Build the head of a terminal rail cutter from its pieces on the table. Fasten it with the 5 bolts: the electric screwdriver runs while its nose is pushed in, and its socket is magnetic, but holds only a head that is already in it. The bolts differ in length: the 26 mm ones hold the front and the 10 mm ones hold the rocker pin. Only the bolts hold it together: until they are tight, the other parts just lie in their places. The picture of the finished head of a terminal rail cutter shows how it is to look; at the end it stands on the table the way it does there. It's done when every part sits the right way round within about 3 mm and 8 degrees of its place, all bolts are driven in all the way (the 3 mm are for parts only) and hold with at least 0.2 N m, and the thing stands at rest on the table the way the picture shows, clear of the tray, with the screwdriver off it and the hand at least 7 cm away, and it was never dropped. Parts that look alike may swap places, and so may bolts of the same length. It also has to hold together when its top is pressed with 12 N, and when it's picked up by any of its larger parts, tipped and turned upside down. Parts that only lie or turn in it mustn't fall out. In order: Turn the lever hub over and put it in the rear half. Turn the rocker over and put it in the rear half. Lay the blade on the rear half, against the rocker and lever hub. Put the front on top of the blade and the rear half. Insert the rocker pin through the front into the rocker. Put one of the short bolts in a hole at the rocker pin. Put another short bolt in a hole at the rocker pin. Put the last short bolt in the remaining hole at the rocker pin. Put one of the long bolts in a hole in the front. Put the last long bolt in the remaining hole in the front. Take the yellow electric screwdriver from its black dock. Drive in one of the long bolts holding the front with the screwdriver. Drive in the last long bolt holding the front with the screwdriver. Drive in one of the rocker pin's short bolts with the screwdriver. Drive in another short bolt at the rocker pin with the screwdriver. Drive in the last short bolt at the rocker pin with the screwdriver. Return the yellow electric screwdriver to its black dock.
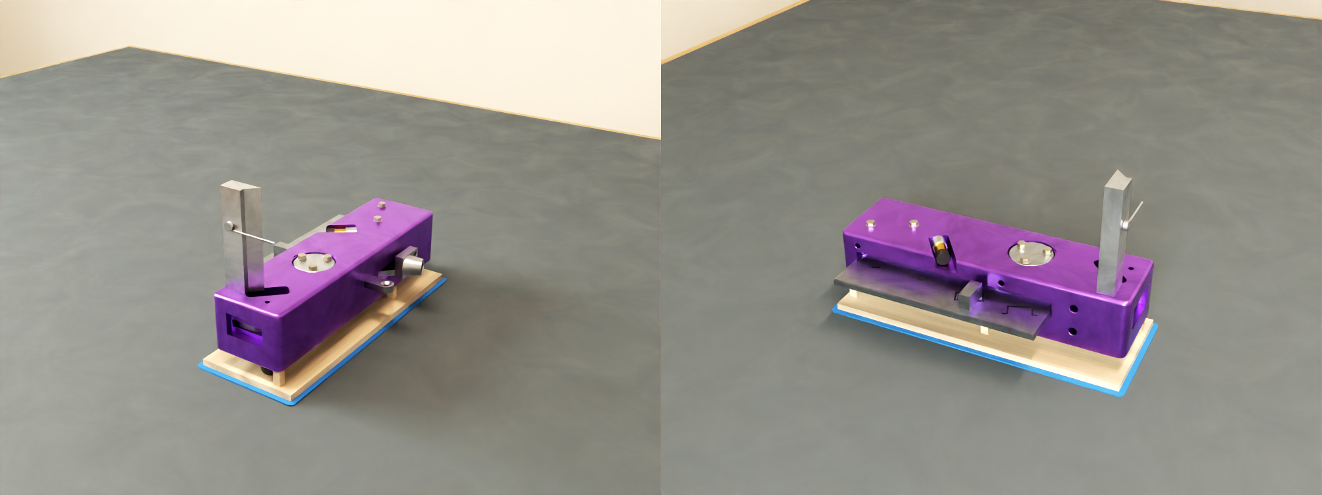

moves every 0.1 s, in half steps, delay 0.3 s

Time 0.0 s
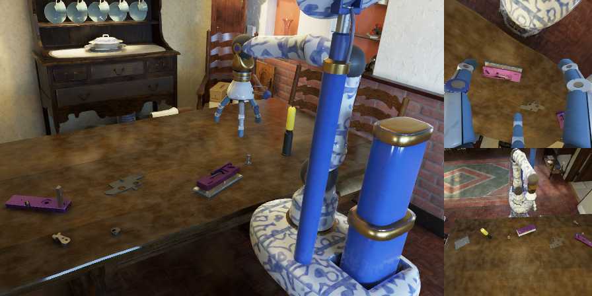C525 R519613555501600501416501446142t500418647i571541647m429541647e583548506

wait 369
B500503500
B500508500
B500514500
B501519500
B501523500
B501528500
B500533500
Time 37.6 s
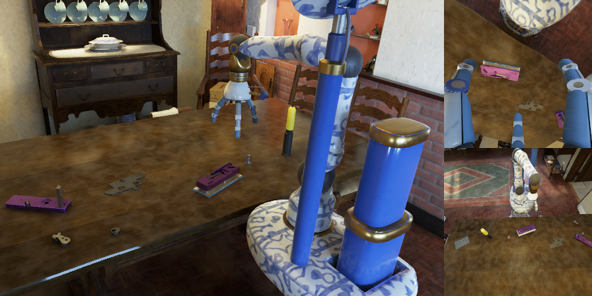C525 R515613553501600501416501446142t500418647i571541647m429541647e580548504

B500538500
B501541500
B501544500
B501547500
B501550500
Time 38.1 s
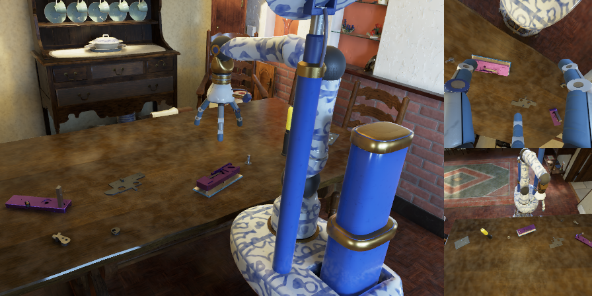C525 R499613543501600501416501446142t500418647i571541647m429541647e563548494

B501552500
B501554500
B501555500
B502555500
B502556499
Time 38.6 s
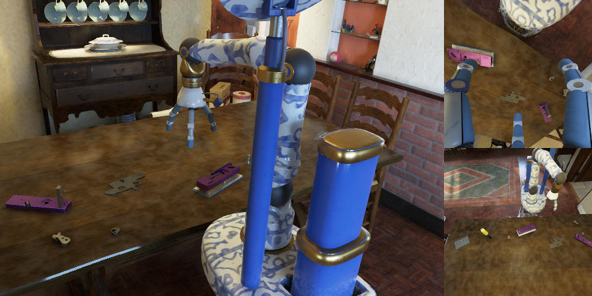C525 R478613531501600501416501446142t500418647i571541647m429541647e545548483

B501555499
B501554500
B501553500
B501551500
B501548500
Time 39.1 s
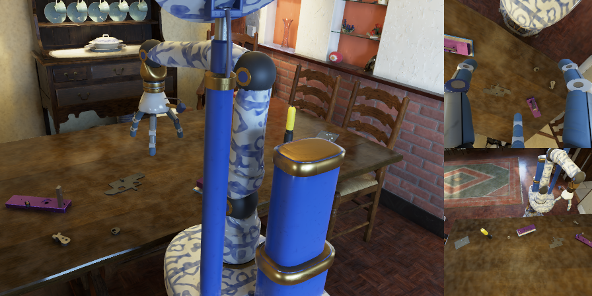C525 R453613515501600501416501446142t500418647i571541647m429541647e520548467

B501545500
B501542500
B501539500
B501535500
B500530500
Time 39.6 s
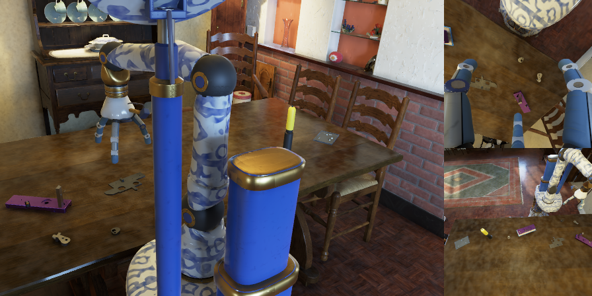C525 R431613501501600501416501446142t500418647i571541647m429541647e497548453

B500525500
B500520500
B501516500
B501511500
hold
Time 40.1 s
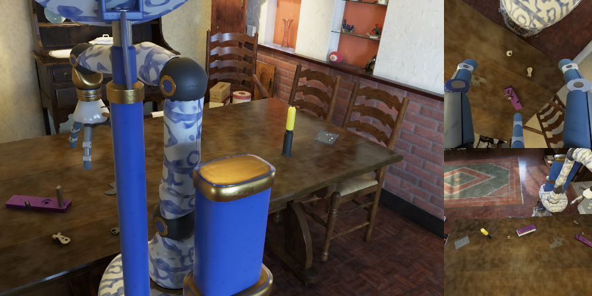C525 R416614492501600501416502446142t500418647i571541647m429541647e480548443

hold
hold
hold
hold
hold
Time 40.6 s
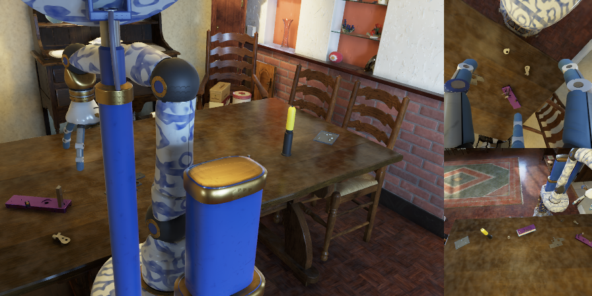C525 R414613491501600501416501446142t500418647i571541647m429541647e478548442

hold
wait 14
R498504500t500504500i497498500m503498500
R490516499501504496500t500509500i492495500m508495500
R482530499503508492500t500512500i490494500m510494500
R474546500504512488500t500510500i491495500m509495500
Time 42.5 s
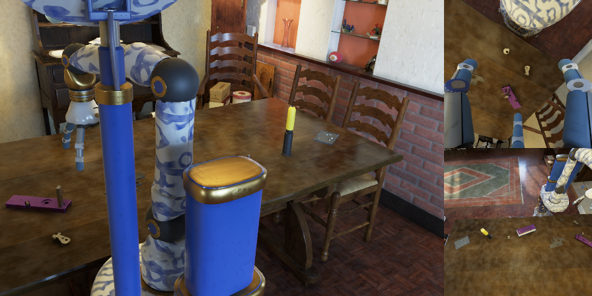C525 R414614491501600501416501446142t500418647i571541647m429541647e478548442

R470558499504514484500t500507500i491495500m509495500
R460572500505518481500t500505500i491495500m509495500
R451582501507520479500t500505500i491495500m509495500
R445588502508522477500t500506500i491495500m509495500
R445590502508522477500t500507500i491495500m509495500
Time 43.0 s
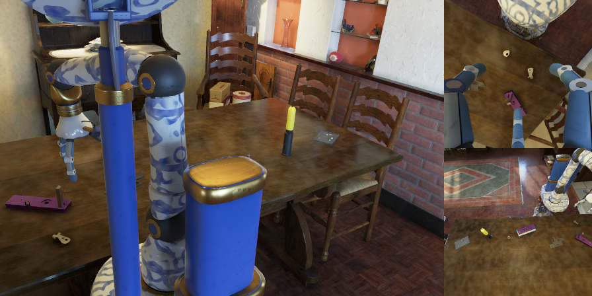C525 R408625491512599503411512455116t500433647i557532647m443532647e471548447

R445592502510522477500t500508500i490495500m509495500
R447592500510522477500t500508500i490494500m510494500
R445592502508524477500t500508500i490494500m510494500
R447590504508522477500t500508500i490494500m510494500
R453586505507520479500t500508500i489494500m511494500
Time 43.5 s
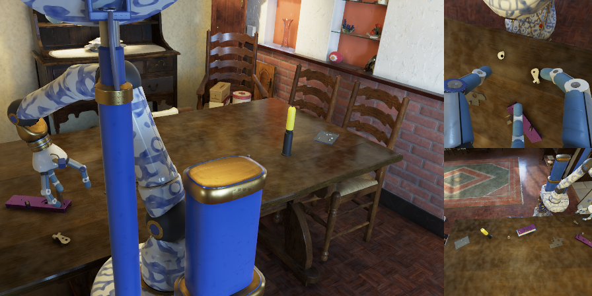C525 R392651491537593505410537478085t500445647i541524647m458524647e439558464

R461576504507518483500t500511500i490494500m511494500
R467564503506516487500t500512499i495497499m505497499
R471550504505512491500t500513499i496498499m504498499
R479536503503508492500t500503499i497498499m503498499
R488524502503506494500t500509498i485491495m515491495
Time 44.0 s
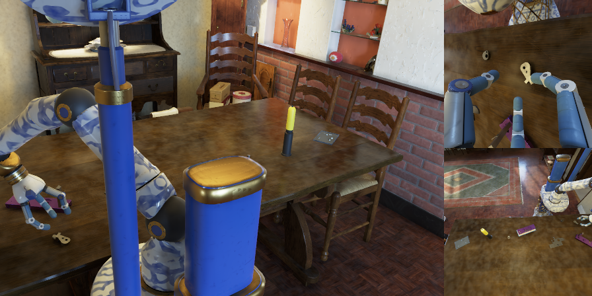C525 R381673492555584501416555496053t500460647i527516647m473516647e414578471

R496512501t500520492i472484485m528484485
Rt500528487i466481477m534481477
R500498500t500495503i512507505m488507505
Rt500487507
Rt500486508
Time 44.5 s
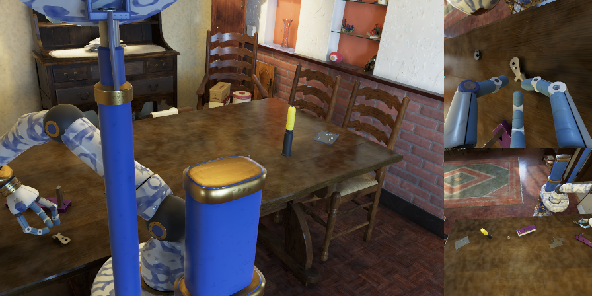C525 R378678493559581500419559502010t500479642i507504638m493504638e409586472

hold
hold
Rt500500499
hold
Rt500499500
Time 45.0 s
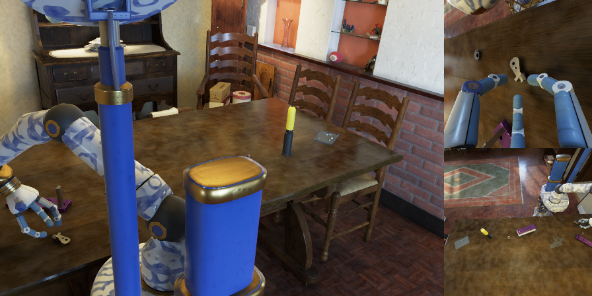C525 R378678493558581500419558502040t500472647i524514646m476514646e409585472

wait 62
R506500499
R512500498500504500500
R514498498
R512498500500504500500
R508498499
hold
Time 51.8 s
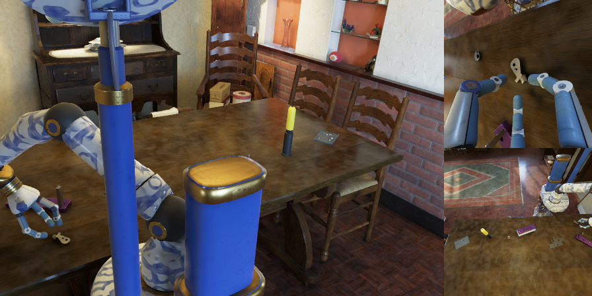C525 R379678492558581500419558502042t500471647i525514647m475514647e409585472

hold
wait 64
R502500500
R504504501
R506508501
R508510499
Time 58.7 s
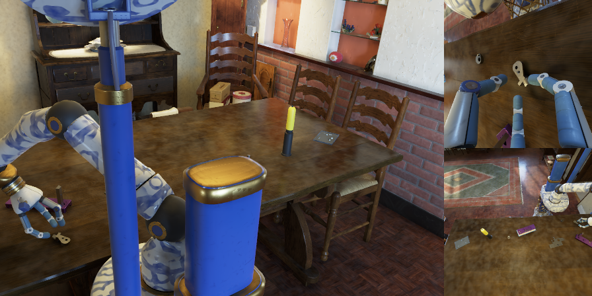C525 R381678492558581499419558504042t500471647i525514647m475514647e410583472

R510508500
R508508501498500502500
R508508501
R508508499
R506508499
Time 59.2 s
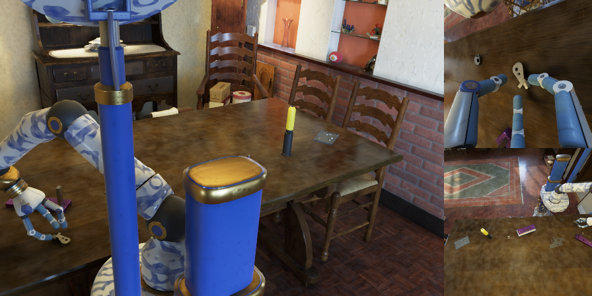C525 R382680492558581499419558504042t500471647i525514647m475514647e411583472

R506508501
R506510501
R504510501500502500500
R502510500
R502510500
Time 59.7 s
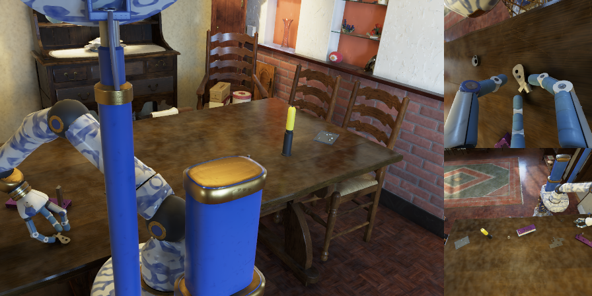C525 R384682492558582498419558503042t500471647i525514647m475514647e411583473

hold
R500500500
hold
hold
hold
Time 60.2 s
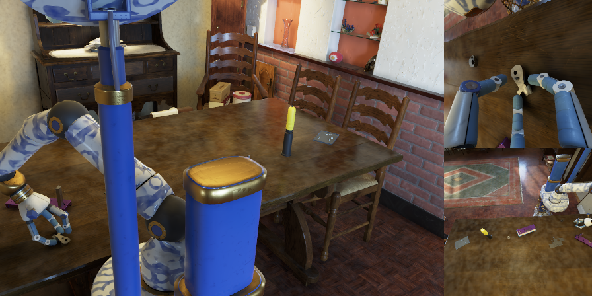C525 R385685492558582498419558504042t500471647i525514647m475514647e411584474

hold
Rm499502501
Ri501501501
hold
Ri500501500
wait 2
Rt500504500i496498500m504499500
Rt500505500m505498500
Rt500505500i496498500m505498500
Rt500505500i496497500m505497500
Rt500505500i496497500m505497500
Rt500505500i495497500m505497500
Rt500505500i495498500m505497500
Rt500505500i500501500m500500499
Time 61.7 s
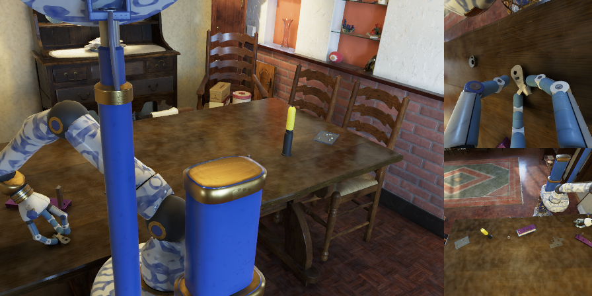C525 R385685492558581498419558504030t500477647i520511647m481511647e411584474

Rt500505500i500501499
Rt500505500
Rt500505500m501500500
Rt500505500m500501500
Rt500505500
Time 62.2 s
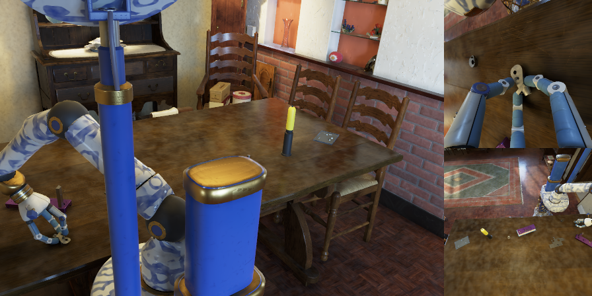C525 R385685492558581498419558504023t500485647i519511647m482510647e411584474

Rt500505500
Rt500505500
Rt500502498i495498498m505497498
Rt500504497i492496497m508495497
hold
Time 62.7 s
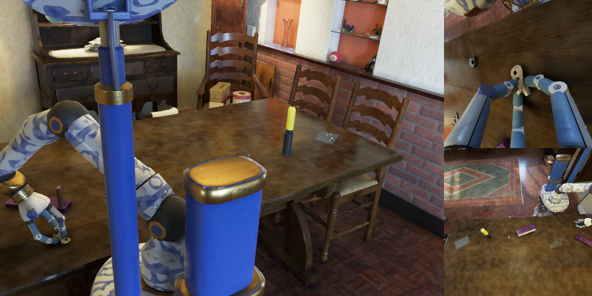C525 R385685492558581498419558504018t500493647i519511647m481511647e411584474

Rt500505498i491495497m509496497
Rt500505497i490495496m510496496
hold
Rt500504498m511496496
Rm511496495
Ri490496495
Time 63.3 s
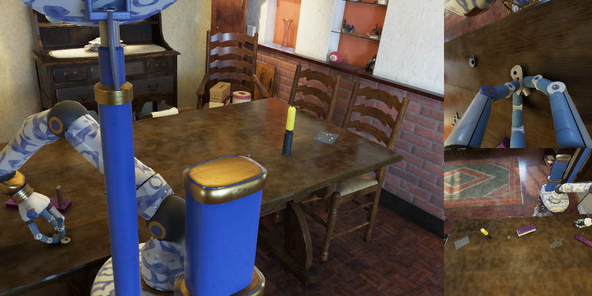C525 R385685492558581498419558504013t500495645i517509646m483509646e411584474

hold
hold
Rm511497495
Rt500503499
Ri489497496
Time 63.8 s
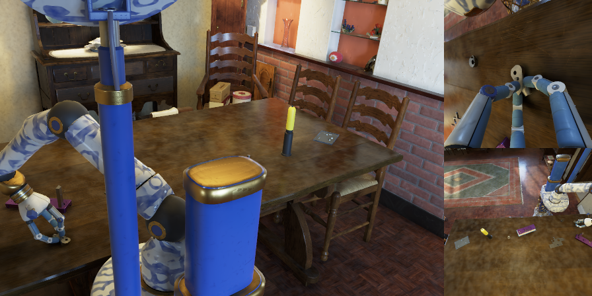C525 R385685492558581498419558504012t500496645i517509646m483509646e411584474

hold
Rm512497495
Ri489496495
Rt500502499
hold
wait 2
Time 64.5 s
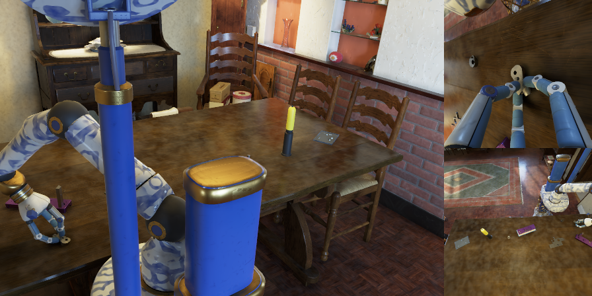C525 R385685492558581498419558504012t500496645i517509646m484509646e411584474

hold
Ri488497495
hold
Rt500501499
Ri489497495m512497494
hold
hold
Rt500501500
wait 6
Rm513497494
hold
Ri488497495
hold
hold
hold
R500498500
R500486500500498502500
R500474500497498504500
R502476500492496511500
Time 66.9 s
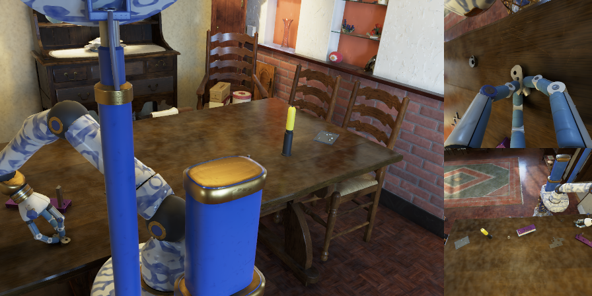C525 R385685492558581497419558504013t500495645i517509646m484509646e411584474

R502486500487492520500m512497495
R502490500482488528500
R502492500477486533500
R502492500474486539500
R502492500472484540500
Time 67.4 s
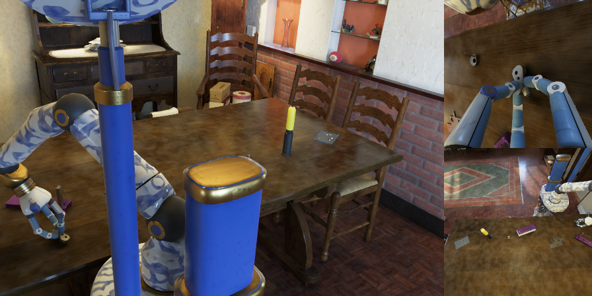C525 R385681492551586495414551498013t500495645i517509646m484509646e416578474

R504490501471484542500
R504492503471484542500
R504492503473484543500
R502494502475484545500
R504494501481486548500m512498495
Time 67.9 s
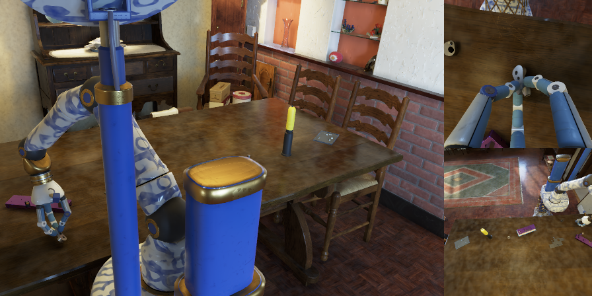C525 R385679492518596477404512475013t500495645i517509646m484509646e434568482

R504494501485486548500
R504494501489486549500
R502496500488486551500
R504494499490488551500
R504494499490488551500
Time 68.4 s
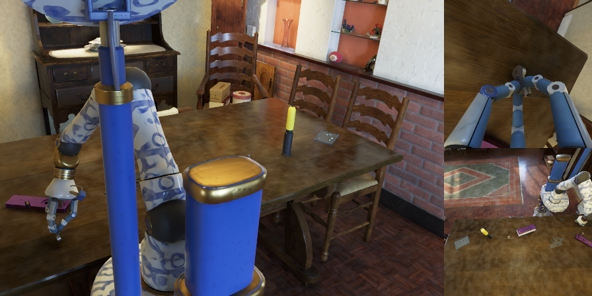C525 R384677491486592462411472464013t500495645i517509646m484509646e447565489

R502494500491488547500
R502496500491490543500
R502504500493492533500
R502514498494494525500
R500520500496496516500
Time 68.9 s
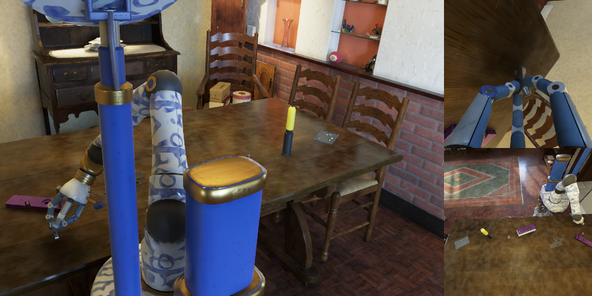C525 R384676491451573452441432457013t500495645i517509646m484509646e470573505

R500522500
R500516500
hold
hold
hold
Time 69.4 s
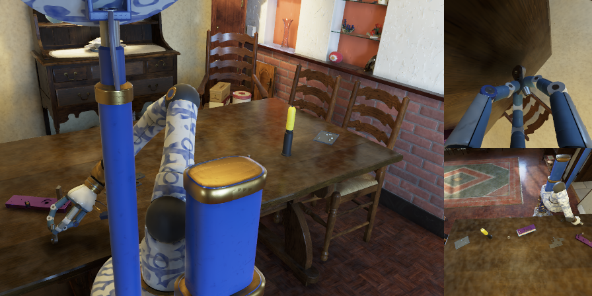C525 R384679491443562447454422458013t500495645i517509646m484509646e475582513

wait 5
R500502500
R502508500
R503512505
R509510509
R512508512500500498500
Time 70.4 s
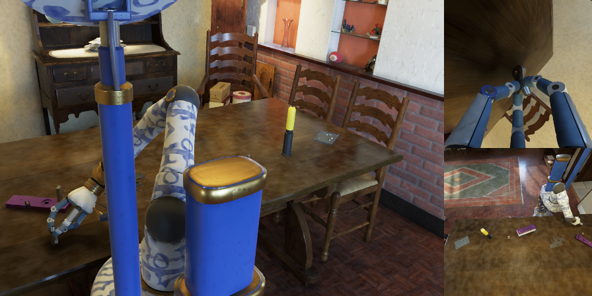C525 R384681491443563447454422458013t500495645i517509646m484509646e475583513

R512508512503500496500
R511506510505500495500
R509506507505500495500m513498495
R505504505505500495500
R503504505507500495500i488494494
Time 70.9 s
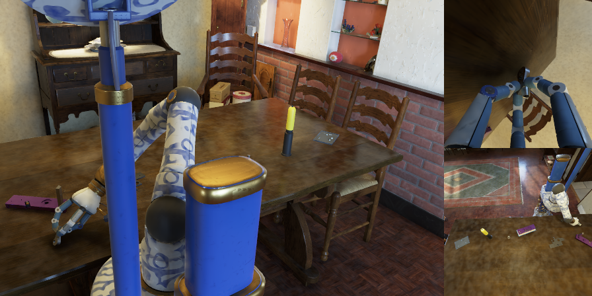C525 R387683494443564448453423457013t500496645i517511646m483509646e476584514

R504502503507500495500i488493494
R504502503505500495500m513499495
R504504503505500495500i489492494
R504504503507500493500
R504502503507500493500
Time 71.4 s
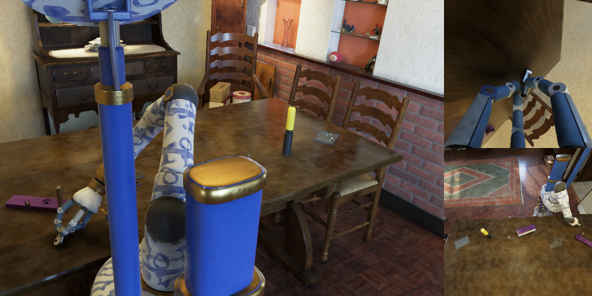C525 R388684495446568451450427454014t500495645i517512646m483509646e475581512

R502500502505500495500m512498495
R502500502505500495500
R500500502505500495500
R500500502505500495500m511498496
R500500502505500495500
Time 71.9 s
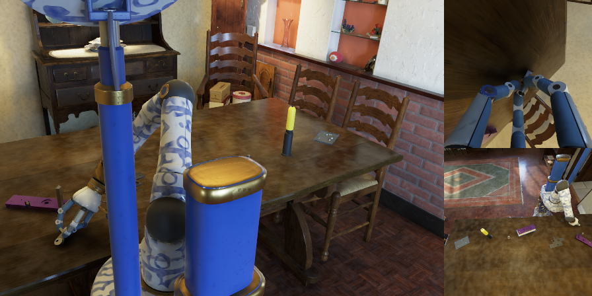C525 R389685496450574454446432450014t500494646i518509646m484510646e471577509

R500500502507500495500
R500502500507500495500i487496494
R502502500505500495500
R502502500505500495500
R500500500505500495500
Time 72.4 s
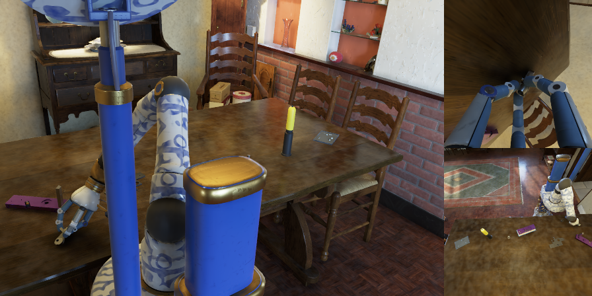C525 R389685496453578457443437448015t500494646i518509646m484510646e469575507

R500500500505500495500t501503498
R500502500505500495500t501503498m511497495
R502502500507500495500t501503498
R502502500507500495500t501503499
R500502500505500495500t501503499
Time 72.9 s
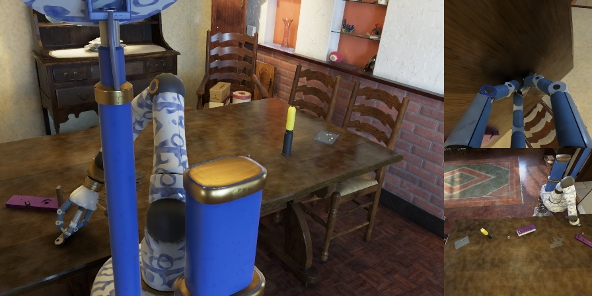C525 R390685496457581460440442445015t500494646i518510646m484510646e466572504

R500502500505500495500i488495495
R500502500507500495500t501503498
R500502500507500495500t501503498
R498502500505500495500t501503498m511498496
R498502502505500495500t501504498i488494495
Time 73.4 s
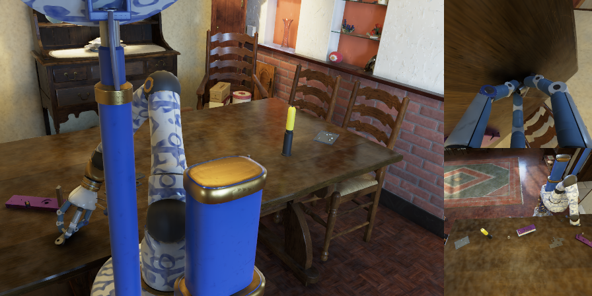C525 R390685496461585465437447442015t500493646i518510646m483509646e463570500

Rt501504498
Rt501504498
R500504500t501504498
Rt501504498
Rt501505498i489493495
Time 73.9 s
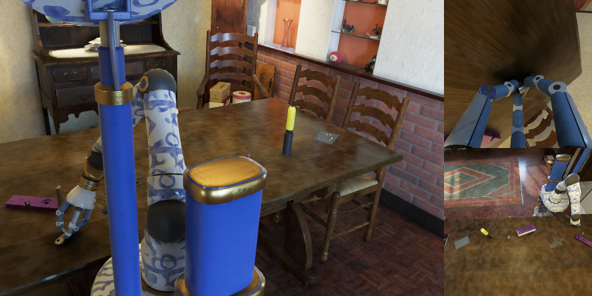C525 R390685497464587466436451441016t500493646i518510646m483510646e461568499

Rt501505498
hold
Rt501505497
Rt501504498i492496497m508499497
Rt500501499i498499499m502500499
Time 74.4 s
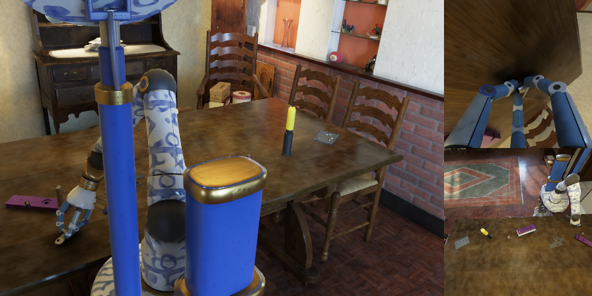C525 R390686497464587467436451441016t500492647i518510646m483510646e461568499

R500500500t500499500i501500500m499500500
Rt500498500i502501500m499501500
R500498500t500499500i501500500
Rt500499500i501501500m500501500
R502496498t500497500i503502500m498502500
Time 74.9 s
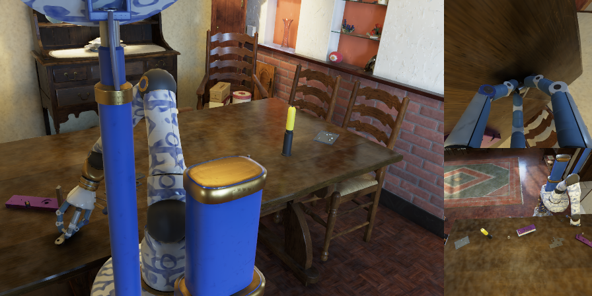C525 R390686497464587467436451441018t500491647i519510646m481510647e461568499

R500496498t500487500i508505501m493504500
R500494500t500484500i508505501m492505500
R498490500i505503501m495503500
R500484500t500490500i501501500m499500500
R500474500t500493500i498499500m502499500
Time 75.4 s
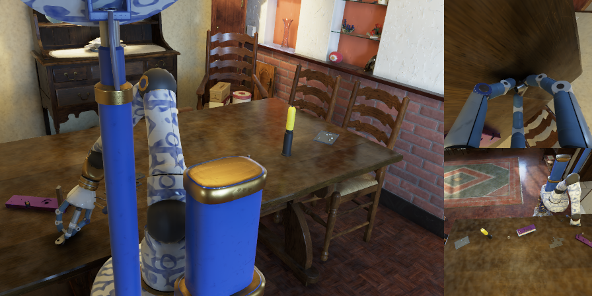C525 R390685496464587467436451441030t500484646i524513646m478513647e461568498

R500470500t500499500i497499500m503498500
R498480500i496498500
Rt500503500
hold
Rt500501500
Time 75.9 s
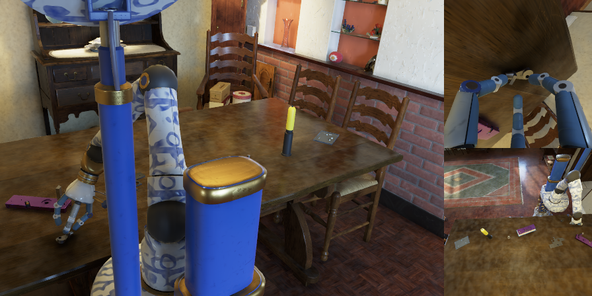C525 R390679497464587467436451441040t500472647i525514646m476514647e462565494

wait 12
R500498500t500502500i498499500m502499500
R500490498504494501500t500503499i496498499m505497498
R501482496508486501500t500507498i492495497m509495497
R499488494514474504500t500508497i491495496m510494496
R497498493519464507500t500499501i502501501m498501501e492494489
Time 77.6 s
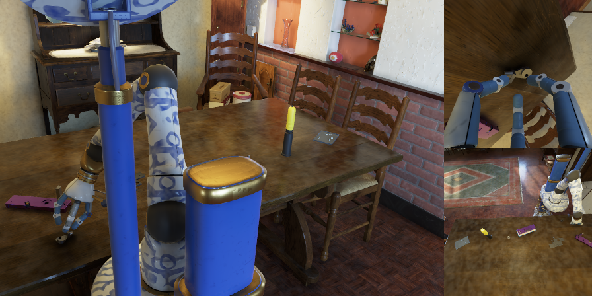C525 R390679496464587467436451440035t500475647i522513646m478513647e462564494

R496502489525452510500
R496500487531444511500t500495502
R496500487533440511500m497502501
R496500485533436511500
R494500485533434509500
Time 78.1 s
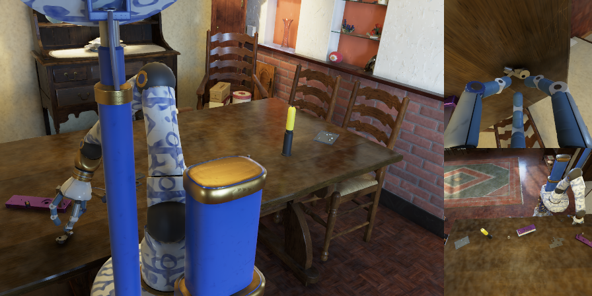C525 R389677494469591473467463413030t500477646i520511646m481511646e461562490

R496500485533434507500
R496500485531434507500
R494500485528434504500
R494502487526432500500
R494502487527434498500
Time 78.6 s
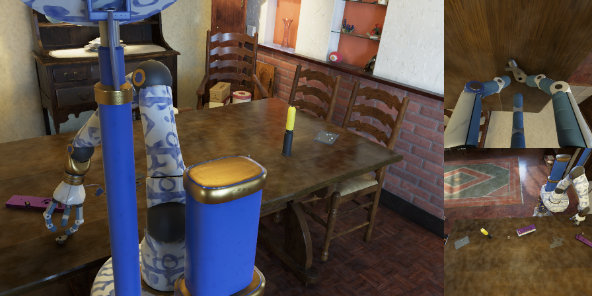C525 R388677492475595483521489403031t500476647i521512646m480512646e459560486

R496502487526438500500
R496500487522444499500
R498500490518452499500
R497500493514462500500
R499500494510472500500
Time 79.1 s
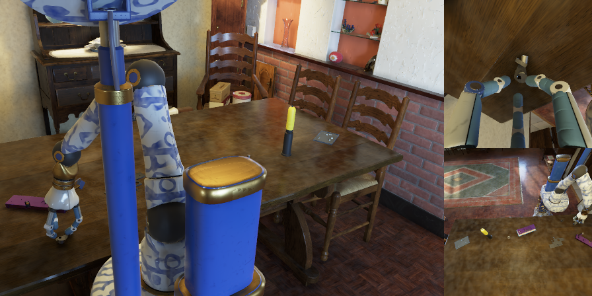C525 R387678488482598495576511436032t500476647i521512646m480512646e455559483

R501500496508482499500e494496487
R500500498504492501500
R500500500
R500500500500500500500
hold
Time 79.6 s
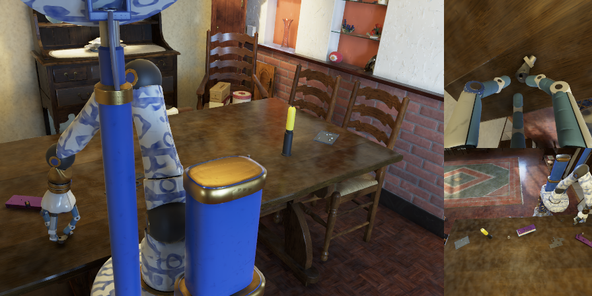C525 R386678487483599500589515457032t500476647i521512646m480512646e454559481

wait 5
Rt500498501i501501501m498501501
Rt500488504i511507504m488507504
Rt500467506i527515505m473515505
Rt500457502i536521503m464521503
Rt500463498i539522496m462522496
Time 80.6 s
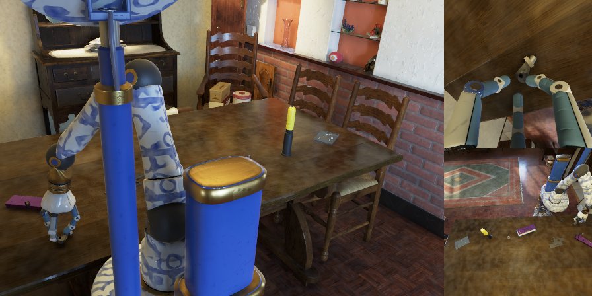C525 R386678487483599500589515457038t500473648i523514648m477514648e453559481

Rt500475495m473516495
Rt500485496i515509495
Rt500491497
hold
Rt500497499
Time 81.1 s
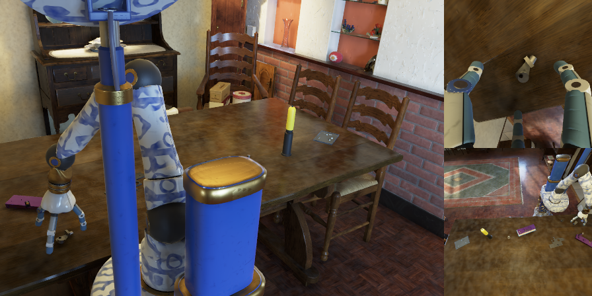C525 R386678487483599500589515457138t500424649i567539648m432539648e453559481

hold
Rt500501500
Rt500501500
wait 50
Rt500505500i496498500m503498499
Rt500510500i492495500m508495499
Rt500512500i490494500m509495499
Rt500510500i490494500m509495500
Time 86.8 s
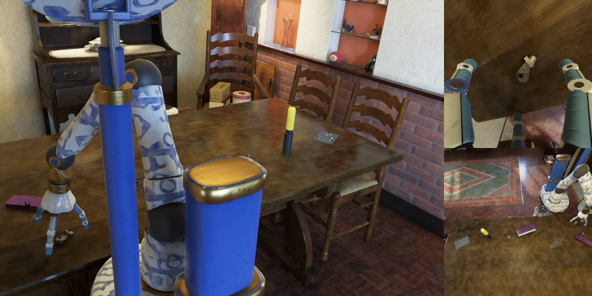C525 R386678487483599500589515457142t500418646i571541647m429541647e453559481

Rt500507500i490494500m510494500
Rt500505500i490494500m510494500
Rt500505500i490494500m510494500
Rt500506500i490494500m510494500
Rt500507500i490494500m510494500
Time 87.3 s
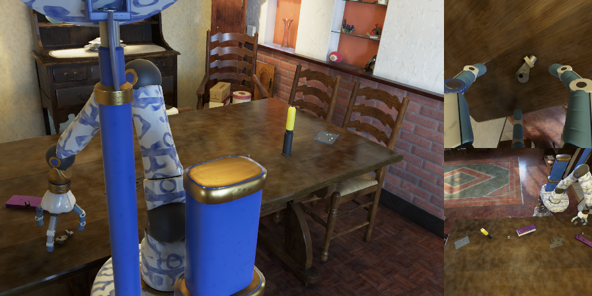C525 R386678487483599500589515457114t500434647i555532647m444532647e453559481

Rt500508500i490494500m510494500
Rt500509500i490494495m510494496
Rt500509500i490494491m510494492
Rt500509500i490494488m511494489
Rt500509498i490494490m511494490
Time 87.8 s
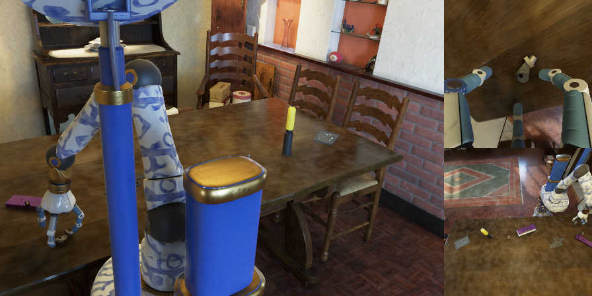C525 R386678487483599500589515457084t500444647i540523647m459524647e453559481

Rt500511492i490494494m510494493
Rt500512489i492496498m508495497
Rt500512489i497498500m502499499
Rt500511493i498499500m503499500
Rt500508497
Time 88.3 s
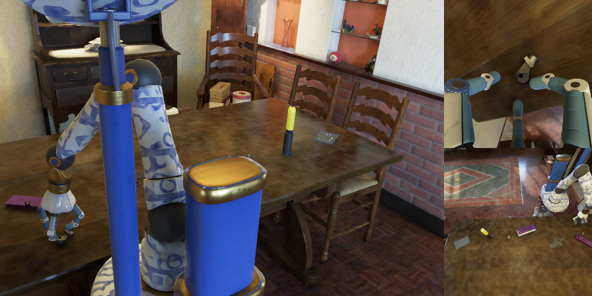C525 R386678487483599500589515457048t500460642i524514633m476514633e453559481

Rt500506499
Rt500495503i497498499m503498499
Rt500496501i494497497m505497497
Rt500503499i500500499m499500500
Ri502501501m498501501
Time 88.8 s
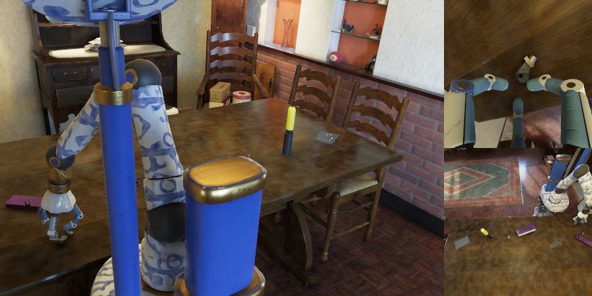C525 R386678487483599500589515457034t500474633i521512633m479512633e453559481

hold
hold
hold
hold
hold
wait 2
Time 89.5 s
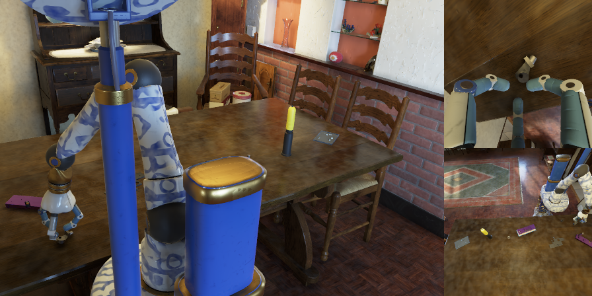C525 R386678487483599500589515457032t500476633i521512633m479512633e453559481

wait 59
R500502502
R502508502
R504510503500498500500
R504510503
R504512503i499500500
R502512502500498500500t500501500
R502510502
R504510503
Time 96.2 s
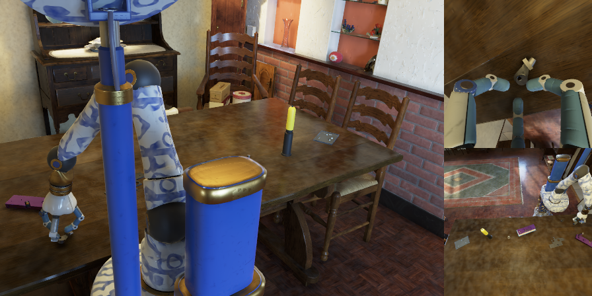C525 R387680488483599499589515458032t500476633i521512633m479512633e453559482

R504510501
R502510500500498500500
R502510502
R502512502
R500512500
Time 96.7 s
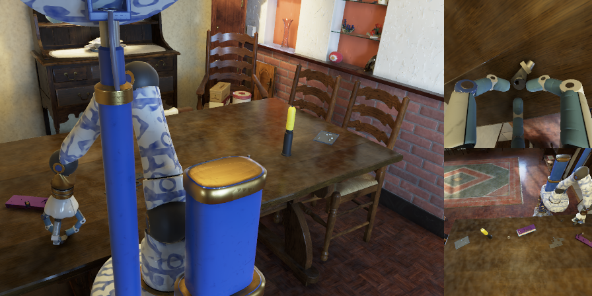C525 R388683488483599499590515459031t500477633i520512633m479512633e452561483

R500510500
R500508502
R500506500
hold
hold
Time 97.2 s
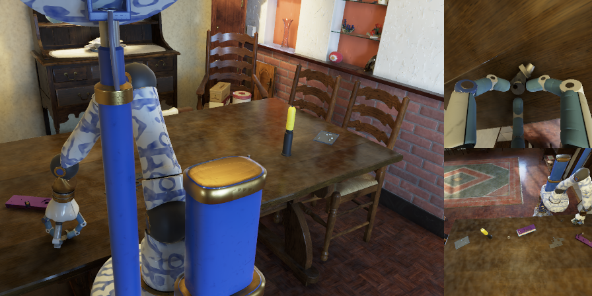C525 R388686488483599499590515460031t500477633i520512633m479512633e450562485

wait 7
Rt500504500i496497500m504498500
Rt500505500m505497500
Ri496497500
Rt500504500i495497500m505497500
Rt500503500i495498500m505497500
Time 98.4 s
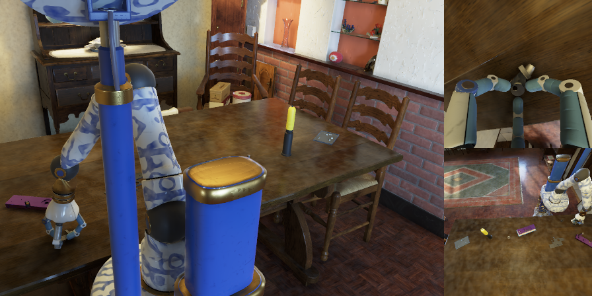C525 R388687488483599499590515460027t500479633i518511633m481511633e449562485

Rt500504500i495497500m505497500
Rt500500499i498499498m502499498
Rt500502497i497498496m505497495
Ri496498496
Rm506497496
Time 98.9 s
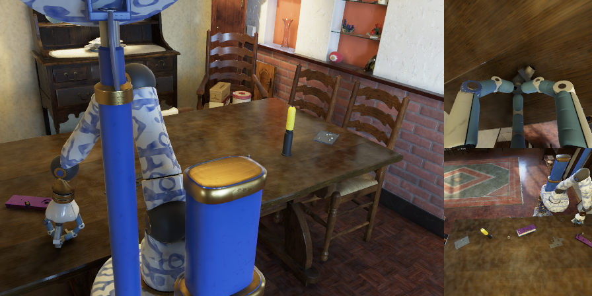C525 R388687488483599499590515460016t500483634i513508634m486508634e449562485

Rt500504498i495497497
Rm506497496
hold
hold
Rm506496496
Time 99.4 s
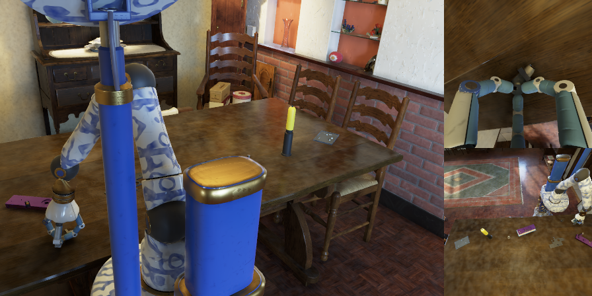C525 R388687488483599499590515460017t500483632i513507632m486508633e449562485

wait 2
Rt500505497i493496496m508495495
Rt500508495i489494493m512493492
Rt500509494i489494492m512493491
Ri488493492m513493490
Rt500510493i487493491m514492489
Ri487493490
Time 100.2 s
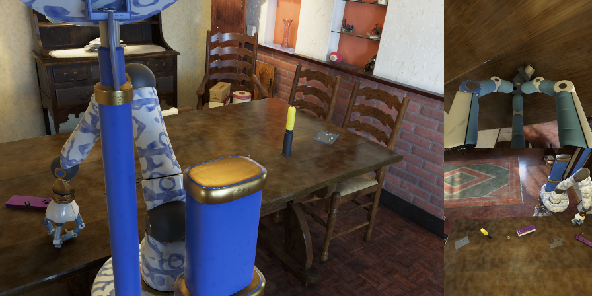C525 R388687488483599499590515460017t500483632i513507632m486508633e449562485

Rt500511493i486492490m515491488
Rt500511492i486492489
Rt500512492i485491489m516490487
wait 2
Ri485491488
hold
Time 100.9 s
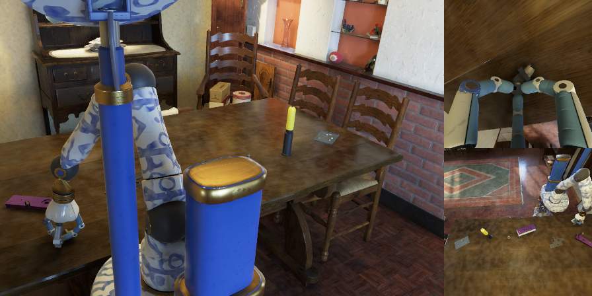C525 R388687488483599499590515460017t500483632i513507632m486508633e449562485

hold
hold
hold
hold
hold
hold
Rm516490486
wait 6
Ri485491489
Rt500512491
hold
R500494500
R500478502
R502464502498506500500
R507458505496520499500e534484491
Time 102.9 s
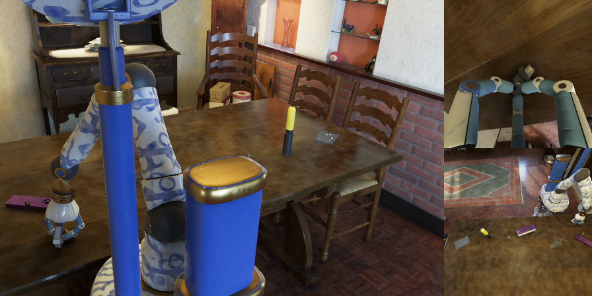C525 R388687488483599499590515460016t500483632i513507633m486508633e449562485

R513458510496532499500
R520462517494542499500
R525470522492548499500
R536480532490554499500
R544490541490556499500
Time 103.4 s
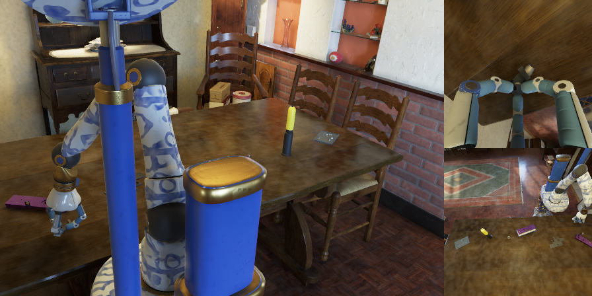C525 R390677490483599500582514445016t500483632i513507633m486508632e456559482

R550496544490554499500
R552498546492554499500i485491488
R552500544492556499500m516490487
R548500542492554497500
R548498542492554497500
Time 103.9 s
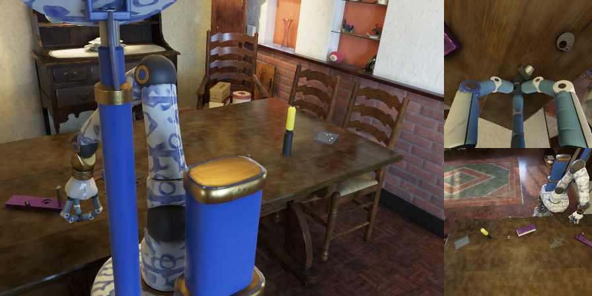C525 R402674501483599500541507409016t500483632i513507633m486508632e464555476

R550498542492554499500
R552498542492556499500
R550498544492556497500
R548498544490556497500
R548498544492554499500
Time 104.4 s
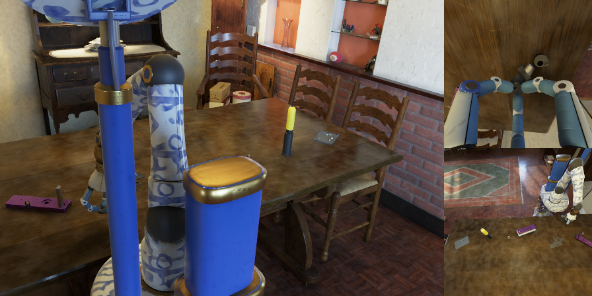C525 R415674511484599500496499400016t500483632i513507633m486508632e468554475

R550498542492554499500
R550498542492554497500
R548498542492554497500
R546498541492554497500
R546498541492556499500
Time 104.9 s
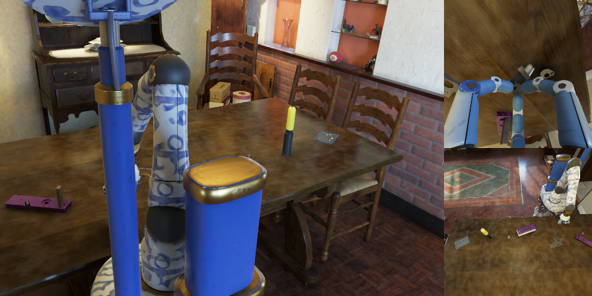C525 R428673522485599500447492416016t500483632i513507633m486508632e471554476

R548498542492556499500
R551498540492554497500
R551498540492554497500
R549500540492554499500
R548500542492556499500
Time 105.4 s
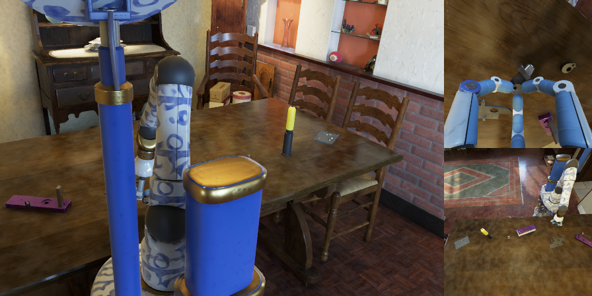C525 R442673534487599499410487459016t500483632i513507633m486508632e474556480

R548500542492556497500
R548500542492554497500
R548500544492554497500
R550500542492554499500
R551498540492554499500
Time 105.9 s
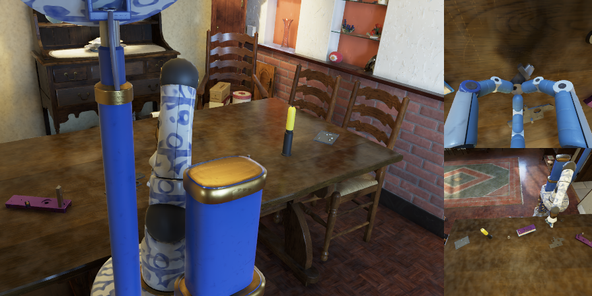C525 R456673545487599498401488509016t500483632i513507633m486508632e476558485

R551498540492556497500i485491487
R546500541494556497500
R546500543494554497500
R548498544492554499500
R550498544492556499500
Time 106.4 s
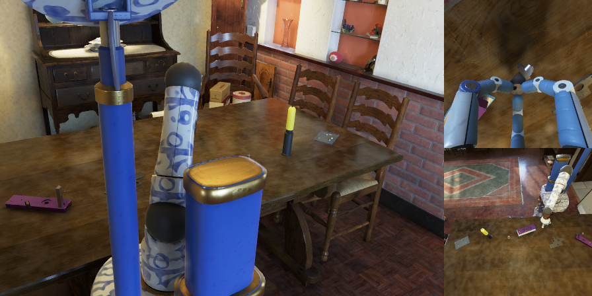C525 R468673555488599497416491553016t500483632i513507633m486508632e478562491

R550500542492556497500
R548500544494554497500
R550500544494554497500
R550500544494556499500
R550502544492556499500
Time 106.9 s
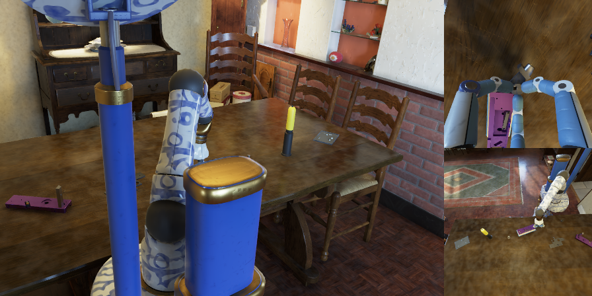C525 R481673566488599496453498588016t500483632i513507633m486508632e480567499

R546502541492552497500
R543502537494550497500
R538500532496544497500
R532502527496536499500
R521508519498526500500
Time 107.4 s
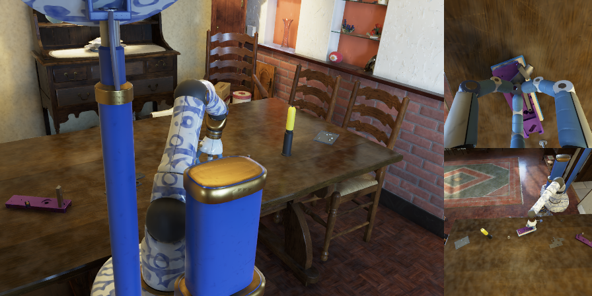C525 R494673578487599495502505600016t500483632i513507633m486508632e482576508

R513516510500514500500
R505518505
R500512502m515490488
hold
hold
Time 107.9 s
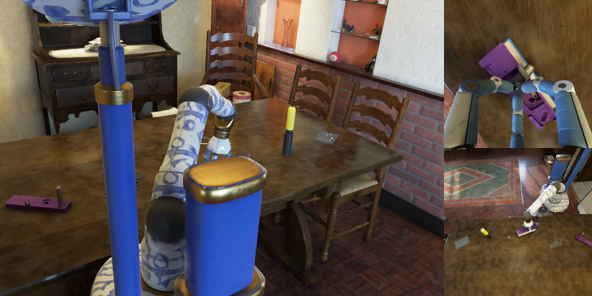C525 R500675583487599496526507596016t500483632i513507633m486508632e484583513

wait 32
Ri485490486
Rm515491488
hold
hold
hold
hold
hold
hold
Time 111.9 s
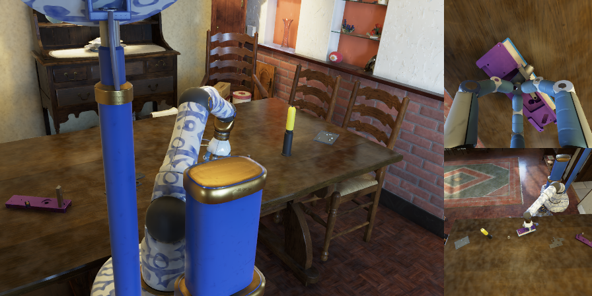C525 R500676583487599496526507596016t500483632i513507633m486508632e484584513

hold
hold
hold
hold
hold
hold
hold
hold
hold
Rm515491489
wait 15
R500500500501502496500
R500500502501502494500
R498500502501500494500
R498500502501500492500
R496500499501500492500
R496500499503500492500
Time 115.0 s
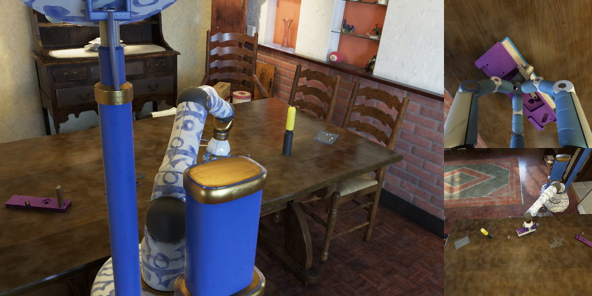C525 R500677584489599497527506596016t500483632i513507633m486508632e483584513

R498500500503500492500
R500500502501500494500
R498500502501500494500
R498502502501500492500
R498500500503500492500
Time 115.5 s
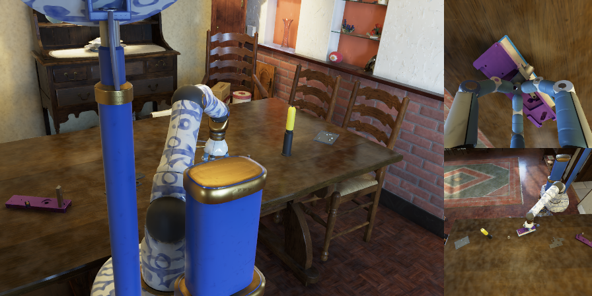C525 R499677584497600499527502596016t500483632i513507633m486507632e480582513

R500500500503500492500
R498498500501500494500
R498500500501500494500
R498502500
R498504498
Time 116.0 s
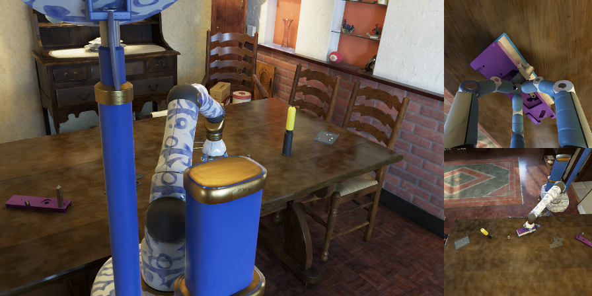C525 R499677584503600500527499596016t500483632i513507633m486507632e477581512

hold
hold
hold
hold
hold
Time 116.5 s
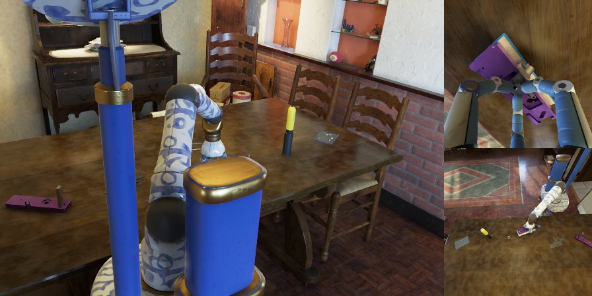C525 R499678584505600501527498596016t500483632i513507633m486507632e475581512

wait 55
Ri484489485
hold
hold
hold
hold
hold
hold
hold
hold
R500500500502500498500
hold
R500502498
hold
R500502500
hold
hold
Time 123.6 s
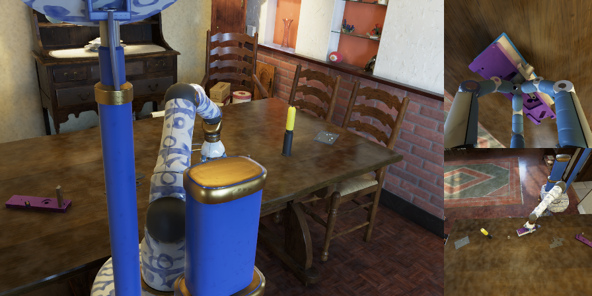C525 R499679584505600502527497596016t500483632i513507633m486507632e475580512

hold
R500500500
R498500500
R498502500
hold
R498500500m514491490
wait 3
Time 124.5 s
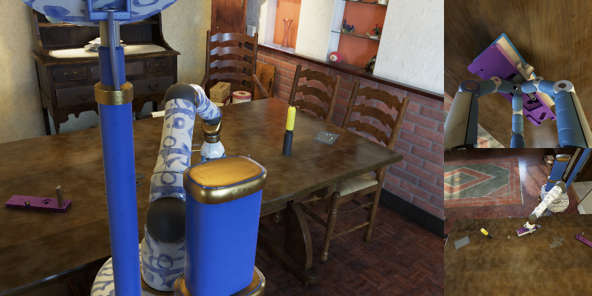C525 R499679584505600502527497596016t500483633i513507633m486507633e475581512

R500500500499500504500
R500500500499500506500
R502502500501500508500
R502502500501500508500
R502502500499500508500
R502502500499500506500
hold
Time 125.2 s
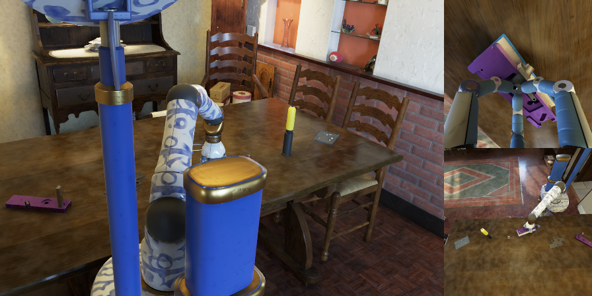C525 R499679584502600501527498596016t500483633i513507633m486507633e477581512

R500500500500500502500
hold
hold
hold
Rm515492489
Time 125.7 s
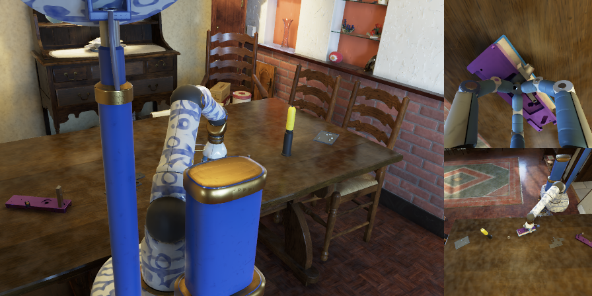C525 R499680584497600501527500596016t500483633i513507633m486507633e479582513

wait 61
Rm515491488
hold
hold
hold
hold
hold
hold
hold
hold
Rt500511492i486490487m514492489
Rt500510493i487491488m512493491
Rt500508495i490493492m509495494
Rt500503498i496497497m504498498
Rt500499500i501500500m499500500
Ri501501500m499501500
Ri500501500m499500500
Rt500499500i502502500m498501500
Ri503502500m498502500
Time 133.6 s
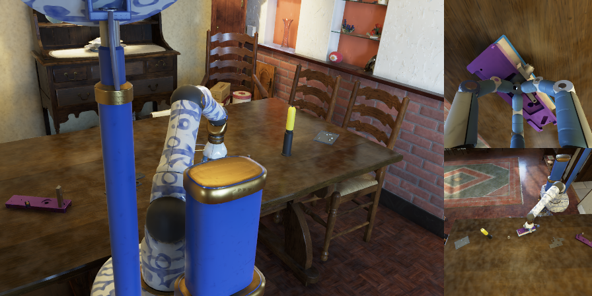C525 R499680584497600501527500596017t500482633i514507633m486507633e479582513

hold
Rt500499500
Rt500497500i502502500m498502500
hold
hold
hold
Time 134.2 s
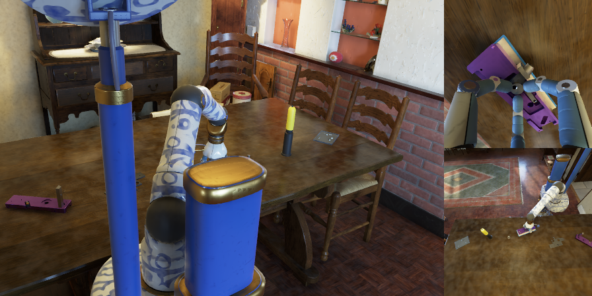C525 R499680584497600501527500596022t500481632i517509633m483509633e479582513

R500498500
R502494500
R502488500
R500484500
R500478500
R500476500
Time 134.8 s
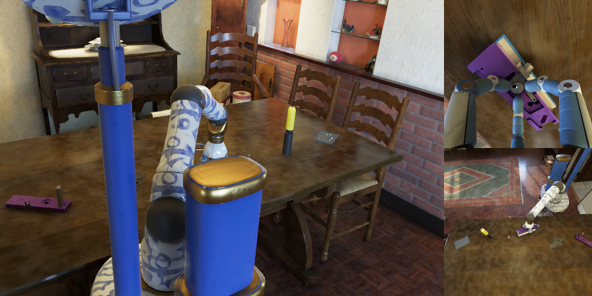C525 R499679584497600501527500596027t500478633i518511633m482511633e479582513

R500478500
R500484500
R500490500
hold
hold
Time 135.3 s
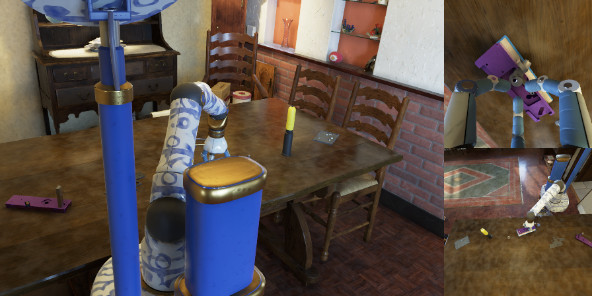C525 R499674584497600501527500596027t500478633i518511633m482511633e479580511

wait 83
R500498500
R500486500
R500476500
R500476500
R500484500
R500492498
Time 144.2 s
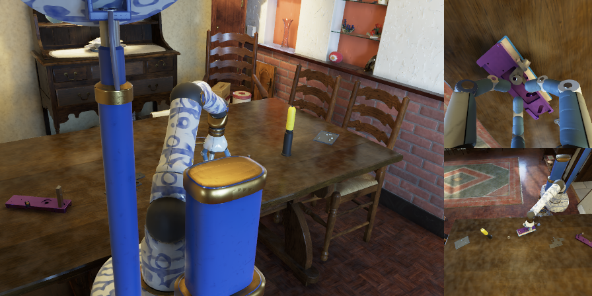C525 R499672584497600501527500596027t500478633i518511633m482511633e479579510

R500496498
hold
hold
hold
hold
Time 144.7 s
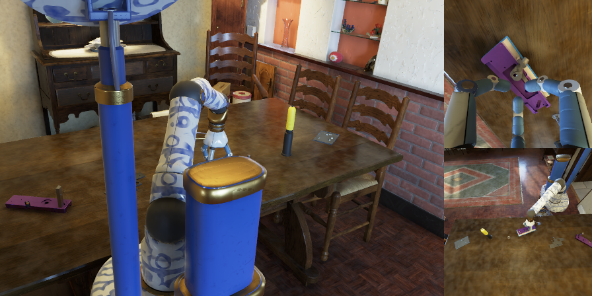C525 R499668584497600501527500596027t500478633i518511633m482511633e479578509

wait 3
B500497500
B501489500
B502478500
B503467501
B504458501
B504452501
B504448501
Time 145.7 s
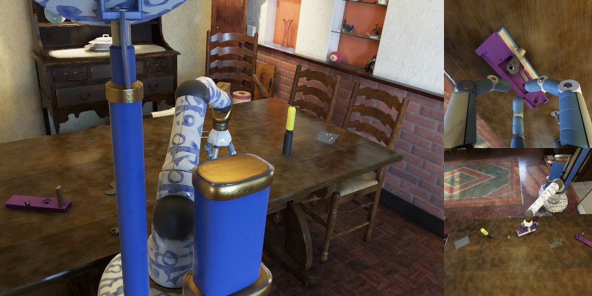C525 R506668589497600501527500596027t500478633i518511633m482511633e486578515

B504448501
B505450501
B504456500
B503463500
B502474500
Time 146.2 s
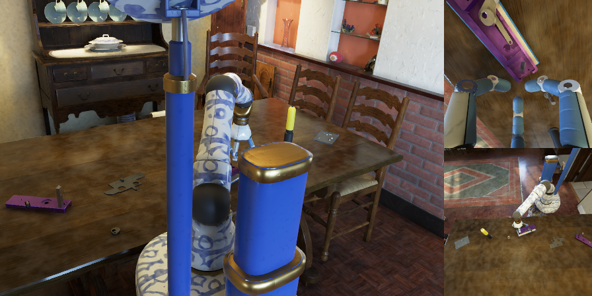C525 R524668604497600501527500596027t500478633i518511633m482511633e503578528

B501486500
hold
hold
hold
hold
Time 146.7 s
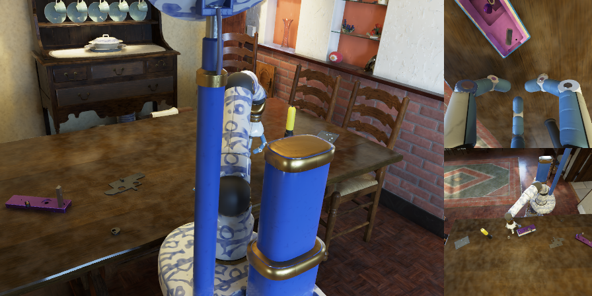C525 R536668613497600501527500596027t500478633i518511633m482511633e516578538

hold
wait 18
Rt500502500i499499500m501499500
R491500491t500503499i497498498m503498498
R481502481502498500500t500505498i494496496m506496496
R467500467t500507496i491495494m509494494
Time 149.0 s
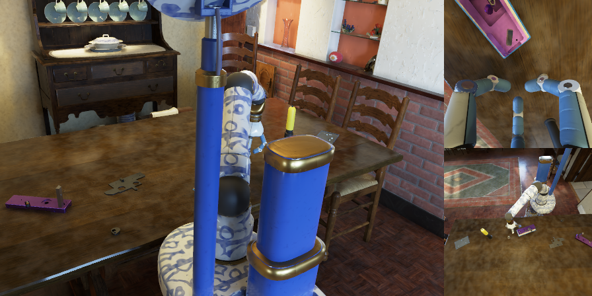C525 R535668613497600501527500596027t500478633i518511633m482511633e516578538

R454502455502496498500t500506497m507496496
R444502443504494499500t500498502i504502503m496502503
R435504432504494499500
R428504425504494499500t500495503
R425502422504494499500t500498501
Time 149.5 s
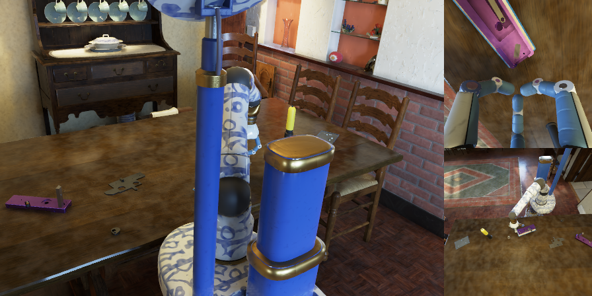C525 R529669606497600503525498597009t500486629i510506628m490506628e512572532

R425502420506494499500
R425504420506492501500
R423506420504492501500
R421506419502494498500
R419506419504494499500
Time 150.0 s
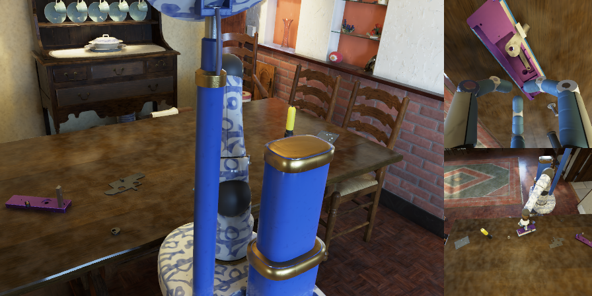C525 R510670587499600509520492598022t500481633i516509632m484509632e505559515

R419506419504492499500
R419506419504492501500
R421504419504494501500
R421504417504494499500
R421504417504492499500
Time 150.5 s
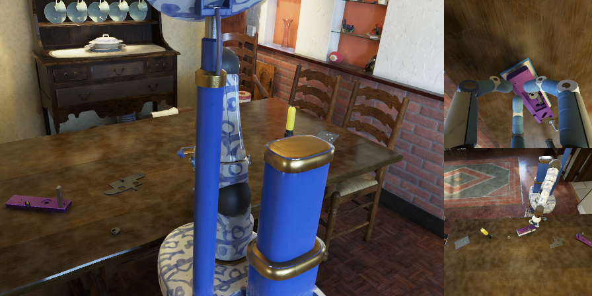C525 R486672563499599514512486598022t500481633i517509632m483509632e500552496

R423506420504492499500
R425506422504494501500
R425508422504494501500
R423508422506494501500
R423508422506494499500
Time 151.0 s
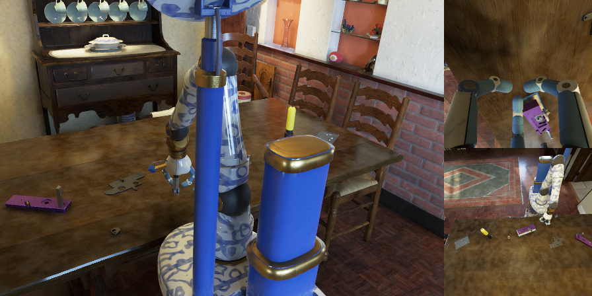C525 R465673542499598520505480598022t500481633i517509632m483509632e498550486

R423504420504494499500
R423504420504494501500
R425504418504492501500
R427504420504492501500
R434506429504494501500
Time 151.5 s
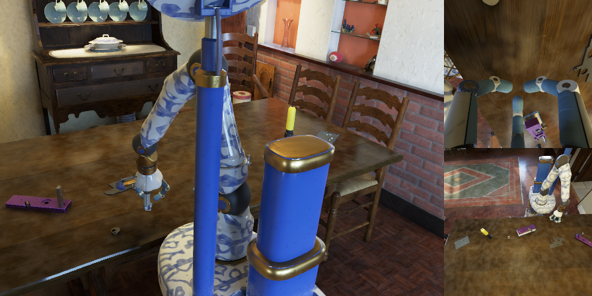C525 R444674521499597525500475597022t500481633i517509632m483509632e490551482

R444510443504496501500
R456514455502496500500
R474520474
R489524490
R498520498
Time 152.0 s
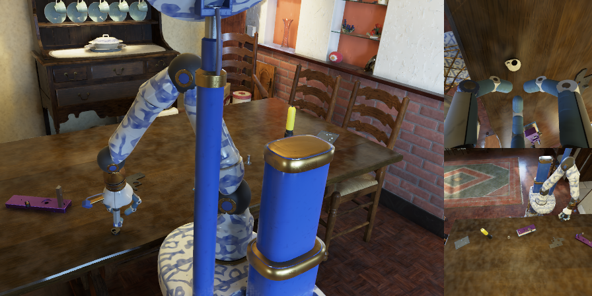C525 R427676504498596530495470595022t500481633i517509632m483509632e481554478

hold
hold
hold
hold
hold
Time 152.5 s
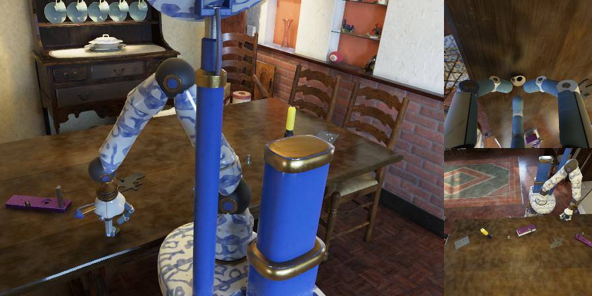C525 R424681500498595530494470595022t500481633i517509632m483509632e475556478

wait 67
Rt500505500i497498500m503499500
R500506500i496498500m504498500
R500510500i496498500m504498500
R500510500t500501499i497499499m502499499
R500510500t500505497i493496495m507496495
R500510500t500509494i488493491m512493491
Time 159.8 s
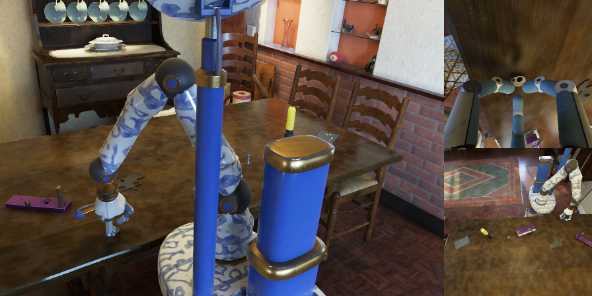C525 R424682500498595530494470595014t500486633i513508632m487508632e474557478

R500510500500502500500
R502512500t500496503i504503504m496502504
R502512500
R500512498
R500510498
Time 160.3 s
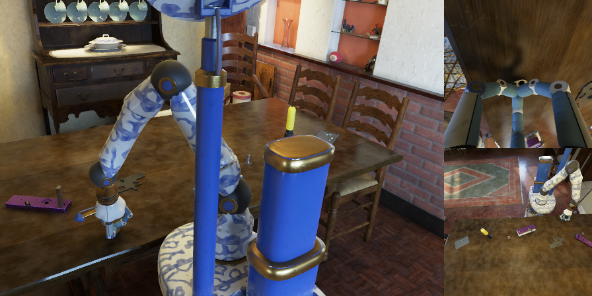C525 R424685500498595530495470595001t500491629i507503628m493504628e471558477

R500510500i501500501m499501501
R500508502
R500506500
R500504500
R500500500
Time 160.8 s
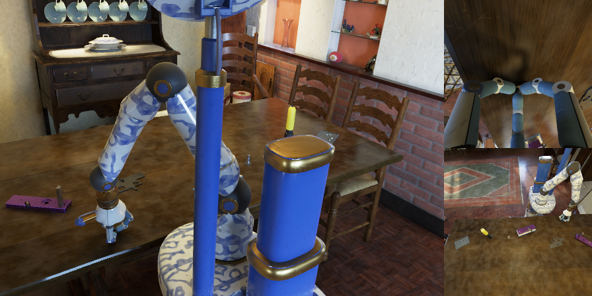C525 R424688500498595530494470595011t500486632i511507632m489506632e469559477

hold
hold
hold
hold
Rm500500501
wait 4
Rm499500501
R500500500t500502500i498499500m502499500
Rt500505500i496498500m504497500
Ri496498500
Rt500502500i496497500m504497500
Rt500499500i496497500m500500499
Rt500501499i499500499m501499499
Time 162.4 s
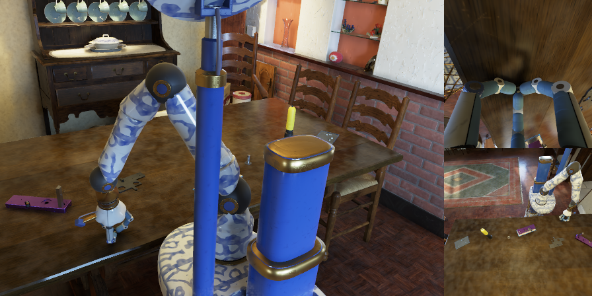C525 R424688500498595530494470595008t500488633i510506633m490506633e469559477

Rt500504497i497499497m504498497
Rt500505497i497499497m505497497
hold
hold
hold
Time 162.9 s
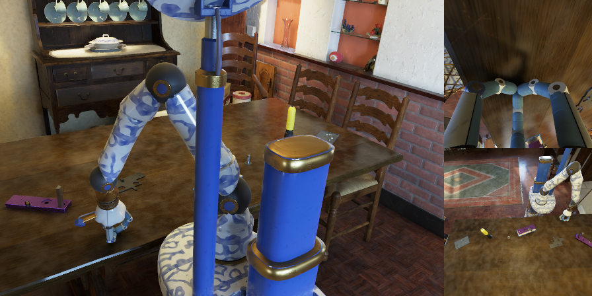C525 R424688500498595530494470595003t500489633i507504632m491505632e469559477

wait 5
Ri498498499
hold
hold
R500500500496504499500
R500498502490508500500
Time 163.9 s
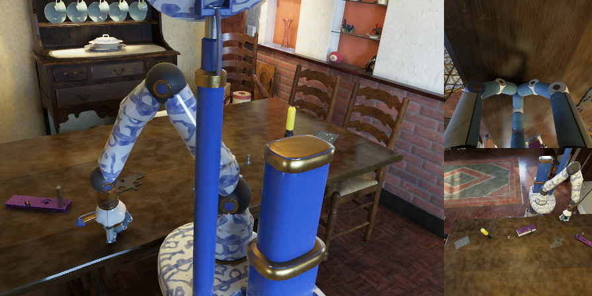C525 R424688500498595530495470595003t500489633i507504632m492505632e469559477

R497496506484512500500i497499498m503497498
R495494507478514501500t500504497i496499498
R495494507469520501500t500503498i495498497m505498497
R495492509463524503500t500504498
R496492512459526504500i494497496m506497496
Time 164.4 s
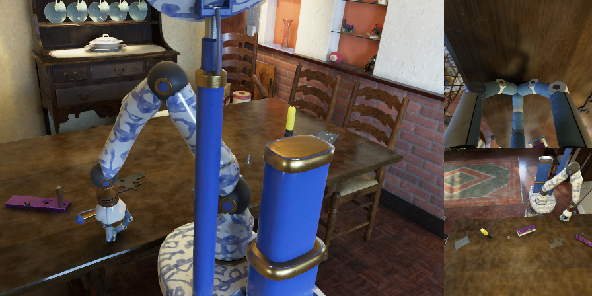C525 R424687500500597524500476597000t500491632i507503632m493504632e470559480

R496492512454528507500t500504497m507497495
R498494512454530511500t500504497i493497495m507496495
R500494514456530512500
R502494516455530516500
R502496514455530517500
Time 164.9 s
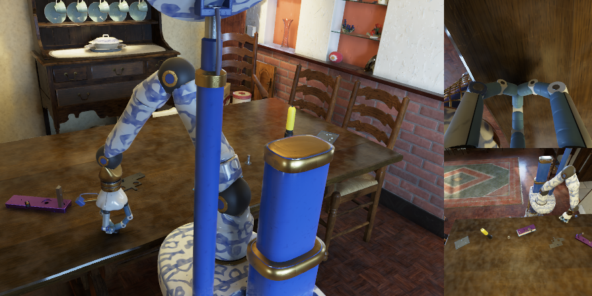C525 R423686502498600491521510597000t500492632i506503632m493504632e474560497

R504498515457530520500
R506498513458530522500
R510500516458526524500
R510502516458518526500
R510504516459512528500t500505497i494497496e570576598
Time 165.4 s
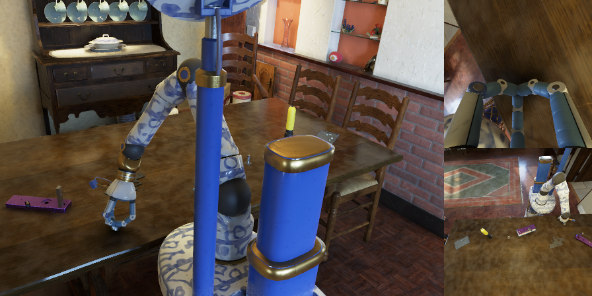C525 R422684505474585454542553574000t500492632i506503631m493503632e488566521

R508504515461506529500
R508506511466502527500
R507508507470500522500m507497495
R507508505473500518500
R505508505475500517500
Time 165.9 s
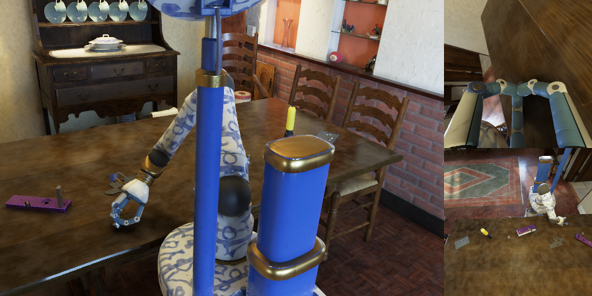C525 R424683508450555433533583544000t500491632i506502632m493503632e504584543

R505510507478500515500
R507510507480500513500
R507510507486500510500
R507508509495500503500
R507508507502498498500
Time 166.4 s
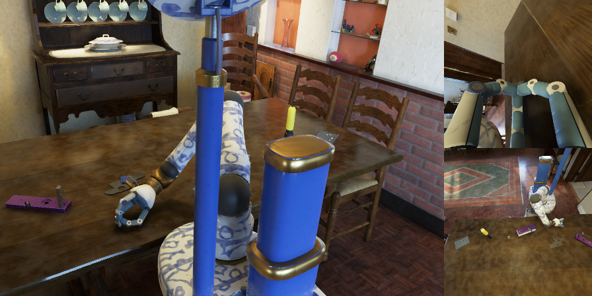C525 R426683510443530423518595524000t500491632i506502632m493503632e511600552

R507508505505498495500
R505508505507500493500
R503508505509500493500
R505506505507500495500t500504498i497499498m505497496
R507506507507500495500t500503499m504499498
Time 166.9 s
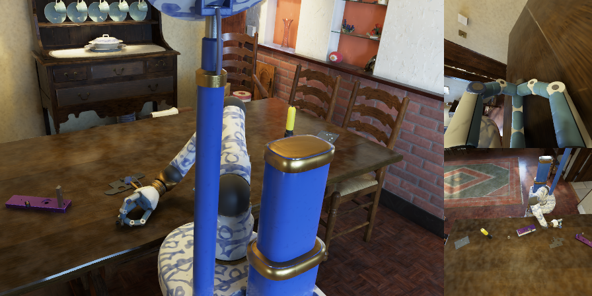C525 R428684513443528423517596522000t500491632i506502632m493503632e511600552

R510504512505498495500
R514500514505498497500t500503499
R514498516t500503498i496498497m505498497
R495500495498500500500t500504498i495498497
Rt500504497i494497496m506497496
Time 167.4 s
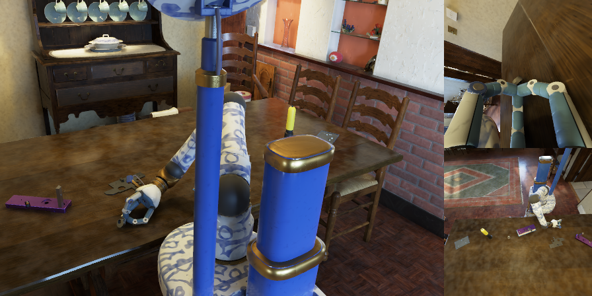C525 R430685515444535424521594528000t500492632i505502631m493503632e511596550

Rt500505497m507496495
hold
R502500500
hold
hold
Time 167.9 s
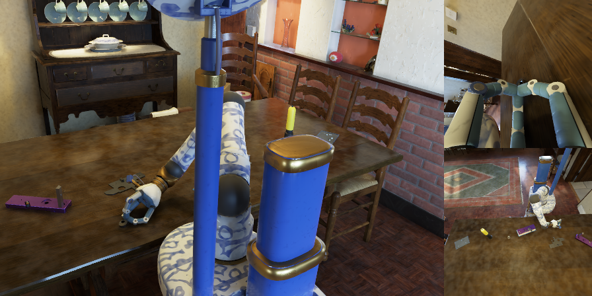C525 R429685515444534424521594527000t500493632i505503631m494503632e511597551

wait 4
R503500505502500500500
R508498511
R512498516502500498500
R514498516502500498500
hold
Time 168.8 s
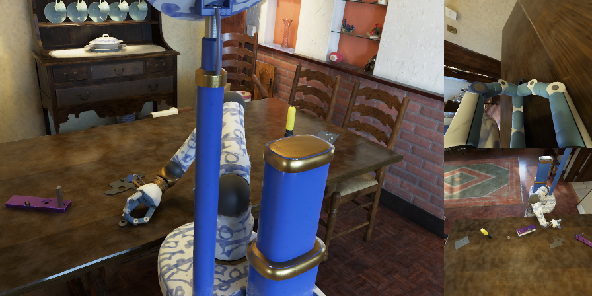C525 R430685516444535425521594528000t500493632i505503631m494503632e511596550

R504500503
hold
R500500500
hold
hold
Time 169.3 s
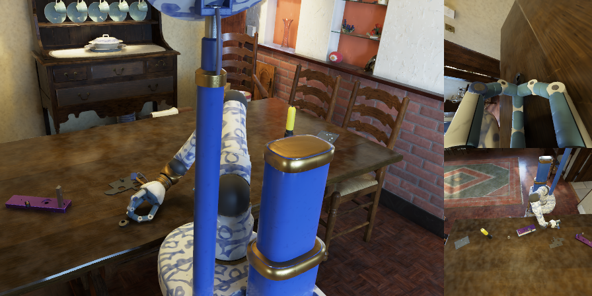C525 R432685519445536425522593529000t500493632i505503631m494503632e512595550

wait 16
R498490500502500498500t500502498i496498497m504498497
R498476500503500496500t500501499i498499499m502499499
R498474498508506487500t500494501i506504501m495503501
R497484495516510476500t500487502i512507501m489507501
R495490491523514465500t500483501i515509501m486509500
R493492491529518458500
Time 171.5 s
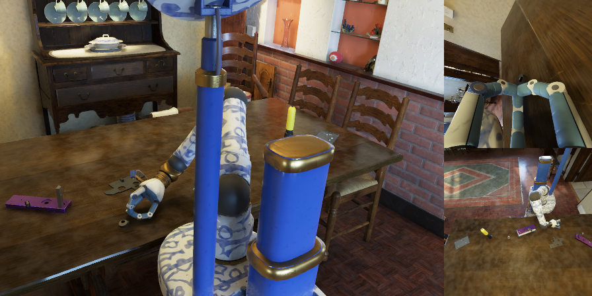C525 R432682519445539426524592530000t500492632i506503632m494503632e512592548

R494492487531520452500t500494499m493504500
R494494487534522448500i503502500
R492494487538526449500
R490494486540528451500
R490494484543530454500
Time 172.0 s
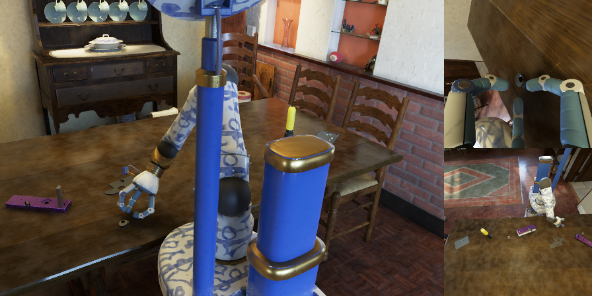C525 R431681517456573447560568543033t500475633i521512633m479512632e502571531

R490494484545530458500
R490492486544528462500
R491494491539526467500
R491498493535524471500
R495500493530520476500
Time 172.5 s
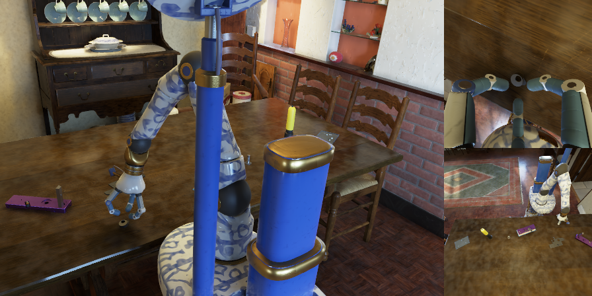C525 R429680514486599491592516536034t500475632i522512632m478513632e484555495

R497500495523514481500
R496498497516510486500
R498500500510506489500
hold
R502500500502500498500
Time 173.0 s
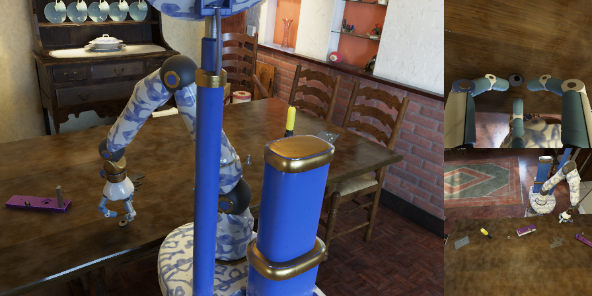C525 R428679513505599515597492521034t500475632i522512632m478513632e475556484

hold
hold
hold
hold
hold
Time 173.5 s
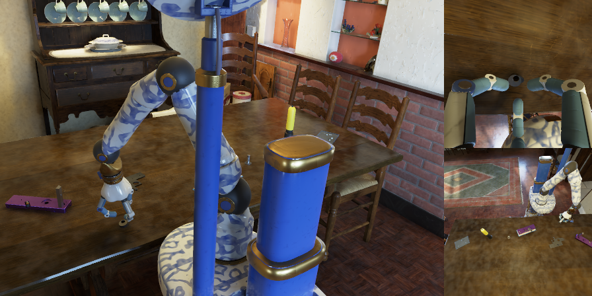C525 R428679513507598517597489520034t500475632i522512632m478513632e474557484

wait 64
R500500500498492500500
R500502500498482498500
R502502500497472493500
R502502502495462491500
R500502502493450491500
R500502500494440489500
R500502500494434487500
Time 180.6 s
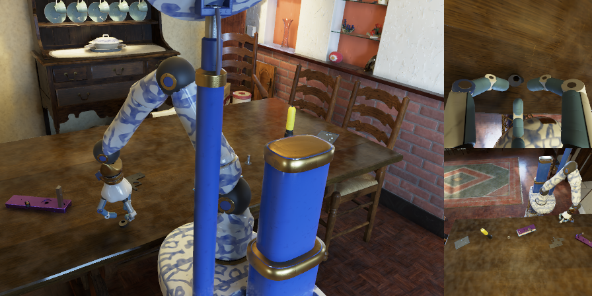C525 R428679513508598517594487532034t500475632i522512632m478513632e474557484

R500502500492430487500e503502523
R500502500490428486500
R500502500490428486500
R500502498490428488500
R500504500490428488500
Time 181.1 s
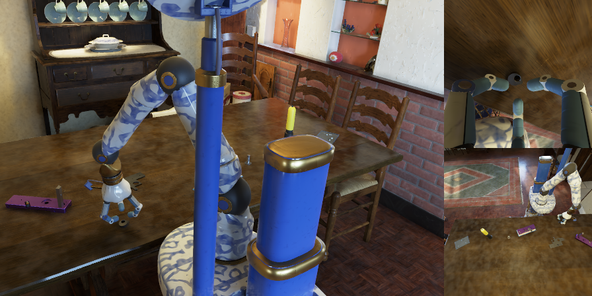C525 R428680513510598515555482582034t500475632i522512632m478513632e474558490

R502504500490430488500
R500504500492436489500
R500502500493446491500
R500502500493454491500
R500502500495464493500
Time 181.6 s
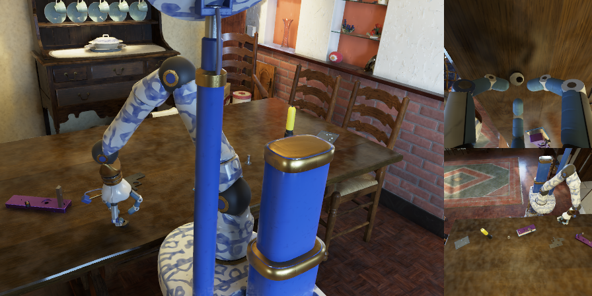C525 R428681512512598513497487599034t500475632i522512632m478513632e474559493

R500502500497476495500
R500502500498486498500
R500500500
hold
hold
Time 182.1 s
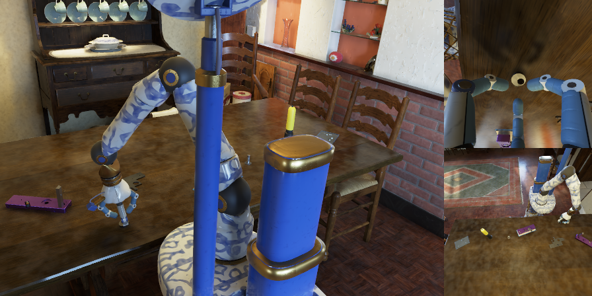C525 R428682512514598513459493591034t500475632i522512632m478513632e474559495

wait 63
Rt500501500i499500500m501499500
R500504500
R498508500500498500500
R498510498
R498510498
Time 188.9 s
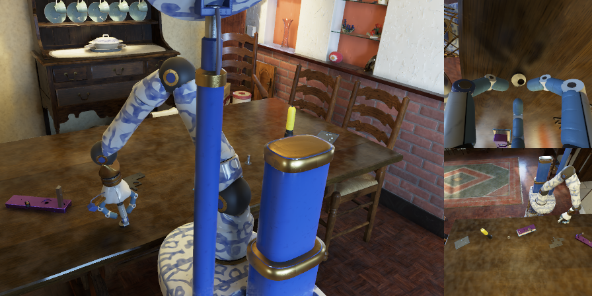C525 R428682512514598513457494590034t500475632i522513632m478513632e474559496

R498510500
R498510500500498500500
R500512500
R502512500
R502510500
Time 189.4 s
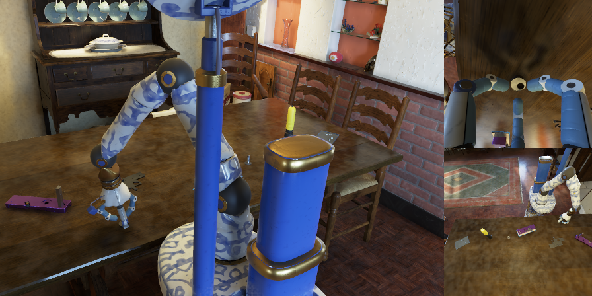C525 R428685512514598514456494589032t500476632i521512632m479512632e472561496

R502508500
R502506502
hold
R500502500
hold
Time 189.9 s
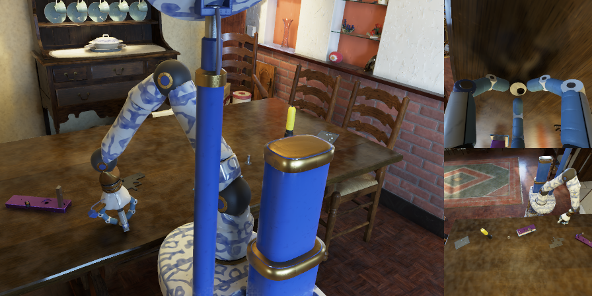C525 R428688512514598514455494589032t500476632i521512632m479512632e470562497

hold
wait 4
Rt500503500i497498500m503499500
Rt500505500i496497500m504498500
Ri496497500m504498500
Rt500504500i496497500m504497500
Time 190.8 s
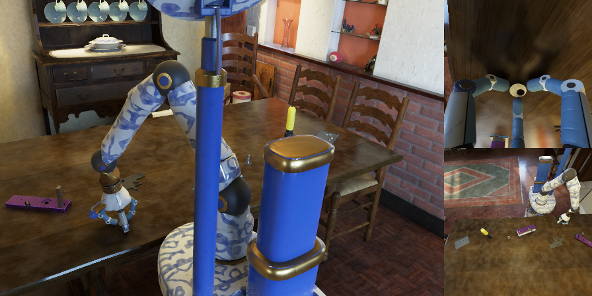C525 R428688512514598514455494589032t500476632i521512632m479512632e470562497

Rt500503500i496498500m504497500
Rt500499499i499499499m501499499
Rt500501498i496498497m504498497
Rt500502498
hold
Rm504498498
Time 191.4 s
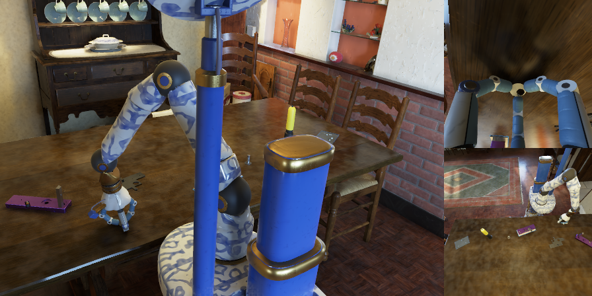C525 R428688512514598514455494589023t500481633i517509633m483510633e470562497

Ri496498498
Rt500503498i495497497m505497497
hold
hold
hold
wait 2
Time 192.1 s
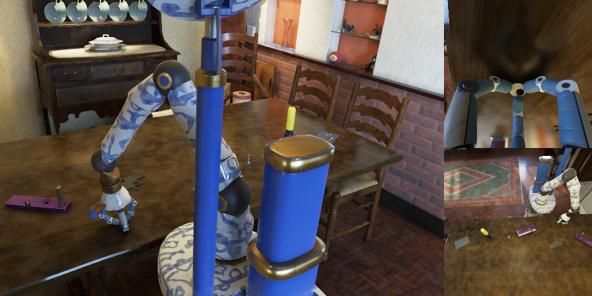C525 R428688512514598514455494589022t500481632i516509632m484510632e470562497

hold
hold
Rt500504498i494497496m506496496
Rt500507496i490494493m510494493
Rt500508495i488493492m512493492
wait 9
Rt500509495
hold
hold
hold
hold
hold
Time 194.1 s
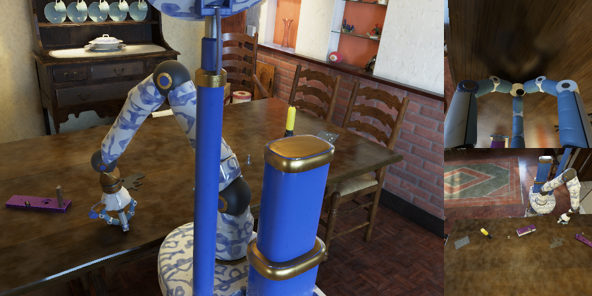C525 R428688512514598514455494589022t500481632i516509632m484510632e470562497

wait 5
R500498500
R500488500
R502474500500498500500
R507458507498490500500
R512448514496478497500t500509494
R521442521494466497500
R530442527493458495500
R540454540491452495500
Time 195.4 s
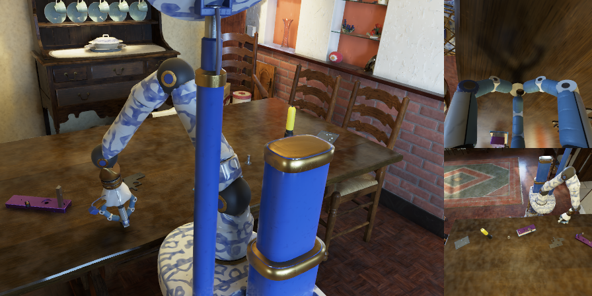C525 R429681513513598514450495587022t500481632i516509632m484509632e476558496

R551472554491450495500
R557488563490448497500
R561494568492448497500
R564498570493448495500
R564500570493446495500
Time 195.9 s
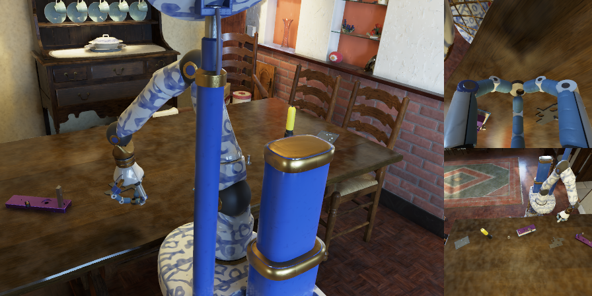C525 R438670522511599512422502563022t500481632i516509632m484509632e488553494

R565500568494446497500
R563498566494446497500
R563496564494446497500
R565498564494448497500
R567500567496448497500
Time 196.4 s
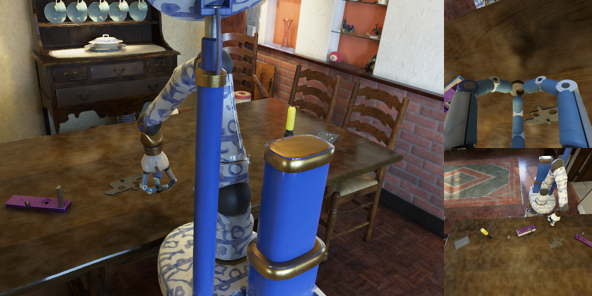C525 R457670541508599509401507514022t500481632i516509632m484509632e499552498

R567502569496446497500e533510533
R565500566494446499500
R563498564494448499500
R563498564496448499500
R563500564498446500500
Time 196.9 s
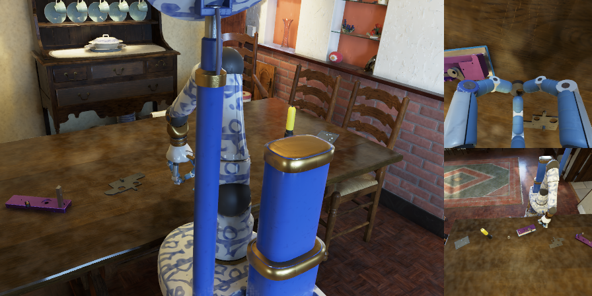C525 R475670559506600507407508465022t500481632i516509632m484509632e507554506

R563502566498446500500
R562502570496446499500
R564500570496446499500
R565500566498448502500
R564500560498452502500
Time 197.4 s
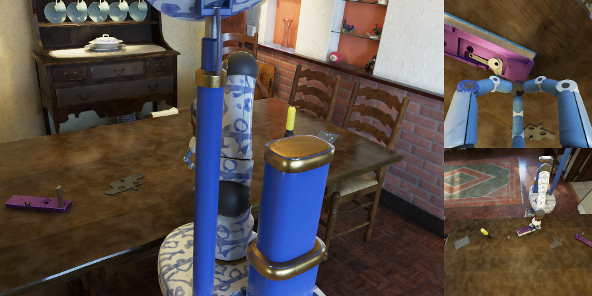C525 R490670575503600505431506428022t500481632i516509632m484509632e515558514

R556502555498456500500
R538514540500464500500
R525528524500470500500
R513532510500482500500
R503526505
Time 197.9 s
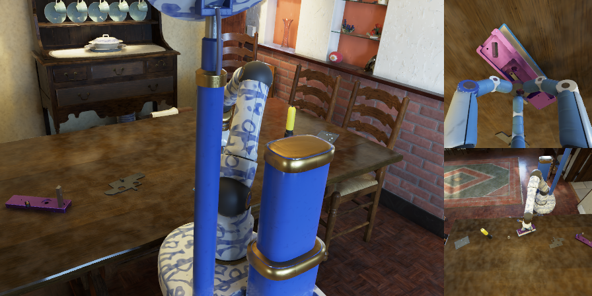C525 R508670593501600501474502404022t500481632i516509632m484509632e528568526

R498514500
hold
R500500500502500500500
R500500500
hold
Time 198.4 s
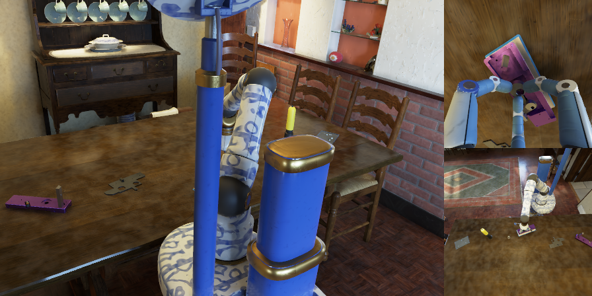C525 R511677595500600501484501401022t500481632i516509632m484509632e530571529

hold
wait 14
Ri488494492m511492493
hold
Rt500509493
Rm512493492
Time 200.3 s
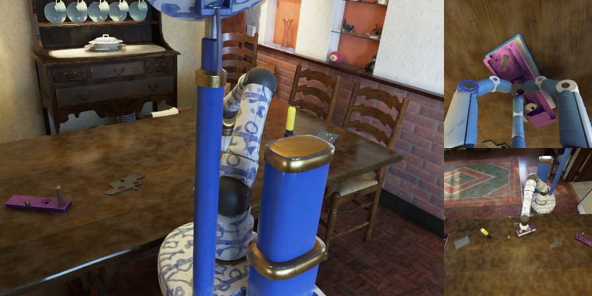C525 R510677595500600502484502401022t500481632i516509632m484509632e530571529

hold
Rt500509494
hold
Rm513493491
hold
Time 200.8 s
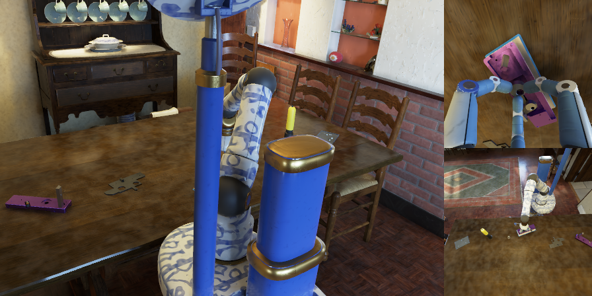C525 R510677595500600502484502401021t500481631i515510632m483509633e530571529

Ri489493492
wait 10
Ri489492493
Rt500508495
Ri489492492m513493490
hold
Ri488493491
Rm512492491
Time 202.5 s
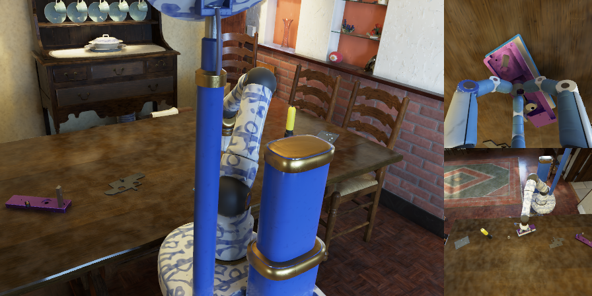C525 R510677595500600502484502401021t500481631i516509633m484510633e530571529

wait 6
Ri487494491
hold
hold
hold
hold
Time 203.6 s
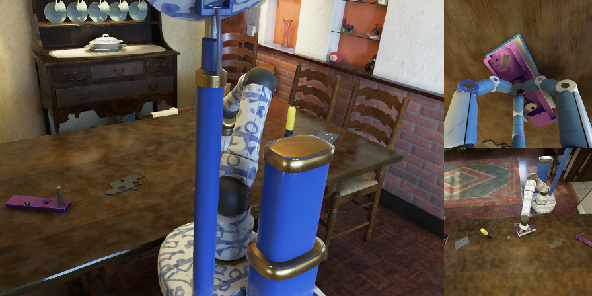C525 R510677595500600502484502401021t500481631i516509633m484510632e530571529

hold
hold
hold
hold
hold
Rm512492491
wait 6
R500500500498500498500
R498502500499500496500
R498502498499500494500
R498502498501500494500
R498502498501500494500
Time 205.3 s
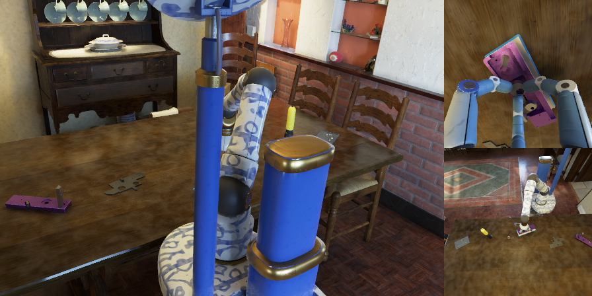C525 R510677595502600501484501401021t500481631i516509633m484509632e529571529

R498502498499500494500
R498504498499500494500t500508496
R498506500
Ri487494490
Rt500508495
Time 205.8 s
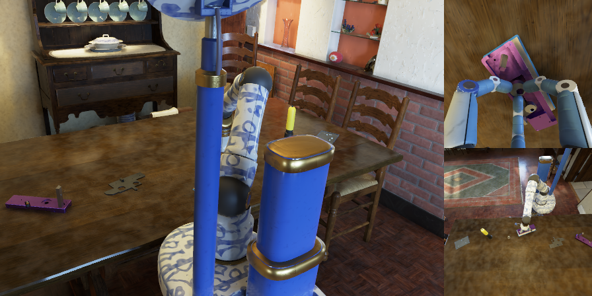C525 R510678594507600501484502401021t500481631i516509633m484509632e527571530

hold
Ri488494491
hold
hold
Rt500509494
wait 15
Ri488494492
hold
hold
hold
hold
hold
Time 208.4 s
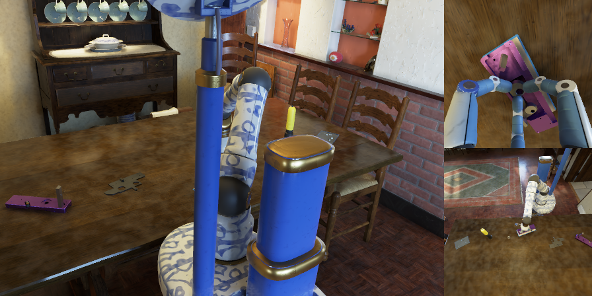C525 R510678594508600501485502401021t500481632i516509632m483509632e526571530

Rm513494491
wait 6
Ri488493491
hold
hold
Rm512493491
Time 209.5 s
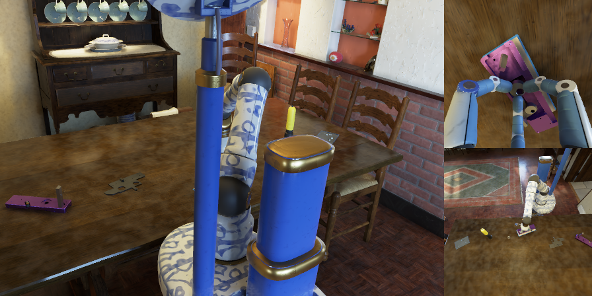C525 R510678594508600501485502401021t500481632i516509632m484509632e526571530

hold
hold
hold
hold
hold
hold
hold
hold
Ri488494491
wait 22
R500500498
R500500498502502500500
R500500498
R500502498
hold
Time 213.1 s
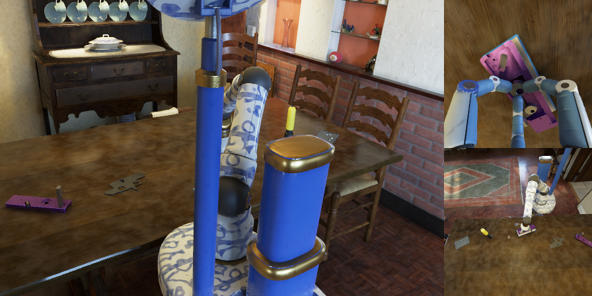C525 R510679594508600501484502401021t500481632i516509632m484509632e526571530

R500502500
hold
hold
Rm512493492
hold
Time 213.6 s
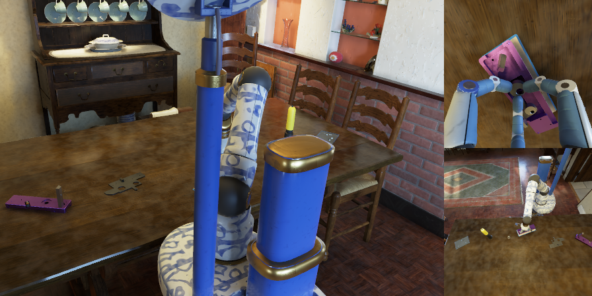C525 R510679594508600502484503401021t500481632i516508632m484509632e526571530

R498502500
hold
hold
R498502500
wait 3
R500502500501500504500
R500502500501500506500
R500504500499500508500
R500504500499500508500
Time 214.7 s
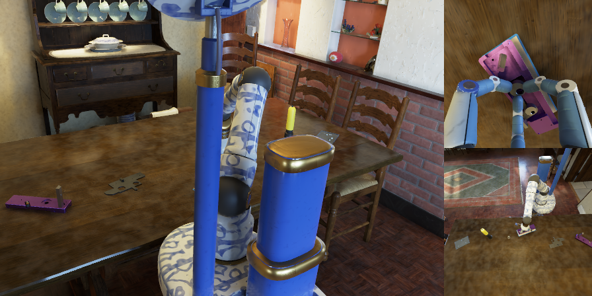C525 R510679594508600502484503401021t500481632i516508632m484509632e526571530

R502502500501500506500
R502500498501500506500
R502500500
hold
R500500500500500502500
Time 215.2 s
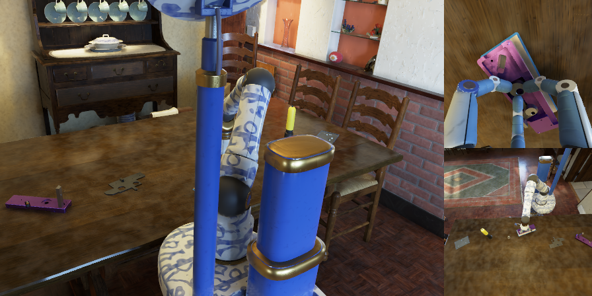C525 R510680594501600502483502401021t500481632i516508632m484509632e530572530

hold
hold
hold
hold
hold
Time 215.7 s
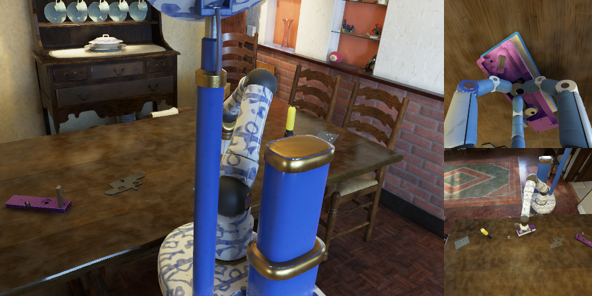C525 R510680594499600502484502401021t500481632i516509632m484509632e531572530

hold
hold
hold
hold
hold
hold
hold
hold
hold
hold
hold
hold
hold
hold
hold
hold
hold
hold
Rt500509494
hold
hold
hold
hold
hold
hold
hold
Ri488493492
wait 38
Rm513494491
hold
Rt500508494i490494492m511494492
Rt500507495i490494493m510495493
Rt500504497i494497496m506497496
Rt500501500i499500500m501500500
Rt500499500i501500500m499500500
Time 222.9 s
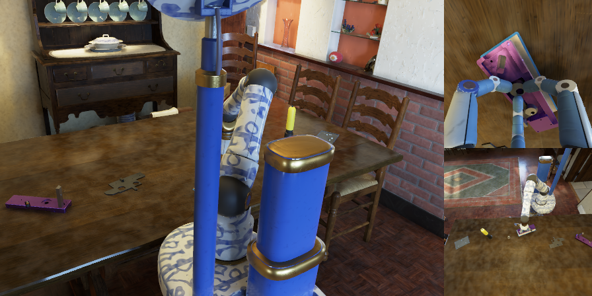C525 R510680594499600502483502401021t500481632i516509632m484509632e531572530

Ri501501500m499501500
hold
Rt500498500i503502500m498501500
Rm498501500
Rt500499501
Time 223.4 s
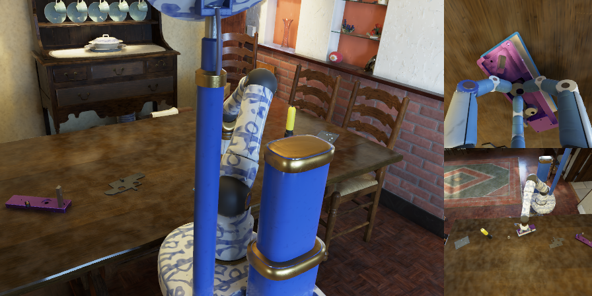C525 R510680594499600502484502401022t500480632i516509632m483509632e531572530

Rt500499501i501501500
Rm499501500
hold
R500496500
R498492500
R498486500
R500482500
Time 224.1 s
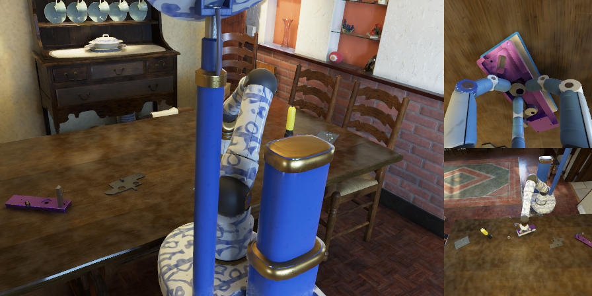C525 R510680594499600502484502401028t500478633i519511632m481511633e531572530

R500478500
R500476500
R500480498
R502488498
hold
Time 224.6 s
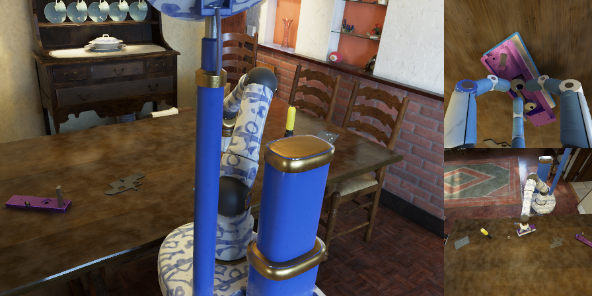C525 R510677594499600502483502401029t500478633i519511632m481511633e530571528

hold
hold
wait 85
R490498499498498500500t500494500i505503500m495503500
R476498496498492498500t500490500i508505500m492505500
R458500494498488498500
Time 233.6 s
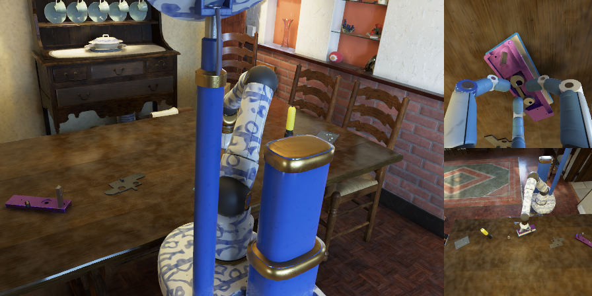C525 R510674594499600502483502401029t500478633i519511632m481511633e530569527

R443502491498484500500
R427504491498480500500i502501500m498501500
R411506487496474499500
R399506483496472499500
R395504482496470497500
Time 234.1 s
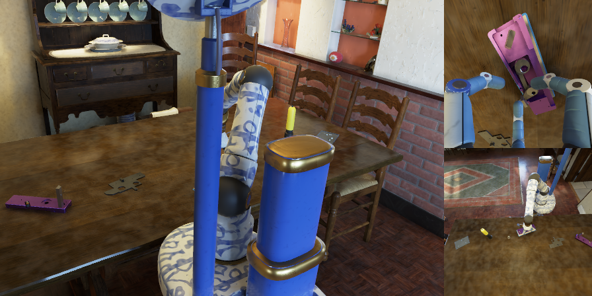C525 R498674592500600500495500400048t500468633i527516633m473516633e525570529

R393504482496470497500
R394506480496470499500
R394506480496470499500
R395504484496470499500
R395504486496470499500
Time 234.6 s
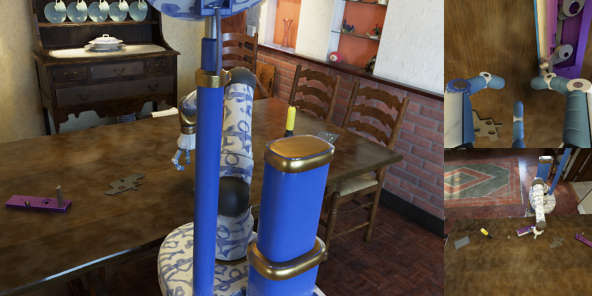C525 R470676588502600496523496403048t500468633i527516633m473516633e513574535

R395506486496470499500
R395506486498470500500
R393508486498470500500
R397508487496472499500
R405508486496474499500
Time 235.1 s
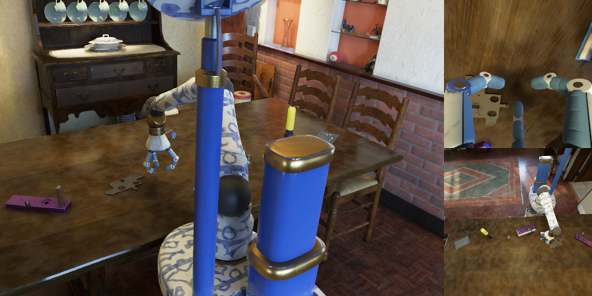C525 R445677585505600493546492412048t500468633i527516633m473516633e500581540

R421506488498478500500
R435502490500482500500
R451502493500486500500
R463502492500490500500
R479502495500494500500
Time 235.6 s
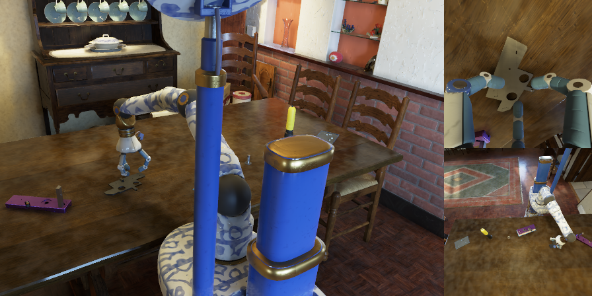C525 R420679582508599492566488425048t500468633i527516633m473516633e481594543

hold
hold
hold
hold
hold
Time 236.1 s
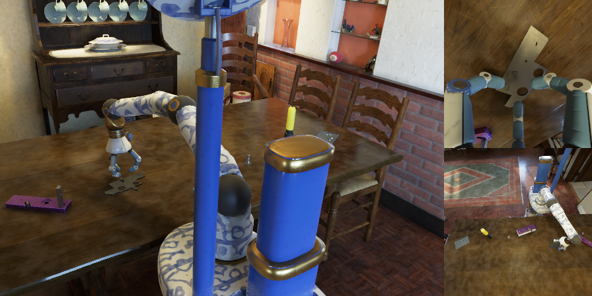C525 R413679580509599492570488430048t500468633i527516633m473516633e473599542

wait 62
R500500500
R498504500
R498510500
R498512502
R500510502
R500510500
R500510500
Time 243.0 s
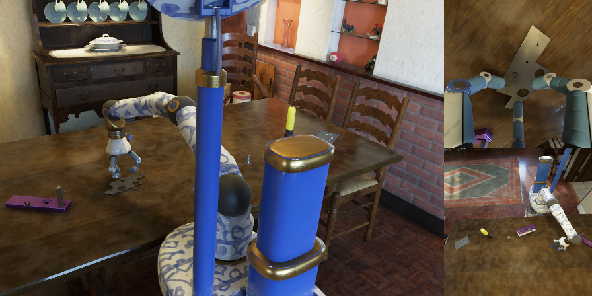C525 R413681580509599492570488430048t500468633i527516633m473516633e473600542

R498512500
R498512500
R500512500
R500512500
R498512500498500502500
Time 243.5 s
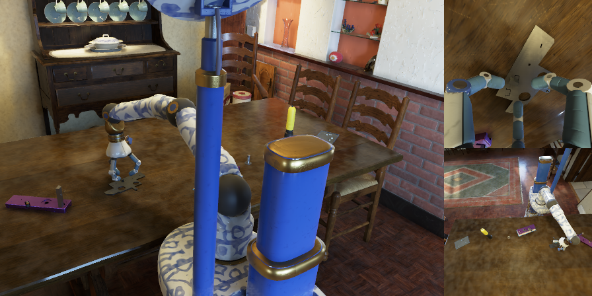C525 R413684581509599492570488430048t500468633i527516633m473516633e472602543

R498510500
R500510500500500500500
R500510498
R500510498
R500508500
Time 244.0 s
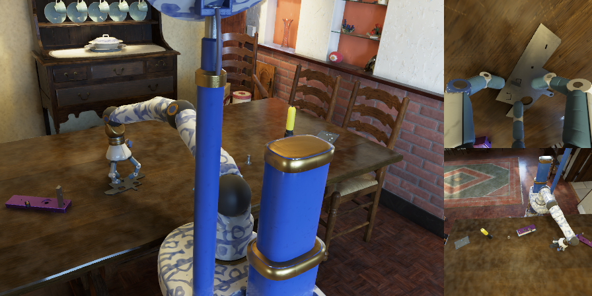C525 R412687581508599491570488430048t500468633i527516633m473516633e472603543

R500506502
R502506500
R502506500
R500500500
R500498500
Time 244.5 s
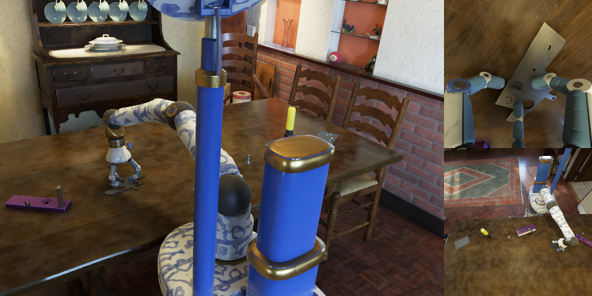C525 R412689580509599491570488430048t500468633i527516633m473516633e472605543

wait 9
Rt500504500i497498500m503498500
R502502500t500505500i496498500m504497500
R502504500i496498500m504497500
Rt500504500i496498500m504497500
Rt500501500i496498500m504498500
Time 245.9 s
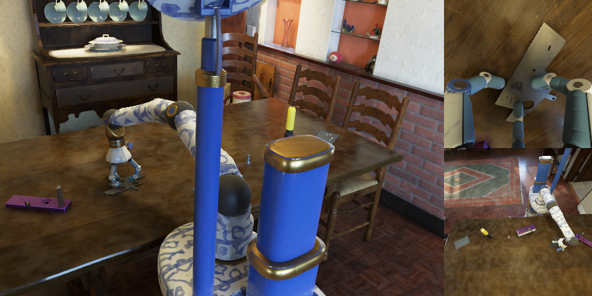C525 R412689580509599491570488430047t500469633i527516632m473516633e472605544

R500502498i496498500m504498500
Ri496498500m504498500
Ri496498500m504498500
Ri496498500m504498500
Ri496497501m504498501
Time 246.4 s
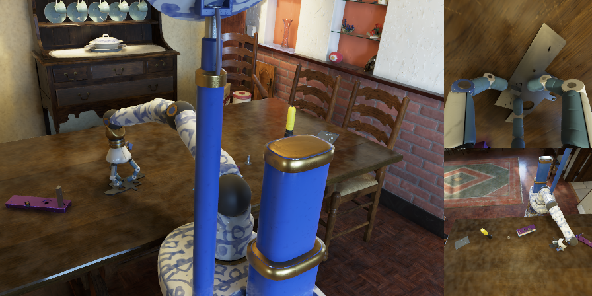C525 R413689581508599491570488430035t500473633i521512632m479512632e472604544

Ri496497501m504498501
Ri496497500m504498500
Ri496497500m504497500
Ri496498500m504497500
Ri496498501m504497501
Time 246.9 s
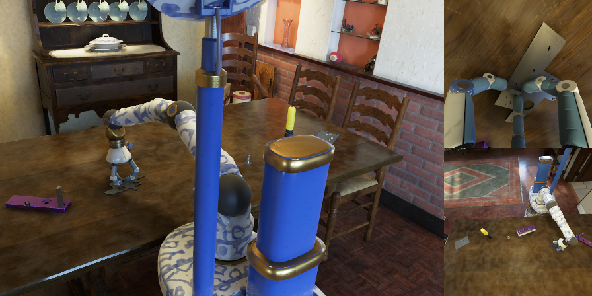C525 R413689580509599491570488430025t500472633i514508633m485509632e472604544

Ri496498501m504498501
Rt500495501i501500500m504498500
Rt500497500i498499498m502499498
Rt500500499i495498496m504498496
Rt500503499i493497496m505497496
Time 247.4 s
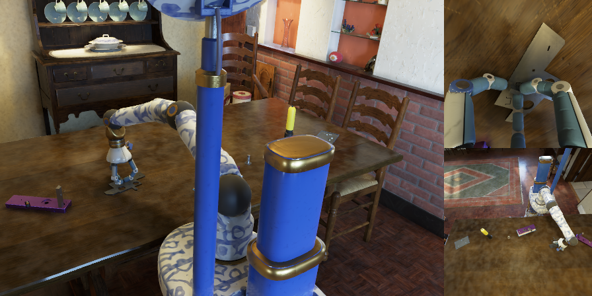C525 R413689580509599491570488430018t500472633i510506633m490505633e472604544

hold
R500500500
hold
hold
hold
hold
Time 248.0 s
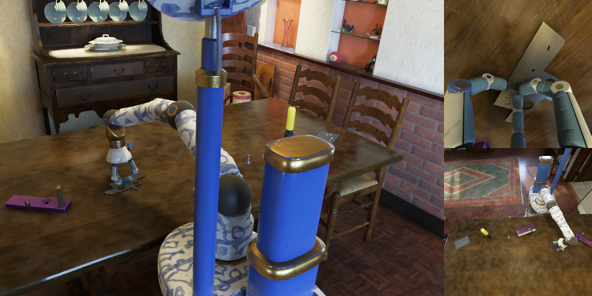C525 R413689580509599491570488430017t500471632i510505632m491504632e472604544

R498498500
hold
R500498500
Rt500501499
hold
hold
hold
R500500502
hold
hold
hold
hold
Rt500501500
hold
hold
hold
hold
hold
hold
Rt500503499i492495494m508496494
Rt500509496i486492488m513493488
Rt500512494i483490484m517491484
hold
hold
hold
hold
hold
hold
hold
hold
Ri482490483
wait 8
Rm518491483
hold
R500494502
R500478500
R504462499500508500500
R512452498502520498500
R518450499504532499500
R524446500506542499500
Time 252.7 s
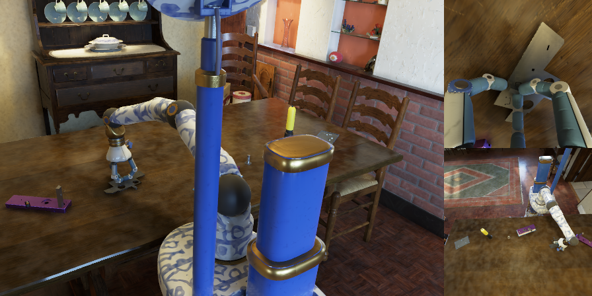C525 R413687580508599491570488430015t500472632i509505632m492504631e472604543

R534448501506548499500
R544458503506552499500
R552472502504554499500
R560484503504554501500m517490483
R564494504504554501500
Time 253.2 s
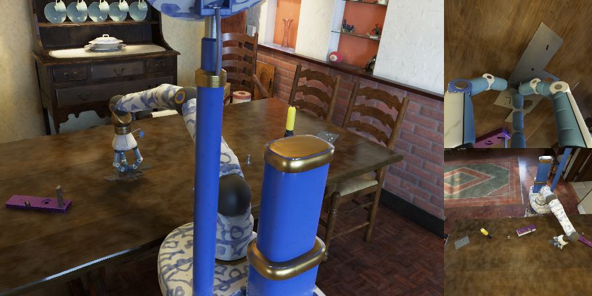C525 R419674580506600494541492409015t500472632i509505632m493504631e478592541

R568498502504554501500
R568500502504554501500
R568498502504554501500
R568496502504554503500
R570494503502554502500
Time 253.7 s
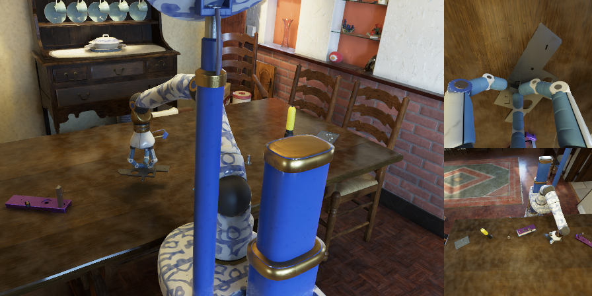C525 R436672581503600497491497400015t500472632i508505632m493504631e490579536

R570494503502554502500
R569496500502554502500
R569498500502554502500
R567500500501554504500
R568498502501554504500
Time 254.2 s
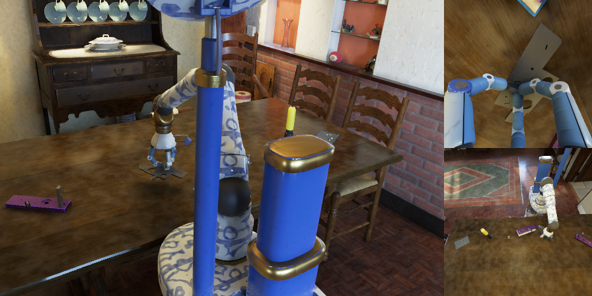C525 R456672581499600500439500420015t500472632i508505632m493504631e501568528

R568496502501554504500
R568496502499554504500
R568496502499554504500
R566496504499554504500
R566496502499554506500
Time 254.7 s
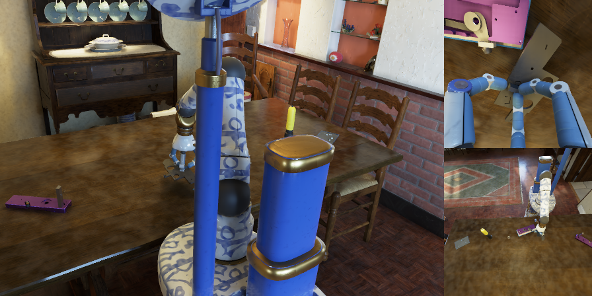C525 R472672581496600503411498455015t500472632i508505632m493504631e507563522

R566496502497554508500
R569496500497554508500
R567498500499552506500
R568498502499554506500
R566498502497552508500i482489483
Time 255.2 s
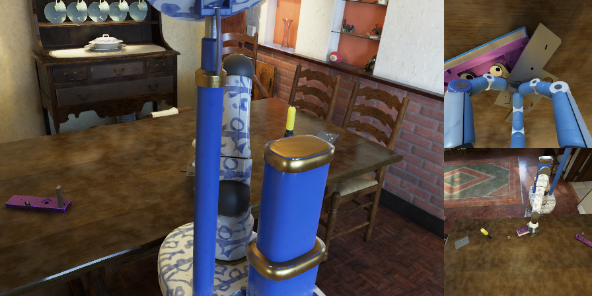C525 R492672582492600505401492510015t500472632i508505632m493504631e513560517

R560496503499548508500
R552496502499542506500
R542500500499534504500m516490483
R530508501500524502500
R516518500500512500500i483490482
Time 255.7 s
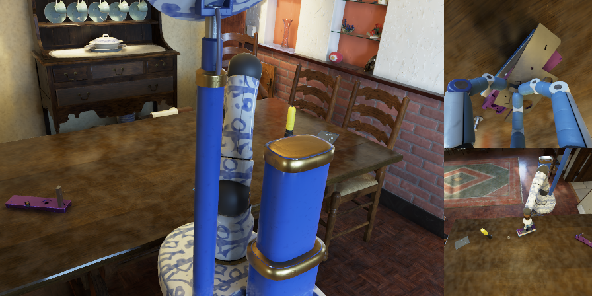C525 R507672582489599508414487550015t500472633i508505632m493504631e517559515

R504518499500504500500
hold
hold
hold
R500498500
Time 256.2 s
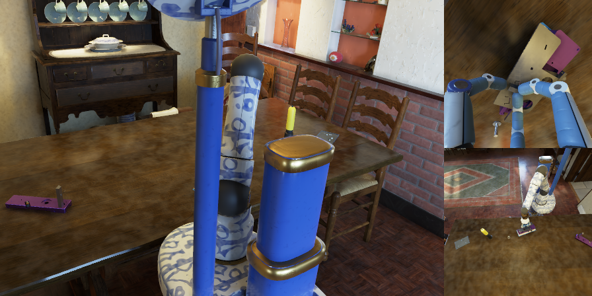C525 R512676582489599509423486562015t500471633i508504632m492504631e519560516

Rm516490484
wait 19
Rm516489484
Ri483489482
Rt500513493
Ri483490482
hold
hold
hold
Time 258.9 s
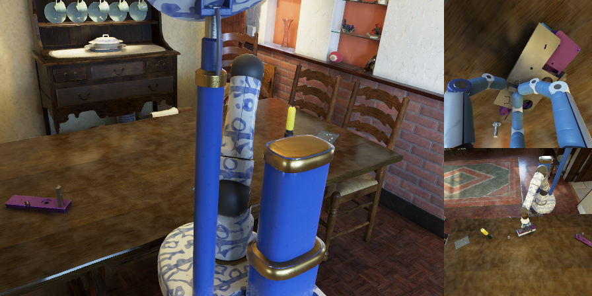C525 R512676582489599509423486562015t500471633i508504632m493503631e519560516

hold
hold
hold
hold
hold
hold
hold
Rm515490485
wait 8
Rm515489485
hold
hold
Rt500514492
hold
hold
hold
hold
hold
hold
hold
Rm514489485
hold
hold
hold
R502498500501500504500
R502500500501500506500
R504502503499498508500
R504504503499498508500
R504504503501498508500
R504502501501500508500
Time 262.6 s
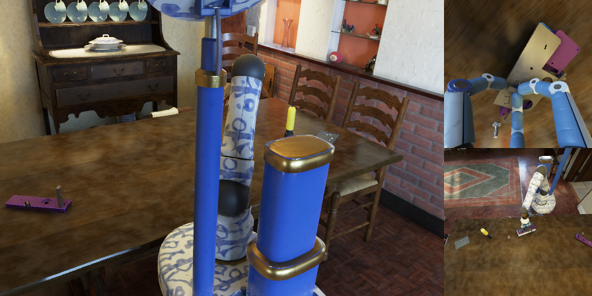C525 R512676582487599510423484562015t500471633i508504632m492503631e520560516

R504500503499500506500
hold
hold
Ri484490483
hold
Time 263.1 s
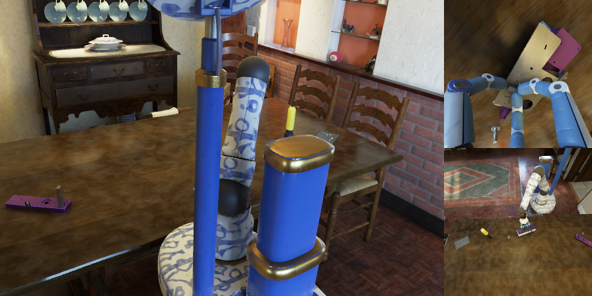C525 R513677583481598509424480561015t500471633i508504632m492503631e524561518

hold
Rm514489486
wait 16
Rt500515491
hold
hold
hold
hold
hold
hold
hold
hold
hold
hold
hold
Ri484490484
hold
hold
hold
hold
hold
hold
hold
hold
hold
hold
hold
hold
Ri485490484
hold
hold
hold
hold
hold
hold
hold
hold
hold
hold
hold
Rt500515490
R498498498
R498502498502502498500
R498504500t500515491m513489487
R498502500
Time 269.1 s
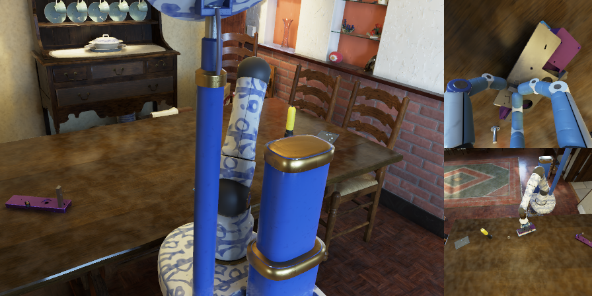C525 R513678583481598508424480561015t500471633i508504632m492503631e524562518

R500502500
R498502500
R498502498500500500500
R498504498
hold
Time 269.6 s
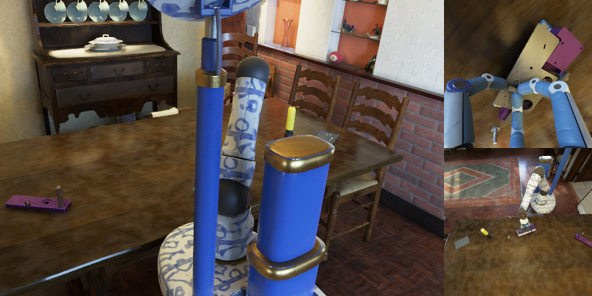C525 R513679583482598510424480562015t500471633i508504632m493503631e523562518

R498502498i485490485
hold
R498502498
R498502498t500510494i483493485m517494485
R498502500498500498500
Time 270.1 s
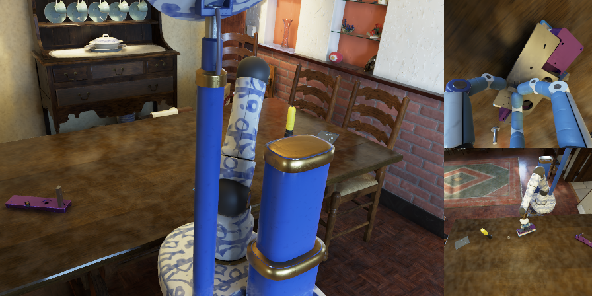C525 R512679583482598510424480562014t500472632i508503631m493502631e523561518

R498504502t500506498i490496492m510496492
R498504502498500498500t500501500i499499499m501499499
R498500502t500499502i501500500m499500500
R497500504t500498502i503501500m497501500
R497500504t500497504i504502500m496502500
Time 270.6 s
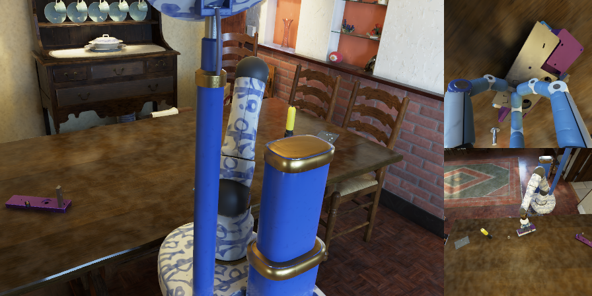C525 R512679583483598509424481562011t500474631i507502631m493501630e522562519

Rt500498504i504502500m496502500
R498498502t500491509i509507501m491507501
R497500504t500489508i513509502m487510502
Rt500490505i512509502m487510502
R498500502t500495501i508506501
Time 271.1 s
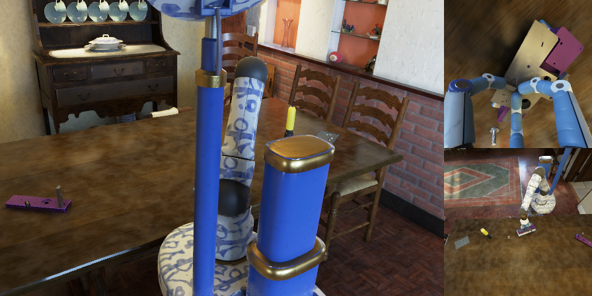C525 R512679583483598509424482562019t500471635i511504630m489503630e522562519

R498498500t500498501i506504501m494505501
R502498498t500501499i504503500
R504498499t500502499
Rt500501501
Rt500498504
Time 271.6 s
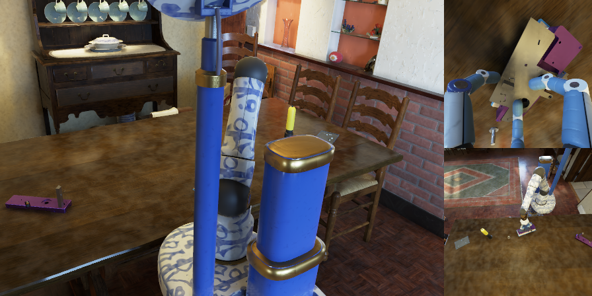C525 R511679584483598509424482562050t500459642i525514633m475514633e522562519

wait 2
Rt500499499
hold
Rt500503496
Rt500505495
Rt500506494
R500498498t500505495
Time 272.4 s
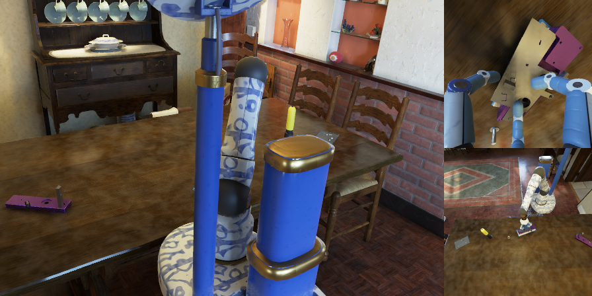C525 R512679584483598509424482562053t500458643i527516633m474515633e522562519

R503492496498500498500t500504496
R507484495t500503497m499500500
R505472505497500495500t500503497
R505466521495500491500t500501498i502501501m498501501
R505470537499500492500
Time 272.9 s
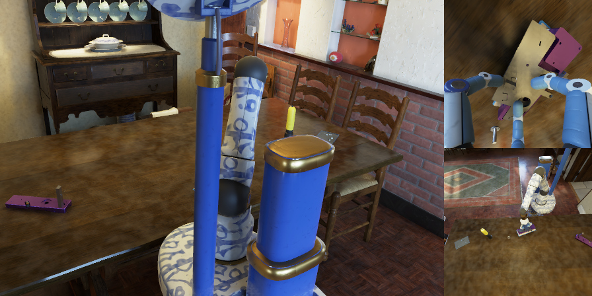C525 R512678583484598508424483562048t500466636i527516633m474515633e522561518

R508480544503500494500t500499501i502501502m498501502
R508488538503500496500
R508492529t500499501m499501501
R504494517502502498500
hold
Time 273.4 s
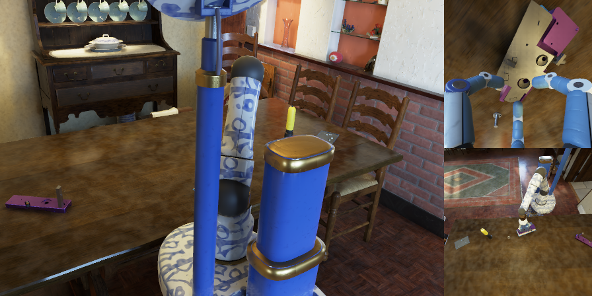C525 R514671591489599507423487562051t500467634i529517634m471516634e519562519

hold
hold
hold
hold
hold
hold
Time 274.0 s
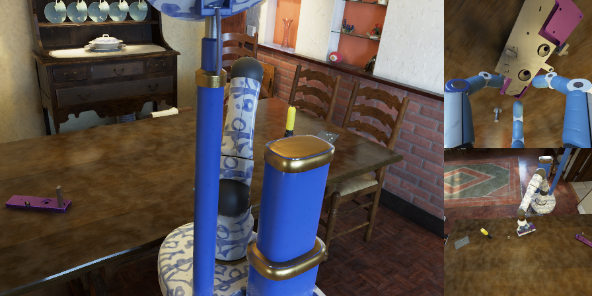C525 R515670594491599509423487563052t500466635i529517635m471517635e519563521

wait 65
R501502496500504502500t500497504i504503506m495503506
R498504486504514503500t500492510i508505511m492504511
R498506473507526505500t500493509m493504509
R495508465509534507500
R497516465507534509500
R498526471507528507500
R498530484505518505500
R495528493t500499500
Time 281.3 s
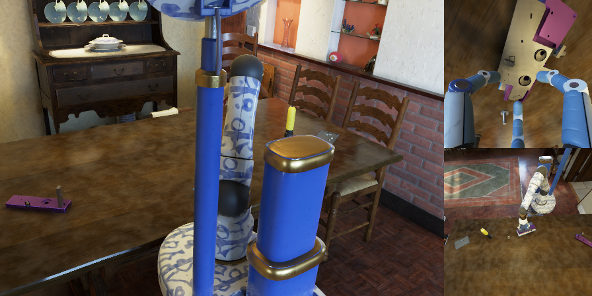C525 R514671589489598515435482574070t500459645i538522645m463522645e519560516

R494520501
R493514505t500499501
R493512507
R493512507
R491512507i502502503
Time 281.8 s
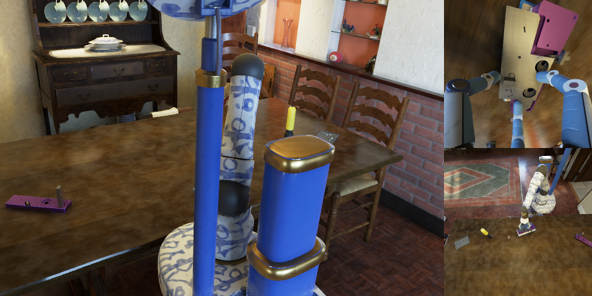C525 R513677585487597520448476582069t500458645i536521644m462522645e519559515

R491512507i503503503
R493510505i504504504
R495506503i501501501
R498506502
R500506500
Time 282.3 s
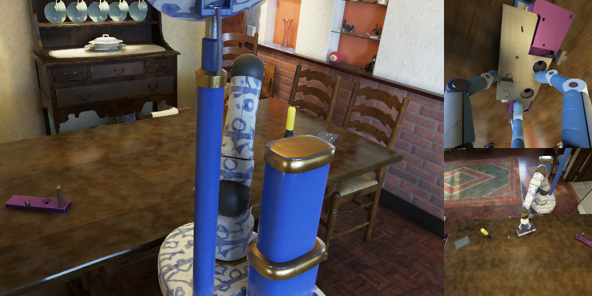C525 R511677586486597520447476582071t500456646i537521645m463522645e519560516

R502506498498500498500t500501499
R502506498m500500501
R503506496m500500501
R505506497
R505504497
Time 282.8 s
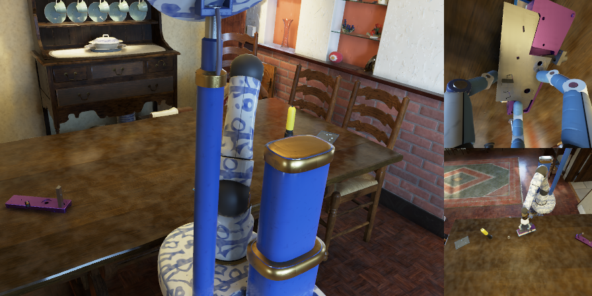C525 R511678586487597520448476582071t500457646i538522645m463522645e519560516

R507502497i499497501m500498501
R507492497i499496500
R505478497i498495500m500498501
R503468496m499497500
R500468498i499500499m500499499
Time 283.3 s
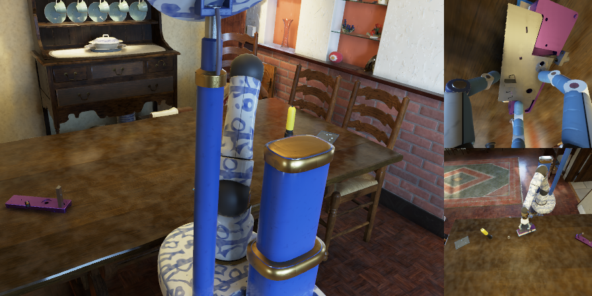C525 R512678586487597520448476582072t500457645i539525646m463523646e519559516

R500478500m500500499
R500488500m500501499
hold
hold
hold
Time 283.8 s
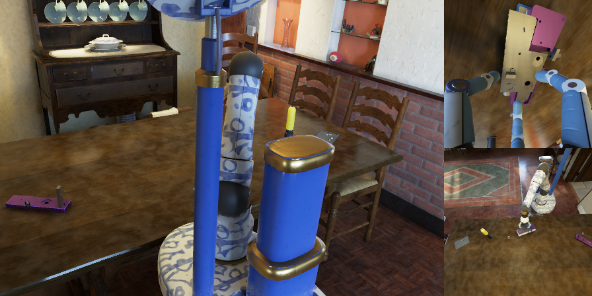C525 R513671585488597520447477582069t500457645i537521645m463521646e518557511

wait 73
R500500500
hold
hold
R500498500
R500488500
R500478502
R500476502
R500482502
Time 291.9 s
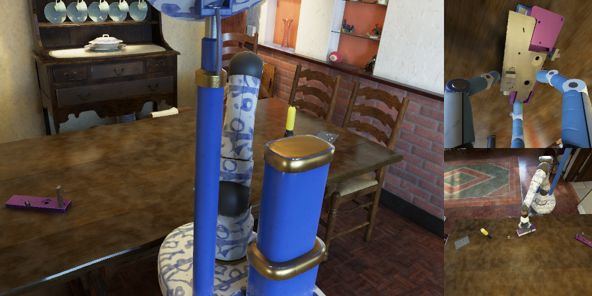C525 R513671585488597519447477582070t500457645i537521645m463521645e518557511

R500490502
hold
hold
hold
hold
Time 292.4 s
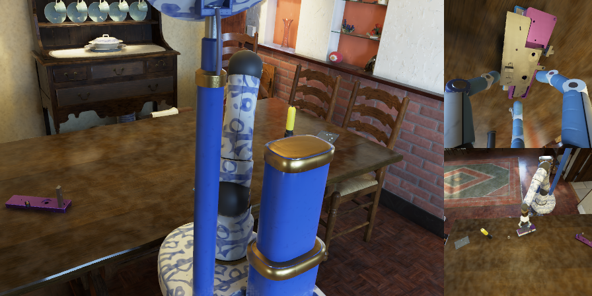C525 R513666586488597520447477582070t500457645i537521645m463521645e517556509

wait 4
B502505500
B506516500
B512530500
B516542501
B519550501
B521554501
B521553501
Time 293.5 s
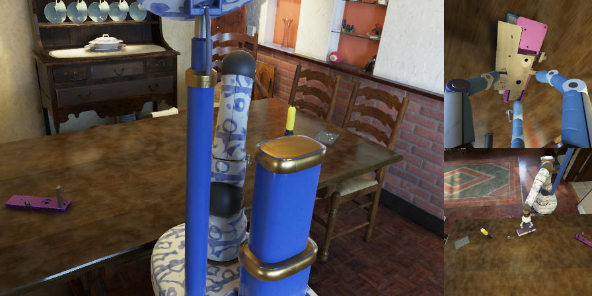C525 R506666584488597519447477582070t500457645i537521645m463521645e510556507

B518548501
B514539500
B510526500
R502500500 B505512500
hold
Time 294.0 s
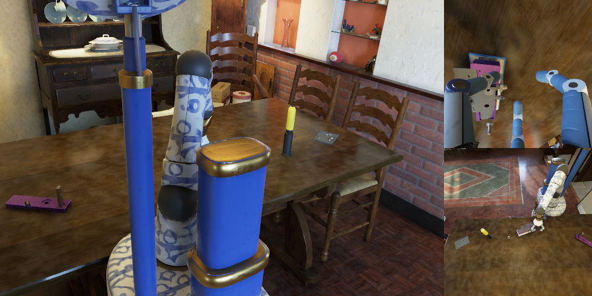C525 R477666578488597519447477582070t500457645i537521645m463521645e482556501

hold
hold
hold
hold
hold
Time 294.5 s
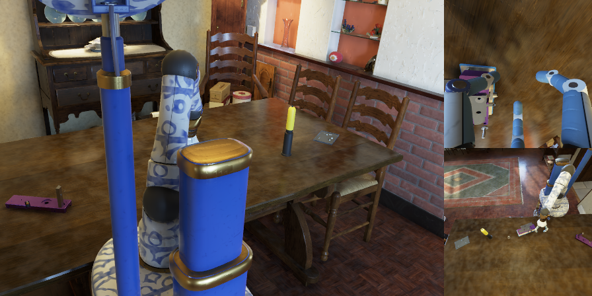C525 R470666576488597519447477582070t500457645i537521645m463521645e475556500

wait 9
Rt500499501i501500501
Rt500492503i507504503m493504503
Rt500483504i518510504m482511504
Rt500472502i527516501m473516502
Rt500469499i526515499m474515499
Rt500479498i517510497m483510497
Rt500489498
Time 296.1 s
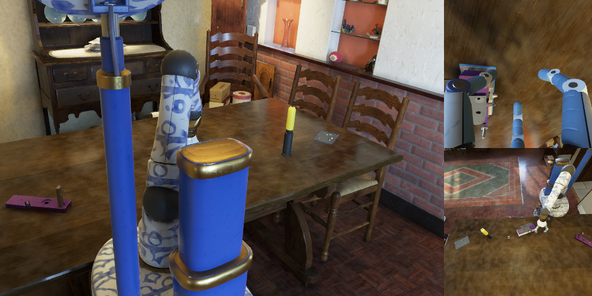C525 R470666576488597519447477582096t500445649i549528649m451528649e475556500

hold
hold
Rm499500500
hold
hold
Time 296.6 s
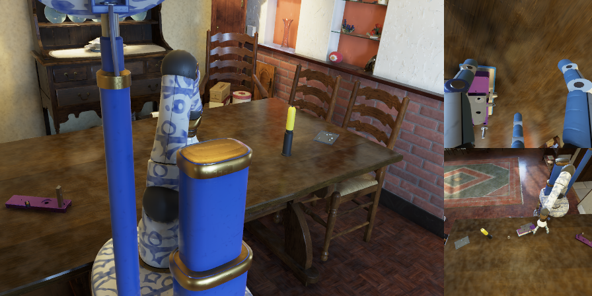C525 R470666576488597519447477582142t500418647i570541647m430541647e475556500

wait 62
R498494500500502500500t500506500i495497500m505498500
R492480499498504500500t500511500i491495500m509495500
R482466495498506500500t500505501i496498502m504498502
R473454492496510501500t500510502i486492503m514492503
R455456487496514501500t500520503i473484503m527484503
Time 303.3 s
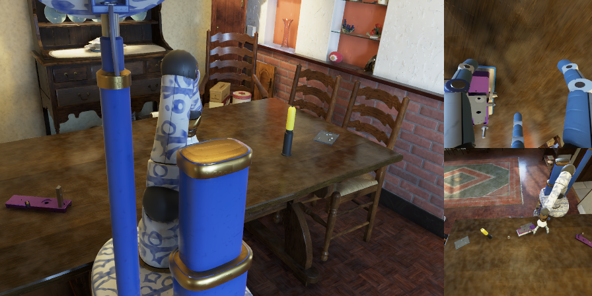C525 R470665576488597519448477582141t500421647i567539647m432539647e475556499

R430466481494516499500t500528502i463478500m537478500
R411480474494518499500t500523500i471483497m529483497
R401492471494520499500t500485496i520512496m480512496
R396500466494520501500
R394502464494520501500
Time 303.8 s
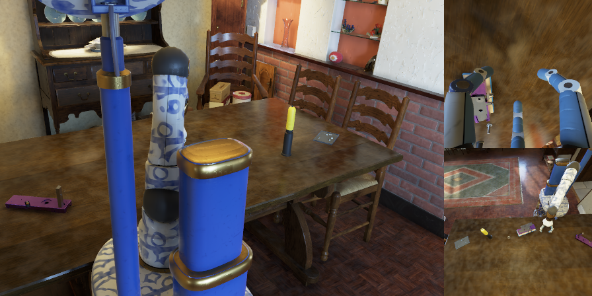C525 R457655573490598517458481589072t500449650i535520650m464520650e470553493

R398500464494520499500
R398500466494522499500t500498500m496502499
R397500470494522501500i502501500
R399500471494520501500
R401500471494520501500
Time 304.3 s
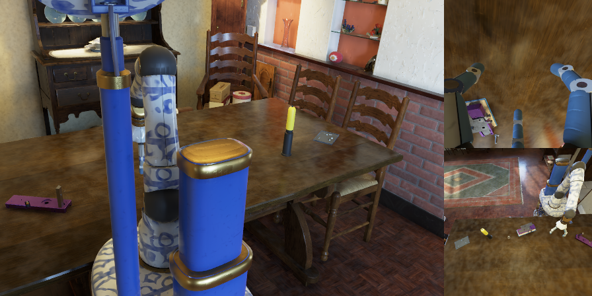C525 R430655564494599514475485596123t500430646i560535647m440535647e462552490

R401500471494520501500
R399500471494520501500
R399500473496520501500
R399500471496520501500
R402500469494520499500
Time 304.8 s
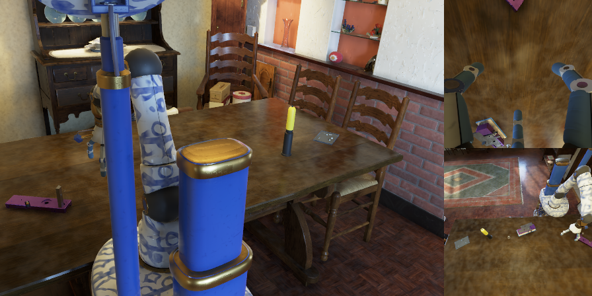C525 R400655556497600508496491600126t500429647i561536647m439535647e450556494

R402500469494520499500
R402500469494520501500
R405506472496520501500
R409526474496522501500
R418548478494522499500
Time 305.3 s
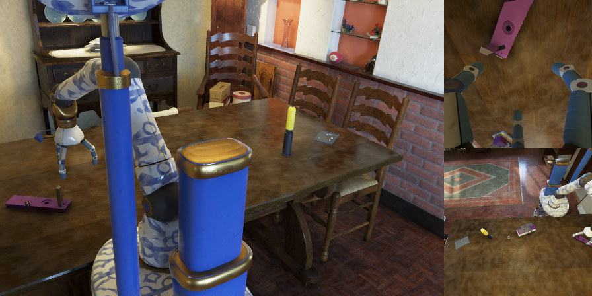C525 R376655549499600504514496599126t500429647i561536647m439535647e438561498

R440564483496518499500
R459568488498514500500
R475562492498512502500
R484552498
R494536499500502502500
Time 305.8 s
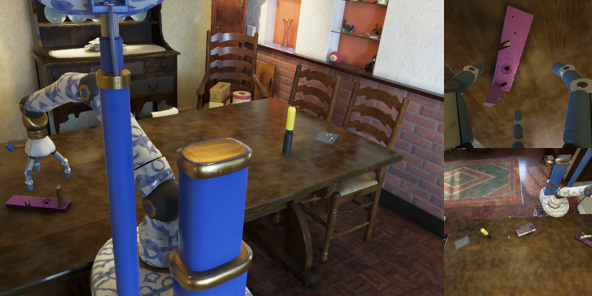C525 R355666543501600500532500595126t500429647i561536647m439535647e421573502

R500522500e499508510
hold
hold
hold
R500500500
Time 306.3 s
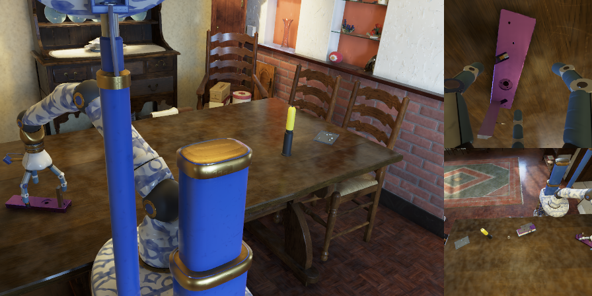C525 R352677542500600499536501593126t500429647i561536647m439535647e416579504

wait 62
R500502500
R500506500
R500510500
R500510500
R500510500
R500512500
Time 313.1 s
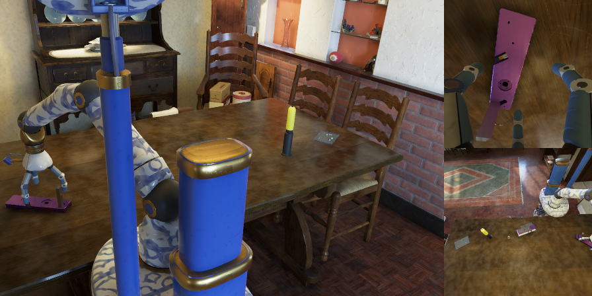C525 R352678542500600499536501593126t500429647i561536647m439535647e416580505

R500512500
R500512500
R502512500
R502512502
R500510502
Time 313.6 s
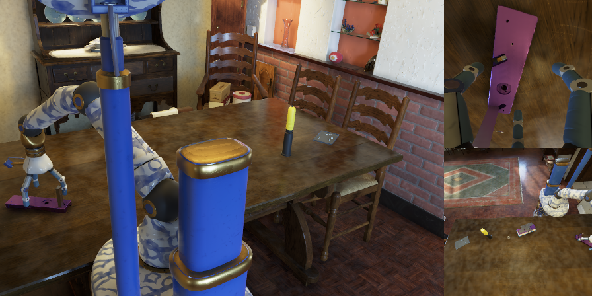C525 R352681542500600499536501593126t500429647i561536647m439535647e415581505

R500510500
R500512500
R502512500
R500510500500498500500
R500508500
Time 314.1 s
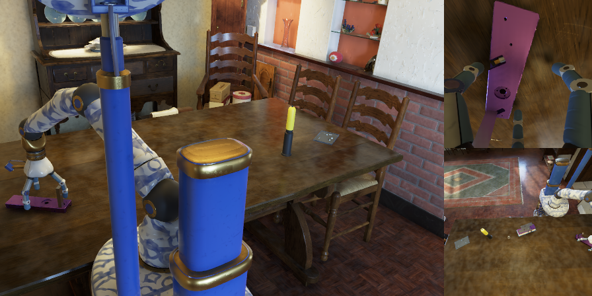C525 R352684542500600499536501593126t500429647i561536647m439535647e414582506

R500508500
R502506500
R500504500
R500500500
hold
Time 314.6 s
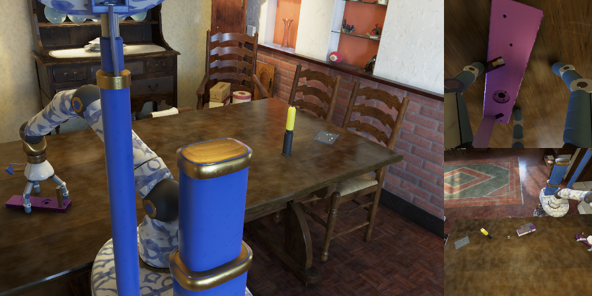C525 R352686542500600499535501594126t500429647i561536647m439535647e414583506

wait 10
Rt500506500i496498500m504498500
R500498500
Ri496497500m504498500
Rt500502500i496497500m504498500
Ri496497500m504497500
Rt500501500i496498500m504497500
Rt500502500i496498500m504497500
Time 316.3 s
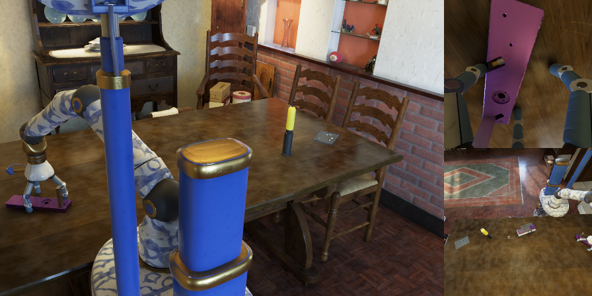C525 R352687542500600499535501594116t500435647i557533647m442533647e414583506

Rt500503500i496498500m504498500
Rt500504500i496497500m505498500
Rt500499500i496497500m505498500
Ri495497500m504497500
Ri495498500m504497500
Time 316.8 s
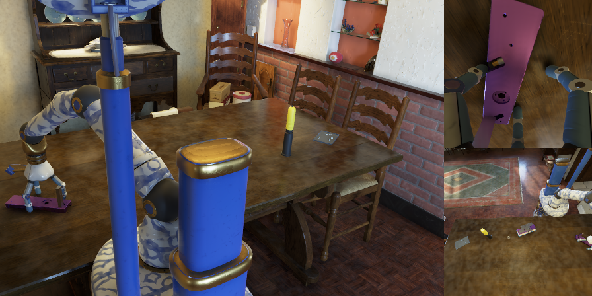C525 R352687542500600499535501594104t500437647i551529647m449529647e414583506

Ri495498500m504497500
Ri495498500m505498500
Ri496497500m505498500
Ri496497500m505498500
Ri496497500m504497500
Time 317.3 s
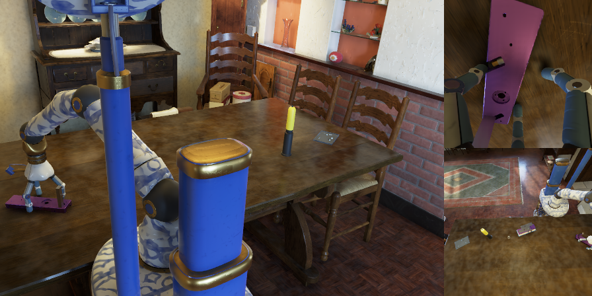C525 R352687542500600499535501594097t500435647i545526646m454526646e414583506

Ri496498500m504497500
Ri496498500m504497500
Ri496498500m504498500
Ri496498500m504498500
Ri496498500m504498500
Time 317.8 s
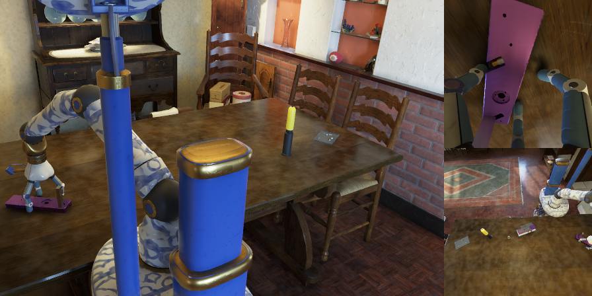C525 R352686542500600499535501594088t500435647i540523646m460523646e414583506

Ri496498500m504498500
Ri496498500m504498500
Ri496497500m504498500
Ri496497500m504498500
Ri496497500m504497500
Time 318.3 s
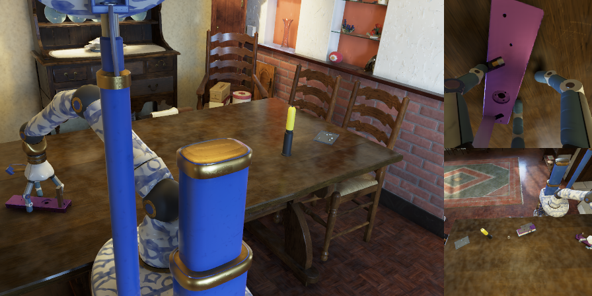C525 R352686542500600499535501594081t500435647i535520647m465520647e414583506

Ri496498500m504497500
Ri496498500m504497500
Ri496498500m504497500
Ri496498500m504497500
Ri496498500m505497500
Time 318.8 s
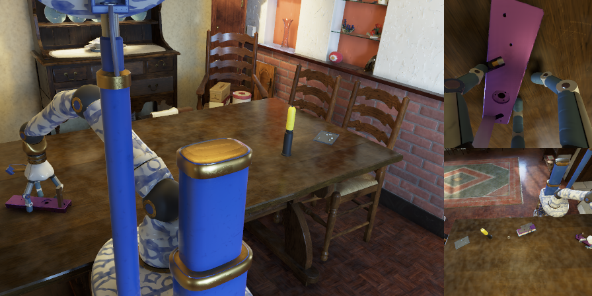C525 R352686542500600499535501594073t500435647i529517647m470518647e414583506

Ri496498500
Ri496498500m505497500
Ri496498500m505497500
Ri496498500m505496499
Ri496498500m506496499
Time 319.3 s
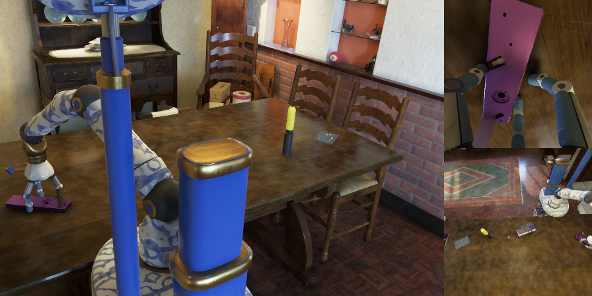C525 R352686542500600499535501594066t500435647i524514647m473516647e414583506

Ri496497500
Ri496497500m505496500
Ri496497500m505496500
Ri495498500
Ri495498500m506495499
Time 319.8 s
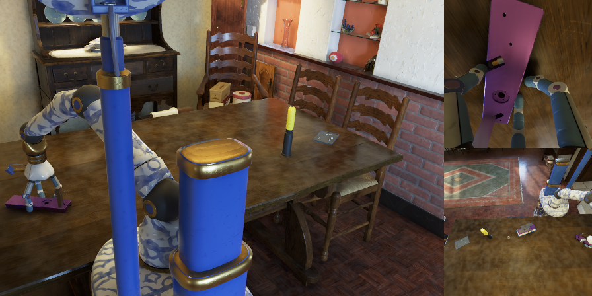C525 R352686542500600499535501594059t500435647i518510647m477515647e414583506

R498502500i495498500m506495499
Ri495497500m506494499
Ri495497500m506494499
Ri495497500m506494499
Ri499499499m507494498
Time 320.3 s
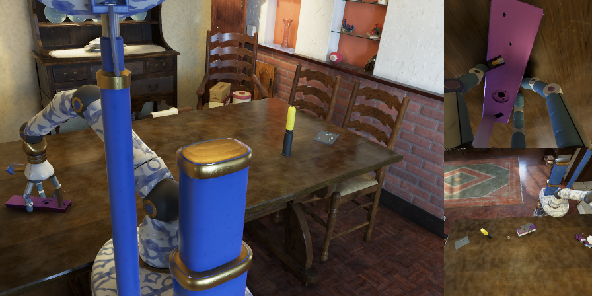C525 R352686543500600499535501594052t500435647i511507647m480514648e414583506

Rm507494498
Rm507494499
Rm506494499
Rm506494499
Rm507493498
Rm507493498
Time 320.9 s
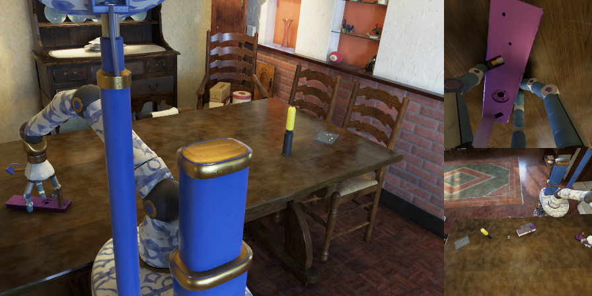C525 R353686543500600499535501594048t500435647i509506647m485512648e414583506

Rm508493498
Rm507493498
Rm508493498
Rm508492498
Rt500503500m506493497
Rt500519500i488493493m516487489
Rt500533498i475485481m529480476
Rt500544493i466479467m535475464
Ri468479468m531475467
Rt500541493m531475466
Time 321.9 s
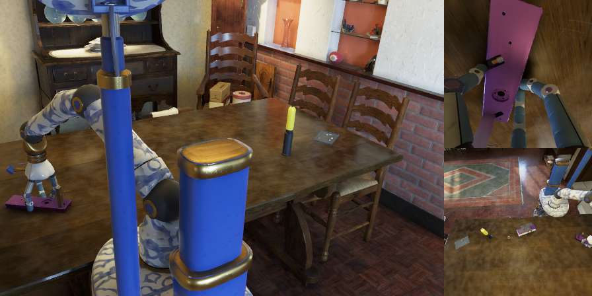C525 R353686543500600499535501594041t500436646i508505646m493509648e414583506

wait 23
R500498502
R502484502
R508470503t500539492i468479468
R528464512500496500500
R553468526500490500500
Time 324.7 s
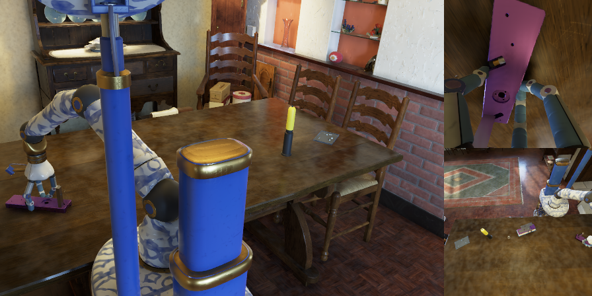C525 R352686543500600499535501594033t500442646i506506645m498507645e414583506

R572476533500486500500
R583480537500482500500
R593480540498480500500
R597480543498480500500
R597482543498480500500
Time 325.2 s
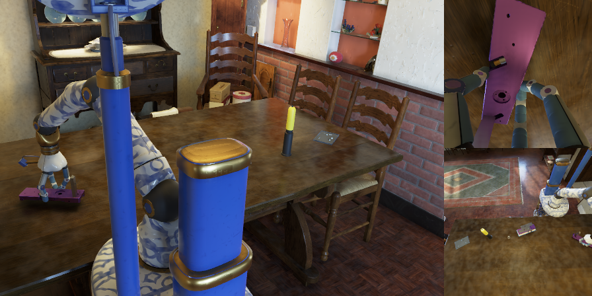C525 R365680548500600500527500596033t500442646i506506645m498508645e421577507

R596484545498478500500
R598486545498478500500m530476467
R599484543500480500500
R599480543500480500500
R599478543498480500500i467478467
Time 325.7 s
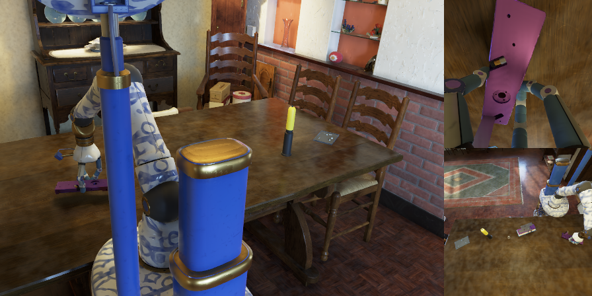C525 R390676560500600500507500600033t500443646i506506645m499508645e437569510

R599480543498480498500
R597482543500478498500
R597482543500478500500e553496512
R601484543498480500500
R599482543498480500500
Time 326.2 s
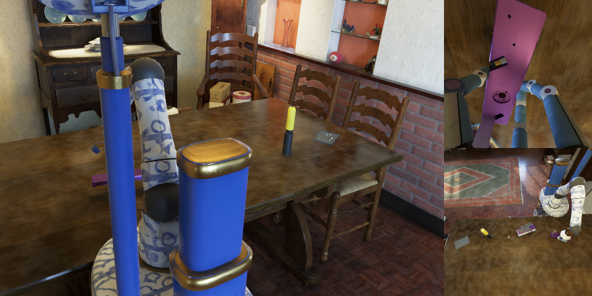C525 R420672572501600500485500599033t500443646i506506646m498508645e453564512

R594482545500480500500
R597482543500480498500
R601484543500478498500
R602484546500478500500
R602484546500480500500
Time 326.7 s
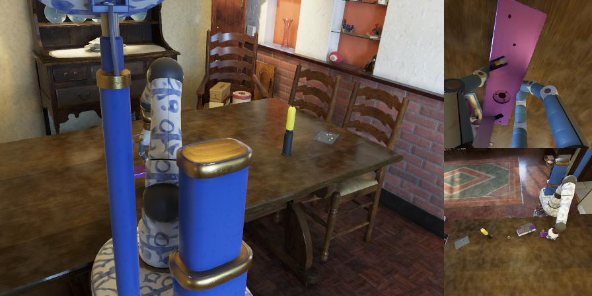C525 R443668582500600500469500595033t500443646i506506646m498508645e464564514

R601484543500480498500
R595482543500480498500
R587482539500482500500
R579486536500484500500
R565492528500486498500
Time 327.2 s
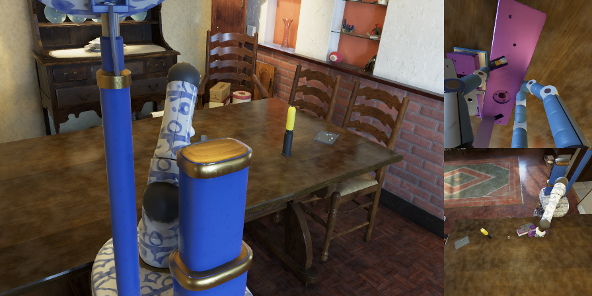C525 R471665594501600500450500587033t500443646i506506646m498508645e476568519

R547498521500488498500
R525508512
R508516503
R500510500
hold
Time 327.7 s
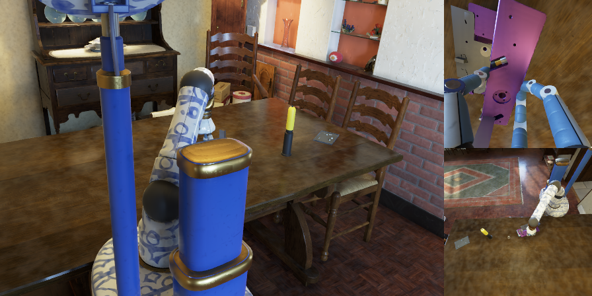C525 R489664602500600500439500579033t500443646i506507646m498508645e485575525

hold
hold
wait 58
R505498493498500500500
R516500486
R527502480498498502500
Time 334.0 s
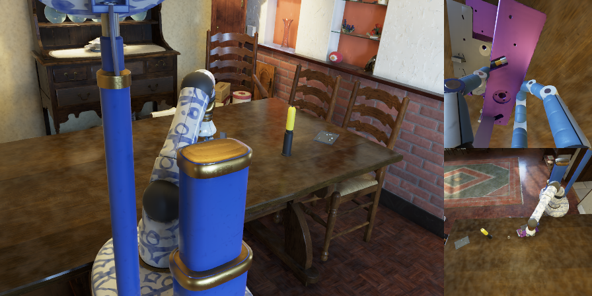C525 R489666602501600501439500579033t500443646i506507646m498508645e485576525

R534504475497498504500e528496486
R537506471497500504500
R539506469497500504500
R530510472495498503500
R521516481
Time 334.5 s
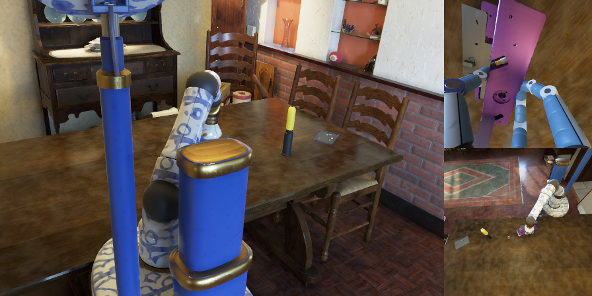C525 R495668597499600499438500579033t500443646i506507646m498508645e488575523

R509518491
R505516495
R500510498
hold
hold
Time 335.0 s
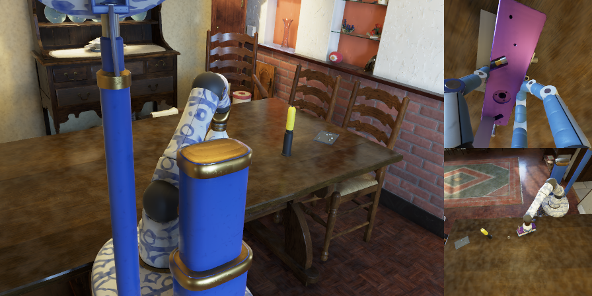C525 R500672592496600498438500578033t500443646i506507646m498508645e493574521

R500494498500500500500
hold
hold
hold
R500496500
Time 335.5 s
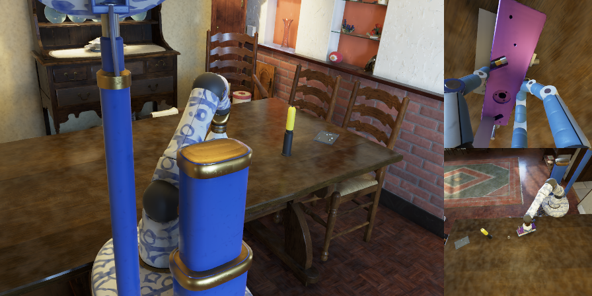C525 R500674592496600498438499578033t500443646i506507646m498508645e493575521

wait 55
R500498500500500502500
R502500500
R502500500498500502500
R502500500
hold
R501498496
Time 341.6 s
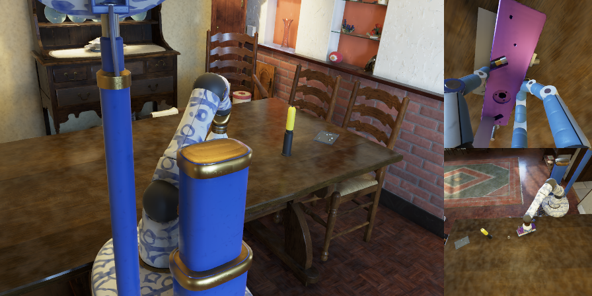C525 R501674592495600498438499578033t500443646i506507646m498508645e494576522

R501498496
R502498498
hold
hold
R500498500
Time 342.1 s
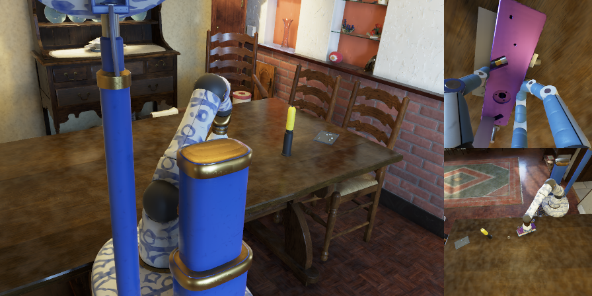C525 R501675592495600497438499578033t500443646i506507646m498508645e494576522

R498498502
R498498502
R498498502
R498498502
hold
R500500500500500500500
hold
Rt500538493
R500500500
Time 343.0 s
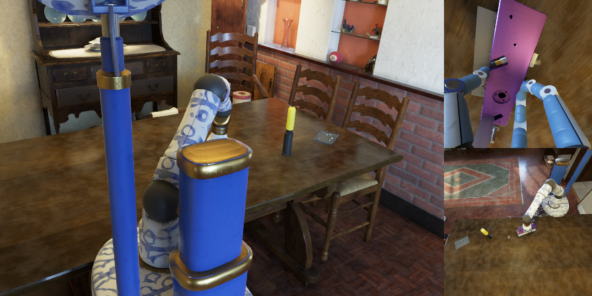C525 R501675592495600497438499578033t500443646i506506646m498508645e494576522

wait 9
Rt500536494i469479470m528477470
Rt500532495i472481474m526478474
Rt500528497i476483479m522480479
Rt500523498i480485484m518483484
R500502500t500516500i486489490m513488490
Rt500506500i495496497m505496497
R500502498500500500500t500499500i500501500m499501500
R500500498t500498500i501501500m498501500
R500498500t500499500m499500500
hold
R500496500t500498500i502501500m498501500
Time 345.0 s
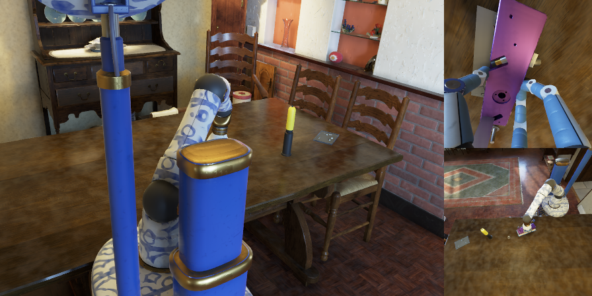C525 R501675592494600498438498578036t500442646i507507646m497509646e494576522

R500494500t500492500i511506500m489504500
R500490500t500499500i509504500m490502500
R500486500t500497500i516507500m480507500
R500480500t500501501i515507501m477508500
R500472498t500494501i522511501m467513498
R502468498t500490500i521512500m475511499
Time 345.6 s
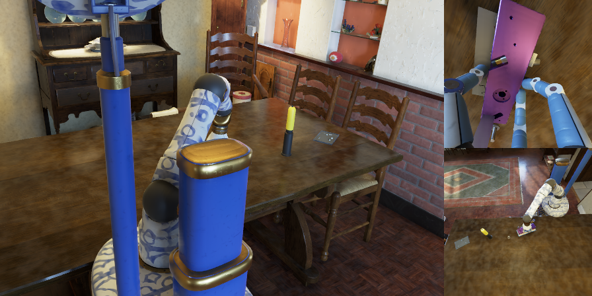C525 R501674592495600498438498578049t500436646i514511646m490512646e494575522

R502466500t500488500i521511499m482510500
R500468500t500487500i518510500m487508502
R500480500i517510500m487508501
Ri514508500m488507501
hold
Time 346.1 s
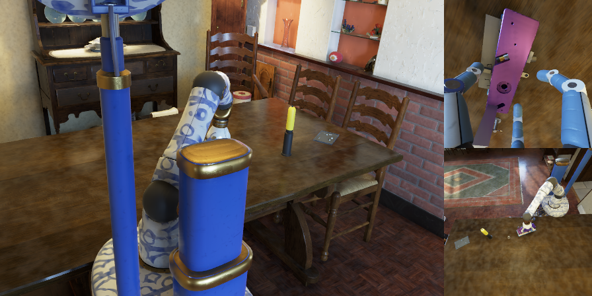C525 R501666592495600498438498579105t500425647i544526647m453527646e493572519

Rm496502500
hold
hold
hold
hold
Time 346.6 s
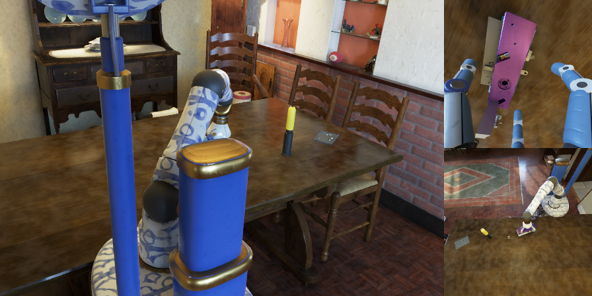C525 R501665592495600498438498578132t500418647i561535647m439535647e493572519

hold
hold
Rt500502500
Rt500503500
Rt500504500
Rt500504500
Rt500504500
Rt500504500
Rt500504500
Rt500504500
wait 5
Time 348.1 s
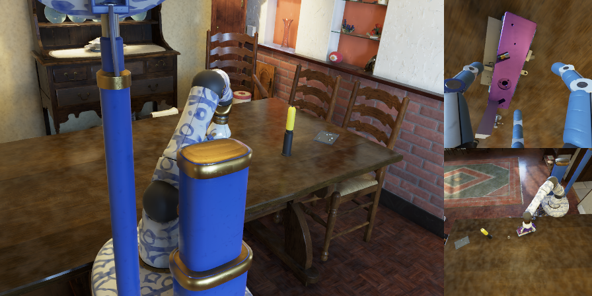C525 R501665592495600498438498578125t500429647i561535647m439535647e493572519

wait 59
R500494500
R500480500
R500464500
R498448498
R498434498
R500422498
R500410500
R500402498
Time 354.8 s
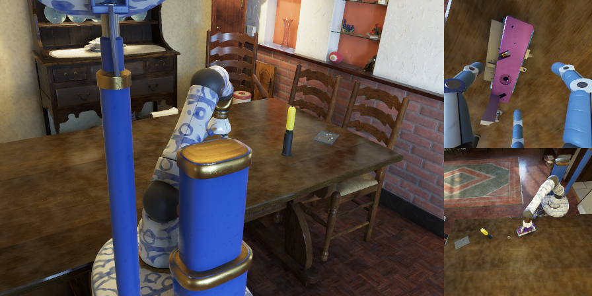C525 R501658592495600498438498578125t500429647i561535647m439535647e492570517

R500400500
R500408502
R499420504
R500432502
R502444502
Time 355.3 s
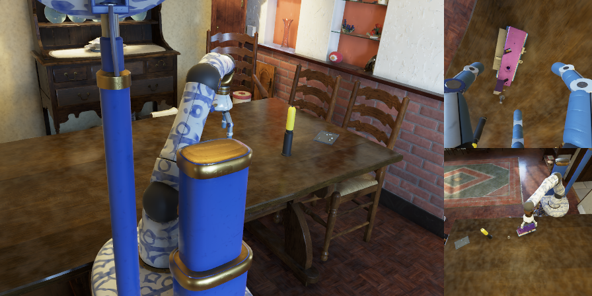C525 R501631592495600498438498579125t500429647i561535647m439535647e489566513

R502460500
R500476500
R498490500
hold
hold
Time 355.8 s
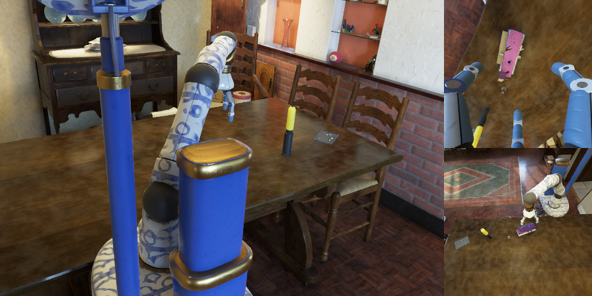C525 R501616592495600498438498579125t500429647i561535647m439535647e489568515

hold
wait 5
B500498500
B500495500
B500491500
B500488500
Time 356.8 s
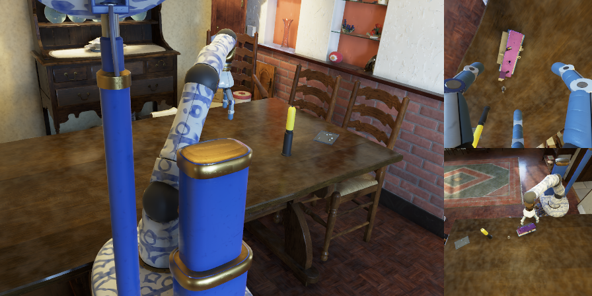C525 R501615592495600498438498579125t500429647i561535647m439535647e489568515

B499484500
B499480500
B500476501
B500473501
B499470500
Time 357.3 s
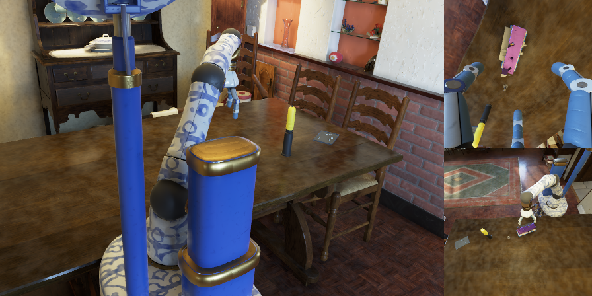C525 R507615596495600498438498579125t500429647i561535647m439535647e495568519

B499467500
B499464500
B499461501
B499458501
B499456500
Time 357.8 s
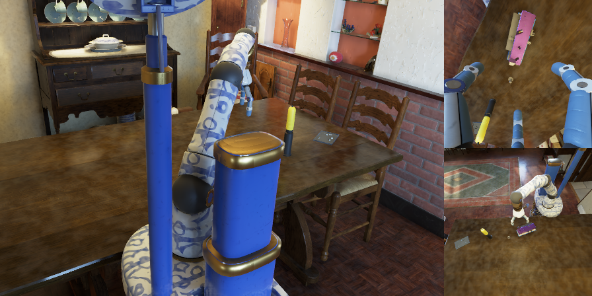C525 R521615605495600498438498578125t500429647i561535647m439535647e509568528

B499454500
B499450501
B499448501
B499447501
B498446500
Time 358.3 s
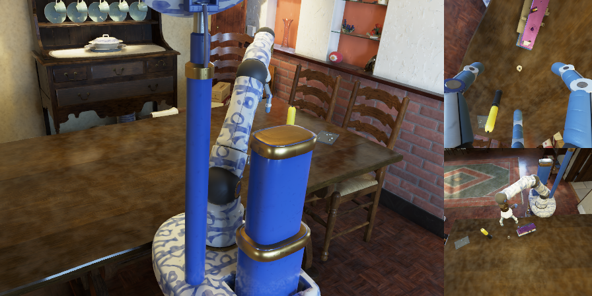C525 R539615616495600498438498578125t500429647i561535647m439535647e525568538

B498444500
B499442501
B499442501
B499442501
B498441501
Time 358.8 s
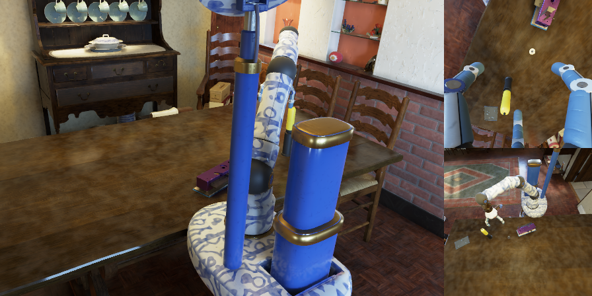C525 R563615632495600498438498578125t500429647i561535647m439535647e549568553

B498441501
B499441500
B499442500
B499441501
B498442501
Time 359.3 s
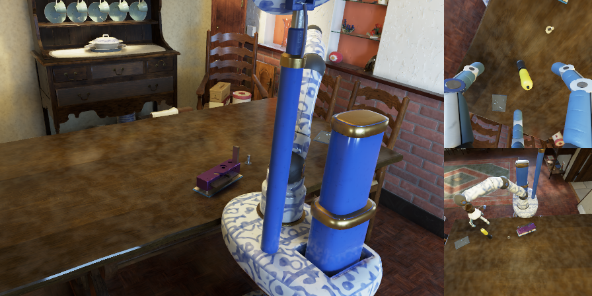C525 R590615649494600498437498578125t500429647i561535647m439535647e575568570

B499444501
B499444500
B499446500
B498448501
B499450501
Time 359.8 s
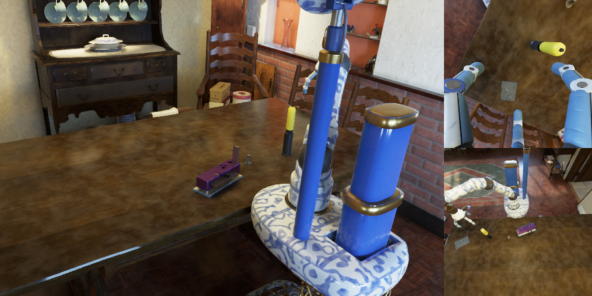C525 R615615665495600498437498578125t500429647i561535647m439535647e601568587

B499451501
B499453500
B499456500
B499459500
B499462501
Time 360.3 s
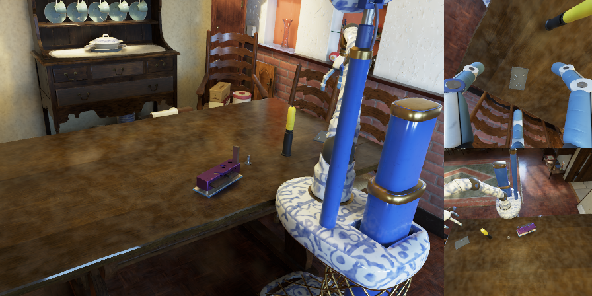C525 R640615681495600498437498578125t500429647i561535647m439535647e628568605

B499465501
B499468500
B499471500
B499474500
B500478500
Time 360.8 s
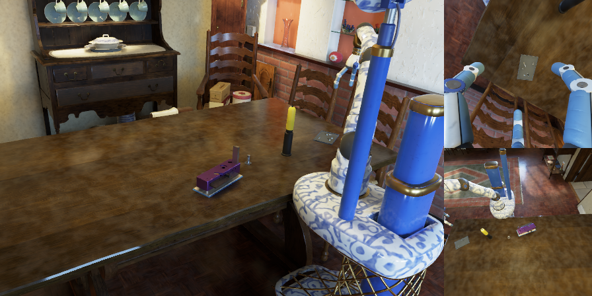C525 R655615691494600498437498578125t500429647i561535647m439535647e642568614

B500481501
B500485501
B500489500
B500493500
B499496500
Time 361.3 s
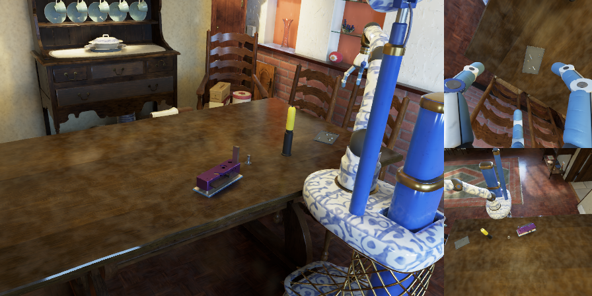C525 R666615698494600498437498578125t500429647i561535647m439535647e654568622

hold
hold
hold
hold
hold
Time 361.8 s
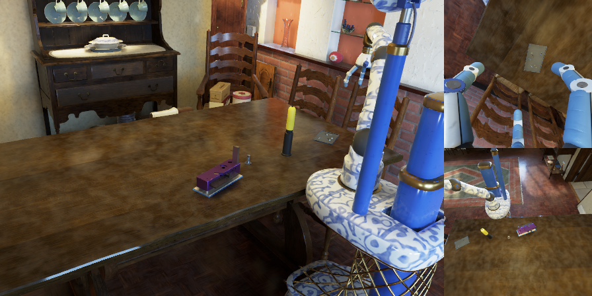C525 R667615699495600498437498578125t500429647i561535647m439535647e656568623

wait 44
Rt500497500i503502500m497502500
Rt500493500i507504500m493504500
Rt500490500i509505500m491505500
Ri507504500
Rt500496499m497502500
hold
hold
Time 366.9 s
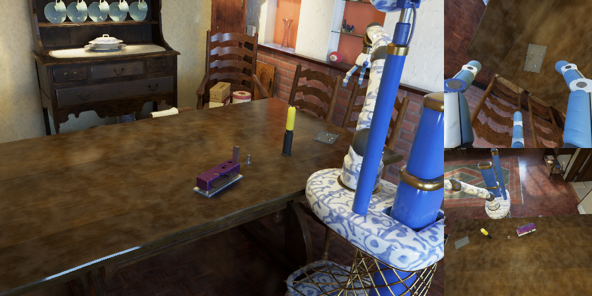C525 R667615699495600498437498578140t500422647i568539647m432539647e656568623

hold
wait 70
R493500495500496500500t500506500i495497500m505497500
R479500489500488500500i490494500m510494500
R463500480502480500500t500510500i490494500m510494500
R449502474502474500500t500510500i491495499m509495499
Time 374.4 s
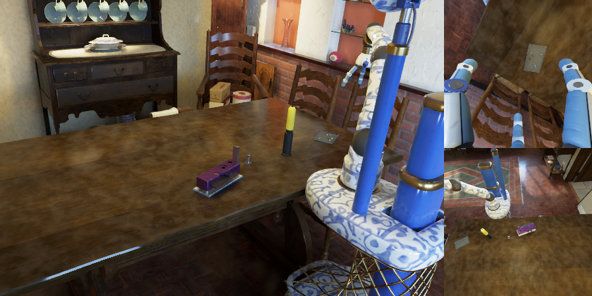C525 R667615699495600498437498578142t500418646i571541647m429541647e656568623

R436500466502466500500t500509500i491495499m509495499
R423500460502458500500t500507500i490495500m509495500
R412502452502454500500t500505500i489494500m510494500
R406504452502450500500t500506500i489494500m511494500
R404504451502448500500t500507500i490494500m510494500
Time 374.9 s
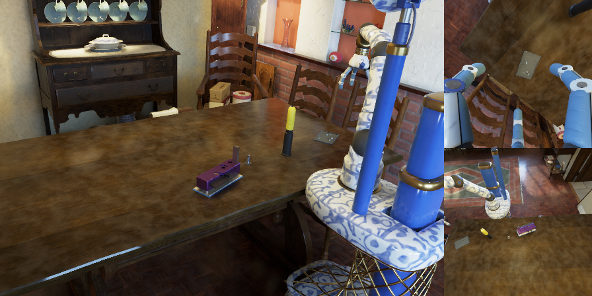C525 R656616694495600498423497563116t500433647i557533647m443533647e652562615

R404506449502448500500t500509500i490494498m510494499
R406504450502450500500t500509500i490494494m510494494
R404504449502448500500t500509500i490494491m510494491
R404504449502448500500t500509500i489493488m511494488
R402506451502448500500t500510496i490494491m511494491
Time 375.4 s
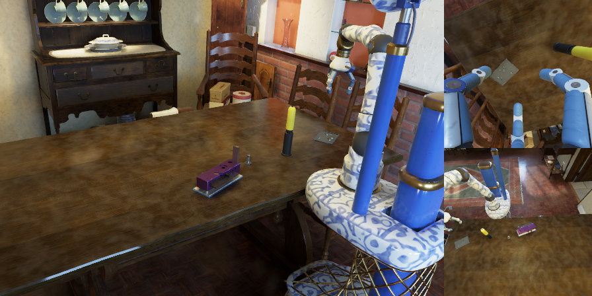C525 R632617681497600499402497522086t500443647i541524646m458524646e644554602

R400506451502448500500t500512492i490494495m510494495
R403506449502448500500t500512489i491495499m509495499
R405504447502448500500t500512490i495498500m505497500
R407502448502448500500t500510494i496498500m504498500
R409502448500450500500t500507497
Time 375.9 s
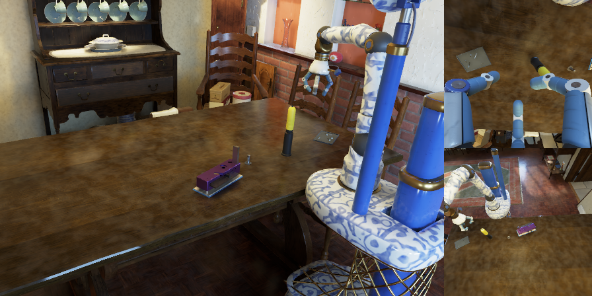C525 R606618668498600500404498474049t500459643i525514633m475514633e637551593

R406502450500450500500t500506499
R406506452502448502500t500505500
R406512450502446502500t500505500e488508525
R414528451500444500500
R423552458500444500500
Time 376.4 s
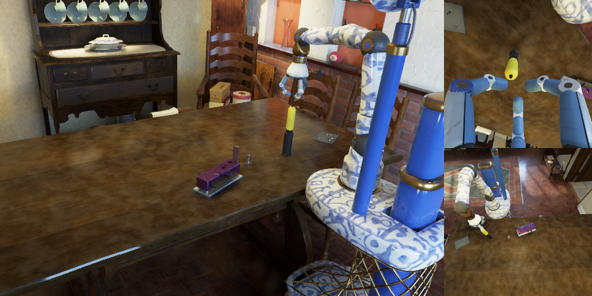C525 R581619654499600500427499432030t500474633i518511633m481511633e632551592

R434576468502444500500
R449590476502446502500
R456598481500448502500
R459598480500450500500
R457598477502448500500
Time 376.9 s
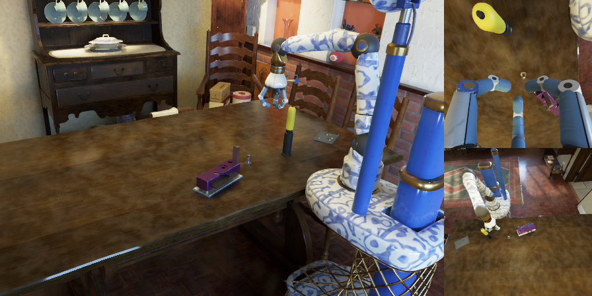C525 R559630643499600501470501405026t500479633i518511633m482511633e627554602

R459596478502448502500
R461592480502452502500
R464584482502456500500
R470574485502462500500
R477562489502468500500
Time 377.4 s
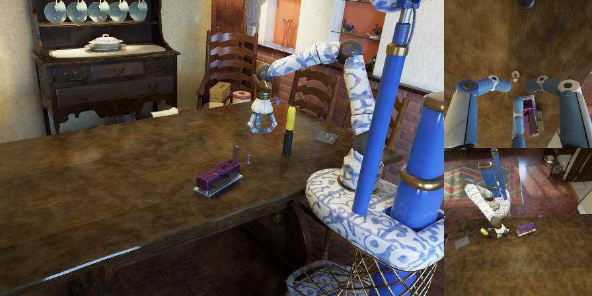C525 R546659637499600500522501403026t500479633i518511633m482511633e616565618

R483548491502476502500
R487534492500482502500
R493518495500488500500
hold
R500502500
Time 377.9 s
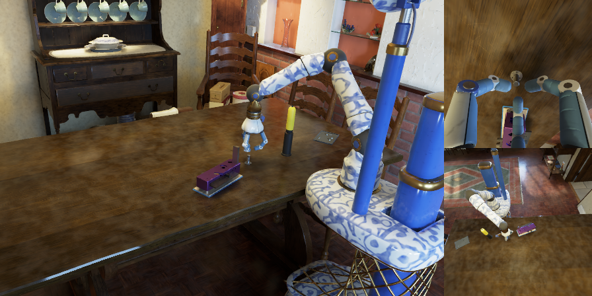C525 R539675634500600501549501413026t500479633i518511633m482511633e609573624

hold
hold
hold
hold
hold
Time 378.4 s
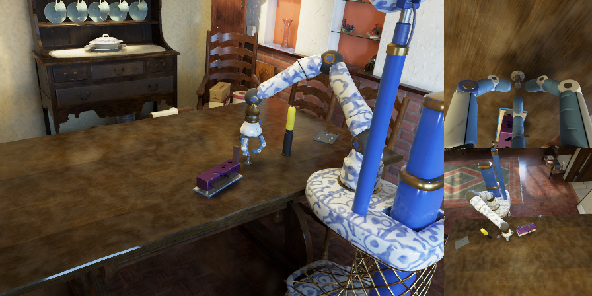C525 R538677633500600501554501416026t500479633i518511633m482511633e607574625

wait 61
R500506500
R498516498
R498522498500500502500
R498524498
R500520498
R500516498
hold
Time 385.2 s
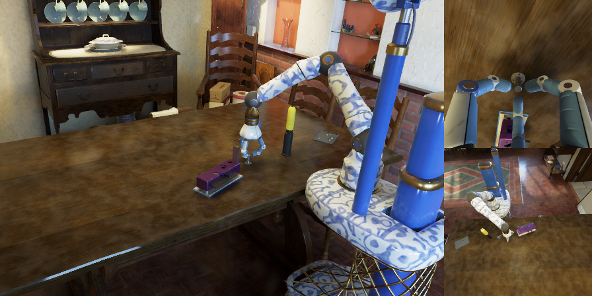C525 R538681633499600501554501416026t500479633i518511633m482511633e607576626

R502502500
hold
hold
hold
hold
hold
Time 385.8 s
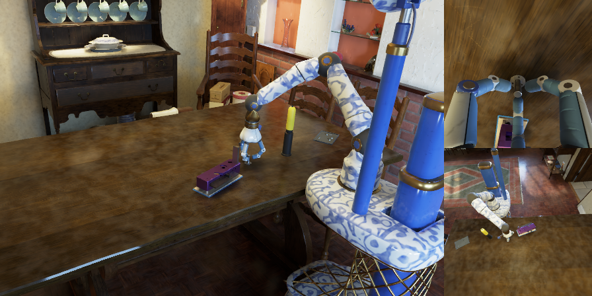C525 R538684633499600501554501416026t500479633i518511633m482511633e606577627

hold
Rm501499500
Rt500504500i496497500m505497500
hold
Rt500505500i496497500m505497500
Rt500504500i495498500m505497500
Rt500504500i495498500m505497500
Rt500504500i495498500m505497500
Rt500505500i496497500m501499500
Rt500501498i498499498m503498497
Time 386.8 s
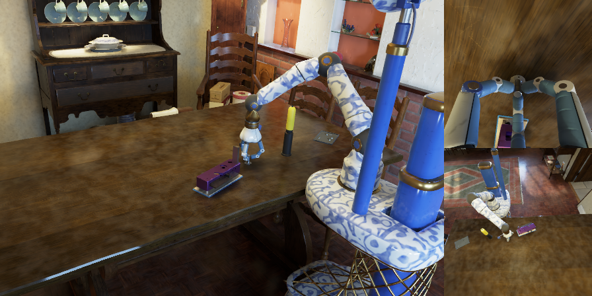C525 R538684633499600501554501416013t500485633i513507633m488507633e606577627

Rt500502497i496497496m506497495
Rt500504496i494496494m508495494
Rm507496495
Ri494497496
hold
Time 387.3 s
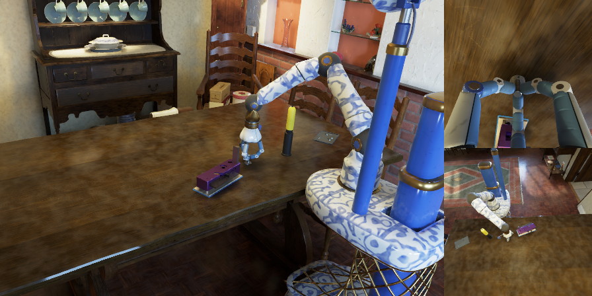C525 R538684633499600501554501416009t500487632i510506632m490506633e606577627

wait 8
Rt500506496i493496495m508495494
Ri492496495
hold
hold
hold
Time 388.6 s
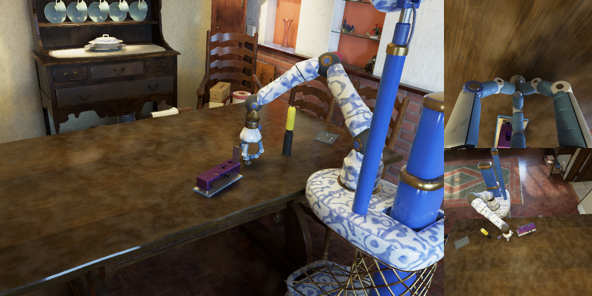C525 R538684633499600501554501416008t500487632i510506632m491505632e606577627

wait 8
R500500500502500500500
R500498498508500503500
R503496494513500508500
R505494493522502513500
R507494491528502518500i492496494
R508494489533500521500
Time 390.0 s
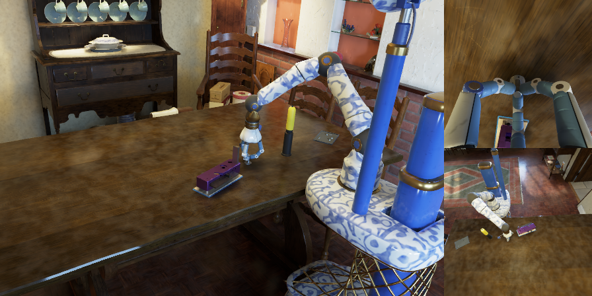C525 R538684633498600503554504416008t500487632i510506632m491505632e606576626

R510496489537500524500
R510498485539500524500e481462412
R513500484539500524500
R510502485539500524500i493495495
R508502485541500526500
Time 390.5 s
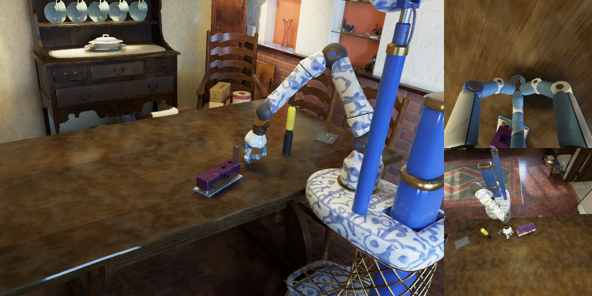C525 R539683631482594529550535421007t500487632i510506632m491505632e605564609

R506504487540500528500
R504504486540500528500
R504506486541500526500
R504508488539500526500
R505508491535500523500
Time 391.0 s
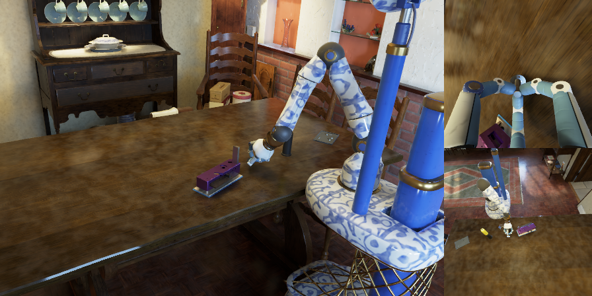C525 R541683628463572559538570439007t500487632i510506632m491505632e597563599

R505508493530500519500
R503506494522500513500
R503504496517502511500
hold
R502500500506500503500
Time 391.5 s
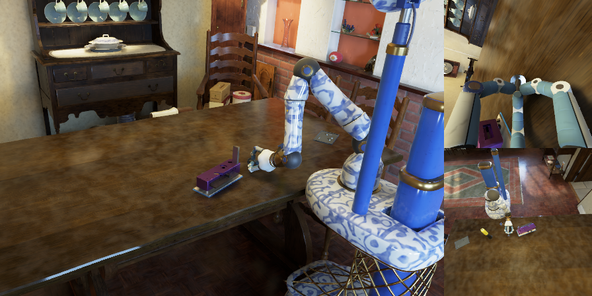C525 R542684625450541576521591465007t500487632i510506632m491505632e578579599

R502500502
hold
hold
hold
hold
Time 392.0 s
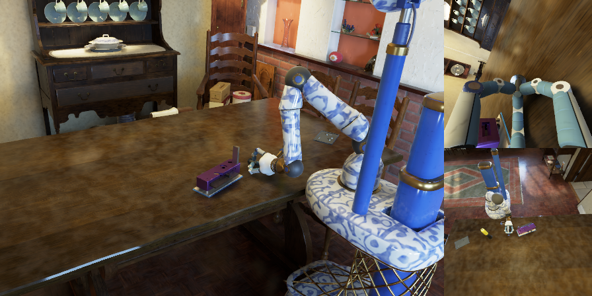C525 R542684625448532579517595472007t500487632i510506632m491505632e572585598

Ri493494495
hold
Rt500503498i496497497m505497497
R500498500t500501500i499500500m501499500
Rt500499500i500501500m499500500
R498496500t500499500i501501500m499501500
Rt500498499i502501499m498501499
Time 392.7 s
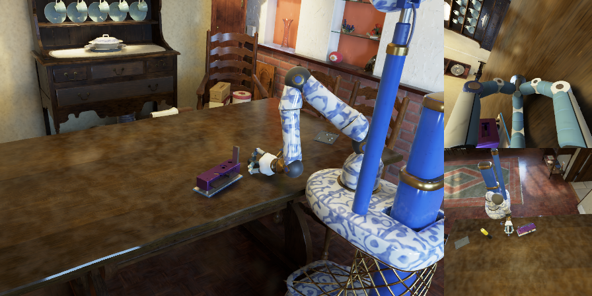C525 R542684625448532579517595472008t500486632i510506632m491505632e572585598

R500498500t500498499i502501499m498501499
R502498500t500497499i503501499m497502499
R500496500t500492500i508504500m491505500
R500492500t500496501i504502501m495503501
R500484500t500492501i508504501m492505501
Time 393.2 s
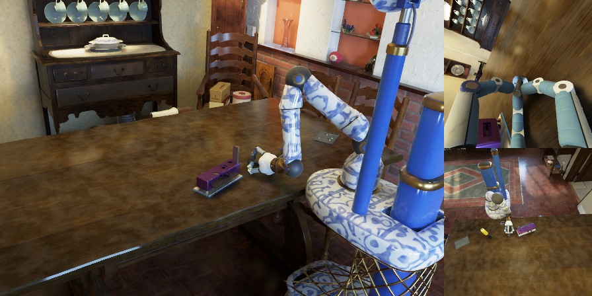C525 R542684625448532579517595472013t500484632i512508631m488506632e573585598

R500478500t500489501i510505501m490506500
R500470500t500489501i511506502m489506501e524470500
R498470500
R500482500t500498501
Rm499501501
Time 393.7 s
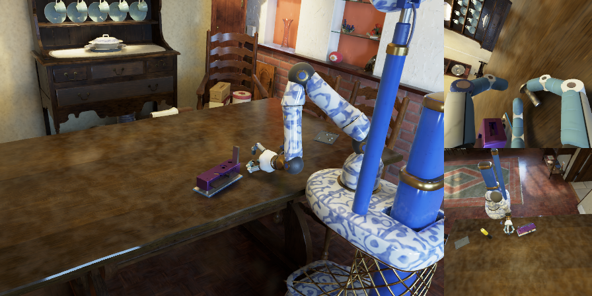C525 R542680625448532579517595472039t500471633i523513632m477513632e575581597

hold
hold
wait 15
R500500500496504501500t500506499i495497499m505497499
R500500500487508504500t500511499i490495499m509495499
R500498502478514509500t500511499i490495499m509495499
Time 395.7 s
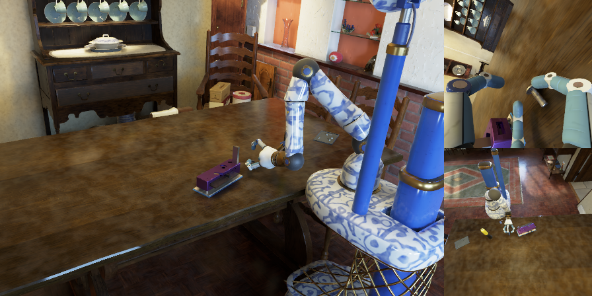C525 R542677625448532579517595472050t500467634i529516634m472516634e578577597

R499498504472520514500t500508499i495497499m505497499
R499500504465524517500t500501499i498499499m502499499
R501500504457530520500t500502498i497498498m503498498
R501498506450534521500t500504498i494497497m506497497
R499498508448534523500t500506497i492495495m509495495
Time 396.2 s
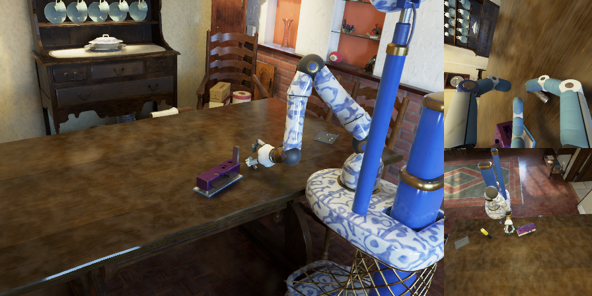C525 R542677625456544578502588452028t500480633i519511632m480511633e585572599

R499498508446536524500t500505498i493496496
R499500508446538524500t500504499i495497498m505497498
R499500508446540522500t500496503i505503504m495503504
R501500508448544521500
R501500508453550515500
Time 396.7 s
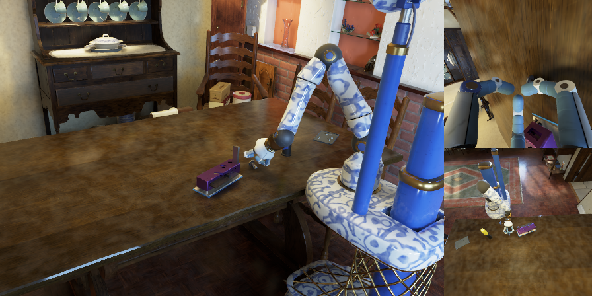C525 R542678627467569564464553424010t500486629i511506628m489506628e600563601

R497500508456554508500e517502523
R497502506459556504500i501500501
R501502508461558502500
R501502508462558500500
R499502508462558500500
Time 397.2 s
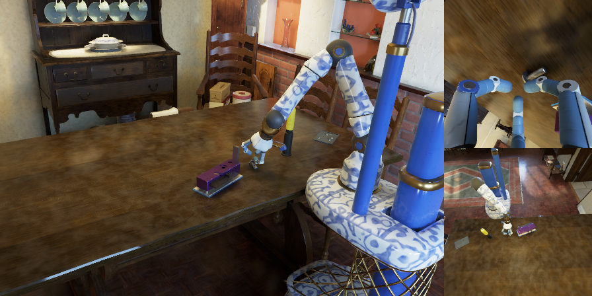C525 R542679628480587545428518433023t500481632i517510632m483510632e607561604

R501502508462560500500
R501502508464562499500e506532552
R501504508467560493500
R499504510472562486500
R499504508477562478500
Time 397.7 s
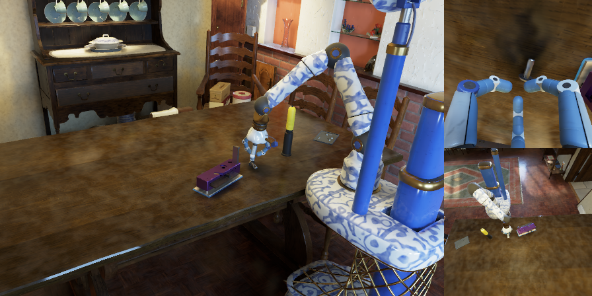C525 R542679629498599515401500484023t500480633i517510633m483510632e609567617

R499504508480562475500
R497504508482560473500
R497504508482560471500
R499504508482558471500
R501504508483554475500
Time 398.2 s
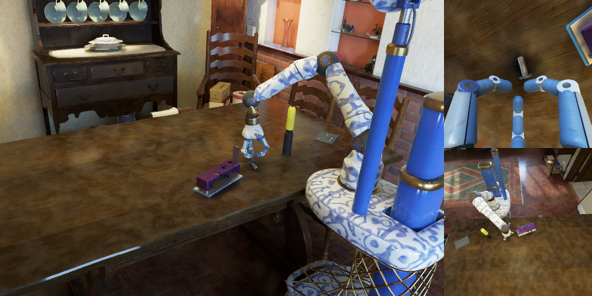C525 R542680630515598491408517534023t500481633i517510633m483510632e604575624

R501504506487546480500
R499504504489538482500
R499502504492528485500e491528517
R501502504494520489500
R502500502497512495500
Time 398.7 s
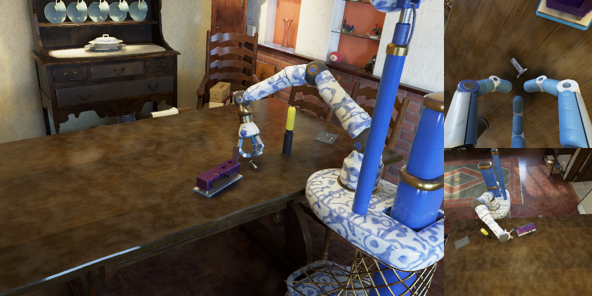C525 R542681631527590466440543568023t500481633i517510633m483510632e596586629

R500500500498506498500
hold
hold
hold
hold
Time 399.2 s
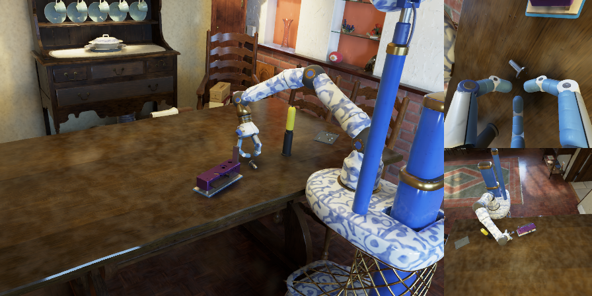C525 R542681632528587459454550573023t500481633i517510633m483510632e595591632

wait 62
R501500492
R506500477
R508500463
R509498453500502502500
R509506457
R504518470
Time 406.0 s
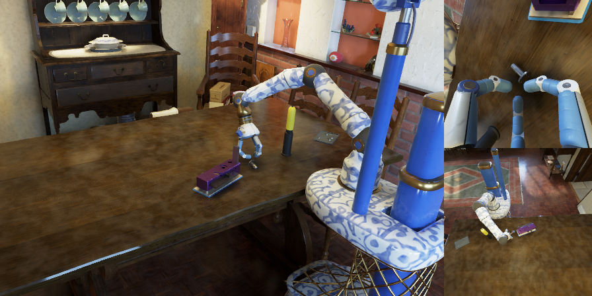C525 R543681629528587459454550573023t500481633i517510633m483510632e595589631

R500528488
R498528500
R497520504
hold
hold
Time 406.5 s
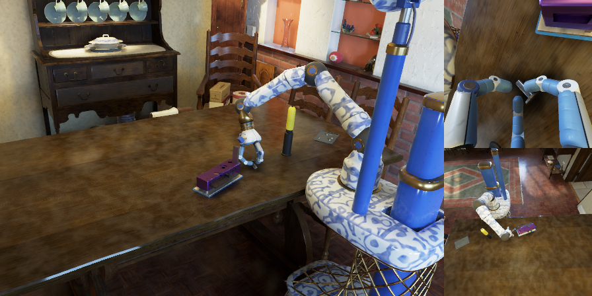C525 R544686621527587458454549574023t500481633i517510633m483510632e595588630

hold
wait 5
R500502502
R498504502
R498506502
R498506502
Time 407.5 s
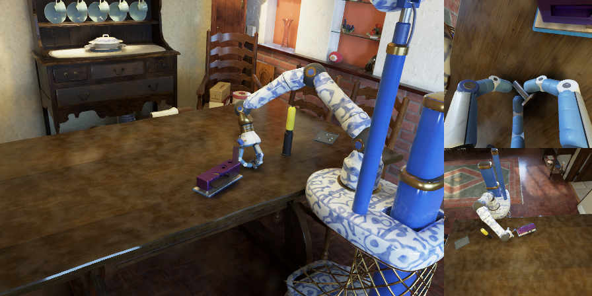C525 R544687621526587458454549574023t500481633i517510633m483510632e594589630

R500506502
R500506500
R500500500
hold
Rm500500501
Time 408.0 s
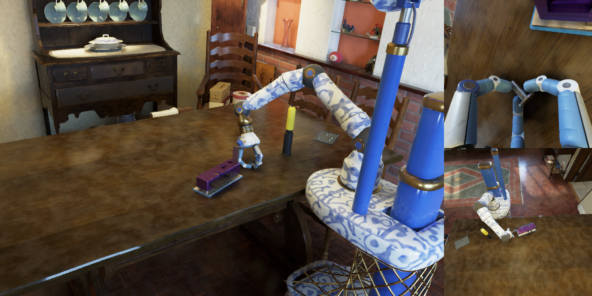C525 R543689622526587458454549574023t500481633i517509632m483509632e594590630

Rm500500501
Ri500501500
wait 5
Rm499501501
Rt500503500i498499500m502499500
Rt500505500i496498500m504498500
hold
R500500500t500499500i496498500m504498500
Ri501500500m504498500
Ri501500500m504498500
Rt500502499i498499499m502499499
Rt500504498i494497497m503498497
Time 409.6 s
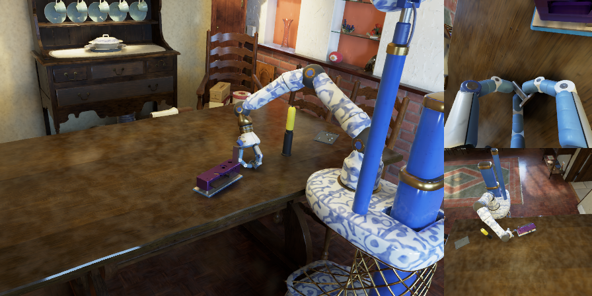C525 R543688622527587458454549574016t500482633i514508633m487507633e594590630

Rt500506497i492496495m505497495
Rt500505498
Ri494497496
Rt500503499
Ri494498497m505499497
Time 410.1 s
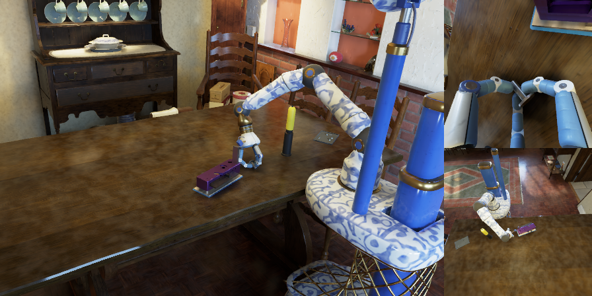C525 R543689622527587458454549574013t500483632i513507632m489506632e594590630

hold
hold
Rm506499497
hold
hold
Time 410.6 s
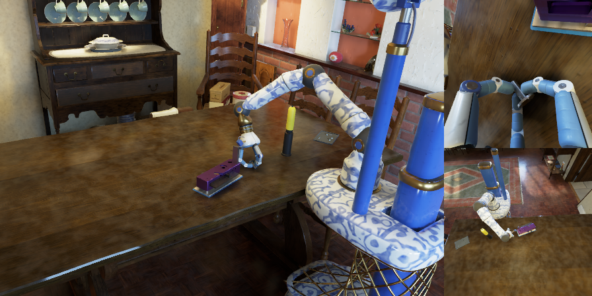C525 R543688622527587458454550574012t500484631i513507632m489505632e594590630

hold
hold
hold
hold
Ri493498496m506499496
hold
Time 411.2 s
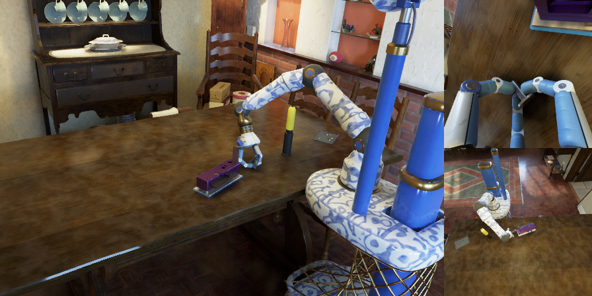C525 R543689622527587458454549574012t500485631i513507632m489505632e594590630

Rt500501500
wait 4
Ri493499496m507500496
hold
hold
Rm506500497
hold
hold
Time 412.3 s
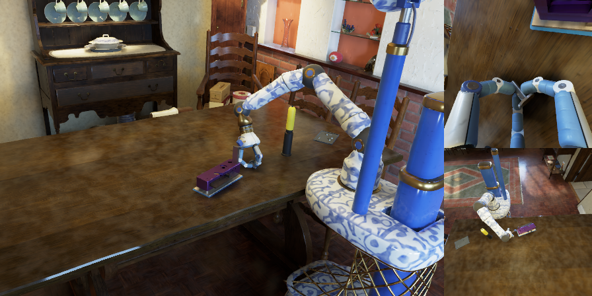C525 R543689622527587458454549574011t500486631i513507632m489505631e594590630

hold
R500492500
R500476500
R496460497502498502500t500501499i494497497m505498497
R489446490505492509500
R484430483508486513500
R479416481511480520500
R475406478513478522500
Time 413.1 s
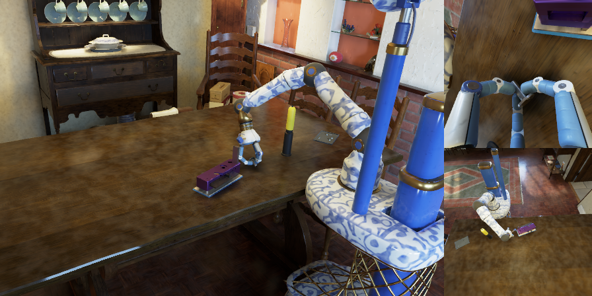C525 R543684622526587459453549574011t500486631i513506632m489505631e595587629

R475398476513476524500
R468400473512474526500i494499496
R457408463514472526500e525458457
R442430453517472525500
R426458442517474525500m506500497
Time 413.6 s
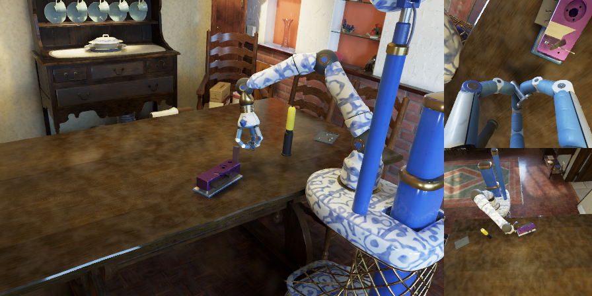C525 R537662617516595472433531568010t500487630i513506632m489505631e602571618

R419492435519472523500
R422526438521472521500i494499497
R433552445521472521500
R450568456519476519500
R468572469516480517500t500500501
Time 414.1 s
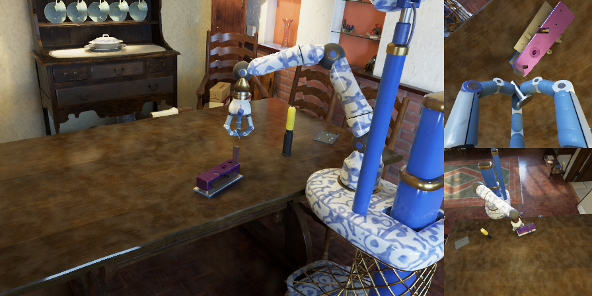C525 R517647603497600492412501548010t500487630i512506631m489505631e598566606

R481568479512486512500
R489554490509490507500e482512501
R497542495503496505500
R502528500
R502512500
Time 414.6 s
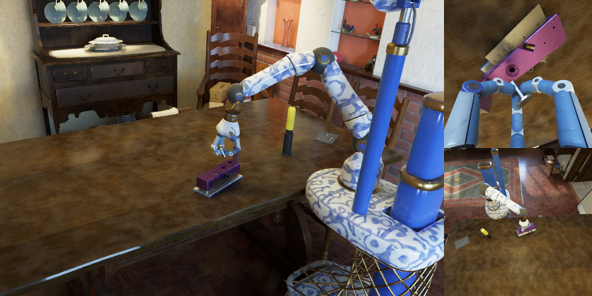C525 R507663594485599504406484531010t500487631i512506632m489505631e591568603

hold
hold
hold
hold
hold
hold
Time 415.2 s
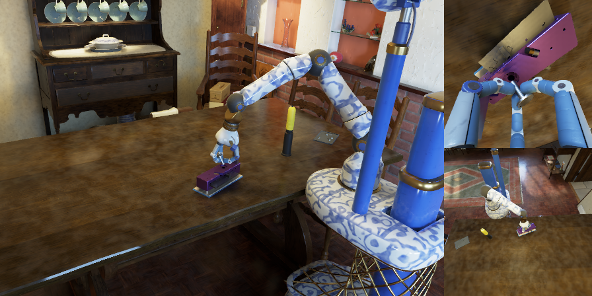C525 R506669594483598505406482529010t500487631i512506632m489505631e589570603

Ri494500497
hold
hold
hold
hold
hold
Ri494499497
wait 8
Rm507500497
hold
Rm507500496
Rt500501499i495498497m505499497
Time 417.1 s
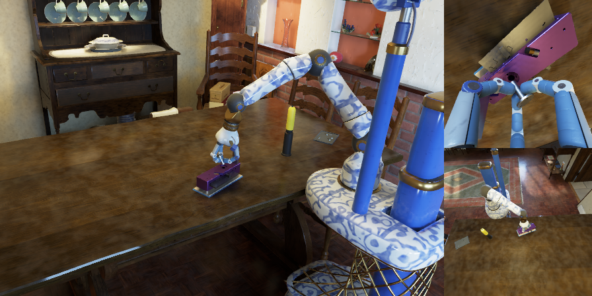C525 R506669594483598505406482529010t500487631i512506632m489505631e589570603

hold
hold
hold
Ri494499497
hold
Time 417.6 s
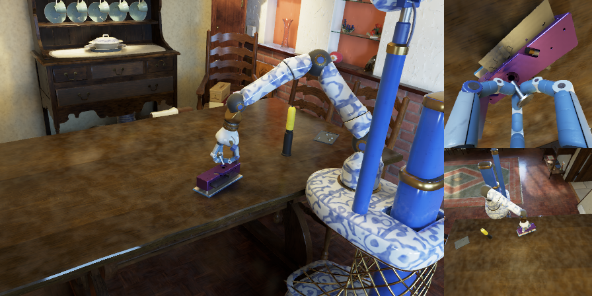C525 R506669594483598505406482529010t500487630i513506632m489505631e589570603

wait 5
Ri494499496
hold
hold
Rt500500501i494499497
hold
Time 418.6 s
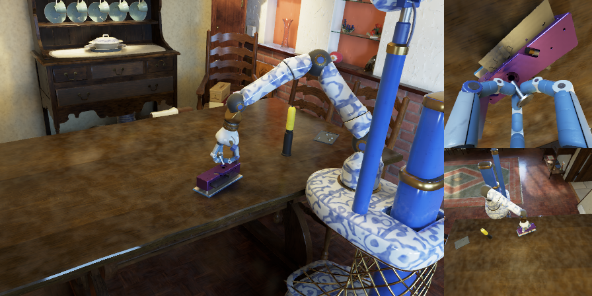C525 R506669594483598505406482529010t500487630i512506632m489505631e589570603

hold
hold
hold
hold
hold
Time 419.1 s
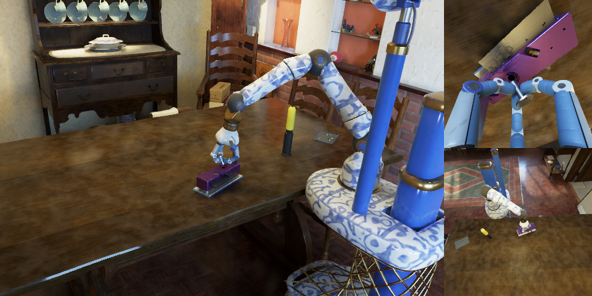C525 R506669594483598505406482529010t500487631i512506632m489505631e589570603

Rm506500497
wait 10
Ri494500497
hold
hold
hold
hold
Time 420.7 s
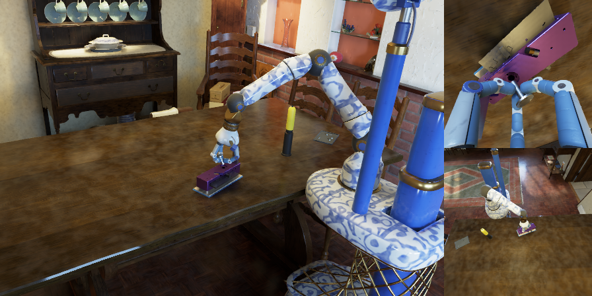C525 R506669594483598505406482529010t500487631i512506632m489505632e589570603

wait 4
R500502500502500502500
R502506498501500504500
R504508499503500507500t500500499m506500496
R506508499503502507500
R507510497503500505500i494499497
R502508500502500502500m506500497
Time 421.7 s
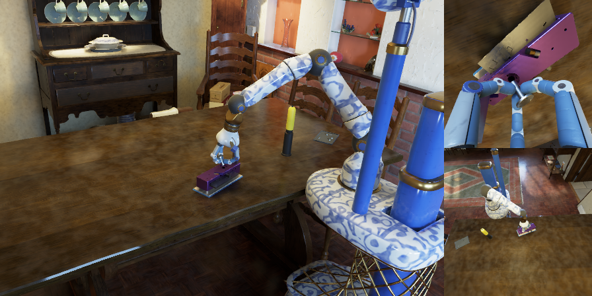C525 R507670594480598507406479528010t500487631i512506632m489505631e590569603

R500506502
hold
R500502500i495498497m505499497
R500502500
R500502500
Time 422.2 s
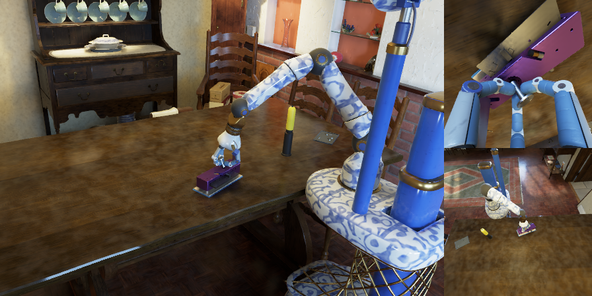C525 R507673593478597508407477528010t500487630i512506632m489505631e590569602

R500502500
hold
R500502502i494499497
hold
R498500502
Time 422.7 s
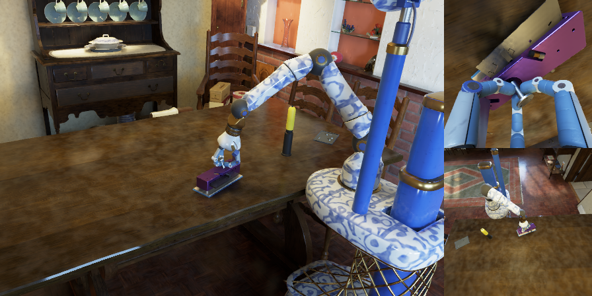C525 R507673593478597508407477528010t500487630i513506632m489505631e590569602

hold
hold
R500502500t500502500i495498497m505498497
hold
hold
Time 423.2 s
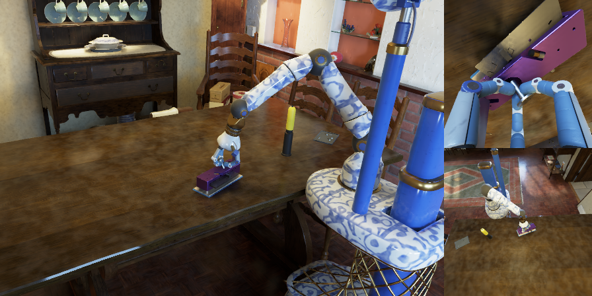C525 R507673594478597508407477528009t500487630i511506631m490505631e589569602

R500500500
hold
hold
hold
hold
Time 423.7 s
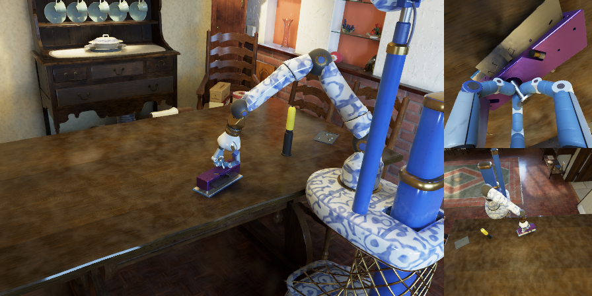C525 R507673594478597508407477528009t500487630i511506631m490505631e589569602

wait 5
R500500500498500498500
R502500500497500493500
R502502498497500493500
R502500498499500494500
R502500498499500494500
R502500500499500494500
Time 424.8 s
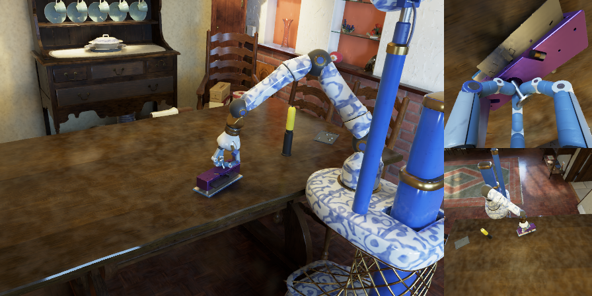C525 R507674594481598507406480529008t500487630i511506631m490505631e589570603

R504500501497500493500
R504500501497500493500m505498497
R502500498499500494500
R502500498499500494500i496498498
R502500498497500493500
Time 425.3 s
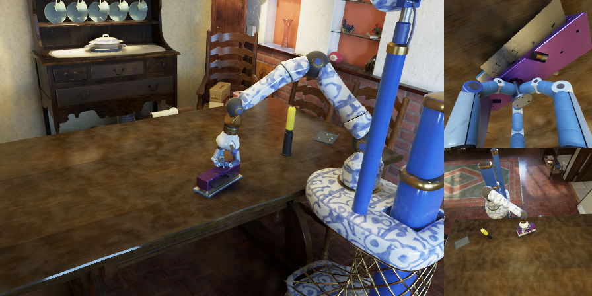C525 R508674593487599505405486529008t500487630i511505631m490505631e588572604

R502502500497500493500
R502502500499500494500m504498498
R502500498499500494500
R502500498499500494500
R502500498497500493500
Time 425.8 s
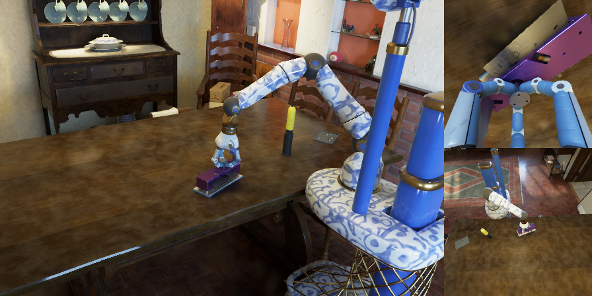C525 R509674593492600503405492529008t500487631i511506631m491505631e586574605

R504500499497500493500t500503499i494497497m505498497
R504500499499500494500
R504500499499500494500m505497497
Ri494496496
R502502500498500498500m506496497
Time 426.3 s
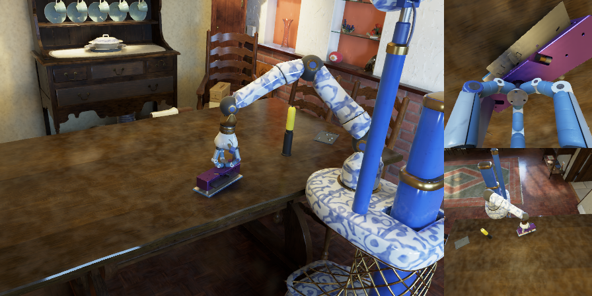C525 R509674593498600501404498529007t500488631i510506632m491505631e584576606

Rt500502499
R500500500
R498500500
hold
R498500500
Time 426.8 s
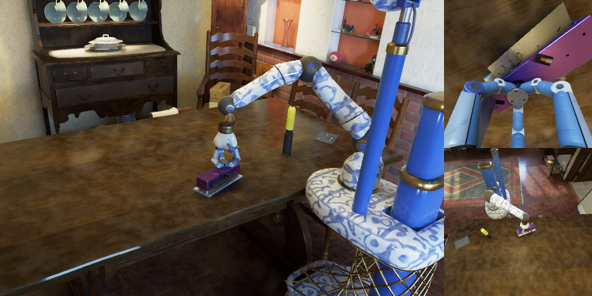C525 R509674593501600500404501529006t500488631i510506632m491505632e583577606

hold
Rt500503498
hold
hold
Ri494498497e493474436
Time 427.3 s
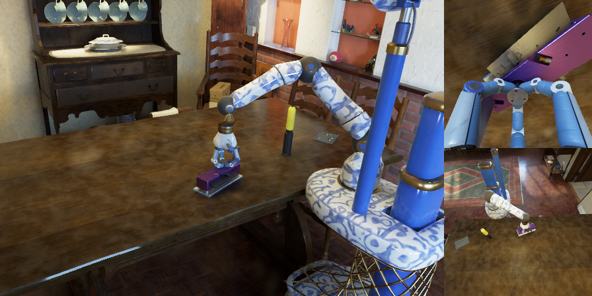C525 R509674593501600500404501529006t500488631i510505632m491505632e583577606

hold
hold
Rm507497495
Rm506497495
hold
R500500502
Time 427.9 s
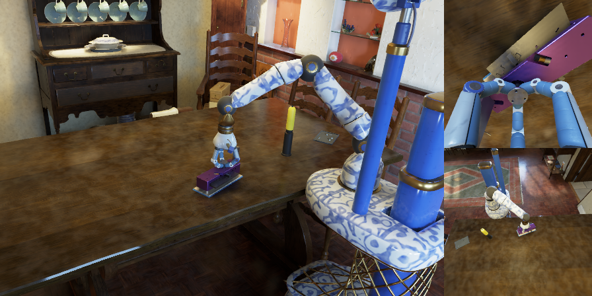C525 R509674593501600500404501529006t500488631i509505632m491505633e582574598

hold
hold
hold
hold
hold
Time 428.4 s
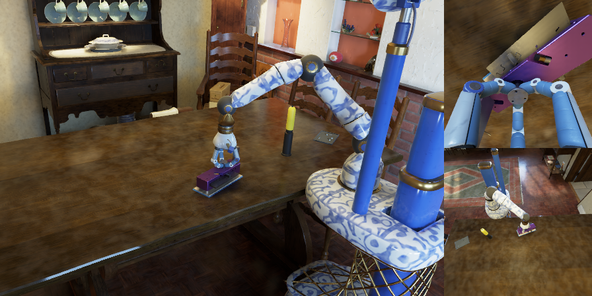C525 R509674593501600500404501529006t500488631i509505632m491505632e582574598

hold
hold
Rm506496494
hold
Ri496497497
hold
Ri495498497
Rm506497495
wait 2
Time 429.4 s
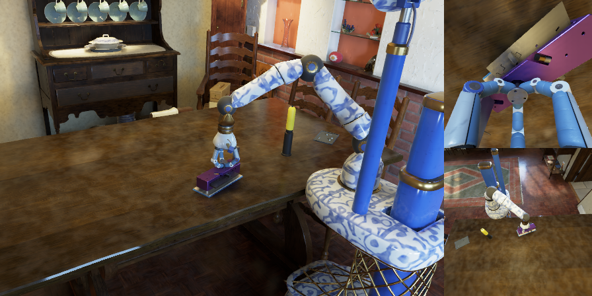C525 R509674593501600500404501529006t500488631i510505632m491505632e582574598

hold
hold
hold
Rm506496495
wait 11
Rm505496496
hold
hold
hold
hold
hold
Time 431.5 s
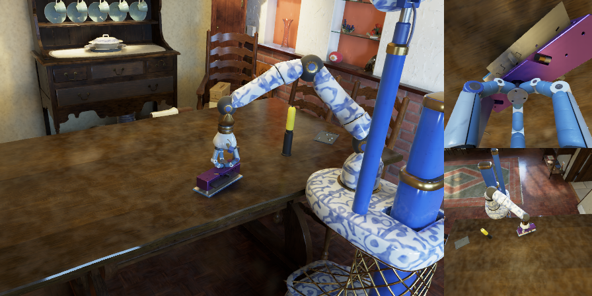C525 R509674593501600500404501529006t500488631i510505632m491505632e582574598

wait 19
R500500500500500498500i496498497
R500500500503500492500
R500500500504500488500
R500502500504500484500
R500502502504496484500
R500502500503486490500
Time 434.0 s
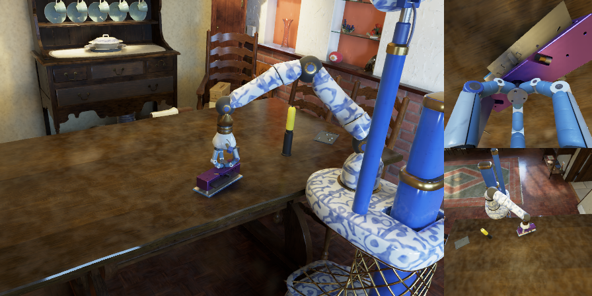C525 R509674593504600501404504529006t500488631i510505632m491505632e581575597

R502500500501476496500
R502500500500472498500
R502500500500472500500
R502500500500470500500
R502500500500472500500
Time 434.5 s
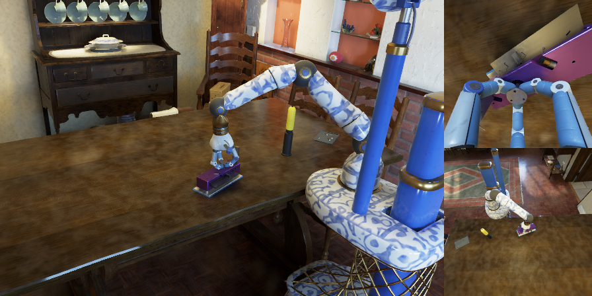C525 R509675593513599505402512518006t500488632i510506632m491504632e576579596

R502500500500478500500
R502498500500482500500t500504497
R502498500500486500500
R502498500500490500500i496497498
hold
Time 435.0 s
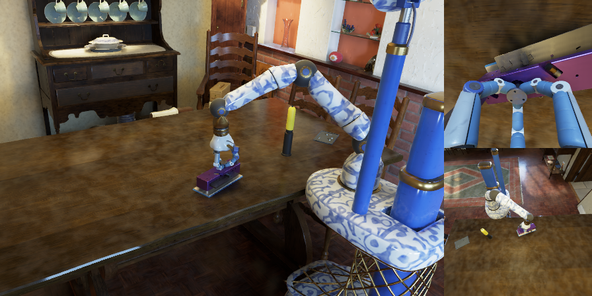C525 R509675593511599508401512493006t500488632i510506632m491505632e577579597

hold
hold
hold
hold
hold
hold
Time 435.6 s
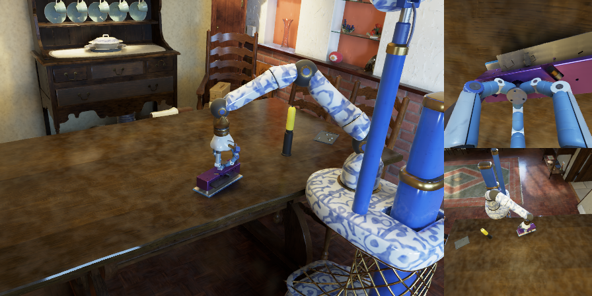C525 R509675593511599508401512489006t500488631i510505633m492505632e577579597

hold
hold
hold
hold
hold
hold
hold
hold
Ri495497497
hold
hold
hold
hold
hold
hold
hold
hold
hold
hold
hold
hold
hold
hold
hold
hold
Rm505497497
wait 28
Ri495496496
hold
R500500500t500503498i497497498m503498498
Rt500501499i499499499m501499499
Rt500499500i500501500m499500500
Rt500498500i501501500m498501500
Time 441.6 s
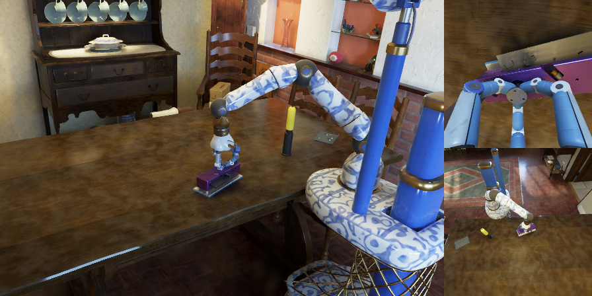C525 R509675593511599508401512489006t500488631i510505633m492505632e577579597

Rt500497500i502501500
Ri502501500m498501500
Rt500498500i503502500m498502500
Rt500497500i504502500m497502500
Rt500498500i504503501
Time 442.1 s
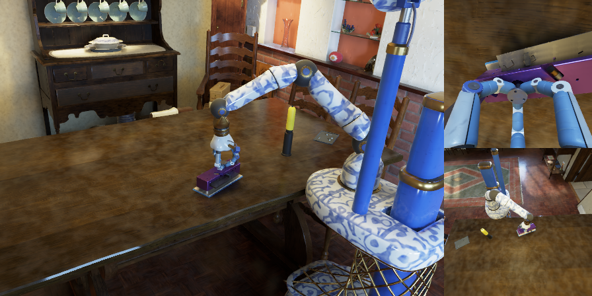C525 R509675593511599508401512489009t500486632i511506632m490505632e577579597

Ri504502501
Rt500497500i506503501m496502500
Rt500496500i506504501m496502500
Rt500496500i506504501
hold
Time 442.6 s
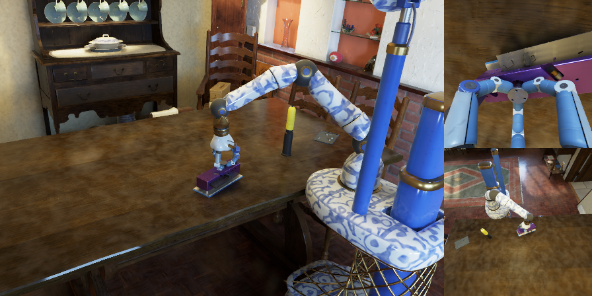C525 R509675593511599508401512489016t500483632i514508632m487507632e577579597

Rt500497500i505503501m497502500
Rt500498501
Rt500497501i506504502m496503501
Ri506504502m496502501
hold
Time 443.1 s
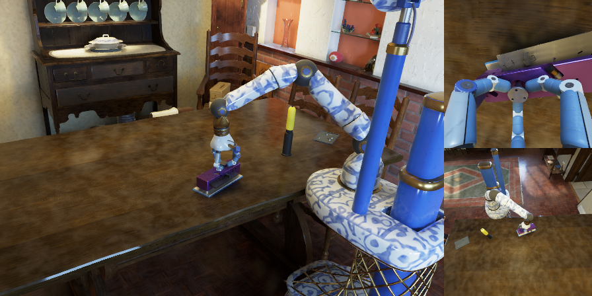C525 R509675593511599508401512489028t500477632i520511632m482510632e577579597

hold
R500500500
R500496500
R500490500i502501502
R502484502i500500502
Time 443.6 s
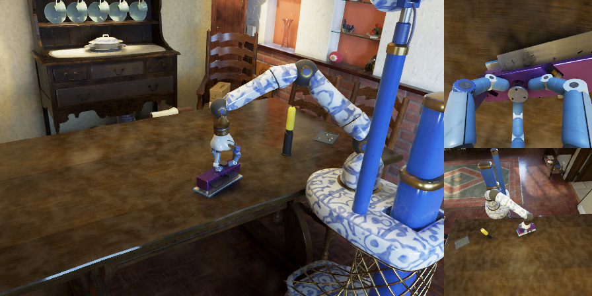C525 R509674593511599508401512489036t500475633i524514632m478512633e577579597

R502480502i497498500
R500478500i496498499
R500480500
Ri498499499
R500496502
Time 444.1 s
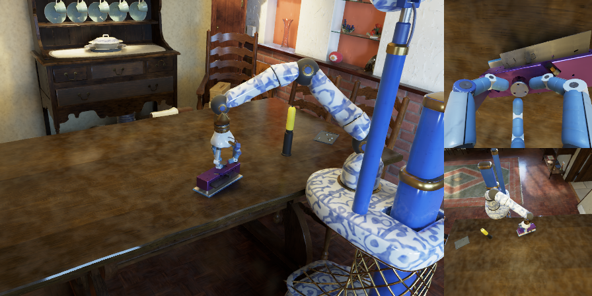C525 R509671593511599508401512489036t500475633i524514634m478512633e578577597

hold
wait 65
Rt500501500i499499500m502499500
R502498500500504500500t500506500i494496500m506497500
R502498498498508502500t500512500i489494500m510494500
R500498498497512504500t500511500i489494500m511494500
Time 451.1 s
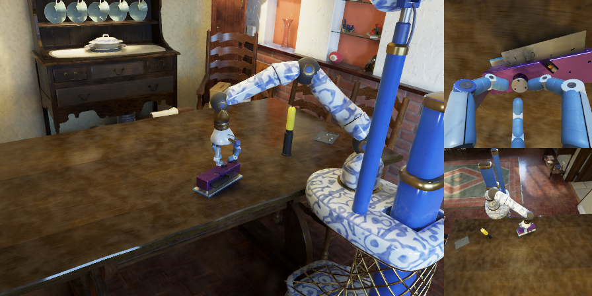C525 R509669593511599508401512489034t500475633i522513633m478512633e579577597

R500496498497514506500t500509499i495497499m505497499
R502496500497516506500t500503499i496497499m504498499
R502498502499516504500t500498500i498499499
R500498500499516504500t500500499i495497498m505497498
R500498498497514504500t500503498i493496496m507496496
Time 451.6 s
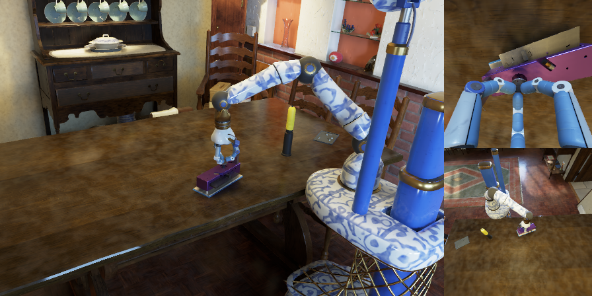C525 R509668593508600505400508500009t500489632i511506633m489506633e580575597

R502496500497514506500
R500498502497514506500t500504498m505498497
R500498500497516504500t500500502i502502502m498502502
R500498500497516504500
R500496500497514504500
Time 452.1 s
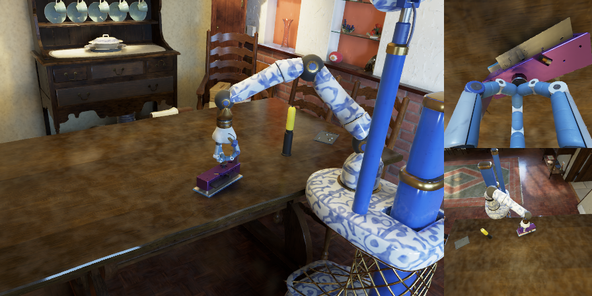C525 R509668593505600503401504512001t500490631i507503631m493503631e582574597

R500496500497514504500
R500498500499514504500
R502498500499510504500m500501500
R502498498500506502500
hold
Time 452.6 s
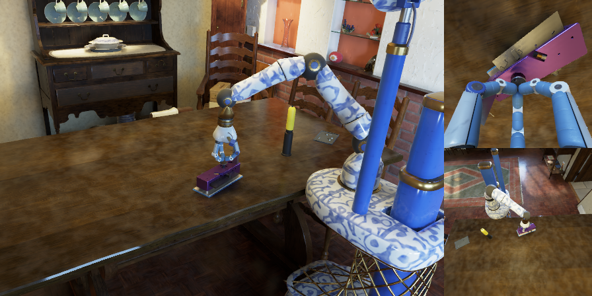C525 R509667593502600501403502526004t500490633i509505633m491505633e583572597

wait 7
R500500500
R500506500
R500510500
R500510502
R500510502498500502500
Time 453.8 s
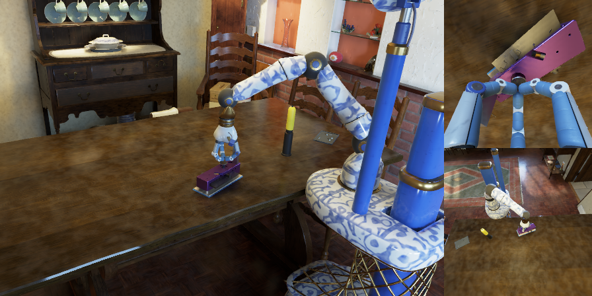C525 R509667593501600501404500529005t500490633i509505633m491505633e584571596

R500510500
R500508500500500500500
R500506500
R500508498
R500508498
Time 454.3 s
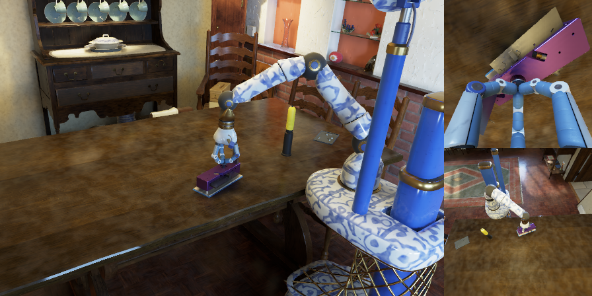C525 R509670593500600500404500529005t500490633i509505633m491505633e584572597

R500508500
R500508500
R500508500
R500508500
R500508500
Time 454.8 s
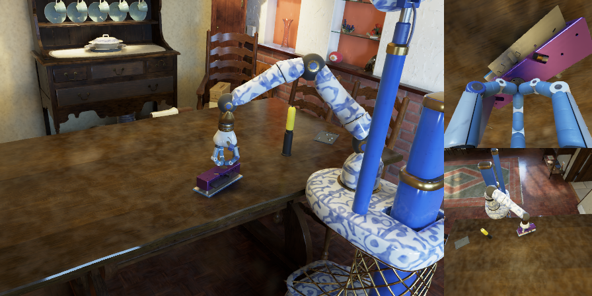C525 R509672593500600500404500529005t500490633i509505633m491505633e583573597

R502508500
R502510500
R500510500
R500508500
hold
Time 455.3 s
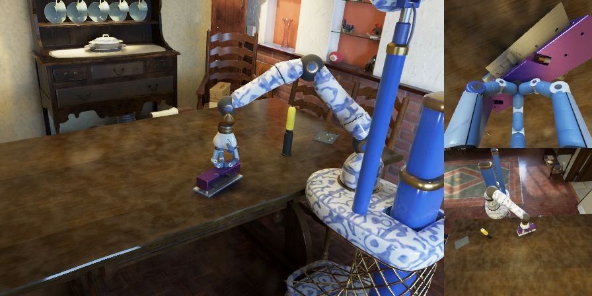C525 R509674593500600500404500529005t500490633i509505633m491505633e582574597

R500500500
Rt500499501m499500501
hold
Ri501501501
hold
Rt500499501
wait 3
Ri501501501
hold
R500498500
R500490502t500498501
R499484506t500499500i501500500
R499478510i500499500
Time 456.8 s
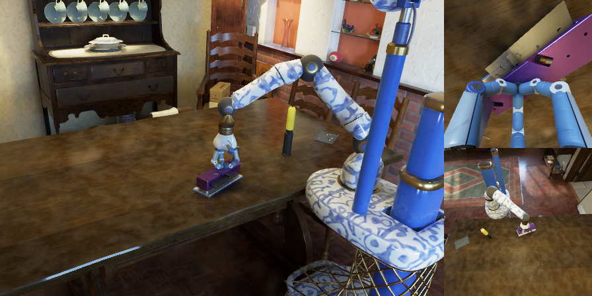C525 R509675593500600500404500529005t500490633i509506633m491505633e582574597

R496478514t500501500
R496480514t500501500
R499486510
hold
R500498502
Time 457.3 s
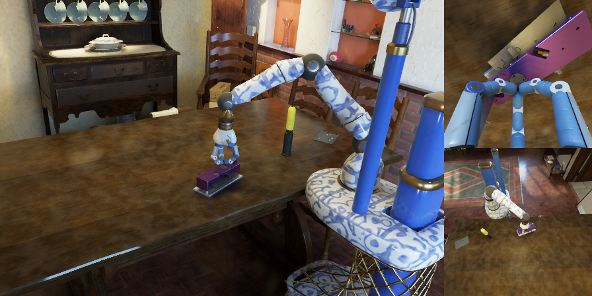C525 R508670595500600500404500529006t500489633i510505633m491505633e583573598

hold
hold
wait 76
R500488500
R502472500
R502454500
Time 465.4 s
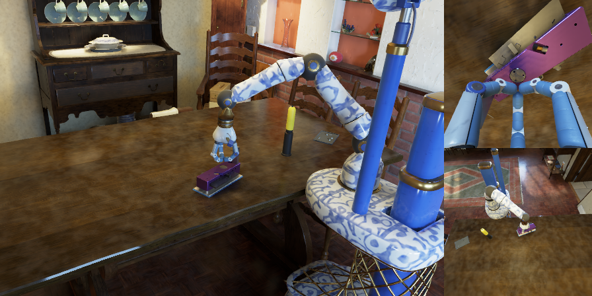C525 R508669596500600500404500529005t500489633i509505633m491505633e583573598

R500440498
R501436496
R500440498
R500452502
R502468502
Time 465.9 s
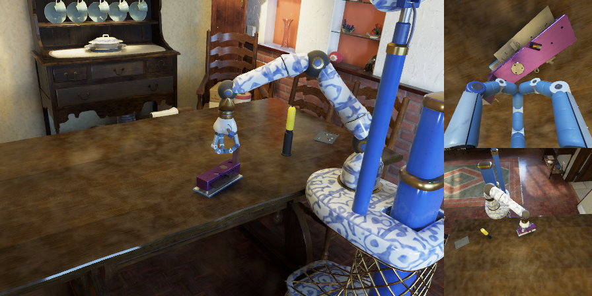C525 R508659596500600500404500529005t500489633i509505633m491505633e586570597

R502482500
R500492500
hold
hold
hold
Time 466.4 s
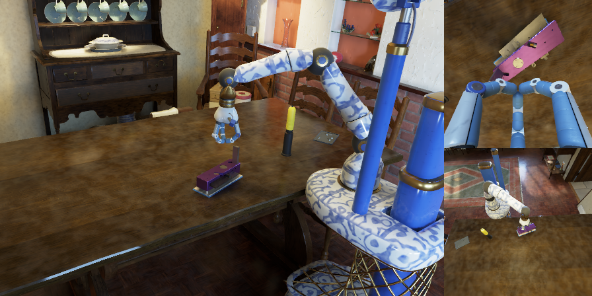C525 R509649596500600500404500529005t500489633i509505633m491505633e589567595

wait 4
B500498500
B499489500
B497477500
B496469500
B496471500
B498482500
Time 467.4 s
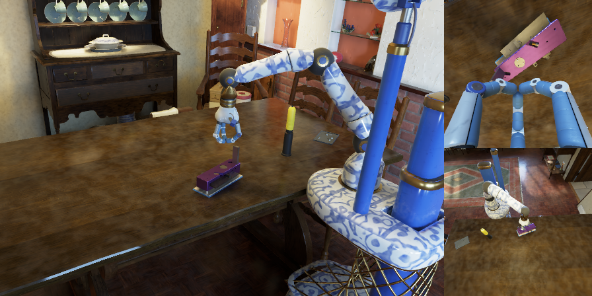C525 R511650597501600500404500529005t500489633i509505633m491505633e590567596

hold
hold
hold
hold
hold
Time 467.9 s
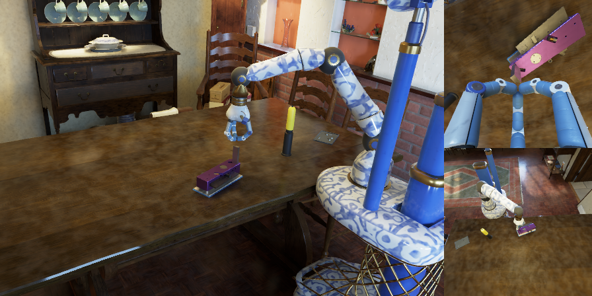C525 R520649602500600500404500529005t500489633i509505633m491505633e600567601

hold
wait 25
R500496500t500498500i501501500m499501500
R502482502
R505466505t500498500i502501500m498501500
R512450512
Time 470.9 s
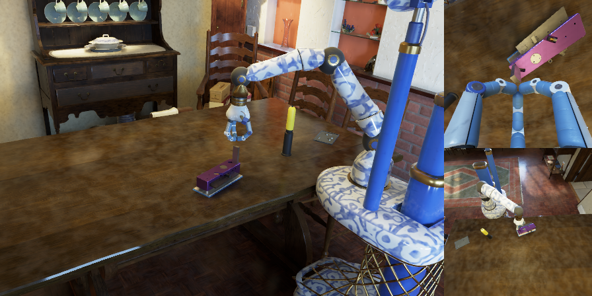C525 R520649602500600500404500529005t500489633i509505633m491505633e600567601

R521438519
R528424528
R537418538
R553430552
R569450567
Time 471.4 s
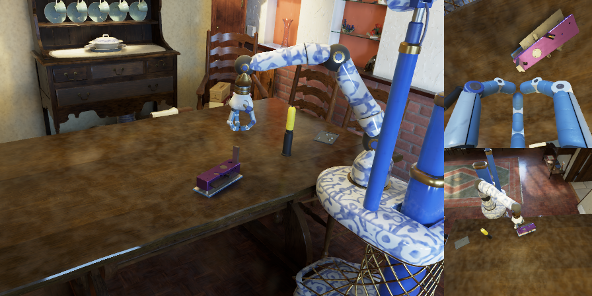C525 R523637605500600500404500529010t500487633i511506633m489506633e604564600

R578472576
R579490579
R579500581
R579504579
R579502579
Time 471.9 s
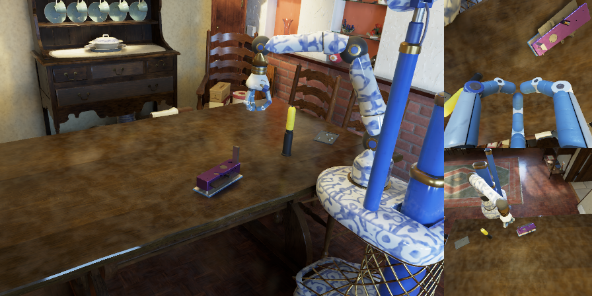C525 R540623621499600500404499529010t500487633i511506633m489506633e618557600

R577500578
R579502579
R579502579
R579500577
R579500581
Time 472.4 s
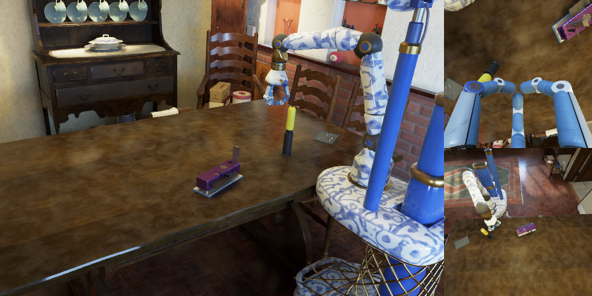C525 R564624644500600500404500529010t500487633i511506633m489506633e631553599

R579500581
R579500579
R579500577
R579502577
R579502579
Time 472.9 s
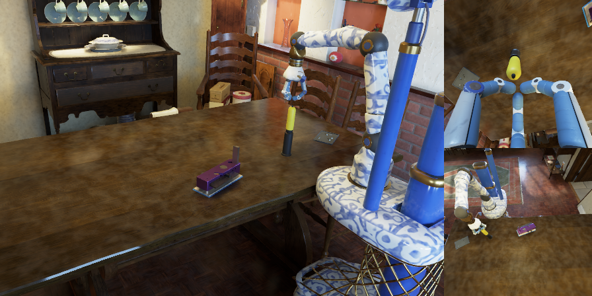C525 R583624663500600500404500529010t500487633i511506633m489506633e636552602

R581502579502500498500
R579502579
R579500577
R578500576
R576506576
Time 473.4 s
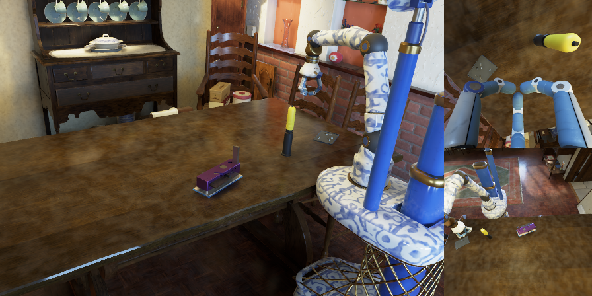C525 R605624684500600500404500529010t500487633i511506633m489506633e639555610

R574524572e524532556
R569546565
R557570553
R540586540
R533596535
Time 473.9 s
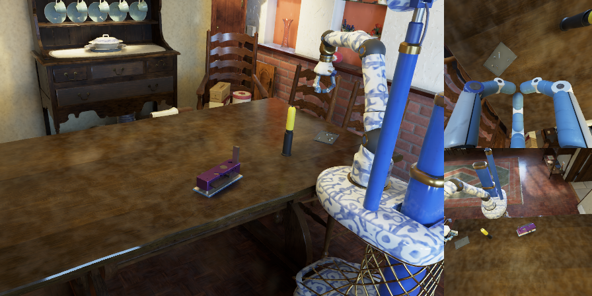C525 R627630705501600499404501529010t500487633i511506633m489506633e646564627

R531598535502500498500
R529592533
R526582528
R521570523
R517558519
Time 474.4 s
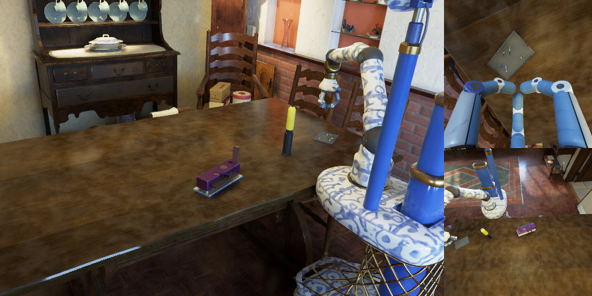C525 R637652715501600500404501529010t500487633i511506633m489506633e648571636

R514542514
R511528510
R505512505
hold
hold
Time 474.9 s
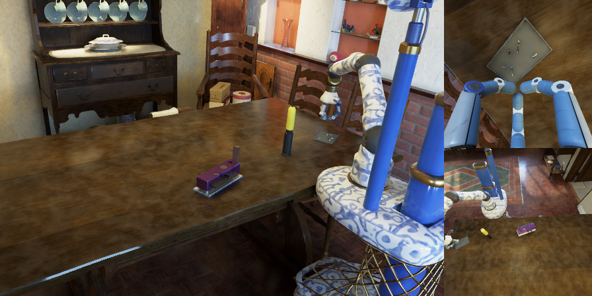C525 R642667720501600500404501529010t500487633i511506633m489506633e651579643

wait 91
R500500500500498500500
R500502498502488498500
R500506498504478499500
R501508496505468497500
R501510496507456497500
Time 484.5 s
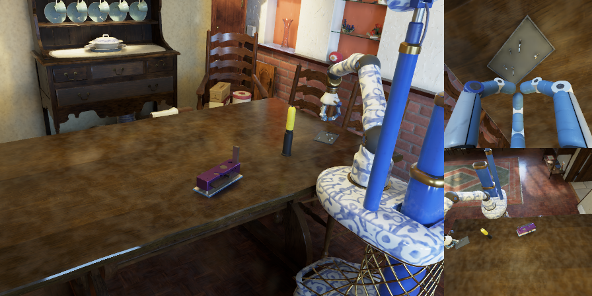C525 R642668721501600500404501529010t500487633i511506633m489506633e651580644

R501512494509446497500
R503514494511440496500
R503516494513436496500
R503518494513432494500
R503518494513430492500
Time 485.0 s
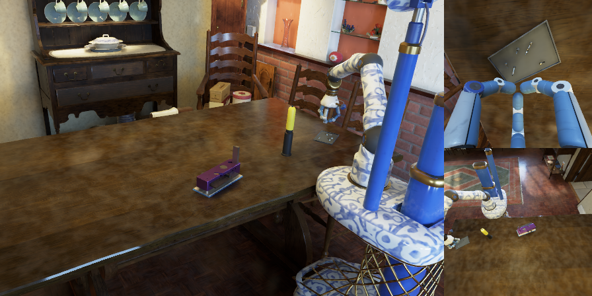C525 R643671720503600507400503495010t500487633i511506633m489506633e653578642

R501518494511430492500
R503518492512432488500
R503518494512434486500
R501518494513434484500
R503518494513434484500
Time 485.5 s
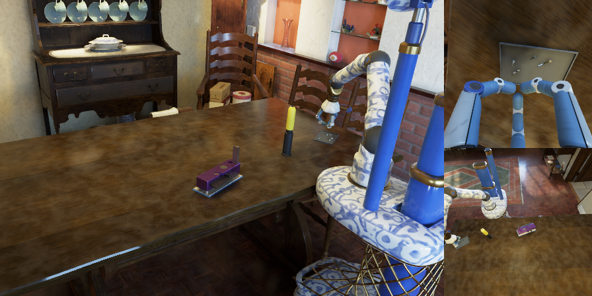C525 R643676719501598519423513438010t500487633i511506633m489506633e658575639

R503516494512440486500
R503514494510448487500
R503512496510456489500
R500510498507464491500
R500506498505474495500
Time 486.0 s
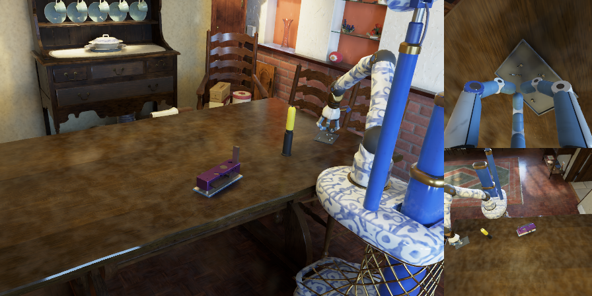C525 R644681718500595530475529408010t500487633i511506633m489506633e662573636

R500504498503484496500
R500502498502492498500
hold
hold
hold
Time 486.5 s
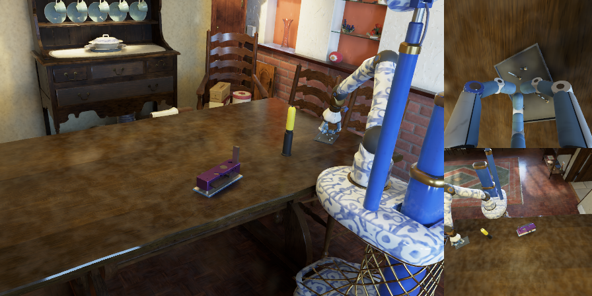C525 R644683718497594535505535407010t500487633i511506633m489506633e665573636

hold
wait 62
R502504502
R503508505
R503510507500498500500
R503508507
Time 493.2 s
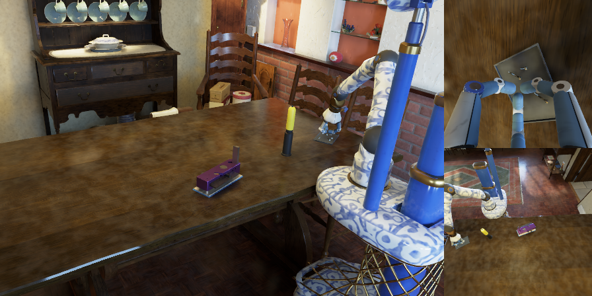C525 R644683718497593536506536407010t500487633i511506633m489506633e665573636

R505508507
R505508505
R503510505
R503510505500498500500
R503510505
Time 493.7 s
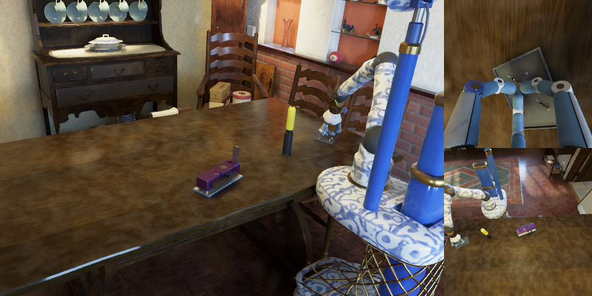C525 R646686719497593535507536407010t500487633i511506633m489506633e666576638

R503508505
R501508504
R502508502
R502506500
R500508500i500501500
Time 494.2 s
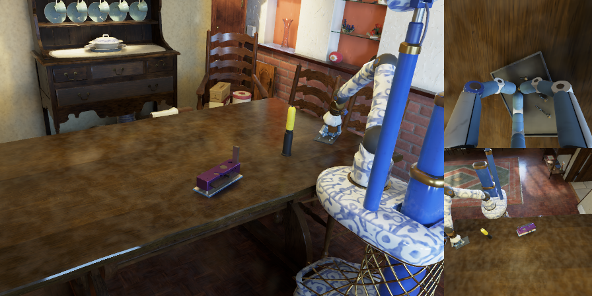C525 R646688720497593535508536407010t500487633i511506633m489506633e667577639

R500500500
hold
Rm500502501
hold
hold
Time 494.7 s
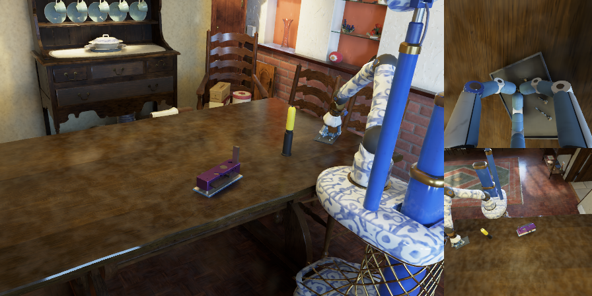C525 R646689721497593535508536407009t500487633i511506632m489506632e667578640

Ri501501501m499501501
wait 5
R500502500t500505500i497498501m503498501
R500506500i496498500m504498500
R500508500t500505500i496498500m504498500
Rt500505500i496498500m504498500
Rt500501500i498499499m502499499
Rt500502498i495498496m505498496
Rt500503497i493496494m507497494
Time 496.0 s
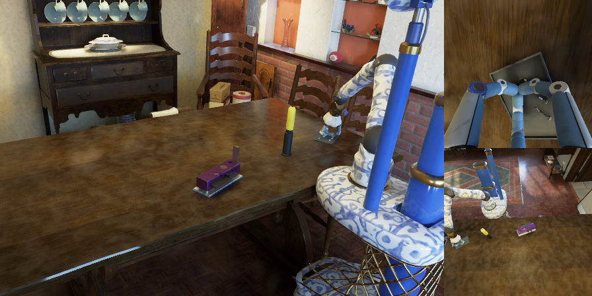C525 R646689720497593536508536407002t500492632i508504633m492504633e667578640

R500508502
Ri493497495
hold
hold
hold
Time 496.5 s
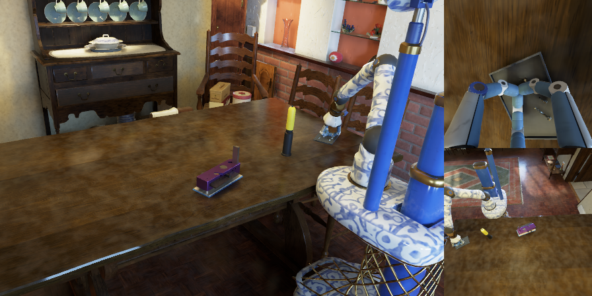C525 R646689720497593535508536407000t500493631i508504632m492504632e667578640

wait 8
R500502502
R500496500
R500490500
R500486500
R500486500
R500486500t500502499
R500486500m507496495
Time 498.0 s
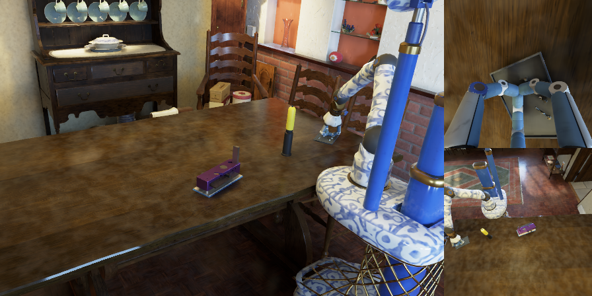C525 R646688720497593535508536407000t500493631i508504632m492504632e667577639

R500486500
R500486500i493496495
R500488500
R500488502
R500488500
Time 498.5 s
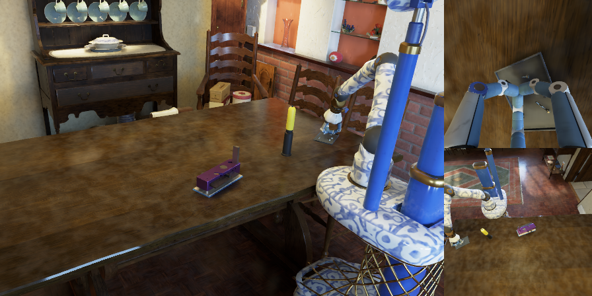C525 R646684720497593536508536407000t500493631i508504632m492504632e668576637

R500490500
hold
hold
hold
hold
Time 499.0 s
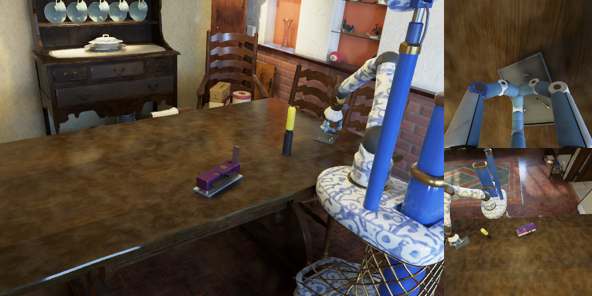C525 R646681720497593535508536407000t500493631i508504632m492504633e668575636

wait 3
Rm507496494
hold
hold
Rt500505497i489494490m511494490
Rt500508495i486492487m514492487
hold
hold
Rt500507497m515492487
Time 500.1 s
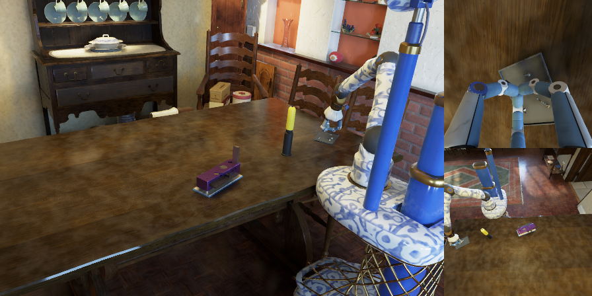C525 R646681721497593535508536407000t500493631i508504632m492504633e668575636

Rt500506497i486491487
Rm515492486
hold
hold
hold
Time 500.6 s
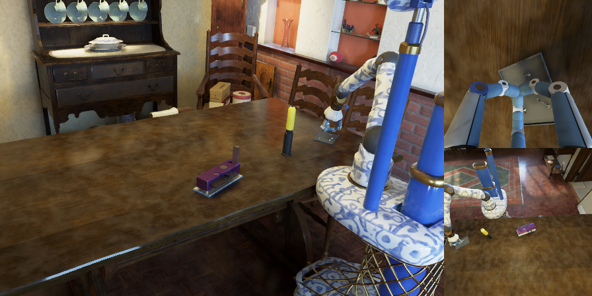C525 R646681721497593535508536407000t500494630i508504633m492504633e668575636

hold
Ri485491486
hold
hold
hold
Rt500505498
hold
Rm515492485
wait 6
Ri485491485
hold
hold
hold
Rt500505499
Rm516492484
hold
Rt500504499
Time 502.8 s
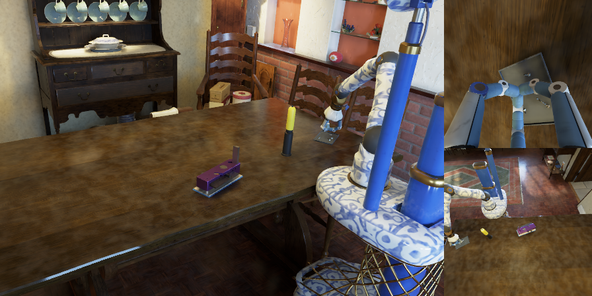C525 R646681721497593535508536407000t500494630i508504633m492504633e668575636

Rm516491484
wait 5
R500500500498500500500t500502501i487492487m514492486
R500502500494500499500t500501501i488493488m513493487
R500504500490500499500i489493489m512494488
R500504500488500498500t500501501i490494490m511494489
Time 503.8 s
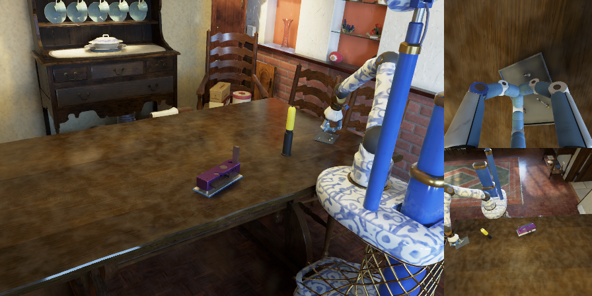C525 R646681721497594535508535407000t500494630i508504633m492504633e668575636

R500504502486500498500t500501501i490495491m510495490
R500504502486500498500
R500506500488500498500i491495491
R500504500488500500500
R500504500488500500500t500500501m509495491
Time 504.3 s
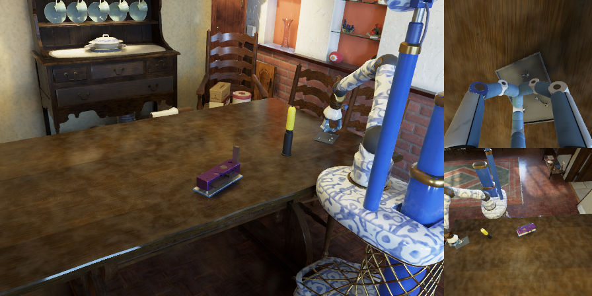C525 R647682720498597526508526404000t500494631i508504633m492504633e669578639

R500504502488500498500i491495492
R498506500488500498500
R498506500488500498500i491496492
R498506500486500498500t500502500
R500506502486500498500i492496493m508496493
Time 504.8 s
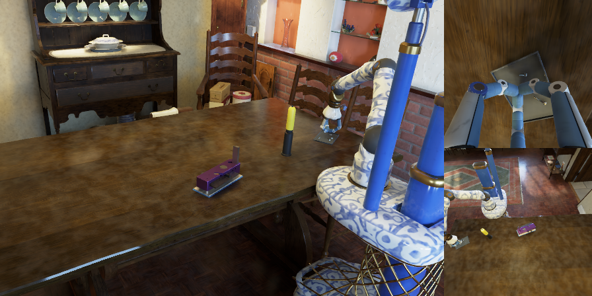C525 R647684720499599515508515401000t500493631i508504632m492504632e669583643

R500508502488500498500
R500510502492500499500
R500510500
Rt500505497i494497497m506497497
R500500500
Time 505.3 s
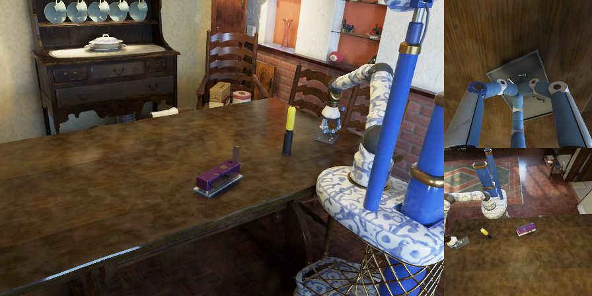C525 R646686720500600503508503400000t500492632i506503631m494503631e667589648

hold
Rt500505497i494497496m506497496
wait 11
R502500500
hold
R500500500
hold
hold
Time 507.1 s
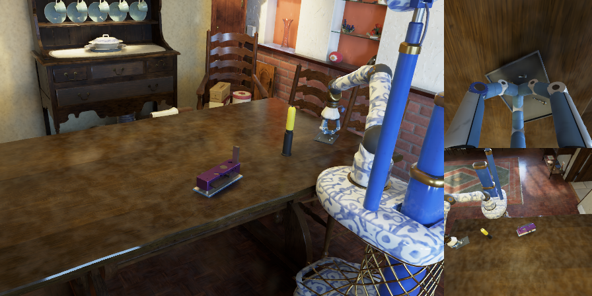C525 R647686720500600503508503400000t500493632i506503632m494503631e667590648

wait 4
Rt500504497
Rt500500498i499500498m501500498
Rt500494500i505503500m495503500
Rt500491501i507505501m492505501
hold
Ri504503501
hold
hold
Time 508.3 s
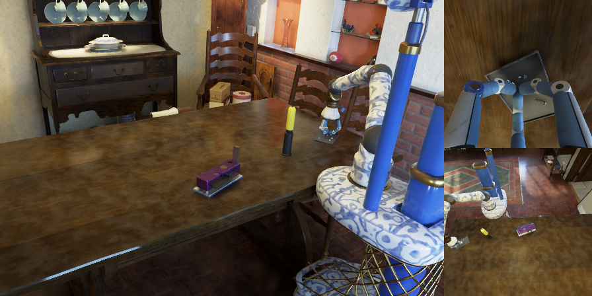C525 R646687720500600503508503400010t500486632i511506632m489506631e667590648

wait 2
R500498500
R500494500
R500490500
R500482500
R500480500
hold
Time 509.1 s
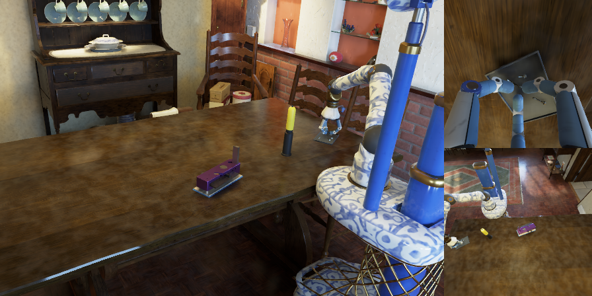C525 R646686720500600503508503400016t500484633i514508633m486508632e667589648

hold
R500500500
hold
hold
hold
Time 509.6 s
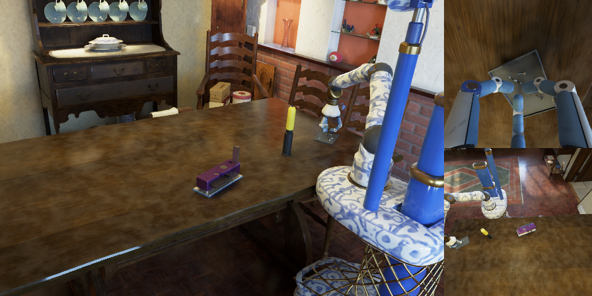C525 R646683720500600503508503400016t500484633i514508633m486508632e667588647

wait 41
R500500500502500500500t500501500m501500500
R499500496510500501500t500503498i497498498m503498498
R497500493518502503500t500505497i494497496m505497497
R498498490526504502500i495497497m505497497
R496498489530504502500
R496498487530504502500t500502500i498498500
R498498490526504502500m501499500
R497498491520504503500t500498502i503502503m497502503
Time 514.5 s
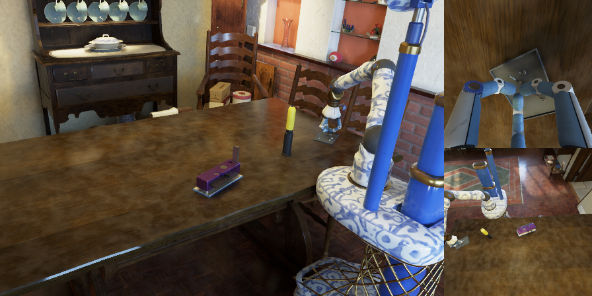C525 R646683719499599515507515401007t500488630i509506630m490506630e668582643

R497500493512502502500t500497502
hold
Rt500499501
hold
hold
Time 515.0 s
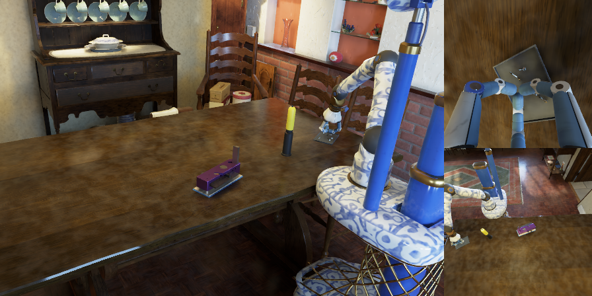C525 R645683717498594535504535406008t500488632i510506631m490506631e665573636

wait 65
R502504502
R503508505
R503510505500498500500
R504510503
R504508503
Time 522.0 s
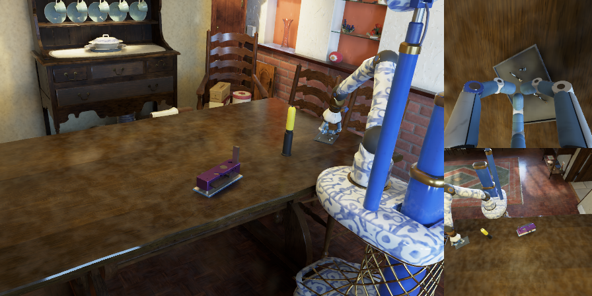C525 R645683718499594535504535406010t500487633i511507632m489507632e665573636

R503508505
R503510505
R503510505500498500500
R504510503
R504510503
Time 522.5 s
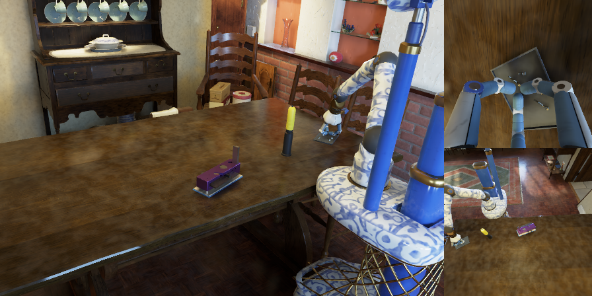C525 R646686719498594535505535406010t500487633i511507632m489507632e666575637

R502508502
R500506500
R500506500
R500506500
R500500500m500500501
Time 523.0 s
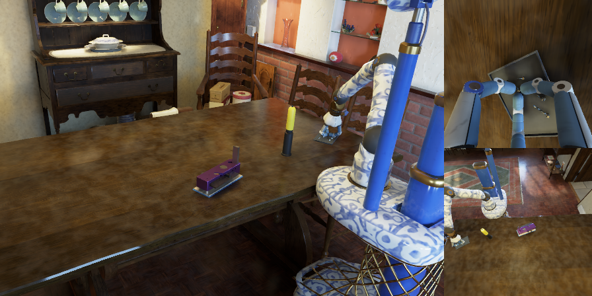C525 R647689719498594535505535406010t500487633i511507632m489507632e666577639

hold
Ri501500501
hold
Rm500501501
hold
Ri500501501
Rm499501501
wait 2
Rm499501501
R500502502t500504500i497498501m503498501
R500506502t500505500i496498500m504498500
R498510500t500505500i496498500m504498500
Rt500505500i496498500m504498500
R500508500i500501500m500501500
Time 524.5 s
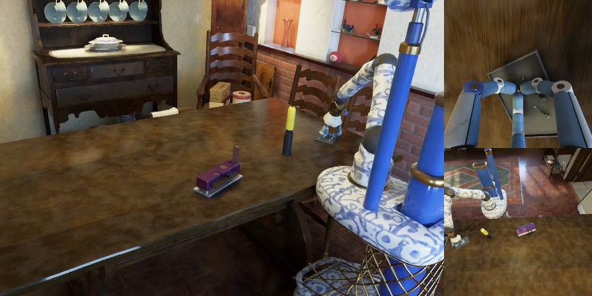C525 R647689720498594535505535406009t500488633i511506633m489506633e666577639

Rt500502501i499500500m501500500
Rt500500499i496499497m504499497
Rt500501499i493497496m506496496
Rt500503497i492496494m508496494
Rt500503498
Ri492497495m508497495
Rt500503499
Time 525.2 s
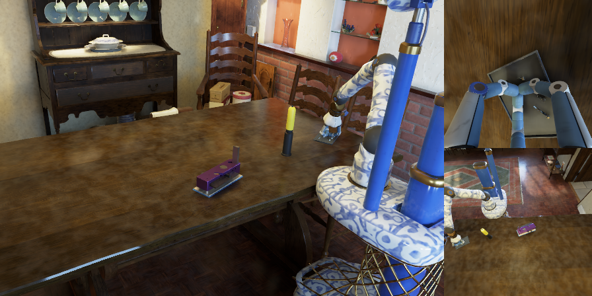C525 R647689719498594535505535407000t500493631i508504632m492503632e666577639

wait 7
R500506502
R500500502
R500496502
R500490500
R500486498
R500486498
R500488500m508496494
R502486500
R502486500
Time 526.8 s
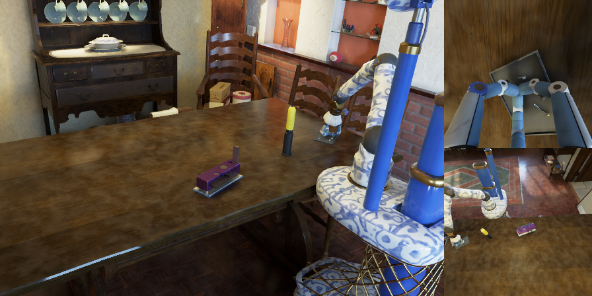C525 R647687719498594535505535406000t500493631i508504633m492504633e666576638

R500486500
R498488500
R500486500
R502488500i492496494
R500492500
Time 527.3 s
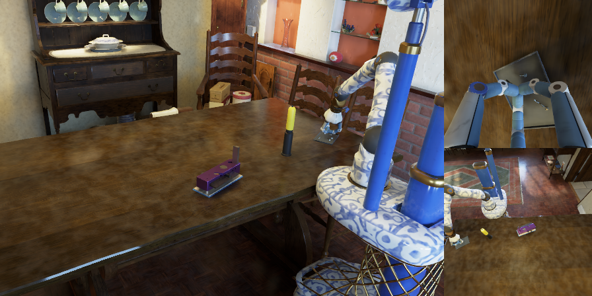C525 R647684719498594535505535407000t500493631i508504633m492504633e667575637

hold
hold
hold
hold
hold
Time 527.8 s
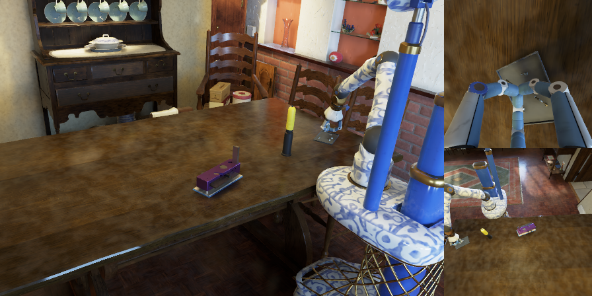C525 R647681719498594535505535406000t500493631i508504633m492504633e667574636

hold
hold
hold
hold
Rt500504498i490494492m510494491
Rt500508495i486492487m515492487
Ri485491487m515492486
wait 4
Ri485491486
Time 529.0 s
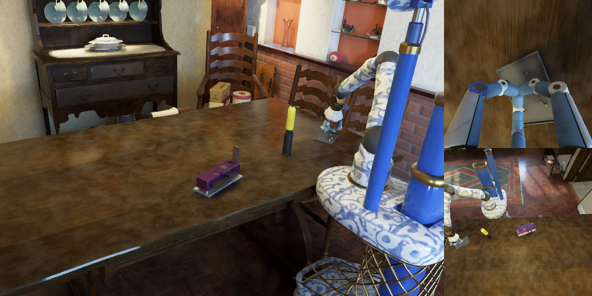C525 R647681719498594535505535406000t500493631i508504633m492504633e667574636

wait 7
Rm515491486
hold
hold
hold
hold
hold
Rt500507496
hold
hold
hold
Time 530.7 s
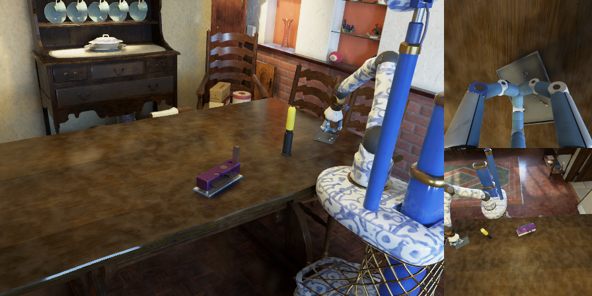C525 R647681719498594535505535406000t500493631i508504633m492504633e667574636

hold
hold
Ri485491485
hold
hold
hold
hold
Rm516491485
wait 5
Ri485490485
hold
Rt500507497
hold
Rt500506497i486491486m515491486
R502502500499500504500t500505498i487492488m513492488
R502502500497498508500t500504498i488493489m511493489
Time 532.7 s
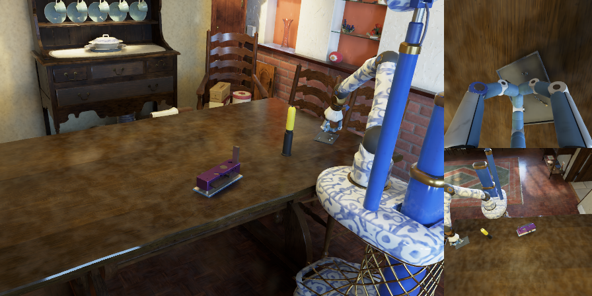C525 R647681719498594535505535406000t500493631i508504633m493504633e667574636

R502502500495498509500t500504498i489494490m510494490
R500502502492498511500i490495491m510495491
R502502502492498511500t500503499i491495492m509495492
R502502500492500511500
R500502500494500511500e538524504
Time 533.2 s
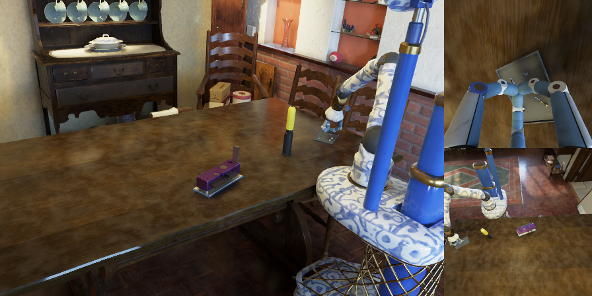C525 R647682719494594533505533406000t500492632i508503633m493503633e671576636

R500502502494498511500i492496493m508496493
R504504501492498511500i492496494
R502504500492498511500t500504497m507496494e536528505
R502502500494498513500
R502502500494498513500i493497494e534530503
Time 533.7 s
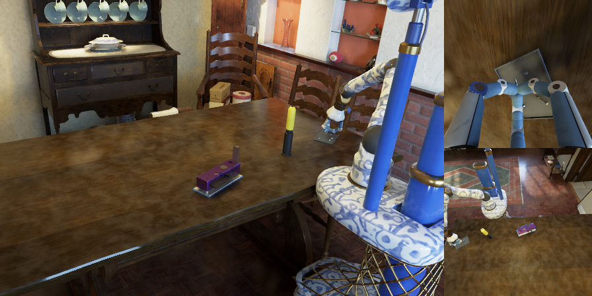C525 R647683720483595526503527404000t500492633i508502632m493503632e681583638

R500502500494498511500
R500502500494498511500e528532504
R500502500492498511500
R502504500492500511500i493497495e527536506
R502504502492500511500
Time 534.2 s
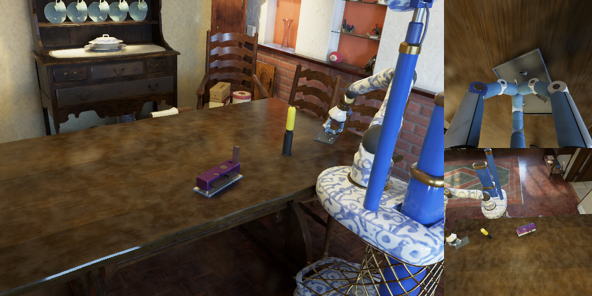C525 R647684719472594520502521402000t500492633i508502632m493503632e689590639

R504504503494498511500m506496495e523536506
R500504502494498511500
R500504500492498511500t500504497e519536505
R500504500492498511500
R500506500492500511500e516536504
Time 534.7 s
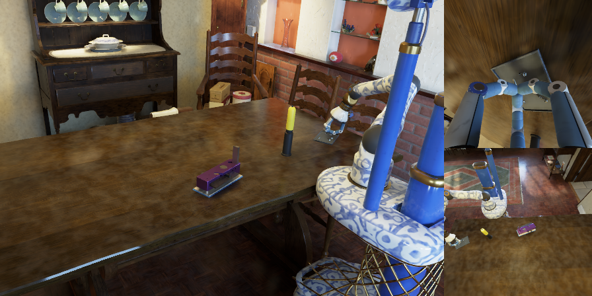C525 R647684720463592514501515401000t500492633i508503632m493503632e695599640

R500508500495500507500
R500510500497498506500e510528503
hold
hold
Ri493496494
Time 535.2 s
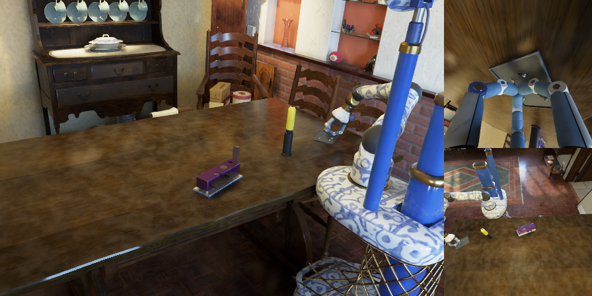C525 R647685719455589508501510400000t500492632i508503632m492503632e698606641

R500502500
hold
hold
hold
hold
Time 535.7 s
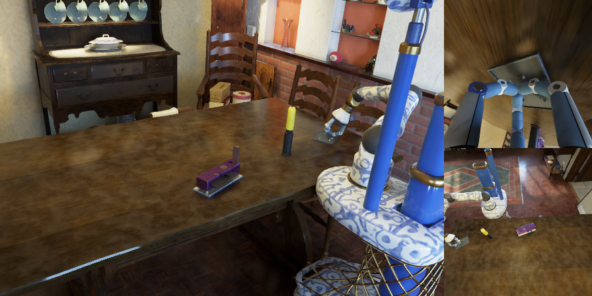C525 R647686719454588508501509400000t500492632i508503633m492503632e699608641

Ri494496495
Rt500502499i497498498m503498498
Rt500499500i500501500m500500501
Ri501501500m499501500
Rt500498500i502501500m498501500
Rt500496500i504502500m496502500
Rt500493500i505504500m494504500
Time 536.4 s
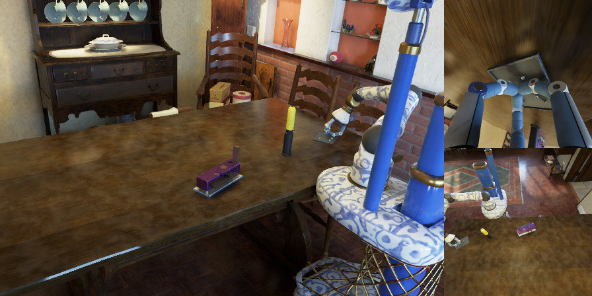C525 R647686719454588508501509400001t500492632i508503633m492503633e699608641

hold
Rm497503500
hold
hold
hold
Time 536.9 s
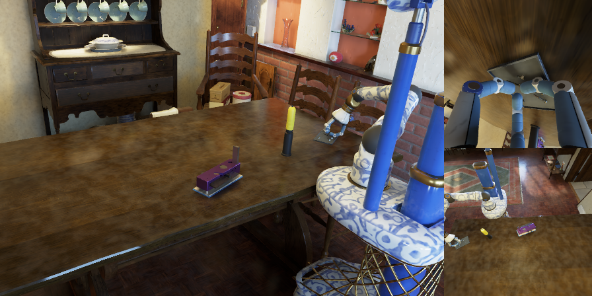C525 R647686719454588508501509400013t500485632i513507633m487506632e699608641

hold
R500496500
R500494500
R500488500
R498480500
R498482500
hold
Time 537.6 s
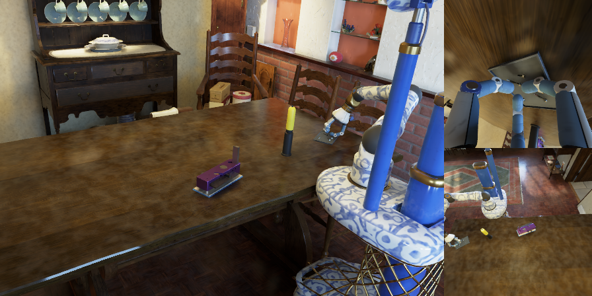C525 R647685719454588508501509400016t500484632i514508633m486508633e699608641

hold
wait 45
R500500500500502498500t500503500i498499500m503499500
R500500498503502492500t500502499i497498498m503499498
R497500495508502485500t500504498i494497496m506497497
R495500491516504476500t500504498i494497496m505497497
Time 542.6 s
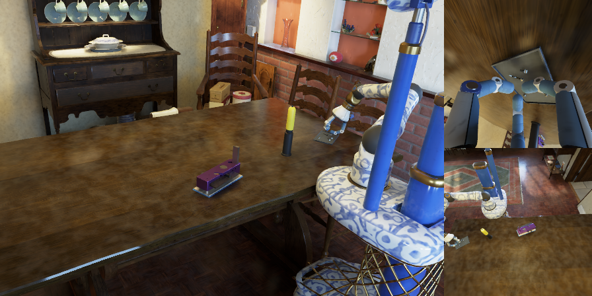C525 R647683719454588508501509400016t500484632i514508633m486508633e699606640

R493500491519504470500i496498498
R494498489521504467500m502499499e462430486
R492500489521504465500t500498502i504502503m497502503
R493500491521504467500
R493500493516504474500
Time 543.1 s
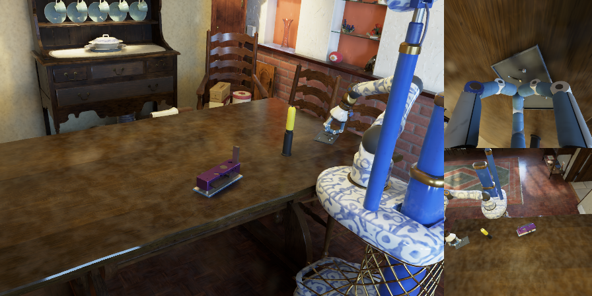C525 R646683718469593518501519402003t500489630i507504629m492505630e695596638

R495500495511504481500
R497500495508502485500
hold
hold
hold
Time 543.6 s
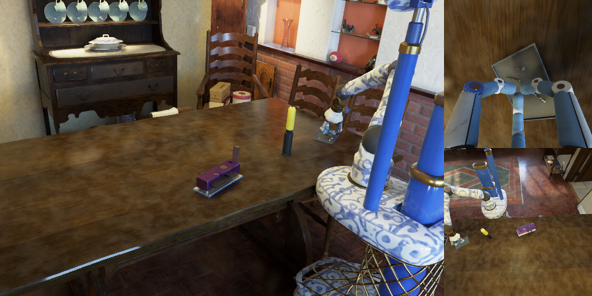C525 R645683717494594533504534406009t500487632i511506632m489506632e681581636

hold
hold
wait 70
R500498500500506502500
R500498498499516506500
R500500498499526510500
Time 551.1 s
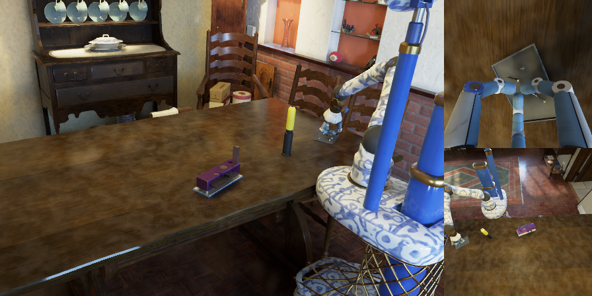C525 R645683717498594535505535407009t500487632i511506632m489506633e678579636

R500500500498536514500
R502500500499546518500
R502500500499554520500
R502500500496562524500
R498500500496566526500
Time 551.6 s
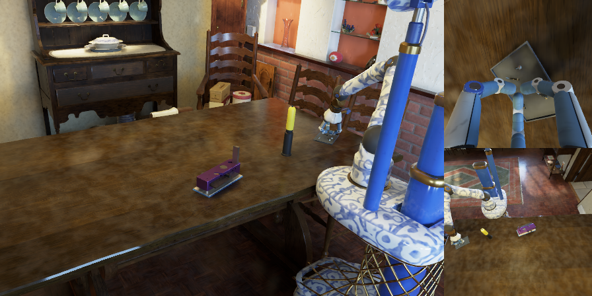C525 R645683716497594535481534408009t500487632i511506632m489506633e676577636

R500498500496568526500
R500498500496568526500
R502498500496568526500
R500500500496568526500
R500500500494568525500
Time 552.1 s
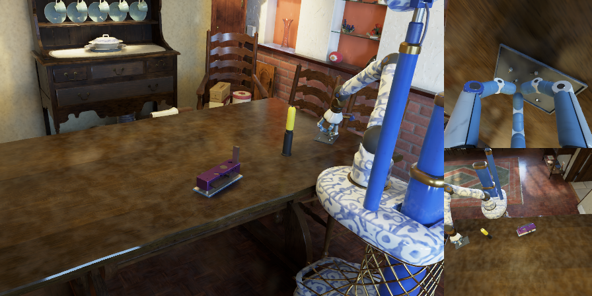C525 R645683716497594535431523431009t500487632i511506632m489506633e673576635

R500500500494568525500
R502500500494568525500
R500500500494568525500
R500498500494566525500e490496499
R500498500494568525500
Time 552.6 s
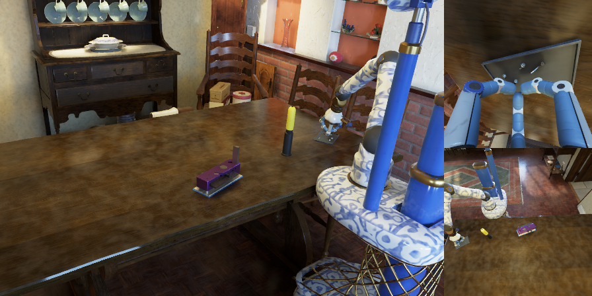C525 R645683716496594533401500486009t500487632i511506632m489506633e668574635

R502500500494568523500
R500500500494568523500
R500500498494568525500
R500500498492568525500
R500500500492566525500
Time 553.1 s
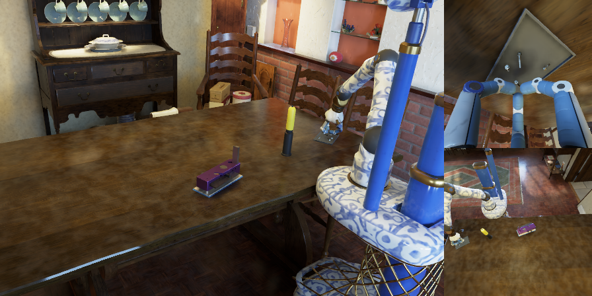C525 R645683716494595532415479548009t500487632i511506632m489506633e664572635

R500498500492566525500
R500498500492568525500
R500500500492568525500
R500500500492568523500
R502500500492568523500
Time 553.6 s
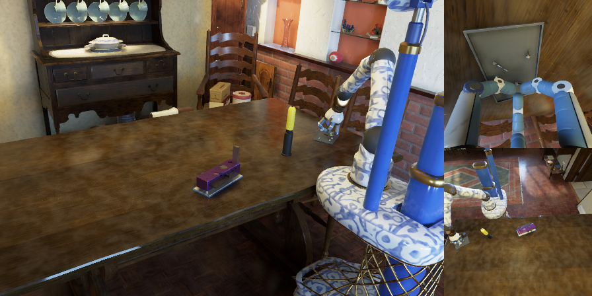C525 R645683716491595530473468591009t500487632i511506632m489506633e659571635

R500500500492568525500
R500500500492568525500
R500498500490568523500
R500498500490568523500e490500500
R502500500490568525500
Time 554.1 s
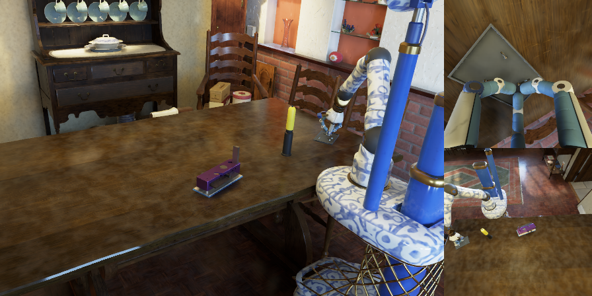C525 R645683716489595530533475591009t500487632i511506632m489506633e656571635

R504500499490568525500
R500500500490566523500
R500498500490568523500
R500500500490568523500
R502500498490568525500
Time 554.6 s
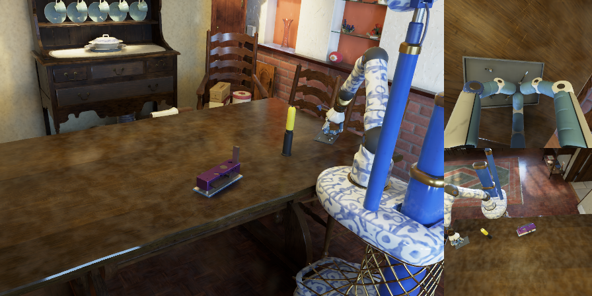C525 R645683717486595530584495554009t500487632i511506632m489506633e652571635

R502500498488568525500
R502500500489568523500
R500500500489568523500
R500500500489568523500
R500500500489564523500
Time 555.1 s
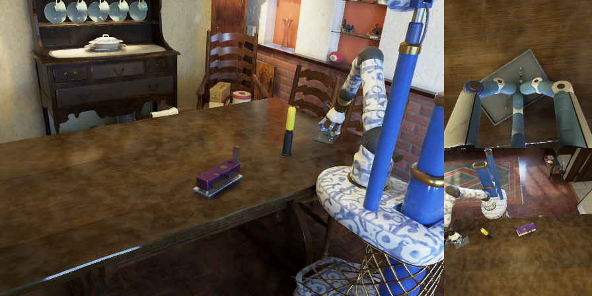C525 R646683716484594530598519492009t500487632i511506632m489506633e648571636

R498500500489560521500
R500500500491552517500
R500500500494542515500
R502500498494532511500
R500498498495524507500
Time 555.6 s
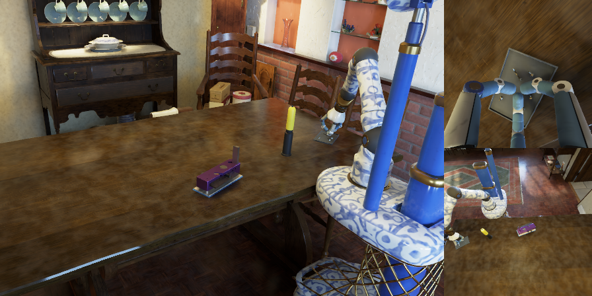C525 R646683716483594530566534433009t500487632i511506632m489506633e642572636

R500498500497516504500
hold
hold
hold
R500500500
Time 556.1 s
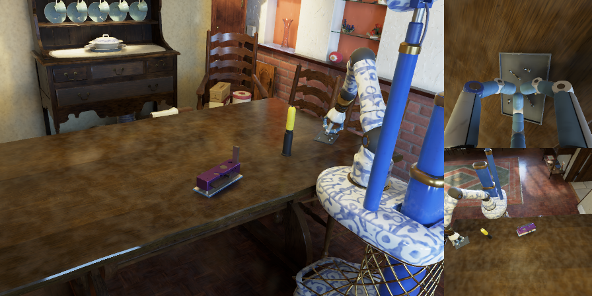C525 R646683716483594531546535418009t500487632i511506632m489506633e641572636

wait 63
R500500500
R499504504500504500500
R501508506500510500500
R501510506500512500500
R499508506500512500500
R497508508500512500500
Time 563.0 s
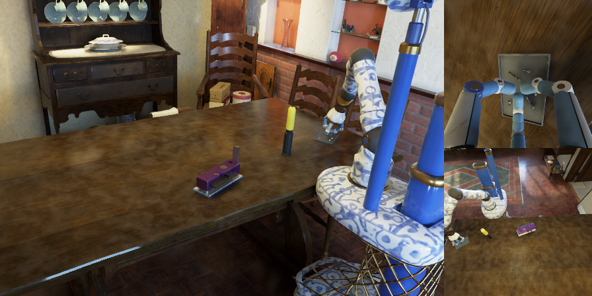C525 R646683717484594531544535417009t500487632i511506632m489506633e641572637

R499508508500512500500
R499508506500512500500
R499508506500510500500
R499510506500510500500
R499510504502508500500
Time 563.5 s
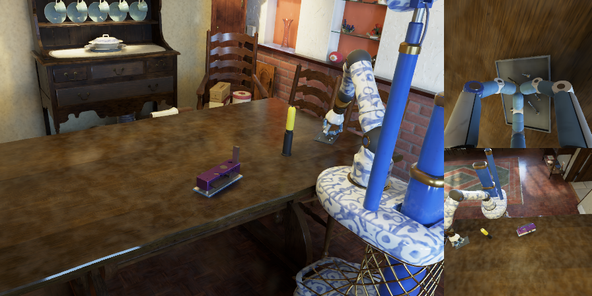C525 R646686719487594533534535413009t500487632i511506632m489506633e638574638

R500510502
R500508500500502500500
R500508500
R500506500
R500500500
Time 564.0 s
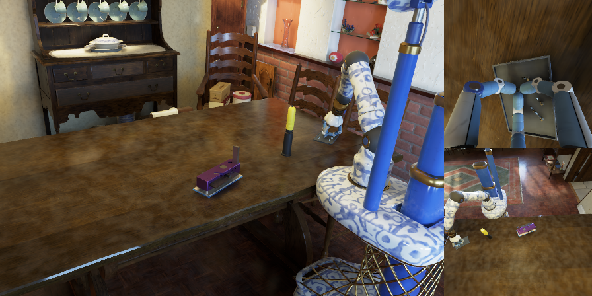C525 R646688720489593534528536411009t500487632i511506632m489506633e637576639

Ri500501501m499501501
hold
Rm499501501
hold
hold
Rm499501501
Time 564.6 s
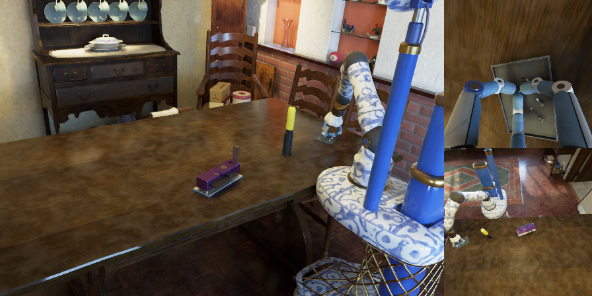C525 R646689720489593534528535411010t500487632i511506632m489507632e637576640

Ri500501501
hold
Rm498502501
hold
Rt500502500i498500501m501500501
R500504500t500505500i496498500m504498500
R500508498i496498500
Rt500505500i496498500m504498500
Rt500504501i500501501m499501501
Rt500504501i500501500
Rt500500499i497499498m503499498
R500508500t500501498i495497496m505497496
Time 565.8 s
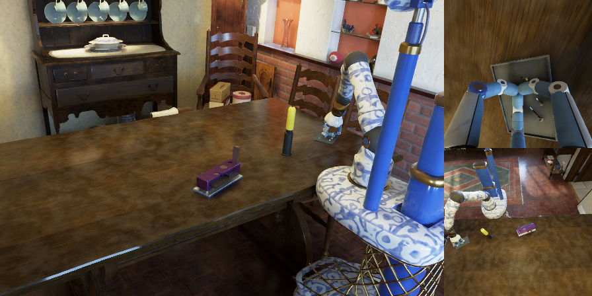C525 R646689719489593534528536411002t500492632i508504633m491504633e637576640

R500508500
Rt500502499i494497496m506497496
Ri493497496m507497496
Rt500503499
Rm508497496
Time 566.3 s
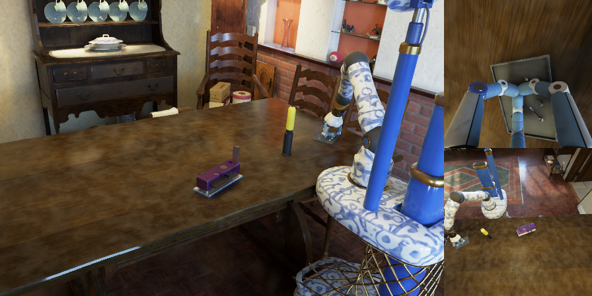C525 R646689719489593534528536411001t500493630i508504632m491504632e637576640

Ri493497495
hold
hold
hold
hold
hold
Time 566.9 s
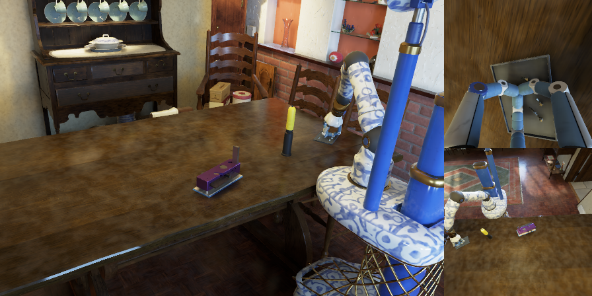C525 R646689719489593534528536411000t500493631i508504632m492504632e637576640

hold
R500504502
R500498502
R500492502
R500488500i493496495m507496495
R500486500m507496494
R500486502
R500486502
R500486500
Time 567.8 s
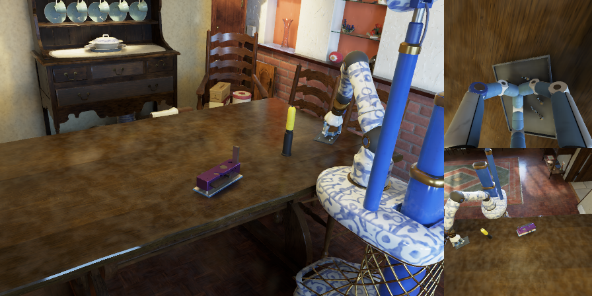C525 R646688719489594534528535411000t500493631i508504632m492504633e636576639

R502486500
R502488500
R500488500
R500486500
R500488500
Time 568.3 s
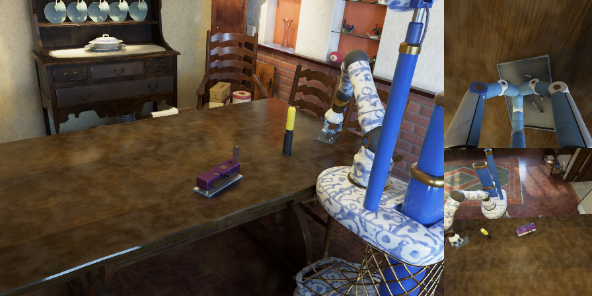C525 R646684720489593534528536411000t500493631i508504632m492504633e636574638

hold
hold
hold
hold
hold
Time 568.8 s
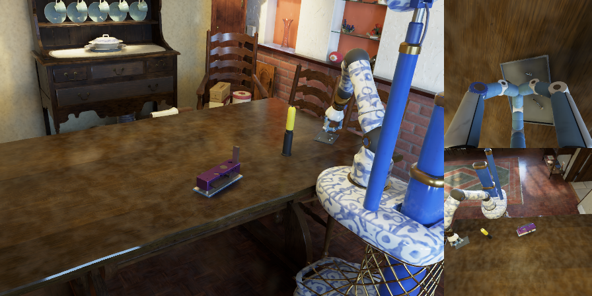C525 R646681720489593534528535411000t500493631i508504632m492504633e636573636

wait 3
Rm508496493
hold
Rt500505497i491494493m510494491
Rt500508494i486491488m514492486
Rm515492486
hold
hold
Rm515491486
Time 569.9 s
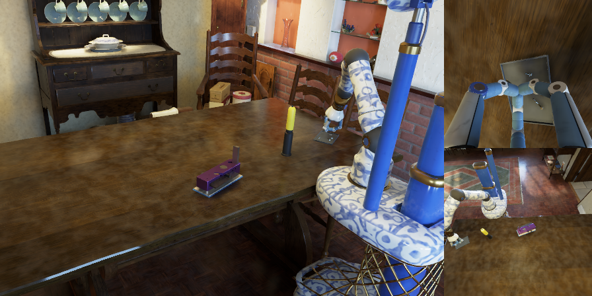C525 R646681720489593534528535411000t500493631i507504632m492504633e635573636

Rt500507496
hold
Ri486492487
Rm515491485
hold
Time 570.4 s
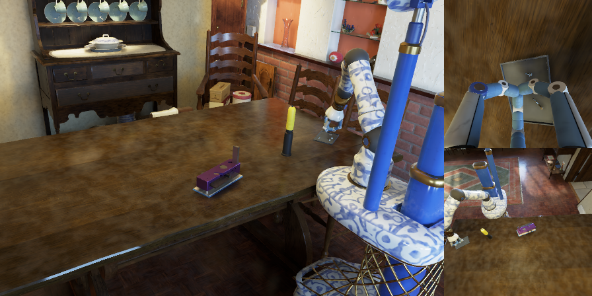C525 R646681720489593534528535411000t500494630i507503633m492504633e635573636

Rt500507497
hold
hold
hold
Rt500506497
hold
Ri485492486
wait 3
Rm515490484
hold
Rt500506498
hold
hold
Rm516491484
hold
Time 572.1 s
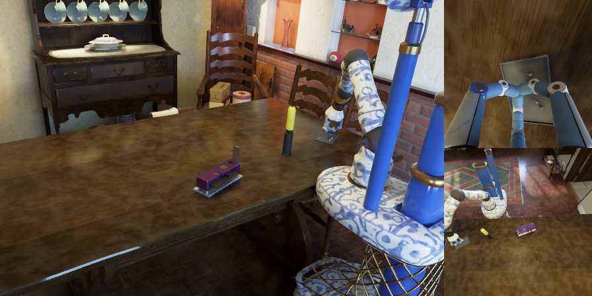C525 R646681720489593534528535411000t500494630i507504633m492504633e635573636

Rt500505498
hold
hold
hold
Ri485492485m516490483
hold
hold
hold
Rt500505499
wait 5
Rt500504499
R500500500498500502500t500502501i487493488m513492486
R502500500493498505500t500501501i489495490m512493488
R502502500491498507500t500500501i491495491m510494489
R502502500489498506500t500500501i492496492m509495491
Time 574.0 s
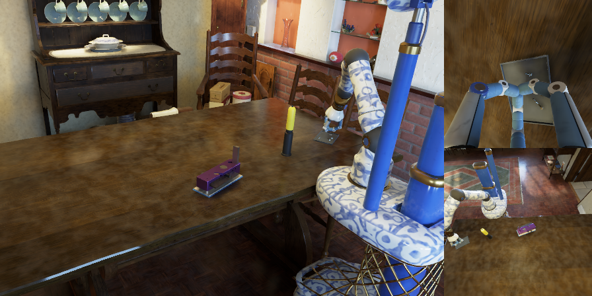C525 R646681720489594533528535411000t500494630i507504633m492504633e636573637

R502504500489498508500i492497493m508496492
R502502502491498509500i493497494m508496493
R500502502491498509500t500501501m507497494
R500502500489498506500i494497495m506497495
R502502500489498506500t500502499i495497496
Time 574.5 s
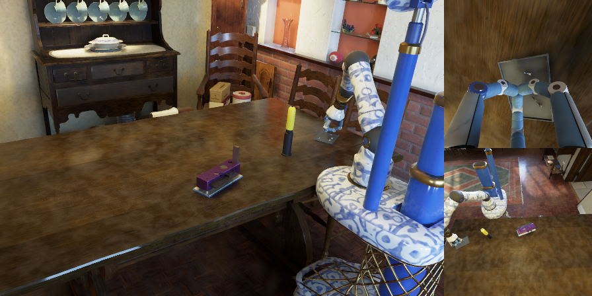C525 R646682720482595525527529408000t500492632i507504632m492504632e637576639

R502504500491498509500i496497496m505498496
R502502500491498509500i496497497m504498497
R500502500491498509500t500503498
R500504500489498508500
R500504502489498506500t500503497i497498497
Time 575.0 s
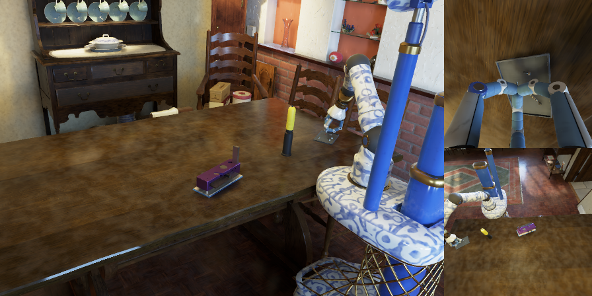C525 R646683719475596515527522406000t500491634i507503632m492503631e641581644

R500504502491498507500
R502502500491498509500m503498498
R502504500489498508500
R502504500489498506500
R500504500491498507500i497497498
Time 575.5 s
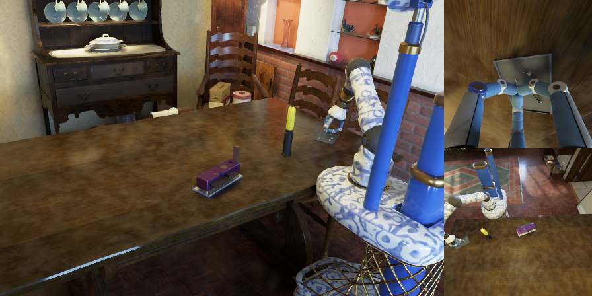C525 R646684719468595505528515405000t500492633i507503632m492503631e644586648

R500504502491500509500
R500504502489500508500
R500504502489498508500
R500504500491498509500t500503498
R500504500491498507500
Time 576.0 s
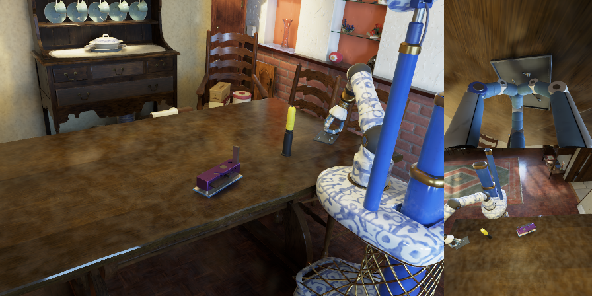C525 R646684719462593497528508404001t500492632i508503632m492503631e647591651

R500506500491498505500
R500510500493498505500i497498498
R500508500
hold
hold
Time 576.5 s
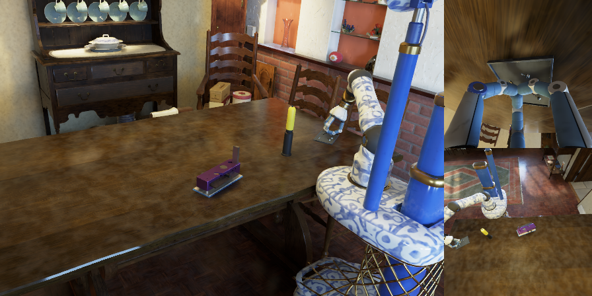C525 R646686719457590488530501405001t500492632i508503632m492504632e650598655

hold
Ri497499498
hold
Rm503497498
hold
Ri498499499
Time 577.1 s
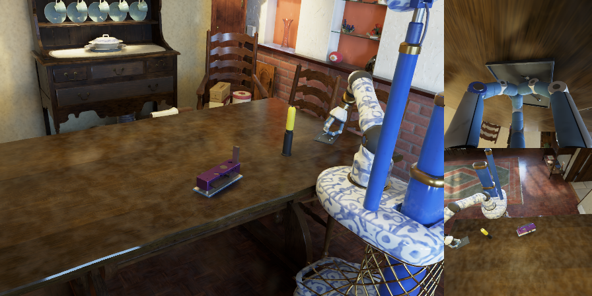C525 R646686719456589487530501405001t500492632i508503632m492504632e651600656

Rt500501499i499499500m501499499
Rt500499500i501500500m500501500
Ri501501500m499501500
Rt500498500i502501500m498502500
Rt500494500i505504500m495504500
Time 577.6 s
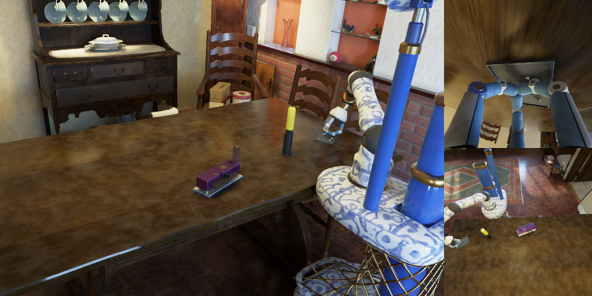C525 R646686719456589487530501405001t500492632i508503632m491503632e651600656

Rt500494500i505504500
Rt500495500
Ri502502501
hold
hold
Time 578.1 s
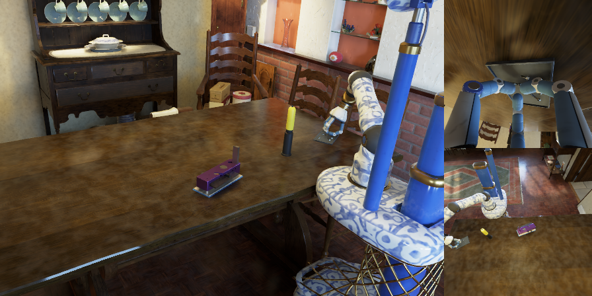C525 R646686719456589487530501405013t500485632i513506632m487507632e651600656

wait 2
R500498500
R502492500
R502484500
R500480498
R498486498
hold
R500498500
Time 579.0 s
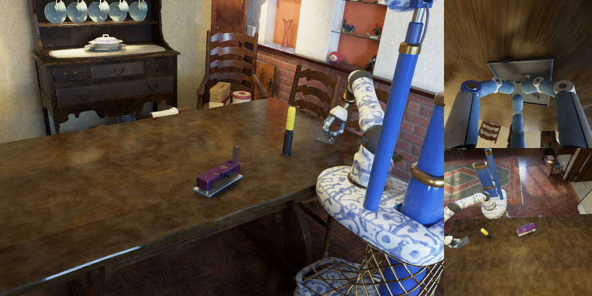C525 R646685719456589487530501405015t500484632i513507633m486507632e651599655

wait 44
Ri499500500
R500500500505502497500t500501500i499500499m501500499
R498500498511504492500t500503499i496498498m504498498
R497498493520506485500t500504498i495497497m505497497
R497498491527508480500i495497497m505497497
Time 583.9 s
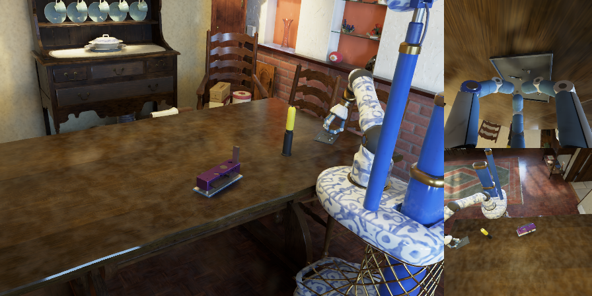C525 R646683719456589488530501405015t500484632i513507633m486507632e651597654

R496498489532510474500t500503499
R494498487535510471500i498499499m502499499
R494498487534510473500m502499500
R496498489530508476500t500498503i504502504m497502504
R497498491523508481500t500498502
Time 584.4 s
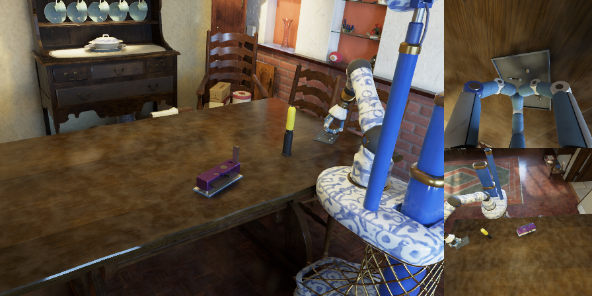C525 R646683718469595508525516405004t500488630i508504629m492505629e643583646

R497500493517506484500t500498502
R499500496510502489500
hold
hold
hold
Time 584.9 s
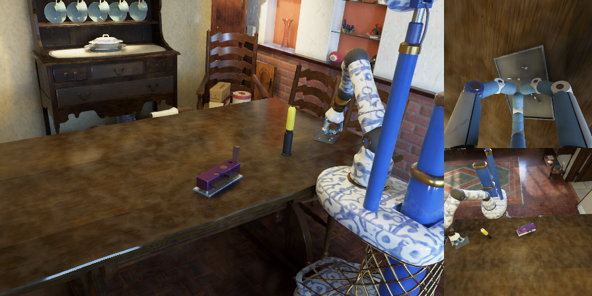C525 R645683716490594534523535409009t500488633i511506633m489506633e634572635

hold
hold
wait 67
R502500500500494500500
R504500501500484500500
R504500501500474500500
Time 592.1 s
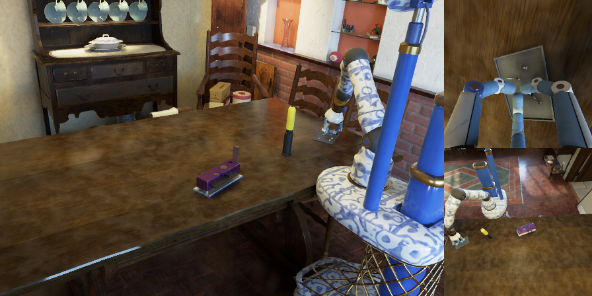C525 R645683716491594534524535409009t500487633i511506633m489506633e634572635

R506498501500466500500
R508498501500458502500
R508500501500454502500
R506500501500456502500
R504500501500462500500
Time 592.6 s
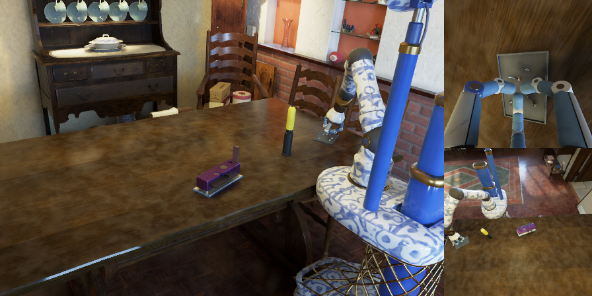C525 R646683716484594531543535417009t500487633i511506633m489506633e639572636

R504500501502472500500
R504500501502480500500
R502500500500488502500
hold
hold
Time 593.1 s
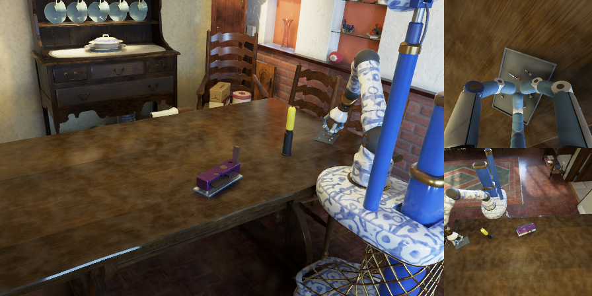C525 R647683716474594524569535437009t500487633i511506633m489506633e647574639

hold
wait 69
R500498498498496498500t500499500i501501500m499501500
R503498494495488493500
R505498491489480490500t500499500
R506500489486470486500
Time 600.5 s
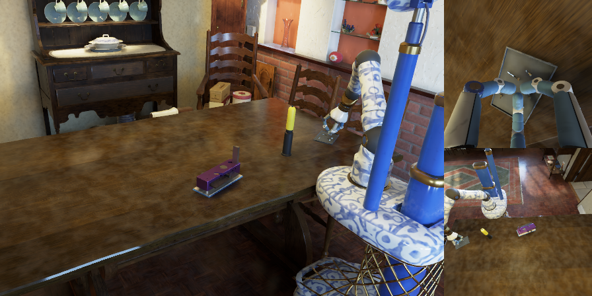C525 R647683716473593523570536438009t500487633i511506633m489506633e648575639

R508498487482464483500
R511498483481460481500
R509498483480462483500
R506500485482466483500
R504500488486472486500
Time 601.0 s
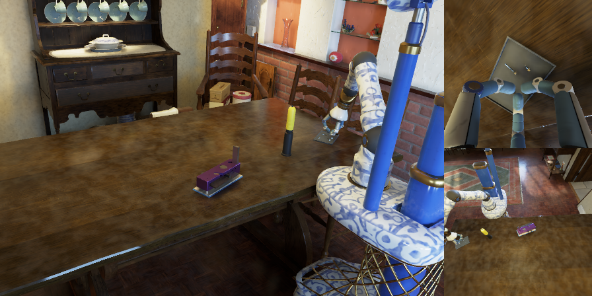C525 R649683713479597508585522452012t500486633i512507633m488507633e645577642

R503500492491480491500
R503498496495488495500
hold
hold
R500500498
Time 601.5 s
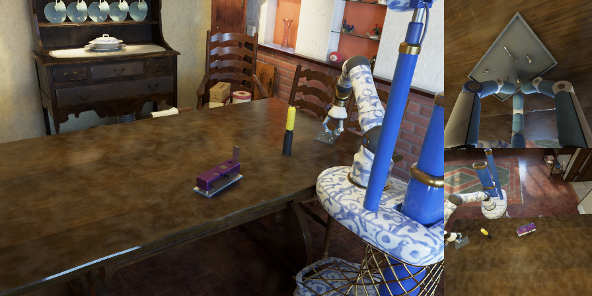C525 R651683709493599490597505477012t500486633i512507633m488507633e641582645

hold
R500500500
hold
hold
hold
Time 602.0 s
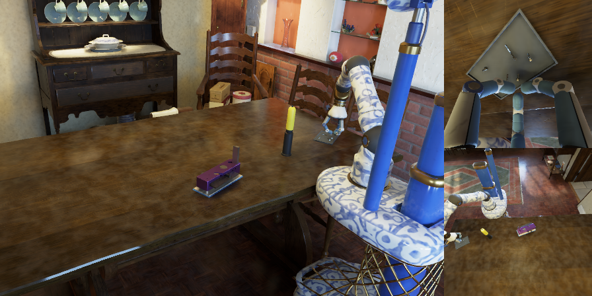C525 R651682709494599489598504478012t500486633i512507633m488507633e641582645

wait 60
R500502500
R500506500500502500500
R498510502
R498510502500502500500
R500510502500502500500
R500510502500502500500
R500510502500502500500
R498510502500502500500
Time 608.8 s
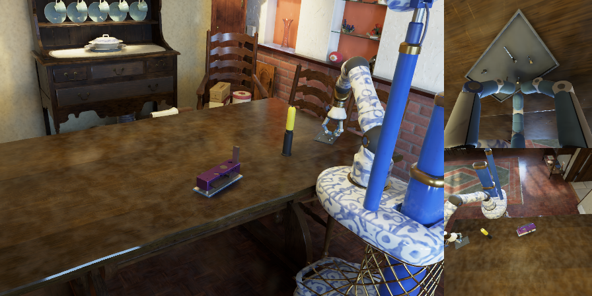C525 R650684709493599489597504477012t500486633i512507633m488507633e641583646

R498512502500502500500
R498512502500502500500
R500510502500502500500
R500508500
R498508500
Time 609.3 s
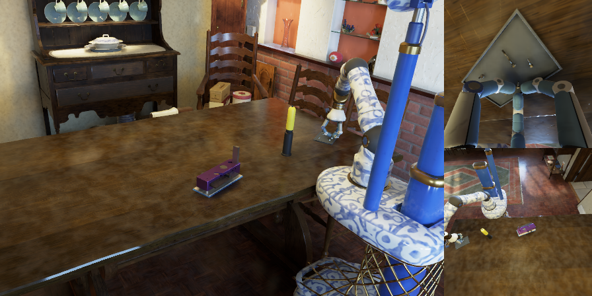C525 R650687710493599489597504475012t500486633i512507633m488507633e640585647

R498506502
R500506502
R500508500
R500498500
R498498500i502500502
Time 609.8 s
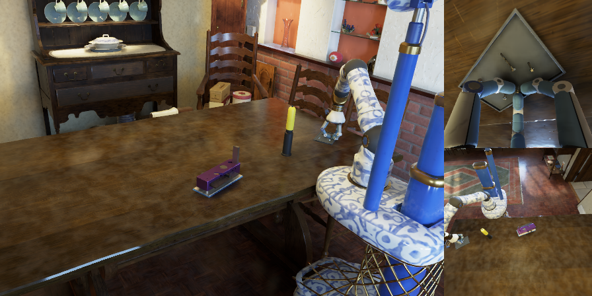C525 R650689710493599489597504474011t500486633i511507632m488507633e640586648

Ri502500502
Ri502500501
hold
hold
hold
Ri502500501
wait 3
Rt500503500i498498501m503498500
R500504500t500505500i496498501m504497500
R500506500t500505500i496498500m504497500
Rt500505500i496498501m505497500
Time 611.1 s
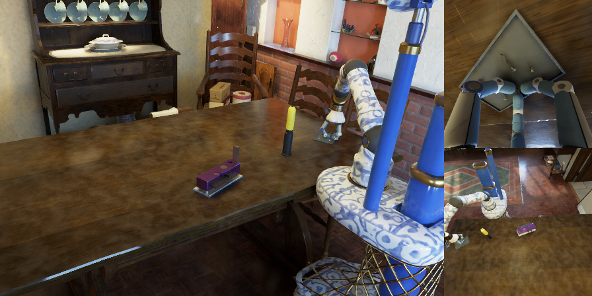C525 R650689710493599489597504474011t500486633i512507632m488507633e640586648

Rt500501500i501500501m501500500
Rt500501498i498499498m503499497
Rt500503497i495497496m506497495
Rt500504497m506496495
Rm505497496
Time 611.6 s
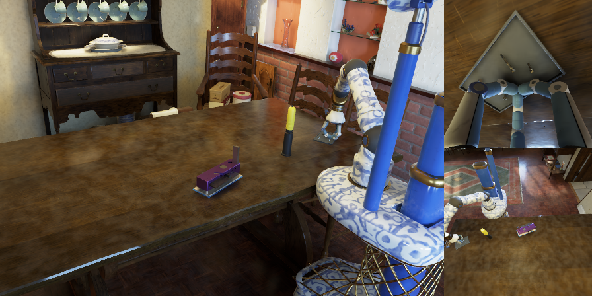C525 R650689710493599490597504474002t500491633i508505632m492505633e640586648

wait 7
Ri495496497
hold
hold
hold
R500500498
R500498498
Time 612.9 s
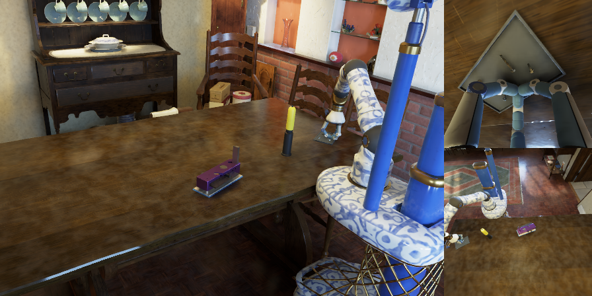C525 R650690710493599490597504474001t500492632i507505631m493504632e640586648

R500496500t500503499m504497497
R500494500t500501499i497497497m503498498
R500494500i497498497
R500494500t500502499i496498496m504498497
R500492500t500503499i495497496m505498497
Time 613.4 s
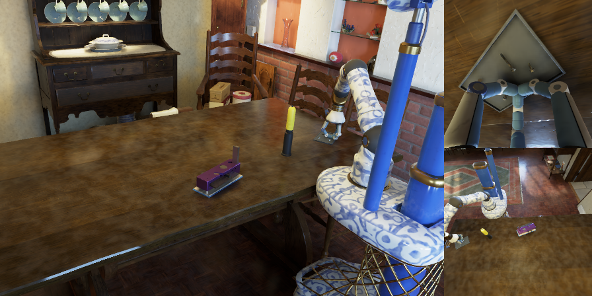C525 R650689710493599489597504474001t500492632i507504632m493504632e640586648

R500490500
R500490500
R500492500t500503498m505497496
R500494500i494497495
hold
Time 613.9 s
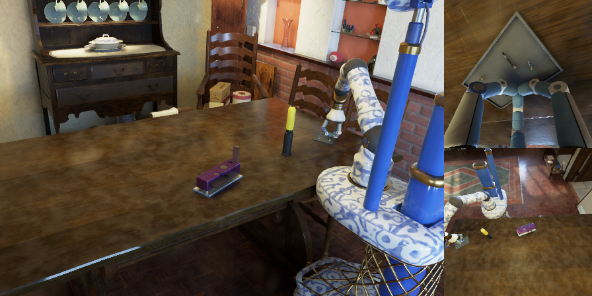C525 R650687710493599489597504474001t500492632i508504632m493504632e640585647

hold
hold
hold
Rm505497497
hold
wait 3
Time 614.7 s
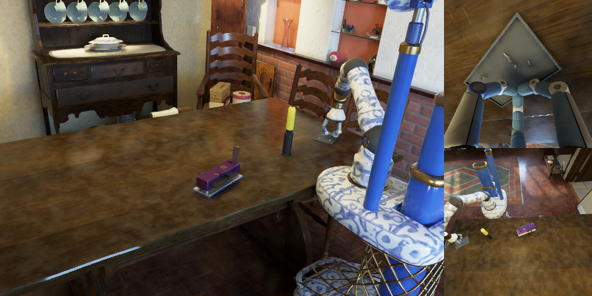C525 R650686710493599489597504474001t500492632i508504632m493504632e640585647

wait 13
Rt500502499
Ri493497494
hold
Rm505498497
hold
hold
hold
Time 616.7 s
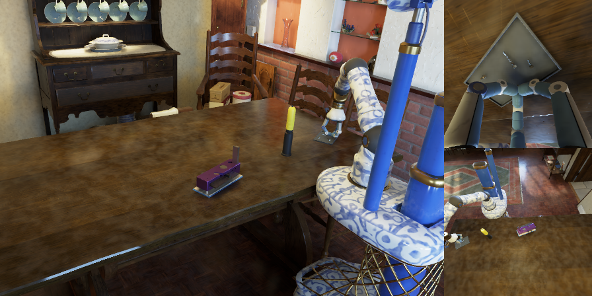C525 R650686710493599489597504474001t500492632i507504632m493504632e640585647

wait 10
Rm504498497
hold
Ri493496494
hold
hold
hold
hold
R500496500
R500484502
R495476503500498500500
R483482504500488500500
R471496504500476500500
R463506507500470500500
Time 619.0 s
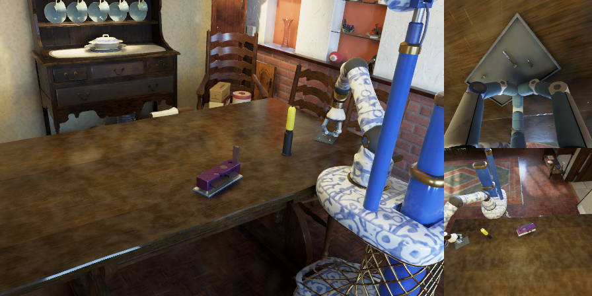C525 R650685711493599489597504474001t500492632i507504632m493504632e640584646

R462512508500468500500
R469518507500474500500
R477520505500482500500m504498498
R488520502500490500500
R496518501i493496493
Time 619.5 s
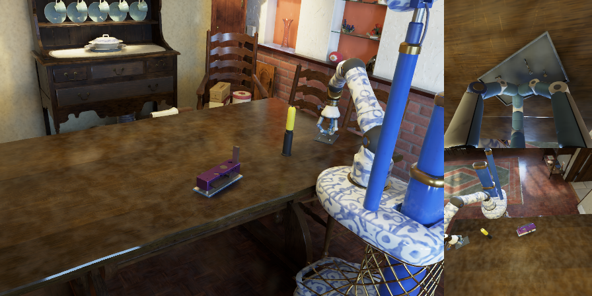C525 R641685712496599488600504497001t500492632i507504631m493504632e637586647

R500512500
hold
hold
R500498500
hold
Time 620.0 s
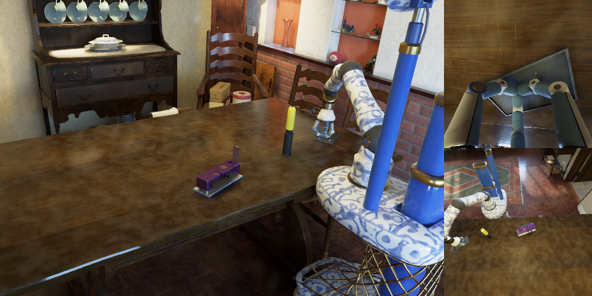C525 R639689713497599488600504504001t500492632i507504631m493504632e636588649

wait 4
Ri495497495m503499498
Rt500501500i498499499m501500500
Rt500499500i501500500m499500500
Rt500498500i501501500m499501500
Rt500497500i502501500m498501500
Rt500497500i503502500m498501500
Rt500494500i505503500m494503500
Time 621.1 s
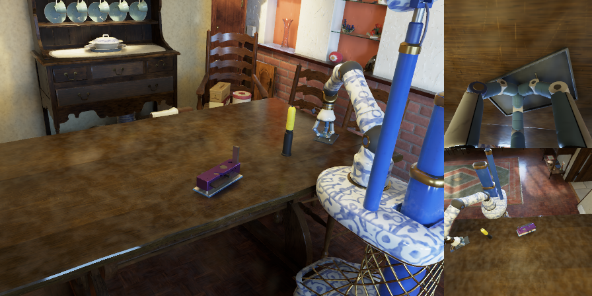C525 R639689713497599488600504504002t500492632i508504632m492504633e636588649

Ri505503501m495503500
hold
hold
hold
hold
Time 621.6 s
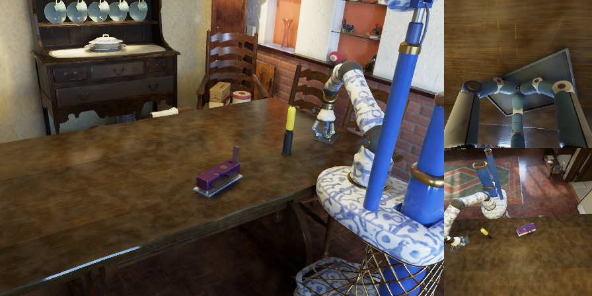C525 R639689713497599488600504504013t500485632i512507632m487507632e636588649

Ri501501501
R500496500
R500492500
R500484500
R500480500
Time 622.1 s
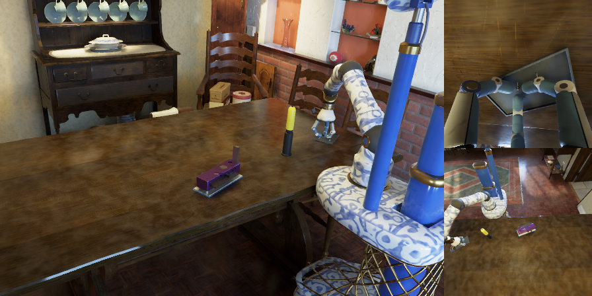C525 R639689713497599488600504504017t500484632i514508633m486508633e636588648

R500486500
hold
hold
hold
hold
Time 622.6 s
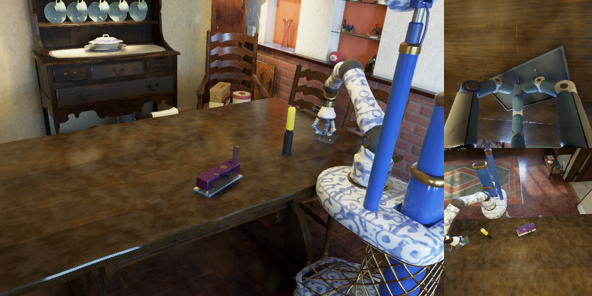C525 R639685713497599488600504504017t500484632i515509633m486508633e636587647

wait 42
R500498500502502502500t500503501i497498500m503499500
R500498498504510503500t500501500i497498498m503499499
R501498496505520505500t500503498i494496496m506497497
R501498496507530507500t500504497i494496496m506497496
R503496494510540512500t500504498
R503494494514548514500m502498499
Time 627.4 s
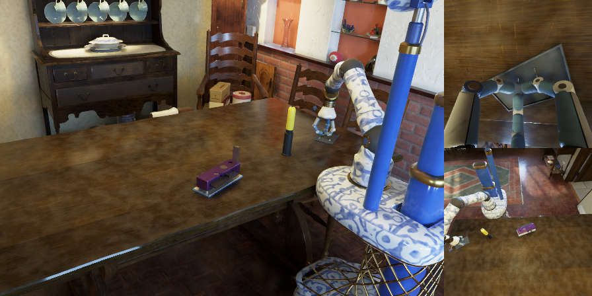C525 R639685713494599490600506496011t500486632i511507632m489507632e636585646

R503494492514556514500t500498502i503502503m496502503
R501494492516560515500
R501494492516560515500t500498502m497502503
R503494490514556514500
R501496492514550514500
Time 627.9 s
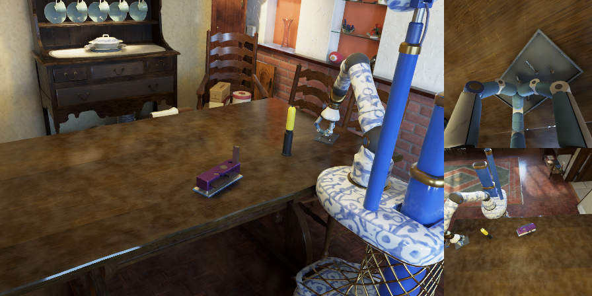C525 R639684712482598506589518459005t500488631i509505631m491505631e639578642

R499496494512542512500
R499498494509534509500
R501500496505524505500
R501498496504516503500
R500498498502508502500
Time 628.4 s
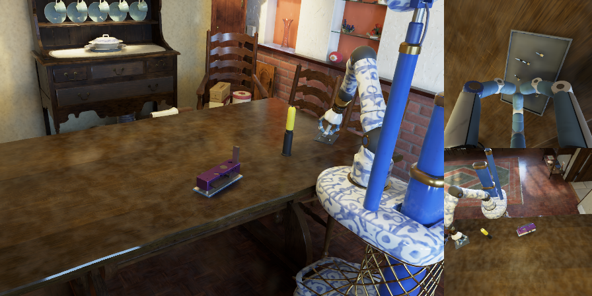C525 R639683710478594528558535427010t500487632i511506632m489506633e641570634

hold
R500500500
hold
hold
hold
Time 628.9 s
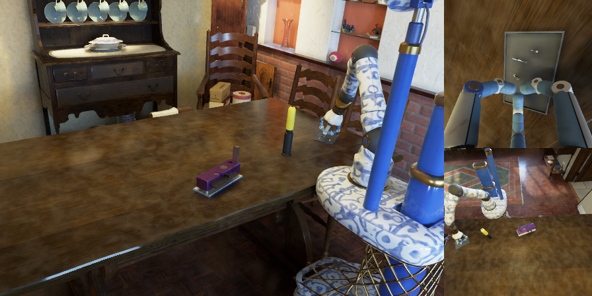C525 R640683710479592532550538422010t500487632i511506632m489506633e641568632

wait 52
R500502502
R499504506
R497508508
R497508506
R497508506
R499508508
R499508508
R499508506
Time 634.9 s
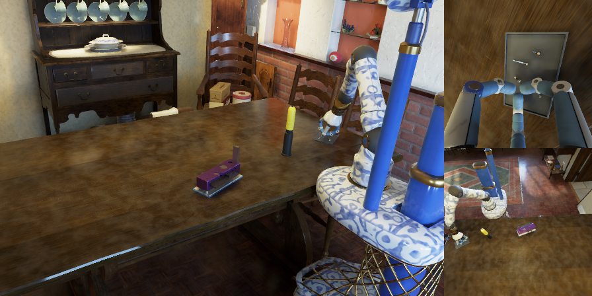C525 R639684711479593532550538422010t500487632i511506632m489506633e641570634

R499510506
R499510506
R499508506
R501508504
R502508502
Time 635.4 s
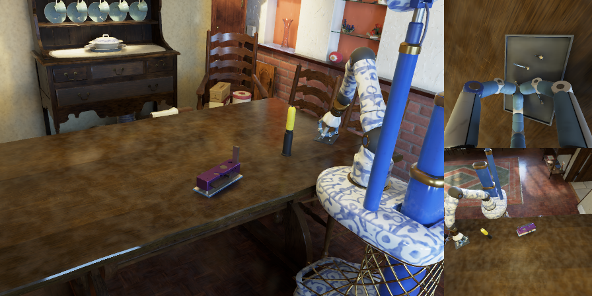C525 R639687713479593532550538422010t500487632i511506632m489506633e641572636

R500506500
R500506500
R500508500
R500498500i501501501
Ri501502502m499502502
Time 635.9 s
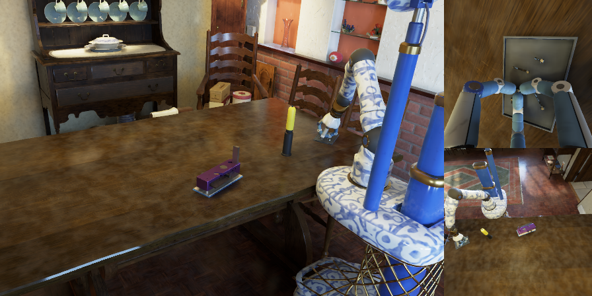C525 R639689714479592532550538422009t500487632i511506632m489506632e641573637

hold
Ri500501500
Rm499501500
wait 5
Rt500501500i500500501
R500504500t500505500i496498500m504498500
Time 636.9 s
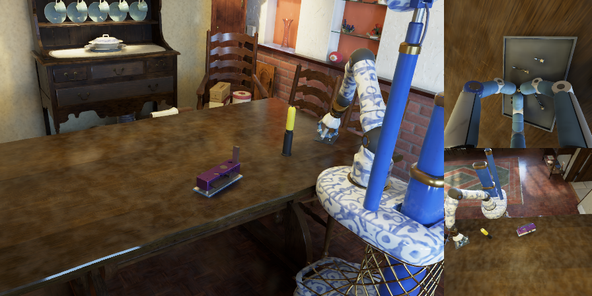C525 R639689714479592532550538422010t500487632i511507632m489507632e641573637

R500508500
R500508502t500505500i496498500
Ri497498501m503499501
Rt500501499i499499499m502500499
Rt500502498i497498497m504498497
hold
Ri496498497m504498497
Rt500502499i495498497m505498497
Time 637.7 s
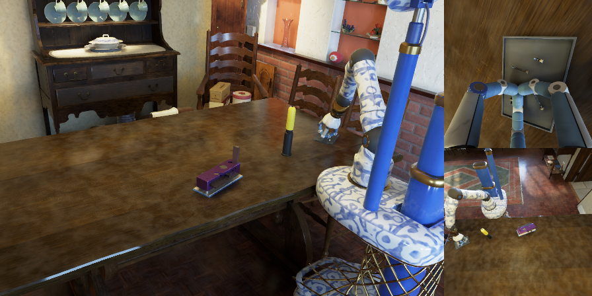C525 R639689714479592532550538422001t500492632i507504632m492504632e641573637

Rt500503499
Ri494497496m506497496
hold
Rm507497496
hold
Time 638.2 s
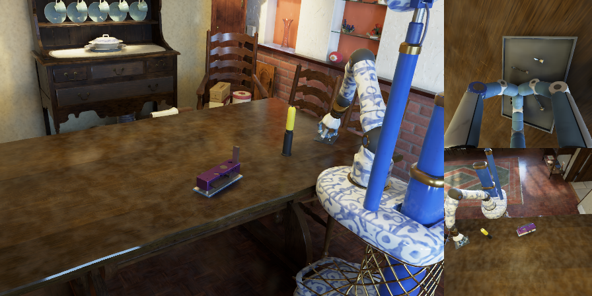C525 R639689714479592532550538422001t500492631i508504631m492504631e641573637

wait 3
Ri493497495
hold
hold
R500504502
R500502502m507498495
R500500502
R500498502i493497495
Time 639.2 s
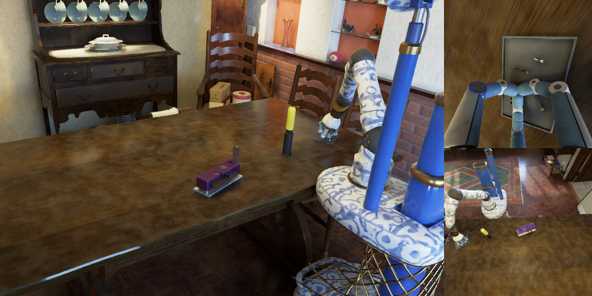C525 R639689714479592532550538422001t500492631i508504631m492504631e641573637

R500496500m507497495
R500496500
R500496500
R500494500t500502499
R500492500
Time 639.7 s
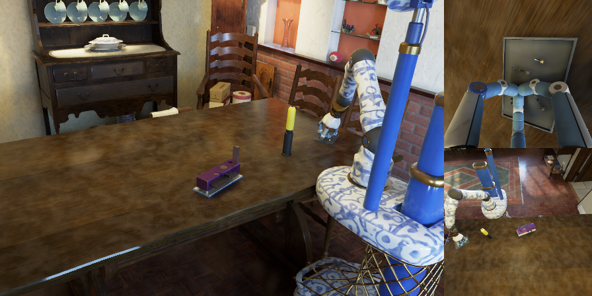C525 R639688714479592532550538422001t500492632i507505632m492505631e641573637

R500492498
R500492498
R500492500
R500492500
R502494500m506496495
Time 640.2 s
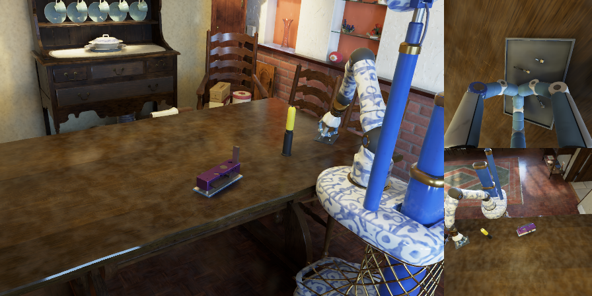C525 R639687714479592532550538422000t500492632i507504631m493505631e641572636

hold
hold
hold
hold
hold
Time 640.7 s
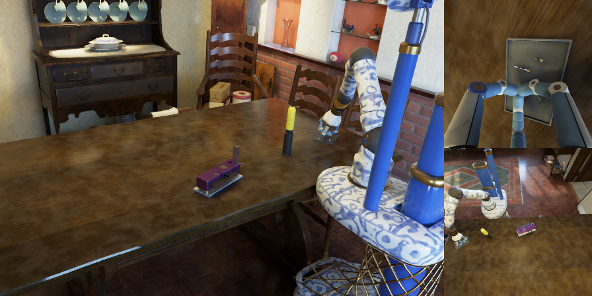C525 R639685714479592532550538422000t500492632i507504631m493504631e641572636

hold
hold
hold
hold
hold
hold
hold
hold
hold
hold
hold
hold
hold
Rm506496495
Ri494496495
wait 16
Rm506496495
hold
hold
hold
hold
hold
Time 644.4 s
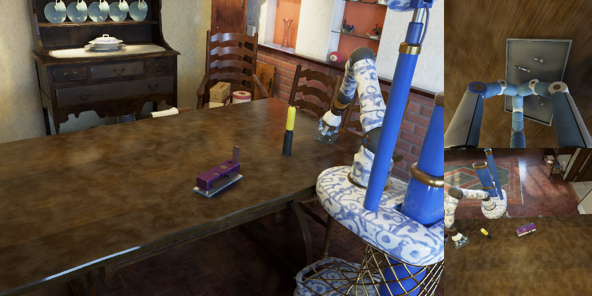C525 R639685714479592532550538422000t500492632i507504631m493504631e641572636

hold
hold
hold
Ri495497496
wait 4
R500496500
R498482500
R496468497500498500500
R489454492500494498500
R482440485501488494500
R475426476499484492500
R470416469499482492500
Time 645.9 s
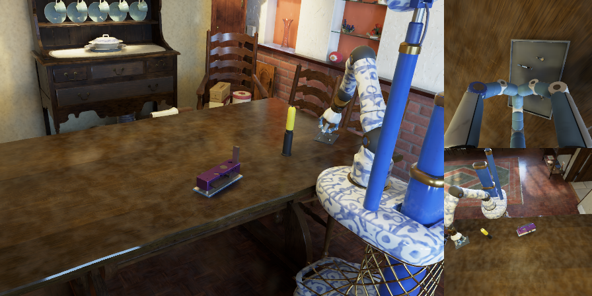C525 R639681713479592532551538423000t500492632i507504631m493504631e640570634

R464410468499480492500
R462406470499478492500
R462404468497476491500
R463402466497476491500
R463404466499478492500
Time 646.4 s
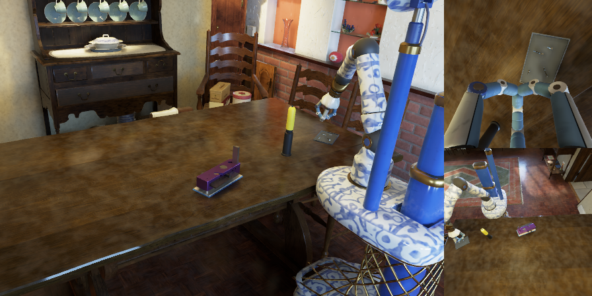C525 R631659706481594529565535432000t500492632i507504631m493503631e636560620

R465404466500478490500
R465402464500478490500
R461406462497476491500
R450416454497476491500
R438434444498474490500
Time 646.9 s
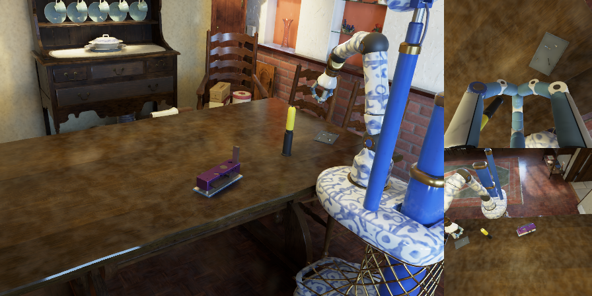C525 R621634697483595526580529447000t500492632i507504631m493503631e637553604

R429460435497474491500
R426484430497476491500
R422496428497476493500
R422498424497476493500i495496496
R422498424497476493500
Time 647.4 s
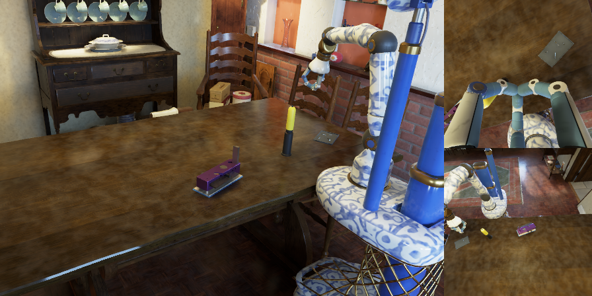C525 R606617683485597521592521466000t500492632i507504631m493503631e640550594

R424498426499478494500
R424500428499478494500
R422502426497476493500
R422502428497476495500
R420500425497476495500
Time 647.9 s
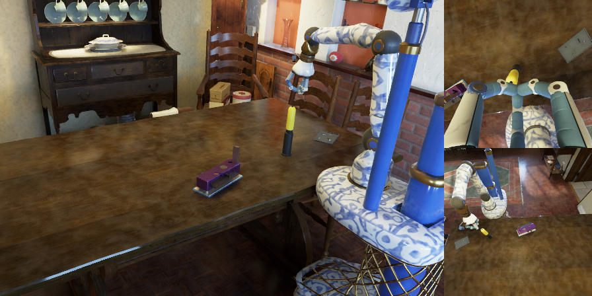C525 R585616663488598518598514486000t500492632i507503631m493503631e641549587

R421500423497476495500
R422500426497476495500
R424500426497478495500
R424500426497478495500
R424500428497476495500i494497496
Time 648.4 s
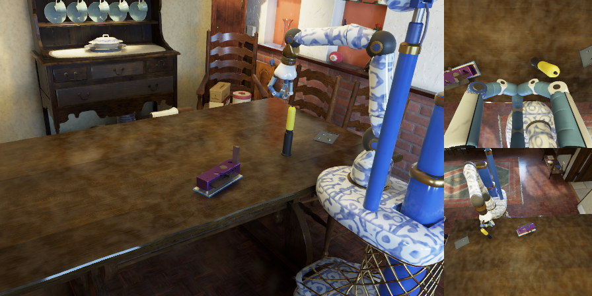C525 R564617643490599513599509508000t500492632i507503631m493503631e636550587

R424500428497476495500
R426500428497476495500
R424506428496476497500i494497495
R424520430496476497500
R427540434497474495500
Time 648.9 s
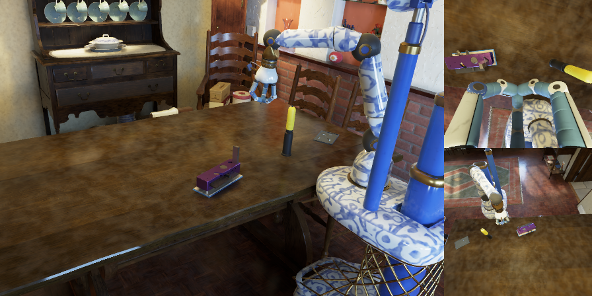C525 R543617624493599509596504529000t500492632i507503631m493503631e624552588

R440562444497474495500
R452580456494476497500
R459590463494476499500m506497495
R462596468496478499500
R464596468496478499500
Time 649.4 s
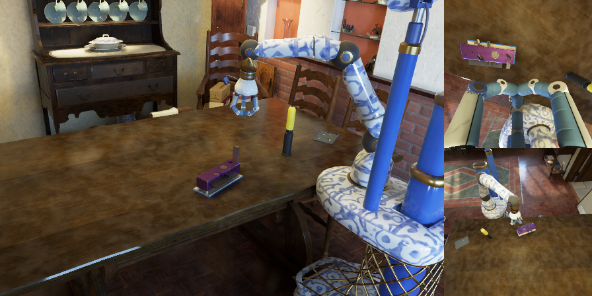C525 R524627607496600505587501550000t500492632i507503631m493503631e608559589

R467594467496478499500
R470588471496480497500
R477580480498484500500
R487570490498490502500
R496556497498494502500
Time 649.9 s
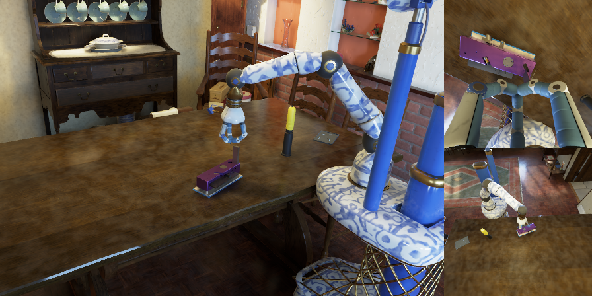C525 R514654597499600500573501568000t500492632i507503631m493503631e592570589

R500542502500498500500
R502530502
hold
hold
R500500500
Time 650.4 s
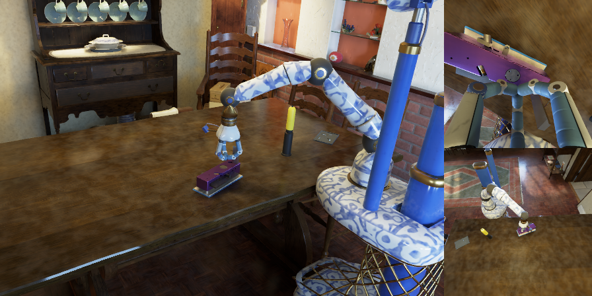C525 R512668595500600499569501572000t500492632i507503631m493503631e588575590

R500500500
hold
hold
hold
hold
hold
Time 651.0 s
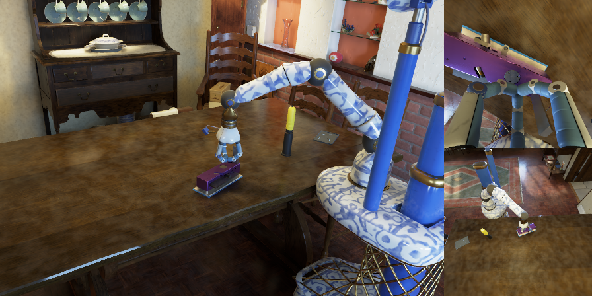C525 R512669596499600499569501572000t500492632i507503631m493503631e588575590

hold
hold
hold
hold
hold
Rm505497496
hold
hold
hold
Rt500503498
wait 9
Ri494498495
hold
hold
hold
Ri494497495
hold
hold
hold
hold
hold
hold
hold
hold
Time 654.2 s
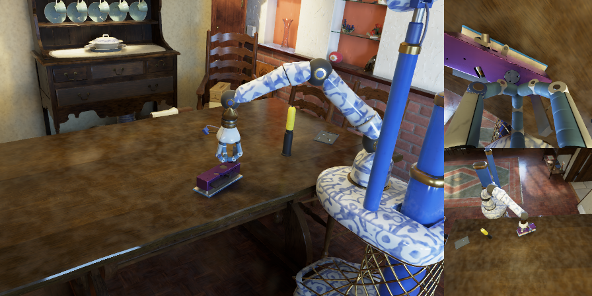C525 R512669596499600499569501572000t500492632i507503631m493503631e588575590

hold
hold
hold
hold
hold
Rm505498496
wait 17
Rm505498497
Rt500504498
R500500502
R493506503
R490512502t500503498
R488514502i494496495
R490512502
hold
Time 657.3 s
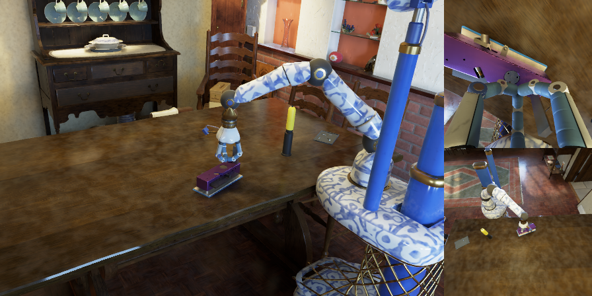C525 R511669596499600499570501572000t500492632i507504631m493504631e587576590

R500502500500500502500
R500500500
hold
hold
hold
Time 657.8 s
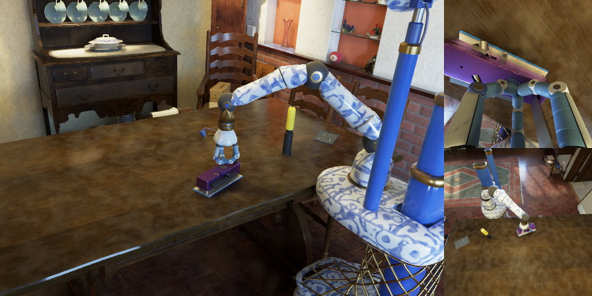C525 R509672596499600499569501572000t500492632i507503631m493504631e585578591

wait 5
R500502500
hold
R500502502
R502502502
hold
R500500500
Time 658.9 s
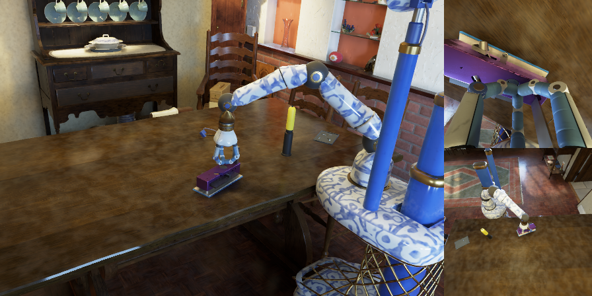C525 R509672596499600499569502572000t500492632i507503631m493504631e585578591

R500502500
R500502498
R500500500m504497497
hold
hold
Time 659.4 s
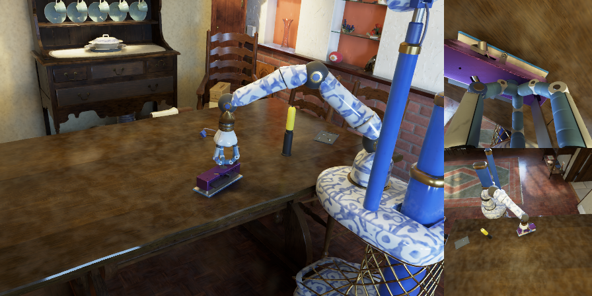C525 R509673597499600499569502572000t500492632i507503631m493504631e585578591

hold
hold
hold
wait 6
R500500498
R502500498
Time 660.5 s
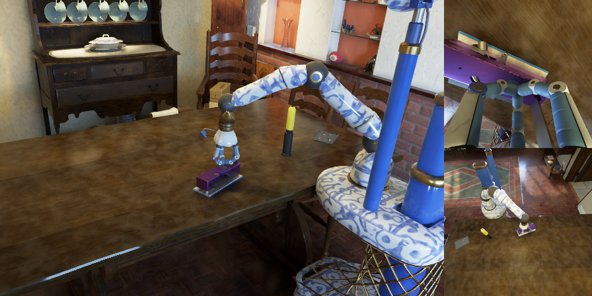C525 R509673596499600499569502572000t500492632i507503631m493504631e585578591

hold
R502502500
R502502500
hold
hold
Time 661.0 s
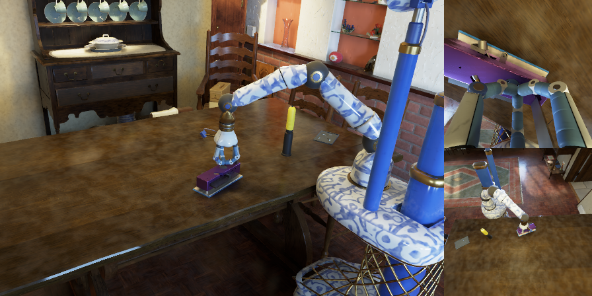C525 R509673596499600499569502572000t500492632i507503631m493503631e585578591

Rm505497496
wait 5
Re496500485
hold
R500500500
hold
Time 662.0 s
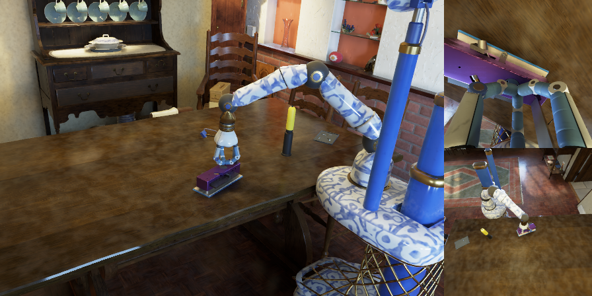C525 R510673596499600499570502572000t500492632i507503631m493503631e585578591

Ri494497495
R500502502
R502502502
R502500502
hold
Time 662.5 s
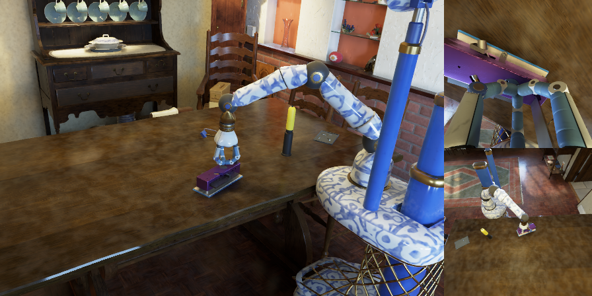C525 R510673596499600499569502572000t500492632i507503631m492503631e585578589

hold
R500500500
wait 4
Re498502490
hold
Rm506498496
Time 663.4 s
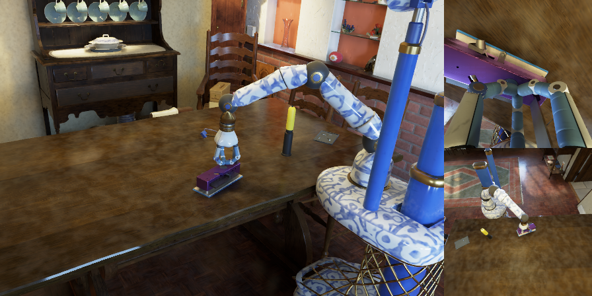C525 R510673597499600499569502572000t500492632i507503631m492503631e585578589

hold
hold
R500500500500500498500
R500500500505500495500
R500500498507500493500
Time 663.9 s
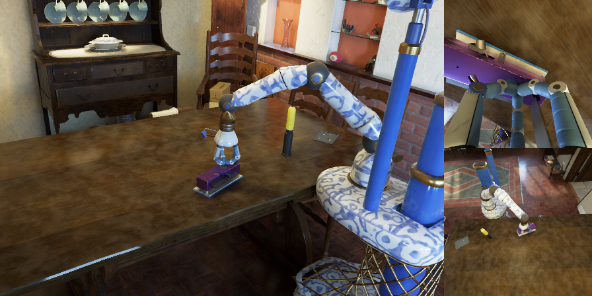C525 R510673597499600499569501572000t500492632i507503631m493504631e585578588

R498500498507500493500
R498500500507500495500
R498500498507500495500
R500500498505500495500
R500500500503500496500
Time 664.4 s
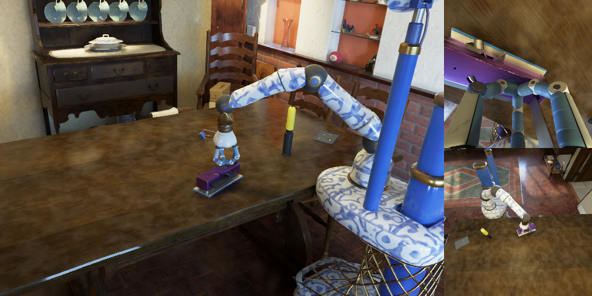C525 R510673597504600504569495572000t500492632i507503631m493504631e583580586

R500500500
hold
hold
hold
hold
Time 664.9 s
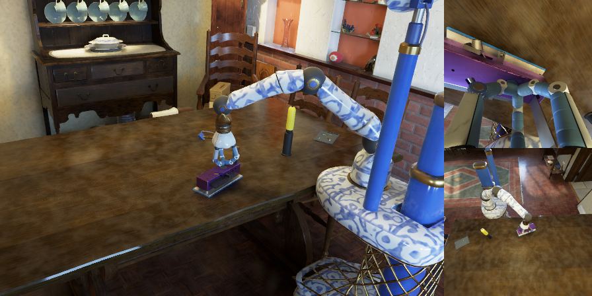C525 R510673597506600507569491572000t500492632i507503631m493504631e581582584

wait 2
Rt500502499i496498497m503498497
Rt500501500i499500500m501499500
Rt500499500i501500500m499500500
Rt500498500i502501500m499501500
hold
Rt500498500m499501500
Rt500497500i503502501m497502501
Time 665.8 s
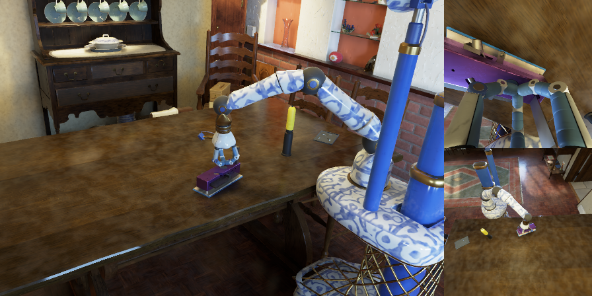C525 R510673597506600507569491572001t500491632i507503631m492504632e581582584

hold
Ri502502501
hold
Rt500497500i503502500m498502500
Rm498502500
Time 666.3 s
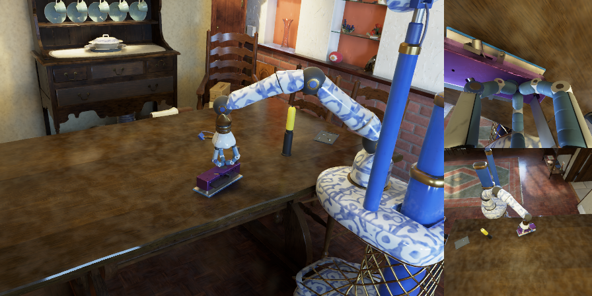C525 R510673597506600507569491572009t500487632i511506632m489506632e581582584

hold
hold
hold
hold
R498498498
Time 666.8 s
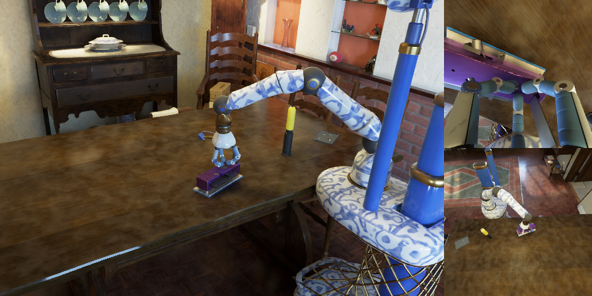C525 R510673597506600507569491572015t500485632i513508632m487508632e581582584

hold
R498498498
R500494500
R500490500
R500484500
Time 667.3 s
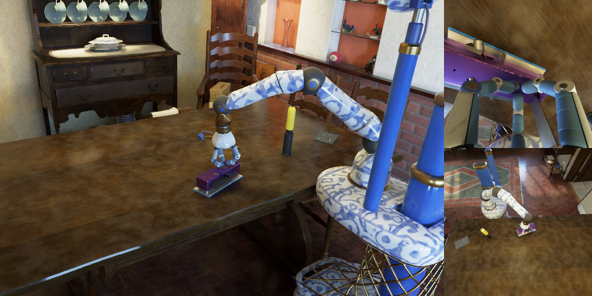C525 R509673596506600507569491572015t500485632i514508632m487508632e581582584

R502480500
R508480499
R516482498
R519484497
R516488498
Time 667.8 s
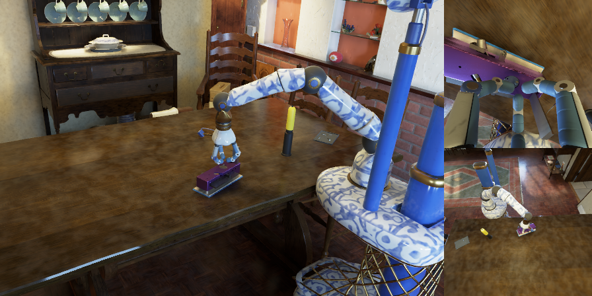C525 R510670596506600507569491572015t500484632i514508632m487508632e582581584

R510494500
hold
hold
hold
hold
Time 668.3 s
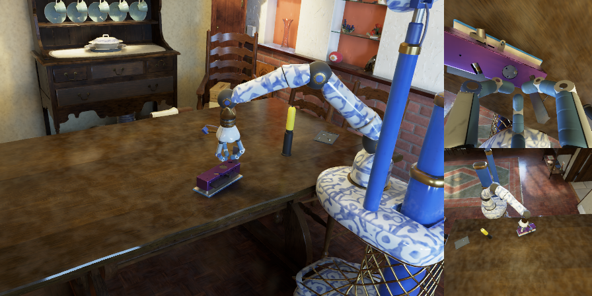C525 R513667596506600507569491572015t500484632i514508632m487508632e586577584

hold
hold
hold
hold
hold
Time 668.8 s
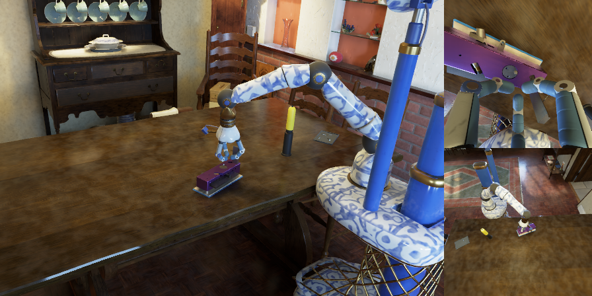C525 R513667596506600507569491572015t500484632i514508632m487508632e586577584

hold
hold
hold
hold
hold
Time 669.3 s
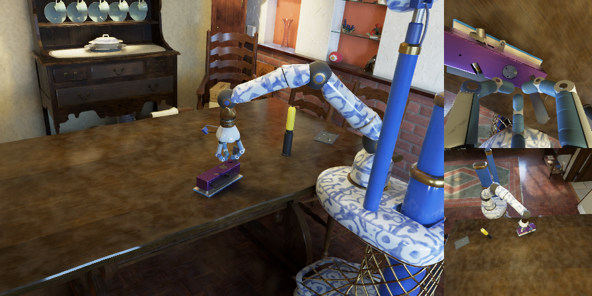C525 R513667596506600507569491572015t500484632i514508632m487508632e586577584

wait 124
R500494500i499500500
R500480500
R501462504500502500500t500501500m500499500
R502444512500504502500t500503499i497498498m503498498
R505430523502508502500t500504498i496497497m505497497
R509418532502512502500t500504498i496497497m505497497
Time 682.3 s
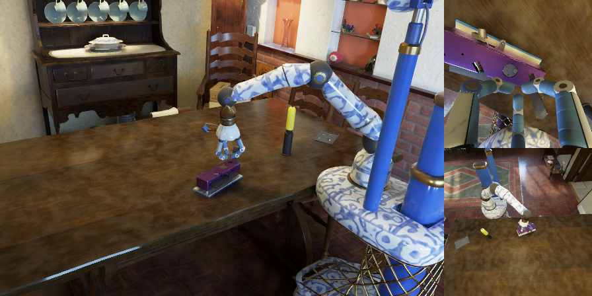C525 R513664596507600507569491571015t500484632i513508632m487508632e586576584

R510408538502514502500t500499501i501501502m499501502
R512402544500514502500
R515406551500516502500
R523412560502516502500
R536430568502516502500m499500500
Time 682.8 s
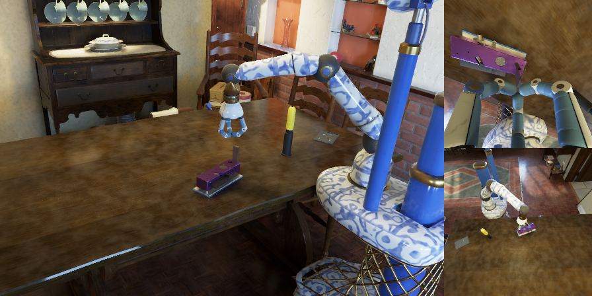C525 R515643603504600507576492564008t500488631i510506631m490506631e592571585

R553458579502516502500
R564482584502516502500
R570492585502516502500
R572496586500516502500
R570498583500514502500
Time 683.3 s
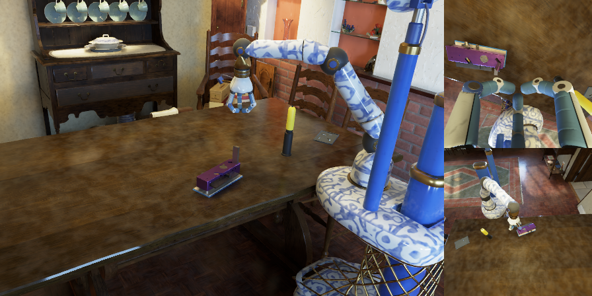C525 R525625621502600507585494552012t500486632i512507633m488507633e599565590

R573500582502514502500
R577500578502514502500
R579500577502512502500
R577500578500512502500
R577500578500514502500
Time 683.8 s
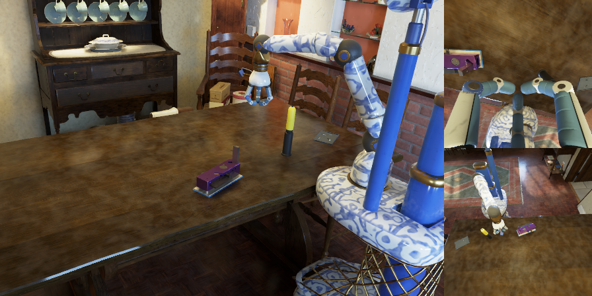C525 R547625646500600507592497539012t500486632i512507633m488507633e614558595

R578500576502514502500
R579500577502514502500
R581500577500514502500
R582500575499514504500
R586498574501514504500
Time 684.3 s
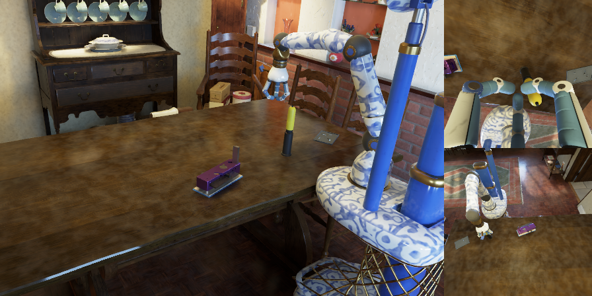C525 R566625664498600508596499529012t500486632i512507633m488507633e620556598

R588498572502514502500
R587498570502514502500
R585502569500514502500
R583506567500514502500
R578518562500514502500
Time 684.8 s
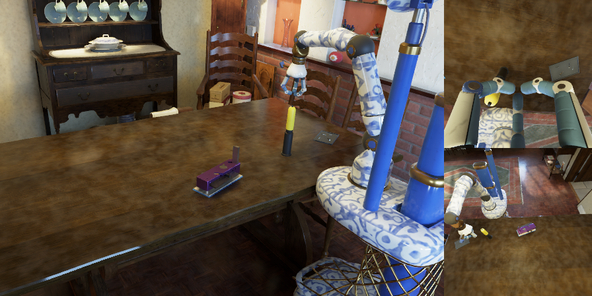C525 R589625684496600507599502516012t500486632i512507633m488507633e625556605

R575538554502516502500
R568562543501516504500
R556582531501516504500
R547594523502514502500
R542598518500514502500
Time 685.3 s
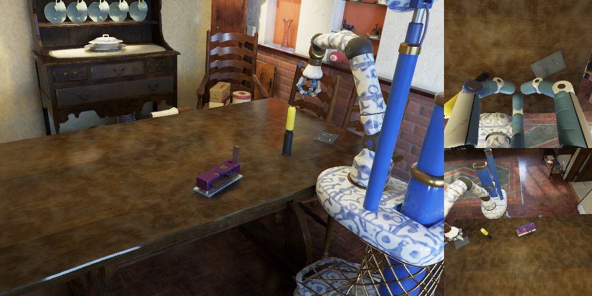C525 R610631700495600508600505502012t500486632i512507633m488507633e628559614

R540596514499514504500
R543598509501516504500
R544598507502516502500
R542592506500514502500
R535582507500512502500
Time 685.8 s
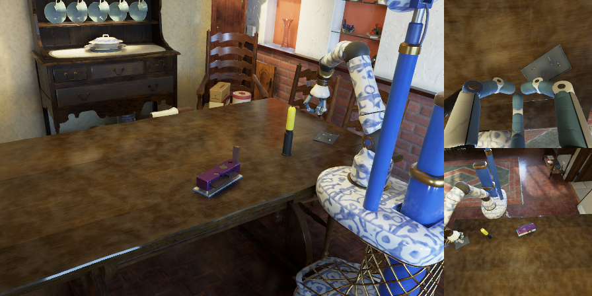C525 R623656705492599508599509489012t500486632i512507633m488507633e629564623

R531566507502510502500
R524552504502508502500
R516540502500506502500
R510524501
R504510501
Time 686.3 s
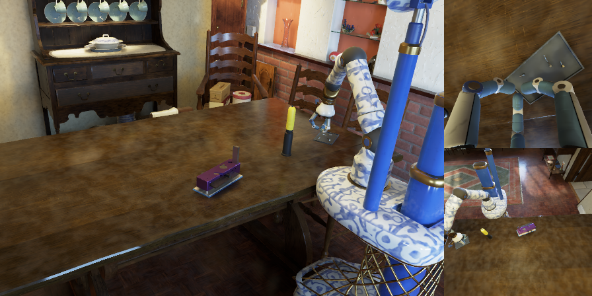C525 R633680707491599508597511477012t500486632i512507633m488507633e631572634

hold
hold
hold
hold
hold
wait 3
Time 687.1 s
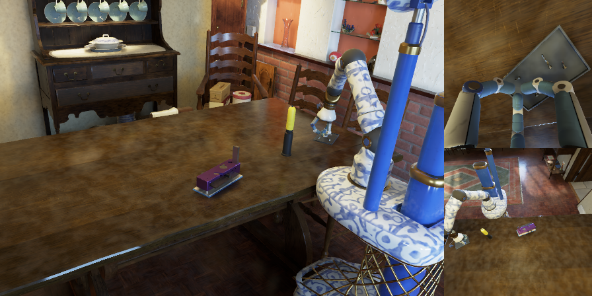C525 R634683707491599508596511476012t500486632i512507633m488507633e632574636

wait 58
R500504502500498500500
R499508504500496500500
R499510504500494500500
R499510504500492500500
R499510504500492500500
R497510506502492500500
R497510506502492500500
R497510506500494500500
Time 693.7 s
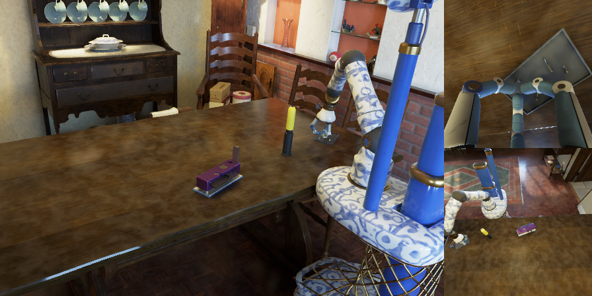C525 R634685708490599508597511480012t500486632i512507633m488507633e632575637

R497508506500494500500
R497508504500494500500
R500508502
R500508500
R500508500
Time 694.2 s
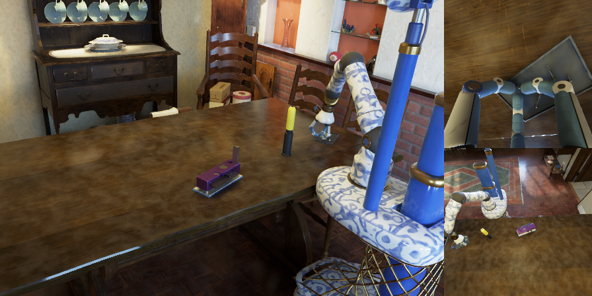C525 R633688710490599508599511487012t500486632i512507633m488507633e633577640

R500508500
R500508500
R500500500
hold
Rt500500501
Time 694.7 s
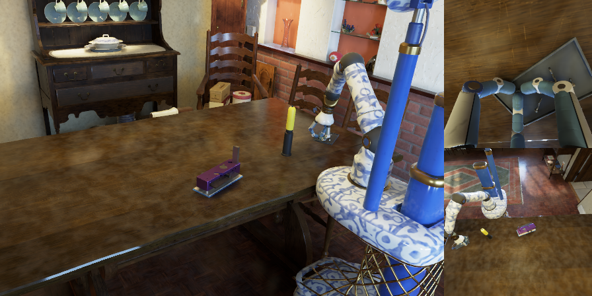C525 R633689710490599508599511488011t500486632i512507633m488506632e633578640

hold
Rm500501501
hold
hold
Rt500499501
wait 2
Rm499500500
Rt500504500i496497500m504498500
R500504500t500505500
Rt500505500i496497500m504497500
R500498500t500505500i495497500m504498501
R498502500t500500499i499500500m500500501
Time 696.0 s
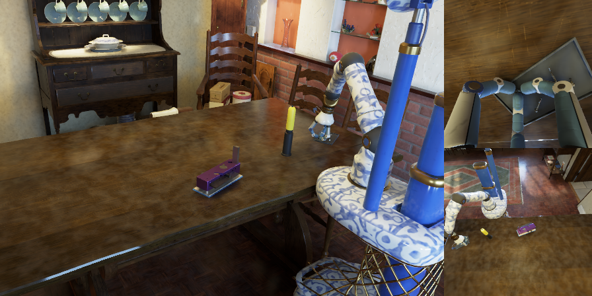C525 R633689710490599507599511488010t500487633i511507633m489507633e633578640

Rt500502498i497498497m502499498
Rt500502497i496498495m504498496
Ri496498496
R500502500t500502499
Ri496498497
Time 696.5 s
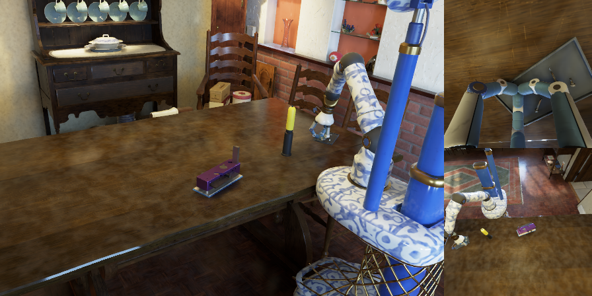C525 R633689710490599507599511488002t500491632i508504633m493504632e633578640

Rt500503499i495497497m504497497
Rt500503498m505497496
hold
hold
Ri494497496
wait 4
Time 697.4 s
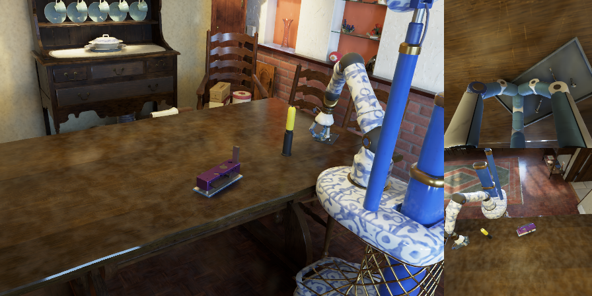C525 R633690710490599507599511488001t500492632i508504632m493504631e633578640

Rt500503499
R500500500
R500498502
R500496500
R502494498
R502494498
R500492500
R500490502
R500490500
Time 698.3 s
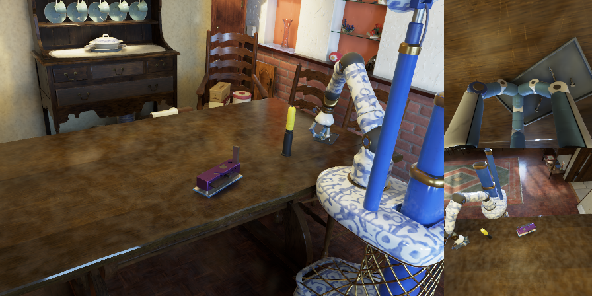C525 R633689710490599507599511488001t500492632i507504632m493504632e633578640

R500490500i495498497
R500490500
Rm506497495
R500498500
hold
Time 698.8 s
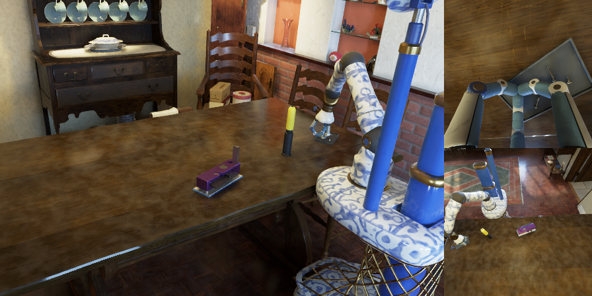C525 R633687710490599508599511488001t500492632i507504632m493504632e633577639

Rm506496495
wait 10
Rm506496494
hold
hold
hold
hold
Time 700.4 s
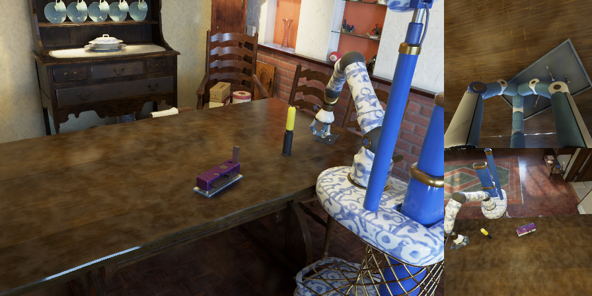C525 R633686710490599507599511488001t500492632i507504632m493504632e633577639

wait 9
Rm507496494
hold
hold
hold
hold
hold
Ri495499498
hold
hold
Rt500502499i495498497
hold
hold
hold
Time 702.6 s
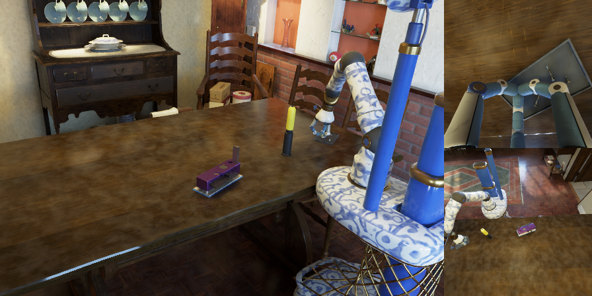C525 R633686710490599507599511488001t500492632i507505632m493504632e633577639

hold
Rm507496493
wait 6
R500490500
R500476500
R500472500500508500500
R502482500500522500500
R500494502498536500500
R502502502498546500500
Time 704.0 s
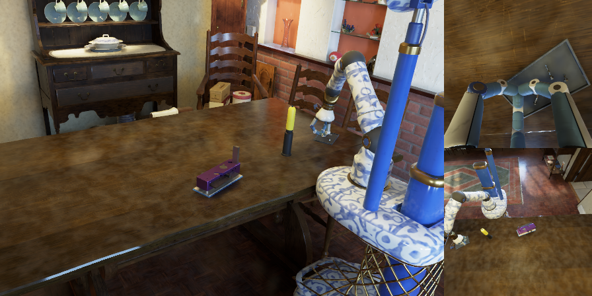C525 R633684710490599507599511488001t500492632i507505632m493504632e633576638

R502506502498550500500
R504506503498552498500
R501504504498554498500
R501504504498556498500
R502504502500556498500
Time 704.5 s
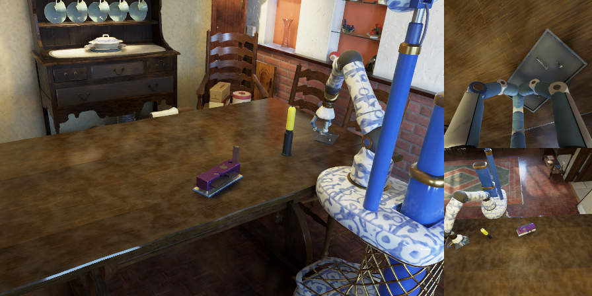C525 R634682710492599509589511456001t500492632i507505632m493504632e629575637

R501504504502554498500
R501506504502554500500
R503508505502554500500
R504506503502552498500
R502504502502546498500
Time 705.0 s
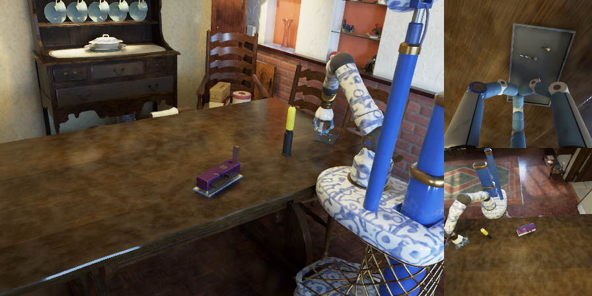C525 R635683711499599511556510418001t500492632i507505632m493504632e622578636

R500504502502538498500
R502508502502530500500i495497496
R500514502502522500500
R502518500t500502500i495497497
R502516500
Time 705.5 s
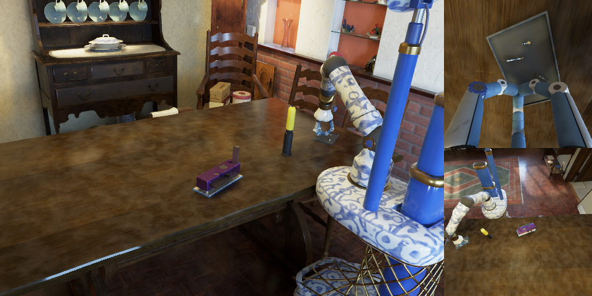C525 R636685712505599512512512401001t500492632i507505632m493504632e615582637

hold
R500502500t500502499
Ri495498497
hold
hold
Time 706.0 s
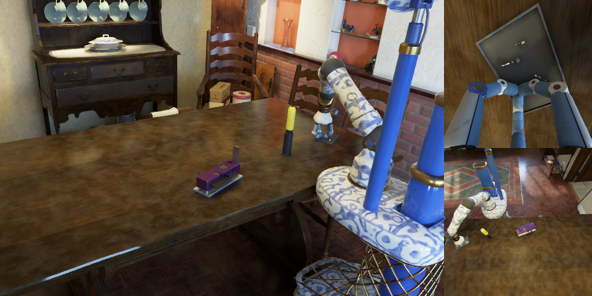C525 R636688712506599513505512401001t500492632i507504632m493504632e614584638

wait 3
Rt500501500i498499499m504498497
Rt500500501i499500500m501500500
Rt500499500i501500500m499501500
Rt500498500i502501500m498501500
Rt500497499m498501499
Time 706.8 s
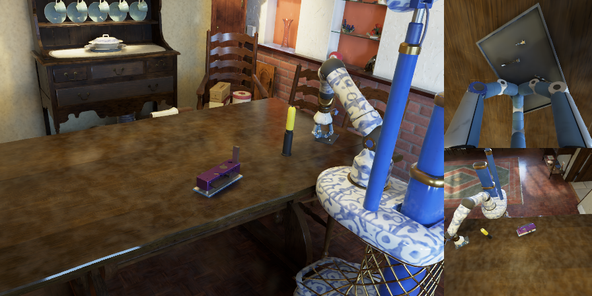C525 R636688712506599513506512401001t500492632i507504632m493504632e614584638

Rt500495500i504503500m496502500
Rt500494500i505503500m495503500
Rm495502501
Ri503502500
Rt500499500
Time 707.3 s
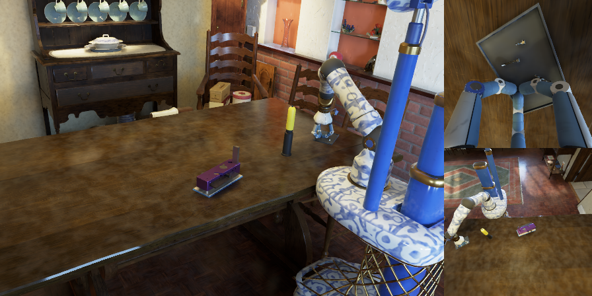C525 R636688712506599513506512401008t500487632i510506632m490506632e614584638

hold
Rm500501500
R500498500
R500494500
R500488500
R500480500
R500482500
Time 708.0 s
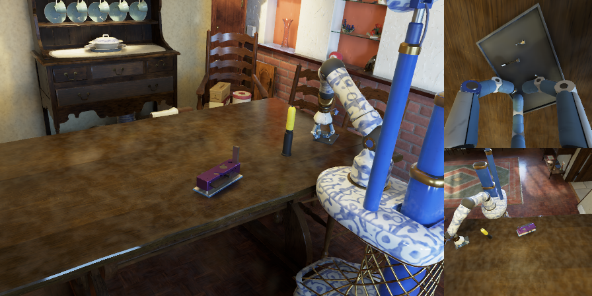C525 R636688712506599513506512401017t500484632i514508632m486508632e614584638

hold
R500498500
hold
hold
hold
hold
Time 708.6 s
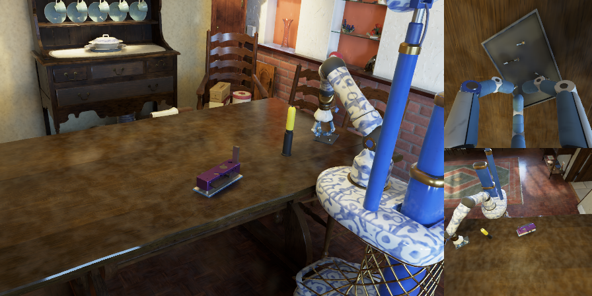C525 R636685712506599513506512401017t500484632i514508632m486508632e614583636

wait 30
Rt500503500i498499500m502498500
R500498498502492502500t500501499i498499499m502499499
R500498498503482505500t500503498i496497497m504497497
R503496496505470507500t500504498i495497497m505497497
R503498494507462507500
R505496495509454509500
R505496495510446512500t500502500i498499500m502499500
R505496493510440512500t500498502i503502503m497502503
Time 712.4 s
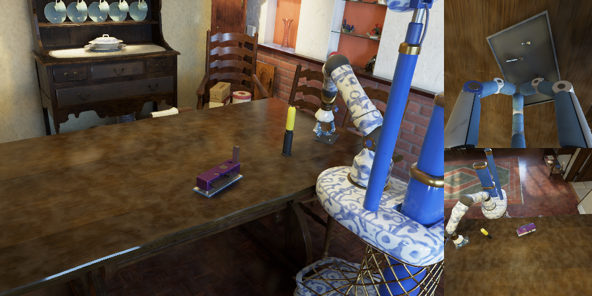C525 R636685712500599516521516404007t500488631i510506630m491505630e618580636

R505494493512438512500
R505494495512442514500
R505496495510448512500
R503498496507456509500
R503498496505464509500
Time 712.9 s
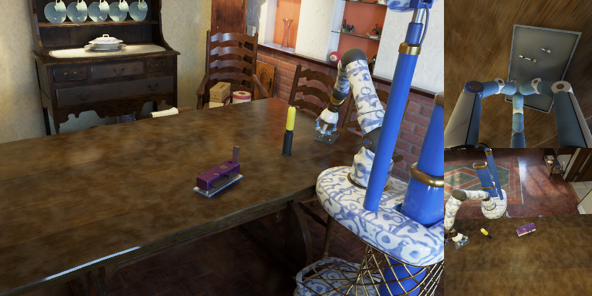C525 R636684710481596521564528428008t500488632i511506632m490506632e633573635

R502498498505474507500
R502498498503482505500
hold
hold
hold
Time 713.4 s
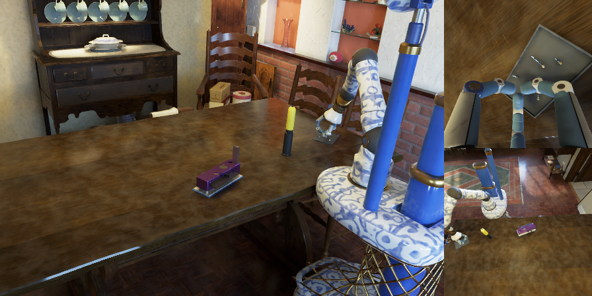C525 R637683709468593518581537455010t500487632i511507632m489507632e643573637

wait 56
R500500500500498500500
R500500500500492500500
R500500502500484500500
R501500506500472500500
R501500508500464500500
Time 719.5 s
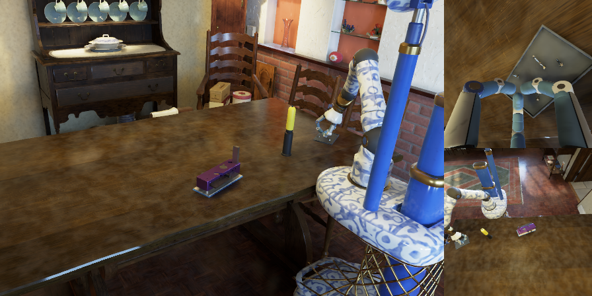C525 R637683709466593516583537459010t500487632i511507632m489507632e645573637

R501500508500462502500
R499500506500464502500
R501500504500470500500
R501500504500478500500
R500500502500486500500
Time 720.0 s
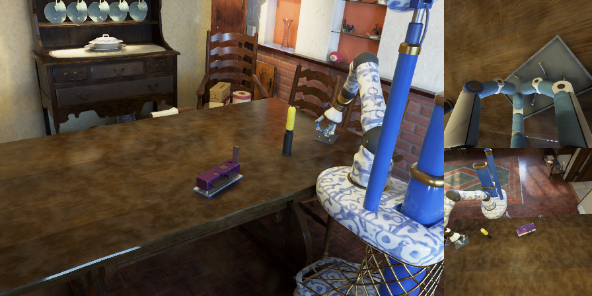C525 R637683711463593506591538483010t500487632i511507632m489507632e647577641

hold
hold
hold
hold
hold
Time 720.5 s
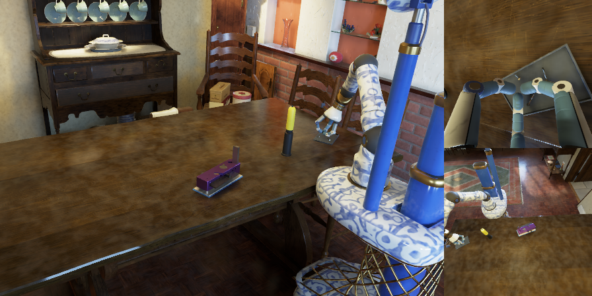C525 R637683711462593501593538496010t500487632i511507632m489507632e648580643

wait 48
R498502502
R493506503500502500500
R493510503
R493510503500502500500
R493508503
R493508503500502500500
R493508503
R495510503502502500500
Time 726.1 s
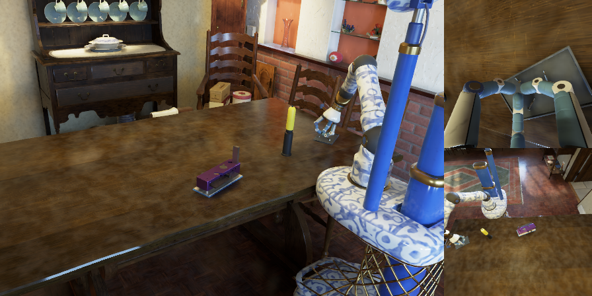C525 R635685712463593501593538495010t500487632i511507632m489507632e647581644

R496510501502502500500
R496508501500502500500
R496508501
R498506502
R498506500
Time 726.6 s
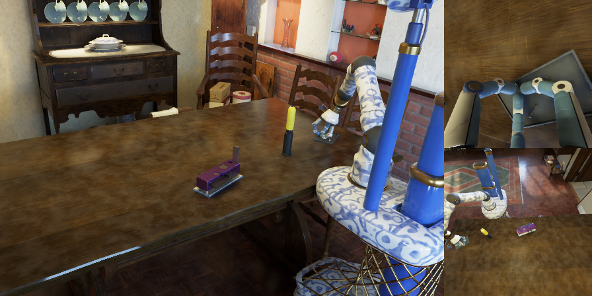C525 R634688713462593502592538493010t500487632i511507632m489507632e647582645

R500506500
R500508500
R500500500
Ri500501502m499501502
hold
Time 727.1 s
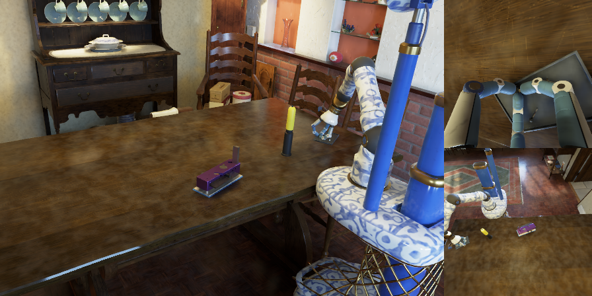C525 R633689713463593502592538493009t500487632i511506632m489506632e646583646

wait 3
Ri501501501
hold
hold
Rm499501501
Ri500500501m500501501
R498504500t500505500i496498500m504498500
R498508500
R498510500t500505500i496498500m504498500
R500508500i496498501m504498501
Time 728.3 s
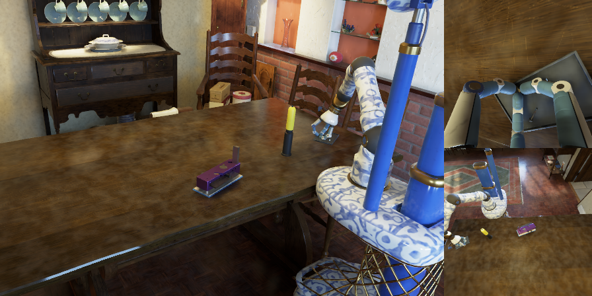C525 R633689713463593503592537493009t500487632i511506633m489506633e646583646

Rt500501499i498499499m502500499
Rt500503498i496498497m504499497
Ri496499496
hold
Ri495498497m505499497
Ri494498496m506498496
Rt500504499m507498496
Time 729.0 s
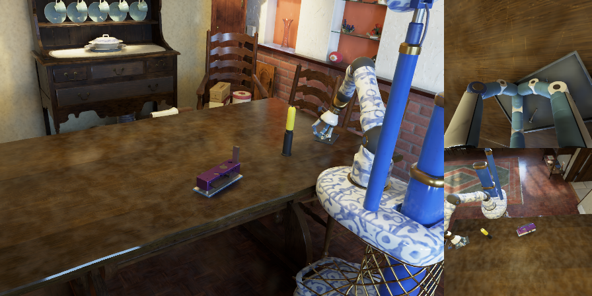C525 R633689713463593503592538493001t500492632i508503632m492504632e647583646

Rt500504498i493497495
hold
Rm507497495
Rt500503499
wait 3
Ri493498495m508498495
R498506500
R498504500
R500502502
R500500502t500502500
R500498500
Ri492497494
R500496500m507496494
R500494500
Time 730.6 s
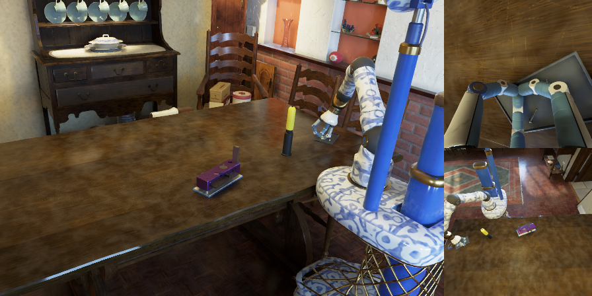C525 R633689713463593502592537493001t500493631i507504632m492504632e646583646

R500494500i493496494
R500494500
R500492500i493497495
R500492500
R500492500
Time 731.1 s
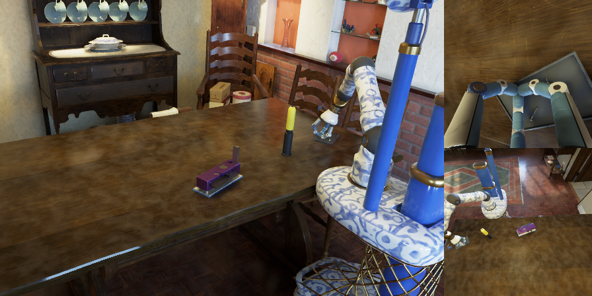C525 R633688713463593502592538493000t500492632i507504632m493504632e646582646

R500492500
R500494500t500503498
hold
hold
hold
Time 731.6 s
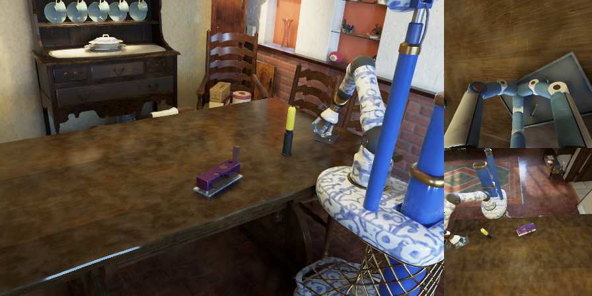C525 R633686713463593502592538493000t500492632i507504631m493504631e646581645

hold
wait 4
Ri494496495
hold
hold
hold
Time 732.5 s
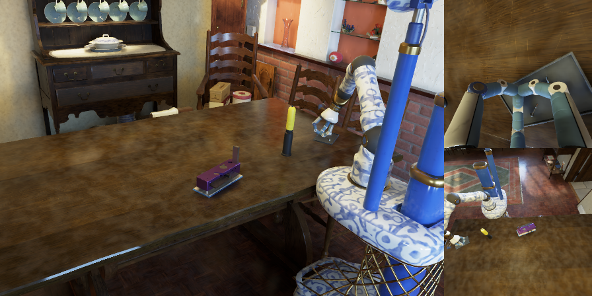C525 R633686713463593502592538493000t500492632i506504631m493504631e646581645

hold
hold
hold
Rm506496495
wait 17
Rm506497496
hold
hold
hold
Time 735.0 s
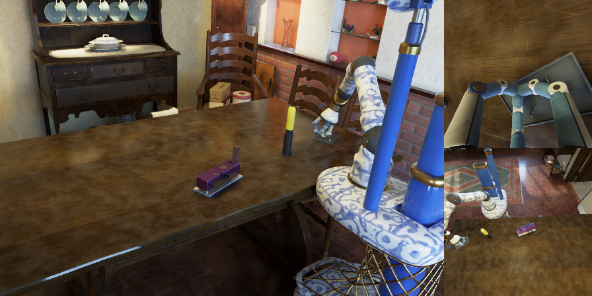C525 R633686713463593502592538493000t500492632i507504631m493504631e646581645

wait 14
R500492500
R498476500
R494458497
R485444494502496498500
R473430492503494496500
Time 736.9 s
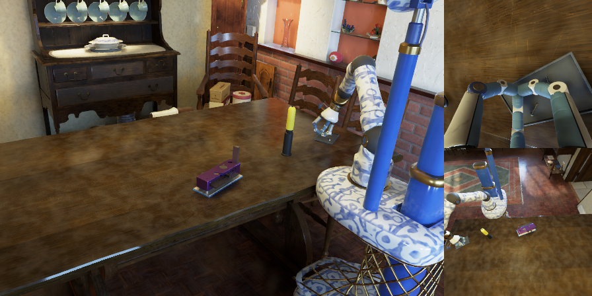C525 R633684713463593502592538493000t500492632i507504631m493504631e646581645

R463418490503492496500
R457410489503490494500
R455402487503490494500
R456398485501490494500
R458398484501490494500
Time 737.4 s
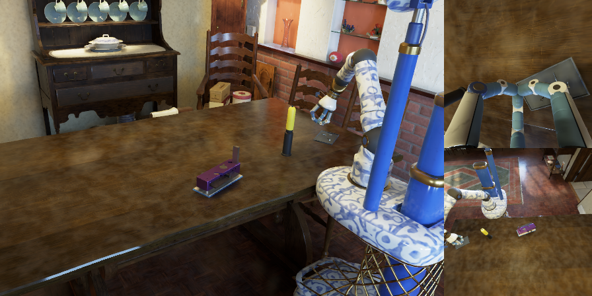C525 R627667711465593503594535498000t500492632i507504631m493504631e643573637

R458398482501490494500
R461398480503488496500
R456404473503488496500
R445418461501490494500
R430442451501490494500
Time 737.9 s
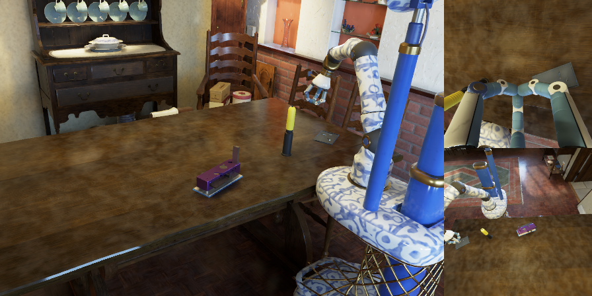C525 R615639707470595502595530508000t500492632i507504631m493504631e638565626

R420468441501490494500
R417488433501490496500
R416496427501490496500
R416500425501490496500
R412500424501490496500
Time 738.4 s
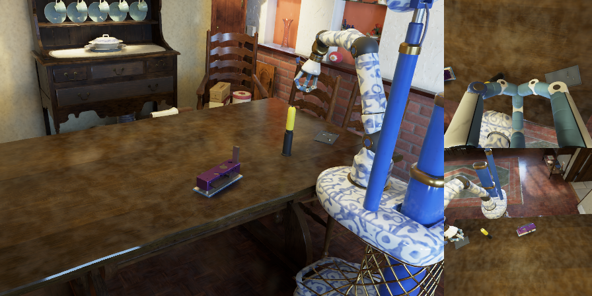C525 R598623695475597502595525517000t500492632i507504631m493504631e634559616

R414498424501490496500
R414496424503490494500
R418498425501492494500
R421498423501492496500
R421498419501490496500
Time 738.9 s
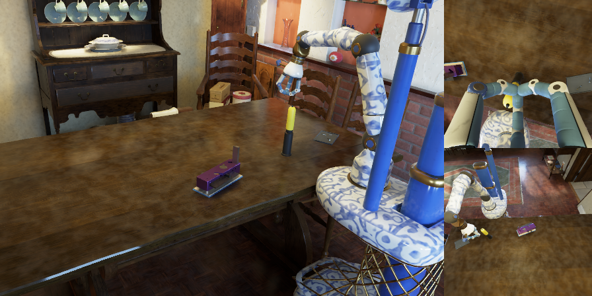C525 R575623675478598501594520526000t500492632i507504631m493504631e630555605

R423498418501490496500
R423500420501490496500
R425502418501490496500
R427502418501490496500
R428500416501492496500
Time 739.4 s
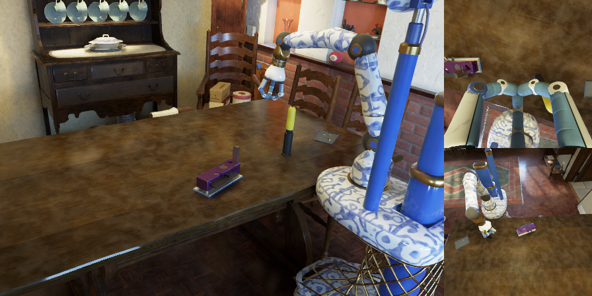C525 R551623652483599501592515535000t500492632i507504631m493504631e623555598

R428498416501492496500
R428498414501490496500
R428500414501490496500
R428502416499490496500
R432512417499490496500
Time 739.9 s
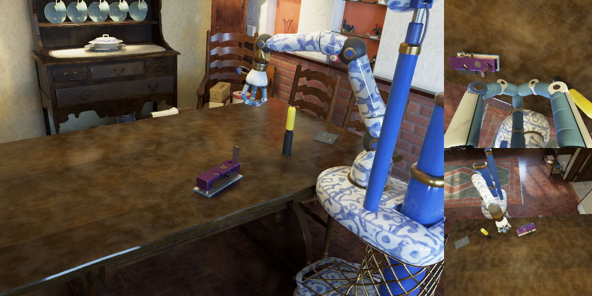C525 R534623632488599501590511542000t500492632i507504631m493504631e615557595

R441532420501488496500
R454556428501488496500
R468582441501488496500
R481596453499490496500m505496496
R488600456499490496500
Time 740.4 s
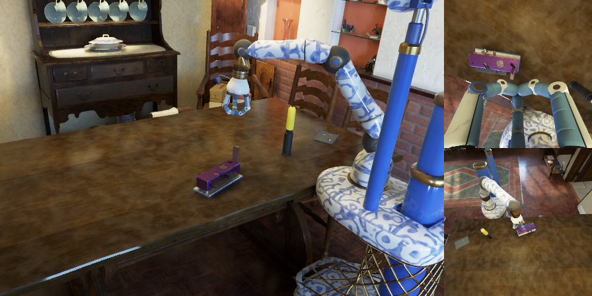C525 R516628610492600500586506551000t500492632i507504631m493504631e601564591

R490596460499490496500
R492590462500490498500
R493578467500492498500
R494564473500492498500i495496496
R494552483m506497496
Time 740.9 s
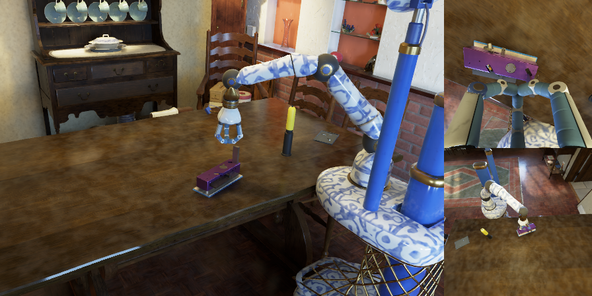C525 R511653597497600499581503559000t500492632i507504631m493503631e592571588

R497538491e489514506
R500524498
Rt500504497
R502502500
Ri494497495
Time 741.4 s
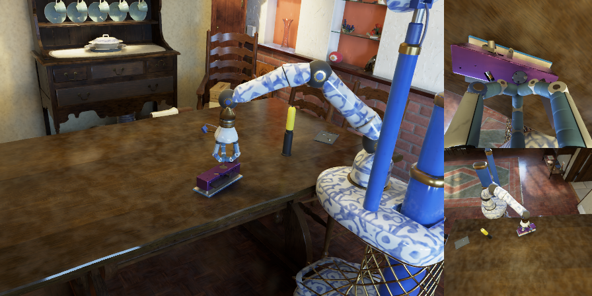C525 R510668592499600500578501563000t500492632i507503631m493503631e587576587

hold
hold
hold
hold
hold
hold
hold
hold
R500500500
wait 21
Ri494498495
hold
hold
hold
hold
hold
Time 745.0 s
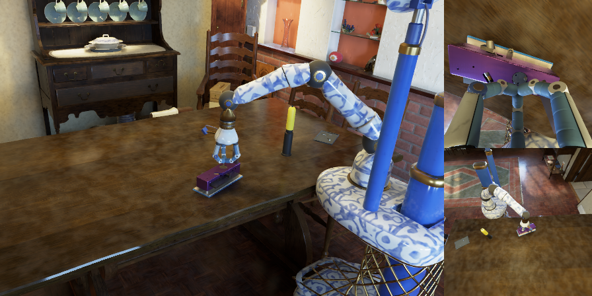C525 R510669592498600499578502563000t500492632i507503631m493503631e586577587

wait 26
Rm506498496
R494506501
R485514504
R485516504
R488512502
R494508501
hold
hold
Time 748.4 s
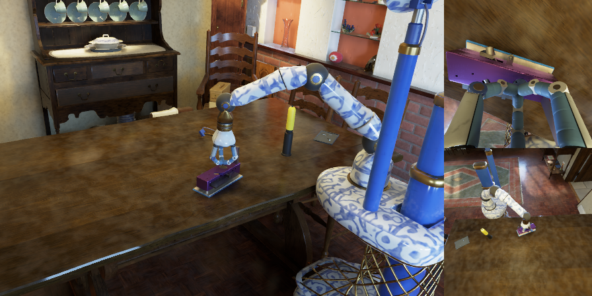C525 R507671593499600499578501563000t500492632i507504631m493504631e584579588

R500498500
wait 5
R500500500500500498500
hold
hold
R500500500
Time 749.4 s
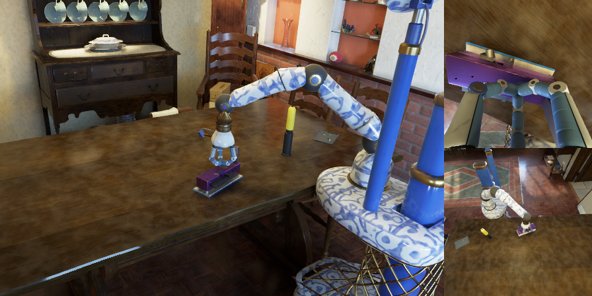C525 R507672593499600499578501563000t500492632i507504631m493504631e583580588

R498502500i493498496
hold
R500502500m506497496
hold
R502502500
Ri494497495
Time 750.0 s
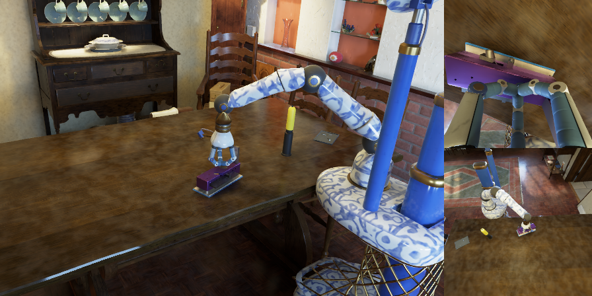C525 R506673593499600500578501563000t500492632i507504632m493504631e583581588

R500500498
R500500498
hold
R500502500
hold
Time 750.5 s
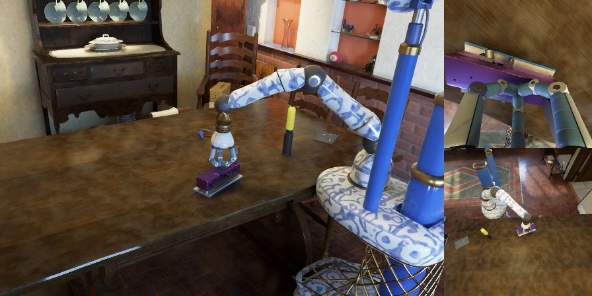C525 R506673593499600500578501562000t500492632i507504632m493504631e583581588

R500500500t500503498
Rm505497496
hold
hold
hold
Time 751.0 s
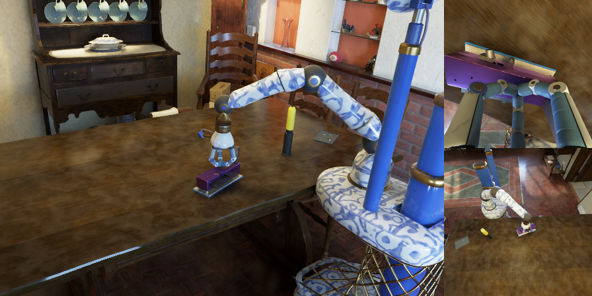C525 R506673593499600500578501563000t500492632i507504632m493504631e583581588

hold
hold
hold
Ri494496495
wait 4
R502500500
hold
R502502502
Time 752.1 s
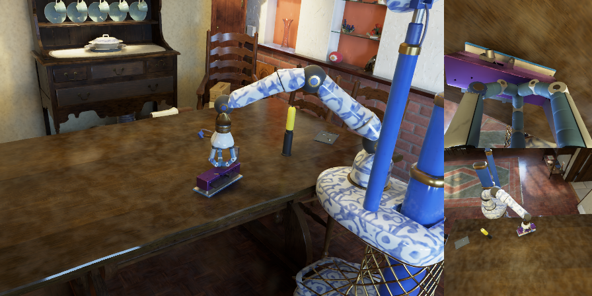C525 R506673593499600500578501563000t500492632i507504631m493504631e583581588

R502502502
hold
R504502503
hold
hold
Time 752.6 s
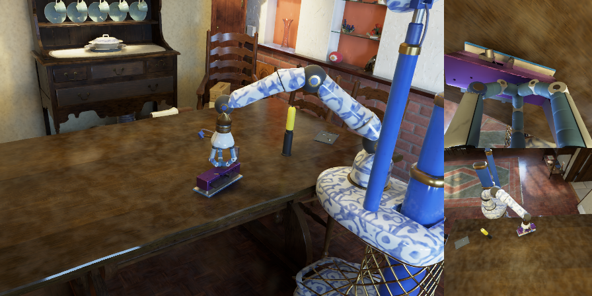C525 R507673593499600500578501563000t500492632i507504631m493504631e583581588

hold
Rm505497496
hold
hold
hold
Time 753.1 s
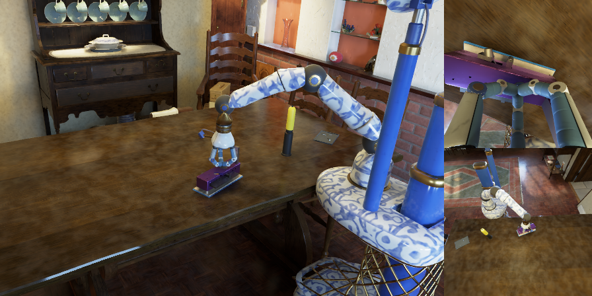C525 R507673593499600500578501563000t500492632i507504632m493504631e583581588

Re498500484
hold
R500500500500498500500i494496495
hold
hold
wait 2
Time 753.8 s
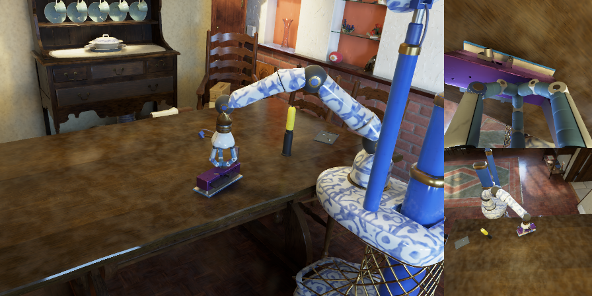C525 R507673593499600499578501563000t500492632i507504632m493504631e583581586

hold
hold
R502502500
hold
hold
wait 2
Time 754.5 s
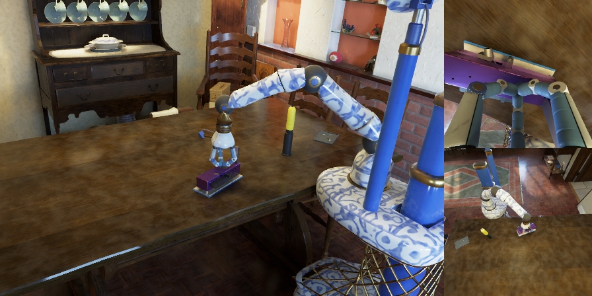C525 R507673593499600499578501563000t500492632i507504632m493504631e583581586

Rt500503499
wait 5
R500500502
Ri494495494
R502502502
hold
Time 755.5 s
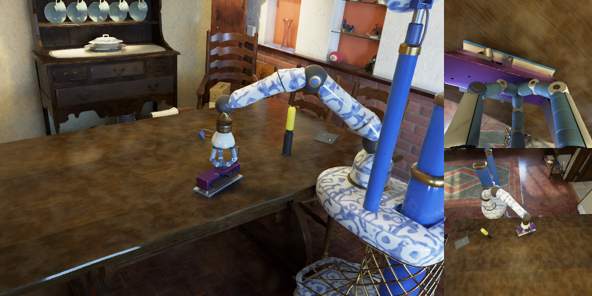C525 R507673593499600499578501563000t500492632i507504632m493504631e583580586

hold
hold
R500500500
hold
hold
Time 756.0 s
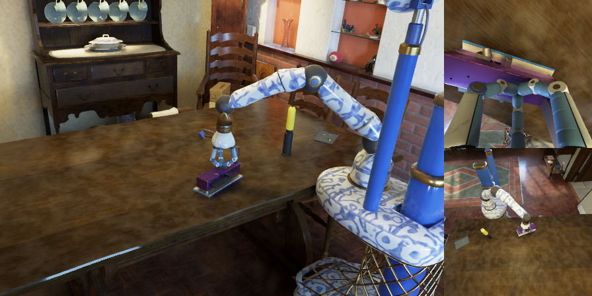C525 R507673593499600499578501563000t500492632i507503632m493504632e583580586

Re498500486
hold
Ri493497494
hold
Rm506496495
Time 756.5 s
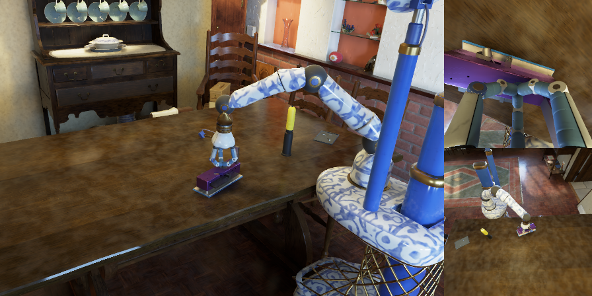C525 R507673593499600499578501563000t500492632i507503632m493504632e583580585

hold
hold
hold
hold
hold
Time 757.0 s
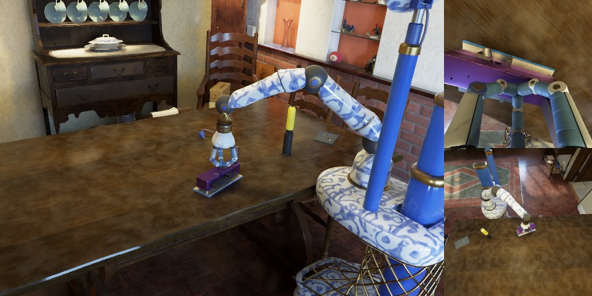C525 R507673593499600499578501563000t500492632i507503632m493503632e583580584

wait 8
R500502500
R498502500503500496500
R498502498505500493500
R498502498507500493500
R498502498507500493500
R498504498505500493500
R500504498505500493500
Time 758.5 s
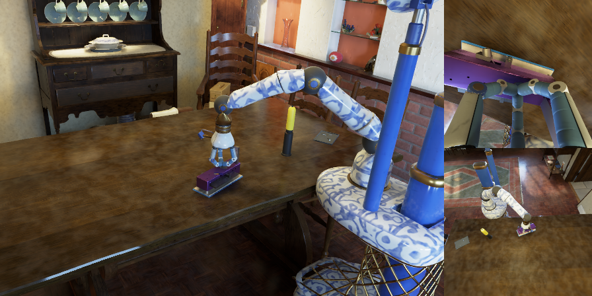C525 R507673593502600502577497563000t500492632i507503632m493503632e581582583

hold
hold
Rt500502500i492497494
hold
hold
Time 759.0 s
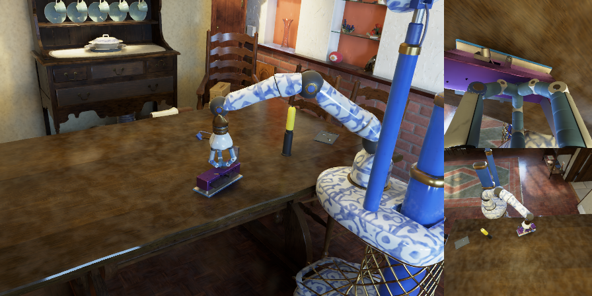C525 R507673593507600506577491563000t500492632i507503632m493504632e579585581

hold
hold
Rm507496494
Ri493496494
Rt500501500i496498497m504498497
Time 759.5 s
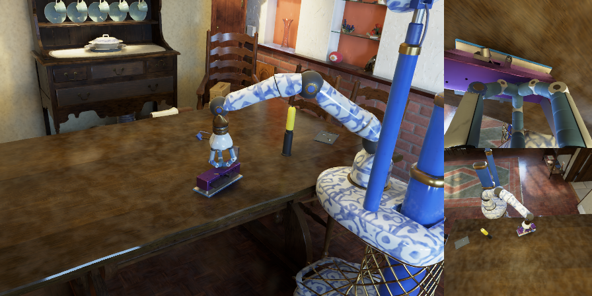C525 R507673593507600506577491563000t500492632i507504632m492504632e579585581

Rt500500501i499500500m500499500
Rt500499500i501501500m499500500
Rt500498500i502501500m498501500
hold
Rt500498500
Rt500497500i503502500m498502500
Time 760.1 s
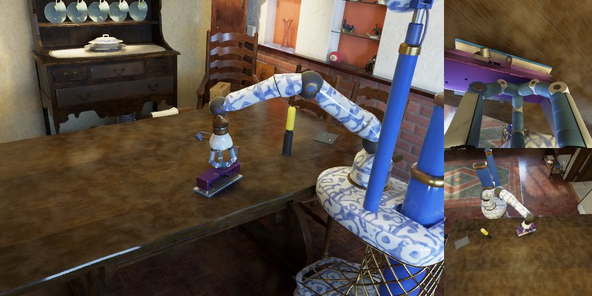C525 R507674593507600506577491563001t500492632i507504632m492504632e579585581

Rt500497501i503502501
hold
hold
Rt500497500i502501500m497502500
Ri502501500
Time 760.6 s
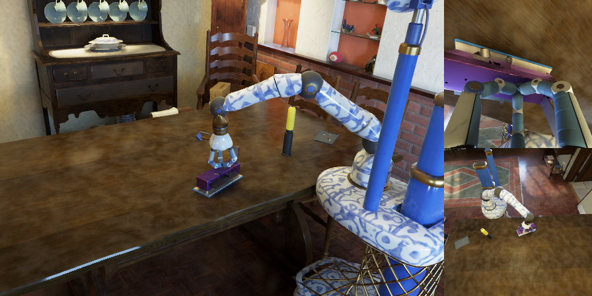C525 R507674593507600506577491563010t500487633i511507632m489506632e579585581

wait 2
R498500500
hold
R498498498
R498496500
hold
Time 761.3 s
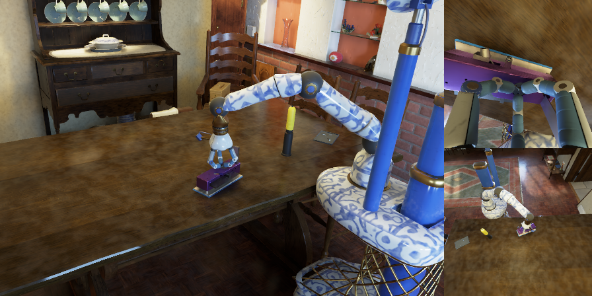C525 R507674593507600506577491563015t500485632i513508632m486508632e579585581

R500496502
R502490500
R502482498
R506478499
R512478498
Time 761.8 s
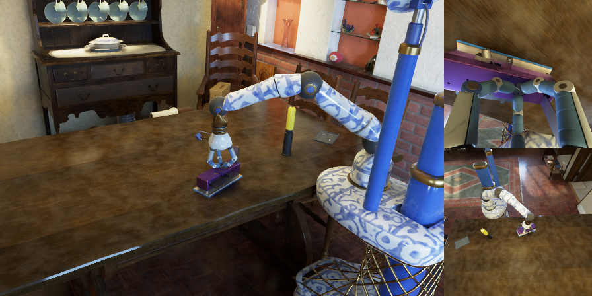C525 R506673593507600506577491563015t500485632i513508632m486508632e579585581

R519482497
R519486495
R513490494
R507496497
hold
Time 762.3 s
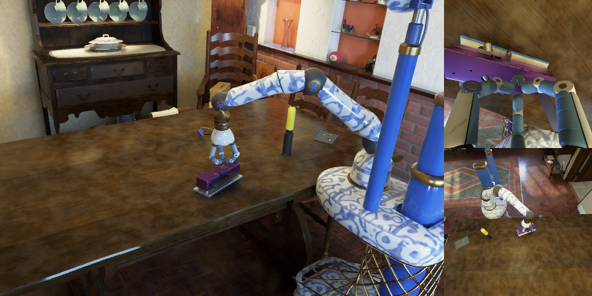C525 R509668592507600506577491563015t500485632i513508632m486508632e582581581

hold
hold
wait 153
R500496500t500501500
R498488500500496500500t500503499i497498498m503499499
R498488502498488502500t500505498i494497497m506497497
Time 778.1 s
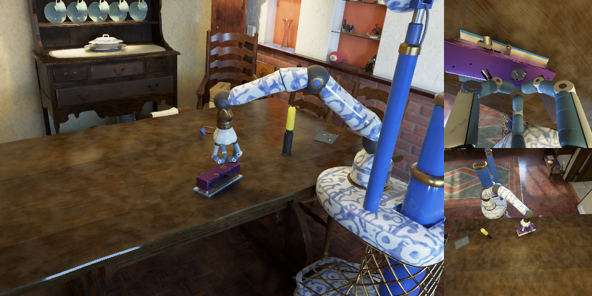C525 R511667592507600506577491563015t500485632i513508632m486508632e583579581

R495502503495476503500t500505497i493496496m507496496
R491516505493466503500t500499501i501501501m499500501
R491524505493460505500i504502503
R491524503493458505500
R493518505493464505500
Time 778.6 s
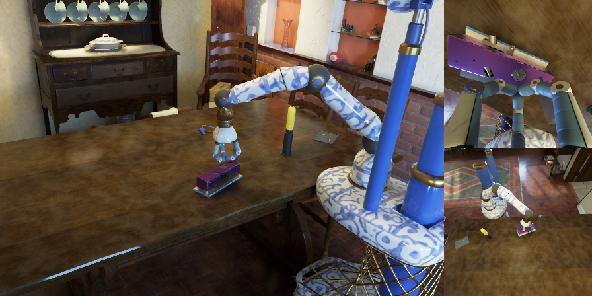C525 R510667592505600505569493572003t500490630i508505629m492505629e584579582

R493514503495472505500
R495510503495478503500
R496506501498486502500
hold
hold
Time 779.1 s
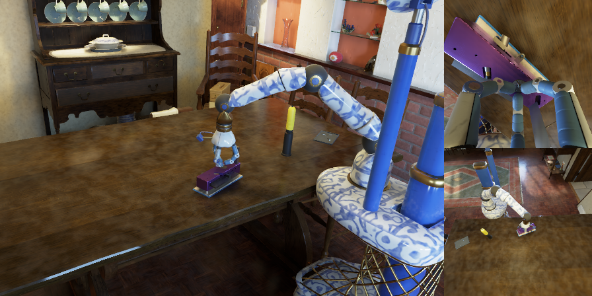C525 R507672593500600500541500591012t500486632i512507633m488507632e583580586

hold
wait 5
R500500500500498500500
R502504500
R502508500
R500510500
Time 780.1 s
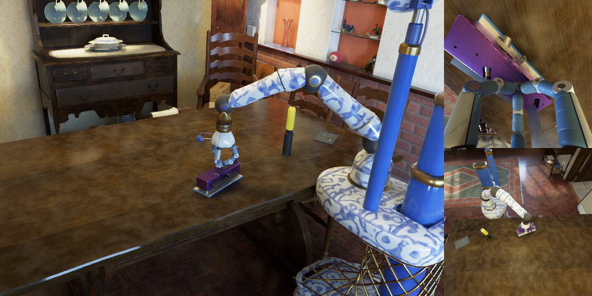C525 R507673593500600500538500593012t500486632i512507633m488507632e583581587

R500512500
R500510502
R500508502
R500508502
R500500500t500499501
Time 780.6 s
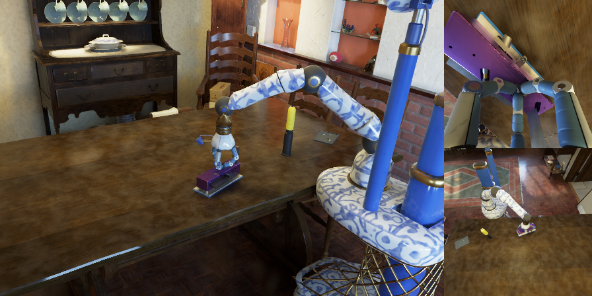C525 R507675593500600500538500593012t500487632i512507633m488507632e583581587

hold
hold
R500500500t500499501
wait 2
Rt500499501
hold
Rt500498501
hold
Rt500501501i499499501m501499501
R500502500t500505500i496498500m504498500
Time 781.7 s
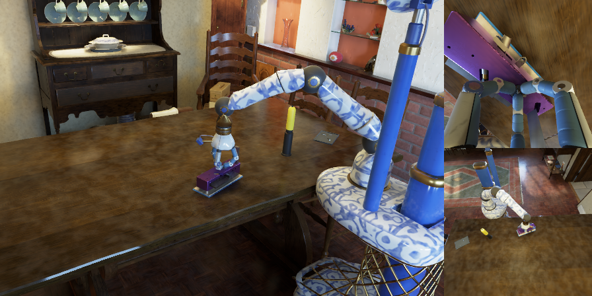C525 R507675593500600500538500593012t500486633i512507633m488507632e582581587

R500504500m504498500
R500506502t500505500i495497500m505498500
Rt500504500i500500501m502499500
Rt500504501i501501501m500501500
Rt500500499i498499499m502499498
Rt500501498i495497497m505497496
Rm506497496
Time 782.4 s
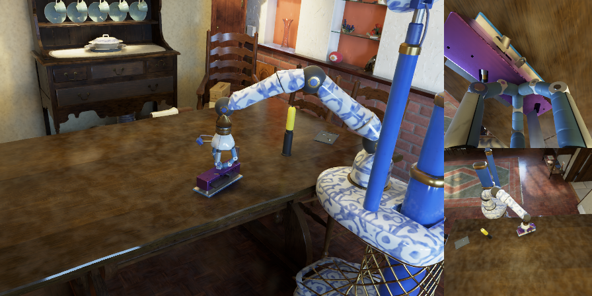C525 R507675593500600500538500593002t500493632i508504632m491505633e582581587

Rm505498498
Ri496498498
Rt500502499
hold
hold
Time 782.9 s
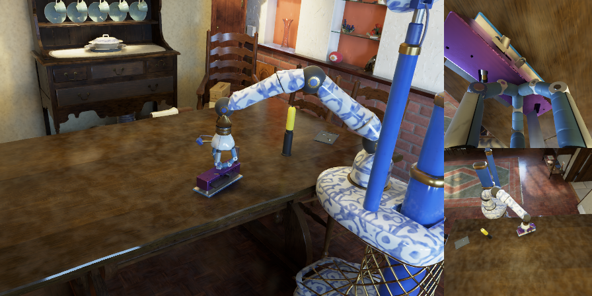C525 R507675593500600500538500593001t500492632i507504632m492504632e582582587

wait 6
R500502500
R500500500
R500498500
R500496498i495497497
R500494498t500503498m505499497
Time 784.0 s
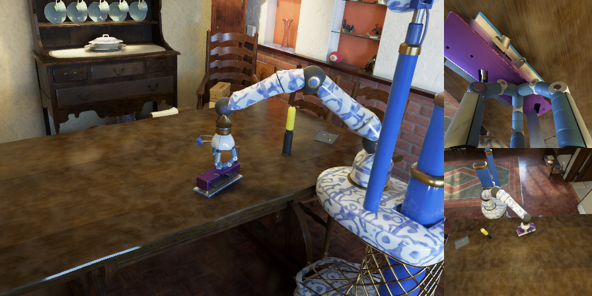C525 R507675593500600500538500593001t500492632i508504632m492504632e582582587

R502492500i494497496
R502492500t500504497m506498496
R502492500
R500490500
R500490500
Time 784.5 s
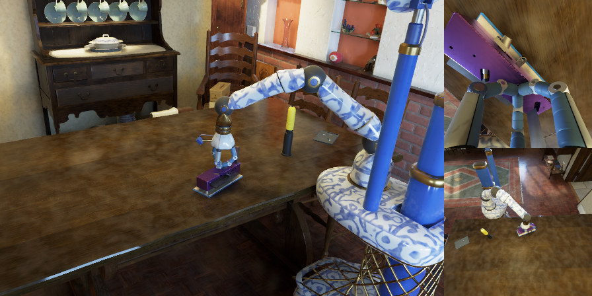C525 R507674593500600500538500593000t500492632i507504632m493504632e583581587

hold
R502498500
Ri494497495
hold
hold
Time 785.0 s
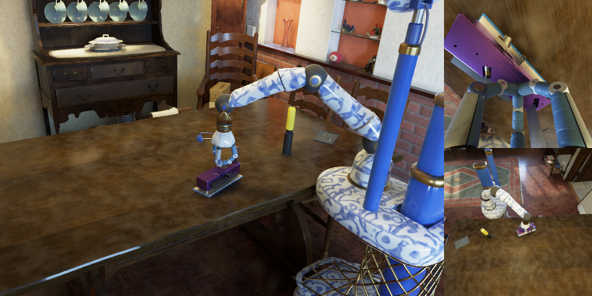C525 R507672593500600500538500593000t500492632i507504632m493504632e583580587

Rm505498497
hold
hold
hold
hold
hold
hold
hold
hold
hold
hold
hold
hold
Ri494496495
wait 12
Rm504497497
hold
hold
Rm505498497
hold
hold
R500498500
hold
hold
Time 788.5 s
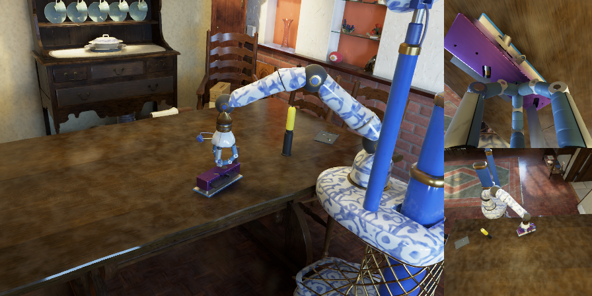C525 R507672593500600500538500593000t500492632i507504632m492504632e583580587

R500500500
hold
hold
hold
hold
Rm505499498
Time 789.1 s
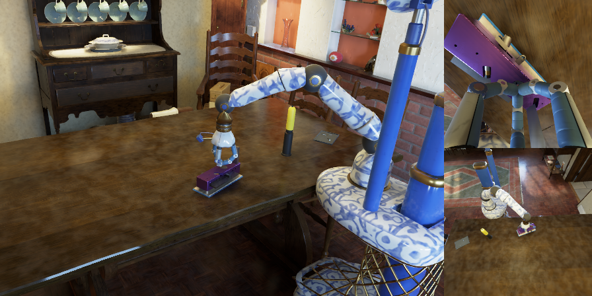C525 R507672593500600500538500593000t500492632i507504632m492504632e583580587

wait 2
Rm504498497
hold
R502494502
R503482507500502502500
R506466513498504502500
R507450519498506500500
R508436526500508500500
R511420532500512500500
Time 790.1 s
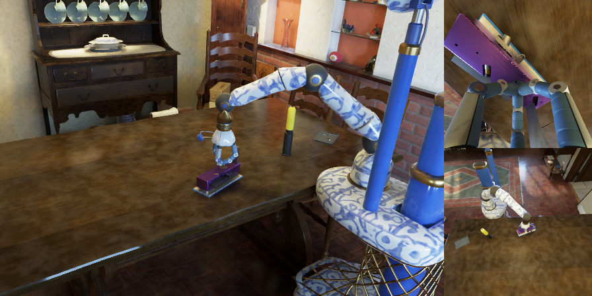C525 R508670594499600499539501592000t500492632i507504632m492504632e585578587

R515408537500512498500
R514404539500512498500
R514404541500512500500
R516402543500514500500
R521406548500514498500
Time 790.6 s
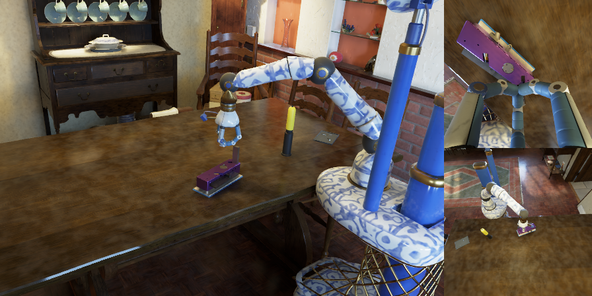C525 R510652601499600499546501589000t500492632i507504632m492504632e590573589

R532420557500514498500m504498498
R544438569500514498500i493496494
R557466577500512498500
R566488583500512500500
R572498586500512500500
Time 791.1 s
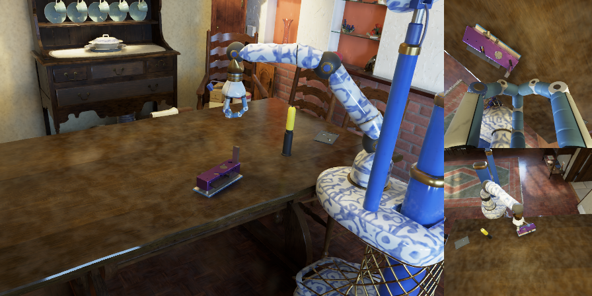C525 R517626615499600499558501582000t500492632i507504632m492504632e597568594

R572498584500512498500
R571500579500510498500
R573498580502510500500
R575496580502512500500
R575494580500512498500
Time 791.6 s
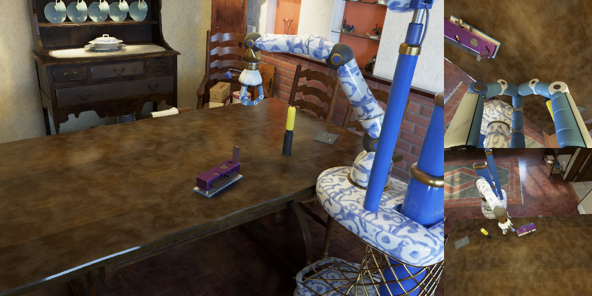C525 R534623635499600499565502576000t500492632i507504632m492504632e607562598

R573500580500512498500
R573502580500512498500
R576502576500510500500
R578500576500510500500
R580500573500512500500
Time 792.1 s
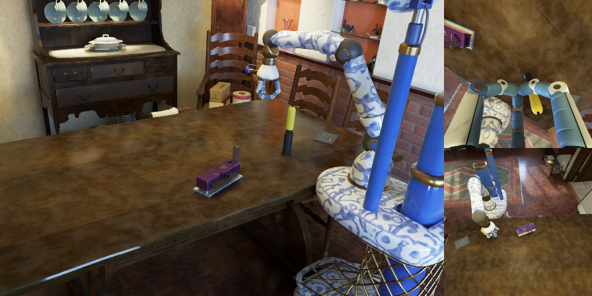C525 R554622656499600499573501568000t500492632i507504632m493504632e616559602

R583502569500512498500
R585502567502512498500
R585502567502512498500m503499498
R585502569500512500500
R584502571500512500500
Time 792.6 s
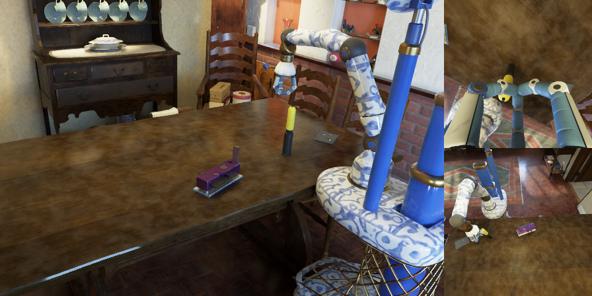C525 R575623676499600499580502560000t500493632i507504632m493504632e621559609

R584504571500512500500
R581514567502512498500
R576538560502512498500
R567562551502512500500
R555582539500514500500
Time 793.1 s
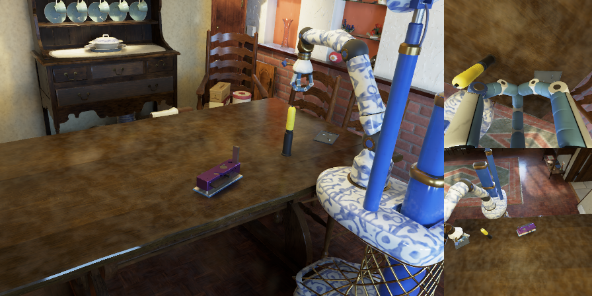C525 R600624696499600499587502550000t500493632i507504632m493504632e627563620

R546592529500514500500
R541596522502512500500m504498498
R542596516502512498500
R545596513502512498500
R543596511502512500500
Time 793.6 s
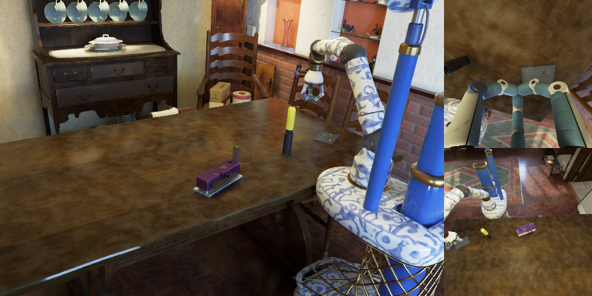C525 R615641707499600498592502540000t500493632i507504632m493504632e629568627

R543592509502512500500
R541590508502512500500
R537582508500512500500
R533572507500510500500
R525562506502506500500
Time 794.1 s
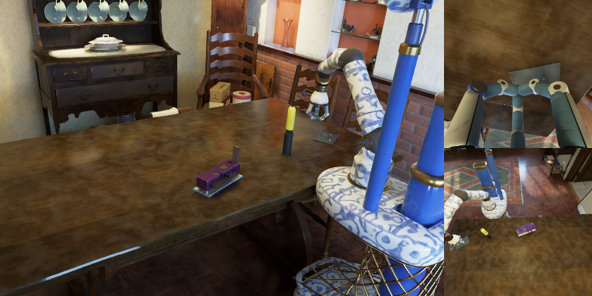C525 R627667710499600499595501530000t500493632i507504632m493504632e630574635

R518550503502504500500
R508536501i494495495
R502524500
R500512500
hold
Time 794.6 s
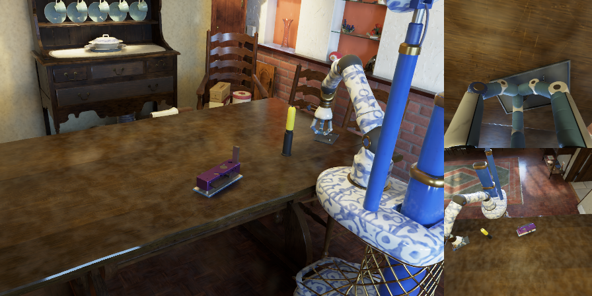C525 R635686712499600499597502522000t500493632i507504632m493504632e632582643

hold
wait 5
Ri494496495
Rt500502499i497498498m502499499
Rt500499500i500500501m500500501
Ri501501500m499501500
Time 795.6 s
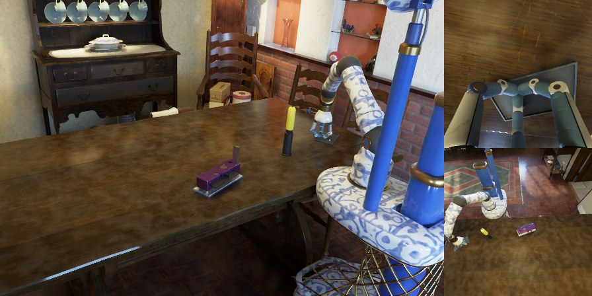C525 R635689712499600500597501522000t500493632i508504632m493504632e632582643

Rt500498500i502501500m498501500
Rt500498499i502502499m498501499
Rt500496500i503502500m496502500
Rt500494500i505503500m495503500
Rt500494501m495503500
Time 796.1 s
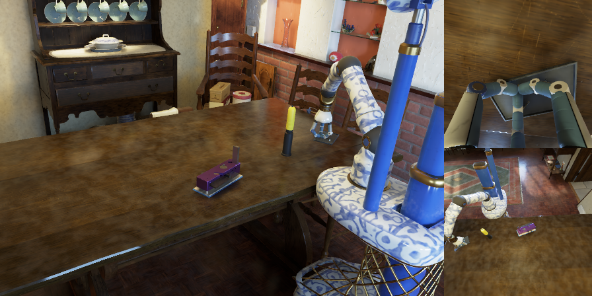C525 R635689712499600500597501522004t500490632i509505632m491505633e632582643

Rm497502500
hold
hold
hold
R500496500i500501500
R500494500
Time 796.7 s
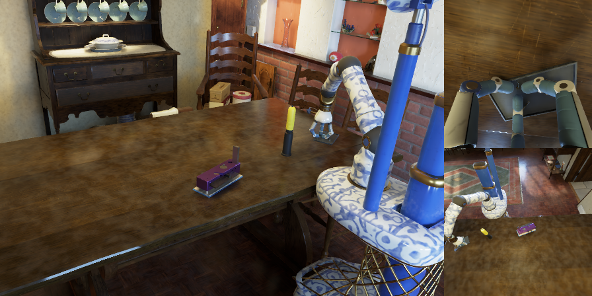C525 R635689712499600500597501522016t500484632i514508632m486508632e632582643

R500488500
R500480500
R498482498
hold
R500500500
hold
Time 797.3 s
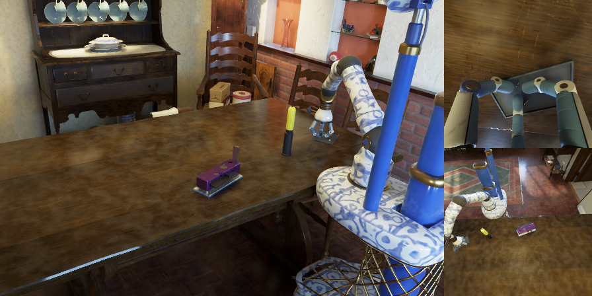C525 R635686712499600500597501522017t500483632i514508632m486508633e632581642

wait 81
R500498500500504500500t500504500i497498500m503499500
R500498498501514504500t500502499i498498499m503499499
R500498498503524509500t500504498i495497497m506497497
R502498498504532511500t500504498i495497497m505497497
R503496496504542515500
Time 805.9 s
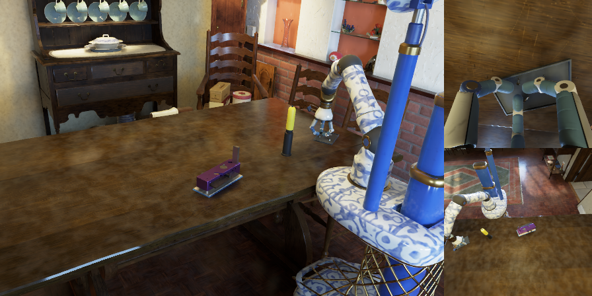C525 R635685712499600500598501521016t500484633i513508632m486508633e632581642

R503494494506552517500m503498499
R503494492507558519500t500498502i503502503m497502503
R503494492509562522500m496502503
R503494492507564523500
R501494492507560521500e521476479
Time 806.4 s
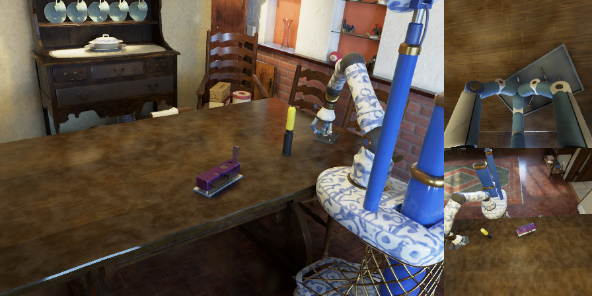C525 R635685711488599506599512488003t500489630i508505629m492505630e634578640

R499496494506552517500
R499498492504542515500
R499498494504532513500
R500498498505524509500
R500498498501516504500
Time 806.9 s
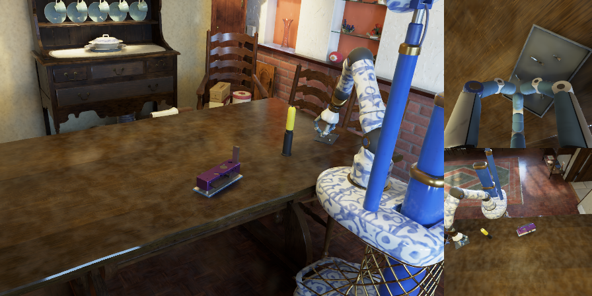C525 R635683710477594524571533438010t500487632i511507632m489506632e639571634

R498500500500508502500
hold
R500500500
hold
hold
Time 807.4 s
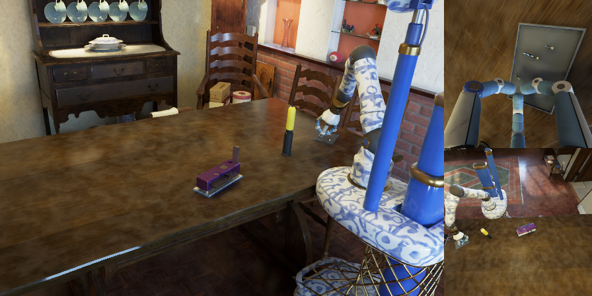C525 R635683709476593529558538428010t500487632i511507632m489507632e639569632

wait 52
R500500500
R499504504500502500500
R499508506500504500500
R499508508500506500500
R499508508502506500500
R499508508502506500500
R501508506500506500500
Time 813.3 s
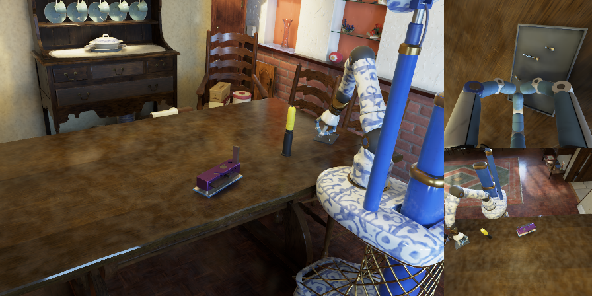C525 R635684710477593530557538427010t500487632i511507632m489507632e639570633

R501508508500506500500
R499508508500504500500
R499508506500504500500
R500510502
R502510502500502500500
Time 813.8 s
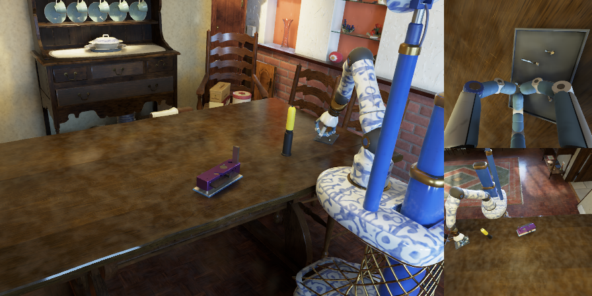C525 R635687712478592531552538424010t500487632i511507632m489507632e638572635

R502508502
R500506502
R498504500
R498506500
R500500500
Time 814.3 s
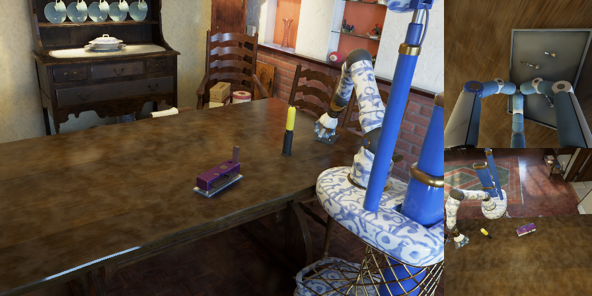C525 R635689713479592532551538423010t500487632i511507632m489506632e638573636

hold
hold
Ri501500501m500501501
hold
hold
Rm499501501
Ri500501501
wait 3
Rt500502500i498499501m501500501
R498504500t500505500i496498500m504498500
R498510500i495498500
Rt500505500i495498500m504498500
Rt500500499i500501501m500501501
Rt500502498i498499498m503499498
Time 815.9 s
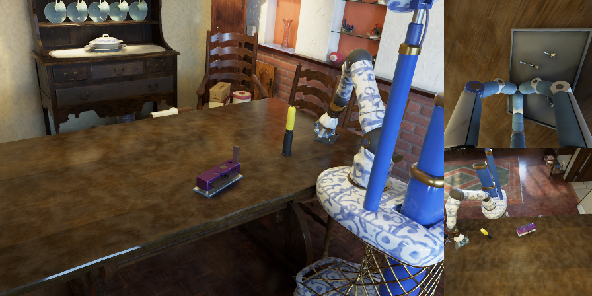C525 R635689713479592532551538423004t500490633i508504632m491505632e638573637

Rt500503498i496498497m505498497
hold
Ri495498497m505498497
Rt500503498i494498496m506498496
Rt500504498i493497495
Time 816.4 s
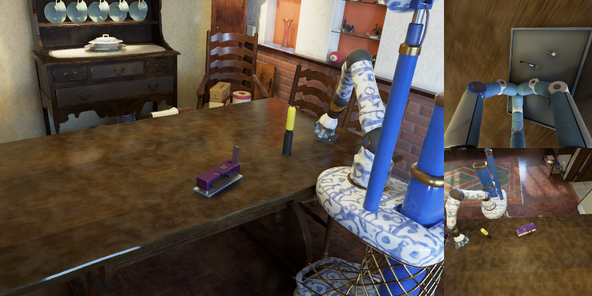C525 R635689713479592532551538423001t500492631i508503632m492504632e638573637

Rm507498495
hold
hold
Rt500503499
hold
hold
Ri492498495
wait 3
R500504502
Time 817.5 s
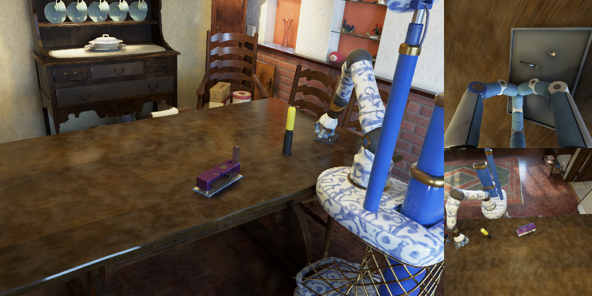C525 R635689713479592532551538423001t500492631i508503632m492504631e638573637

R500502502t500503500
R498500502m508498495
R498498500m508497495
R498498500
R500496500t500502499i492496494
R500494500m507496494
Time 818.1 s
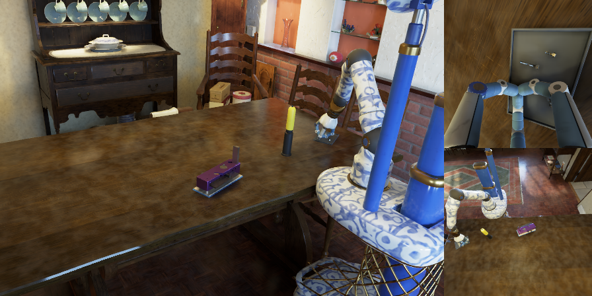C525 R635689713479592532551538423001t500492631i507504632m492505632e638573637

R500494500
R500494500
R500494500
R500492500
R500490500
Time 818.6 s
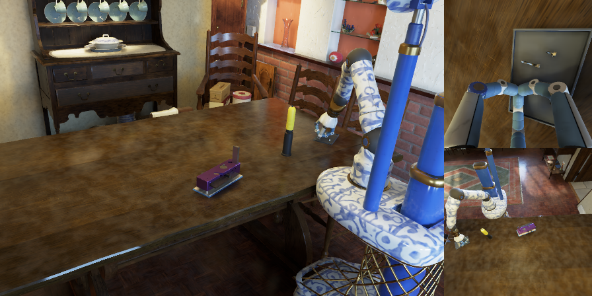C525 R635688713479592532551538423000t500492632i507504632m493504632e638573636

R500490500
R500492500
hold
hold
hold
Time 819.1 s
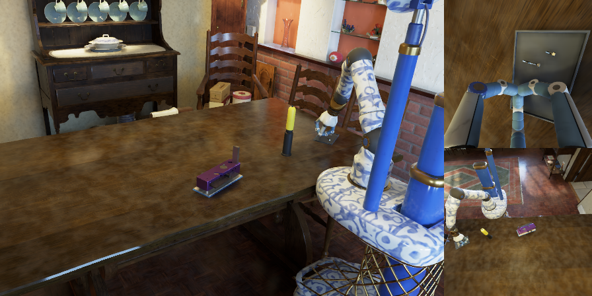C525 R635686713479592532551538423000t500492632i506504632m493504632e637572635

hold
Ri493496494
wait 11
Ri494496495
hold
hold
hold
hold
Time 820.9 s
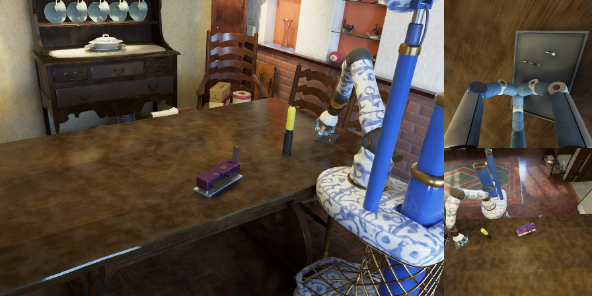C525 R635685713479592532551538423000t500492632i507504632m493504631e637572635

hold
hold
hold
hold
hold
Rm506496495
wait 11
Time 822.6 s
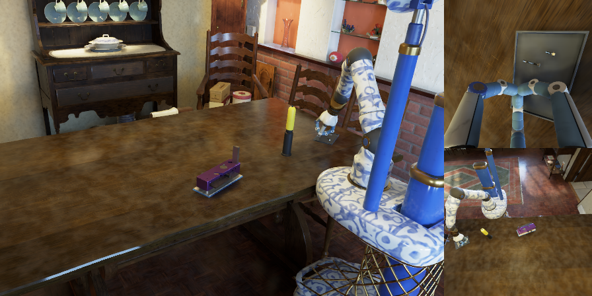C525 R635685713479592532551538423000t500492632i507503632m493504631e637572635

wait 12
R500498500
R500486500
R498468498
R492450489500494498500
R483438481501488496500
R474426474499484494500
R470416469499482492500
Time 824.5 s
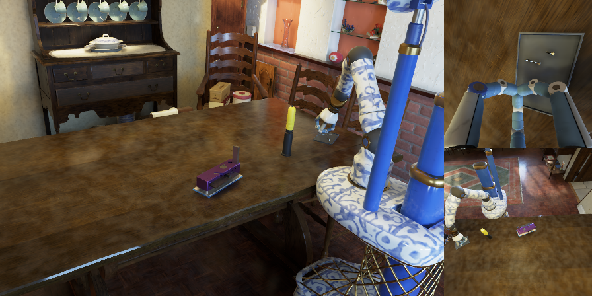C525 R634681712479592532552538423000t500492632i507503632m493504631e637570633

R469408467499480492500
R469402467497478491500
R469400467498478490500
R467398467500478490500
R465398466499480492500
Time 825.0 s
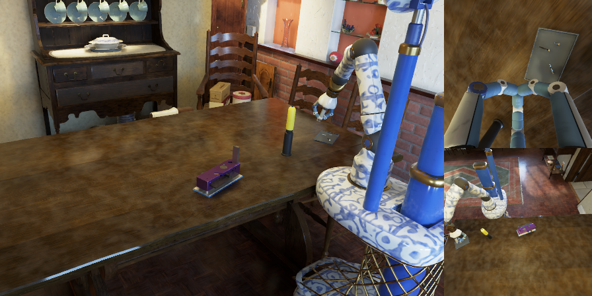C525 R627659705480594529565535433000t500492632i507503632m493504631e634561618

R463398466497478491500
R461402466498478490500
R457408461498478490500
R445424447499476492500
R431444435499476492500
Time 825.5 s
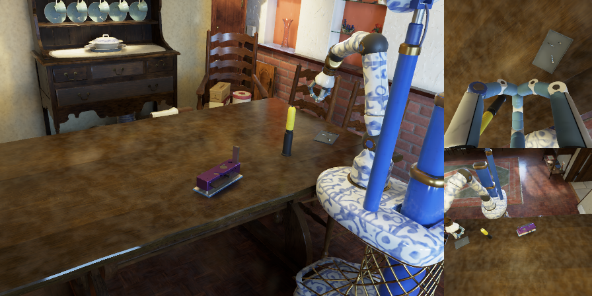C525 R618632696482595525580529447000t500492632i507503632m493504631e636554603

R422468426497478491500
R421488423497478493500
R421498421497478493500
R423500422497478493500
R421500421497478493500
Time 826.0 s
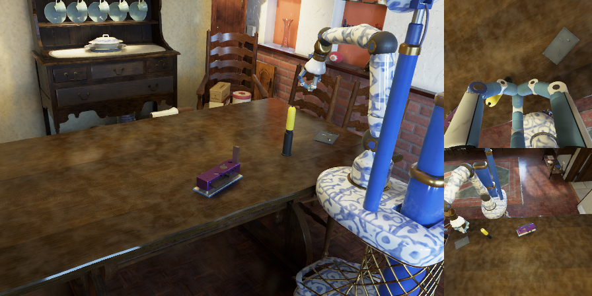C525 R599617678486597521592521466000t500492632i507503632m493504631e640550591

R421500423497478493500
R421498423497478493500
R422498424497478495500
R422498424497478495500
R419498423497478495500
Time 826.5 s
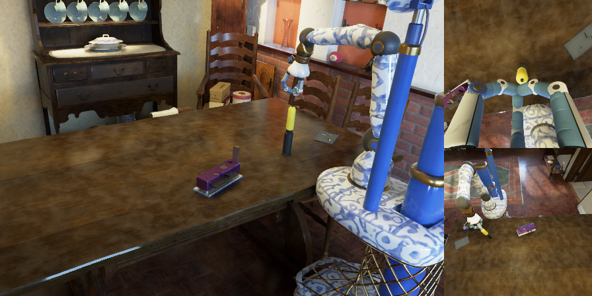C525 R579617659488598517597515483000t500492632i507503632m493504631e640550587

R416500425497478495500
R416502425497478495500
R421502423497478495500
R423500422497478495500m506496495
R423498420497478495500
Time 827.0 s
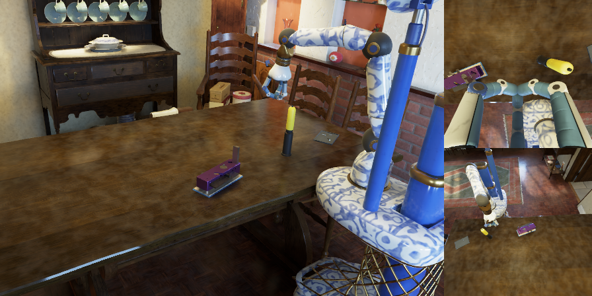C525 R557617638490599513600509503000t500492632i507503632m493504631e633551587

R421500419497478495500
R421510421497478495500
R424524426496476497500
R433550437496476497500
R445576449494476497500
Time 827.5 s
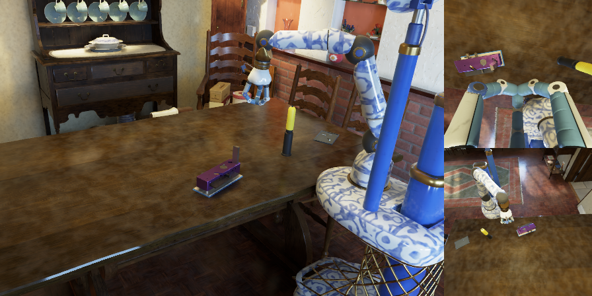C525 R534617615494599508597504525000t500492632i507503632m493503631e615556587

R455594461494478497500
R463600464496478497500
R465602466496478497500
R466600469496478499500
R468594469496480499500
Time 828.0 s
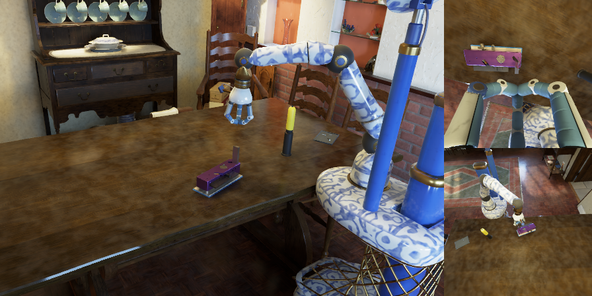C525 R520635602497600504590501543000t500492632i507503632m493503631e603563587

R472584470496482499500
R475574476498484500500
R482560483498488500500
R491544491
R496532497500498502500
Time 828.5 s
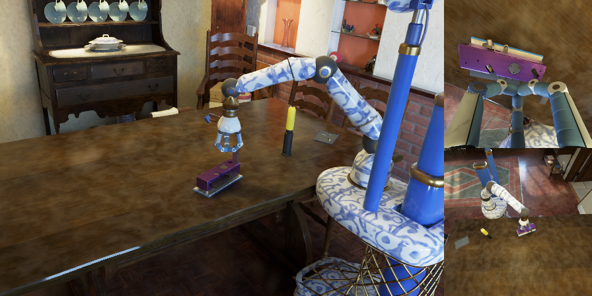C525 R511662593499600500580501560000t500492632i507503632m493503631e589574587

R500518502
hold
R500500500
hold
hold
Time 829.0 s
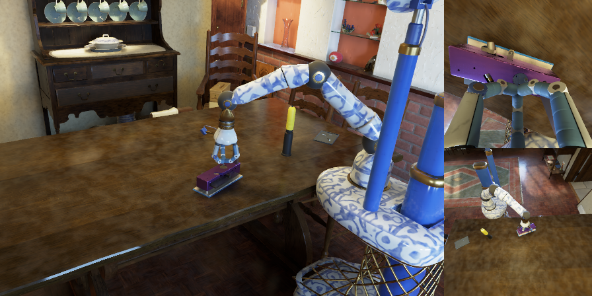C525 R509669592499600500578501563000t500492632i507503632m493503631e586577587

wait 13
Rt500504498
hold
hold
hold
hold
hold
hold
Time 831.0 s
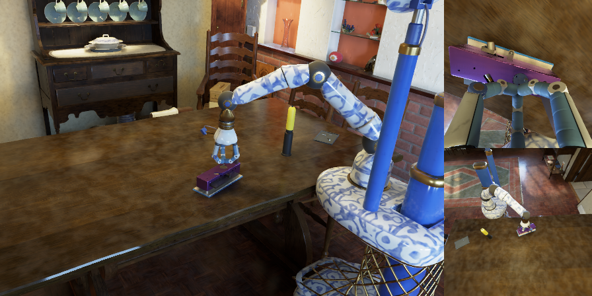C525 R509669592499600500578501563000t500492632i507503632m493503631e586577587

hold
hold
hold
hold
hold
hold
hold
Rm506497495
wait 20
Rt500504497
hold
hold
hold
hold
hold
hold
hold
hold
hold
hold
hold
hold
hold
R498502502
R493508503
R489514504
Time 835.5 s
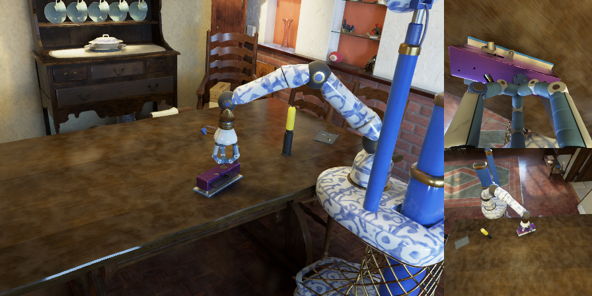C525 R509669592499600500578501563000t500492632i507503632m493503631e586577587

R487514506
R491510505m507497495
R496504501
hold
R500500500
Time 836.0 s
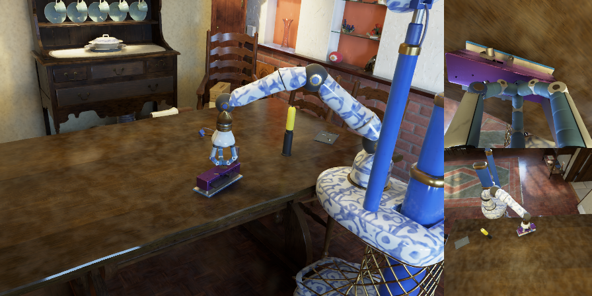C525 R507672593499600500578501563000t500492632i507503632m493504631e584580588

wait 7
R500500500498498500500
hold
R500502500
hold
hold
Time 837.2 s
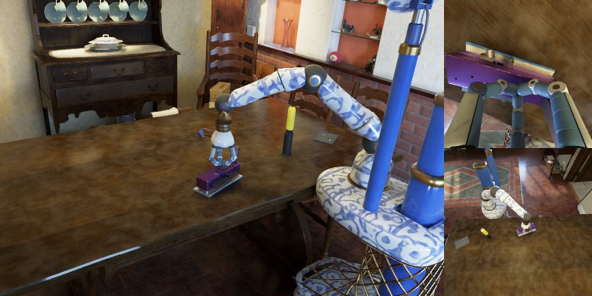C525 R506672593499600499578502563000t500492632i507503632m493504631e583581588

R502500500
R502502500
hold
Ri495497496
hold
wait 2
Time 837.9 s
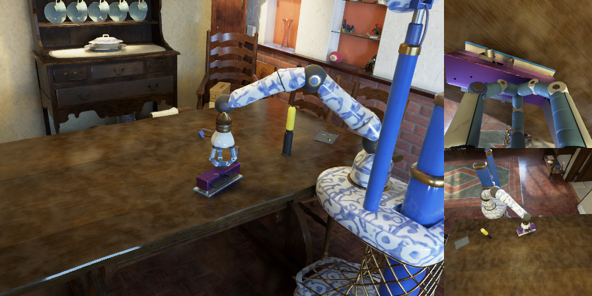C525 R507673593499600499577502563000t500492632i507503632m493504631e583581588

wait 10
R502500502
hold
R502502502
hold
R500502500
Ri494497496
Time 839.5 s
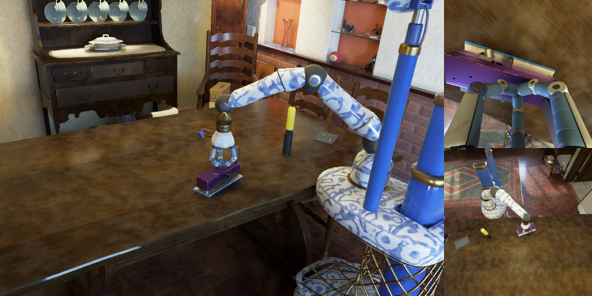C525 R507673593499600499577502563000t500492632i507503632m493504631e583581588

hold
hold
hold
Re498502488
hold
hold
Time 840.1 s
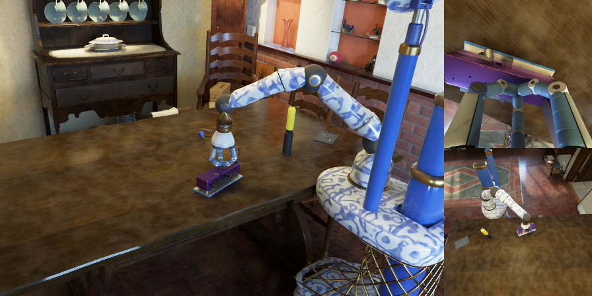C525 R507673593499600499577502563000t500492632i507503632m493504631e583581588

hold
hold
hold
hold
hold
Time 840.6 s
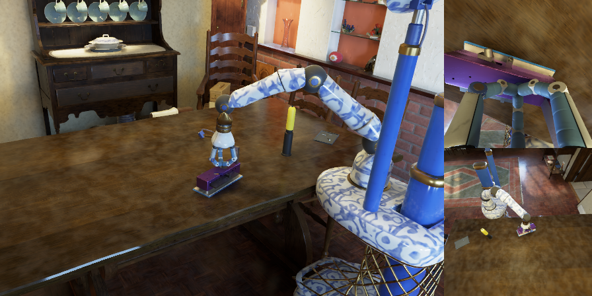C525 R507673593499600499577502563000t500492632i507503632m493504631e583581587

R502502502
hold
hold
Rm507496494
R500498500
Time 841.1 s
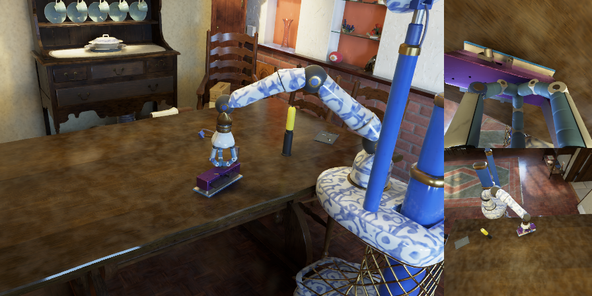C525 R507673593499600499577502563000t500492632i507503632m493504632e583581587

hold
hold
hold
Re497500491
hold
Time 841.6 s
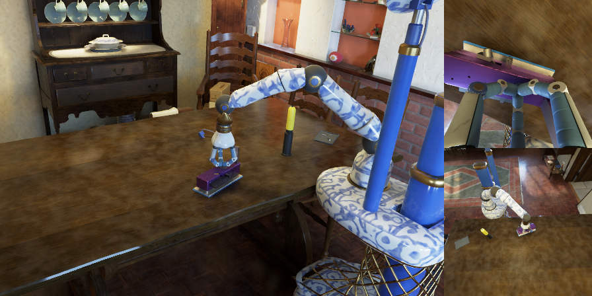C525 R507673593499600499577502563000t500492632i507503632m493504632e583581587

hold
Rt499503498
R500500500502500498500
R500500500505500495500
R500500500505500493500
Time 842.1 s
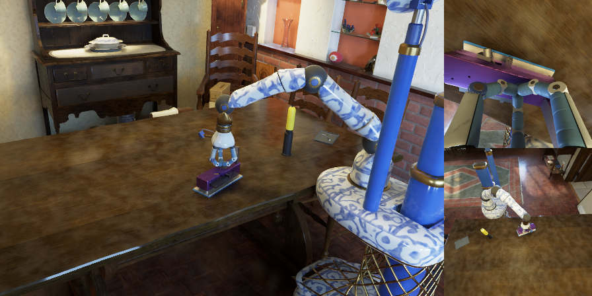C525 R507673594499600499577502563000t500492632i507503632m493504631e583581586

R498500498507500493500
R498500498507500493500
R498502498505500493500
R500502500505500495500
hold
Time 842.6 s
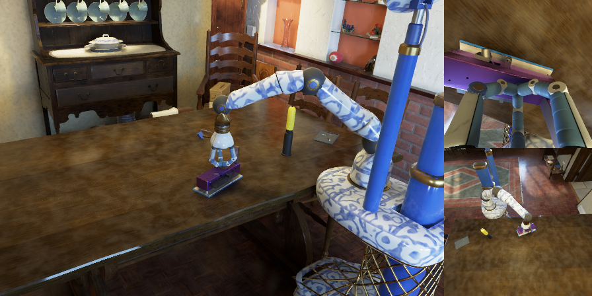C525 R507673593503600503577496563000t500492632i507503632m493504631e581583584

hold
hold
hold
hold
hold
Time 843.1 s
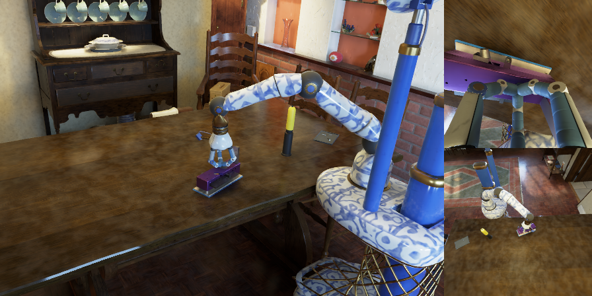C525 R507673593507600506577491563000t500492632i507503632m493504631e579585582

hold
R500500500
Rt500502499i497499498m504497497
Rt500501500i499500500m501500500
Rt500499500i501500500m499500500
Rt500498500i502501500m498501500
hold
Rt500498500m499501500
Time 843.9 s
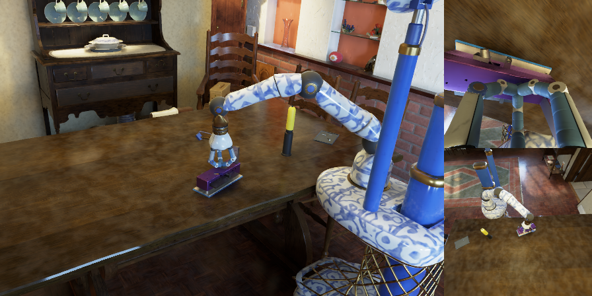C525 R507673593507600506577491563000t500492632i507503632m493504632e579585582

Rt500497500i503502500m498501500
Rm498502501
Ri502502501
Rt500499500
Rt500497500i503502500m497502500
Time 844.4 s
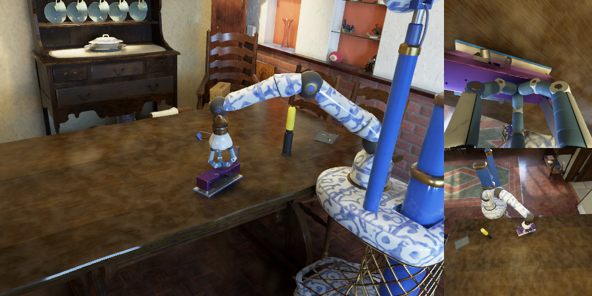C525 R507674593507600506577491563007t500488632i510505632m490505632e579585582

Ri503502500
Rm498501500
hold
hold
R498500498
hold
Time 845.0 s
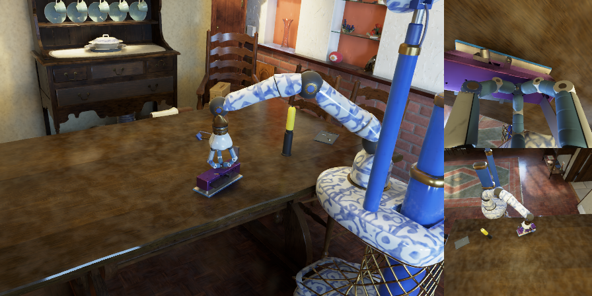C525 R507674593507600506577491563015t500484633i514508632m487508632e579585582

R498498500
R500496500
R500494500
R500490500
R500486500
R504482499
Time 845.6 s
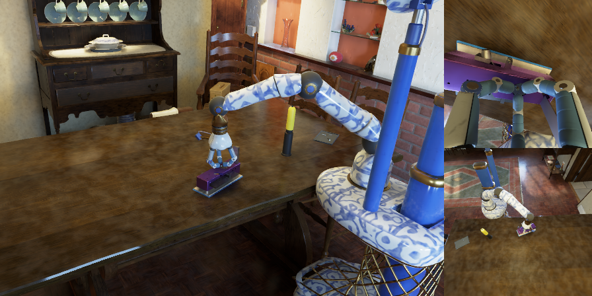C525 R506673593507600506577491563015t500484632i514508632m487508632e579585582

R510480498
R514480498
R517484496
R515488494
hold
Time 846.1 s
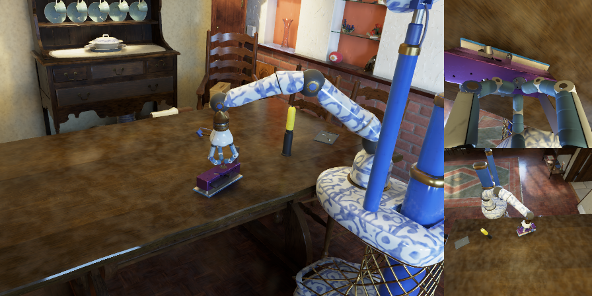C525 R508669593507600506577491563015t500484633i514508632m487508632e581583582

hold
hold
hold
hold
hold
hold
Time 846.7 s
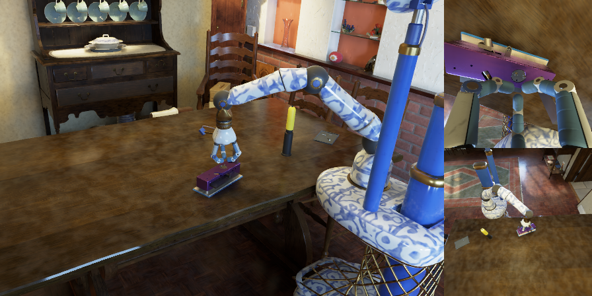C525 R510667592507600506577491563015t500484633i514508632m487508632e583580581

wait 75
R504490503500502500500t500501500i499499500m501499500
R505476509t500503499i496498498m504498498
R508460517500504500500t500505498i494497497m505497497
R511448522500506500500t500504498i495497497m505497497
R512432528502506500500t500499501i502501502m498501502
R513418534502508500500
R512408538502510502500
R514402541502510502500
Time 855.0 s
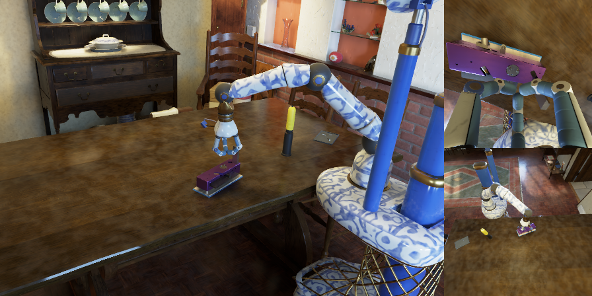C525 R512659595507600506579491561005t500489631i509505630m491505630e586577583

R520404543502510500500
R530412555500510500500
R544432567500510500500
R559458578502510500500
R567480581502510500500
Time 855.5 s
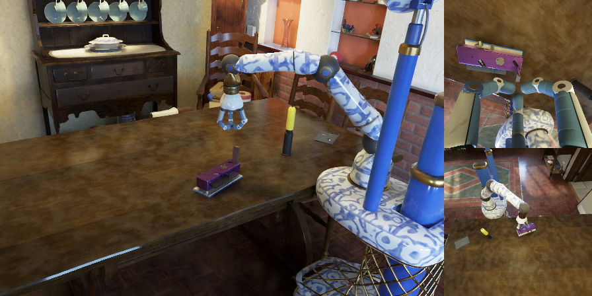C525 R516635605505600507584492554012t500486633i512507633m488507633e592571585

R571492581502510500500
R571498581502510500500
R573502580502510502500
R577502582502510502500
R579500583502510500500
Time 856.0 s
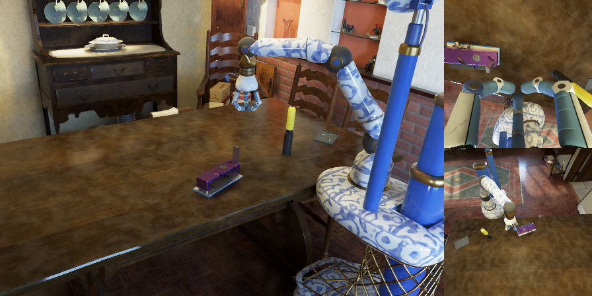C525 R531625625505600507589493545012t500486633i512507633m488507633e604563591

R577498580502510500500
R573498578502508500500
R575498578502508500500
R577498578502508500500
R579498579502510502500
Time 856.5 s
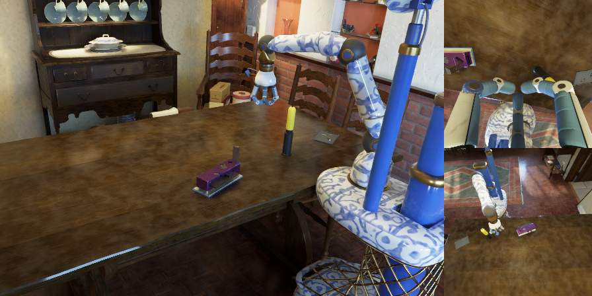C525 R552625647503600508593494537012t500486633i512507633m488507633e616557595

R582498575502510502500
R584500573502508500500
R582502573502508500500
R582502571502510502500
R587500570502510502500
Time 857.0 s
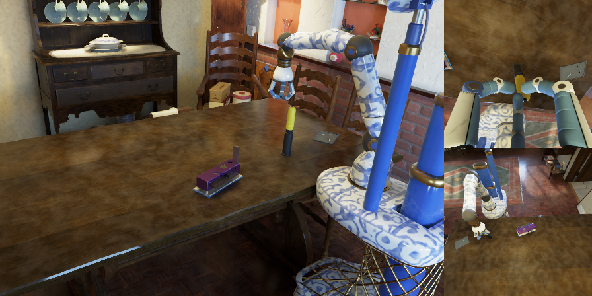C525 R573625667502600508596495529012t500486633i512507633m488507633e622556599

R589498568502510500500
R587498570502510500500
R587500570502510502500
R587500566502508502500
R589500566502508500500
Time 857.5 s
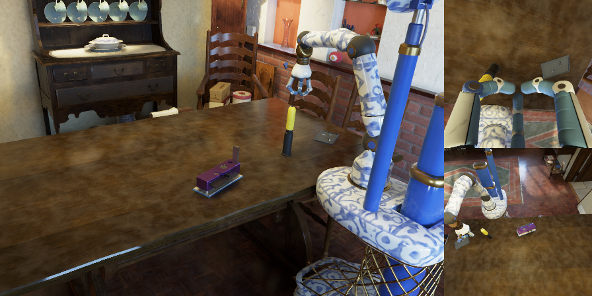C525 R598625688502600509598496520012t500486633i512507633m488507633e627557608

R589504568502510500500
R583520565502510502500
R578544556502510502500
R568566547502510502500
R555584535504510503500
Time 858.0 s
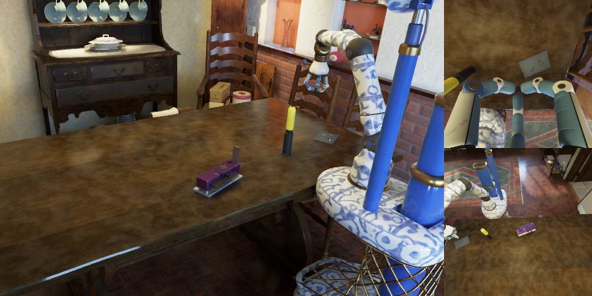C525 R622626706501600509599498512012t500486633i512507633m488507633e631562620

R547596523504510501500
R540600516502510500500
R537600512502510502500
R537600510502510502500
R537598508502510502500
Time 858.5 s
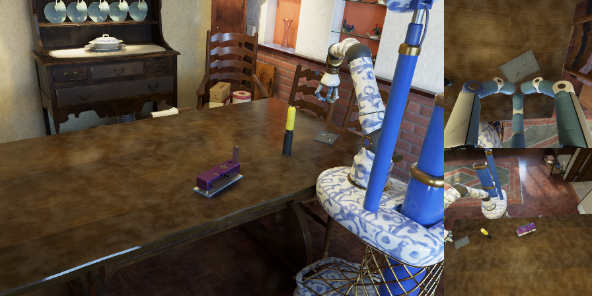C525 R637644715500599510600500503012t500486633i512507633m488507633e633568629

R535594507502508502500
R530582504502508502500
R524566504502506500500
R518550503502504500500
R512534502502504500500
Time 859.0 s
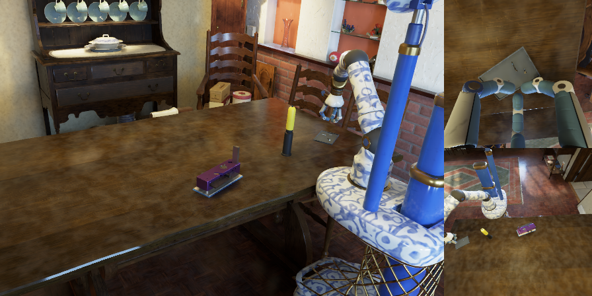C525 R647670718498599510600502494012t500486633i512507633m488507633e636575638

R508520501
R504506501
hold
hold
hold
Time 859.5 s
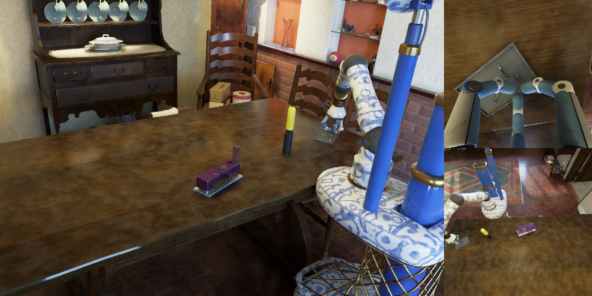C525 R652683719498599511599503490012t500486633i512507633m488507633e637580642

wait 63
R500500500500496500500
R500502502500492500500
R500502502498488500500
R500502502498486500500
R500502502498486500500
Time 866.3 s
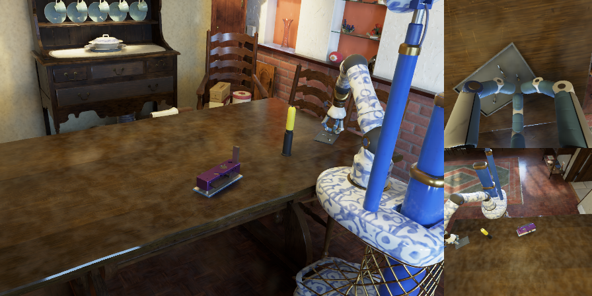C525 R652683719498599511600503492012t500486633i512507633m488507633e637580642

R500504502498486500500
R502504502498486498500
R502504500498488498500
R500502500498488500500
R498502502498486500500
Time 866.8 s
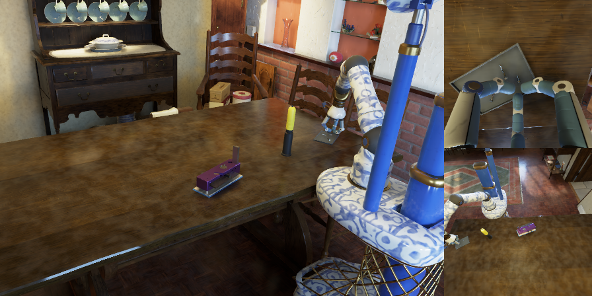C525 R652684720498600509600502505012t500486633i512507633m488507633e639581644

R498502502498486500500
R500502502498486500500
R502502502500486500500
R502502502500488498500
R500502500498488498500
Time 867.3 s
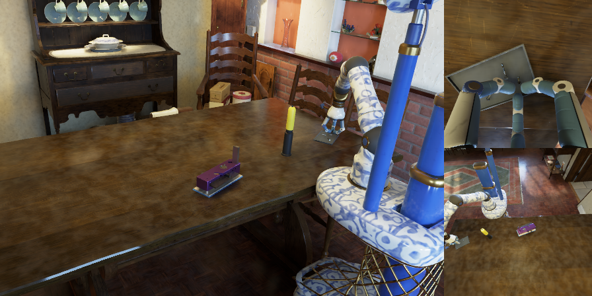C525 R652684720497600507598501518012t500486633i512507633m488507633e640583645

R498502502498486500500
R500504502498486500500
R500504502498486500500
R500502502498486500500
R500500502498488500500
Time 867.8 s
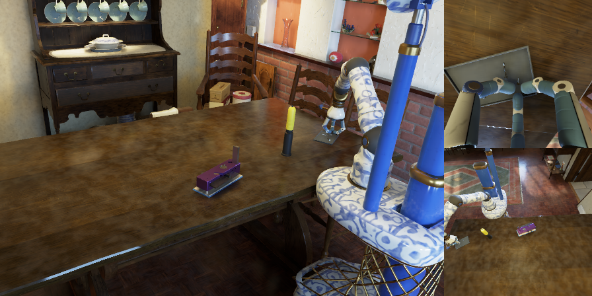C525 R652685720497600506596501529012t500486633i512507633m488507633e641583646

R500502500498488498500
R500504500498486498500
R500504502498486500500
R500502502498486500500
R500502502498486500500
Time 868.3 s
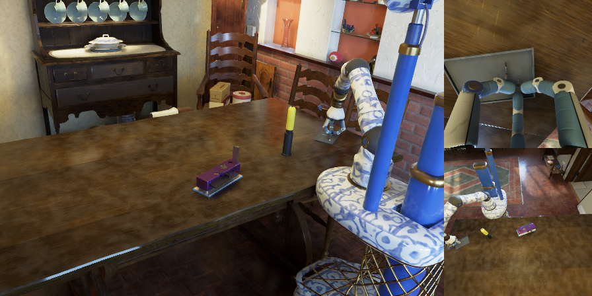C525 R652686721498600504591500541012t500486633i512507633m488507633e642585647

R500502502498488500500
R500504502498488500500
R498504502498486498500
R498502500498486498500
R500502500498486500500
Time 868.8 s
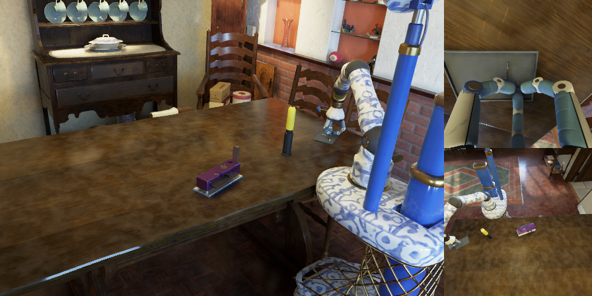C525 R652687721498600501586501552012t500486633i512507633m488507633e643586648

R500504502498486500500
R500504502498488500500
R500504502500488500500
R502506500500490500500
R500506500
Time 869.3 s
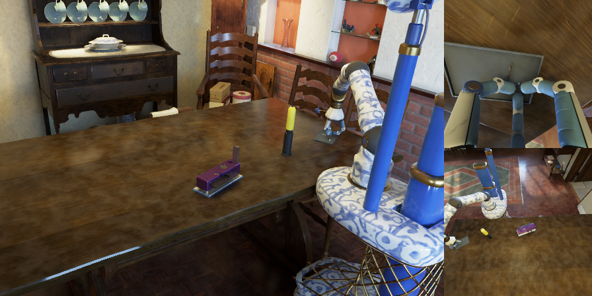C525 R651688721499600499577501563012t500486633i512507633m488507633e643588649

R498506500
R500506500
R500506500
R500506500
R500500500
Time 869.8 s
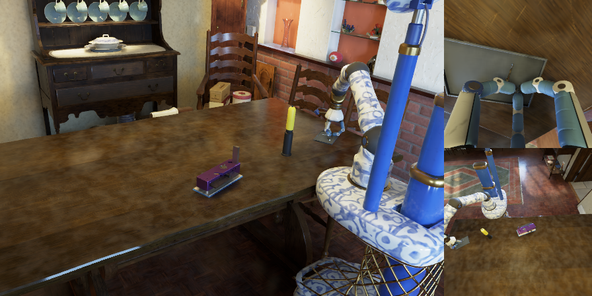C525 R651689721499600499575501567012t500486633i512507633m488507633e643589650

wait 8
Ri500501500
hold
hold
hold
Rt500502500i498499500m502499500
R500502500t500505500i496497500m504498500
R500504500
Rt500504500i496497500m504498500
R500504500t500504500i496498500m504498500
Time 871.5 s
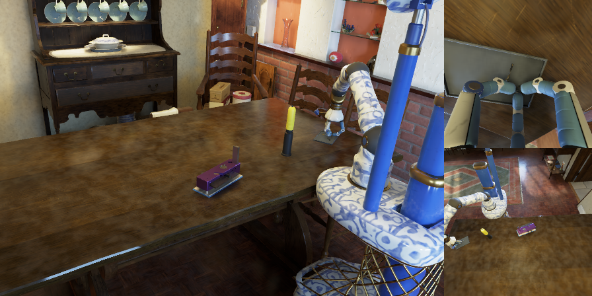C525 R651690722499600499575501567010t500487632i511507632m489506632e643589650

Rt500499500i499500500m501500500
Rt500501498i497498497m503498497
Rt500503497i495497495m506497495
Rm505497496
Ri495498497
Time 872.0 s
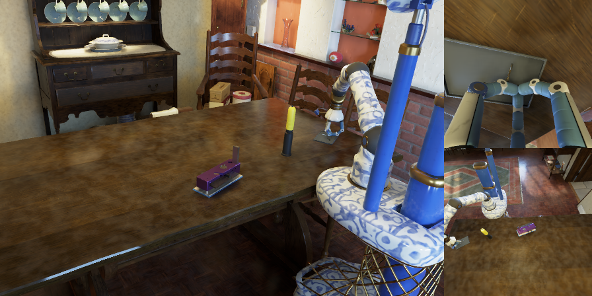C525 R651690722499600499575501567002t500491632i508504633m492504633e643589650

hold
hold
hold
hold
hold
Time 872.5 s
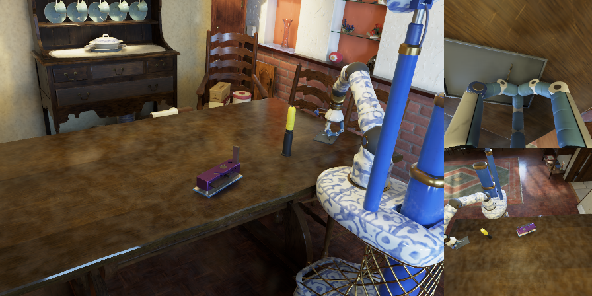C525 R651690722499600499575501567001t500492631i507504631m493504631e643589650

hold
Ri496498497
Ri496498498m504497498
hold
Rm504497497
Rt500502499i497498498m503498498
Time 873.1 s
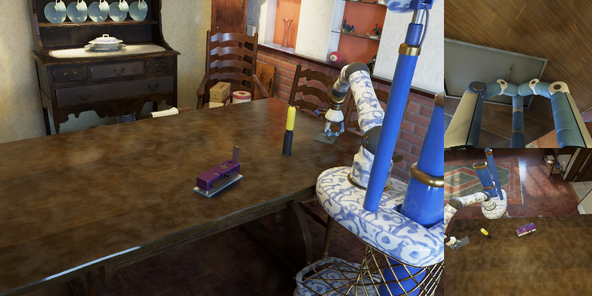C525 R651690722499600499575501567001t500492631i507504631m493504631e643589650

R498502500i497499498
R498500500
R498498500t500503499i496498498m504497498
R500494502i495498497m504497497
R500492500t500504498i495497496m505497496
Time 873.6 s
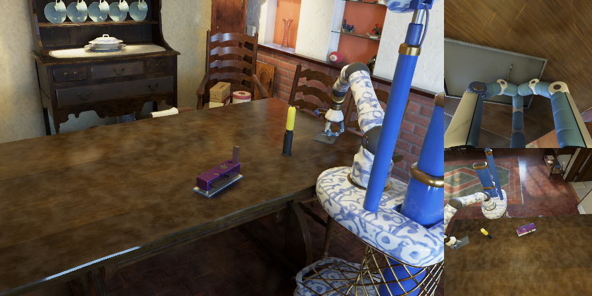C525 R651690722499600499575501567000t500492631i507504632m493504631e643589650

R500492500m505496496
R500492500
R500490500i494497496
R500490500m506497496
R500490500
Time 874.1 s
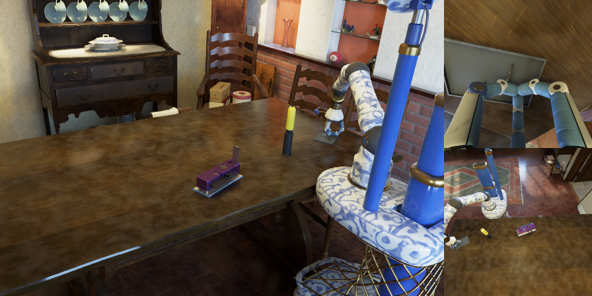C525 R651689722499600499575501567000t500492632i507504632m493504632e643589649

Rt500502499i496497497m503498498
Rm504498498
Ri497498497m503499498
hold
Rm502499499
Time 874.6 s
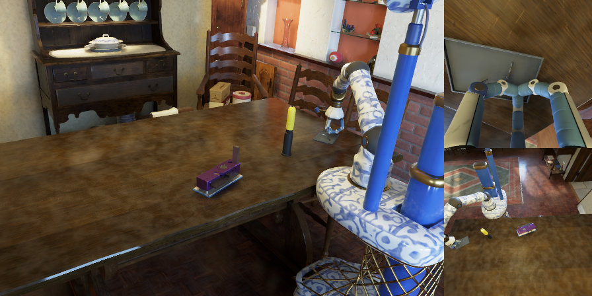C525 R651686722499600499575501567000t500493631i506504632m494503631e643588649

hold
Ri496497497
hold
R500498500
hold
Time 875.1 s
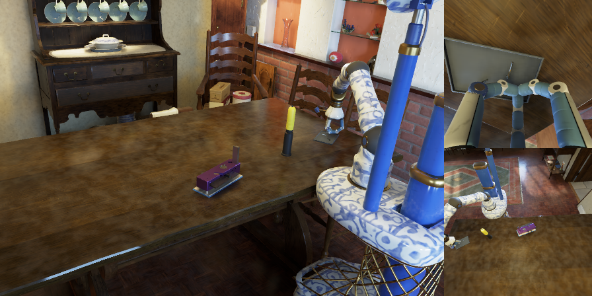C525 R651686722499600499575501567000t500493631i507504632m494503631e643588649

Rm502500499
hold
hold
hold
hold
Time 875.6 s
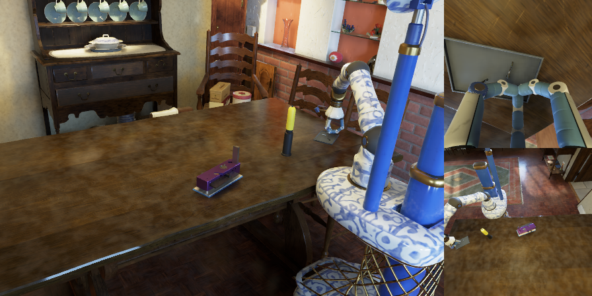C525 R651686722499600499575501567000t500493631i507504632m494503631e643588649

hold
hold
hold
hold
hold
Ri496497496
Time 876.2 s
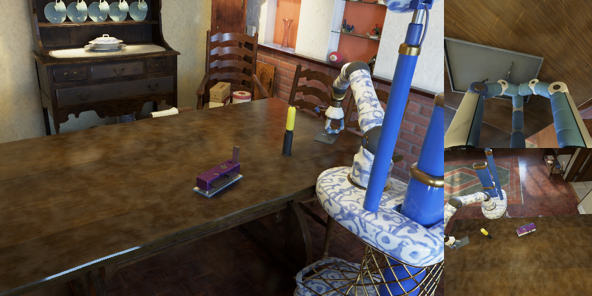C525 R651686722499600499575501567000t500493631i507504632m494503631e643588649

Ri495497496
hold
Rm503500499
Ri496497496
Rm502500499
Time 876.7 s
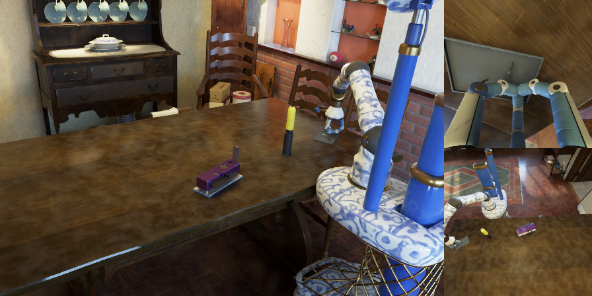C525 R651686722499600499575501567000t500493631i507504632m494503631e643588649

hold
hold
hold
hold
hold
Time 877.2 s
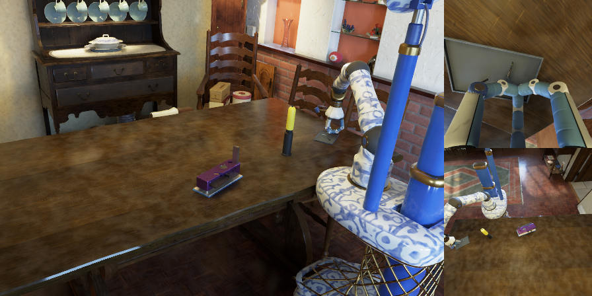C525 R651686722499600499575501567000t500493631i507504632m494503631e643588649

hold
Rt500501500
hold
Rm502501500
Ri495497496
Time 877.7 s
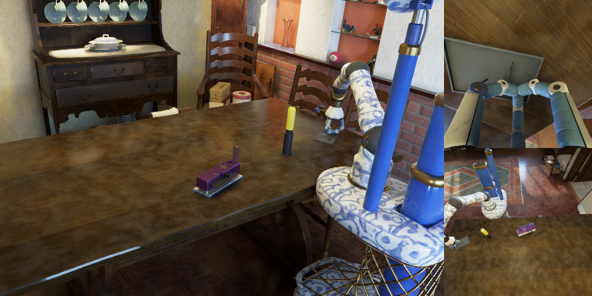C525 R651686722499600499575501567000t500493631i507504632m494503631e643588649

hold
Rm502500499
hold
Rt500502499i494496495m502499499
Ri495497496m501500500
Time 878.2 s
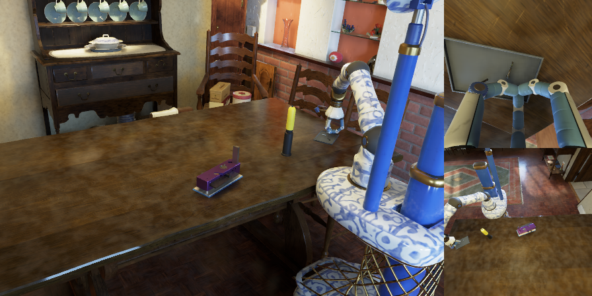C525 R651686722499600499575501567000t500493632i507504632m495504631e643588649

hold
hold
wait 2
Ri495496495m502499499
hold
R500496498i495497495m501499500
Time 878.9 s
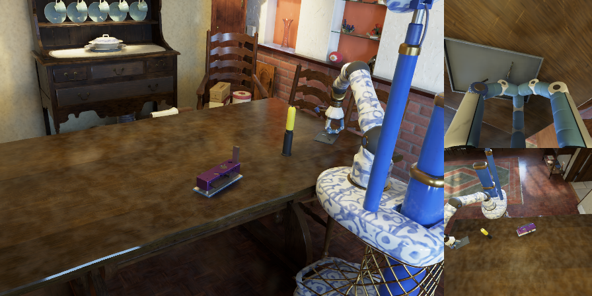C525 R651686722499600499575501567000t500493632i507504632m495504631e643588649

R500482498500498500500t500501499
R493474495500496500500
R474484484500488500500m501500500
R456498473500480500500
R444510467500474498500
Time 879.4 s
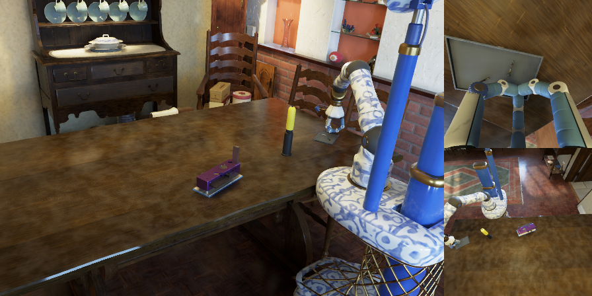C525 R651684721499600499574501567000t500493632i507504632m495504631e643587648

R443516465498472498500
R452518471498478500500
R467518479500484500500
R482520487
R493518495
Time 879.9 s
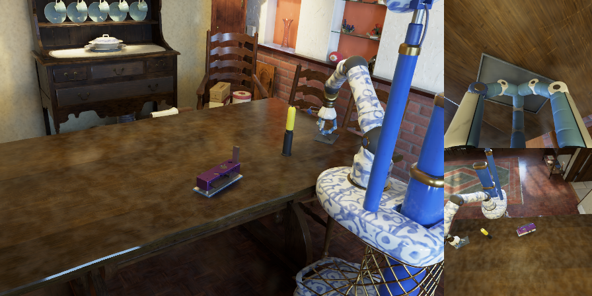C525 R638685714500600499559501581000t500493631i507504632m495504631e638582644

R500510500
hold
hold
hold
Ri494497495
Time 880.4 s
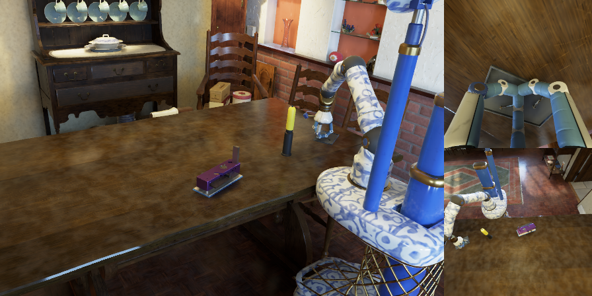C525 R635689712500600499555500584000t500493631i507504632m495504631e636582644

hold
hold
hold
Ri496498496
Rt500501500i499499499m501500500
Rt500499500i501500500m499500500
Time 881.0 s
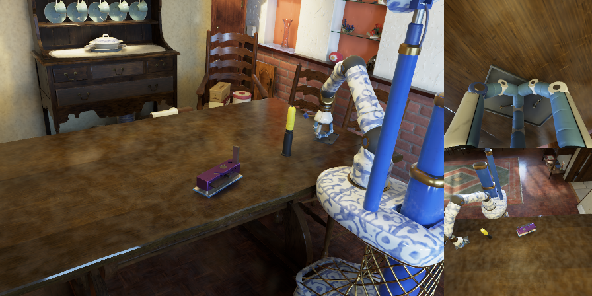C525 R635689712500600499555501584000t500493631i507504632m495504631e636582644

Rt500498500i501501500m499501500
Rt500497500i501501500m498501500
Rt500497500i502501500m497502500
Rt500494500i505503499m494503500
Rt500494501i505503500m494503501
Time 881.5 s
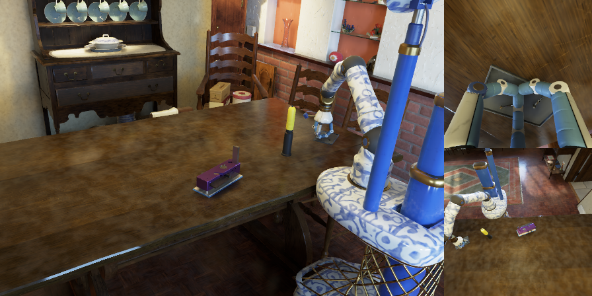C525 R635689712500600499555501584001t500492632i508505632m494504631e636582644

Rm495503501
hold
Rt500499500i502501501
Rt500499500i502501501
Rm499500500
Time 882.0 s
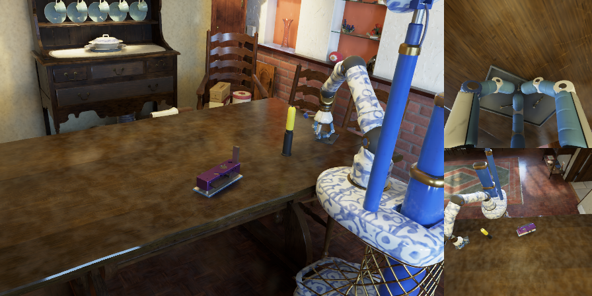C525 R635689712500600499555501584014t500485633i513507632m487508632e636582644

R500496500i502501501
R500490500
R500484502
R500480502i499500500
R500486500i499500500
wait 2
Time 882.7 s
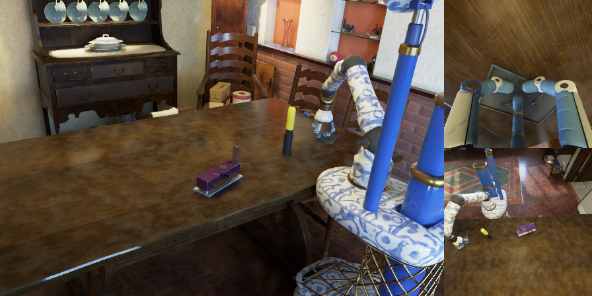C525 R635687712500600499555501584017t500484633i515509633m486508632e637581643

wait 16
R500500500500504502500t500501500i499499500m501499500
R500498500499514504500t500502499i497498498m503498499
R502498498501526508500t500504498i494496496m505497497
R505496497500536510500t500504498m505497497
R505496497502546512500
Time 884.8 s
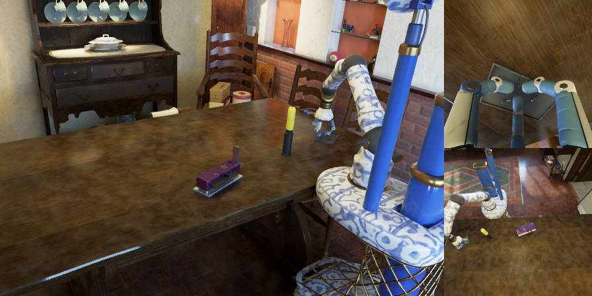C525 R635686712499600499557501582016t500484632i514508633m486508632e637580642

R503496496502556514500t500502499i498499499m502499499
R503496494501564518500t500502500i498499500m502499500
R505494493499568520500
R505494493497570522500t500498502i504502503m497502503
R505496495495570521500i504502503
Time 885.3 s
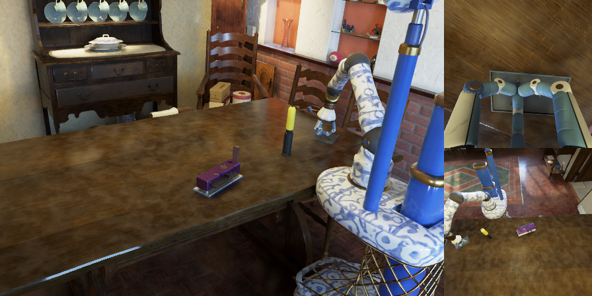C525 R635685711489599503585508552004t500489630i508505629m491505629e639578641

R505496497492566523500
R503496496492560523500
R503496496493554519500
R503496494494544515500
R503498496494534513500
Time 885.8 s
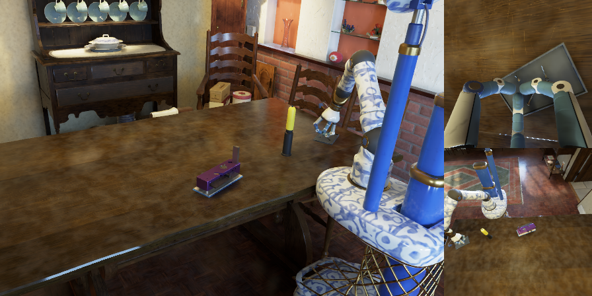C525 R636683710473596511596528492009t500487632i511506632m489506632e642575638

R502498498497524510500
R500500498497516506500
hold
hold
hold
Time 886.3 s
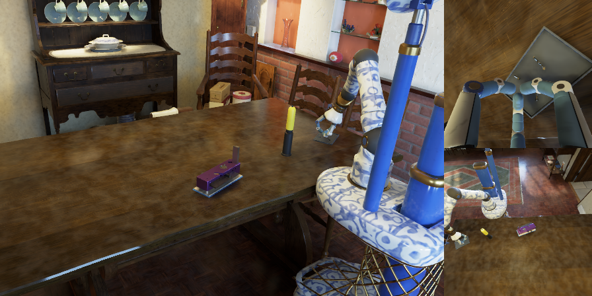C525 R637683709466593517583538458010t500487632i511506632m489507632e645573637

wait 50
R500500502500498500500
R500502502500494500500
R497506504500488500500
R497506504500486500500
R497506504500486500500
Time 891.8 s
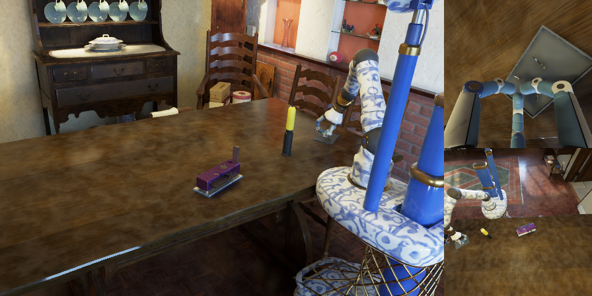C525 R637683709466593517583538458010t500487632i511506632m489507632e645573637

R497504504500488500500
R497506504500488502500
R497506504500486502500
R499506506500486500500
R497506506500486500500
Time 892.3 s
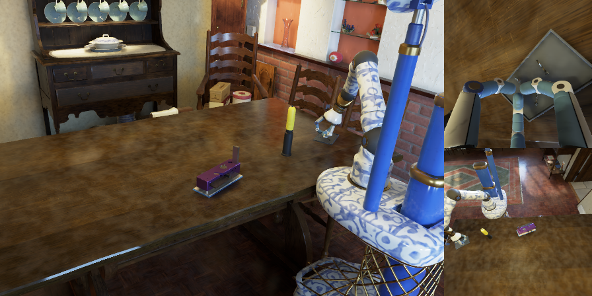C525 R636685710464593512587538469010t500487632i511506632m489507632e646576640

R497506504500488500500
R497504504500488500500
R495504505500486500500
R495506505500486500500
R497506506500488500500
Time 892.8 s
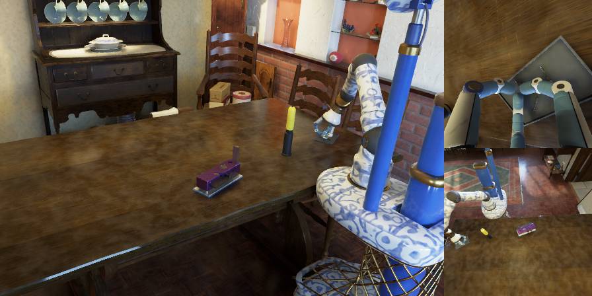C525 R635686712463592508590538479010t500487632i511506632m489507632e646579642

R497508504500492500500
R500508502502494500500
R500506500
R500506500500500500500
R500506500
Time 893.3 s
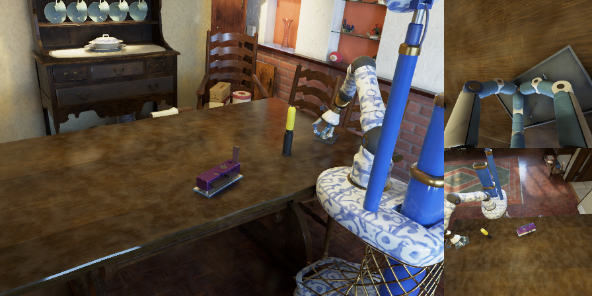C525 R634688713462593504592538489010t500487632i511506632m489507632e647582645

R500500500
Ri501501501m500501501
hold
Rm500501501
Rm499501501
Ri500501501m499501502
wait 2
Ri501501501
hold
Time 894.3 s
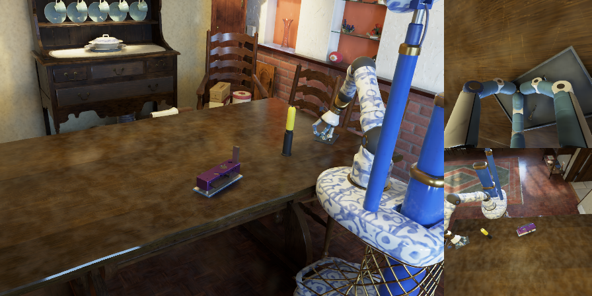C525 R634689713462592504592538490010t500487632i511506632m489506632e647582645

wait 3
R500504500t500505500i496498500m504498500
R498508500
R498510500i496498500m504498500
Rt500504500i496498501m504498501
Rt500501499i499500499m501500499
Rt500503498i496499497m504498497
hold
hold
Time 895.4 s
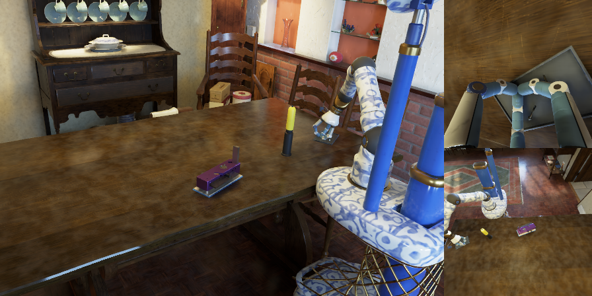C525 R635689713462593504592538490001t500491632i508504632m492504632e647583645

Ri495498497m505498497
Rt500503498i494498496m506498496
Rt500504498m507497495
Ri493497495
Rt500503499
hold
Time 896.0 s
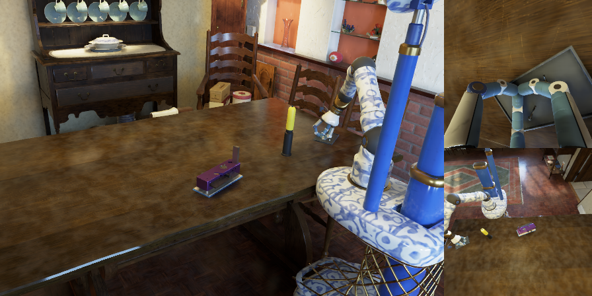C525 R635689713462593504592538490001t500492631i508504632m492504632e647583645

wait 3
Ri493498495
hold
hold
R498504500
R498502500
R498500500t500502500
R498498498m508497495
Ri493497495
R500496500
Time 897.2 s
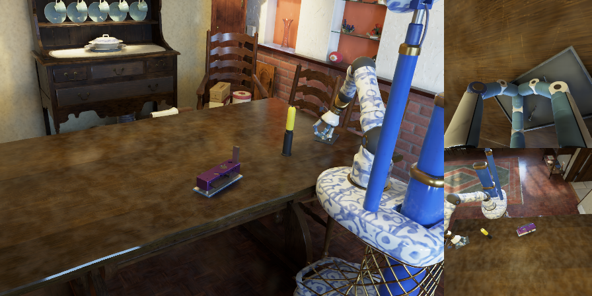C525 R634689713462593504592538490001t500492631i508504632m492504632e647583645

R500494500
R500492500
R500492500
R500494500t500503498
R500492500
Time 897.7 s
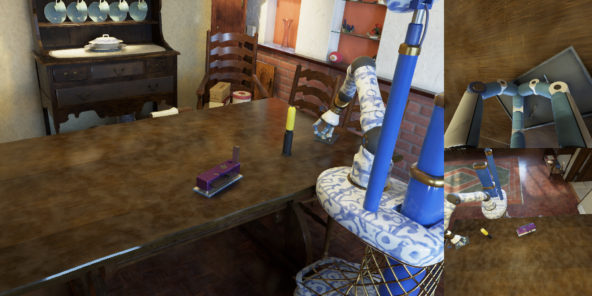C525 R634688712462592504592538490000t500492632i507504631m493504632e647582645

R500492500
R500492500
R500494500
hold
hold
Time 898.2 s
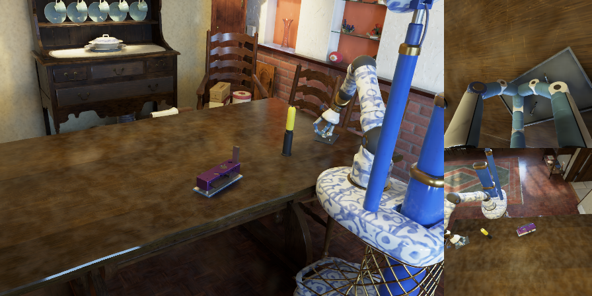C525 R634686713462592504592538490000t500492632i507504631m494504632e647581644

hold
hold
hold
Ri494496495
hold
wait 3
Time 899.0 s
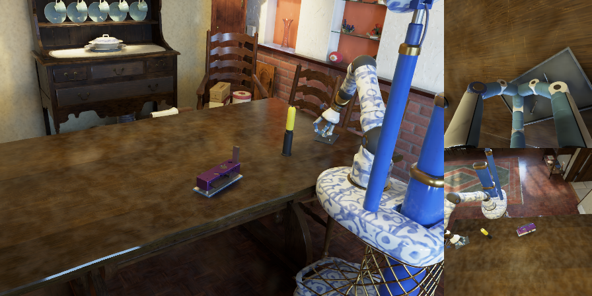C525 R634685713462592504592538490000t500492632i507504631m494504632e647581644

hold
hold
hold
hold
Ri494497496
hold
Rm506496494
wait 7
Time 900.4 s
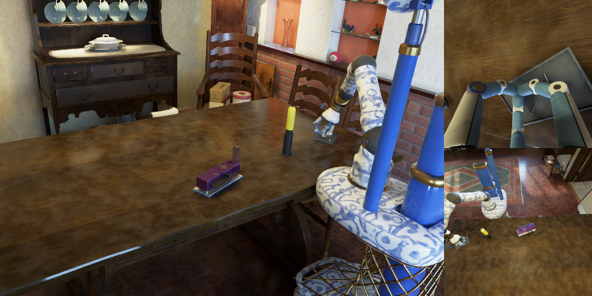C525 R634685713462592504592538490000t500492632i507504631m494504632e647581644

hold
hold
Ri495496496
hold
hold
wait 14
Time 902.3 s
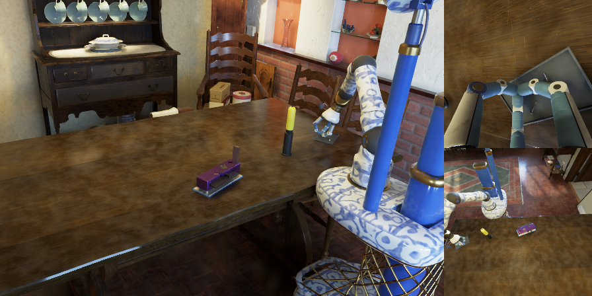C525 R634685713462592504592538490000t500491632i507503631m494503631e647581644

hold
Rt500504498
hold
hold
Ri495497497
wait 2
R498490500
R498474500
R491456493500498498500
R484442483500496498500
R476428474503494496500
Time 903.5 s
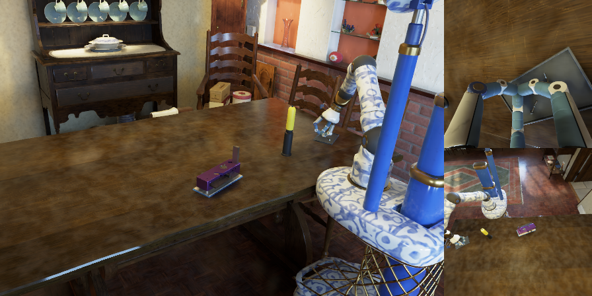C525 R634685713462592504592538490000t500492632i507503631m494503631e647580644

R472416470503492496500
R467406467501492496500
R465402466501492494500
R465400464501492494500
R467400463501490494500
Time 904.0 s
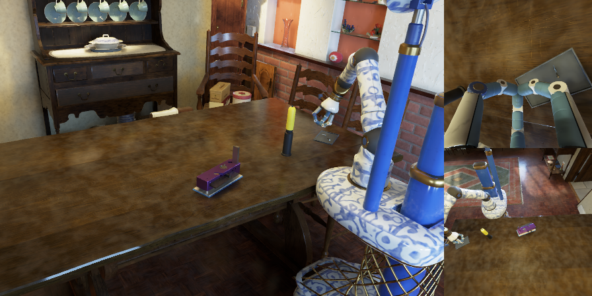C525 R629668708464593504593536494000t500492632i507503631m494503631e643570634

R467402463501490496500
R463400464501490496500
R461400464501492494500
R463404462501492494500
R454416455501490494500
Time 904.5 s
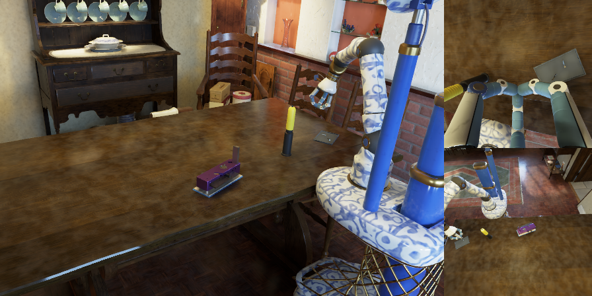C525 R619639697469595503595531503000t500492632i507503631m494503631e640558615

R440436442499488494500
R428462430499490494500
R425488422501490496500
R423498418501490496500t500504497
R425498420499490494500
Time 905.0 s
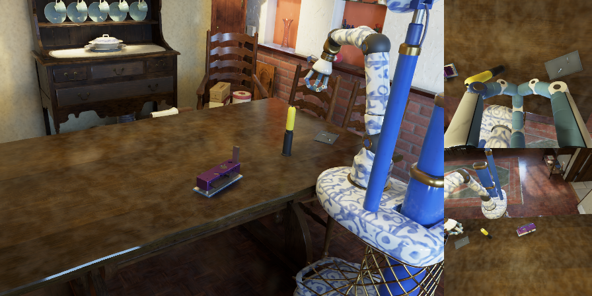C525 R606618684474597502596525512000t500492632i507503631m494503631e639553602

R423496422499490494500
R421496421501490496500
R421498419501490496500
R421498419501490496500
R422500424499492496500
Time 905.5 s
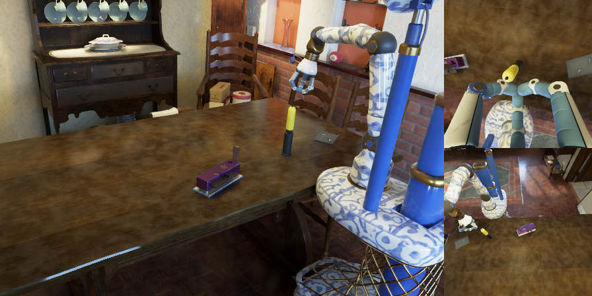C525 R586617663479598501596520521000t500492632i507503631m493503631e639550591

R422498424499492496500
R423500422501490496500
R423500422501490496500
R423500422501490496500
R423498422501490496500
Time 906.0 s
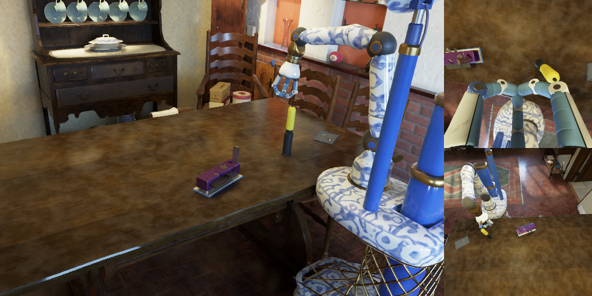C525 R566617644483599500595516528000t500492632i507503631m493503631e637550589

R423498422501490496500
R421502417501492496500
R421510417501492496500
R423520422501490496500
R431540433499490496500
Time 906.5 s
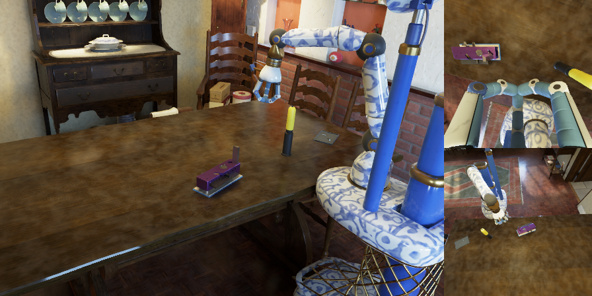C525 R546616623488599500592511537000t500492632i507503631m493503631e627552590

R444566445499490496500
R454584455501490496500
R459594462501490496500
R463598466499490496500
R467598467499490496500
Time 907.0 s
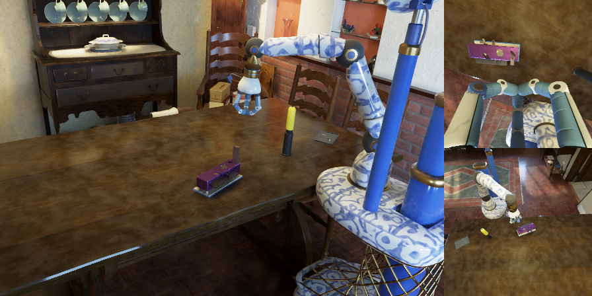C525 R525628603493600500589506545000t500492632i507503631m493503631e608560591

R471594467500492498500
R474590470500492498500
R481578479
R490568488500498500500e474524508
R497554495
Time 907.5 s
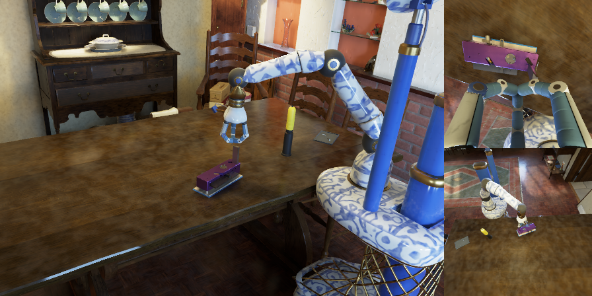C525 R516651594498600499585502552000t500492632i507503631m494503631e596568590

R500538500
R502522500
Ri495498497
hold
hold
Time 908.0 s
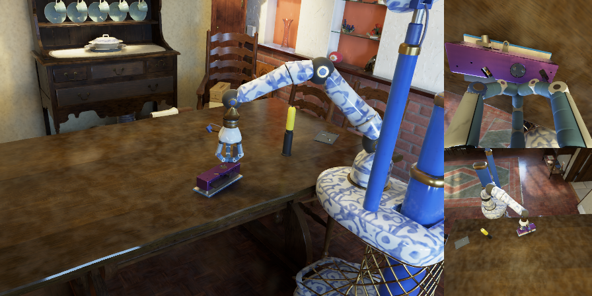C525 R514668591499600500584501554000t500492632i507503631m493503631e589575591

hold
R500500500
hold
Rm507497494
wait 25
Ri495498498
hold
hold
hold
hold
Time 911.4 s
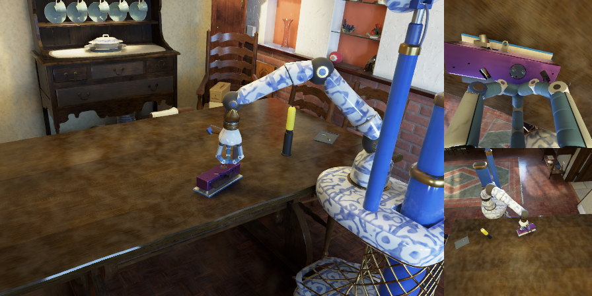C525 R514669591499600500584501554000t500492632i507503631m494503631e589575591

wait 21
Rt500503498
hold
hold
R498502502
R491510505
R487514504
R487514504500498500500
R491510503
hold
hold
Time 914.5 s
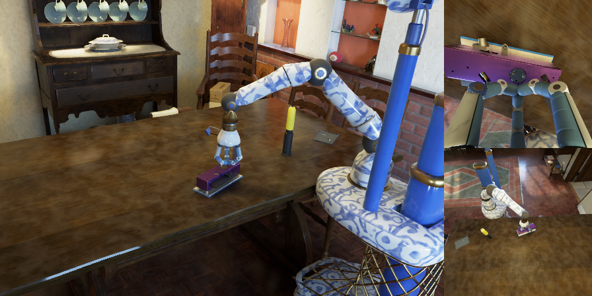C525 R512671592499600499584501554000t500492632i507503631m493503631e588576592

hold
hold
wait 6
R502502500
hold
hold
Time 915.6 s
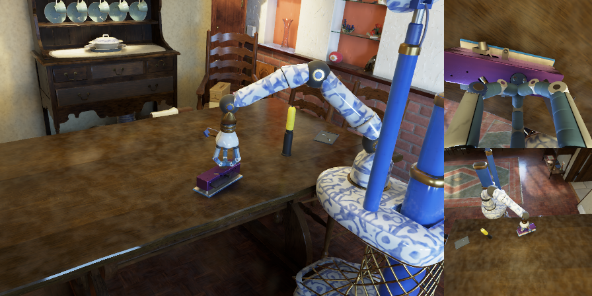C525 R511672592499600500584501555000t500492632i507503631m493503631e586578592

R500500500
R500502500
hold
hold
R500500500
R500502500m507497493
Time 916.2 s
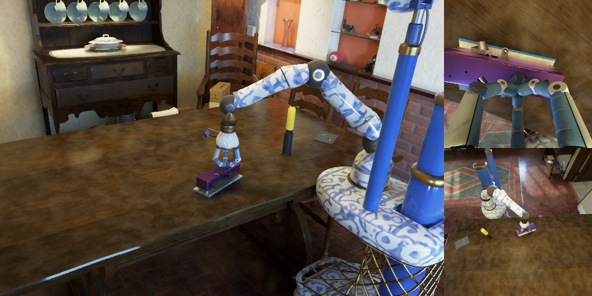C525 R511673592499600500584501555000t500492632i507503631m493503632e586578592

hold
R500500500
hold
hold
hold
hold
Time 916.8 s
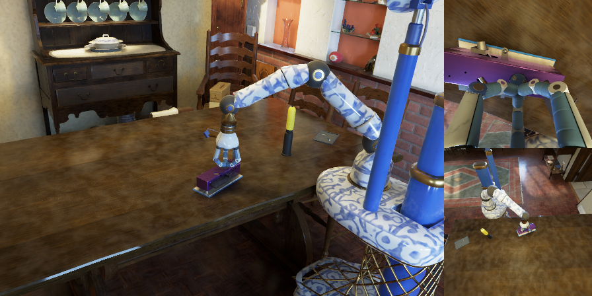C525 R511673592499600500584501555000t500492632i507503631m493503631e586578592

hold
hold
hold
hold
hold
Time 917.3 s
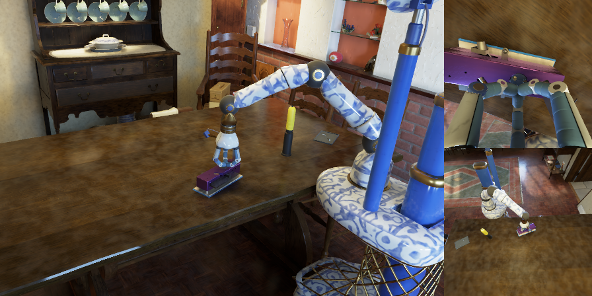C525 R511673592499600500584501555000t500492632i507503631m493503631e586578592

hold
hold
hold
R502500500
R502502500
R502502502
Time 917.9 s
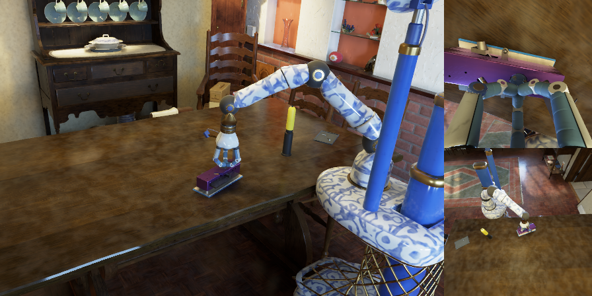C525 R511673592499600500584501555000t500492632i507503631m493503631e586578592

hold
hold
hold
hold
hold
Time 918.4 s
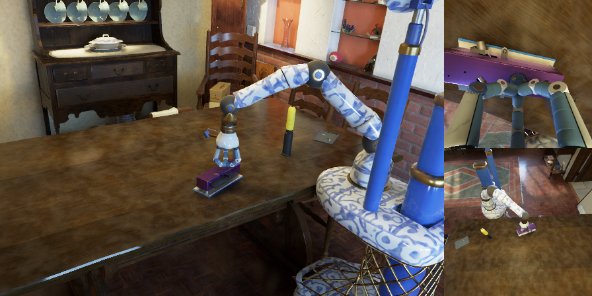C525 R511673592499600499584501555000t500492632i507504631m493503631e586578592

hold
Re498498484
hold
Rt500502499i496499498m507498494
Ri496498498
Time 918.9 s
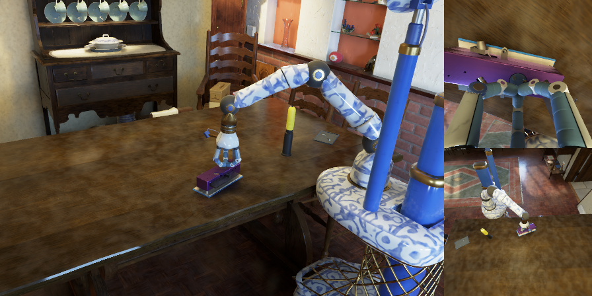C525 R511673592499600499584501555000t500492632i507504631m493503631e586577591

Rt500503498m508497493
hold
hold
hold
hold
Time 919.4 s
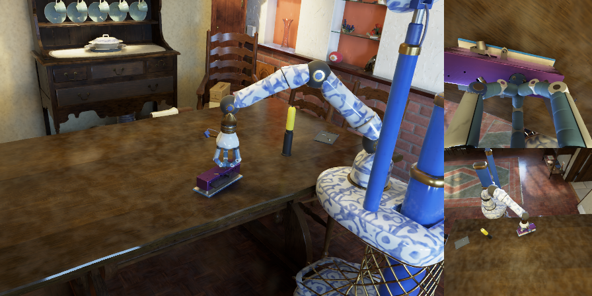C525 R511673592499600499584501555000t500492632i507504631m493503631e586577590

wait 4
Re499500492
hold
Rt500502499
hold
hold
R502502500
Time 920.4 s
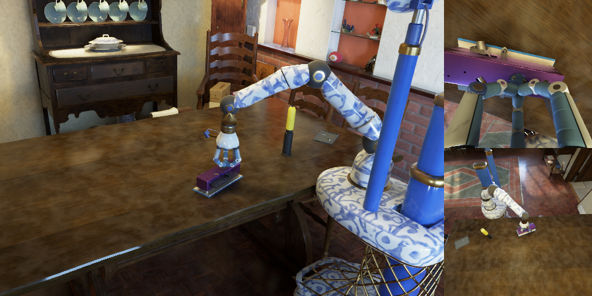C525 R511673592499600500584501555000t500492632i507504631m493503631e586577589

hold
R502502500i497499499m506498495
Rt500501500i498499500m505499496
hold
R502500500t500502499i498499499m505498495
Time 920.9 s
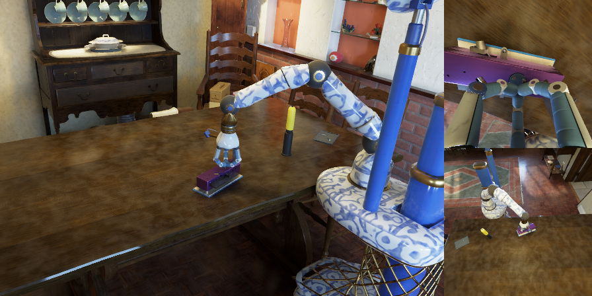C525 R511673592499600500584501555000t500492632i507504631m493503631e586577589

Rt500503499i496498498m504498497
Rt500503498i496498497m505497496
Ri495497497
hold
Rm506497495
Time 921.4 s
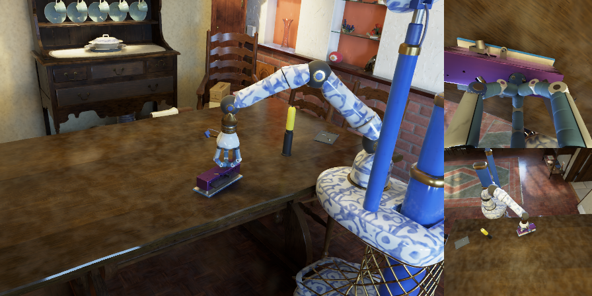C525 R512673592499600500584501555000t500492632i507504631m493504632e586577589

Re498500488
hold
hold
hold
hold
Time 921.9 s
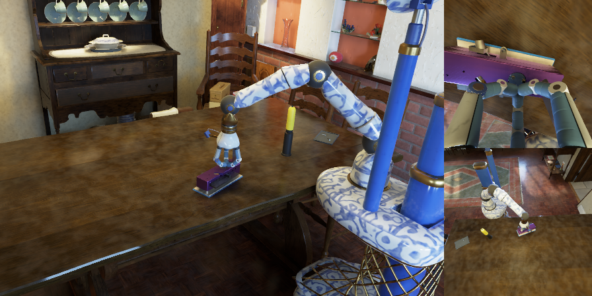C525 R512673593499600499584501555000t500492632i507504632m493504632e586577588

R500502500
hold
hold
hold
hold
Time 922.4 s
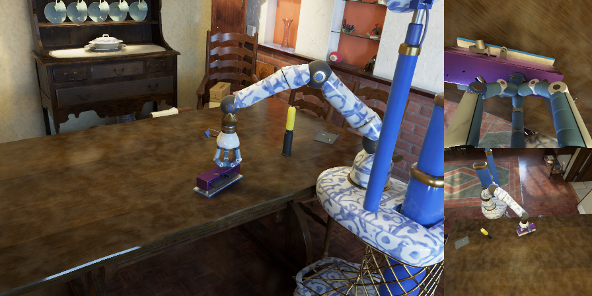C525 R512673592499600499584501555000t500492632i507504631m493503632e586577587

hold
hold
hold
Re499500492
hold
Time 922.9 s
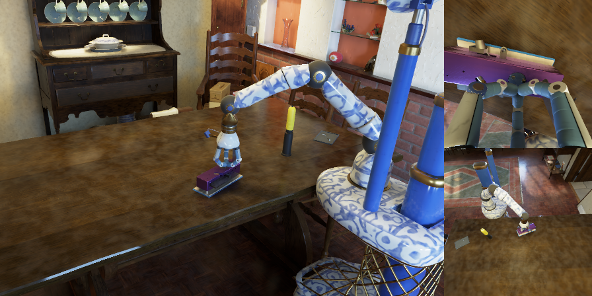C525 R512673592499600499584501555000t500492632i507504631m493503632e586577587

hold
hold
hold
hold
R502502502t500503499
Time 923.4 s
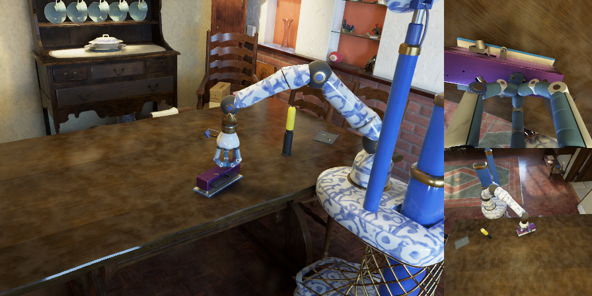C525 R512673592499600499584501555000t500492632i507504631m493503632e586577586

hold
R502500502
hold
hold
hold
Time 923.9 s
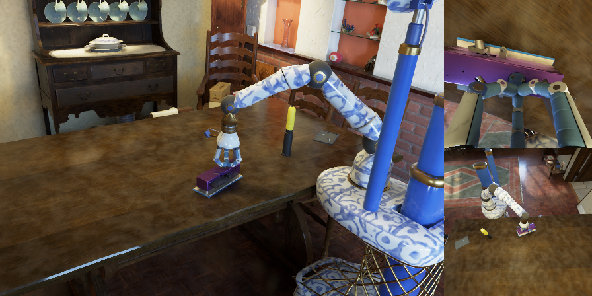C525 R512673593499600499584501555000t500492632i507504632m493504632e586577586

hold
hold
hold
Ri496497497e498500490
hold
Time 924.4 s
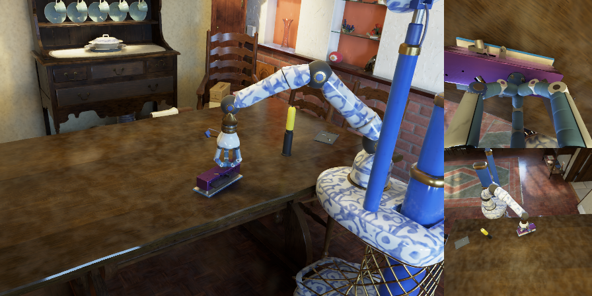C525 R512673593499600499584501555000t500492632i507504632m493503632e586577586

hold
hold
Rm507497494
R500502500
Rt500503498
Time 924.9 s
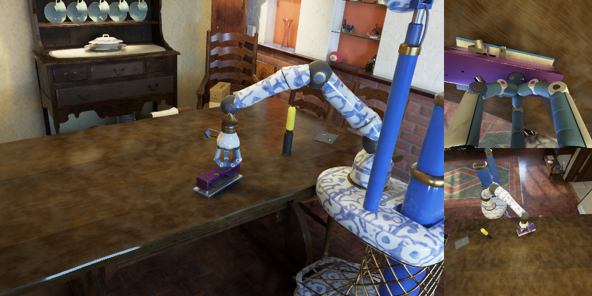C525 R512673593499600499584501555000t500492632i507503631m493503632e586577585

hold
R502502500
hold
hold
R500502502
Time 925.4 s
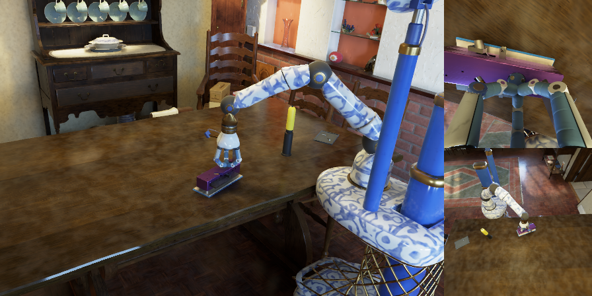C525 R512673593499600500584501555000t500492632i507503631m493503632e586577585

hold
hold
hold
hold
hold
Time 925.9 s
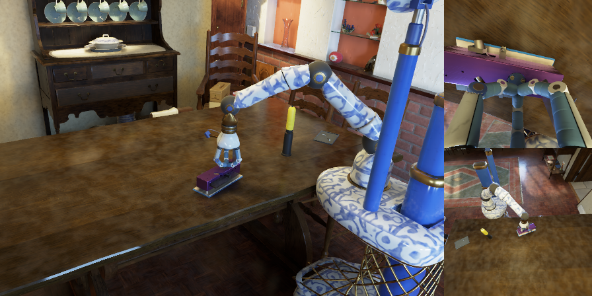C525 R512673593499600499584501555000t500492632i507503631m493503631e586577585

hold
R500502500501502496500
R500502500503502494500
R498502500505500493500
R498502498505500491500
R498502498505500491500
R498500498505500493500t500504498
R498500500505500497500
hold
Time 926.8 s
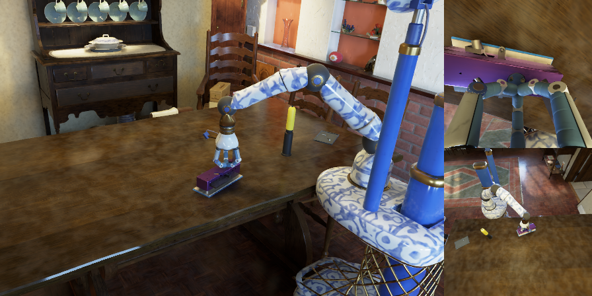C525 R512674592505600503584494554000t500492632i507503631m493503631e583580583

hold
hold
hold
hold
hold
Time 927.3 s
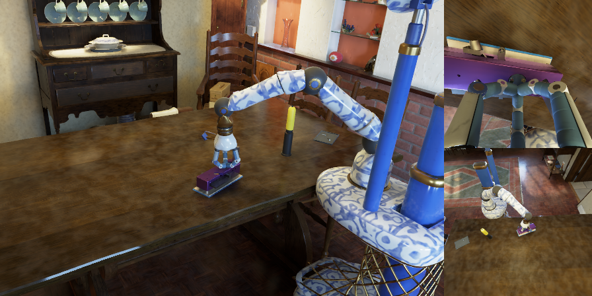C525 R512674592507600505584491554000t500492632i507503631m493503631e582581582

hold
Ri496498498
Rm506497495
Rt500502499i498499499m503499498
Rt500499500i501500500m499500500
hold
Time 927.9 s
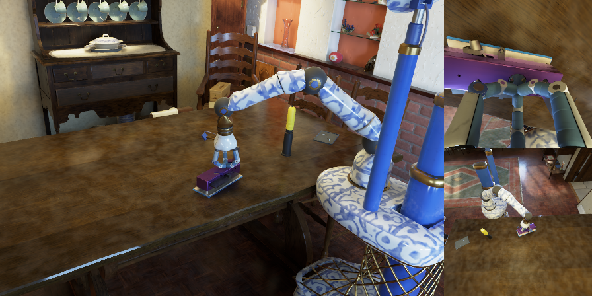C525 R512674592507600505584491554000t500492632i507503631m493503631e582581582

Rt500498500i502501500m498501500
Rt500498500
Rt500498500i502502501m498502501
hold
Rt500499500
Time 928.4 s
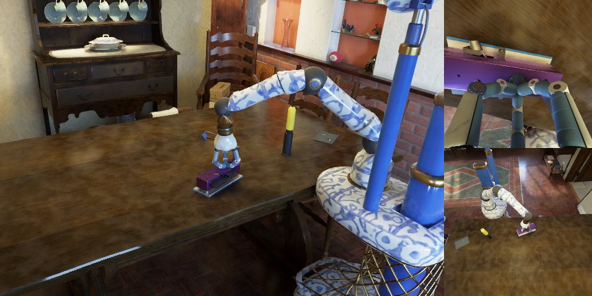C525 R512674592507600505584491554001t500491633i508503631m493503631e582581582

Rt500498500i502502501m498502501
Rt500498500
Rm498501500
hold
Rt500497500i503501500m497501500
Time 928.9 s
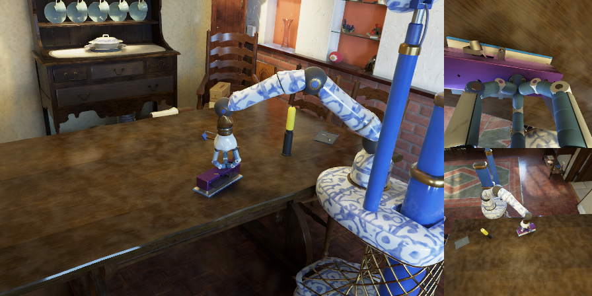C525 R512674592507600505584491554007t500488633i510506632m490506632e582581582

hold
Rt500498500i502501500
hold
R500498500
hold
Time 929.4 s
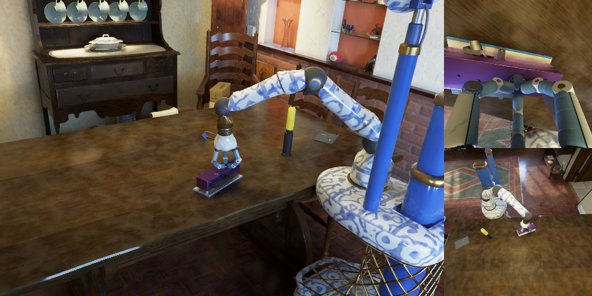C525 R512674592507600505584491554014t500485633i513507633m487507633e582581582

R498498500
R498498500
R500496500
R500492500
R500488500
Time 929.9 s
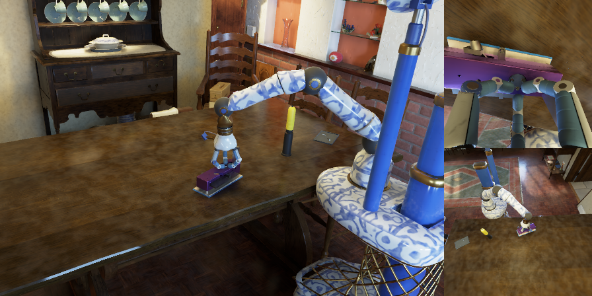C525 R511674592507600505584491554015t500484633i513507633m487508633e582581582

R498482500
R504480499
R513480496
R517482492
R517486492
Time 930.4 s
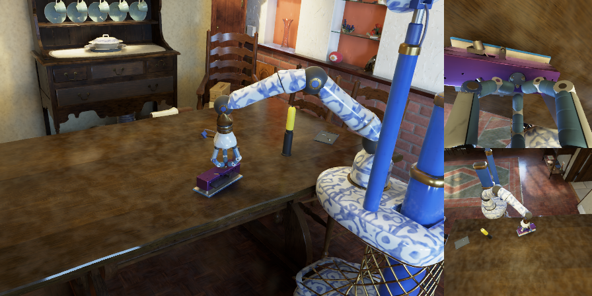C525 R511671592507600505584491554015t500484633i513507633m487508633e582581582

R513492494
hold
R500498500
hold
hold
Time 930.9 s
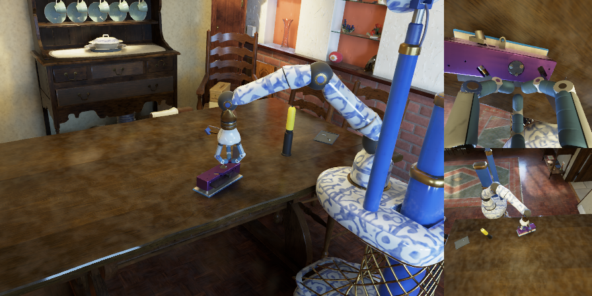C525 R515667591507600505584491554015t500484633i513507633m487508633e586576581

hold
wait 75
R500496500
R500482498
R500464498t500501500i499500500m501500500
R504446501t500503499i496498498m504498498
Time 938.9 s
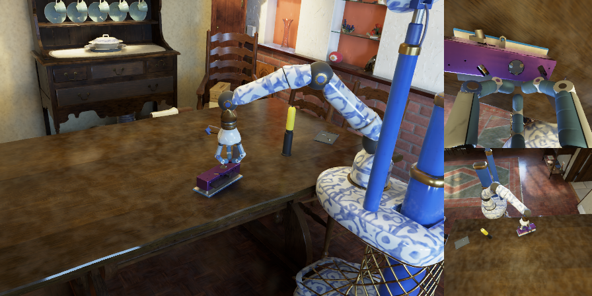C525 R515667591507600505584491554015t500484633i513507633m487508633e586576581

R509432507500502500500t500504498i495497497m505498497
R519420519500508502500t500504498i495497497m505497497
R528412527501512504500i496498498m504498498
R533406533503512505500t500499501i502501502m498501502
R537404536503514505500t500498502
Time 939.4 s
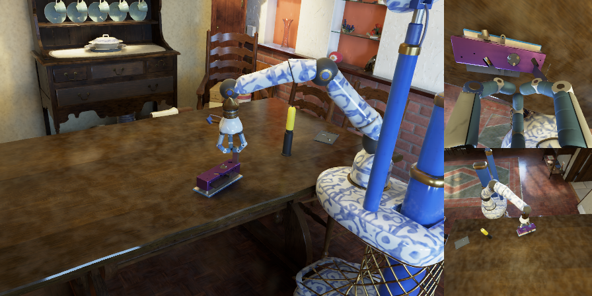C525 R516654591507600505584492553007t500488631i510506631m490506631e589573581

R542410543501514506500
R553422550501514506500i502501501
R566448560501516504500
R574472572501516504500
R577490578501514506500
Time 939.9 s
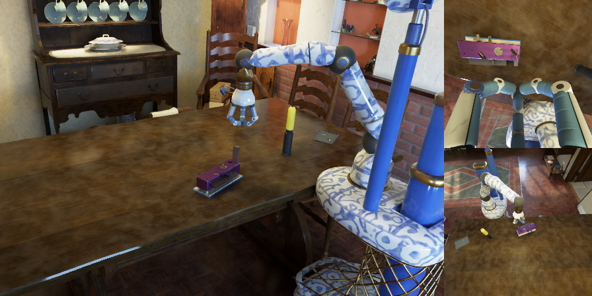C525 R526630601501600506591496542009t500487632i510506632m489506632e603562583

R579498581499514506500
R579500579499514506500
R579498579501514504500
R579498577501514504500
R579500577501514506500
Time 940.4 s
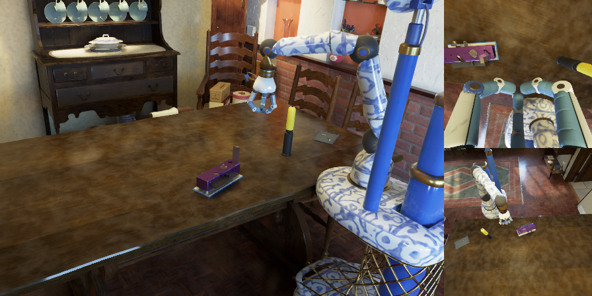C525 R546625621496600506596502529010t500487633i511506632m489507632e622553585

R579504579501514506500
R579504579499514504500
R581500579499514504500
R581498577501514506500
R582498575501514506500
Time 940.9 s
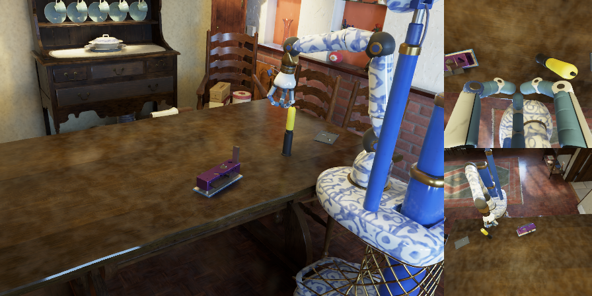C525 R568625642491599507598508516010t500487633i511506632m489507632e635550586

R581502577501516506500
R581500579501516506500
R583498577501514504500
R580498575501514504500
R578498576501514506500
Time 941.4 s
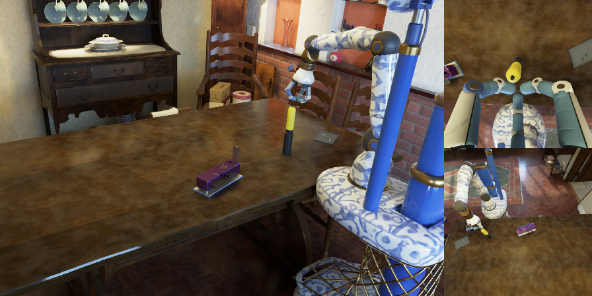C525 R592625664485598509599515501010t500487633i511506632m489507632e640550589

R579500577501514506500
R579502577501514506500
R577504578501514506500
R576514576501516506500
R569540565501516506500
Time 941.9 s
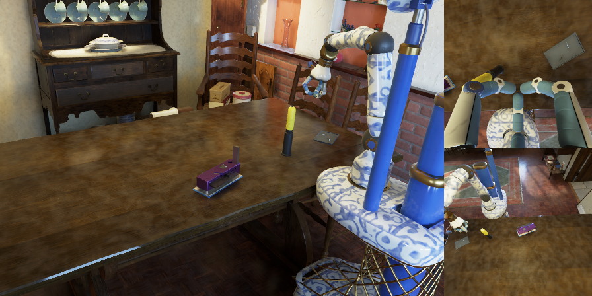C525 R612625683481598511598520490010t500487633i511506632m489507632e638551595

R561564552501516506500e488524555
R548584542501514508500
R537592536499514508500
R535598536499514506500
R535600538499512506500
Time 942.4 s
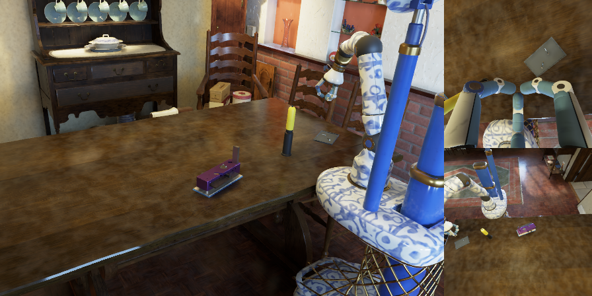C525 R630635700477596513594526477010t500487633i511506632m489507632e635557611

R537600538499512506500
R537600536499514506500
R532592531501514506500
R526582528501512506500
R521566521499508506500
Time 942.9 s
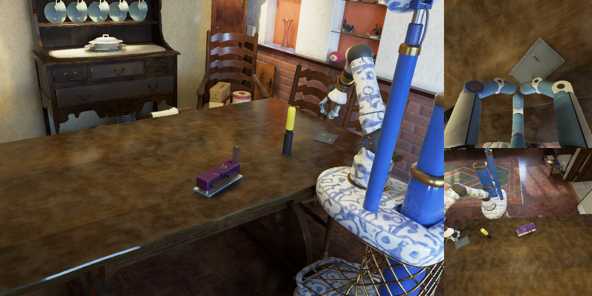C525 R640661710472595513589531466010t500487633i511506632m489507632e635567628

R518556517499506504500
R512542512502506502500
R509528507502504502500
R506512503
R502504502
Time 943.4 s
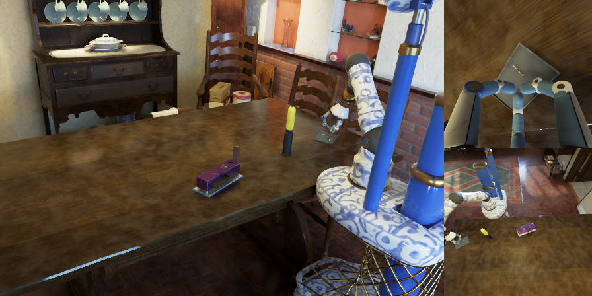C525 R647680716469594515584534458010t500487633i511506632m489507632e639578641

hold
hold
hold
hold
hold
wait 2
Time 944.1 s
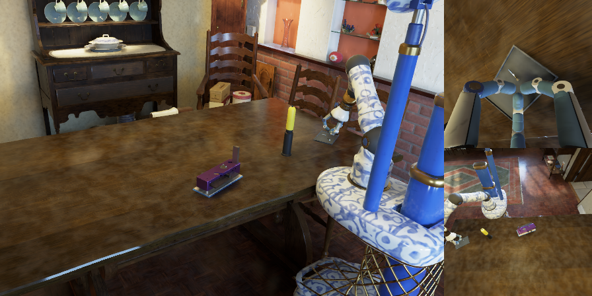C525 R648683717468594516583535457010t500487633i511506632m489507632e640581643

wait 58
R498502500500502500500
R495506503
R493508505500502500500
R493508505
R495508503500502500500
R495508505
R495508505500502500500
R495510505
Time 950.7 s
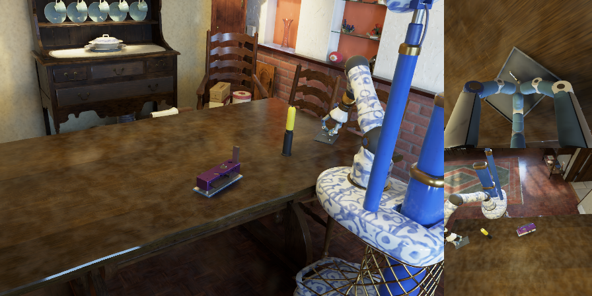C525 R646684718469594516582535456010t500487633i511506632m489507632e640582644

R495510503500502500500
R495510503
R495508503500502500500
R498508502
R500508500
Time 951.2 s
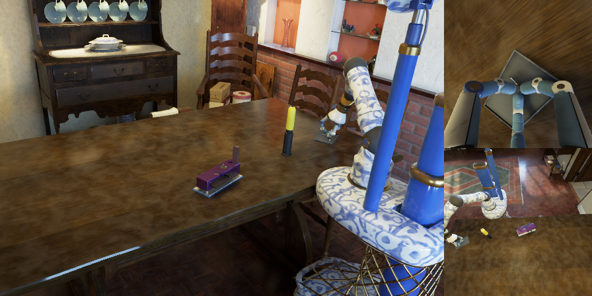C525 R645687719469594517582535454010t500487633i511506632m489507632e639584646

R500506500
R500506500
R498510500
R500500500
Ri501502502m499502502
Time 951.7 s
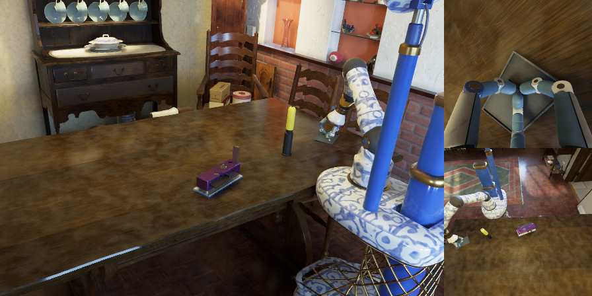C525 R645689720469594517581535454009t500487633i511506632m489506632e639585646

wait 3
Rm499501502
Ri501501502
hold
Ri501502502
hold
Rt500502500i499500501m501500501
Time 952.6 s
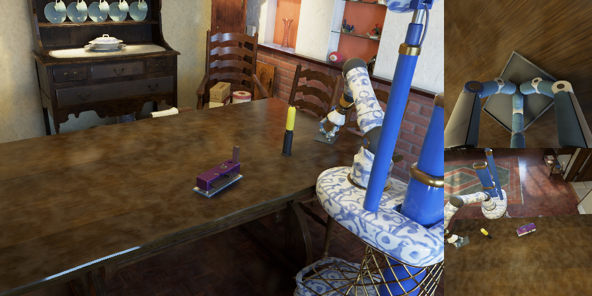C525 R645689720469594517581535454009t500487633i511506633m489506633e639584646

R498506500t500505500i496498500m504498500
R498510500t500505500i495498500m505497500
R498510500t500505500i496498500m504498500
R498510500500500500500t500504500i500501500m500501500
Rt500500499i498500499m502500499
Rt500501499i495498497m505498497
Rt500503498i493496495m507496495
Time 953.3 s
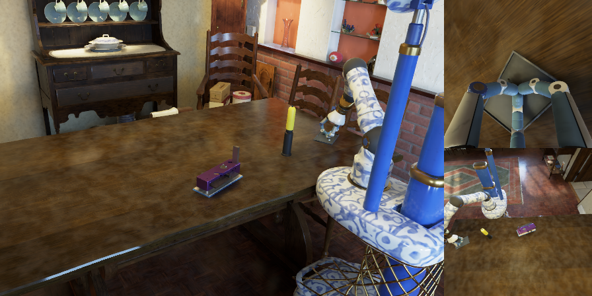C525 R645689719469594517581535454002t500493632i508504633m492504633e639584646

Rt500504498i492496495m508496495
hold
Ri492497495
hold
hold
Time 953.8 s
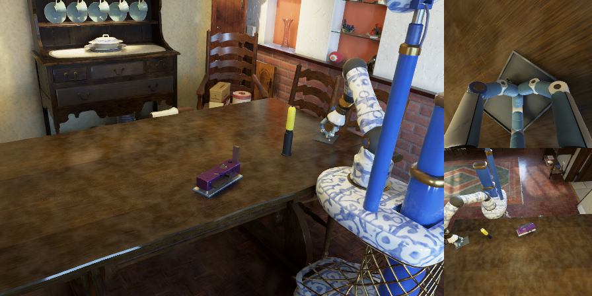C525 R645689719469594517581535454001t500493630i508503632m492504632e639584646

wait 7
R498504500
R498498500t500503499
R498494500
R500488500
R502486500
R500486500
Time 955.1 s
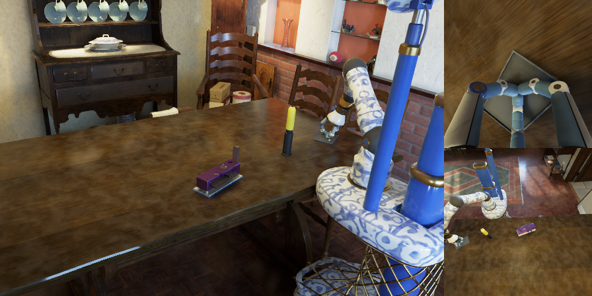C525 R645689719469594517581535454000t500493631i508504632m492504633e639584646

R500486500m508496494
R500486500
R500486500i492496494
R500486500
R500486500
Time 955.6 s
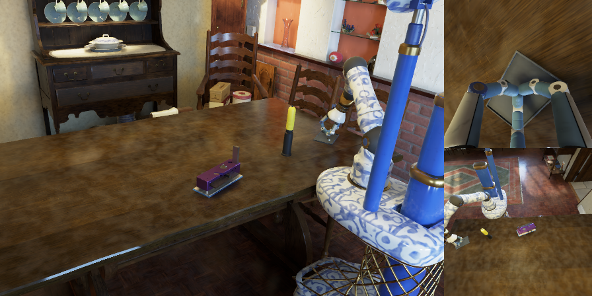C525 R645686719469594517581535454000t500493631i508504632m492504633e639583645

R500486500
R498490500t500503499
hold
Ri493495494
Rm508496493
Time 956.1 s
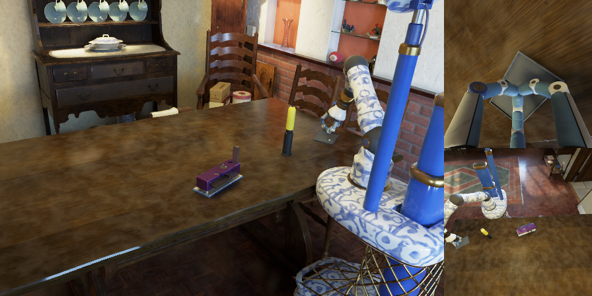C525 R645682719469594517581535454000t500493631i508504632m492504633e639581643

hold
hold
hold
hold
hold
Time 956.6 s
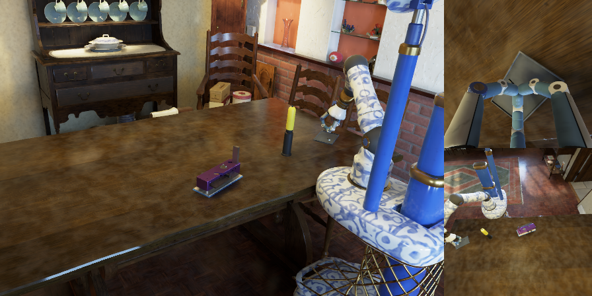C525 R645681719469594517581535454000t500492632i508504632m493504633e639581643

Ri493496495
hold
Rt500506496i491494492m510495491
Rt500509493i486492488m515492487
Rm515492486
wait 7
Rt500510493
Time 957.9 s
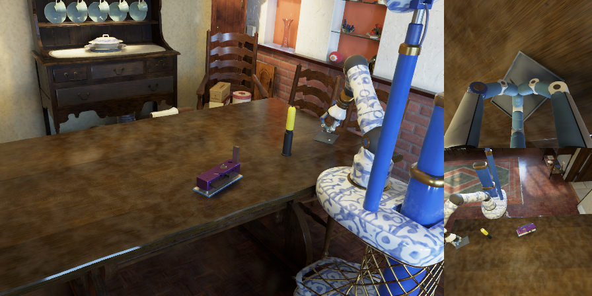C525 R645681719469594517581535454000t500493632i508504632m493504633e639581643

hold
Ri486491488
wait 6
Rm515491486
hold
Ri487491489
hold
hold
Rt500510492
hold
hold
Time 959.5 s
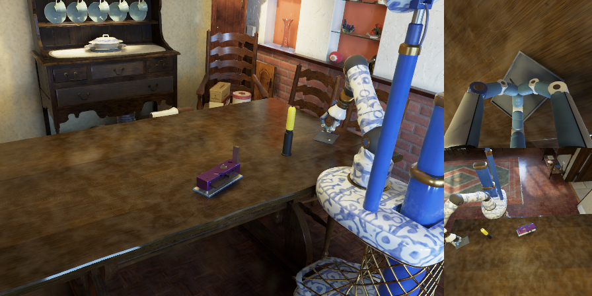C525 R645681719469594517581535454000t500493632i508504632m493504633e639581643

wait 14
Rm514491486
hold
hold
hold
Ri488491490
hold
hold
hold
hold
hold
hold
Rm514490486
hold
Rt500510491
hold
hold
hold
hold
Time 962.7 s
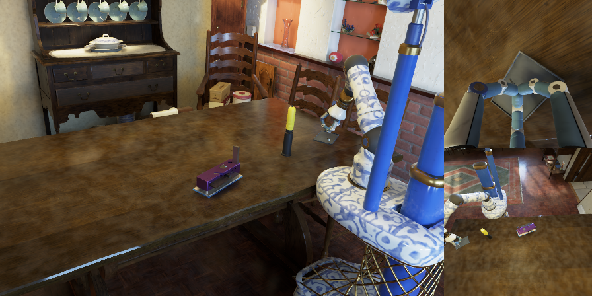C525 R645681719469594517581535454000t500493632i508503632m492503633e639581643

hold
Rm515492486
hold
hold
hold
hold
Rt500511491i488492491
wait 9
Ri489491491
hold
hold
hold
Ri488492491
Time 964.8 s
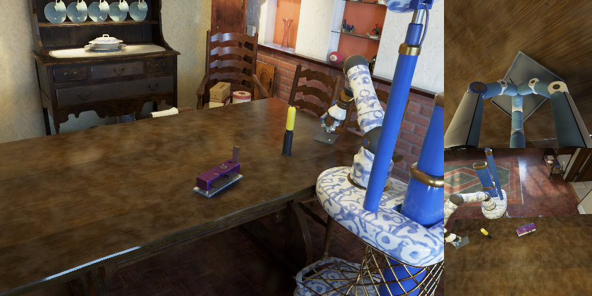C525 R645681719469594517581535454000t500492632i508503632m493503633e639581643

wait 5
R500494500
R500480498
R497464493502496498500
R488448488505488497500
R481432481507482497500
R474420474509478497500
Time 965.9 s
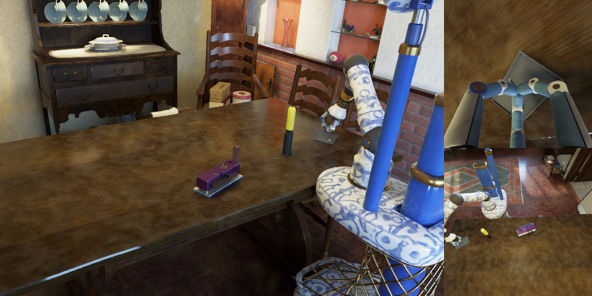C525 R644679719469594517581535454000t500492632i508502632m493503633e638579641

R468410469509474495500i488493492
R469406467509472493500
R467404467511470494500
R463402466511470496500
R462402468509470495500
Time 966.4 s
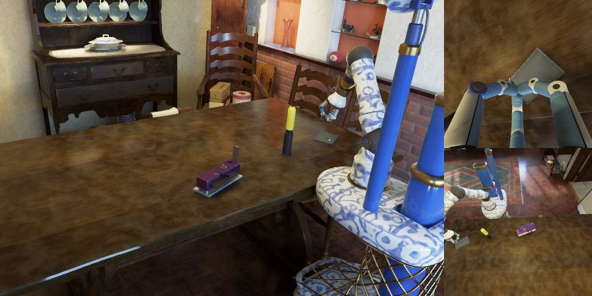C525 R638659713470593519590535473000t500492632i508502632m493503633e637566627

R462400468509470493500
R462400468509470493500m515491485
R459400462511470494500
R452410454511468494500
R442432443511468494500
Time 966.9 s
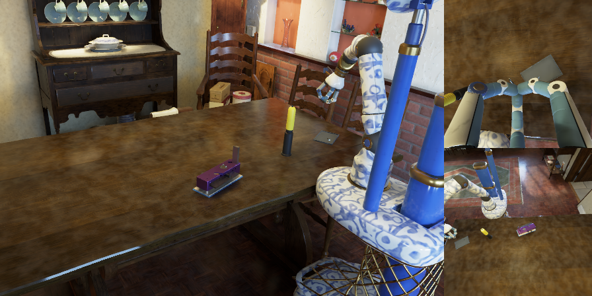C525 R629635705470593520595531499000t500493632i508502632m493503633e638558614

R431456433511466494500
R422480426511468492500
R419494423509470491500m515492485
R420500425509470493500
R420500425509468493500i488494492
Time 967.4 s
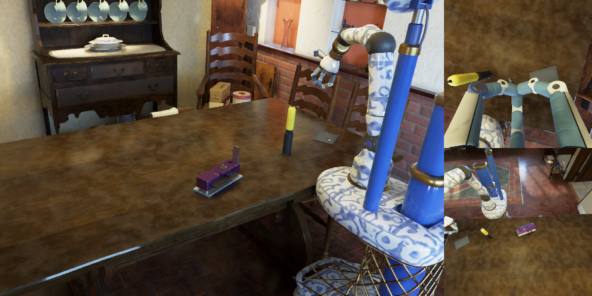C525 R613614689470593522592522533000t500493632i508502632m492503633e643550593

R422500424511470492500
R422500424511470492500
R421500421509470493500
R421500421509470493500
R421500421511468494500
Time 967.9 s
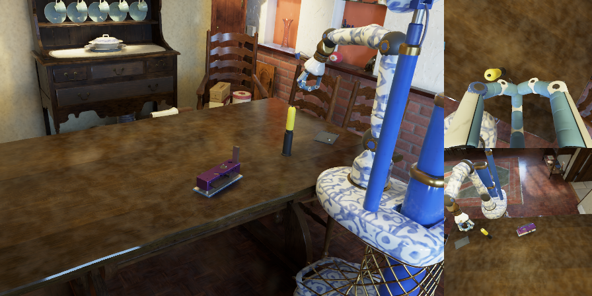C525 R593614671471593523582511556000t500493632i508502632m492503633e647549583

R422498424511468494500
R424498424509470493500
R422500424509470491500
R421500423511470492500
R420500425511470494500
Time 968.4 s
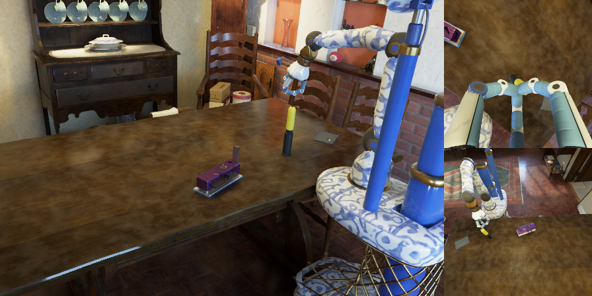C525 R572614651471592525563499578000t500493632i508502632m492503633e649549579

R422502424511470494500
R422502424509470493500
R421500423509470493500t500511491
R421498423511470494500
R421500421511470494500
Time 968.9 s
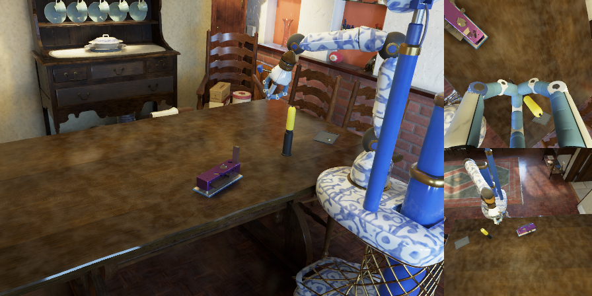C525 R550614630471592527539486591000t500493632i508502632m492503633e643549580

R421502423511470494500i488494492
R419502423511470492500
R423504422511472492500
R427518422511470492500
R434538429511468492500
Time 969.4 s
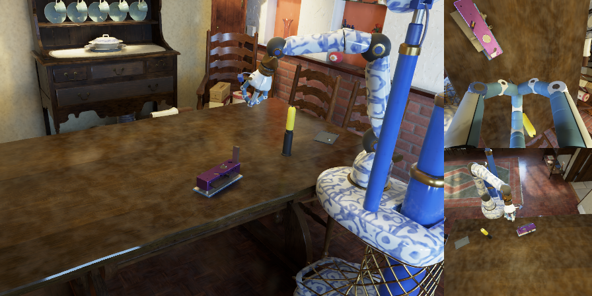C525 R529614610471592528511474596000t500493632i508502632m492503633e628551583

R442566443511468492500m516492484
R452586456511468492500
R461594466511470492500
R466598469511470492500i488495492
R468600469511470492500
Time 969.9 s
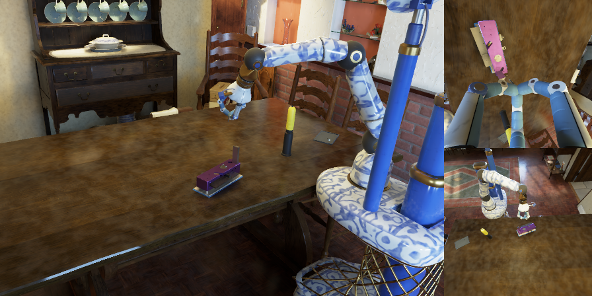C525 R510623591472591530482465592000t500493632i508503632m492503633e609559582

R468596469511470492500
R468590471509472491500
R472580473509476493500
R477566480507482495500
R484550485505488497500
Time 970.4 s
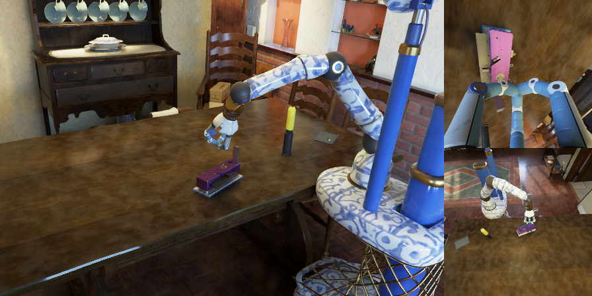C525 R499651581472591532452458577000t500493632i508503632m492503633e591571579

R493538495502492498500i488495493
R498524498
R500512500
hold
hold
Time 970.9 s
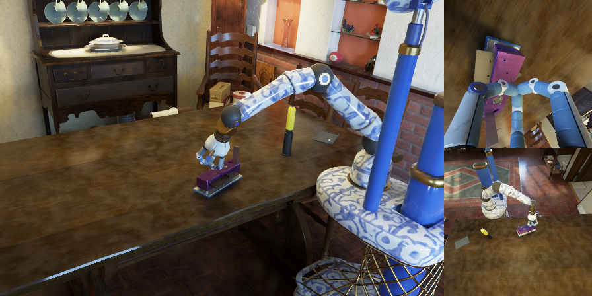C525 R494665577472590533441457568000t500493632i508503632m492503633e585577577

R502498500
hold
hold
hold
hold
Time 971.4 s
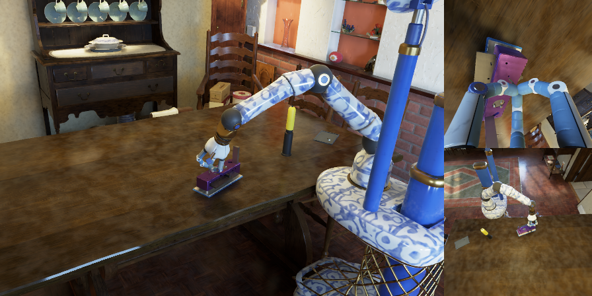C525 R494667577472590533441457568000t500493632i508503632m492503633e585578577

hold
hold
hold
hold
hold
hold
hold
hold
Rm517493483
hold
Ri488496493
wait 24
Rm518493482
Ri488497493
hold
hold
Ri488496494m517492482
hold
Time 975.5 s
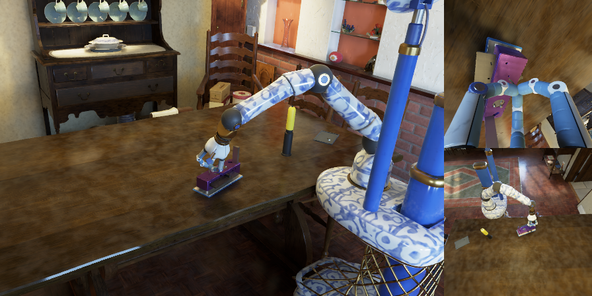C525 R494667577472590533441457568000t500493632i508503632m493503633e585578577

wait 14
Rm518492481
hold
hold
hold
hold
R500502500
R502508498
R504510499
Rt500509492
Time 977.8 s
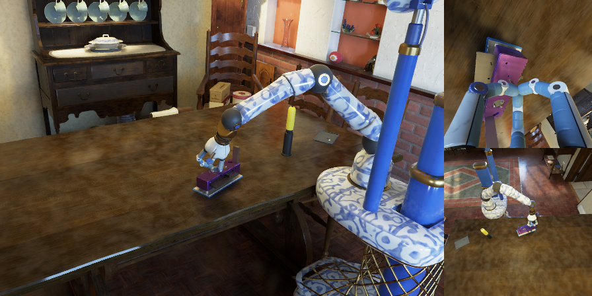C525 R494667577472590533441457568000t500494631i508504632m493504633e585578577

hold
R500500500
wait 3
Ri489496495
hold
hold
R500500500500502500500
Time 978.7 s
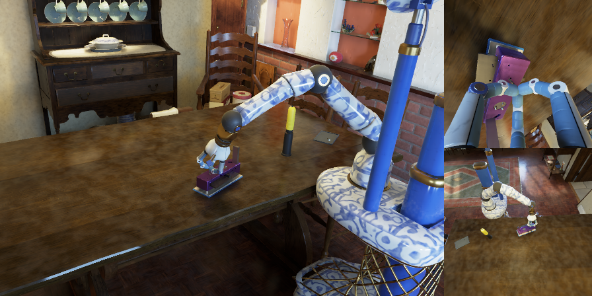C525 R495668576472590533441457568000t500494631i508504632m493504633e585578576

hold
R500502502
hold
hold
hold
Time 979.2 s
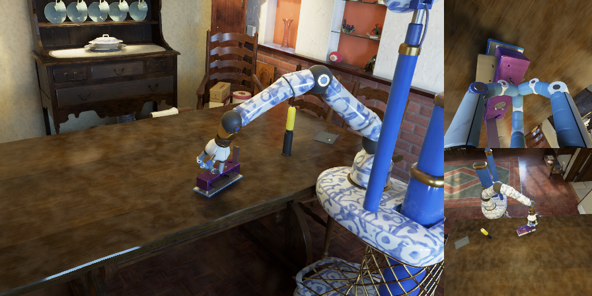C525 R495668576472590533441457568000t500494631i508504632m493504633e584578576

R500502500
Rm518491480
hold
R502500500
R502502500
R500502500
hold
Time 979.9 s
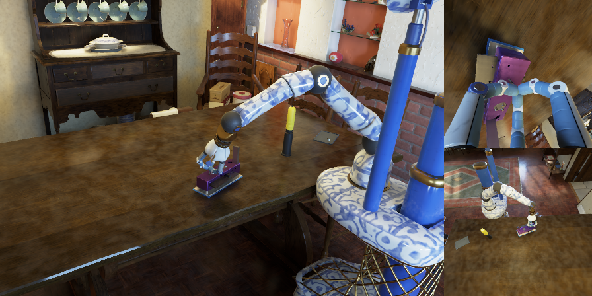C525 R494669577472590533441457568000t500494631i508504632m493504633e584578576

R500500500
hold
hold
hold
hold
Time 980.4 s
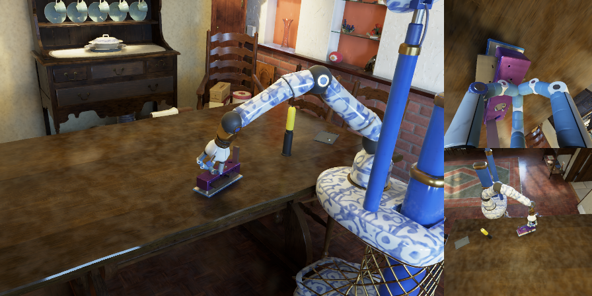C525 R495669577472590533441457568000t500494631i508504632m493504633e584578576

hold
hold
hold
hold
hold
hold
hold
hold
hold
hold
Rm518491479
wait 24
Rm519491478
hold
hold
hold
hold
hold
Rt501509493
R500496500t501509493
R500490500502500502500t501509493
R500486500503500505500t501509493
R500490502507500507500t501509493
R500496502511500510500t501509493
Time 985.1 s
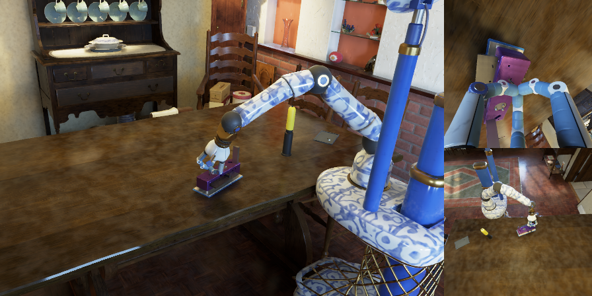C525 R494668577471590533442456568000t500494632i508504632m493504633e585578576

R498498500513500510500t501509493
R500496500511500510500
R500496500509500507500
R500498500505500505500
R500500500504500503500
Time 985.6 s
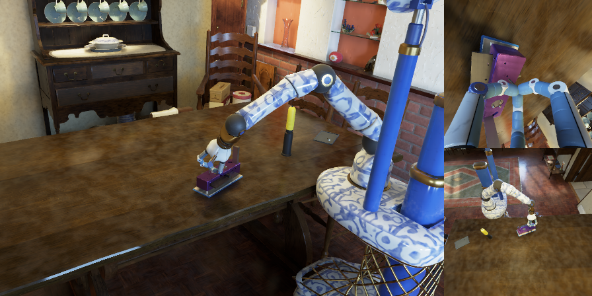C525 R494667577465585540445447564000t500494632i508504632m493504633e586577573

hold
hold
hold
hold
hold
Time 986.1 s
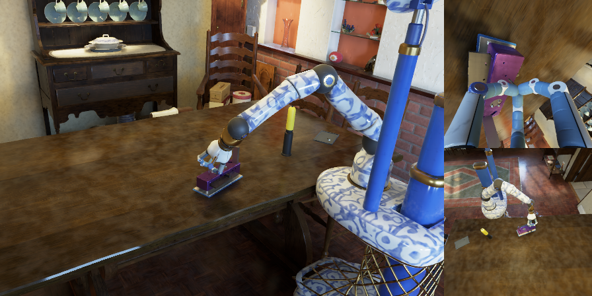C525 R494666577463582543447443562000t500494632i508504632m493504633e587576570

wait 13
Rt501509493
Rt501509493
Rt501509493
Rt501509493
Rt501509493
Rt501509493
Rt501509493
Rt501509493
Rt501509493
Rt501509493
Rt501509493
Rt501509493
Rt501509493
Rt501509493
Rt501509493
Rt501509493
Rt501509493
Rt501509493
Rt501509493
Rt501509493
Rt501509493
Rt501509493
Rt501509493
Rt501509493
Rt501509493
Rt501509493
Rt501509493
Rt501509493
Rt501509493
Rt501509493
Rt501509493
Rt501509493
Rt501509493
Rt501509493
Rt501509493
Rt501509493
Rt501509493
Rt501509493
Rt501509493
Rt501509493
Rt501509493m518490478
Rt501509493
Rt501509493
Rt501509493
Rt501509493
Rt501509493
Rt501509493
Rt501509493i490496495
R500500498t501509493
R505506495t501509493
R507510493t501509493
Rt501509493
Rt501509493
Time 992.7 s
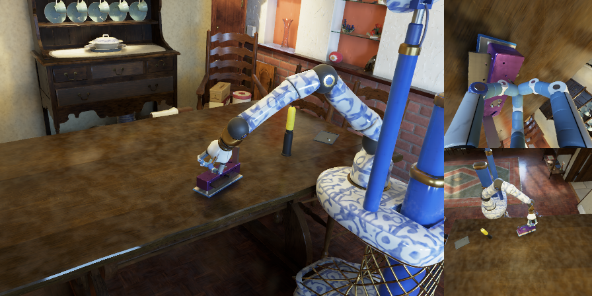C525 R494667577463582543447443562000t500493632i508504633m493504633e587576570

Rt501509493
Rt501509493
Rt501509493
Rt501509493
Rt501509493
Rt501509493
Rt501509493
Rt501509493
Rt501509493
R500500498t501509493
R500502498t501509493
R500502500t501509493
Rt501509493
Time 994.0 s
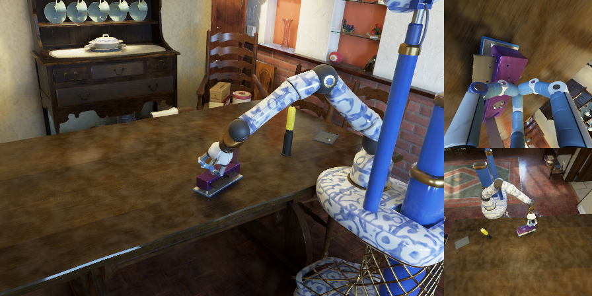C525 R495668576463582543447443562000t500493632i508504633m493504633e587576570

R502502502t501509493
Rt501509493
Rt501509493
R500500500t501509493
R500502498t501509493
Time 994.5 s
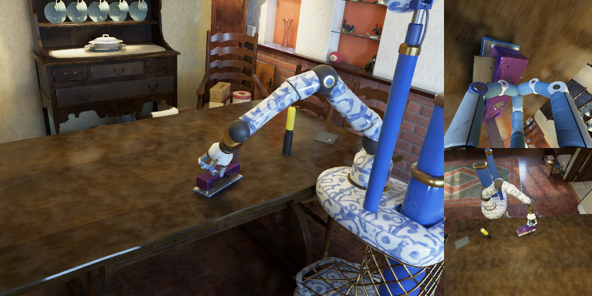C525 R495669576463582543447443562000t500493632i508504633m493504633e587576569

Rt501509493
R500500500t501509493
Rt501509493
Rt501509493
Rt501509493
Rt501509493
Rt501509493
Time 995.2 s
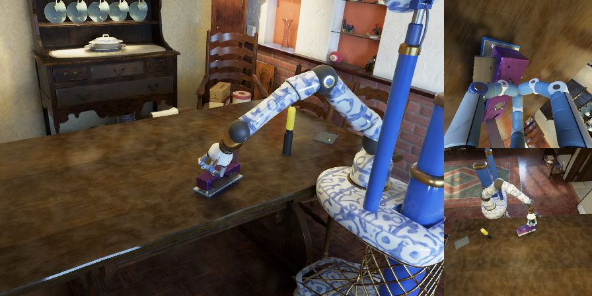C525 R495669576463582543447443562000t500493632i508504633m493504633e587576569

Rt501509493
Rt501509493
Rt501509493
Rt501509493
Rt501509493
Rt501509493
Rt501509493
Rt501509493
Rt501509493
Rt501509493
Rt501509493
Rt501509493
Rt501509493
Rt501509493
Rt501509493
Rt501509493
Rt501509493
Rt501508493
Rt501508493
Rt501509493
Rt501509493
Rt501509493
Rt501509493
Rt501508493
Rt501508493
Rt501509493
Rt501509493
Rt501509493
Rt501508493
Rt501508493
Rt501509493
Rt501509493
Rt501509493
Rt501508493
Rt501508493
Rt501509493
Rt501509493
R500498502t501509493
Rt501508493
R500496502t501509493
Rt501509493
R498498502t501509493
R498500502t501509493
Rt501509493
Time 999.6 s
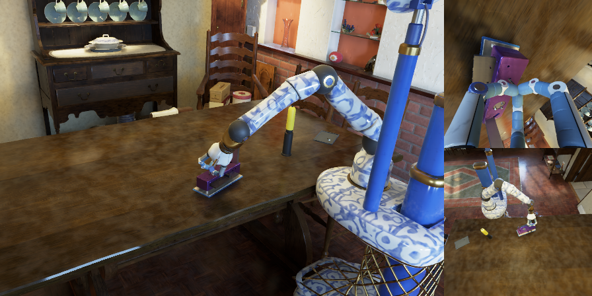C525 R495668576463582543447443562000t500493632i508504633m493504633e587576570

R500500502t501509493
Rt501509493
Rt501509493
Rt501509493
R498500500t501509493
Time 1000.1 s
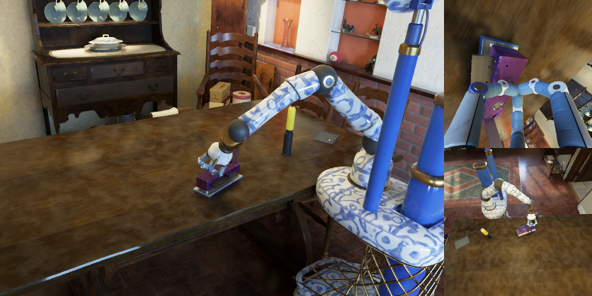C525 R494668577463582543447443562000t500493632i508504633m493504633e586576570

R498502500t501509493
R500502500t501509493
Rt501509493
R500500502t501508493
Rt501508493
Rt501509493m518491479
Rt501509493i489496495
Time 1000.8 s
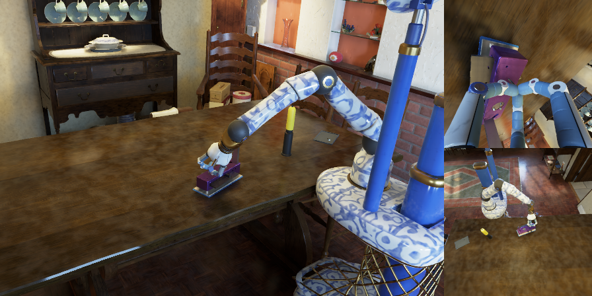C525 R494669577463582543447443562000t500493632i508504632m493503633e586577570

Rt501509493
R500500502t501509493
Rt501509493
Rt501509493
Rt501509493
R500500500t501509493i488495494
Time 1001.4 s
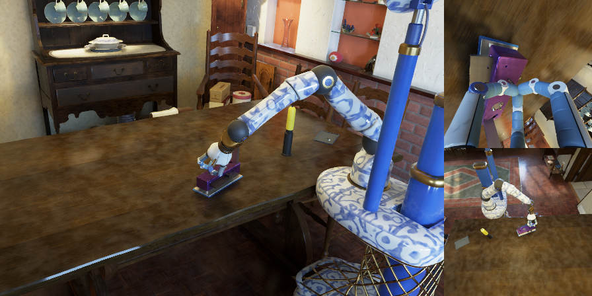C525 R494669577463582543447443562000t500493632i508504633m493503633e586577570

Rt500509494i484491486m513492489
Ri484491486
hold
Rt500510493m514492488
hold
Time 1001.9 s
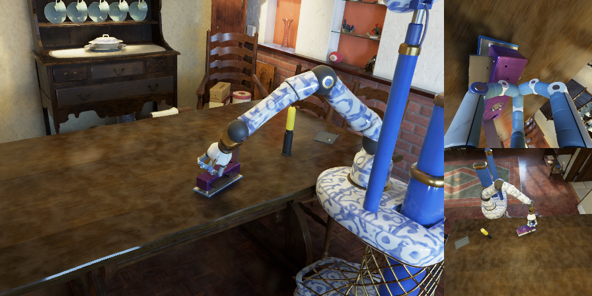C525 R494669577463582543447443562000t500494631i507504633m495503631e586577570

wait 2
R500500498
hold
R502500498
hold
R502500498
R502502498
R504502499
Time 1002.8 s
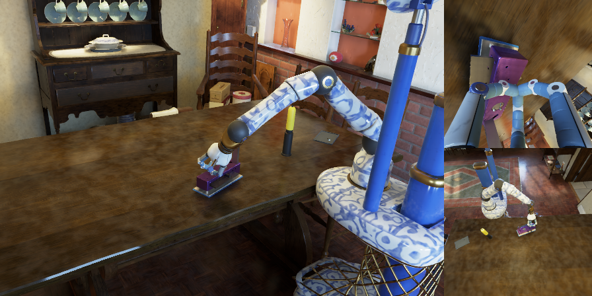C525 R494669577463582543447443562000t500495631i506503632m495503632e586577570

R504502499
R502500498
R500500498
R500502498
hold
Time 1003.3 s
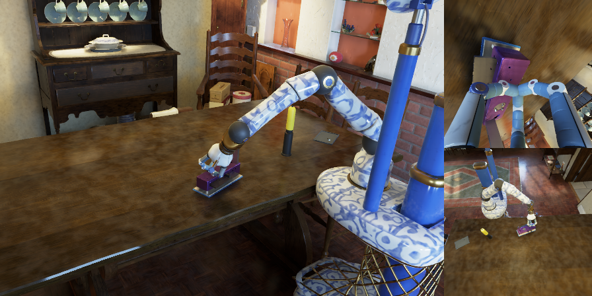C525 R495670576463582543447443562000t500495631i506503632m495503632e586577569

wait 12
Rt500507495i489493490m511494491
Rt500499498i497498496m502499496
Rt500493501i505503500m495503500
Rt500492501i506504500m493504501
Ri505503501
Rt500497501
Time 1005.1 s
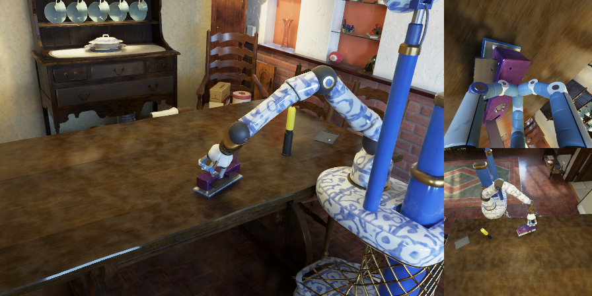C525 R495670576463582543447443562000t500492630i507504632m493503631e586577569

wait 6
R500498500
R500494498
R500492500
R502490500
R502486500
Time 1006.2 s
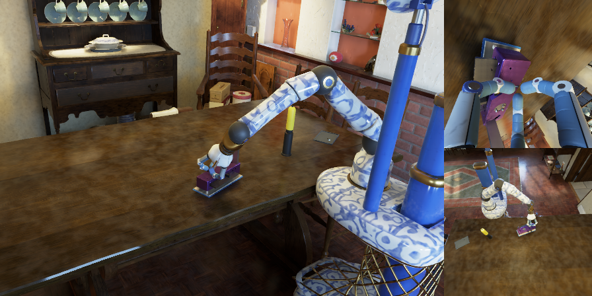C525 R495670576463582543447443562012t500486633i512507633m488507633e586577569

R500482500
R500488502
R500496502
hold
hold
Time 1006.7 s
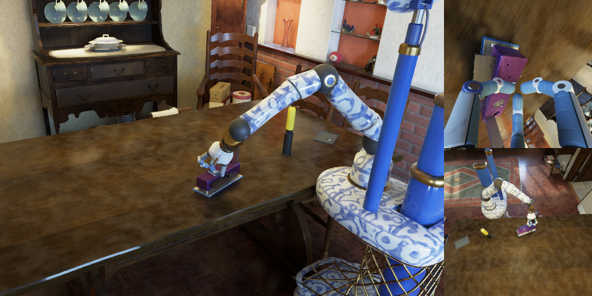C525 R495667576463582543447443562012t500486633i512507633m488507633e587576569

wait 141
R500498500
R500490500
R500480500
R500476500
R500478500
R500486502
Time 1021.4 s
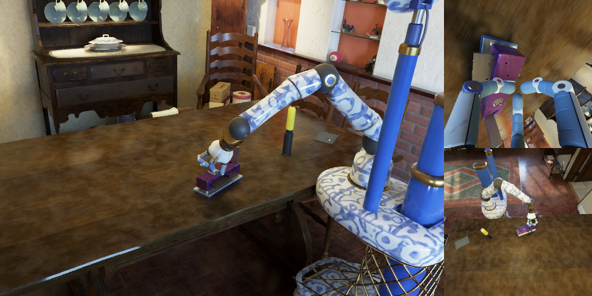C525 R495666576463582543447443562012t500486633i512507633m488507633e588575570

hold
hold
hold
hold
hold
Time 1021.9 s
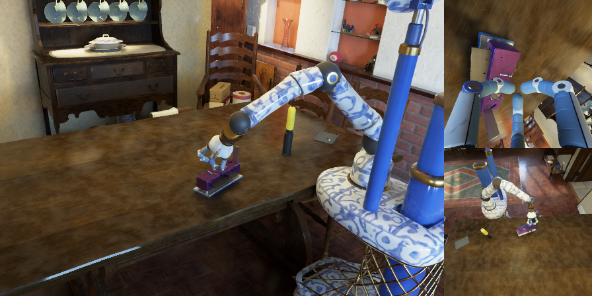C525 R495661576463582543447443562012t500486633i512507633m488507633e589574570

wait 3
B500504500
B501513500
B502523500
B502531500
B502534500
B502531500
B502524500
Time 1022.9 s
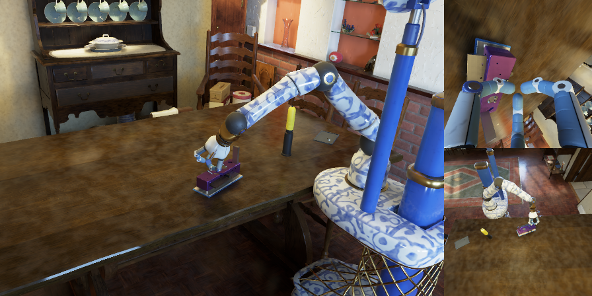C525 R490661574463582543447443562012t500486633i512507633m488507633e585574568

B501513500
hold
hold
hold
hold
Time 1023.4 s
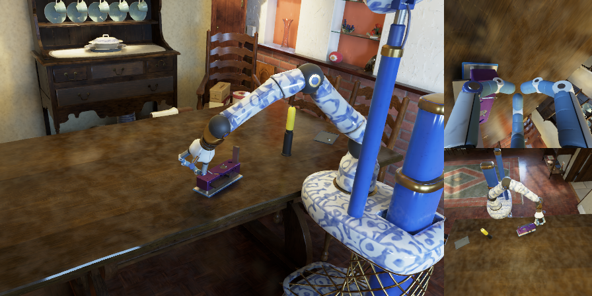C525 R478662566463582543447443562012t500486633i512507633m488507633e573574561

hold
hold
hold
hold
hold
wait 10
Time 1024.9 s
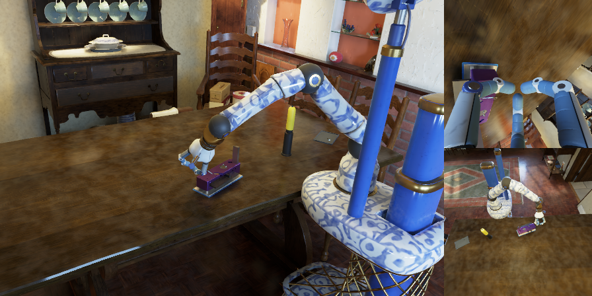C525 R479661567463582543447443562012t500486633i512507633m488507633e573574561

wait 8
R503494505496502497500
R508488513493502495500
R520494527484504487500
R532508541473508478500
R542520555464510470500
R549524564458512467500
R545522561458512469500
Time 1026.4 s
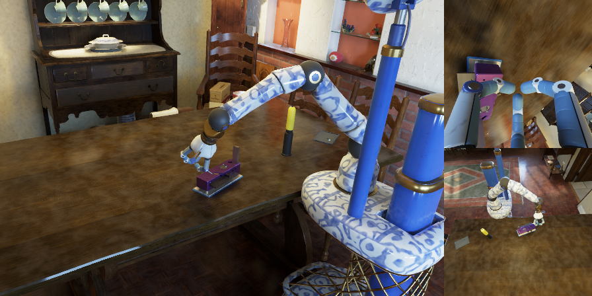C525 R483661572472590535444455570012t500486633i512507633m488507633e574572568

R537518550463510474500
R529516539471506479500
R522512528480504485500
R512508514489504490500
R503502505495502495500
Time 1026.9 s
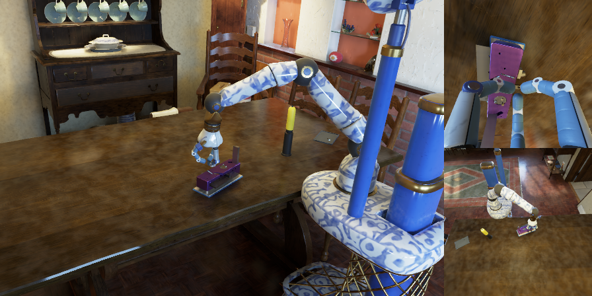C525 R494667585496600505445494583012t500486633i512507633m488507633e574575586

hold
hold
hold
hold
hold
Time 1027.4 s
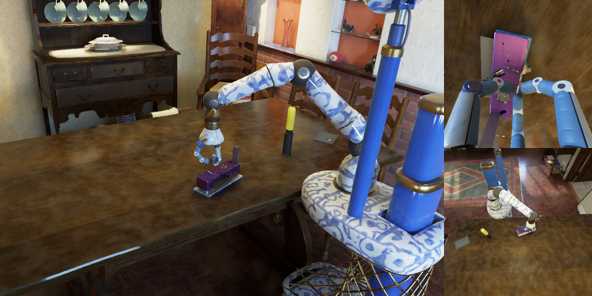C525 R496668586501600499446501584012t500486633i512507633m488507633e573577589

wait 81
Ri499500500m501500500
R501492496496498497500t500501500
R499488494491494493500
R495500491484488487500
R494514487477484480500
R492522487473484478500
R492522487475484480500
R494518489480488485500
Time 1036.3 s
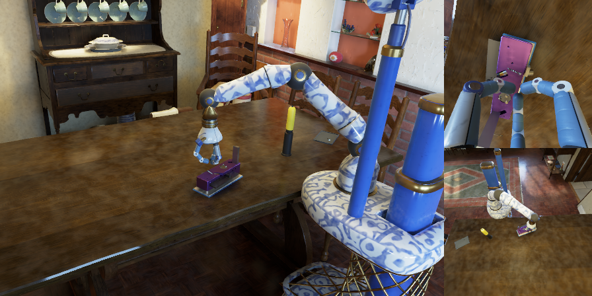C525 R496667584508599491442512580010t500487633i511507633m489507633e571580591

R497512491485492490500
hold
R500502498498498498500
hold
hold
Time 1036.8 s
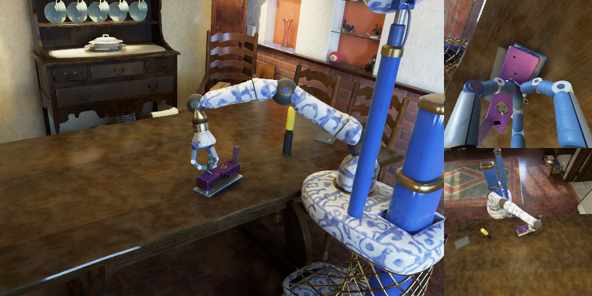C525 R495672581524594475437535569010t500487633i511507633m489507633e561597594

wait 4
R500500500
R500504500
R500508500
R500510500
R500510500
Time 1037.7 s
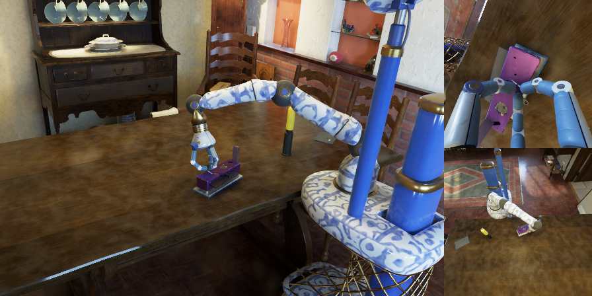C525 R495672581524594475436535569010t500487633i511507633m489507633e560598594

R500510500
R500508500
R500508500
R500500500
hold
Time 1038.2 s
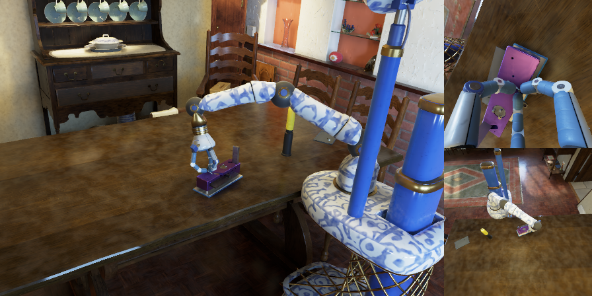C525 R495674581524594475436535569010t500487633i511507632m489506632e560598594

hold
hold
Rm499500501
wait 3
Rm499501502
hold
hold
R500502498t500505500i496497500m504498501
R500506498m504497500
R500508498t500505500i496497500m504497500
Rt500505500i500501500m499500500
Ri500501500m499501500
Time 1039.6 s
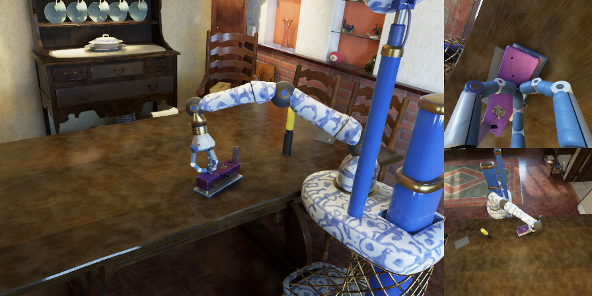C525 R494674581524594475436535569005t500489633i510505633m491505632e560598594

Rt500499500i498499499m502499499
Rt500500499i495497497m505497497
Rm506496497
Rm505498497
Rt500502499i494497496m505498497
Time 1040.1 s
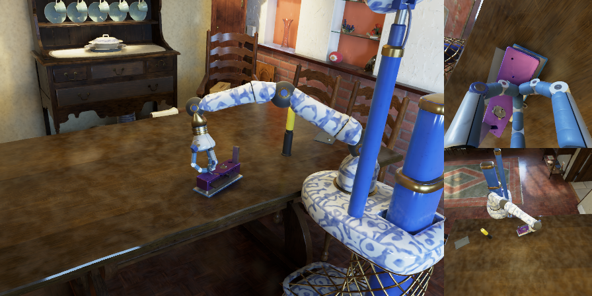C525 R494674581524594475436535569001t500493631i508505633m492505632e560598594

Rt500503499m506498496
Ri493497495m507497496
Rt500504499i492496495
hold
hold
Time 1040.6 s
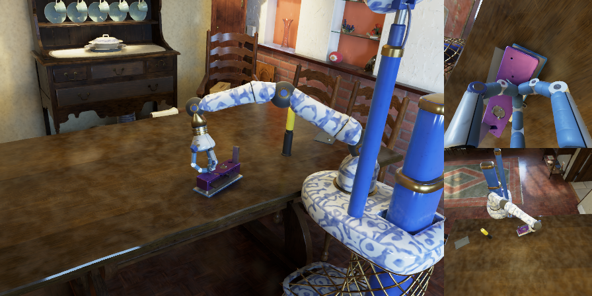C525 R494675581524594475436535569001t500493631i508504632m492504632e560599594

Rt500503499
Rm507496495
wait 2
R502502500
R502498500
R502492500
R502486500i492496494
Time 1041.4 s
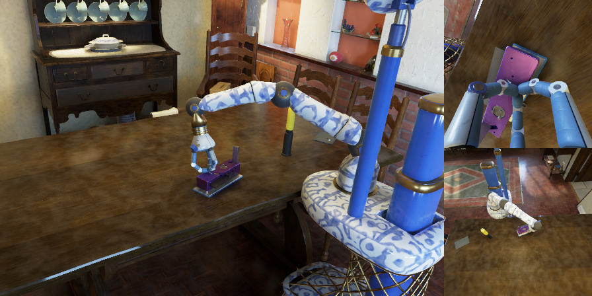C525 R494675581524594475436535569000t500493631i508504633m492504632e560599594

R500484500
R500486500
R500486500
R500486500
R500486500
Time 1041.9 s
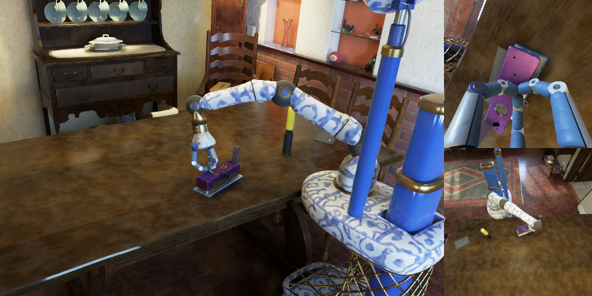C525 R495672581524594475436535569000t500493631i508504633m493504632e560597594

R500488500
R500486500
R500486500
R500490500
hold
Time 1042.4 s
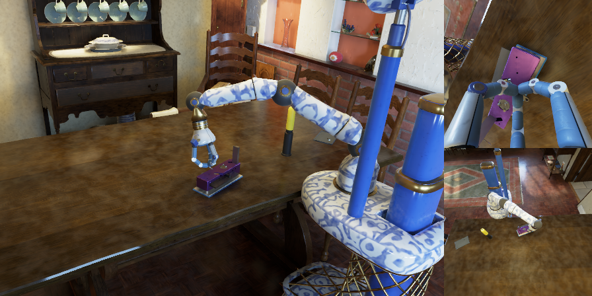C525 R495669581524594475436535569000t500493631i508504633m493504632e561596594

hold
Ri492496493
hold
hold
hold
hold
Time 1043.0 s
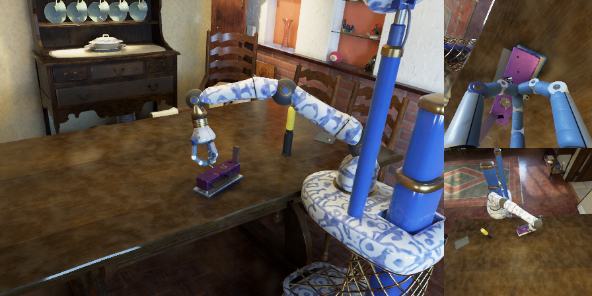C525 R494667581524594475436535569000t500493631i508504633m493504632e561596593

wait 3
Rt500506496i489494490m509494493
Rt500509494i485492486m513492489
hold
hold
Ri484491485
hold
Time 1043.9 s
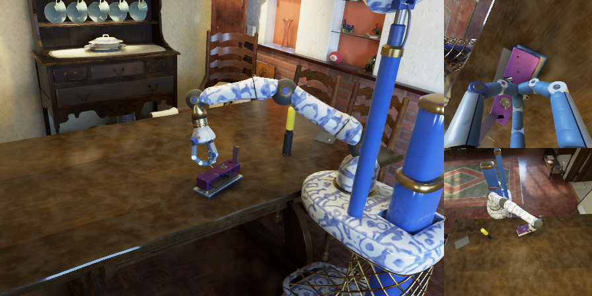C525 R494667581524594475436535569000t500493631i508504633m493504632e561596593

hold
hold
Rm513491489
hold
hold
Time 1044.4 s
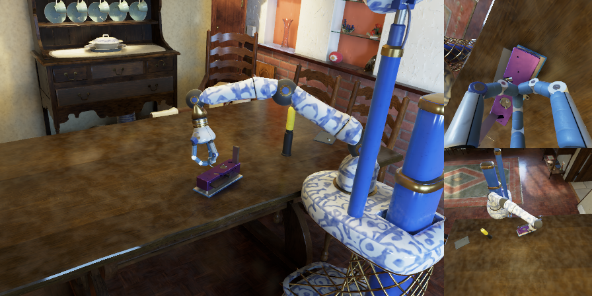C525 R494667581524594475436535569000t500493631i508504633m493504632e561596593

hold
hold
hold
hold
hold
hold
Ri484492484
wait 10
Rt500508495
hold
hold
hold
hold
hold
Ri483492483
hold
hold
hold
hold
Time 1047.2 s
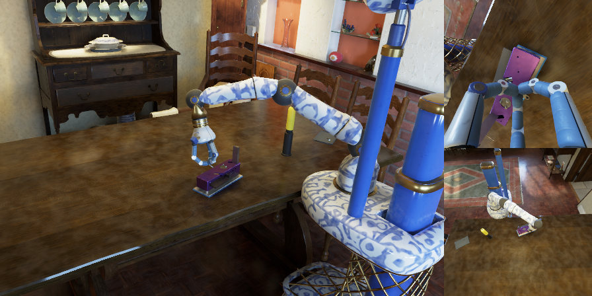C525 R494667581524594475436535569000t500493631i508504633m493504632e561596593

Rm512491489
hold
hold
hold
hold
hold
Ri483491483
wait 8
Ri483491482
hold
hold
Rm513492490
hold
hold
hold
hold
hold
hold
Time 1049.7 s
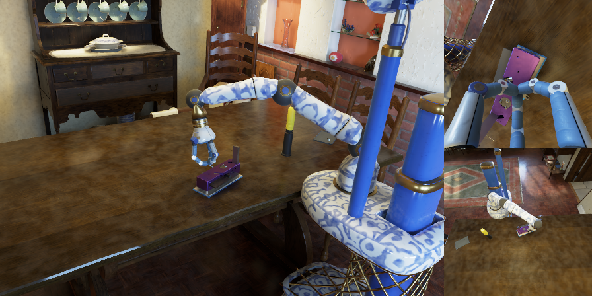C525 R494667581524594475436535569000t500493631i508503633m493503632e561596593

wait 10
Rm513493490
Rt500508495
hold
Ri483491481
hold
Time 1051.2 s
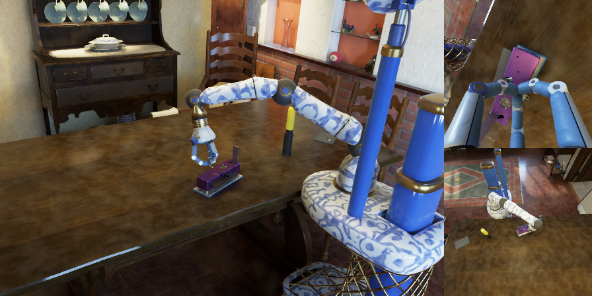C525 R494667581524594475436535569000t500493631i508503633m493503632e561596593

hold
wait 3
R500498498502500502500
R501498496507500507500
R501496492512500512500
R501494490518500517500
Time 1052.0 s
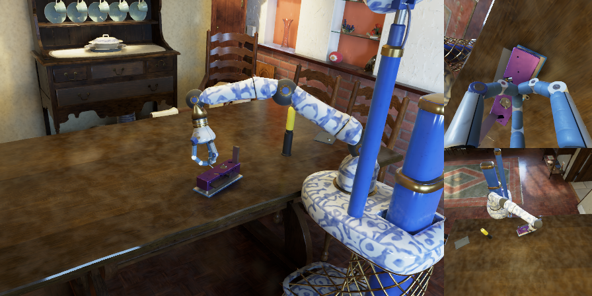C525 R494667581524594475436535569000t500493631i508503633m493503632e561595593

R502492486525502522500
R502492484530502529500
R501490480534500531500
R501490480537500534500
R501492478539502536500
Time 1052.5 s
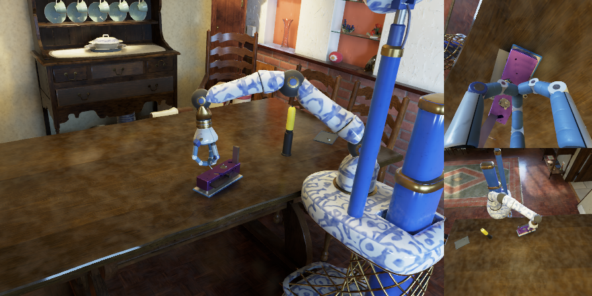C525 R494666579510599491433514573000t500493632i508503633m493503632e569581588

R502492476541502538500
R502492476541502538500
R502492476541500537500
R503492480539500536500
R501494480535502534500
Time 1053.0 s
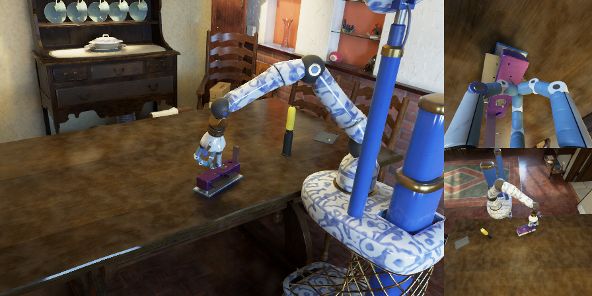C525 R493664575482596522436472571000t500493632i508503633m493503632e578569574

R501496482532502529500e502506444
R498506486527502524500i483492482
R498516490520500517500
R499522494511500510500
R500520500i483492483
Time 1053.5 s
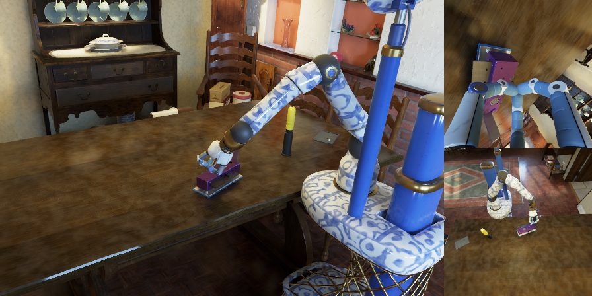C525 R493662570456574550451433556000t500493632i508503632m493503632e583566556

R500512500
R500504500
hold
hold
hold
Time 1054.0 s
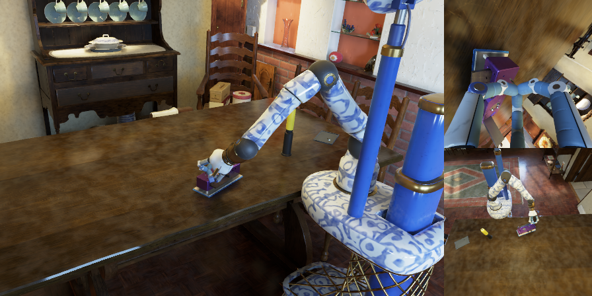C525 R493666569450566557457425550000t500493632i508503632m493503632e580569551

hold
hold
hold
hold
hold
hold
Rm513494490
hold
Rt500509494
hold
hold
hold
hold
hold
hold
hold
Ri483492484
hold
hold
hold
hold
hold
Rt500509493
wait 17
Ri484493485
hold
hold
hold
hold
hold
hold
hold
hold
hold
hold
hold
Rt500509492
hold
hold
hold
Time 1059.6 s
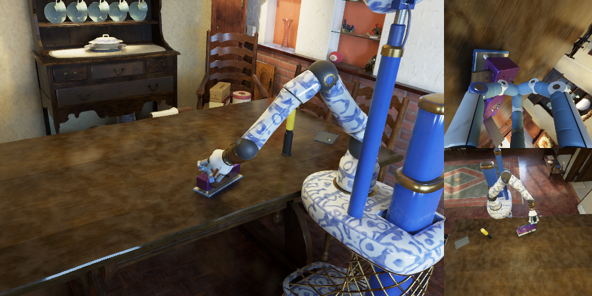C525 R493666569450566557457425550000t500493632i508503632m493503632e580569551

R500500500497500495500
R500498502491500493500
R497498504489500490500
R498498502488500488500
R498498500488500488500
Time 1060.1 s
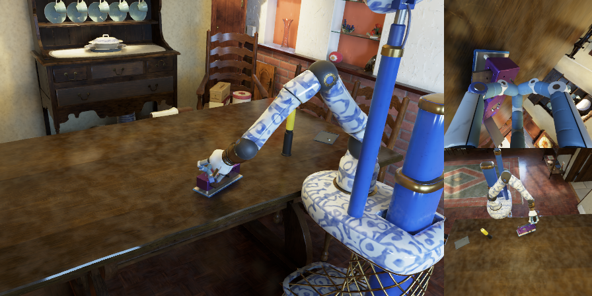C525 R493667569452568556456426551000t500493632i508503632m493503632e581568552

R499498504487500490500
R497498504487500490500
R498498502489500490500
R500498502491500493500
R500498502493500495500i484493486
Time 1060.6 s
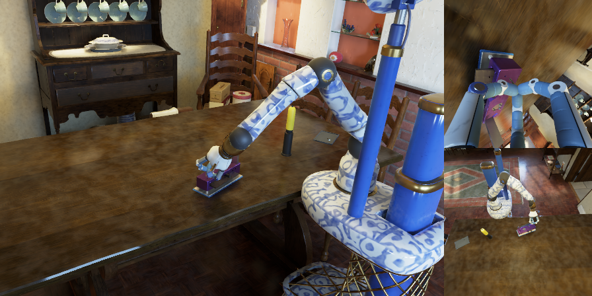C525 R492666569458577548450436558000t500493632i508503632m493503632e580567557

hold
R500500500
hold
hold
Ri485492486
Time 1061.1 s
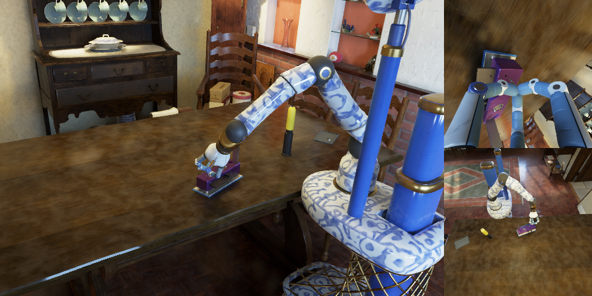C525 R492666570463582543446443562000t500493632i507504632m493503632e580567561

hold
Rt500510492
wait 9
Ri485491486
hold
hold
hold
hold
hold
hold
hold
hold
Ri486491487
hold
hold
hold
hold
hold
hold
hold
hold
Rt500510491
hold
Rm514494490
hold
hold
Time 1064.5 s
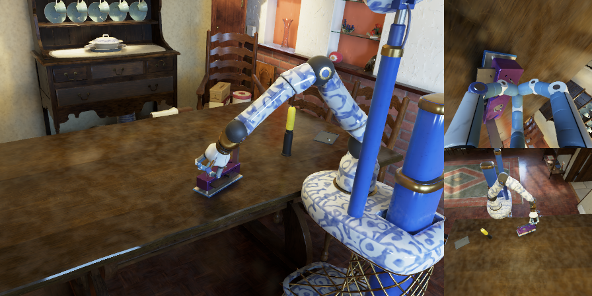C525 R492666570463582543446443562000t500493632i507504633m493503632e580567561

hold
hold
Ri486490487
hold
hold
Ri486491487
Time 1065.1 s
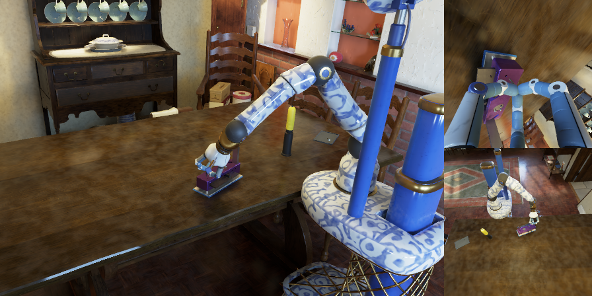C525 R492666570463582543446443562000t500493632i507504633m493503632e580567561

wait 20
Ri486492487
hold
R500500500498500498500
R500500500495500495500
R500498500491500491500
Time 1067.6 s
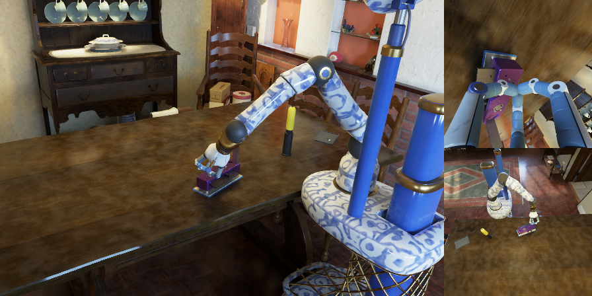C525 R492666570463582543446443562000t500493632i508503633m493503633e580567561

R500498502489500490500
R498500502489500490500
R498500500491500493500
R500500500m513494489
hold
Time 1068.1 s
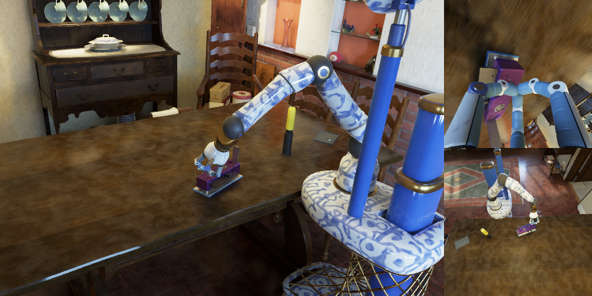C525 R492666569468587537443451566000t500493632i508503633m493503633e579568565

hold
hold
hold
hold
hold
hold
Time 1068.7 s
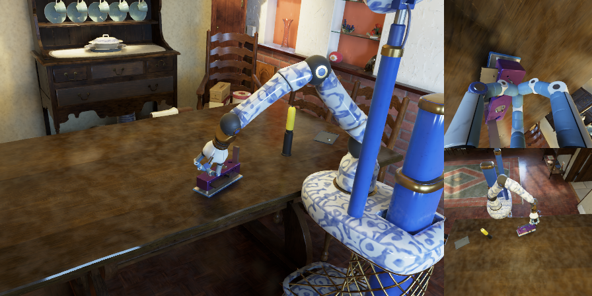C525 R492667569470589535442454567000t500493632i508503633m493503632e579568566

hold
hold
hold
hold
hold
hold
hold
Rm513493489
hold
hold
hold
hold
hold
Ri485493487
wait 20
Rt501510491
Rt501510491
Rt501510491
Rt501510491
Rt501510491
Rt501510491
Rt501510491
Rt501510491
Rt501510491
Rt501510491
Rt501510491
Rt501510491
Rt501510491
Rt501510491
Rt501510491
Rt501510491
Rt501510491
Rt501510491
Rt501510491
Rt501510491m513492489
Rt501510491
Rt501510491
Rt501510491
Rt501510491
Rt501510491
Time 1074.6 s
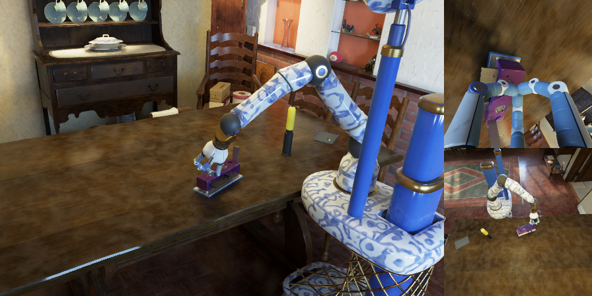C525 R492667569470589535442454567000t500493632i508503633m493503632e579568566

Rt501510491
Rt501510491i485494487
R502504500t501510491
R504508499t501510491
R504508499t501510491
Rt501510491
R500500500t501510491i486492487
Rt501510491
Rt501510491
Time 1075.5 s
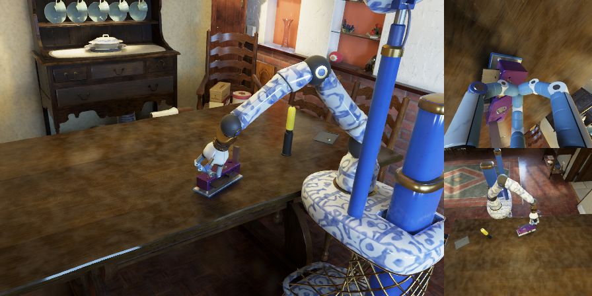C525 R493668569470589535442454567000t500493631i507504633m493503632e579568565

Rt501510491
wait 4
R500500500
R500502500498500498500
hold
R500502500500500500500
hold
Rm513493489
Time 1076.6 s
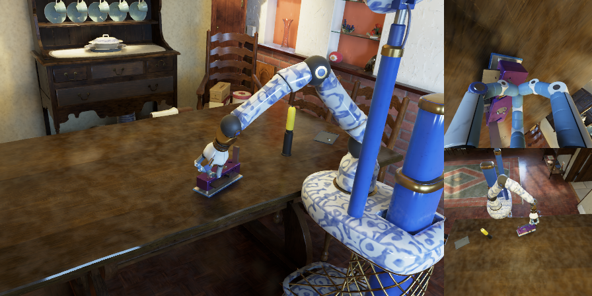C525 R493668569471589534441455568000t500493631i507504633m493503632e578568566

R502500502t501510492
Rt501510492
R500502500t501510492i486491487
Rt501510492
Rt501510492
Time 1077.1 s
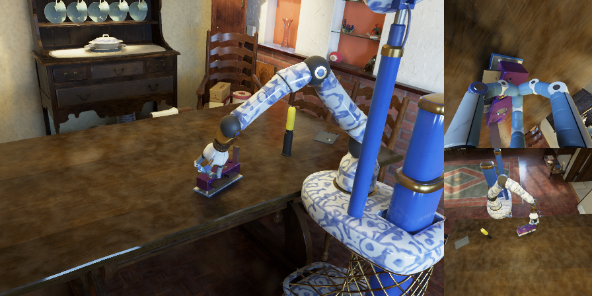C525 R493669569471589534442455567000t500493631i507504633m493503632e578568566

R500500500t501510492
R500502500t501510492
Rt501510492
R500500500t501510492
Rt501510492
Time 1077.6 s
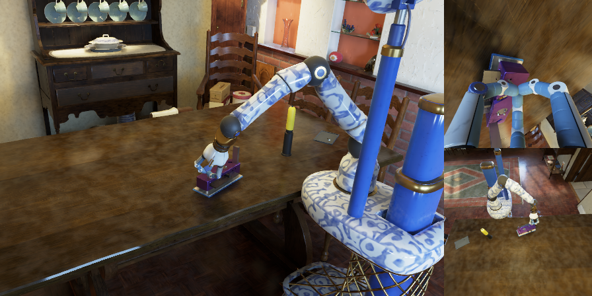C525 R493669569471589534442455567000t500493631i507504633m493503632e578569565

Rt501510492
Rt501510492
Rt501510492
Rt501510492
Rt501510492
Rt501510492
Rt501510492
Rt501510492
hold
Ri486490487
hold
hold
hold
hold
Rt501509492
Rt501509492
Rt501509492
hold
hold
Rt501509492
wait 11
Rt501509493
Rt501509493
Rt501509493
Rt501509493
Ri486491486
hold
Rt501509493
Rt501509493
Rt501509493
Rt501509493
Rt501509493
Rt501509493
Rt501509493
Rt501509493
Rt501509493
Rt501509493
Rt501509493
Rt501509493
Rt501509493
Rt501509493
Rt501509493
Rt501509493
Rt501509493
Rt501509493
Rt501509493
Rt501509493
Rt501509493
Rt501509493
Rt501509493
Rt501509493
Rt501509493
Rt501509493
R500498500t501509493
R500492500t501509493
R500486500504500503500t501509493
R502488500507500507500t501509493
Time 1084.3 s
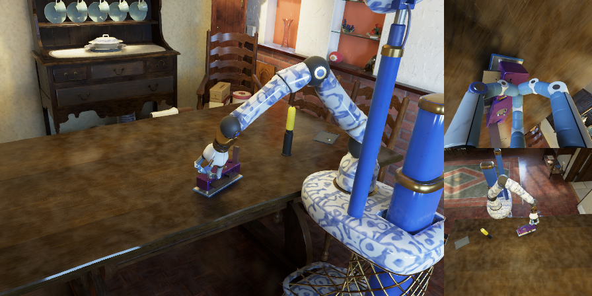C525 R493669569471589534442455567000t500493631i508503633m493503632e578569565

R502496500511500510500t501509493
R500500500513500510500t501509493
R498498500513500510500t501509493
R500498500513500510500t501509493
R502496500512500512500t501509493
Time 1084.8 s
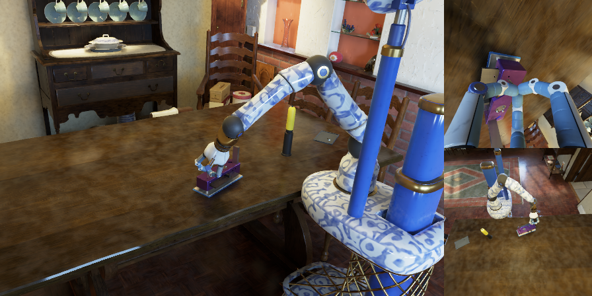C525 R493667569467586538444449565000t500493631i508503633m493503632e579567563

R500498500509500509500t501509493
R500498498507500507500t501509493
Rt501509493
Rt501509493i485490485
Rt501509493
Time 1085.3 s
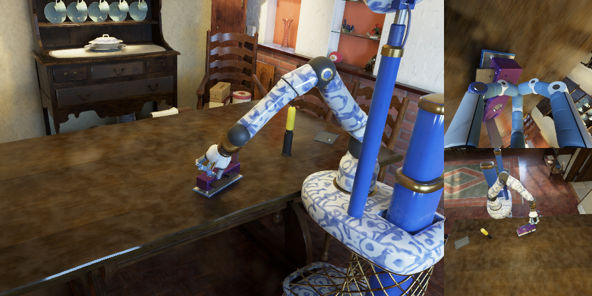C525 R492666569459578547449437559000t500493631i508503633m493503632e581567557

Rt501509493
Rt501509493
Rt501509493i485491485
Rt501509493
Rt501509493
Rt501509493
Rt501509493
Rt501509493
Rt501509493
Rt501509493
Rt501509493
Rt501509493
Rt501509493
Rt501509494m514493489
Rt501509494
Rt501509494
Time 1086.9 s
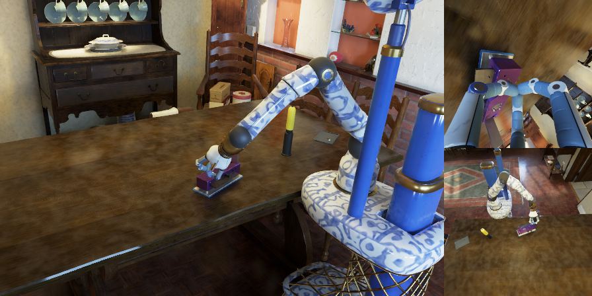C525 R492666569458577548450436558000t500493631i508503633m493503632e581567557

Rt501509493
Rt501509493
Rt501509493
Rt501509493
Rt501509493
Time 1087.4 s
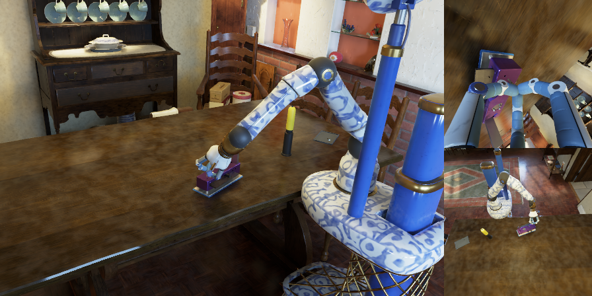C525 R492666569458577548450436558000t500493632i508503633m493503633e581567557

Rt501509493
Rt501509493
Rt501509493
Rt501509494
Rt501509494
Rt501509494
Rt501508493
Rt501508493i484492485
Rt501508494
Rt501509494
Rt501509494
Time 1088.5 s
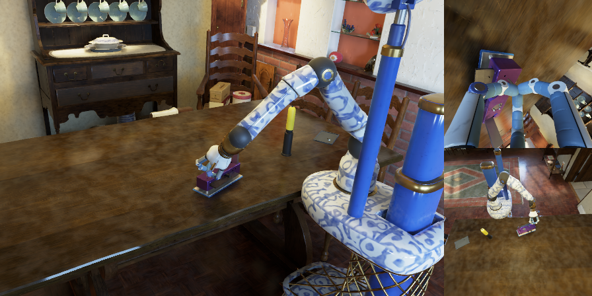C525 R492666569458577548450436558000t500493632i508503633m493503633e581567557

Rt501508494
Rt501508493m514493488
Rt501508493
Rt501508494
Rt501508494
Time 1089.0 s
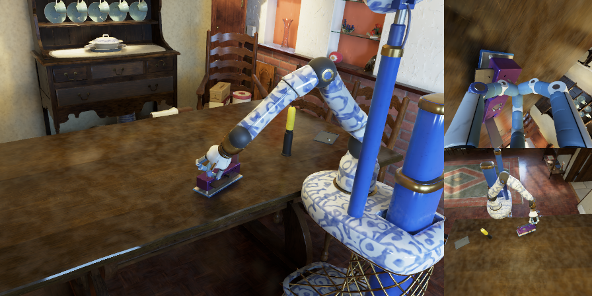C525 R492666569458577548450436558000t500493632i508503633m493503633e581567557

Rt501508494
Rt501508494
Rt501508494
Rt501508494
Rt501508494
Rt501508494
Rt501508494
Rt501508494
Rt501508494
Rt501508494
Rt501508494
Rt501508494
Rt501508494
Rt501508494
Rt501508494
Rt501508494
Rt501508494
Rt501508494
Rt501508494
Rt501508494
Rt501508494
Rt501508494
Rt501508494
Rt501508494
Rt501508494i483492484
Rt501508494
Rt501508494
Rt501508494
R504504499t501508494
R507510495t501508494
Rt501508494
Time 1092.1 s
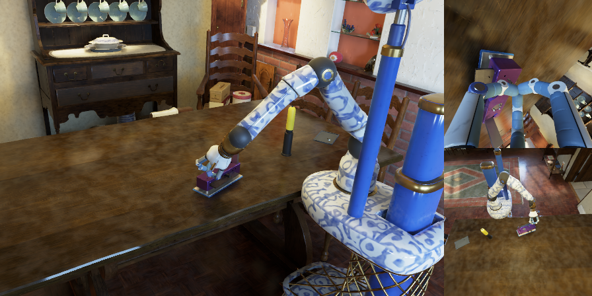C525 R492666569458577548450436558000t500493631i508503633m493503633e581567557

R502502498t501508494
Rt501508494i483493484
Rt501508494
Rt501508494
Rt501508494
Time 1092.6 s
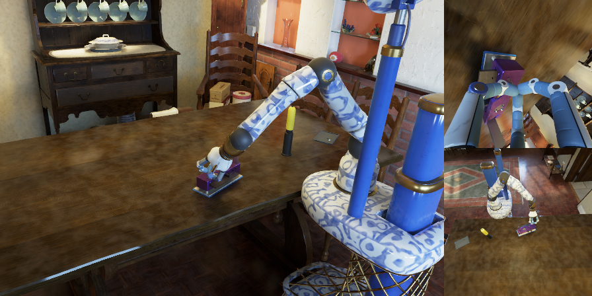C525 R493668569458577548450436558000t500493632i507504633m493503633e581568556

R500500500t501508494
Rt501508494
Rt501508494i484491484
Rt501508494
R500500500t501508494
Rt501508494
R500502500t501508494
Rt501508494
R500502500t501508494
Rt501508494
R500502498t501508494
Rt501508494
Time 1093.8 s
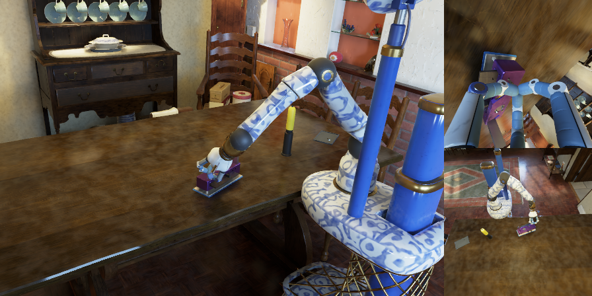C525 R493668569458577548450436558000t500493632i507504633m493503633e580568556

R502500500t501508494
R502500502t501508494
Rt501508494
R500502500t501508494
Rt501508494
R500500500t501508495
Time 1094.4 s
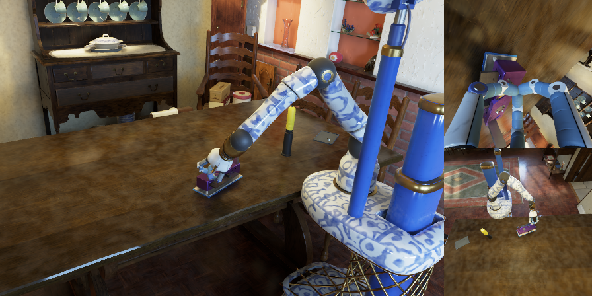C525 R493668568458577548450436558000t500493632i507504633m493503633e580568556

Rt501508495i484490484
Rt501508494
Rt501508494
Rt501508494
Rt501508494
Rt501508494
Rt501508494
Rt501508494
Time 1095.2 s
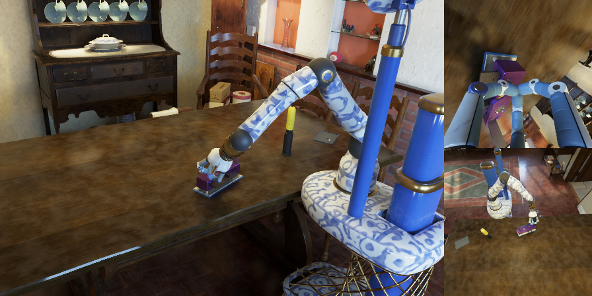C525 R493669568458577548450436558000t500493632i507504633m493503633e580568556

Rt501508494
Rt501508494
Rt501508494
Rt501508494
Rt501508494
Rt501508494
Rt501508494i484490483m514494488
Rt501508494
Rt501508494
Rt501508495
Rt501508495
Rt501508495
Rt501508494i484489483
Rt501508494
Rt501508494
Rt501508495m513494489
Rt501508495
Rt501508495
Rt501508495
Rt501508495
Rt501508495
Rt501508495
Rt501508495
Rt501508495
Rt501508495
Rt501508495
Rt501508495
Rt501508495
Rt501508495
Rt501508495
Rt501508495
Rt501508495
Rt501508495
Rt501508495
Rt501508495
Rt501508495
Rt501508495
Rt501508495
Rt501508495
Rt501508495
Rt501508495
Rt501508495
Rt501508495
Rt501508495
Rt501508495
Rt501508495
Rt501508495
Rt501508495
Rt501508495
Rt501508495
Rt501508495
Rt501508495
Rt501508495
Rt501508495
Rt501508495
Rt501508495
Rt501508495
Rt501508495
Rt501508495
R500498500t501508495
R498498500t501508495
Rt501508495
Rt501508494
R500498502t501508494
Rt501508494
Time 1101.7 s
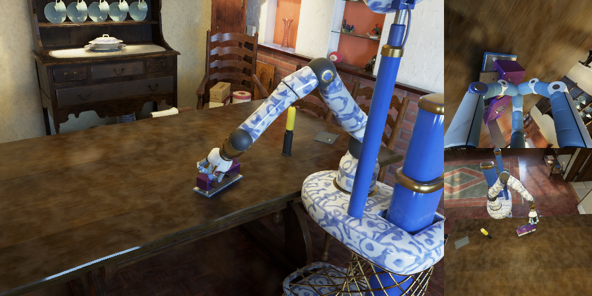C525 R493668568458577548450436558000t500493632i508503633m493503632e580568556

R498500502t501508494
Rt501508494
R500500502t501508494
Rt501508494i483491483
R500500502t501508494
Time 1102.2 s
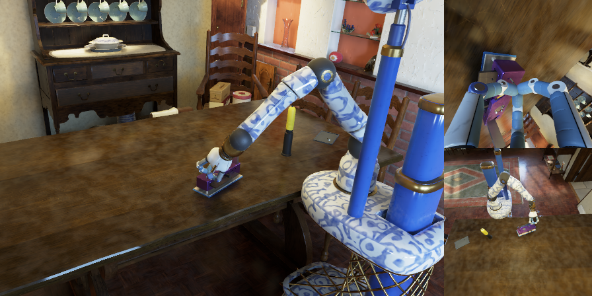C525 R493668569458577548450436558000t500493632i508502633m493503632e580568556

Rt501508494
R500502500t501508494
Rt501508494m513493489
R500502500t501508494
Rt501508494i483492483
R498504502t501508494
Rt501508494
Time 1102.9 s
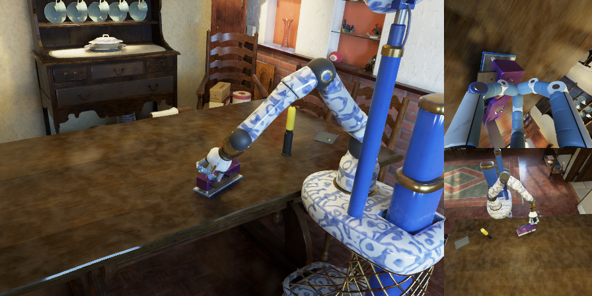C525 R493668569458577548450436558000t500493632i508502633m493503632e580568556

R500504502t501508494
R500504502t501508494i484492484
Rt501508494
Rt501508494
R500504502t501508494
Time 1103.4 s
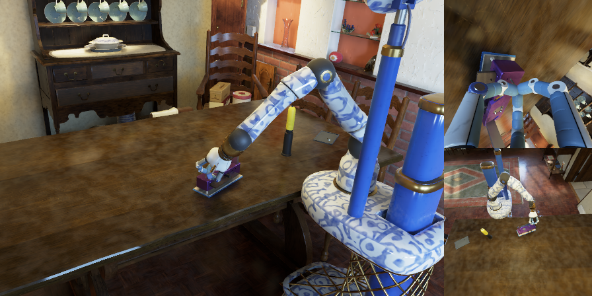C525 R492668569458577548450436558000t500493632i508503633m493503632e580568556

Rt501508494
Rt501508494
Rt501508494
Rt501508494
Rt501508494
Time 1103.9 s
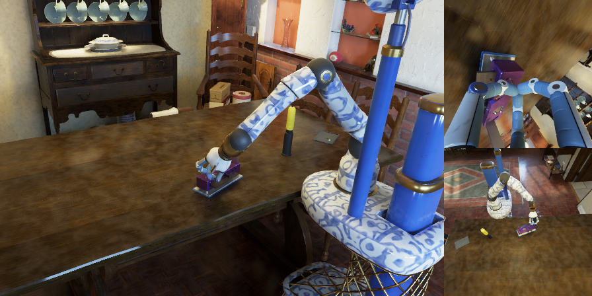C525 R492668569458577548450436558000t500493632i508503633m493504632e580568556

Rt501508494i483492484
Rt501508494
Rt501508494
Rt501508494m512492489
Rt501508494
Rt501508494i483493484
Rt501508494
Rt501508494
Rt501508494
Rt501508494
Rt501508494
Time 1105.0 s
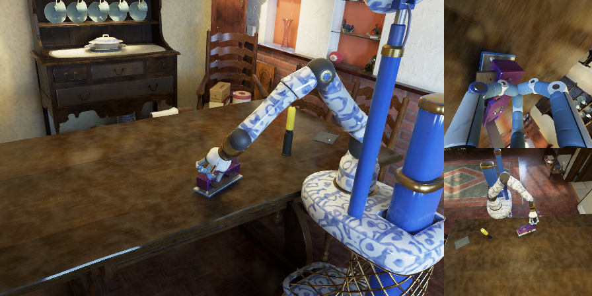C525 R492668569458577548450436558000t500493632i508503633m493504632e580568556

Rt501508494
Rt501508494
Rt501508494
Rt501508494
Rt501508494
Rt501508494
Rt501508494
Rt501508494
Rt501508494
Rt501508494
Rt501508494
Rt501508494
Rt501508494
Rt501508494
Rt501508494
Rt501508494
Rt501508494
Rt501508494m512491490
Rt501508494
Rt501508494i483494484
Rt501508494
Rt501508494
Rt501508494
Rt501508494
Rt501508494
Rt501508494
Rt501508494
Rt501508494
Rt501508494
Rt501508494
Rt501508494
Rt501508494
Rt501508494
Rt501508494
Rt501508494
Rt501508494
Rt501508494
Rt501508494
Rt501508494
Rt501508494
Rt501508494
Rt501508494
Rt501508494
Rt501508494
Rt501508494
Rt501508493
Rt501508493
Rt501508493m512492490
Rt501509493
Rt501509493
Rt501508493
Rt501508493
Rt501508493
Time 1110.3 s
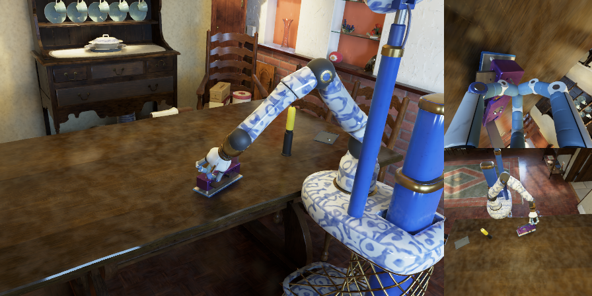C525 R492669570458577548450436558000t500493631i507503633m492503632e580568556

Rt501509493
Rt501509493
Rt501508493
Rt501508493
Rt501508493
Rt501509493
Rt501509493
Rt501509493
Rt501508493
Rt501508493
Rt501509493
Rt501509493
Rt501509493
Rt501509493
Rt501509493
Rt501509493
Rt501509493
Rt501509493
Rt501509493
Rt501509493
Rt501509493
Rt501509493
Rt501509493
Rt501509493
Rt501509493
Rt501509493
Rt501509493
Rt501509493
Rt501509493
Rt501509493
Rt501509493
Rt501509493
Rt501509493
Rt501509493
Rt501509493
Rt501509493
Rt501509493
Rt501509493
Rt501509493
Rt501509493
Rt501509493
Rt501509493
Rt501509493
Rt501509493
Rt501509493
Rt501509493m512492491
Rt501509493
Rt501509493
Rt501509493
Rt501509493
Rt501509493
Rt501509493
Rt501509493
Rt501509493
Rt501509493
Rt501509493
Rt501509493
Rt501509493
Rt501509493
Rt501509493
Rt501509493
Rt501509493
Rt501509493
Rt501509493
Rt501509493
Rt501509493
Rt501509493
Rt501509493
Rt501509493
Rt501509493
Rt501509493
Rt501509493
Rt501509493
Rt501509493m512493491
Rt501509493
Rt501509493
Rt501509493
Rt501509493
Rt501509493
Rt501509493
Rt501509493
Rt501509493
Rt501509493
Rt501509493
Rt501509493
Rt501509492
Rt501509492
Rt501509492
Rt501509492
Rt501509492
Rt501509492
Rt501509492
Rt501509492
Rt501509492
Rt501509492
Rt501509492
R500502500t501509492
Rt501509492
R500500500t501509492
Rt501509492
R500498498t501509492
Rt501509492
Rt501509492
Rt501509492
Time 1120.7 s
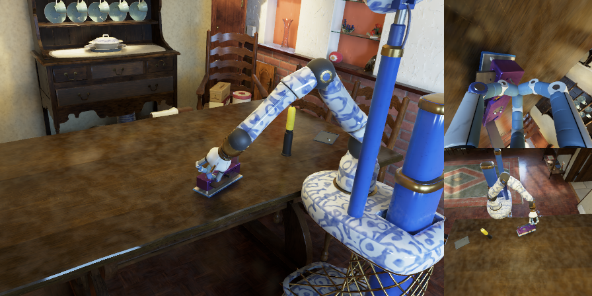C525 R492669570458577548450436558000t500493632i507504633m492503632e580568556

R502498498t501509492
Rt501509492
Rt501509492
Rt501509492i484492484
R502500498t501509492
Rt501509492
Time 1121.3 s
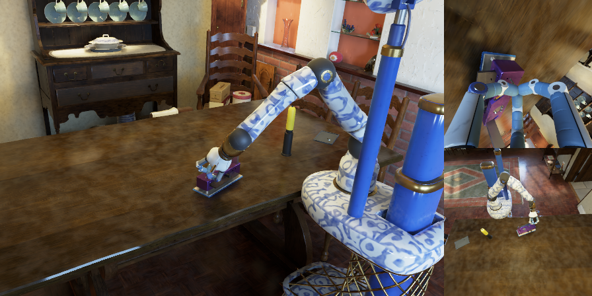C525 R493668569458577548450436558000t500493632i507504633m492503632e580568556

R502500498t501509492
R500500498t501509492
R501500496t501509492
R503500496t501509492
Rt501509492
Rt501509492
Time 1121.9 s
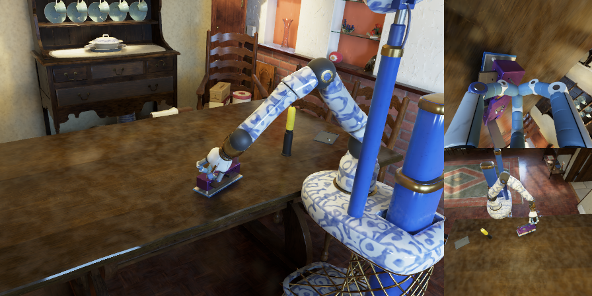C525 R493668569458577548450436558000t500493632i507504633m492503632e580568556

Rt501509492
Rt501509492
Rt501509492
hold
Ri485491484
Rm512494492
Rt501510492
Rt501510492
Rt501510492
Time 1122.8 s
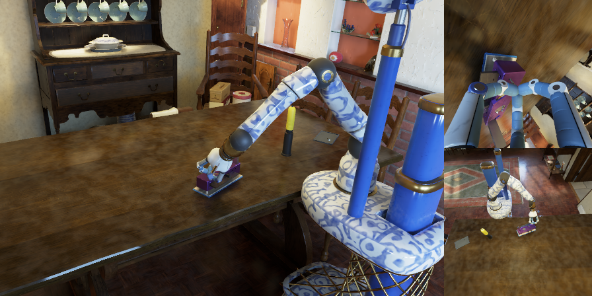C525 R493668568458577548450436558000t500493632i507504633m492503632e580568556

Rt501510492
Rt501510492
Rt501510492
Rt501510492
Rt501510492
hold
hold
hold
hold
Ri485490485
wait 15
Rm512495492
hold
hold
hold
hold
hold
hold
hold
hold
hold
hold
hold
hold
hold
Rt500510491
hold
hold
hold
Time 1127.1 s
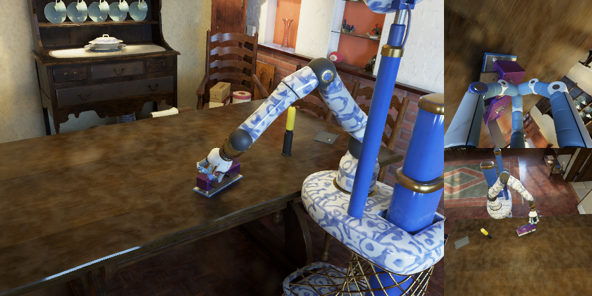C525 R493668568458577548450436558000t500493632i507503633m493503632e580568556

hold
hold
hold
hold
hold
hold
Ri485491485
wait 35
R500498500
hold
R502498500
R502498500
R502498500
hold
hold
hold
Rm512495493
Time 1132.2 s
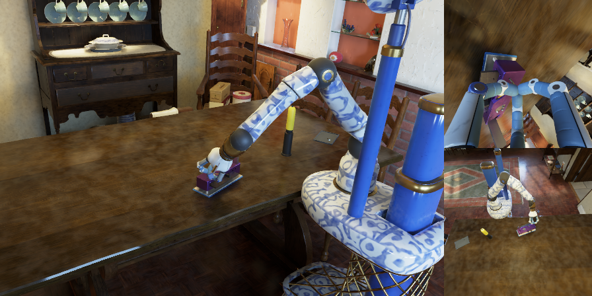C525 R493668568458577548450436558000t500493632i507503633m493503632e580568556

hold
hold
hold
hold
hold
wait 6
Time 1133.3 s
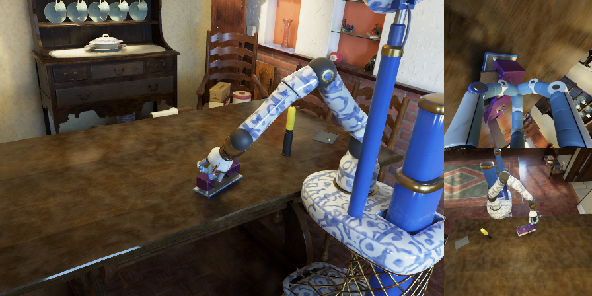C525 R493668568458577548450436558000t500493632i507503633m493503632e580568556

hold
hold
hold
hold
hold
Ri485492485
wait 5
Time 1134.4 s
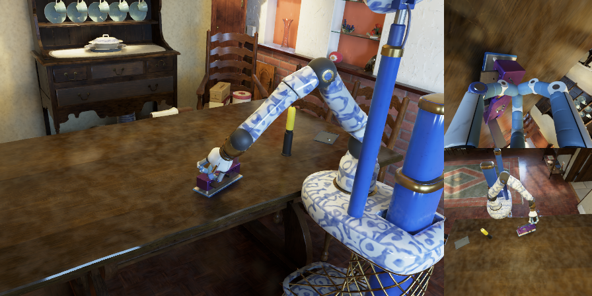C525 R493668568458577548450436558000t500493632i507503633m493503632e580568556

hold
hold
hold
Rm512495492
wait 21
Rt500511490
hold
hold
hold
hold
hold
hold
hold
hold
hold
hold
hold
hold
Ri485493486
hold
hold
hold
hold
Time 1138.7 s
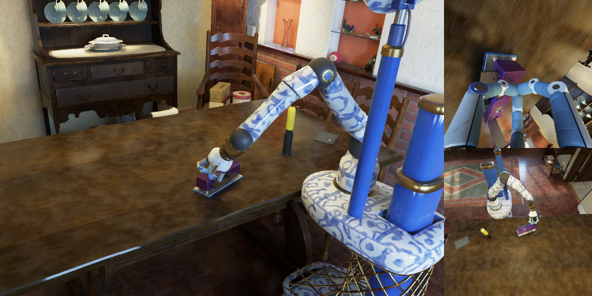C525 R493668568458577548450436558000t500493632i507503633m493503632e580568556

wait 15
Ri484493486
hold
hold
hold
hold
R500500498
hold
R500498498
hold
hold
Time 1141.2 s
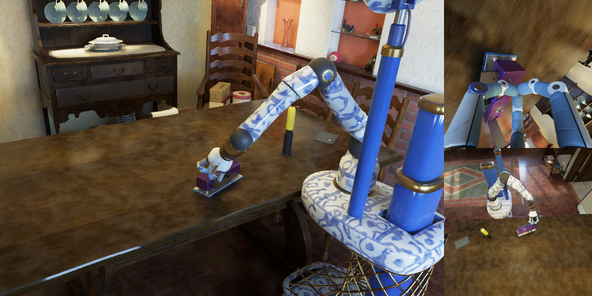C525 R493668568458577548450436558000t500493632i507503633m493503632e580568556

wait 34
Ri484494486
hold
hold
hold
Ri485493486
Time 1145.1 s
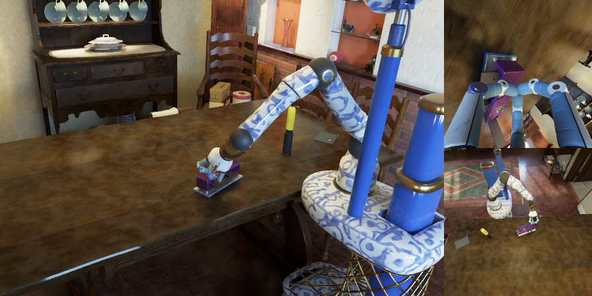C525 R493668568458577548450436558000t500493632i507504633m493503632e581568556

hold
hold
Rt500510491
hold
hold
hold
Ri485492486
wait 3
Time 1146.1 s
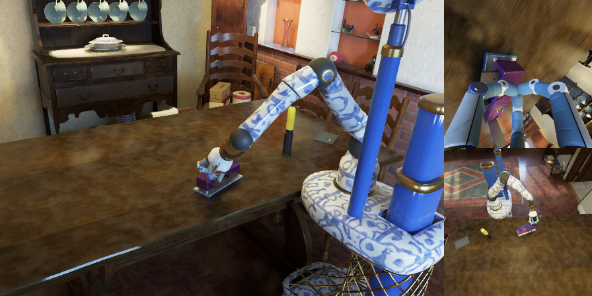C525 R493668568458577548450436558000t500493631i507504633m493503632e581568556

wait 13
Rm513495491
hold
hold
hold
hold
hold
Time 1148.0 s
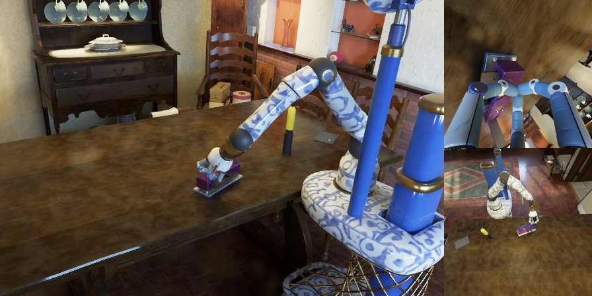C525 R493668568458577548450436558000t500493631i507504633m493503632e581568556

hold
hold
hold
hold
hold
hold
hold
hold
Ri485491486
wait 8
R500500500
R500502498
hold
R500502498
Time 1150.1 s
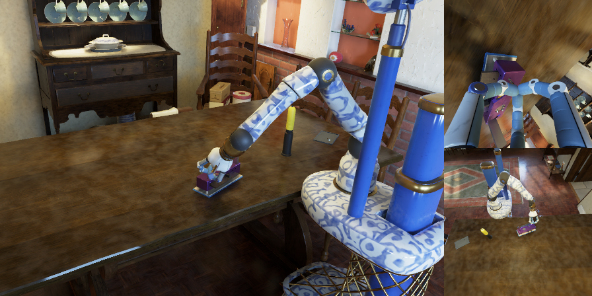C525 R493668568458577548450436558000t500493631i507504633m493504632e581568556

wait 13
Rm513494491
Ri485491485
hold
hold
hold
hold
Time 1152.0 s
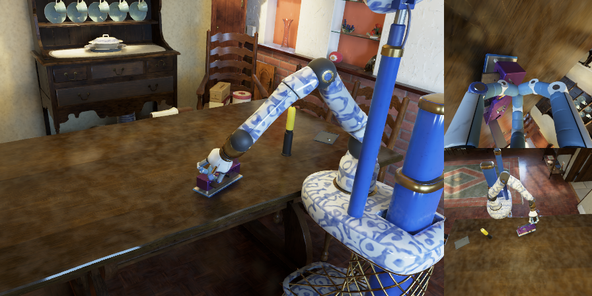C525 R493668567458577548450436558000t500493631i507504633m493503632e580568555

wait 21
Rt500510492
Ri486490485
hold
hold
Ri485491485
hold
hold
hold
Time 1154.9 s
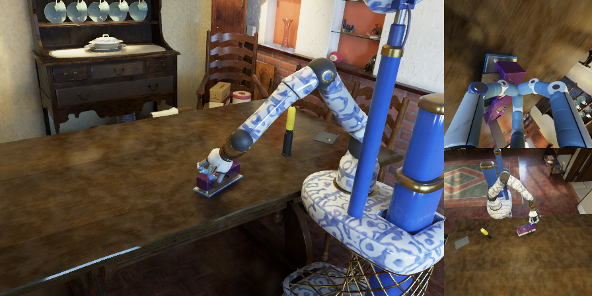C525 R493668567458577548450436558000t500493632i508503633m493503633e580568555

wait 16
Ri485492485
hold
hold
hold
hold
hold
hold
Rm512493490
hold
hold
hold
hold
hold
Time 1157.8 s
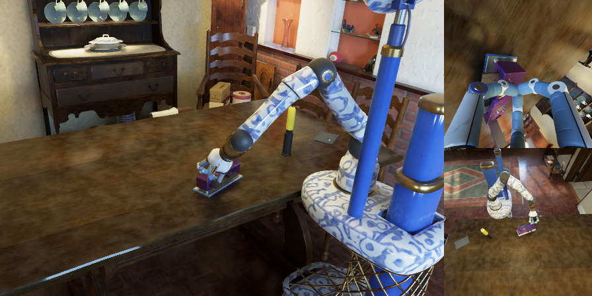C525 R493668567458577548450436558000t500493632i508503633m493503632e580568555

hold
hold
hold
hold
hold
hold
Ri484492485
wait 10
Ri484493485
hold
hold
hold
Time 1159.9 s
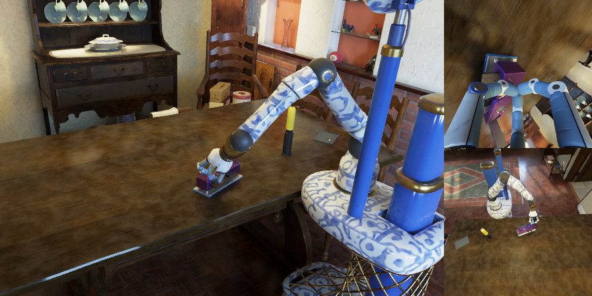C525 R493668567458577548450436558000t500493632i507503633m493503632e580568555

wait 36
Rm512492490
hold
hold
hold
hold
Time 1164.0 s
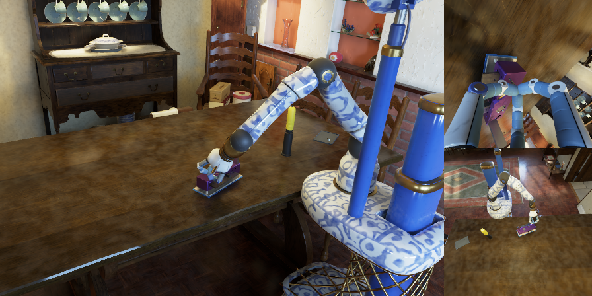C525 R493668567458577548450436558000t500493632i507503633m493503632e580568555

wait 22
Ri484494485
hold
hold
Ri484493485
hold
hold
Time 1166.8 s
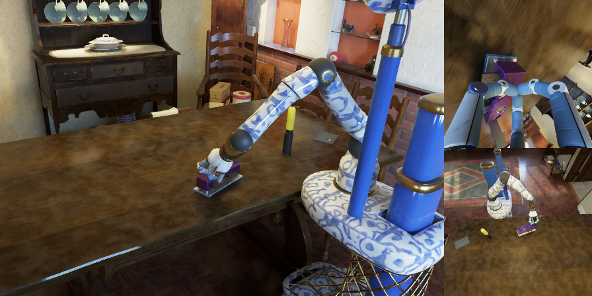C525 R493668567458577548450436558000t500493632i507504633m493503632e580568555

hold
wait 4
Ri485492485
hold
hold
R502498500m513493490
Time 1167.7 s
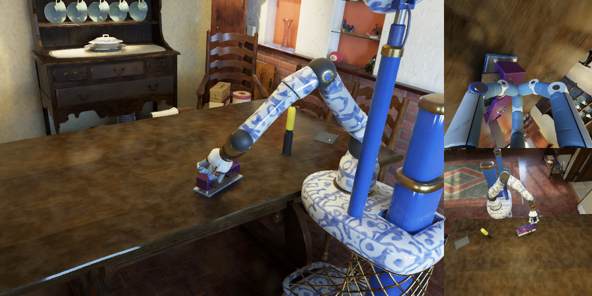C525 R493668567458577548450436558000t500493632i507504633m493503632e580568555

hold
R500498502
hold
R499500504
hold
R499500504
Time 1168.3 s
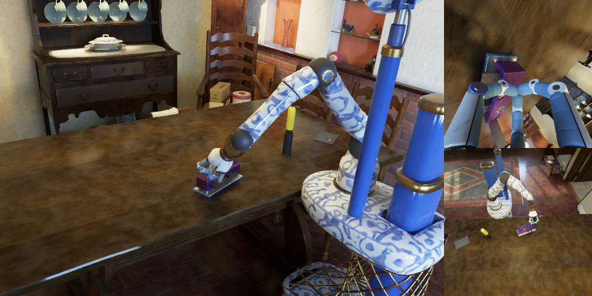C525 R494668567458577548450436558000t500493632i507504633m493503632e580568555

Ri485491486
hold
hold
R502498502
hold
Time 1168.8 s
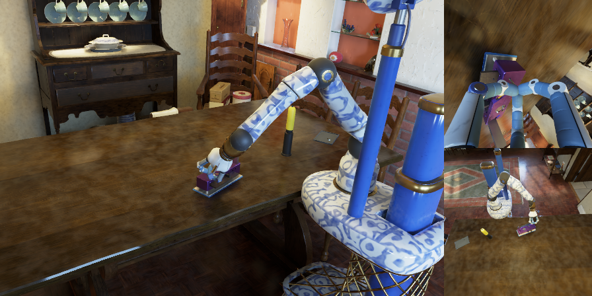C525 R493668568458577548450436558000t500493632i507504633m493503632e580568556

R500500500
hold
hold
hold
hold
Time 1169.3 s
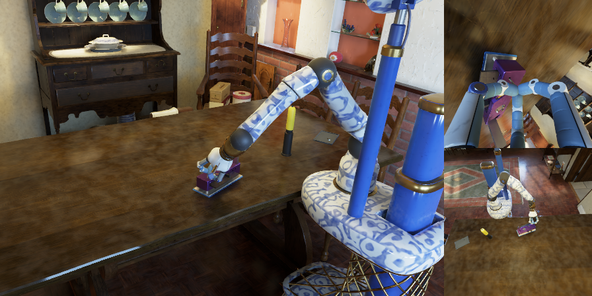C525 R493668568458577548450436558000t500493632i507504633m493503632e580568556

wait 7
Ri486491485
hold
hold
hold
hold
Ri485492486
hold
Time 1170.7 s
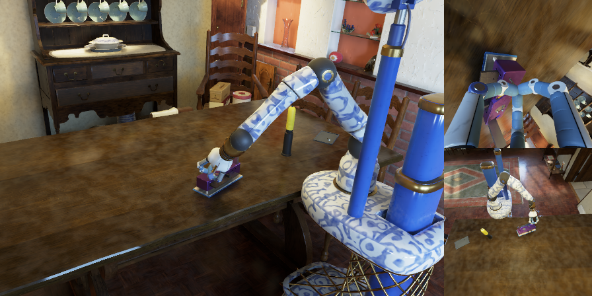C525 R493668568458577548450436558000t500493632i507503633m493503632e580568556

hold
hold
hold
hold
hold
hold
hold
hold
hold
hold
Rt499510492
Rt499510492
Rt499510492
Rt499510492
Rt499510492
Rt499510492
Rt499510492
Rt499510492
Rt499510492
Rt499510492
Rt499510492
Rt499510492
Rt499510492
Rt499510492
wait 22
Rt499510491
Rt499510491
hold
hold
hold
hold
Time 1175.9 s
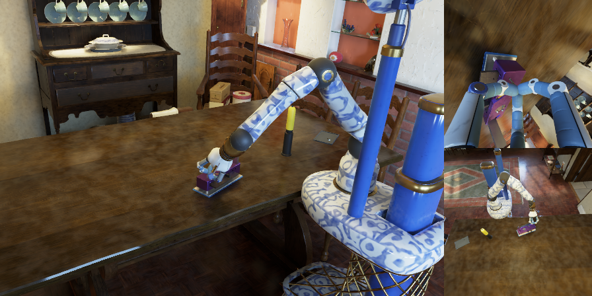C525 R493668568458577548450436558000t500493632i507503633m493503632e580568556

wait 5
Rt499510491
R500498498t499510491i485493486
Rt499510491
Rt499510491
Rt499510491
Rt499510491
Rt499510491
Rt499510491
Rt499510491
Rt499510491
Rt499510491
Rt499510491
Rt499510491
Rt499510491
Rt499510491
Rt499510491
Rt499510491
Rt499510491
Rt499510491
Rt499510491
Rt499510491
Rt499510491
Rt499510491
Rt499510491
Rt499510491
Rt499510491
Rt499510491
Rt499510491
Rt499510491
Rt499510491
Rt499510491
Rt499510491
Rt499510491
Rt499510491
Rt499510491
Rt499510491
Rt499510491
Rt499510491
Rt499510491
Rt499510491
Rt499510491
Rt499510491
Rt499510491
Rt499510491
Rt499510491
Rt499510491
Rt499510491
Rt499510491
Rt499510491
Rt499510491
Rt499510491
Rt499510491
Rt499510491
Rt499510491
Rt499510491
Rt499510491
Rt499510491
Rt499510491
Rt499510491i485493487
Rt499510491
Rt499510491
Rt499510491
Rt499510491
Rt499510491
Rt499510491
Rt499510491
Rt499510491
Rt499510491
Rt499510491
Rt499510491
Rt499510491
Rt499510491
Rt499510491
Rt499510491
Rt499510491
Rt499510491
Rt499510491
Rt499510491
R500502500t499510491
Rt499510491
Rt499510491
Rt499510491
R500502500t499510491
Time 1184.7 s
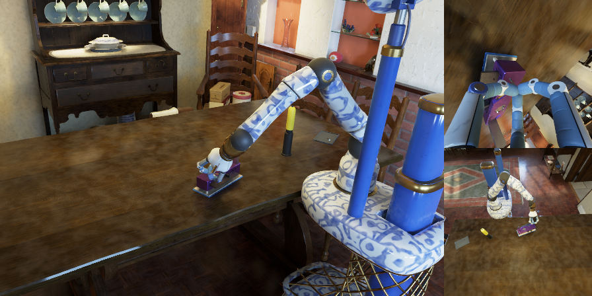C525 R493668568458577548450436558000t500493632i507503633m493503632e580568556

Rt499510491
R500500500t499510491
Rt499510491
Rt499510491
Rt499510491
Rt499510491
Rt499510491
Rt499510491
Rt499510491
Rt499510491
Rt499510491
Rt499510491
Rt499510491
Rt499510491i485494487
Rt499510491
Rt499510491
Rt499510491
Rt499510491
Rt499510491
Rt499510491
Rt499510491
Rt499510491
Rt499510491
Rt499510491
Rt499510491
Rt499510491
Rt499510491
Rt499510491
Rt499510491
Rt499510491
Rt499510491
Rt499510491
Rt499510491
Rt499510491
Rt499510491
Rt499510491
Rt499510491
Rt499510491
Rt499510491
Rt499510491
Rt499510491
Rt499510491
Rt499510491
Rt499510491
Rt499510491
Rt499510491
Rt499510491
Rt499510491
Rt499510491
Rt499510491
Rt499510491
Rt499510491
Rt499510491
Rt499510491
Rt499510491
Rt499510491
Rt499510491
Rt499510491
Rt499510491
Rt499510491
Rt499510491
Rt499510491
Rt499510491
Rt499510491
Rt499510491
Rt499510491m513492490
Rt499510491
Rt499510491
Rt499510491
Rt499510491
Rt499510491
Rt499510491
Rt499510491
Rt499510491
Rt499510491
Rt499510491
Rt499510491
Rt499510491
Rt499510491
Rt499510491
Rt499510491
Rt499510491
Rt499510491
Rt499510491
Rt499510491
Rt499510491
Rt499510491
Rt499510491
Rt499510491
Rt499510491
Rt499510491
Rt499510491
Rt499510491
Rt499510491
Rt499510491
Rt499510491
Rt499510491
Rt499510491
R502500502t499510491
Rt499510491
Rt499510491
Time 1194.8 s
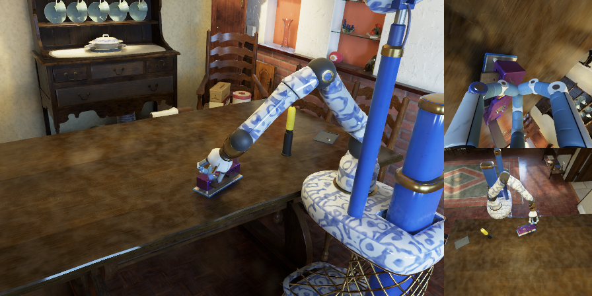C525 R493668568458577548450436558000t500493632i507503633m493503632e580568556

R500500502t499510491
Rt499510491
Rt499510491
Rt499510491
R500502500t499510491
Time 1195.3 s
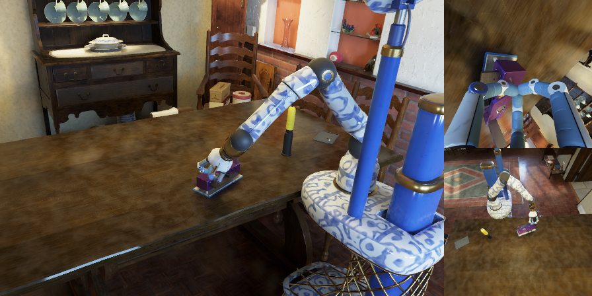C525 R494668568458577548450436558000t500493632i507504633m493503633e580568556

Rt499510491
R500500500t499510491
Rt499510491
Rt499510491
Rt499510491
Rt499510491
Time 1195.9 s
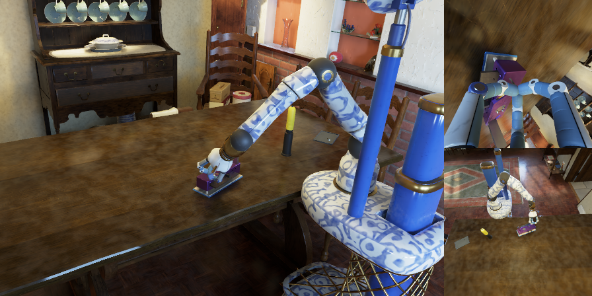C525 R494668568458577548450436558000t500493632i507504633m493503633e580568556

Rt499510491
Rt499510491
Rt499510491
Rt499510491
Rt499510491
Rt499510491
Rt499510491
Rt499510491
Rt499510491
Rt499510491
Rt499510491
Rt499510491
Rt499510491
Rt499510491
Rt499510491
Rt499510491
Rt499510491m513493489
Rt499510491i486493487
Rt499510491
Rt499510491
Rt499510492i486493488
Rt499510492
Rt499510491
Rt499510491
Rt499510491
Rt499510491
Rt499510491
Rt499510491
Rt499510491
Rt499510491
Rt499510491
Rt499510491
Rt499510491
Rt499510491
Rt499510491
Rt499510492i486492488
Rt499510492
Rt499510492
Rt499510492
Rt499510492m514493489
Rt499510492
Rt499510492
Rt499510492m513493489
Rt499510492
Rt499510492
Rt499510492m514493489
Rt499510492
Rt499510492
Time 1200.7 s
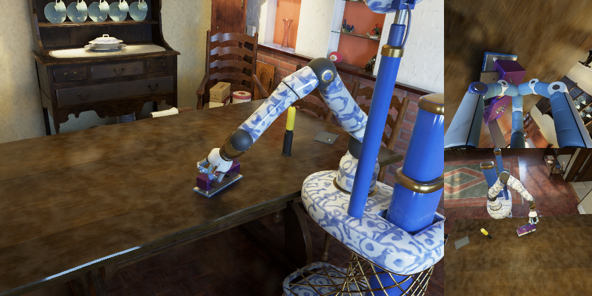C525 R494668568458577548450436558000t500493632i507504633m493503632e580568556

Rt499510492
Rt499510492
Rt499510492
Rt499510492i487492488
Rt499510492
Rt499510492
Rt499510492
Rt499510492
Rt499510492
Rt499510492
Rt499510492
Rt499510492
Rt499510492
Rt499510492
Rt499510492
Rt499510492
Rt499510492
Rt499510492
Rt499510492
Rt499510492
Rt499510492
Rt499510492
Rt499510492
Rt499510492
Rt499510492
Rt499510492
Rt499510492
Rt499510492
Rt499510492
Rt499510492
Rt499510492
Rt499510492
Rt499510492
Rt499510492
Rt499510492
Rt499510492
Rt499510492
Rt499510492
Rt499510492
Rt499510492
Rt499510492
Rt499510492
Rt499510492
Rt499510492
Rt499510492
Rt499510492
Rt499510492
Rt499510492
Rt499510492
Rt499510492
R502500502t499510492
Rt499510492i487491488
Rt499510492
R500502500t499510492
Rt499510492
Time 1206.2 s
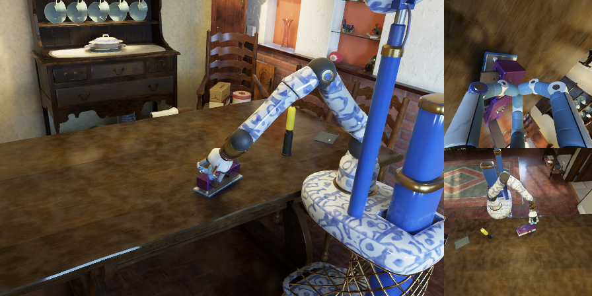C525 R494668569458577548450436558000t500493632i507504633m493503632e580568556

R500500498t499510492
Rt499510492i486492488
R500500500t499510492i486493488
Rt499510492
Rt499510492
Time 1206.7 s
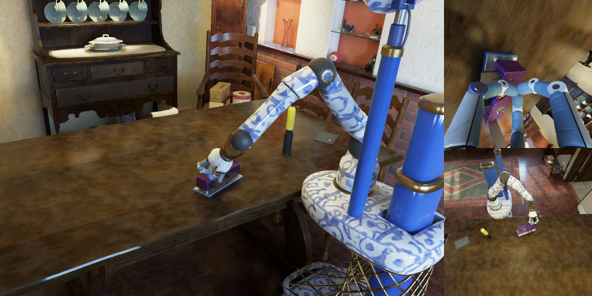C525 R494669568458577548450436558000t500493632i508503633m493503632e580568556

Rt499510492
Rt499510492
Rt499510492
Rt499510492e501500490
Rt499510492
Rt499510492
Rt499510492
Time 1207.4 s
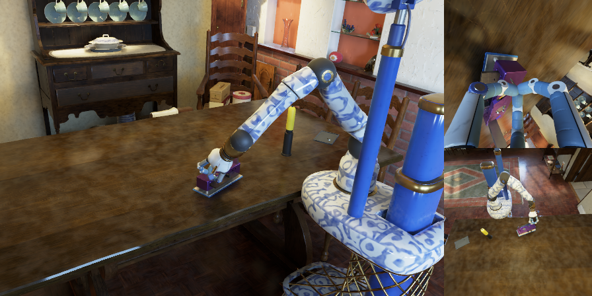C525 R494669568458577548450436558000t500493632i508503633m493503632e580568555

Rt499510492
Rt499510491
Rt499510491
Rt499510492
Rt499510492
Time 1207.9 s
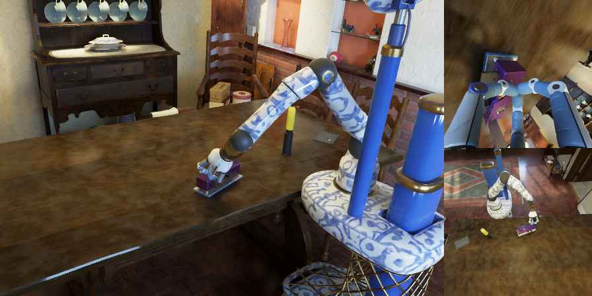C525 R494669568458577548450436558000t500493632i508503633m493503632e580568554

Rt499510492
Rt499510491m514492488
Rt499510491
Rt499510492i486494488
Rt499510492m514493489
Rt499510492
Rt499510492
Rt499510492m513493489
Rt499510492
Rt499510492
Rt499509492
Rt499509492
Rt499510492
Rt499510492m514492489
Rt499510492
Rt499510491m513492489
Rt499510491
Rt499510491
Rt499510492
Rt499510492
Rt499510492
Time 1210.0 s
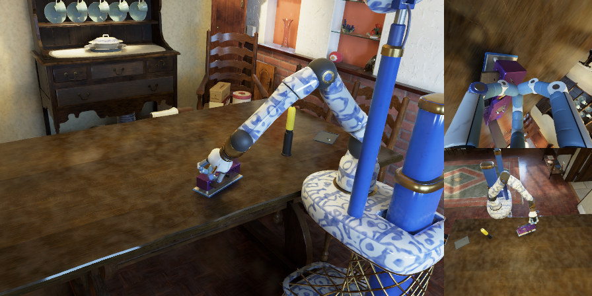C525 R494669568458577548450436558000t500494632i508503633m493503632e580568554

Rt499510492i485494488
Rt499510492
Rt499510492
Rt499510491
Rt499510491m514492488
Rt499510491
Rt499510492m513492489
Rt499510491
Rt499510492
Rt499510492
Rt499510492
Rt499510491m514492488
Rt499510491
Rt499510492m513492489
Rt499510491
Rt499510492
Rt499510492i485494488
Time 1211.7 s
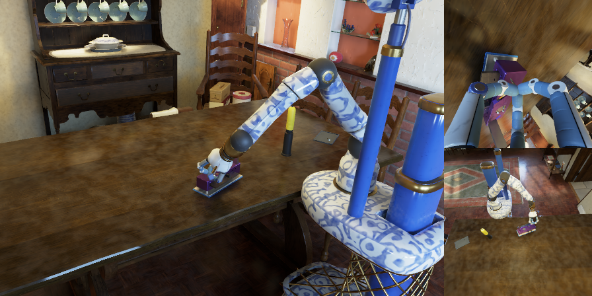C525 R494669568458577548450436558000t500494632i507503633m493503632e580568554

Rt499510492
Rt499510491
Rt499510491
Rt499510492
Rt499510492
Rt499510492
Rt499510491
Rt499510491
Rt499510492
Rt499510492
Rt499510492
Rt499510491
Rt499510491
Rt499510492
Rt499510492
Rt499510492
Rt499510491
Rt499510491
Rt499510492
Rt499510492
Rt499510492
Rt499510491
Rt499510491
Rt499510492
Rt499510491
Rt499510492
Rt499510491
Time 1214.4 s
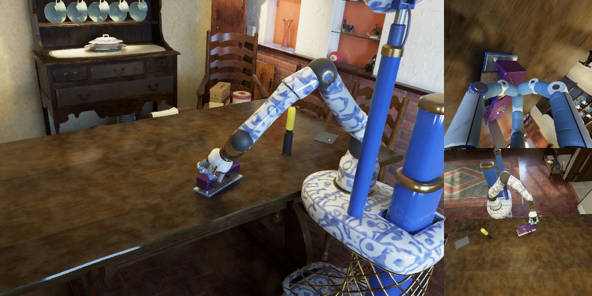C525 R494669568458577548450436558000t500494632i507503633m493503632e580568554

Rt499510492
Rt499510491
Rt499510491
Rt499510491
Rt499510491
Rt499510491
Rt499510491
Rt499510491
Rt499510491
Rt499510491
Rt499510491
Rt499510491
Rt499510491
Rt499510491
Rt499510491
Rt499510491
Rt499510491
Rt499510491
Rt499510491
Rt499510491
Rt499510491
R500500502t499510491
R500502502t499510491i485495487
R500502502t499510491
Rt499509491m513493489
Rt499510491i486494487
R500502500t499510491i486493487
Rt499510491
Rt499510491
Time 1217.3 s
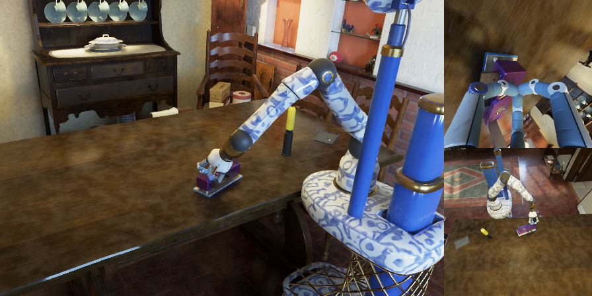C525 R493669569458577548450436558000t500494632i507504633m493503632e580568554

R502500500t499510491
Rt499510491
R500500500t499510491
Rt499510491m514493489
Rt499510491
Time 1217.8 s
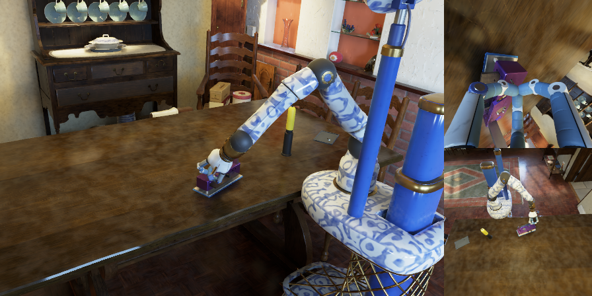C525 R494670569458577548450436558000t500494632i507504633m493503632e580568554

Rt499510491i486492487
Rt499510491
Rt499510491
Rt499510491
Rt499510491
Rt499510491
Rt499510491
Rt499510491
Rt499510491
Rt499510491
Rt499510491
Rt499510491
Rt499510491
Rt499510491i487491487
Rt499510491
Rt499510492
Rt499510492
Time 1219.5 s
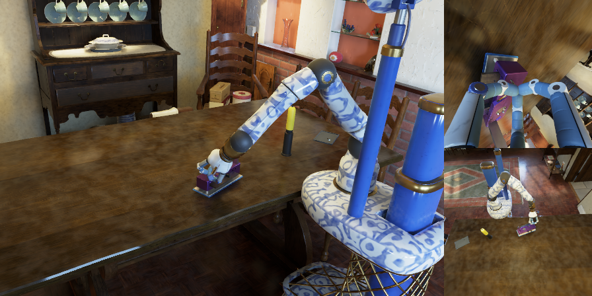C525 R493670569458577548450436558000t500493632i507504633m493503632e580568554

Rt499510492
Rt499510492
Rt499510492
Rt499510492
Rt499510492
Rt499510492
Rt499510492
Rt499510492
Rt499510492
Rt499510492
Rt499510492
Rt499510492
Rt499510492
Rt499510492
Rt499510492
Rt499510492m514494489
Rt499510492
Rt499510492
Rt499510492
Rt499510492
Rt499510492
Rt499509492
Rt499509492
Rt499510492
Rt499510492
Rt499510492
Rt499510492
Rt499509492
Rt499509492
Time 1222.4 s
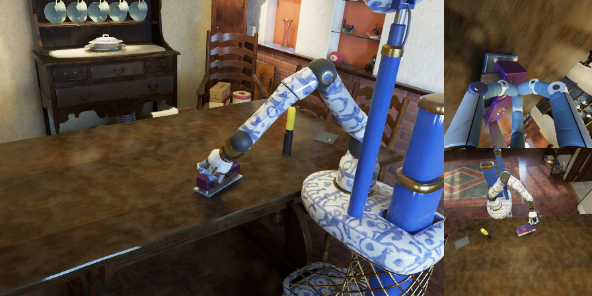C525 R493670569458577548450436558000t500493632i507503633m493503632e580568554

Rt499510492
Rt499510492
Rt499510492
Rt499509492
Rt499509492
Rt499510492
Rt499510492
Rt499510492
Rt499509492
Rt499509492
Rt499510492
Rt499510492
Rt499510492
Rt499509491
Rt499509491
Rt499510491
Rt499510492
Rt499510492
Rt499510492
Rt499510492
Rt499510492i487491487
Rt499510492
Rt499510492
Rt499510492
Rt499510492i486492487
Rt499510492
Rt499510492
Rt499510492
Rt499510492
Rt499510492
Rt499510492
Rt499510492
Rt499510492
Rt499510492m514493489
Rt499510492
Rt499510492i486493487
Rt499510492
Rt499510492
Rt499510492
Rt499510492
Rt499510492
Rt499510492
Rt499510492
Rt499510492i485493487
Rt499510492
Rt499510492
Rt499509492m513493490
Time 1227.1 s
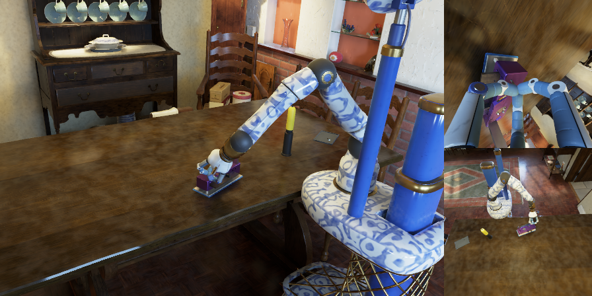C525 R493670569458577548450436558000t500493632i508503633m493503632e580568554

Rt499509492
R502502500t499510492
R502504500t499510492m514493489
R500504500t499509492i486494487
Rt499504496i493497494m507497495
Rt500499500i499500500m501500500
Ri501501500m499500500
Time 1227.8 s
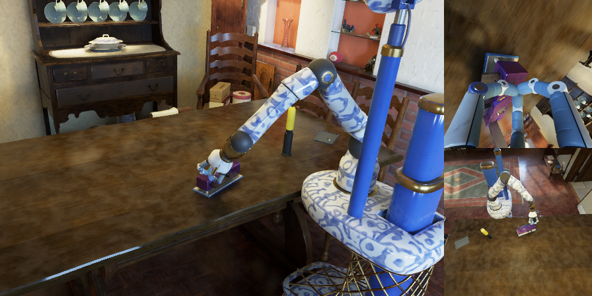C525 R494670569458577548450436558000t500493632i508503633m493503632e580568554

R500500500t500498500i502501500m498501500
Rt500497500i503501500m497502500
Rt500495500i504503500m495503500
Rt500495501i503503500
hold
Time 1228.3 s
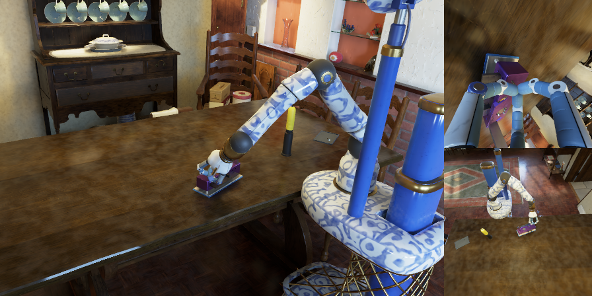C525 R494670569458577548450436558001t500492632i508503633m492503632e580568554

Rm499501500
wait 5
R500498500
R500496500
R500492500
R500488500
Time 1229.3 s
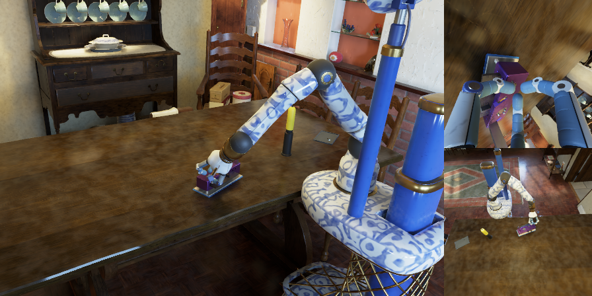C525 R494670569458577548450436558012t500486633i512506633m488507632e580568554

R500484500
R502482500
R502486500
hold
hold
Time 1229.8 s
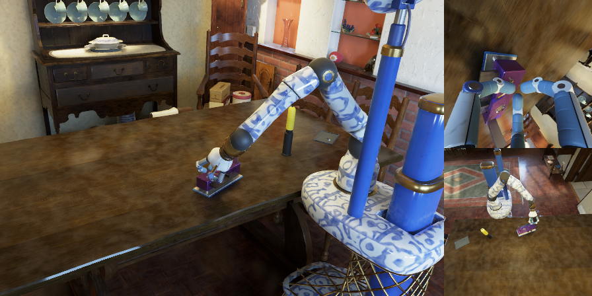C525 R494668569458577548450436558012t500486633i512506633m488507632e581568555

hold
R500498500
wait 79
R500498500
R505486505500498498500
R510470512501496496500
R515454518501494494500
R521442523499492492500
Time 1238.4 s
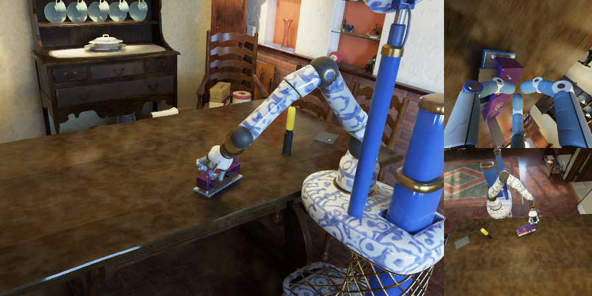C525 R494666569458577548450436558012t500486633i512506633m488507632e582567555

R526426526500490490500
R530412531500490488500
R532406531500488488500
R535404534502488488500
R537402536502488486500
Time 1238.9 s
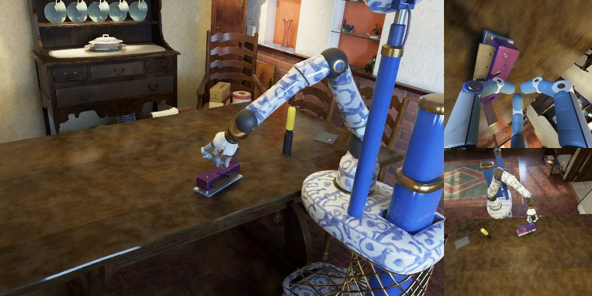C525 R498653573460579546442439555012t500486633i512506633m488507632e591560561

R537406538500486484500
R545420547500486486500
R560436560500486486500
R570460571500486486500
R574482576498486486500
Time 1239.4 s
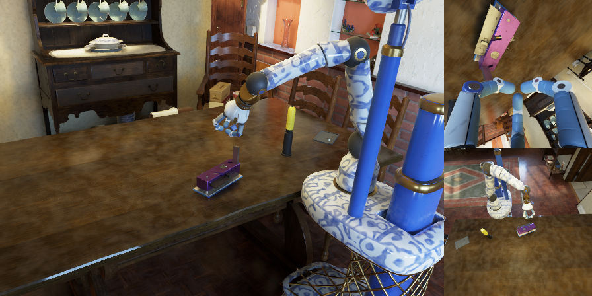C525 R509626583464584541428447545012t500486633i512506633m488507632e613551568

R576496576498486488500
R579498577500486488500
R581500577500486488500
R578500576500486488500
R577500578500486488500
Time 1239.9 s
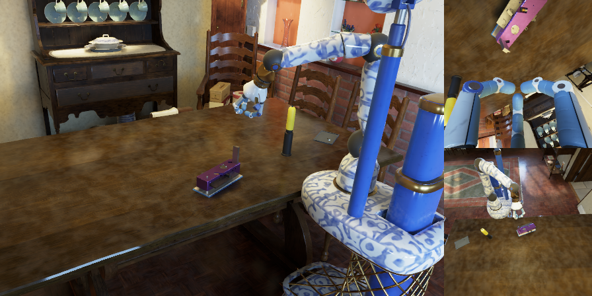C525 R529619602468588535417456535012t500486633i512506633m488507632e630549568

R577500578498486488500
R579498577498486488500
R577498578500486488500
R578498576500486488500
R579500579500486488500
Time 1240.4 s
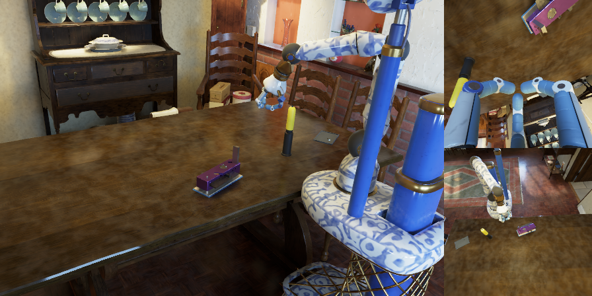C525 R548619620472591531410464525012t500486633i512506633m488507632e639549567

R582500575500486488500e508502511
R582500571500486490500
R580500573500486490500
R579500577498486490500
R579500579498484490500
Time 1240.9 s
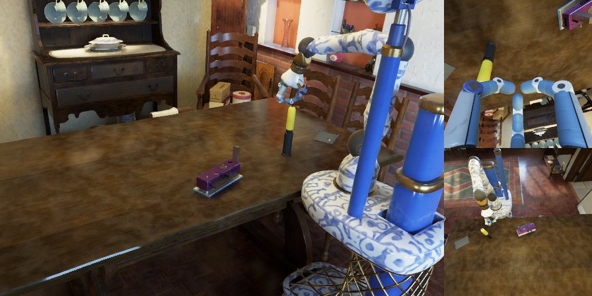C525 R570619640478594526404474513012t500486633i512506633m488507632e643549569

R581498579498484490500
R579500577500484490500
R578502574500484490500
R579502577498484490500
R578504576498484490500
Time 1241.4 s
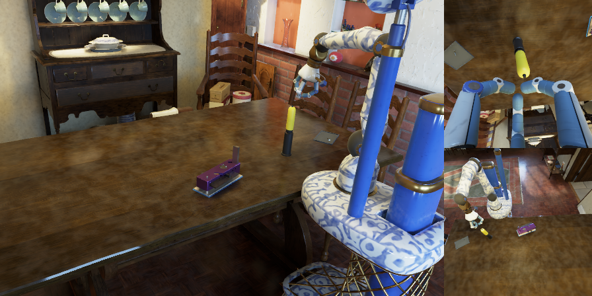C525 R592619660482596520402482499012t500486633i512506633m488507632e635549574

R574520574500484490500
R571538567497484491500
R558562557497482491500
R547582550497482491500
R539592538497484491500e480536568
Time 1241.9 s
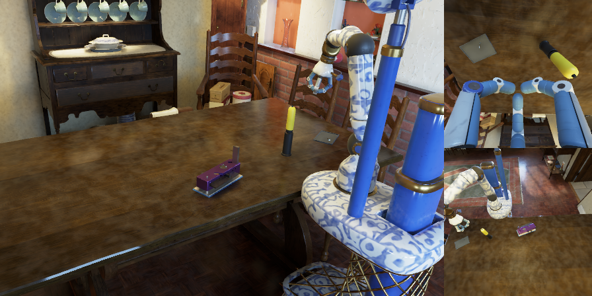C525 R615622681488598514402491483012t500486633i512506633m488507632e615555595

R535596534497484493500
R531598533497484493500
R527596534497484491500
R527596536497484491500
R531598537497484493500e498558564
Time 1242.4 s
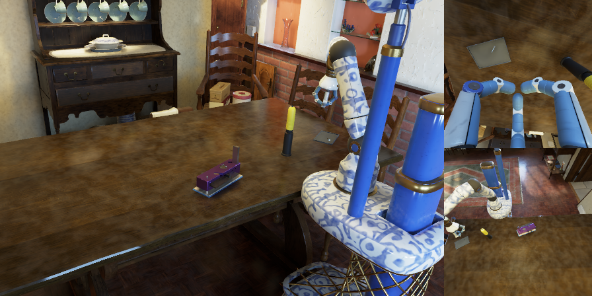C525 R628645693493599508405496468012t500486633i512506633m488507632e612565614

R531594533497484493500
R526584528497486493500
R523568522499488494500
R519558519501490496500
R514542512500492498500
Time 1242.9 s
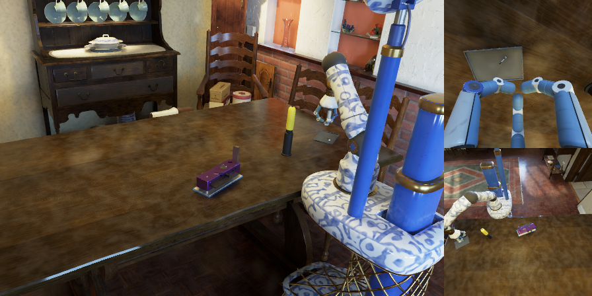C525 R636668701498600503411499455012t500486633i512506633m488507632e612578628

R511528510500496498500
R505514505500498498500
hold
hold
hold
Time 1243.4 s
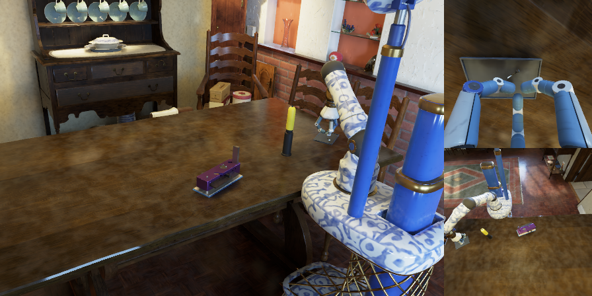C525 R641682706501600501415501448012t500486633i512506633m488507632e615587636

hold
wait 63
R500502500500498500500
R504504499496496499500
R507506497494494499500
R507508497494494499500
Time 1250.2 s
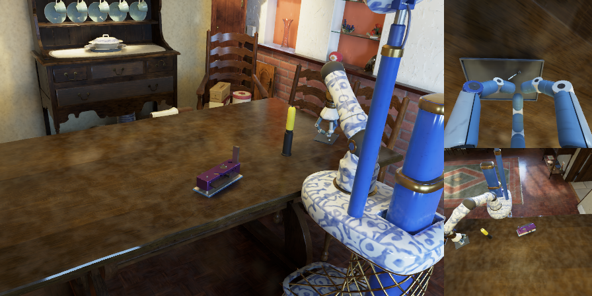C525 R641683706501600501415502448012t500486633i512506633m488507632e615587637

R507510497496492499500
R507510497496492499500
R507508497494494499500
R507508497494494499500
R509508497494492499500
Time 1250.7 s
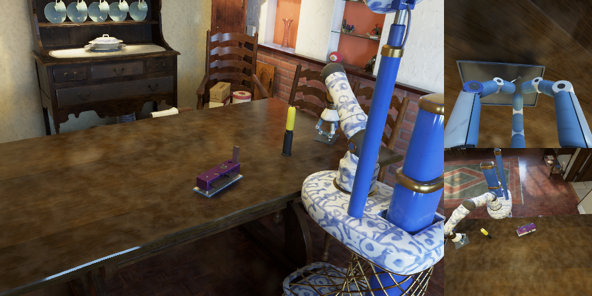C525 R643685705502600496418500442012t500486633i512506633m488507632e616589638

R509508497494492499500
R509508497494492499500
R507510497496494499500e499514508
R504510499496496499500
R502508498
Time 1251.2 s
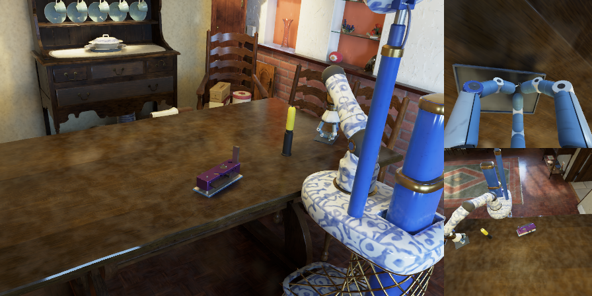C525 R645687704503600491422497438012t500486633i512506633m488507632e617592640

R502506498
R500506500
R500506500
R500506500
R500500500
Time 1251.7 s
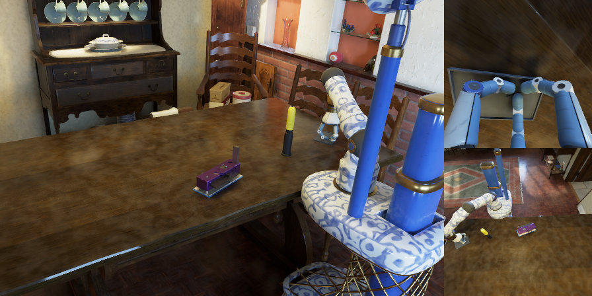C525 R646689704504599489424496436012t500486632i512506633m488507632e617595642

Rt500499501m499500501
hold
Rt500499501m499500501
hold
hold
Rt500499501m499501501
Rm499501502
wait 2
Rt500499501
hold
Rt500505500i495498499m504498500
R500506500i495498500
Rt500505500i495498500m505497500
Rt500504500i496497500m504498500
Rt500499500i499499499m500499500
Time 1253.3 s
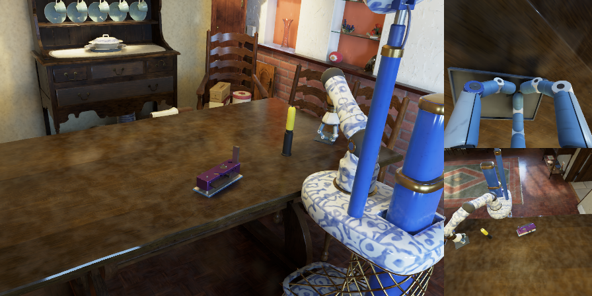C525 R646689704504599489424496436005t500490632i509505633m491505632e617595642

Rt500501498i496498496m502498497
Rt500502498i495497495m503498497
Ri496498497
hold
hold
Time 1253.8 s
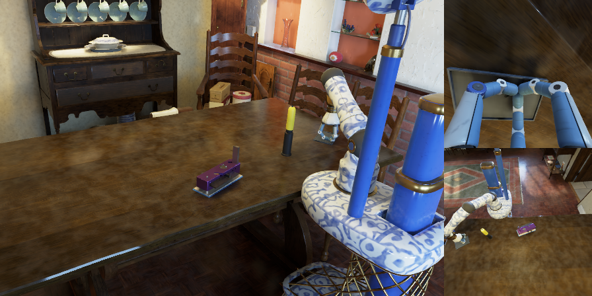C525 R646690704504599489424496436001t500491631i508504632m493504631e617595642

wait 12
R500500500
R500498498
hold
Ri496498497m504498497
Rt500503498i495497497m505498497
hold
hold
Rm505497496
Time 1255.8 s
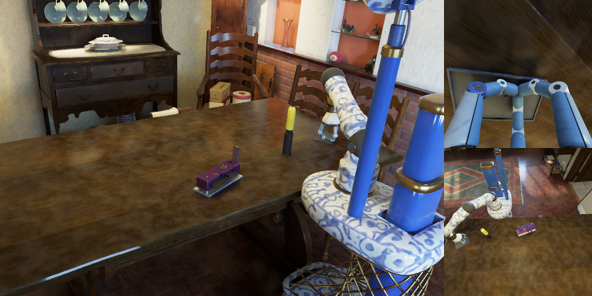C525 R646689703504599489424496436001t500492632i507504632m492504631e617595642

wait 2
R498500502
R493500507
R488500510
R488500510
R488500510
R488500510
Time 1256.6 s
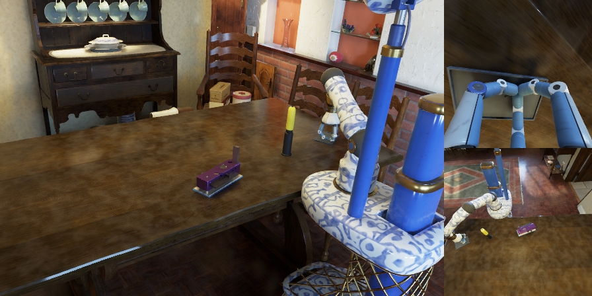C525 R645689704504599489424496436001t500492632i507504632m492504632e617595642

R488500510
R488500510
R489500508
R493500505
hold
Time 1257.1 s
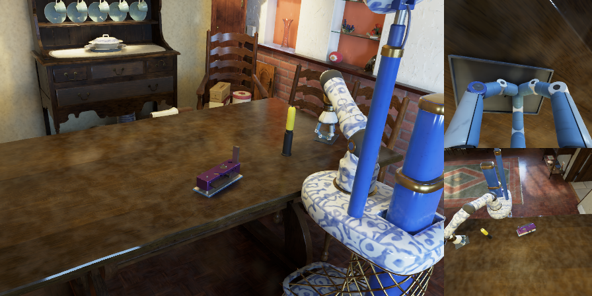C525 R642689707504599489424496436001t500492632i507504632m492504632e617597643

Rm506498496
hold
hold
hold
hold
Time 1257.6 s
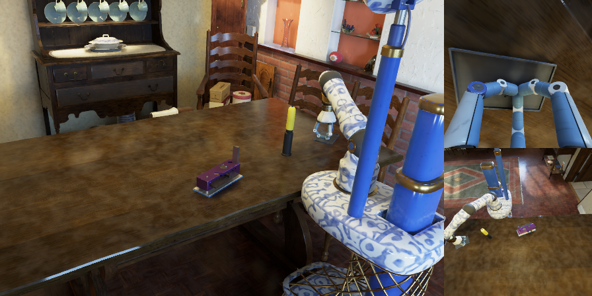C525 R640689708504599489424496436001t500492632i507504632m492504632e616598643

Ri496498498m506497496
Rt500502498i497498498m504498497
Rt500501500i499500500m501500500
Rt500499500i501500500m499500500
Rt500498500i501501500m498501500
Rt500497500i502501500
Rt500497500i502502500m497502500
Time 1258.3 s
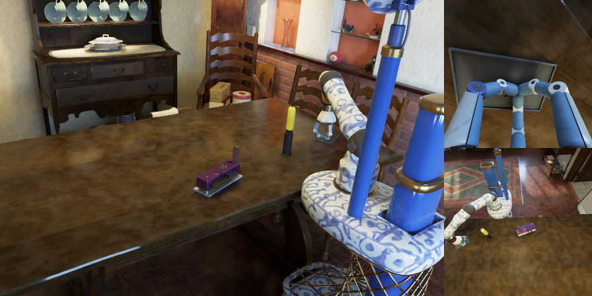C525 R640689708504599489424496436001t500491632i507504632m493504632e616598643

Rt500495500i505503500m496503500
hold
Rt500497501m497502501
hold
hold
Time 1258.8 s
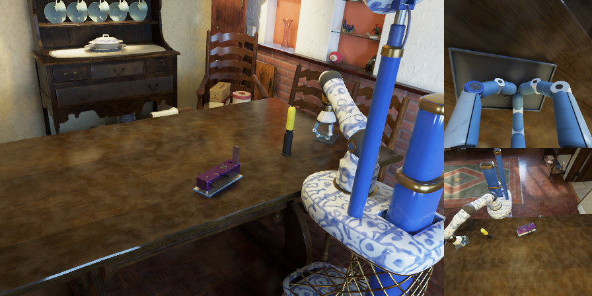C525 R640689708504599489424496436009t500487632i510506632m489506632e616598643

hold
Rm499501501
R500496500t500499501m498501501
R500490500
R502482500t500499500m499500500
R502480500
Rm501500500
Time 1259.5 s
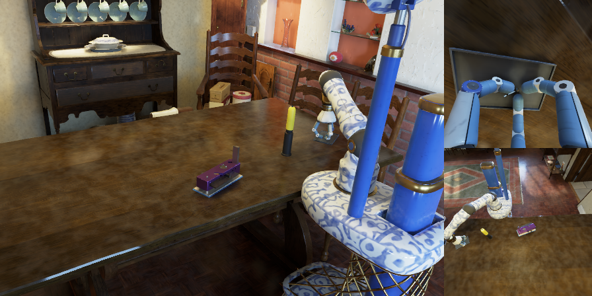C525 R640689708504599489424496436016t500484633i513508632m486508633e616598643

R500496500
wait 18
Rt500503500i498499500m502498500
R500500500502510500500t500502499i498499499m502498498
R500500500502522500500t500504498i495497497m505497497
R498498498502534498500t500504498i495497497m506497497
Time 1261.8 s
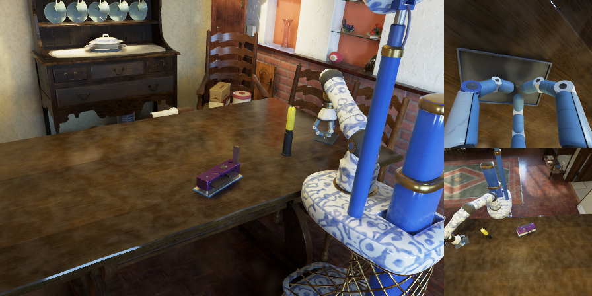C525 R641686708504599489424496436016t500484633i513508632m486508633e617596643

R498498498505542497500
R500498498505552497500t500502499i497498499e482498495
R500500498507562497500t500498502i503502503m496502503
R498500498507568497500m496502503
R498496498507570497500
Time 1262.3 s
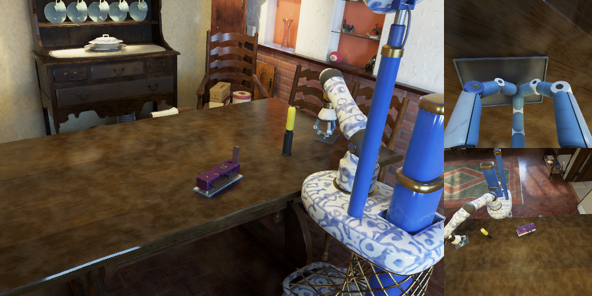C525 R640686708503600491411498455004t500489631i508505630m492505630e616596642

R500498498507572497500
R500498500507572497500e477502492
R500498498506572499500
R499498496504572501500
R500498498506572501500
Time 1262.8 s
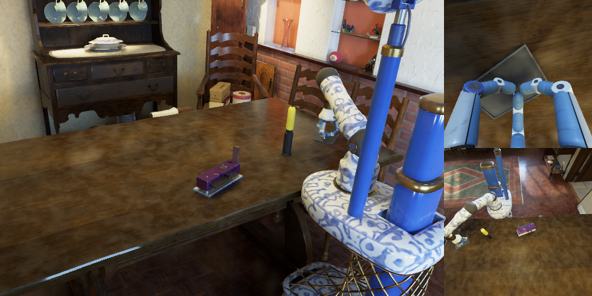C525 R640686708501600496401502515009t500487633i511506632m489506633e611594640

R500498498506572501500
R498498498506572503500e481502493
R498498498506572503500
R500498498506572503500
R502498498505572505500e482504495
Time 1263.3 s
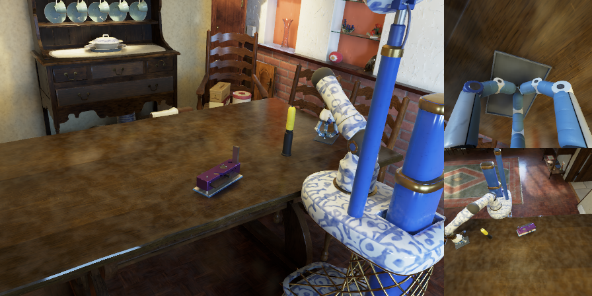C525 R639685707500600501432499573010t500487633i511507632m489506633e606594638

R500498498505570507500
R498498498503570507500
R501498496503572509500
R501498496505572509500e484504496
R500498498505572509500
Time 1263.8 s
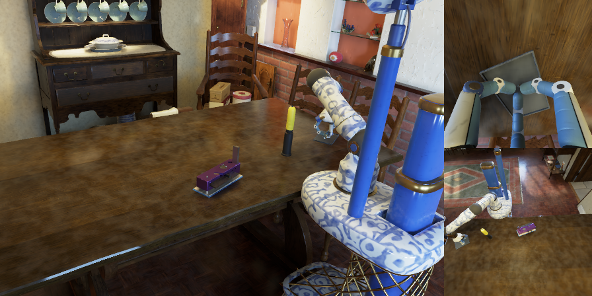C525 R639685707499600507499493600010t500487633i511507632m489506633e601595637

R498498498505572509500
R498498498504572511500e483506493
R498498498504570513500
R498498498504570513500
R500498498502572514500
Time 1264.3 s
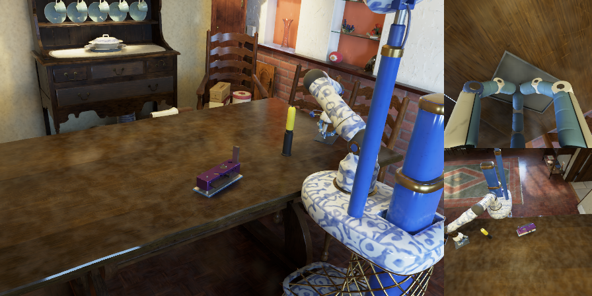C525 R639684707497599512556492582010t500487633i511507632m489506633e598595635

R500498498502570514500e488504496
R500498498504570515500
R499498496504570515500
R498498498504570517500e487506494
R498498498502570516500
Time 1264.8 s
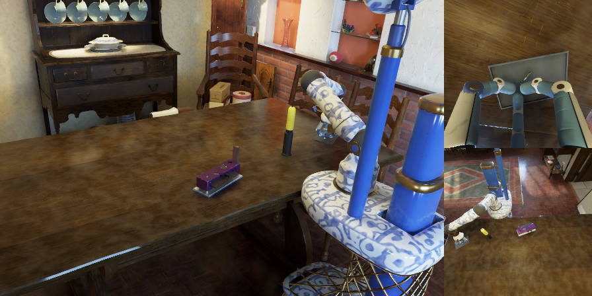C525 R639684707495598518595500530010t500487633i511507632m489506633e595596634

R498498498501570518500
R502498498503570519500
R502500498503568521500e492504497
R498500498501568522500
R498498498501568522500
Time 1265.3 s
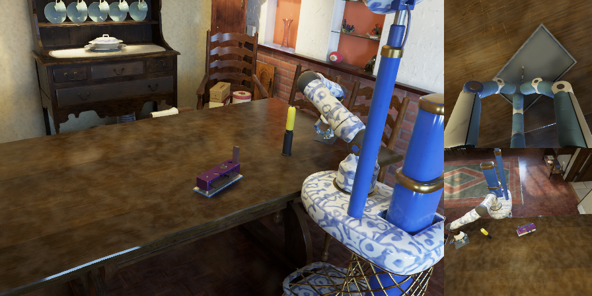C525 R639683706494597525593515466010t500487633i511507632m489506633e591597632

R500496498501562520500
R500498498501556518500e491500495
R500500498502548514500
R498500498500540512500
R498498498501528508500
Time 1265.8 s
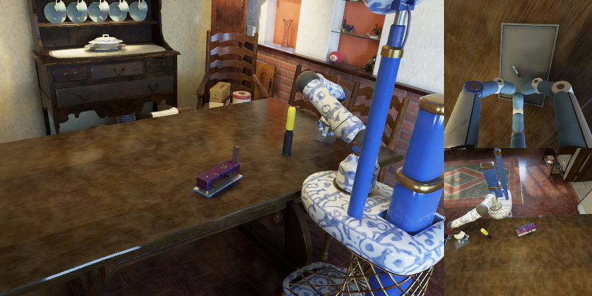C525 R639683706492595531546531417010t500487633i511507632m489506633e590597631

R500498498501518506500
R500500498499510504500
R500500500
hold
hold
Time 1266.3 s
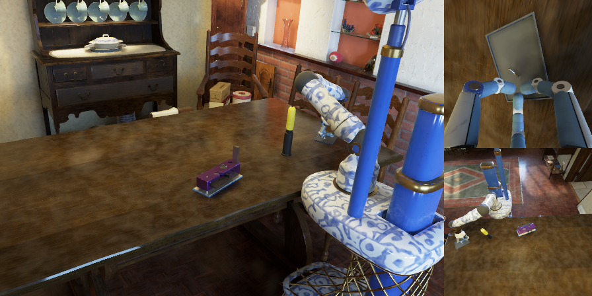C525 R639683705493594534519535408010t500487633i511507632m489506633e589596630

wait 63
R502500500
R501504504
R501508506
R503508509
R503508509
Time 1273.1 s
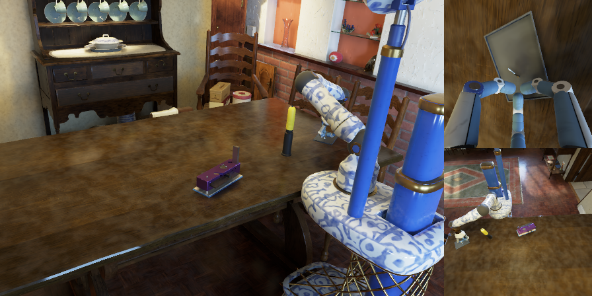C525 R639683705493594534517535408010t500487633i511507632m489506633e589597631

R503508509
R503508507
R503508507
R503508507
R503508507502502498500
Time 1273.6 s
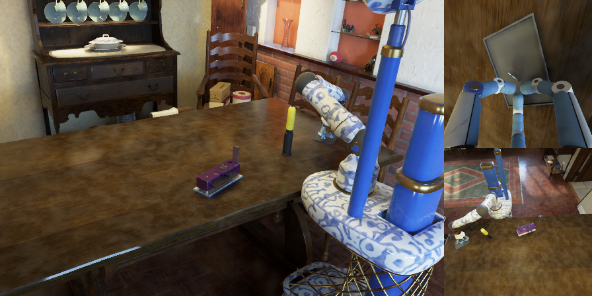C525 R640685707493594534517535408010t500487633i511507632m489506633e590598632

R503510507e497514506
R501510506500500500500
R501508504
R502508500
R500506500
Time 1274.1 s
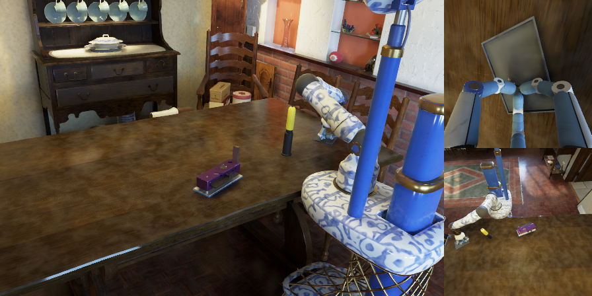C525 R640687709494594535517535408010t500487633i511507632m489506633e590601634

R500500500
hold
hold
hold
Ri501500501
Rm499501501
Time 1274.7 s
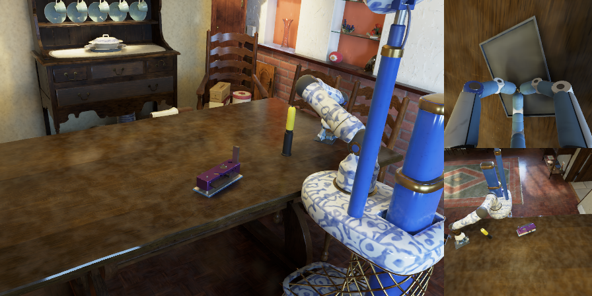C525 R641689710493594534517535408010t500487633i511506633m489506633e591602634

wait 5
R500502500t500505500i496498500m504498500
R500506500
R502508500t500505500i495498500m504498500
Rt500505500i500501500m500501500
Ri500501500m500501500
Rt500501499i497499498m503499498
Rt500501498i494496496m506497496
Rt500503497i492495494m508495494
Ri493496495m508496495
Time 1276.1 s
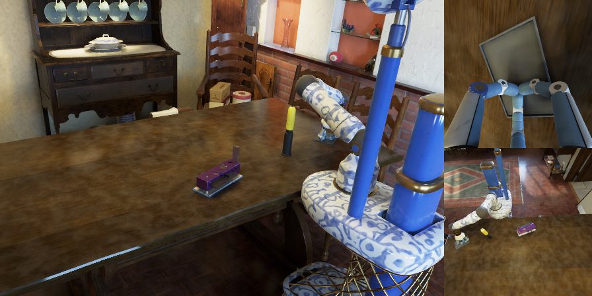C525 R641689710493594535517535408002t500494632i508505632m491505632e591602635

hold
Rt500503499
hold
hold
Rm508497495
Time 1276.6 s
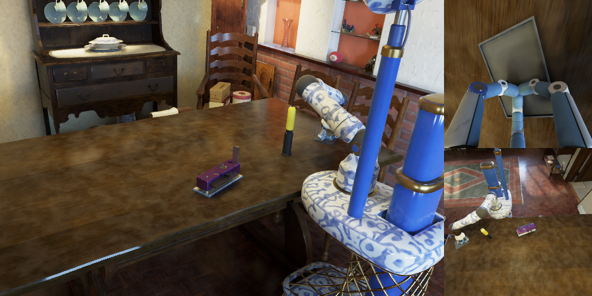C525 R641689710493594535517535408000t500493630i508504632m491504632e591602635

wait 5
R500504500i492497495
R500498500
R500494502
R500488502
R500486500i493496494
R498486500
R500486500
R500486500m507496494
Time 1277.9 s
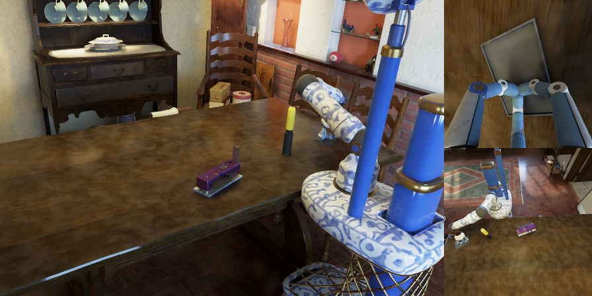C525 R641687710494594534517535408000t500493631i507504632m492505632e591601634

R500486498
R500486500
R500486500
R500486500
R500488500m507495495
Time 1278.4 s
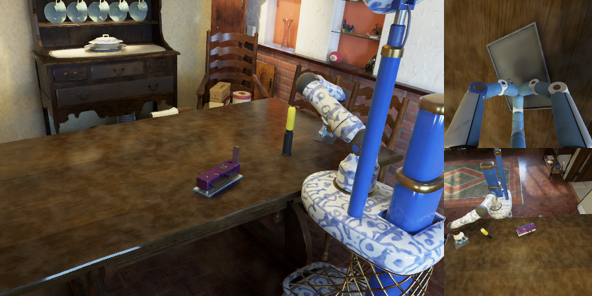C525 R641684710493594534517535408000t500493631i507504632m492505632e591599633

hold
hold
hold
hold
hold
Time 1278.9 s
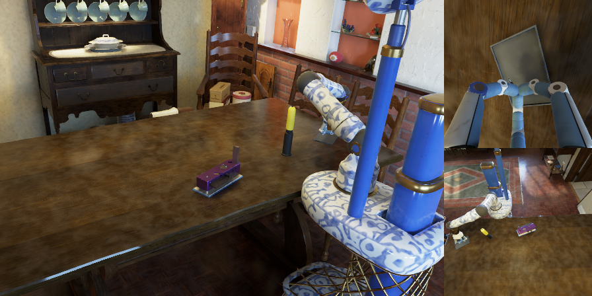C525 R641681710493594535517535408000t500493632i507504632m492504632e591597632

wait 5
Rt500505497i492495493m508494493
Rt500508494i488492489m513492489
Rt500509493i486491487m514491487
hold
hold
hold
hold
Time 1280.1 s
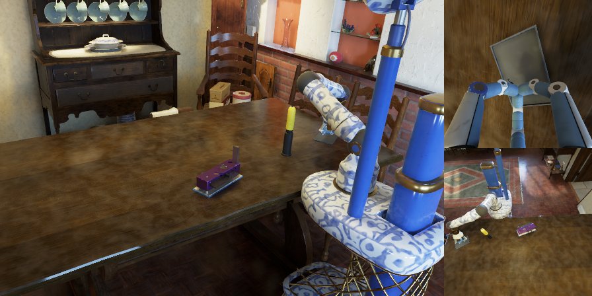C525 R641681710493594534517535408000t500493631i507504632m492504632e591597632

hold
hold
hold
hold
hold
hold
hold
hold
hold
hold
Rm514490487
hold
hold
hold
Ri487491488
hold
Rm514491487
hold
hold
hold
hold
hold
hold
hold
hold
hold
hold
hold
hold
Rm514492487
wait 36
Rm515492487
hold
hold
hold
hold
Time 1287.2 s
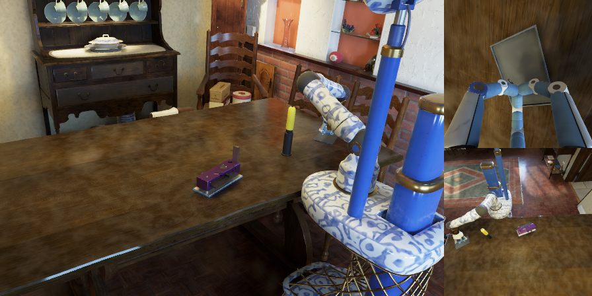C525 R641681710493594534517535408000t500493631i507504632m492503632e591597632

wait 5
Ri487491488
hold
hold
R500492500
R500478498
R495460493502494498500e492484485
R486446486503484494500
R477432476503476490500
R472420472505470491500
R468412469506466489500e482448443
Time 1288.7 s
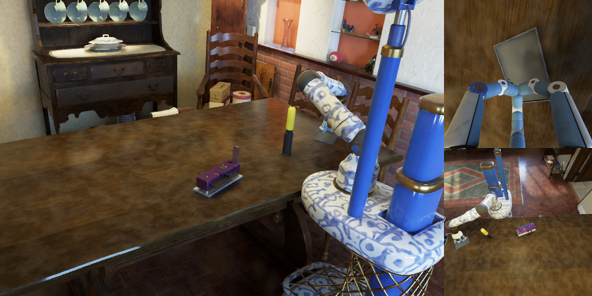C525 R640677709493593535518536408000t500493631i508503632m492503632e590595631

R467404467506464487500
R465400466506462487500
R467398467506462487500e496452435
R465398466506462487500
R460400468506462487500
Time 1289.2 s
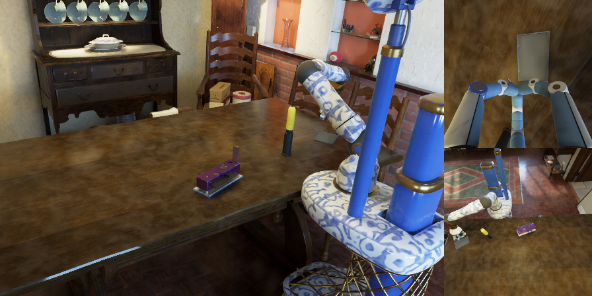C525 R632652701493592539549537421000t500493631i508503632m492503632e586579613

R458402467506462487500e501466437
R457404463506460487500
R448418454506460485500
R438442442508460485500e486484417
R427466434509460483500i486492487
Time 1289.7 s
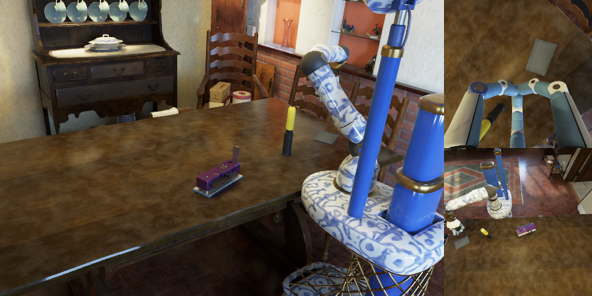C525 R623628693490590542575534443000t500493631i508503632m492503632e585570598

R420486429507462483500
R418498427507464483500
R418502425509464483500
R419502423509464483500
R417502421507466483500t500509493
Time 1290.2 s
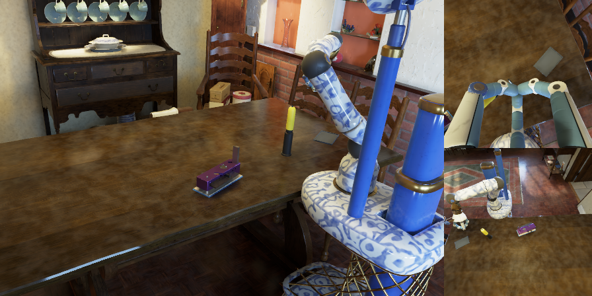C525 R605614678488589545594524476000t500493631i508503632m492503632e581567575

R417502421507466483500
R417500423509464483500
R419500423509464483500
R417502423507464483500
R419502423507466483500e507540426
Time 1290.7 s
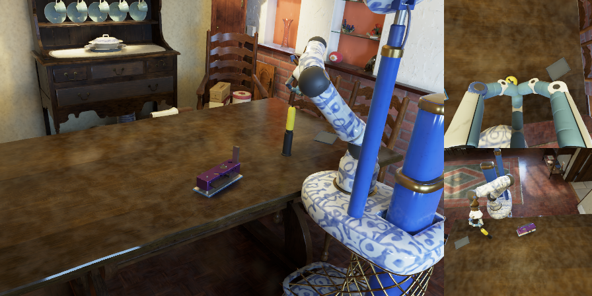C525 R581615655487587548599508513000t500493631i508503632m492503632e574577544

R421500423509464483500
R422498424508464485500
R421498423506464485500
R419500423507464483500i485493487
R421500423509466483500
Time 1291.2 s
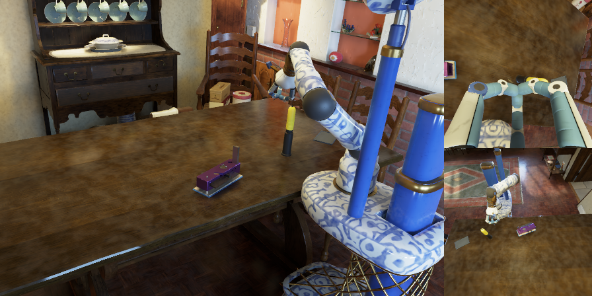C525 R561615637485585551591491541000t500493631i508503632m492503632e576586527

R420500425509466483500e514530464
R417500423509466483500e502536470
R416500425511466483500e494544475
R419500423511466481500e489548482
R420506425511464481500e484550487
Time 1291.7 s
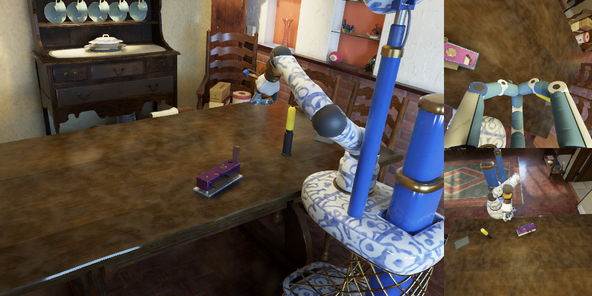C525 R539614616482583553571474565000t500493631i508503632m492503632e581593514

R420518425511464479500e488546488
R429538433511464479500e490550486
R442564445511464479500e484576485
R454584457511466477500e484594485
R461596464511466477500e485606490
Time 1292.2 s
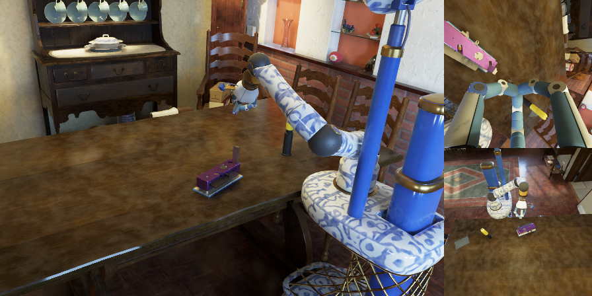C525 R517616596481581556541455579000t500493631i508503632m492503632e578606509

R464600468511468479500e493608495
R464602468511468479500e498604500
R462598468511468481500m514492488e504592503
R466588471511472483500e505576505
R471578475508476485500i485494487e509562505
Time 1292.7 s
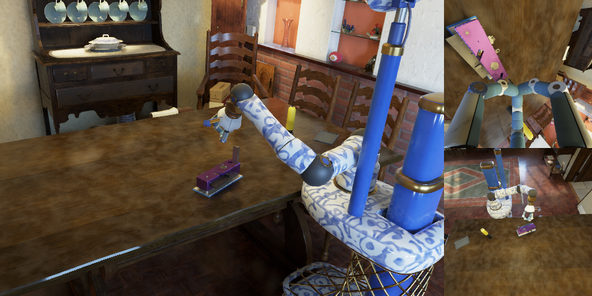C525 R503641583479578559501440580000t500493631i508503632m492503632e575637506

R479570481506480487500e507556509
R486552488503486490500
R495536495
R498524500500498500500
hold
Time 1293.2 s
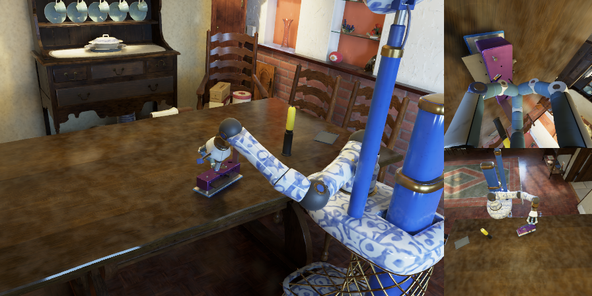C525 R496661576478576561476435572000t500493631i508503632m492503632e576652507

R502502500
Re500506502
hold
hold
hold
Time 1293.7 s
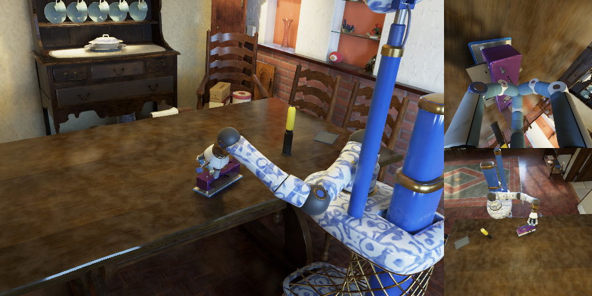C525 R495667576477576561473435571000t500493631i507503632m492503632e577655508

hold
hold
hold
hold
hold
hold
hold
hold
hold
hold
Rm514493488
hold
hold
hold
hold
Ri485493487
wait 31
Rt501509494
Rt501509494
hold
hold
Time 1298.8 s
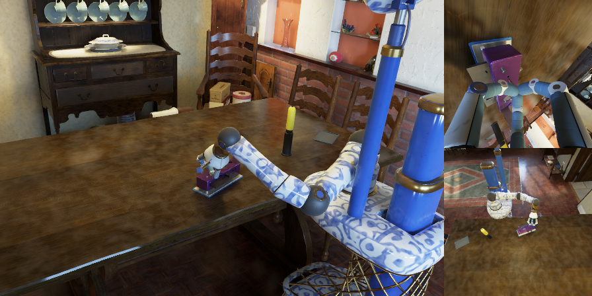C525 R495667576477576561473435571000t500493631i507504632m492503632e577656508

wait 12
Rt501509494
Rt501509494
hold
Rt501509493
Rt501508493
Rt501508493
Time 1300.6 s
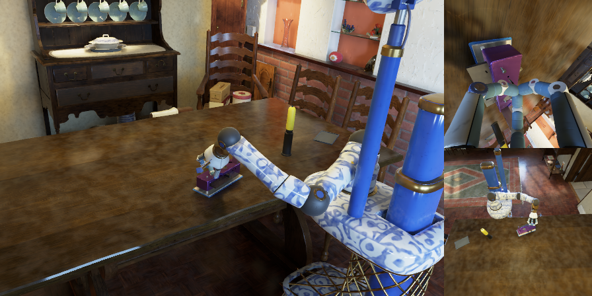C525 R495667576477576561473435571000t500494631i507504632m492504632e577656508

hold
Rt501509494
Rt501509494
Rt501509494
Rt501508493
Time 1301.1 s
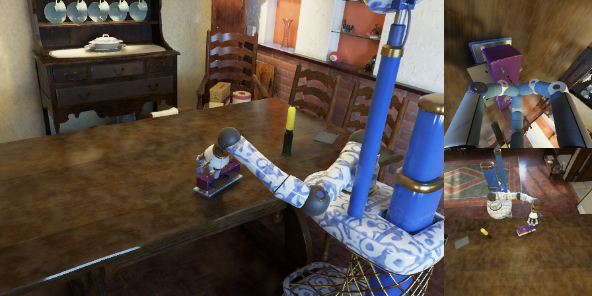C525 R495667576477576561473435571000t500493631i507504632m492503632e577656508

Rt501508493
Rt501509493
Rt501509494
Rt501508494
Rt501508493
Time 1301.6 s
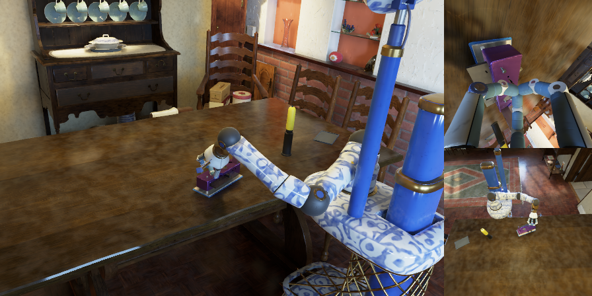C525 R495667576477576561473435571000t500493631i507504632m492503632e577656508

Rt501509493
hold
Rt501508494
Rt501508494m515493488
Rt501508494
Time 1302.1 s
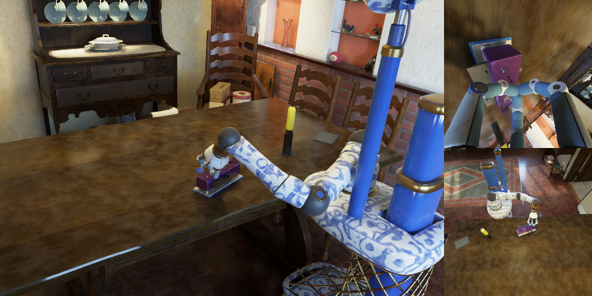C525 R495667576477576561473435571000t500493631i507504632m492503632e577656508

Rt501509494
Rt501509493
Rt501508493
Rt501508493
Rt501508493
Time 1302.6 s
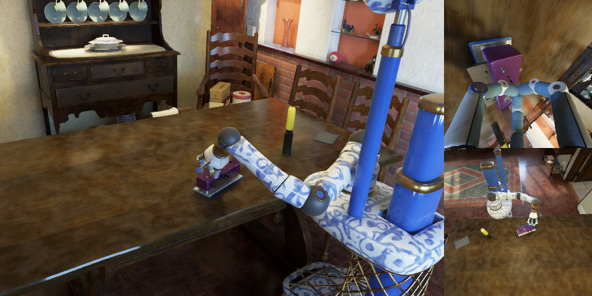C525 R495667576477576561473435571000t500494632i507504633m492504632e577656508

Rt501508493
Rt501508493
Rt501508493i484493486
Rt501508494
Rt501508494
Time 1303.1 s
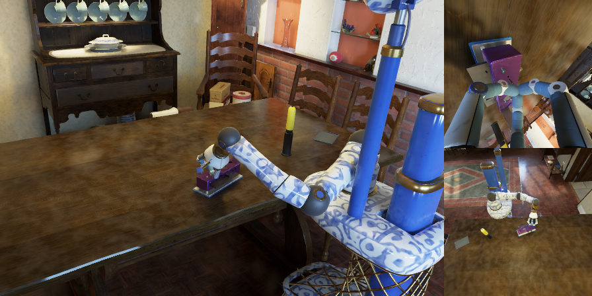C525 R495667576477576561473435571000t500494631i507504633m492504632e577656508

Rt501508493
Rt501508493
Rt501508493
Rt501508494
Rt501508494
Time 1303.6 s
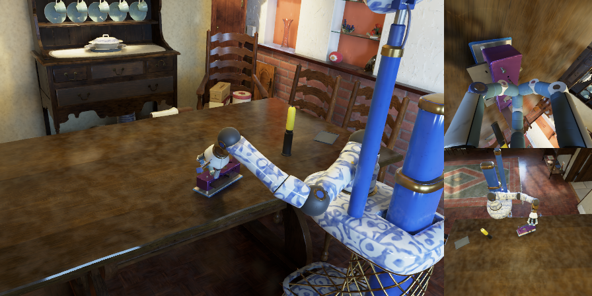C525 R495667576477576561473435571000t500493631i507504632m492504632e577656508

Rt501508494
Rt501508493
Rt501508493i485492486
Rt501508494
Rt501508494
Rt501508494
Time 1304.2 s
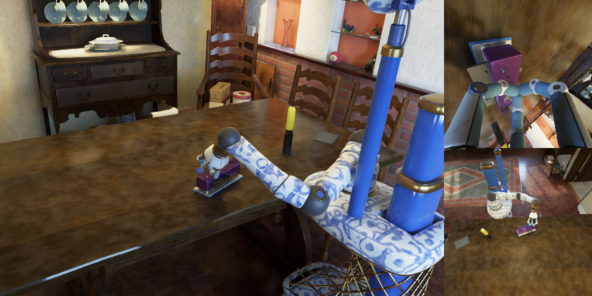C525 R495667576477576561473435571000t500493631i507504632m492504632e577656508

Rt501508493
Rt501508493
Rt501508494
Rt501508494
Rt501508494
Rt501508494
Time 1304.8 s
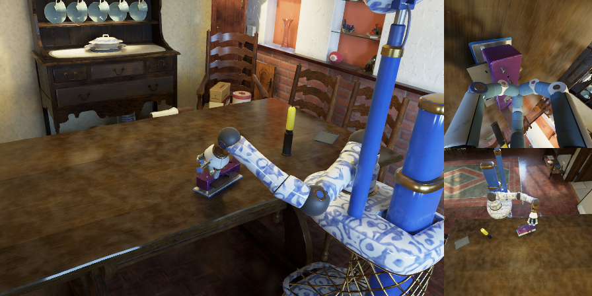C525 R495667576477576561473435571000t500493631i507504632m492504632e577656508

Rt501508494
Rt501508494
Rt501508494
Rt501508494
Rt501508494
Rt501508494
Rt501508494
Rt501508494i485491486
Rt501508494
Rt501508494
Rt501508494
Rt501508494
Rt501508494
Rt501508494
Rt501508494
Rt501508494
Rt501508494
Rt501508494
Rt501508494
Rt501508494
Rt501508494m514493488
Rt501508494
Rt501508494
Rt501508494
Rt501508494
Rt501508494
Rt501508494
Rt501508494
Rt501508494
Rt501508494
Rt501508494
Rt501508494
Rt501508494
Rt501508494
Rt501508494
Rt501508494
Rt501508494
Rt501508494
Rt501508494
Rt501508494
Rt501508494
Rt501508494
Rt501508494i485490486
Rt501508494
Rt501508494
Rt501508494
Rt501508494
Rt501508494
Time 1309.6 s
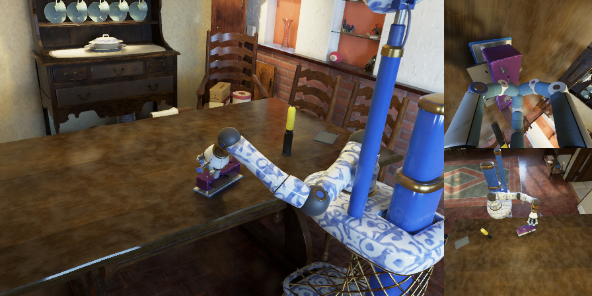C525 R495667576477576561473435571000t500493631i507504632m492503632e577656508

Rt501508494
Rt501508494
Rt501508494
Rt501508494
Rt501508494
Rt501508494
Rt501508494
Rt501508494
Rt501508494i485490485
Rt501508494
Rt501508494
Rt501508494
Rt501508494
Rt501508494
Rt501508494
Rt501508494
Rt501508494
Rt501508494
Rt501508494
Rt501508494
Rt501508494
Rt501508494
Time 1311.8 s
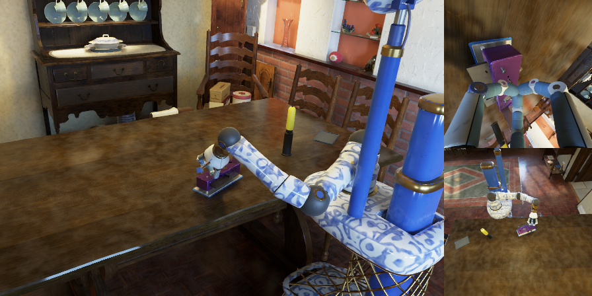C525 R495667576477576561473435571000t500493631i507503632m492503632e577656508

Rt501508494
Rt501508494
Rt501508494
Rt501508494
Rt501508494
Rt501508494
Rt501508494
Rt501508494
Rt501508494
Rt501508494
Rt501508494
Rt501508494
Rt501508494
Rt501508494
Rt501508494i485491486
Rt501508494
Rt501508494
Rt501508494
Rt501508494
Rt501508494
Rt501508494
Rt501508494
Rt501508494
Rt501508494
Rt501508494
Rt501508494
Rt501508494
Rt501508494
Rt501508494
Rt501508494m513493488
Rt501508494
Rt501508494
Rt501508494
Rt501508494
Rt501508494
Rt501508494
Rt501508494
Rt501508494
Rt501508494
Rt501508494
Rt501508494
Rt501508494
Rt501508494
Rt501508494
Rt501508494
Rt501508494
Rt501508494
Rt501508494i484492486
Rt501508494
Rt501508494
Rt501508494
Rt501508494
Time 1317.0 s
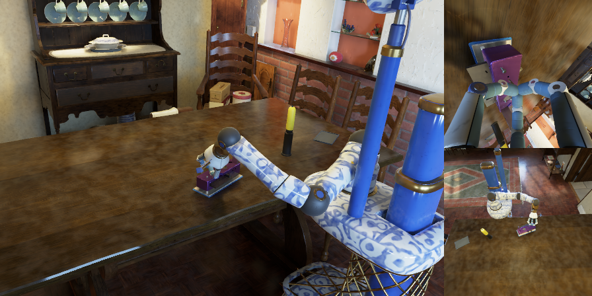C525 R495667576477576561473435571000t500493631i507503632m492503632e577656508

Rt501508494
Rt501508494
Rt501508494
Rt501508494
Rt501508494
Rt501508494
Rt501508494
Rt501508494
Rt501508494m513492488
Rt501508494
Rt501508494
Rt501509494
Rt501509494
Rt501509494
Rt501509494
Rt501509493
R498502502t501509493
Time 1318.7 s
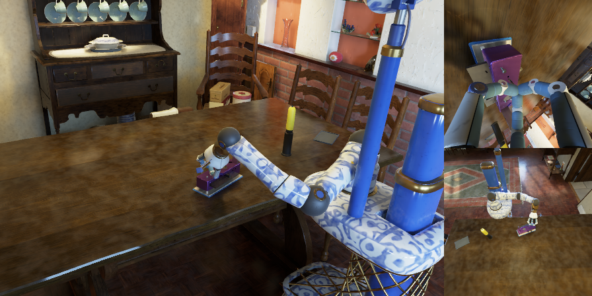C525 R495667576477576561473435571000t500493632i507503632m492503633e577656508

Rt501509493
R497502504t501509493
R499502504t501509493
Rt501509493
R500502502t501509493
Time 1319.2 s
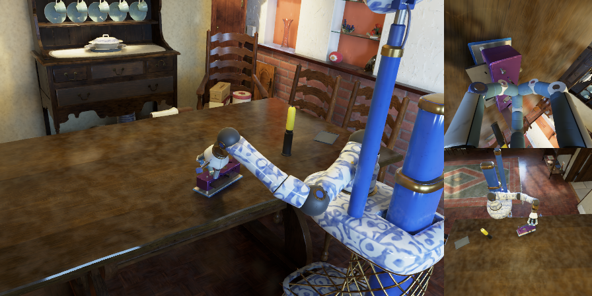C525 R495667576477576561473435571000t500493632i507503632m492503632e577656508

R500502502t501509493
R499502504t501509493e501494496
R499502504t501509493
Rt501509493
Rt501509493i485492486
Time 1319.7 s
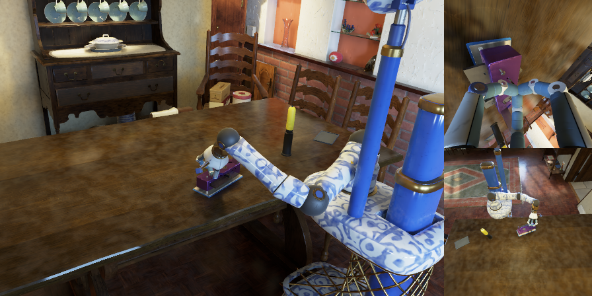C525 R495668577477576561473435571000t500493632i507503632m492503632e577656508

Rt501509493
Rt501509493
Rt501509493
Rt501509493
Rt501509493
Rt501509493
Rt501509493
Rt501509493
Rt501509493
Rt501509493
Rt501509493
Rt501509493
Rt501509493
Rt501509493
Rt501509492
Rt501509492
Rt501509493
Rt501509493
Rt501509493
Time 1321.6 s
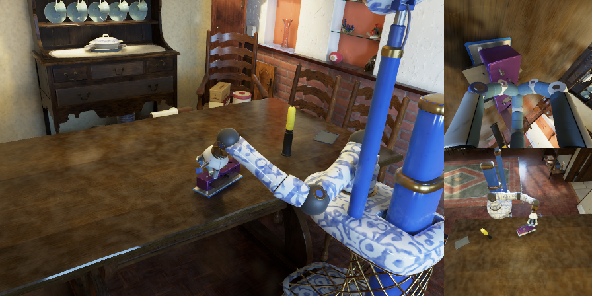C525 R495668577477576561473435571000t500493632i507503632m492503632e577655508

Rt501509493
Rt501509493
Rt501509493
Rt501509493
Rt501509493
Rt501509493
Rt501509493
Rt501509493
Rt501509493
Rt501509493
Rt501509493m513493489
Rt501509493
Rt501509493
Rt501509493
Rt501509493
Rt501509493
Rt501509493
Rt501509493
Rt501509493i485492487
Rt501509493
Rt501509493
Rt501509493
Rt501509493
Rt501509493
Rt501509493
Rt501509493
Rt501509493
Rt501509493
Rt501509493
Rt501509493
Rt501509493
Rt501509493
Rt501509492
Rt501509492
Rt501509492
Rt501510492
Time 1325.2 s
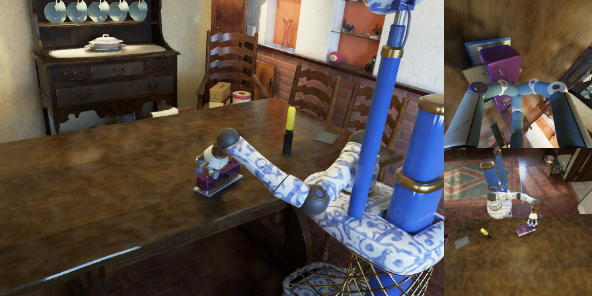C525 R495668577477576561473435571000t500493632i507503632m492503632e577655508

Rt501510492
Rt501509492
Rt501509492
Rt501510492
Rt501510492
Rt501510492
Rt501509492
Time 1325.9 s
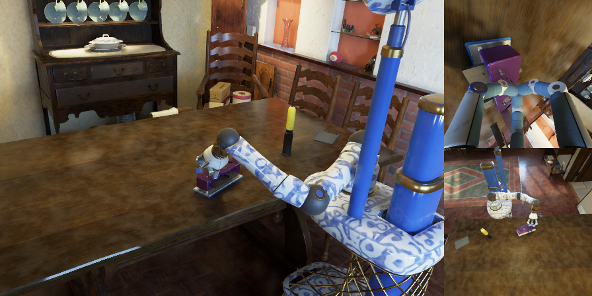C525 R495668577477576561473435571000t500493632i507503632m492503632e577655508

Rt501509492
Rt501510492
Rt501510492
Rt501510492
Rt501510492
Rt501510492
Rt501510492
Rt501510492
Rt501510492
Rt501510492
Rt501510492
Rt501510492
Rt501510492
Rt501510492
Rt501510492
Rt501510492
Rt501510492
Rt501510492
Rt501510492
Rt501510492
Rt501510492
Rt501510492
Rt501510492
Rt501510492
Rt501510492
Rt501510492
Rt501510492
Rt501510492
Rt501510492
Rt501510492
Rt501510492
R500500498t501510492e499508504
Rt501510492
R502498498t501510492
Rt501510492
R502500498t501510492
Rt501510492
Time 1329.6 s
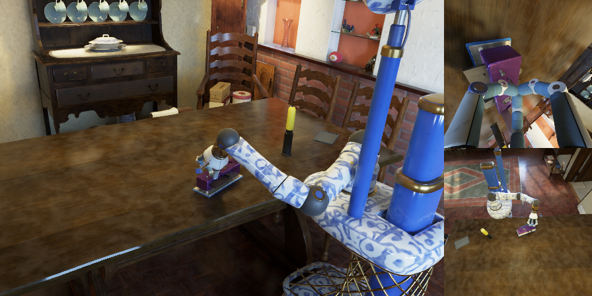C525 R495668577477576561473435571000t500493632i507503632m492503632e577656508

Rt501510492
Rt501510492
Rt501510492
Rt501510492
Rt501510492
Rt501510492
Rt501510492
Rt501510492
Rt501510492
Rt501510492
Rt501510492
Rt501510492
Rt501510492
Rt501510492
Rt501510492
Rt501510492
Rt501510492i486492488
Rt501510492
Rt501510492
Rt501510492
Rt501510492
Rt501510492
Rt501510492
Rt501510492
Rt501510492
Rt501510492
Rt501510492
Rt501510492
Rt501510492
Rt501510492
Rt501510492
Rt501510492
Rt501510492
Rt501510492
Rt501510492
Rt501510492
Rt501510492
Rt501510492
Rt501510492
Rt501510492
Rt501510492
Rt501510492
Rt501510492
Rt501510492
Rt501510492
Rt501510492
Rt501510492
Rt501510492
Rt501510492
Rt501510492
Rt501510492
Rt501510492
Rt501510492
Rt501510492
Rt501510491
Rt501510491
Rt501510492
Rt501510492
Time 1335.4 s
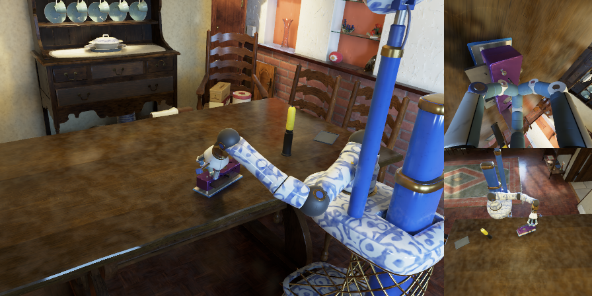C525 R495668576477576561473435571000t500493632i507503632m492503632e577656508

Rt501510492
Rt501510492
Rt501510492
Rt501510492
Rt501510492
Rt501510492
Rt501510492
Rt501510492
Rt501510492
Rt501510492
Rt501510492
Rt501510492
Rt501510492
Rt501510492
Rt501510492
Rt501510492
Rt501510492
Rt501510492
Rt501510492
Rt501510492
R500500502t501510492
Rt501510492
Rt501510492
Rt501510492
Rt501510492
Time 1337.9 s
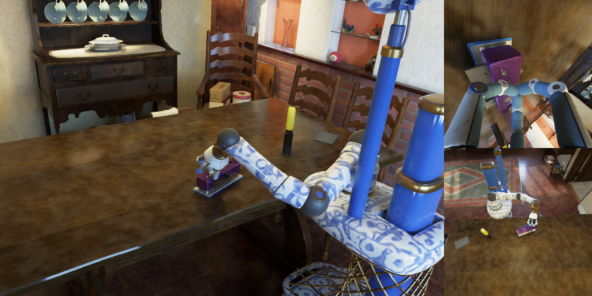C525 R495668576477576561473435571000t500493632i507503632m492503633e577656508

Rt501510492
Rt501510492
Rt501510492
Rt501510492
Rt501510492
Rt501510492
Rt501510492
Rt501510492
Rt501510492
Rt501510492
Rt501510492
Rt501510492
Rt501510492
Rt501510492
Rt501510492
Rt501510492
Rt501510492
Rt501510492
Rt501510492
Rt501510492
Rt501510492
Rt501510492
Rt501510492
Rt501510492
Rt501510492
Rt501510492
Rt501510492
Rt501510492
Rt501510492
Rt501510491
Rt501510491
Rt501510492
Rt501510492
Rt501510492
Rt501510492
Rt501510492
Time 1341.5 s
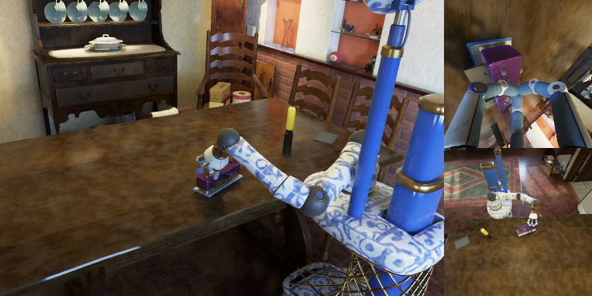C525 R495668576477576561473435571000t500493631i507503632m492503633e577656508

Rt501510492
Rt501510492
Rt501510492
Rt501510492
Rt501510492
Rt501510492
Rt501510492
Rt501510492
Rt501510492
Rt501510492
Rt501510492
Rt501510492
Rt501510492
Rt501510492
Rt501510492
Rt501510492
Rt501510492
Rt501510492
Rt501510492
Rt501510492
Rt501510492
Rt501510492
Rt501510492
Rt501510492
Rt501510492
Rt501510492
Rt501510492
Rt501510492
Rt501510492
Rt501510492
Rt501510492
Rt501510492
Rt501510492
Rt501510492
Rt501510492
Rt501510492
Rt501510492
Rt501510492
Rt501510492i486493489
Rt501510492
Rt501510491i486493488
R500500502t501510491
R500502502t501510491
Rt501510492
Rt501510492
Rt501510492
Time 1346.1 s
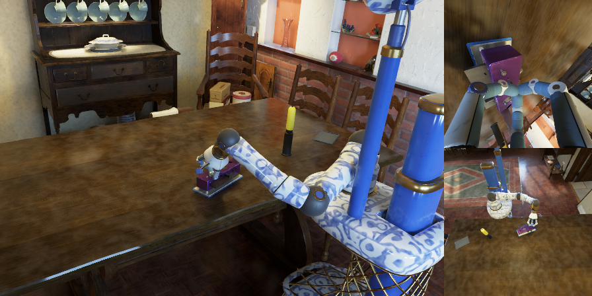C525 R495668577477576561473435571000t500493631i507504632m492503633e577656508

Rt501510491m513492488
Rt501510491
Rt501510492
Rt501510492
Rt501510492
Rt501510492
Rt501510492
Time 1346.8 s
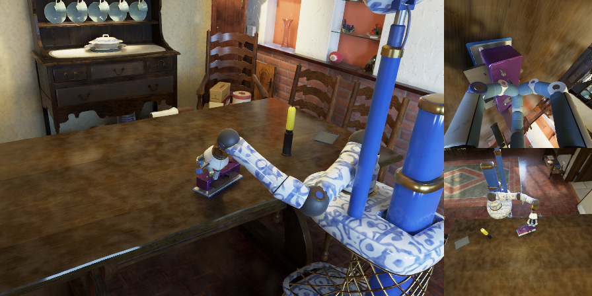C525 R495669577477576561473435571000t500493631i507504632m492503633e577656508

Rt501510492
Rt501510492
Rt501510492
Rt501510492
Rt501510492
Rt501510492
Rt501510492
Rt501510492
Rt501510492
Rt501510492
Rt501510492
Rt501510492
Rt501510492
Rt501510492
Rt501510492
Rt501510492
Rt501510492
Rt501510492
Rt501510492
Rt501510492
Rt501510492
Rt501510492
Rt501510492
Rt501510492
Rt501510492
Rt501510492
Rt501510492
Rt501510492
Rt501510492
Rt501510492
Rt501510492
Rt501510492
Rt501510492
Rt501510492
Rt501510492
Rt501510492
Rt501510492
Rt501510492
Rt501510492
Rt501510492
Rt501510492
Rt501510492
Rt501510492
Rt501510492
Rt501510492
Rt501510492
Rt501510492
Rt501510492
Rt501510492
Rt501510492
Rt501510492
Rt501510492
Rt501510492
Rt501510492
Rt501509492
Rt501509492
Rt501510492
Rt501510492
Rt501510492
Rt501509492
Rt501509492
Rt501510492
Rt501510492
Rt501509492
Rt501509492
Rt501509492
Rt501510492
Rt501510492
Rt501509492
Rt501509492
Rt501509492
Rt501509492
Rt501509492
Rt501509492
Rt501509492
Rt501509492
Rt501509492
Rt501509492
Rt501509492
Rt501509492
Rt501509492
Rt501509492
Rt501509492
Rt501509492
Rt501509492
R500500502t501509492
Rt501509492
R500502502t501509492
Rt501509492
R502502500t501509492
Rt501509492
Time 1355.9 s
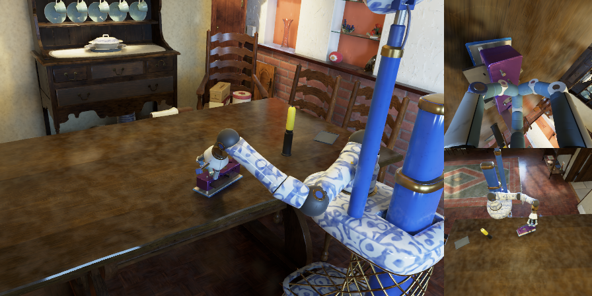C525 R495669577477576561473435571000t500493631i507503632m492503633e577656508

R500502498t501509492i486492488
Rt501509492
R500500498t501509492
R500500498t501510492
Rt501510492
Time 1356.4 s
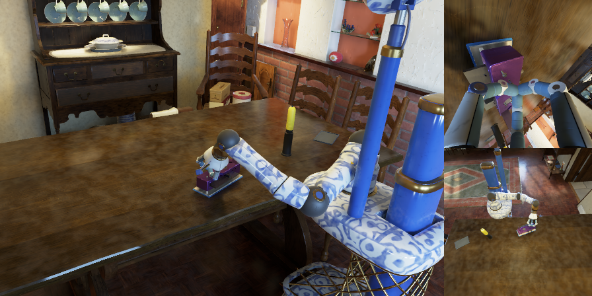C525 R495669577477576561473435571000t500493631i507503632m492503632e577657508

Rt501510492
Rt501510492
Rt501510492
Rt501510492
Rt501510492
Rt501510492
Rt501510492
Rt501510492
Rt501510492
Rt501510492
Rt501510492
Rt501510492
Rt501510492
Rt501510492
Rt501510492
Rt501510492
Rt501510492
Rt501510492
Rt501510492
Rt501510492
Rt501510492
Rt501510492
Rt501510492
Rt501510492
Rt501510492
Rt501510492
Rt501510492
Rt501510492
Rt501510492
Rt501510492
Rt501510492
Rt501510492
Rt501510492
Rt501510492
Rt501510492
Rt501510492
Rt501510492
Rt501510492
Rt501510492
Rt501510492
Rt501510492
Rt501510492
Rt501510492
Rt501510492
Rt501510492
Rt501510492
Rt501510492
Rt501510492
Rt501510492
Rt501510492
Rt501510492
Rt501510492
Rt501510492
Rt501510492
Rt501510492
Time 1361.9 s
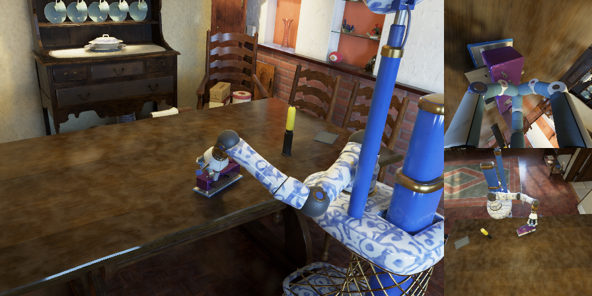C525 R495670576477576561473435571000t500493632i507503632m492503632e577657508

Rt501510492
Rt501510492
Rt501510492
Rt501510492
Rt501510492
Rt501510492
Rt501510492
Rt501510492
Rt501510492
Rt501510492
Rt501510492
Rt501510492
Rt501510492
Rt501510492
Rt501510492
Rt501510492
Rt501510492
Rt501510492
Rt501510492
Rt501510492
Rt501510492
Rt501510492
Rt501510492
Rt501510492
Rt501510492
Rt501510492
Rt501510492
Rt501510492
Rt501510492
Rt501510492
Rt501510492
Rt501510492
Rt501510492
Rt501510492
Rt501510492
Rt501510492
Rt501510492
Rt501510492
Rt501510492
Rt501510492
Rt501510492
R502500498498500500500t501510492
R502500498496500497500t501510492
R500500498496500497500t501510492i486493489m514493488
R500500500494500497500t501510492
R502500500494500499500t501510492e499482496
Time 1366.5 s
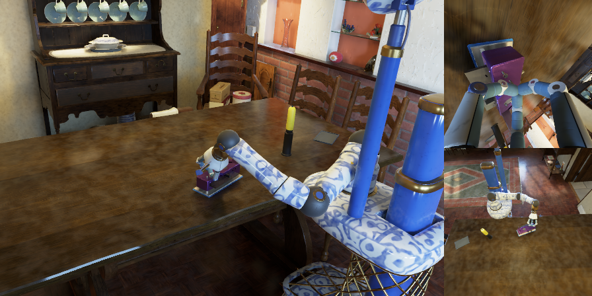C525 R495670576477577560473436572000t500493632i507503632m492503632e577656508

R502502500494500499500t501510492
R502502500494500497500t501510492
R500500502494500497500t501510492i487493490e496482497
R502498502494500497500t501510492
R502500500494500497500t501510492i486493489e499476494
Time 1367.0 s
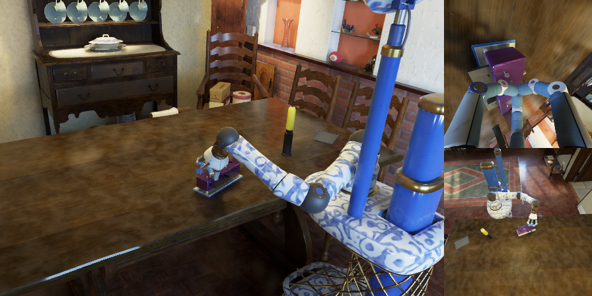C525 R495670576479580556472440575000t500493632i507503632m492503632e576652508

Rt501510492i487493490
Rt501510492
Rt501510492
Rt501510492
Rt501510492
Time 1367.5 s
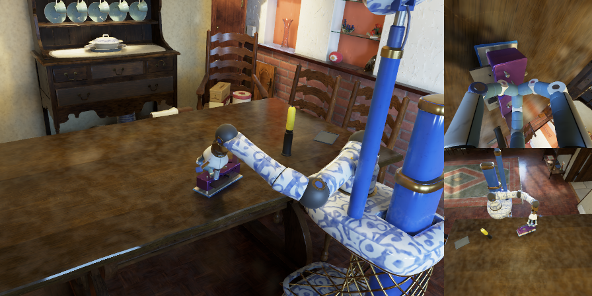C525 R495670576480582553471443577000t500493632i507503632m492503632e575648507

Rt501510491m513493488
Rt501510491
Rt501510491
Rt501510491
Rt501510491
Rt501510491
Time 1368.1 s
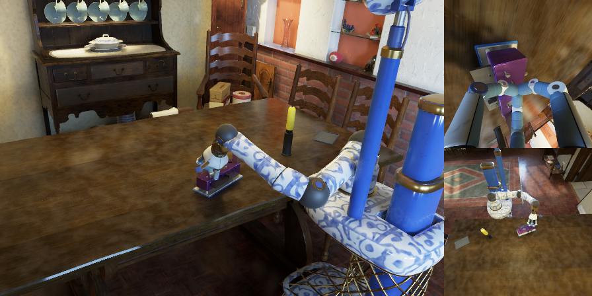C525 R495670576480582553471443577000t500493632i507503632m492503632e575648507

Rt501510491
Rt501510491
Rt501510491
R500500500t501510491
Rt501508493i489495492m511494491
Rt500504497i495498497m505497496
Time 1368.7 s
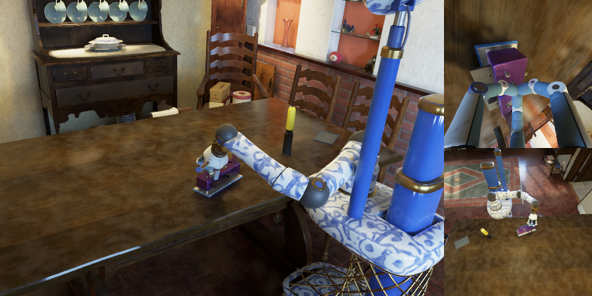C525 R495670576480582553471443577000t500493632i507503632m492503632e575648507

R502500500t500499500i500501500m499500500
Ri501501500m499501500
Rt500498500i502501500m498501500
Rt500497500i503501500m497502500
Rt500494500i505503500m496503500
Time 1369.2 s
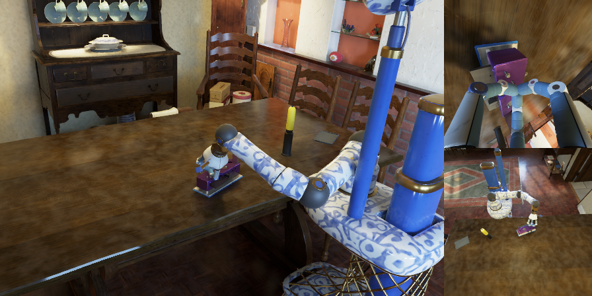C525 R495670576480582553471443577000t500493632i507503633m492503632e575648507

Rm497503500
hold
R500500500i501501500
Rt500499500
Rt500500501
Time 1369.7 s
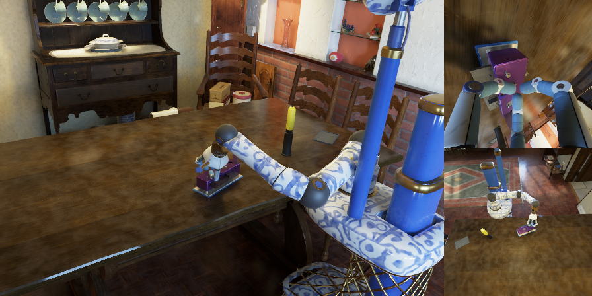C525 R495670576480582553470443577011t500487632i512506632m488506632e575648507

Rt500500501
hold
hold
R500498500
R500496500
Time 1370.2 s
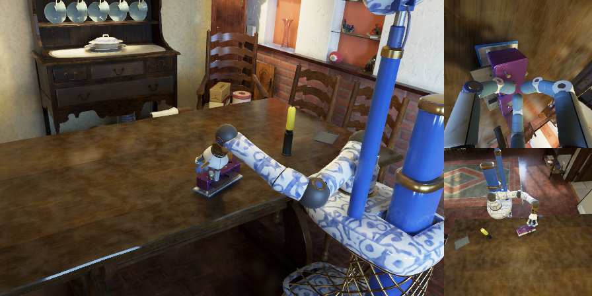C525 R495670576480582553470443577012t500486633i512507632m487507632e575648507

R500492500
R500490500
R500486500
R500484500
R500488500
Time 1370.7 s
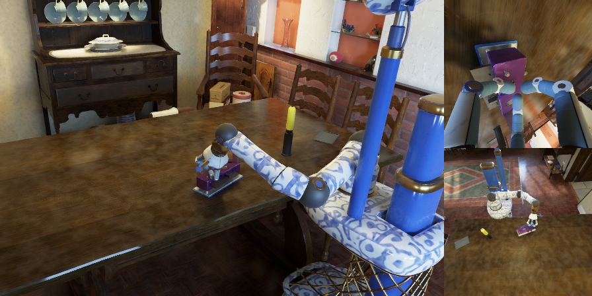C525 R495669576480582553470443577012t500486633i512507632m487507632e575648507

hold
hold
hold
hold
hold
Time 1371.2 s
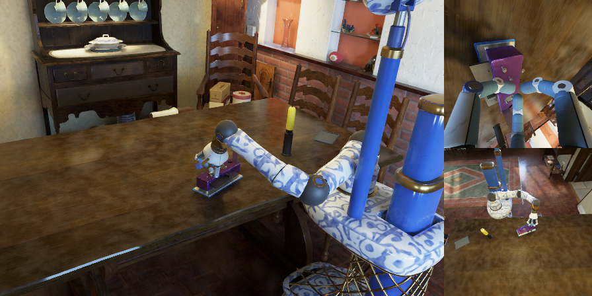C525 R495667576480582553470443577012t500486633i512507632m487507632e575646507

hold
hold
hold
hold
hold
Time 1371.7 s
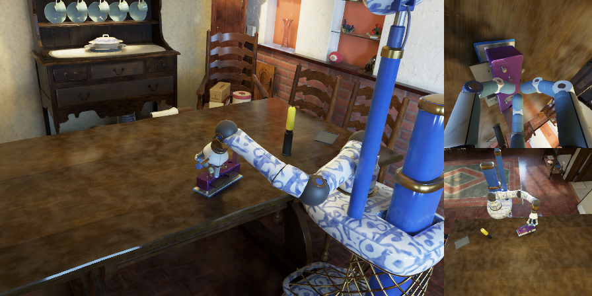C525 R495667576480582553470443577012t500486633i512507632m487507632e575646507

hold
hold
hold
hold
hold
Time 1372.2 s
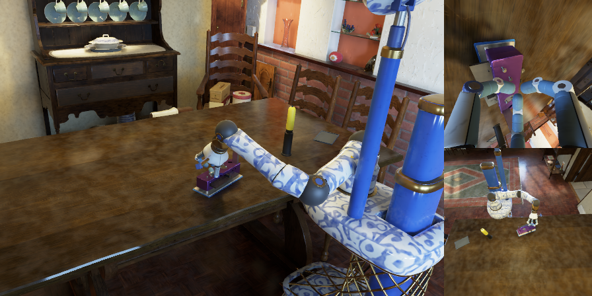C525 R495667576480582553470443577012t500486633i512507632m487507632e575646507

hold
hold
hold
hold
hold
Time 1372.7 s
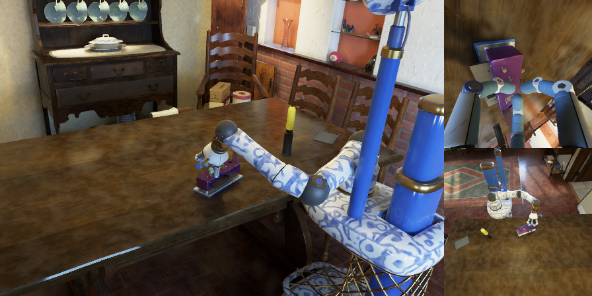C525 R495667576480582553470443577012t500486633i512507632m487507632e575646507

hold
hold
hold
hold
hold
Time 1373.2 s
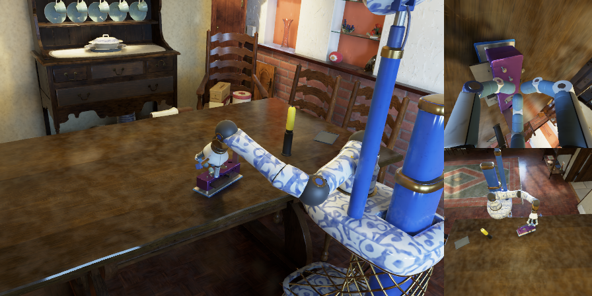C525 R495667576480582553470443577012t500486633i512507632m487507632e575646507

hold
hold
hold
hold
hold
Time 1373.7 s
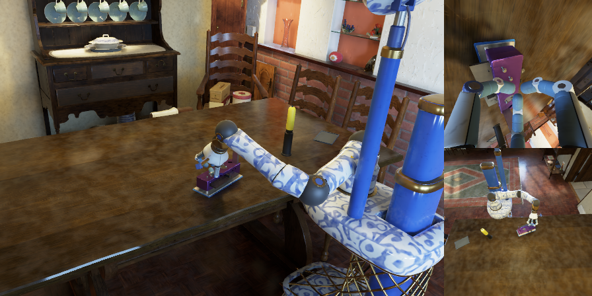C525 R495667576480582553470443577012t500486633i512507632m487507632e575646507

hold
hold
hold
hold
hold
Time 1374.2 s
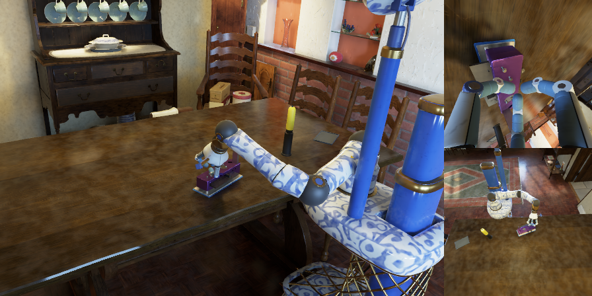C525 R495667576480582553470443577012t500486633i512507632m487507632e575646507

hold
hold
hold
hold
hold
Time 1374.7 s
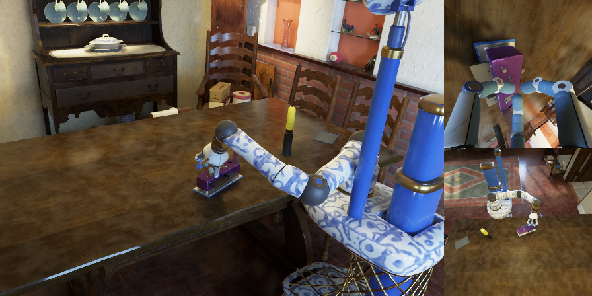C525 R495667576480582553470443577012t500486633i512507632m487507632e575646507

hold
hold
hold
hold
hold
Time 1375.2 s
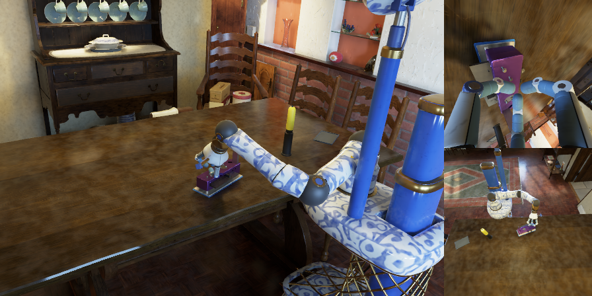C525 R495667576480582553470443577012t500486633i512507632m487507632e575646507

hold
hold
hold
hold
hold
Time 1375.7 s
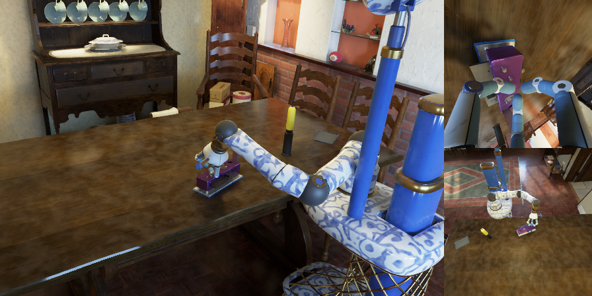C525 R495667576480582553470443577012t500486633i512507632m487507632e575646507

hold
hold
hold
hold
hold
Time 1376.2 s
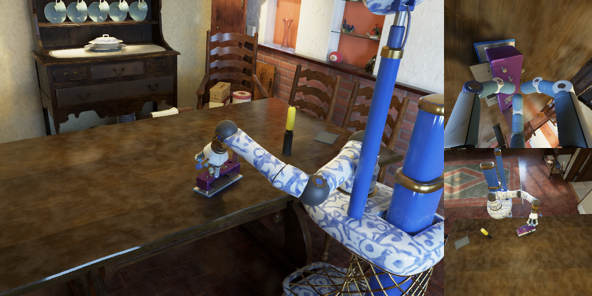C525 R495667576480582553470443577012t500486633i512507632m487507632e575646507

hold
hold
hold
hold
hold
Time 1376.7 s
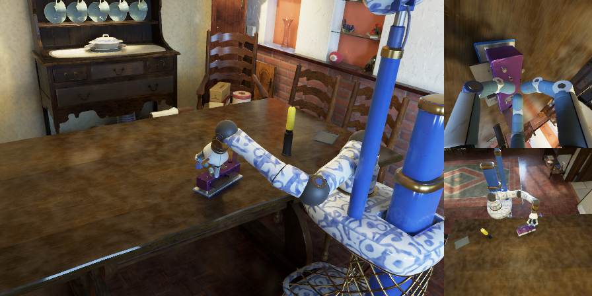C525 R495667576480582553470443577012t500486633i512507632m487507632e575646507

hold
hold
hold
hold
hold
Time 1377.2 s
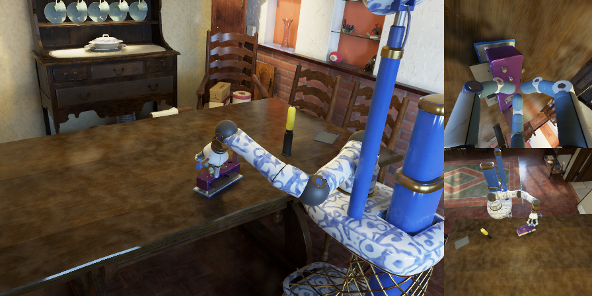C525 R495667576480582553470443577012t500486633i512507632m487507632e575646507

hold
hold
hold
hold
hold
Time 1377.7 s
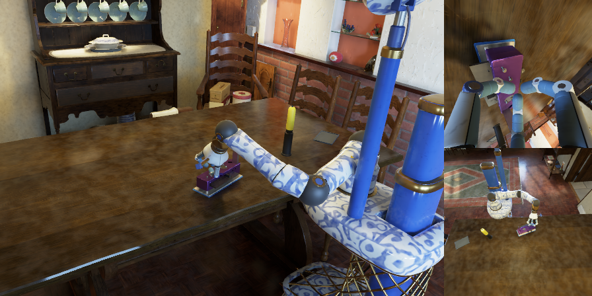C525 R495667576480582553470443577012t500486633i512507632m487507632e575646507

hold
hold
hold
hold
hold
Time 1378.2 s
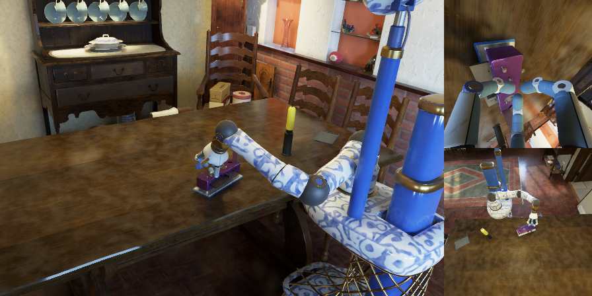C525 R495667576480582553470443577012t500486633i512507632m487507632e575646507

hold
hold
hold
hold
hold
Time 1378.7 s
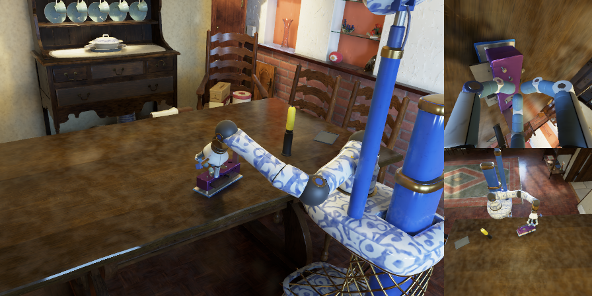C525 R495667576480582553470443577012t500486633i512507632m487507632e575646507

hold
R500494500
R500480500
R501466504496500499500
R506452511488506498500
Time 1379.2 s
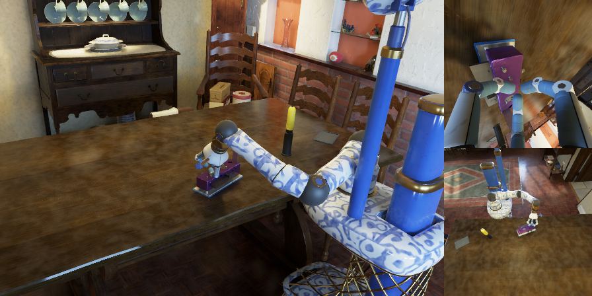C525 R495667576480582553470443577012t500486633i512507632m487507632e575646507

R515442522477512494500
R524432532463518492500e457408546
R531428539455524489500
R532430543453524489500e465374574
R530440541455522489500e480372576
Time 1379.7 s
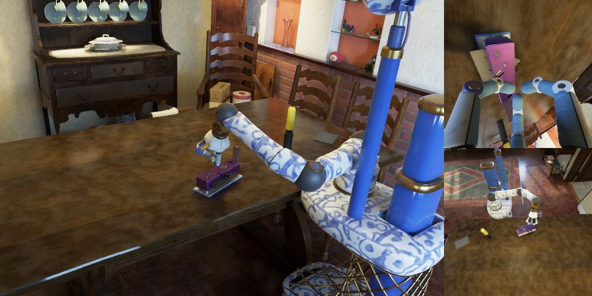C525 R497656579485589543474454585012t500486633i512507632m487507632e571635510

R525446534463520492500e489392575
R520456527471516494500e494418566
R515468520479510495500
R510478514484506496500e499464536
R503490507492504499500
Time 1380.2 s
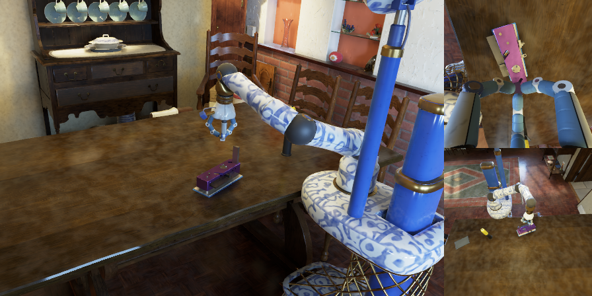C525 R505640588498600508491492599012t500486633i512507632m487507632e564605528

R502496502
hold
hold
hold
hold
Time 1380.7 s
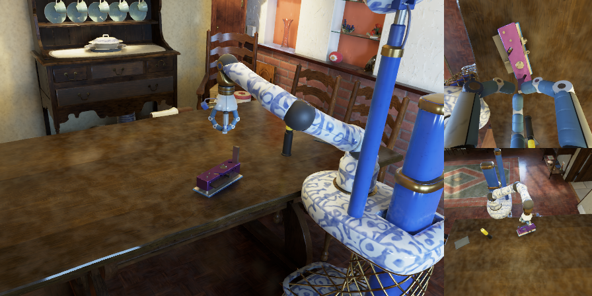C525 R507636590500600499495501600012t500486633i512507632m488507632e563596536

hold
hold
Re506490503
Re519462507
Re532436515
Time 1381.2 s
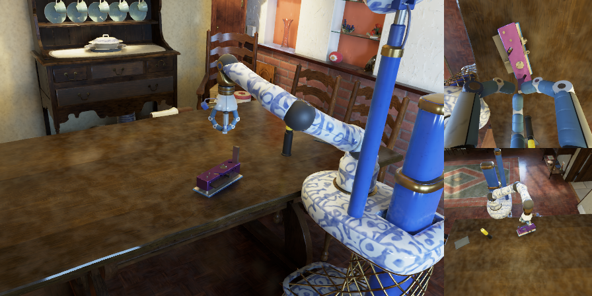C525 R507636590500600499495501600012t500486633i512507632m488507632e563597536

Re539426524
R500498500500500500500e540430532
R500498500e539436538
Re536442542
Re534450546
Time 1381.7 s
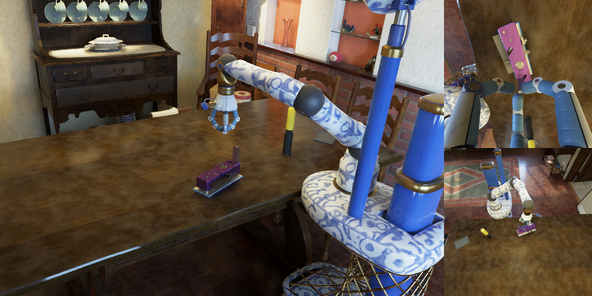C525 R507636590501600499495501600012t500486633i512507632m487507632e569585539

Re531454549
Re529462551
Re526468553
Re523474552
Re521478552
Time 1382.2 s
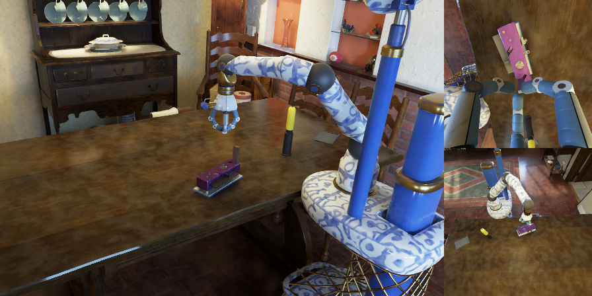C525 R507636590501600499495501600012t500486633i512507632m487507632e580569553

Re517482549
Re515486547
Re513490546
Re510494540
hold
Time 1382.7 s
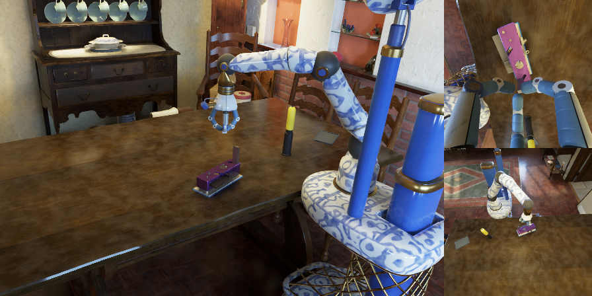C525 R507636590500600499495501600012t500486633i512507632m487507632e584564564

hold
hold
hold
hold
hold
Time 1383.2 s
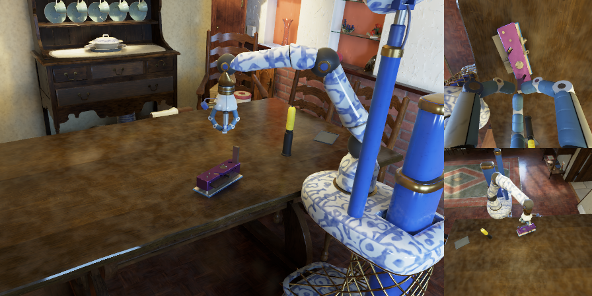C525 R507636590500600499495501600012t500486633i512507632m487507632e586563572

hold
hold
hold
hold
R500498500
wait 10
Rt500496503i503502503m497502503
Rt500480513i516510513m484510513
Rt500459516i538522517m462522517
Rt500444510i549529511m451528511
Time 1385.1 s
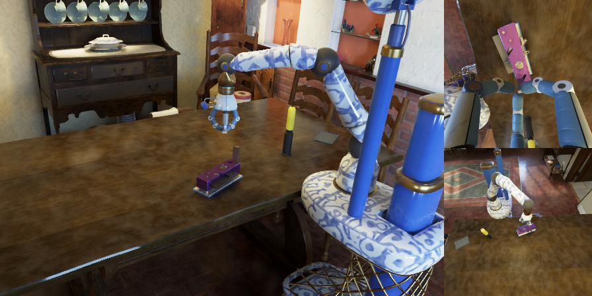C525 R507636590500600499495501600012t500486633i512507632m487507632e586563571

Rt500455502i543525501m457525501
Rt500471497
hold
hold
hold
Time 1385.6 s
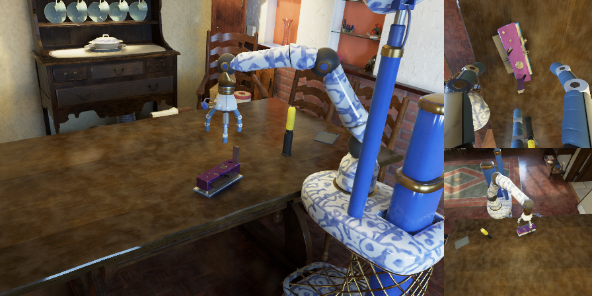C525 R507636590500600499495501600133t500426648i565537649m435537648e586563571

hold
hold
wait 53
R502496500t500504500i497498500m504498500
R505486505t500509500i492495500m505497500
R512472512t500512500i489494500m507496500
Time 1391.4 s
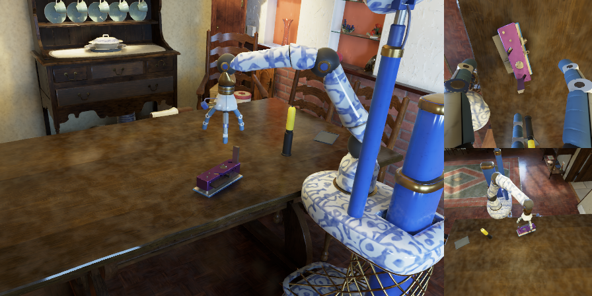C525 R507636590500600499495501600142t500418647i571541646m429541646e586563571

R518456517t500511500i490494500m509495500
R523448520t500508500i490494500m511494500
R536442530t500506500i490494500m510494500
R548446542t500505500i490494500m510494500
R562462558t500505500i490494500m511494500
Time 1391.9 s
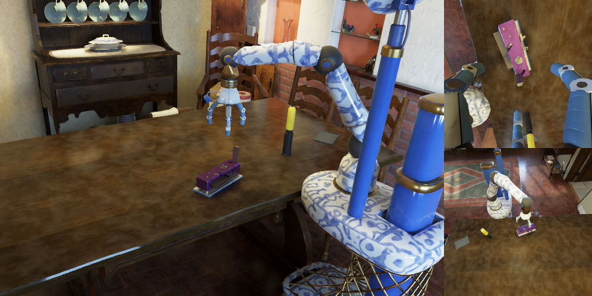C525 R510628593500600499495501600122t500432647i558534647m439535647e589561572

R571482567t500506500i490494500m511494500
R577492568t500508500i490494500m511494500
R579496568t500509500i490494500m510494500
R578498570t500509500i491495500m510494500
R576500572t500509500i495498500m504497500
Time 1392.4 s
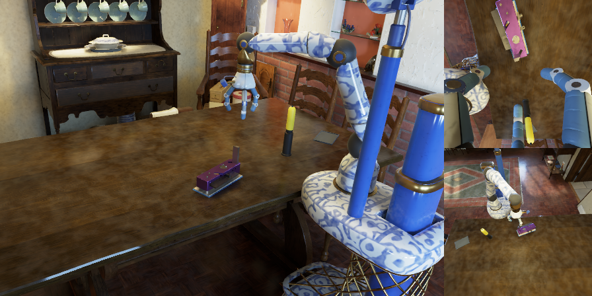C525 R525619606500600499495501600092t500441647i543525647m455526646e600556575

R574498570t500509500i497498500m504497500
R575498568t500511500
R577500568t500503499i494496499m506497499
R576500570t500508498i487492496m514492496
R576500570t500514496i480489493m521488493
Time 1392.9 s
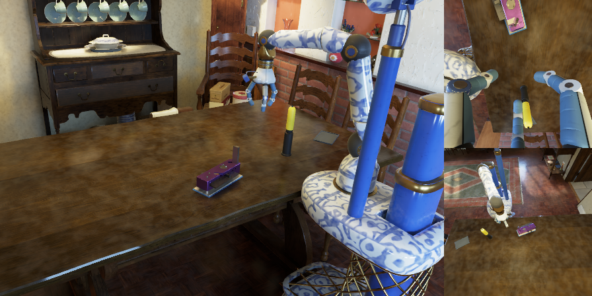C525 R548618627500600499495501600065t500457647i534519647m466520647e613552578

R574500570t500515497
R576502572t500497501i511507503m489506503
R574504570t500491503
R567502563m484509505
R561502554t500497501
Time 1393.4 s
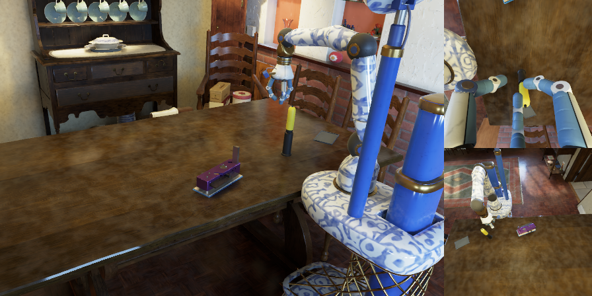C525 R567619644500600498495502600026t500472643i515509641m485509641e617551580

R548508544
R535514534
R523518522
R512518512
R505510505
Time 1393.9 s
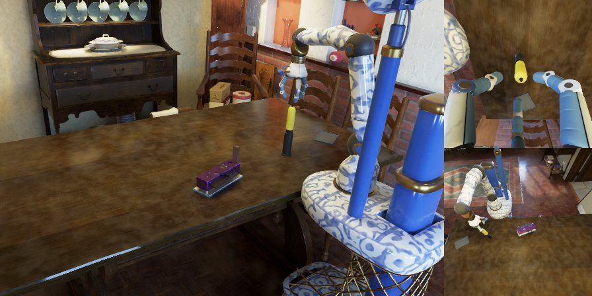C525 R583620658500600498495502600060t500462647i533519646m467519647e617552584

hold
R500500500
hold
hold
hold
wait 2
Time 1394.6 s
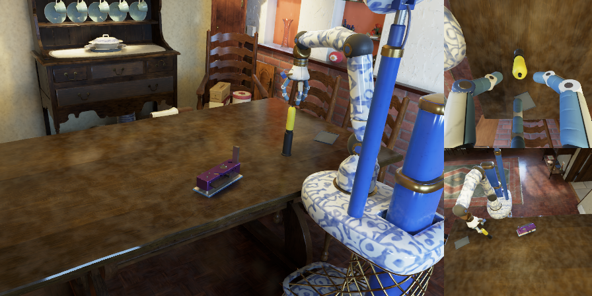C525 R586623660501600499495501600060t500462647i533519646m467519647e617552586

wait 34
R496504499t500501500
R488512498
R486526498i499499500m501500500
R492544499t500505499i493496499m508496498
R500554500t500510497i487492496m514492496
R502556500t500517495i480488492m521488492
R502552500502500500500t500514496i484491494m516491494
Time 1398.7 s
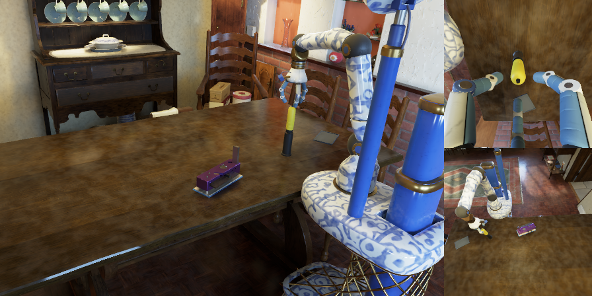C525 R583627660501600499495501600059t500463647i533519646m468519647e616553586

R500548500t500495503i507504504m492505504
R500552498t500493504i510506506
R498554500t500493504i511506506m488507506
R500540500t500499501i503502502m496502502
R500530500i499499500m501499500
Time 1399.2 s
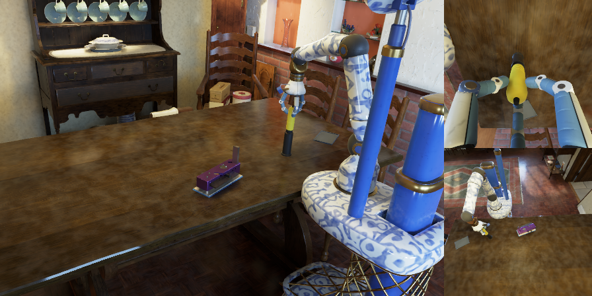C525 R584641660501600499495501600035t500472645i522513644m479512644e614553588

R500522500t500502499
Ri498499499
R502502500
hold
hold
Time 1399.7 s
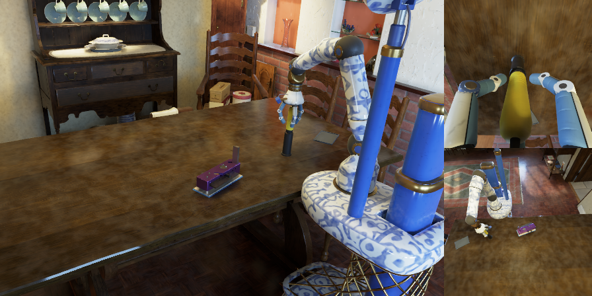C525 R583650660501600499495501600045t500470647i527515647m474515647e611555591

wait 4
Rt500503500i497498500m504498500
Rt500505500i495497500m505497500
Rm505497500
Rt500505500i495497500m505497500
Rt500505500i495497500m505497500
Rt500500501i495497500m505497500
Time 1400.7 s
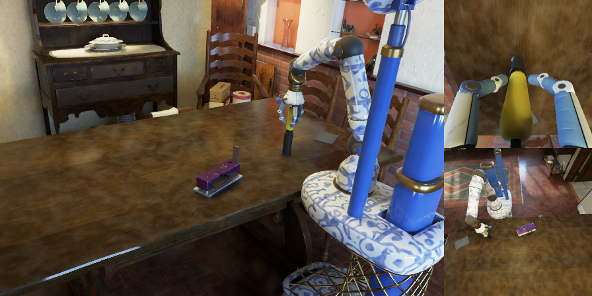C525 R584650660501600499495501600039t500473646i524514647m477514647e611555591

Rt500499500i500500499m503498500
Rt500512495i485491492m515492492
R500502500t500524488i473485483m526485482
Rt500530483i465480475m533481474
hold
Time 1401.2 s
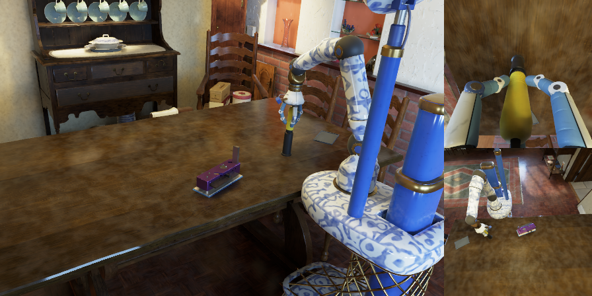C525 R584650660500600499495501600031t500475647i520512647m481510648e611555591

Ri467480475
Rt500528485
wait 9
Ri467479476
Ri467479475
hold
hold
hold
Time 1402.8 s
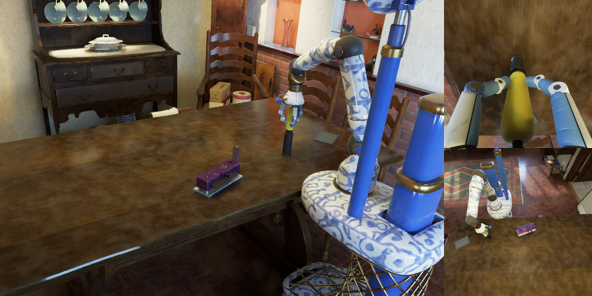C525 R583651660500600499495501600026t500478646i519511646m483510646e611555591

hold
hold
hold
hold
hold
Ri468478475
hold
hold
Rm531481476
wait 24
Ri468478475
hold
hold
Rt501528485
Rt501528485
Rt501528485
Rt501528485
Rt501528485m530481477
Rt501528485
Rt501528485
Rt501528485
Rt501528485
Rt501528485
Rt501528485
Rt501528485
Rt501528485
Rt501528485
Rt501528485
Rt501528485
Rt501528485
Rt501528485
Rt501528485
Rt501528485
Rt501528485
R500488500t501528485
R502472500t501528485
R502452500t501528485
R500438500t501528485m529481478
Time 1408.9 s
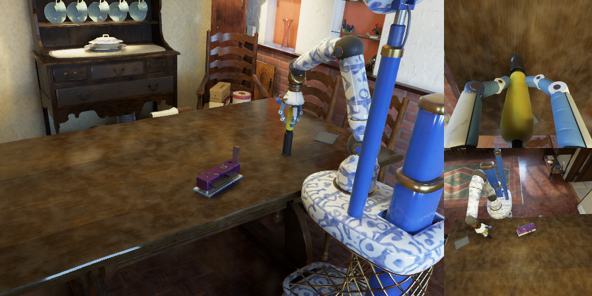C525 R583651660500600499495501600026t500478646i519511646m484510646e611555591

R496422499t501528485
R496408499t501528485
R498400500t501528485
R496396497t501528485
R481408479t501528485
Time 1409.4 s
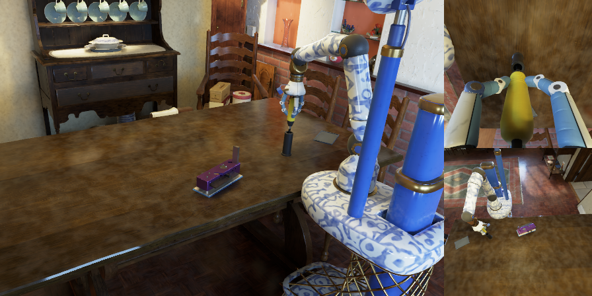C525 R583637660500600499495501600026t500478646i519511646m483509646e614553588

R460432458t501528485
R442460441t501528484i467478474
R433484431t501528484
R430496427t501528484
R429496423t501528484
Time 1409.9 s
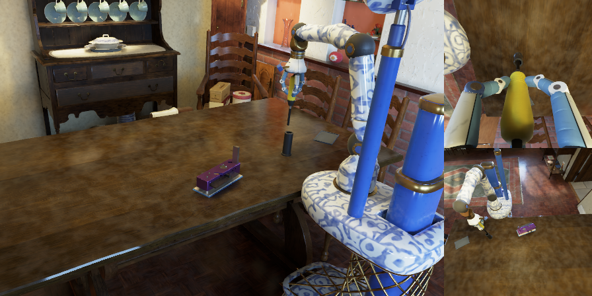C525 R579613656500600500495500600026t500478646i519511646m483509646e618552584

R427494418t501528484
R427496418t501528484
R427496420t501528484
R426498424t501528484
R426498426t501528484
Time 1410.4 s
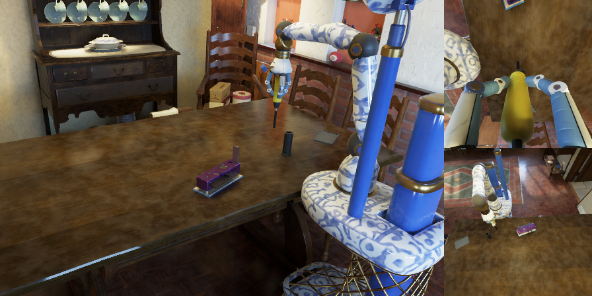C525 R560611636501600500496500600026t500478646i519511646m483509646e618551578

R424496426t501528484
R423498422t501528484e457510488
R425500422t501528485i467477474
R425500420t501528484
R426500424t501528485m529482479
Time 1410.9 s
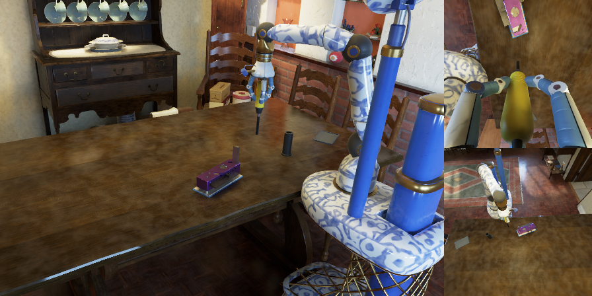C525 R540611616501600500496500600026t500478646i519511646m483509646e611552576

R426500426t501528485
R424498426t501528485
R424498426t501528485
R424500424t501528485
R428516426t501528485
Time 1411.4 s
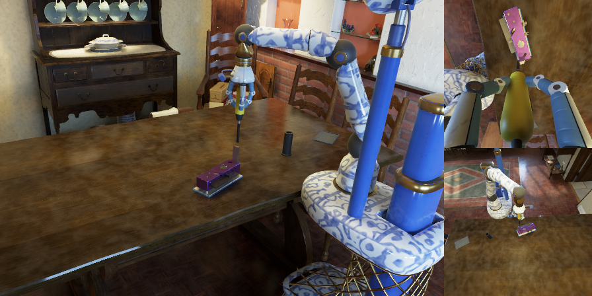C525 R519611595501600500496500600026t500478646i519510646m483509646e598557573

R432534427t501528484m529483479
R446552441t501528484i468477474
R466566458t501528485
R482564475t501528484
R488554488t501528484
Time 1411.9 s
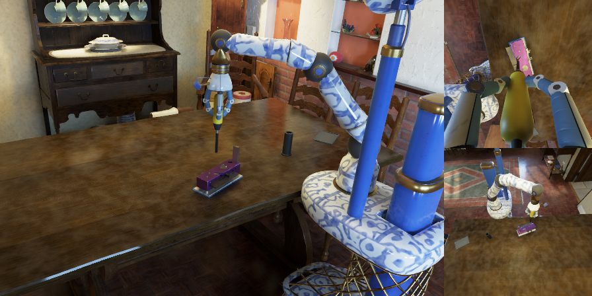C525 R498616573501600500495500600026t500478646i519510646m483509646e577570567

R495540495t501528484
R500530500t501528484
R502516500t501528484
Rt501528484
R502498500t501528484
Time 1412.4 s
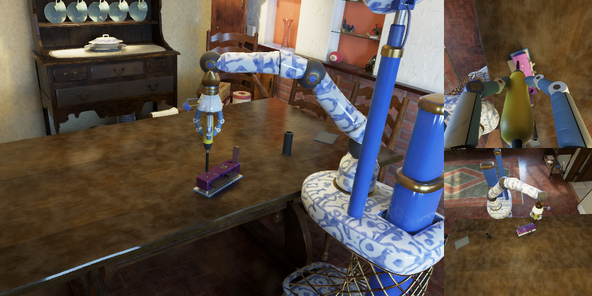C525 R493631569501600500496500600026t500478646i519510646m483509646e575571566

Rt501528484
Rt501528484
Rt501528484
Rt501528484i467477473
Rt501528484
Rt501528485m529483480
Rt501528485i468477474
Rt501528485
Rt501528484
Rt501528485
Rt501528485
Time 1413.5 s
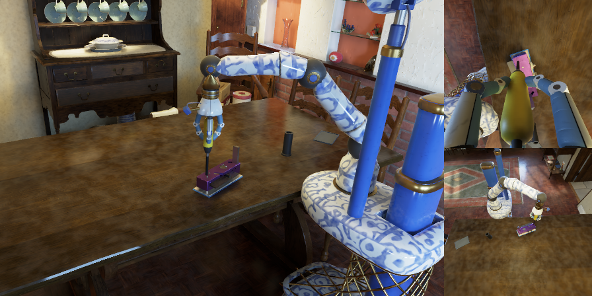C525 R493633569500600499495501600026t500478646i519510646m483509646e575571566

Rt501528485
Rt501528484
Rt501528484
Rt501528484
Rt501528484
Rt501528484
Rt501528484m528484480
Rt501528484
Rt501528484
Rt501528484
Rt501528484
Rt501528484
Rt501528484
Rt501528484
Rt501528484
Rt501528484
Rt501528484
Rt501528484
Rt501528484m528484481
Rt501528484
Rt501528484
Rt501528484
Rt501528484
Rt501528484
Rt501528484
Rt501528484
Rt501528484m527484481
Rt501528484
Rt501528484
Rt501528484
Rt501528484
Rt501528484
Rt501528484
Rt501528484
Rt501528484
Rt501528484
Rt501528484
Rt501528484
Rt501528484
Rt501528484
Rt501528484
Rt501528484
Rt501528484m527484482
Rt501528484
Rt501528484
Rt501528484
Rt501528484
Rt501528484
Rt501528484
Rt501528484
Rt501528484
Rt501528484
Rt501528484
Rt502528484
Rt502528484m526484482
Rt502528484
Rt502528484
Rt502528484
Rt502528484
Rt502528484i467476473
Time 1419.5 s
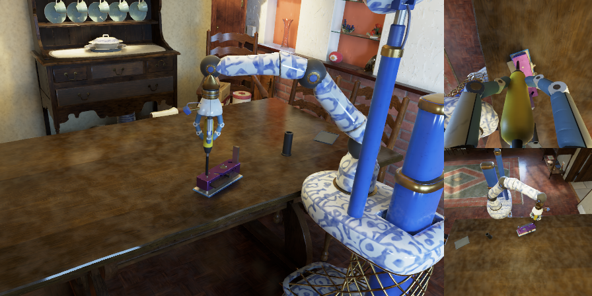C525 R493633569500600499495501600026t500478646i519510646m483509646e575571566

Rt502528484
Rt502528484
Rt502528484i468477474
Rt502528484
Rt502528484
Rt502528484i467476473
Rt502528484
Rt502528484
Rt502528484i468477474
R502498500t502528484
R504500501t502528484m526485483
R504502499t502528484i468476473
Rt502528484
R502500500t502528484i468477474
R502500500t502528484
R502500500t502528484
R502500500t502528484
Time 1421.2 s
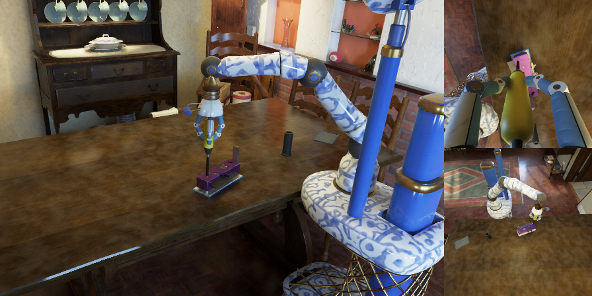C525 R494634568500600499495501600026t500478646i519510646m483509646e576570566

R500500500t502528484
R500502500t502528484
Rt502528484
R500498500t502528484i468477475
R500496500t502528484i468477474
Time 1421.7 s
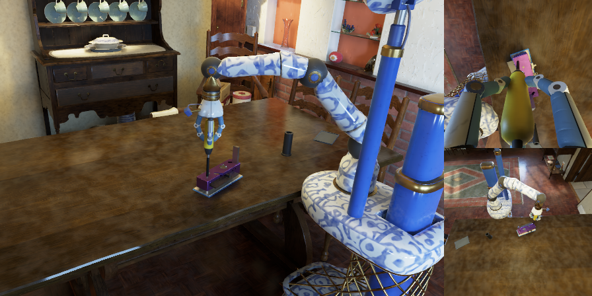C525 R494634568500600499495501600026t500478646i519510646m483509646e576570566

Rt502528484
Rt502528484
Rt502528484
Rt502528484
Rt502528484
Rt502528484
Rt502528484
Rt502528484
Rt502528484
Rt502528484
Rt502528484
Rt502528484m525485483
Rt502528484
Rt502528484
Rt502528484
Rt502528484
Rt502528484
Rt502528484
Rt502528484
Rt502528484
Rt502528484
Rt502528484
Rt502528484m525485484
Rt502528484
Rt502528484
Rt502528484
Rt502528484
Rt502528484
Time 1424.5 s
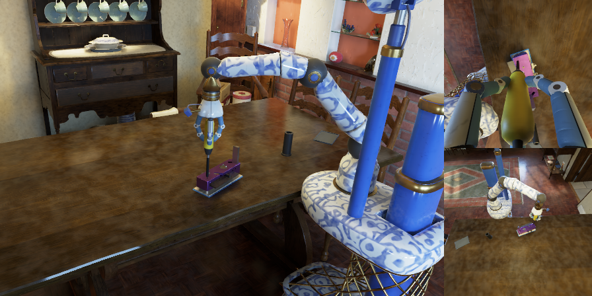C525 R494634568500600499495501600026t500478646i519510646m483509646e576570566

Rt502528484
Rt502528484
Rt502528484
Rt502528484
Rt502528484
Rt502528484
Rt502528484
Rt502528484
Rt502528484
Rt502528484
Rt502528484
Rt502528484
Rt502528484m524485484
Rt502528484
Rt502528484
Rt502528484i467477473
Rt502528484
Rt502528484
Rt502528484
Rt502528484
Rt502528484
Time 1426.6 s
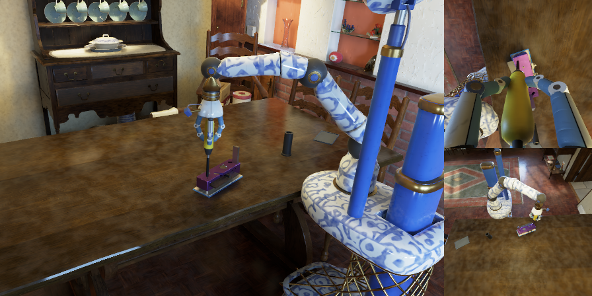C525 R494634568500600499495501600026t500478646i519511646m483509646e576570566

Rt502528484
Rt502528484
Rt502528484
Rt502528484
Rt502528484
Rt502528484
Rt502528484
R502498500t502528484
R502500500500502500500t502528484i468476473
Rt502528484
R500500502t502528484
R500502502t502528484
Rt502528484
R500502500t502528484m525486484
Rt502528484
Rt502528484i469477474
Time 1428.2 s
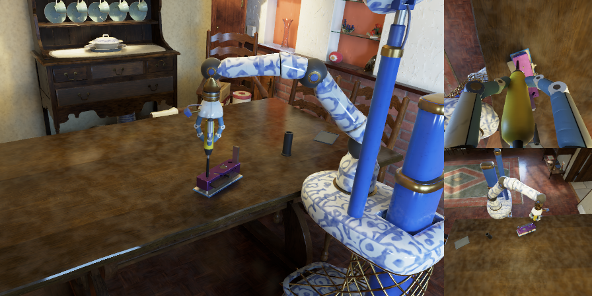C525 R494635569500600499496501600026t500478646i519510646m483509646e576570566

Rt502528484
Rt502528484
R500504500500502500500t502528485
Rt502528485
R500504500t502528485
Rt502528485
Rt502528485
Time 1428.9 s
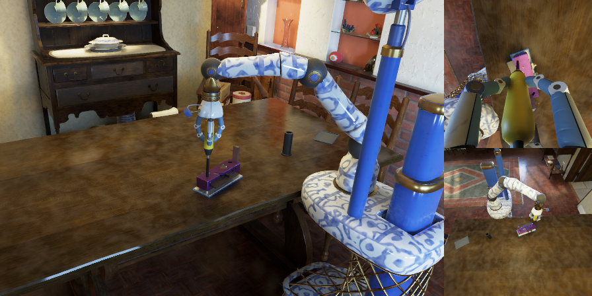C525 R494635569500600499497501600026t500478646i519511646m483509646e576570566

R500504500t502528485m524486485
Rt502528485
Rt502528485
R502504500t502528485
Rt502528485
R500504500500502500500t502528485
R500506500t502528485
Rt502528485
Rt502528485
Rt502528485
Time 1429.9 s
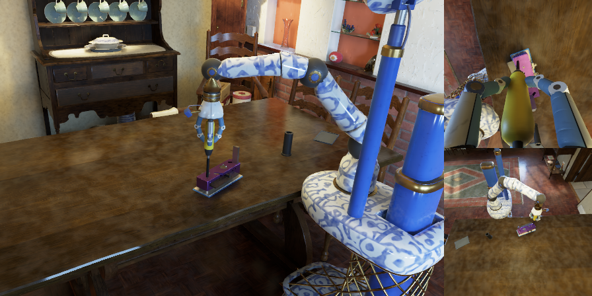C525 R494635569500600499498501600026t500478646i519511646m483509646e576570566

Rt502528485i469476475
Rt502528485
Rt502528485
R500506500t502528485
Rt502528485
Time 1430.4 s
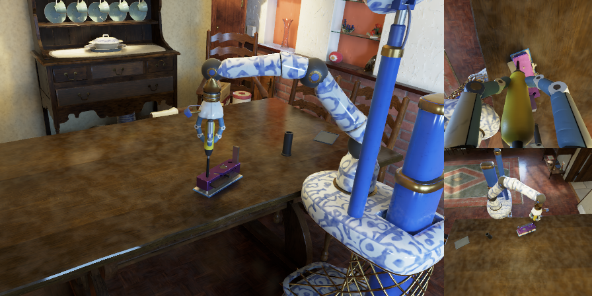C525 R494635569500600499498501600026t500478646i519510646m483509646e576570566

R500506502500502500500t502528485
Rt502528485
Rt502528485
R500506500t502528485
Rt502528485
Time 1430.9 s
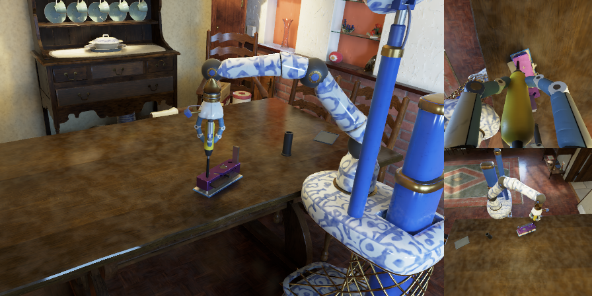C525 R494636569500600499499501600026t500478646i519510646m483510646e576570566

Rt502528485
Rt502528485
Rt502528485
Rt502528485
R500506500500502498500t502528485
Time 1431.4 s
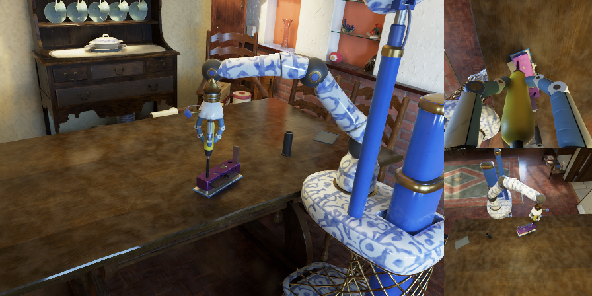C525 R494636569500600499499501600026t500478646i519510646m483510646e576570566

Rt502528485
Rt502528485
Rt502528485
Rt502528485
Rt502528485
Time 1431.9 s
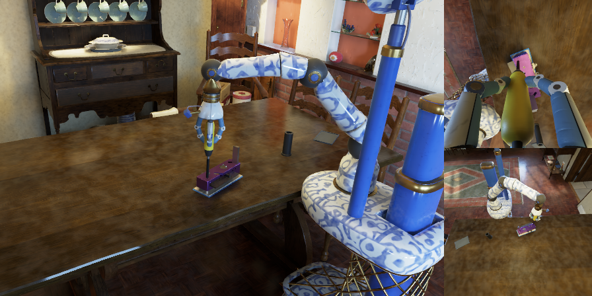C525 R494636568500600499499501600026t500478646i519510646m483510646e576570565

R500506500t502528485
R500506500500502500500t502528485
Rt502528485
R500506502t502528485
Rt502528485
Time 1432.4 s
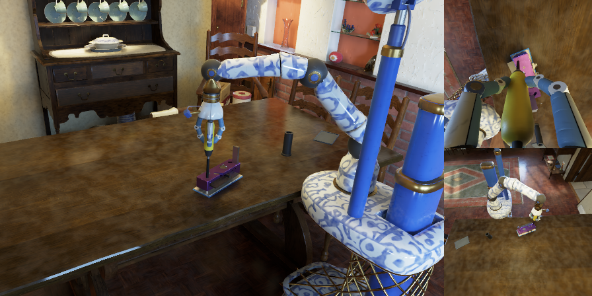C525 R494636568500600499500501600026t500478646i519510646m483510646e576570565

Rt502528485
R500506500t502528485
Rt502528485
Rt502528485
R500506500t502528485
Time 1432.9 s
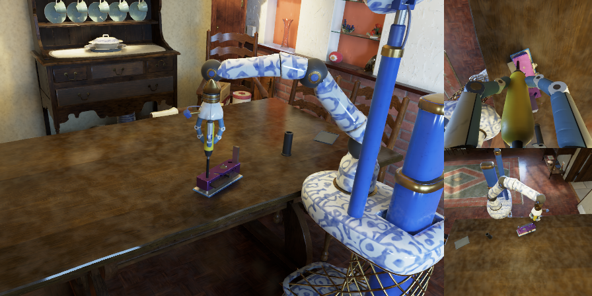C525 R494636569500600499500501600026t500478646i519510646m483510646e576570565

Rt502528485
R500506502500502500500t502528485
R500506502t502528485
Rt502528485
Rt502528485
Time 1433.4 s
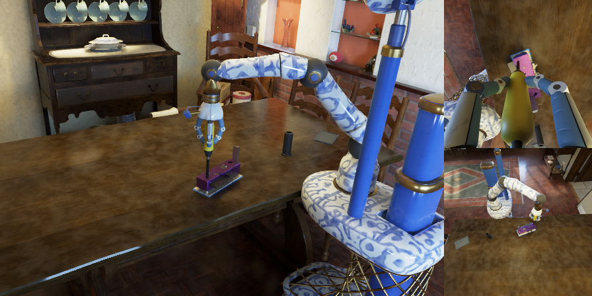C525 R494637568500600499500501600026t500478646i519510646m483510646e576570565

Rt502528485
R500506502t502528485
Rt502528485
Rt502528485
R500506502t502528485
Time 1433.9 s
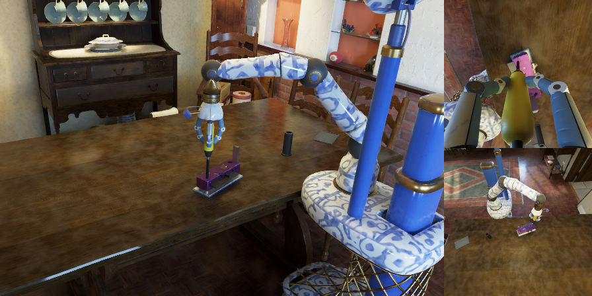C525 R494637568500600499501501600026t500478646i519510646m483510646e576570565

Rt502528485
R500506502500502500500t502528485
R502506500t502528485i468477475
R502506500t502528485
Rt502528485
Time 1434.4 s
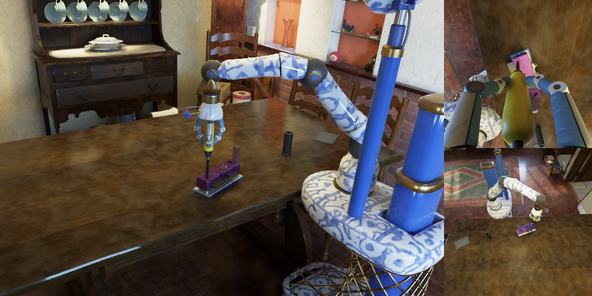C525 R494637569500600499501501600026t500478646i519510646m483510646e576570565

Rt502528485
Rt502528485
R500506502t502528485
R500506502500502498500t502528485m524485485
Rt502528485
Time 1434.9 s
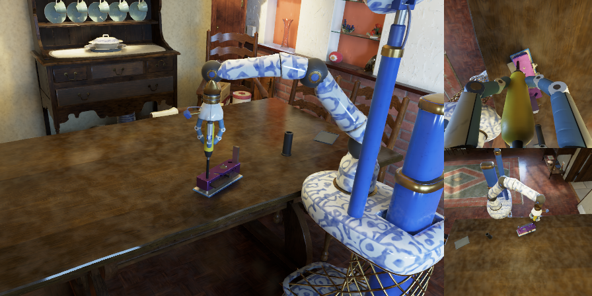C525 R494637569500600499502501600026t500478646i519510646m483510646e576570565

R500506500t502528484m524485484
Rt502528484
R500498500t502527485i460487475m516477485
Rt503525486i456491475m510474487
R500500502t503525486i456490474m513474486
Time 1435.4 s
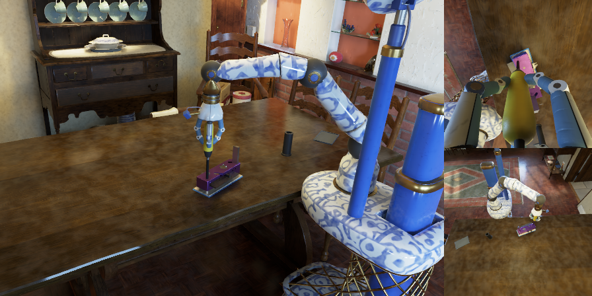C525 R494637569500600499502501600027t500479645i525503646m490515645e576571565

Rt503526485i458487473m517475484
Rt503526485i460484472m522477483
Rt502527485i462481471m526480482
Rt502527485
Rt502527485i469476472m532486481
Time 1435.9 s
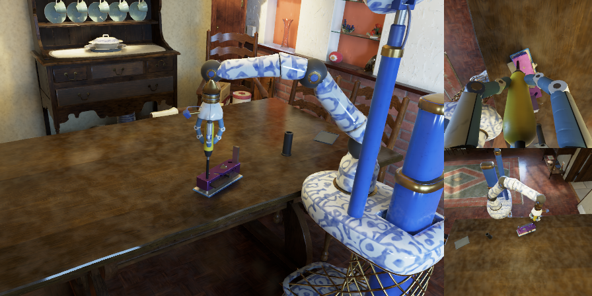C525 R494637569500600499502501600026t500479645i519510646m481509646e576571565

Rt502527485i472474472m534489481
Rt502527485i473473473m536490481
Rt502527485i473472473m536491481
Rt501527485i475473474
Rt501527485i476473476m536491480
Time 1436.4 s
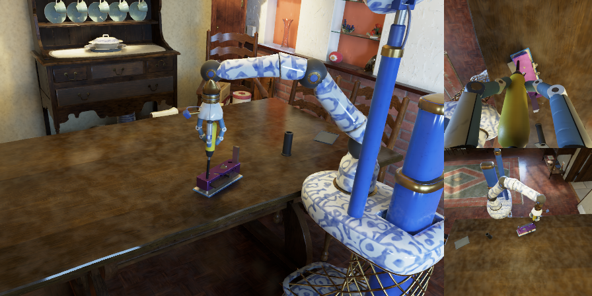C525 R494637569501600499502501600027t500479645i511514645m475504647e576571565

Rt501527485i476473476m537491480
Rt501527485i475473476m536491480
Rt501527485
Rt501527484m532486480
Rt501527484i466480475m528483481
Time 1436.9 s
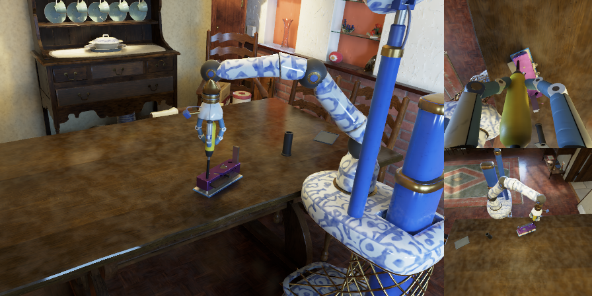C525 R494637569501600499503501600026t500479645i516512646m479508646e576571565

Rt502526485i463484475m524481482
Rt502526486i461485475m523480483
Rt502526485i461486474m522479482
Rt502526486m523479482
Rt502526485i461486474
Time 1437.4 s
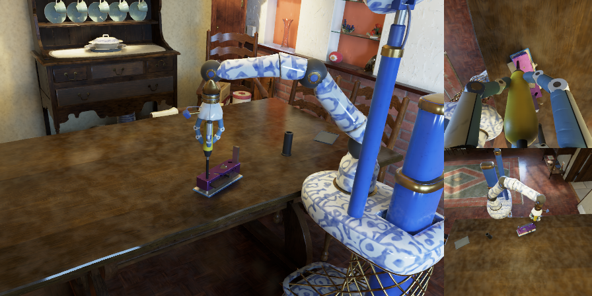C525 R494637569500600499503501600027t500479645i525504646m488513645e576571565

Rt502526485m524479481
Rt502526485i461486474m524478481
Rt502526485i461486474
Rt502526485
Rt502526485i462485473
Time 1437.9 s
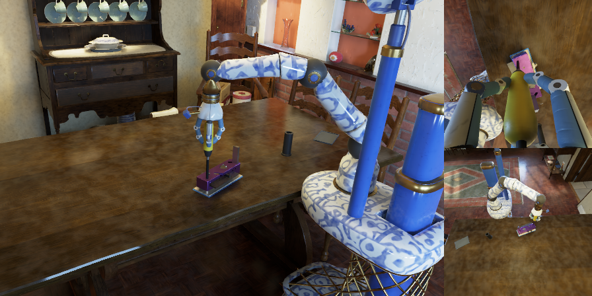C525 R494637569500600499502501600026t500479645i523507646m486512646e576571565

Rt502526486i462484473
Rt502526486i462483473m528480480
Rt502526486
Rt502526485m530481479
Rt502526486i465481473m532482479
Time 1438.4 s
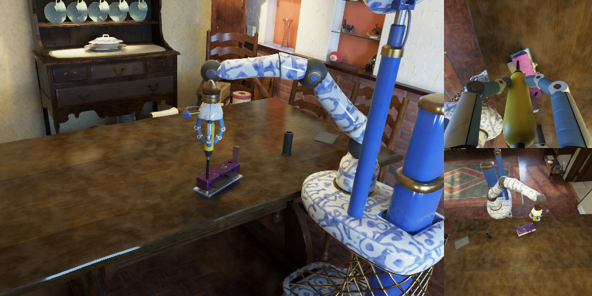C525 R494637569501600499502501600026t500479645i519510646m481510646e576571565

Rt502526486i467477472m534485479
Rt502526486i470476473m536488479
Rt502526486i471475473m537489479
Rt502526486
Rt502526485i472475474m538490478
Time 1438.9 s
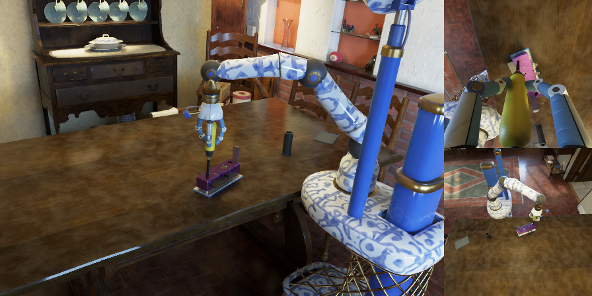C525 R494637569501600499502501600027t500479645i512514645m476505646e576571565

Rt501526486i473475476
Rt501526486i474475477m538490478
Rt501526486m538490478
Rt501526486i473475476m538490478
Rt501526486
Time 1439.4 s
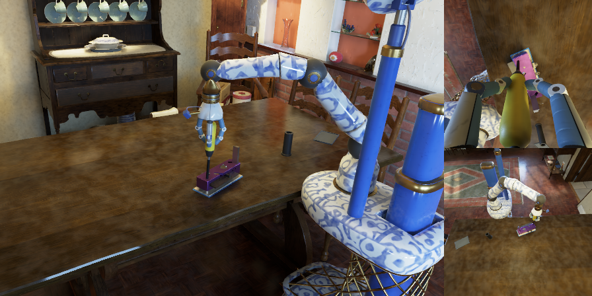C525 R494637569501600499503501600027t500479645i513513645m477506647e576571565

Rt501526486
Rt501526486i466481475m532484478
Rt501525486i463484475m528482479
Rt502525487i461486475m526480480
Rt502524487i460487475m526479480
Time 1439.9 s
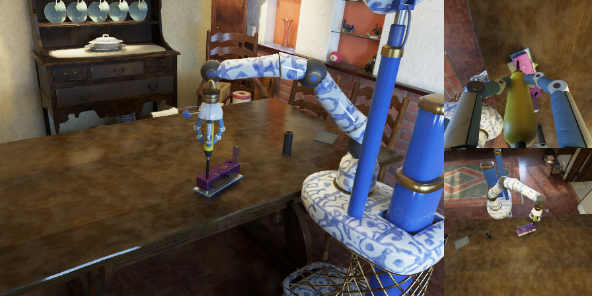C525 R494637569500600499503501600027t500480645i524505646m487514645e576571565

Rt502524486m525479479
Rt502525486i460488474m526479479
Rt502525487m526479479
Rt502524487i460487475m527478479
Rt502524486i461487474
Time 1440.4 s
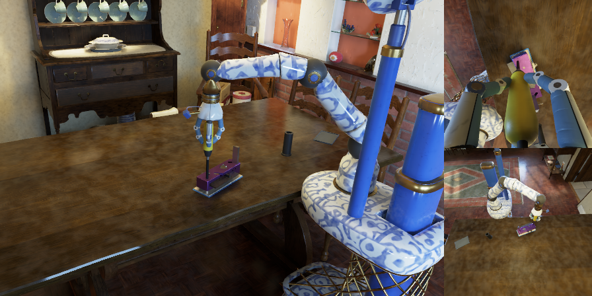C525 R494637569500600499503501600026t500480645i523506646m486513646e576571565

Rt502524486i461487474
Rt502524487i461486474m529479478
Rt502524487
Rt502524487i461484473m531480477
Rt502524487
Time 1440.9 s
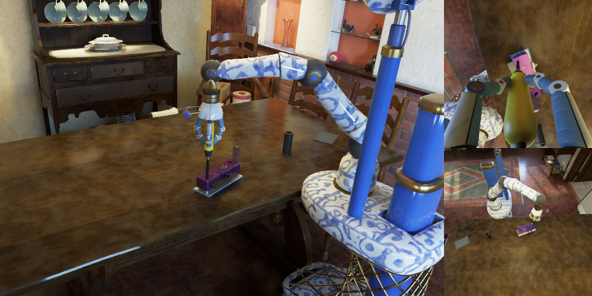C525 R494637569500600499502501600026t500480645i521509646m483511646e576571565

Rt502524487
Rt502524487i465481473m535482476
Rt502524487i467478472m537486476
Rt502524487i469476472m539488476
Rt502524487i470475473m540489476
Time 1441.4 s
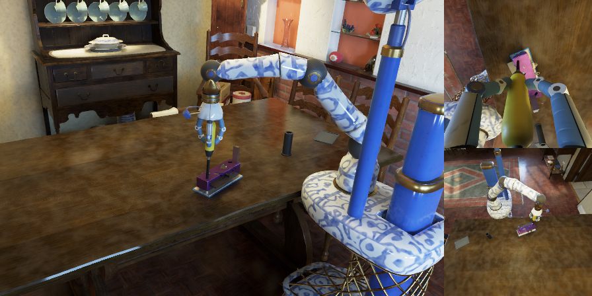C525 R494637569501600499502501600027t500480645i514514645m478507647e576571565

Rt501524487i471475473
Rt501524487i472476476m540489476
Rt501524487i473477477m540489475
Rt501524487i473476477m540490475
Rt501524487m540490475
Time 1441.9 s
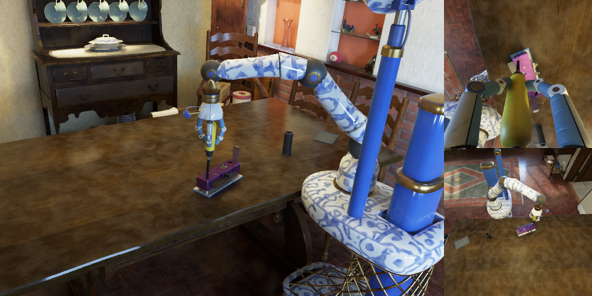C525 R494637569501600499502501600027t500480645i513514645m477507647e576571565

Rt501524487
Rt501524487i469479476
Rt501524487m535484476
Rt501523487i464484475
Rt501523487i462486475m531481477
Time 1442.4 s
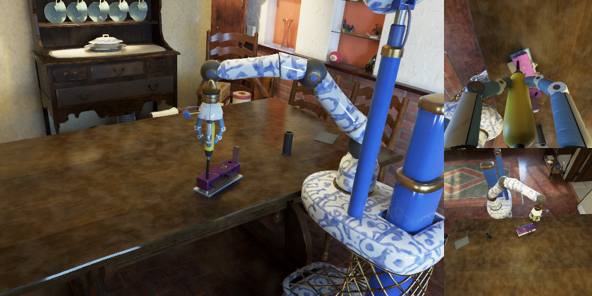C525 R494637569501600499503501600026t500480645i519510646m482512646e576571565

Rt502523488i461487475m529480478
Rt502523488i460487475
Rt502523488i460487475
Rt502523488m530480477
Rt502523488i461487475
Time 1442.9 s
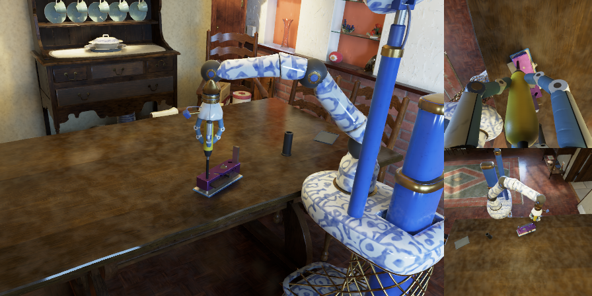C525 R494637569500600499503501600027t500480645i523507646m486514645e576571565

Rt502523488
Rt502523488i460488475m530480477
Rt502523488i460488474m530479476
Rt502523488
Rt502523488
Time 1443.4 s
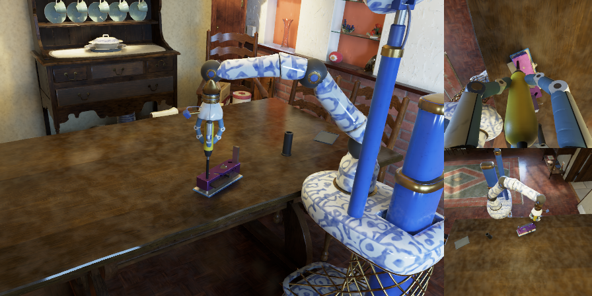C525 R494637569500600499502501600026t500480645i522509646m485513646e576571565

Rt502523488i461485473m533480476
Rt502523488i462483472
Rt502522489i467484477m535483476
Rt502521489i469483478
Rt502521490i470481477m537487477
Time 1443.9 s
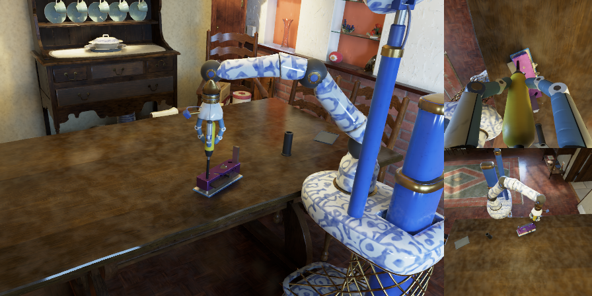C525 R494637569501600499502501600027t500480645i516513645m480510646e576571565

Rt502520490i469480476
Rt501520490i470480477m537488477
Rt501520490
Rt501520490i471481479m537489478
Rt501520490i472481480
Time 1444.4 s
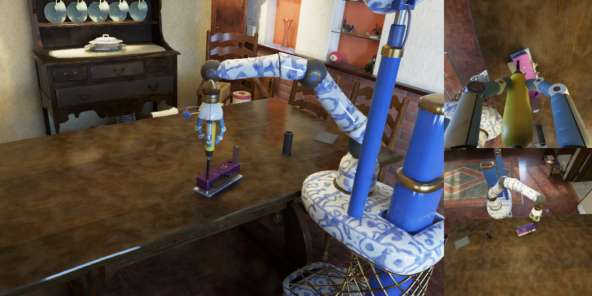C525 R494637569501600499502501600027t500479645i515514645m478508647e576571565

Rt501520490
Rt501520490m536488477
Rt501520490
Rt501520490
Rt501520490
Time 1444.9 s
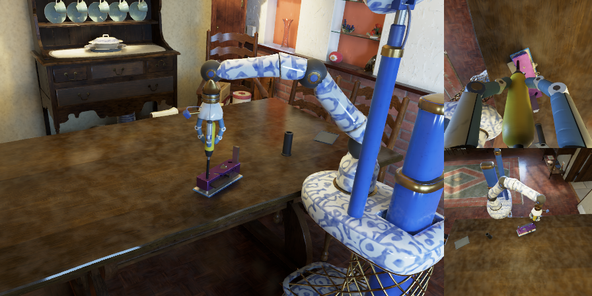C525 R494637569501600499503501600027t500479645i517512646m481511647e576571565

Rt501520490i469484479
Rt501520490
Rt501520490
Rt501520490
Rt501520490
Rt501520490
Rt501520490m534485477
Rt501520490
Rt501520491
Rt501519491
Rt501520490i468485479
Rt501520490
Rt501520490
Rt501520490
Rt501520490
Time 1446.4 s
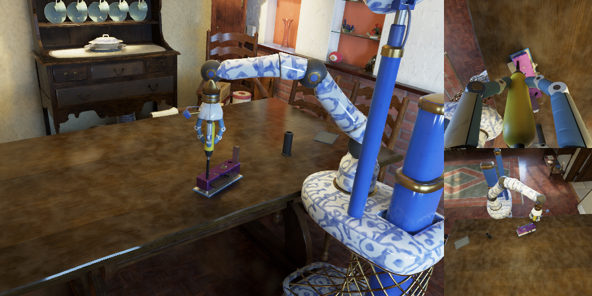C525 R494637569500600499503501600027t500480646i518511646m481512646e576571565

Rt501520491m535485477
Rt501519491
Rt501519491
Rt501519491
Rt501520491
Rt501520490
Rt501519490
Rt501519490m535485476
Rt501519490
Rt501519490
Rt501519490i468485479
Rt501519491
Rt501519491
Rt501519491i468486479
Rt501519491
Rt501521489i464483474m537483473
Rt501522488i464483473m538483472
Rt501522489i465484475
Rt501522488
Rt501522489m538482472
Rt501522489
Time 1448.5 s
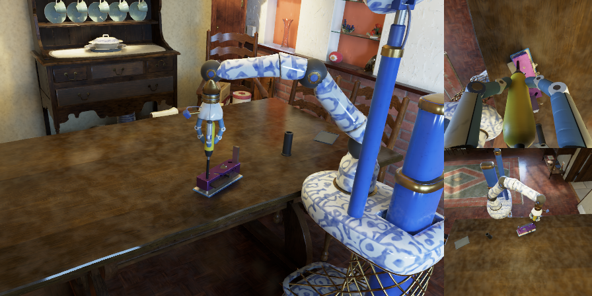C525 R494637569500600499503501600026t500480646i518512646m482512646e576571565

Rt501522489
Rt501522489
Rt501522489
Rt501522489
Rt501522489
Rt501522489
R500498500t501522489
R502492500t501522489
R502484500m538482471
R502474500t501522489
R500472500t501522489
R498478500t501522489
R500486500t501522489
hold
Rt501522488
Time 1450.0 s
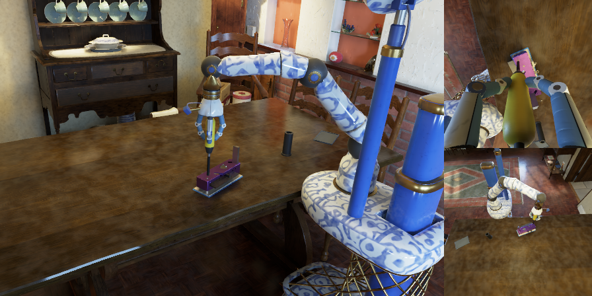C525 R494632569500600499503501600027t500480646i518512646m482512646e576571566

Rt501522488i464484475
hold
Rt501522489
Rt501522489m538482472
Rt501522489
hold
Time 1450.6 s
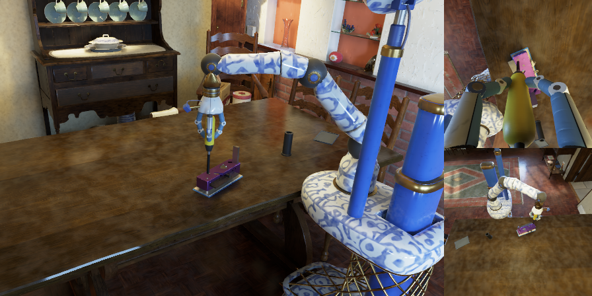C525 R494631569501600499503501600027t500480646i518512646m482512646e576571566

hold
hold
hold
hold
hold
hold
hold
hold
hold
hold
Ri464484475
hold
hold
hold
hold
Rt500521489
hold
hold
Ri464484474
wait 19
Rm538483471
hold
hold
hold
hold
hold
hold
Ri464485474
hold
hold
Rm538483472
Ri464484474
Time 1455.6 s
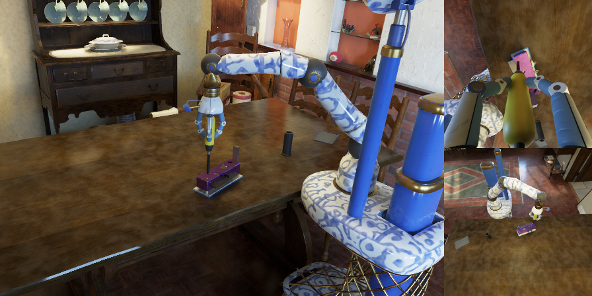C525 R494631569501600499503501600027t500480646i518512646m481512646e576571566

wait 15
R501496506500498500500
R504496517500494500500m538483471
R506496527500492500500
R507496533500490502500
R506500529502492500500
R504508515502496500500
R501512504
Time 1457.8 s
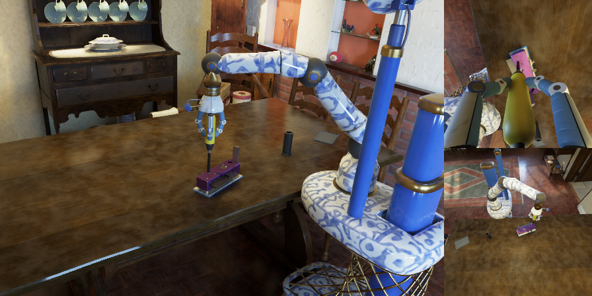C525 R495631573500600499498501600027t500480646i518512646m481512646e577570568

hold
hold
hold
hold
hold
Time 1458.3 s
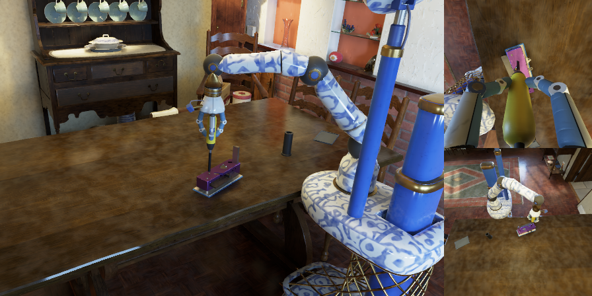C525 R495633576500600500495500600027t500480646i518512646m481512646e577569568

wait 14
Rt499520490
Rt499520490
Rt499520490m539483471
Rt499520490
Rt499520490
Rt499520490
Rt499520490
Rt499520490
Rt499520490
Rt499520490
Rt499520490
Rt499520490
Rt499520490
Rt499520490
Rt499520490
Rt499520490
Rt499520490
Rt499520490i465484475
Rt499520490
Rt499520490
Rt499520490
Rt499520490m539483470
Rt499520490
Rt499520490
Rt499520490
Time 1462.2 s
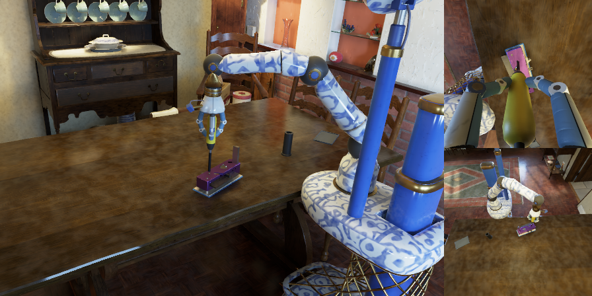C525 R495633576500600500495500600027t500480646i518512646m482512646e577569568

Rt499520490
Rt499520490
Rt499520490
Rt499520490
Rt499520490
Rt499520490
Rt499520490
Rt499520490i464485475
Rt499520490
Rt499520490m538482471
Rt499520490
Rt499520490
Rt499520490
Rt499520490
Rt499520490
Rt499520490
Rt499520490
Rt499520490
Rt499520490
Rt499520490
Rt499520490
Rt499520490
Rt499520490
Rt499520490
Rt499520490
Rt499520490
Rt499520490
Rt499520490
Rt499520490
Rt499520490
Rt499520490
Rt499520490
Rt499520490
Rt499520491
Rt499520491i465485476
Rt499520490
Rt498520490m539482470
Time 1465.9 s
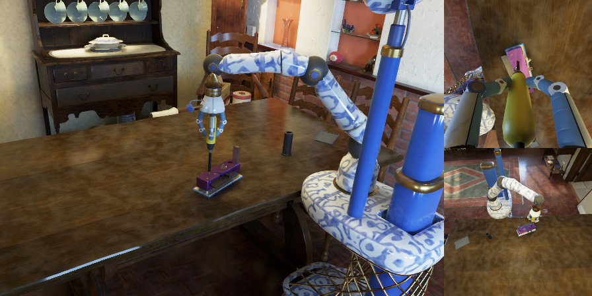C525 R495633576500600500495500600027t500480646i518512646m482512646e577569568

Rt498520490
Rt498520490
R502498498t498520490
R502502498t498520490
R502502498t498520490
R502502498t498520490
Rt498520490
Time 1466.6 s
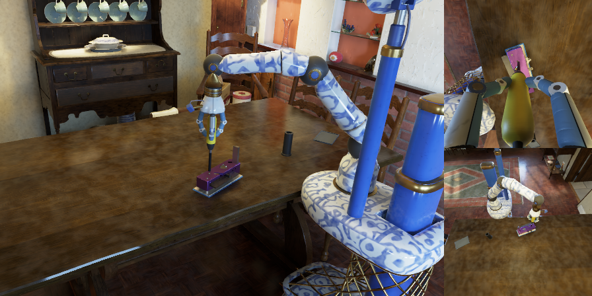C525 R496633576500600500495500600027t500480646i518512646m482512646e577569568

R500500500t498520490
Rt498520490i465486476
R500500500t498520489
Rt498520490m538482471
R500498500t498520489
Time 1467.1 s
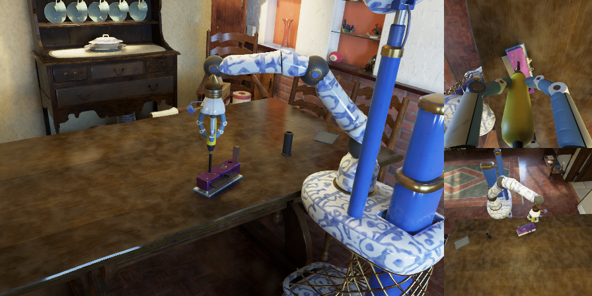C525 R496634575500600500495500600027t500480646i518512646m482512646e578569568

Rt498520490
Rt498520490
Rt498520490
Rt498520490
Rt498520490
Rt498520489
Rt498520489
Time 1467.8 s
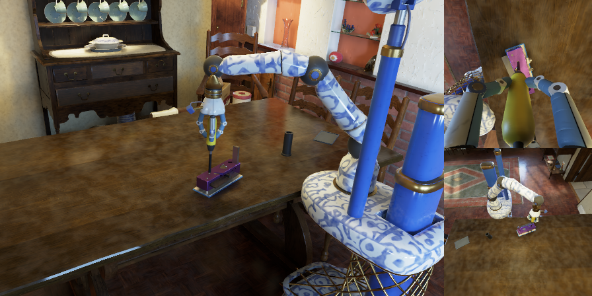C525 R496634575500600500495500600027t500480646i518512646m482512646e578569568

Rt498520490
Rt498520490
Rt498520490
Rt498520490
Rt498520490
Rt498520490
Rt498520490
Rt498520490
Rt498520490
Rt498520490
Rt498520490i466485477m538483471
Rt498520490
Rt498519490
Rt498519490
Rt498519490
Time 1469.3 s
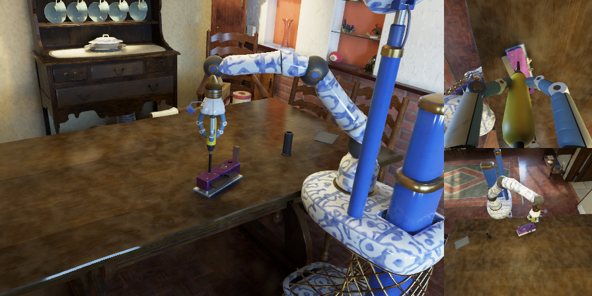C525 R496634575500600500495500600027t500480646i518512646m482512646e578569568

Rt498520490
Rt498520490
Rt498519490
Rt498519490
Rt498519490
Rt498520490
Rt498520490
Rt498519490
Rt498519490
Rt498519490
Rt498520490
Rt498519490
Rt498519490
Rt498519490
Rt498519490
Rt498519490i466486477m538482471
Rt498519490
Rt498520490
Rt498520490
Rt498519490
Rt498519490
Rt498519490
Rt498520490
Rt498519490
Rt498519490
Rt498519490
Rt498519490
Rt498519490
Rt498519490
Rt498519490i467486478
Rt498519490
Rt498519490
Rt498519490
Rt498519490
Rt498519490
Rt498519490
Rt498520490
R502496500t498520490
R502494498t498519490
R500492498t498519490
R498494498t498520490
R500498498t498520490
R500500498t498520490
Rt498519490
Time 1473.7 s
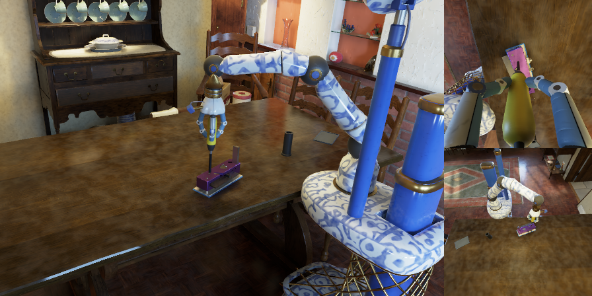C525 R496634575500600500495500600027t500480646i518512646m482512646e578569568

R500500500t498520490
Rt498520490
R500500500t498520490
R500500500t498520490
Rt498520490
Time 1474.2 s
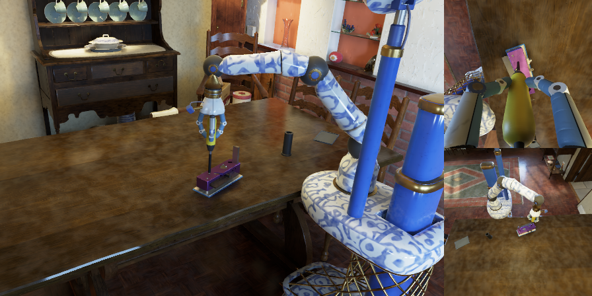C525 R496634575500600500495500600027t500480646i518512646m482512646e577569568

R502502500t498520490
R500502500t498520490
R500498500t498519490
Rt498520490
Rt498520490
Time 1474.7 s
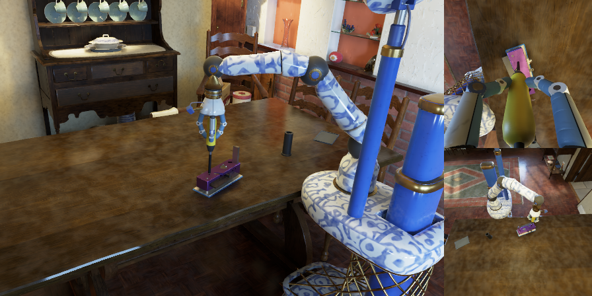C525 R496635575500600500495500600027t500480646i518512646m482512646e577569568

Rt498520490
R500498500t498520490
Rt498520490
Rt498520490
Rt498520490
Rt498520490
Rt498520490
Rt498520490
Rt498520490
Rt498520490
Rt498520490
Rt498520490m538482472
Rt498520490
Rt498520490
Rt498520490
Rt498520490
Rt498520490
Rt498520490
Rt498520490
Rt498520490
Rt498520490
Rt498520490
Rt498520490
Rt498520490
Rt498520490
Rt498520490
Rt498520490
Rt498520490
Rt498520490
Rt498520490
Rt498520490
Rt498520490
Rt498520490
Rt498520490
Rt498520490
Rt498520490
Rt498520490
Rt498520490
Rt498520490
Rt498520490
Rt498520490
Rt498520490
Rt498520490
Rt498520490
Rt498520490
Rt498520490
Rt498520490
Rt498520490
Rt498520490
Rt498520490
Rt498520490
Rt498520490
Rt498520490
Rt498520490
Rt498520490
Rt498520490
Rt498520490
Rt498520490
Rt498520490
R500500500t498520490
Rt498520490
R500502500t498520490
Rt498520490
R500504500t498520490
Rt498520490
Rt498520490
R500504500500502500500t498520490
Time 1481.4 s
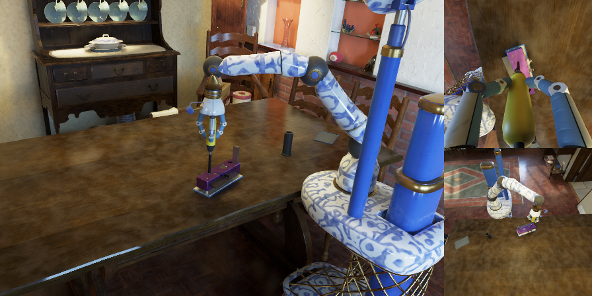C525 R495635575500600500495500600027t500480646i518512646m482512646e577569568

R500504502t498520490
Rt498520490
Rt498520490
Rt498520490
R500504500t498520490
Rt498520490
Rt498520489
R502504500t498520489
R502506500t498520490
R500506500500502500500t498520490
Rt498520490i467487479
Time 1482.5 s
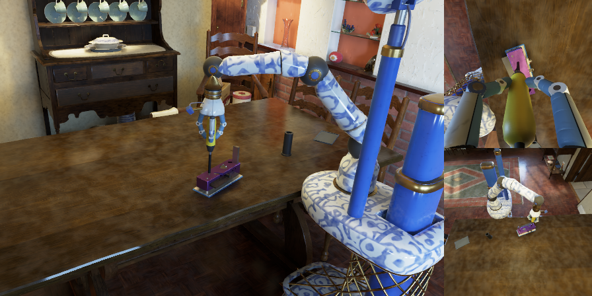C525 R495635575500600500496500600027t500480646i518512646m482512646e577569568

Rt498520490
Rt498520490
Rt498520490
Rt498520490
Rt498520490
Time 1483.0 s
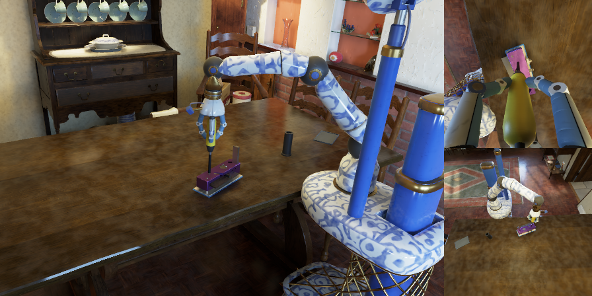C525 R495635575500600500497500600027t500480646i518512646m482512646e577569568

Rt498520490
Rt498520490
R502504500t498520490
Rt498520490
R500504500498502500500t498520490
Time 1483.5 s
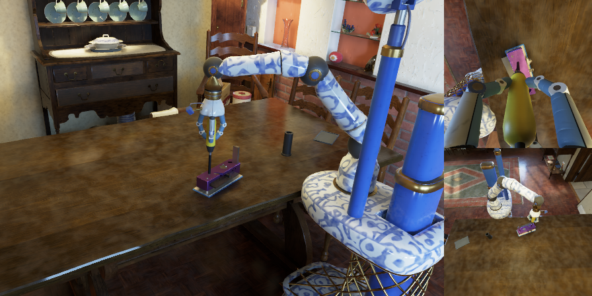C525 R495635575500600500497500600027t500480646i518513646m482512646e577569568

R500504500t498520490
Rt498520490
R500506500t498520490
Rt498520490
R500506500500500498500t498520490
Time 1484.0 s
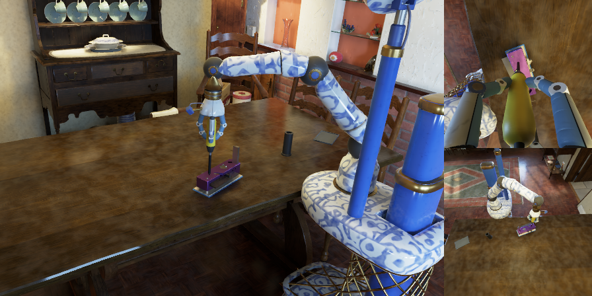C525 R495636575500600499498501600027t500480646i518512646m482512646e577569568

Rt498520490
Rt498520490
Rt498520490
R500504502500502500500t498520490
Rt498520490
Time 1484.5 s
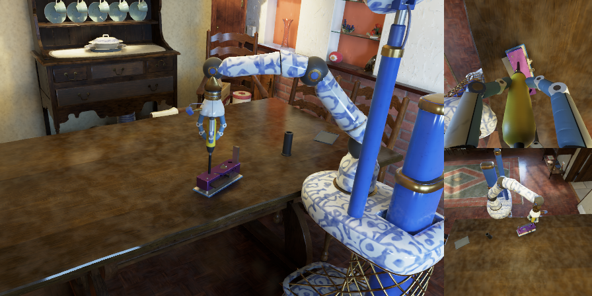C525 R495636575500600500498500600027t500480646i518512646m482512646e577570568

R502504500t498520490
Rt498520490
Rt498520490
Rt498520490
R500506500t498520490
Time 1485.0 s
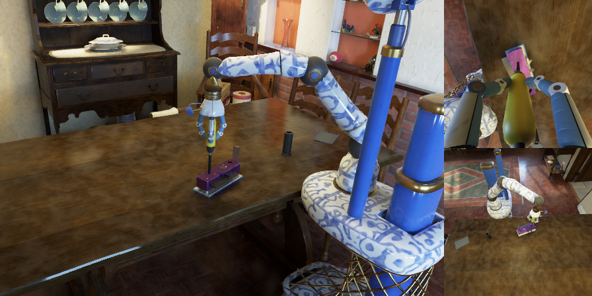C525 R495636575500600500499500600027t500480646i518512646m482512646e577569568

Rt498520490
Rt498520490
R500506500t498520490
Rt498520490
R500506500500502500500t498520490
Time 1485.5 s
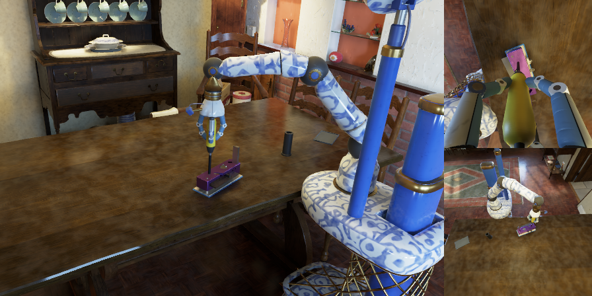C525 R495636575500600500499500600027t500480646i518512646m482512646e577569568

Rt498520490
Rt498520490
R500506500t498520490
Rt498520490
Rt498520490m537482472
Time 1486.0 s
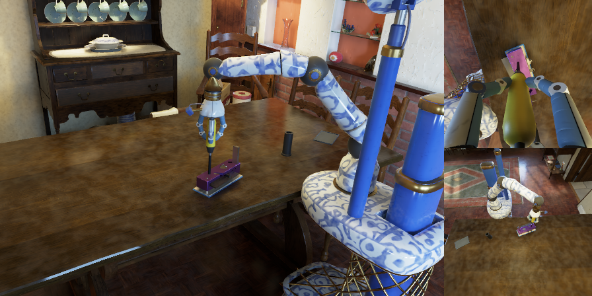C525 R495636575500600500500500600027t500480646i518512646m482512646e577569568

R502506500t498520490
Rt498520490
Rt498520490
Rt498520490
R500506500t498520490
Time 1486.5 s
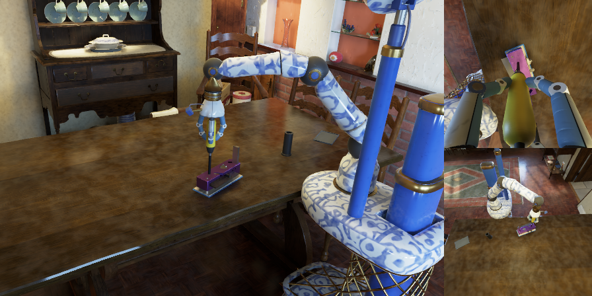C525 R495636575500600500500500600027t500480646i518512646m482512646e577569568

R500506500500502500500t498520490
Rt498520490
R500506500t498520490
Rt498520490
Rt498520489
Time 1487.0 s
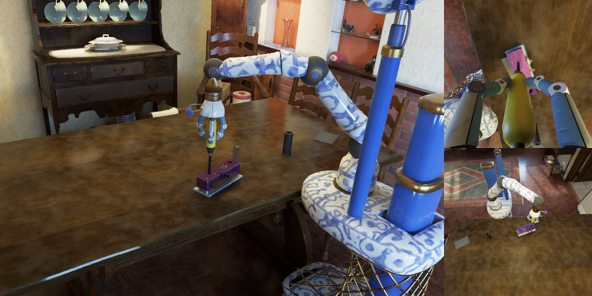C525 R495637575499600500500500600027t500480646i518512646m482512646e577569568

R498506502t498520489
Rt498520490
Rt498520490i467486478
R502504500500502498500t498520490
Rt498520490
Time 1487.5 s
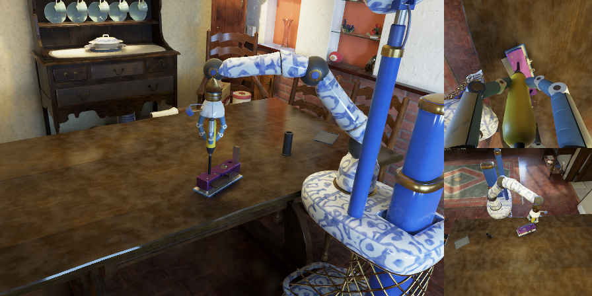C525 R495637575499600500500500600027t500480646i518512646m482512646e577569568

R500506500t498520490
Rt498520490
Rt498520490
Rt498520490
R502506502t498520490
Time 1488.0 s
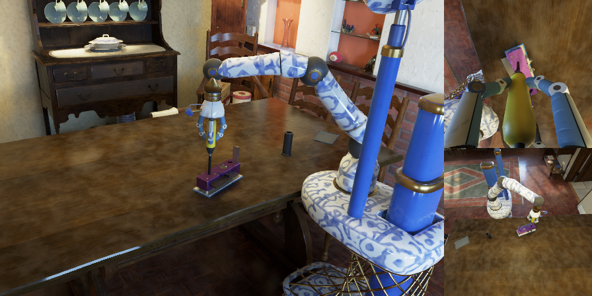C525 R495637575500600500501500600026t500480646i518512646m482512646e577570568

Rt498520490
R500506500t498520490
R500506498498502500500t498520490
R500504498t498520490
R500502500t498520490
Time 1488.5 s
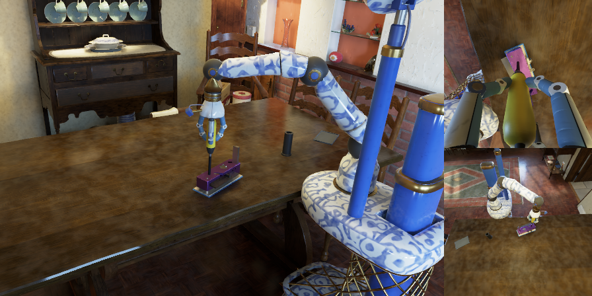C525 R495637575500600500501500600026t500480646i518512646m482512646e577570568

R500500500t498520490
Rt498520490
Rt498520489
Rt498520489
Rt498520489
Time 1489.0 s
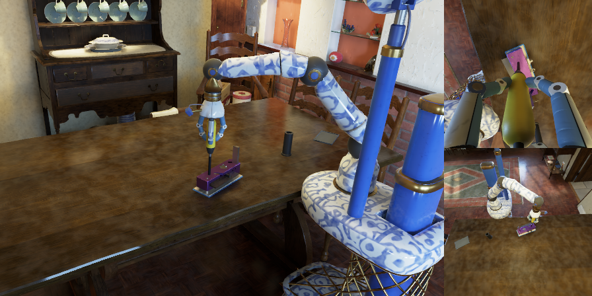C525 R495637575500600499502501600027t500480646i518512646m482512646e577570568

Rt498520490
Rt498520490
Rt498520490
Rt498520490
Rt498520490
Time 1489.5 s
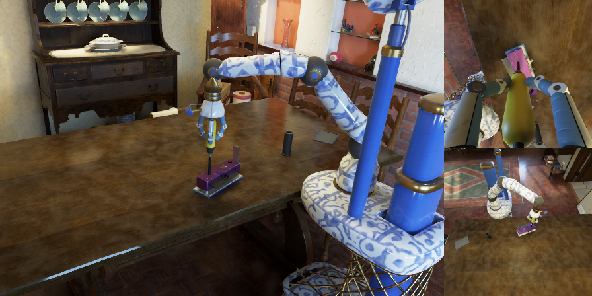C525 R495637575500600499502501600027t500480646i518512646m482512646e577570568

Rt498520490
Rt498520490
Rt498520490
Rt498520489
Rt498520489
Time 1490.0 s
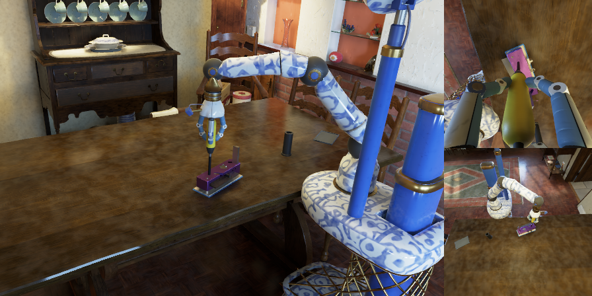C525 R495637575500600499502501600027t500480646i518512646m482512646e577570568

Rt498520490
Rt498520490
Rt498520490
Rt498520490
Rt498520490
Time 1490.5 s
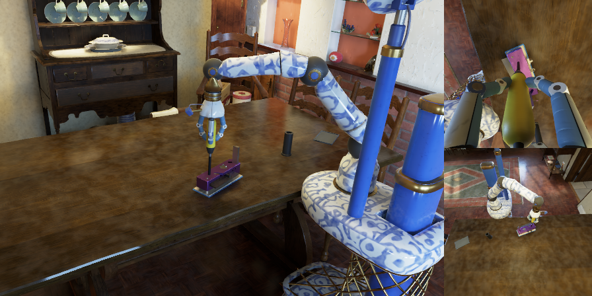C525 R495637575500600499502501600027t500480646i518512646m482512646e577570568

Rt498520490
Rt498520490
Rt498520490
Rt498520489
Rt498520489
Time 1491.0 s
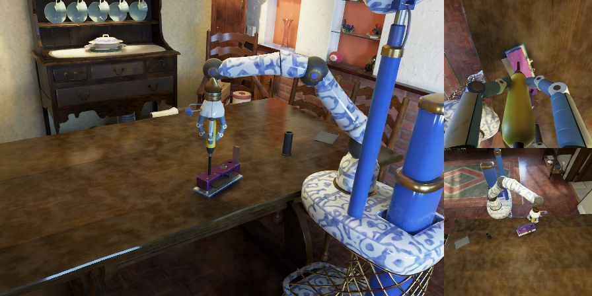C525 R495637575500600499502501600027t500480646i518512646m482512646e577570568

Rt498520490
Rt498520490
Rt498520490
Rt498520490
Rt498520490
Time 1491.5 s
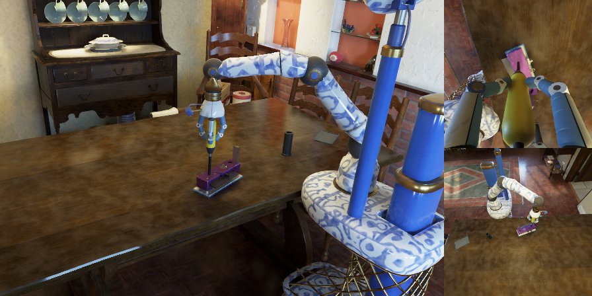C525 R495637575500600499502501600027t500480646i518512646m482512646e577570568

Rt498520490
Rt498520490
Rt498520490
Rt498520489
Rt498520489
Rt498520490
Rt498520490
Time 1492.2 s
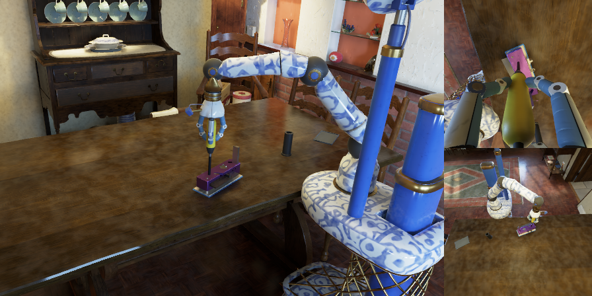C525 R495637575500600499502501600027t500480646i518512646m482512646e577570568

Rt498520490
Rt498520490
Rt498520490
Rt498520490
Rt498520490
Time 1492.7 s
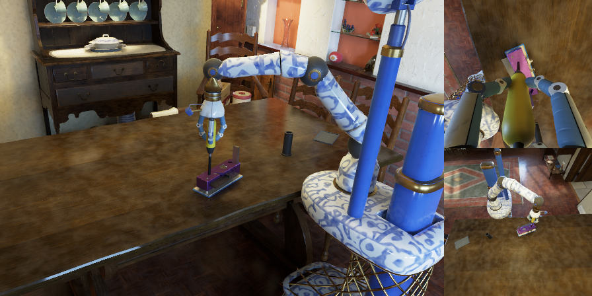C525 R495637575500600499502501600027t500480646i518512646m482512646e577570568

Rt498520489
Rt498520489
Rt498520490
Rt498520490
Rt498520490m537482473
Rt498520490
Rt498520490
Rt498520490
Rt498520489
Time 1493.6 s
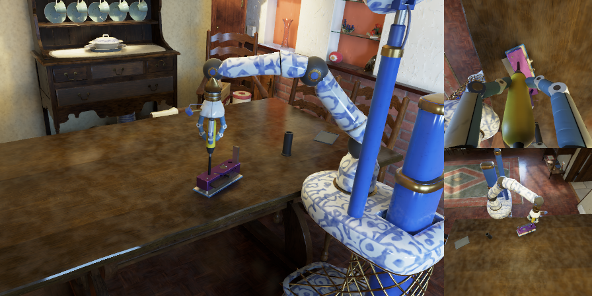C525 R495637575500600499502501600027t500480646i518512646m482512646e577570568

Rt498520489
Rt498520490
Rt498520490
Rt498520490
Rt498520490
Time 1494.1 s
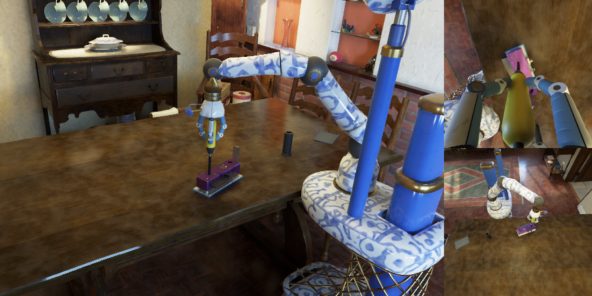C525 R495637575500600499502501600027t500480646i518512646m482512646e577570568

R500504502t498520490
Rt498520490
R502504500t498520490
Rt498520490
Rt498520490
R500504500500502500500t498520490
Rt498520490
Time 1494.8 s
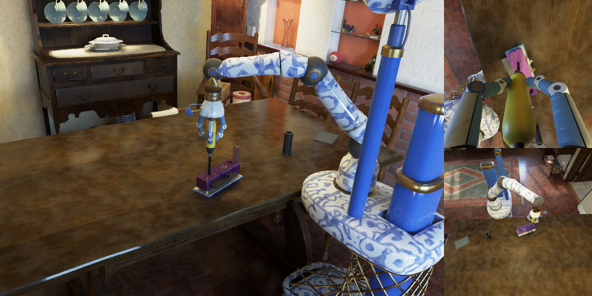C525 R495637575500600499502501600027t500480646i518512646m482512646e577570568

Rt498520490
Rt498520490
Rt498520490
R500504500t498520490
Rt498520490
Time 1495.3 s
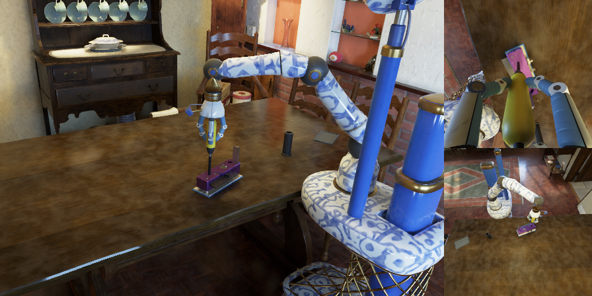C525 R495637575500600499503501600027t500480646i518512646m482512646e577569568

R500506500t498520490
Rt498520490
Rt498520490
R500504500500502500500t498520490
Rt498520490
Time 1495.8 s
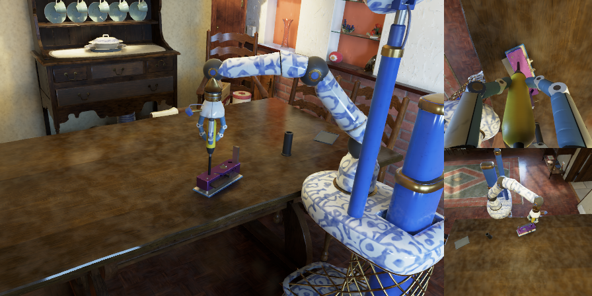C525 R495637575500600499503501600027t500480646i518512646m482512646e577569568

R500506502t498520490
Rt498520490
Rt498520490i466487478m537480472
R500498500500500500500t498519490i458496477m532470466
Rt498519490i457499478m526469472
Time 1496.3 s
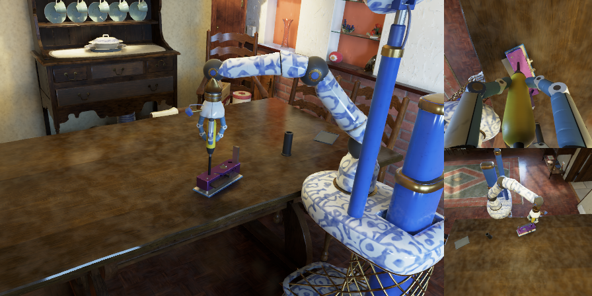C525 R495637575500600500504500600027t500480646i518512646m482513646e577569568

Rt499519490i457500478m523470476
Rt499520490i457500477m523470476
Rt499520489m524470475
Rt499521489
Rt499521489i465494479m533475473
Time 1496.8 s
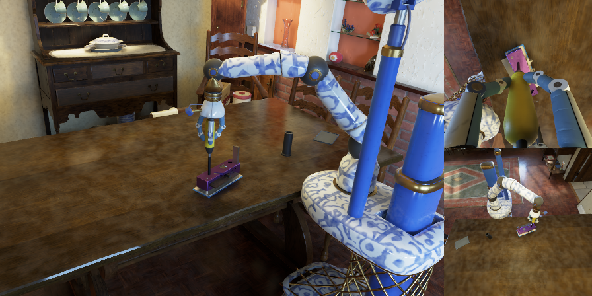C525 R495637575499600499503501600027t500480646i524506646m490517644e577569568

Rt498521489i472490482m539480473
Rt498521489i477487483m543483473
Rt498521489i478486484m544485473
Rt498521489i479485484m544485472
Rt498521489
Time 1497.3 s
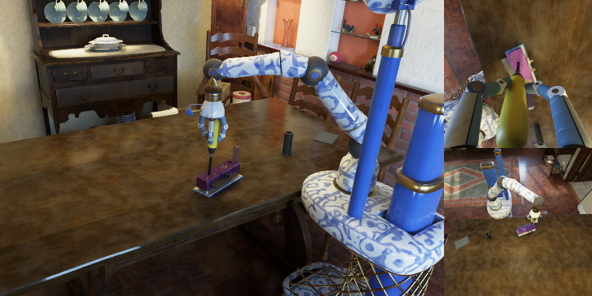C525 R495637575500600499503501600027t500480645i508516644m474507646e577569568

Rt497521489i478485483m543484472
Rt497521489i477485483m543484472
Rt497521489i477484483m543484472
Rt497521489
Rt497521489
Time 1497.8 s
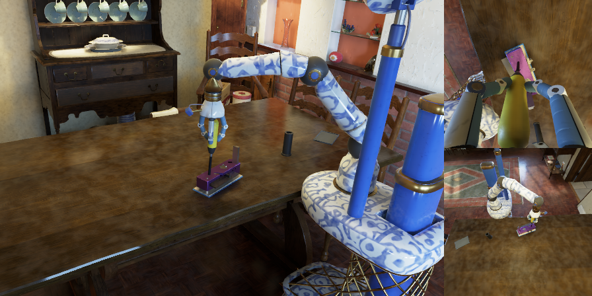C525 R495637575500600500504500600027t500480645i511515644m476509646e577569568

Rt497521489i475485482m541483472
Rt497521489
Rt497521489
Rt497521488i473485481
Rt497521488
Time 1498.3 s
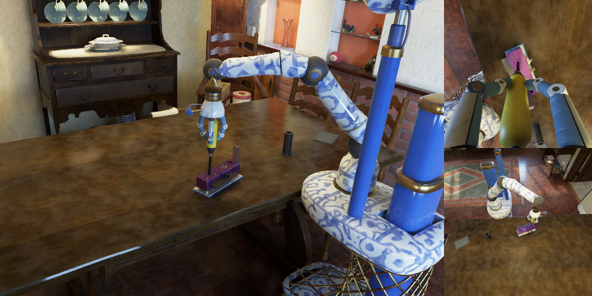C525 R495637575500600500504500600027t500480645i514513645m478512646e577569568

Rt497522488
Rt497522488
Rt497522488
Rt497522488i473485481m540482472
Rt497522488
Rt497522488
Rt497522488i472485481
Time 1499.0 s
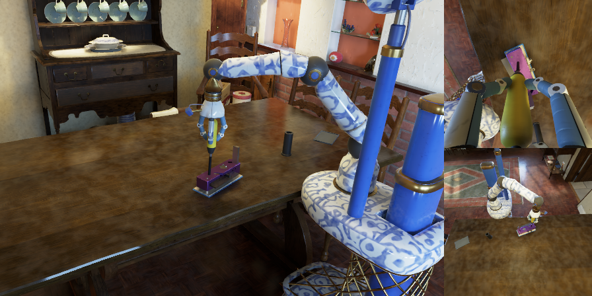C525 R495637575500600500504500600027t500480645i514513645m479512646e577569568

Rt498522488
Rt498522488m538480472
Rt498522488
Rt498522488
Rt498522488
Rt498522488
Rt498522488
Rt498522488
Rt498522488
Rt498522488
Rt498522488
Rt498522488
Rt498522488
Rt498522488m538479472
Rt498522488
Rt498522488i472486482
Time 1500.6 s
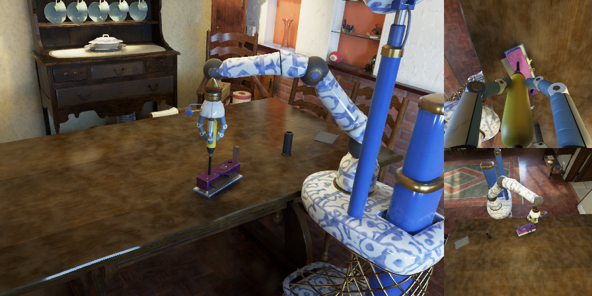C525 R495637575500600500504500600026t500480645i516512645m481513646e577569568

Rt498522488
Rt498522488
Rt498522488
Rt498522488
Rt498522488
Rt498522488m537479472
Rt498522488
Rt498522488
Rt498522488i472487482
Rt498522488
Rt498522488
Rt498522488
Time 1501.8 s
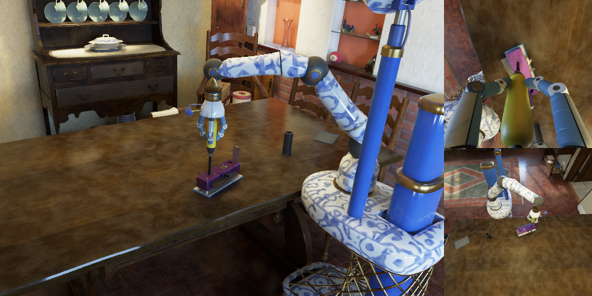C525 R495637575500600500504500600026t500480645i516512645m480513646e577569568

Rt498522488
Rt498522488
Rt498522488
R500500500t498522488
R500494500t498522488
R500486500t498522488m537478472
R500476498t498523488
R502472498t498523488
R500476500t498523488
R500482500t498523488
Rt498523488i473487483
Rt498523488
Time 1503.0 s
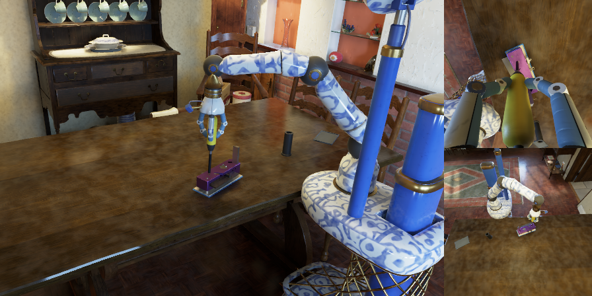C525 R495633575499600500503500600027t500480645i516512645m480512646e577569568

Rt498523488
Rt498523488
Rt498523488
Rt498523488
Rt498523488
Rt498523488
Rt498523488
Rt498523488
Rt498523488
Rt498523488
Rt498523488
Rt498523488
Rt498523488
Rt498523488i473486483
Rt498523487
Rt498523488
Rt498523488
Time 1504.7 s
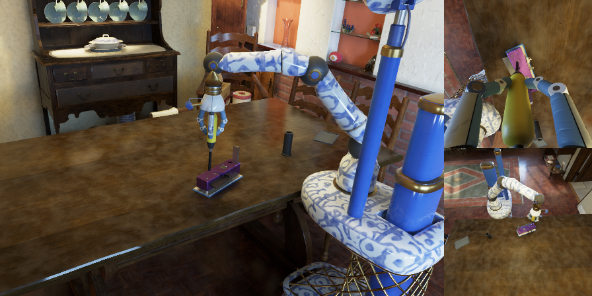C525 R495631575500600500503500600027t500480646i516512646m480512646e577569568

Rt498523488
Rt498523488
Rt498523488
Rt498523488
Rt498523488
Rt498523488
Rt498523488
Rt498523488i473487483
Rt498523487
Rt498523487
Rt498523487
Rt498523487
Rt498523487
Rt498523487
Rt498523487m537477471
Rt498523487
Rt498523487
Rt498523487
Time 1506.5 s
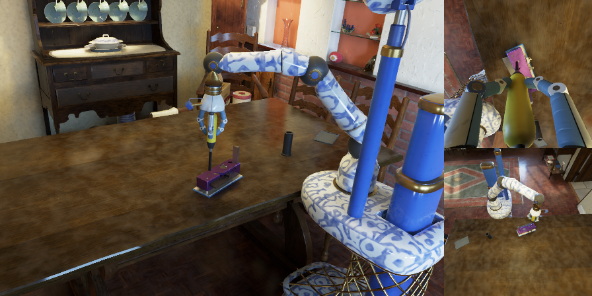C525 R495631575500600500504500600027t500480645i516512646m480513646e577569568

Rt498523487
Rt498523487
Rt498523487
Rt498523487
Rt498523487
Rt498523487
Rt498523487
Rt498523487
Rt498523487
Rt498523487
Rt498523487
Rt498523487
Rt498523487
Rt498523487
Rt498523487
Rt498523487
Rt498523487
Rt498523487
Rt498523487
Rt498523487
Rt498523487
Rt498523487
Rt498523487
Rt498523487
Rt498523487
Rt498523487
Rt498523487
Rt498523487
Rt498523487
Rt498523487
Rt498523487
Rt498523487m536477471
Rt498523487
Rt498524487
Rt498524487
Rt498524487m537477471
R504498503t498523487
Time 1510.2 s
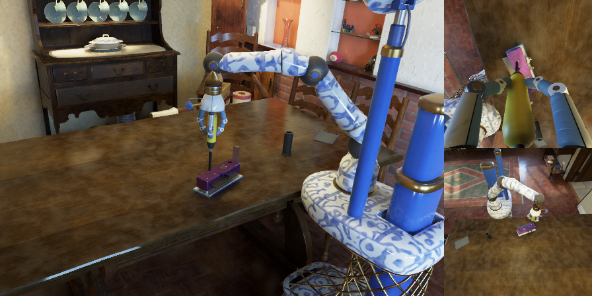C525 R495631575500600500504500600027t500480645i516512646m480512646e577569568

R508498513500498500500t498524487
R515498524t498524487
R523498536500496498500t498524487i474487484
R528498543500494498500t498524487
R529498549502494500500t498524487
R531498551502494500500t498524487
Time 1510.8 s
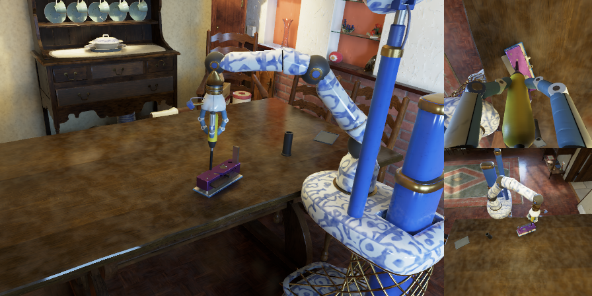C525 R497632578500600500502501600027t500480645i516512646m480512646e580567569

R529498547500494498500t498524487
R523502538500496498500t498524487
R511508520t498524487
R505512507t498524487
R502508500t498524487
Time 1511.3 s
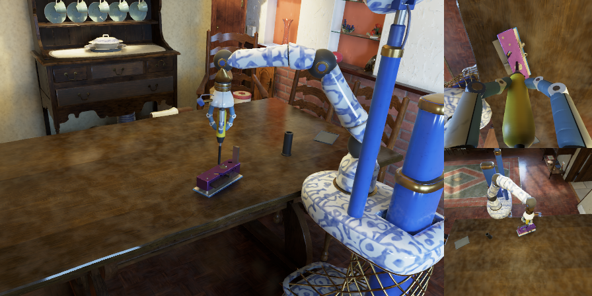C525 R505632591500600500497500600027t500480645i516512646m480512646e585563573

R502502500500498500500t498524487
Rt498524487
R500496500t498524487
Rt498524487
Rt498524487
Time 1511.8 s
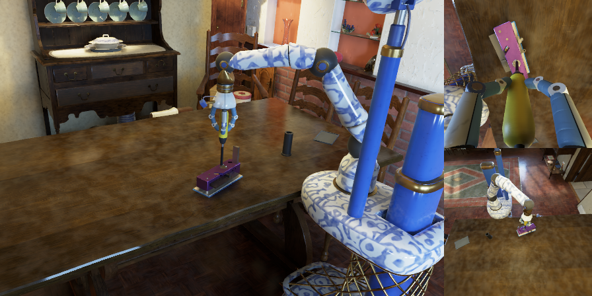C525 R506634593501600500496500600027t500480645i516512646m480512646e586563574

Rt498524487i474486484
Rt498524487
Rt498524487
Rt498524487
Rt498524487
Rt498524487
Rt498524487
Rt498524487
Rt498524487
Rt498524487
Rt498524487
Rt498524487
Rt498524487
Rt498524487
Rt498524487
Rt498524487
Rt498524487
Rt498524487
Rt498524487
Rt498524487
Rt498524487
Rt498524487
Rt498524487
Rt498524487
Rt498524487
Rt498524487
Rt498524487
Rt498524487
Rt498524487
Rt498524487
Rt498524487
Rt498524487
Rt498524487
Rt498524487
Rt498524487
Rt498524487
Rt498524487
Rt498524487
Rt498524487
Rt498524487
Rt498524487
Rt498524487
Rt498524487
Rt498524487
Rt498524487
Rt498524487
Rt498524487
Rt498524487
Rt498524487
Rt498524487
Rt498524487
Rt498524487
Rt498524487i474485484
Rt498524487
Rt498524487
Rt498524487
Rt498524487i473486483
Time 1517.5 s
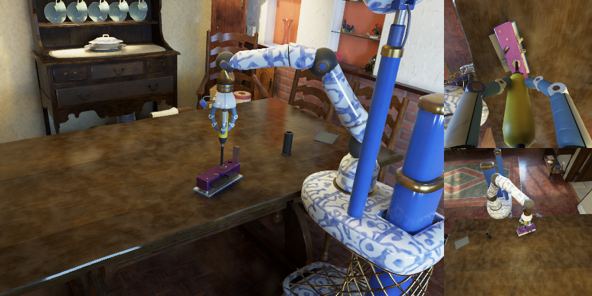C525 R506634593501600500496500600027t500480646i516512646m480512646e585563574

Rt498524487
Rt498524487m536476471
Rt498524487
Rt498524487
Rt498524487
Rt498524487
Rt498524487
Rt498524487i473487483
Rt498524487
Rt498524487
Rt498524487
Rt498524487
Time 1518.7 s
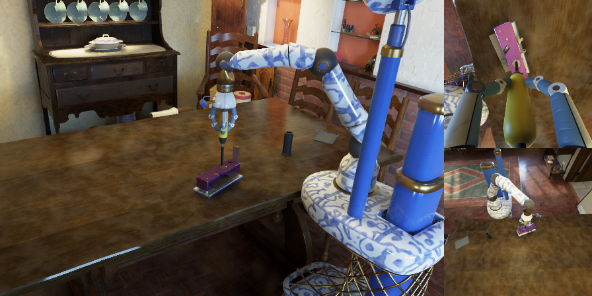C525 R506634593501600500496500600027t500480646i517512646m481513646e585563574

Rt498524487
Rt498524487
Rt498524487
Rt498524487
Rt498524487
Rt498524487
Rt498524487
Rt498524487
Rt498524487m535475471
Rt498524487
Rt498524487
Rt498524487m536476471
Rt498524487
Rt498524487
Rt498524487
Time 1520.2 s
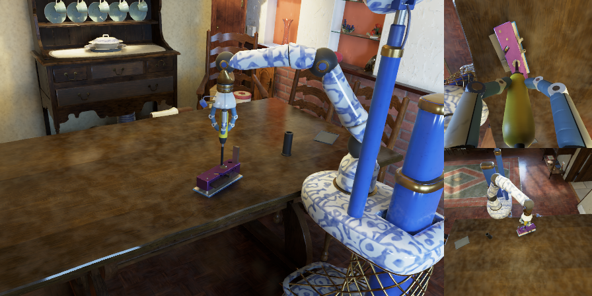C525 R506634593501600500496500600027t500479646i516512646m480512646e585563574

Rt498524487
Rt498525487
Rt498525487i475486484
Rt498525486
Rt498525486m536477471
Rt498525486
Rt498525486
Rt498525486
Rt498525486
Rt498525486
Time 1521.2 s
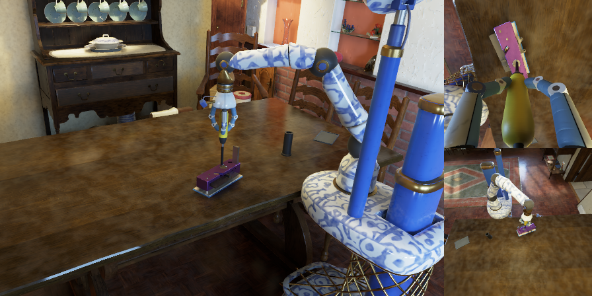C525 R506634593501600500496500600027t500479646i516512646m480512646e585563574

Rt498525486
Rt498525486
Rt498525486
Rt498525486
Rt498525486
Rt498525486
Rt498525486
Rt498525486
Rt498525486
Rt498525486
Rt498525486
Rt498525486
Rt498525486
Rt498525486
Rt498525486
Rt498525486
Rt498525486
Rt498525486i475486484
Rt498525486
Rt498525486
Rt498525486
Rt498525486
Rt498525486
Rt498525486
Rt498525486
Rt498525486
Rt498525486
Rt498525486
Rt498525486
Rt498525486
Rt498525486
Rt498525486
Rt498525486
Rt498525486
Rt498525486
Rt498525486
Rt498525486
Rt498525486
Rt498525486
Rt498525486
Rt498525486
Rt498525486
Rt498525486
Rt498526486
Rt498526486m536477472
Rt498525486
Rt498525486
Rt498525486
Rt498526486
Rt498526486
Rt498526486
Rt498525486
Rt498526486
Rt498526486
Rt498526486
Rt498526486
Rt498526486
Rt498526486
Rt498526486
Rt498526486
Rt498526486
Rt498526486
Rt498526486
Rt498526486
Rt498526485
Rt498526485m535476472
Rt498526486
Rt498526486
Rt498526485
Rt498526485
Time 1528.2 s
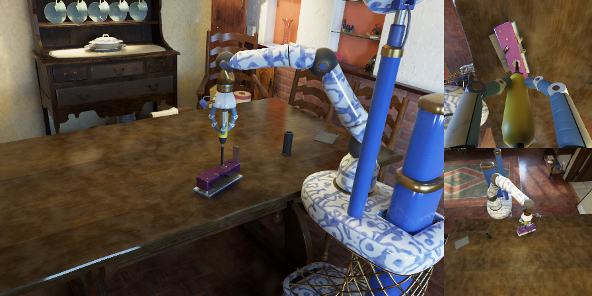C525 R506634593501600500496500600027t500479646i516512646m480512646e585563574

Rt498526485
Rt498526485
Rt498526485
Rt498526486
R498498500t498526486
R496498497t498526485
R497498495t498526485
R499498496t498526485
R498500498t498526485
Rt498526485
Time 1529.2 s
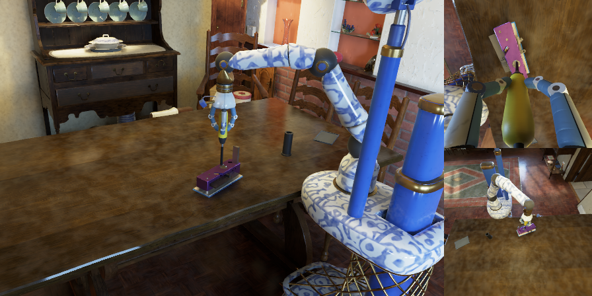C525 R505634592501600500496500600027t500479646i516512646m480512646e585564574

R500500500t498526485
R502500500t498526485
Rt498526485
R500500500t498526485
Rt498526485
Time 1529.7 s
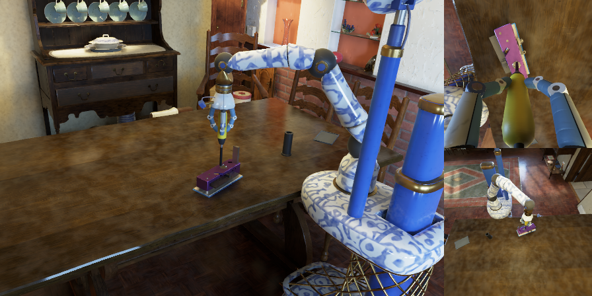C525 R505635592501600500495500600027t500479646i516512646m480512646e585564574

R502500500t498526485
R502498500t498526485
Rt498526485
Rt498526486
Rt498526485
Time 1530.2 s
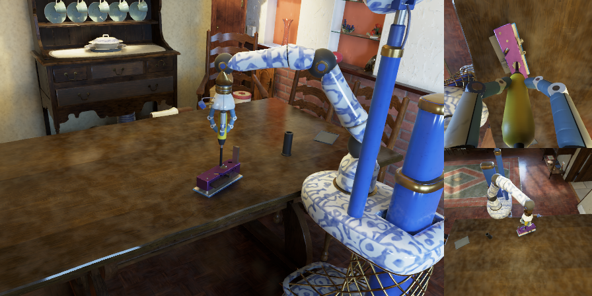C525 R505635592501600500496500600026t500479646i516512646m480512646e585564574

Rt498526485
Rt498526485
Rt498526485
Rt498526485
Rt498526485
Rt498526485
Rt498526485
Rt498526485
Rt498526485
Rt498526485
Rt498526485
Rt498526485i475485483
Rt498526485
Rt498526485
Rt498526485
Rt498526485
Rt498526485
Rt498526485
Rt498526485
Rt498526485
Rt498526485
Rt498526485
Rt498526485
Rt498526485
Rt498526485
Rt498526485
Rt498526485
Rt498526485
Rt498526485
Rt498526485
Rt498526485
Rt498526485
Rt498526485
Rt498526485
Rt498526485
Rt498526485
Rt498526485
Rt498526485
Rt498526485
Rt498526485
Rt498526485
Rt498526485
Rt498526485
Rt498526485
Rt498526485
Rt498526485
Rt498526485
Rt498526485
Rt498526485
Rt498526485
Rt498526485
Rt498526485
Rt498526485
Rt498526485
Rt498526485
Rt498526485
Rt498526485
Rt498526485
Rt498526485
Rt498526485
Rt498526485
Rt498526485
R500500500t498526485
R498500502t498526485
R500502502t498526485
R500502500500502500500t498526485
R500502500t498526485
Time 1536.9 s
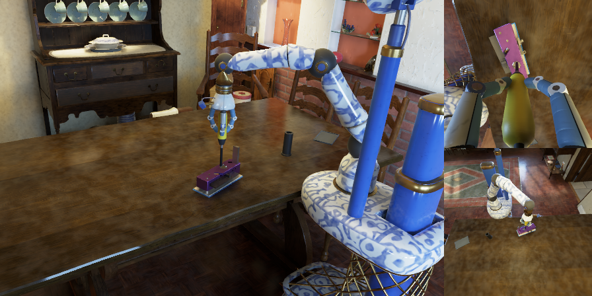C525 R505635592501600500496500600026t500479646i516511646m480512646e584564574

Rt498525485
R500502500t498525486
R500504500t498525486
Rt498526486
Rt498526486
Rt498525486
Rt498525486
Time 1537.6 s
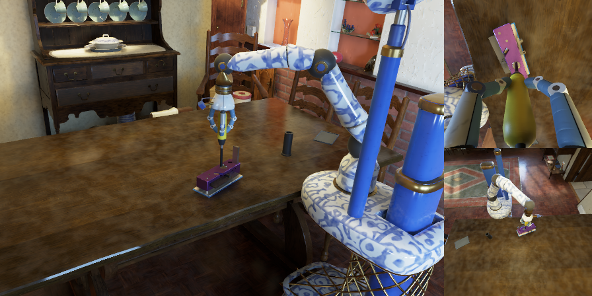C525 R505636592501600500496500600026t500479645i516512646m480512646e584564574

Rt498525486
R500504500500502500500t498526486
Rt498526486
Rt498525486
Rt498525486
R500504498t498525486
Rt498526486
Rt498526486
Rt498525486
R500504500t498525486
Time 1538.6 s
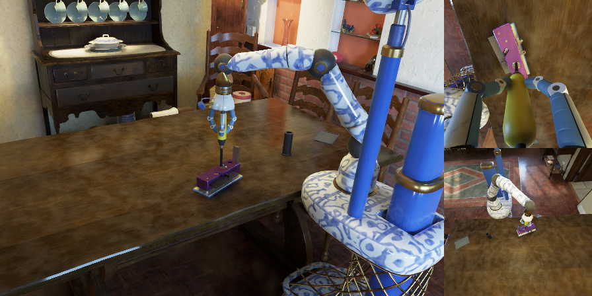C525 R505636592501600500497500600026t500479645i516512646m480512646e584564574

Rt498525486
R500506502500502500500t498526486
Rt498526486
Rt498525486
R502504500t498525486
Rt498525486
R500506500t498525486
Rt498525486
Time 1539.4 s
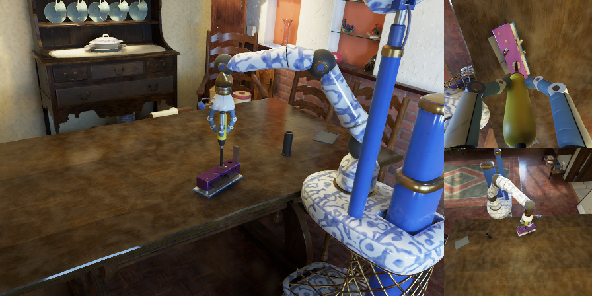C525 R505636592501600500498500600026t500479645i516512646m480512646e584564574

Rt498525486
Rt498525486
Rt498525486
R500506498500502500500t498525486
Rt498525486
Rt498525486
Rt498525486
Rt498525486
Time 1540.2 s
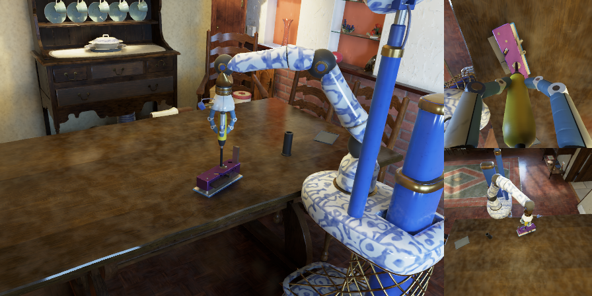C525 R505636592501600501499499600026t500479645i516512646m480512646e584564573

Rt498525486
Rt498525486
Rt498525486
Rt498525486
Rt498525486
R500508500500502500500t498525486
Rt498525486
R500498500500500500500t498525486
Rt498525486
Rt498525486
Rt498525486
Rt498525486
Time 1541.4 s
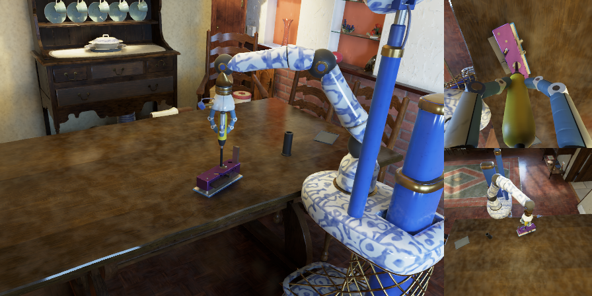C525 R505636592501600501500499600026t500479645i516512646m480512646e584564573

Rt498525486
Rt498525486
Rt498525486
Rt498525486
Rt498525486
Rt498525486
Rt498525486
Rt498525486
Rt498525486
Rt498525486
Rt498525486
Rt498525486
Rt498525486
Rt498525486
Rt498525486
Rt498525486
Rt498525486
Rt498525486
Rt498525486
Rt498525486
Rt498525486
Rt498525486
Rt498525486
Rt498525486
Rt498525486
Rt498525486
Rt498525486
Rt498525486
Rt498525486
Rt498525486
Rt498525486
Rt498525486
Rt498525486
Rt498525486
Rt498525486
Rt498525486
Rt498525486
Rt498525486
Rt498525486
Rt498525486
Rt498525486
Rt498525486
Rt498525486
Rt498525486
Rt498525486
Rt498525486
Rt498525486
Rt498525486
Rt498525486
Rt498525486i475484484
Rt498525486
Rt498525486
Rt498525486
Rt498525486
Rt498525486
Rt498525486
Rt498525486
Rt498526486
Rt498526486
Rt498525486
Rt498525486
Rt498525486
Rt498526486
Rt498526486
Rt498525486
R498504500t498525486
R498504500500502500500t498525486
R500506502t498526486m535477473
Rt498526486i475485483
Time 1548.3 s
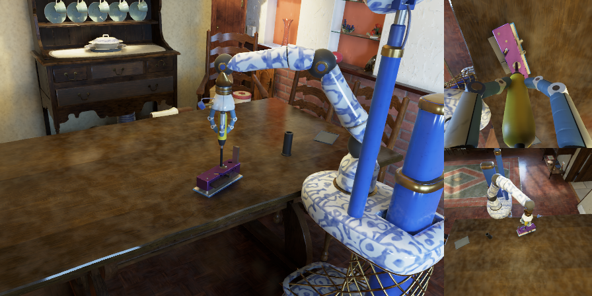C525 R505636592501600501500499600026t500479646i516511646m480512646e584564573

Rt498525486
Rt498525486
Rt498525486
Rt498525486
Rt498525486
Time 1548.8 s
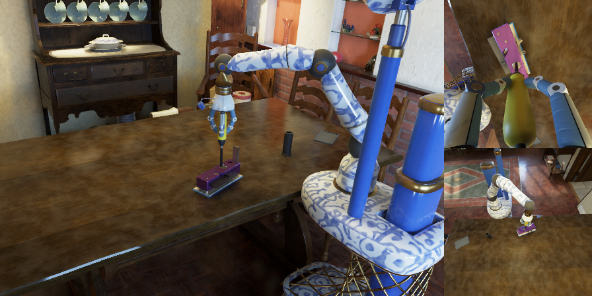C525 R505636592501600501500499600026t500479645i516511646m480512646e584564573

Rt498525486
R500506500t498525486
R500506500500502500500t498525486
Rt498525486
Rt498525486
Rt498525486
Rt498525486
R500506500t498525486
Rt498525486
Rt498525486
Rt498525486
R500506500500502500500t498525486
Rt498525486
Rt498525486
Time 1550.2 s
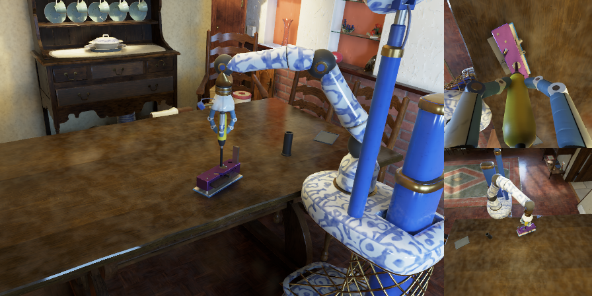C525 R505636592501600501501499600026t500479645i516511646m480512646e584564573

R500506500t498525486
Rt498525486
Rt498525486
Rt498525486
R500508500t498525486
Rt498525486
Rt498525486
R500498500t498525486
Rt498525486
Rt498525486
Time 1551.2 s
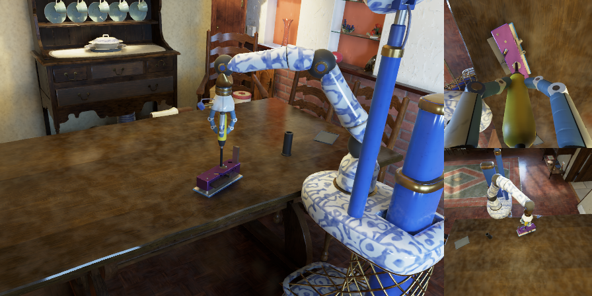C525 R505637592501600501502499600026t500479645i516511646m480512646e584564573

Rt498526486
Rt498526486
Rt498525486
Rt498525486
Rt498525486
Rt498526486
Rt498526486
Rt498525486
Rt498525486
Rt498525486
Rt498526486
Rt498526486m535476473
Rt498525486
Rt498525486
Rt498525486
Rt498525486
Rt498525486
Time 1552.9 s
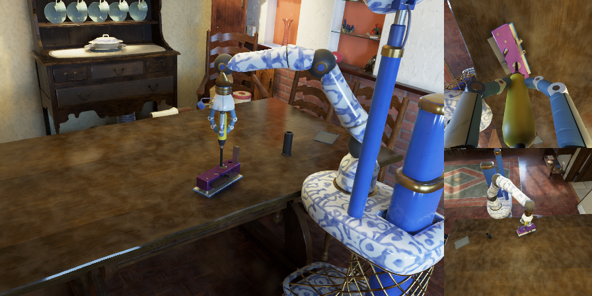C525 R505636592501600501502499600026t500479646i516511646m480512646e584564573

Rt498525486
Rt498525486
Rt498525486
Rt498525486
Rt498525486
Rt498525486
Rt498525486
Rt498525486
Rt498525486
Rt498525486
Rt498525486
Rt498525486
Rt498525486
Rt498525486
Rt498525486
Rt498526486
Rt498526486
Rt498526486
Rt498526486
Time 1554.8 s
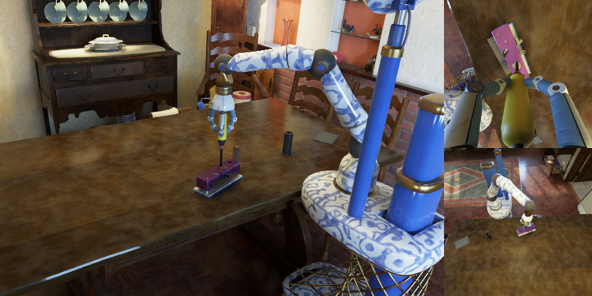C525 R505636592501600501502499600026t500479646i516511646m480511646e584564573

Rt498526486
Rt498526486
Rt498526486
Rt498526486
Rt498526486
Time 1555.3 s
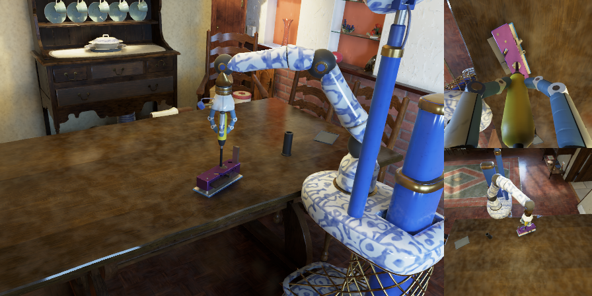C525 R505636592501600501502499600026t500479646i516511646m480511646e584564573

Rt498526486
Rt498526486
Rt498526486m535477473
Rt498526486
Rt498526486
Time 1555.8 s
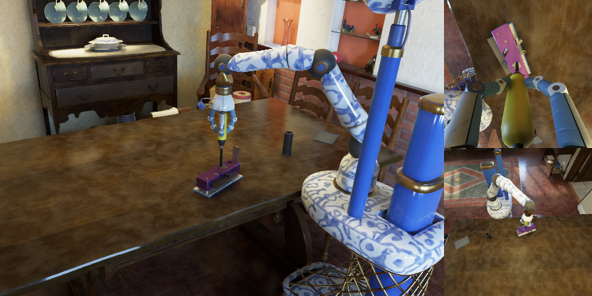C525 R505636592501600501502499600026t500479646i516511646m480511646e584564573

Rt498526486
Rt498526486
R500504500500502500500t498526486
Rt498526486
Rt498526486
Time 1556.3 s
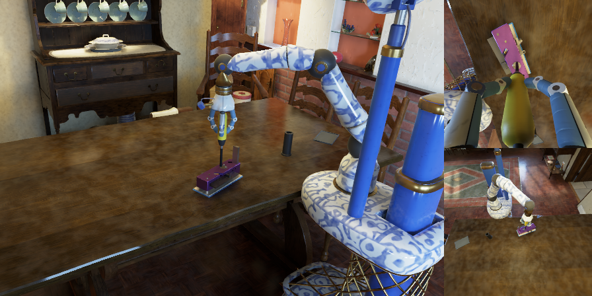C525 R505636592501600501502499600026t500479646i516511646m480511646e584564573

Rt498526486
R500504500t498526486
Rt498526486
Rt498526486
R500504502t498526486
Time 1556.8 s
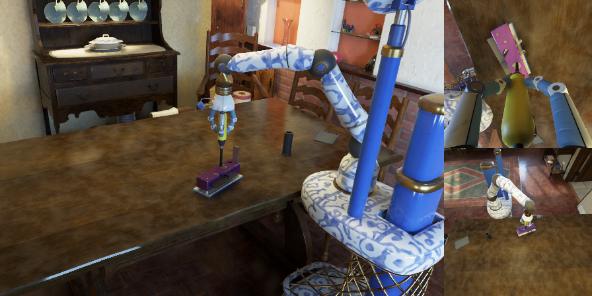C525 R505636592501600501503499600026t500479646i516511646m480511646e584564573

Rt498526486
Rt498526486
R500504500500502500500t498526486
Rt498526486
Rt498526486
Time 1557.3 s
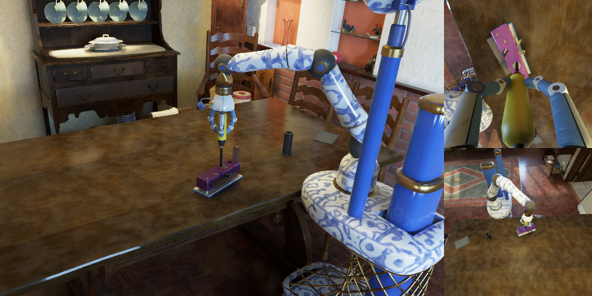C525 R505636592501600501503499600026t500479646i516511646m480512646e584564573

R502504500t498526486
Rt498526486
Rt498526486
R500506502t498526486
Rt498526486
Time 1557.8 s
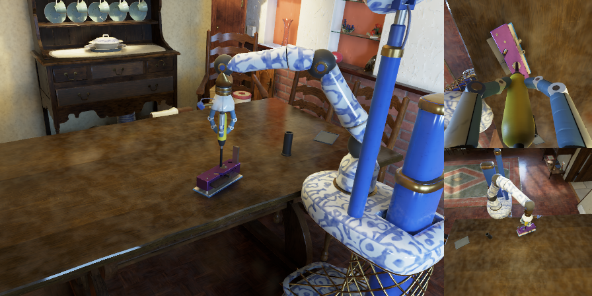C525 R505637592501600501504499600026t500479646i516511646m480512646e584564573

Rt498526486
R500504500500502500500t498526486i475485484
Rt498526486
R498504500t498526486
Rt498526486
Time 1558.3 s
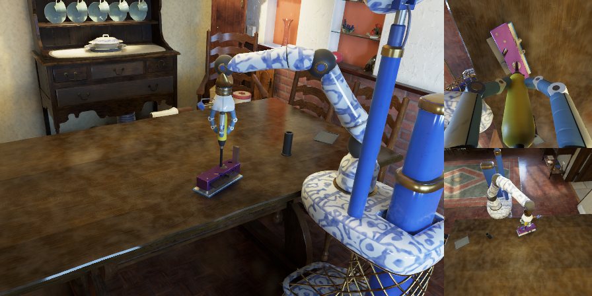C525 R505637592501600501504499600026t500479646i516511646m480512646e584564573

Rt498526486
R500506500t498526486
Rt498526486
Rt498526486
Rt498526486
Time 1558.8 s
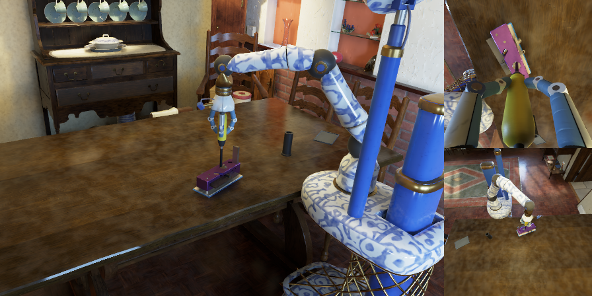C525 R505637592501600501505499600026t500479646i516511646m480512646e584564573

R500504500500502500500t498526486
Rt498526486
Rt498526486
R498506500t498526486
Rt498526486
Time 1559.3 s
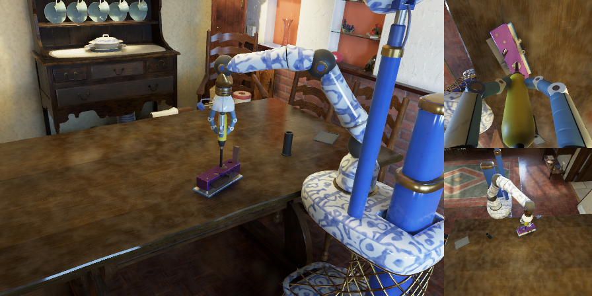C525 R505637592501600501505499600026t500479646i516511646m480512646e584564573

Rt498526486
Rt498526485
Rt498526485
R502506502t498526486
Rt498526486
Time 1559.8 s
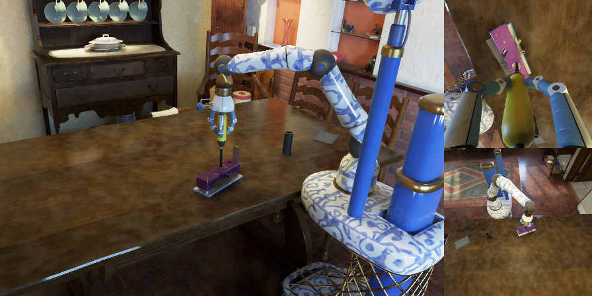C525 R505637592501600501505499600026t500479646i516511646m480512646e584565573

R500504500500502500500t498526486
Rt498526486
R498506500t498526486
Rt498526485
Rt498526486
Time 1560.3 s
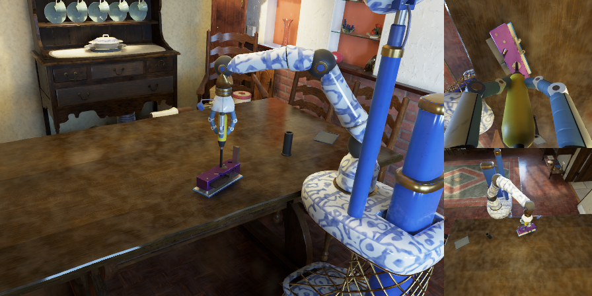C525 R505637592501600501506499600026t500479646i516511646m480512646e584564573

Rt498526486
R500498500t498526486m534476473
Rt498525486i466496483m528466468
Rt498525486i463498483m521467475
Rt499526486i463498483m520467476
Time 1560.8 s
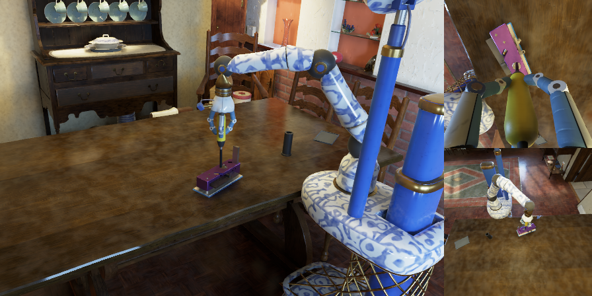C525 R505638592501600501506499600028t500480645i526502646m493518643e584564573

Rt499526485i463499482m520467475
Rt499526485m523467474
Rt499527485
Rt499527485i470492483
Rt498526485i475489484m534475473
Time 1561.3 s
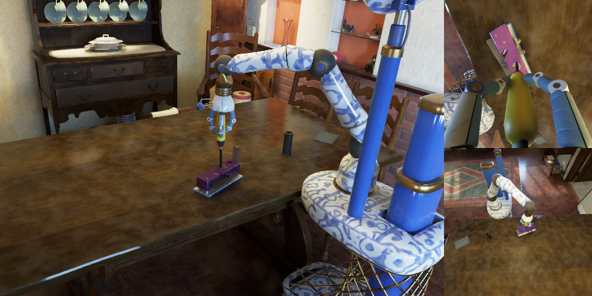C525 R505637592501600501506499600027t500479646i521508646m486515645e584564573

Rt498526485i481486486m538478473
Rt498526485i484485487m540481473
Rt498526485i484484487m541482473
Rt498526485i484483487m541482473
Rt498526486m541482473
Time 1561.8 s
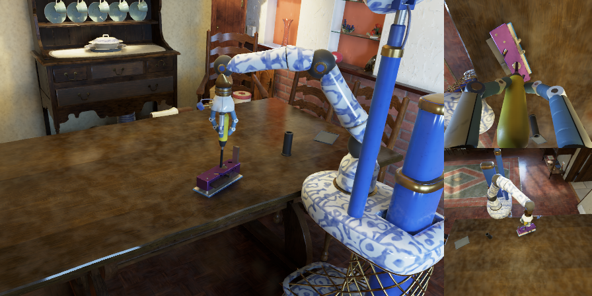C525 R505637592501600501506499600027t500479645i508515644m473505646e584565573

Rt498526486i483483486
Rt498526486i482483486
Rt498526485i481482485
Rt498526485m540480473
Rt498526486m540481473
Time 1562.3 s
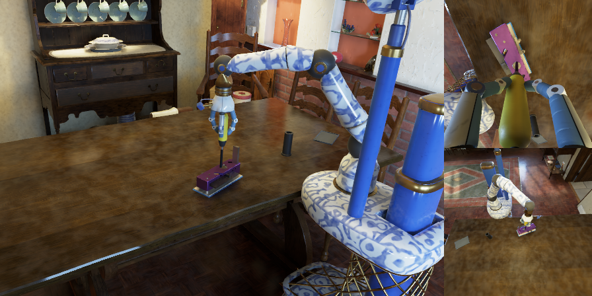C525 R505637592501600501506499600027t500479645i511513645m475508646e584565573

Rt498526486i480482485
Rt498526485i479482484
Rt498527485
Rt498527485
Rt498526485
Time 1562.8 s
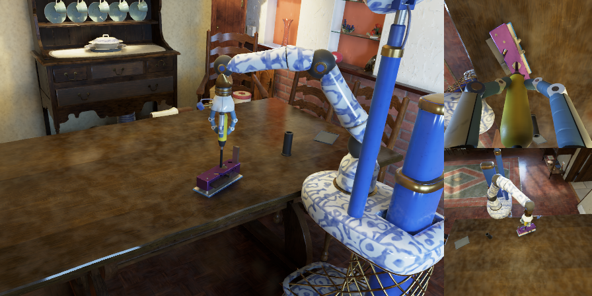C525 R505637592501600501506499600026t500479646i514512645m478510646e584565573

Rt498527485
Rt498527485i475485483
Rt498526485i473485483
Rt498526485i473486483m534477473
Rt498526485
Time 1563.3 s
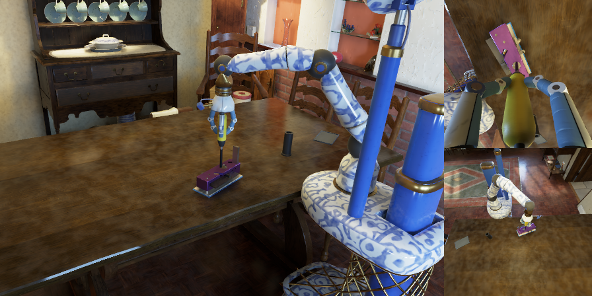C525 R505637592501600501506499600027t500479646i518510646m481512646e584564573

Rt498526485
Rt498526485i472487483m533476473
Rt498526485
Rt498526485
Rt498526485
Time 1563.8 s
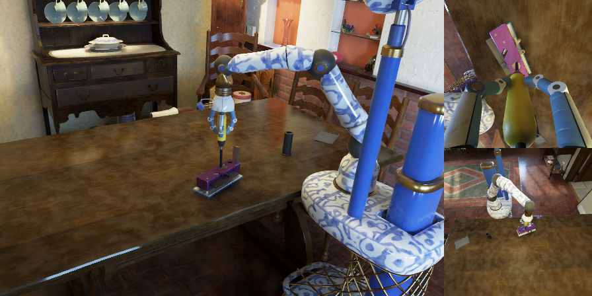C525 R505637592501600501506499600027t500479645i518510646m482512646e584564573

Rt498526485
Rt498526485
Rt498526485i472487483
Rt498526485
Rt498526485i472488483
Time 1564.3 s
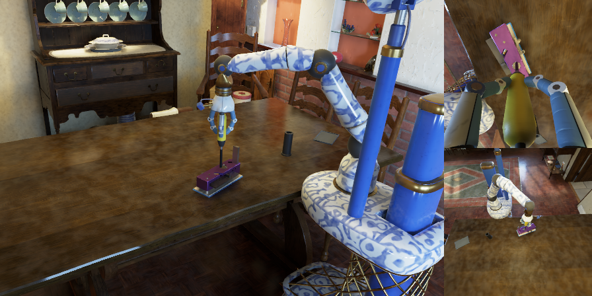C525 R505637592501600501506499600027t500479645i518510646m482512646e584564573

Rt498526485
Rt498526485
Rt498526485
Rt498526485
Rt498526485
Rt498526485
Rt498526485
Rt498526485i472488483m533476473
Rt498526485
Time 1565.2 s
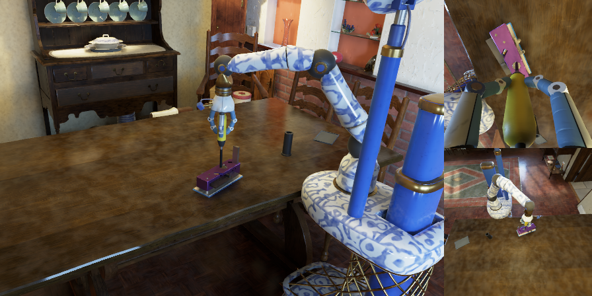C525 R505637592501600501506499600027t500479645i518510646m481512646e584564573

Rt498526485
Rt498526485
Rt498526485
Rt498526485i472488483
Rt498526485
Rt498526485
Rt498526485
Rt498526486m534476474
Rt498526486
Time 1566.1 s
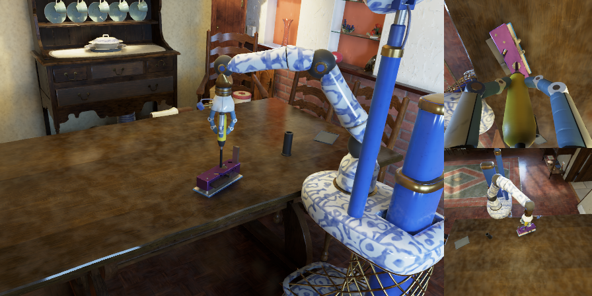C525 R505637592501600501506499600027t500479646i518511646m481511646e584564573

Rt498526486
Rt498526485
Rt498526485
Rt498526486
Rt498526486i472489483
Rt498526486
Rt498526486
Rt498526486
Rt498526486
Rt498526486
Rt498525486
Rt498525486
Rt498525486
Rt498525486
Rt498525486
Rt498525486
Rt498525486i472488483
Rt498525486
Rt498525486
Rt498525486
Rt498525486m535477473
Rt498525486
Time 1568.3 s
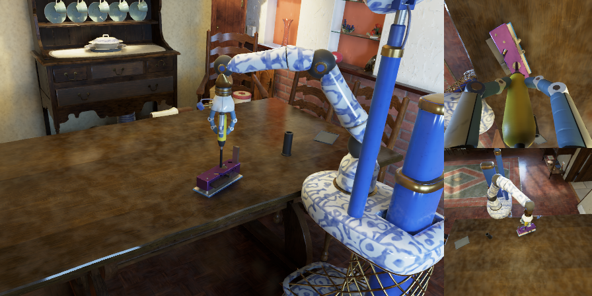C525 R505637592501600501506499600027t500479646i517511646m480511646e584564573

Rt498525486
Rt498525486
Rt498525486
Rt498525486
Rt498525486
Rt498525486
Rt498525486
Rt498524487i473489484m534478475
Rt498524487m533478475
Rt498523488m533478476
Rt498523488i474489485
Rt498523488m532478476
Rt498523488i474490485
Rt498523488m532479477
Rt498523488
Rt498522488
Rt498522488
Rt498522488
Rt498522488
Rt498522488
Rt498522488
Rt498522488
Rt498522489
Rt498522489
Rt498522489
Rt498522488
Rt498522488
Rt498522488
Rt498522488
Rt498522489
Rt498522489
Rt498522488
Rt498522488
Rt498522489
Rt498522489
Rt498522489m532480477
Rt498522489
Rt498522489
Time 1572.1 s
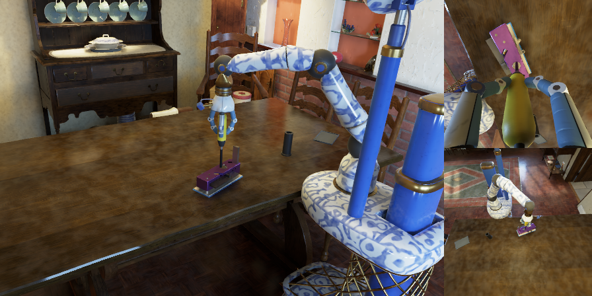C525 R505637592501600501506499600027t500479646i517511646m480511646e584564573

Rt498522489
Rt498522489
Rt498522489
Rt498522489
Rt498522489
Rt498522489
Rt498524487i472488482m535478474
Rt498525487i471487482
Rt498525486m535478473
Rt498525486
Rt498525486
Rt498525486
Rt498525486
Rt498525486
Rt498525486
Rt498525486
Rt498525486
R500500500t498525486
R500494500t498525486
R498488500t498525486m536479473
R498478500t498525486
R500472498t498525486
R502476500t498524487
R502482500t498524487
Rt498524487
Rt498525487i471488482
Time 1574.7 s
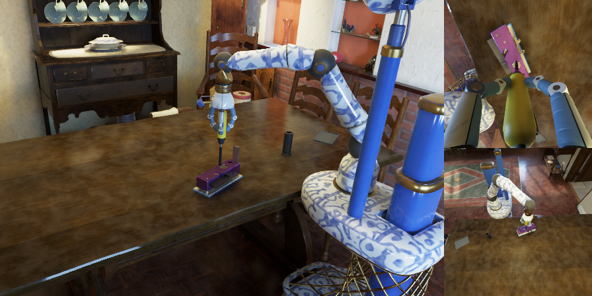C525 R505634592501600501506499600027t500479645i517511646m481512646e584564573

Rt498524487
Rt498524487
Rt498524487
Rt498524487
R500496500t498524487
Rt498524487
Rt498524487
Rt498524487
Rt498524487
Rt498524487
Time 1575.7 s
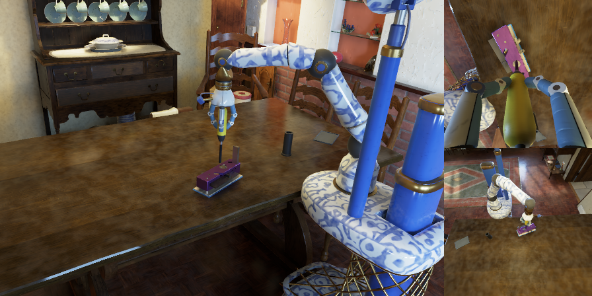C525 R505632592501600501506499600027t500479646i517511646m481511646e584564573

Rt498524487
Rt498524487
Rt498524487
Rt498524487
Rt498524487
Rt498524487
Rt498524487
Rt498524487
Rt498524487
Rt498524487
Rt498524487
Rt498524487
Rt498524487
Rt498524487
Rt498524487
Rt498524487
Rt498524487
Rt498524487
Rt498524487
Rt498524487
Rt498524487m536478472
Rt498524487
Rt498524487
Rt498524487i471489482
Rt498524487
Rt498524487
Rt498524487
Rt498524487i471488482
Rt498524487
Rt498524487
Rt498524487
Rt498524487
Rt498524487
Rt498524487
Rt498524487
Rt498524487
Rt498524487
Rt498524487
Rt498524487
Rt498524487
Rt498524487
Rt498524487
Rt498524487
Rt498524487
Rt498524487
Rt498524487
Rt498524487
Rt498524487
Rt498524487
Rt498524487
Rt498524487
Rt498524487
Rt498524487
Rt498524487
Rt498524487
Rt498524487
Rt498524487
Rt498524488
Rt498524488
Rt498524487
Rt498524487
R506498503500496500500t498524487
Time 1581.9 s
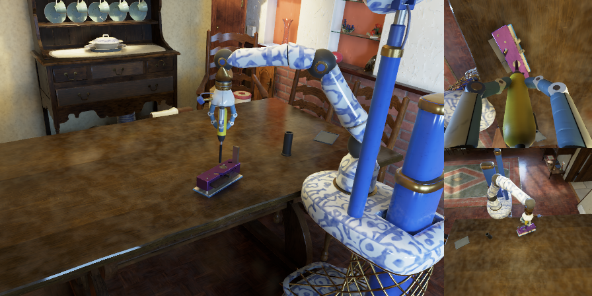C525 R505632592501600501506499600027t500479646i517511646m480511646e584564573

R511498510502492500500t498524487
R518498517502488500500t498524487
R519502519502486500500t498524487
R518504517502488500500t498524487
R509508507t498524487
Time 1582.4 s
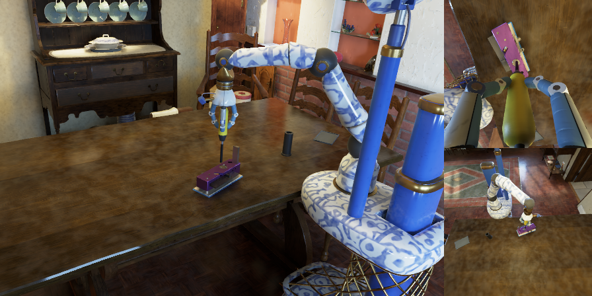C525 R506632593501600502502498600027t500479646i517511646m480511646e585563573

R502508500t498524487
R500504498t498524487
Rt498524487
Rt498524487
Rt498524487
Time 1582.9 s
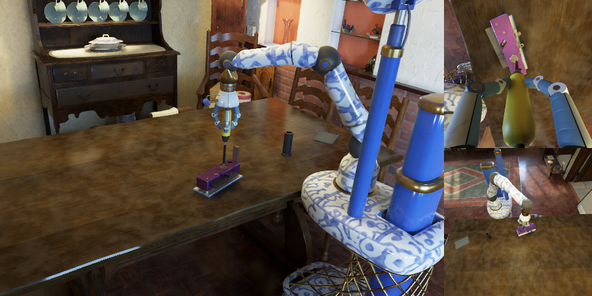C525 R509634596501600503496498600027t500479646i517511646m480511646e588562574

Rt498524487
Rt498524487
Rt498524487
Rt498524487
Rt498524487
Rt498524487m537479472
Rt498524487
Rt498524487
Rt498524487
Rt498524487
Rt498524487
Rt498524487
Rt498524487
Rt498524487
Rt498524487
Rt498524487
Rt498524487
Rt498524487
Rt498524487
Rt498524487
Rt498524487
Rt498524487
Rt498524487
Rt498524487
Rt498524487
Rt498524487
Rt498524487
Rt498524487
Rt498524487
Rt498524487
Rt498524487
Rt498524487
Rt498524487
Rt498524487
Rt498524487
Rt498524487
Rt498524487
Rt498524487
Rt498524487
Rt498524487
Rt498524487
Rt498524487
Rt498524487
Rt498524487
Rt498524487
Rt498524487
Rt498524487
Rt498524487
Rt498524487
Rt498524487
Rt498524487
Rt498524487
Rt498524487
Rt498524487
Rt498524487m537478471
Rt498524487
Rt498524487
Rt498524487
Rt498524487
Rt498524487
Rt498524487
Rt498524487
Rt498524487
Rt498524487
Rt498524487
Rt498524487
Rt498524487
Rt498524487
Rt498524487m537479471
Rt498524487
Rt498523487
Rt498523487
Rt498523487
Rt498523487
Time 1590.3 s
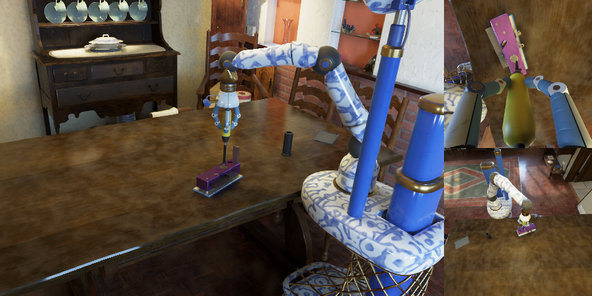C525 R509634596501600503496498600027t500479646i517511646m481512646e588562574

Rt498523488
Rt498523488
Rt498523488
R500498500t498523488
R500500500t498523488
R502502500t498523488
Rt498523488
Rt498523488i471489483
R500500500t498523488
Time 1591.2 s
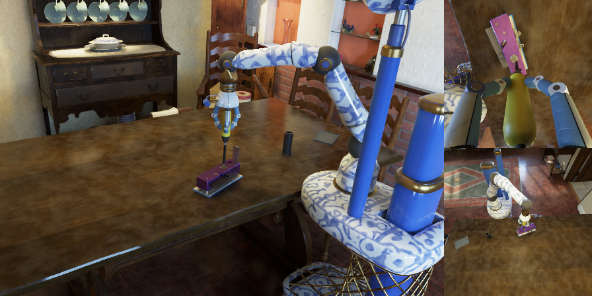C525 R509634596501600503496498600027t500479645i517512646m481512646e588562574

Rt498523488
R500502498t498523488
Rt498523488
R500500500t498523488
R500498500t498523488
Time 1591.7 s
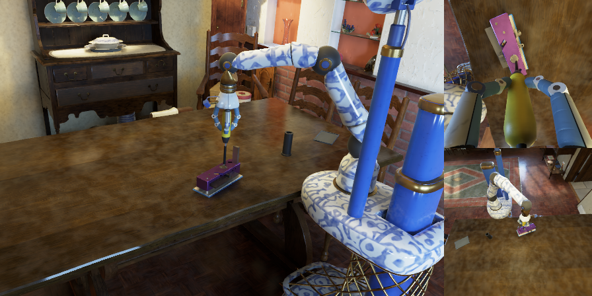C525 R509635596501600503496498600027t500479645i517512646m481512646e588562574

Rt498523488
Rt498523488m536478471
Rt498523488
Rt498523488
Rt498523488
Rt498523488
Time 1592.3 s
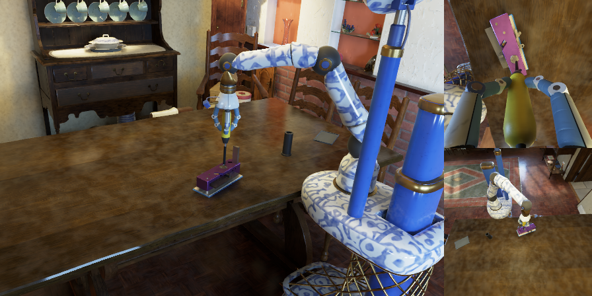C525 R509635596501600503496497600027t500479645i517512646m481512646e588562574

Rt498523488
Rt498523488
Rt498523488
Rt498523488
Rt498523488
Rt498523488i471488482
Rt498523488
Rt498523488
Rt498523488
Rt498523488
Rt498523488
Rt498523488
Rt498523488
Rt498523488
Rt498523488
Rt498523488
Rt498523488
Rt498523488
Rt498523488
Rt498523488
Rt498523488
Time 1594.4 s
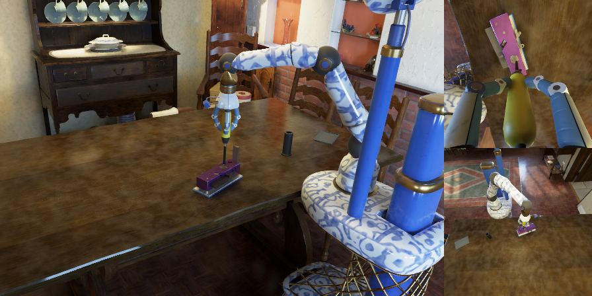C525 R509635596501600503496497600027t500479645i517512646m481512646e588562574

Rt498523488
Rt498523488i470489482
Rt498523488
Rt498523488
Rt498523488
Rt498523488m537479471
Rt498523488i471488482
Rt498523488
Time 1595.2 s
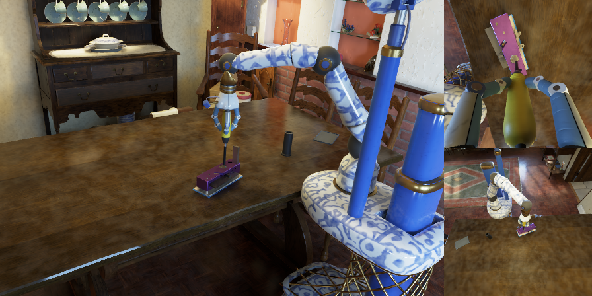C525 R509635596501600503496497600027t500479645i517512646m481511646e588562574

Rt498523488
Rt498523488
Rt498523488
Rt498523488
Rt498523488
Rt498523488
Rt498523488
Rt498523488
Rt498523488
Rt498522488
Rt498522488
Rt498523488
R500498502t498523488
R498500502t498523488
R498502502t498522489
R500504500t498522489
Rt498522489
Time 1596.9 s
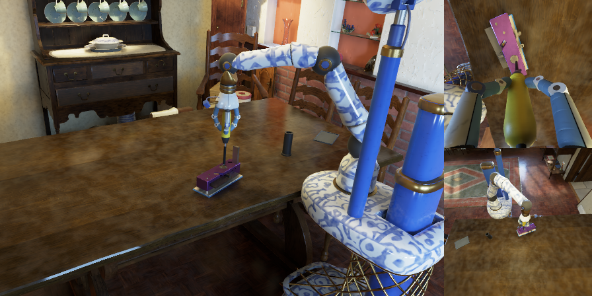C525 R509635596501600503496497600027t500479645i517512646m481512646e588562574

R500504500t498522488
R500504500t498522488
Rt498522489
R502504500t498522489
Rt498522489
R500504500500502500500t498522489
Rt498522489
R500506500t498522489
Rt498522489
Rt498522489
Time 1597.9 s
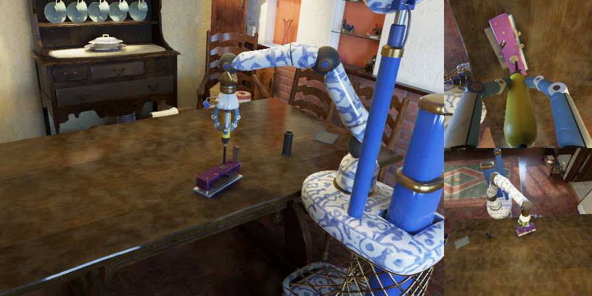C525 R509636596500600503496497600027t500479645i517512646m481512646e587562574

Rt498522489
Rt498522489
R500504500t498522489
Rt498522489
R500504500t498522489
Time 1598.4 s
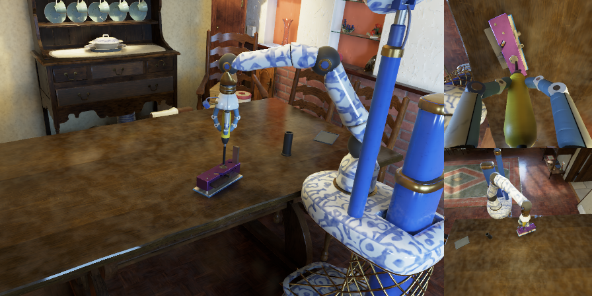C525 R509636596500600503497497600027t500479645i517512646m481512646e587562574

R500504500500502500500t498522489
Rt498522489
R500504500t498522489
Rt498522489
Rt498522489
R500504500t498522489
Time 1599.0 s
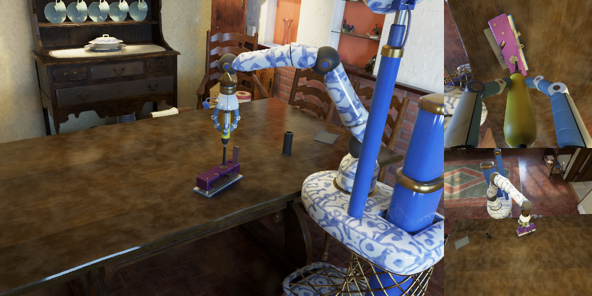C525 R509636596500600503498497600027t500479645i517512646m481512646e587562574

Rt498522489
R500506500t498522489i470488482
Rt498522489
Rt498522489
Rt498522489
R500504502500502500500t498522489
Rt498522489
R502506500t498522489
Rt498522489
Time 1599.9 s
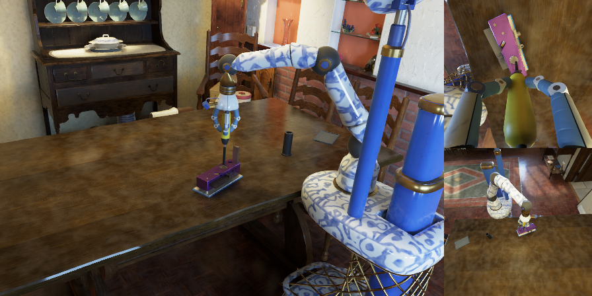C525 R509637596500600503498497600027t500479645i517512646m481512646e587562574

Rt498522489
Rt498522489
Rt498522489
Rt498522489
R500506500t498522489
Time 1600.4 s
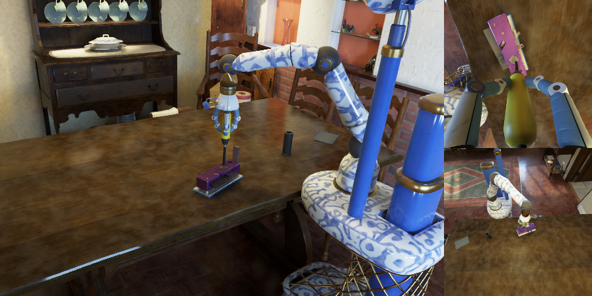C525 R509637596500600502498498600027t500479645i517512646m481512646e587562574

Rt498522489
Rt498522489
Rt498522489
R500506502500502500500t498522489
Rt498522489
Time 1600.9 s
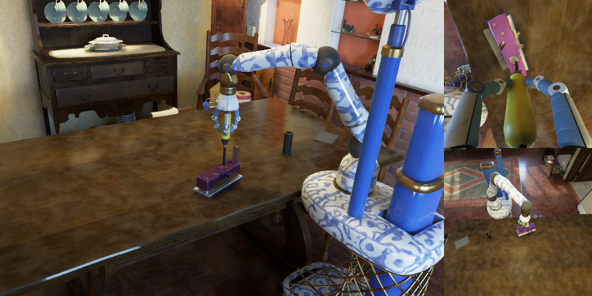C525 R509637596500600503498497600027t500479645i517512646m481512646e587562574

Rt498522489
Rt498522489
R500506498t498522489
Rt498522489
Rt498522489
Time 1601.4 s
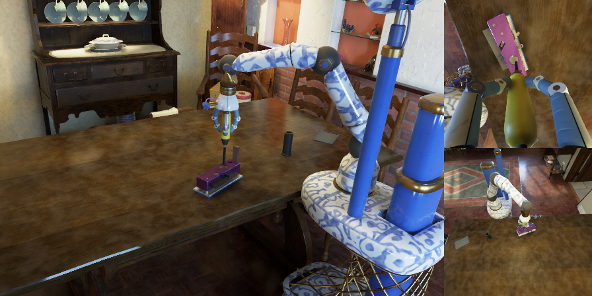C525 R509637596500600502499498600027t500479645i517512646m481512646e587562574

Rt498522489
Rt498522489
R502506502500502498500t498522489
Rt498522489
Rt498522489
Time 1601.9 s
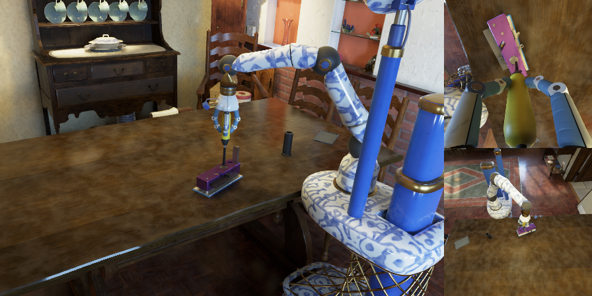C525 R509637596500600503499497600027t500479645i517512646m481512646e587562574

R500506500t498522489
Rt498522489
Rt498522489
Rt498522489
Rt498522489
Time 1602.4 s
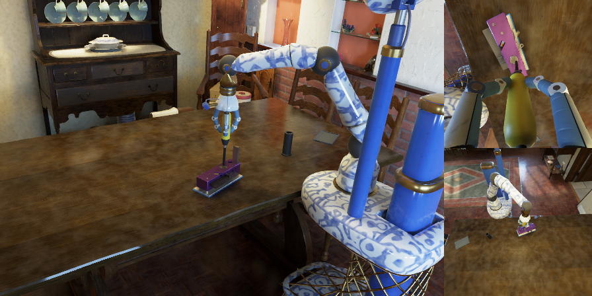C525 R509637596501600503500497600027t500479645i517512646m481512646e587562574

Rt498522489
R500506500500502500500t498522489
R500498500500500500500t498522489i465496482m532470468
Rt498522488i461502481m526466467
Rt499523488i460501481m523468473
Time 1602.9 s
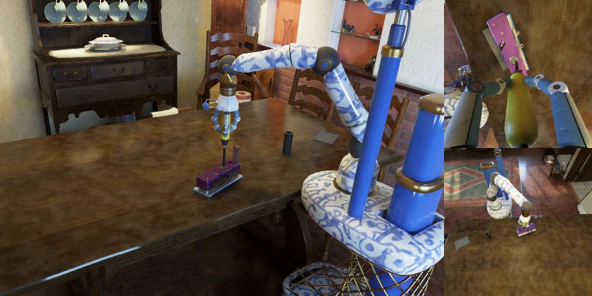C525 R509638596501600503500497600027t500480645i521506646m488517645e587562574

Rt499523488i461500481m524469473
Rt499523488i463499481m526469472
Rt499524488
Rt499524487i469495482
Rt498524488i471493483
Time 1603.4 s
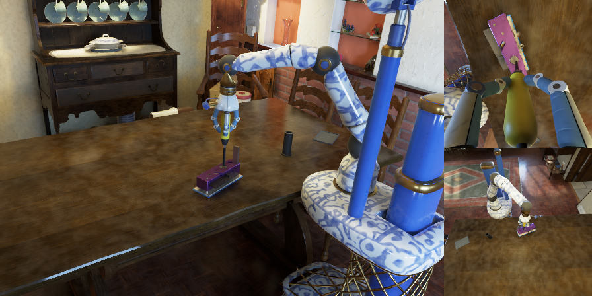C525 R509637596500600502500498600026t500479646i519509646m485514645e587562574

Rt498523487i473491483m536476471
Rt498524487i476489484m538477471
Rt498524488i477489485m539478471
Rt498524488i477488485
Rt498524488m539479471
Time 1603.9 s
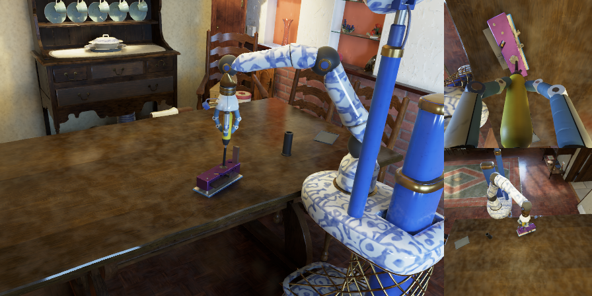C525 R509637596501600503500497600027t500479646i511515645m476509646e587562574

Rt498524487i477488485
Rt498524487i477487485
Rt498524487
Rt498524487m539478471
Rt498524487i476487484
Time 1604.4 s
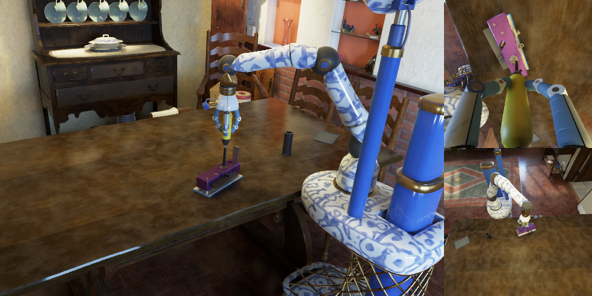C525 R509637596501600503500497600027t500479646i512514645m477510646e587562574

Rt498524487m539479471
Rt498524487i477486484
Rt498524487
Rt498524487
Rt498524487
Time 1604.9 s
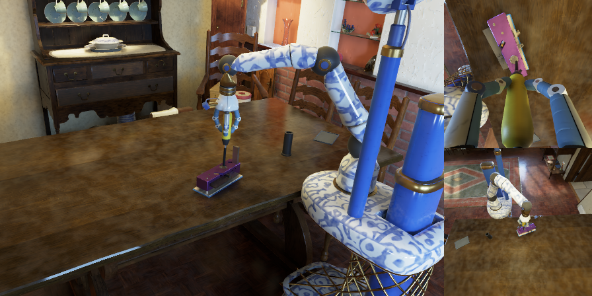C525 R509637596501600503500497600027t500479646i513514645m478510646e587562574

Rt498524487
Rt498525487
Rt498525487
Rt498525487
Rt498525487m535475472
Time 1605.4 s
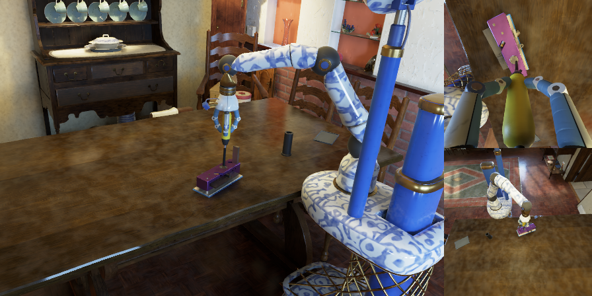C525 R509637596501600503500497600027t500479646i516511646m481513646e587562574

Rt498525487
Rt498525487
Rt498525487i473489484
Rt498525487
Rt498525487m534474472
Rt498525487
Rt498525486
Rt498525486
Rt498525486
Rt498525486
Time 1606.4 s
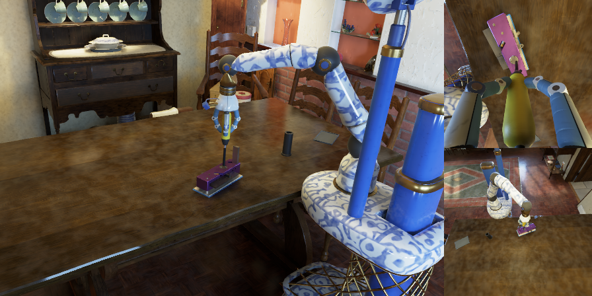C525 R509637596501600503500497600026t500479646i516511646m481513646e587562574

Rt498525486i473490484
Rt498525486
Rt498525486
Rt498525486i474490484m534473471
Rt498525486
Rt498525486
Rt498526486i474490485
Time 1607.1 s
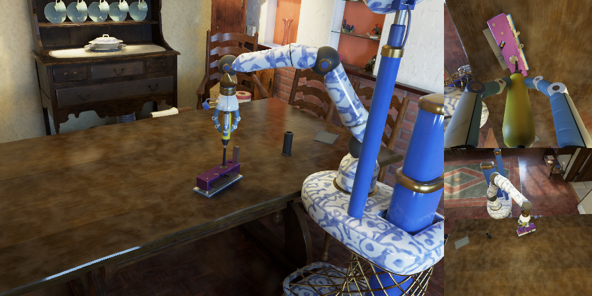C525 R509637596501600503500497600026t500479646i516511646m481513646e587562574

Rt498526486
Rt498526486m534473472
Rt498526486
Rt498526486
Rt498526486
Rt498526486
Rt498526486
Rt498526486m533473472
Rt498526485
Rt498526485i475490485
Rt498526485
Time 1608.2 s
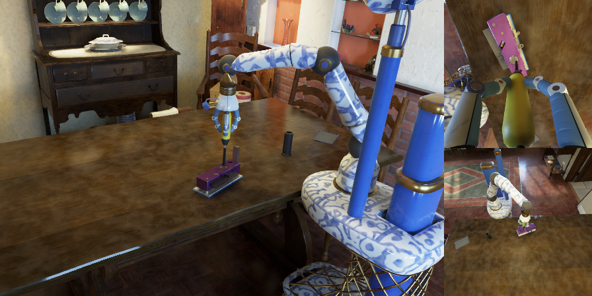C525 R509637596501600503500497600026t500479646i516512646m481512646e587562574

Rt498526485
Rt498526486
Rt498526486
Rt498526486
Rt498526486
Rt498526486
Rt498526486
Rt498526486m533473472
Rt498526486
Rt498526486
Rt498526486m533472472
Rt498526486i476490486
Rt498526486
Rt498526486
Rt498526486i476489486
R500500500t498526486
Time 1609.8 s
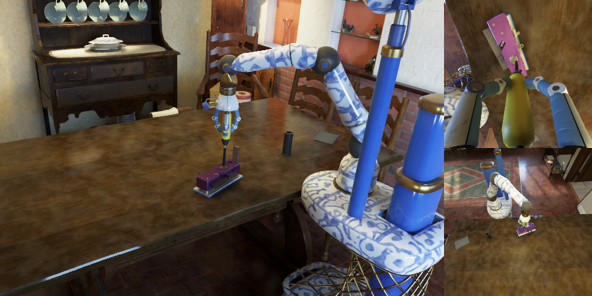C525 R509637596501600503500497600027t500479646i515512646m480511646e587562574

R500494500t498526486i476488486m534474472
R500488502t498527485
R500478502t498527485
R502470500t498527484i477487485
R500476500t498527484
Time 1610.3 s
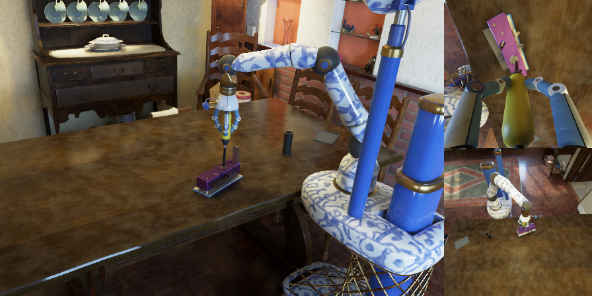C525 R509637596501600503500497600027t500479646i515513646m480511646e587562574

R498482500t498527484
Rt498527485
R502494498t498527485i477486485
Rt498527485
R500498500t498527485
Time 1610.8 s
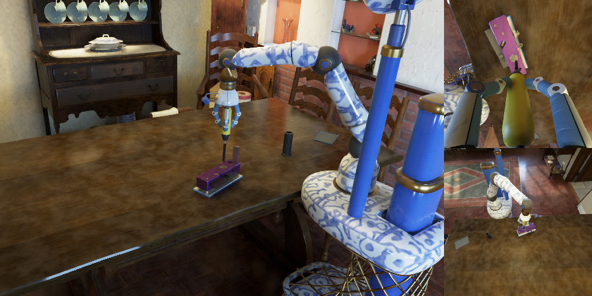C525 R509632596501600503500497600027t500479646i515513646m480511646e588562574

Rt498526485
Rt498526485i477485485m535475471
Rt498527485
Rt498527484
Rt498527485
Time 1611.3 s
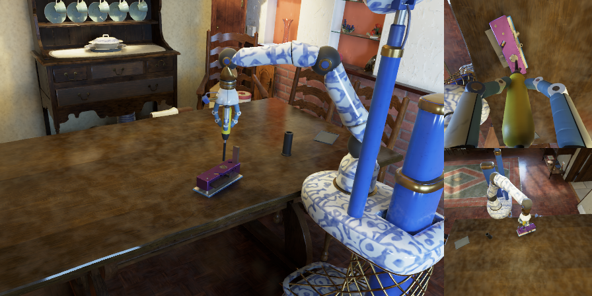C525 R509631596501600503500497600027t500479646i515513646m480511646e588562574

Rt498527485i477485485m535476472
Rt498527485
Rt498527485
Rt498527485
Rt498527485m534474471
Rt498527485i476487485
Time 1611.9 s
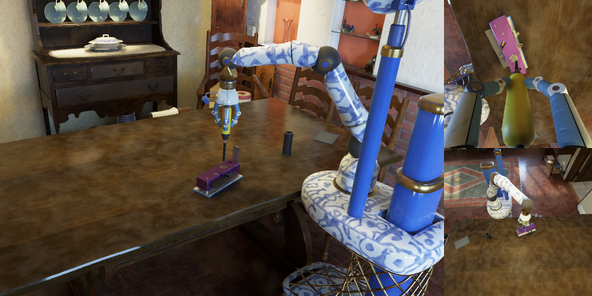C525 R509631596501600503500497600027t500478646i516512646m480511646e588562574

Rt498527485m533474472
Rt498527485i476488485
Rt498527485m533473472
Rt498527485
Rt498527485
Rt498527485
Rt498527485
Rt498527485
Rt498527485m532473472
Rt498527485
Rt498527485
Rt498527485
Rt498527485i476489486
Rt498527485m532472472
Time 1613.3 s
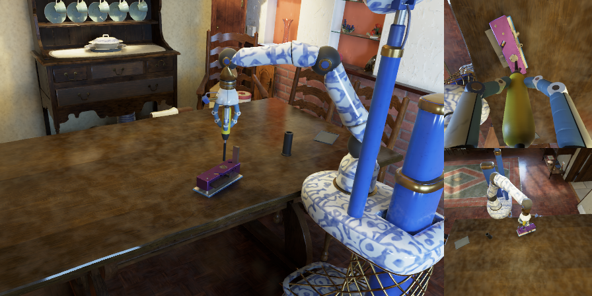C525 R509632596501600503500497600026t500478646i517510646m481512646e588562574

Rt498527485
Rt498527485
Rt498527485
Rt498527485i478486486m534474472
Rt498527485m534475472
Rt498527485
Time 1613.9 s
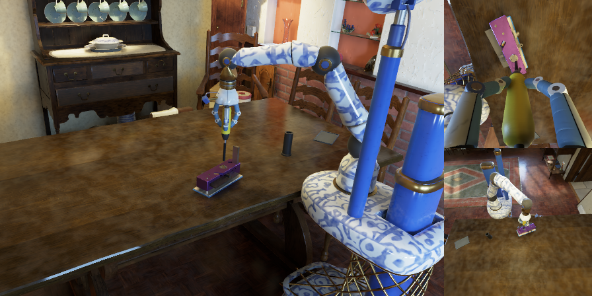C525 R509632596501600503500497600027t500478646i515512646m480510646e588562574

Rt498527485
Rt498527485i478485486
Rt498527485
Rt498527485i478485485
Rt498527485
Rt498527485
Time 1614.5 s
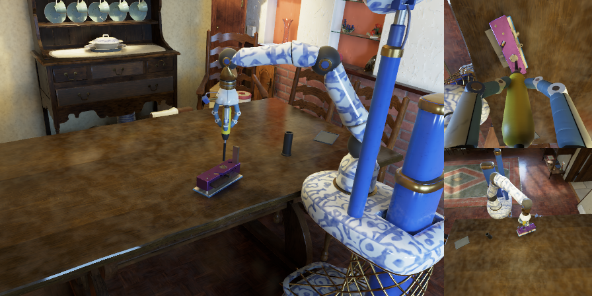C525 R509632596501600503500497600027t500478646i516512646m480510646e588562574

Rt498527485
Rt498527485
Rt498527485i478485485
Rt498527485
Rt498527485
Rt498527485i478484485m534476472
Rt498527485
Rt498527485
Rt498527485m535475471
Rt498527485
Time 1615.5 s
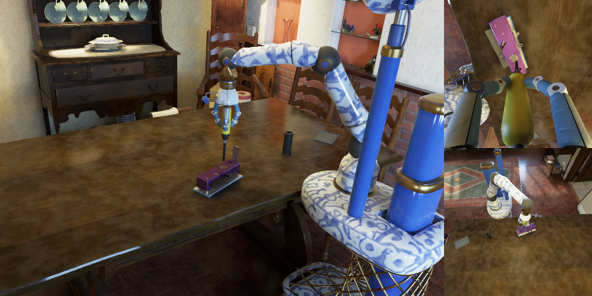C525 R509632596501600503500497600027t500478646i516511646m480511646e588562574

Rt498527484i477487485m533474471
Rt498528484m531473472
Rt498528485
Rt498528485i475489486
Rt498528485
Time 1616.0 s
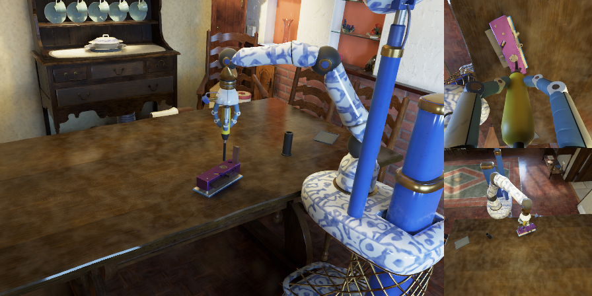C525 R509632596501600503500497600026t500477646i518509646m483512646e588562574

Rt498528485
Rt498528485
Rt498528485i476489486m530472473
Rt498528485
Rt498528485i476490486
Rt498528484
Rt498528484
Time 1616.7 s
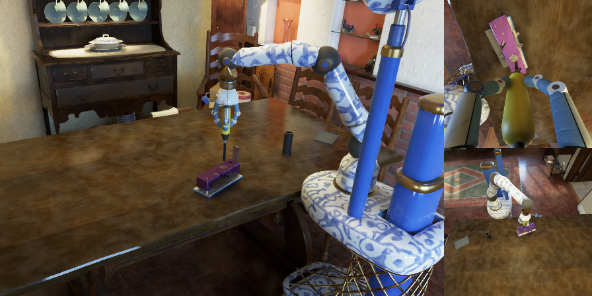C525 R509632596501600503500497600026t500477646i518509646m483512646e588562574

Rt498528484
Rt498528484m530472472
Rt498528484
Rt498528484
Rt498528484
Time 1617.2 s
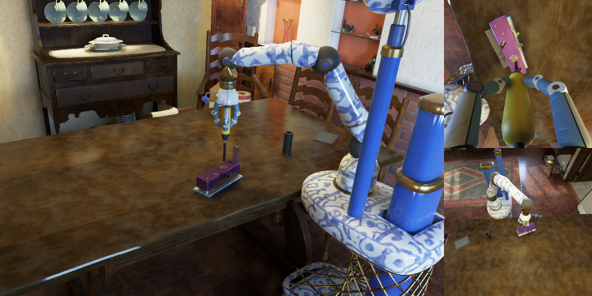C525 R509632596501600503500497600027t500477646i518509646m482511646e588562574

Rt498528484
Rt498528485m531474473
Rt498528485
Rt498528485
Rt498528484i478487486
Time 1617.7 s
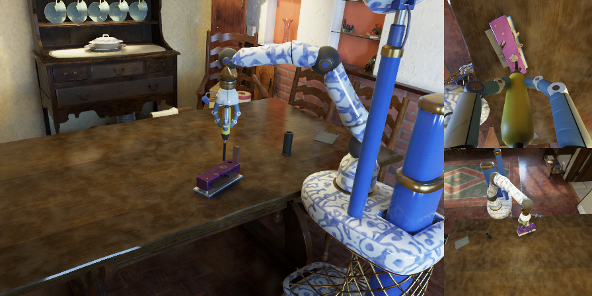C525 R509632596501600503500497600027t500477646i517511646m481509646e588562574

Rt498528484
R503496494t498528484
R507498483500496500500t498528485
R510502475500492498500t498528485
R509508481t498528484
R505512491500498500500t498528484
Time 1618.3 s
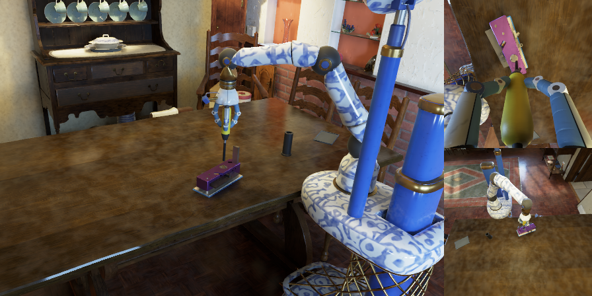C525 R509631595501600503500497600027t500477646i516511646m481509646e588561573

Rt498528484i478486486
R502500500t498528484
Rt498528484
Rt498528484
Rt498528484m532475473
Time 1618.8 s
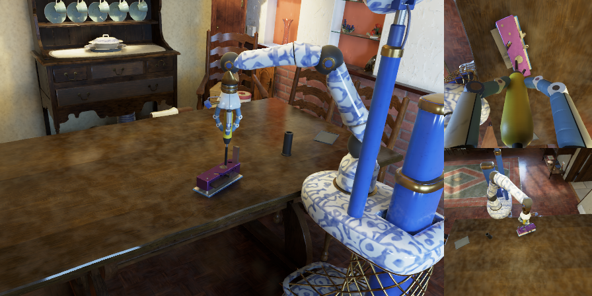C525 R510634592501600503496497600027t500477646i516511646m481509646e589561573

Rt498529484
Rt498529484
Rt498529484i478486486
Rt498528484
Rt498529484
Rt498529484
Rt498529484
Rt498529484
Rt498529484
Rt498529484i479485486
Rt498529484
Rt498529484
Rt498529484
Rt498529484
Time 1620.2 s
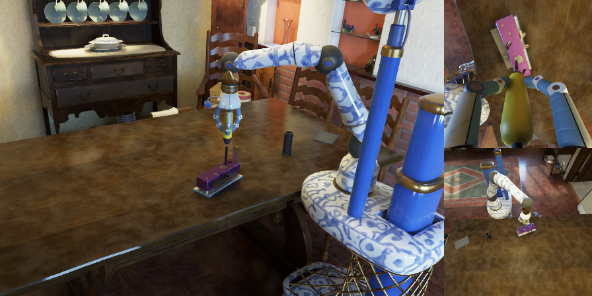C525 R510634592501600503496497600027t500477646i517510646m481509646e589561573

Rt498529484
Rt498529484
Rt498529484
Rt498529484
Rt498529484
Rt498529484
Rt498529484
Rt498529484
Rt498529484
Rt498529484
Rt498529483
Rt498529483
Rt498529483i479485486
Rt498529484
Rt498529484
Rt498529484
Rt498529484
Rt498529484
Rt498529484
Rt498529483
Rt498529483
Rt498529483
Rt498529484
Rt498529484
Rt498529483
Rt498529483i479485486
Rt498529483
Rt498529484
Rt498529484m532475473
Rt498529484
Rt498529484
Rt498529483
Rt498529483
Rt498529484
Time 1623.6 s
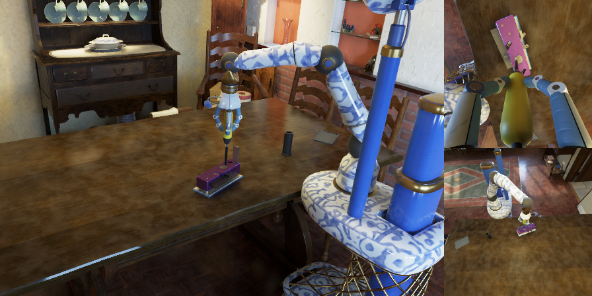C525 R510634592501600503496497600027t500477646i517510646m481509646e589561573

Rt498529484
Rt498529484
Rt498529484
Rt498529484
Rt498529484
Rt498529484
Rt498529484
Rt498529484i479484487
Rt498529484
Rt498529483
Rt498529483i479485486m532474472
Rt498529483
Rt498529484
Rt498530483i478486486m530474473
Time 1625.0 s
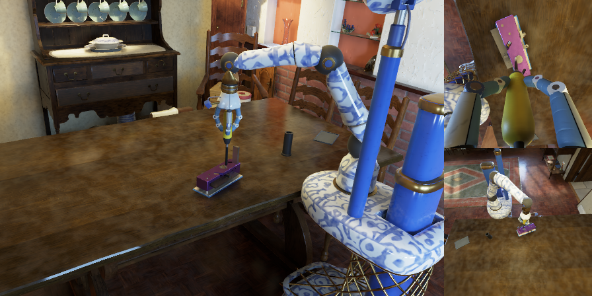C525 R510634592501600503496497600027t500477646i518509646m482510646e589561573

Rt498530483
Rt498530483m530473473
Rt498530483
Rt498530483
Rt498530483
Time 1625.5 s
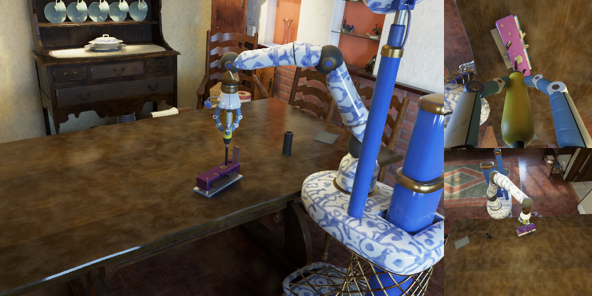C525 R510634592501600503496497600027t500477646i518509646m482510646e589561573

Rt498530483
Rt498530483
Rt498530483
Rt498530483
Rt498530483
Rt498530483i478486486
Rt498530483
Rt498530483m530473474
Rt498530483
Rt498530483
Rt498530483
Rt498530483
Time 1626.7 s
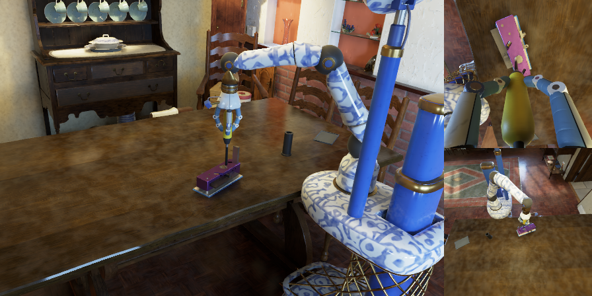C525 R510634592501600503496497600027t500477646i518509646m482510646e589561573

R502500498t498530483
R502502498t498530483
R502502498t498530483
R504502501t498530483
R504502501t498530483
R502500500t498530483
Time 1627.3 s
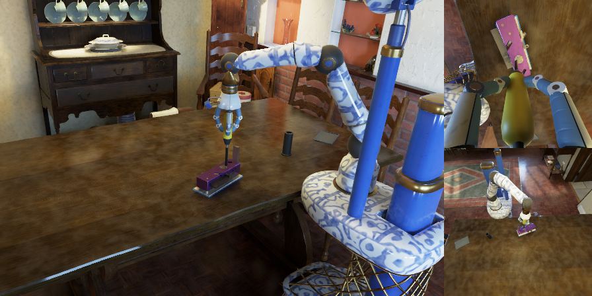C525 R511634592501600503496497600027t500477646i518510646m482509646e590561573

R500500498t498530483
Rt498530483m530473474
R500498500t498530483
Rt498530483
Rt498530483
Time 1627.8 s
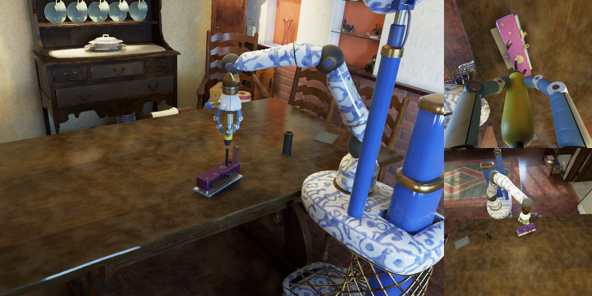C525 R511635591501600503496497600027t500477646i518510646m482509646e590560572

Rt498530483
Rt498530483
Rt498530483
Rt498530483
Rt498530483
Rt498530483
Rt498530483
Rt498530483
Rt498530483
Rt498530483
Rt498530483
Rt498530483m529473474
Rt498530483
Rt498530483
Rt498530483m530474475
Rt498530483
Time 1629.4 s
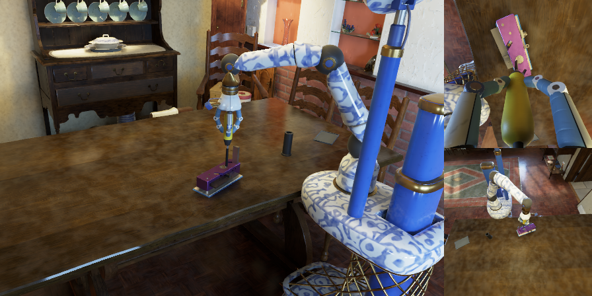C525 R511635591501600503496497600027t500477646i518510646m482509646e590561572

Rt498530483
Rt498530483m530474474
Rt498530483
Rt498530483
Rt498530483
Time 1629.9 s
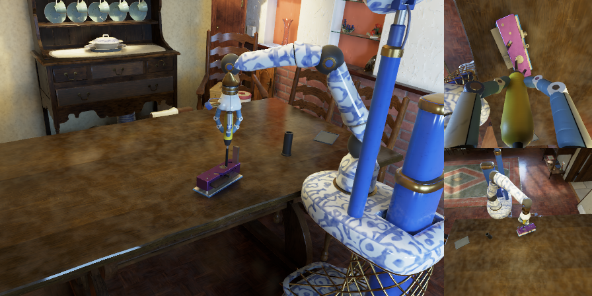C525 R511635591501600503496497600027t500477646i517510646m481509646e590561572

Rt498530483
Rt498530483
Rt498530483i479485486
Rt498530483
Rt498530483
Rt498530483
Rt498530483
Rt498530483
Rt498530483
Rt498530483
Rt498530483
Rt498530483i480484486
Rt498530483
Rt498530483
Rt498530483m531474474
Rt498530483
Rt498530483
Rt498530483
Rt498530483
Rt498530483
Rt498530483
Rt498530483
Rt498530483
Rt498530483
Rt498530483
Rt498530483
Rt498530483
Rt498530483
Rt498530483
Rt498530483
R500496500t498530483
R500494500t498530483
R498492502t498530483
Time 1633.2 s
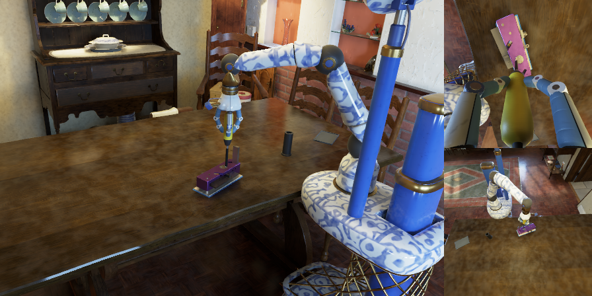C525 R511635591501600503496497600027t500477646i518509646m481509646e590561572

R498494502t498530483
R498498502t498530483
R500500500t498530483
R500500500t498530483
R500500500t498530483
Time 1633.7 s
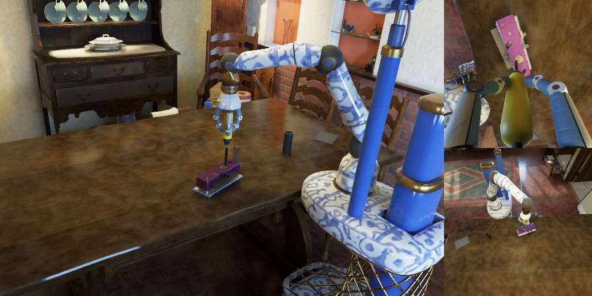C525 R511634592501600503496497600027t500477646i518509646m481509646e589561573

R500500500t498530483
Rt498530483
R502500500t498530483
Rt498530483
R500498500t498530483
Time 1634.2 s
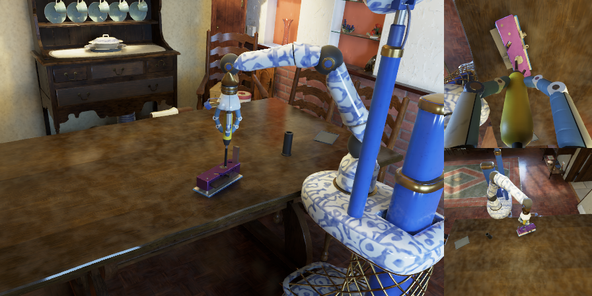C525 R510635592501600503496497600027t500477646i518509646m481509646e589561573

Rt498530483
Rt498530483
Rt498530483
Rt498530483
Rt498530483
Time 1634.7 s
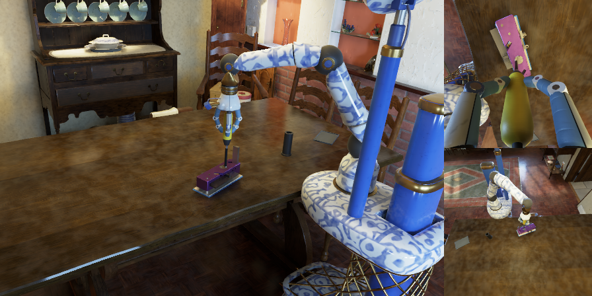C525 R510635592501600503496497600027t500477646i518509646m481509646e589561573

Rt498530483
Rt498530483
Rt498530483
Rt498530483
Rt498530483
Rt498530483
Rt498530483
Rt498530483
Rt498530483
Rt498530483
Rt498530483
Rt498530483
Rt498530483
Rt498530483
Rt498530483
Rt498530483
Rt498530483
Rt498530483
Rt498530482
Rt498530482
Rt498530482
Rt498530482
Rt498530482m530474474
Rt498530482
Rt498530483
Rt498530483
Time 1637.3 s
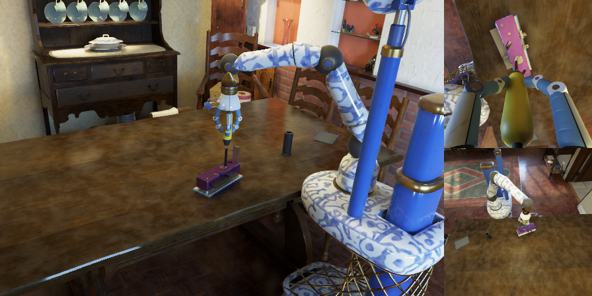C525 R510635592501600503496497600027t500477646i517509646m481509646e589561573

Rt498530483
Rt498530483m531474474
Rt498530483
Rt498530483
Rt498530482
Rt498530482
Rt498530482
Rt498530483
Rt498530483
Rt498530483
Rt498530482
Rt498530482
Rt498530483
Rt498530483
Rt498530483
Rt498530482
Rt498530482
Rt498530483i480484487
Rt498530483
R502500500t498530482
R502502500t498530483
R502502498t498530483
R502504498t498530483m530474475
R500506500t498530483
R500506500t498530483
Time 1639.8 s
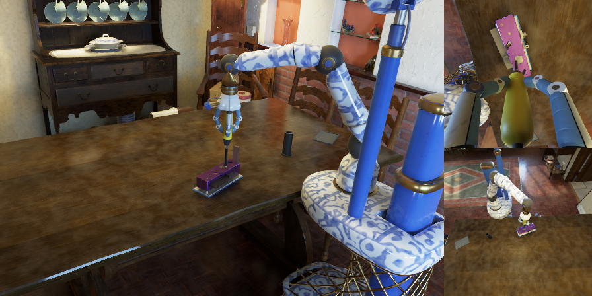C525 R511635592501600503496497600027t500477646i518509646m481509646e589561573

Rt498530483
Rt498530483
Rt498530483
R500506502t498530483
R500506502500502500500t498530483
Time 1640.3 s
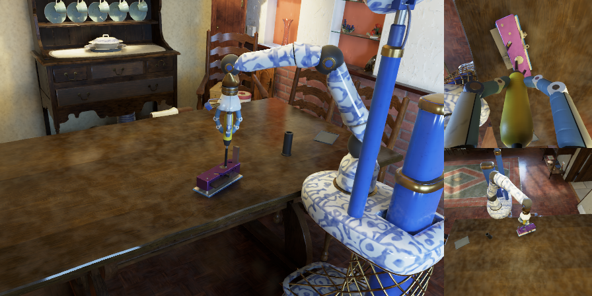C525 R511636592501600503496497600027t500477646i518509646m481509646e590561573

Rt498530483
Rt498530483
R500506500t498530483
Rt498530483m531474474
Rt498530483
R500504498t498530483
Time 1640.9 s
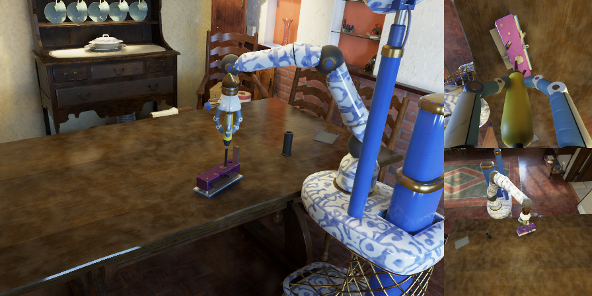C525 R511636592501600503497497600027t500477646i518509646m481509646e589561573

Rt498530483m530474475
R502504500t498530483
Rt498530483
R500504500500502500500t498530483
Rt498530483
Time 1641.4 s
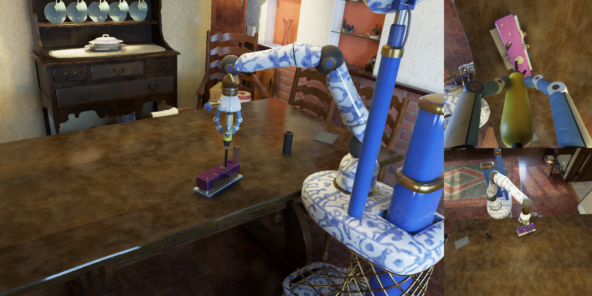C525 R511636592501600503497497600027t500477646i518509646m481509646e590561572

Rt498530483
R500506502t498530483
Rt498530483
Rt498530483
Rt498530483
Rt498530483
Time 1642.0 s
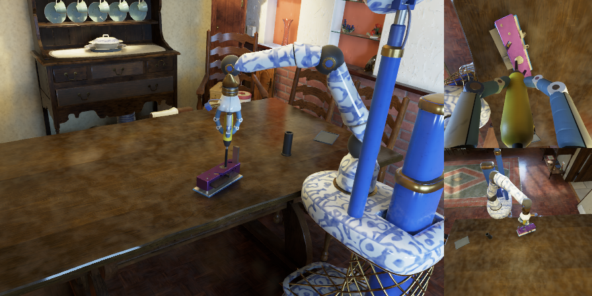C525 R511636592501600503498497600027t500477646i518509646m481509646e590561572

Rt498530483
R500506500t498530483
Rt498530483
R500506500500502498500t498530483
Rt498530483
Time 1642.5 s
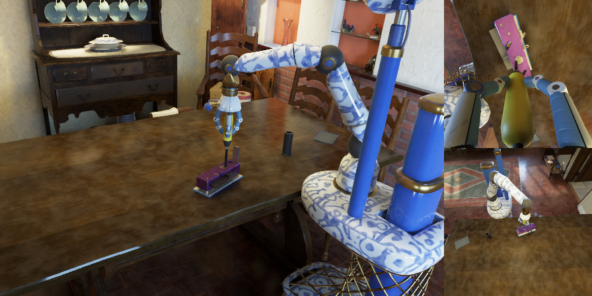C525 R511636592501600503498497600027t500477646i518509646m481509646e590561573

Rt498530483i480483487
Rt498530483
Rt498530482m531474474
Rt498530483
Rt498530483
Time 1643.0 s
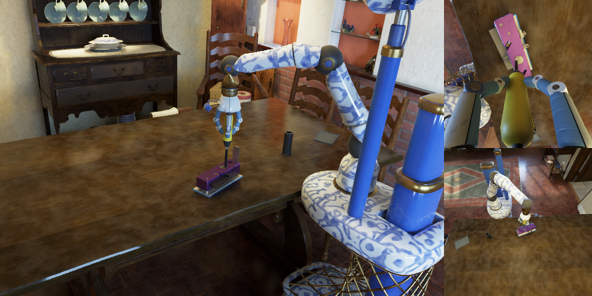C525 R511637592501600503499497600027t500477646i518509646m481509646e589561572

Rt498530483m530474475
R500506500500502500500t498530483
Rt498530483
Rt498530483
Rt498530483
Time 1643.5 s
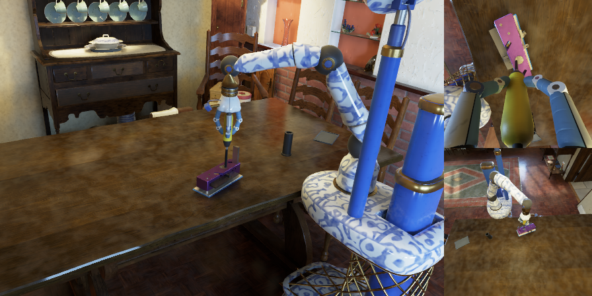C525 R511637592501600503499497600027t500477646i518509646m482509646e589561573

R500506500t498530483
Rt498530483
Rt498530483
R500506500t498530483
Rt498530483
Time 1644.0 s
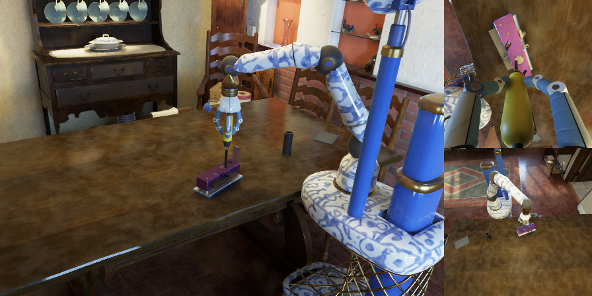C525 R511637592501600503500497600027t500477646i518509646m482509646e589561572

Rt498530483
R500504500500502500500t498530483
Rt498530483i480484487
R500506500t498530483
Rt498530483
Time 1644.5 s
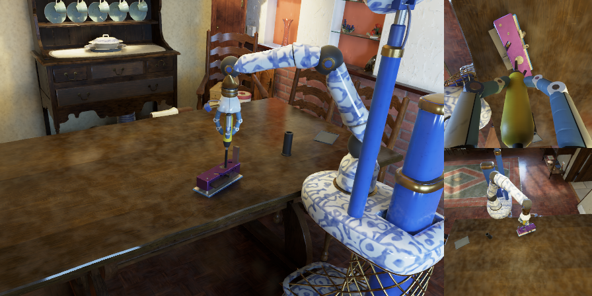C525 R511637592501600503500497600027t500477646i518509646m482509646e589561572

Rt498530483
Rt498530483
Rt498530483
Rt498530483
R500498500t498530483i476489487m527470474
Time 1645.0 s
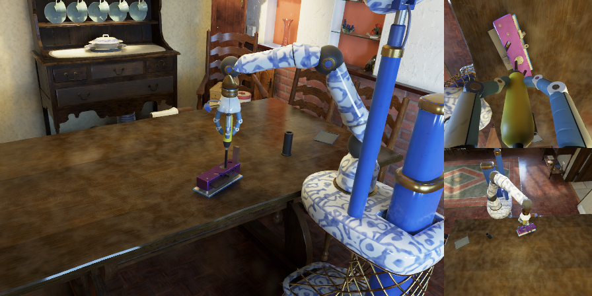C525 R511637592501600503500497600027t500477646i518509646m482509646e589561572

Rt499530483i468498486m517465475
Rt499530483i468497486m515466478
Rt499530483i468495485
Rt499530483m521468477
Rt499530483m525470476
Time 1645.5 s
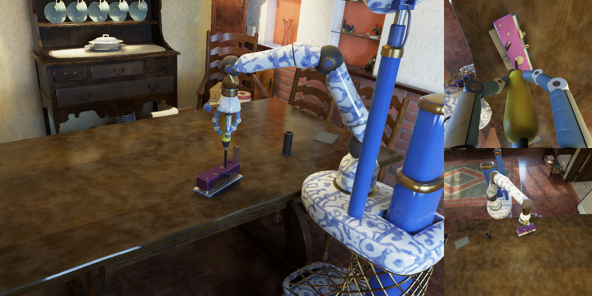C525 R511637592501600503500497600027t500477646i525503646m491513645e589561573

Rt499530483i476487486m527472476
Rt499530483i479484486m530475476
Rt498529483m532477476
Rt498530483i481483486
Rt498530483
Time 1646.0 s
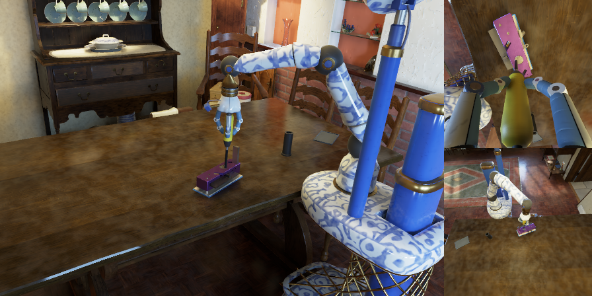C525 R511637592501600503500497600027t500477646i515512646m478506646e589561572

Rt498530483i481482486m532478476
Rt498530483m533478476
Rt498530483i481482486
Rt498530483i481482486
Rt498530483m533477475
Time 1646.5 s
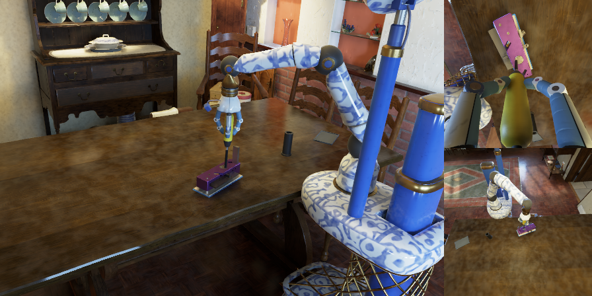C525 R511637592501600503501497600027t500477646i515511646m479507646e589561572

Rt498530483
Rt498529483m533477474
Rt498529483
Rt498529483m533478475
Rt498530483i480482485m532478476
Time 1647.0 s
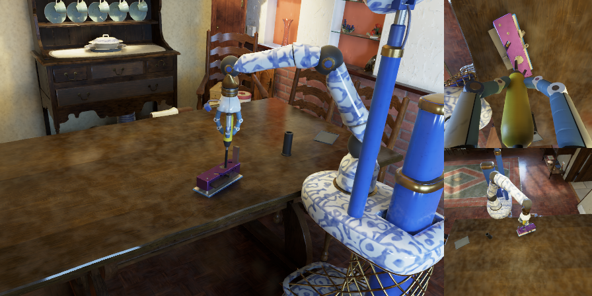C525 R511637592501600503501497600027t500477646i516511646m480508646e589561572

Rt498529483
Rt498529483m533477474
Rt498529483
Rt498529483
Rt498529483i479482485m532477475
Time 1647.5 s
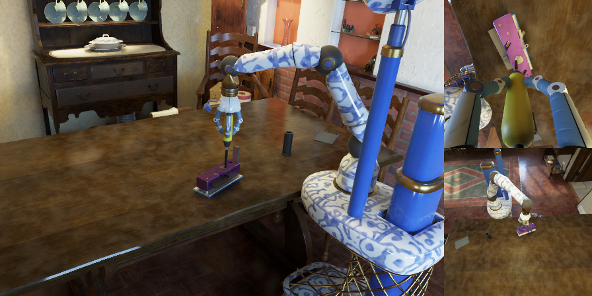C525 R511637592501600503501497600027t500477646i517510646m481509646e589561572

Rt498529484
Rt498529484
Rt498529483m532477474
Rt498529483
Rt498529484
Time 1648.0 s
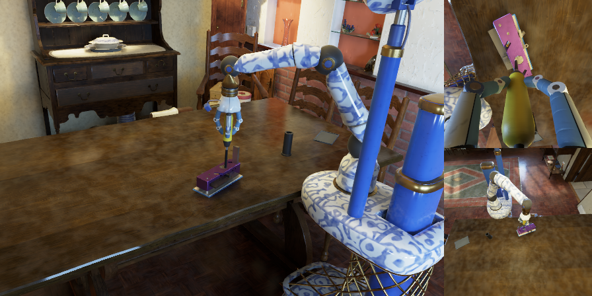C525 R511637592501600503501497600027t500477646i518510646m481509646e589561572

Rt498529484m531477475
Rt498529484
Rt498529484m532476475
Rt498529484
Rt498529484
Rt498529484m531477476
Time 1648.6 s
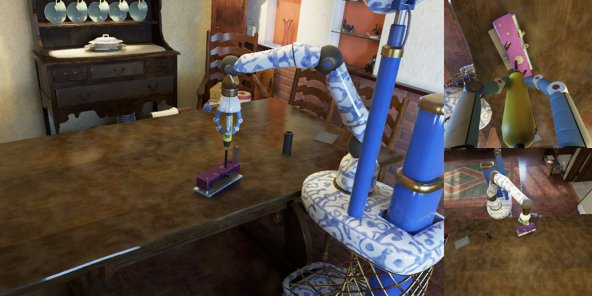C525 R511637592501600503501497600027t500477646i518509646m482509646e589561572

Rt498529484
Rt498529484
Rt498529483m531476475
Rt498529483
Rt498529483
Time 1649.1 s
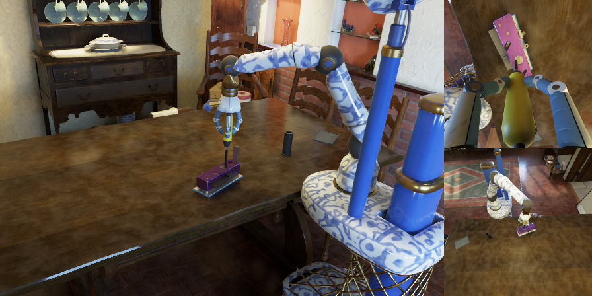C525 R511637592501600503501497600027t500477646i518509646m482509646e589561572

Rt498529484
Rt498529484
Rt498529484
Rt498529484
Rt498529484i477483485
Rt498529484
Rt498529484
Rt498529484
Rt498529484
Rt498529484
Rt498529484
Rt498529484
Rt498529484
Rt498529484m530476476
Rt498529484
Rt498529483
Rt498529483m531476475
R500500500t498529483
R498494500t498529484
R498486500t498529483i477484484
R500476500t498529483
R502470498t498529484
R500478498t498529484
R498484500t498529484
R500490500t498529484
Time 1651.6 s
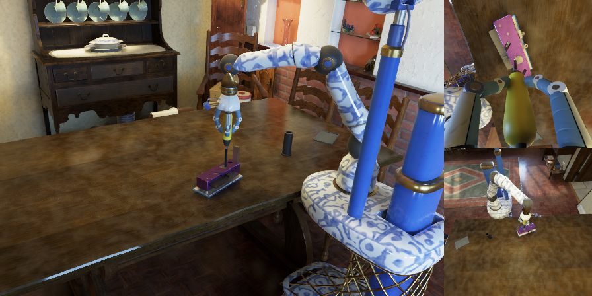C525 R510635592501600503500497600027t500477646i518509646m482509646e589561572

Rt498529484
Rt498529484
Rt498529484
Rt498529484
Rt498529484
Rt498529484
Rt498529484
Rt498529484i476484484
Rt498529484
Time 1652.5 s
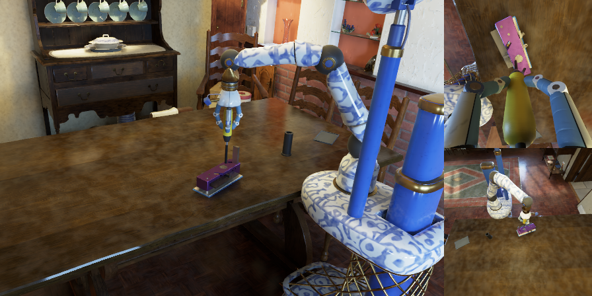C525 R510632592501600503500497600027t500477646i518509646m482509646e590561572

Rt498529484
Rt498529484
Rt498529484
Rt498529484
Rt498529484
Rt498529484
Rt498529484
Rt498529484
Rt498529484
Rt498529484
Rt498529484
Rt498529484
Rt498529484
Rt498529484
Rt498529484
Rt498529484
Rt498529484
Rt498529484
Rt498529484
Rt498529484
Rt498529484
Rt498529484
Rt498529484
Rt498529484
Rt498529484
Rt498529484
Rt498529484m530476476
Rt498529484
Rt498529483i476484483
Rt498529484m531475475
Rt498529484
Rt498529484
Rt498529484
Rt498529484
Rt498529484
Rt498529484
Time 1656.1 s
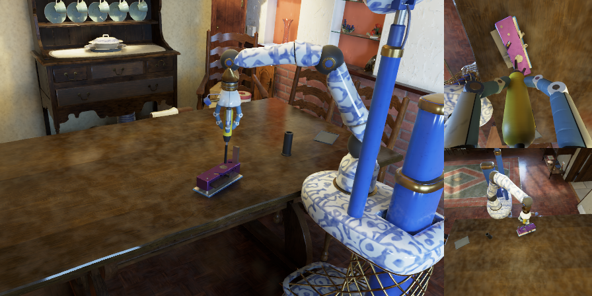C525 R510632592501600503500497600027t500477646i518510646m481509646e590561572

Rt498529484
Rt498529484
Rt498529484m531476475
Rt498529484
Rt498529484
Rt498529484
Rt498529484
Rt498529484i476484483
Rt498529484
Rt498529484
Rt498529484
Rt498529484
Rt498529484
Rt498529484
Rt498529484
Rt498529484
Rt498529484
Rt498529484
Rt498529484
Rt498529484m531477475
Rt498529484i476483483
Rt498529484
Rt498529484
Rt498529484
Rt498529484
Rt498529484
Rt498529484
Rt498529484m532477475
Rt498529484
Rt498529484
Rt498529484
Rt498529484
Rt498529484
Rt498529484
Rt498529484
Rt498529484
Rt498529484
Rt498529484
Rt498529484
Rt498529484
Rt498529484
Rt498529484
Rt498529484
Rt498529484
Rt498529484
Rt498529484
Rt498529484
Rt498529484
Rt498529484
Rt498529484
Rt498529484
Rt498529484
Rt498529484
Rt498529484
Rt498529484
Rt498529484
Rt498529484
Rt498529484
Rt498529484
Rt498529484
Rt498529484
Rt498529484
Rt498529484
Rt498529484
Rt498529484
Rt498529484
Rt498529484i475483482
Rt498529484
Rt498529484
Rt498529484
Rt498529484
Rt498529484
Rt498529484
Rt498529484
Rt498528484
Rt498528484
Rt498529484
Rt498529484
Rt498528484
Rt498528484
Rt498528484
Rt498529484
Rt498528484
Rt498528484
Rt498528484
Rt498528485
Rt498528485
Rt498528485
Rt498529485
Rt498529484
Rt498529484
Rt498529484
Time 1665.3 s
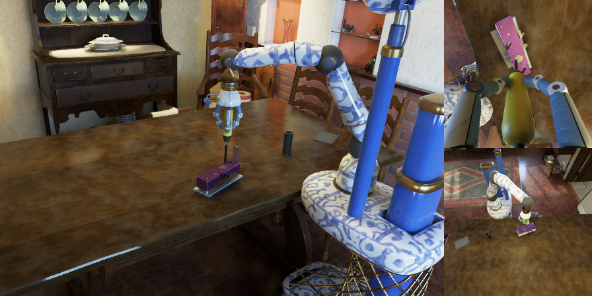C525 R510632592501600503500497600027t500477646i518510646m482509646e590561572

Rt498529484
Rt498529484
Rt498529484
Rt498529484
Rt498529484
Rt498529484
Rt498529484
Rt498529484
Rt498529484
Rt498529484
Rt498529484
Rt498529484
Rt498529484
Rt498529484
Rt498529484
Rt498529484
Rt498529484
R502494500t498529484
R502482500t498529484
R504466503t498529484
R511452510t498529484
R520442517t498529484
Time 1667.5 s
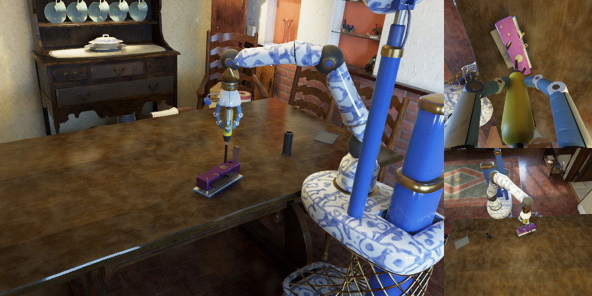C525 R510630592501600503500497600027t500477646i518509646m482509646e590560572

R532436531500498500500t498529484
R542440543t498529484
R558460557t498529484
R571480565500500500500t498529484
R576492570500498500500t498529484
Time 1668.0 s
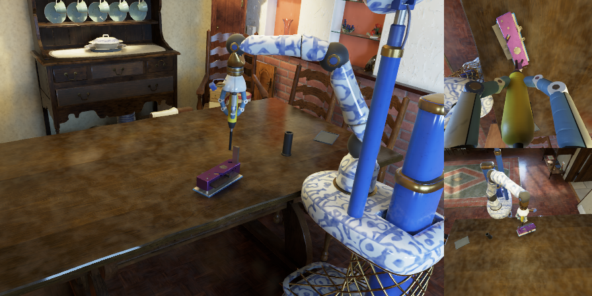C525 R516617597501600503499497600027t500477646i518509646m482509646e594558573

R576496570t498529483
R576498572t498530483
R576498572t498530483
R574498574500498500500t498529484
R574498574t498529484
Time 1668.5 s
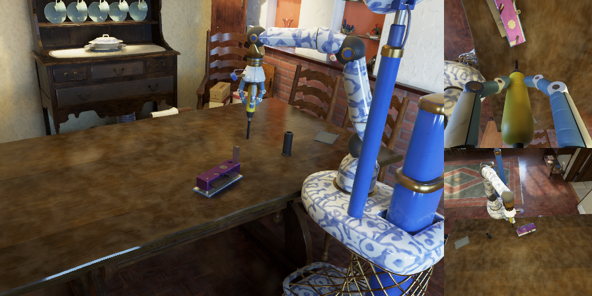C525 R537614616500600503499497600027t500477646i518509646m482509646e610553576

R576498574t498529484
R576496572t498529484
R576496572502498498500t498529484
R574496572t498529484
R572496572t498530484
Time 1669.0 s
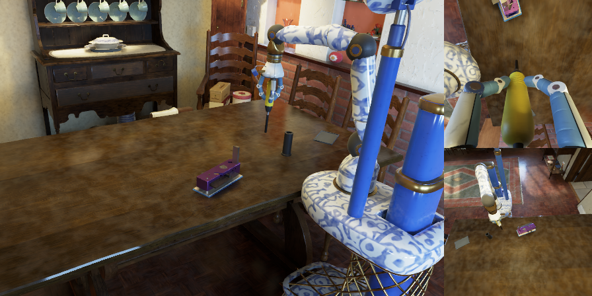C525 R555614634500600502498498600026t500477646i518509646m482509646e616551578

R570496571500500500500t498530484
R567498565t498529484
R560504556502498500500t498529484
R544518541t498529484
R526532526t498529484m532478475
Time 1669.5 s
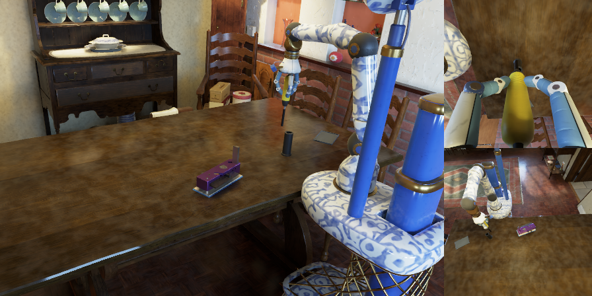C525 R575614653500600502496498600026t500477646i518509646m482509646e619551581

R512532514t498529484
R503522505t498529484
Rt498529484
R500500498t498529484
Rt498529484
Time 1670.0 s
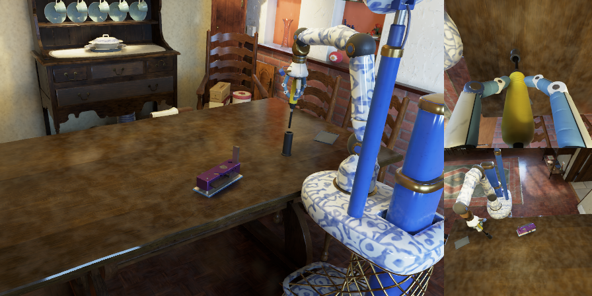C525 R583620661500600503495497600026t500477646i518509646m482508646e618552585

Rt498529484
Rt498529484
Rt498529484
Rt498529484
Rt498529484
Rt498529484
Rt498529484
Rt498529484
Rt498529484
Rt498529484
Rt498529484
Rt498529484
Rt498529484
Rt498529484
Rt498529483m533479475
Rt498529483
Rt498529483i474483481m532479475
Rt498529484
Rt498529484
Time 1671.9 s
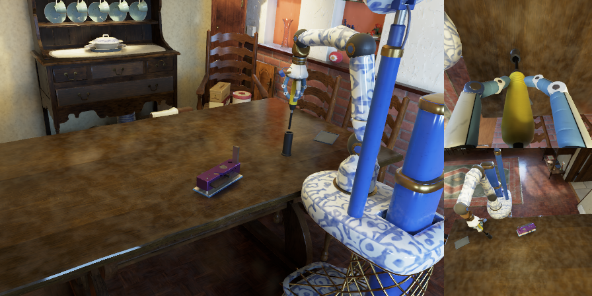C525 R583621661500600503496497600026t500477646i518509646m482508646e619552585

Rt498529484
Rt498529484
Rt498529484
Rt498529484
Rt498529484
Rt498529484
Rt498529484
Rt498529484
Rt498529484
Rt498529484
Rt498529484
Rt498529484
Rt498529484
Rt498529484
Rt498529484
Rt498529484
Rt498529484
Rt498529484
Rt498529484i473484481
Rt498529484
Rt498529484m531478476
Rt498529484
Rt498529484
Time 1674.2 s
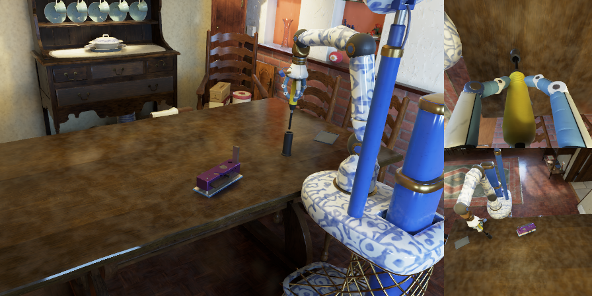C525 R583621661500600503496497600026t500477646i519510646m482509646e619552585

Rt498529484
Rt498529484
Rt498529484
Rt498529484
Rt498529484i473483481
Rt498529484
Rt498529484
Rt498529484
Rt498529484
Rt498529484
Rt498529484m532479476
Rt498529484
Rt498529484
Rt498529484
Rt498529484
Rt498529484
Rt498529484
Rt498529484
Rt498529484
Rt498529484
Rt498529484
Rt498529484
Rt498529484
Rt498529484
Rt498529484
Rt498529484
Rt498529484
Rt498529484
Rt498529484
Rt498529484i473483480
Rt498529484
Rt498529484
Rt498529484
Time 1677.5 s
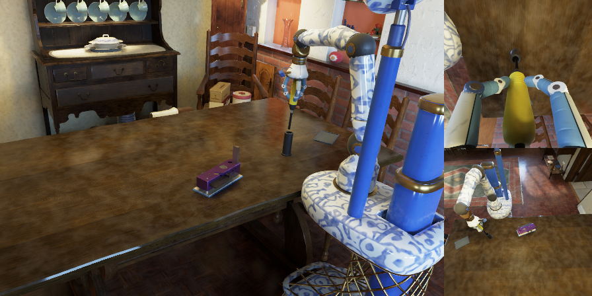C525 R583621661500600503496497600026t500477646i518510646m482509646e619552585

Rt498529484
Rt498529484
Rt498529484
Rt498529484
Rt498529484
Rt498529484
Rt498529484
Rt498529484
Rt498529484
Rt498529484
Rt498529484
R500500500t498529484
R498504500498500498500t498529484
R498508500t498529484
R498510500500500498500t498529484
R500508498500500498500t498529484m533479475
R500508500t498529484
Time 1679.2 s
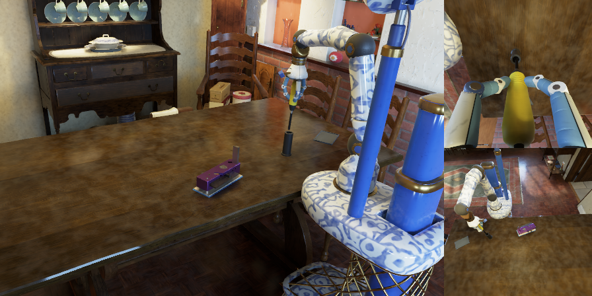C525 R583622661501600503495497600026t500477646i518510646m482509646e618552585

R500508500t498529484
R500508500t498529484
R500508498t498529484
R500508500t498529484
R500508500t498529484
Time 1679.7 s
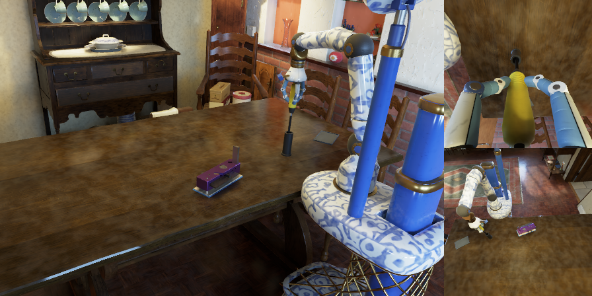C525 R583625661502600503495497600026t500477646i518510646m482509646e617552586

R502508500t498529484
R502506498t498529484
Rt498529484
R500498500t498529484
Rt498529484
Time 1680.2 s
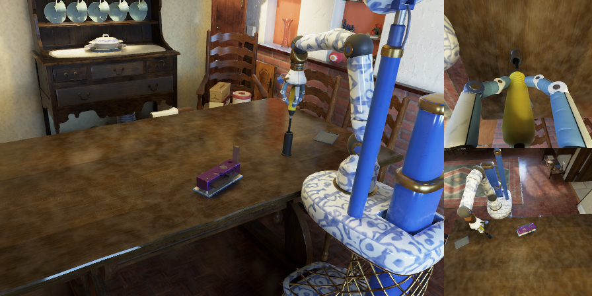C525 R583628661502600503495497600026t500477646i518510646m482509646e617552586

Rt498529484
Rt498529484
Rt498529484
Rt498529484
Rt498529484
R500502500t498529484
R500516500t498529484
R500532500t498529484
R500544500t498529484
R498550500t498529484
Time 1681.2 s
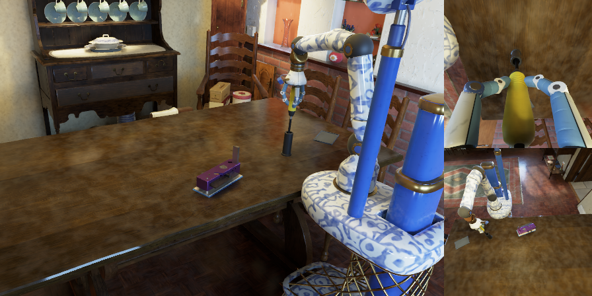C525 R583629661502600503495497600026t500477646i518510646m482509646e617552586

R498552500t498529484
R500546498t498529484
R502534498t498529484
R502522498t498529484
Rt498529484
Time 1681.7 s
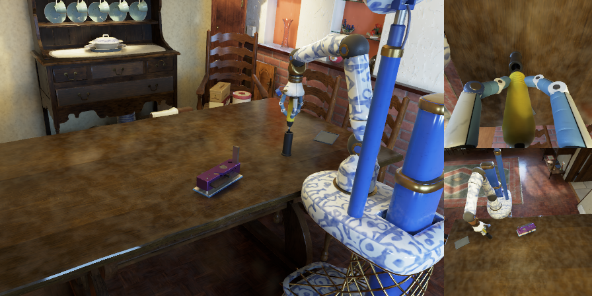C525 R583642661502600503495498600026t500477646i518510646m482509646e614553588

Rt498529484i472483480
R500498500t498529484
Rt498529484
Rt498529484
Rt498529484
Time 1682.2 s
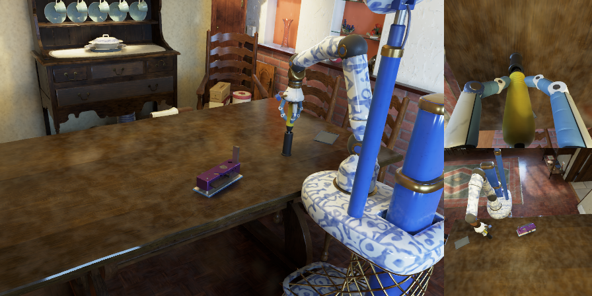C525 R583646661502600503495497600026t500477646i518510646m482509646e613554589

Rt498529484
Rt498529484
Rt498529484
R502502498t498529484
R502508498t498529484
R500510500t498529484
R500510500t498529484e488504500
R502508500t498529484
R500506500t498529484
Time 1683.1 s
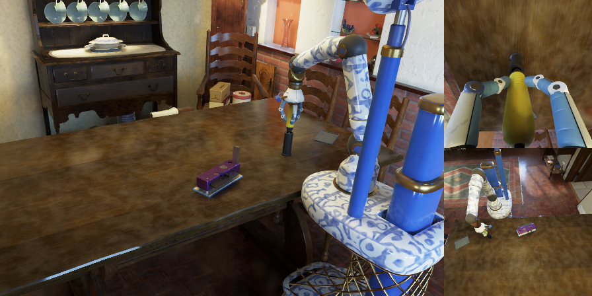C525 R583648661502600503495497600026t500478646i518510646m482509646e613554590

R502508500t498529484
R500510500t498528485
R500510502t498528485m533479474
R500498500t498528485m533479475
Rt498528485
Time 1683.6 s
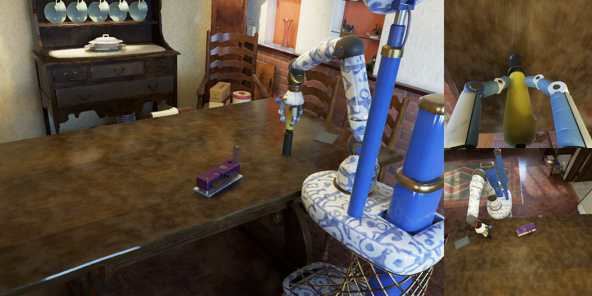C525 R583651661502600503495498600026t500478646i518510646m482509646e611555590

Rt498528485
Rt498528485
Rt498528485
Rt498528485
Rt498528485
Rt498528485
Rt498528485
Rt498528485
Rt498528485
R502500502t498525487i474484483m530481478
Rt499512495i488492494m515491492
Rt500499500i500500501m500500501
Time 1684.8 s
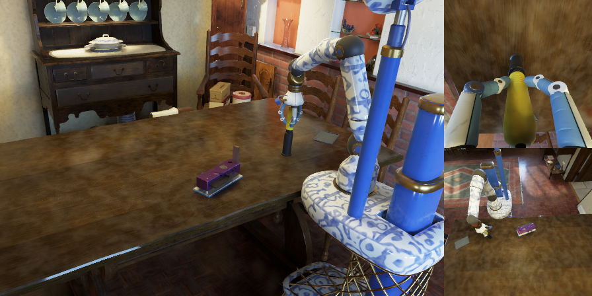C525 R583651660502600503495498600026t500477646i518510646m482509646e611555590

Ri501501500m499500500
Rt500499500m499501500
Rt500499499i501501499m499501499
Rt500497499i503502499m497502499
Rt500489500i510506500m489507500
Rt500486501i511507500m488508500
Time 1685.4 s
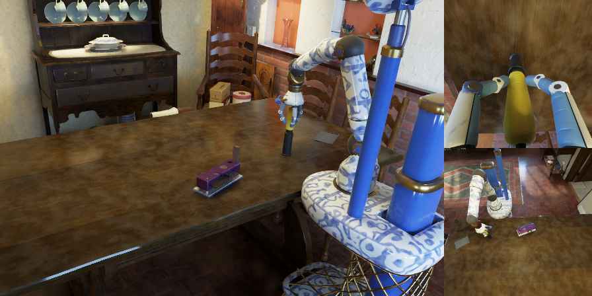C525 R583651661502600503495497600031t500475646i521511647m480510647e611555590

Rt500491501
Rt500498500i504503500
Rt500501500
hold
hold
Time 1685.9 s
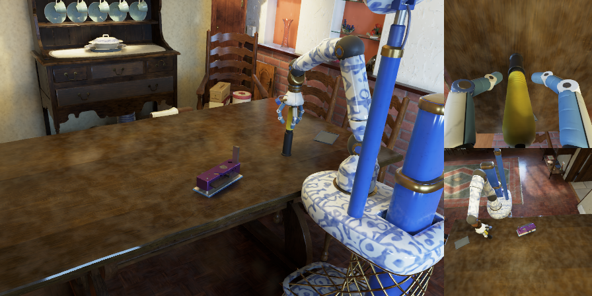C525 R584651661502600503495497600058t500462646i531518646m469518646e611555590

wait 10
R500492500t500499500i501501500m499500500
R500480502
R500464502
R500452500
R500438498
R500426498
R500426500
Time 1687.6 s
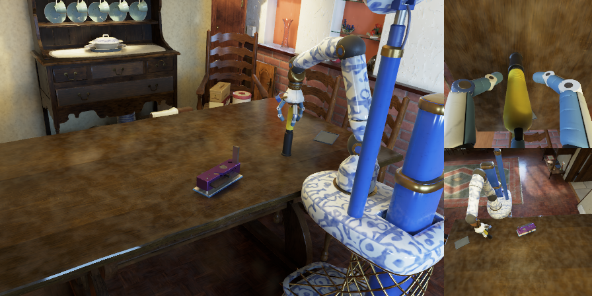C525 R583647661502600503495497600060t500462646i533519646m467518646e612554589

R498436500
R498448500
R498462500
R500478500
hold
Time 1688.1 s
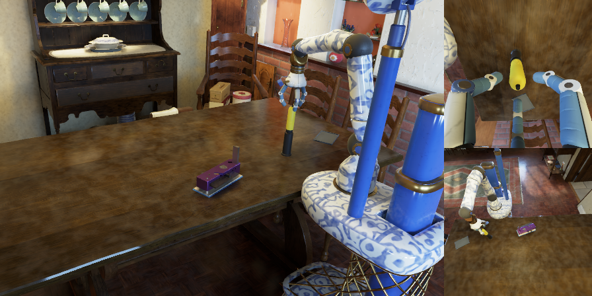C525 R583629661502600503495497600060t500462646i533519646m467518646e617552585

hold
R500500500
hold
hold
hold
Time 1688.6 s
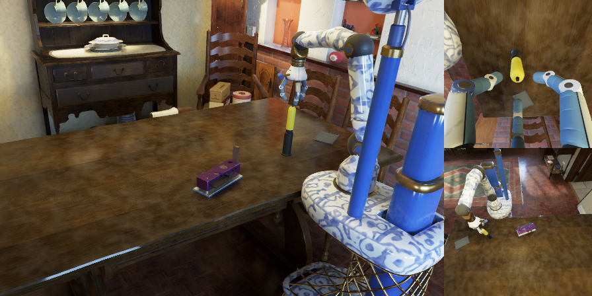C525 R583623661502600503495497600060t500462646i533519646m467518646e617552585

hold
hold
hold
hold
hold
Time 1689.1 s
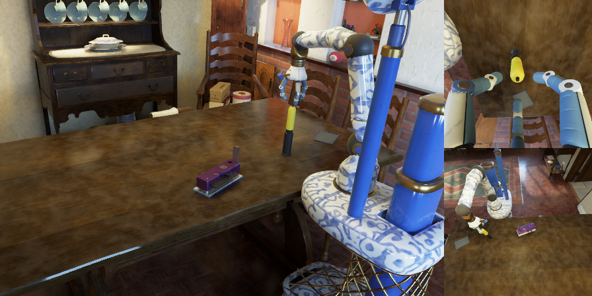C525 R583623661502600503495497600060t500462646i533519646m467518646e617552585

hold
hold
hold
hold
hold
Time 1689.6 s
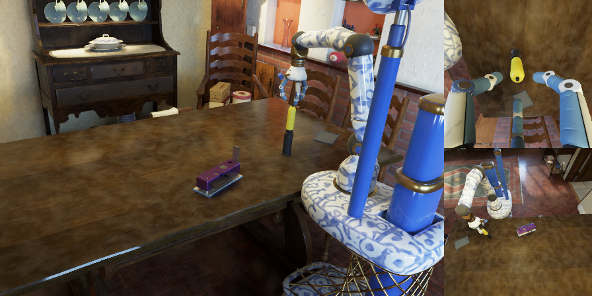C525 R583623661502600503495497600060t500462646i533519646m467518646e617552585

done
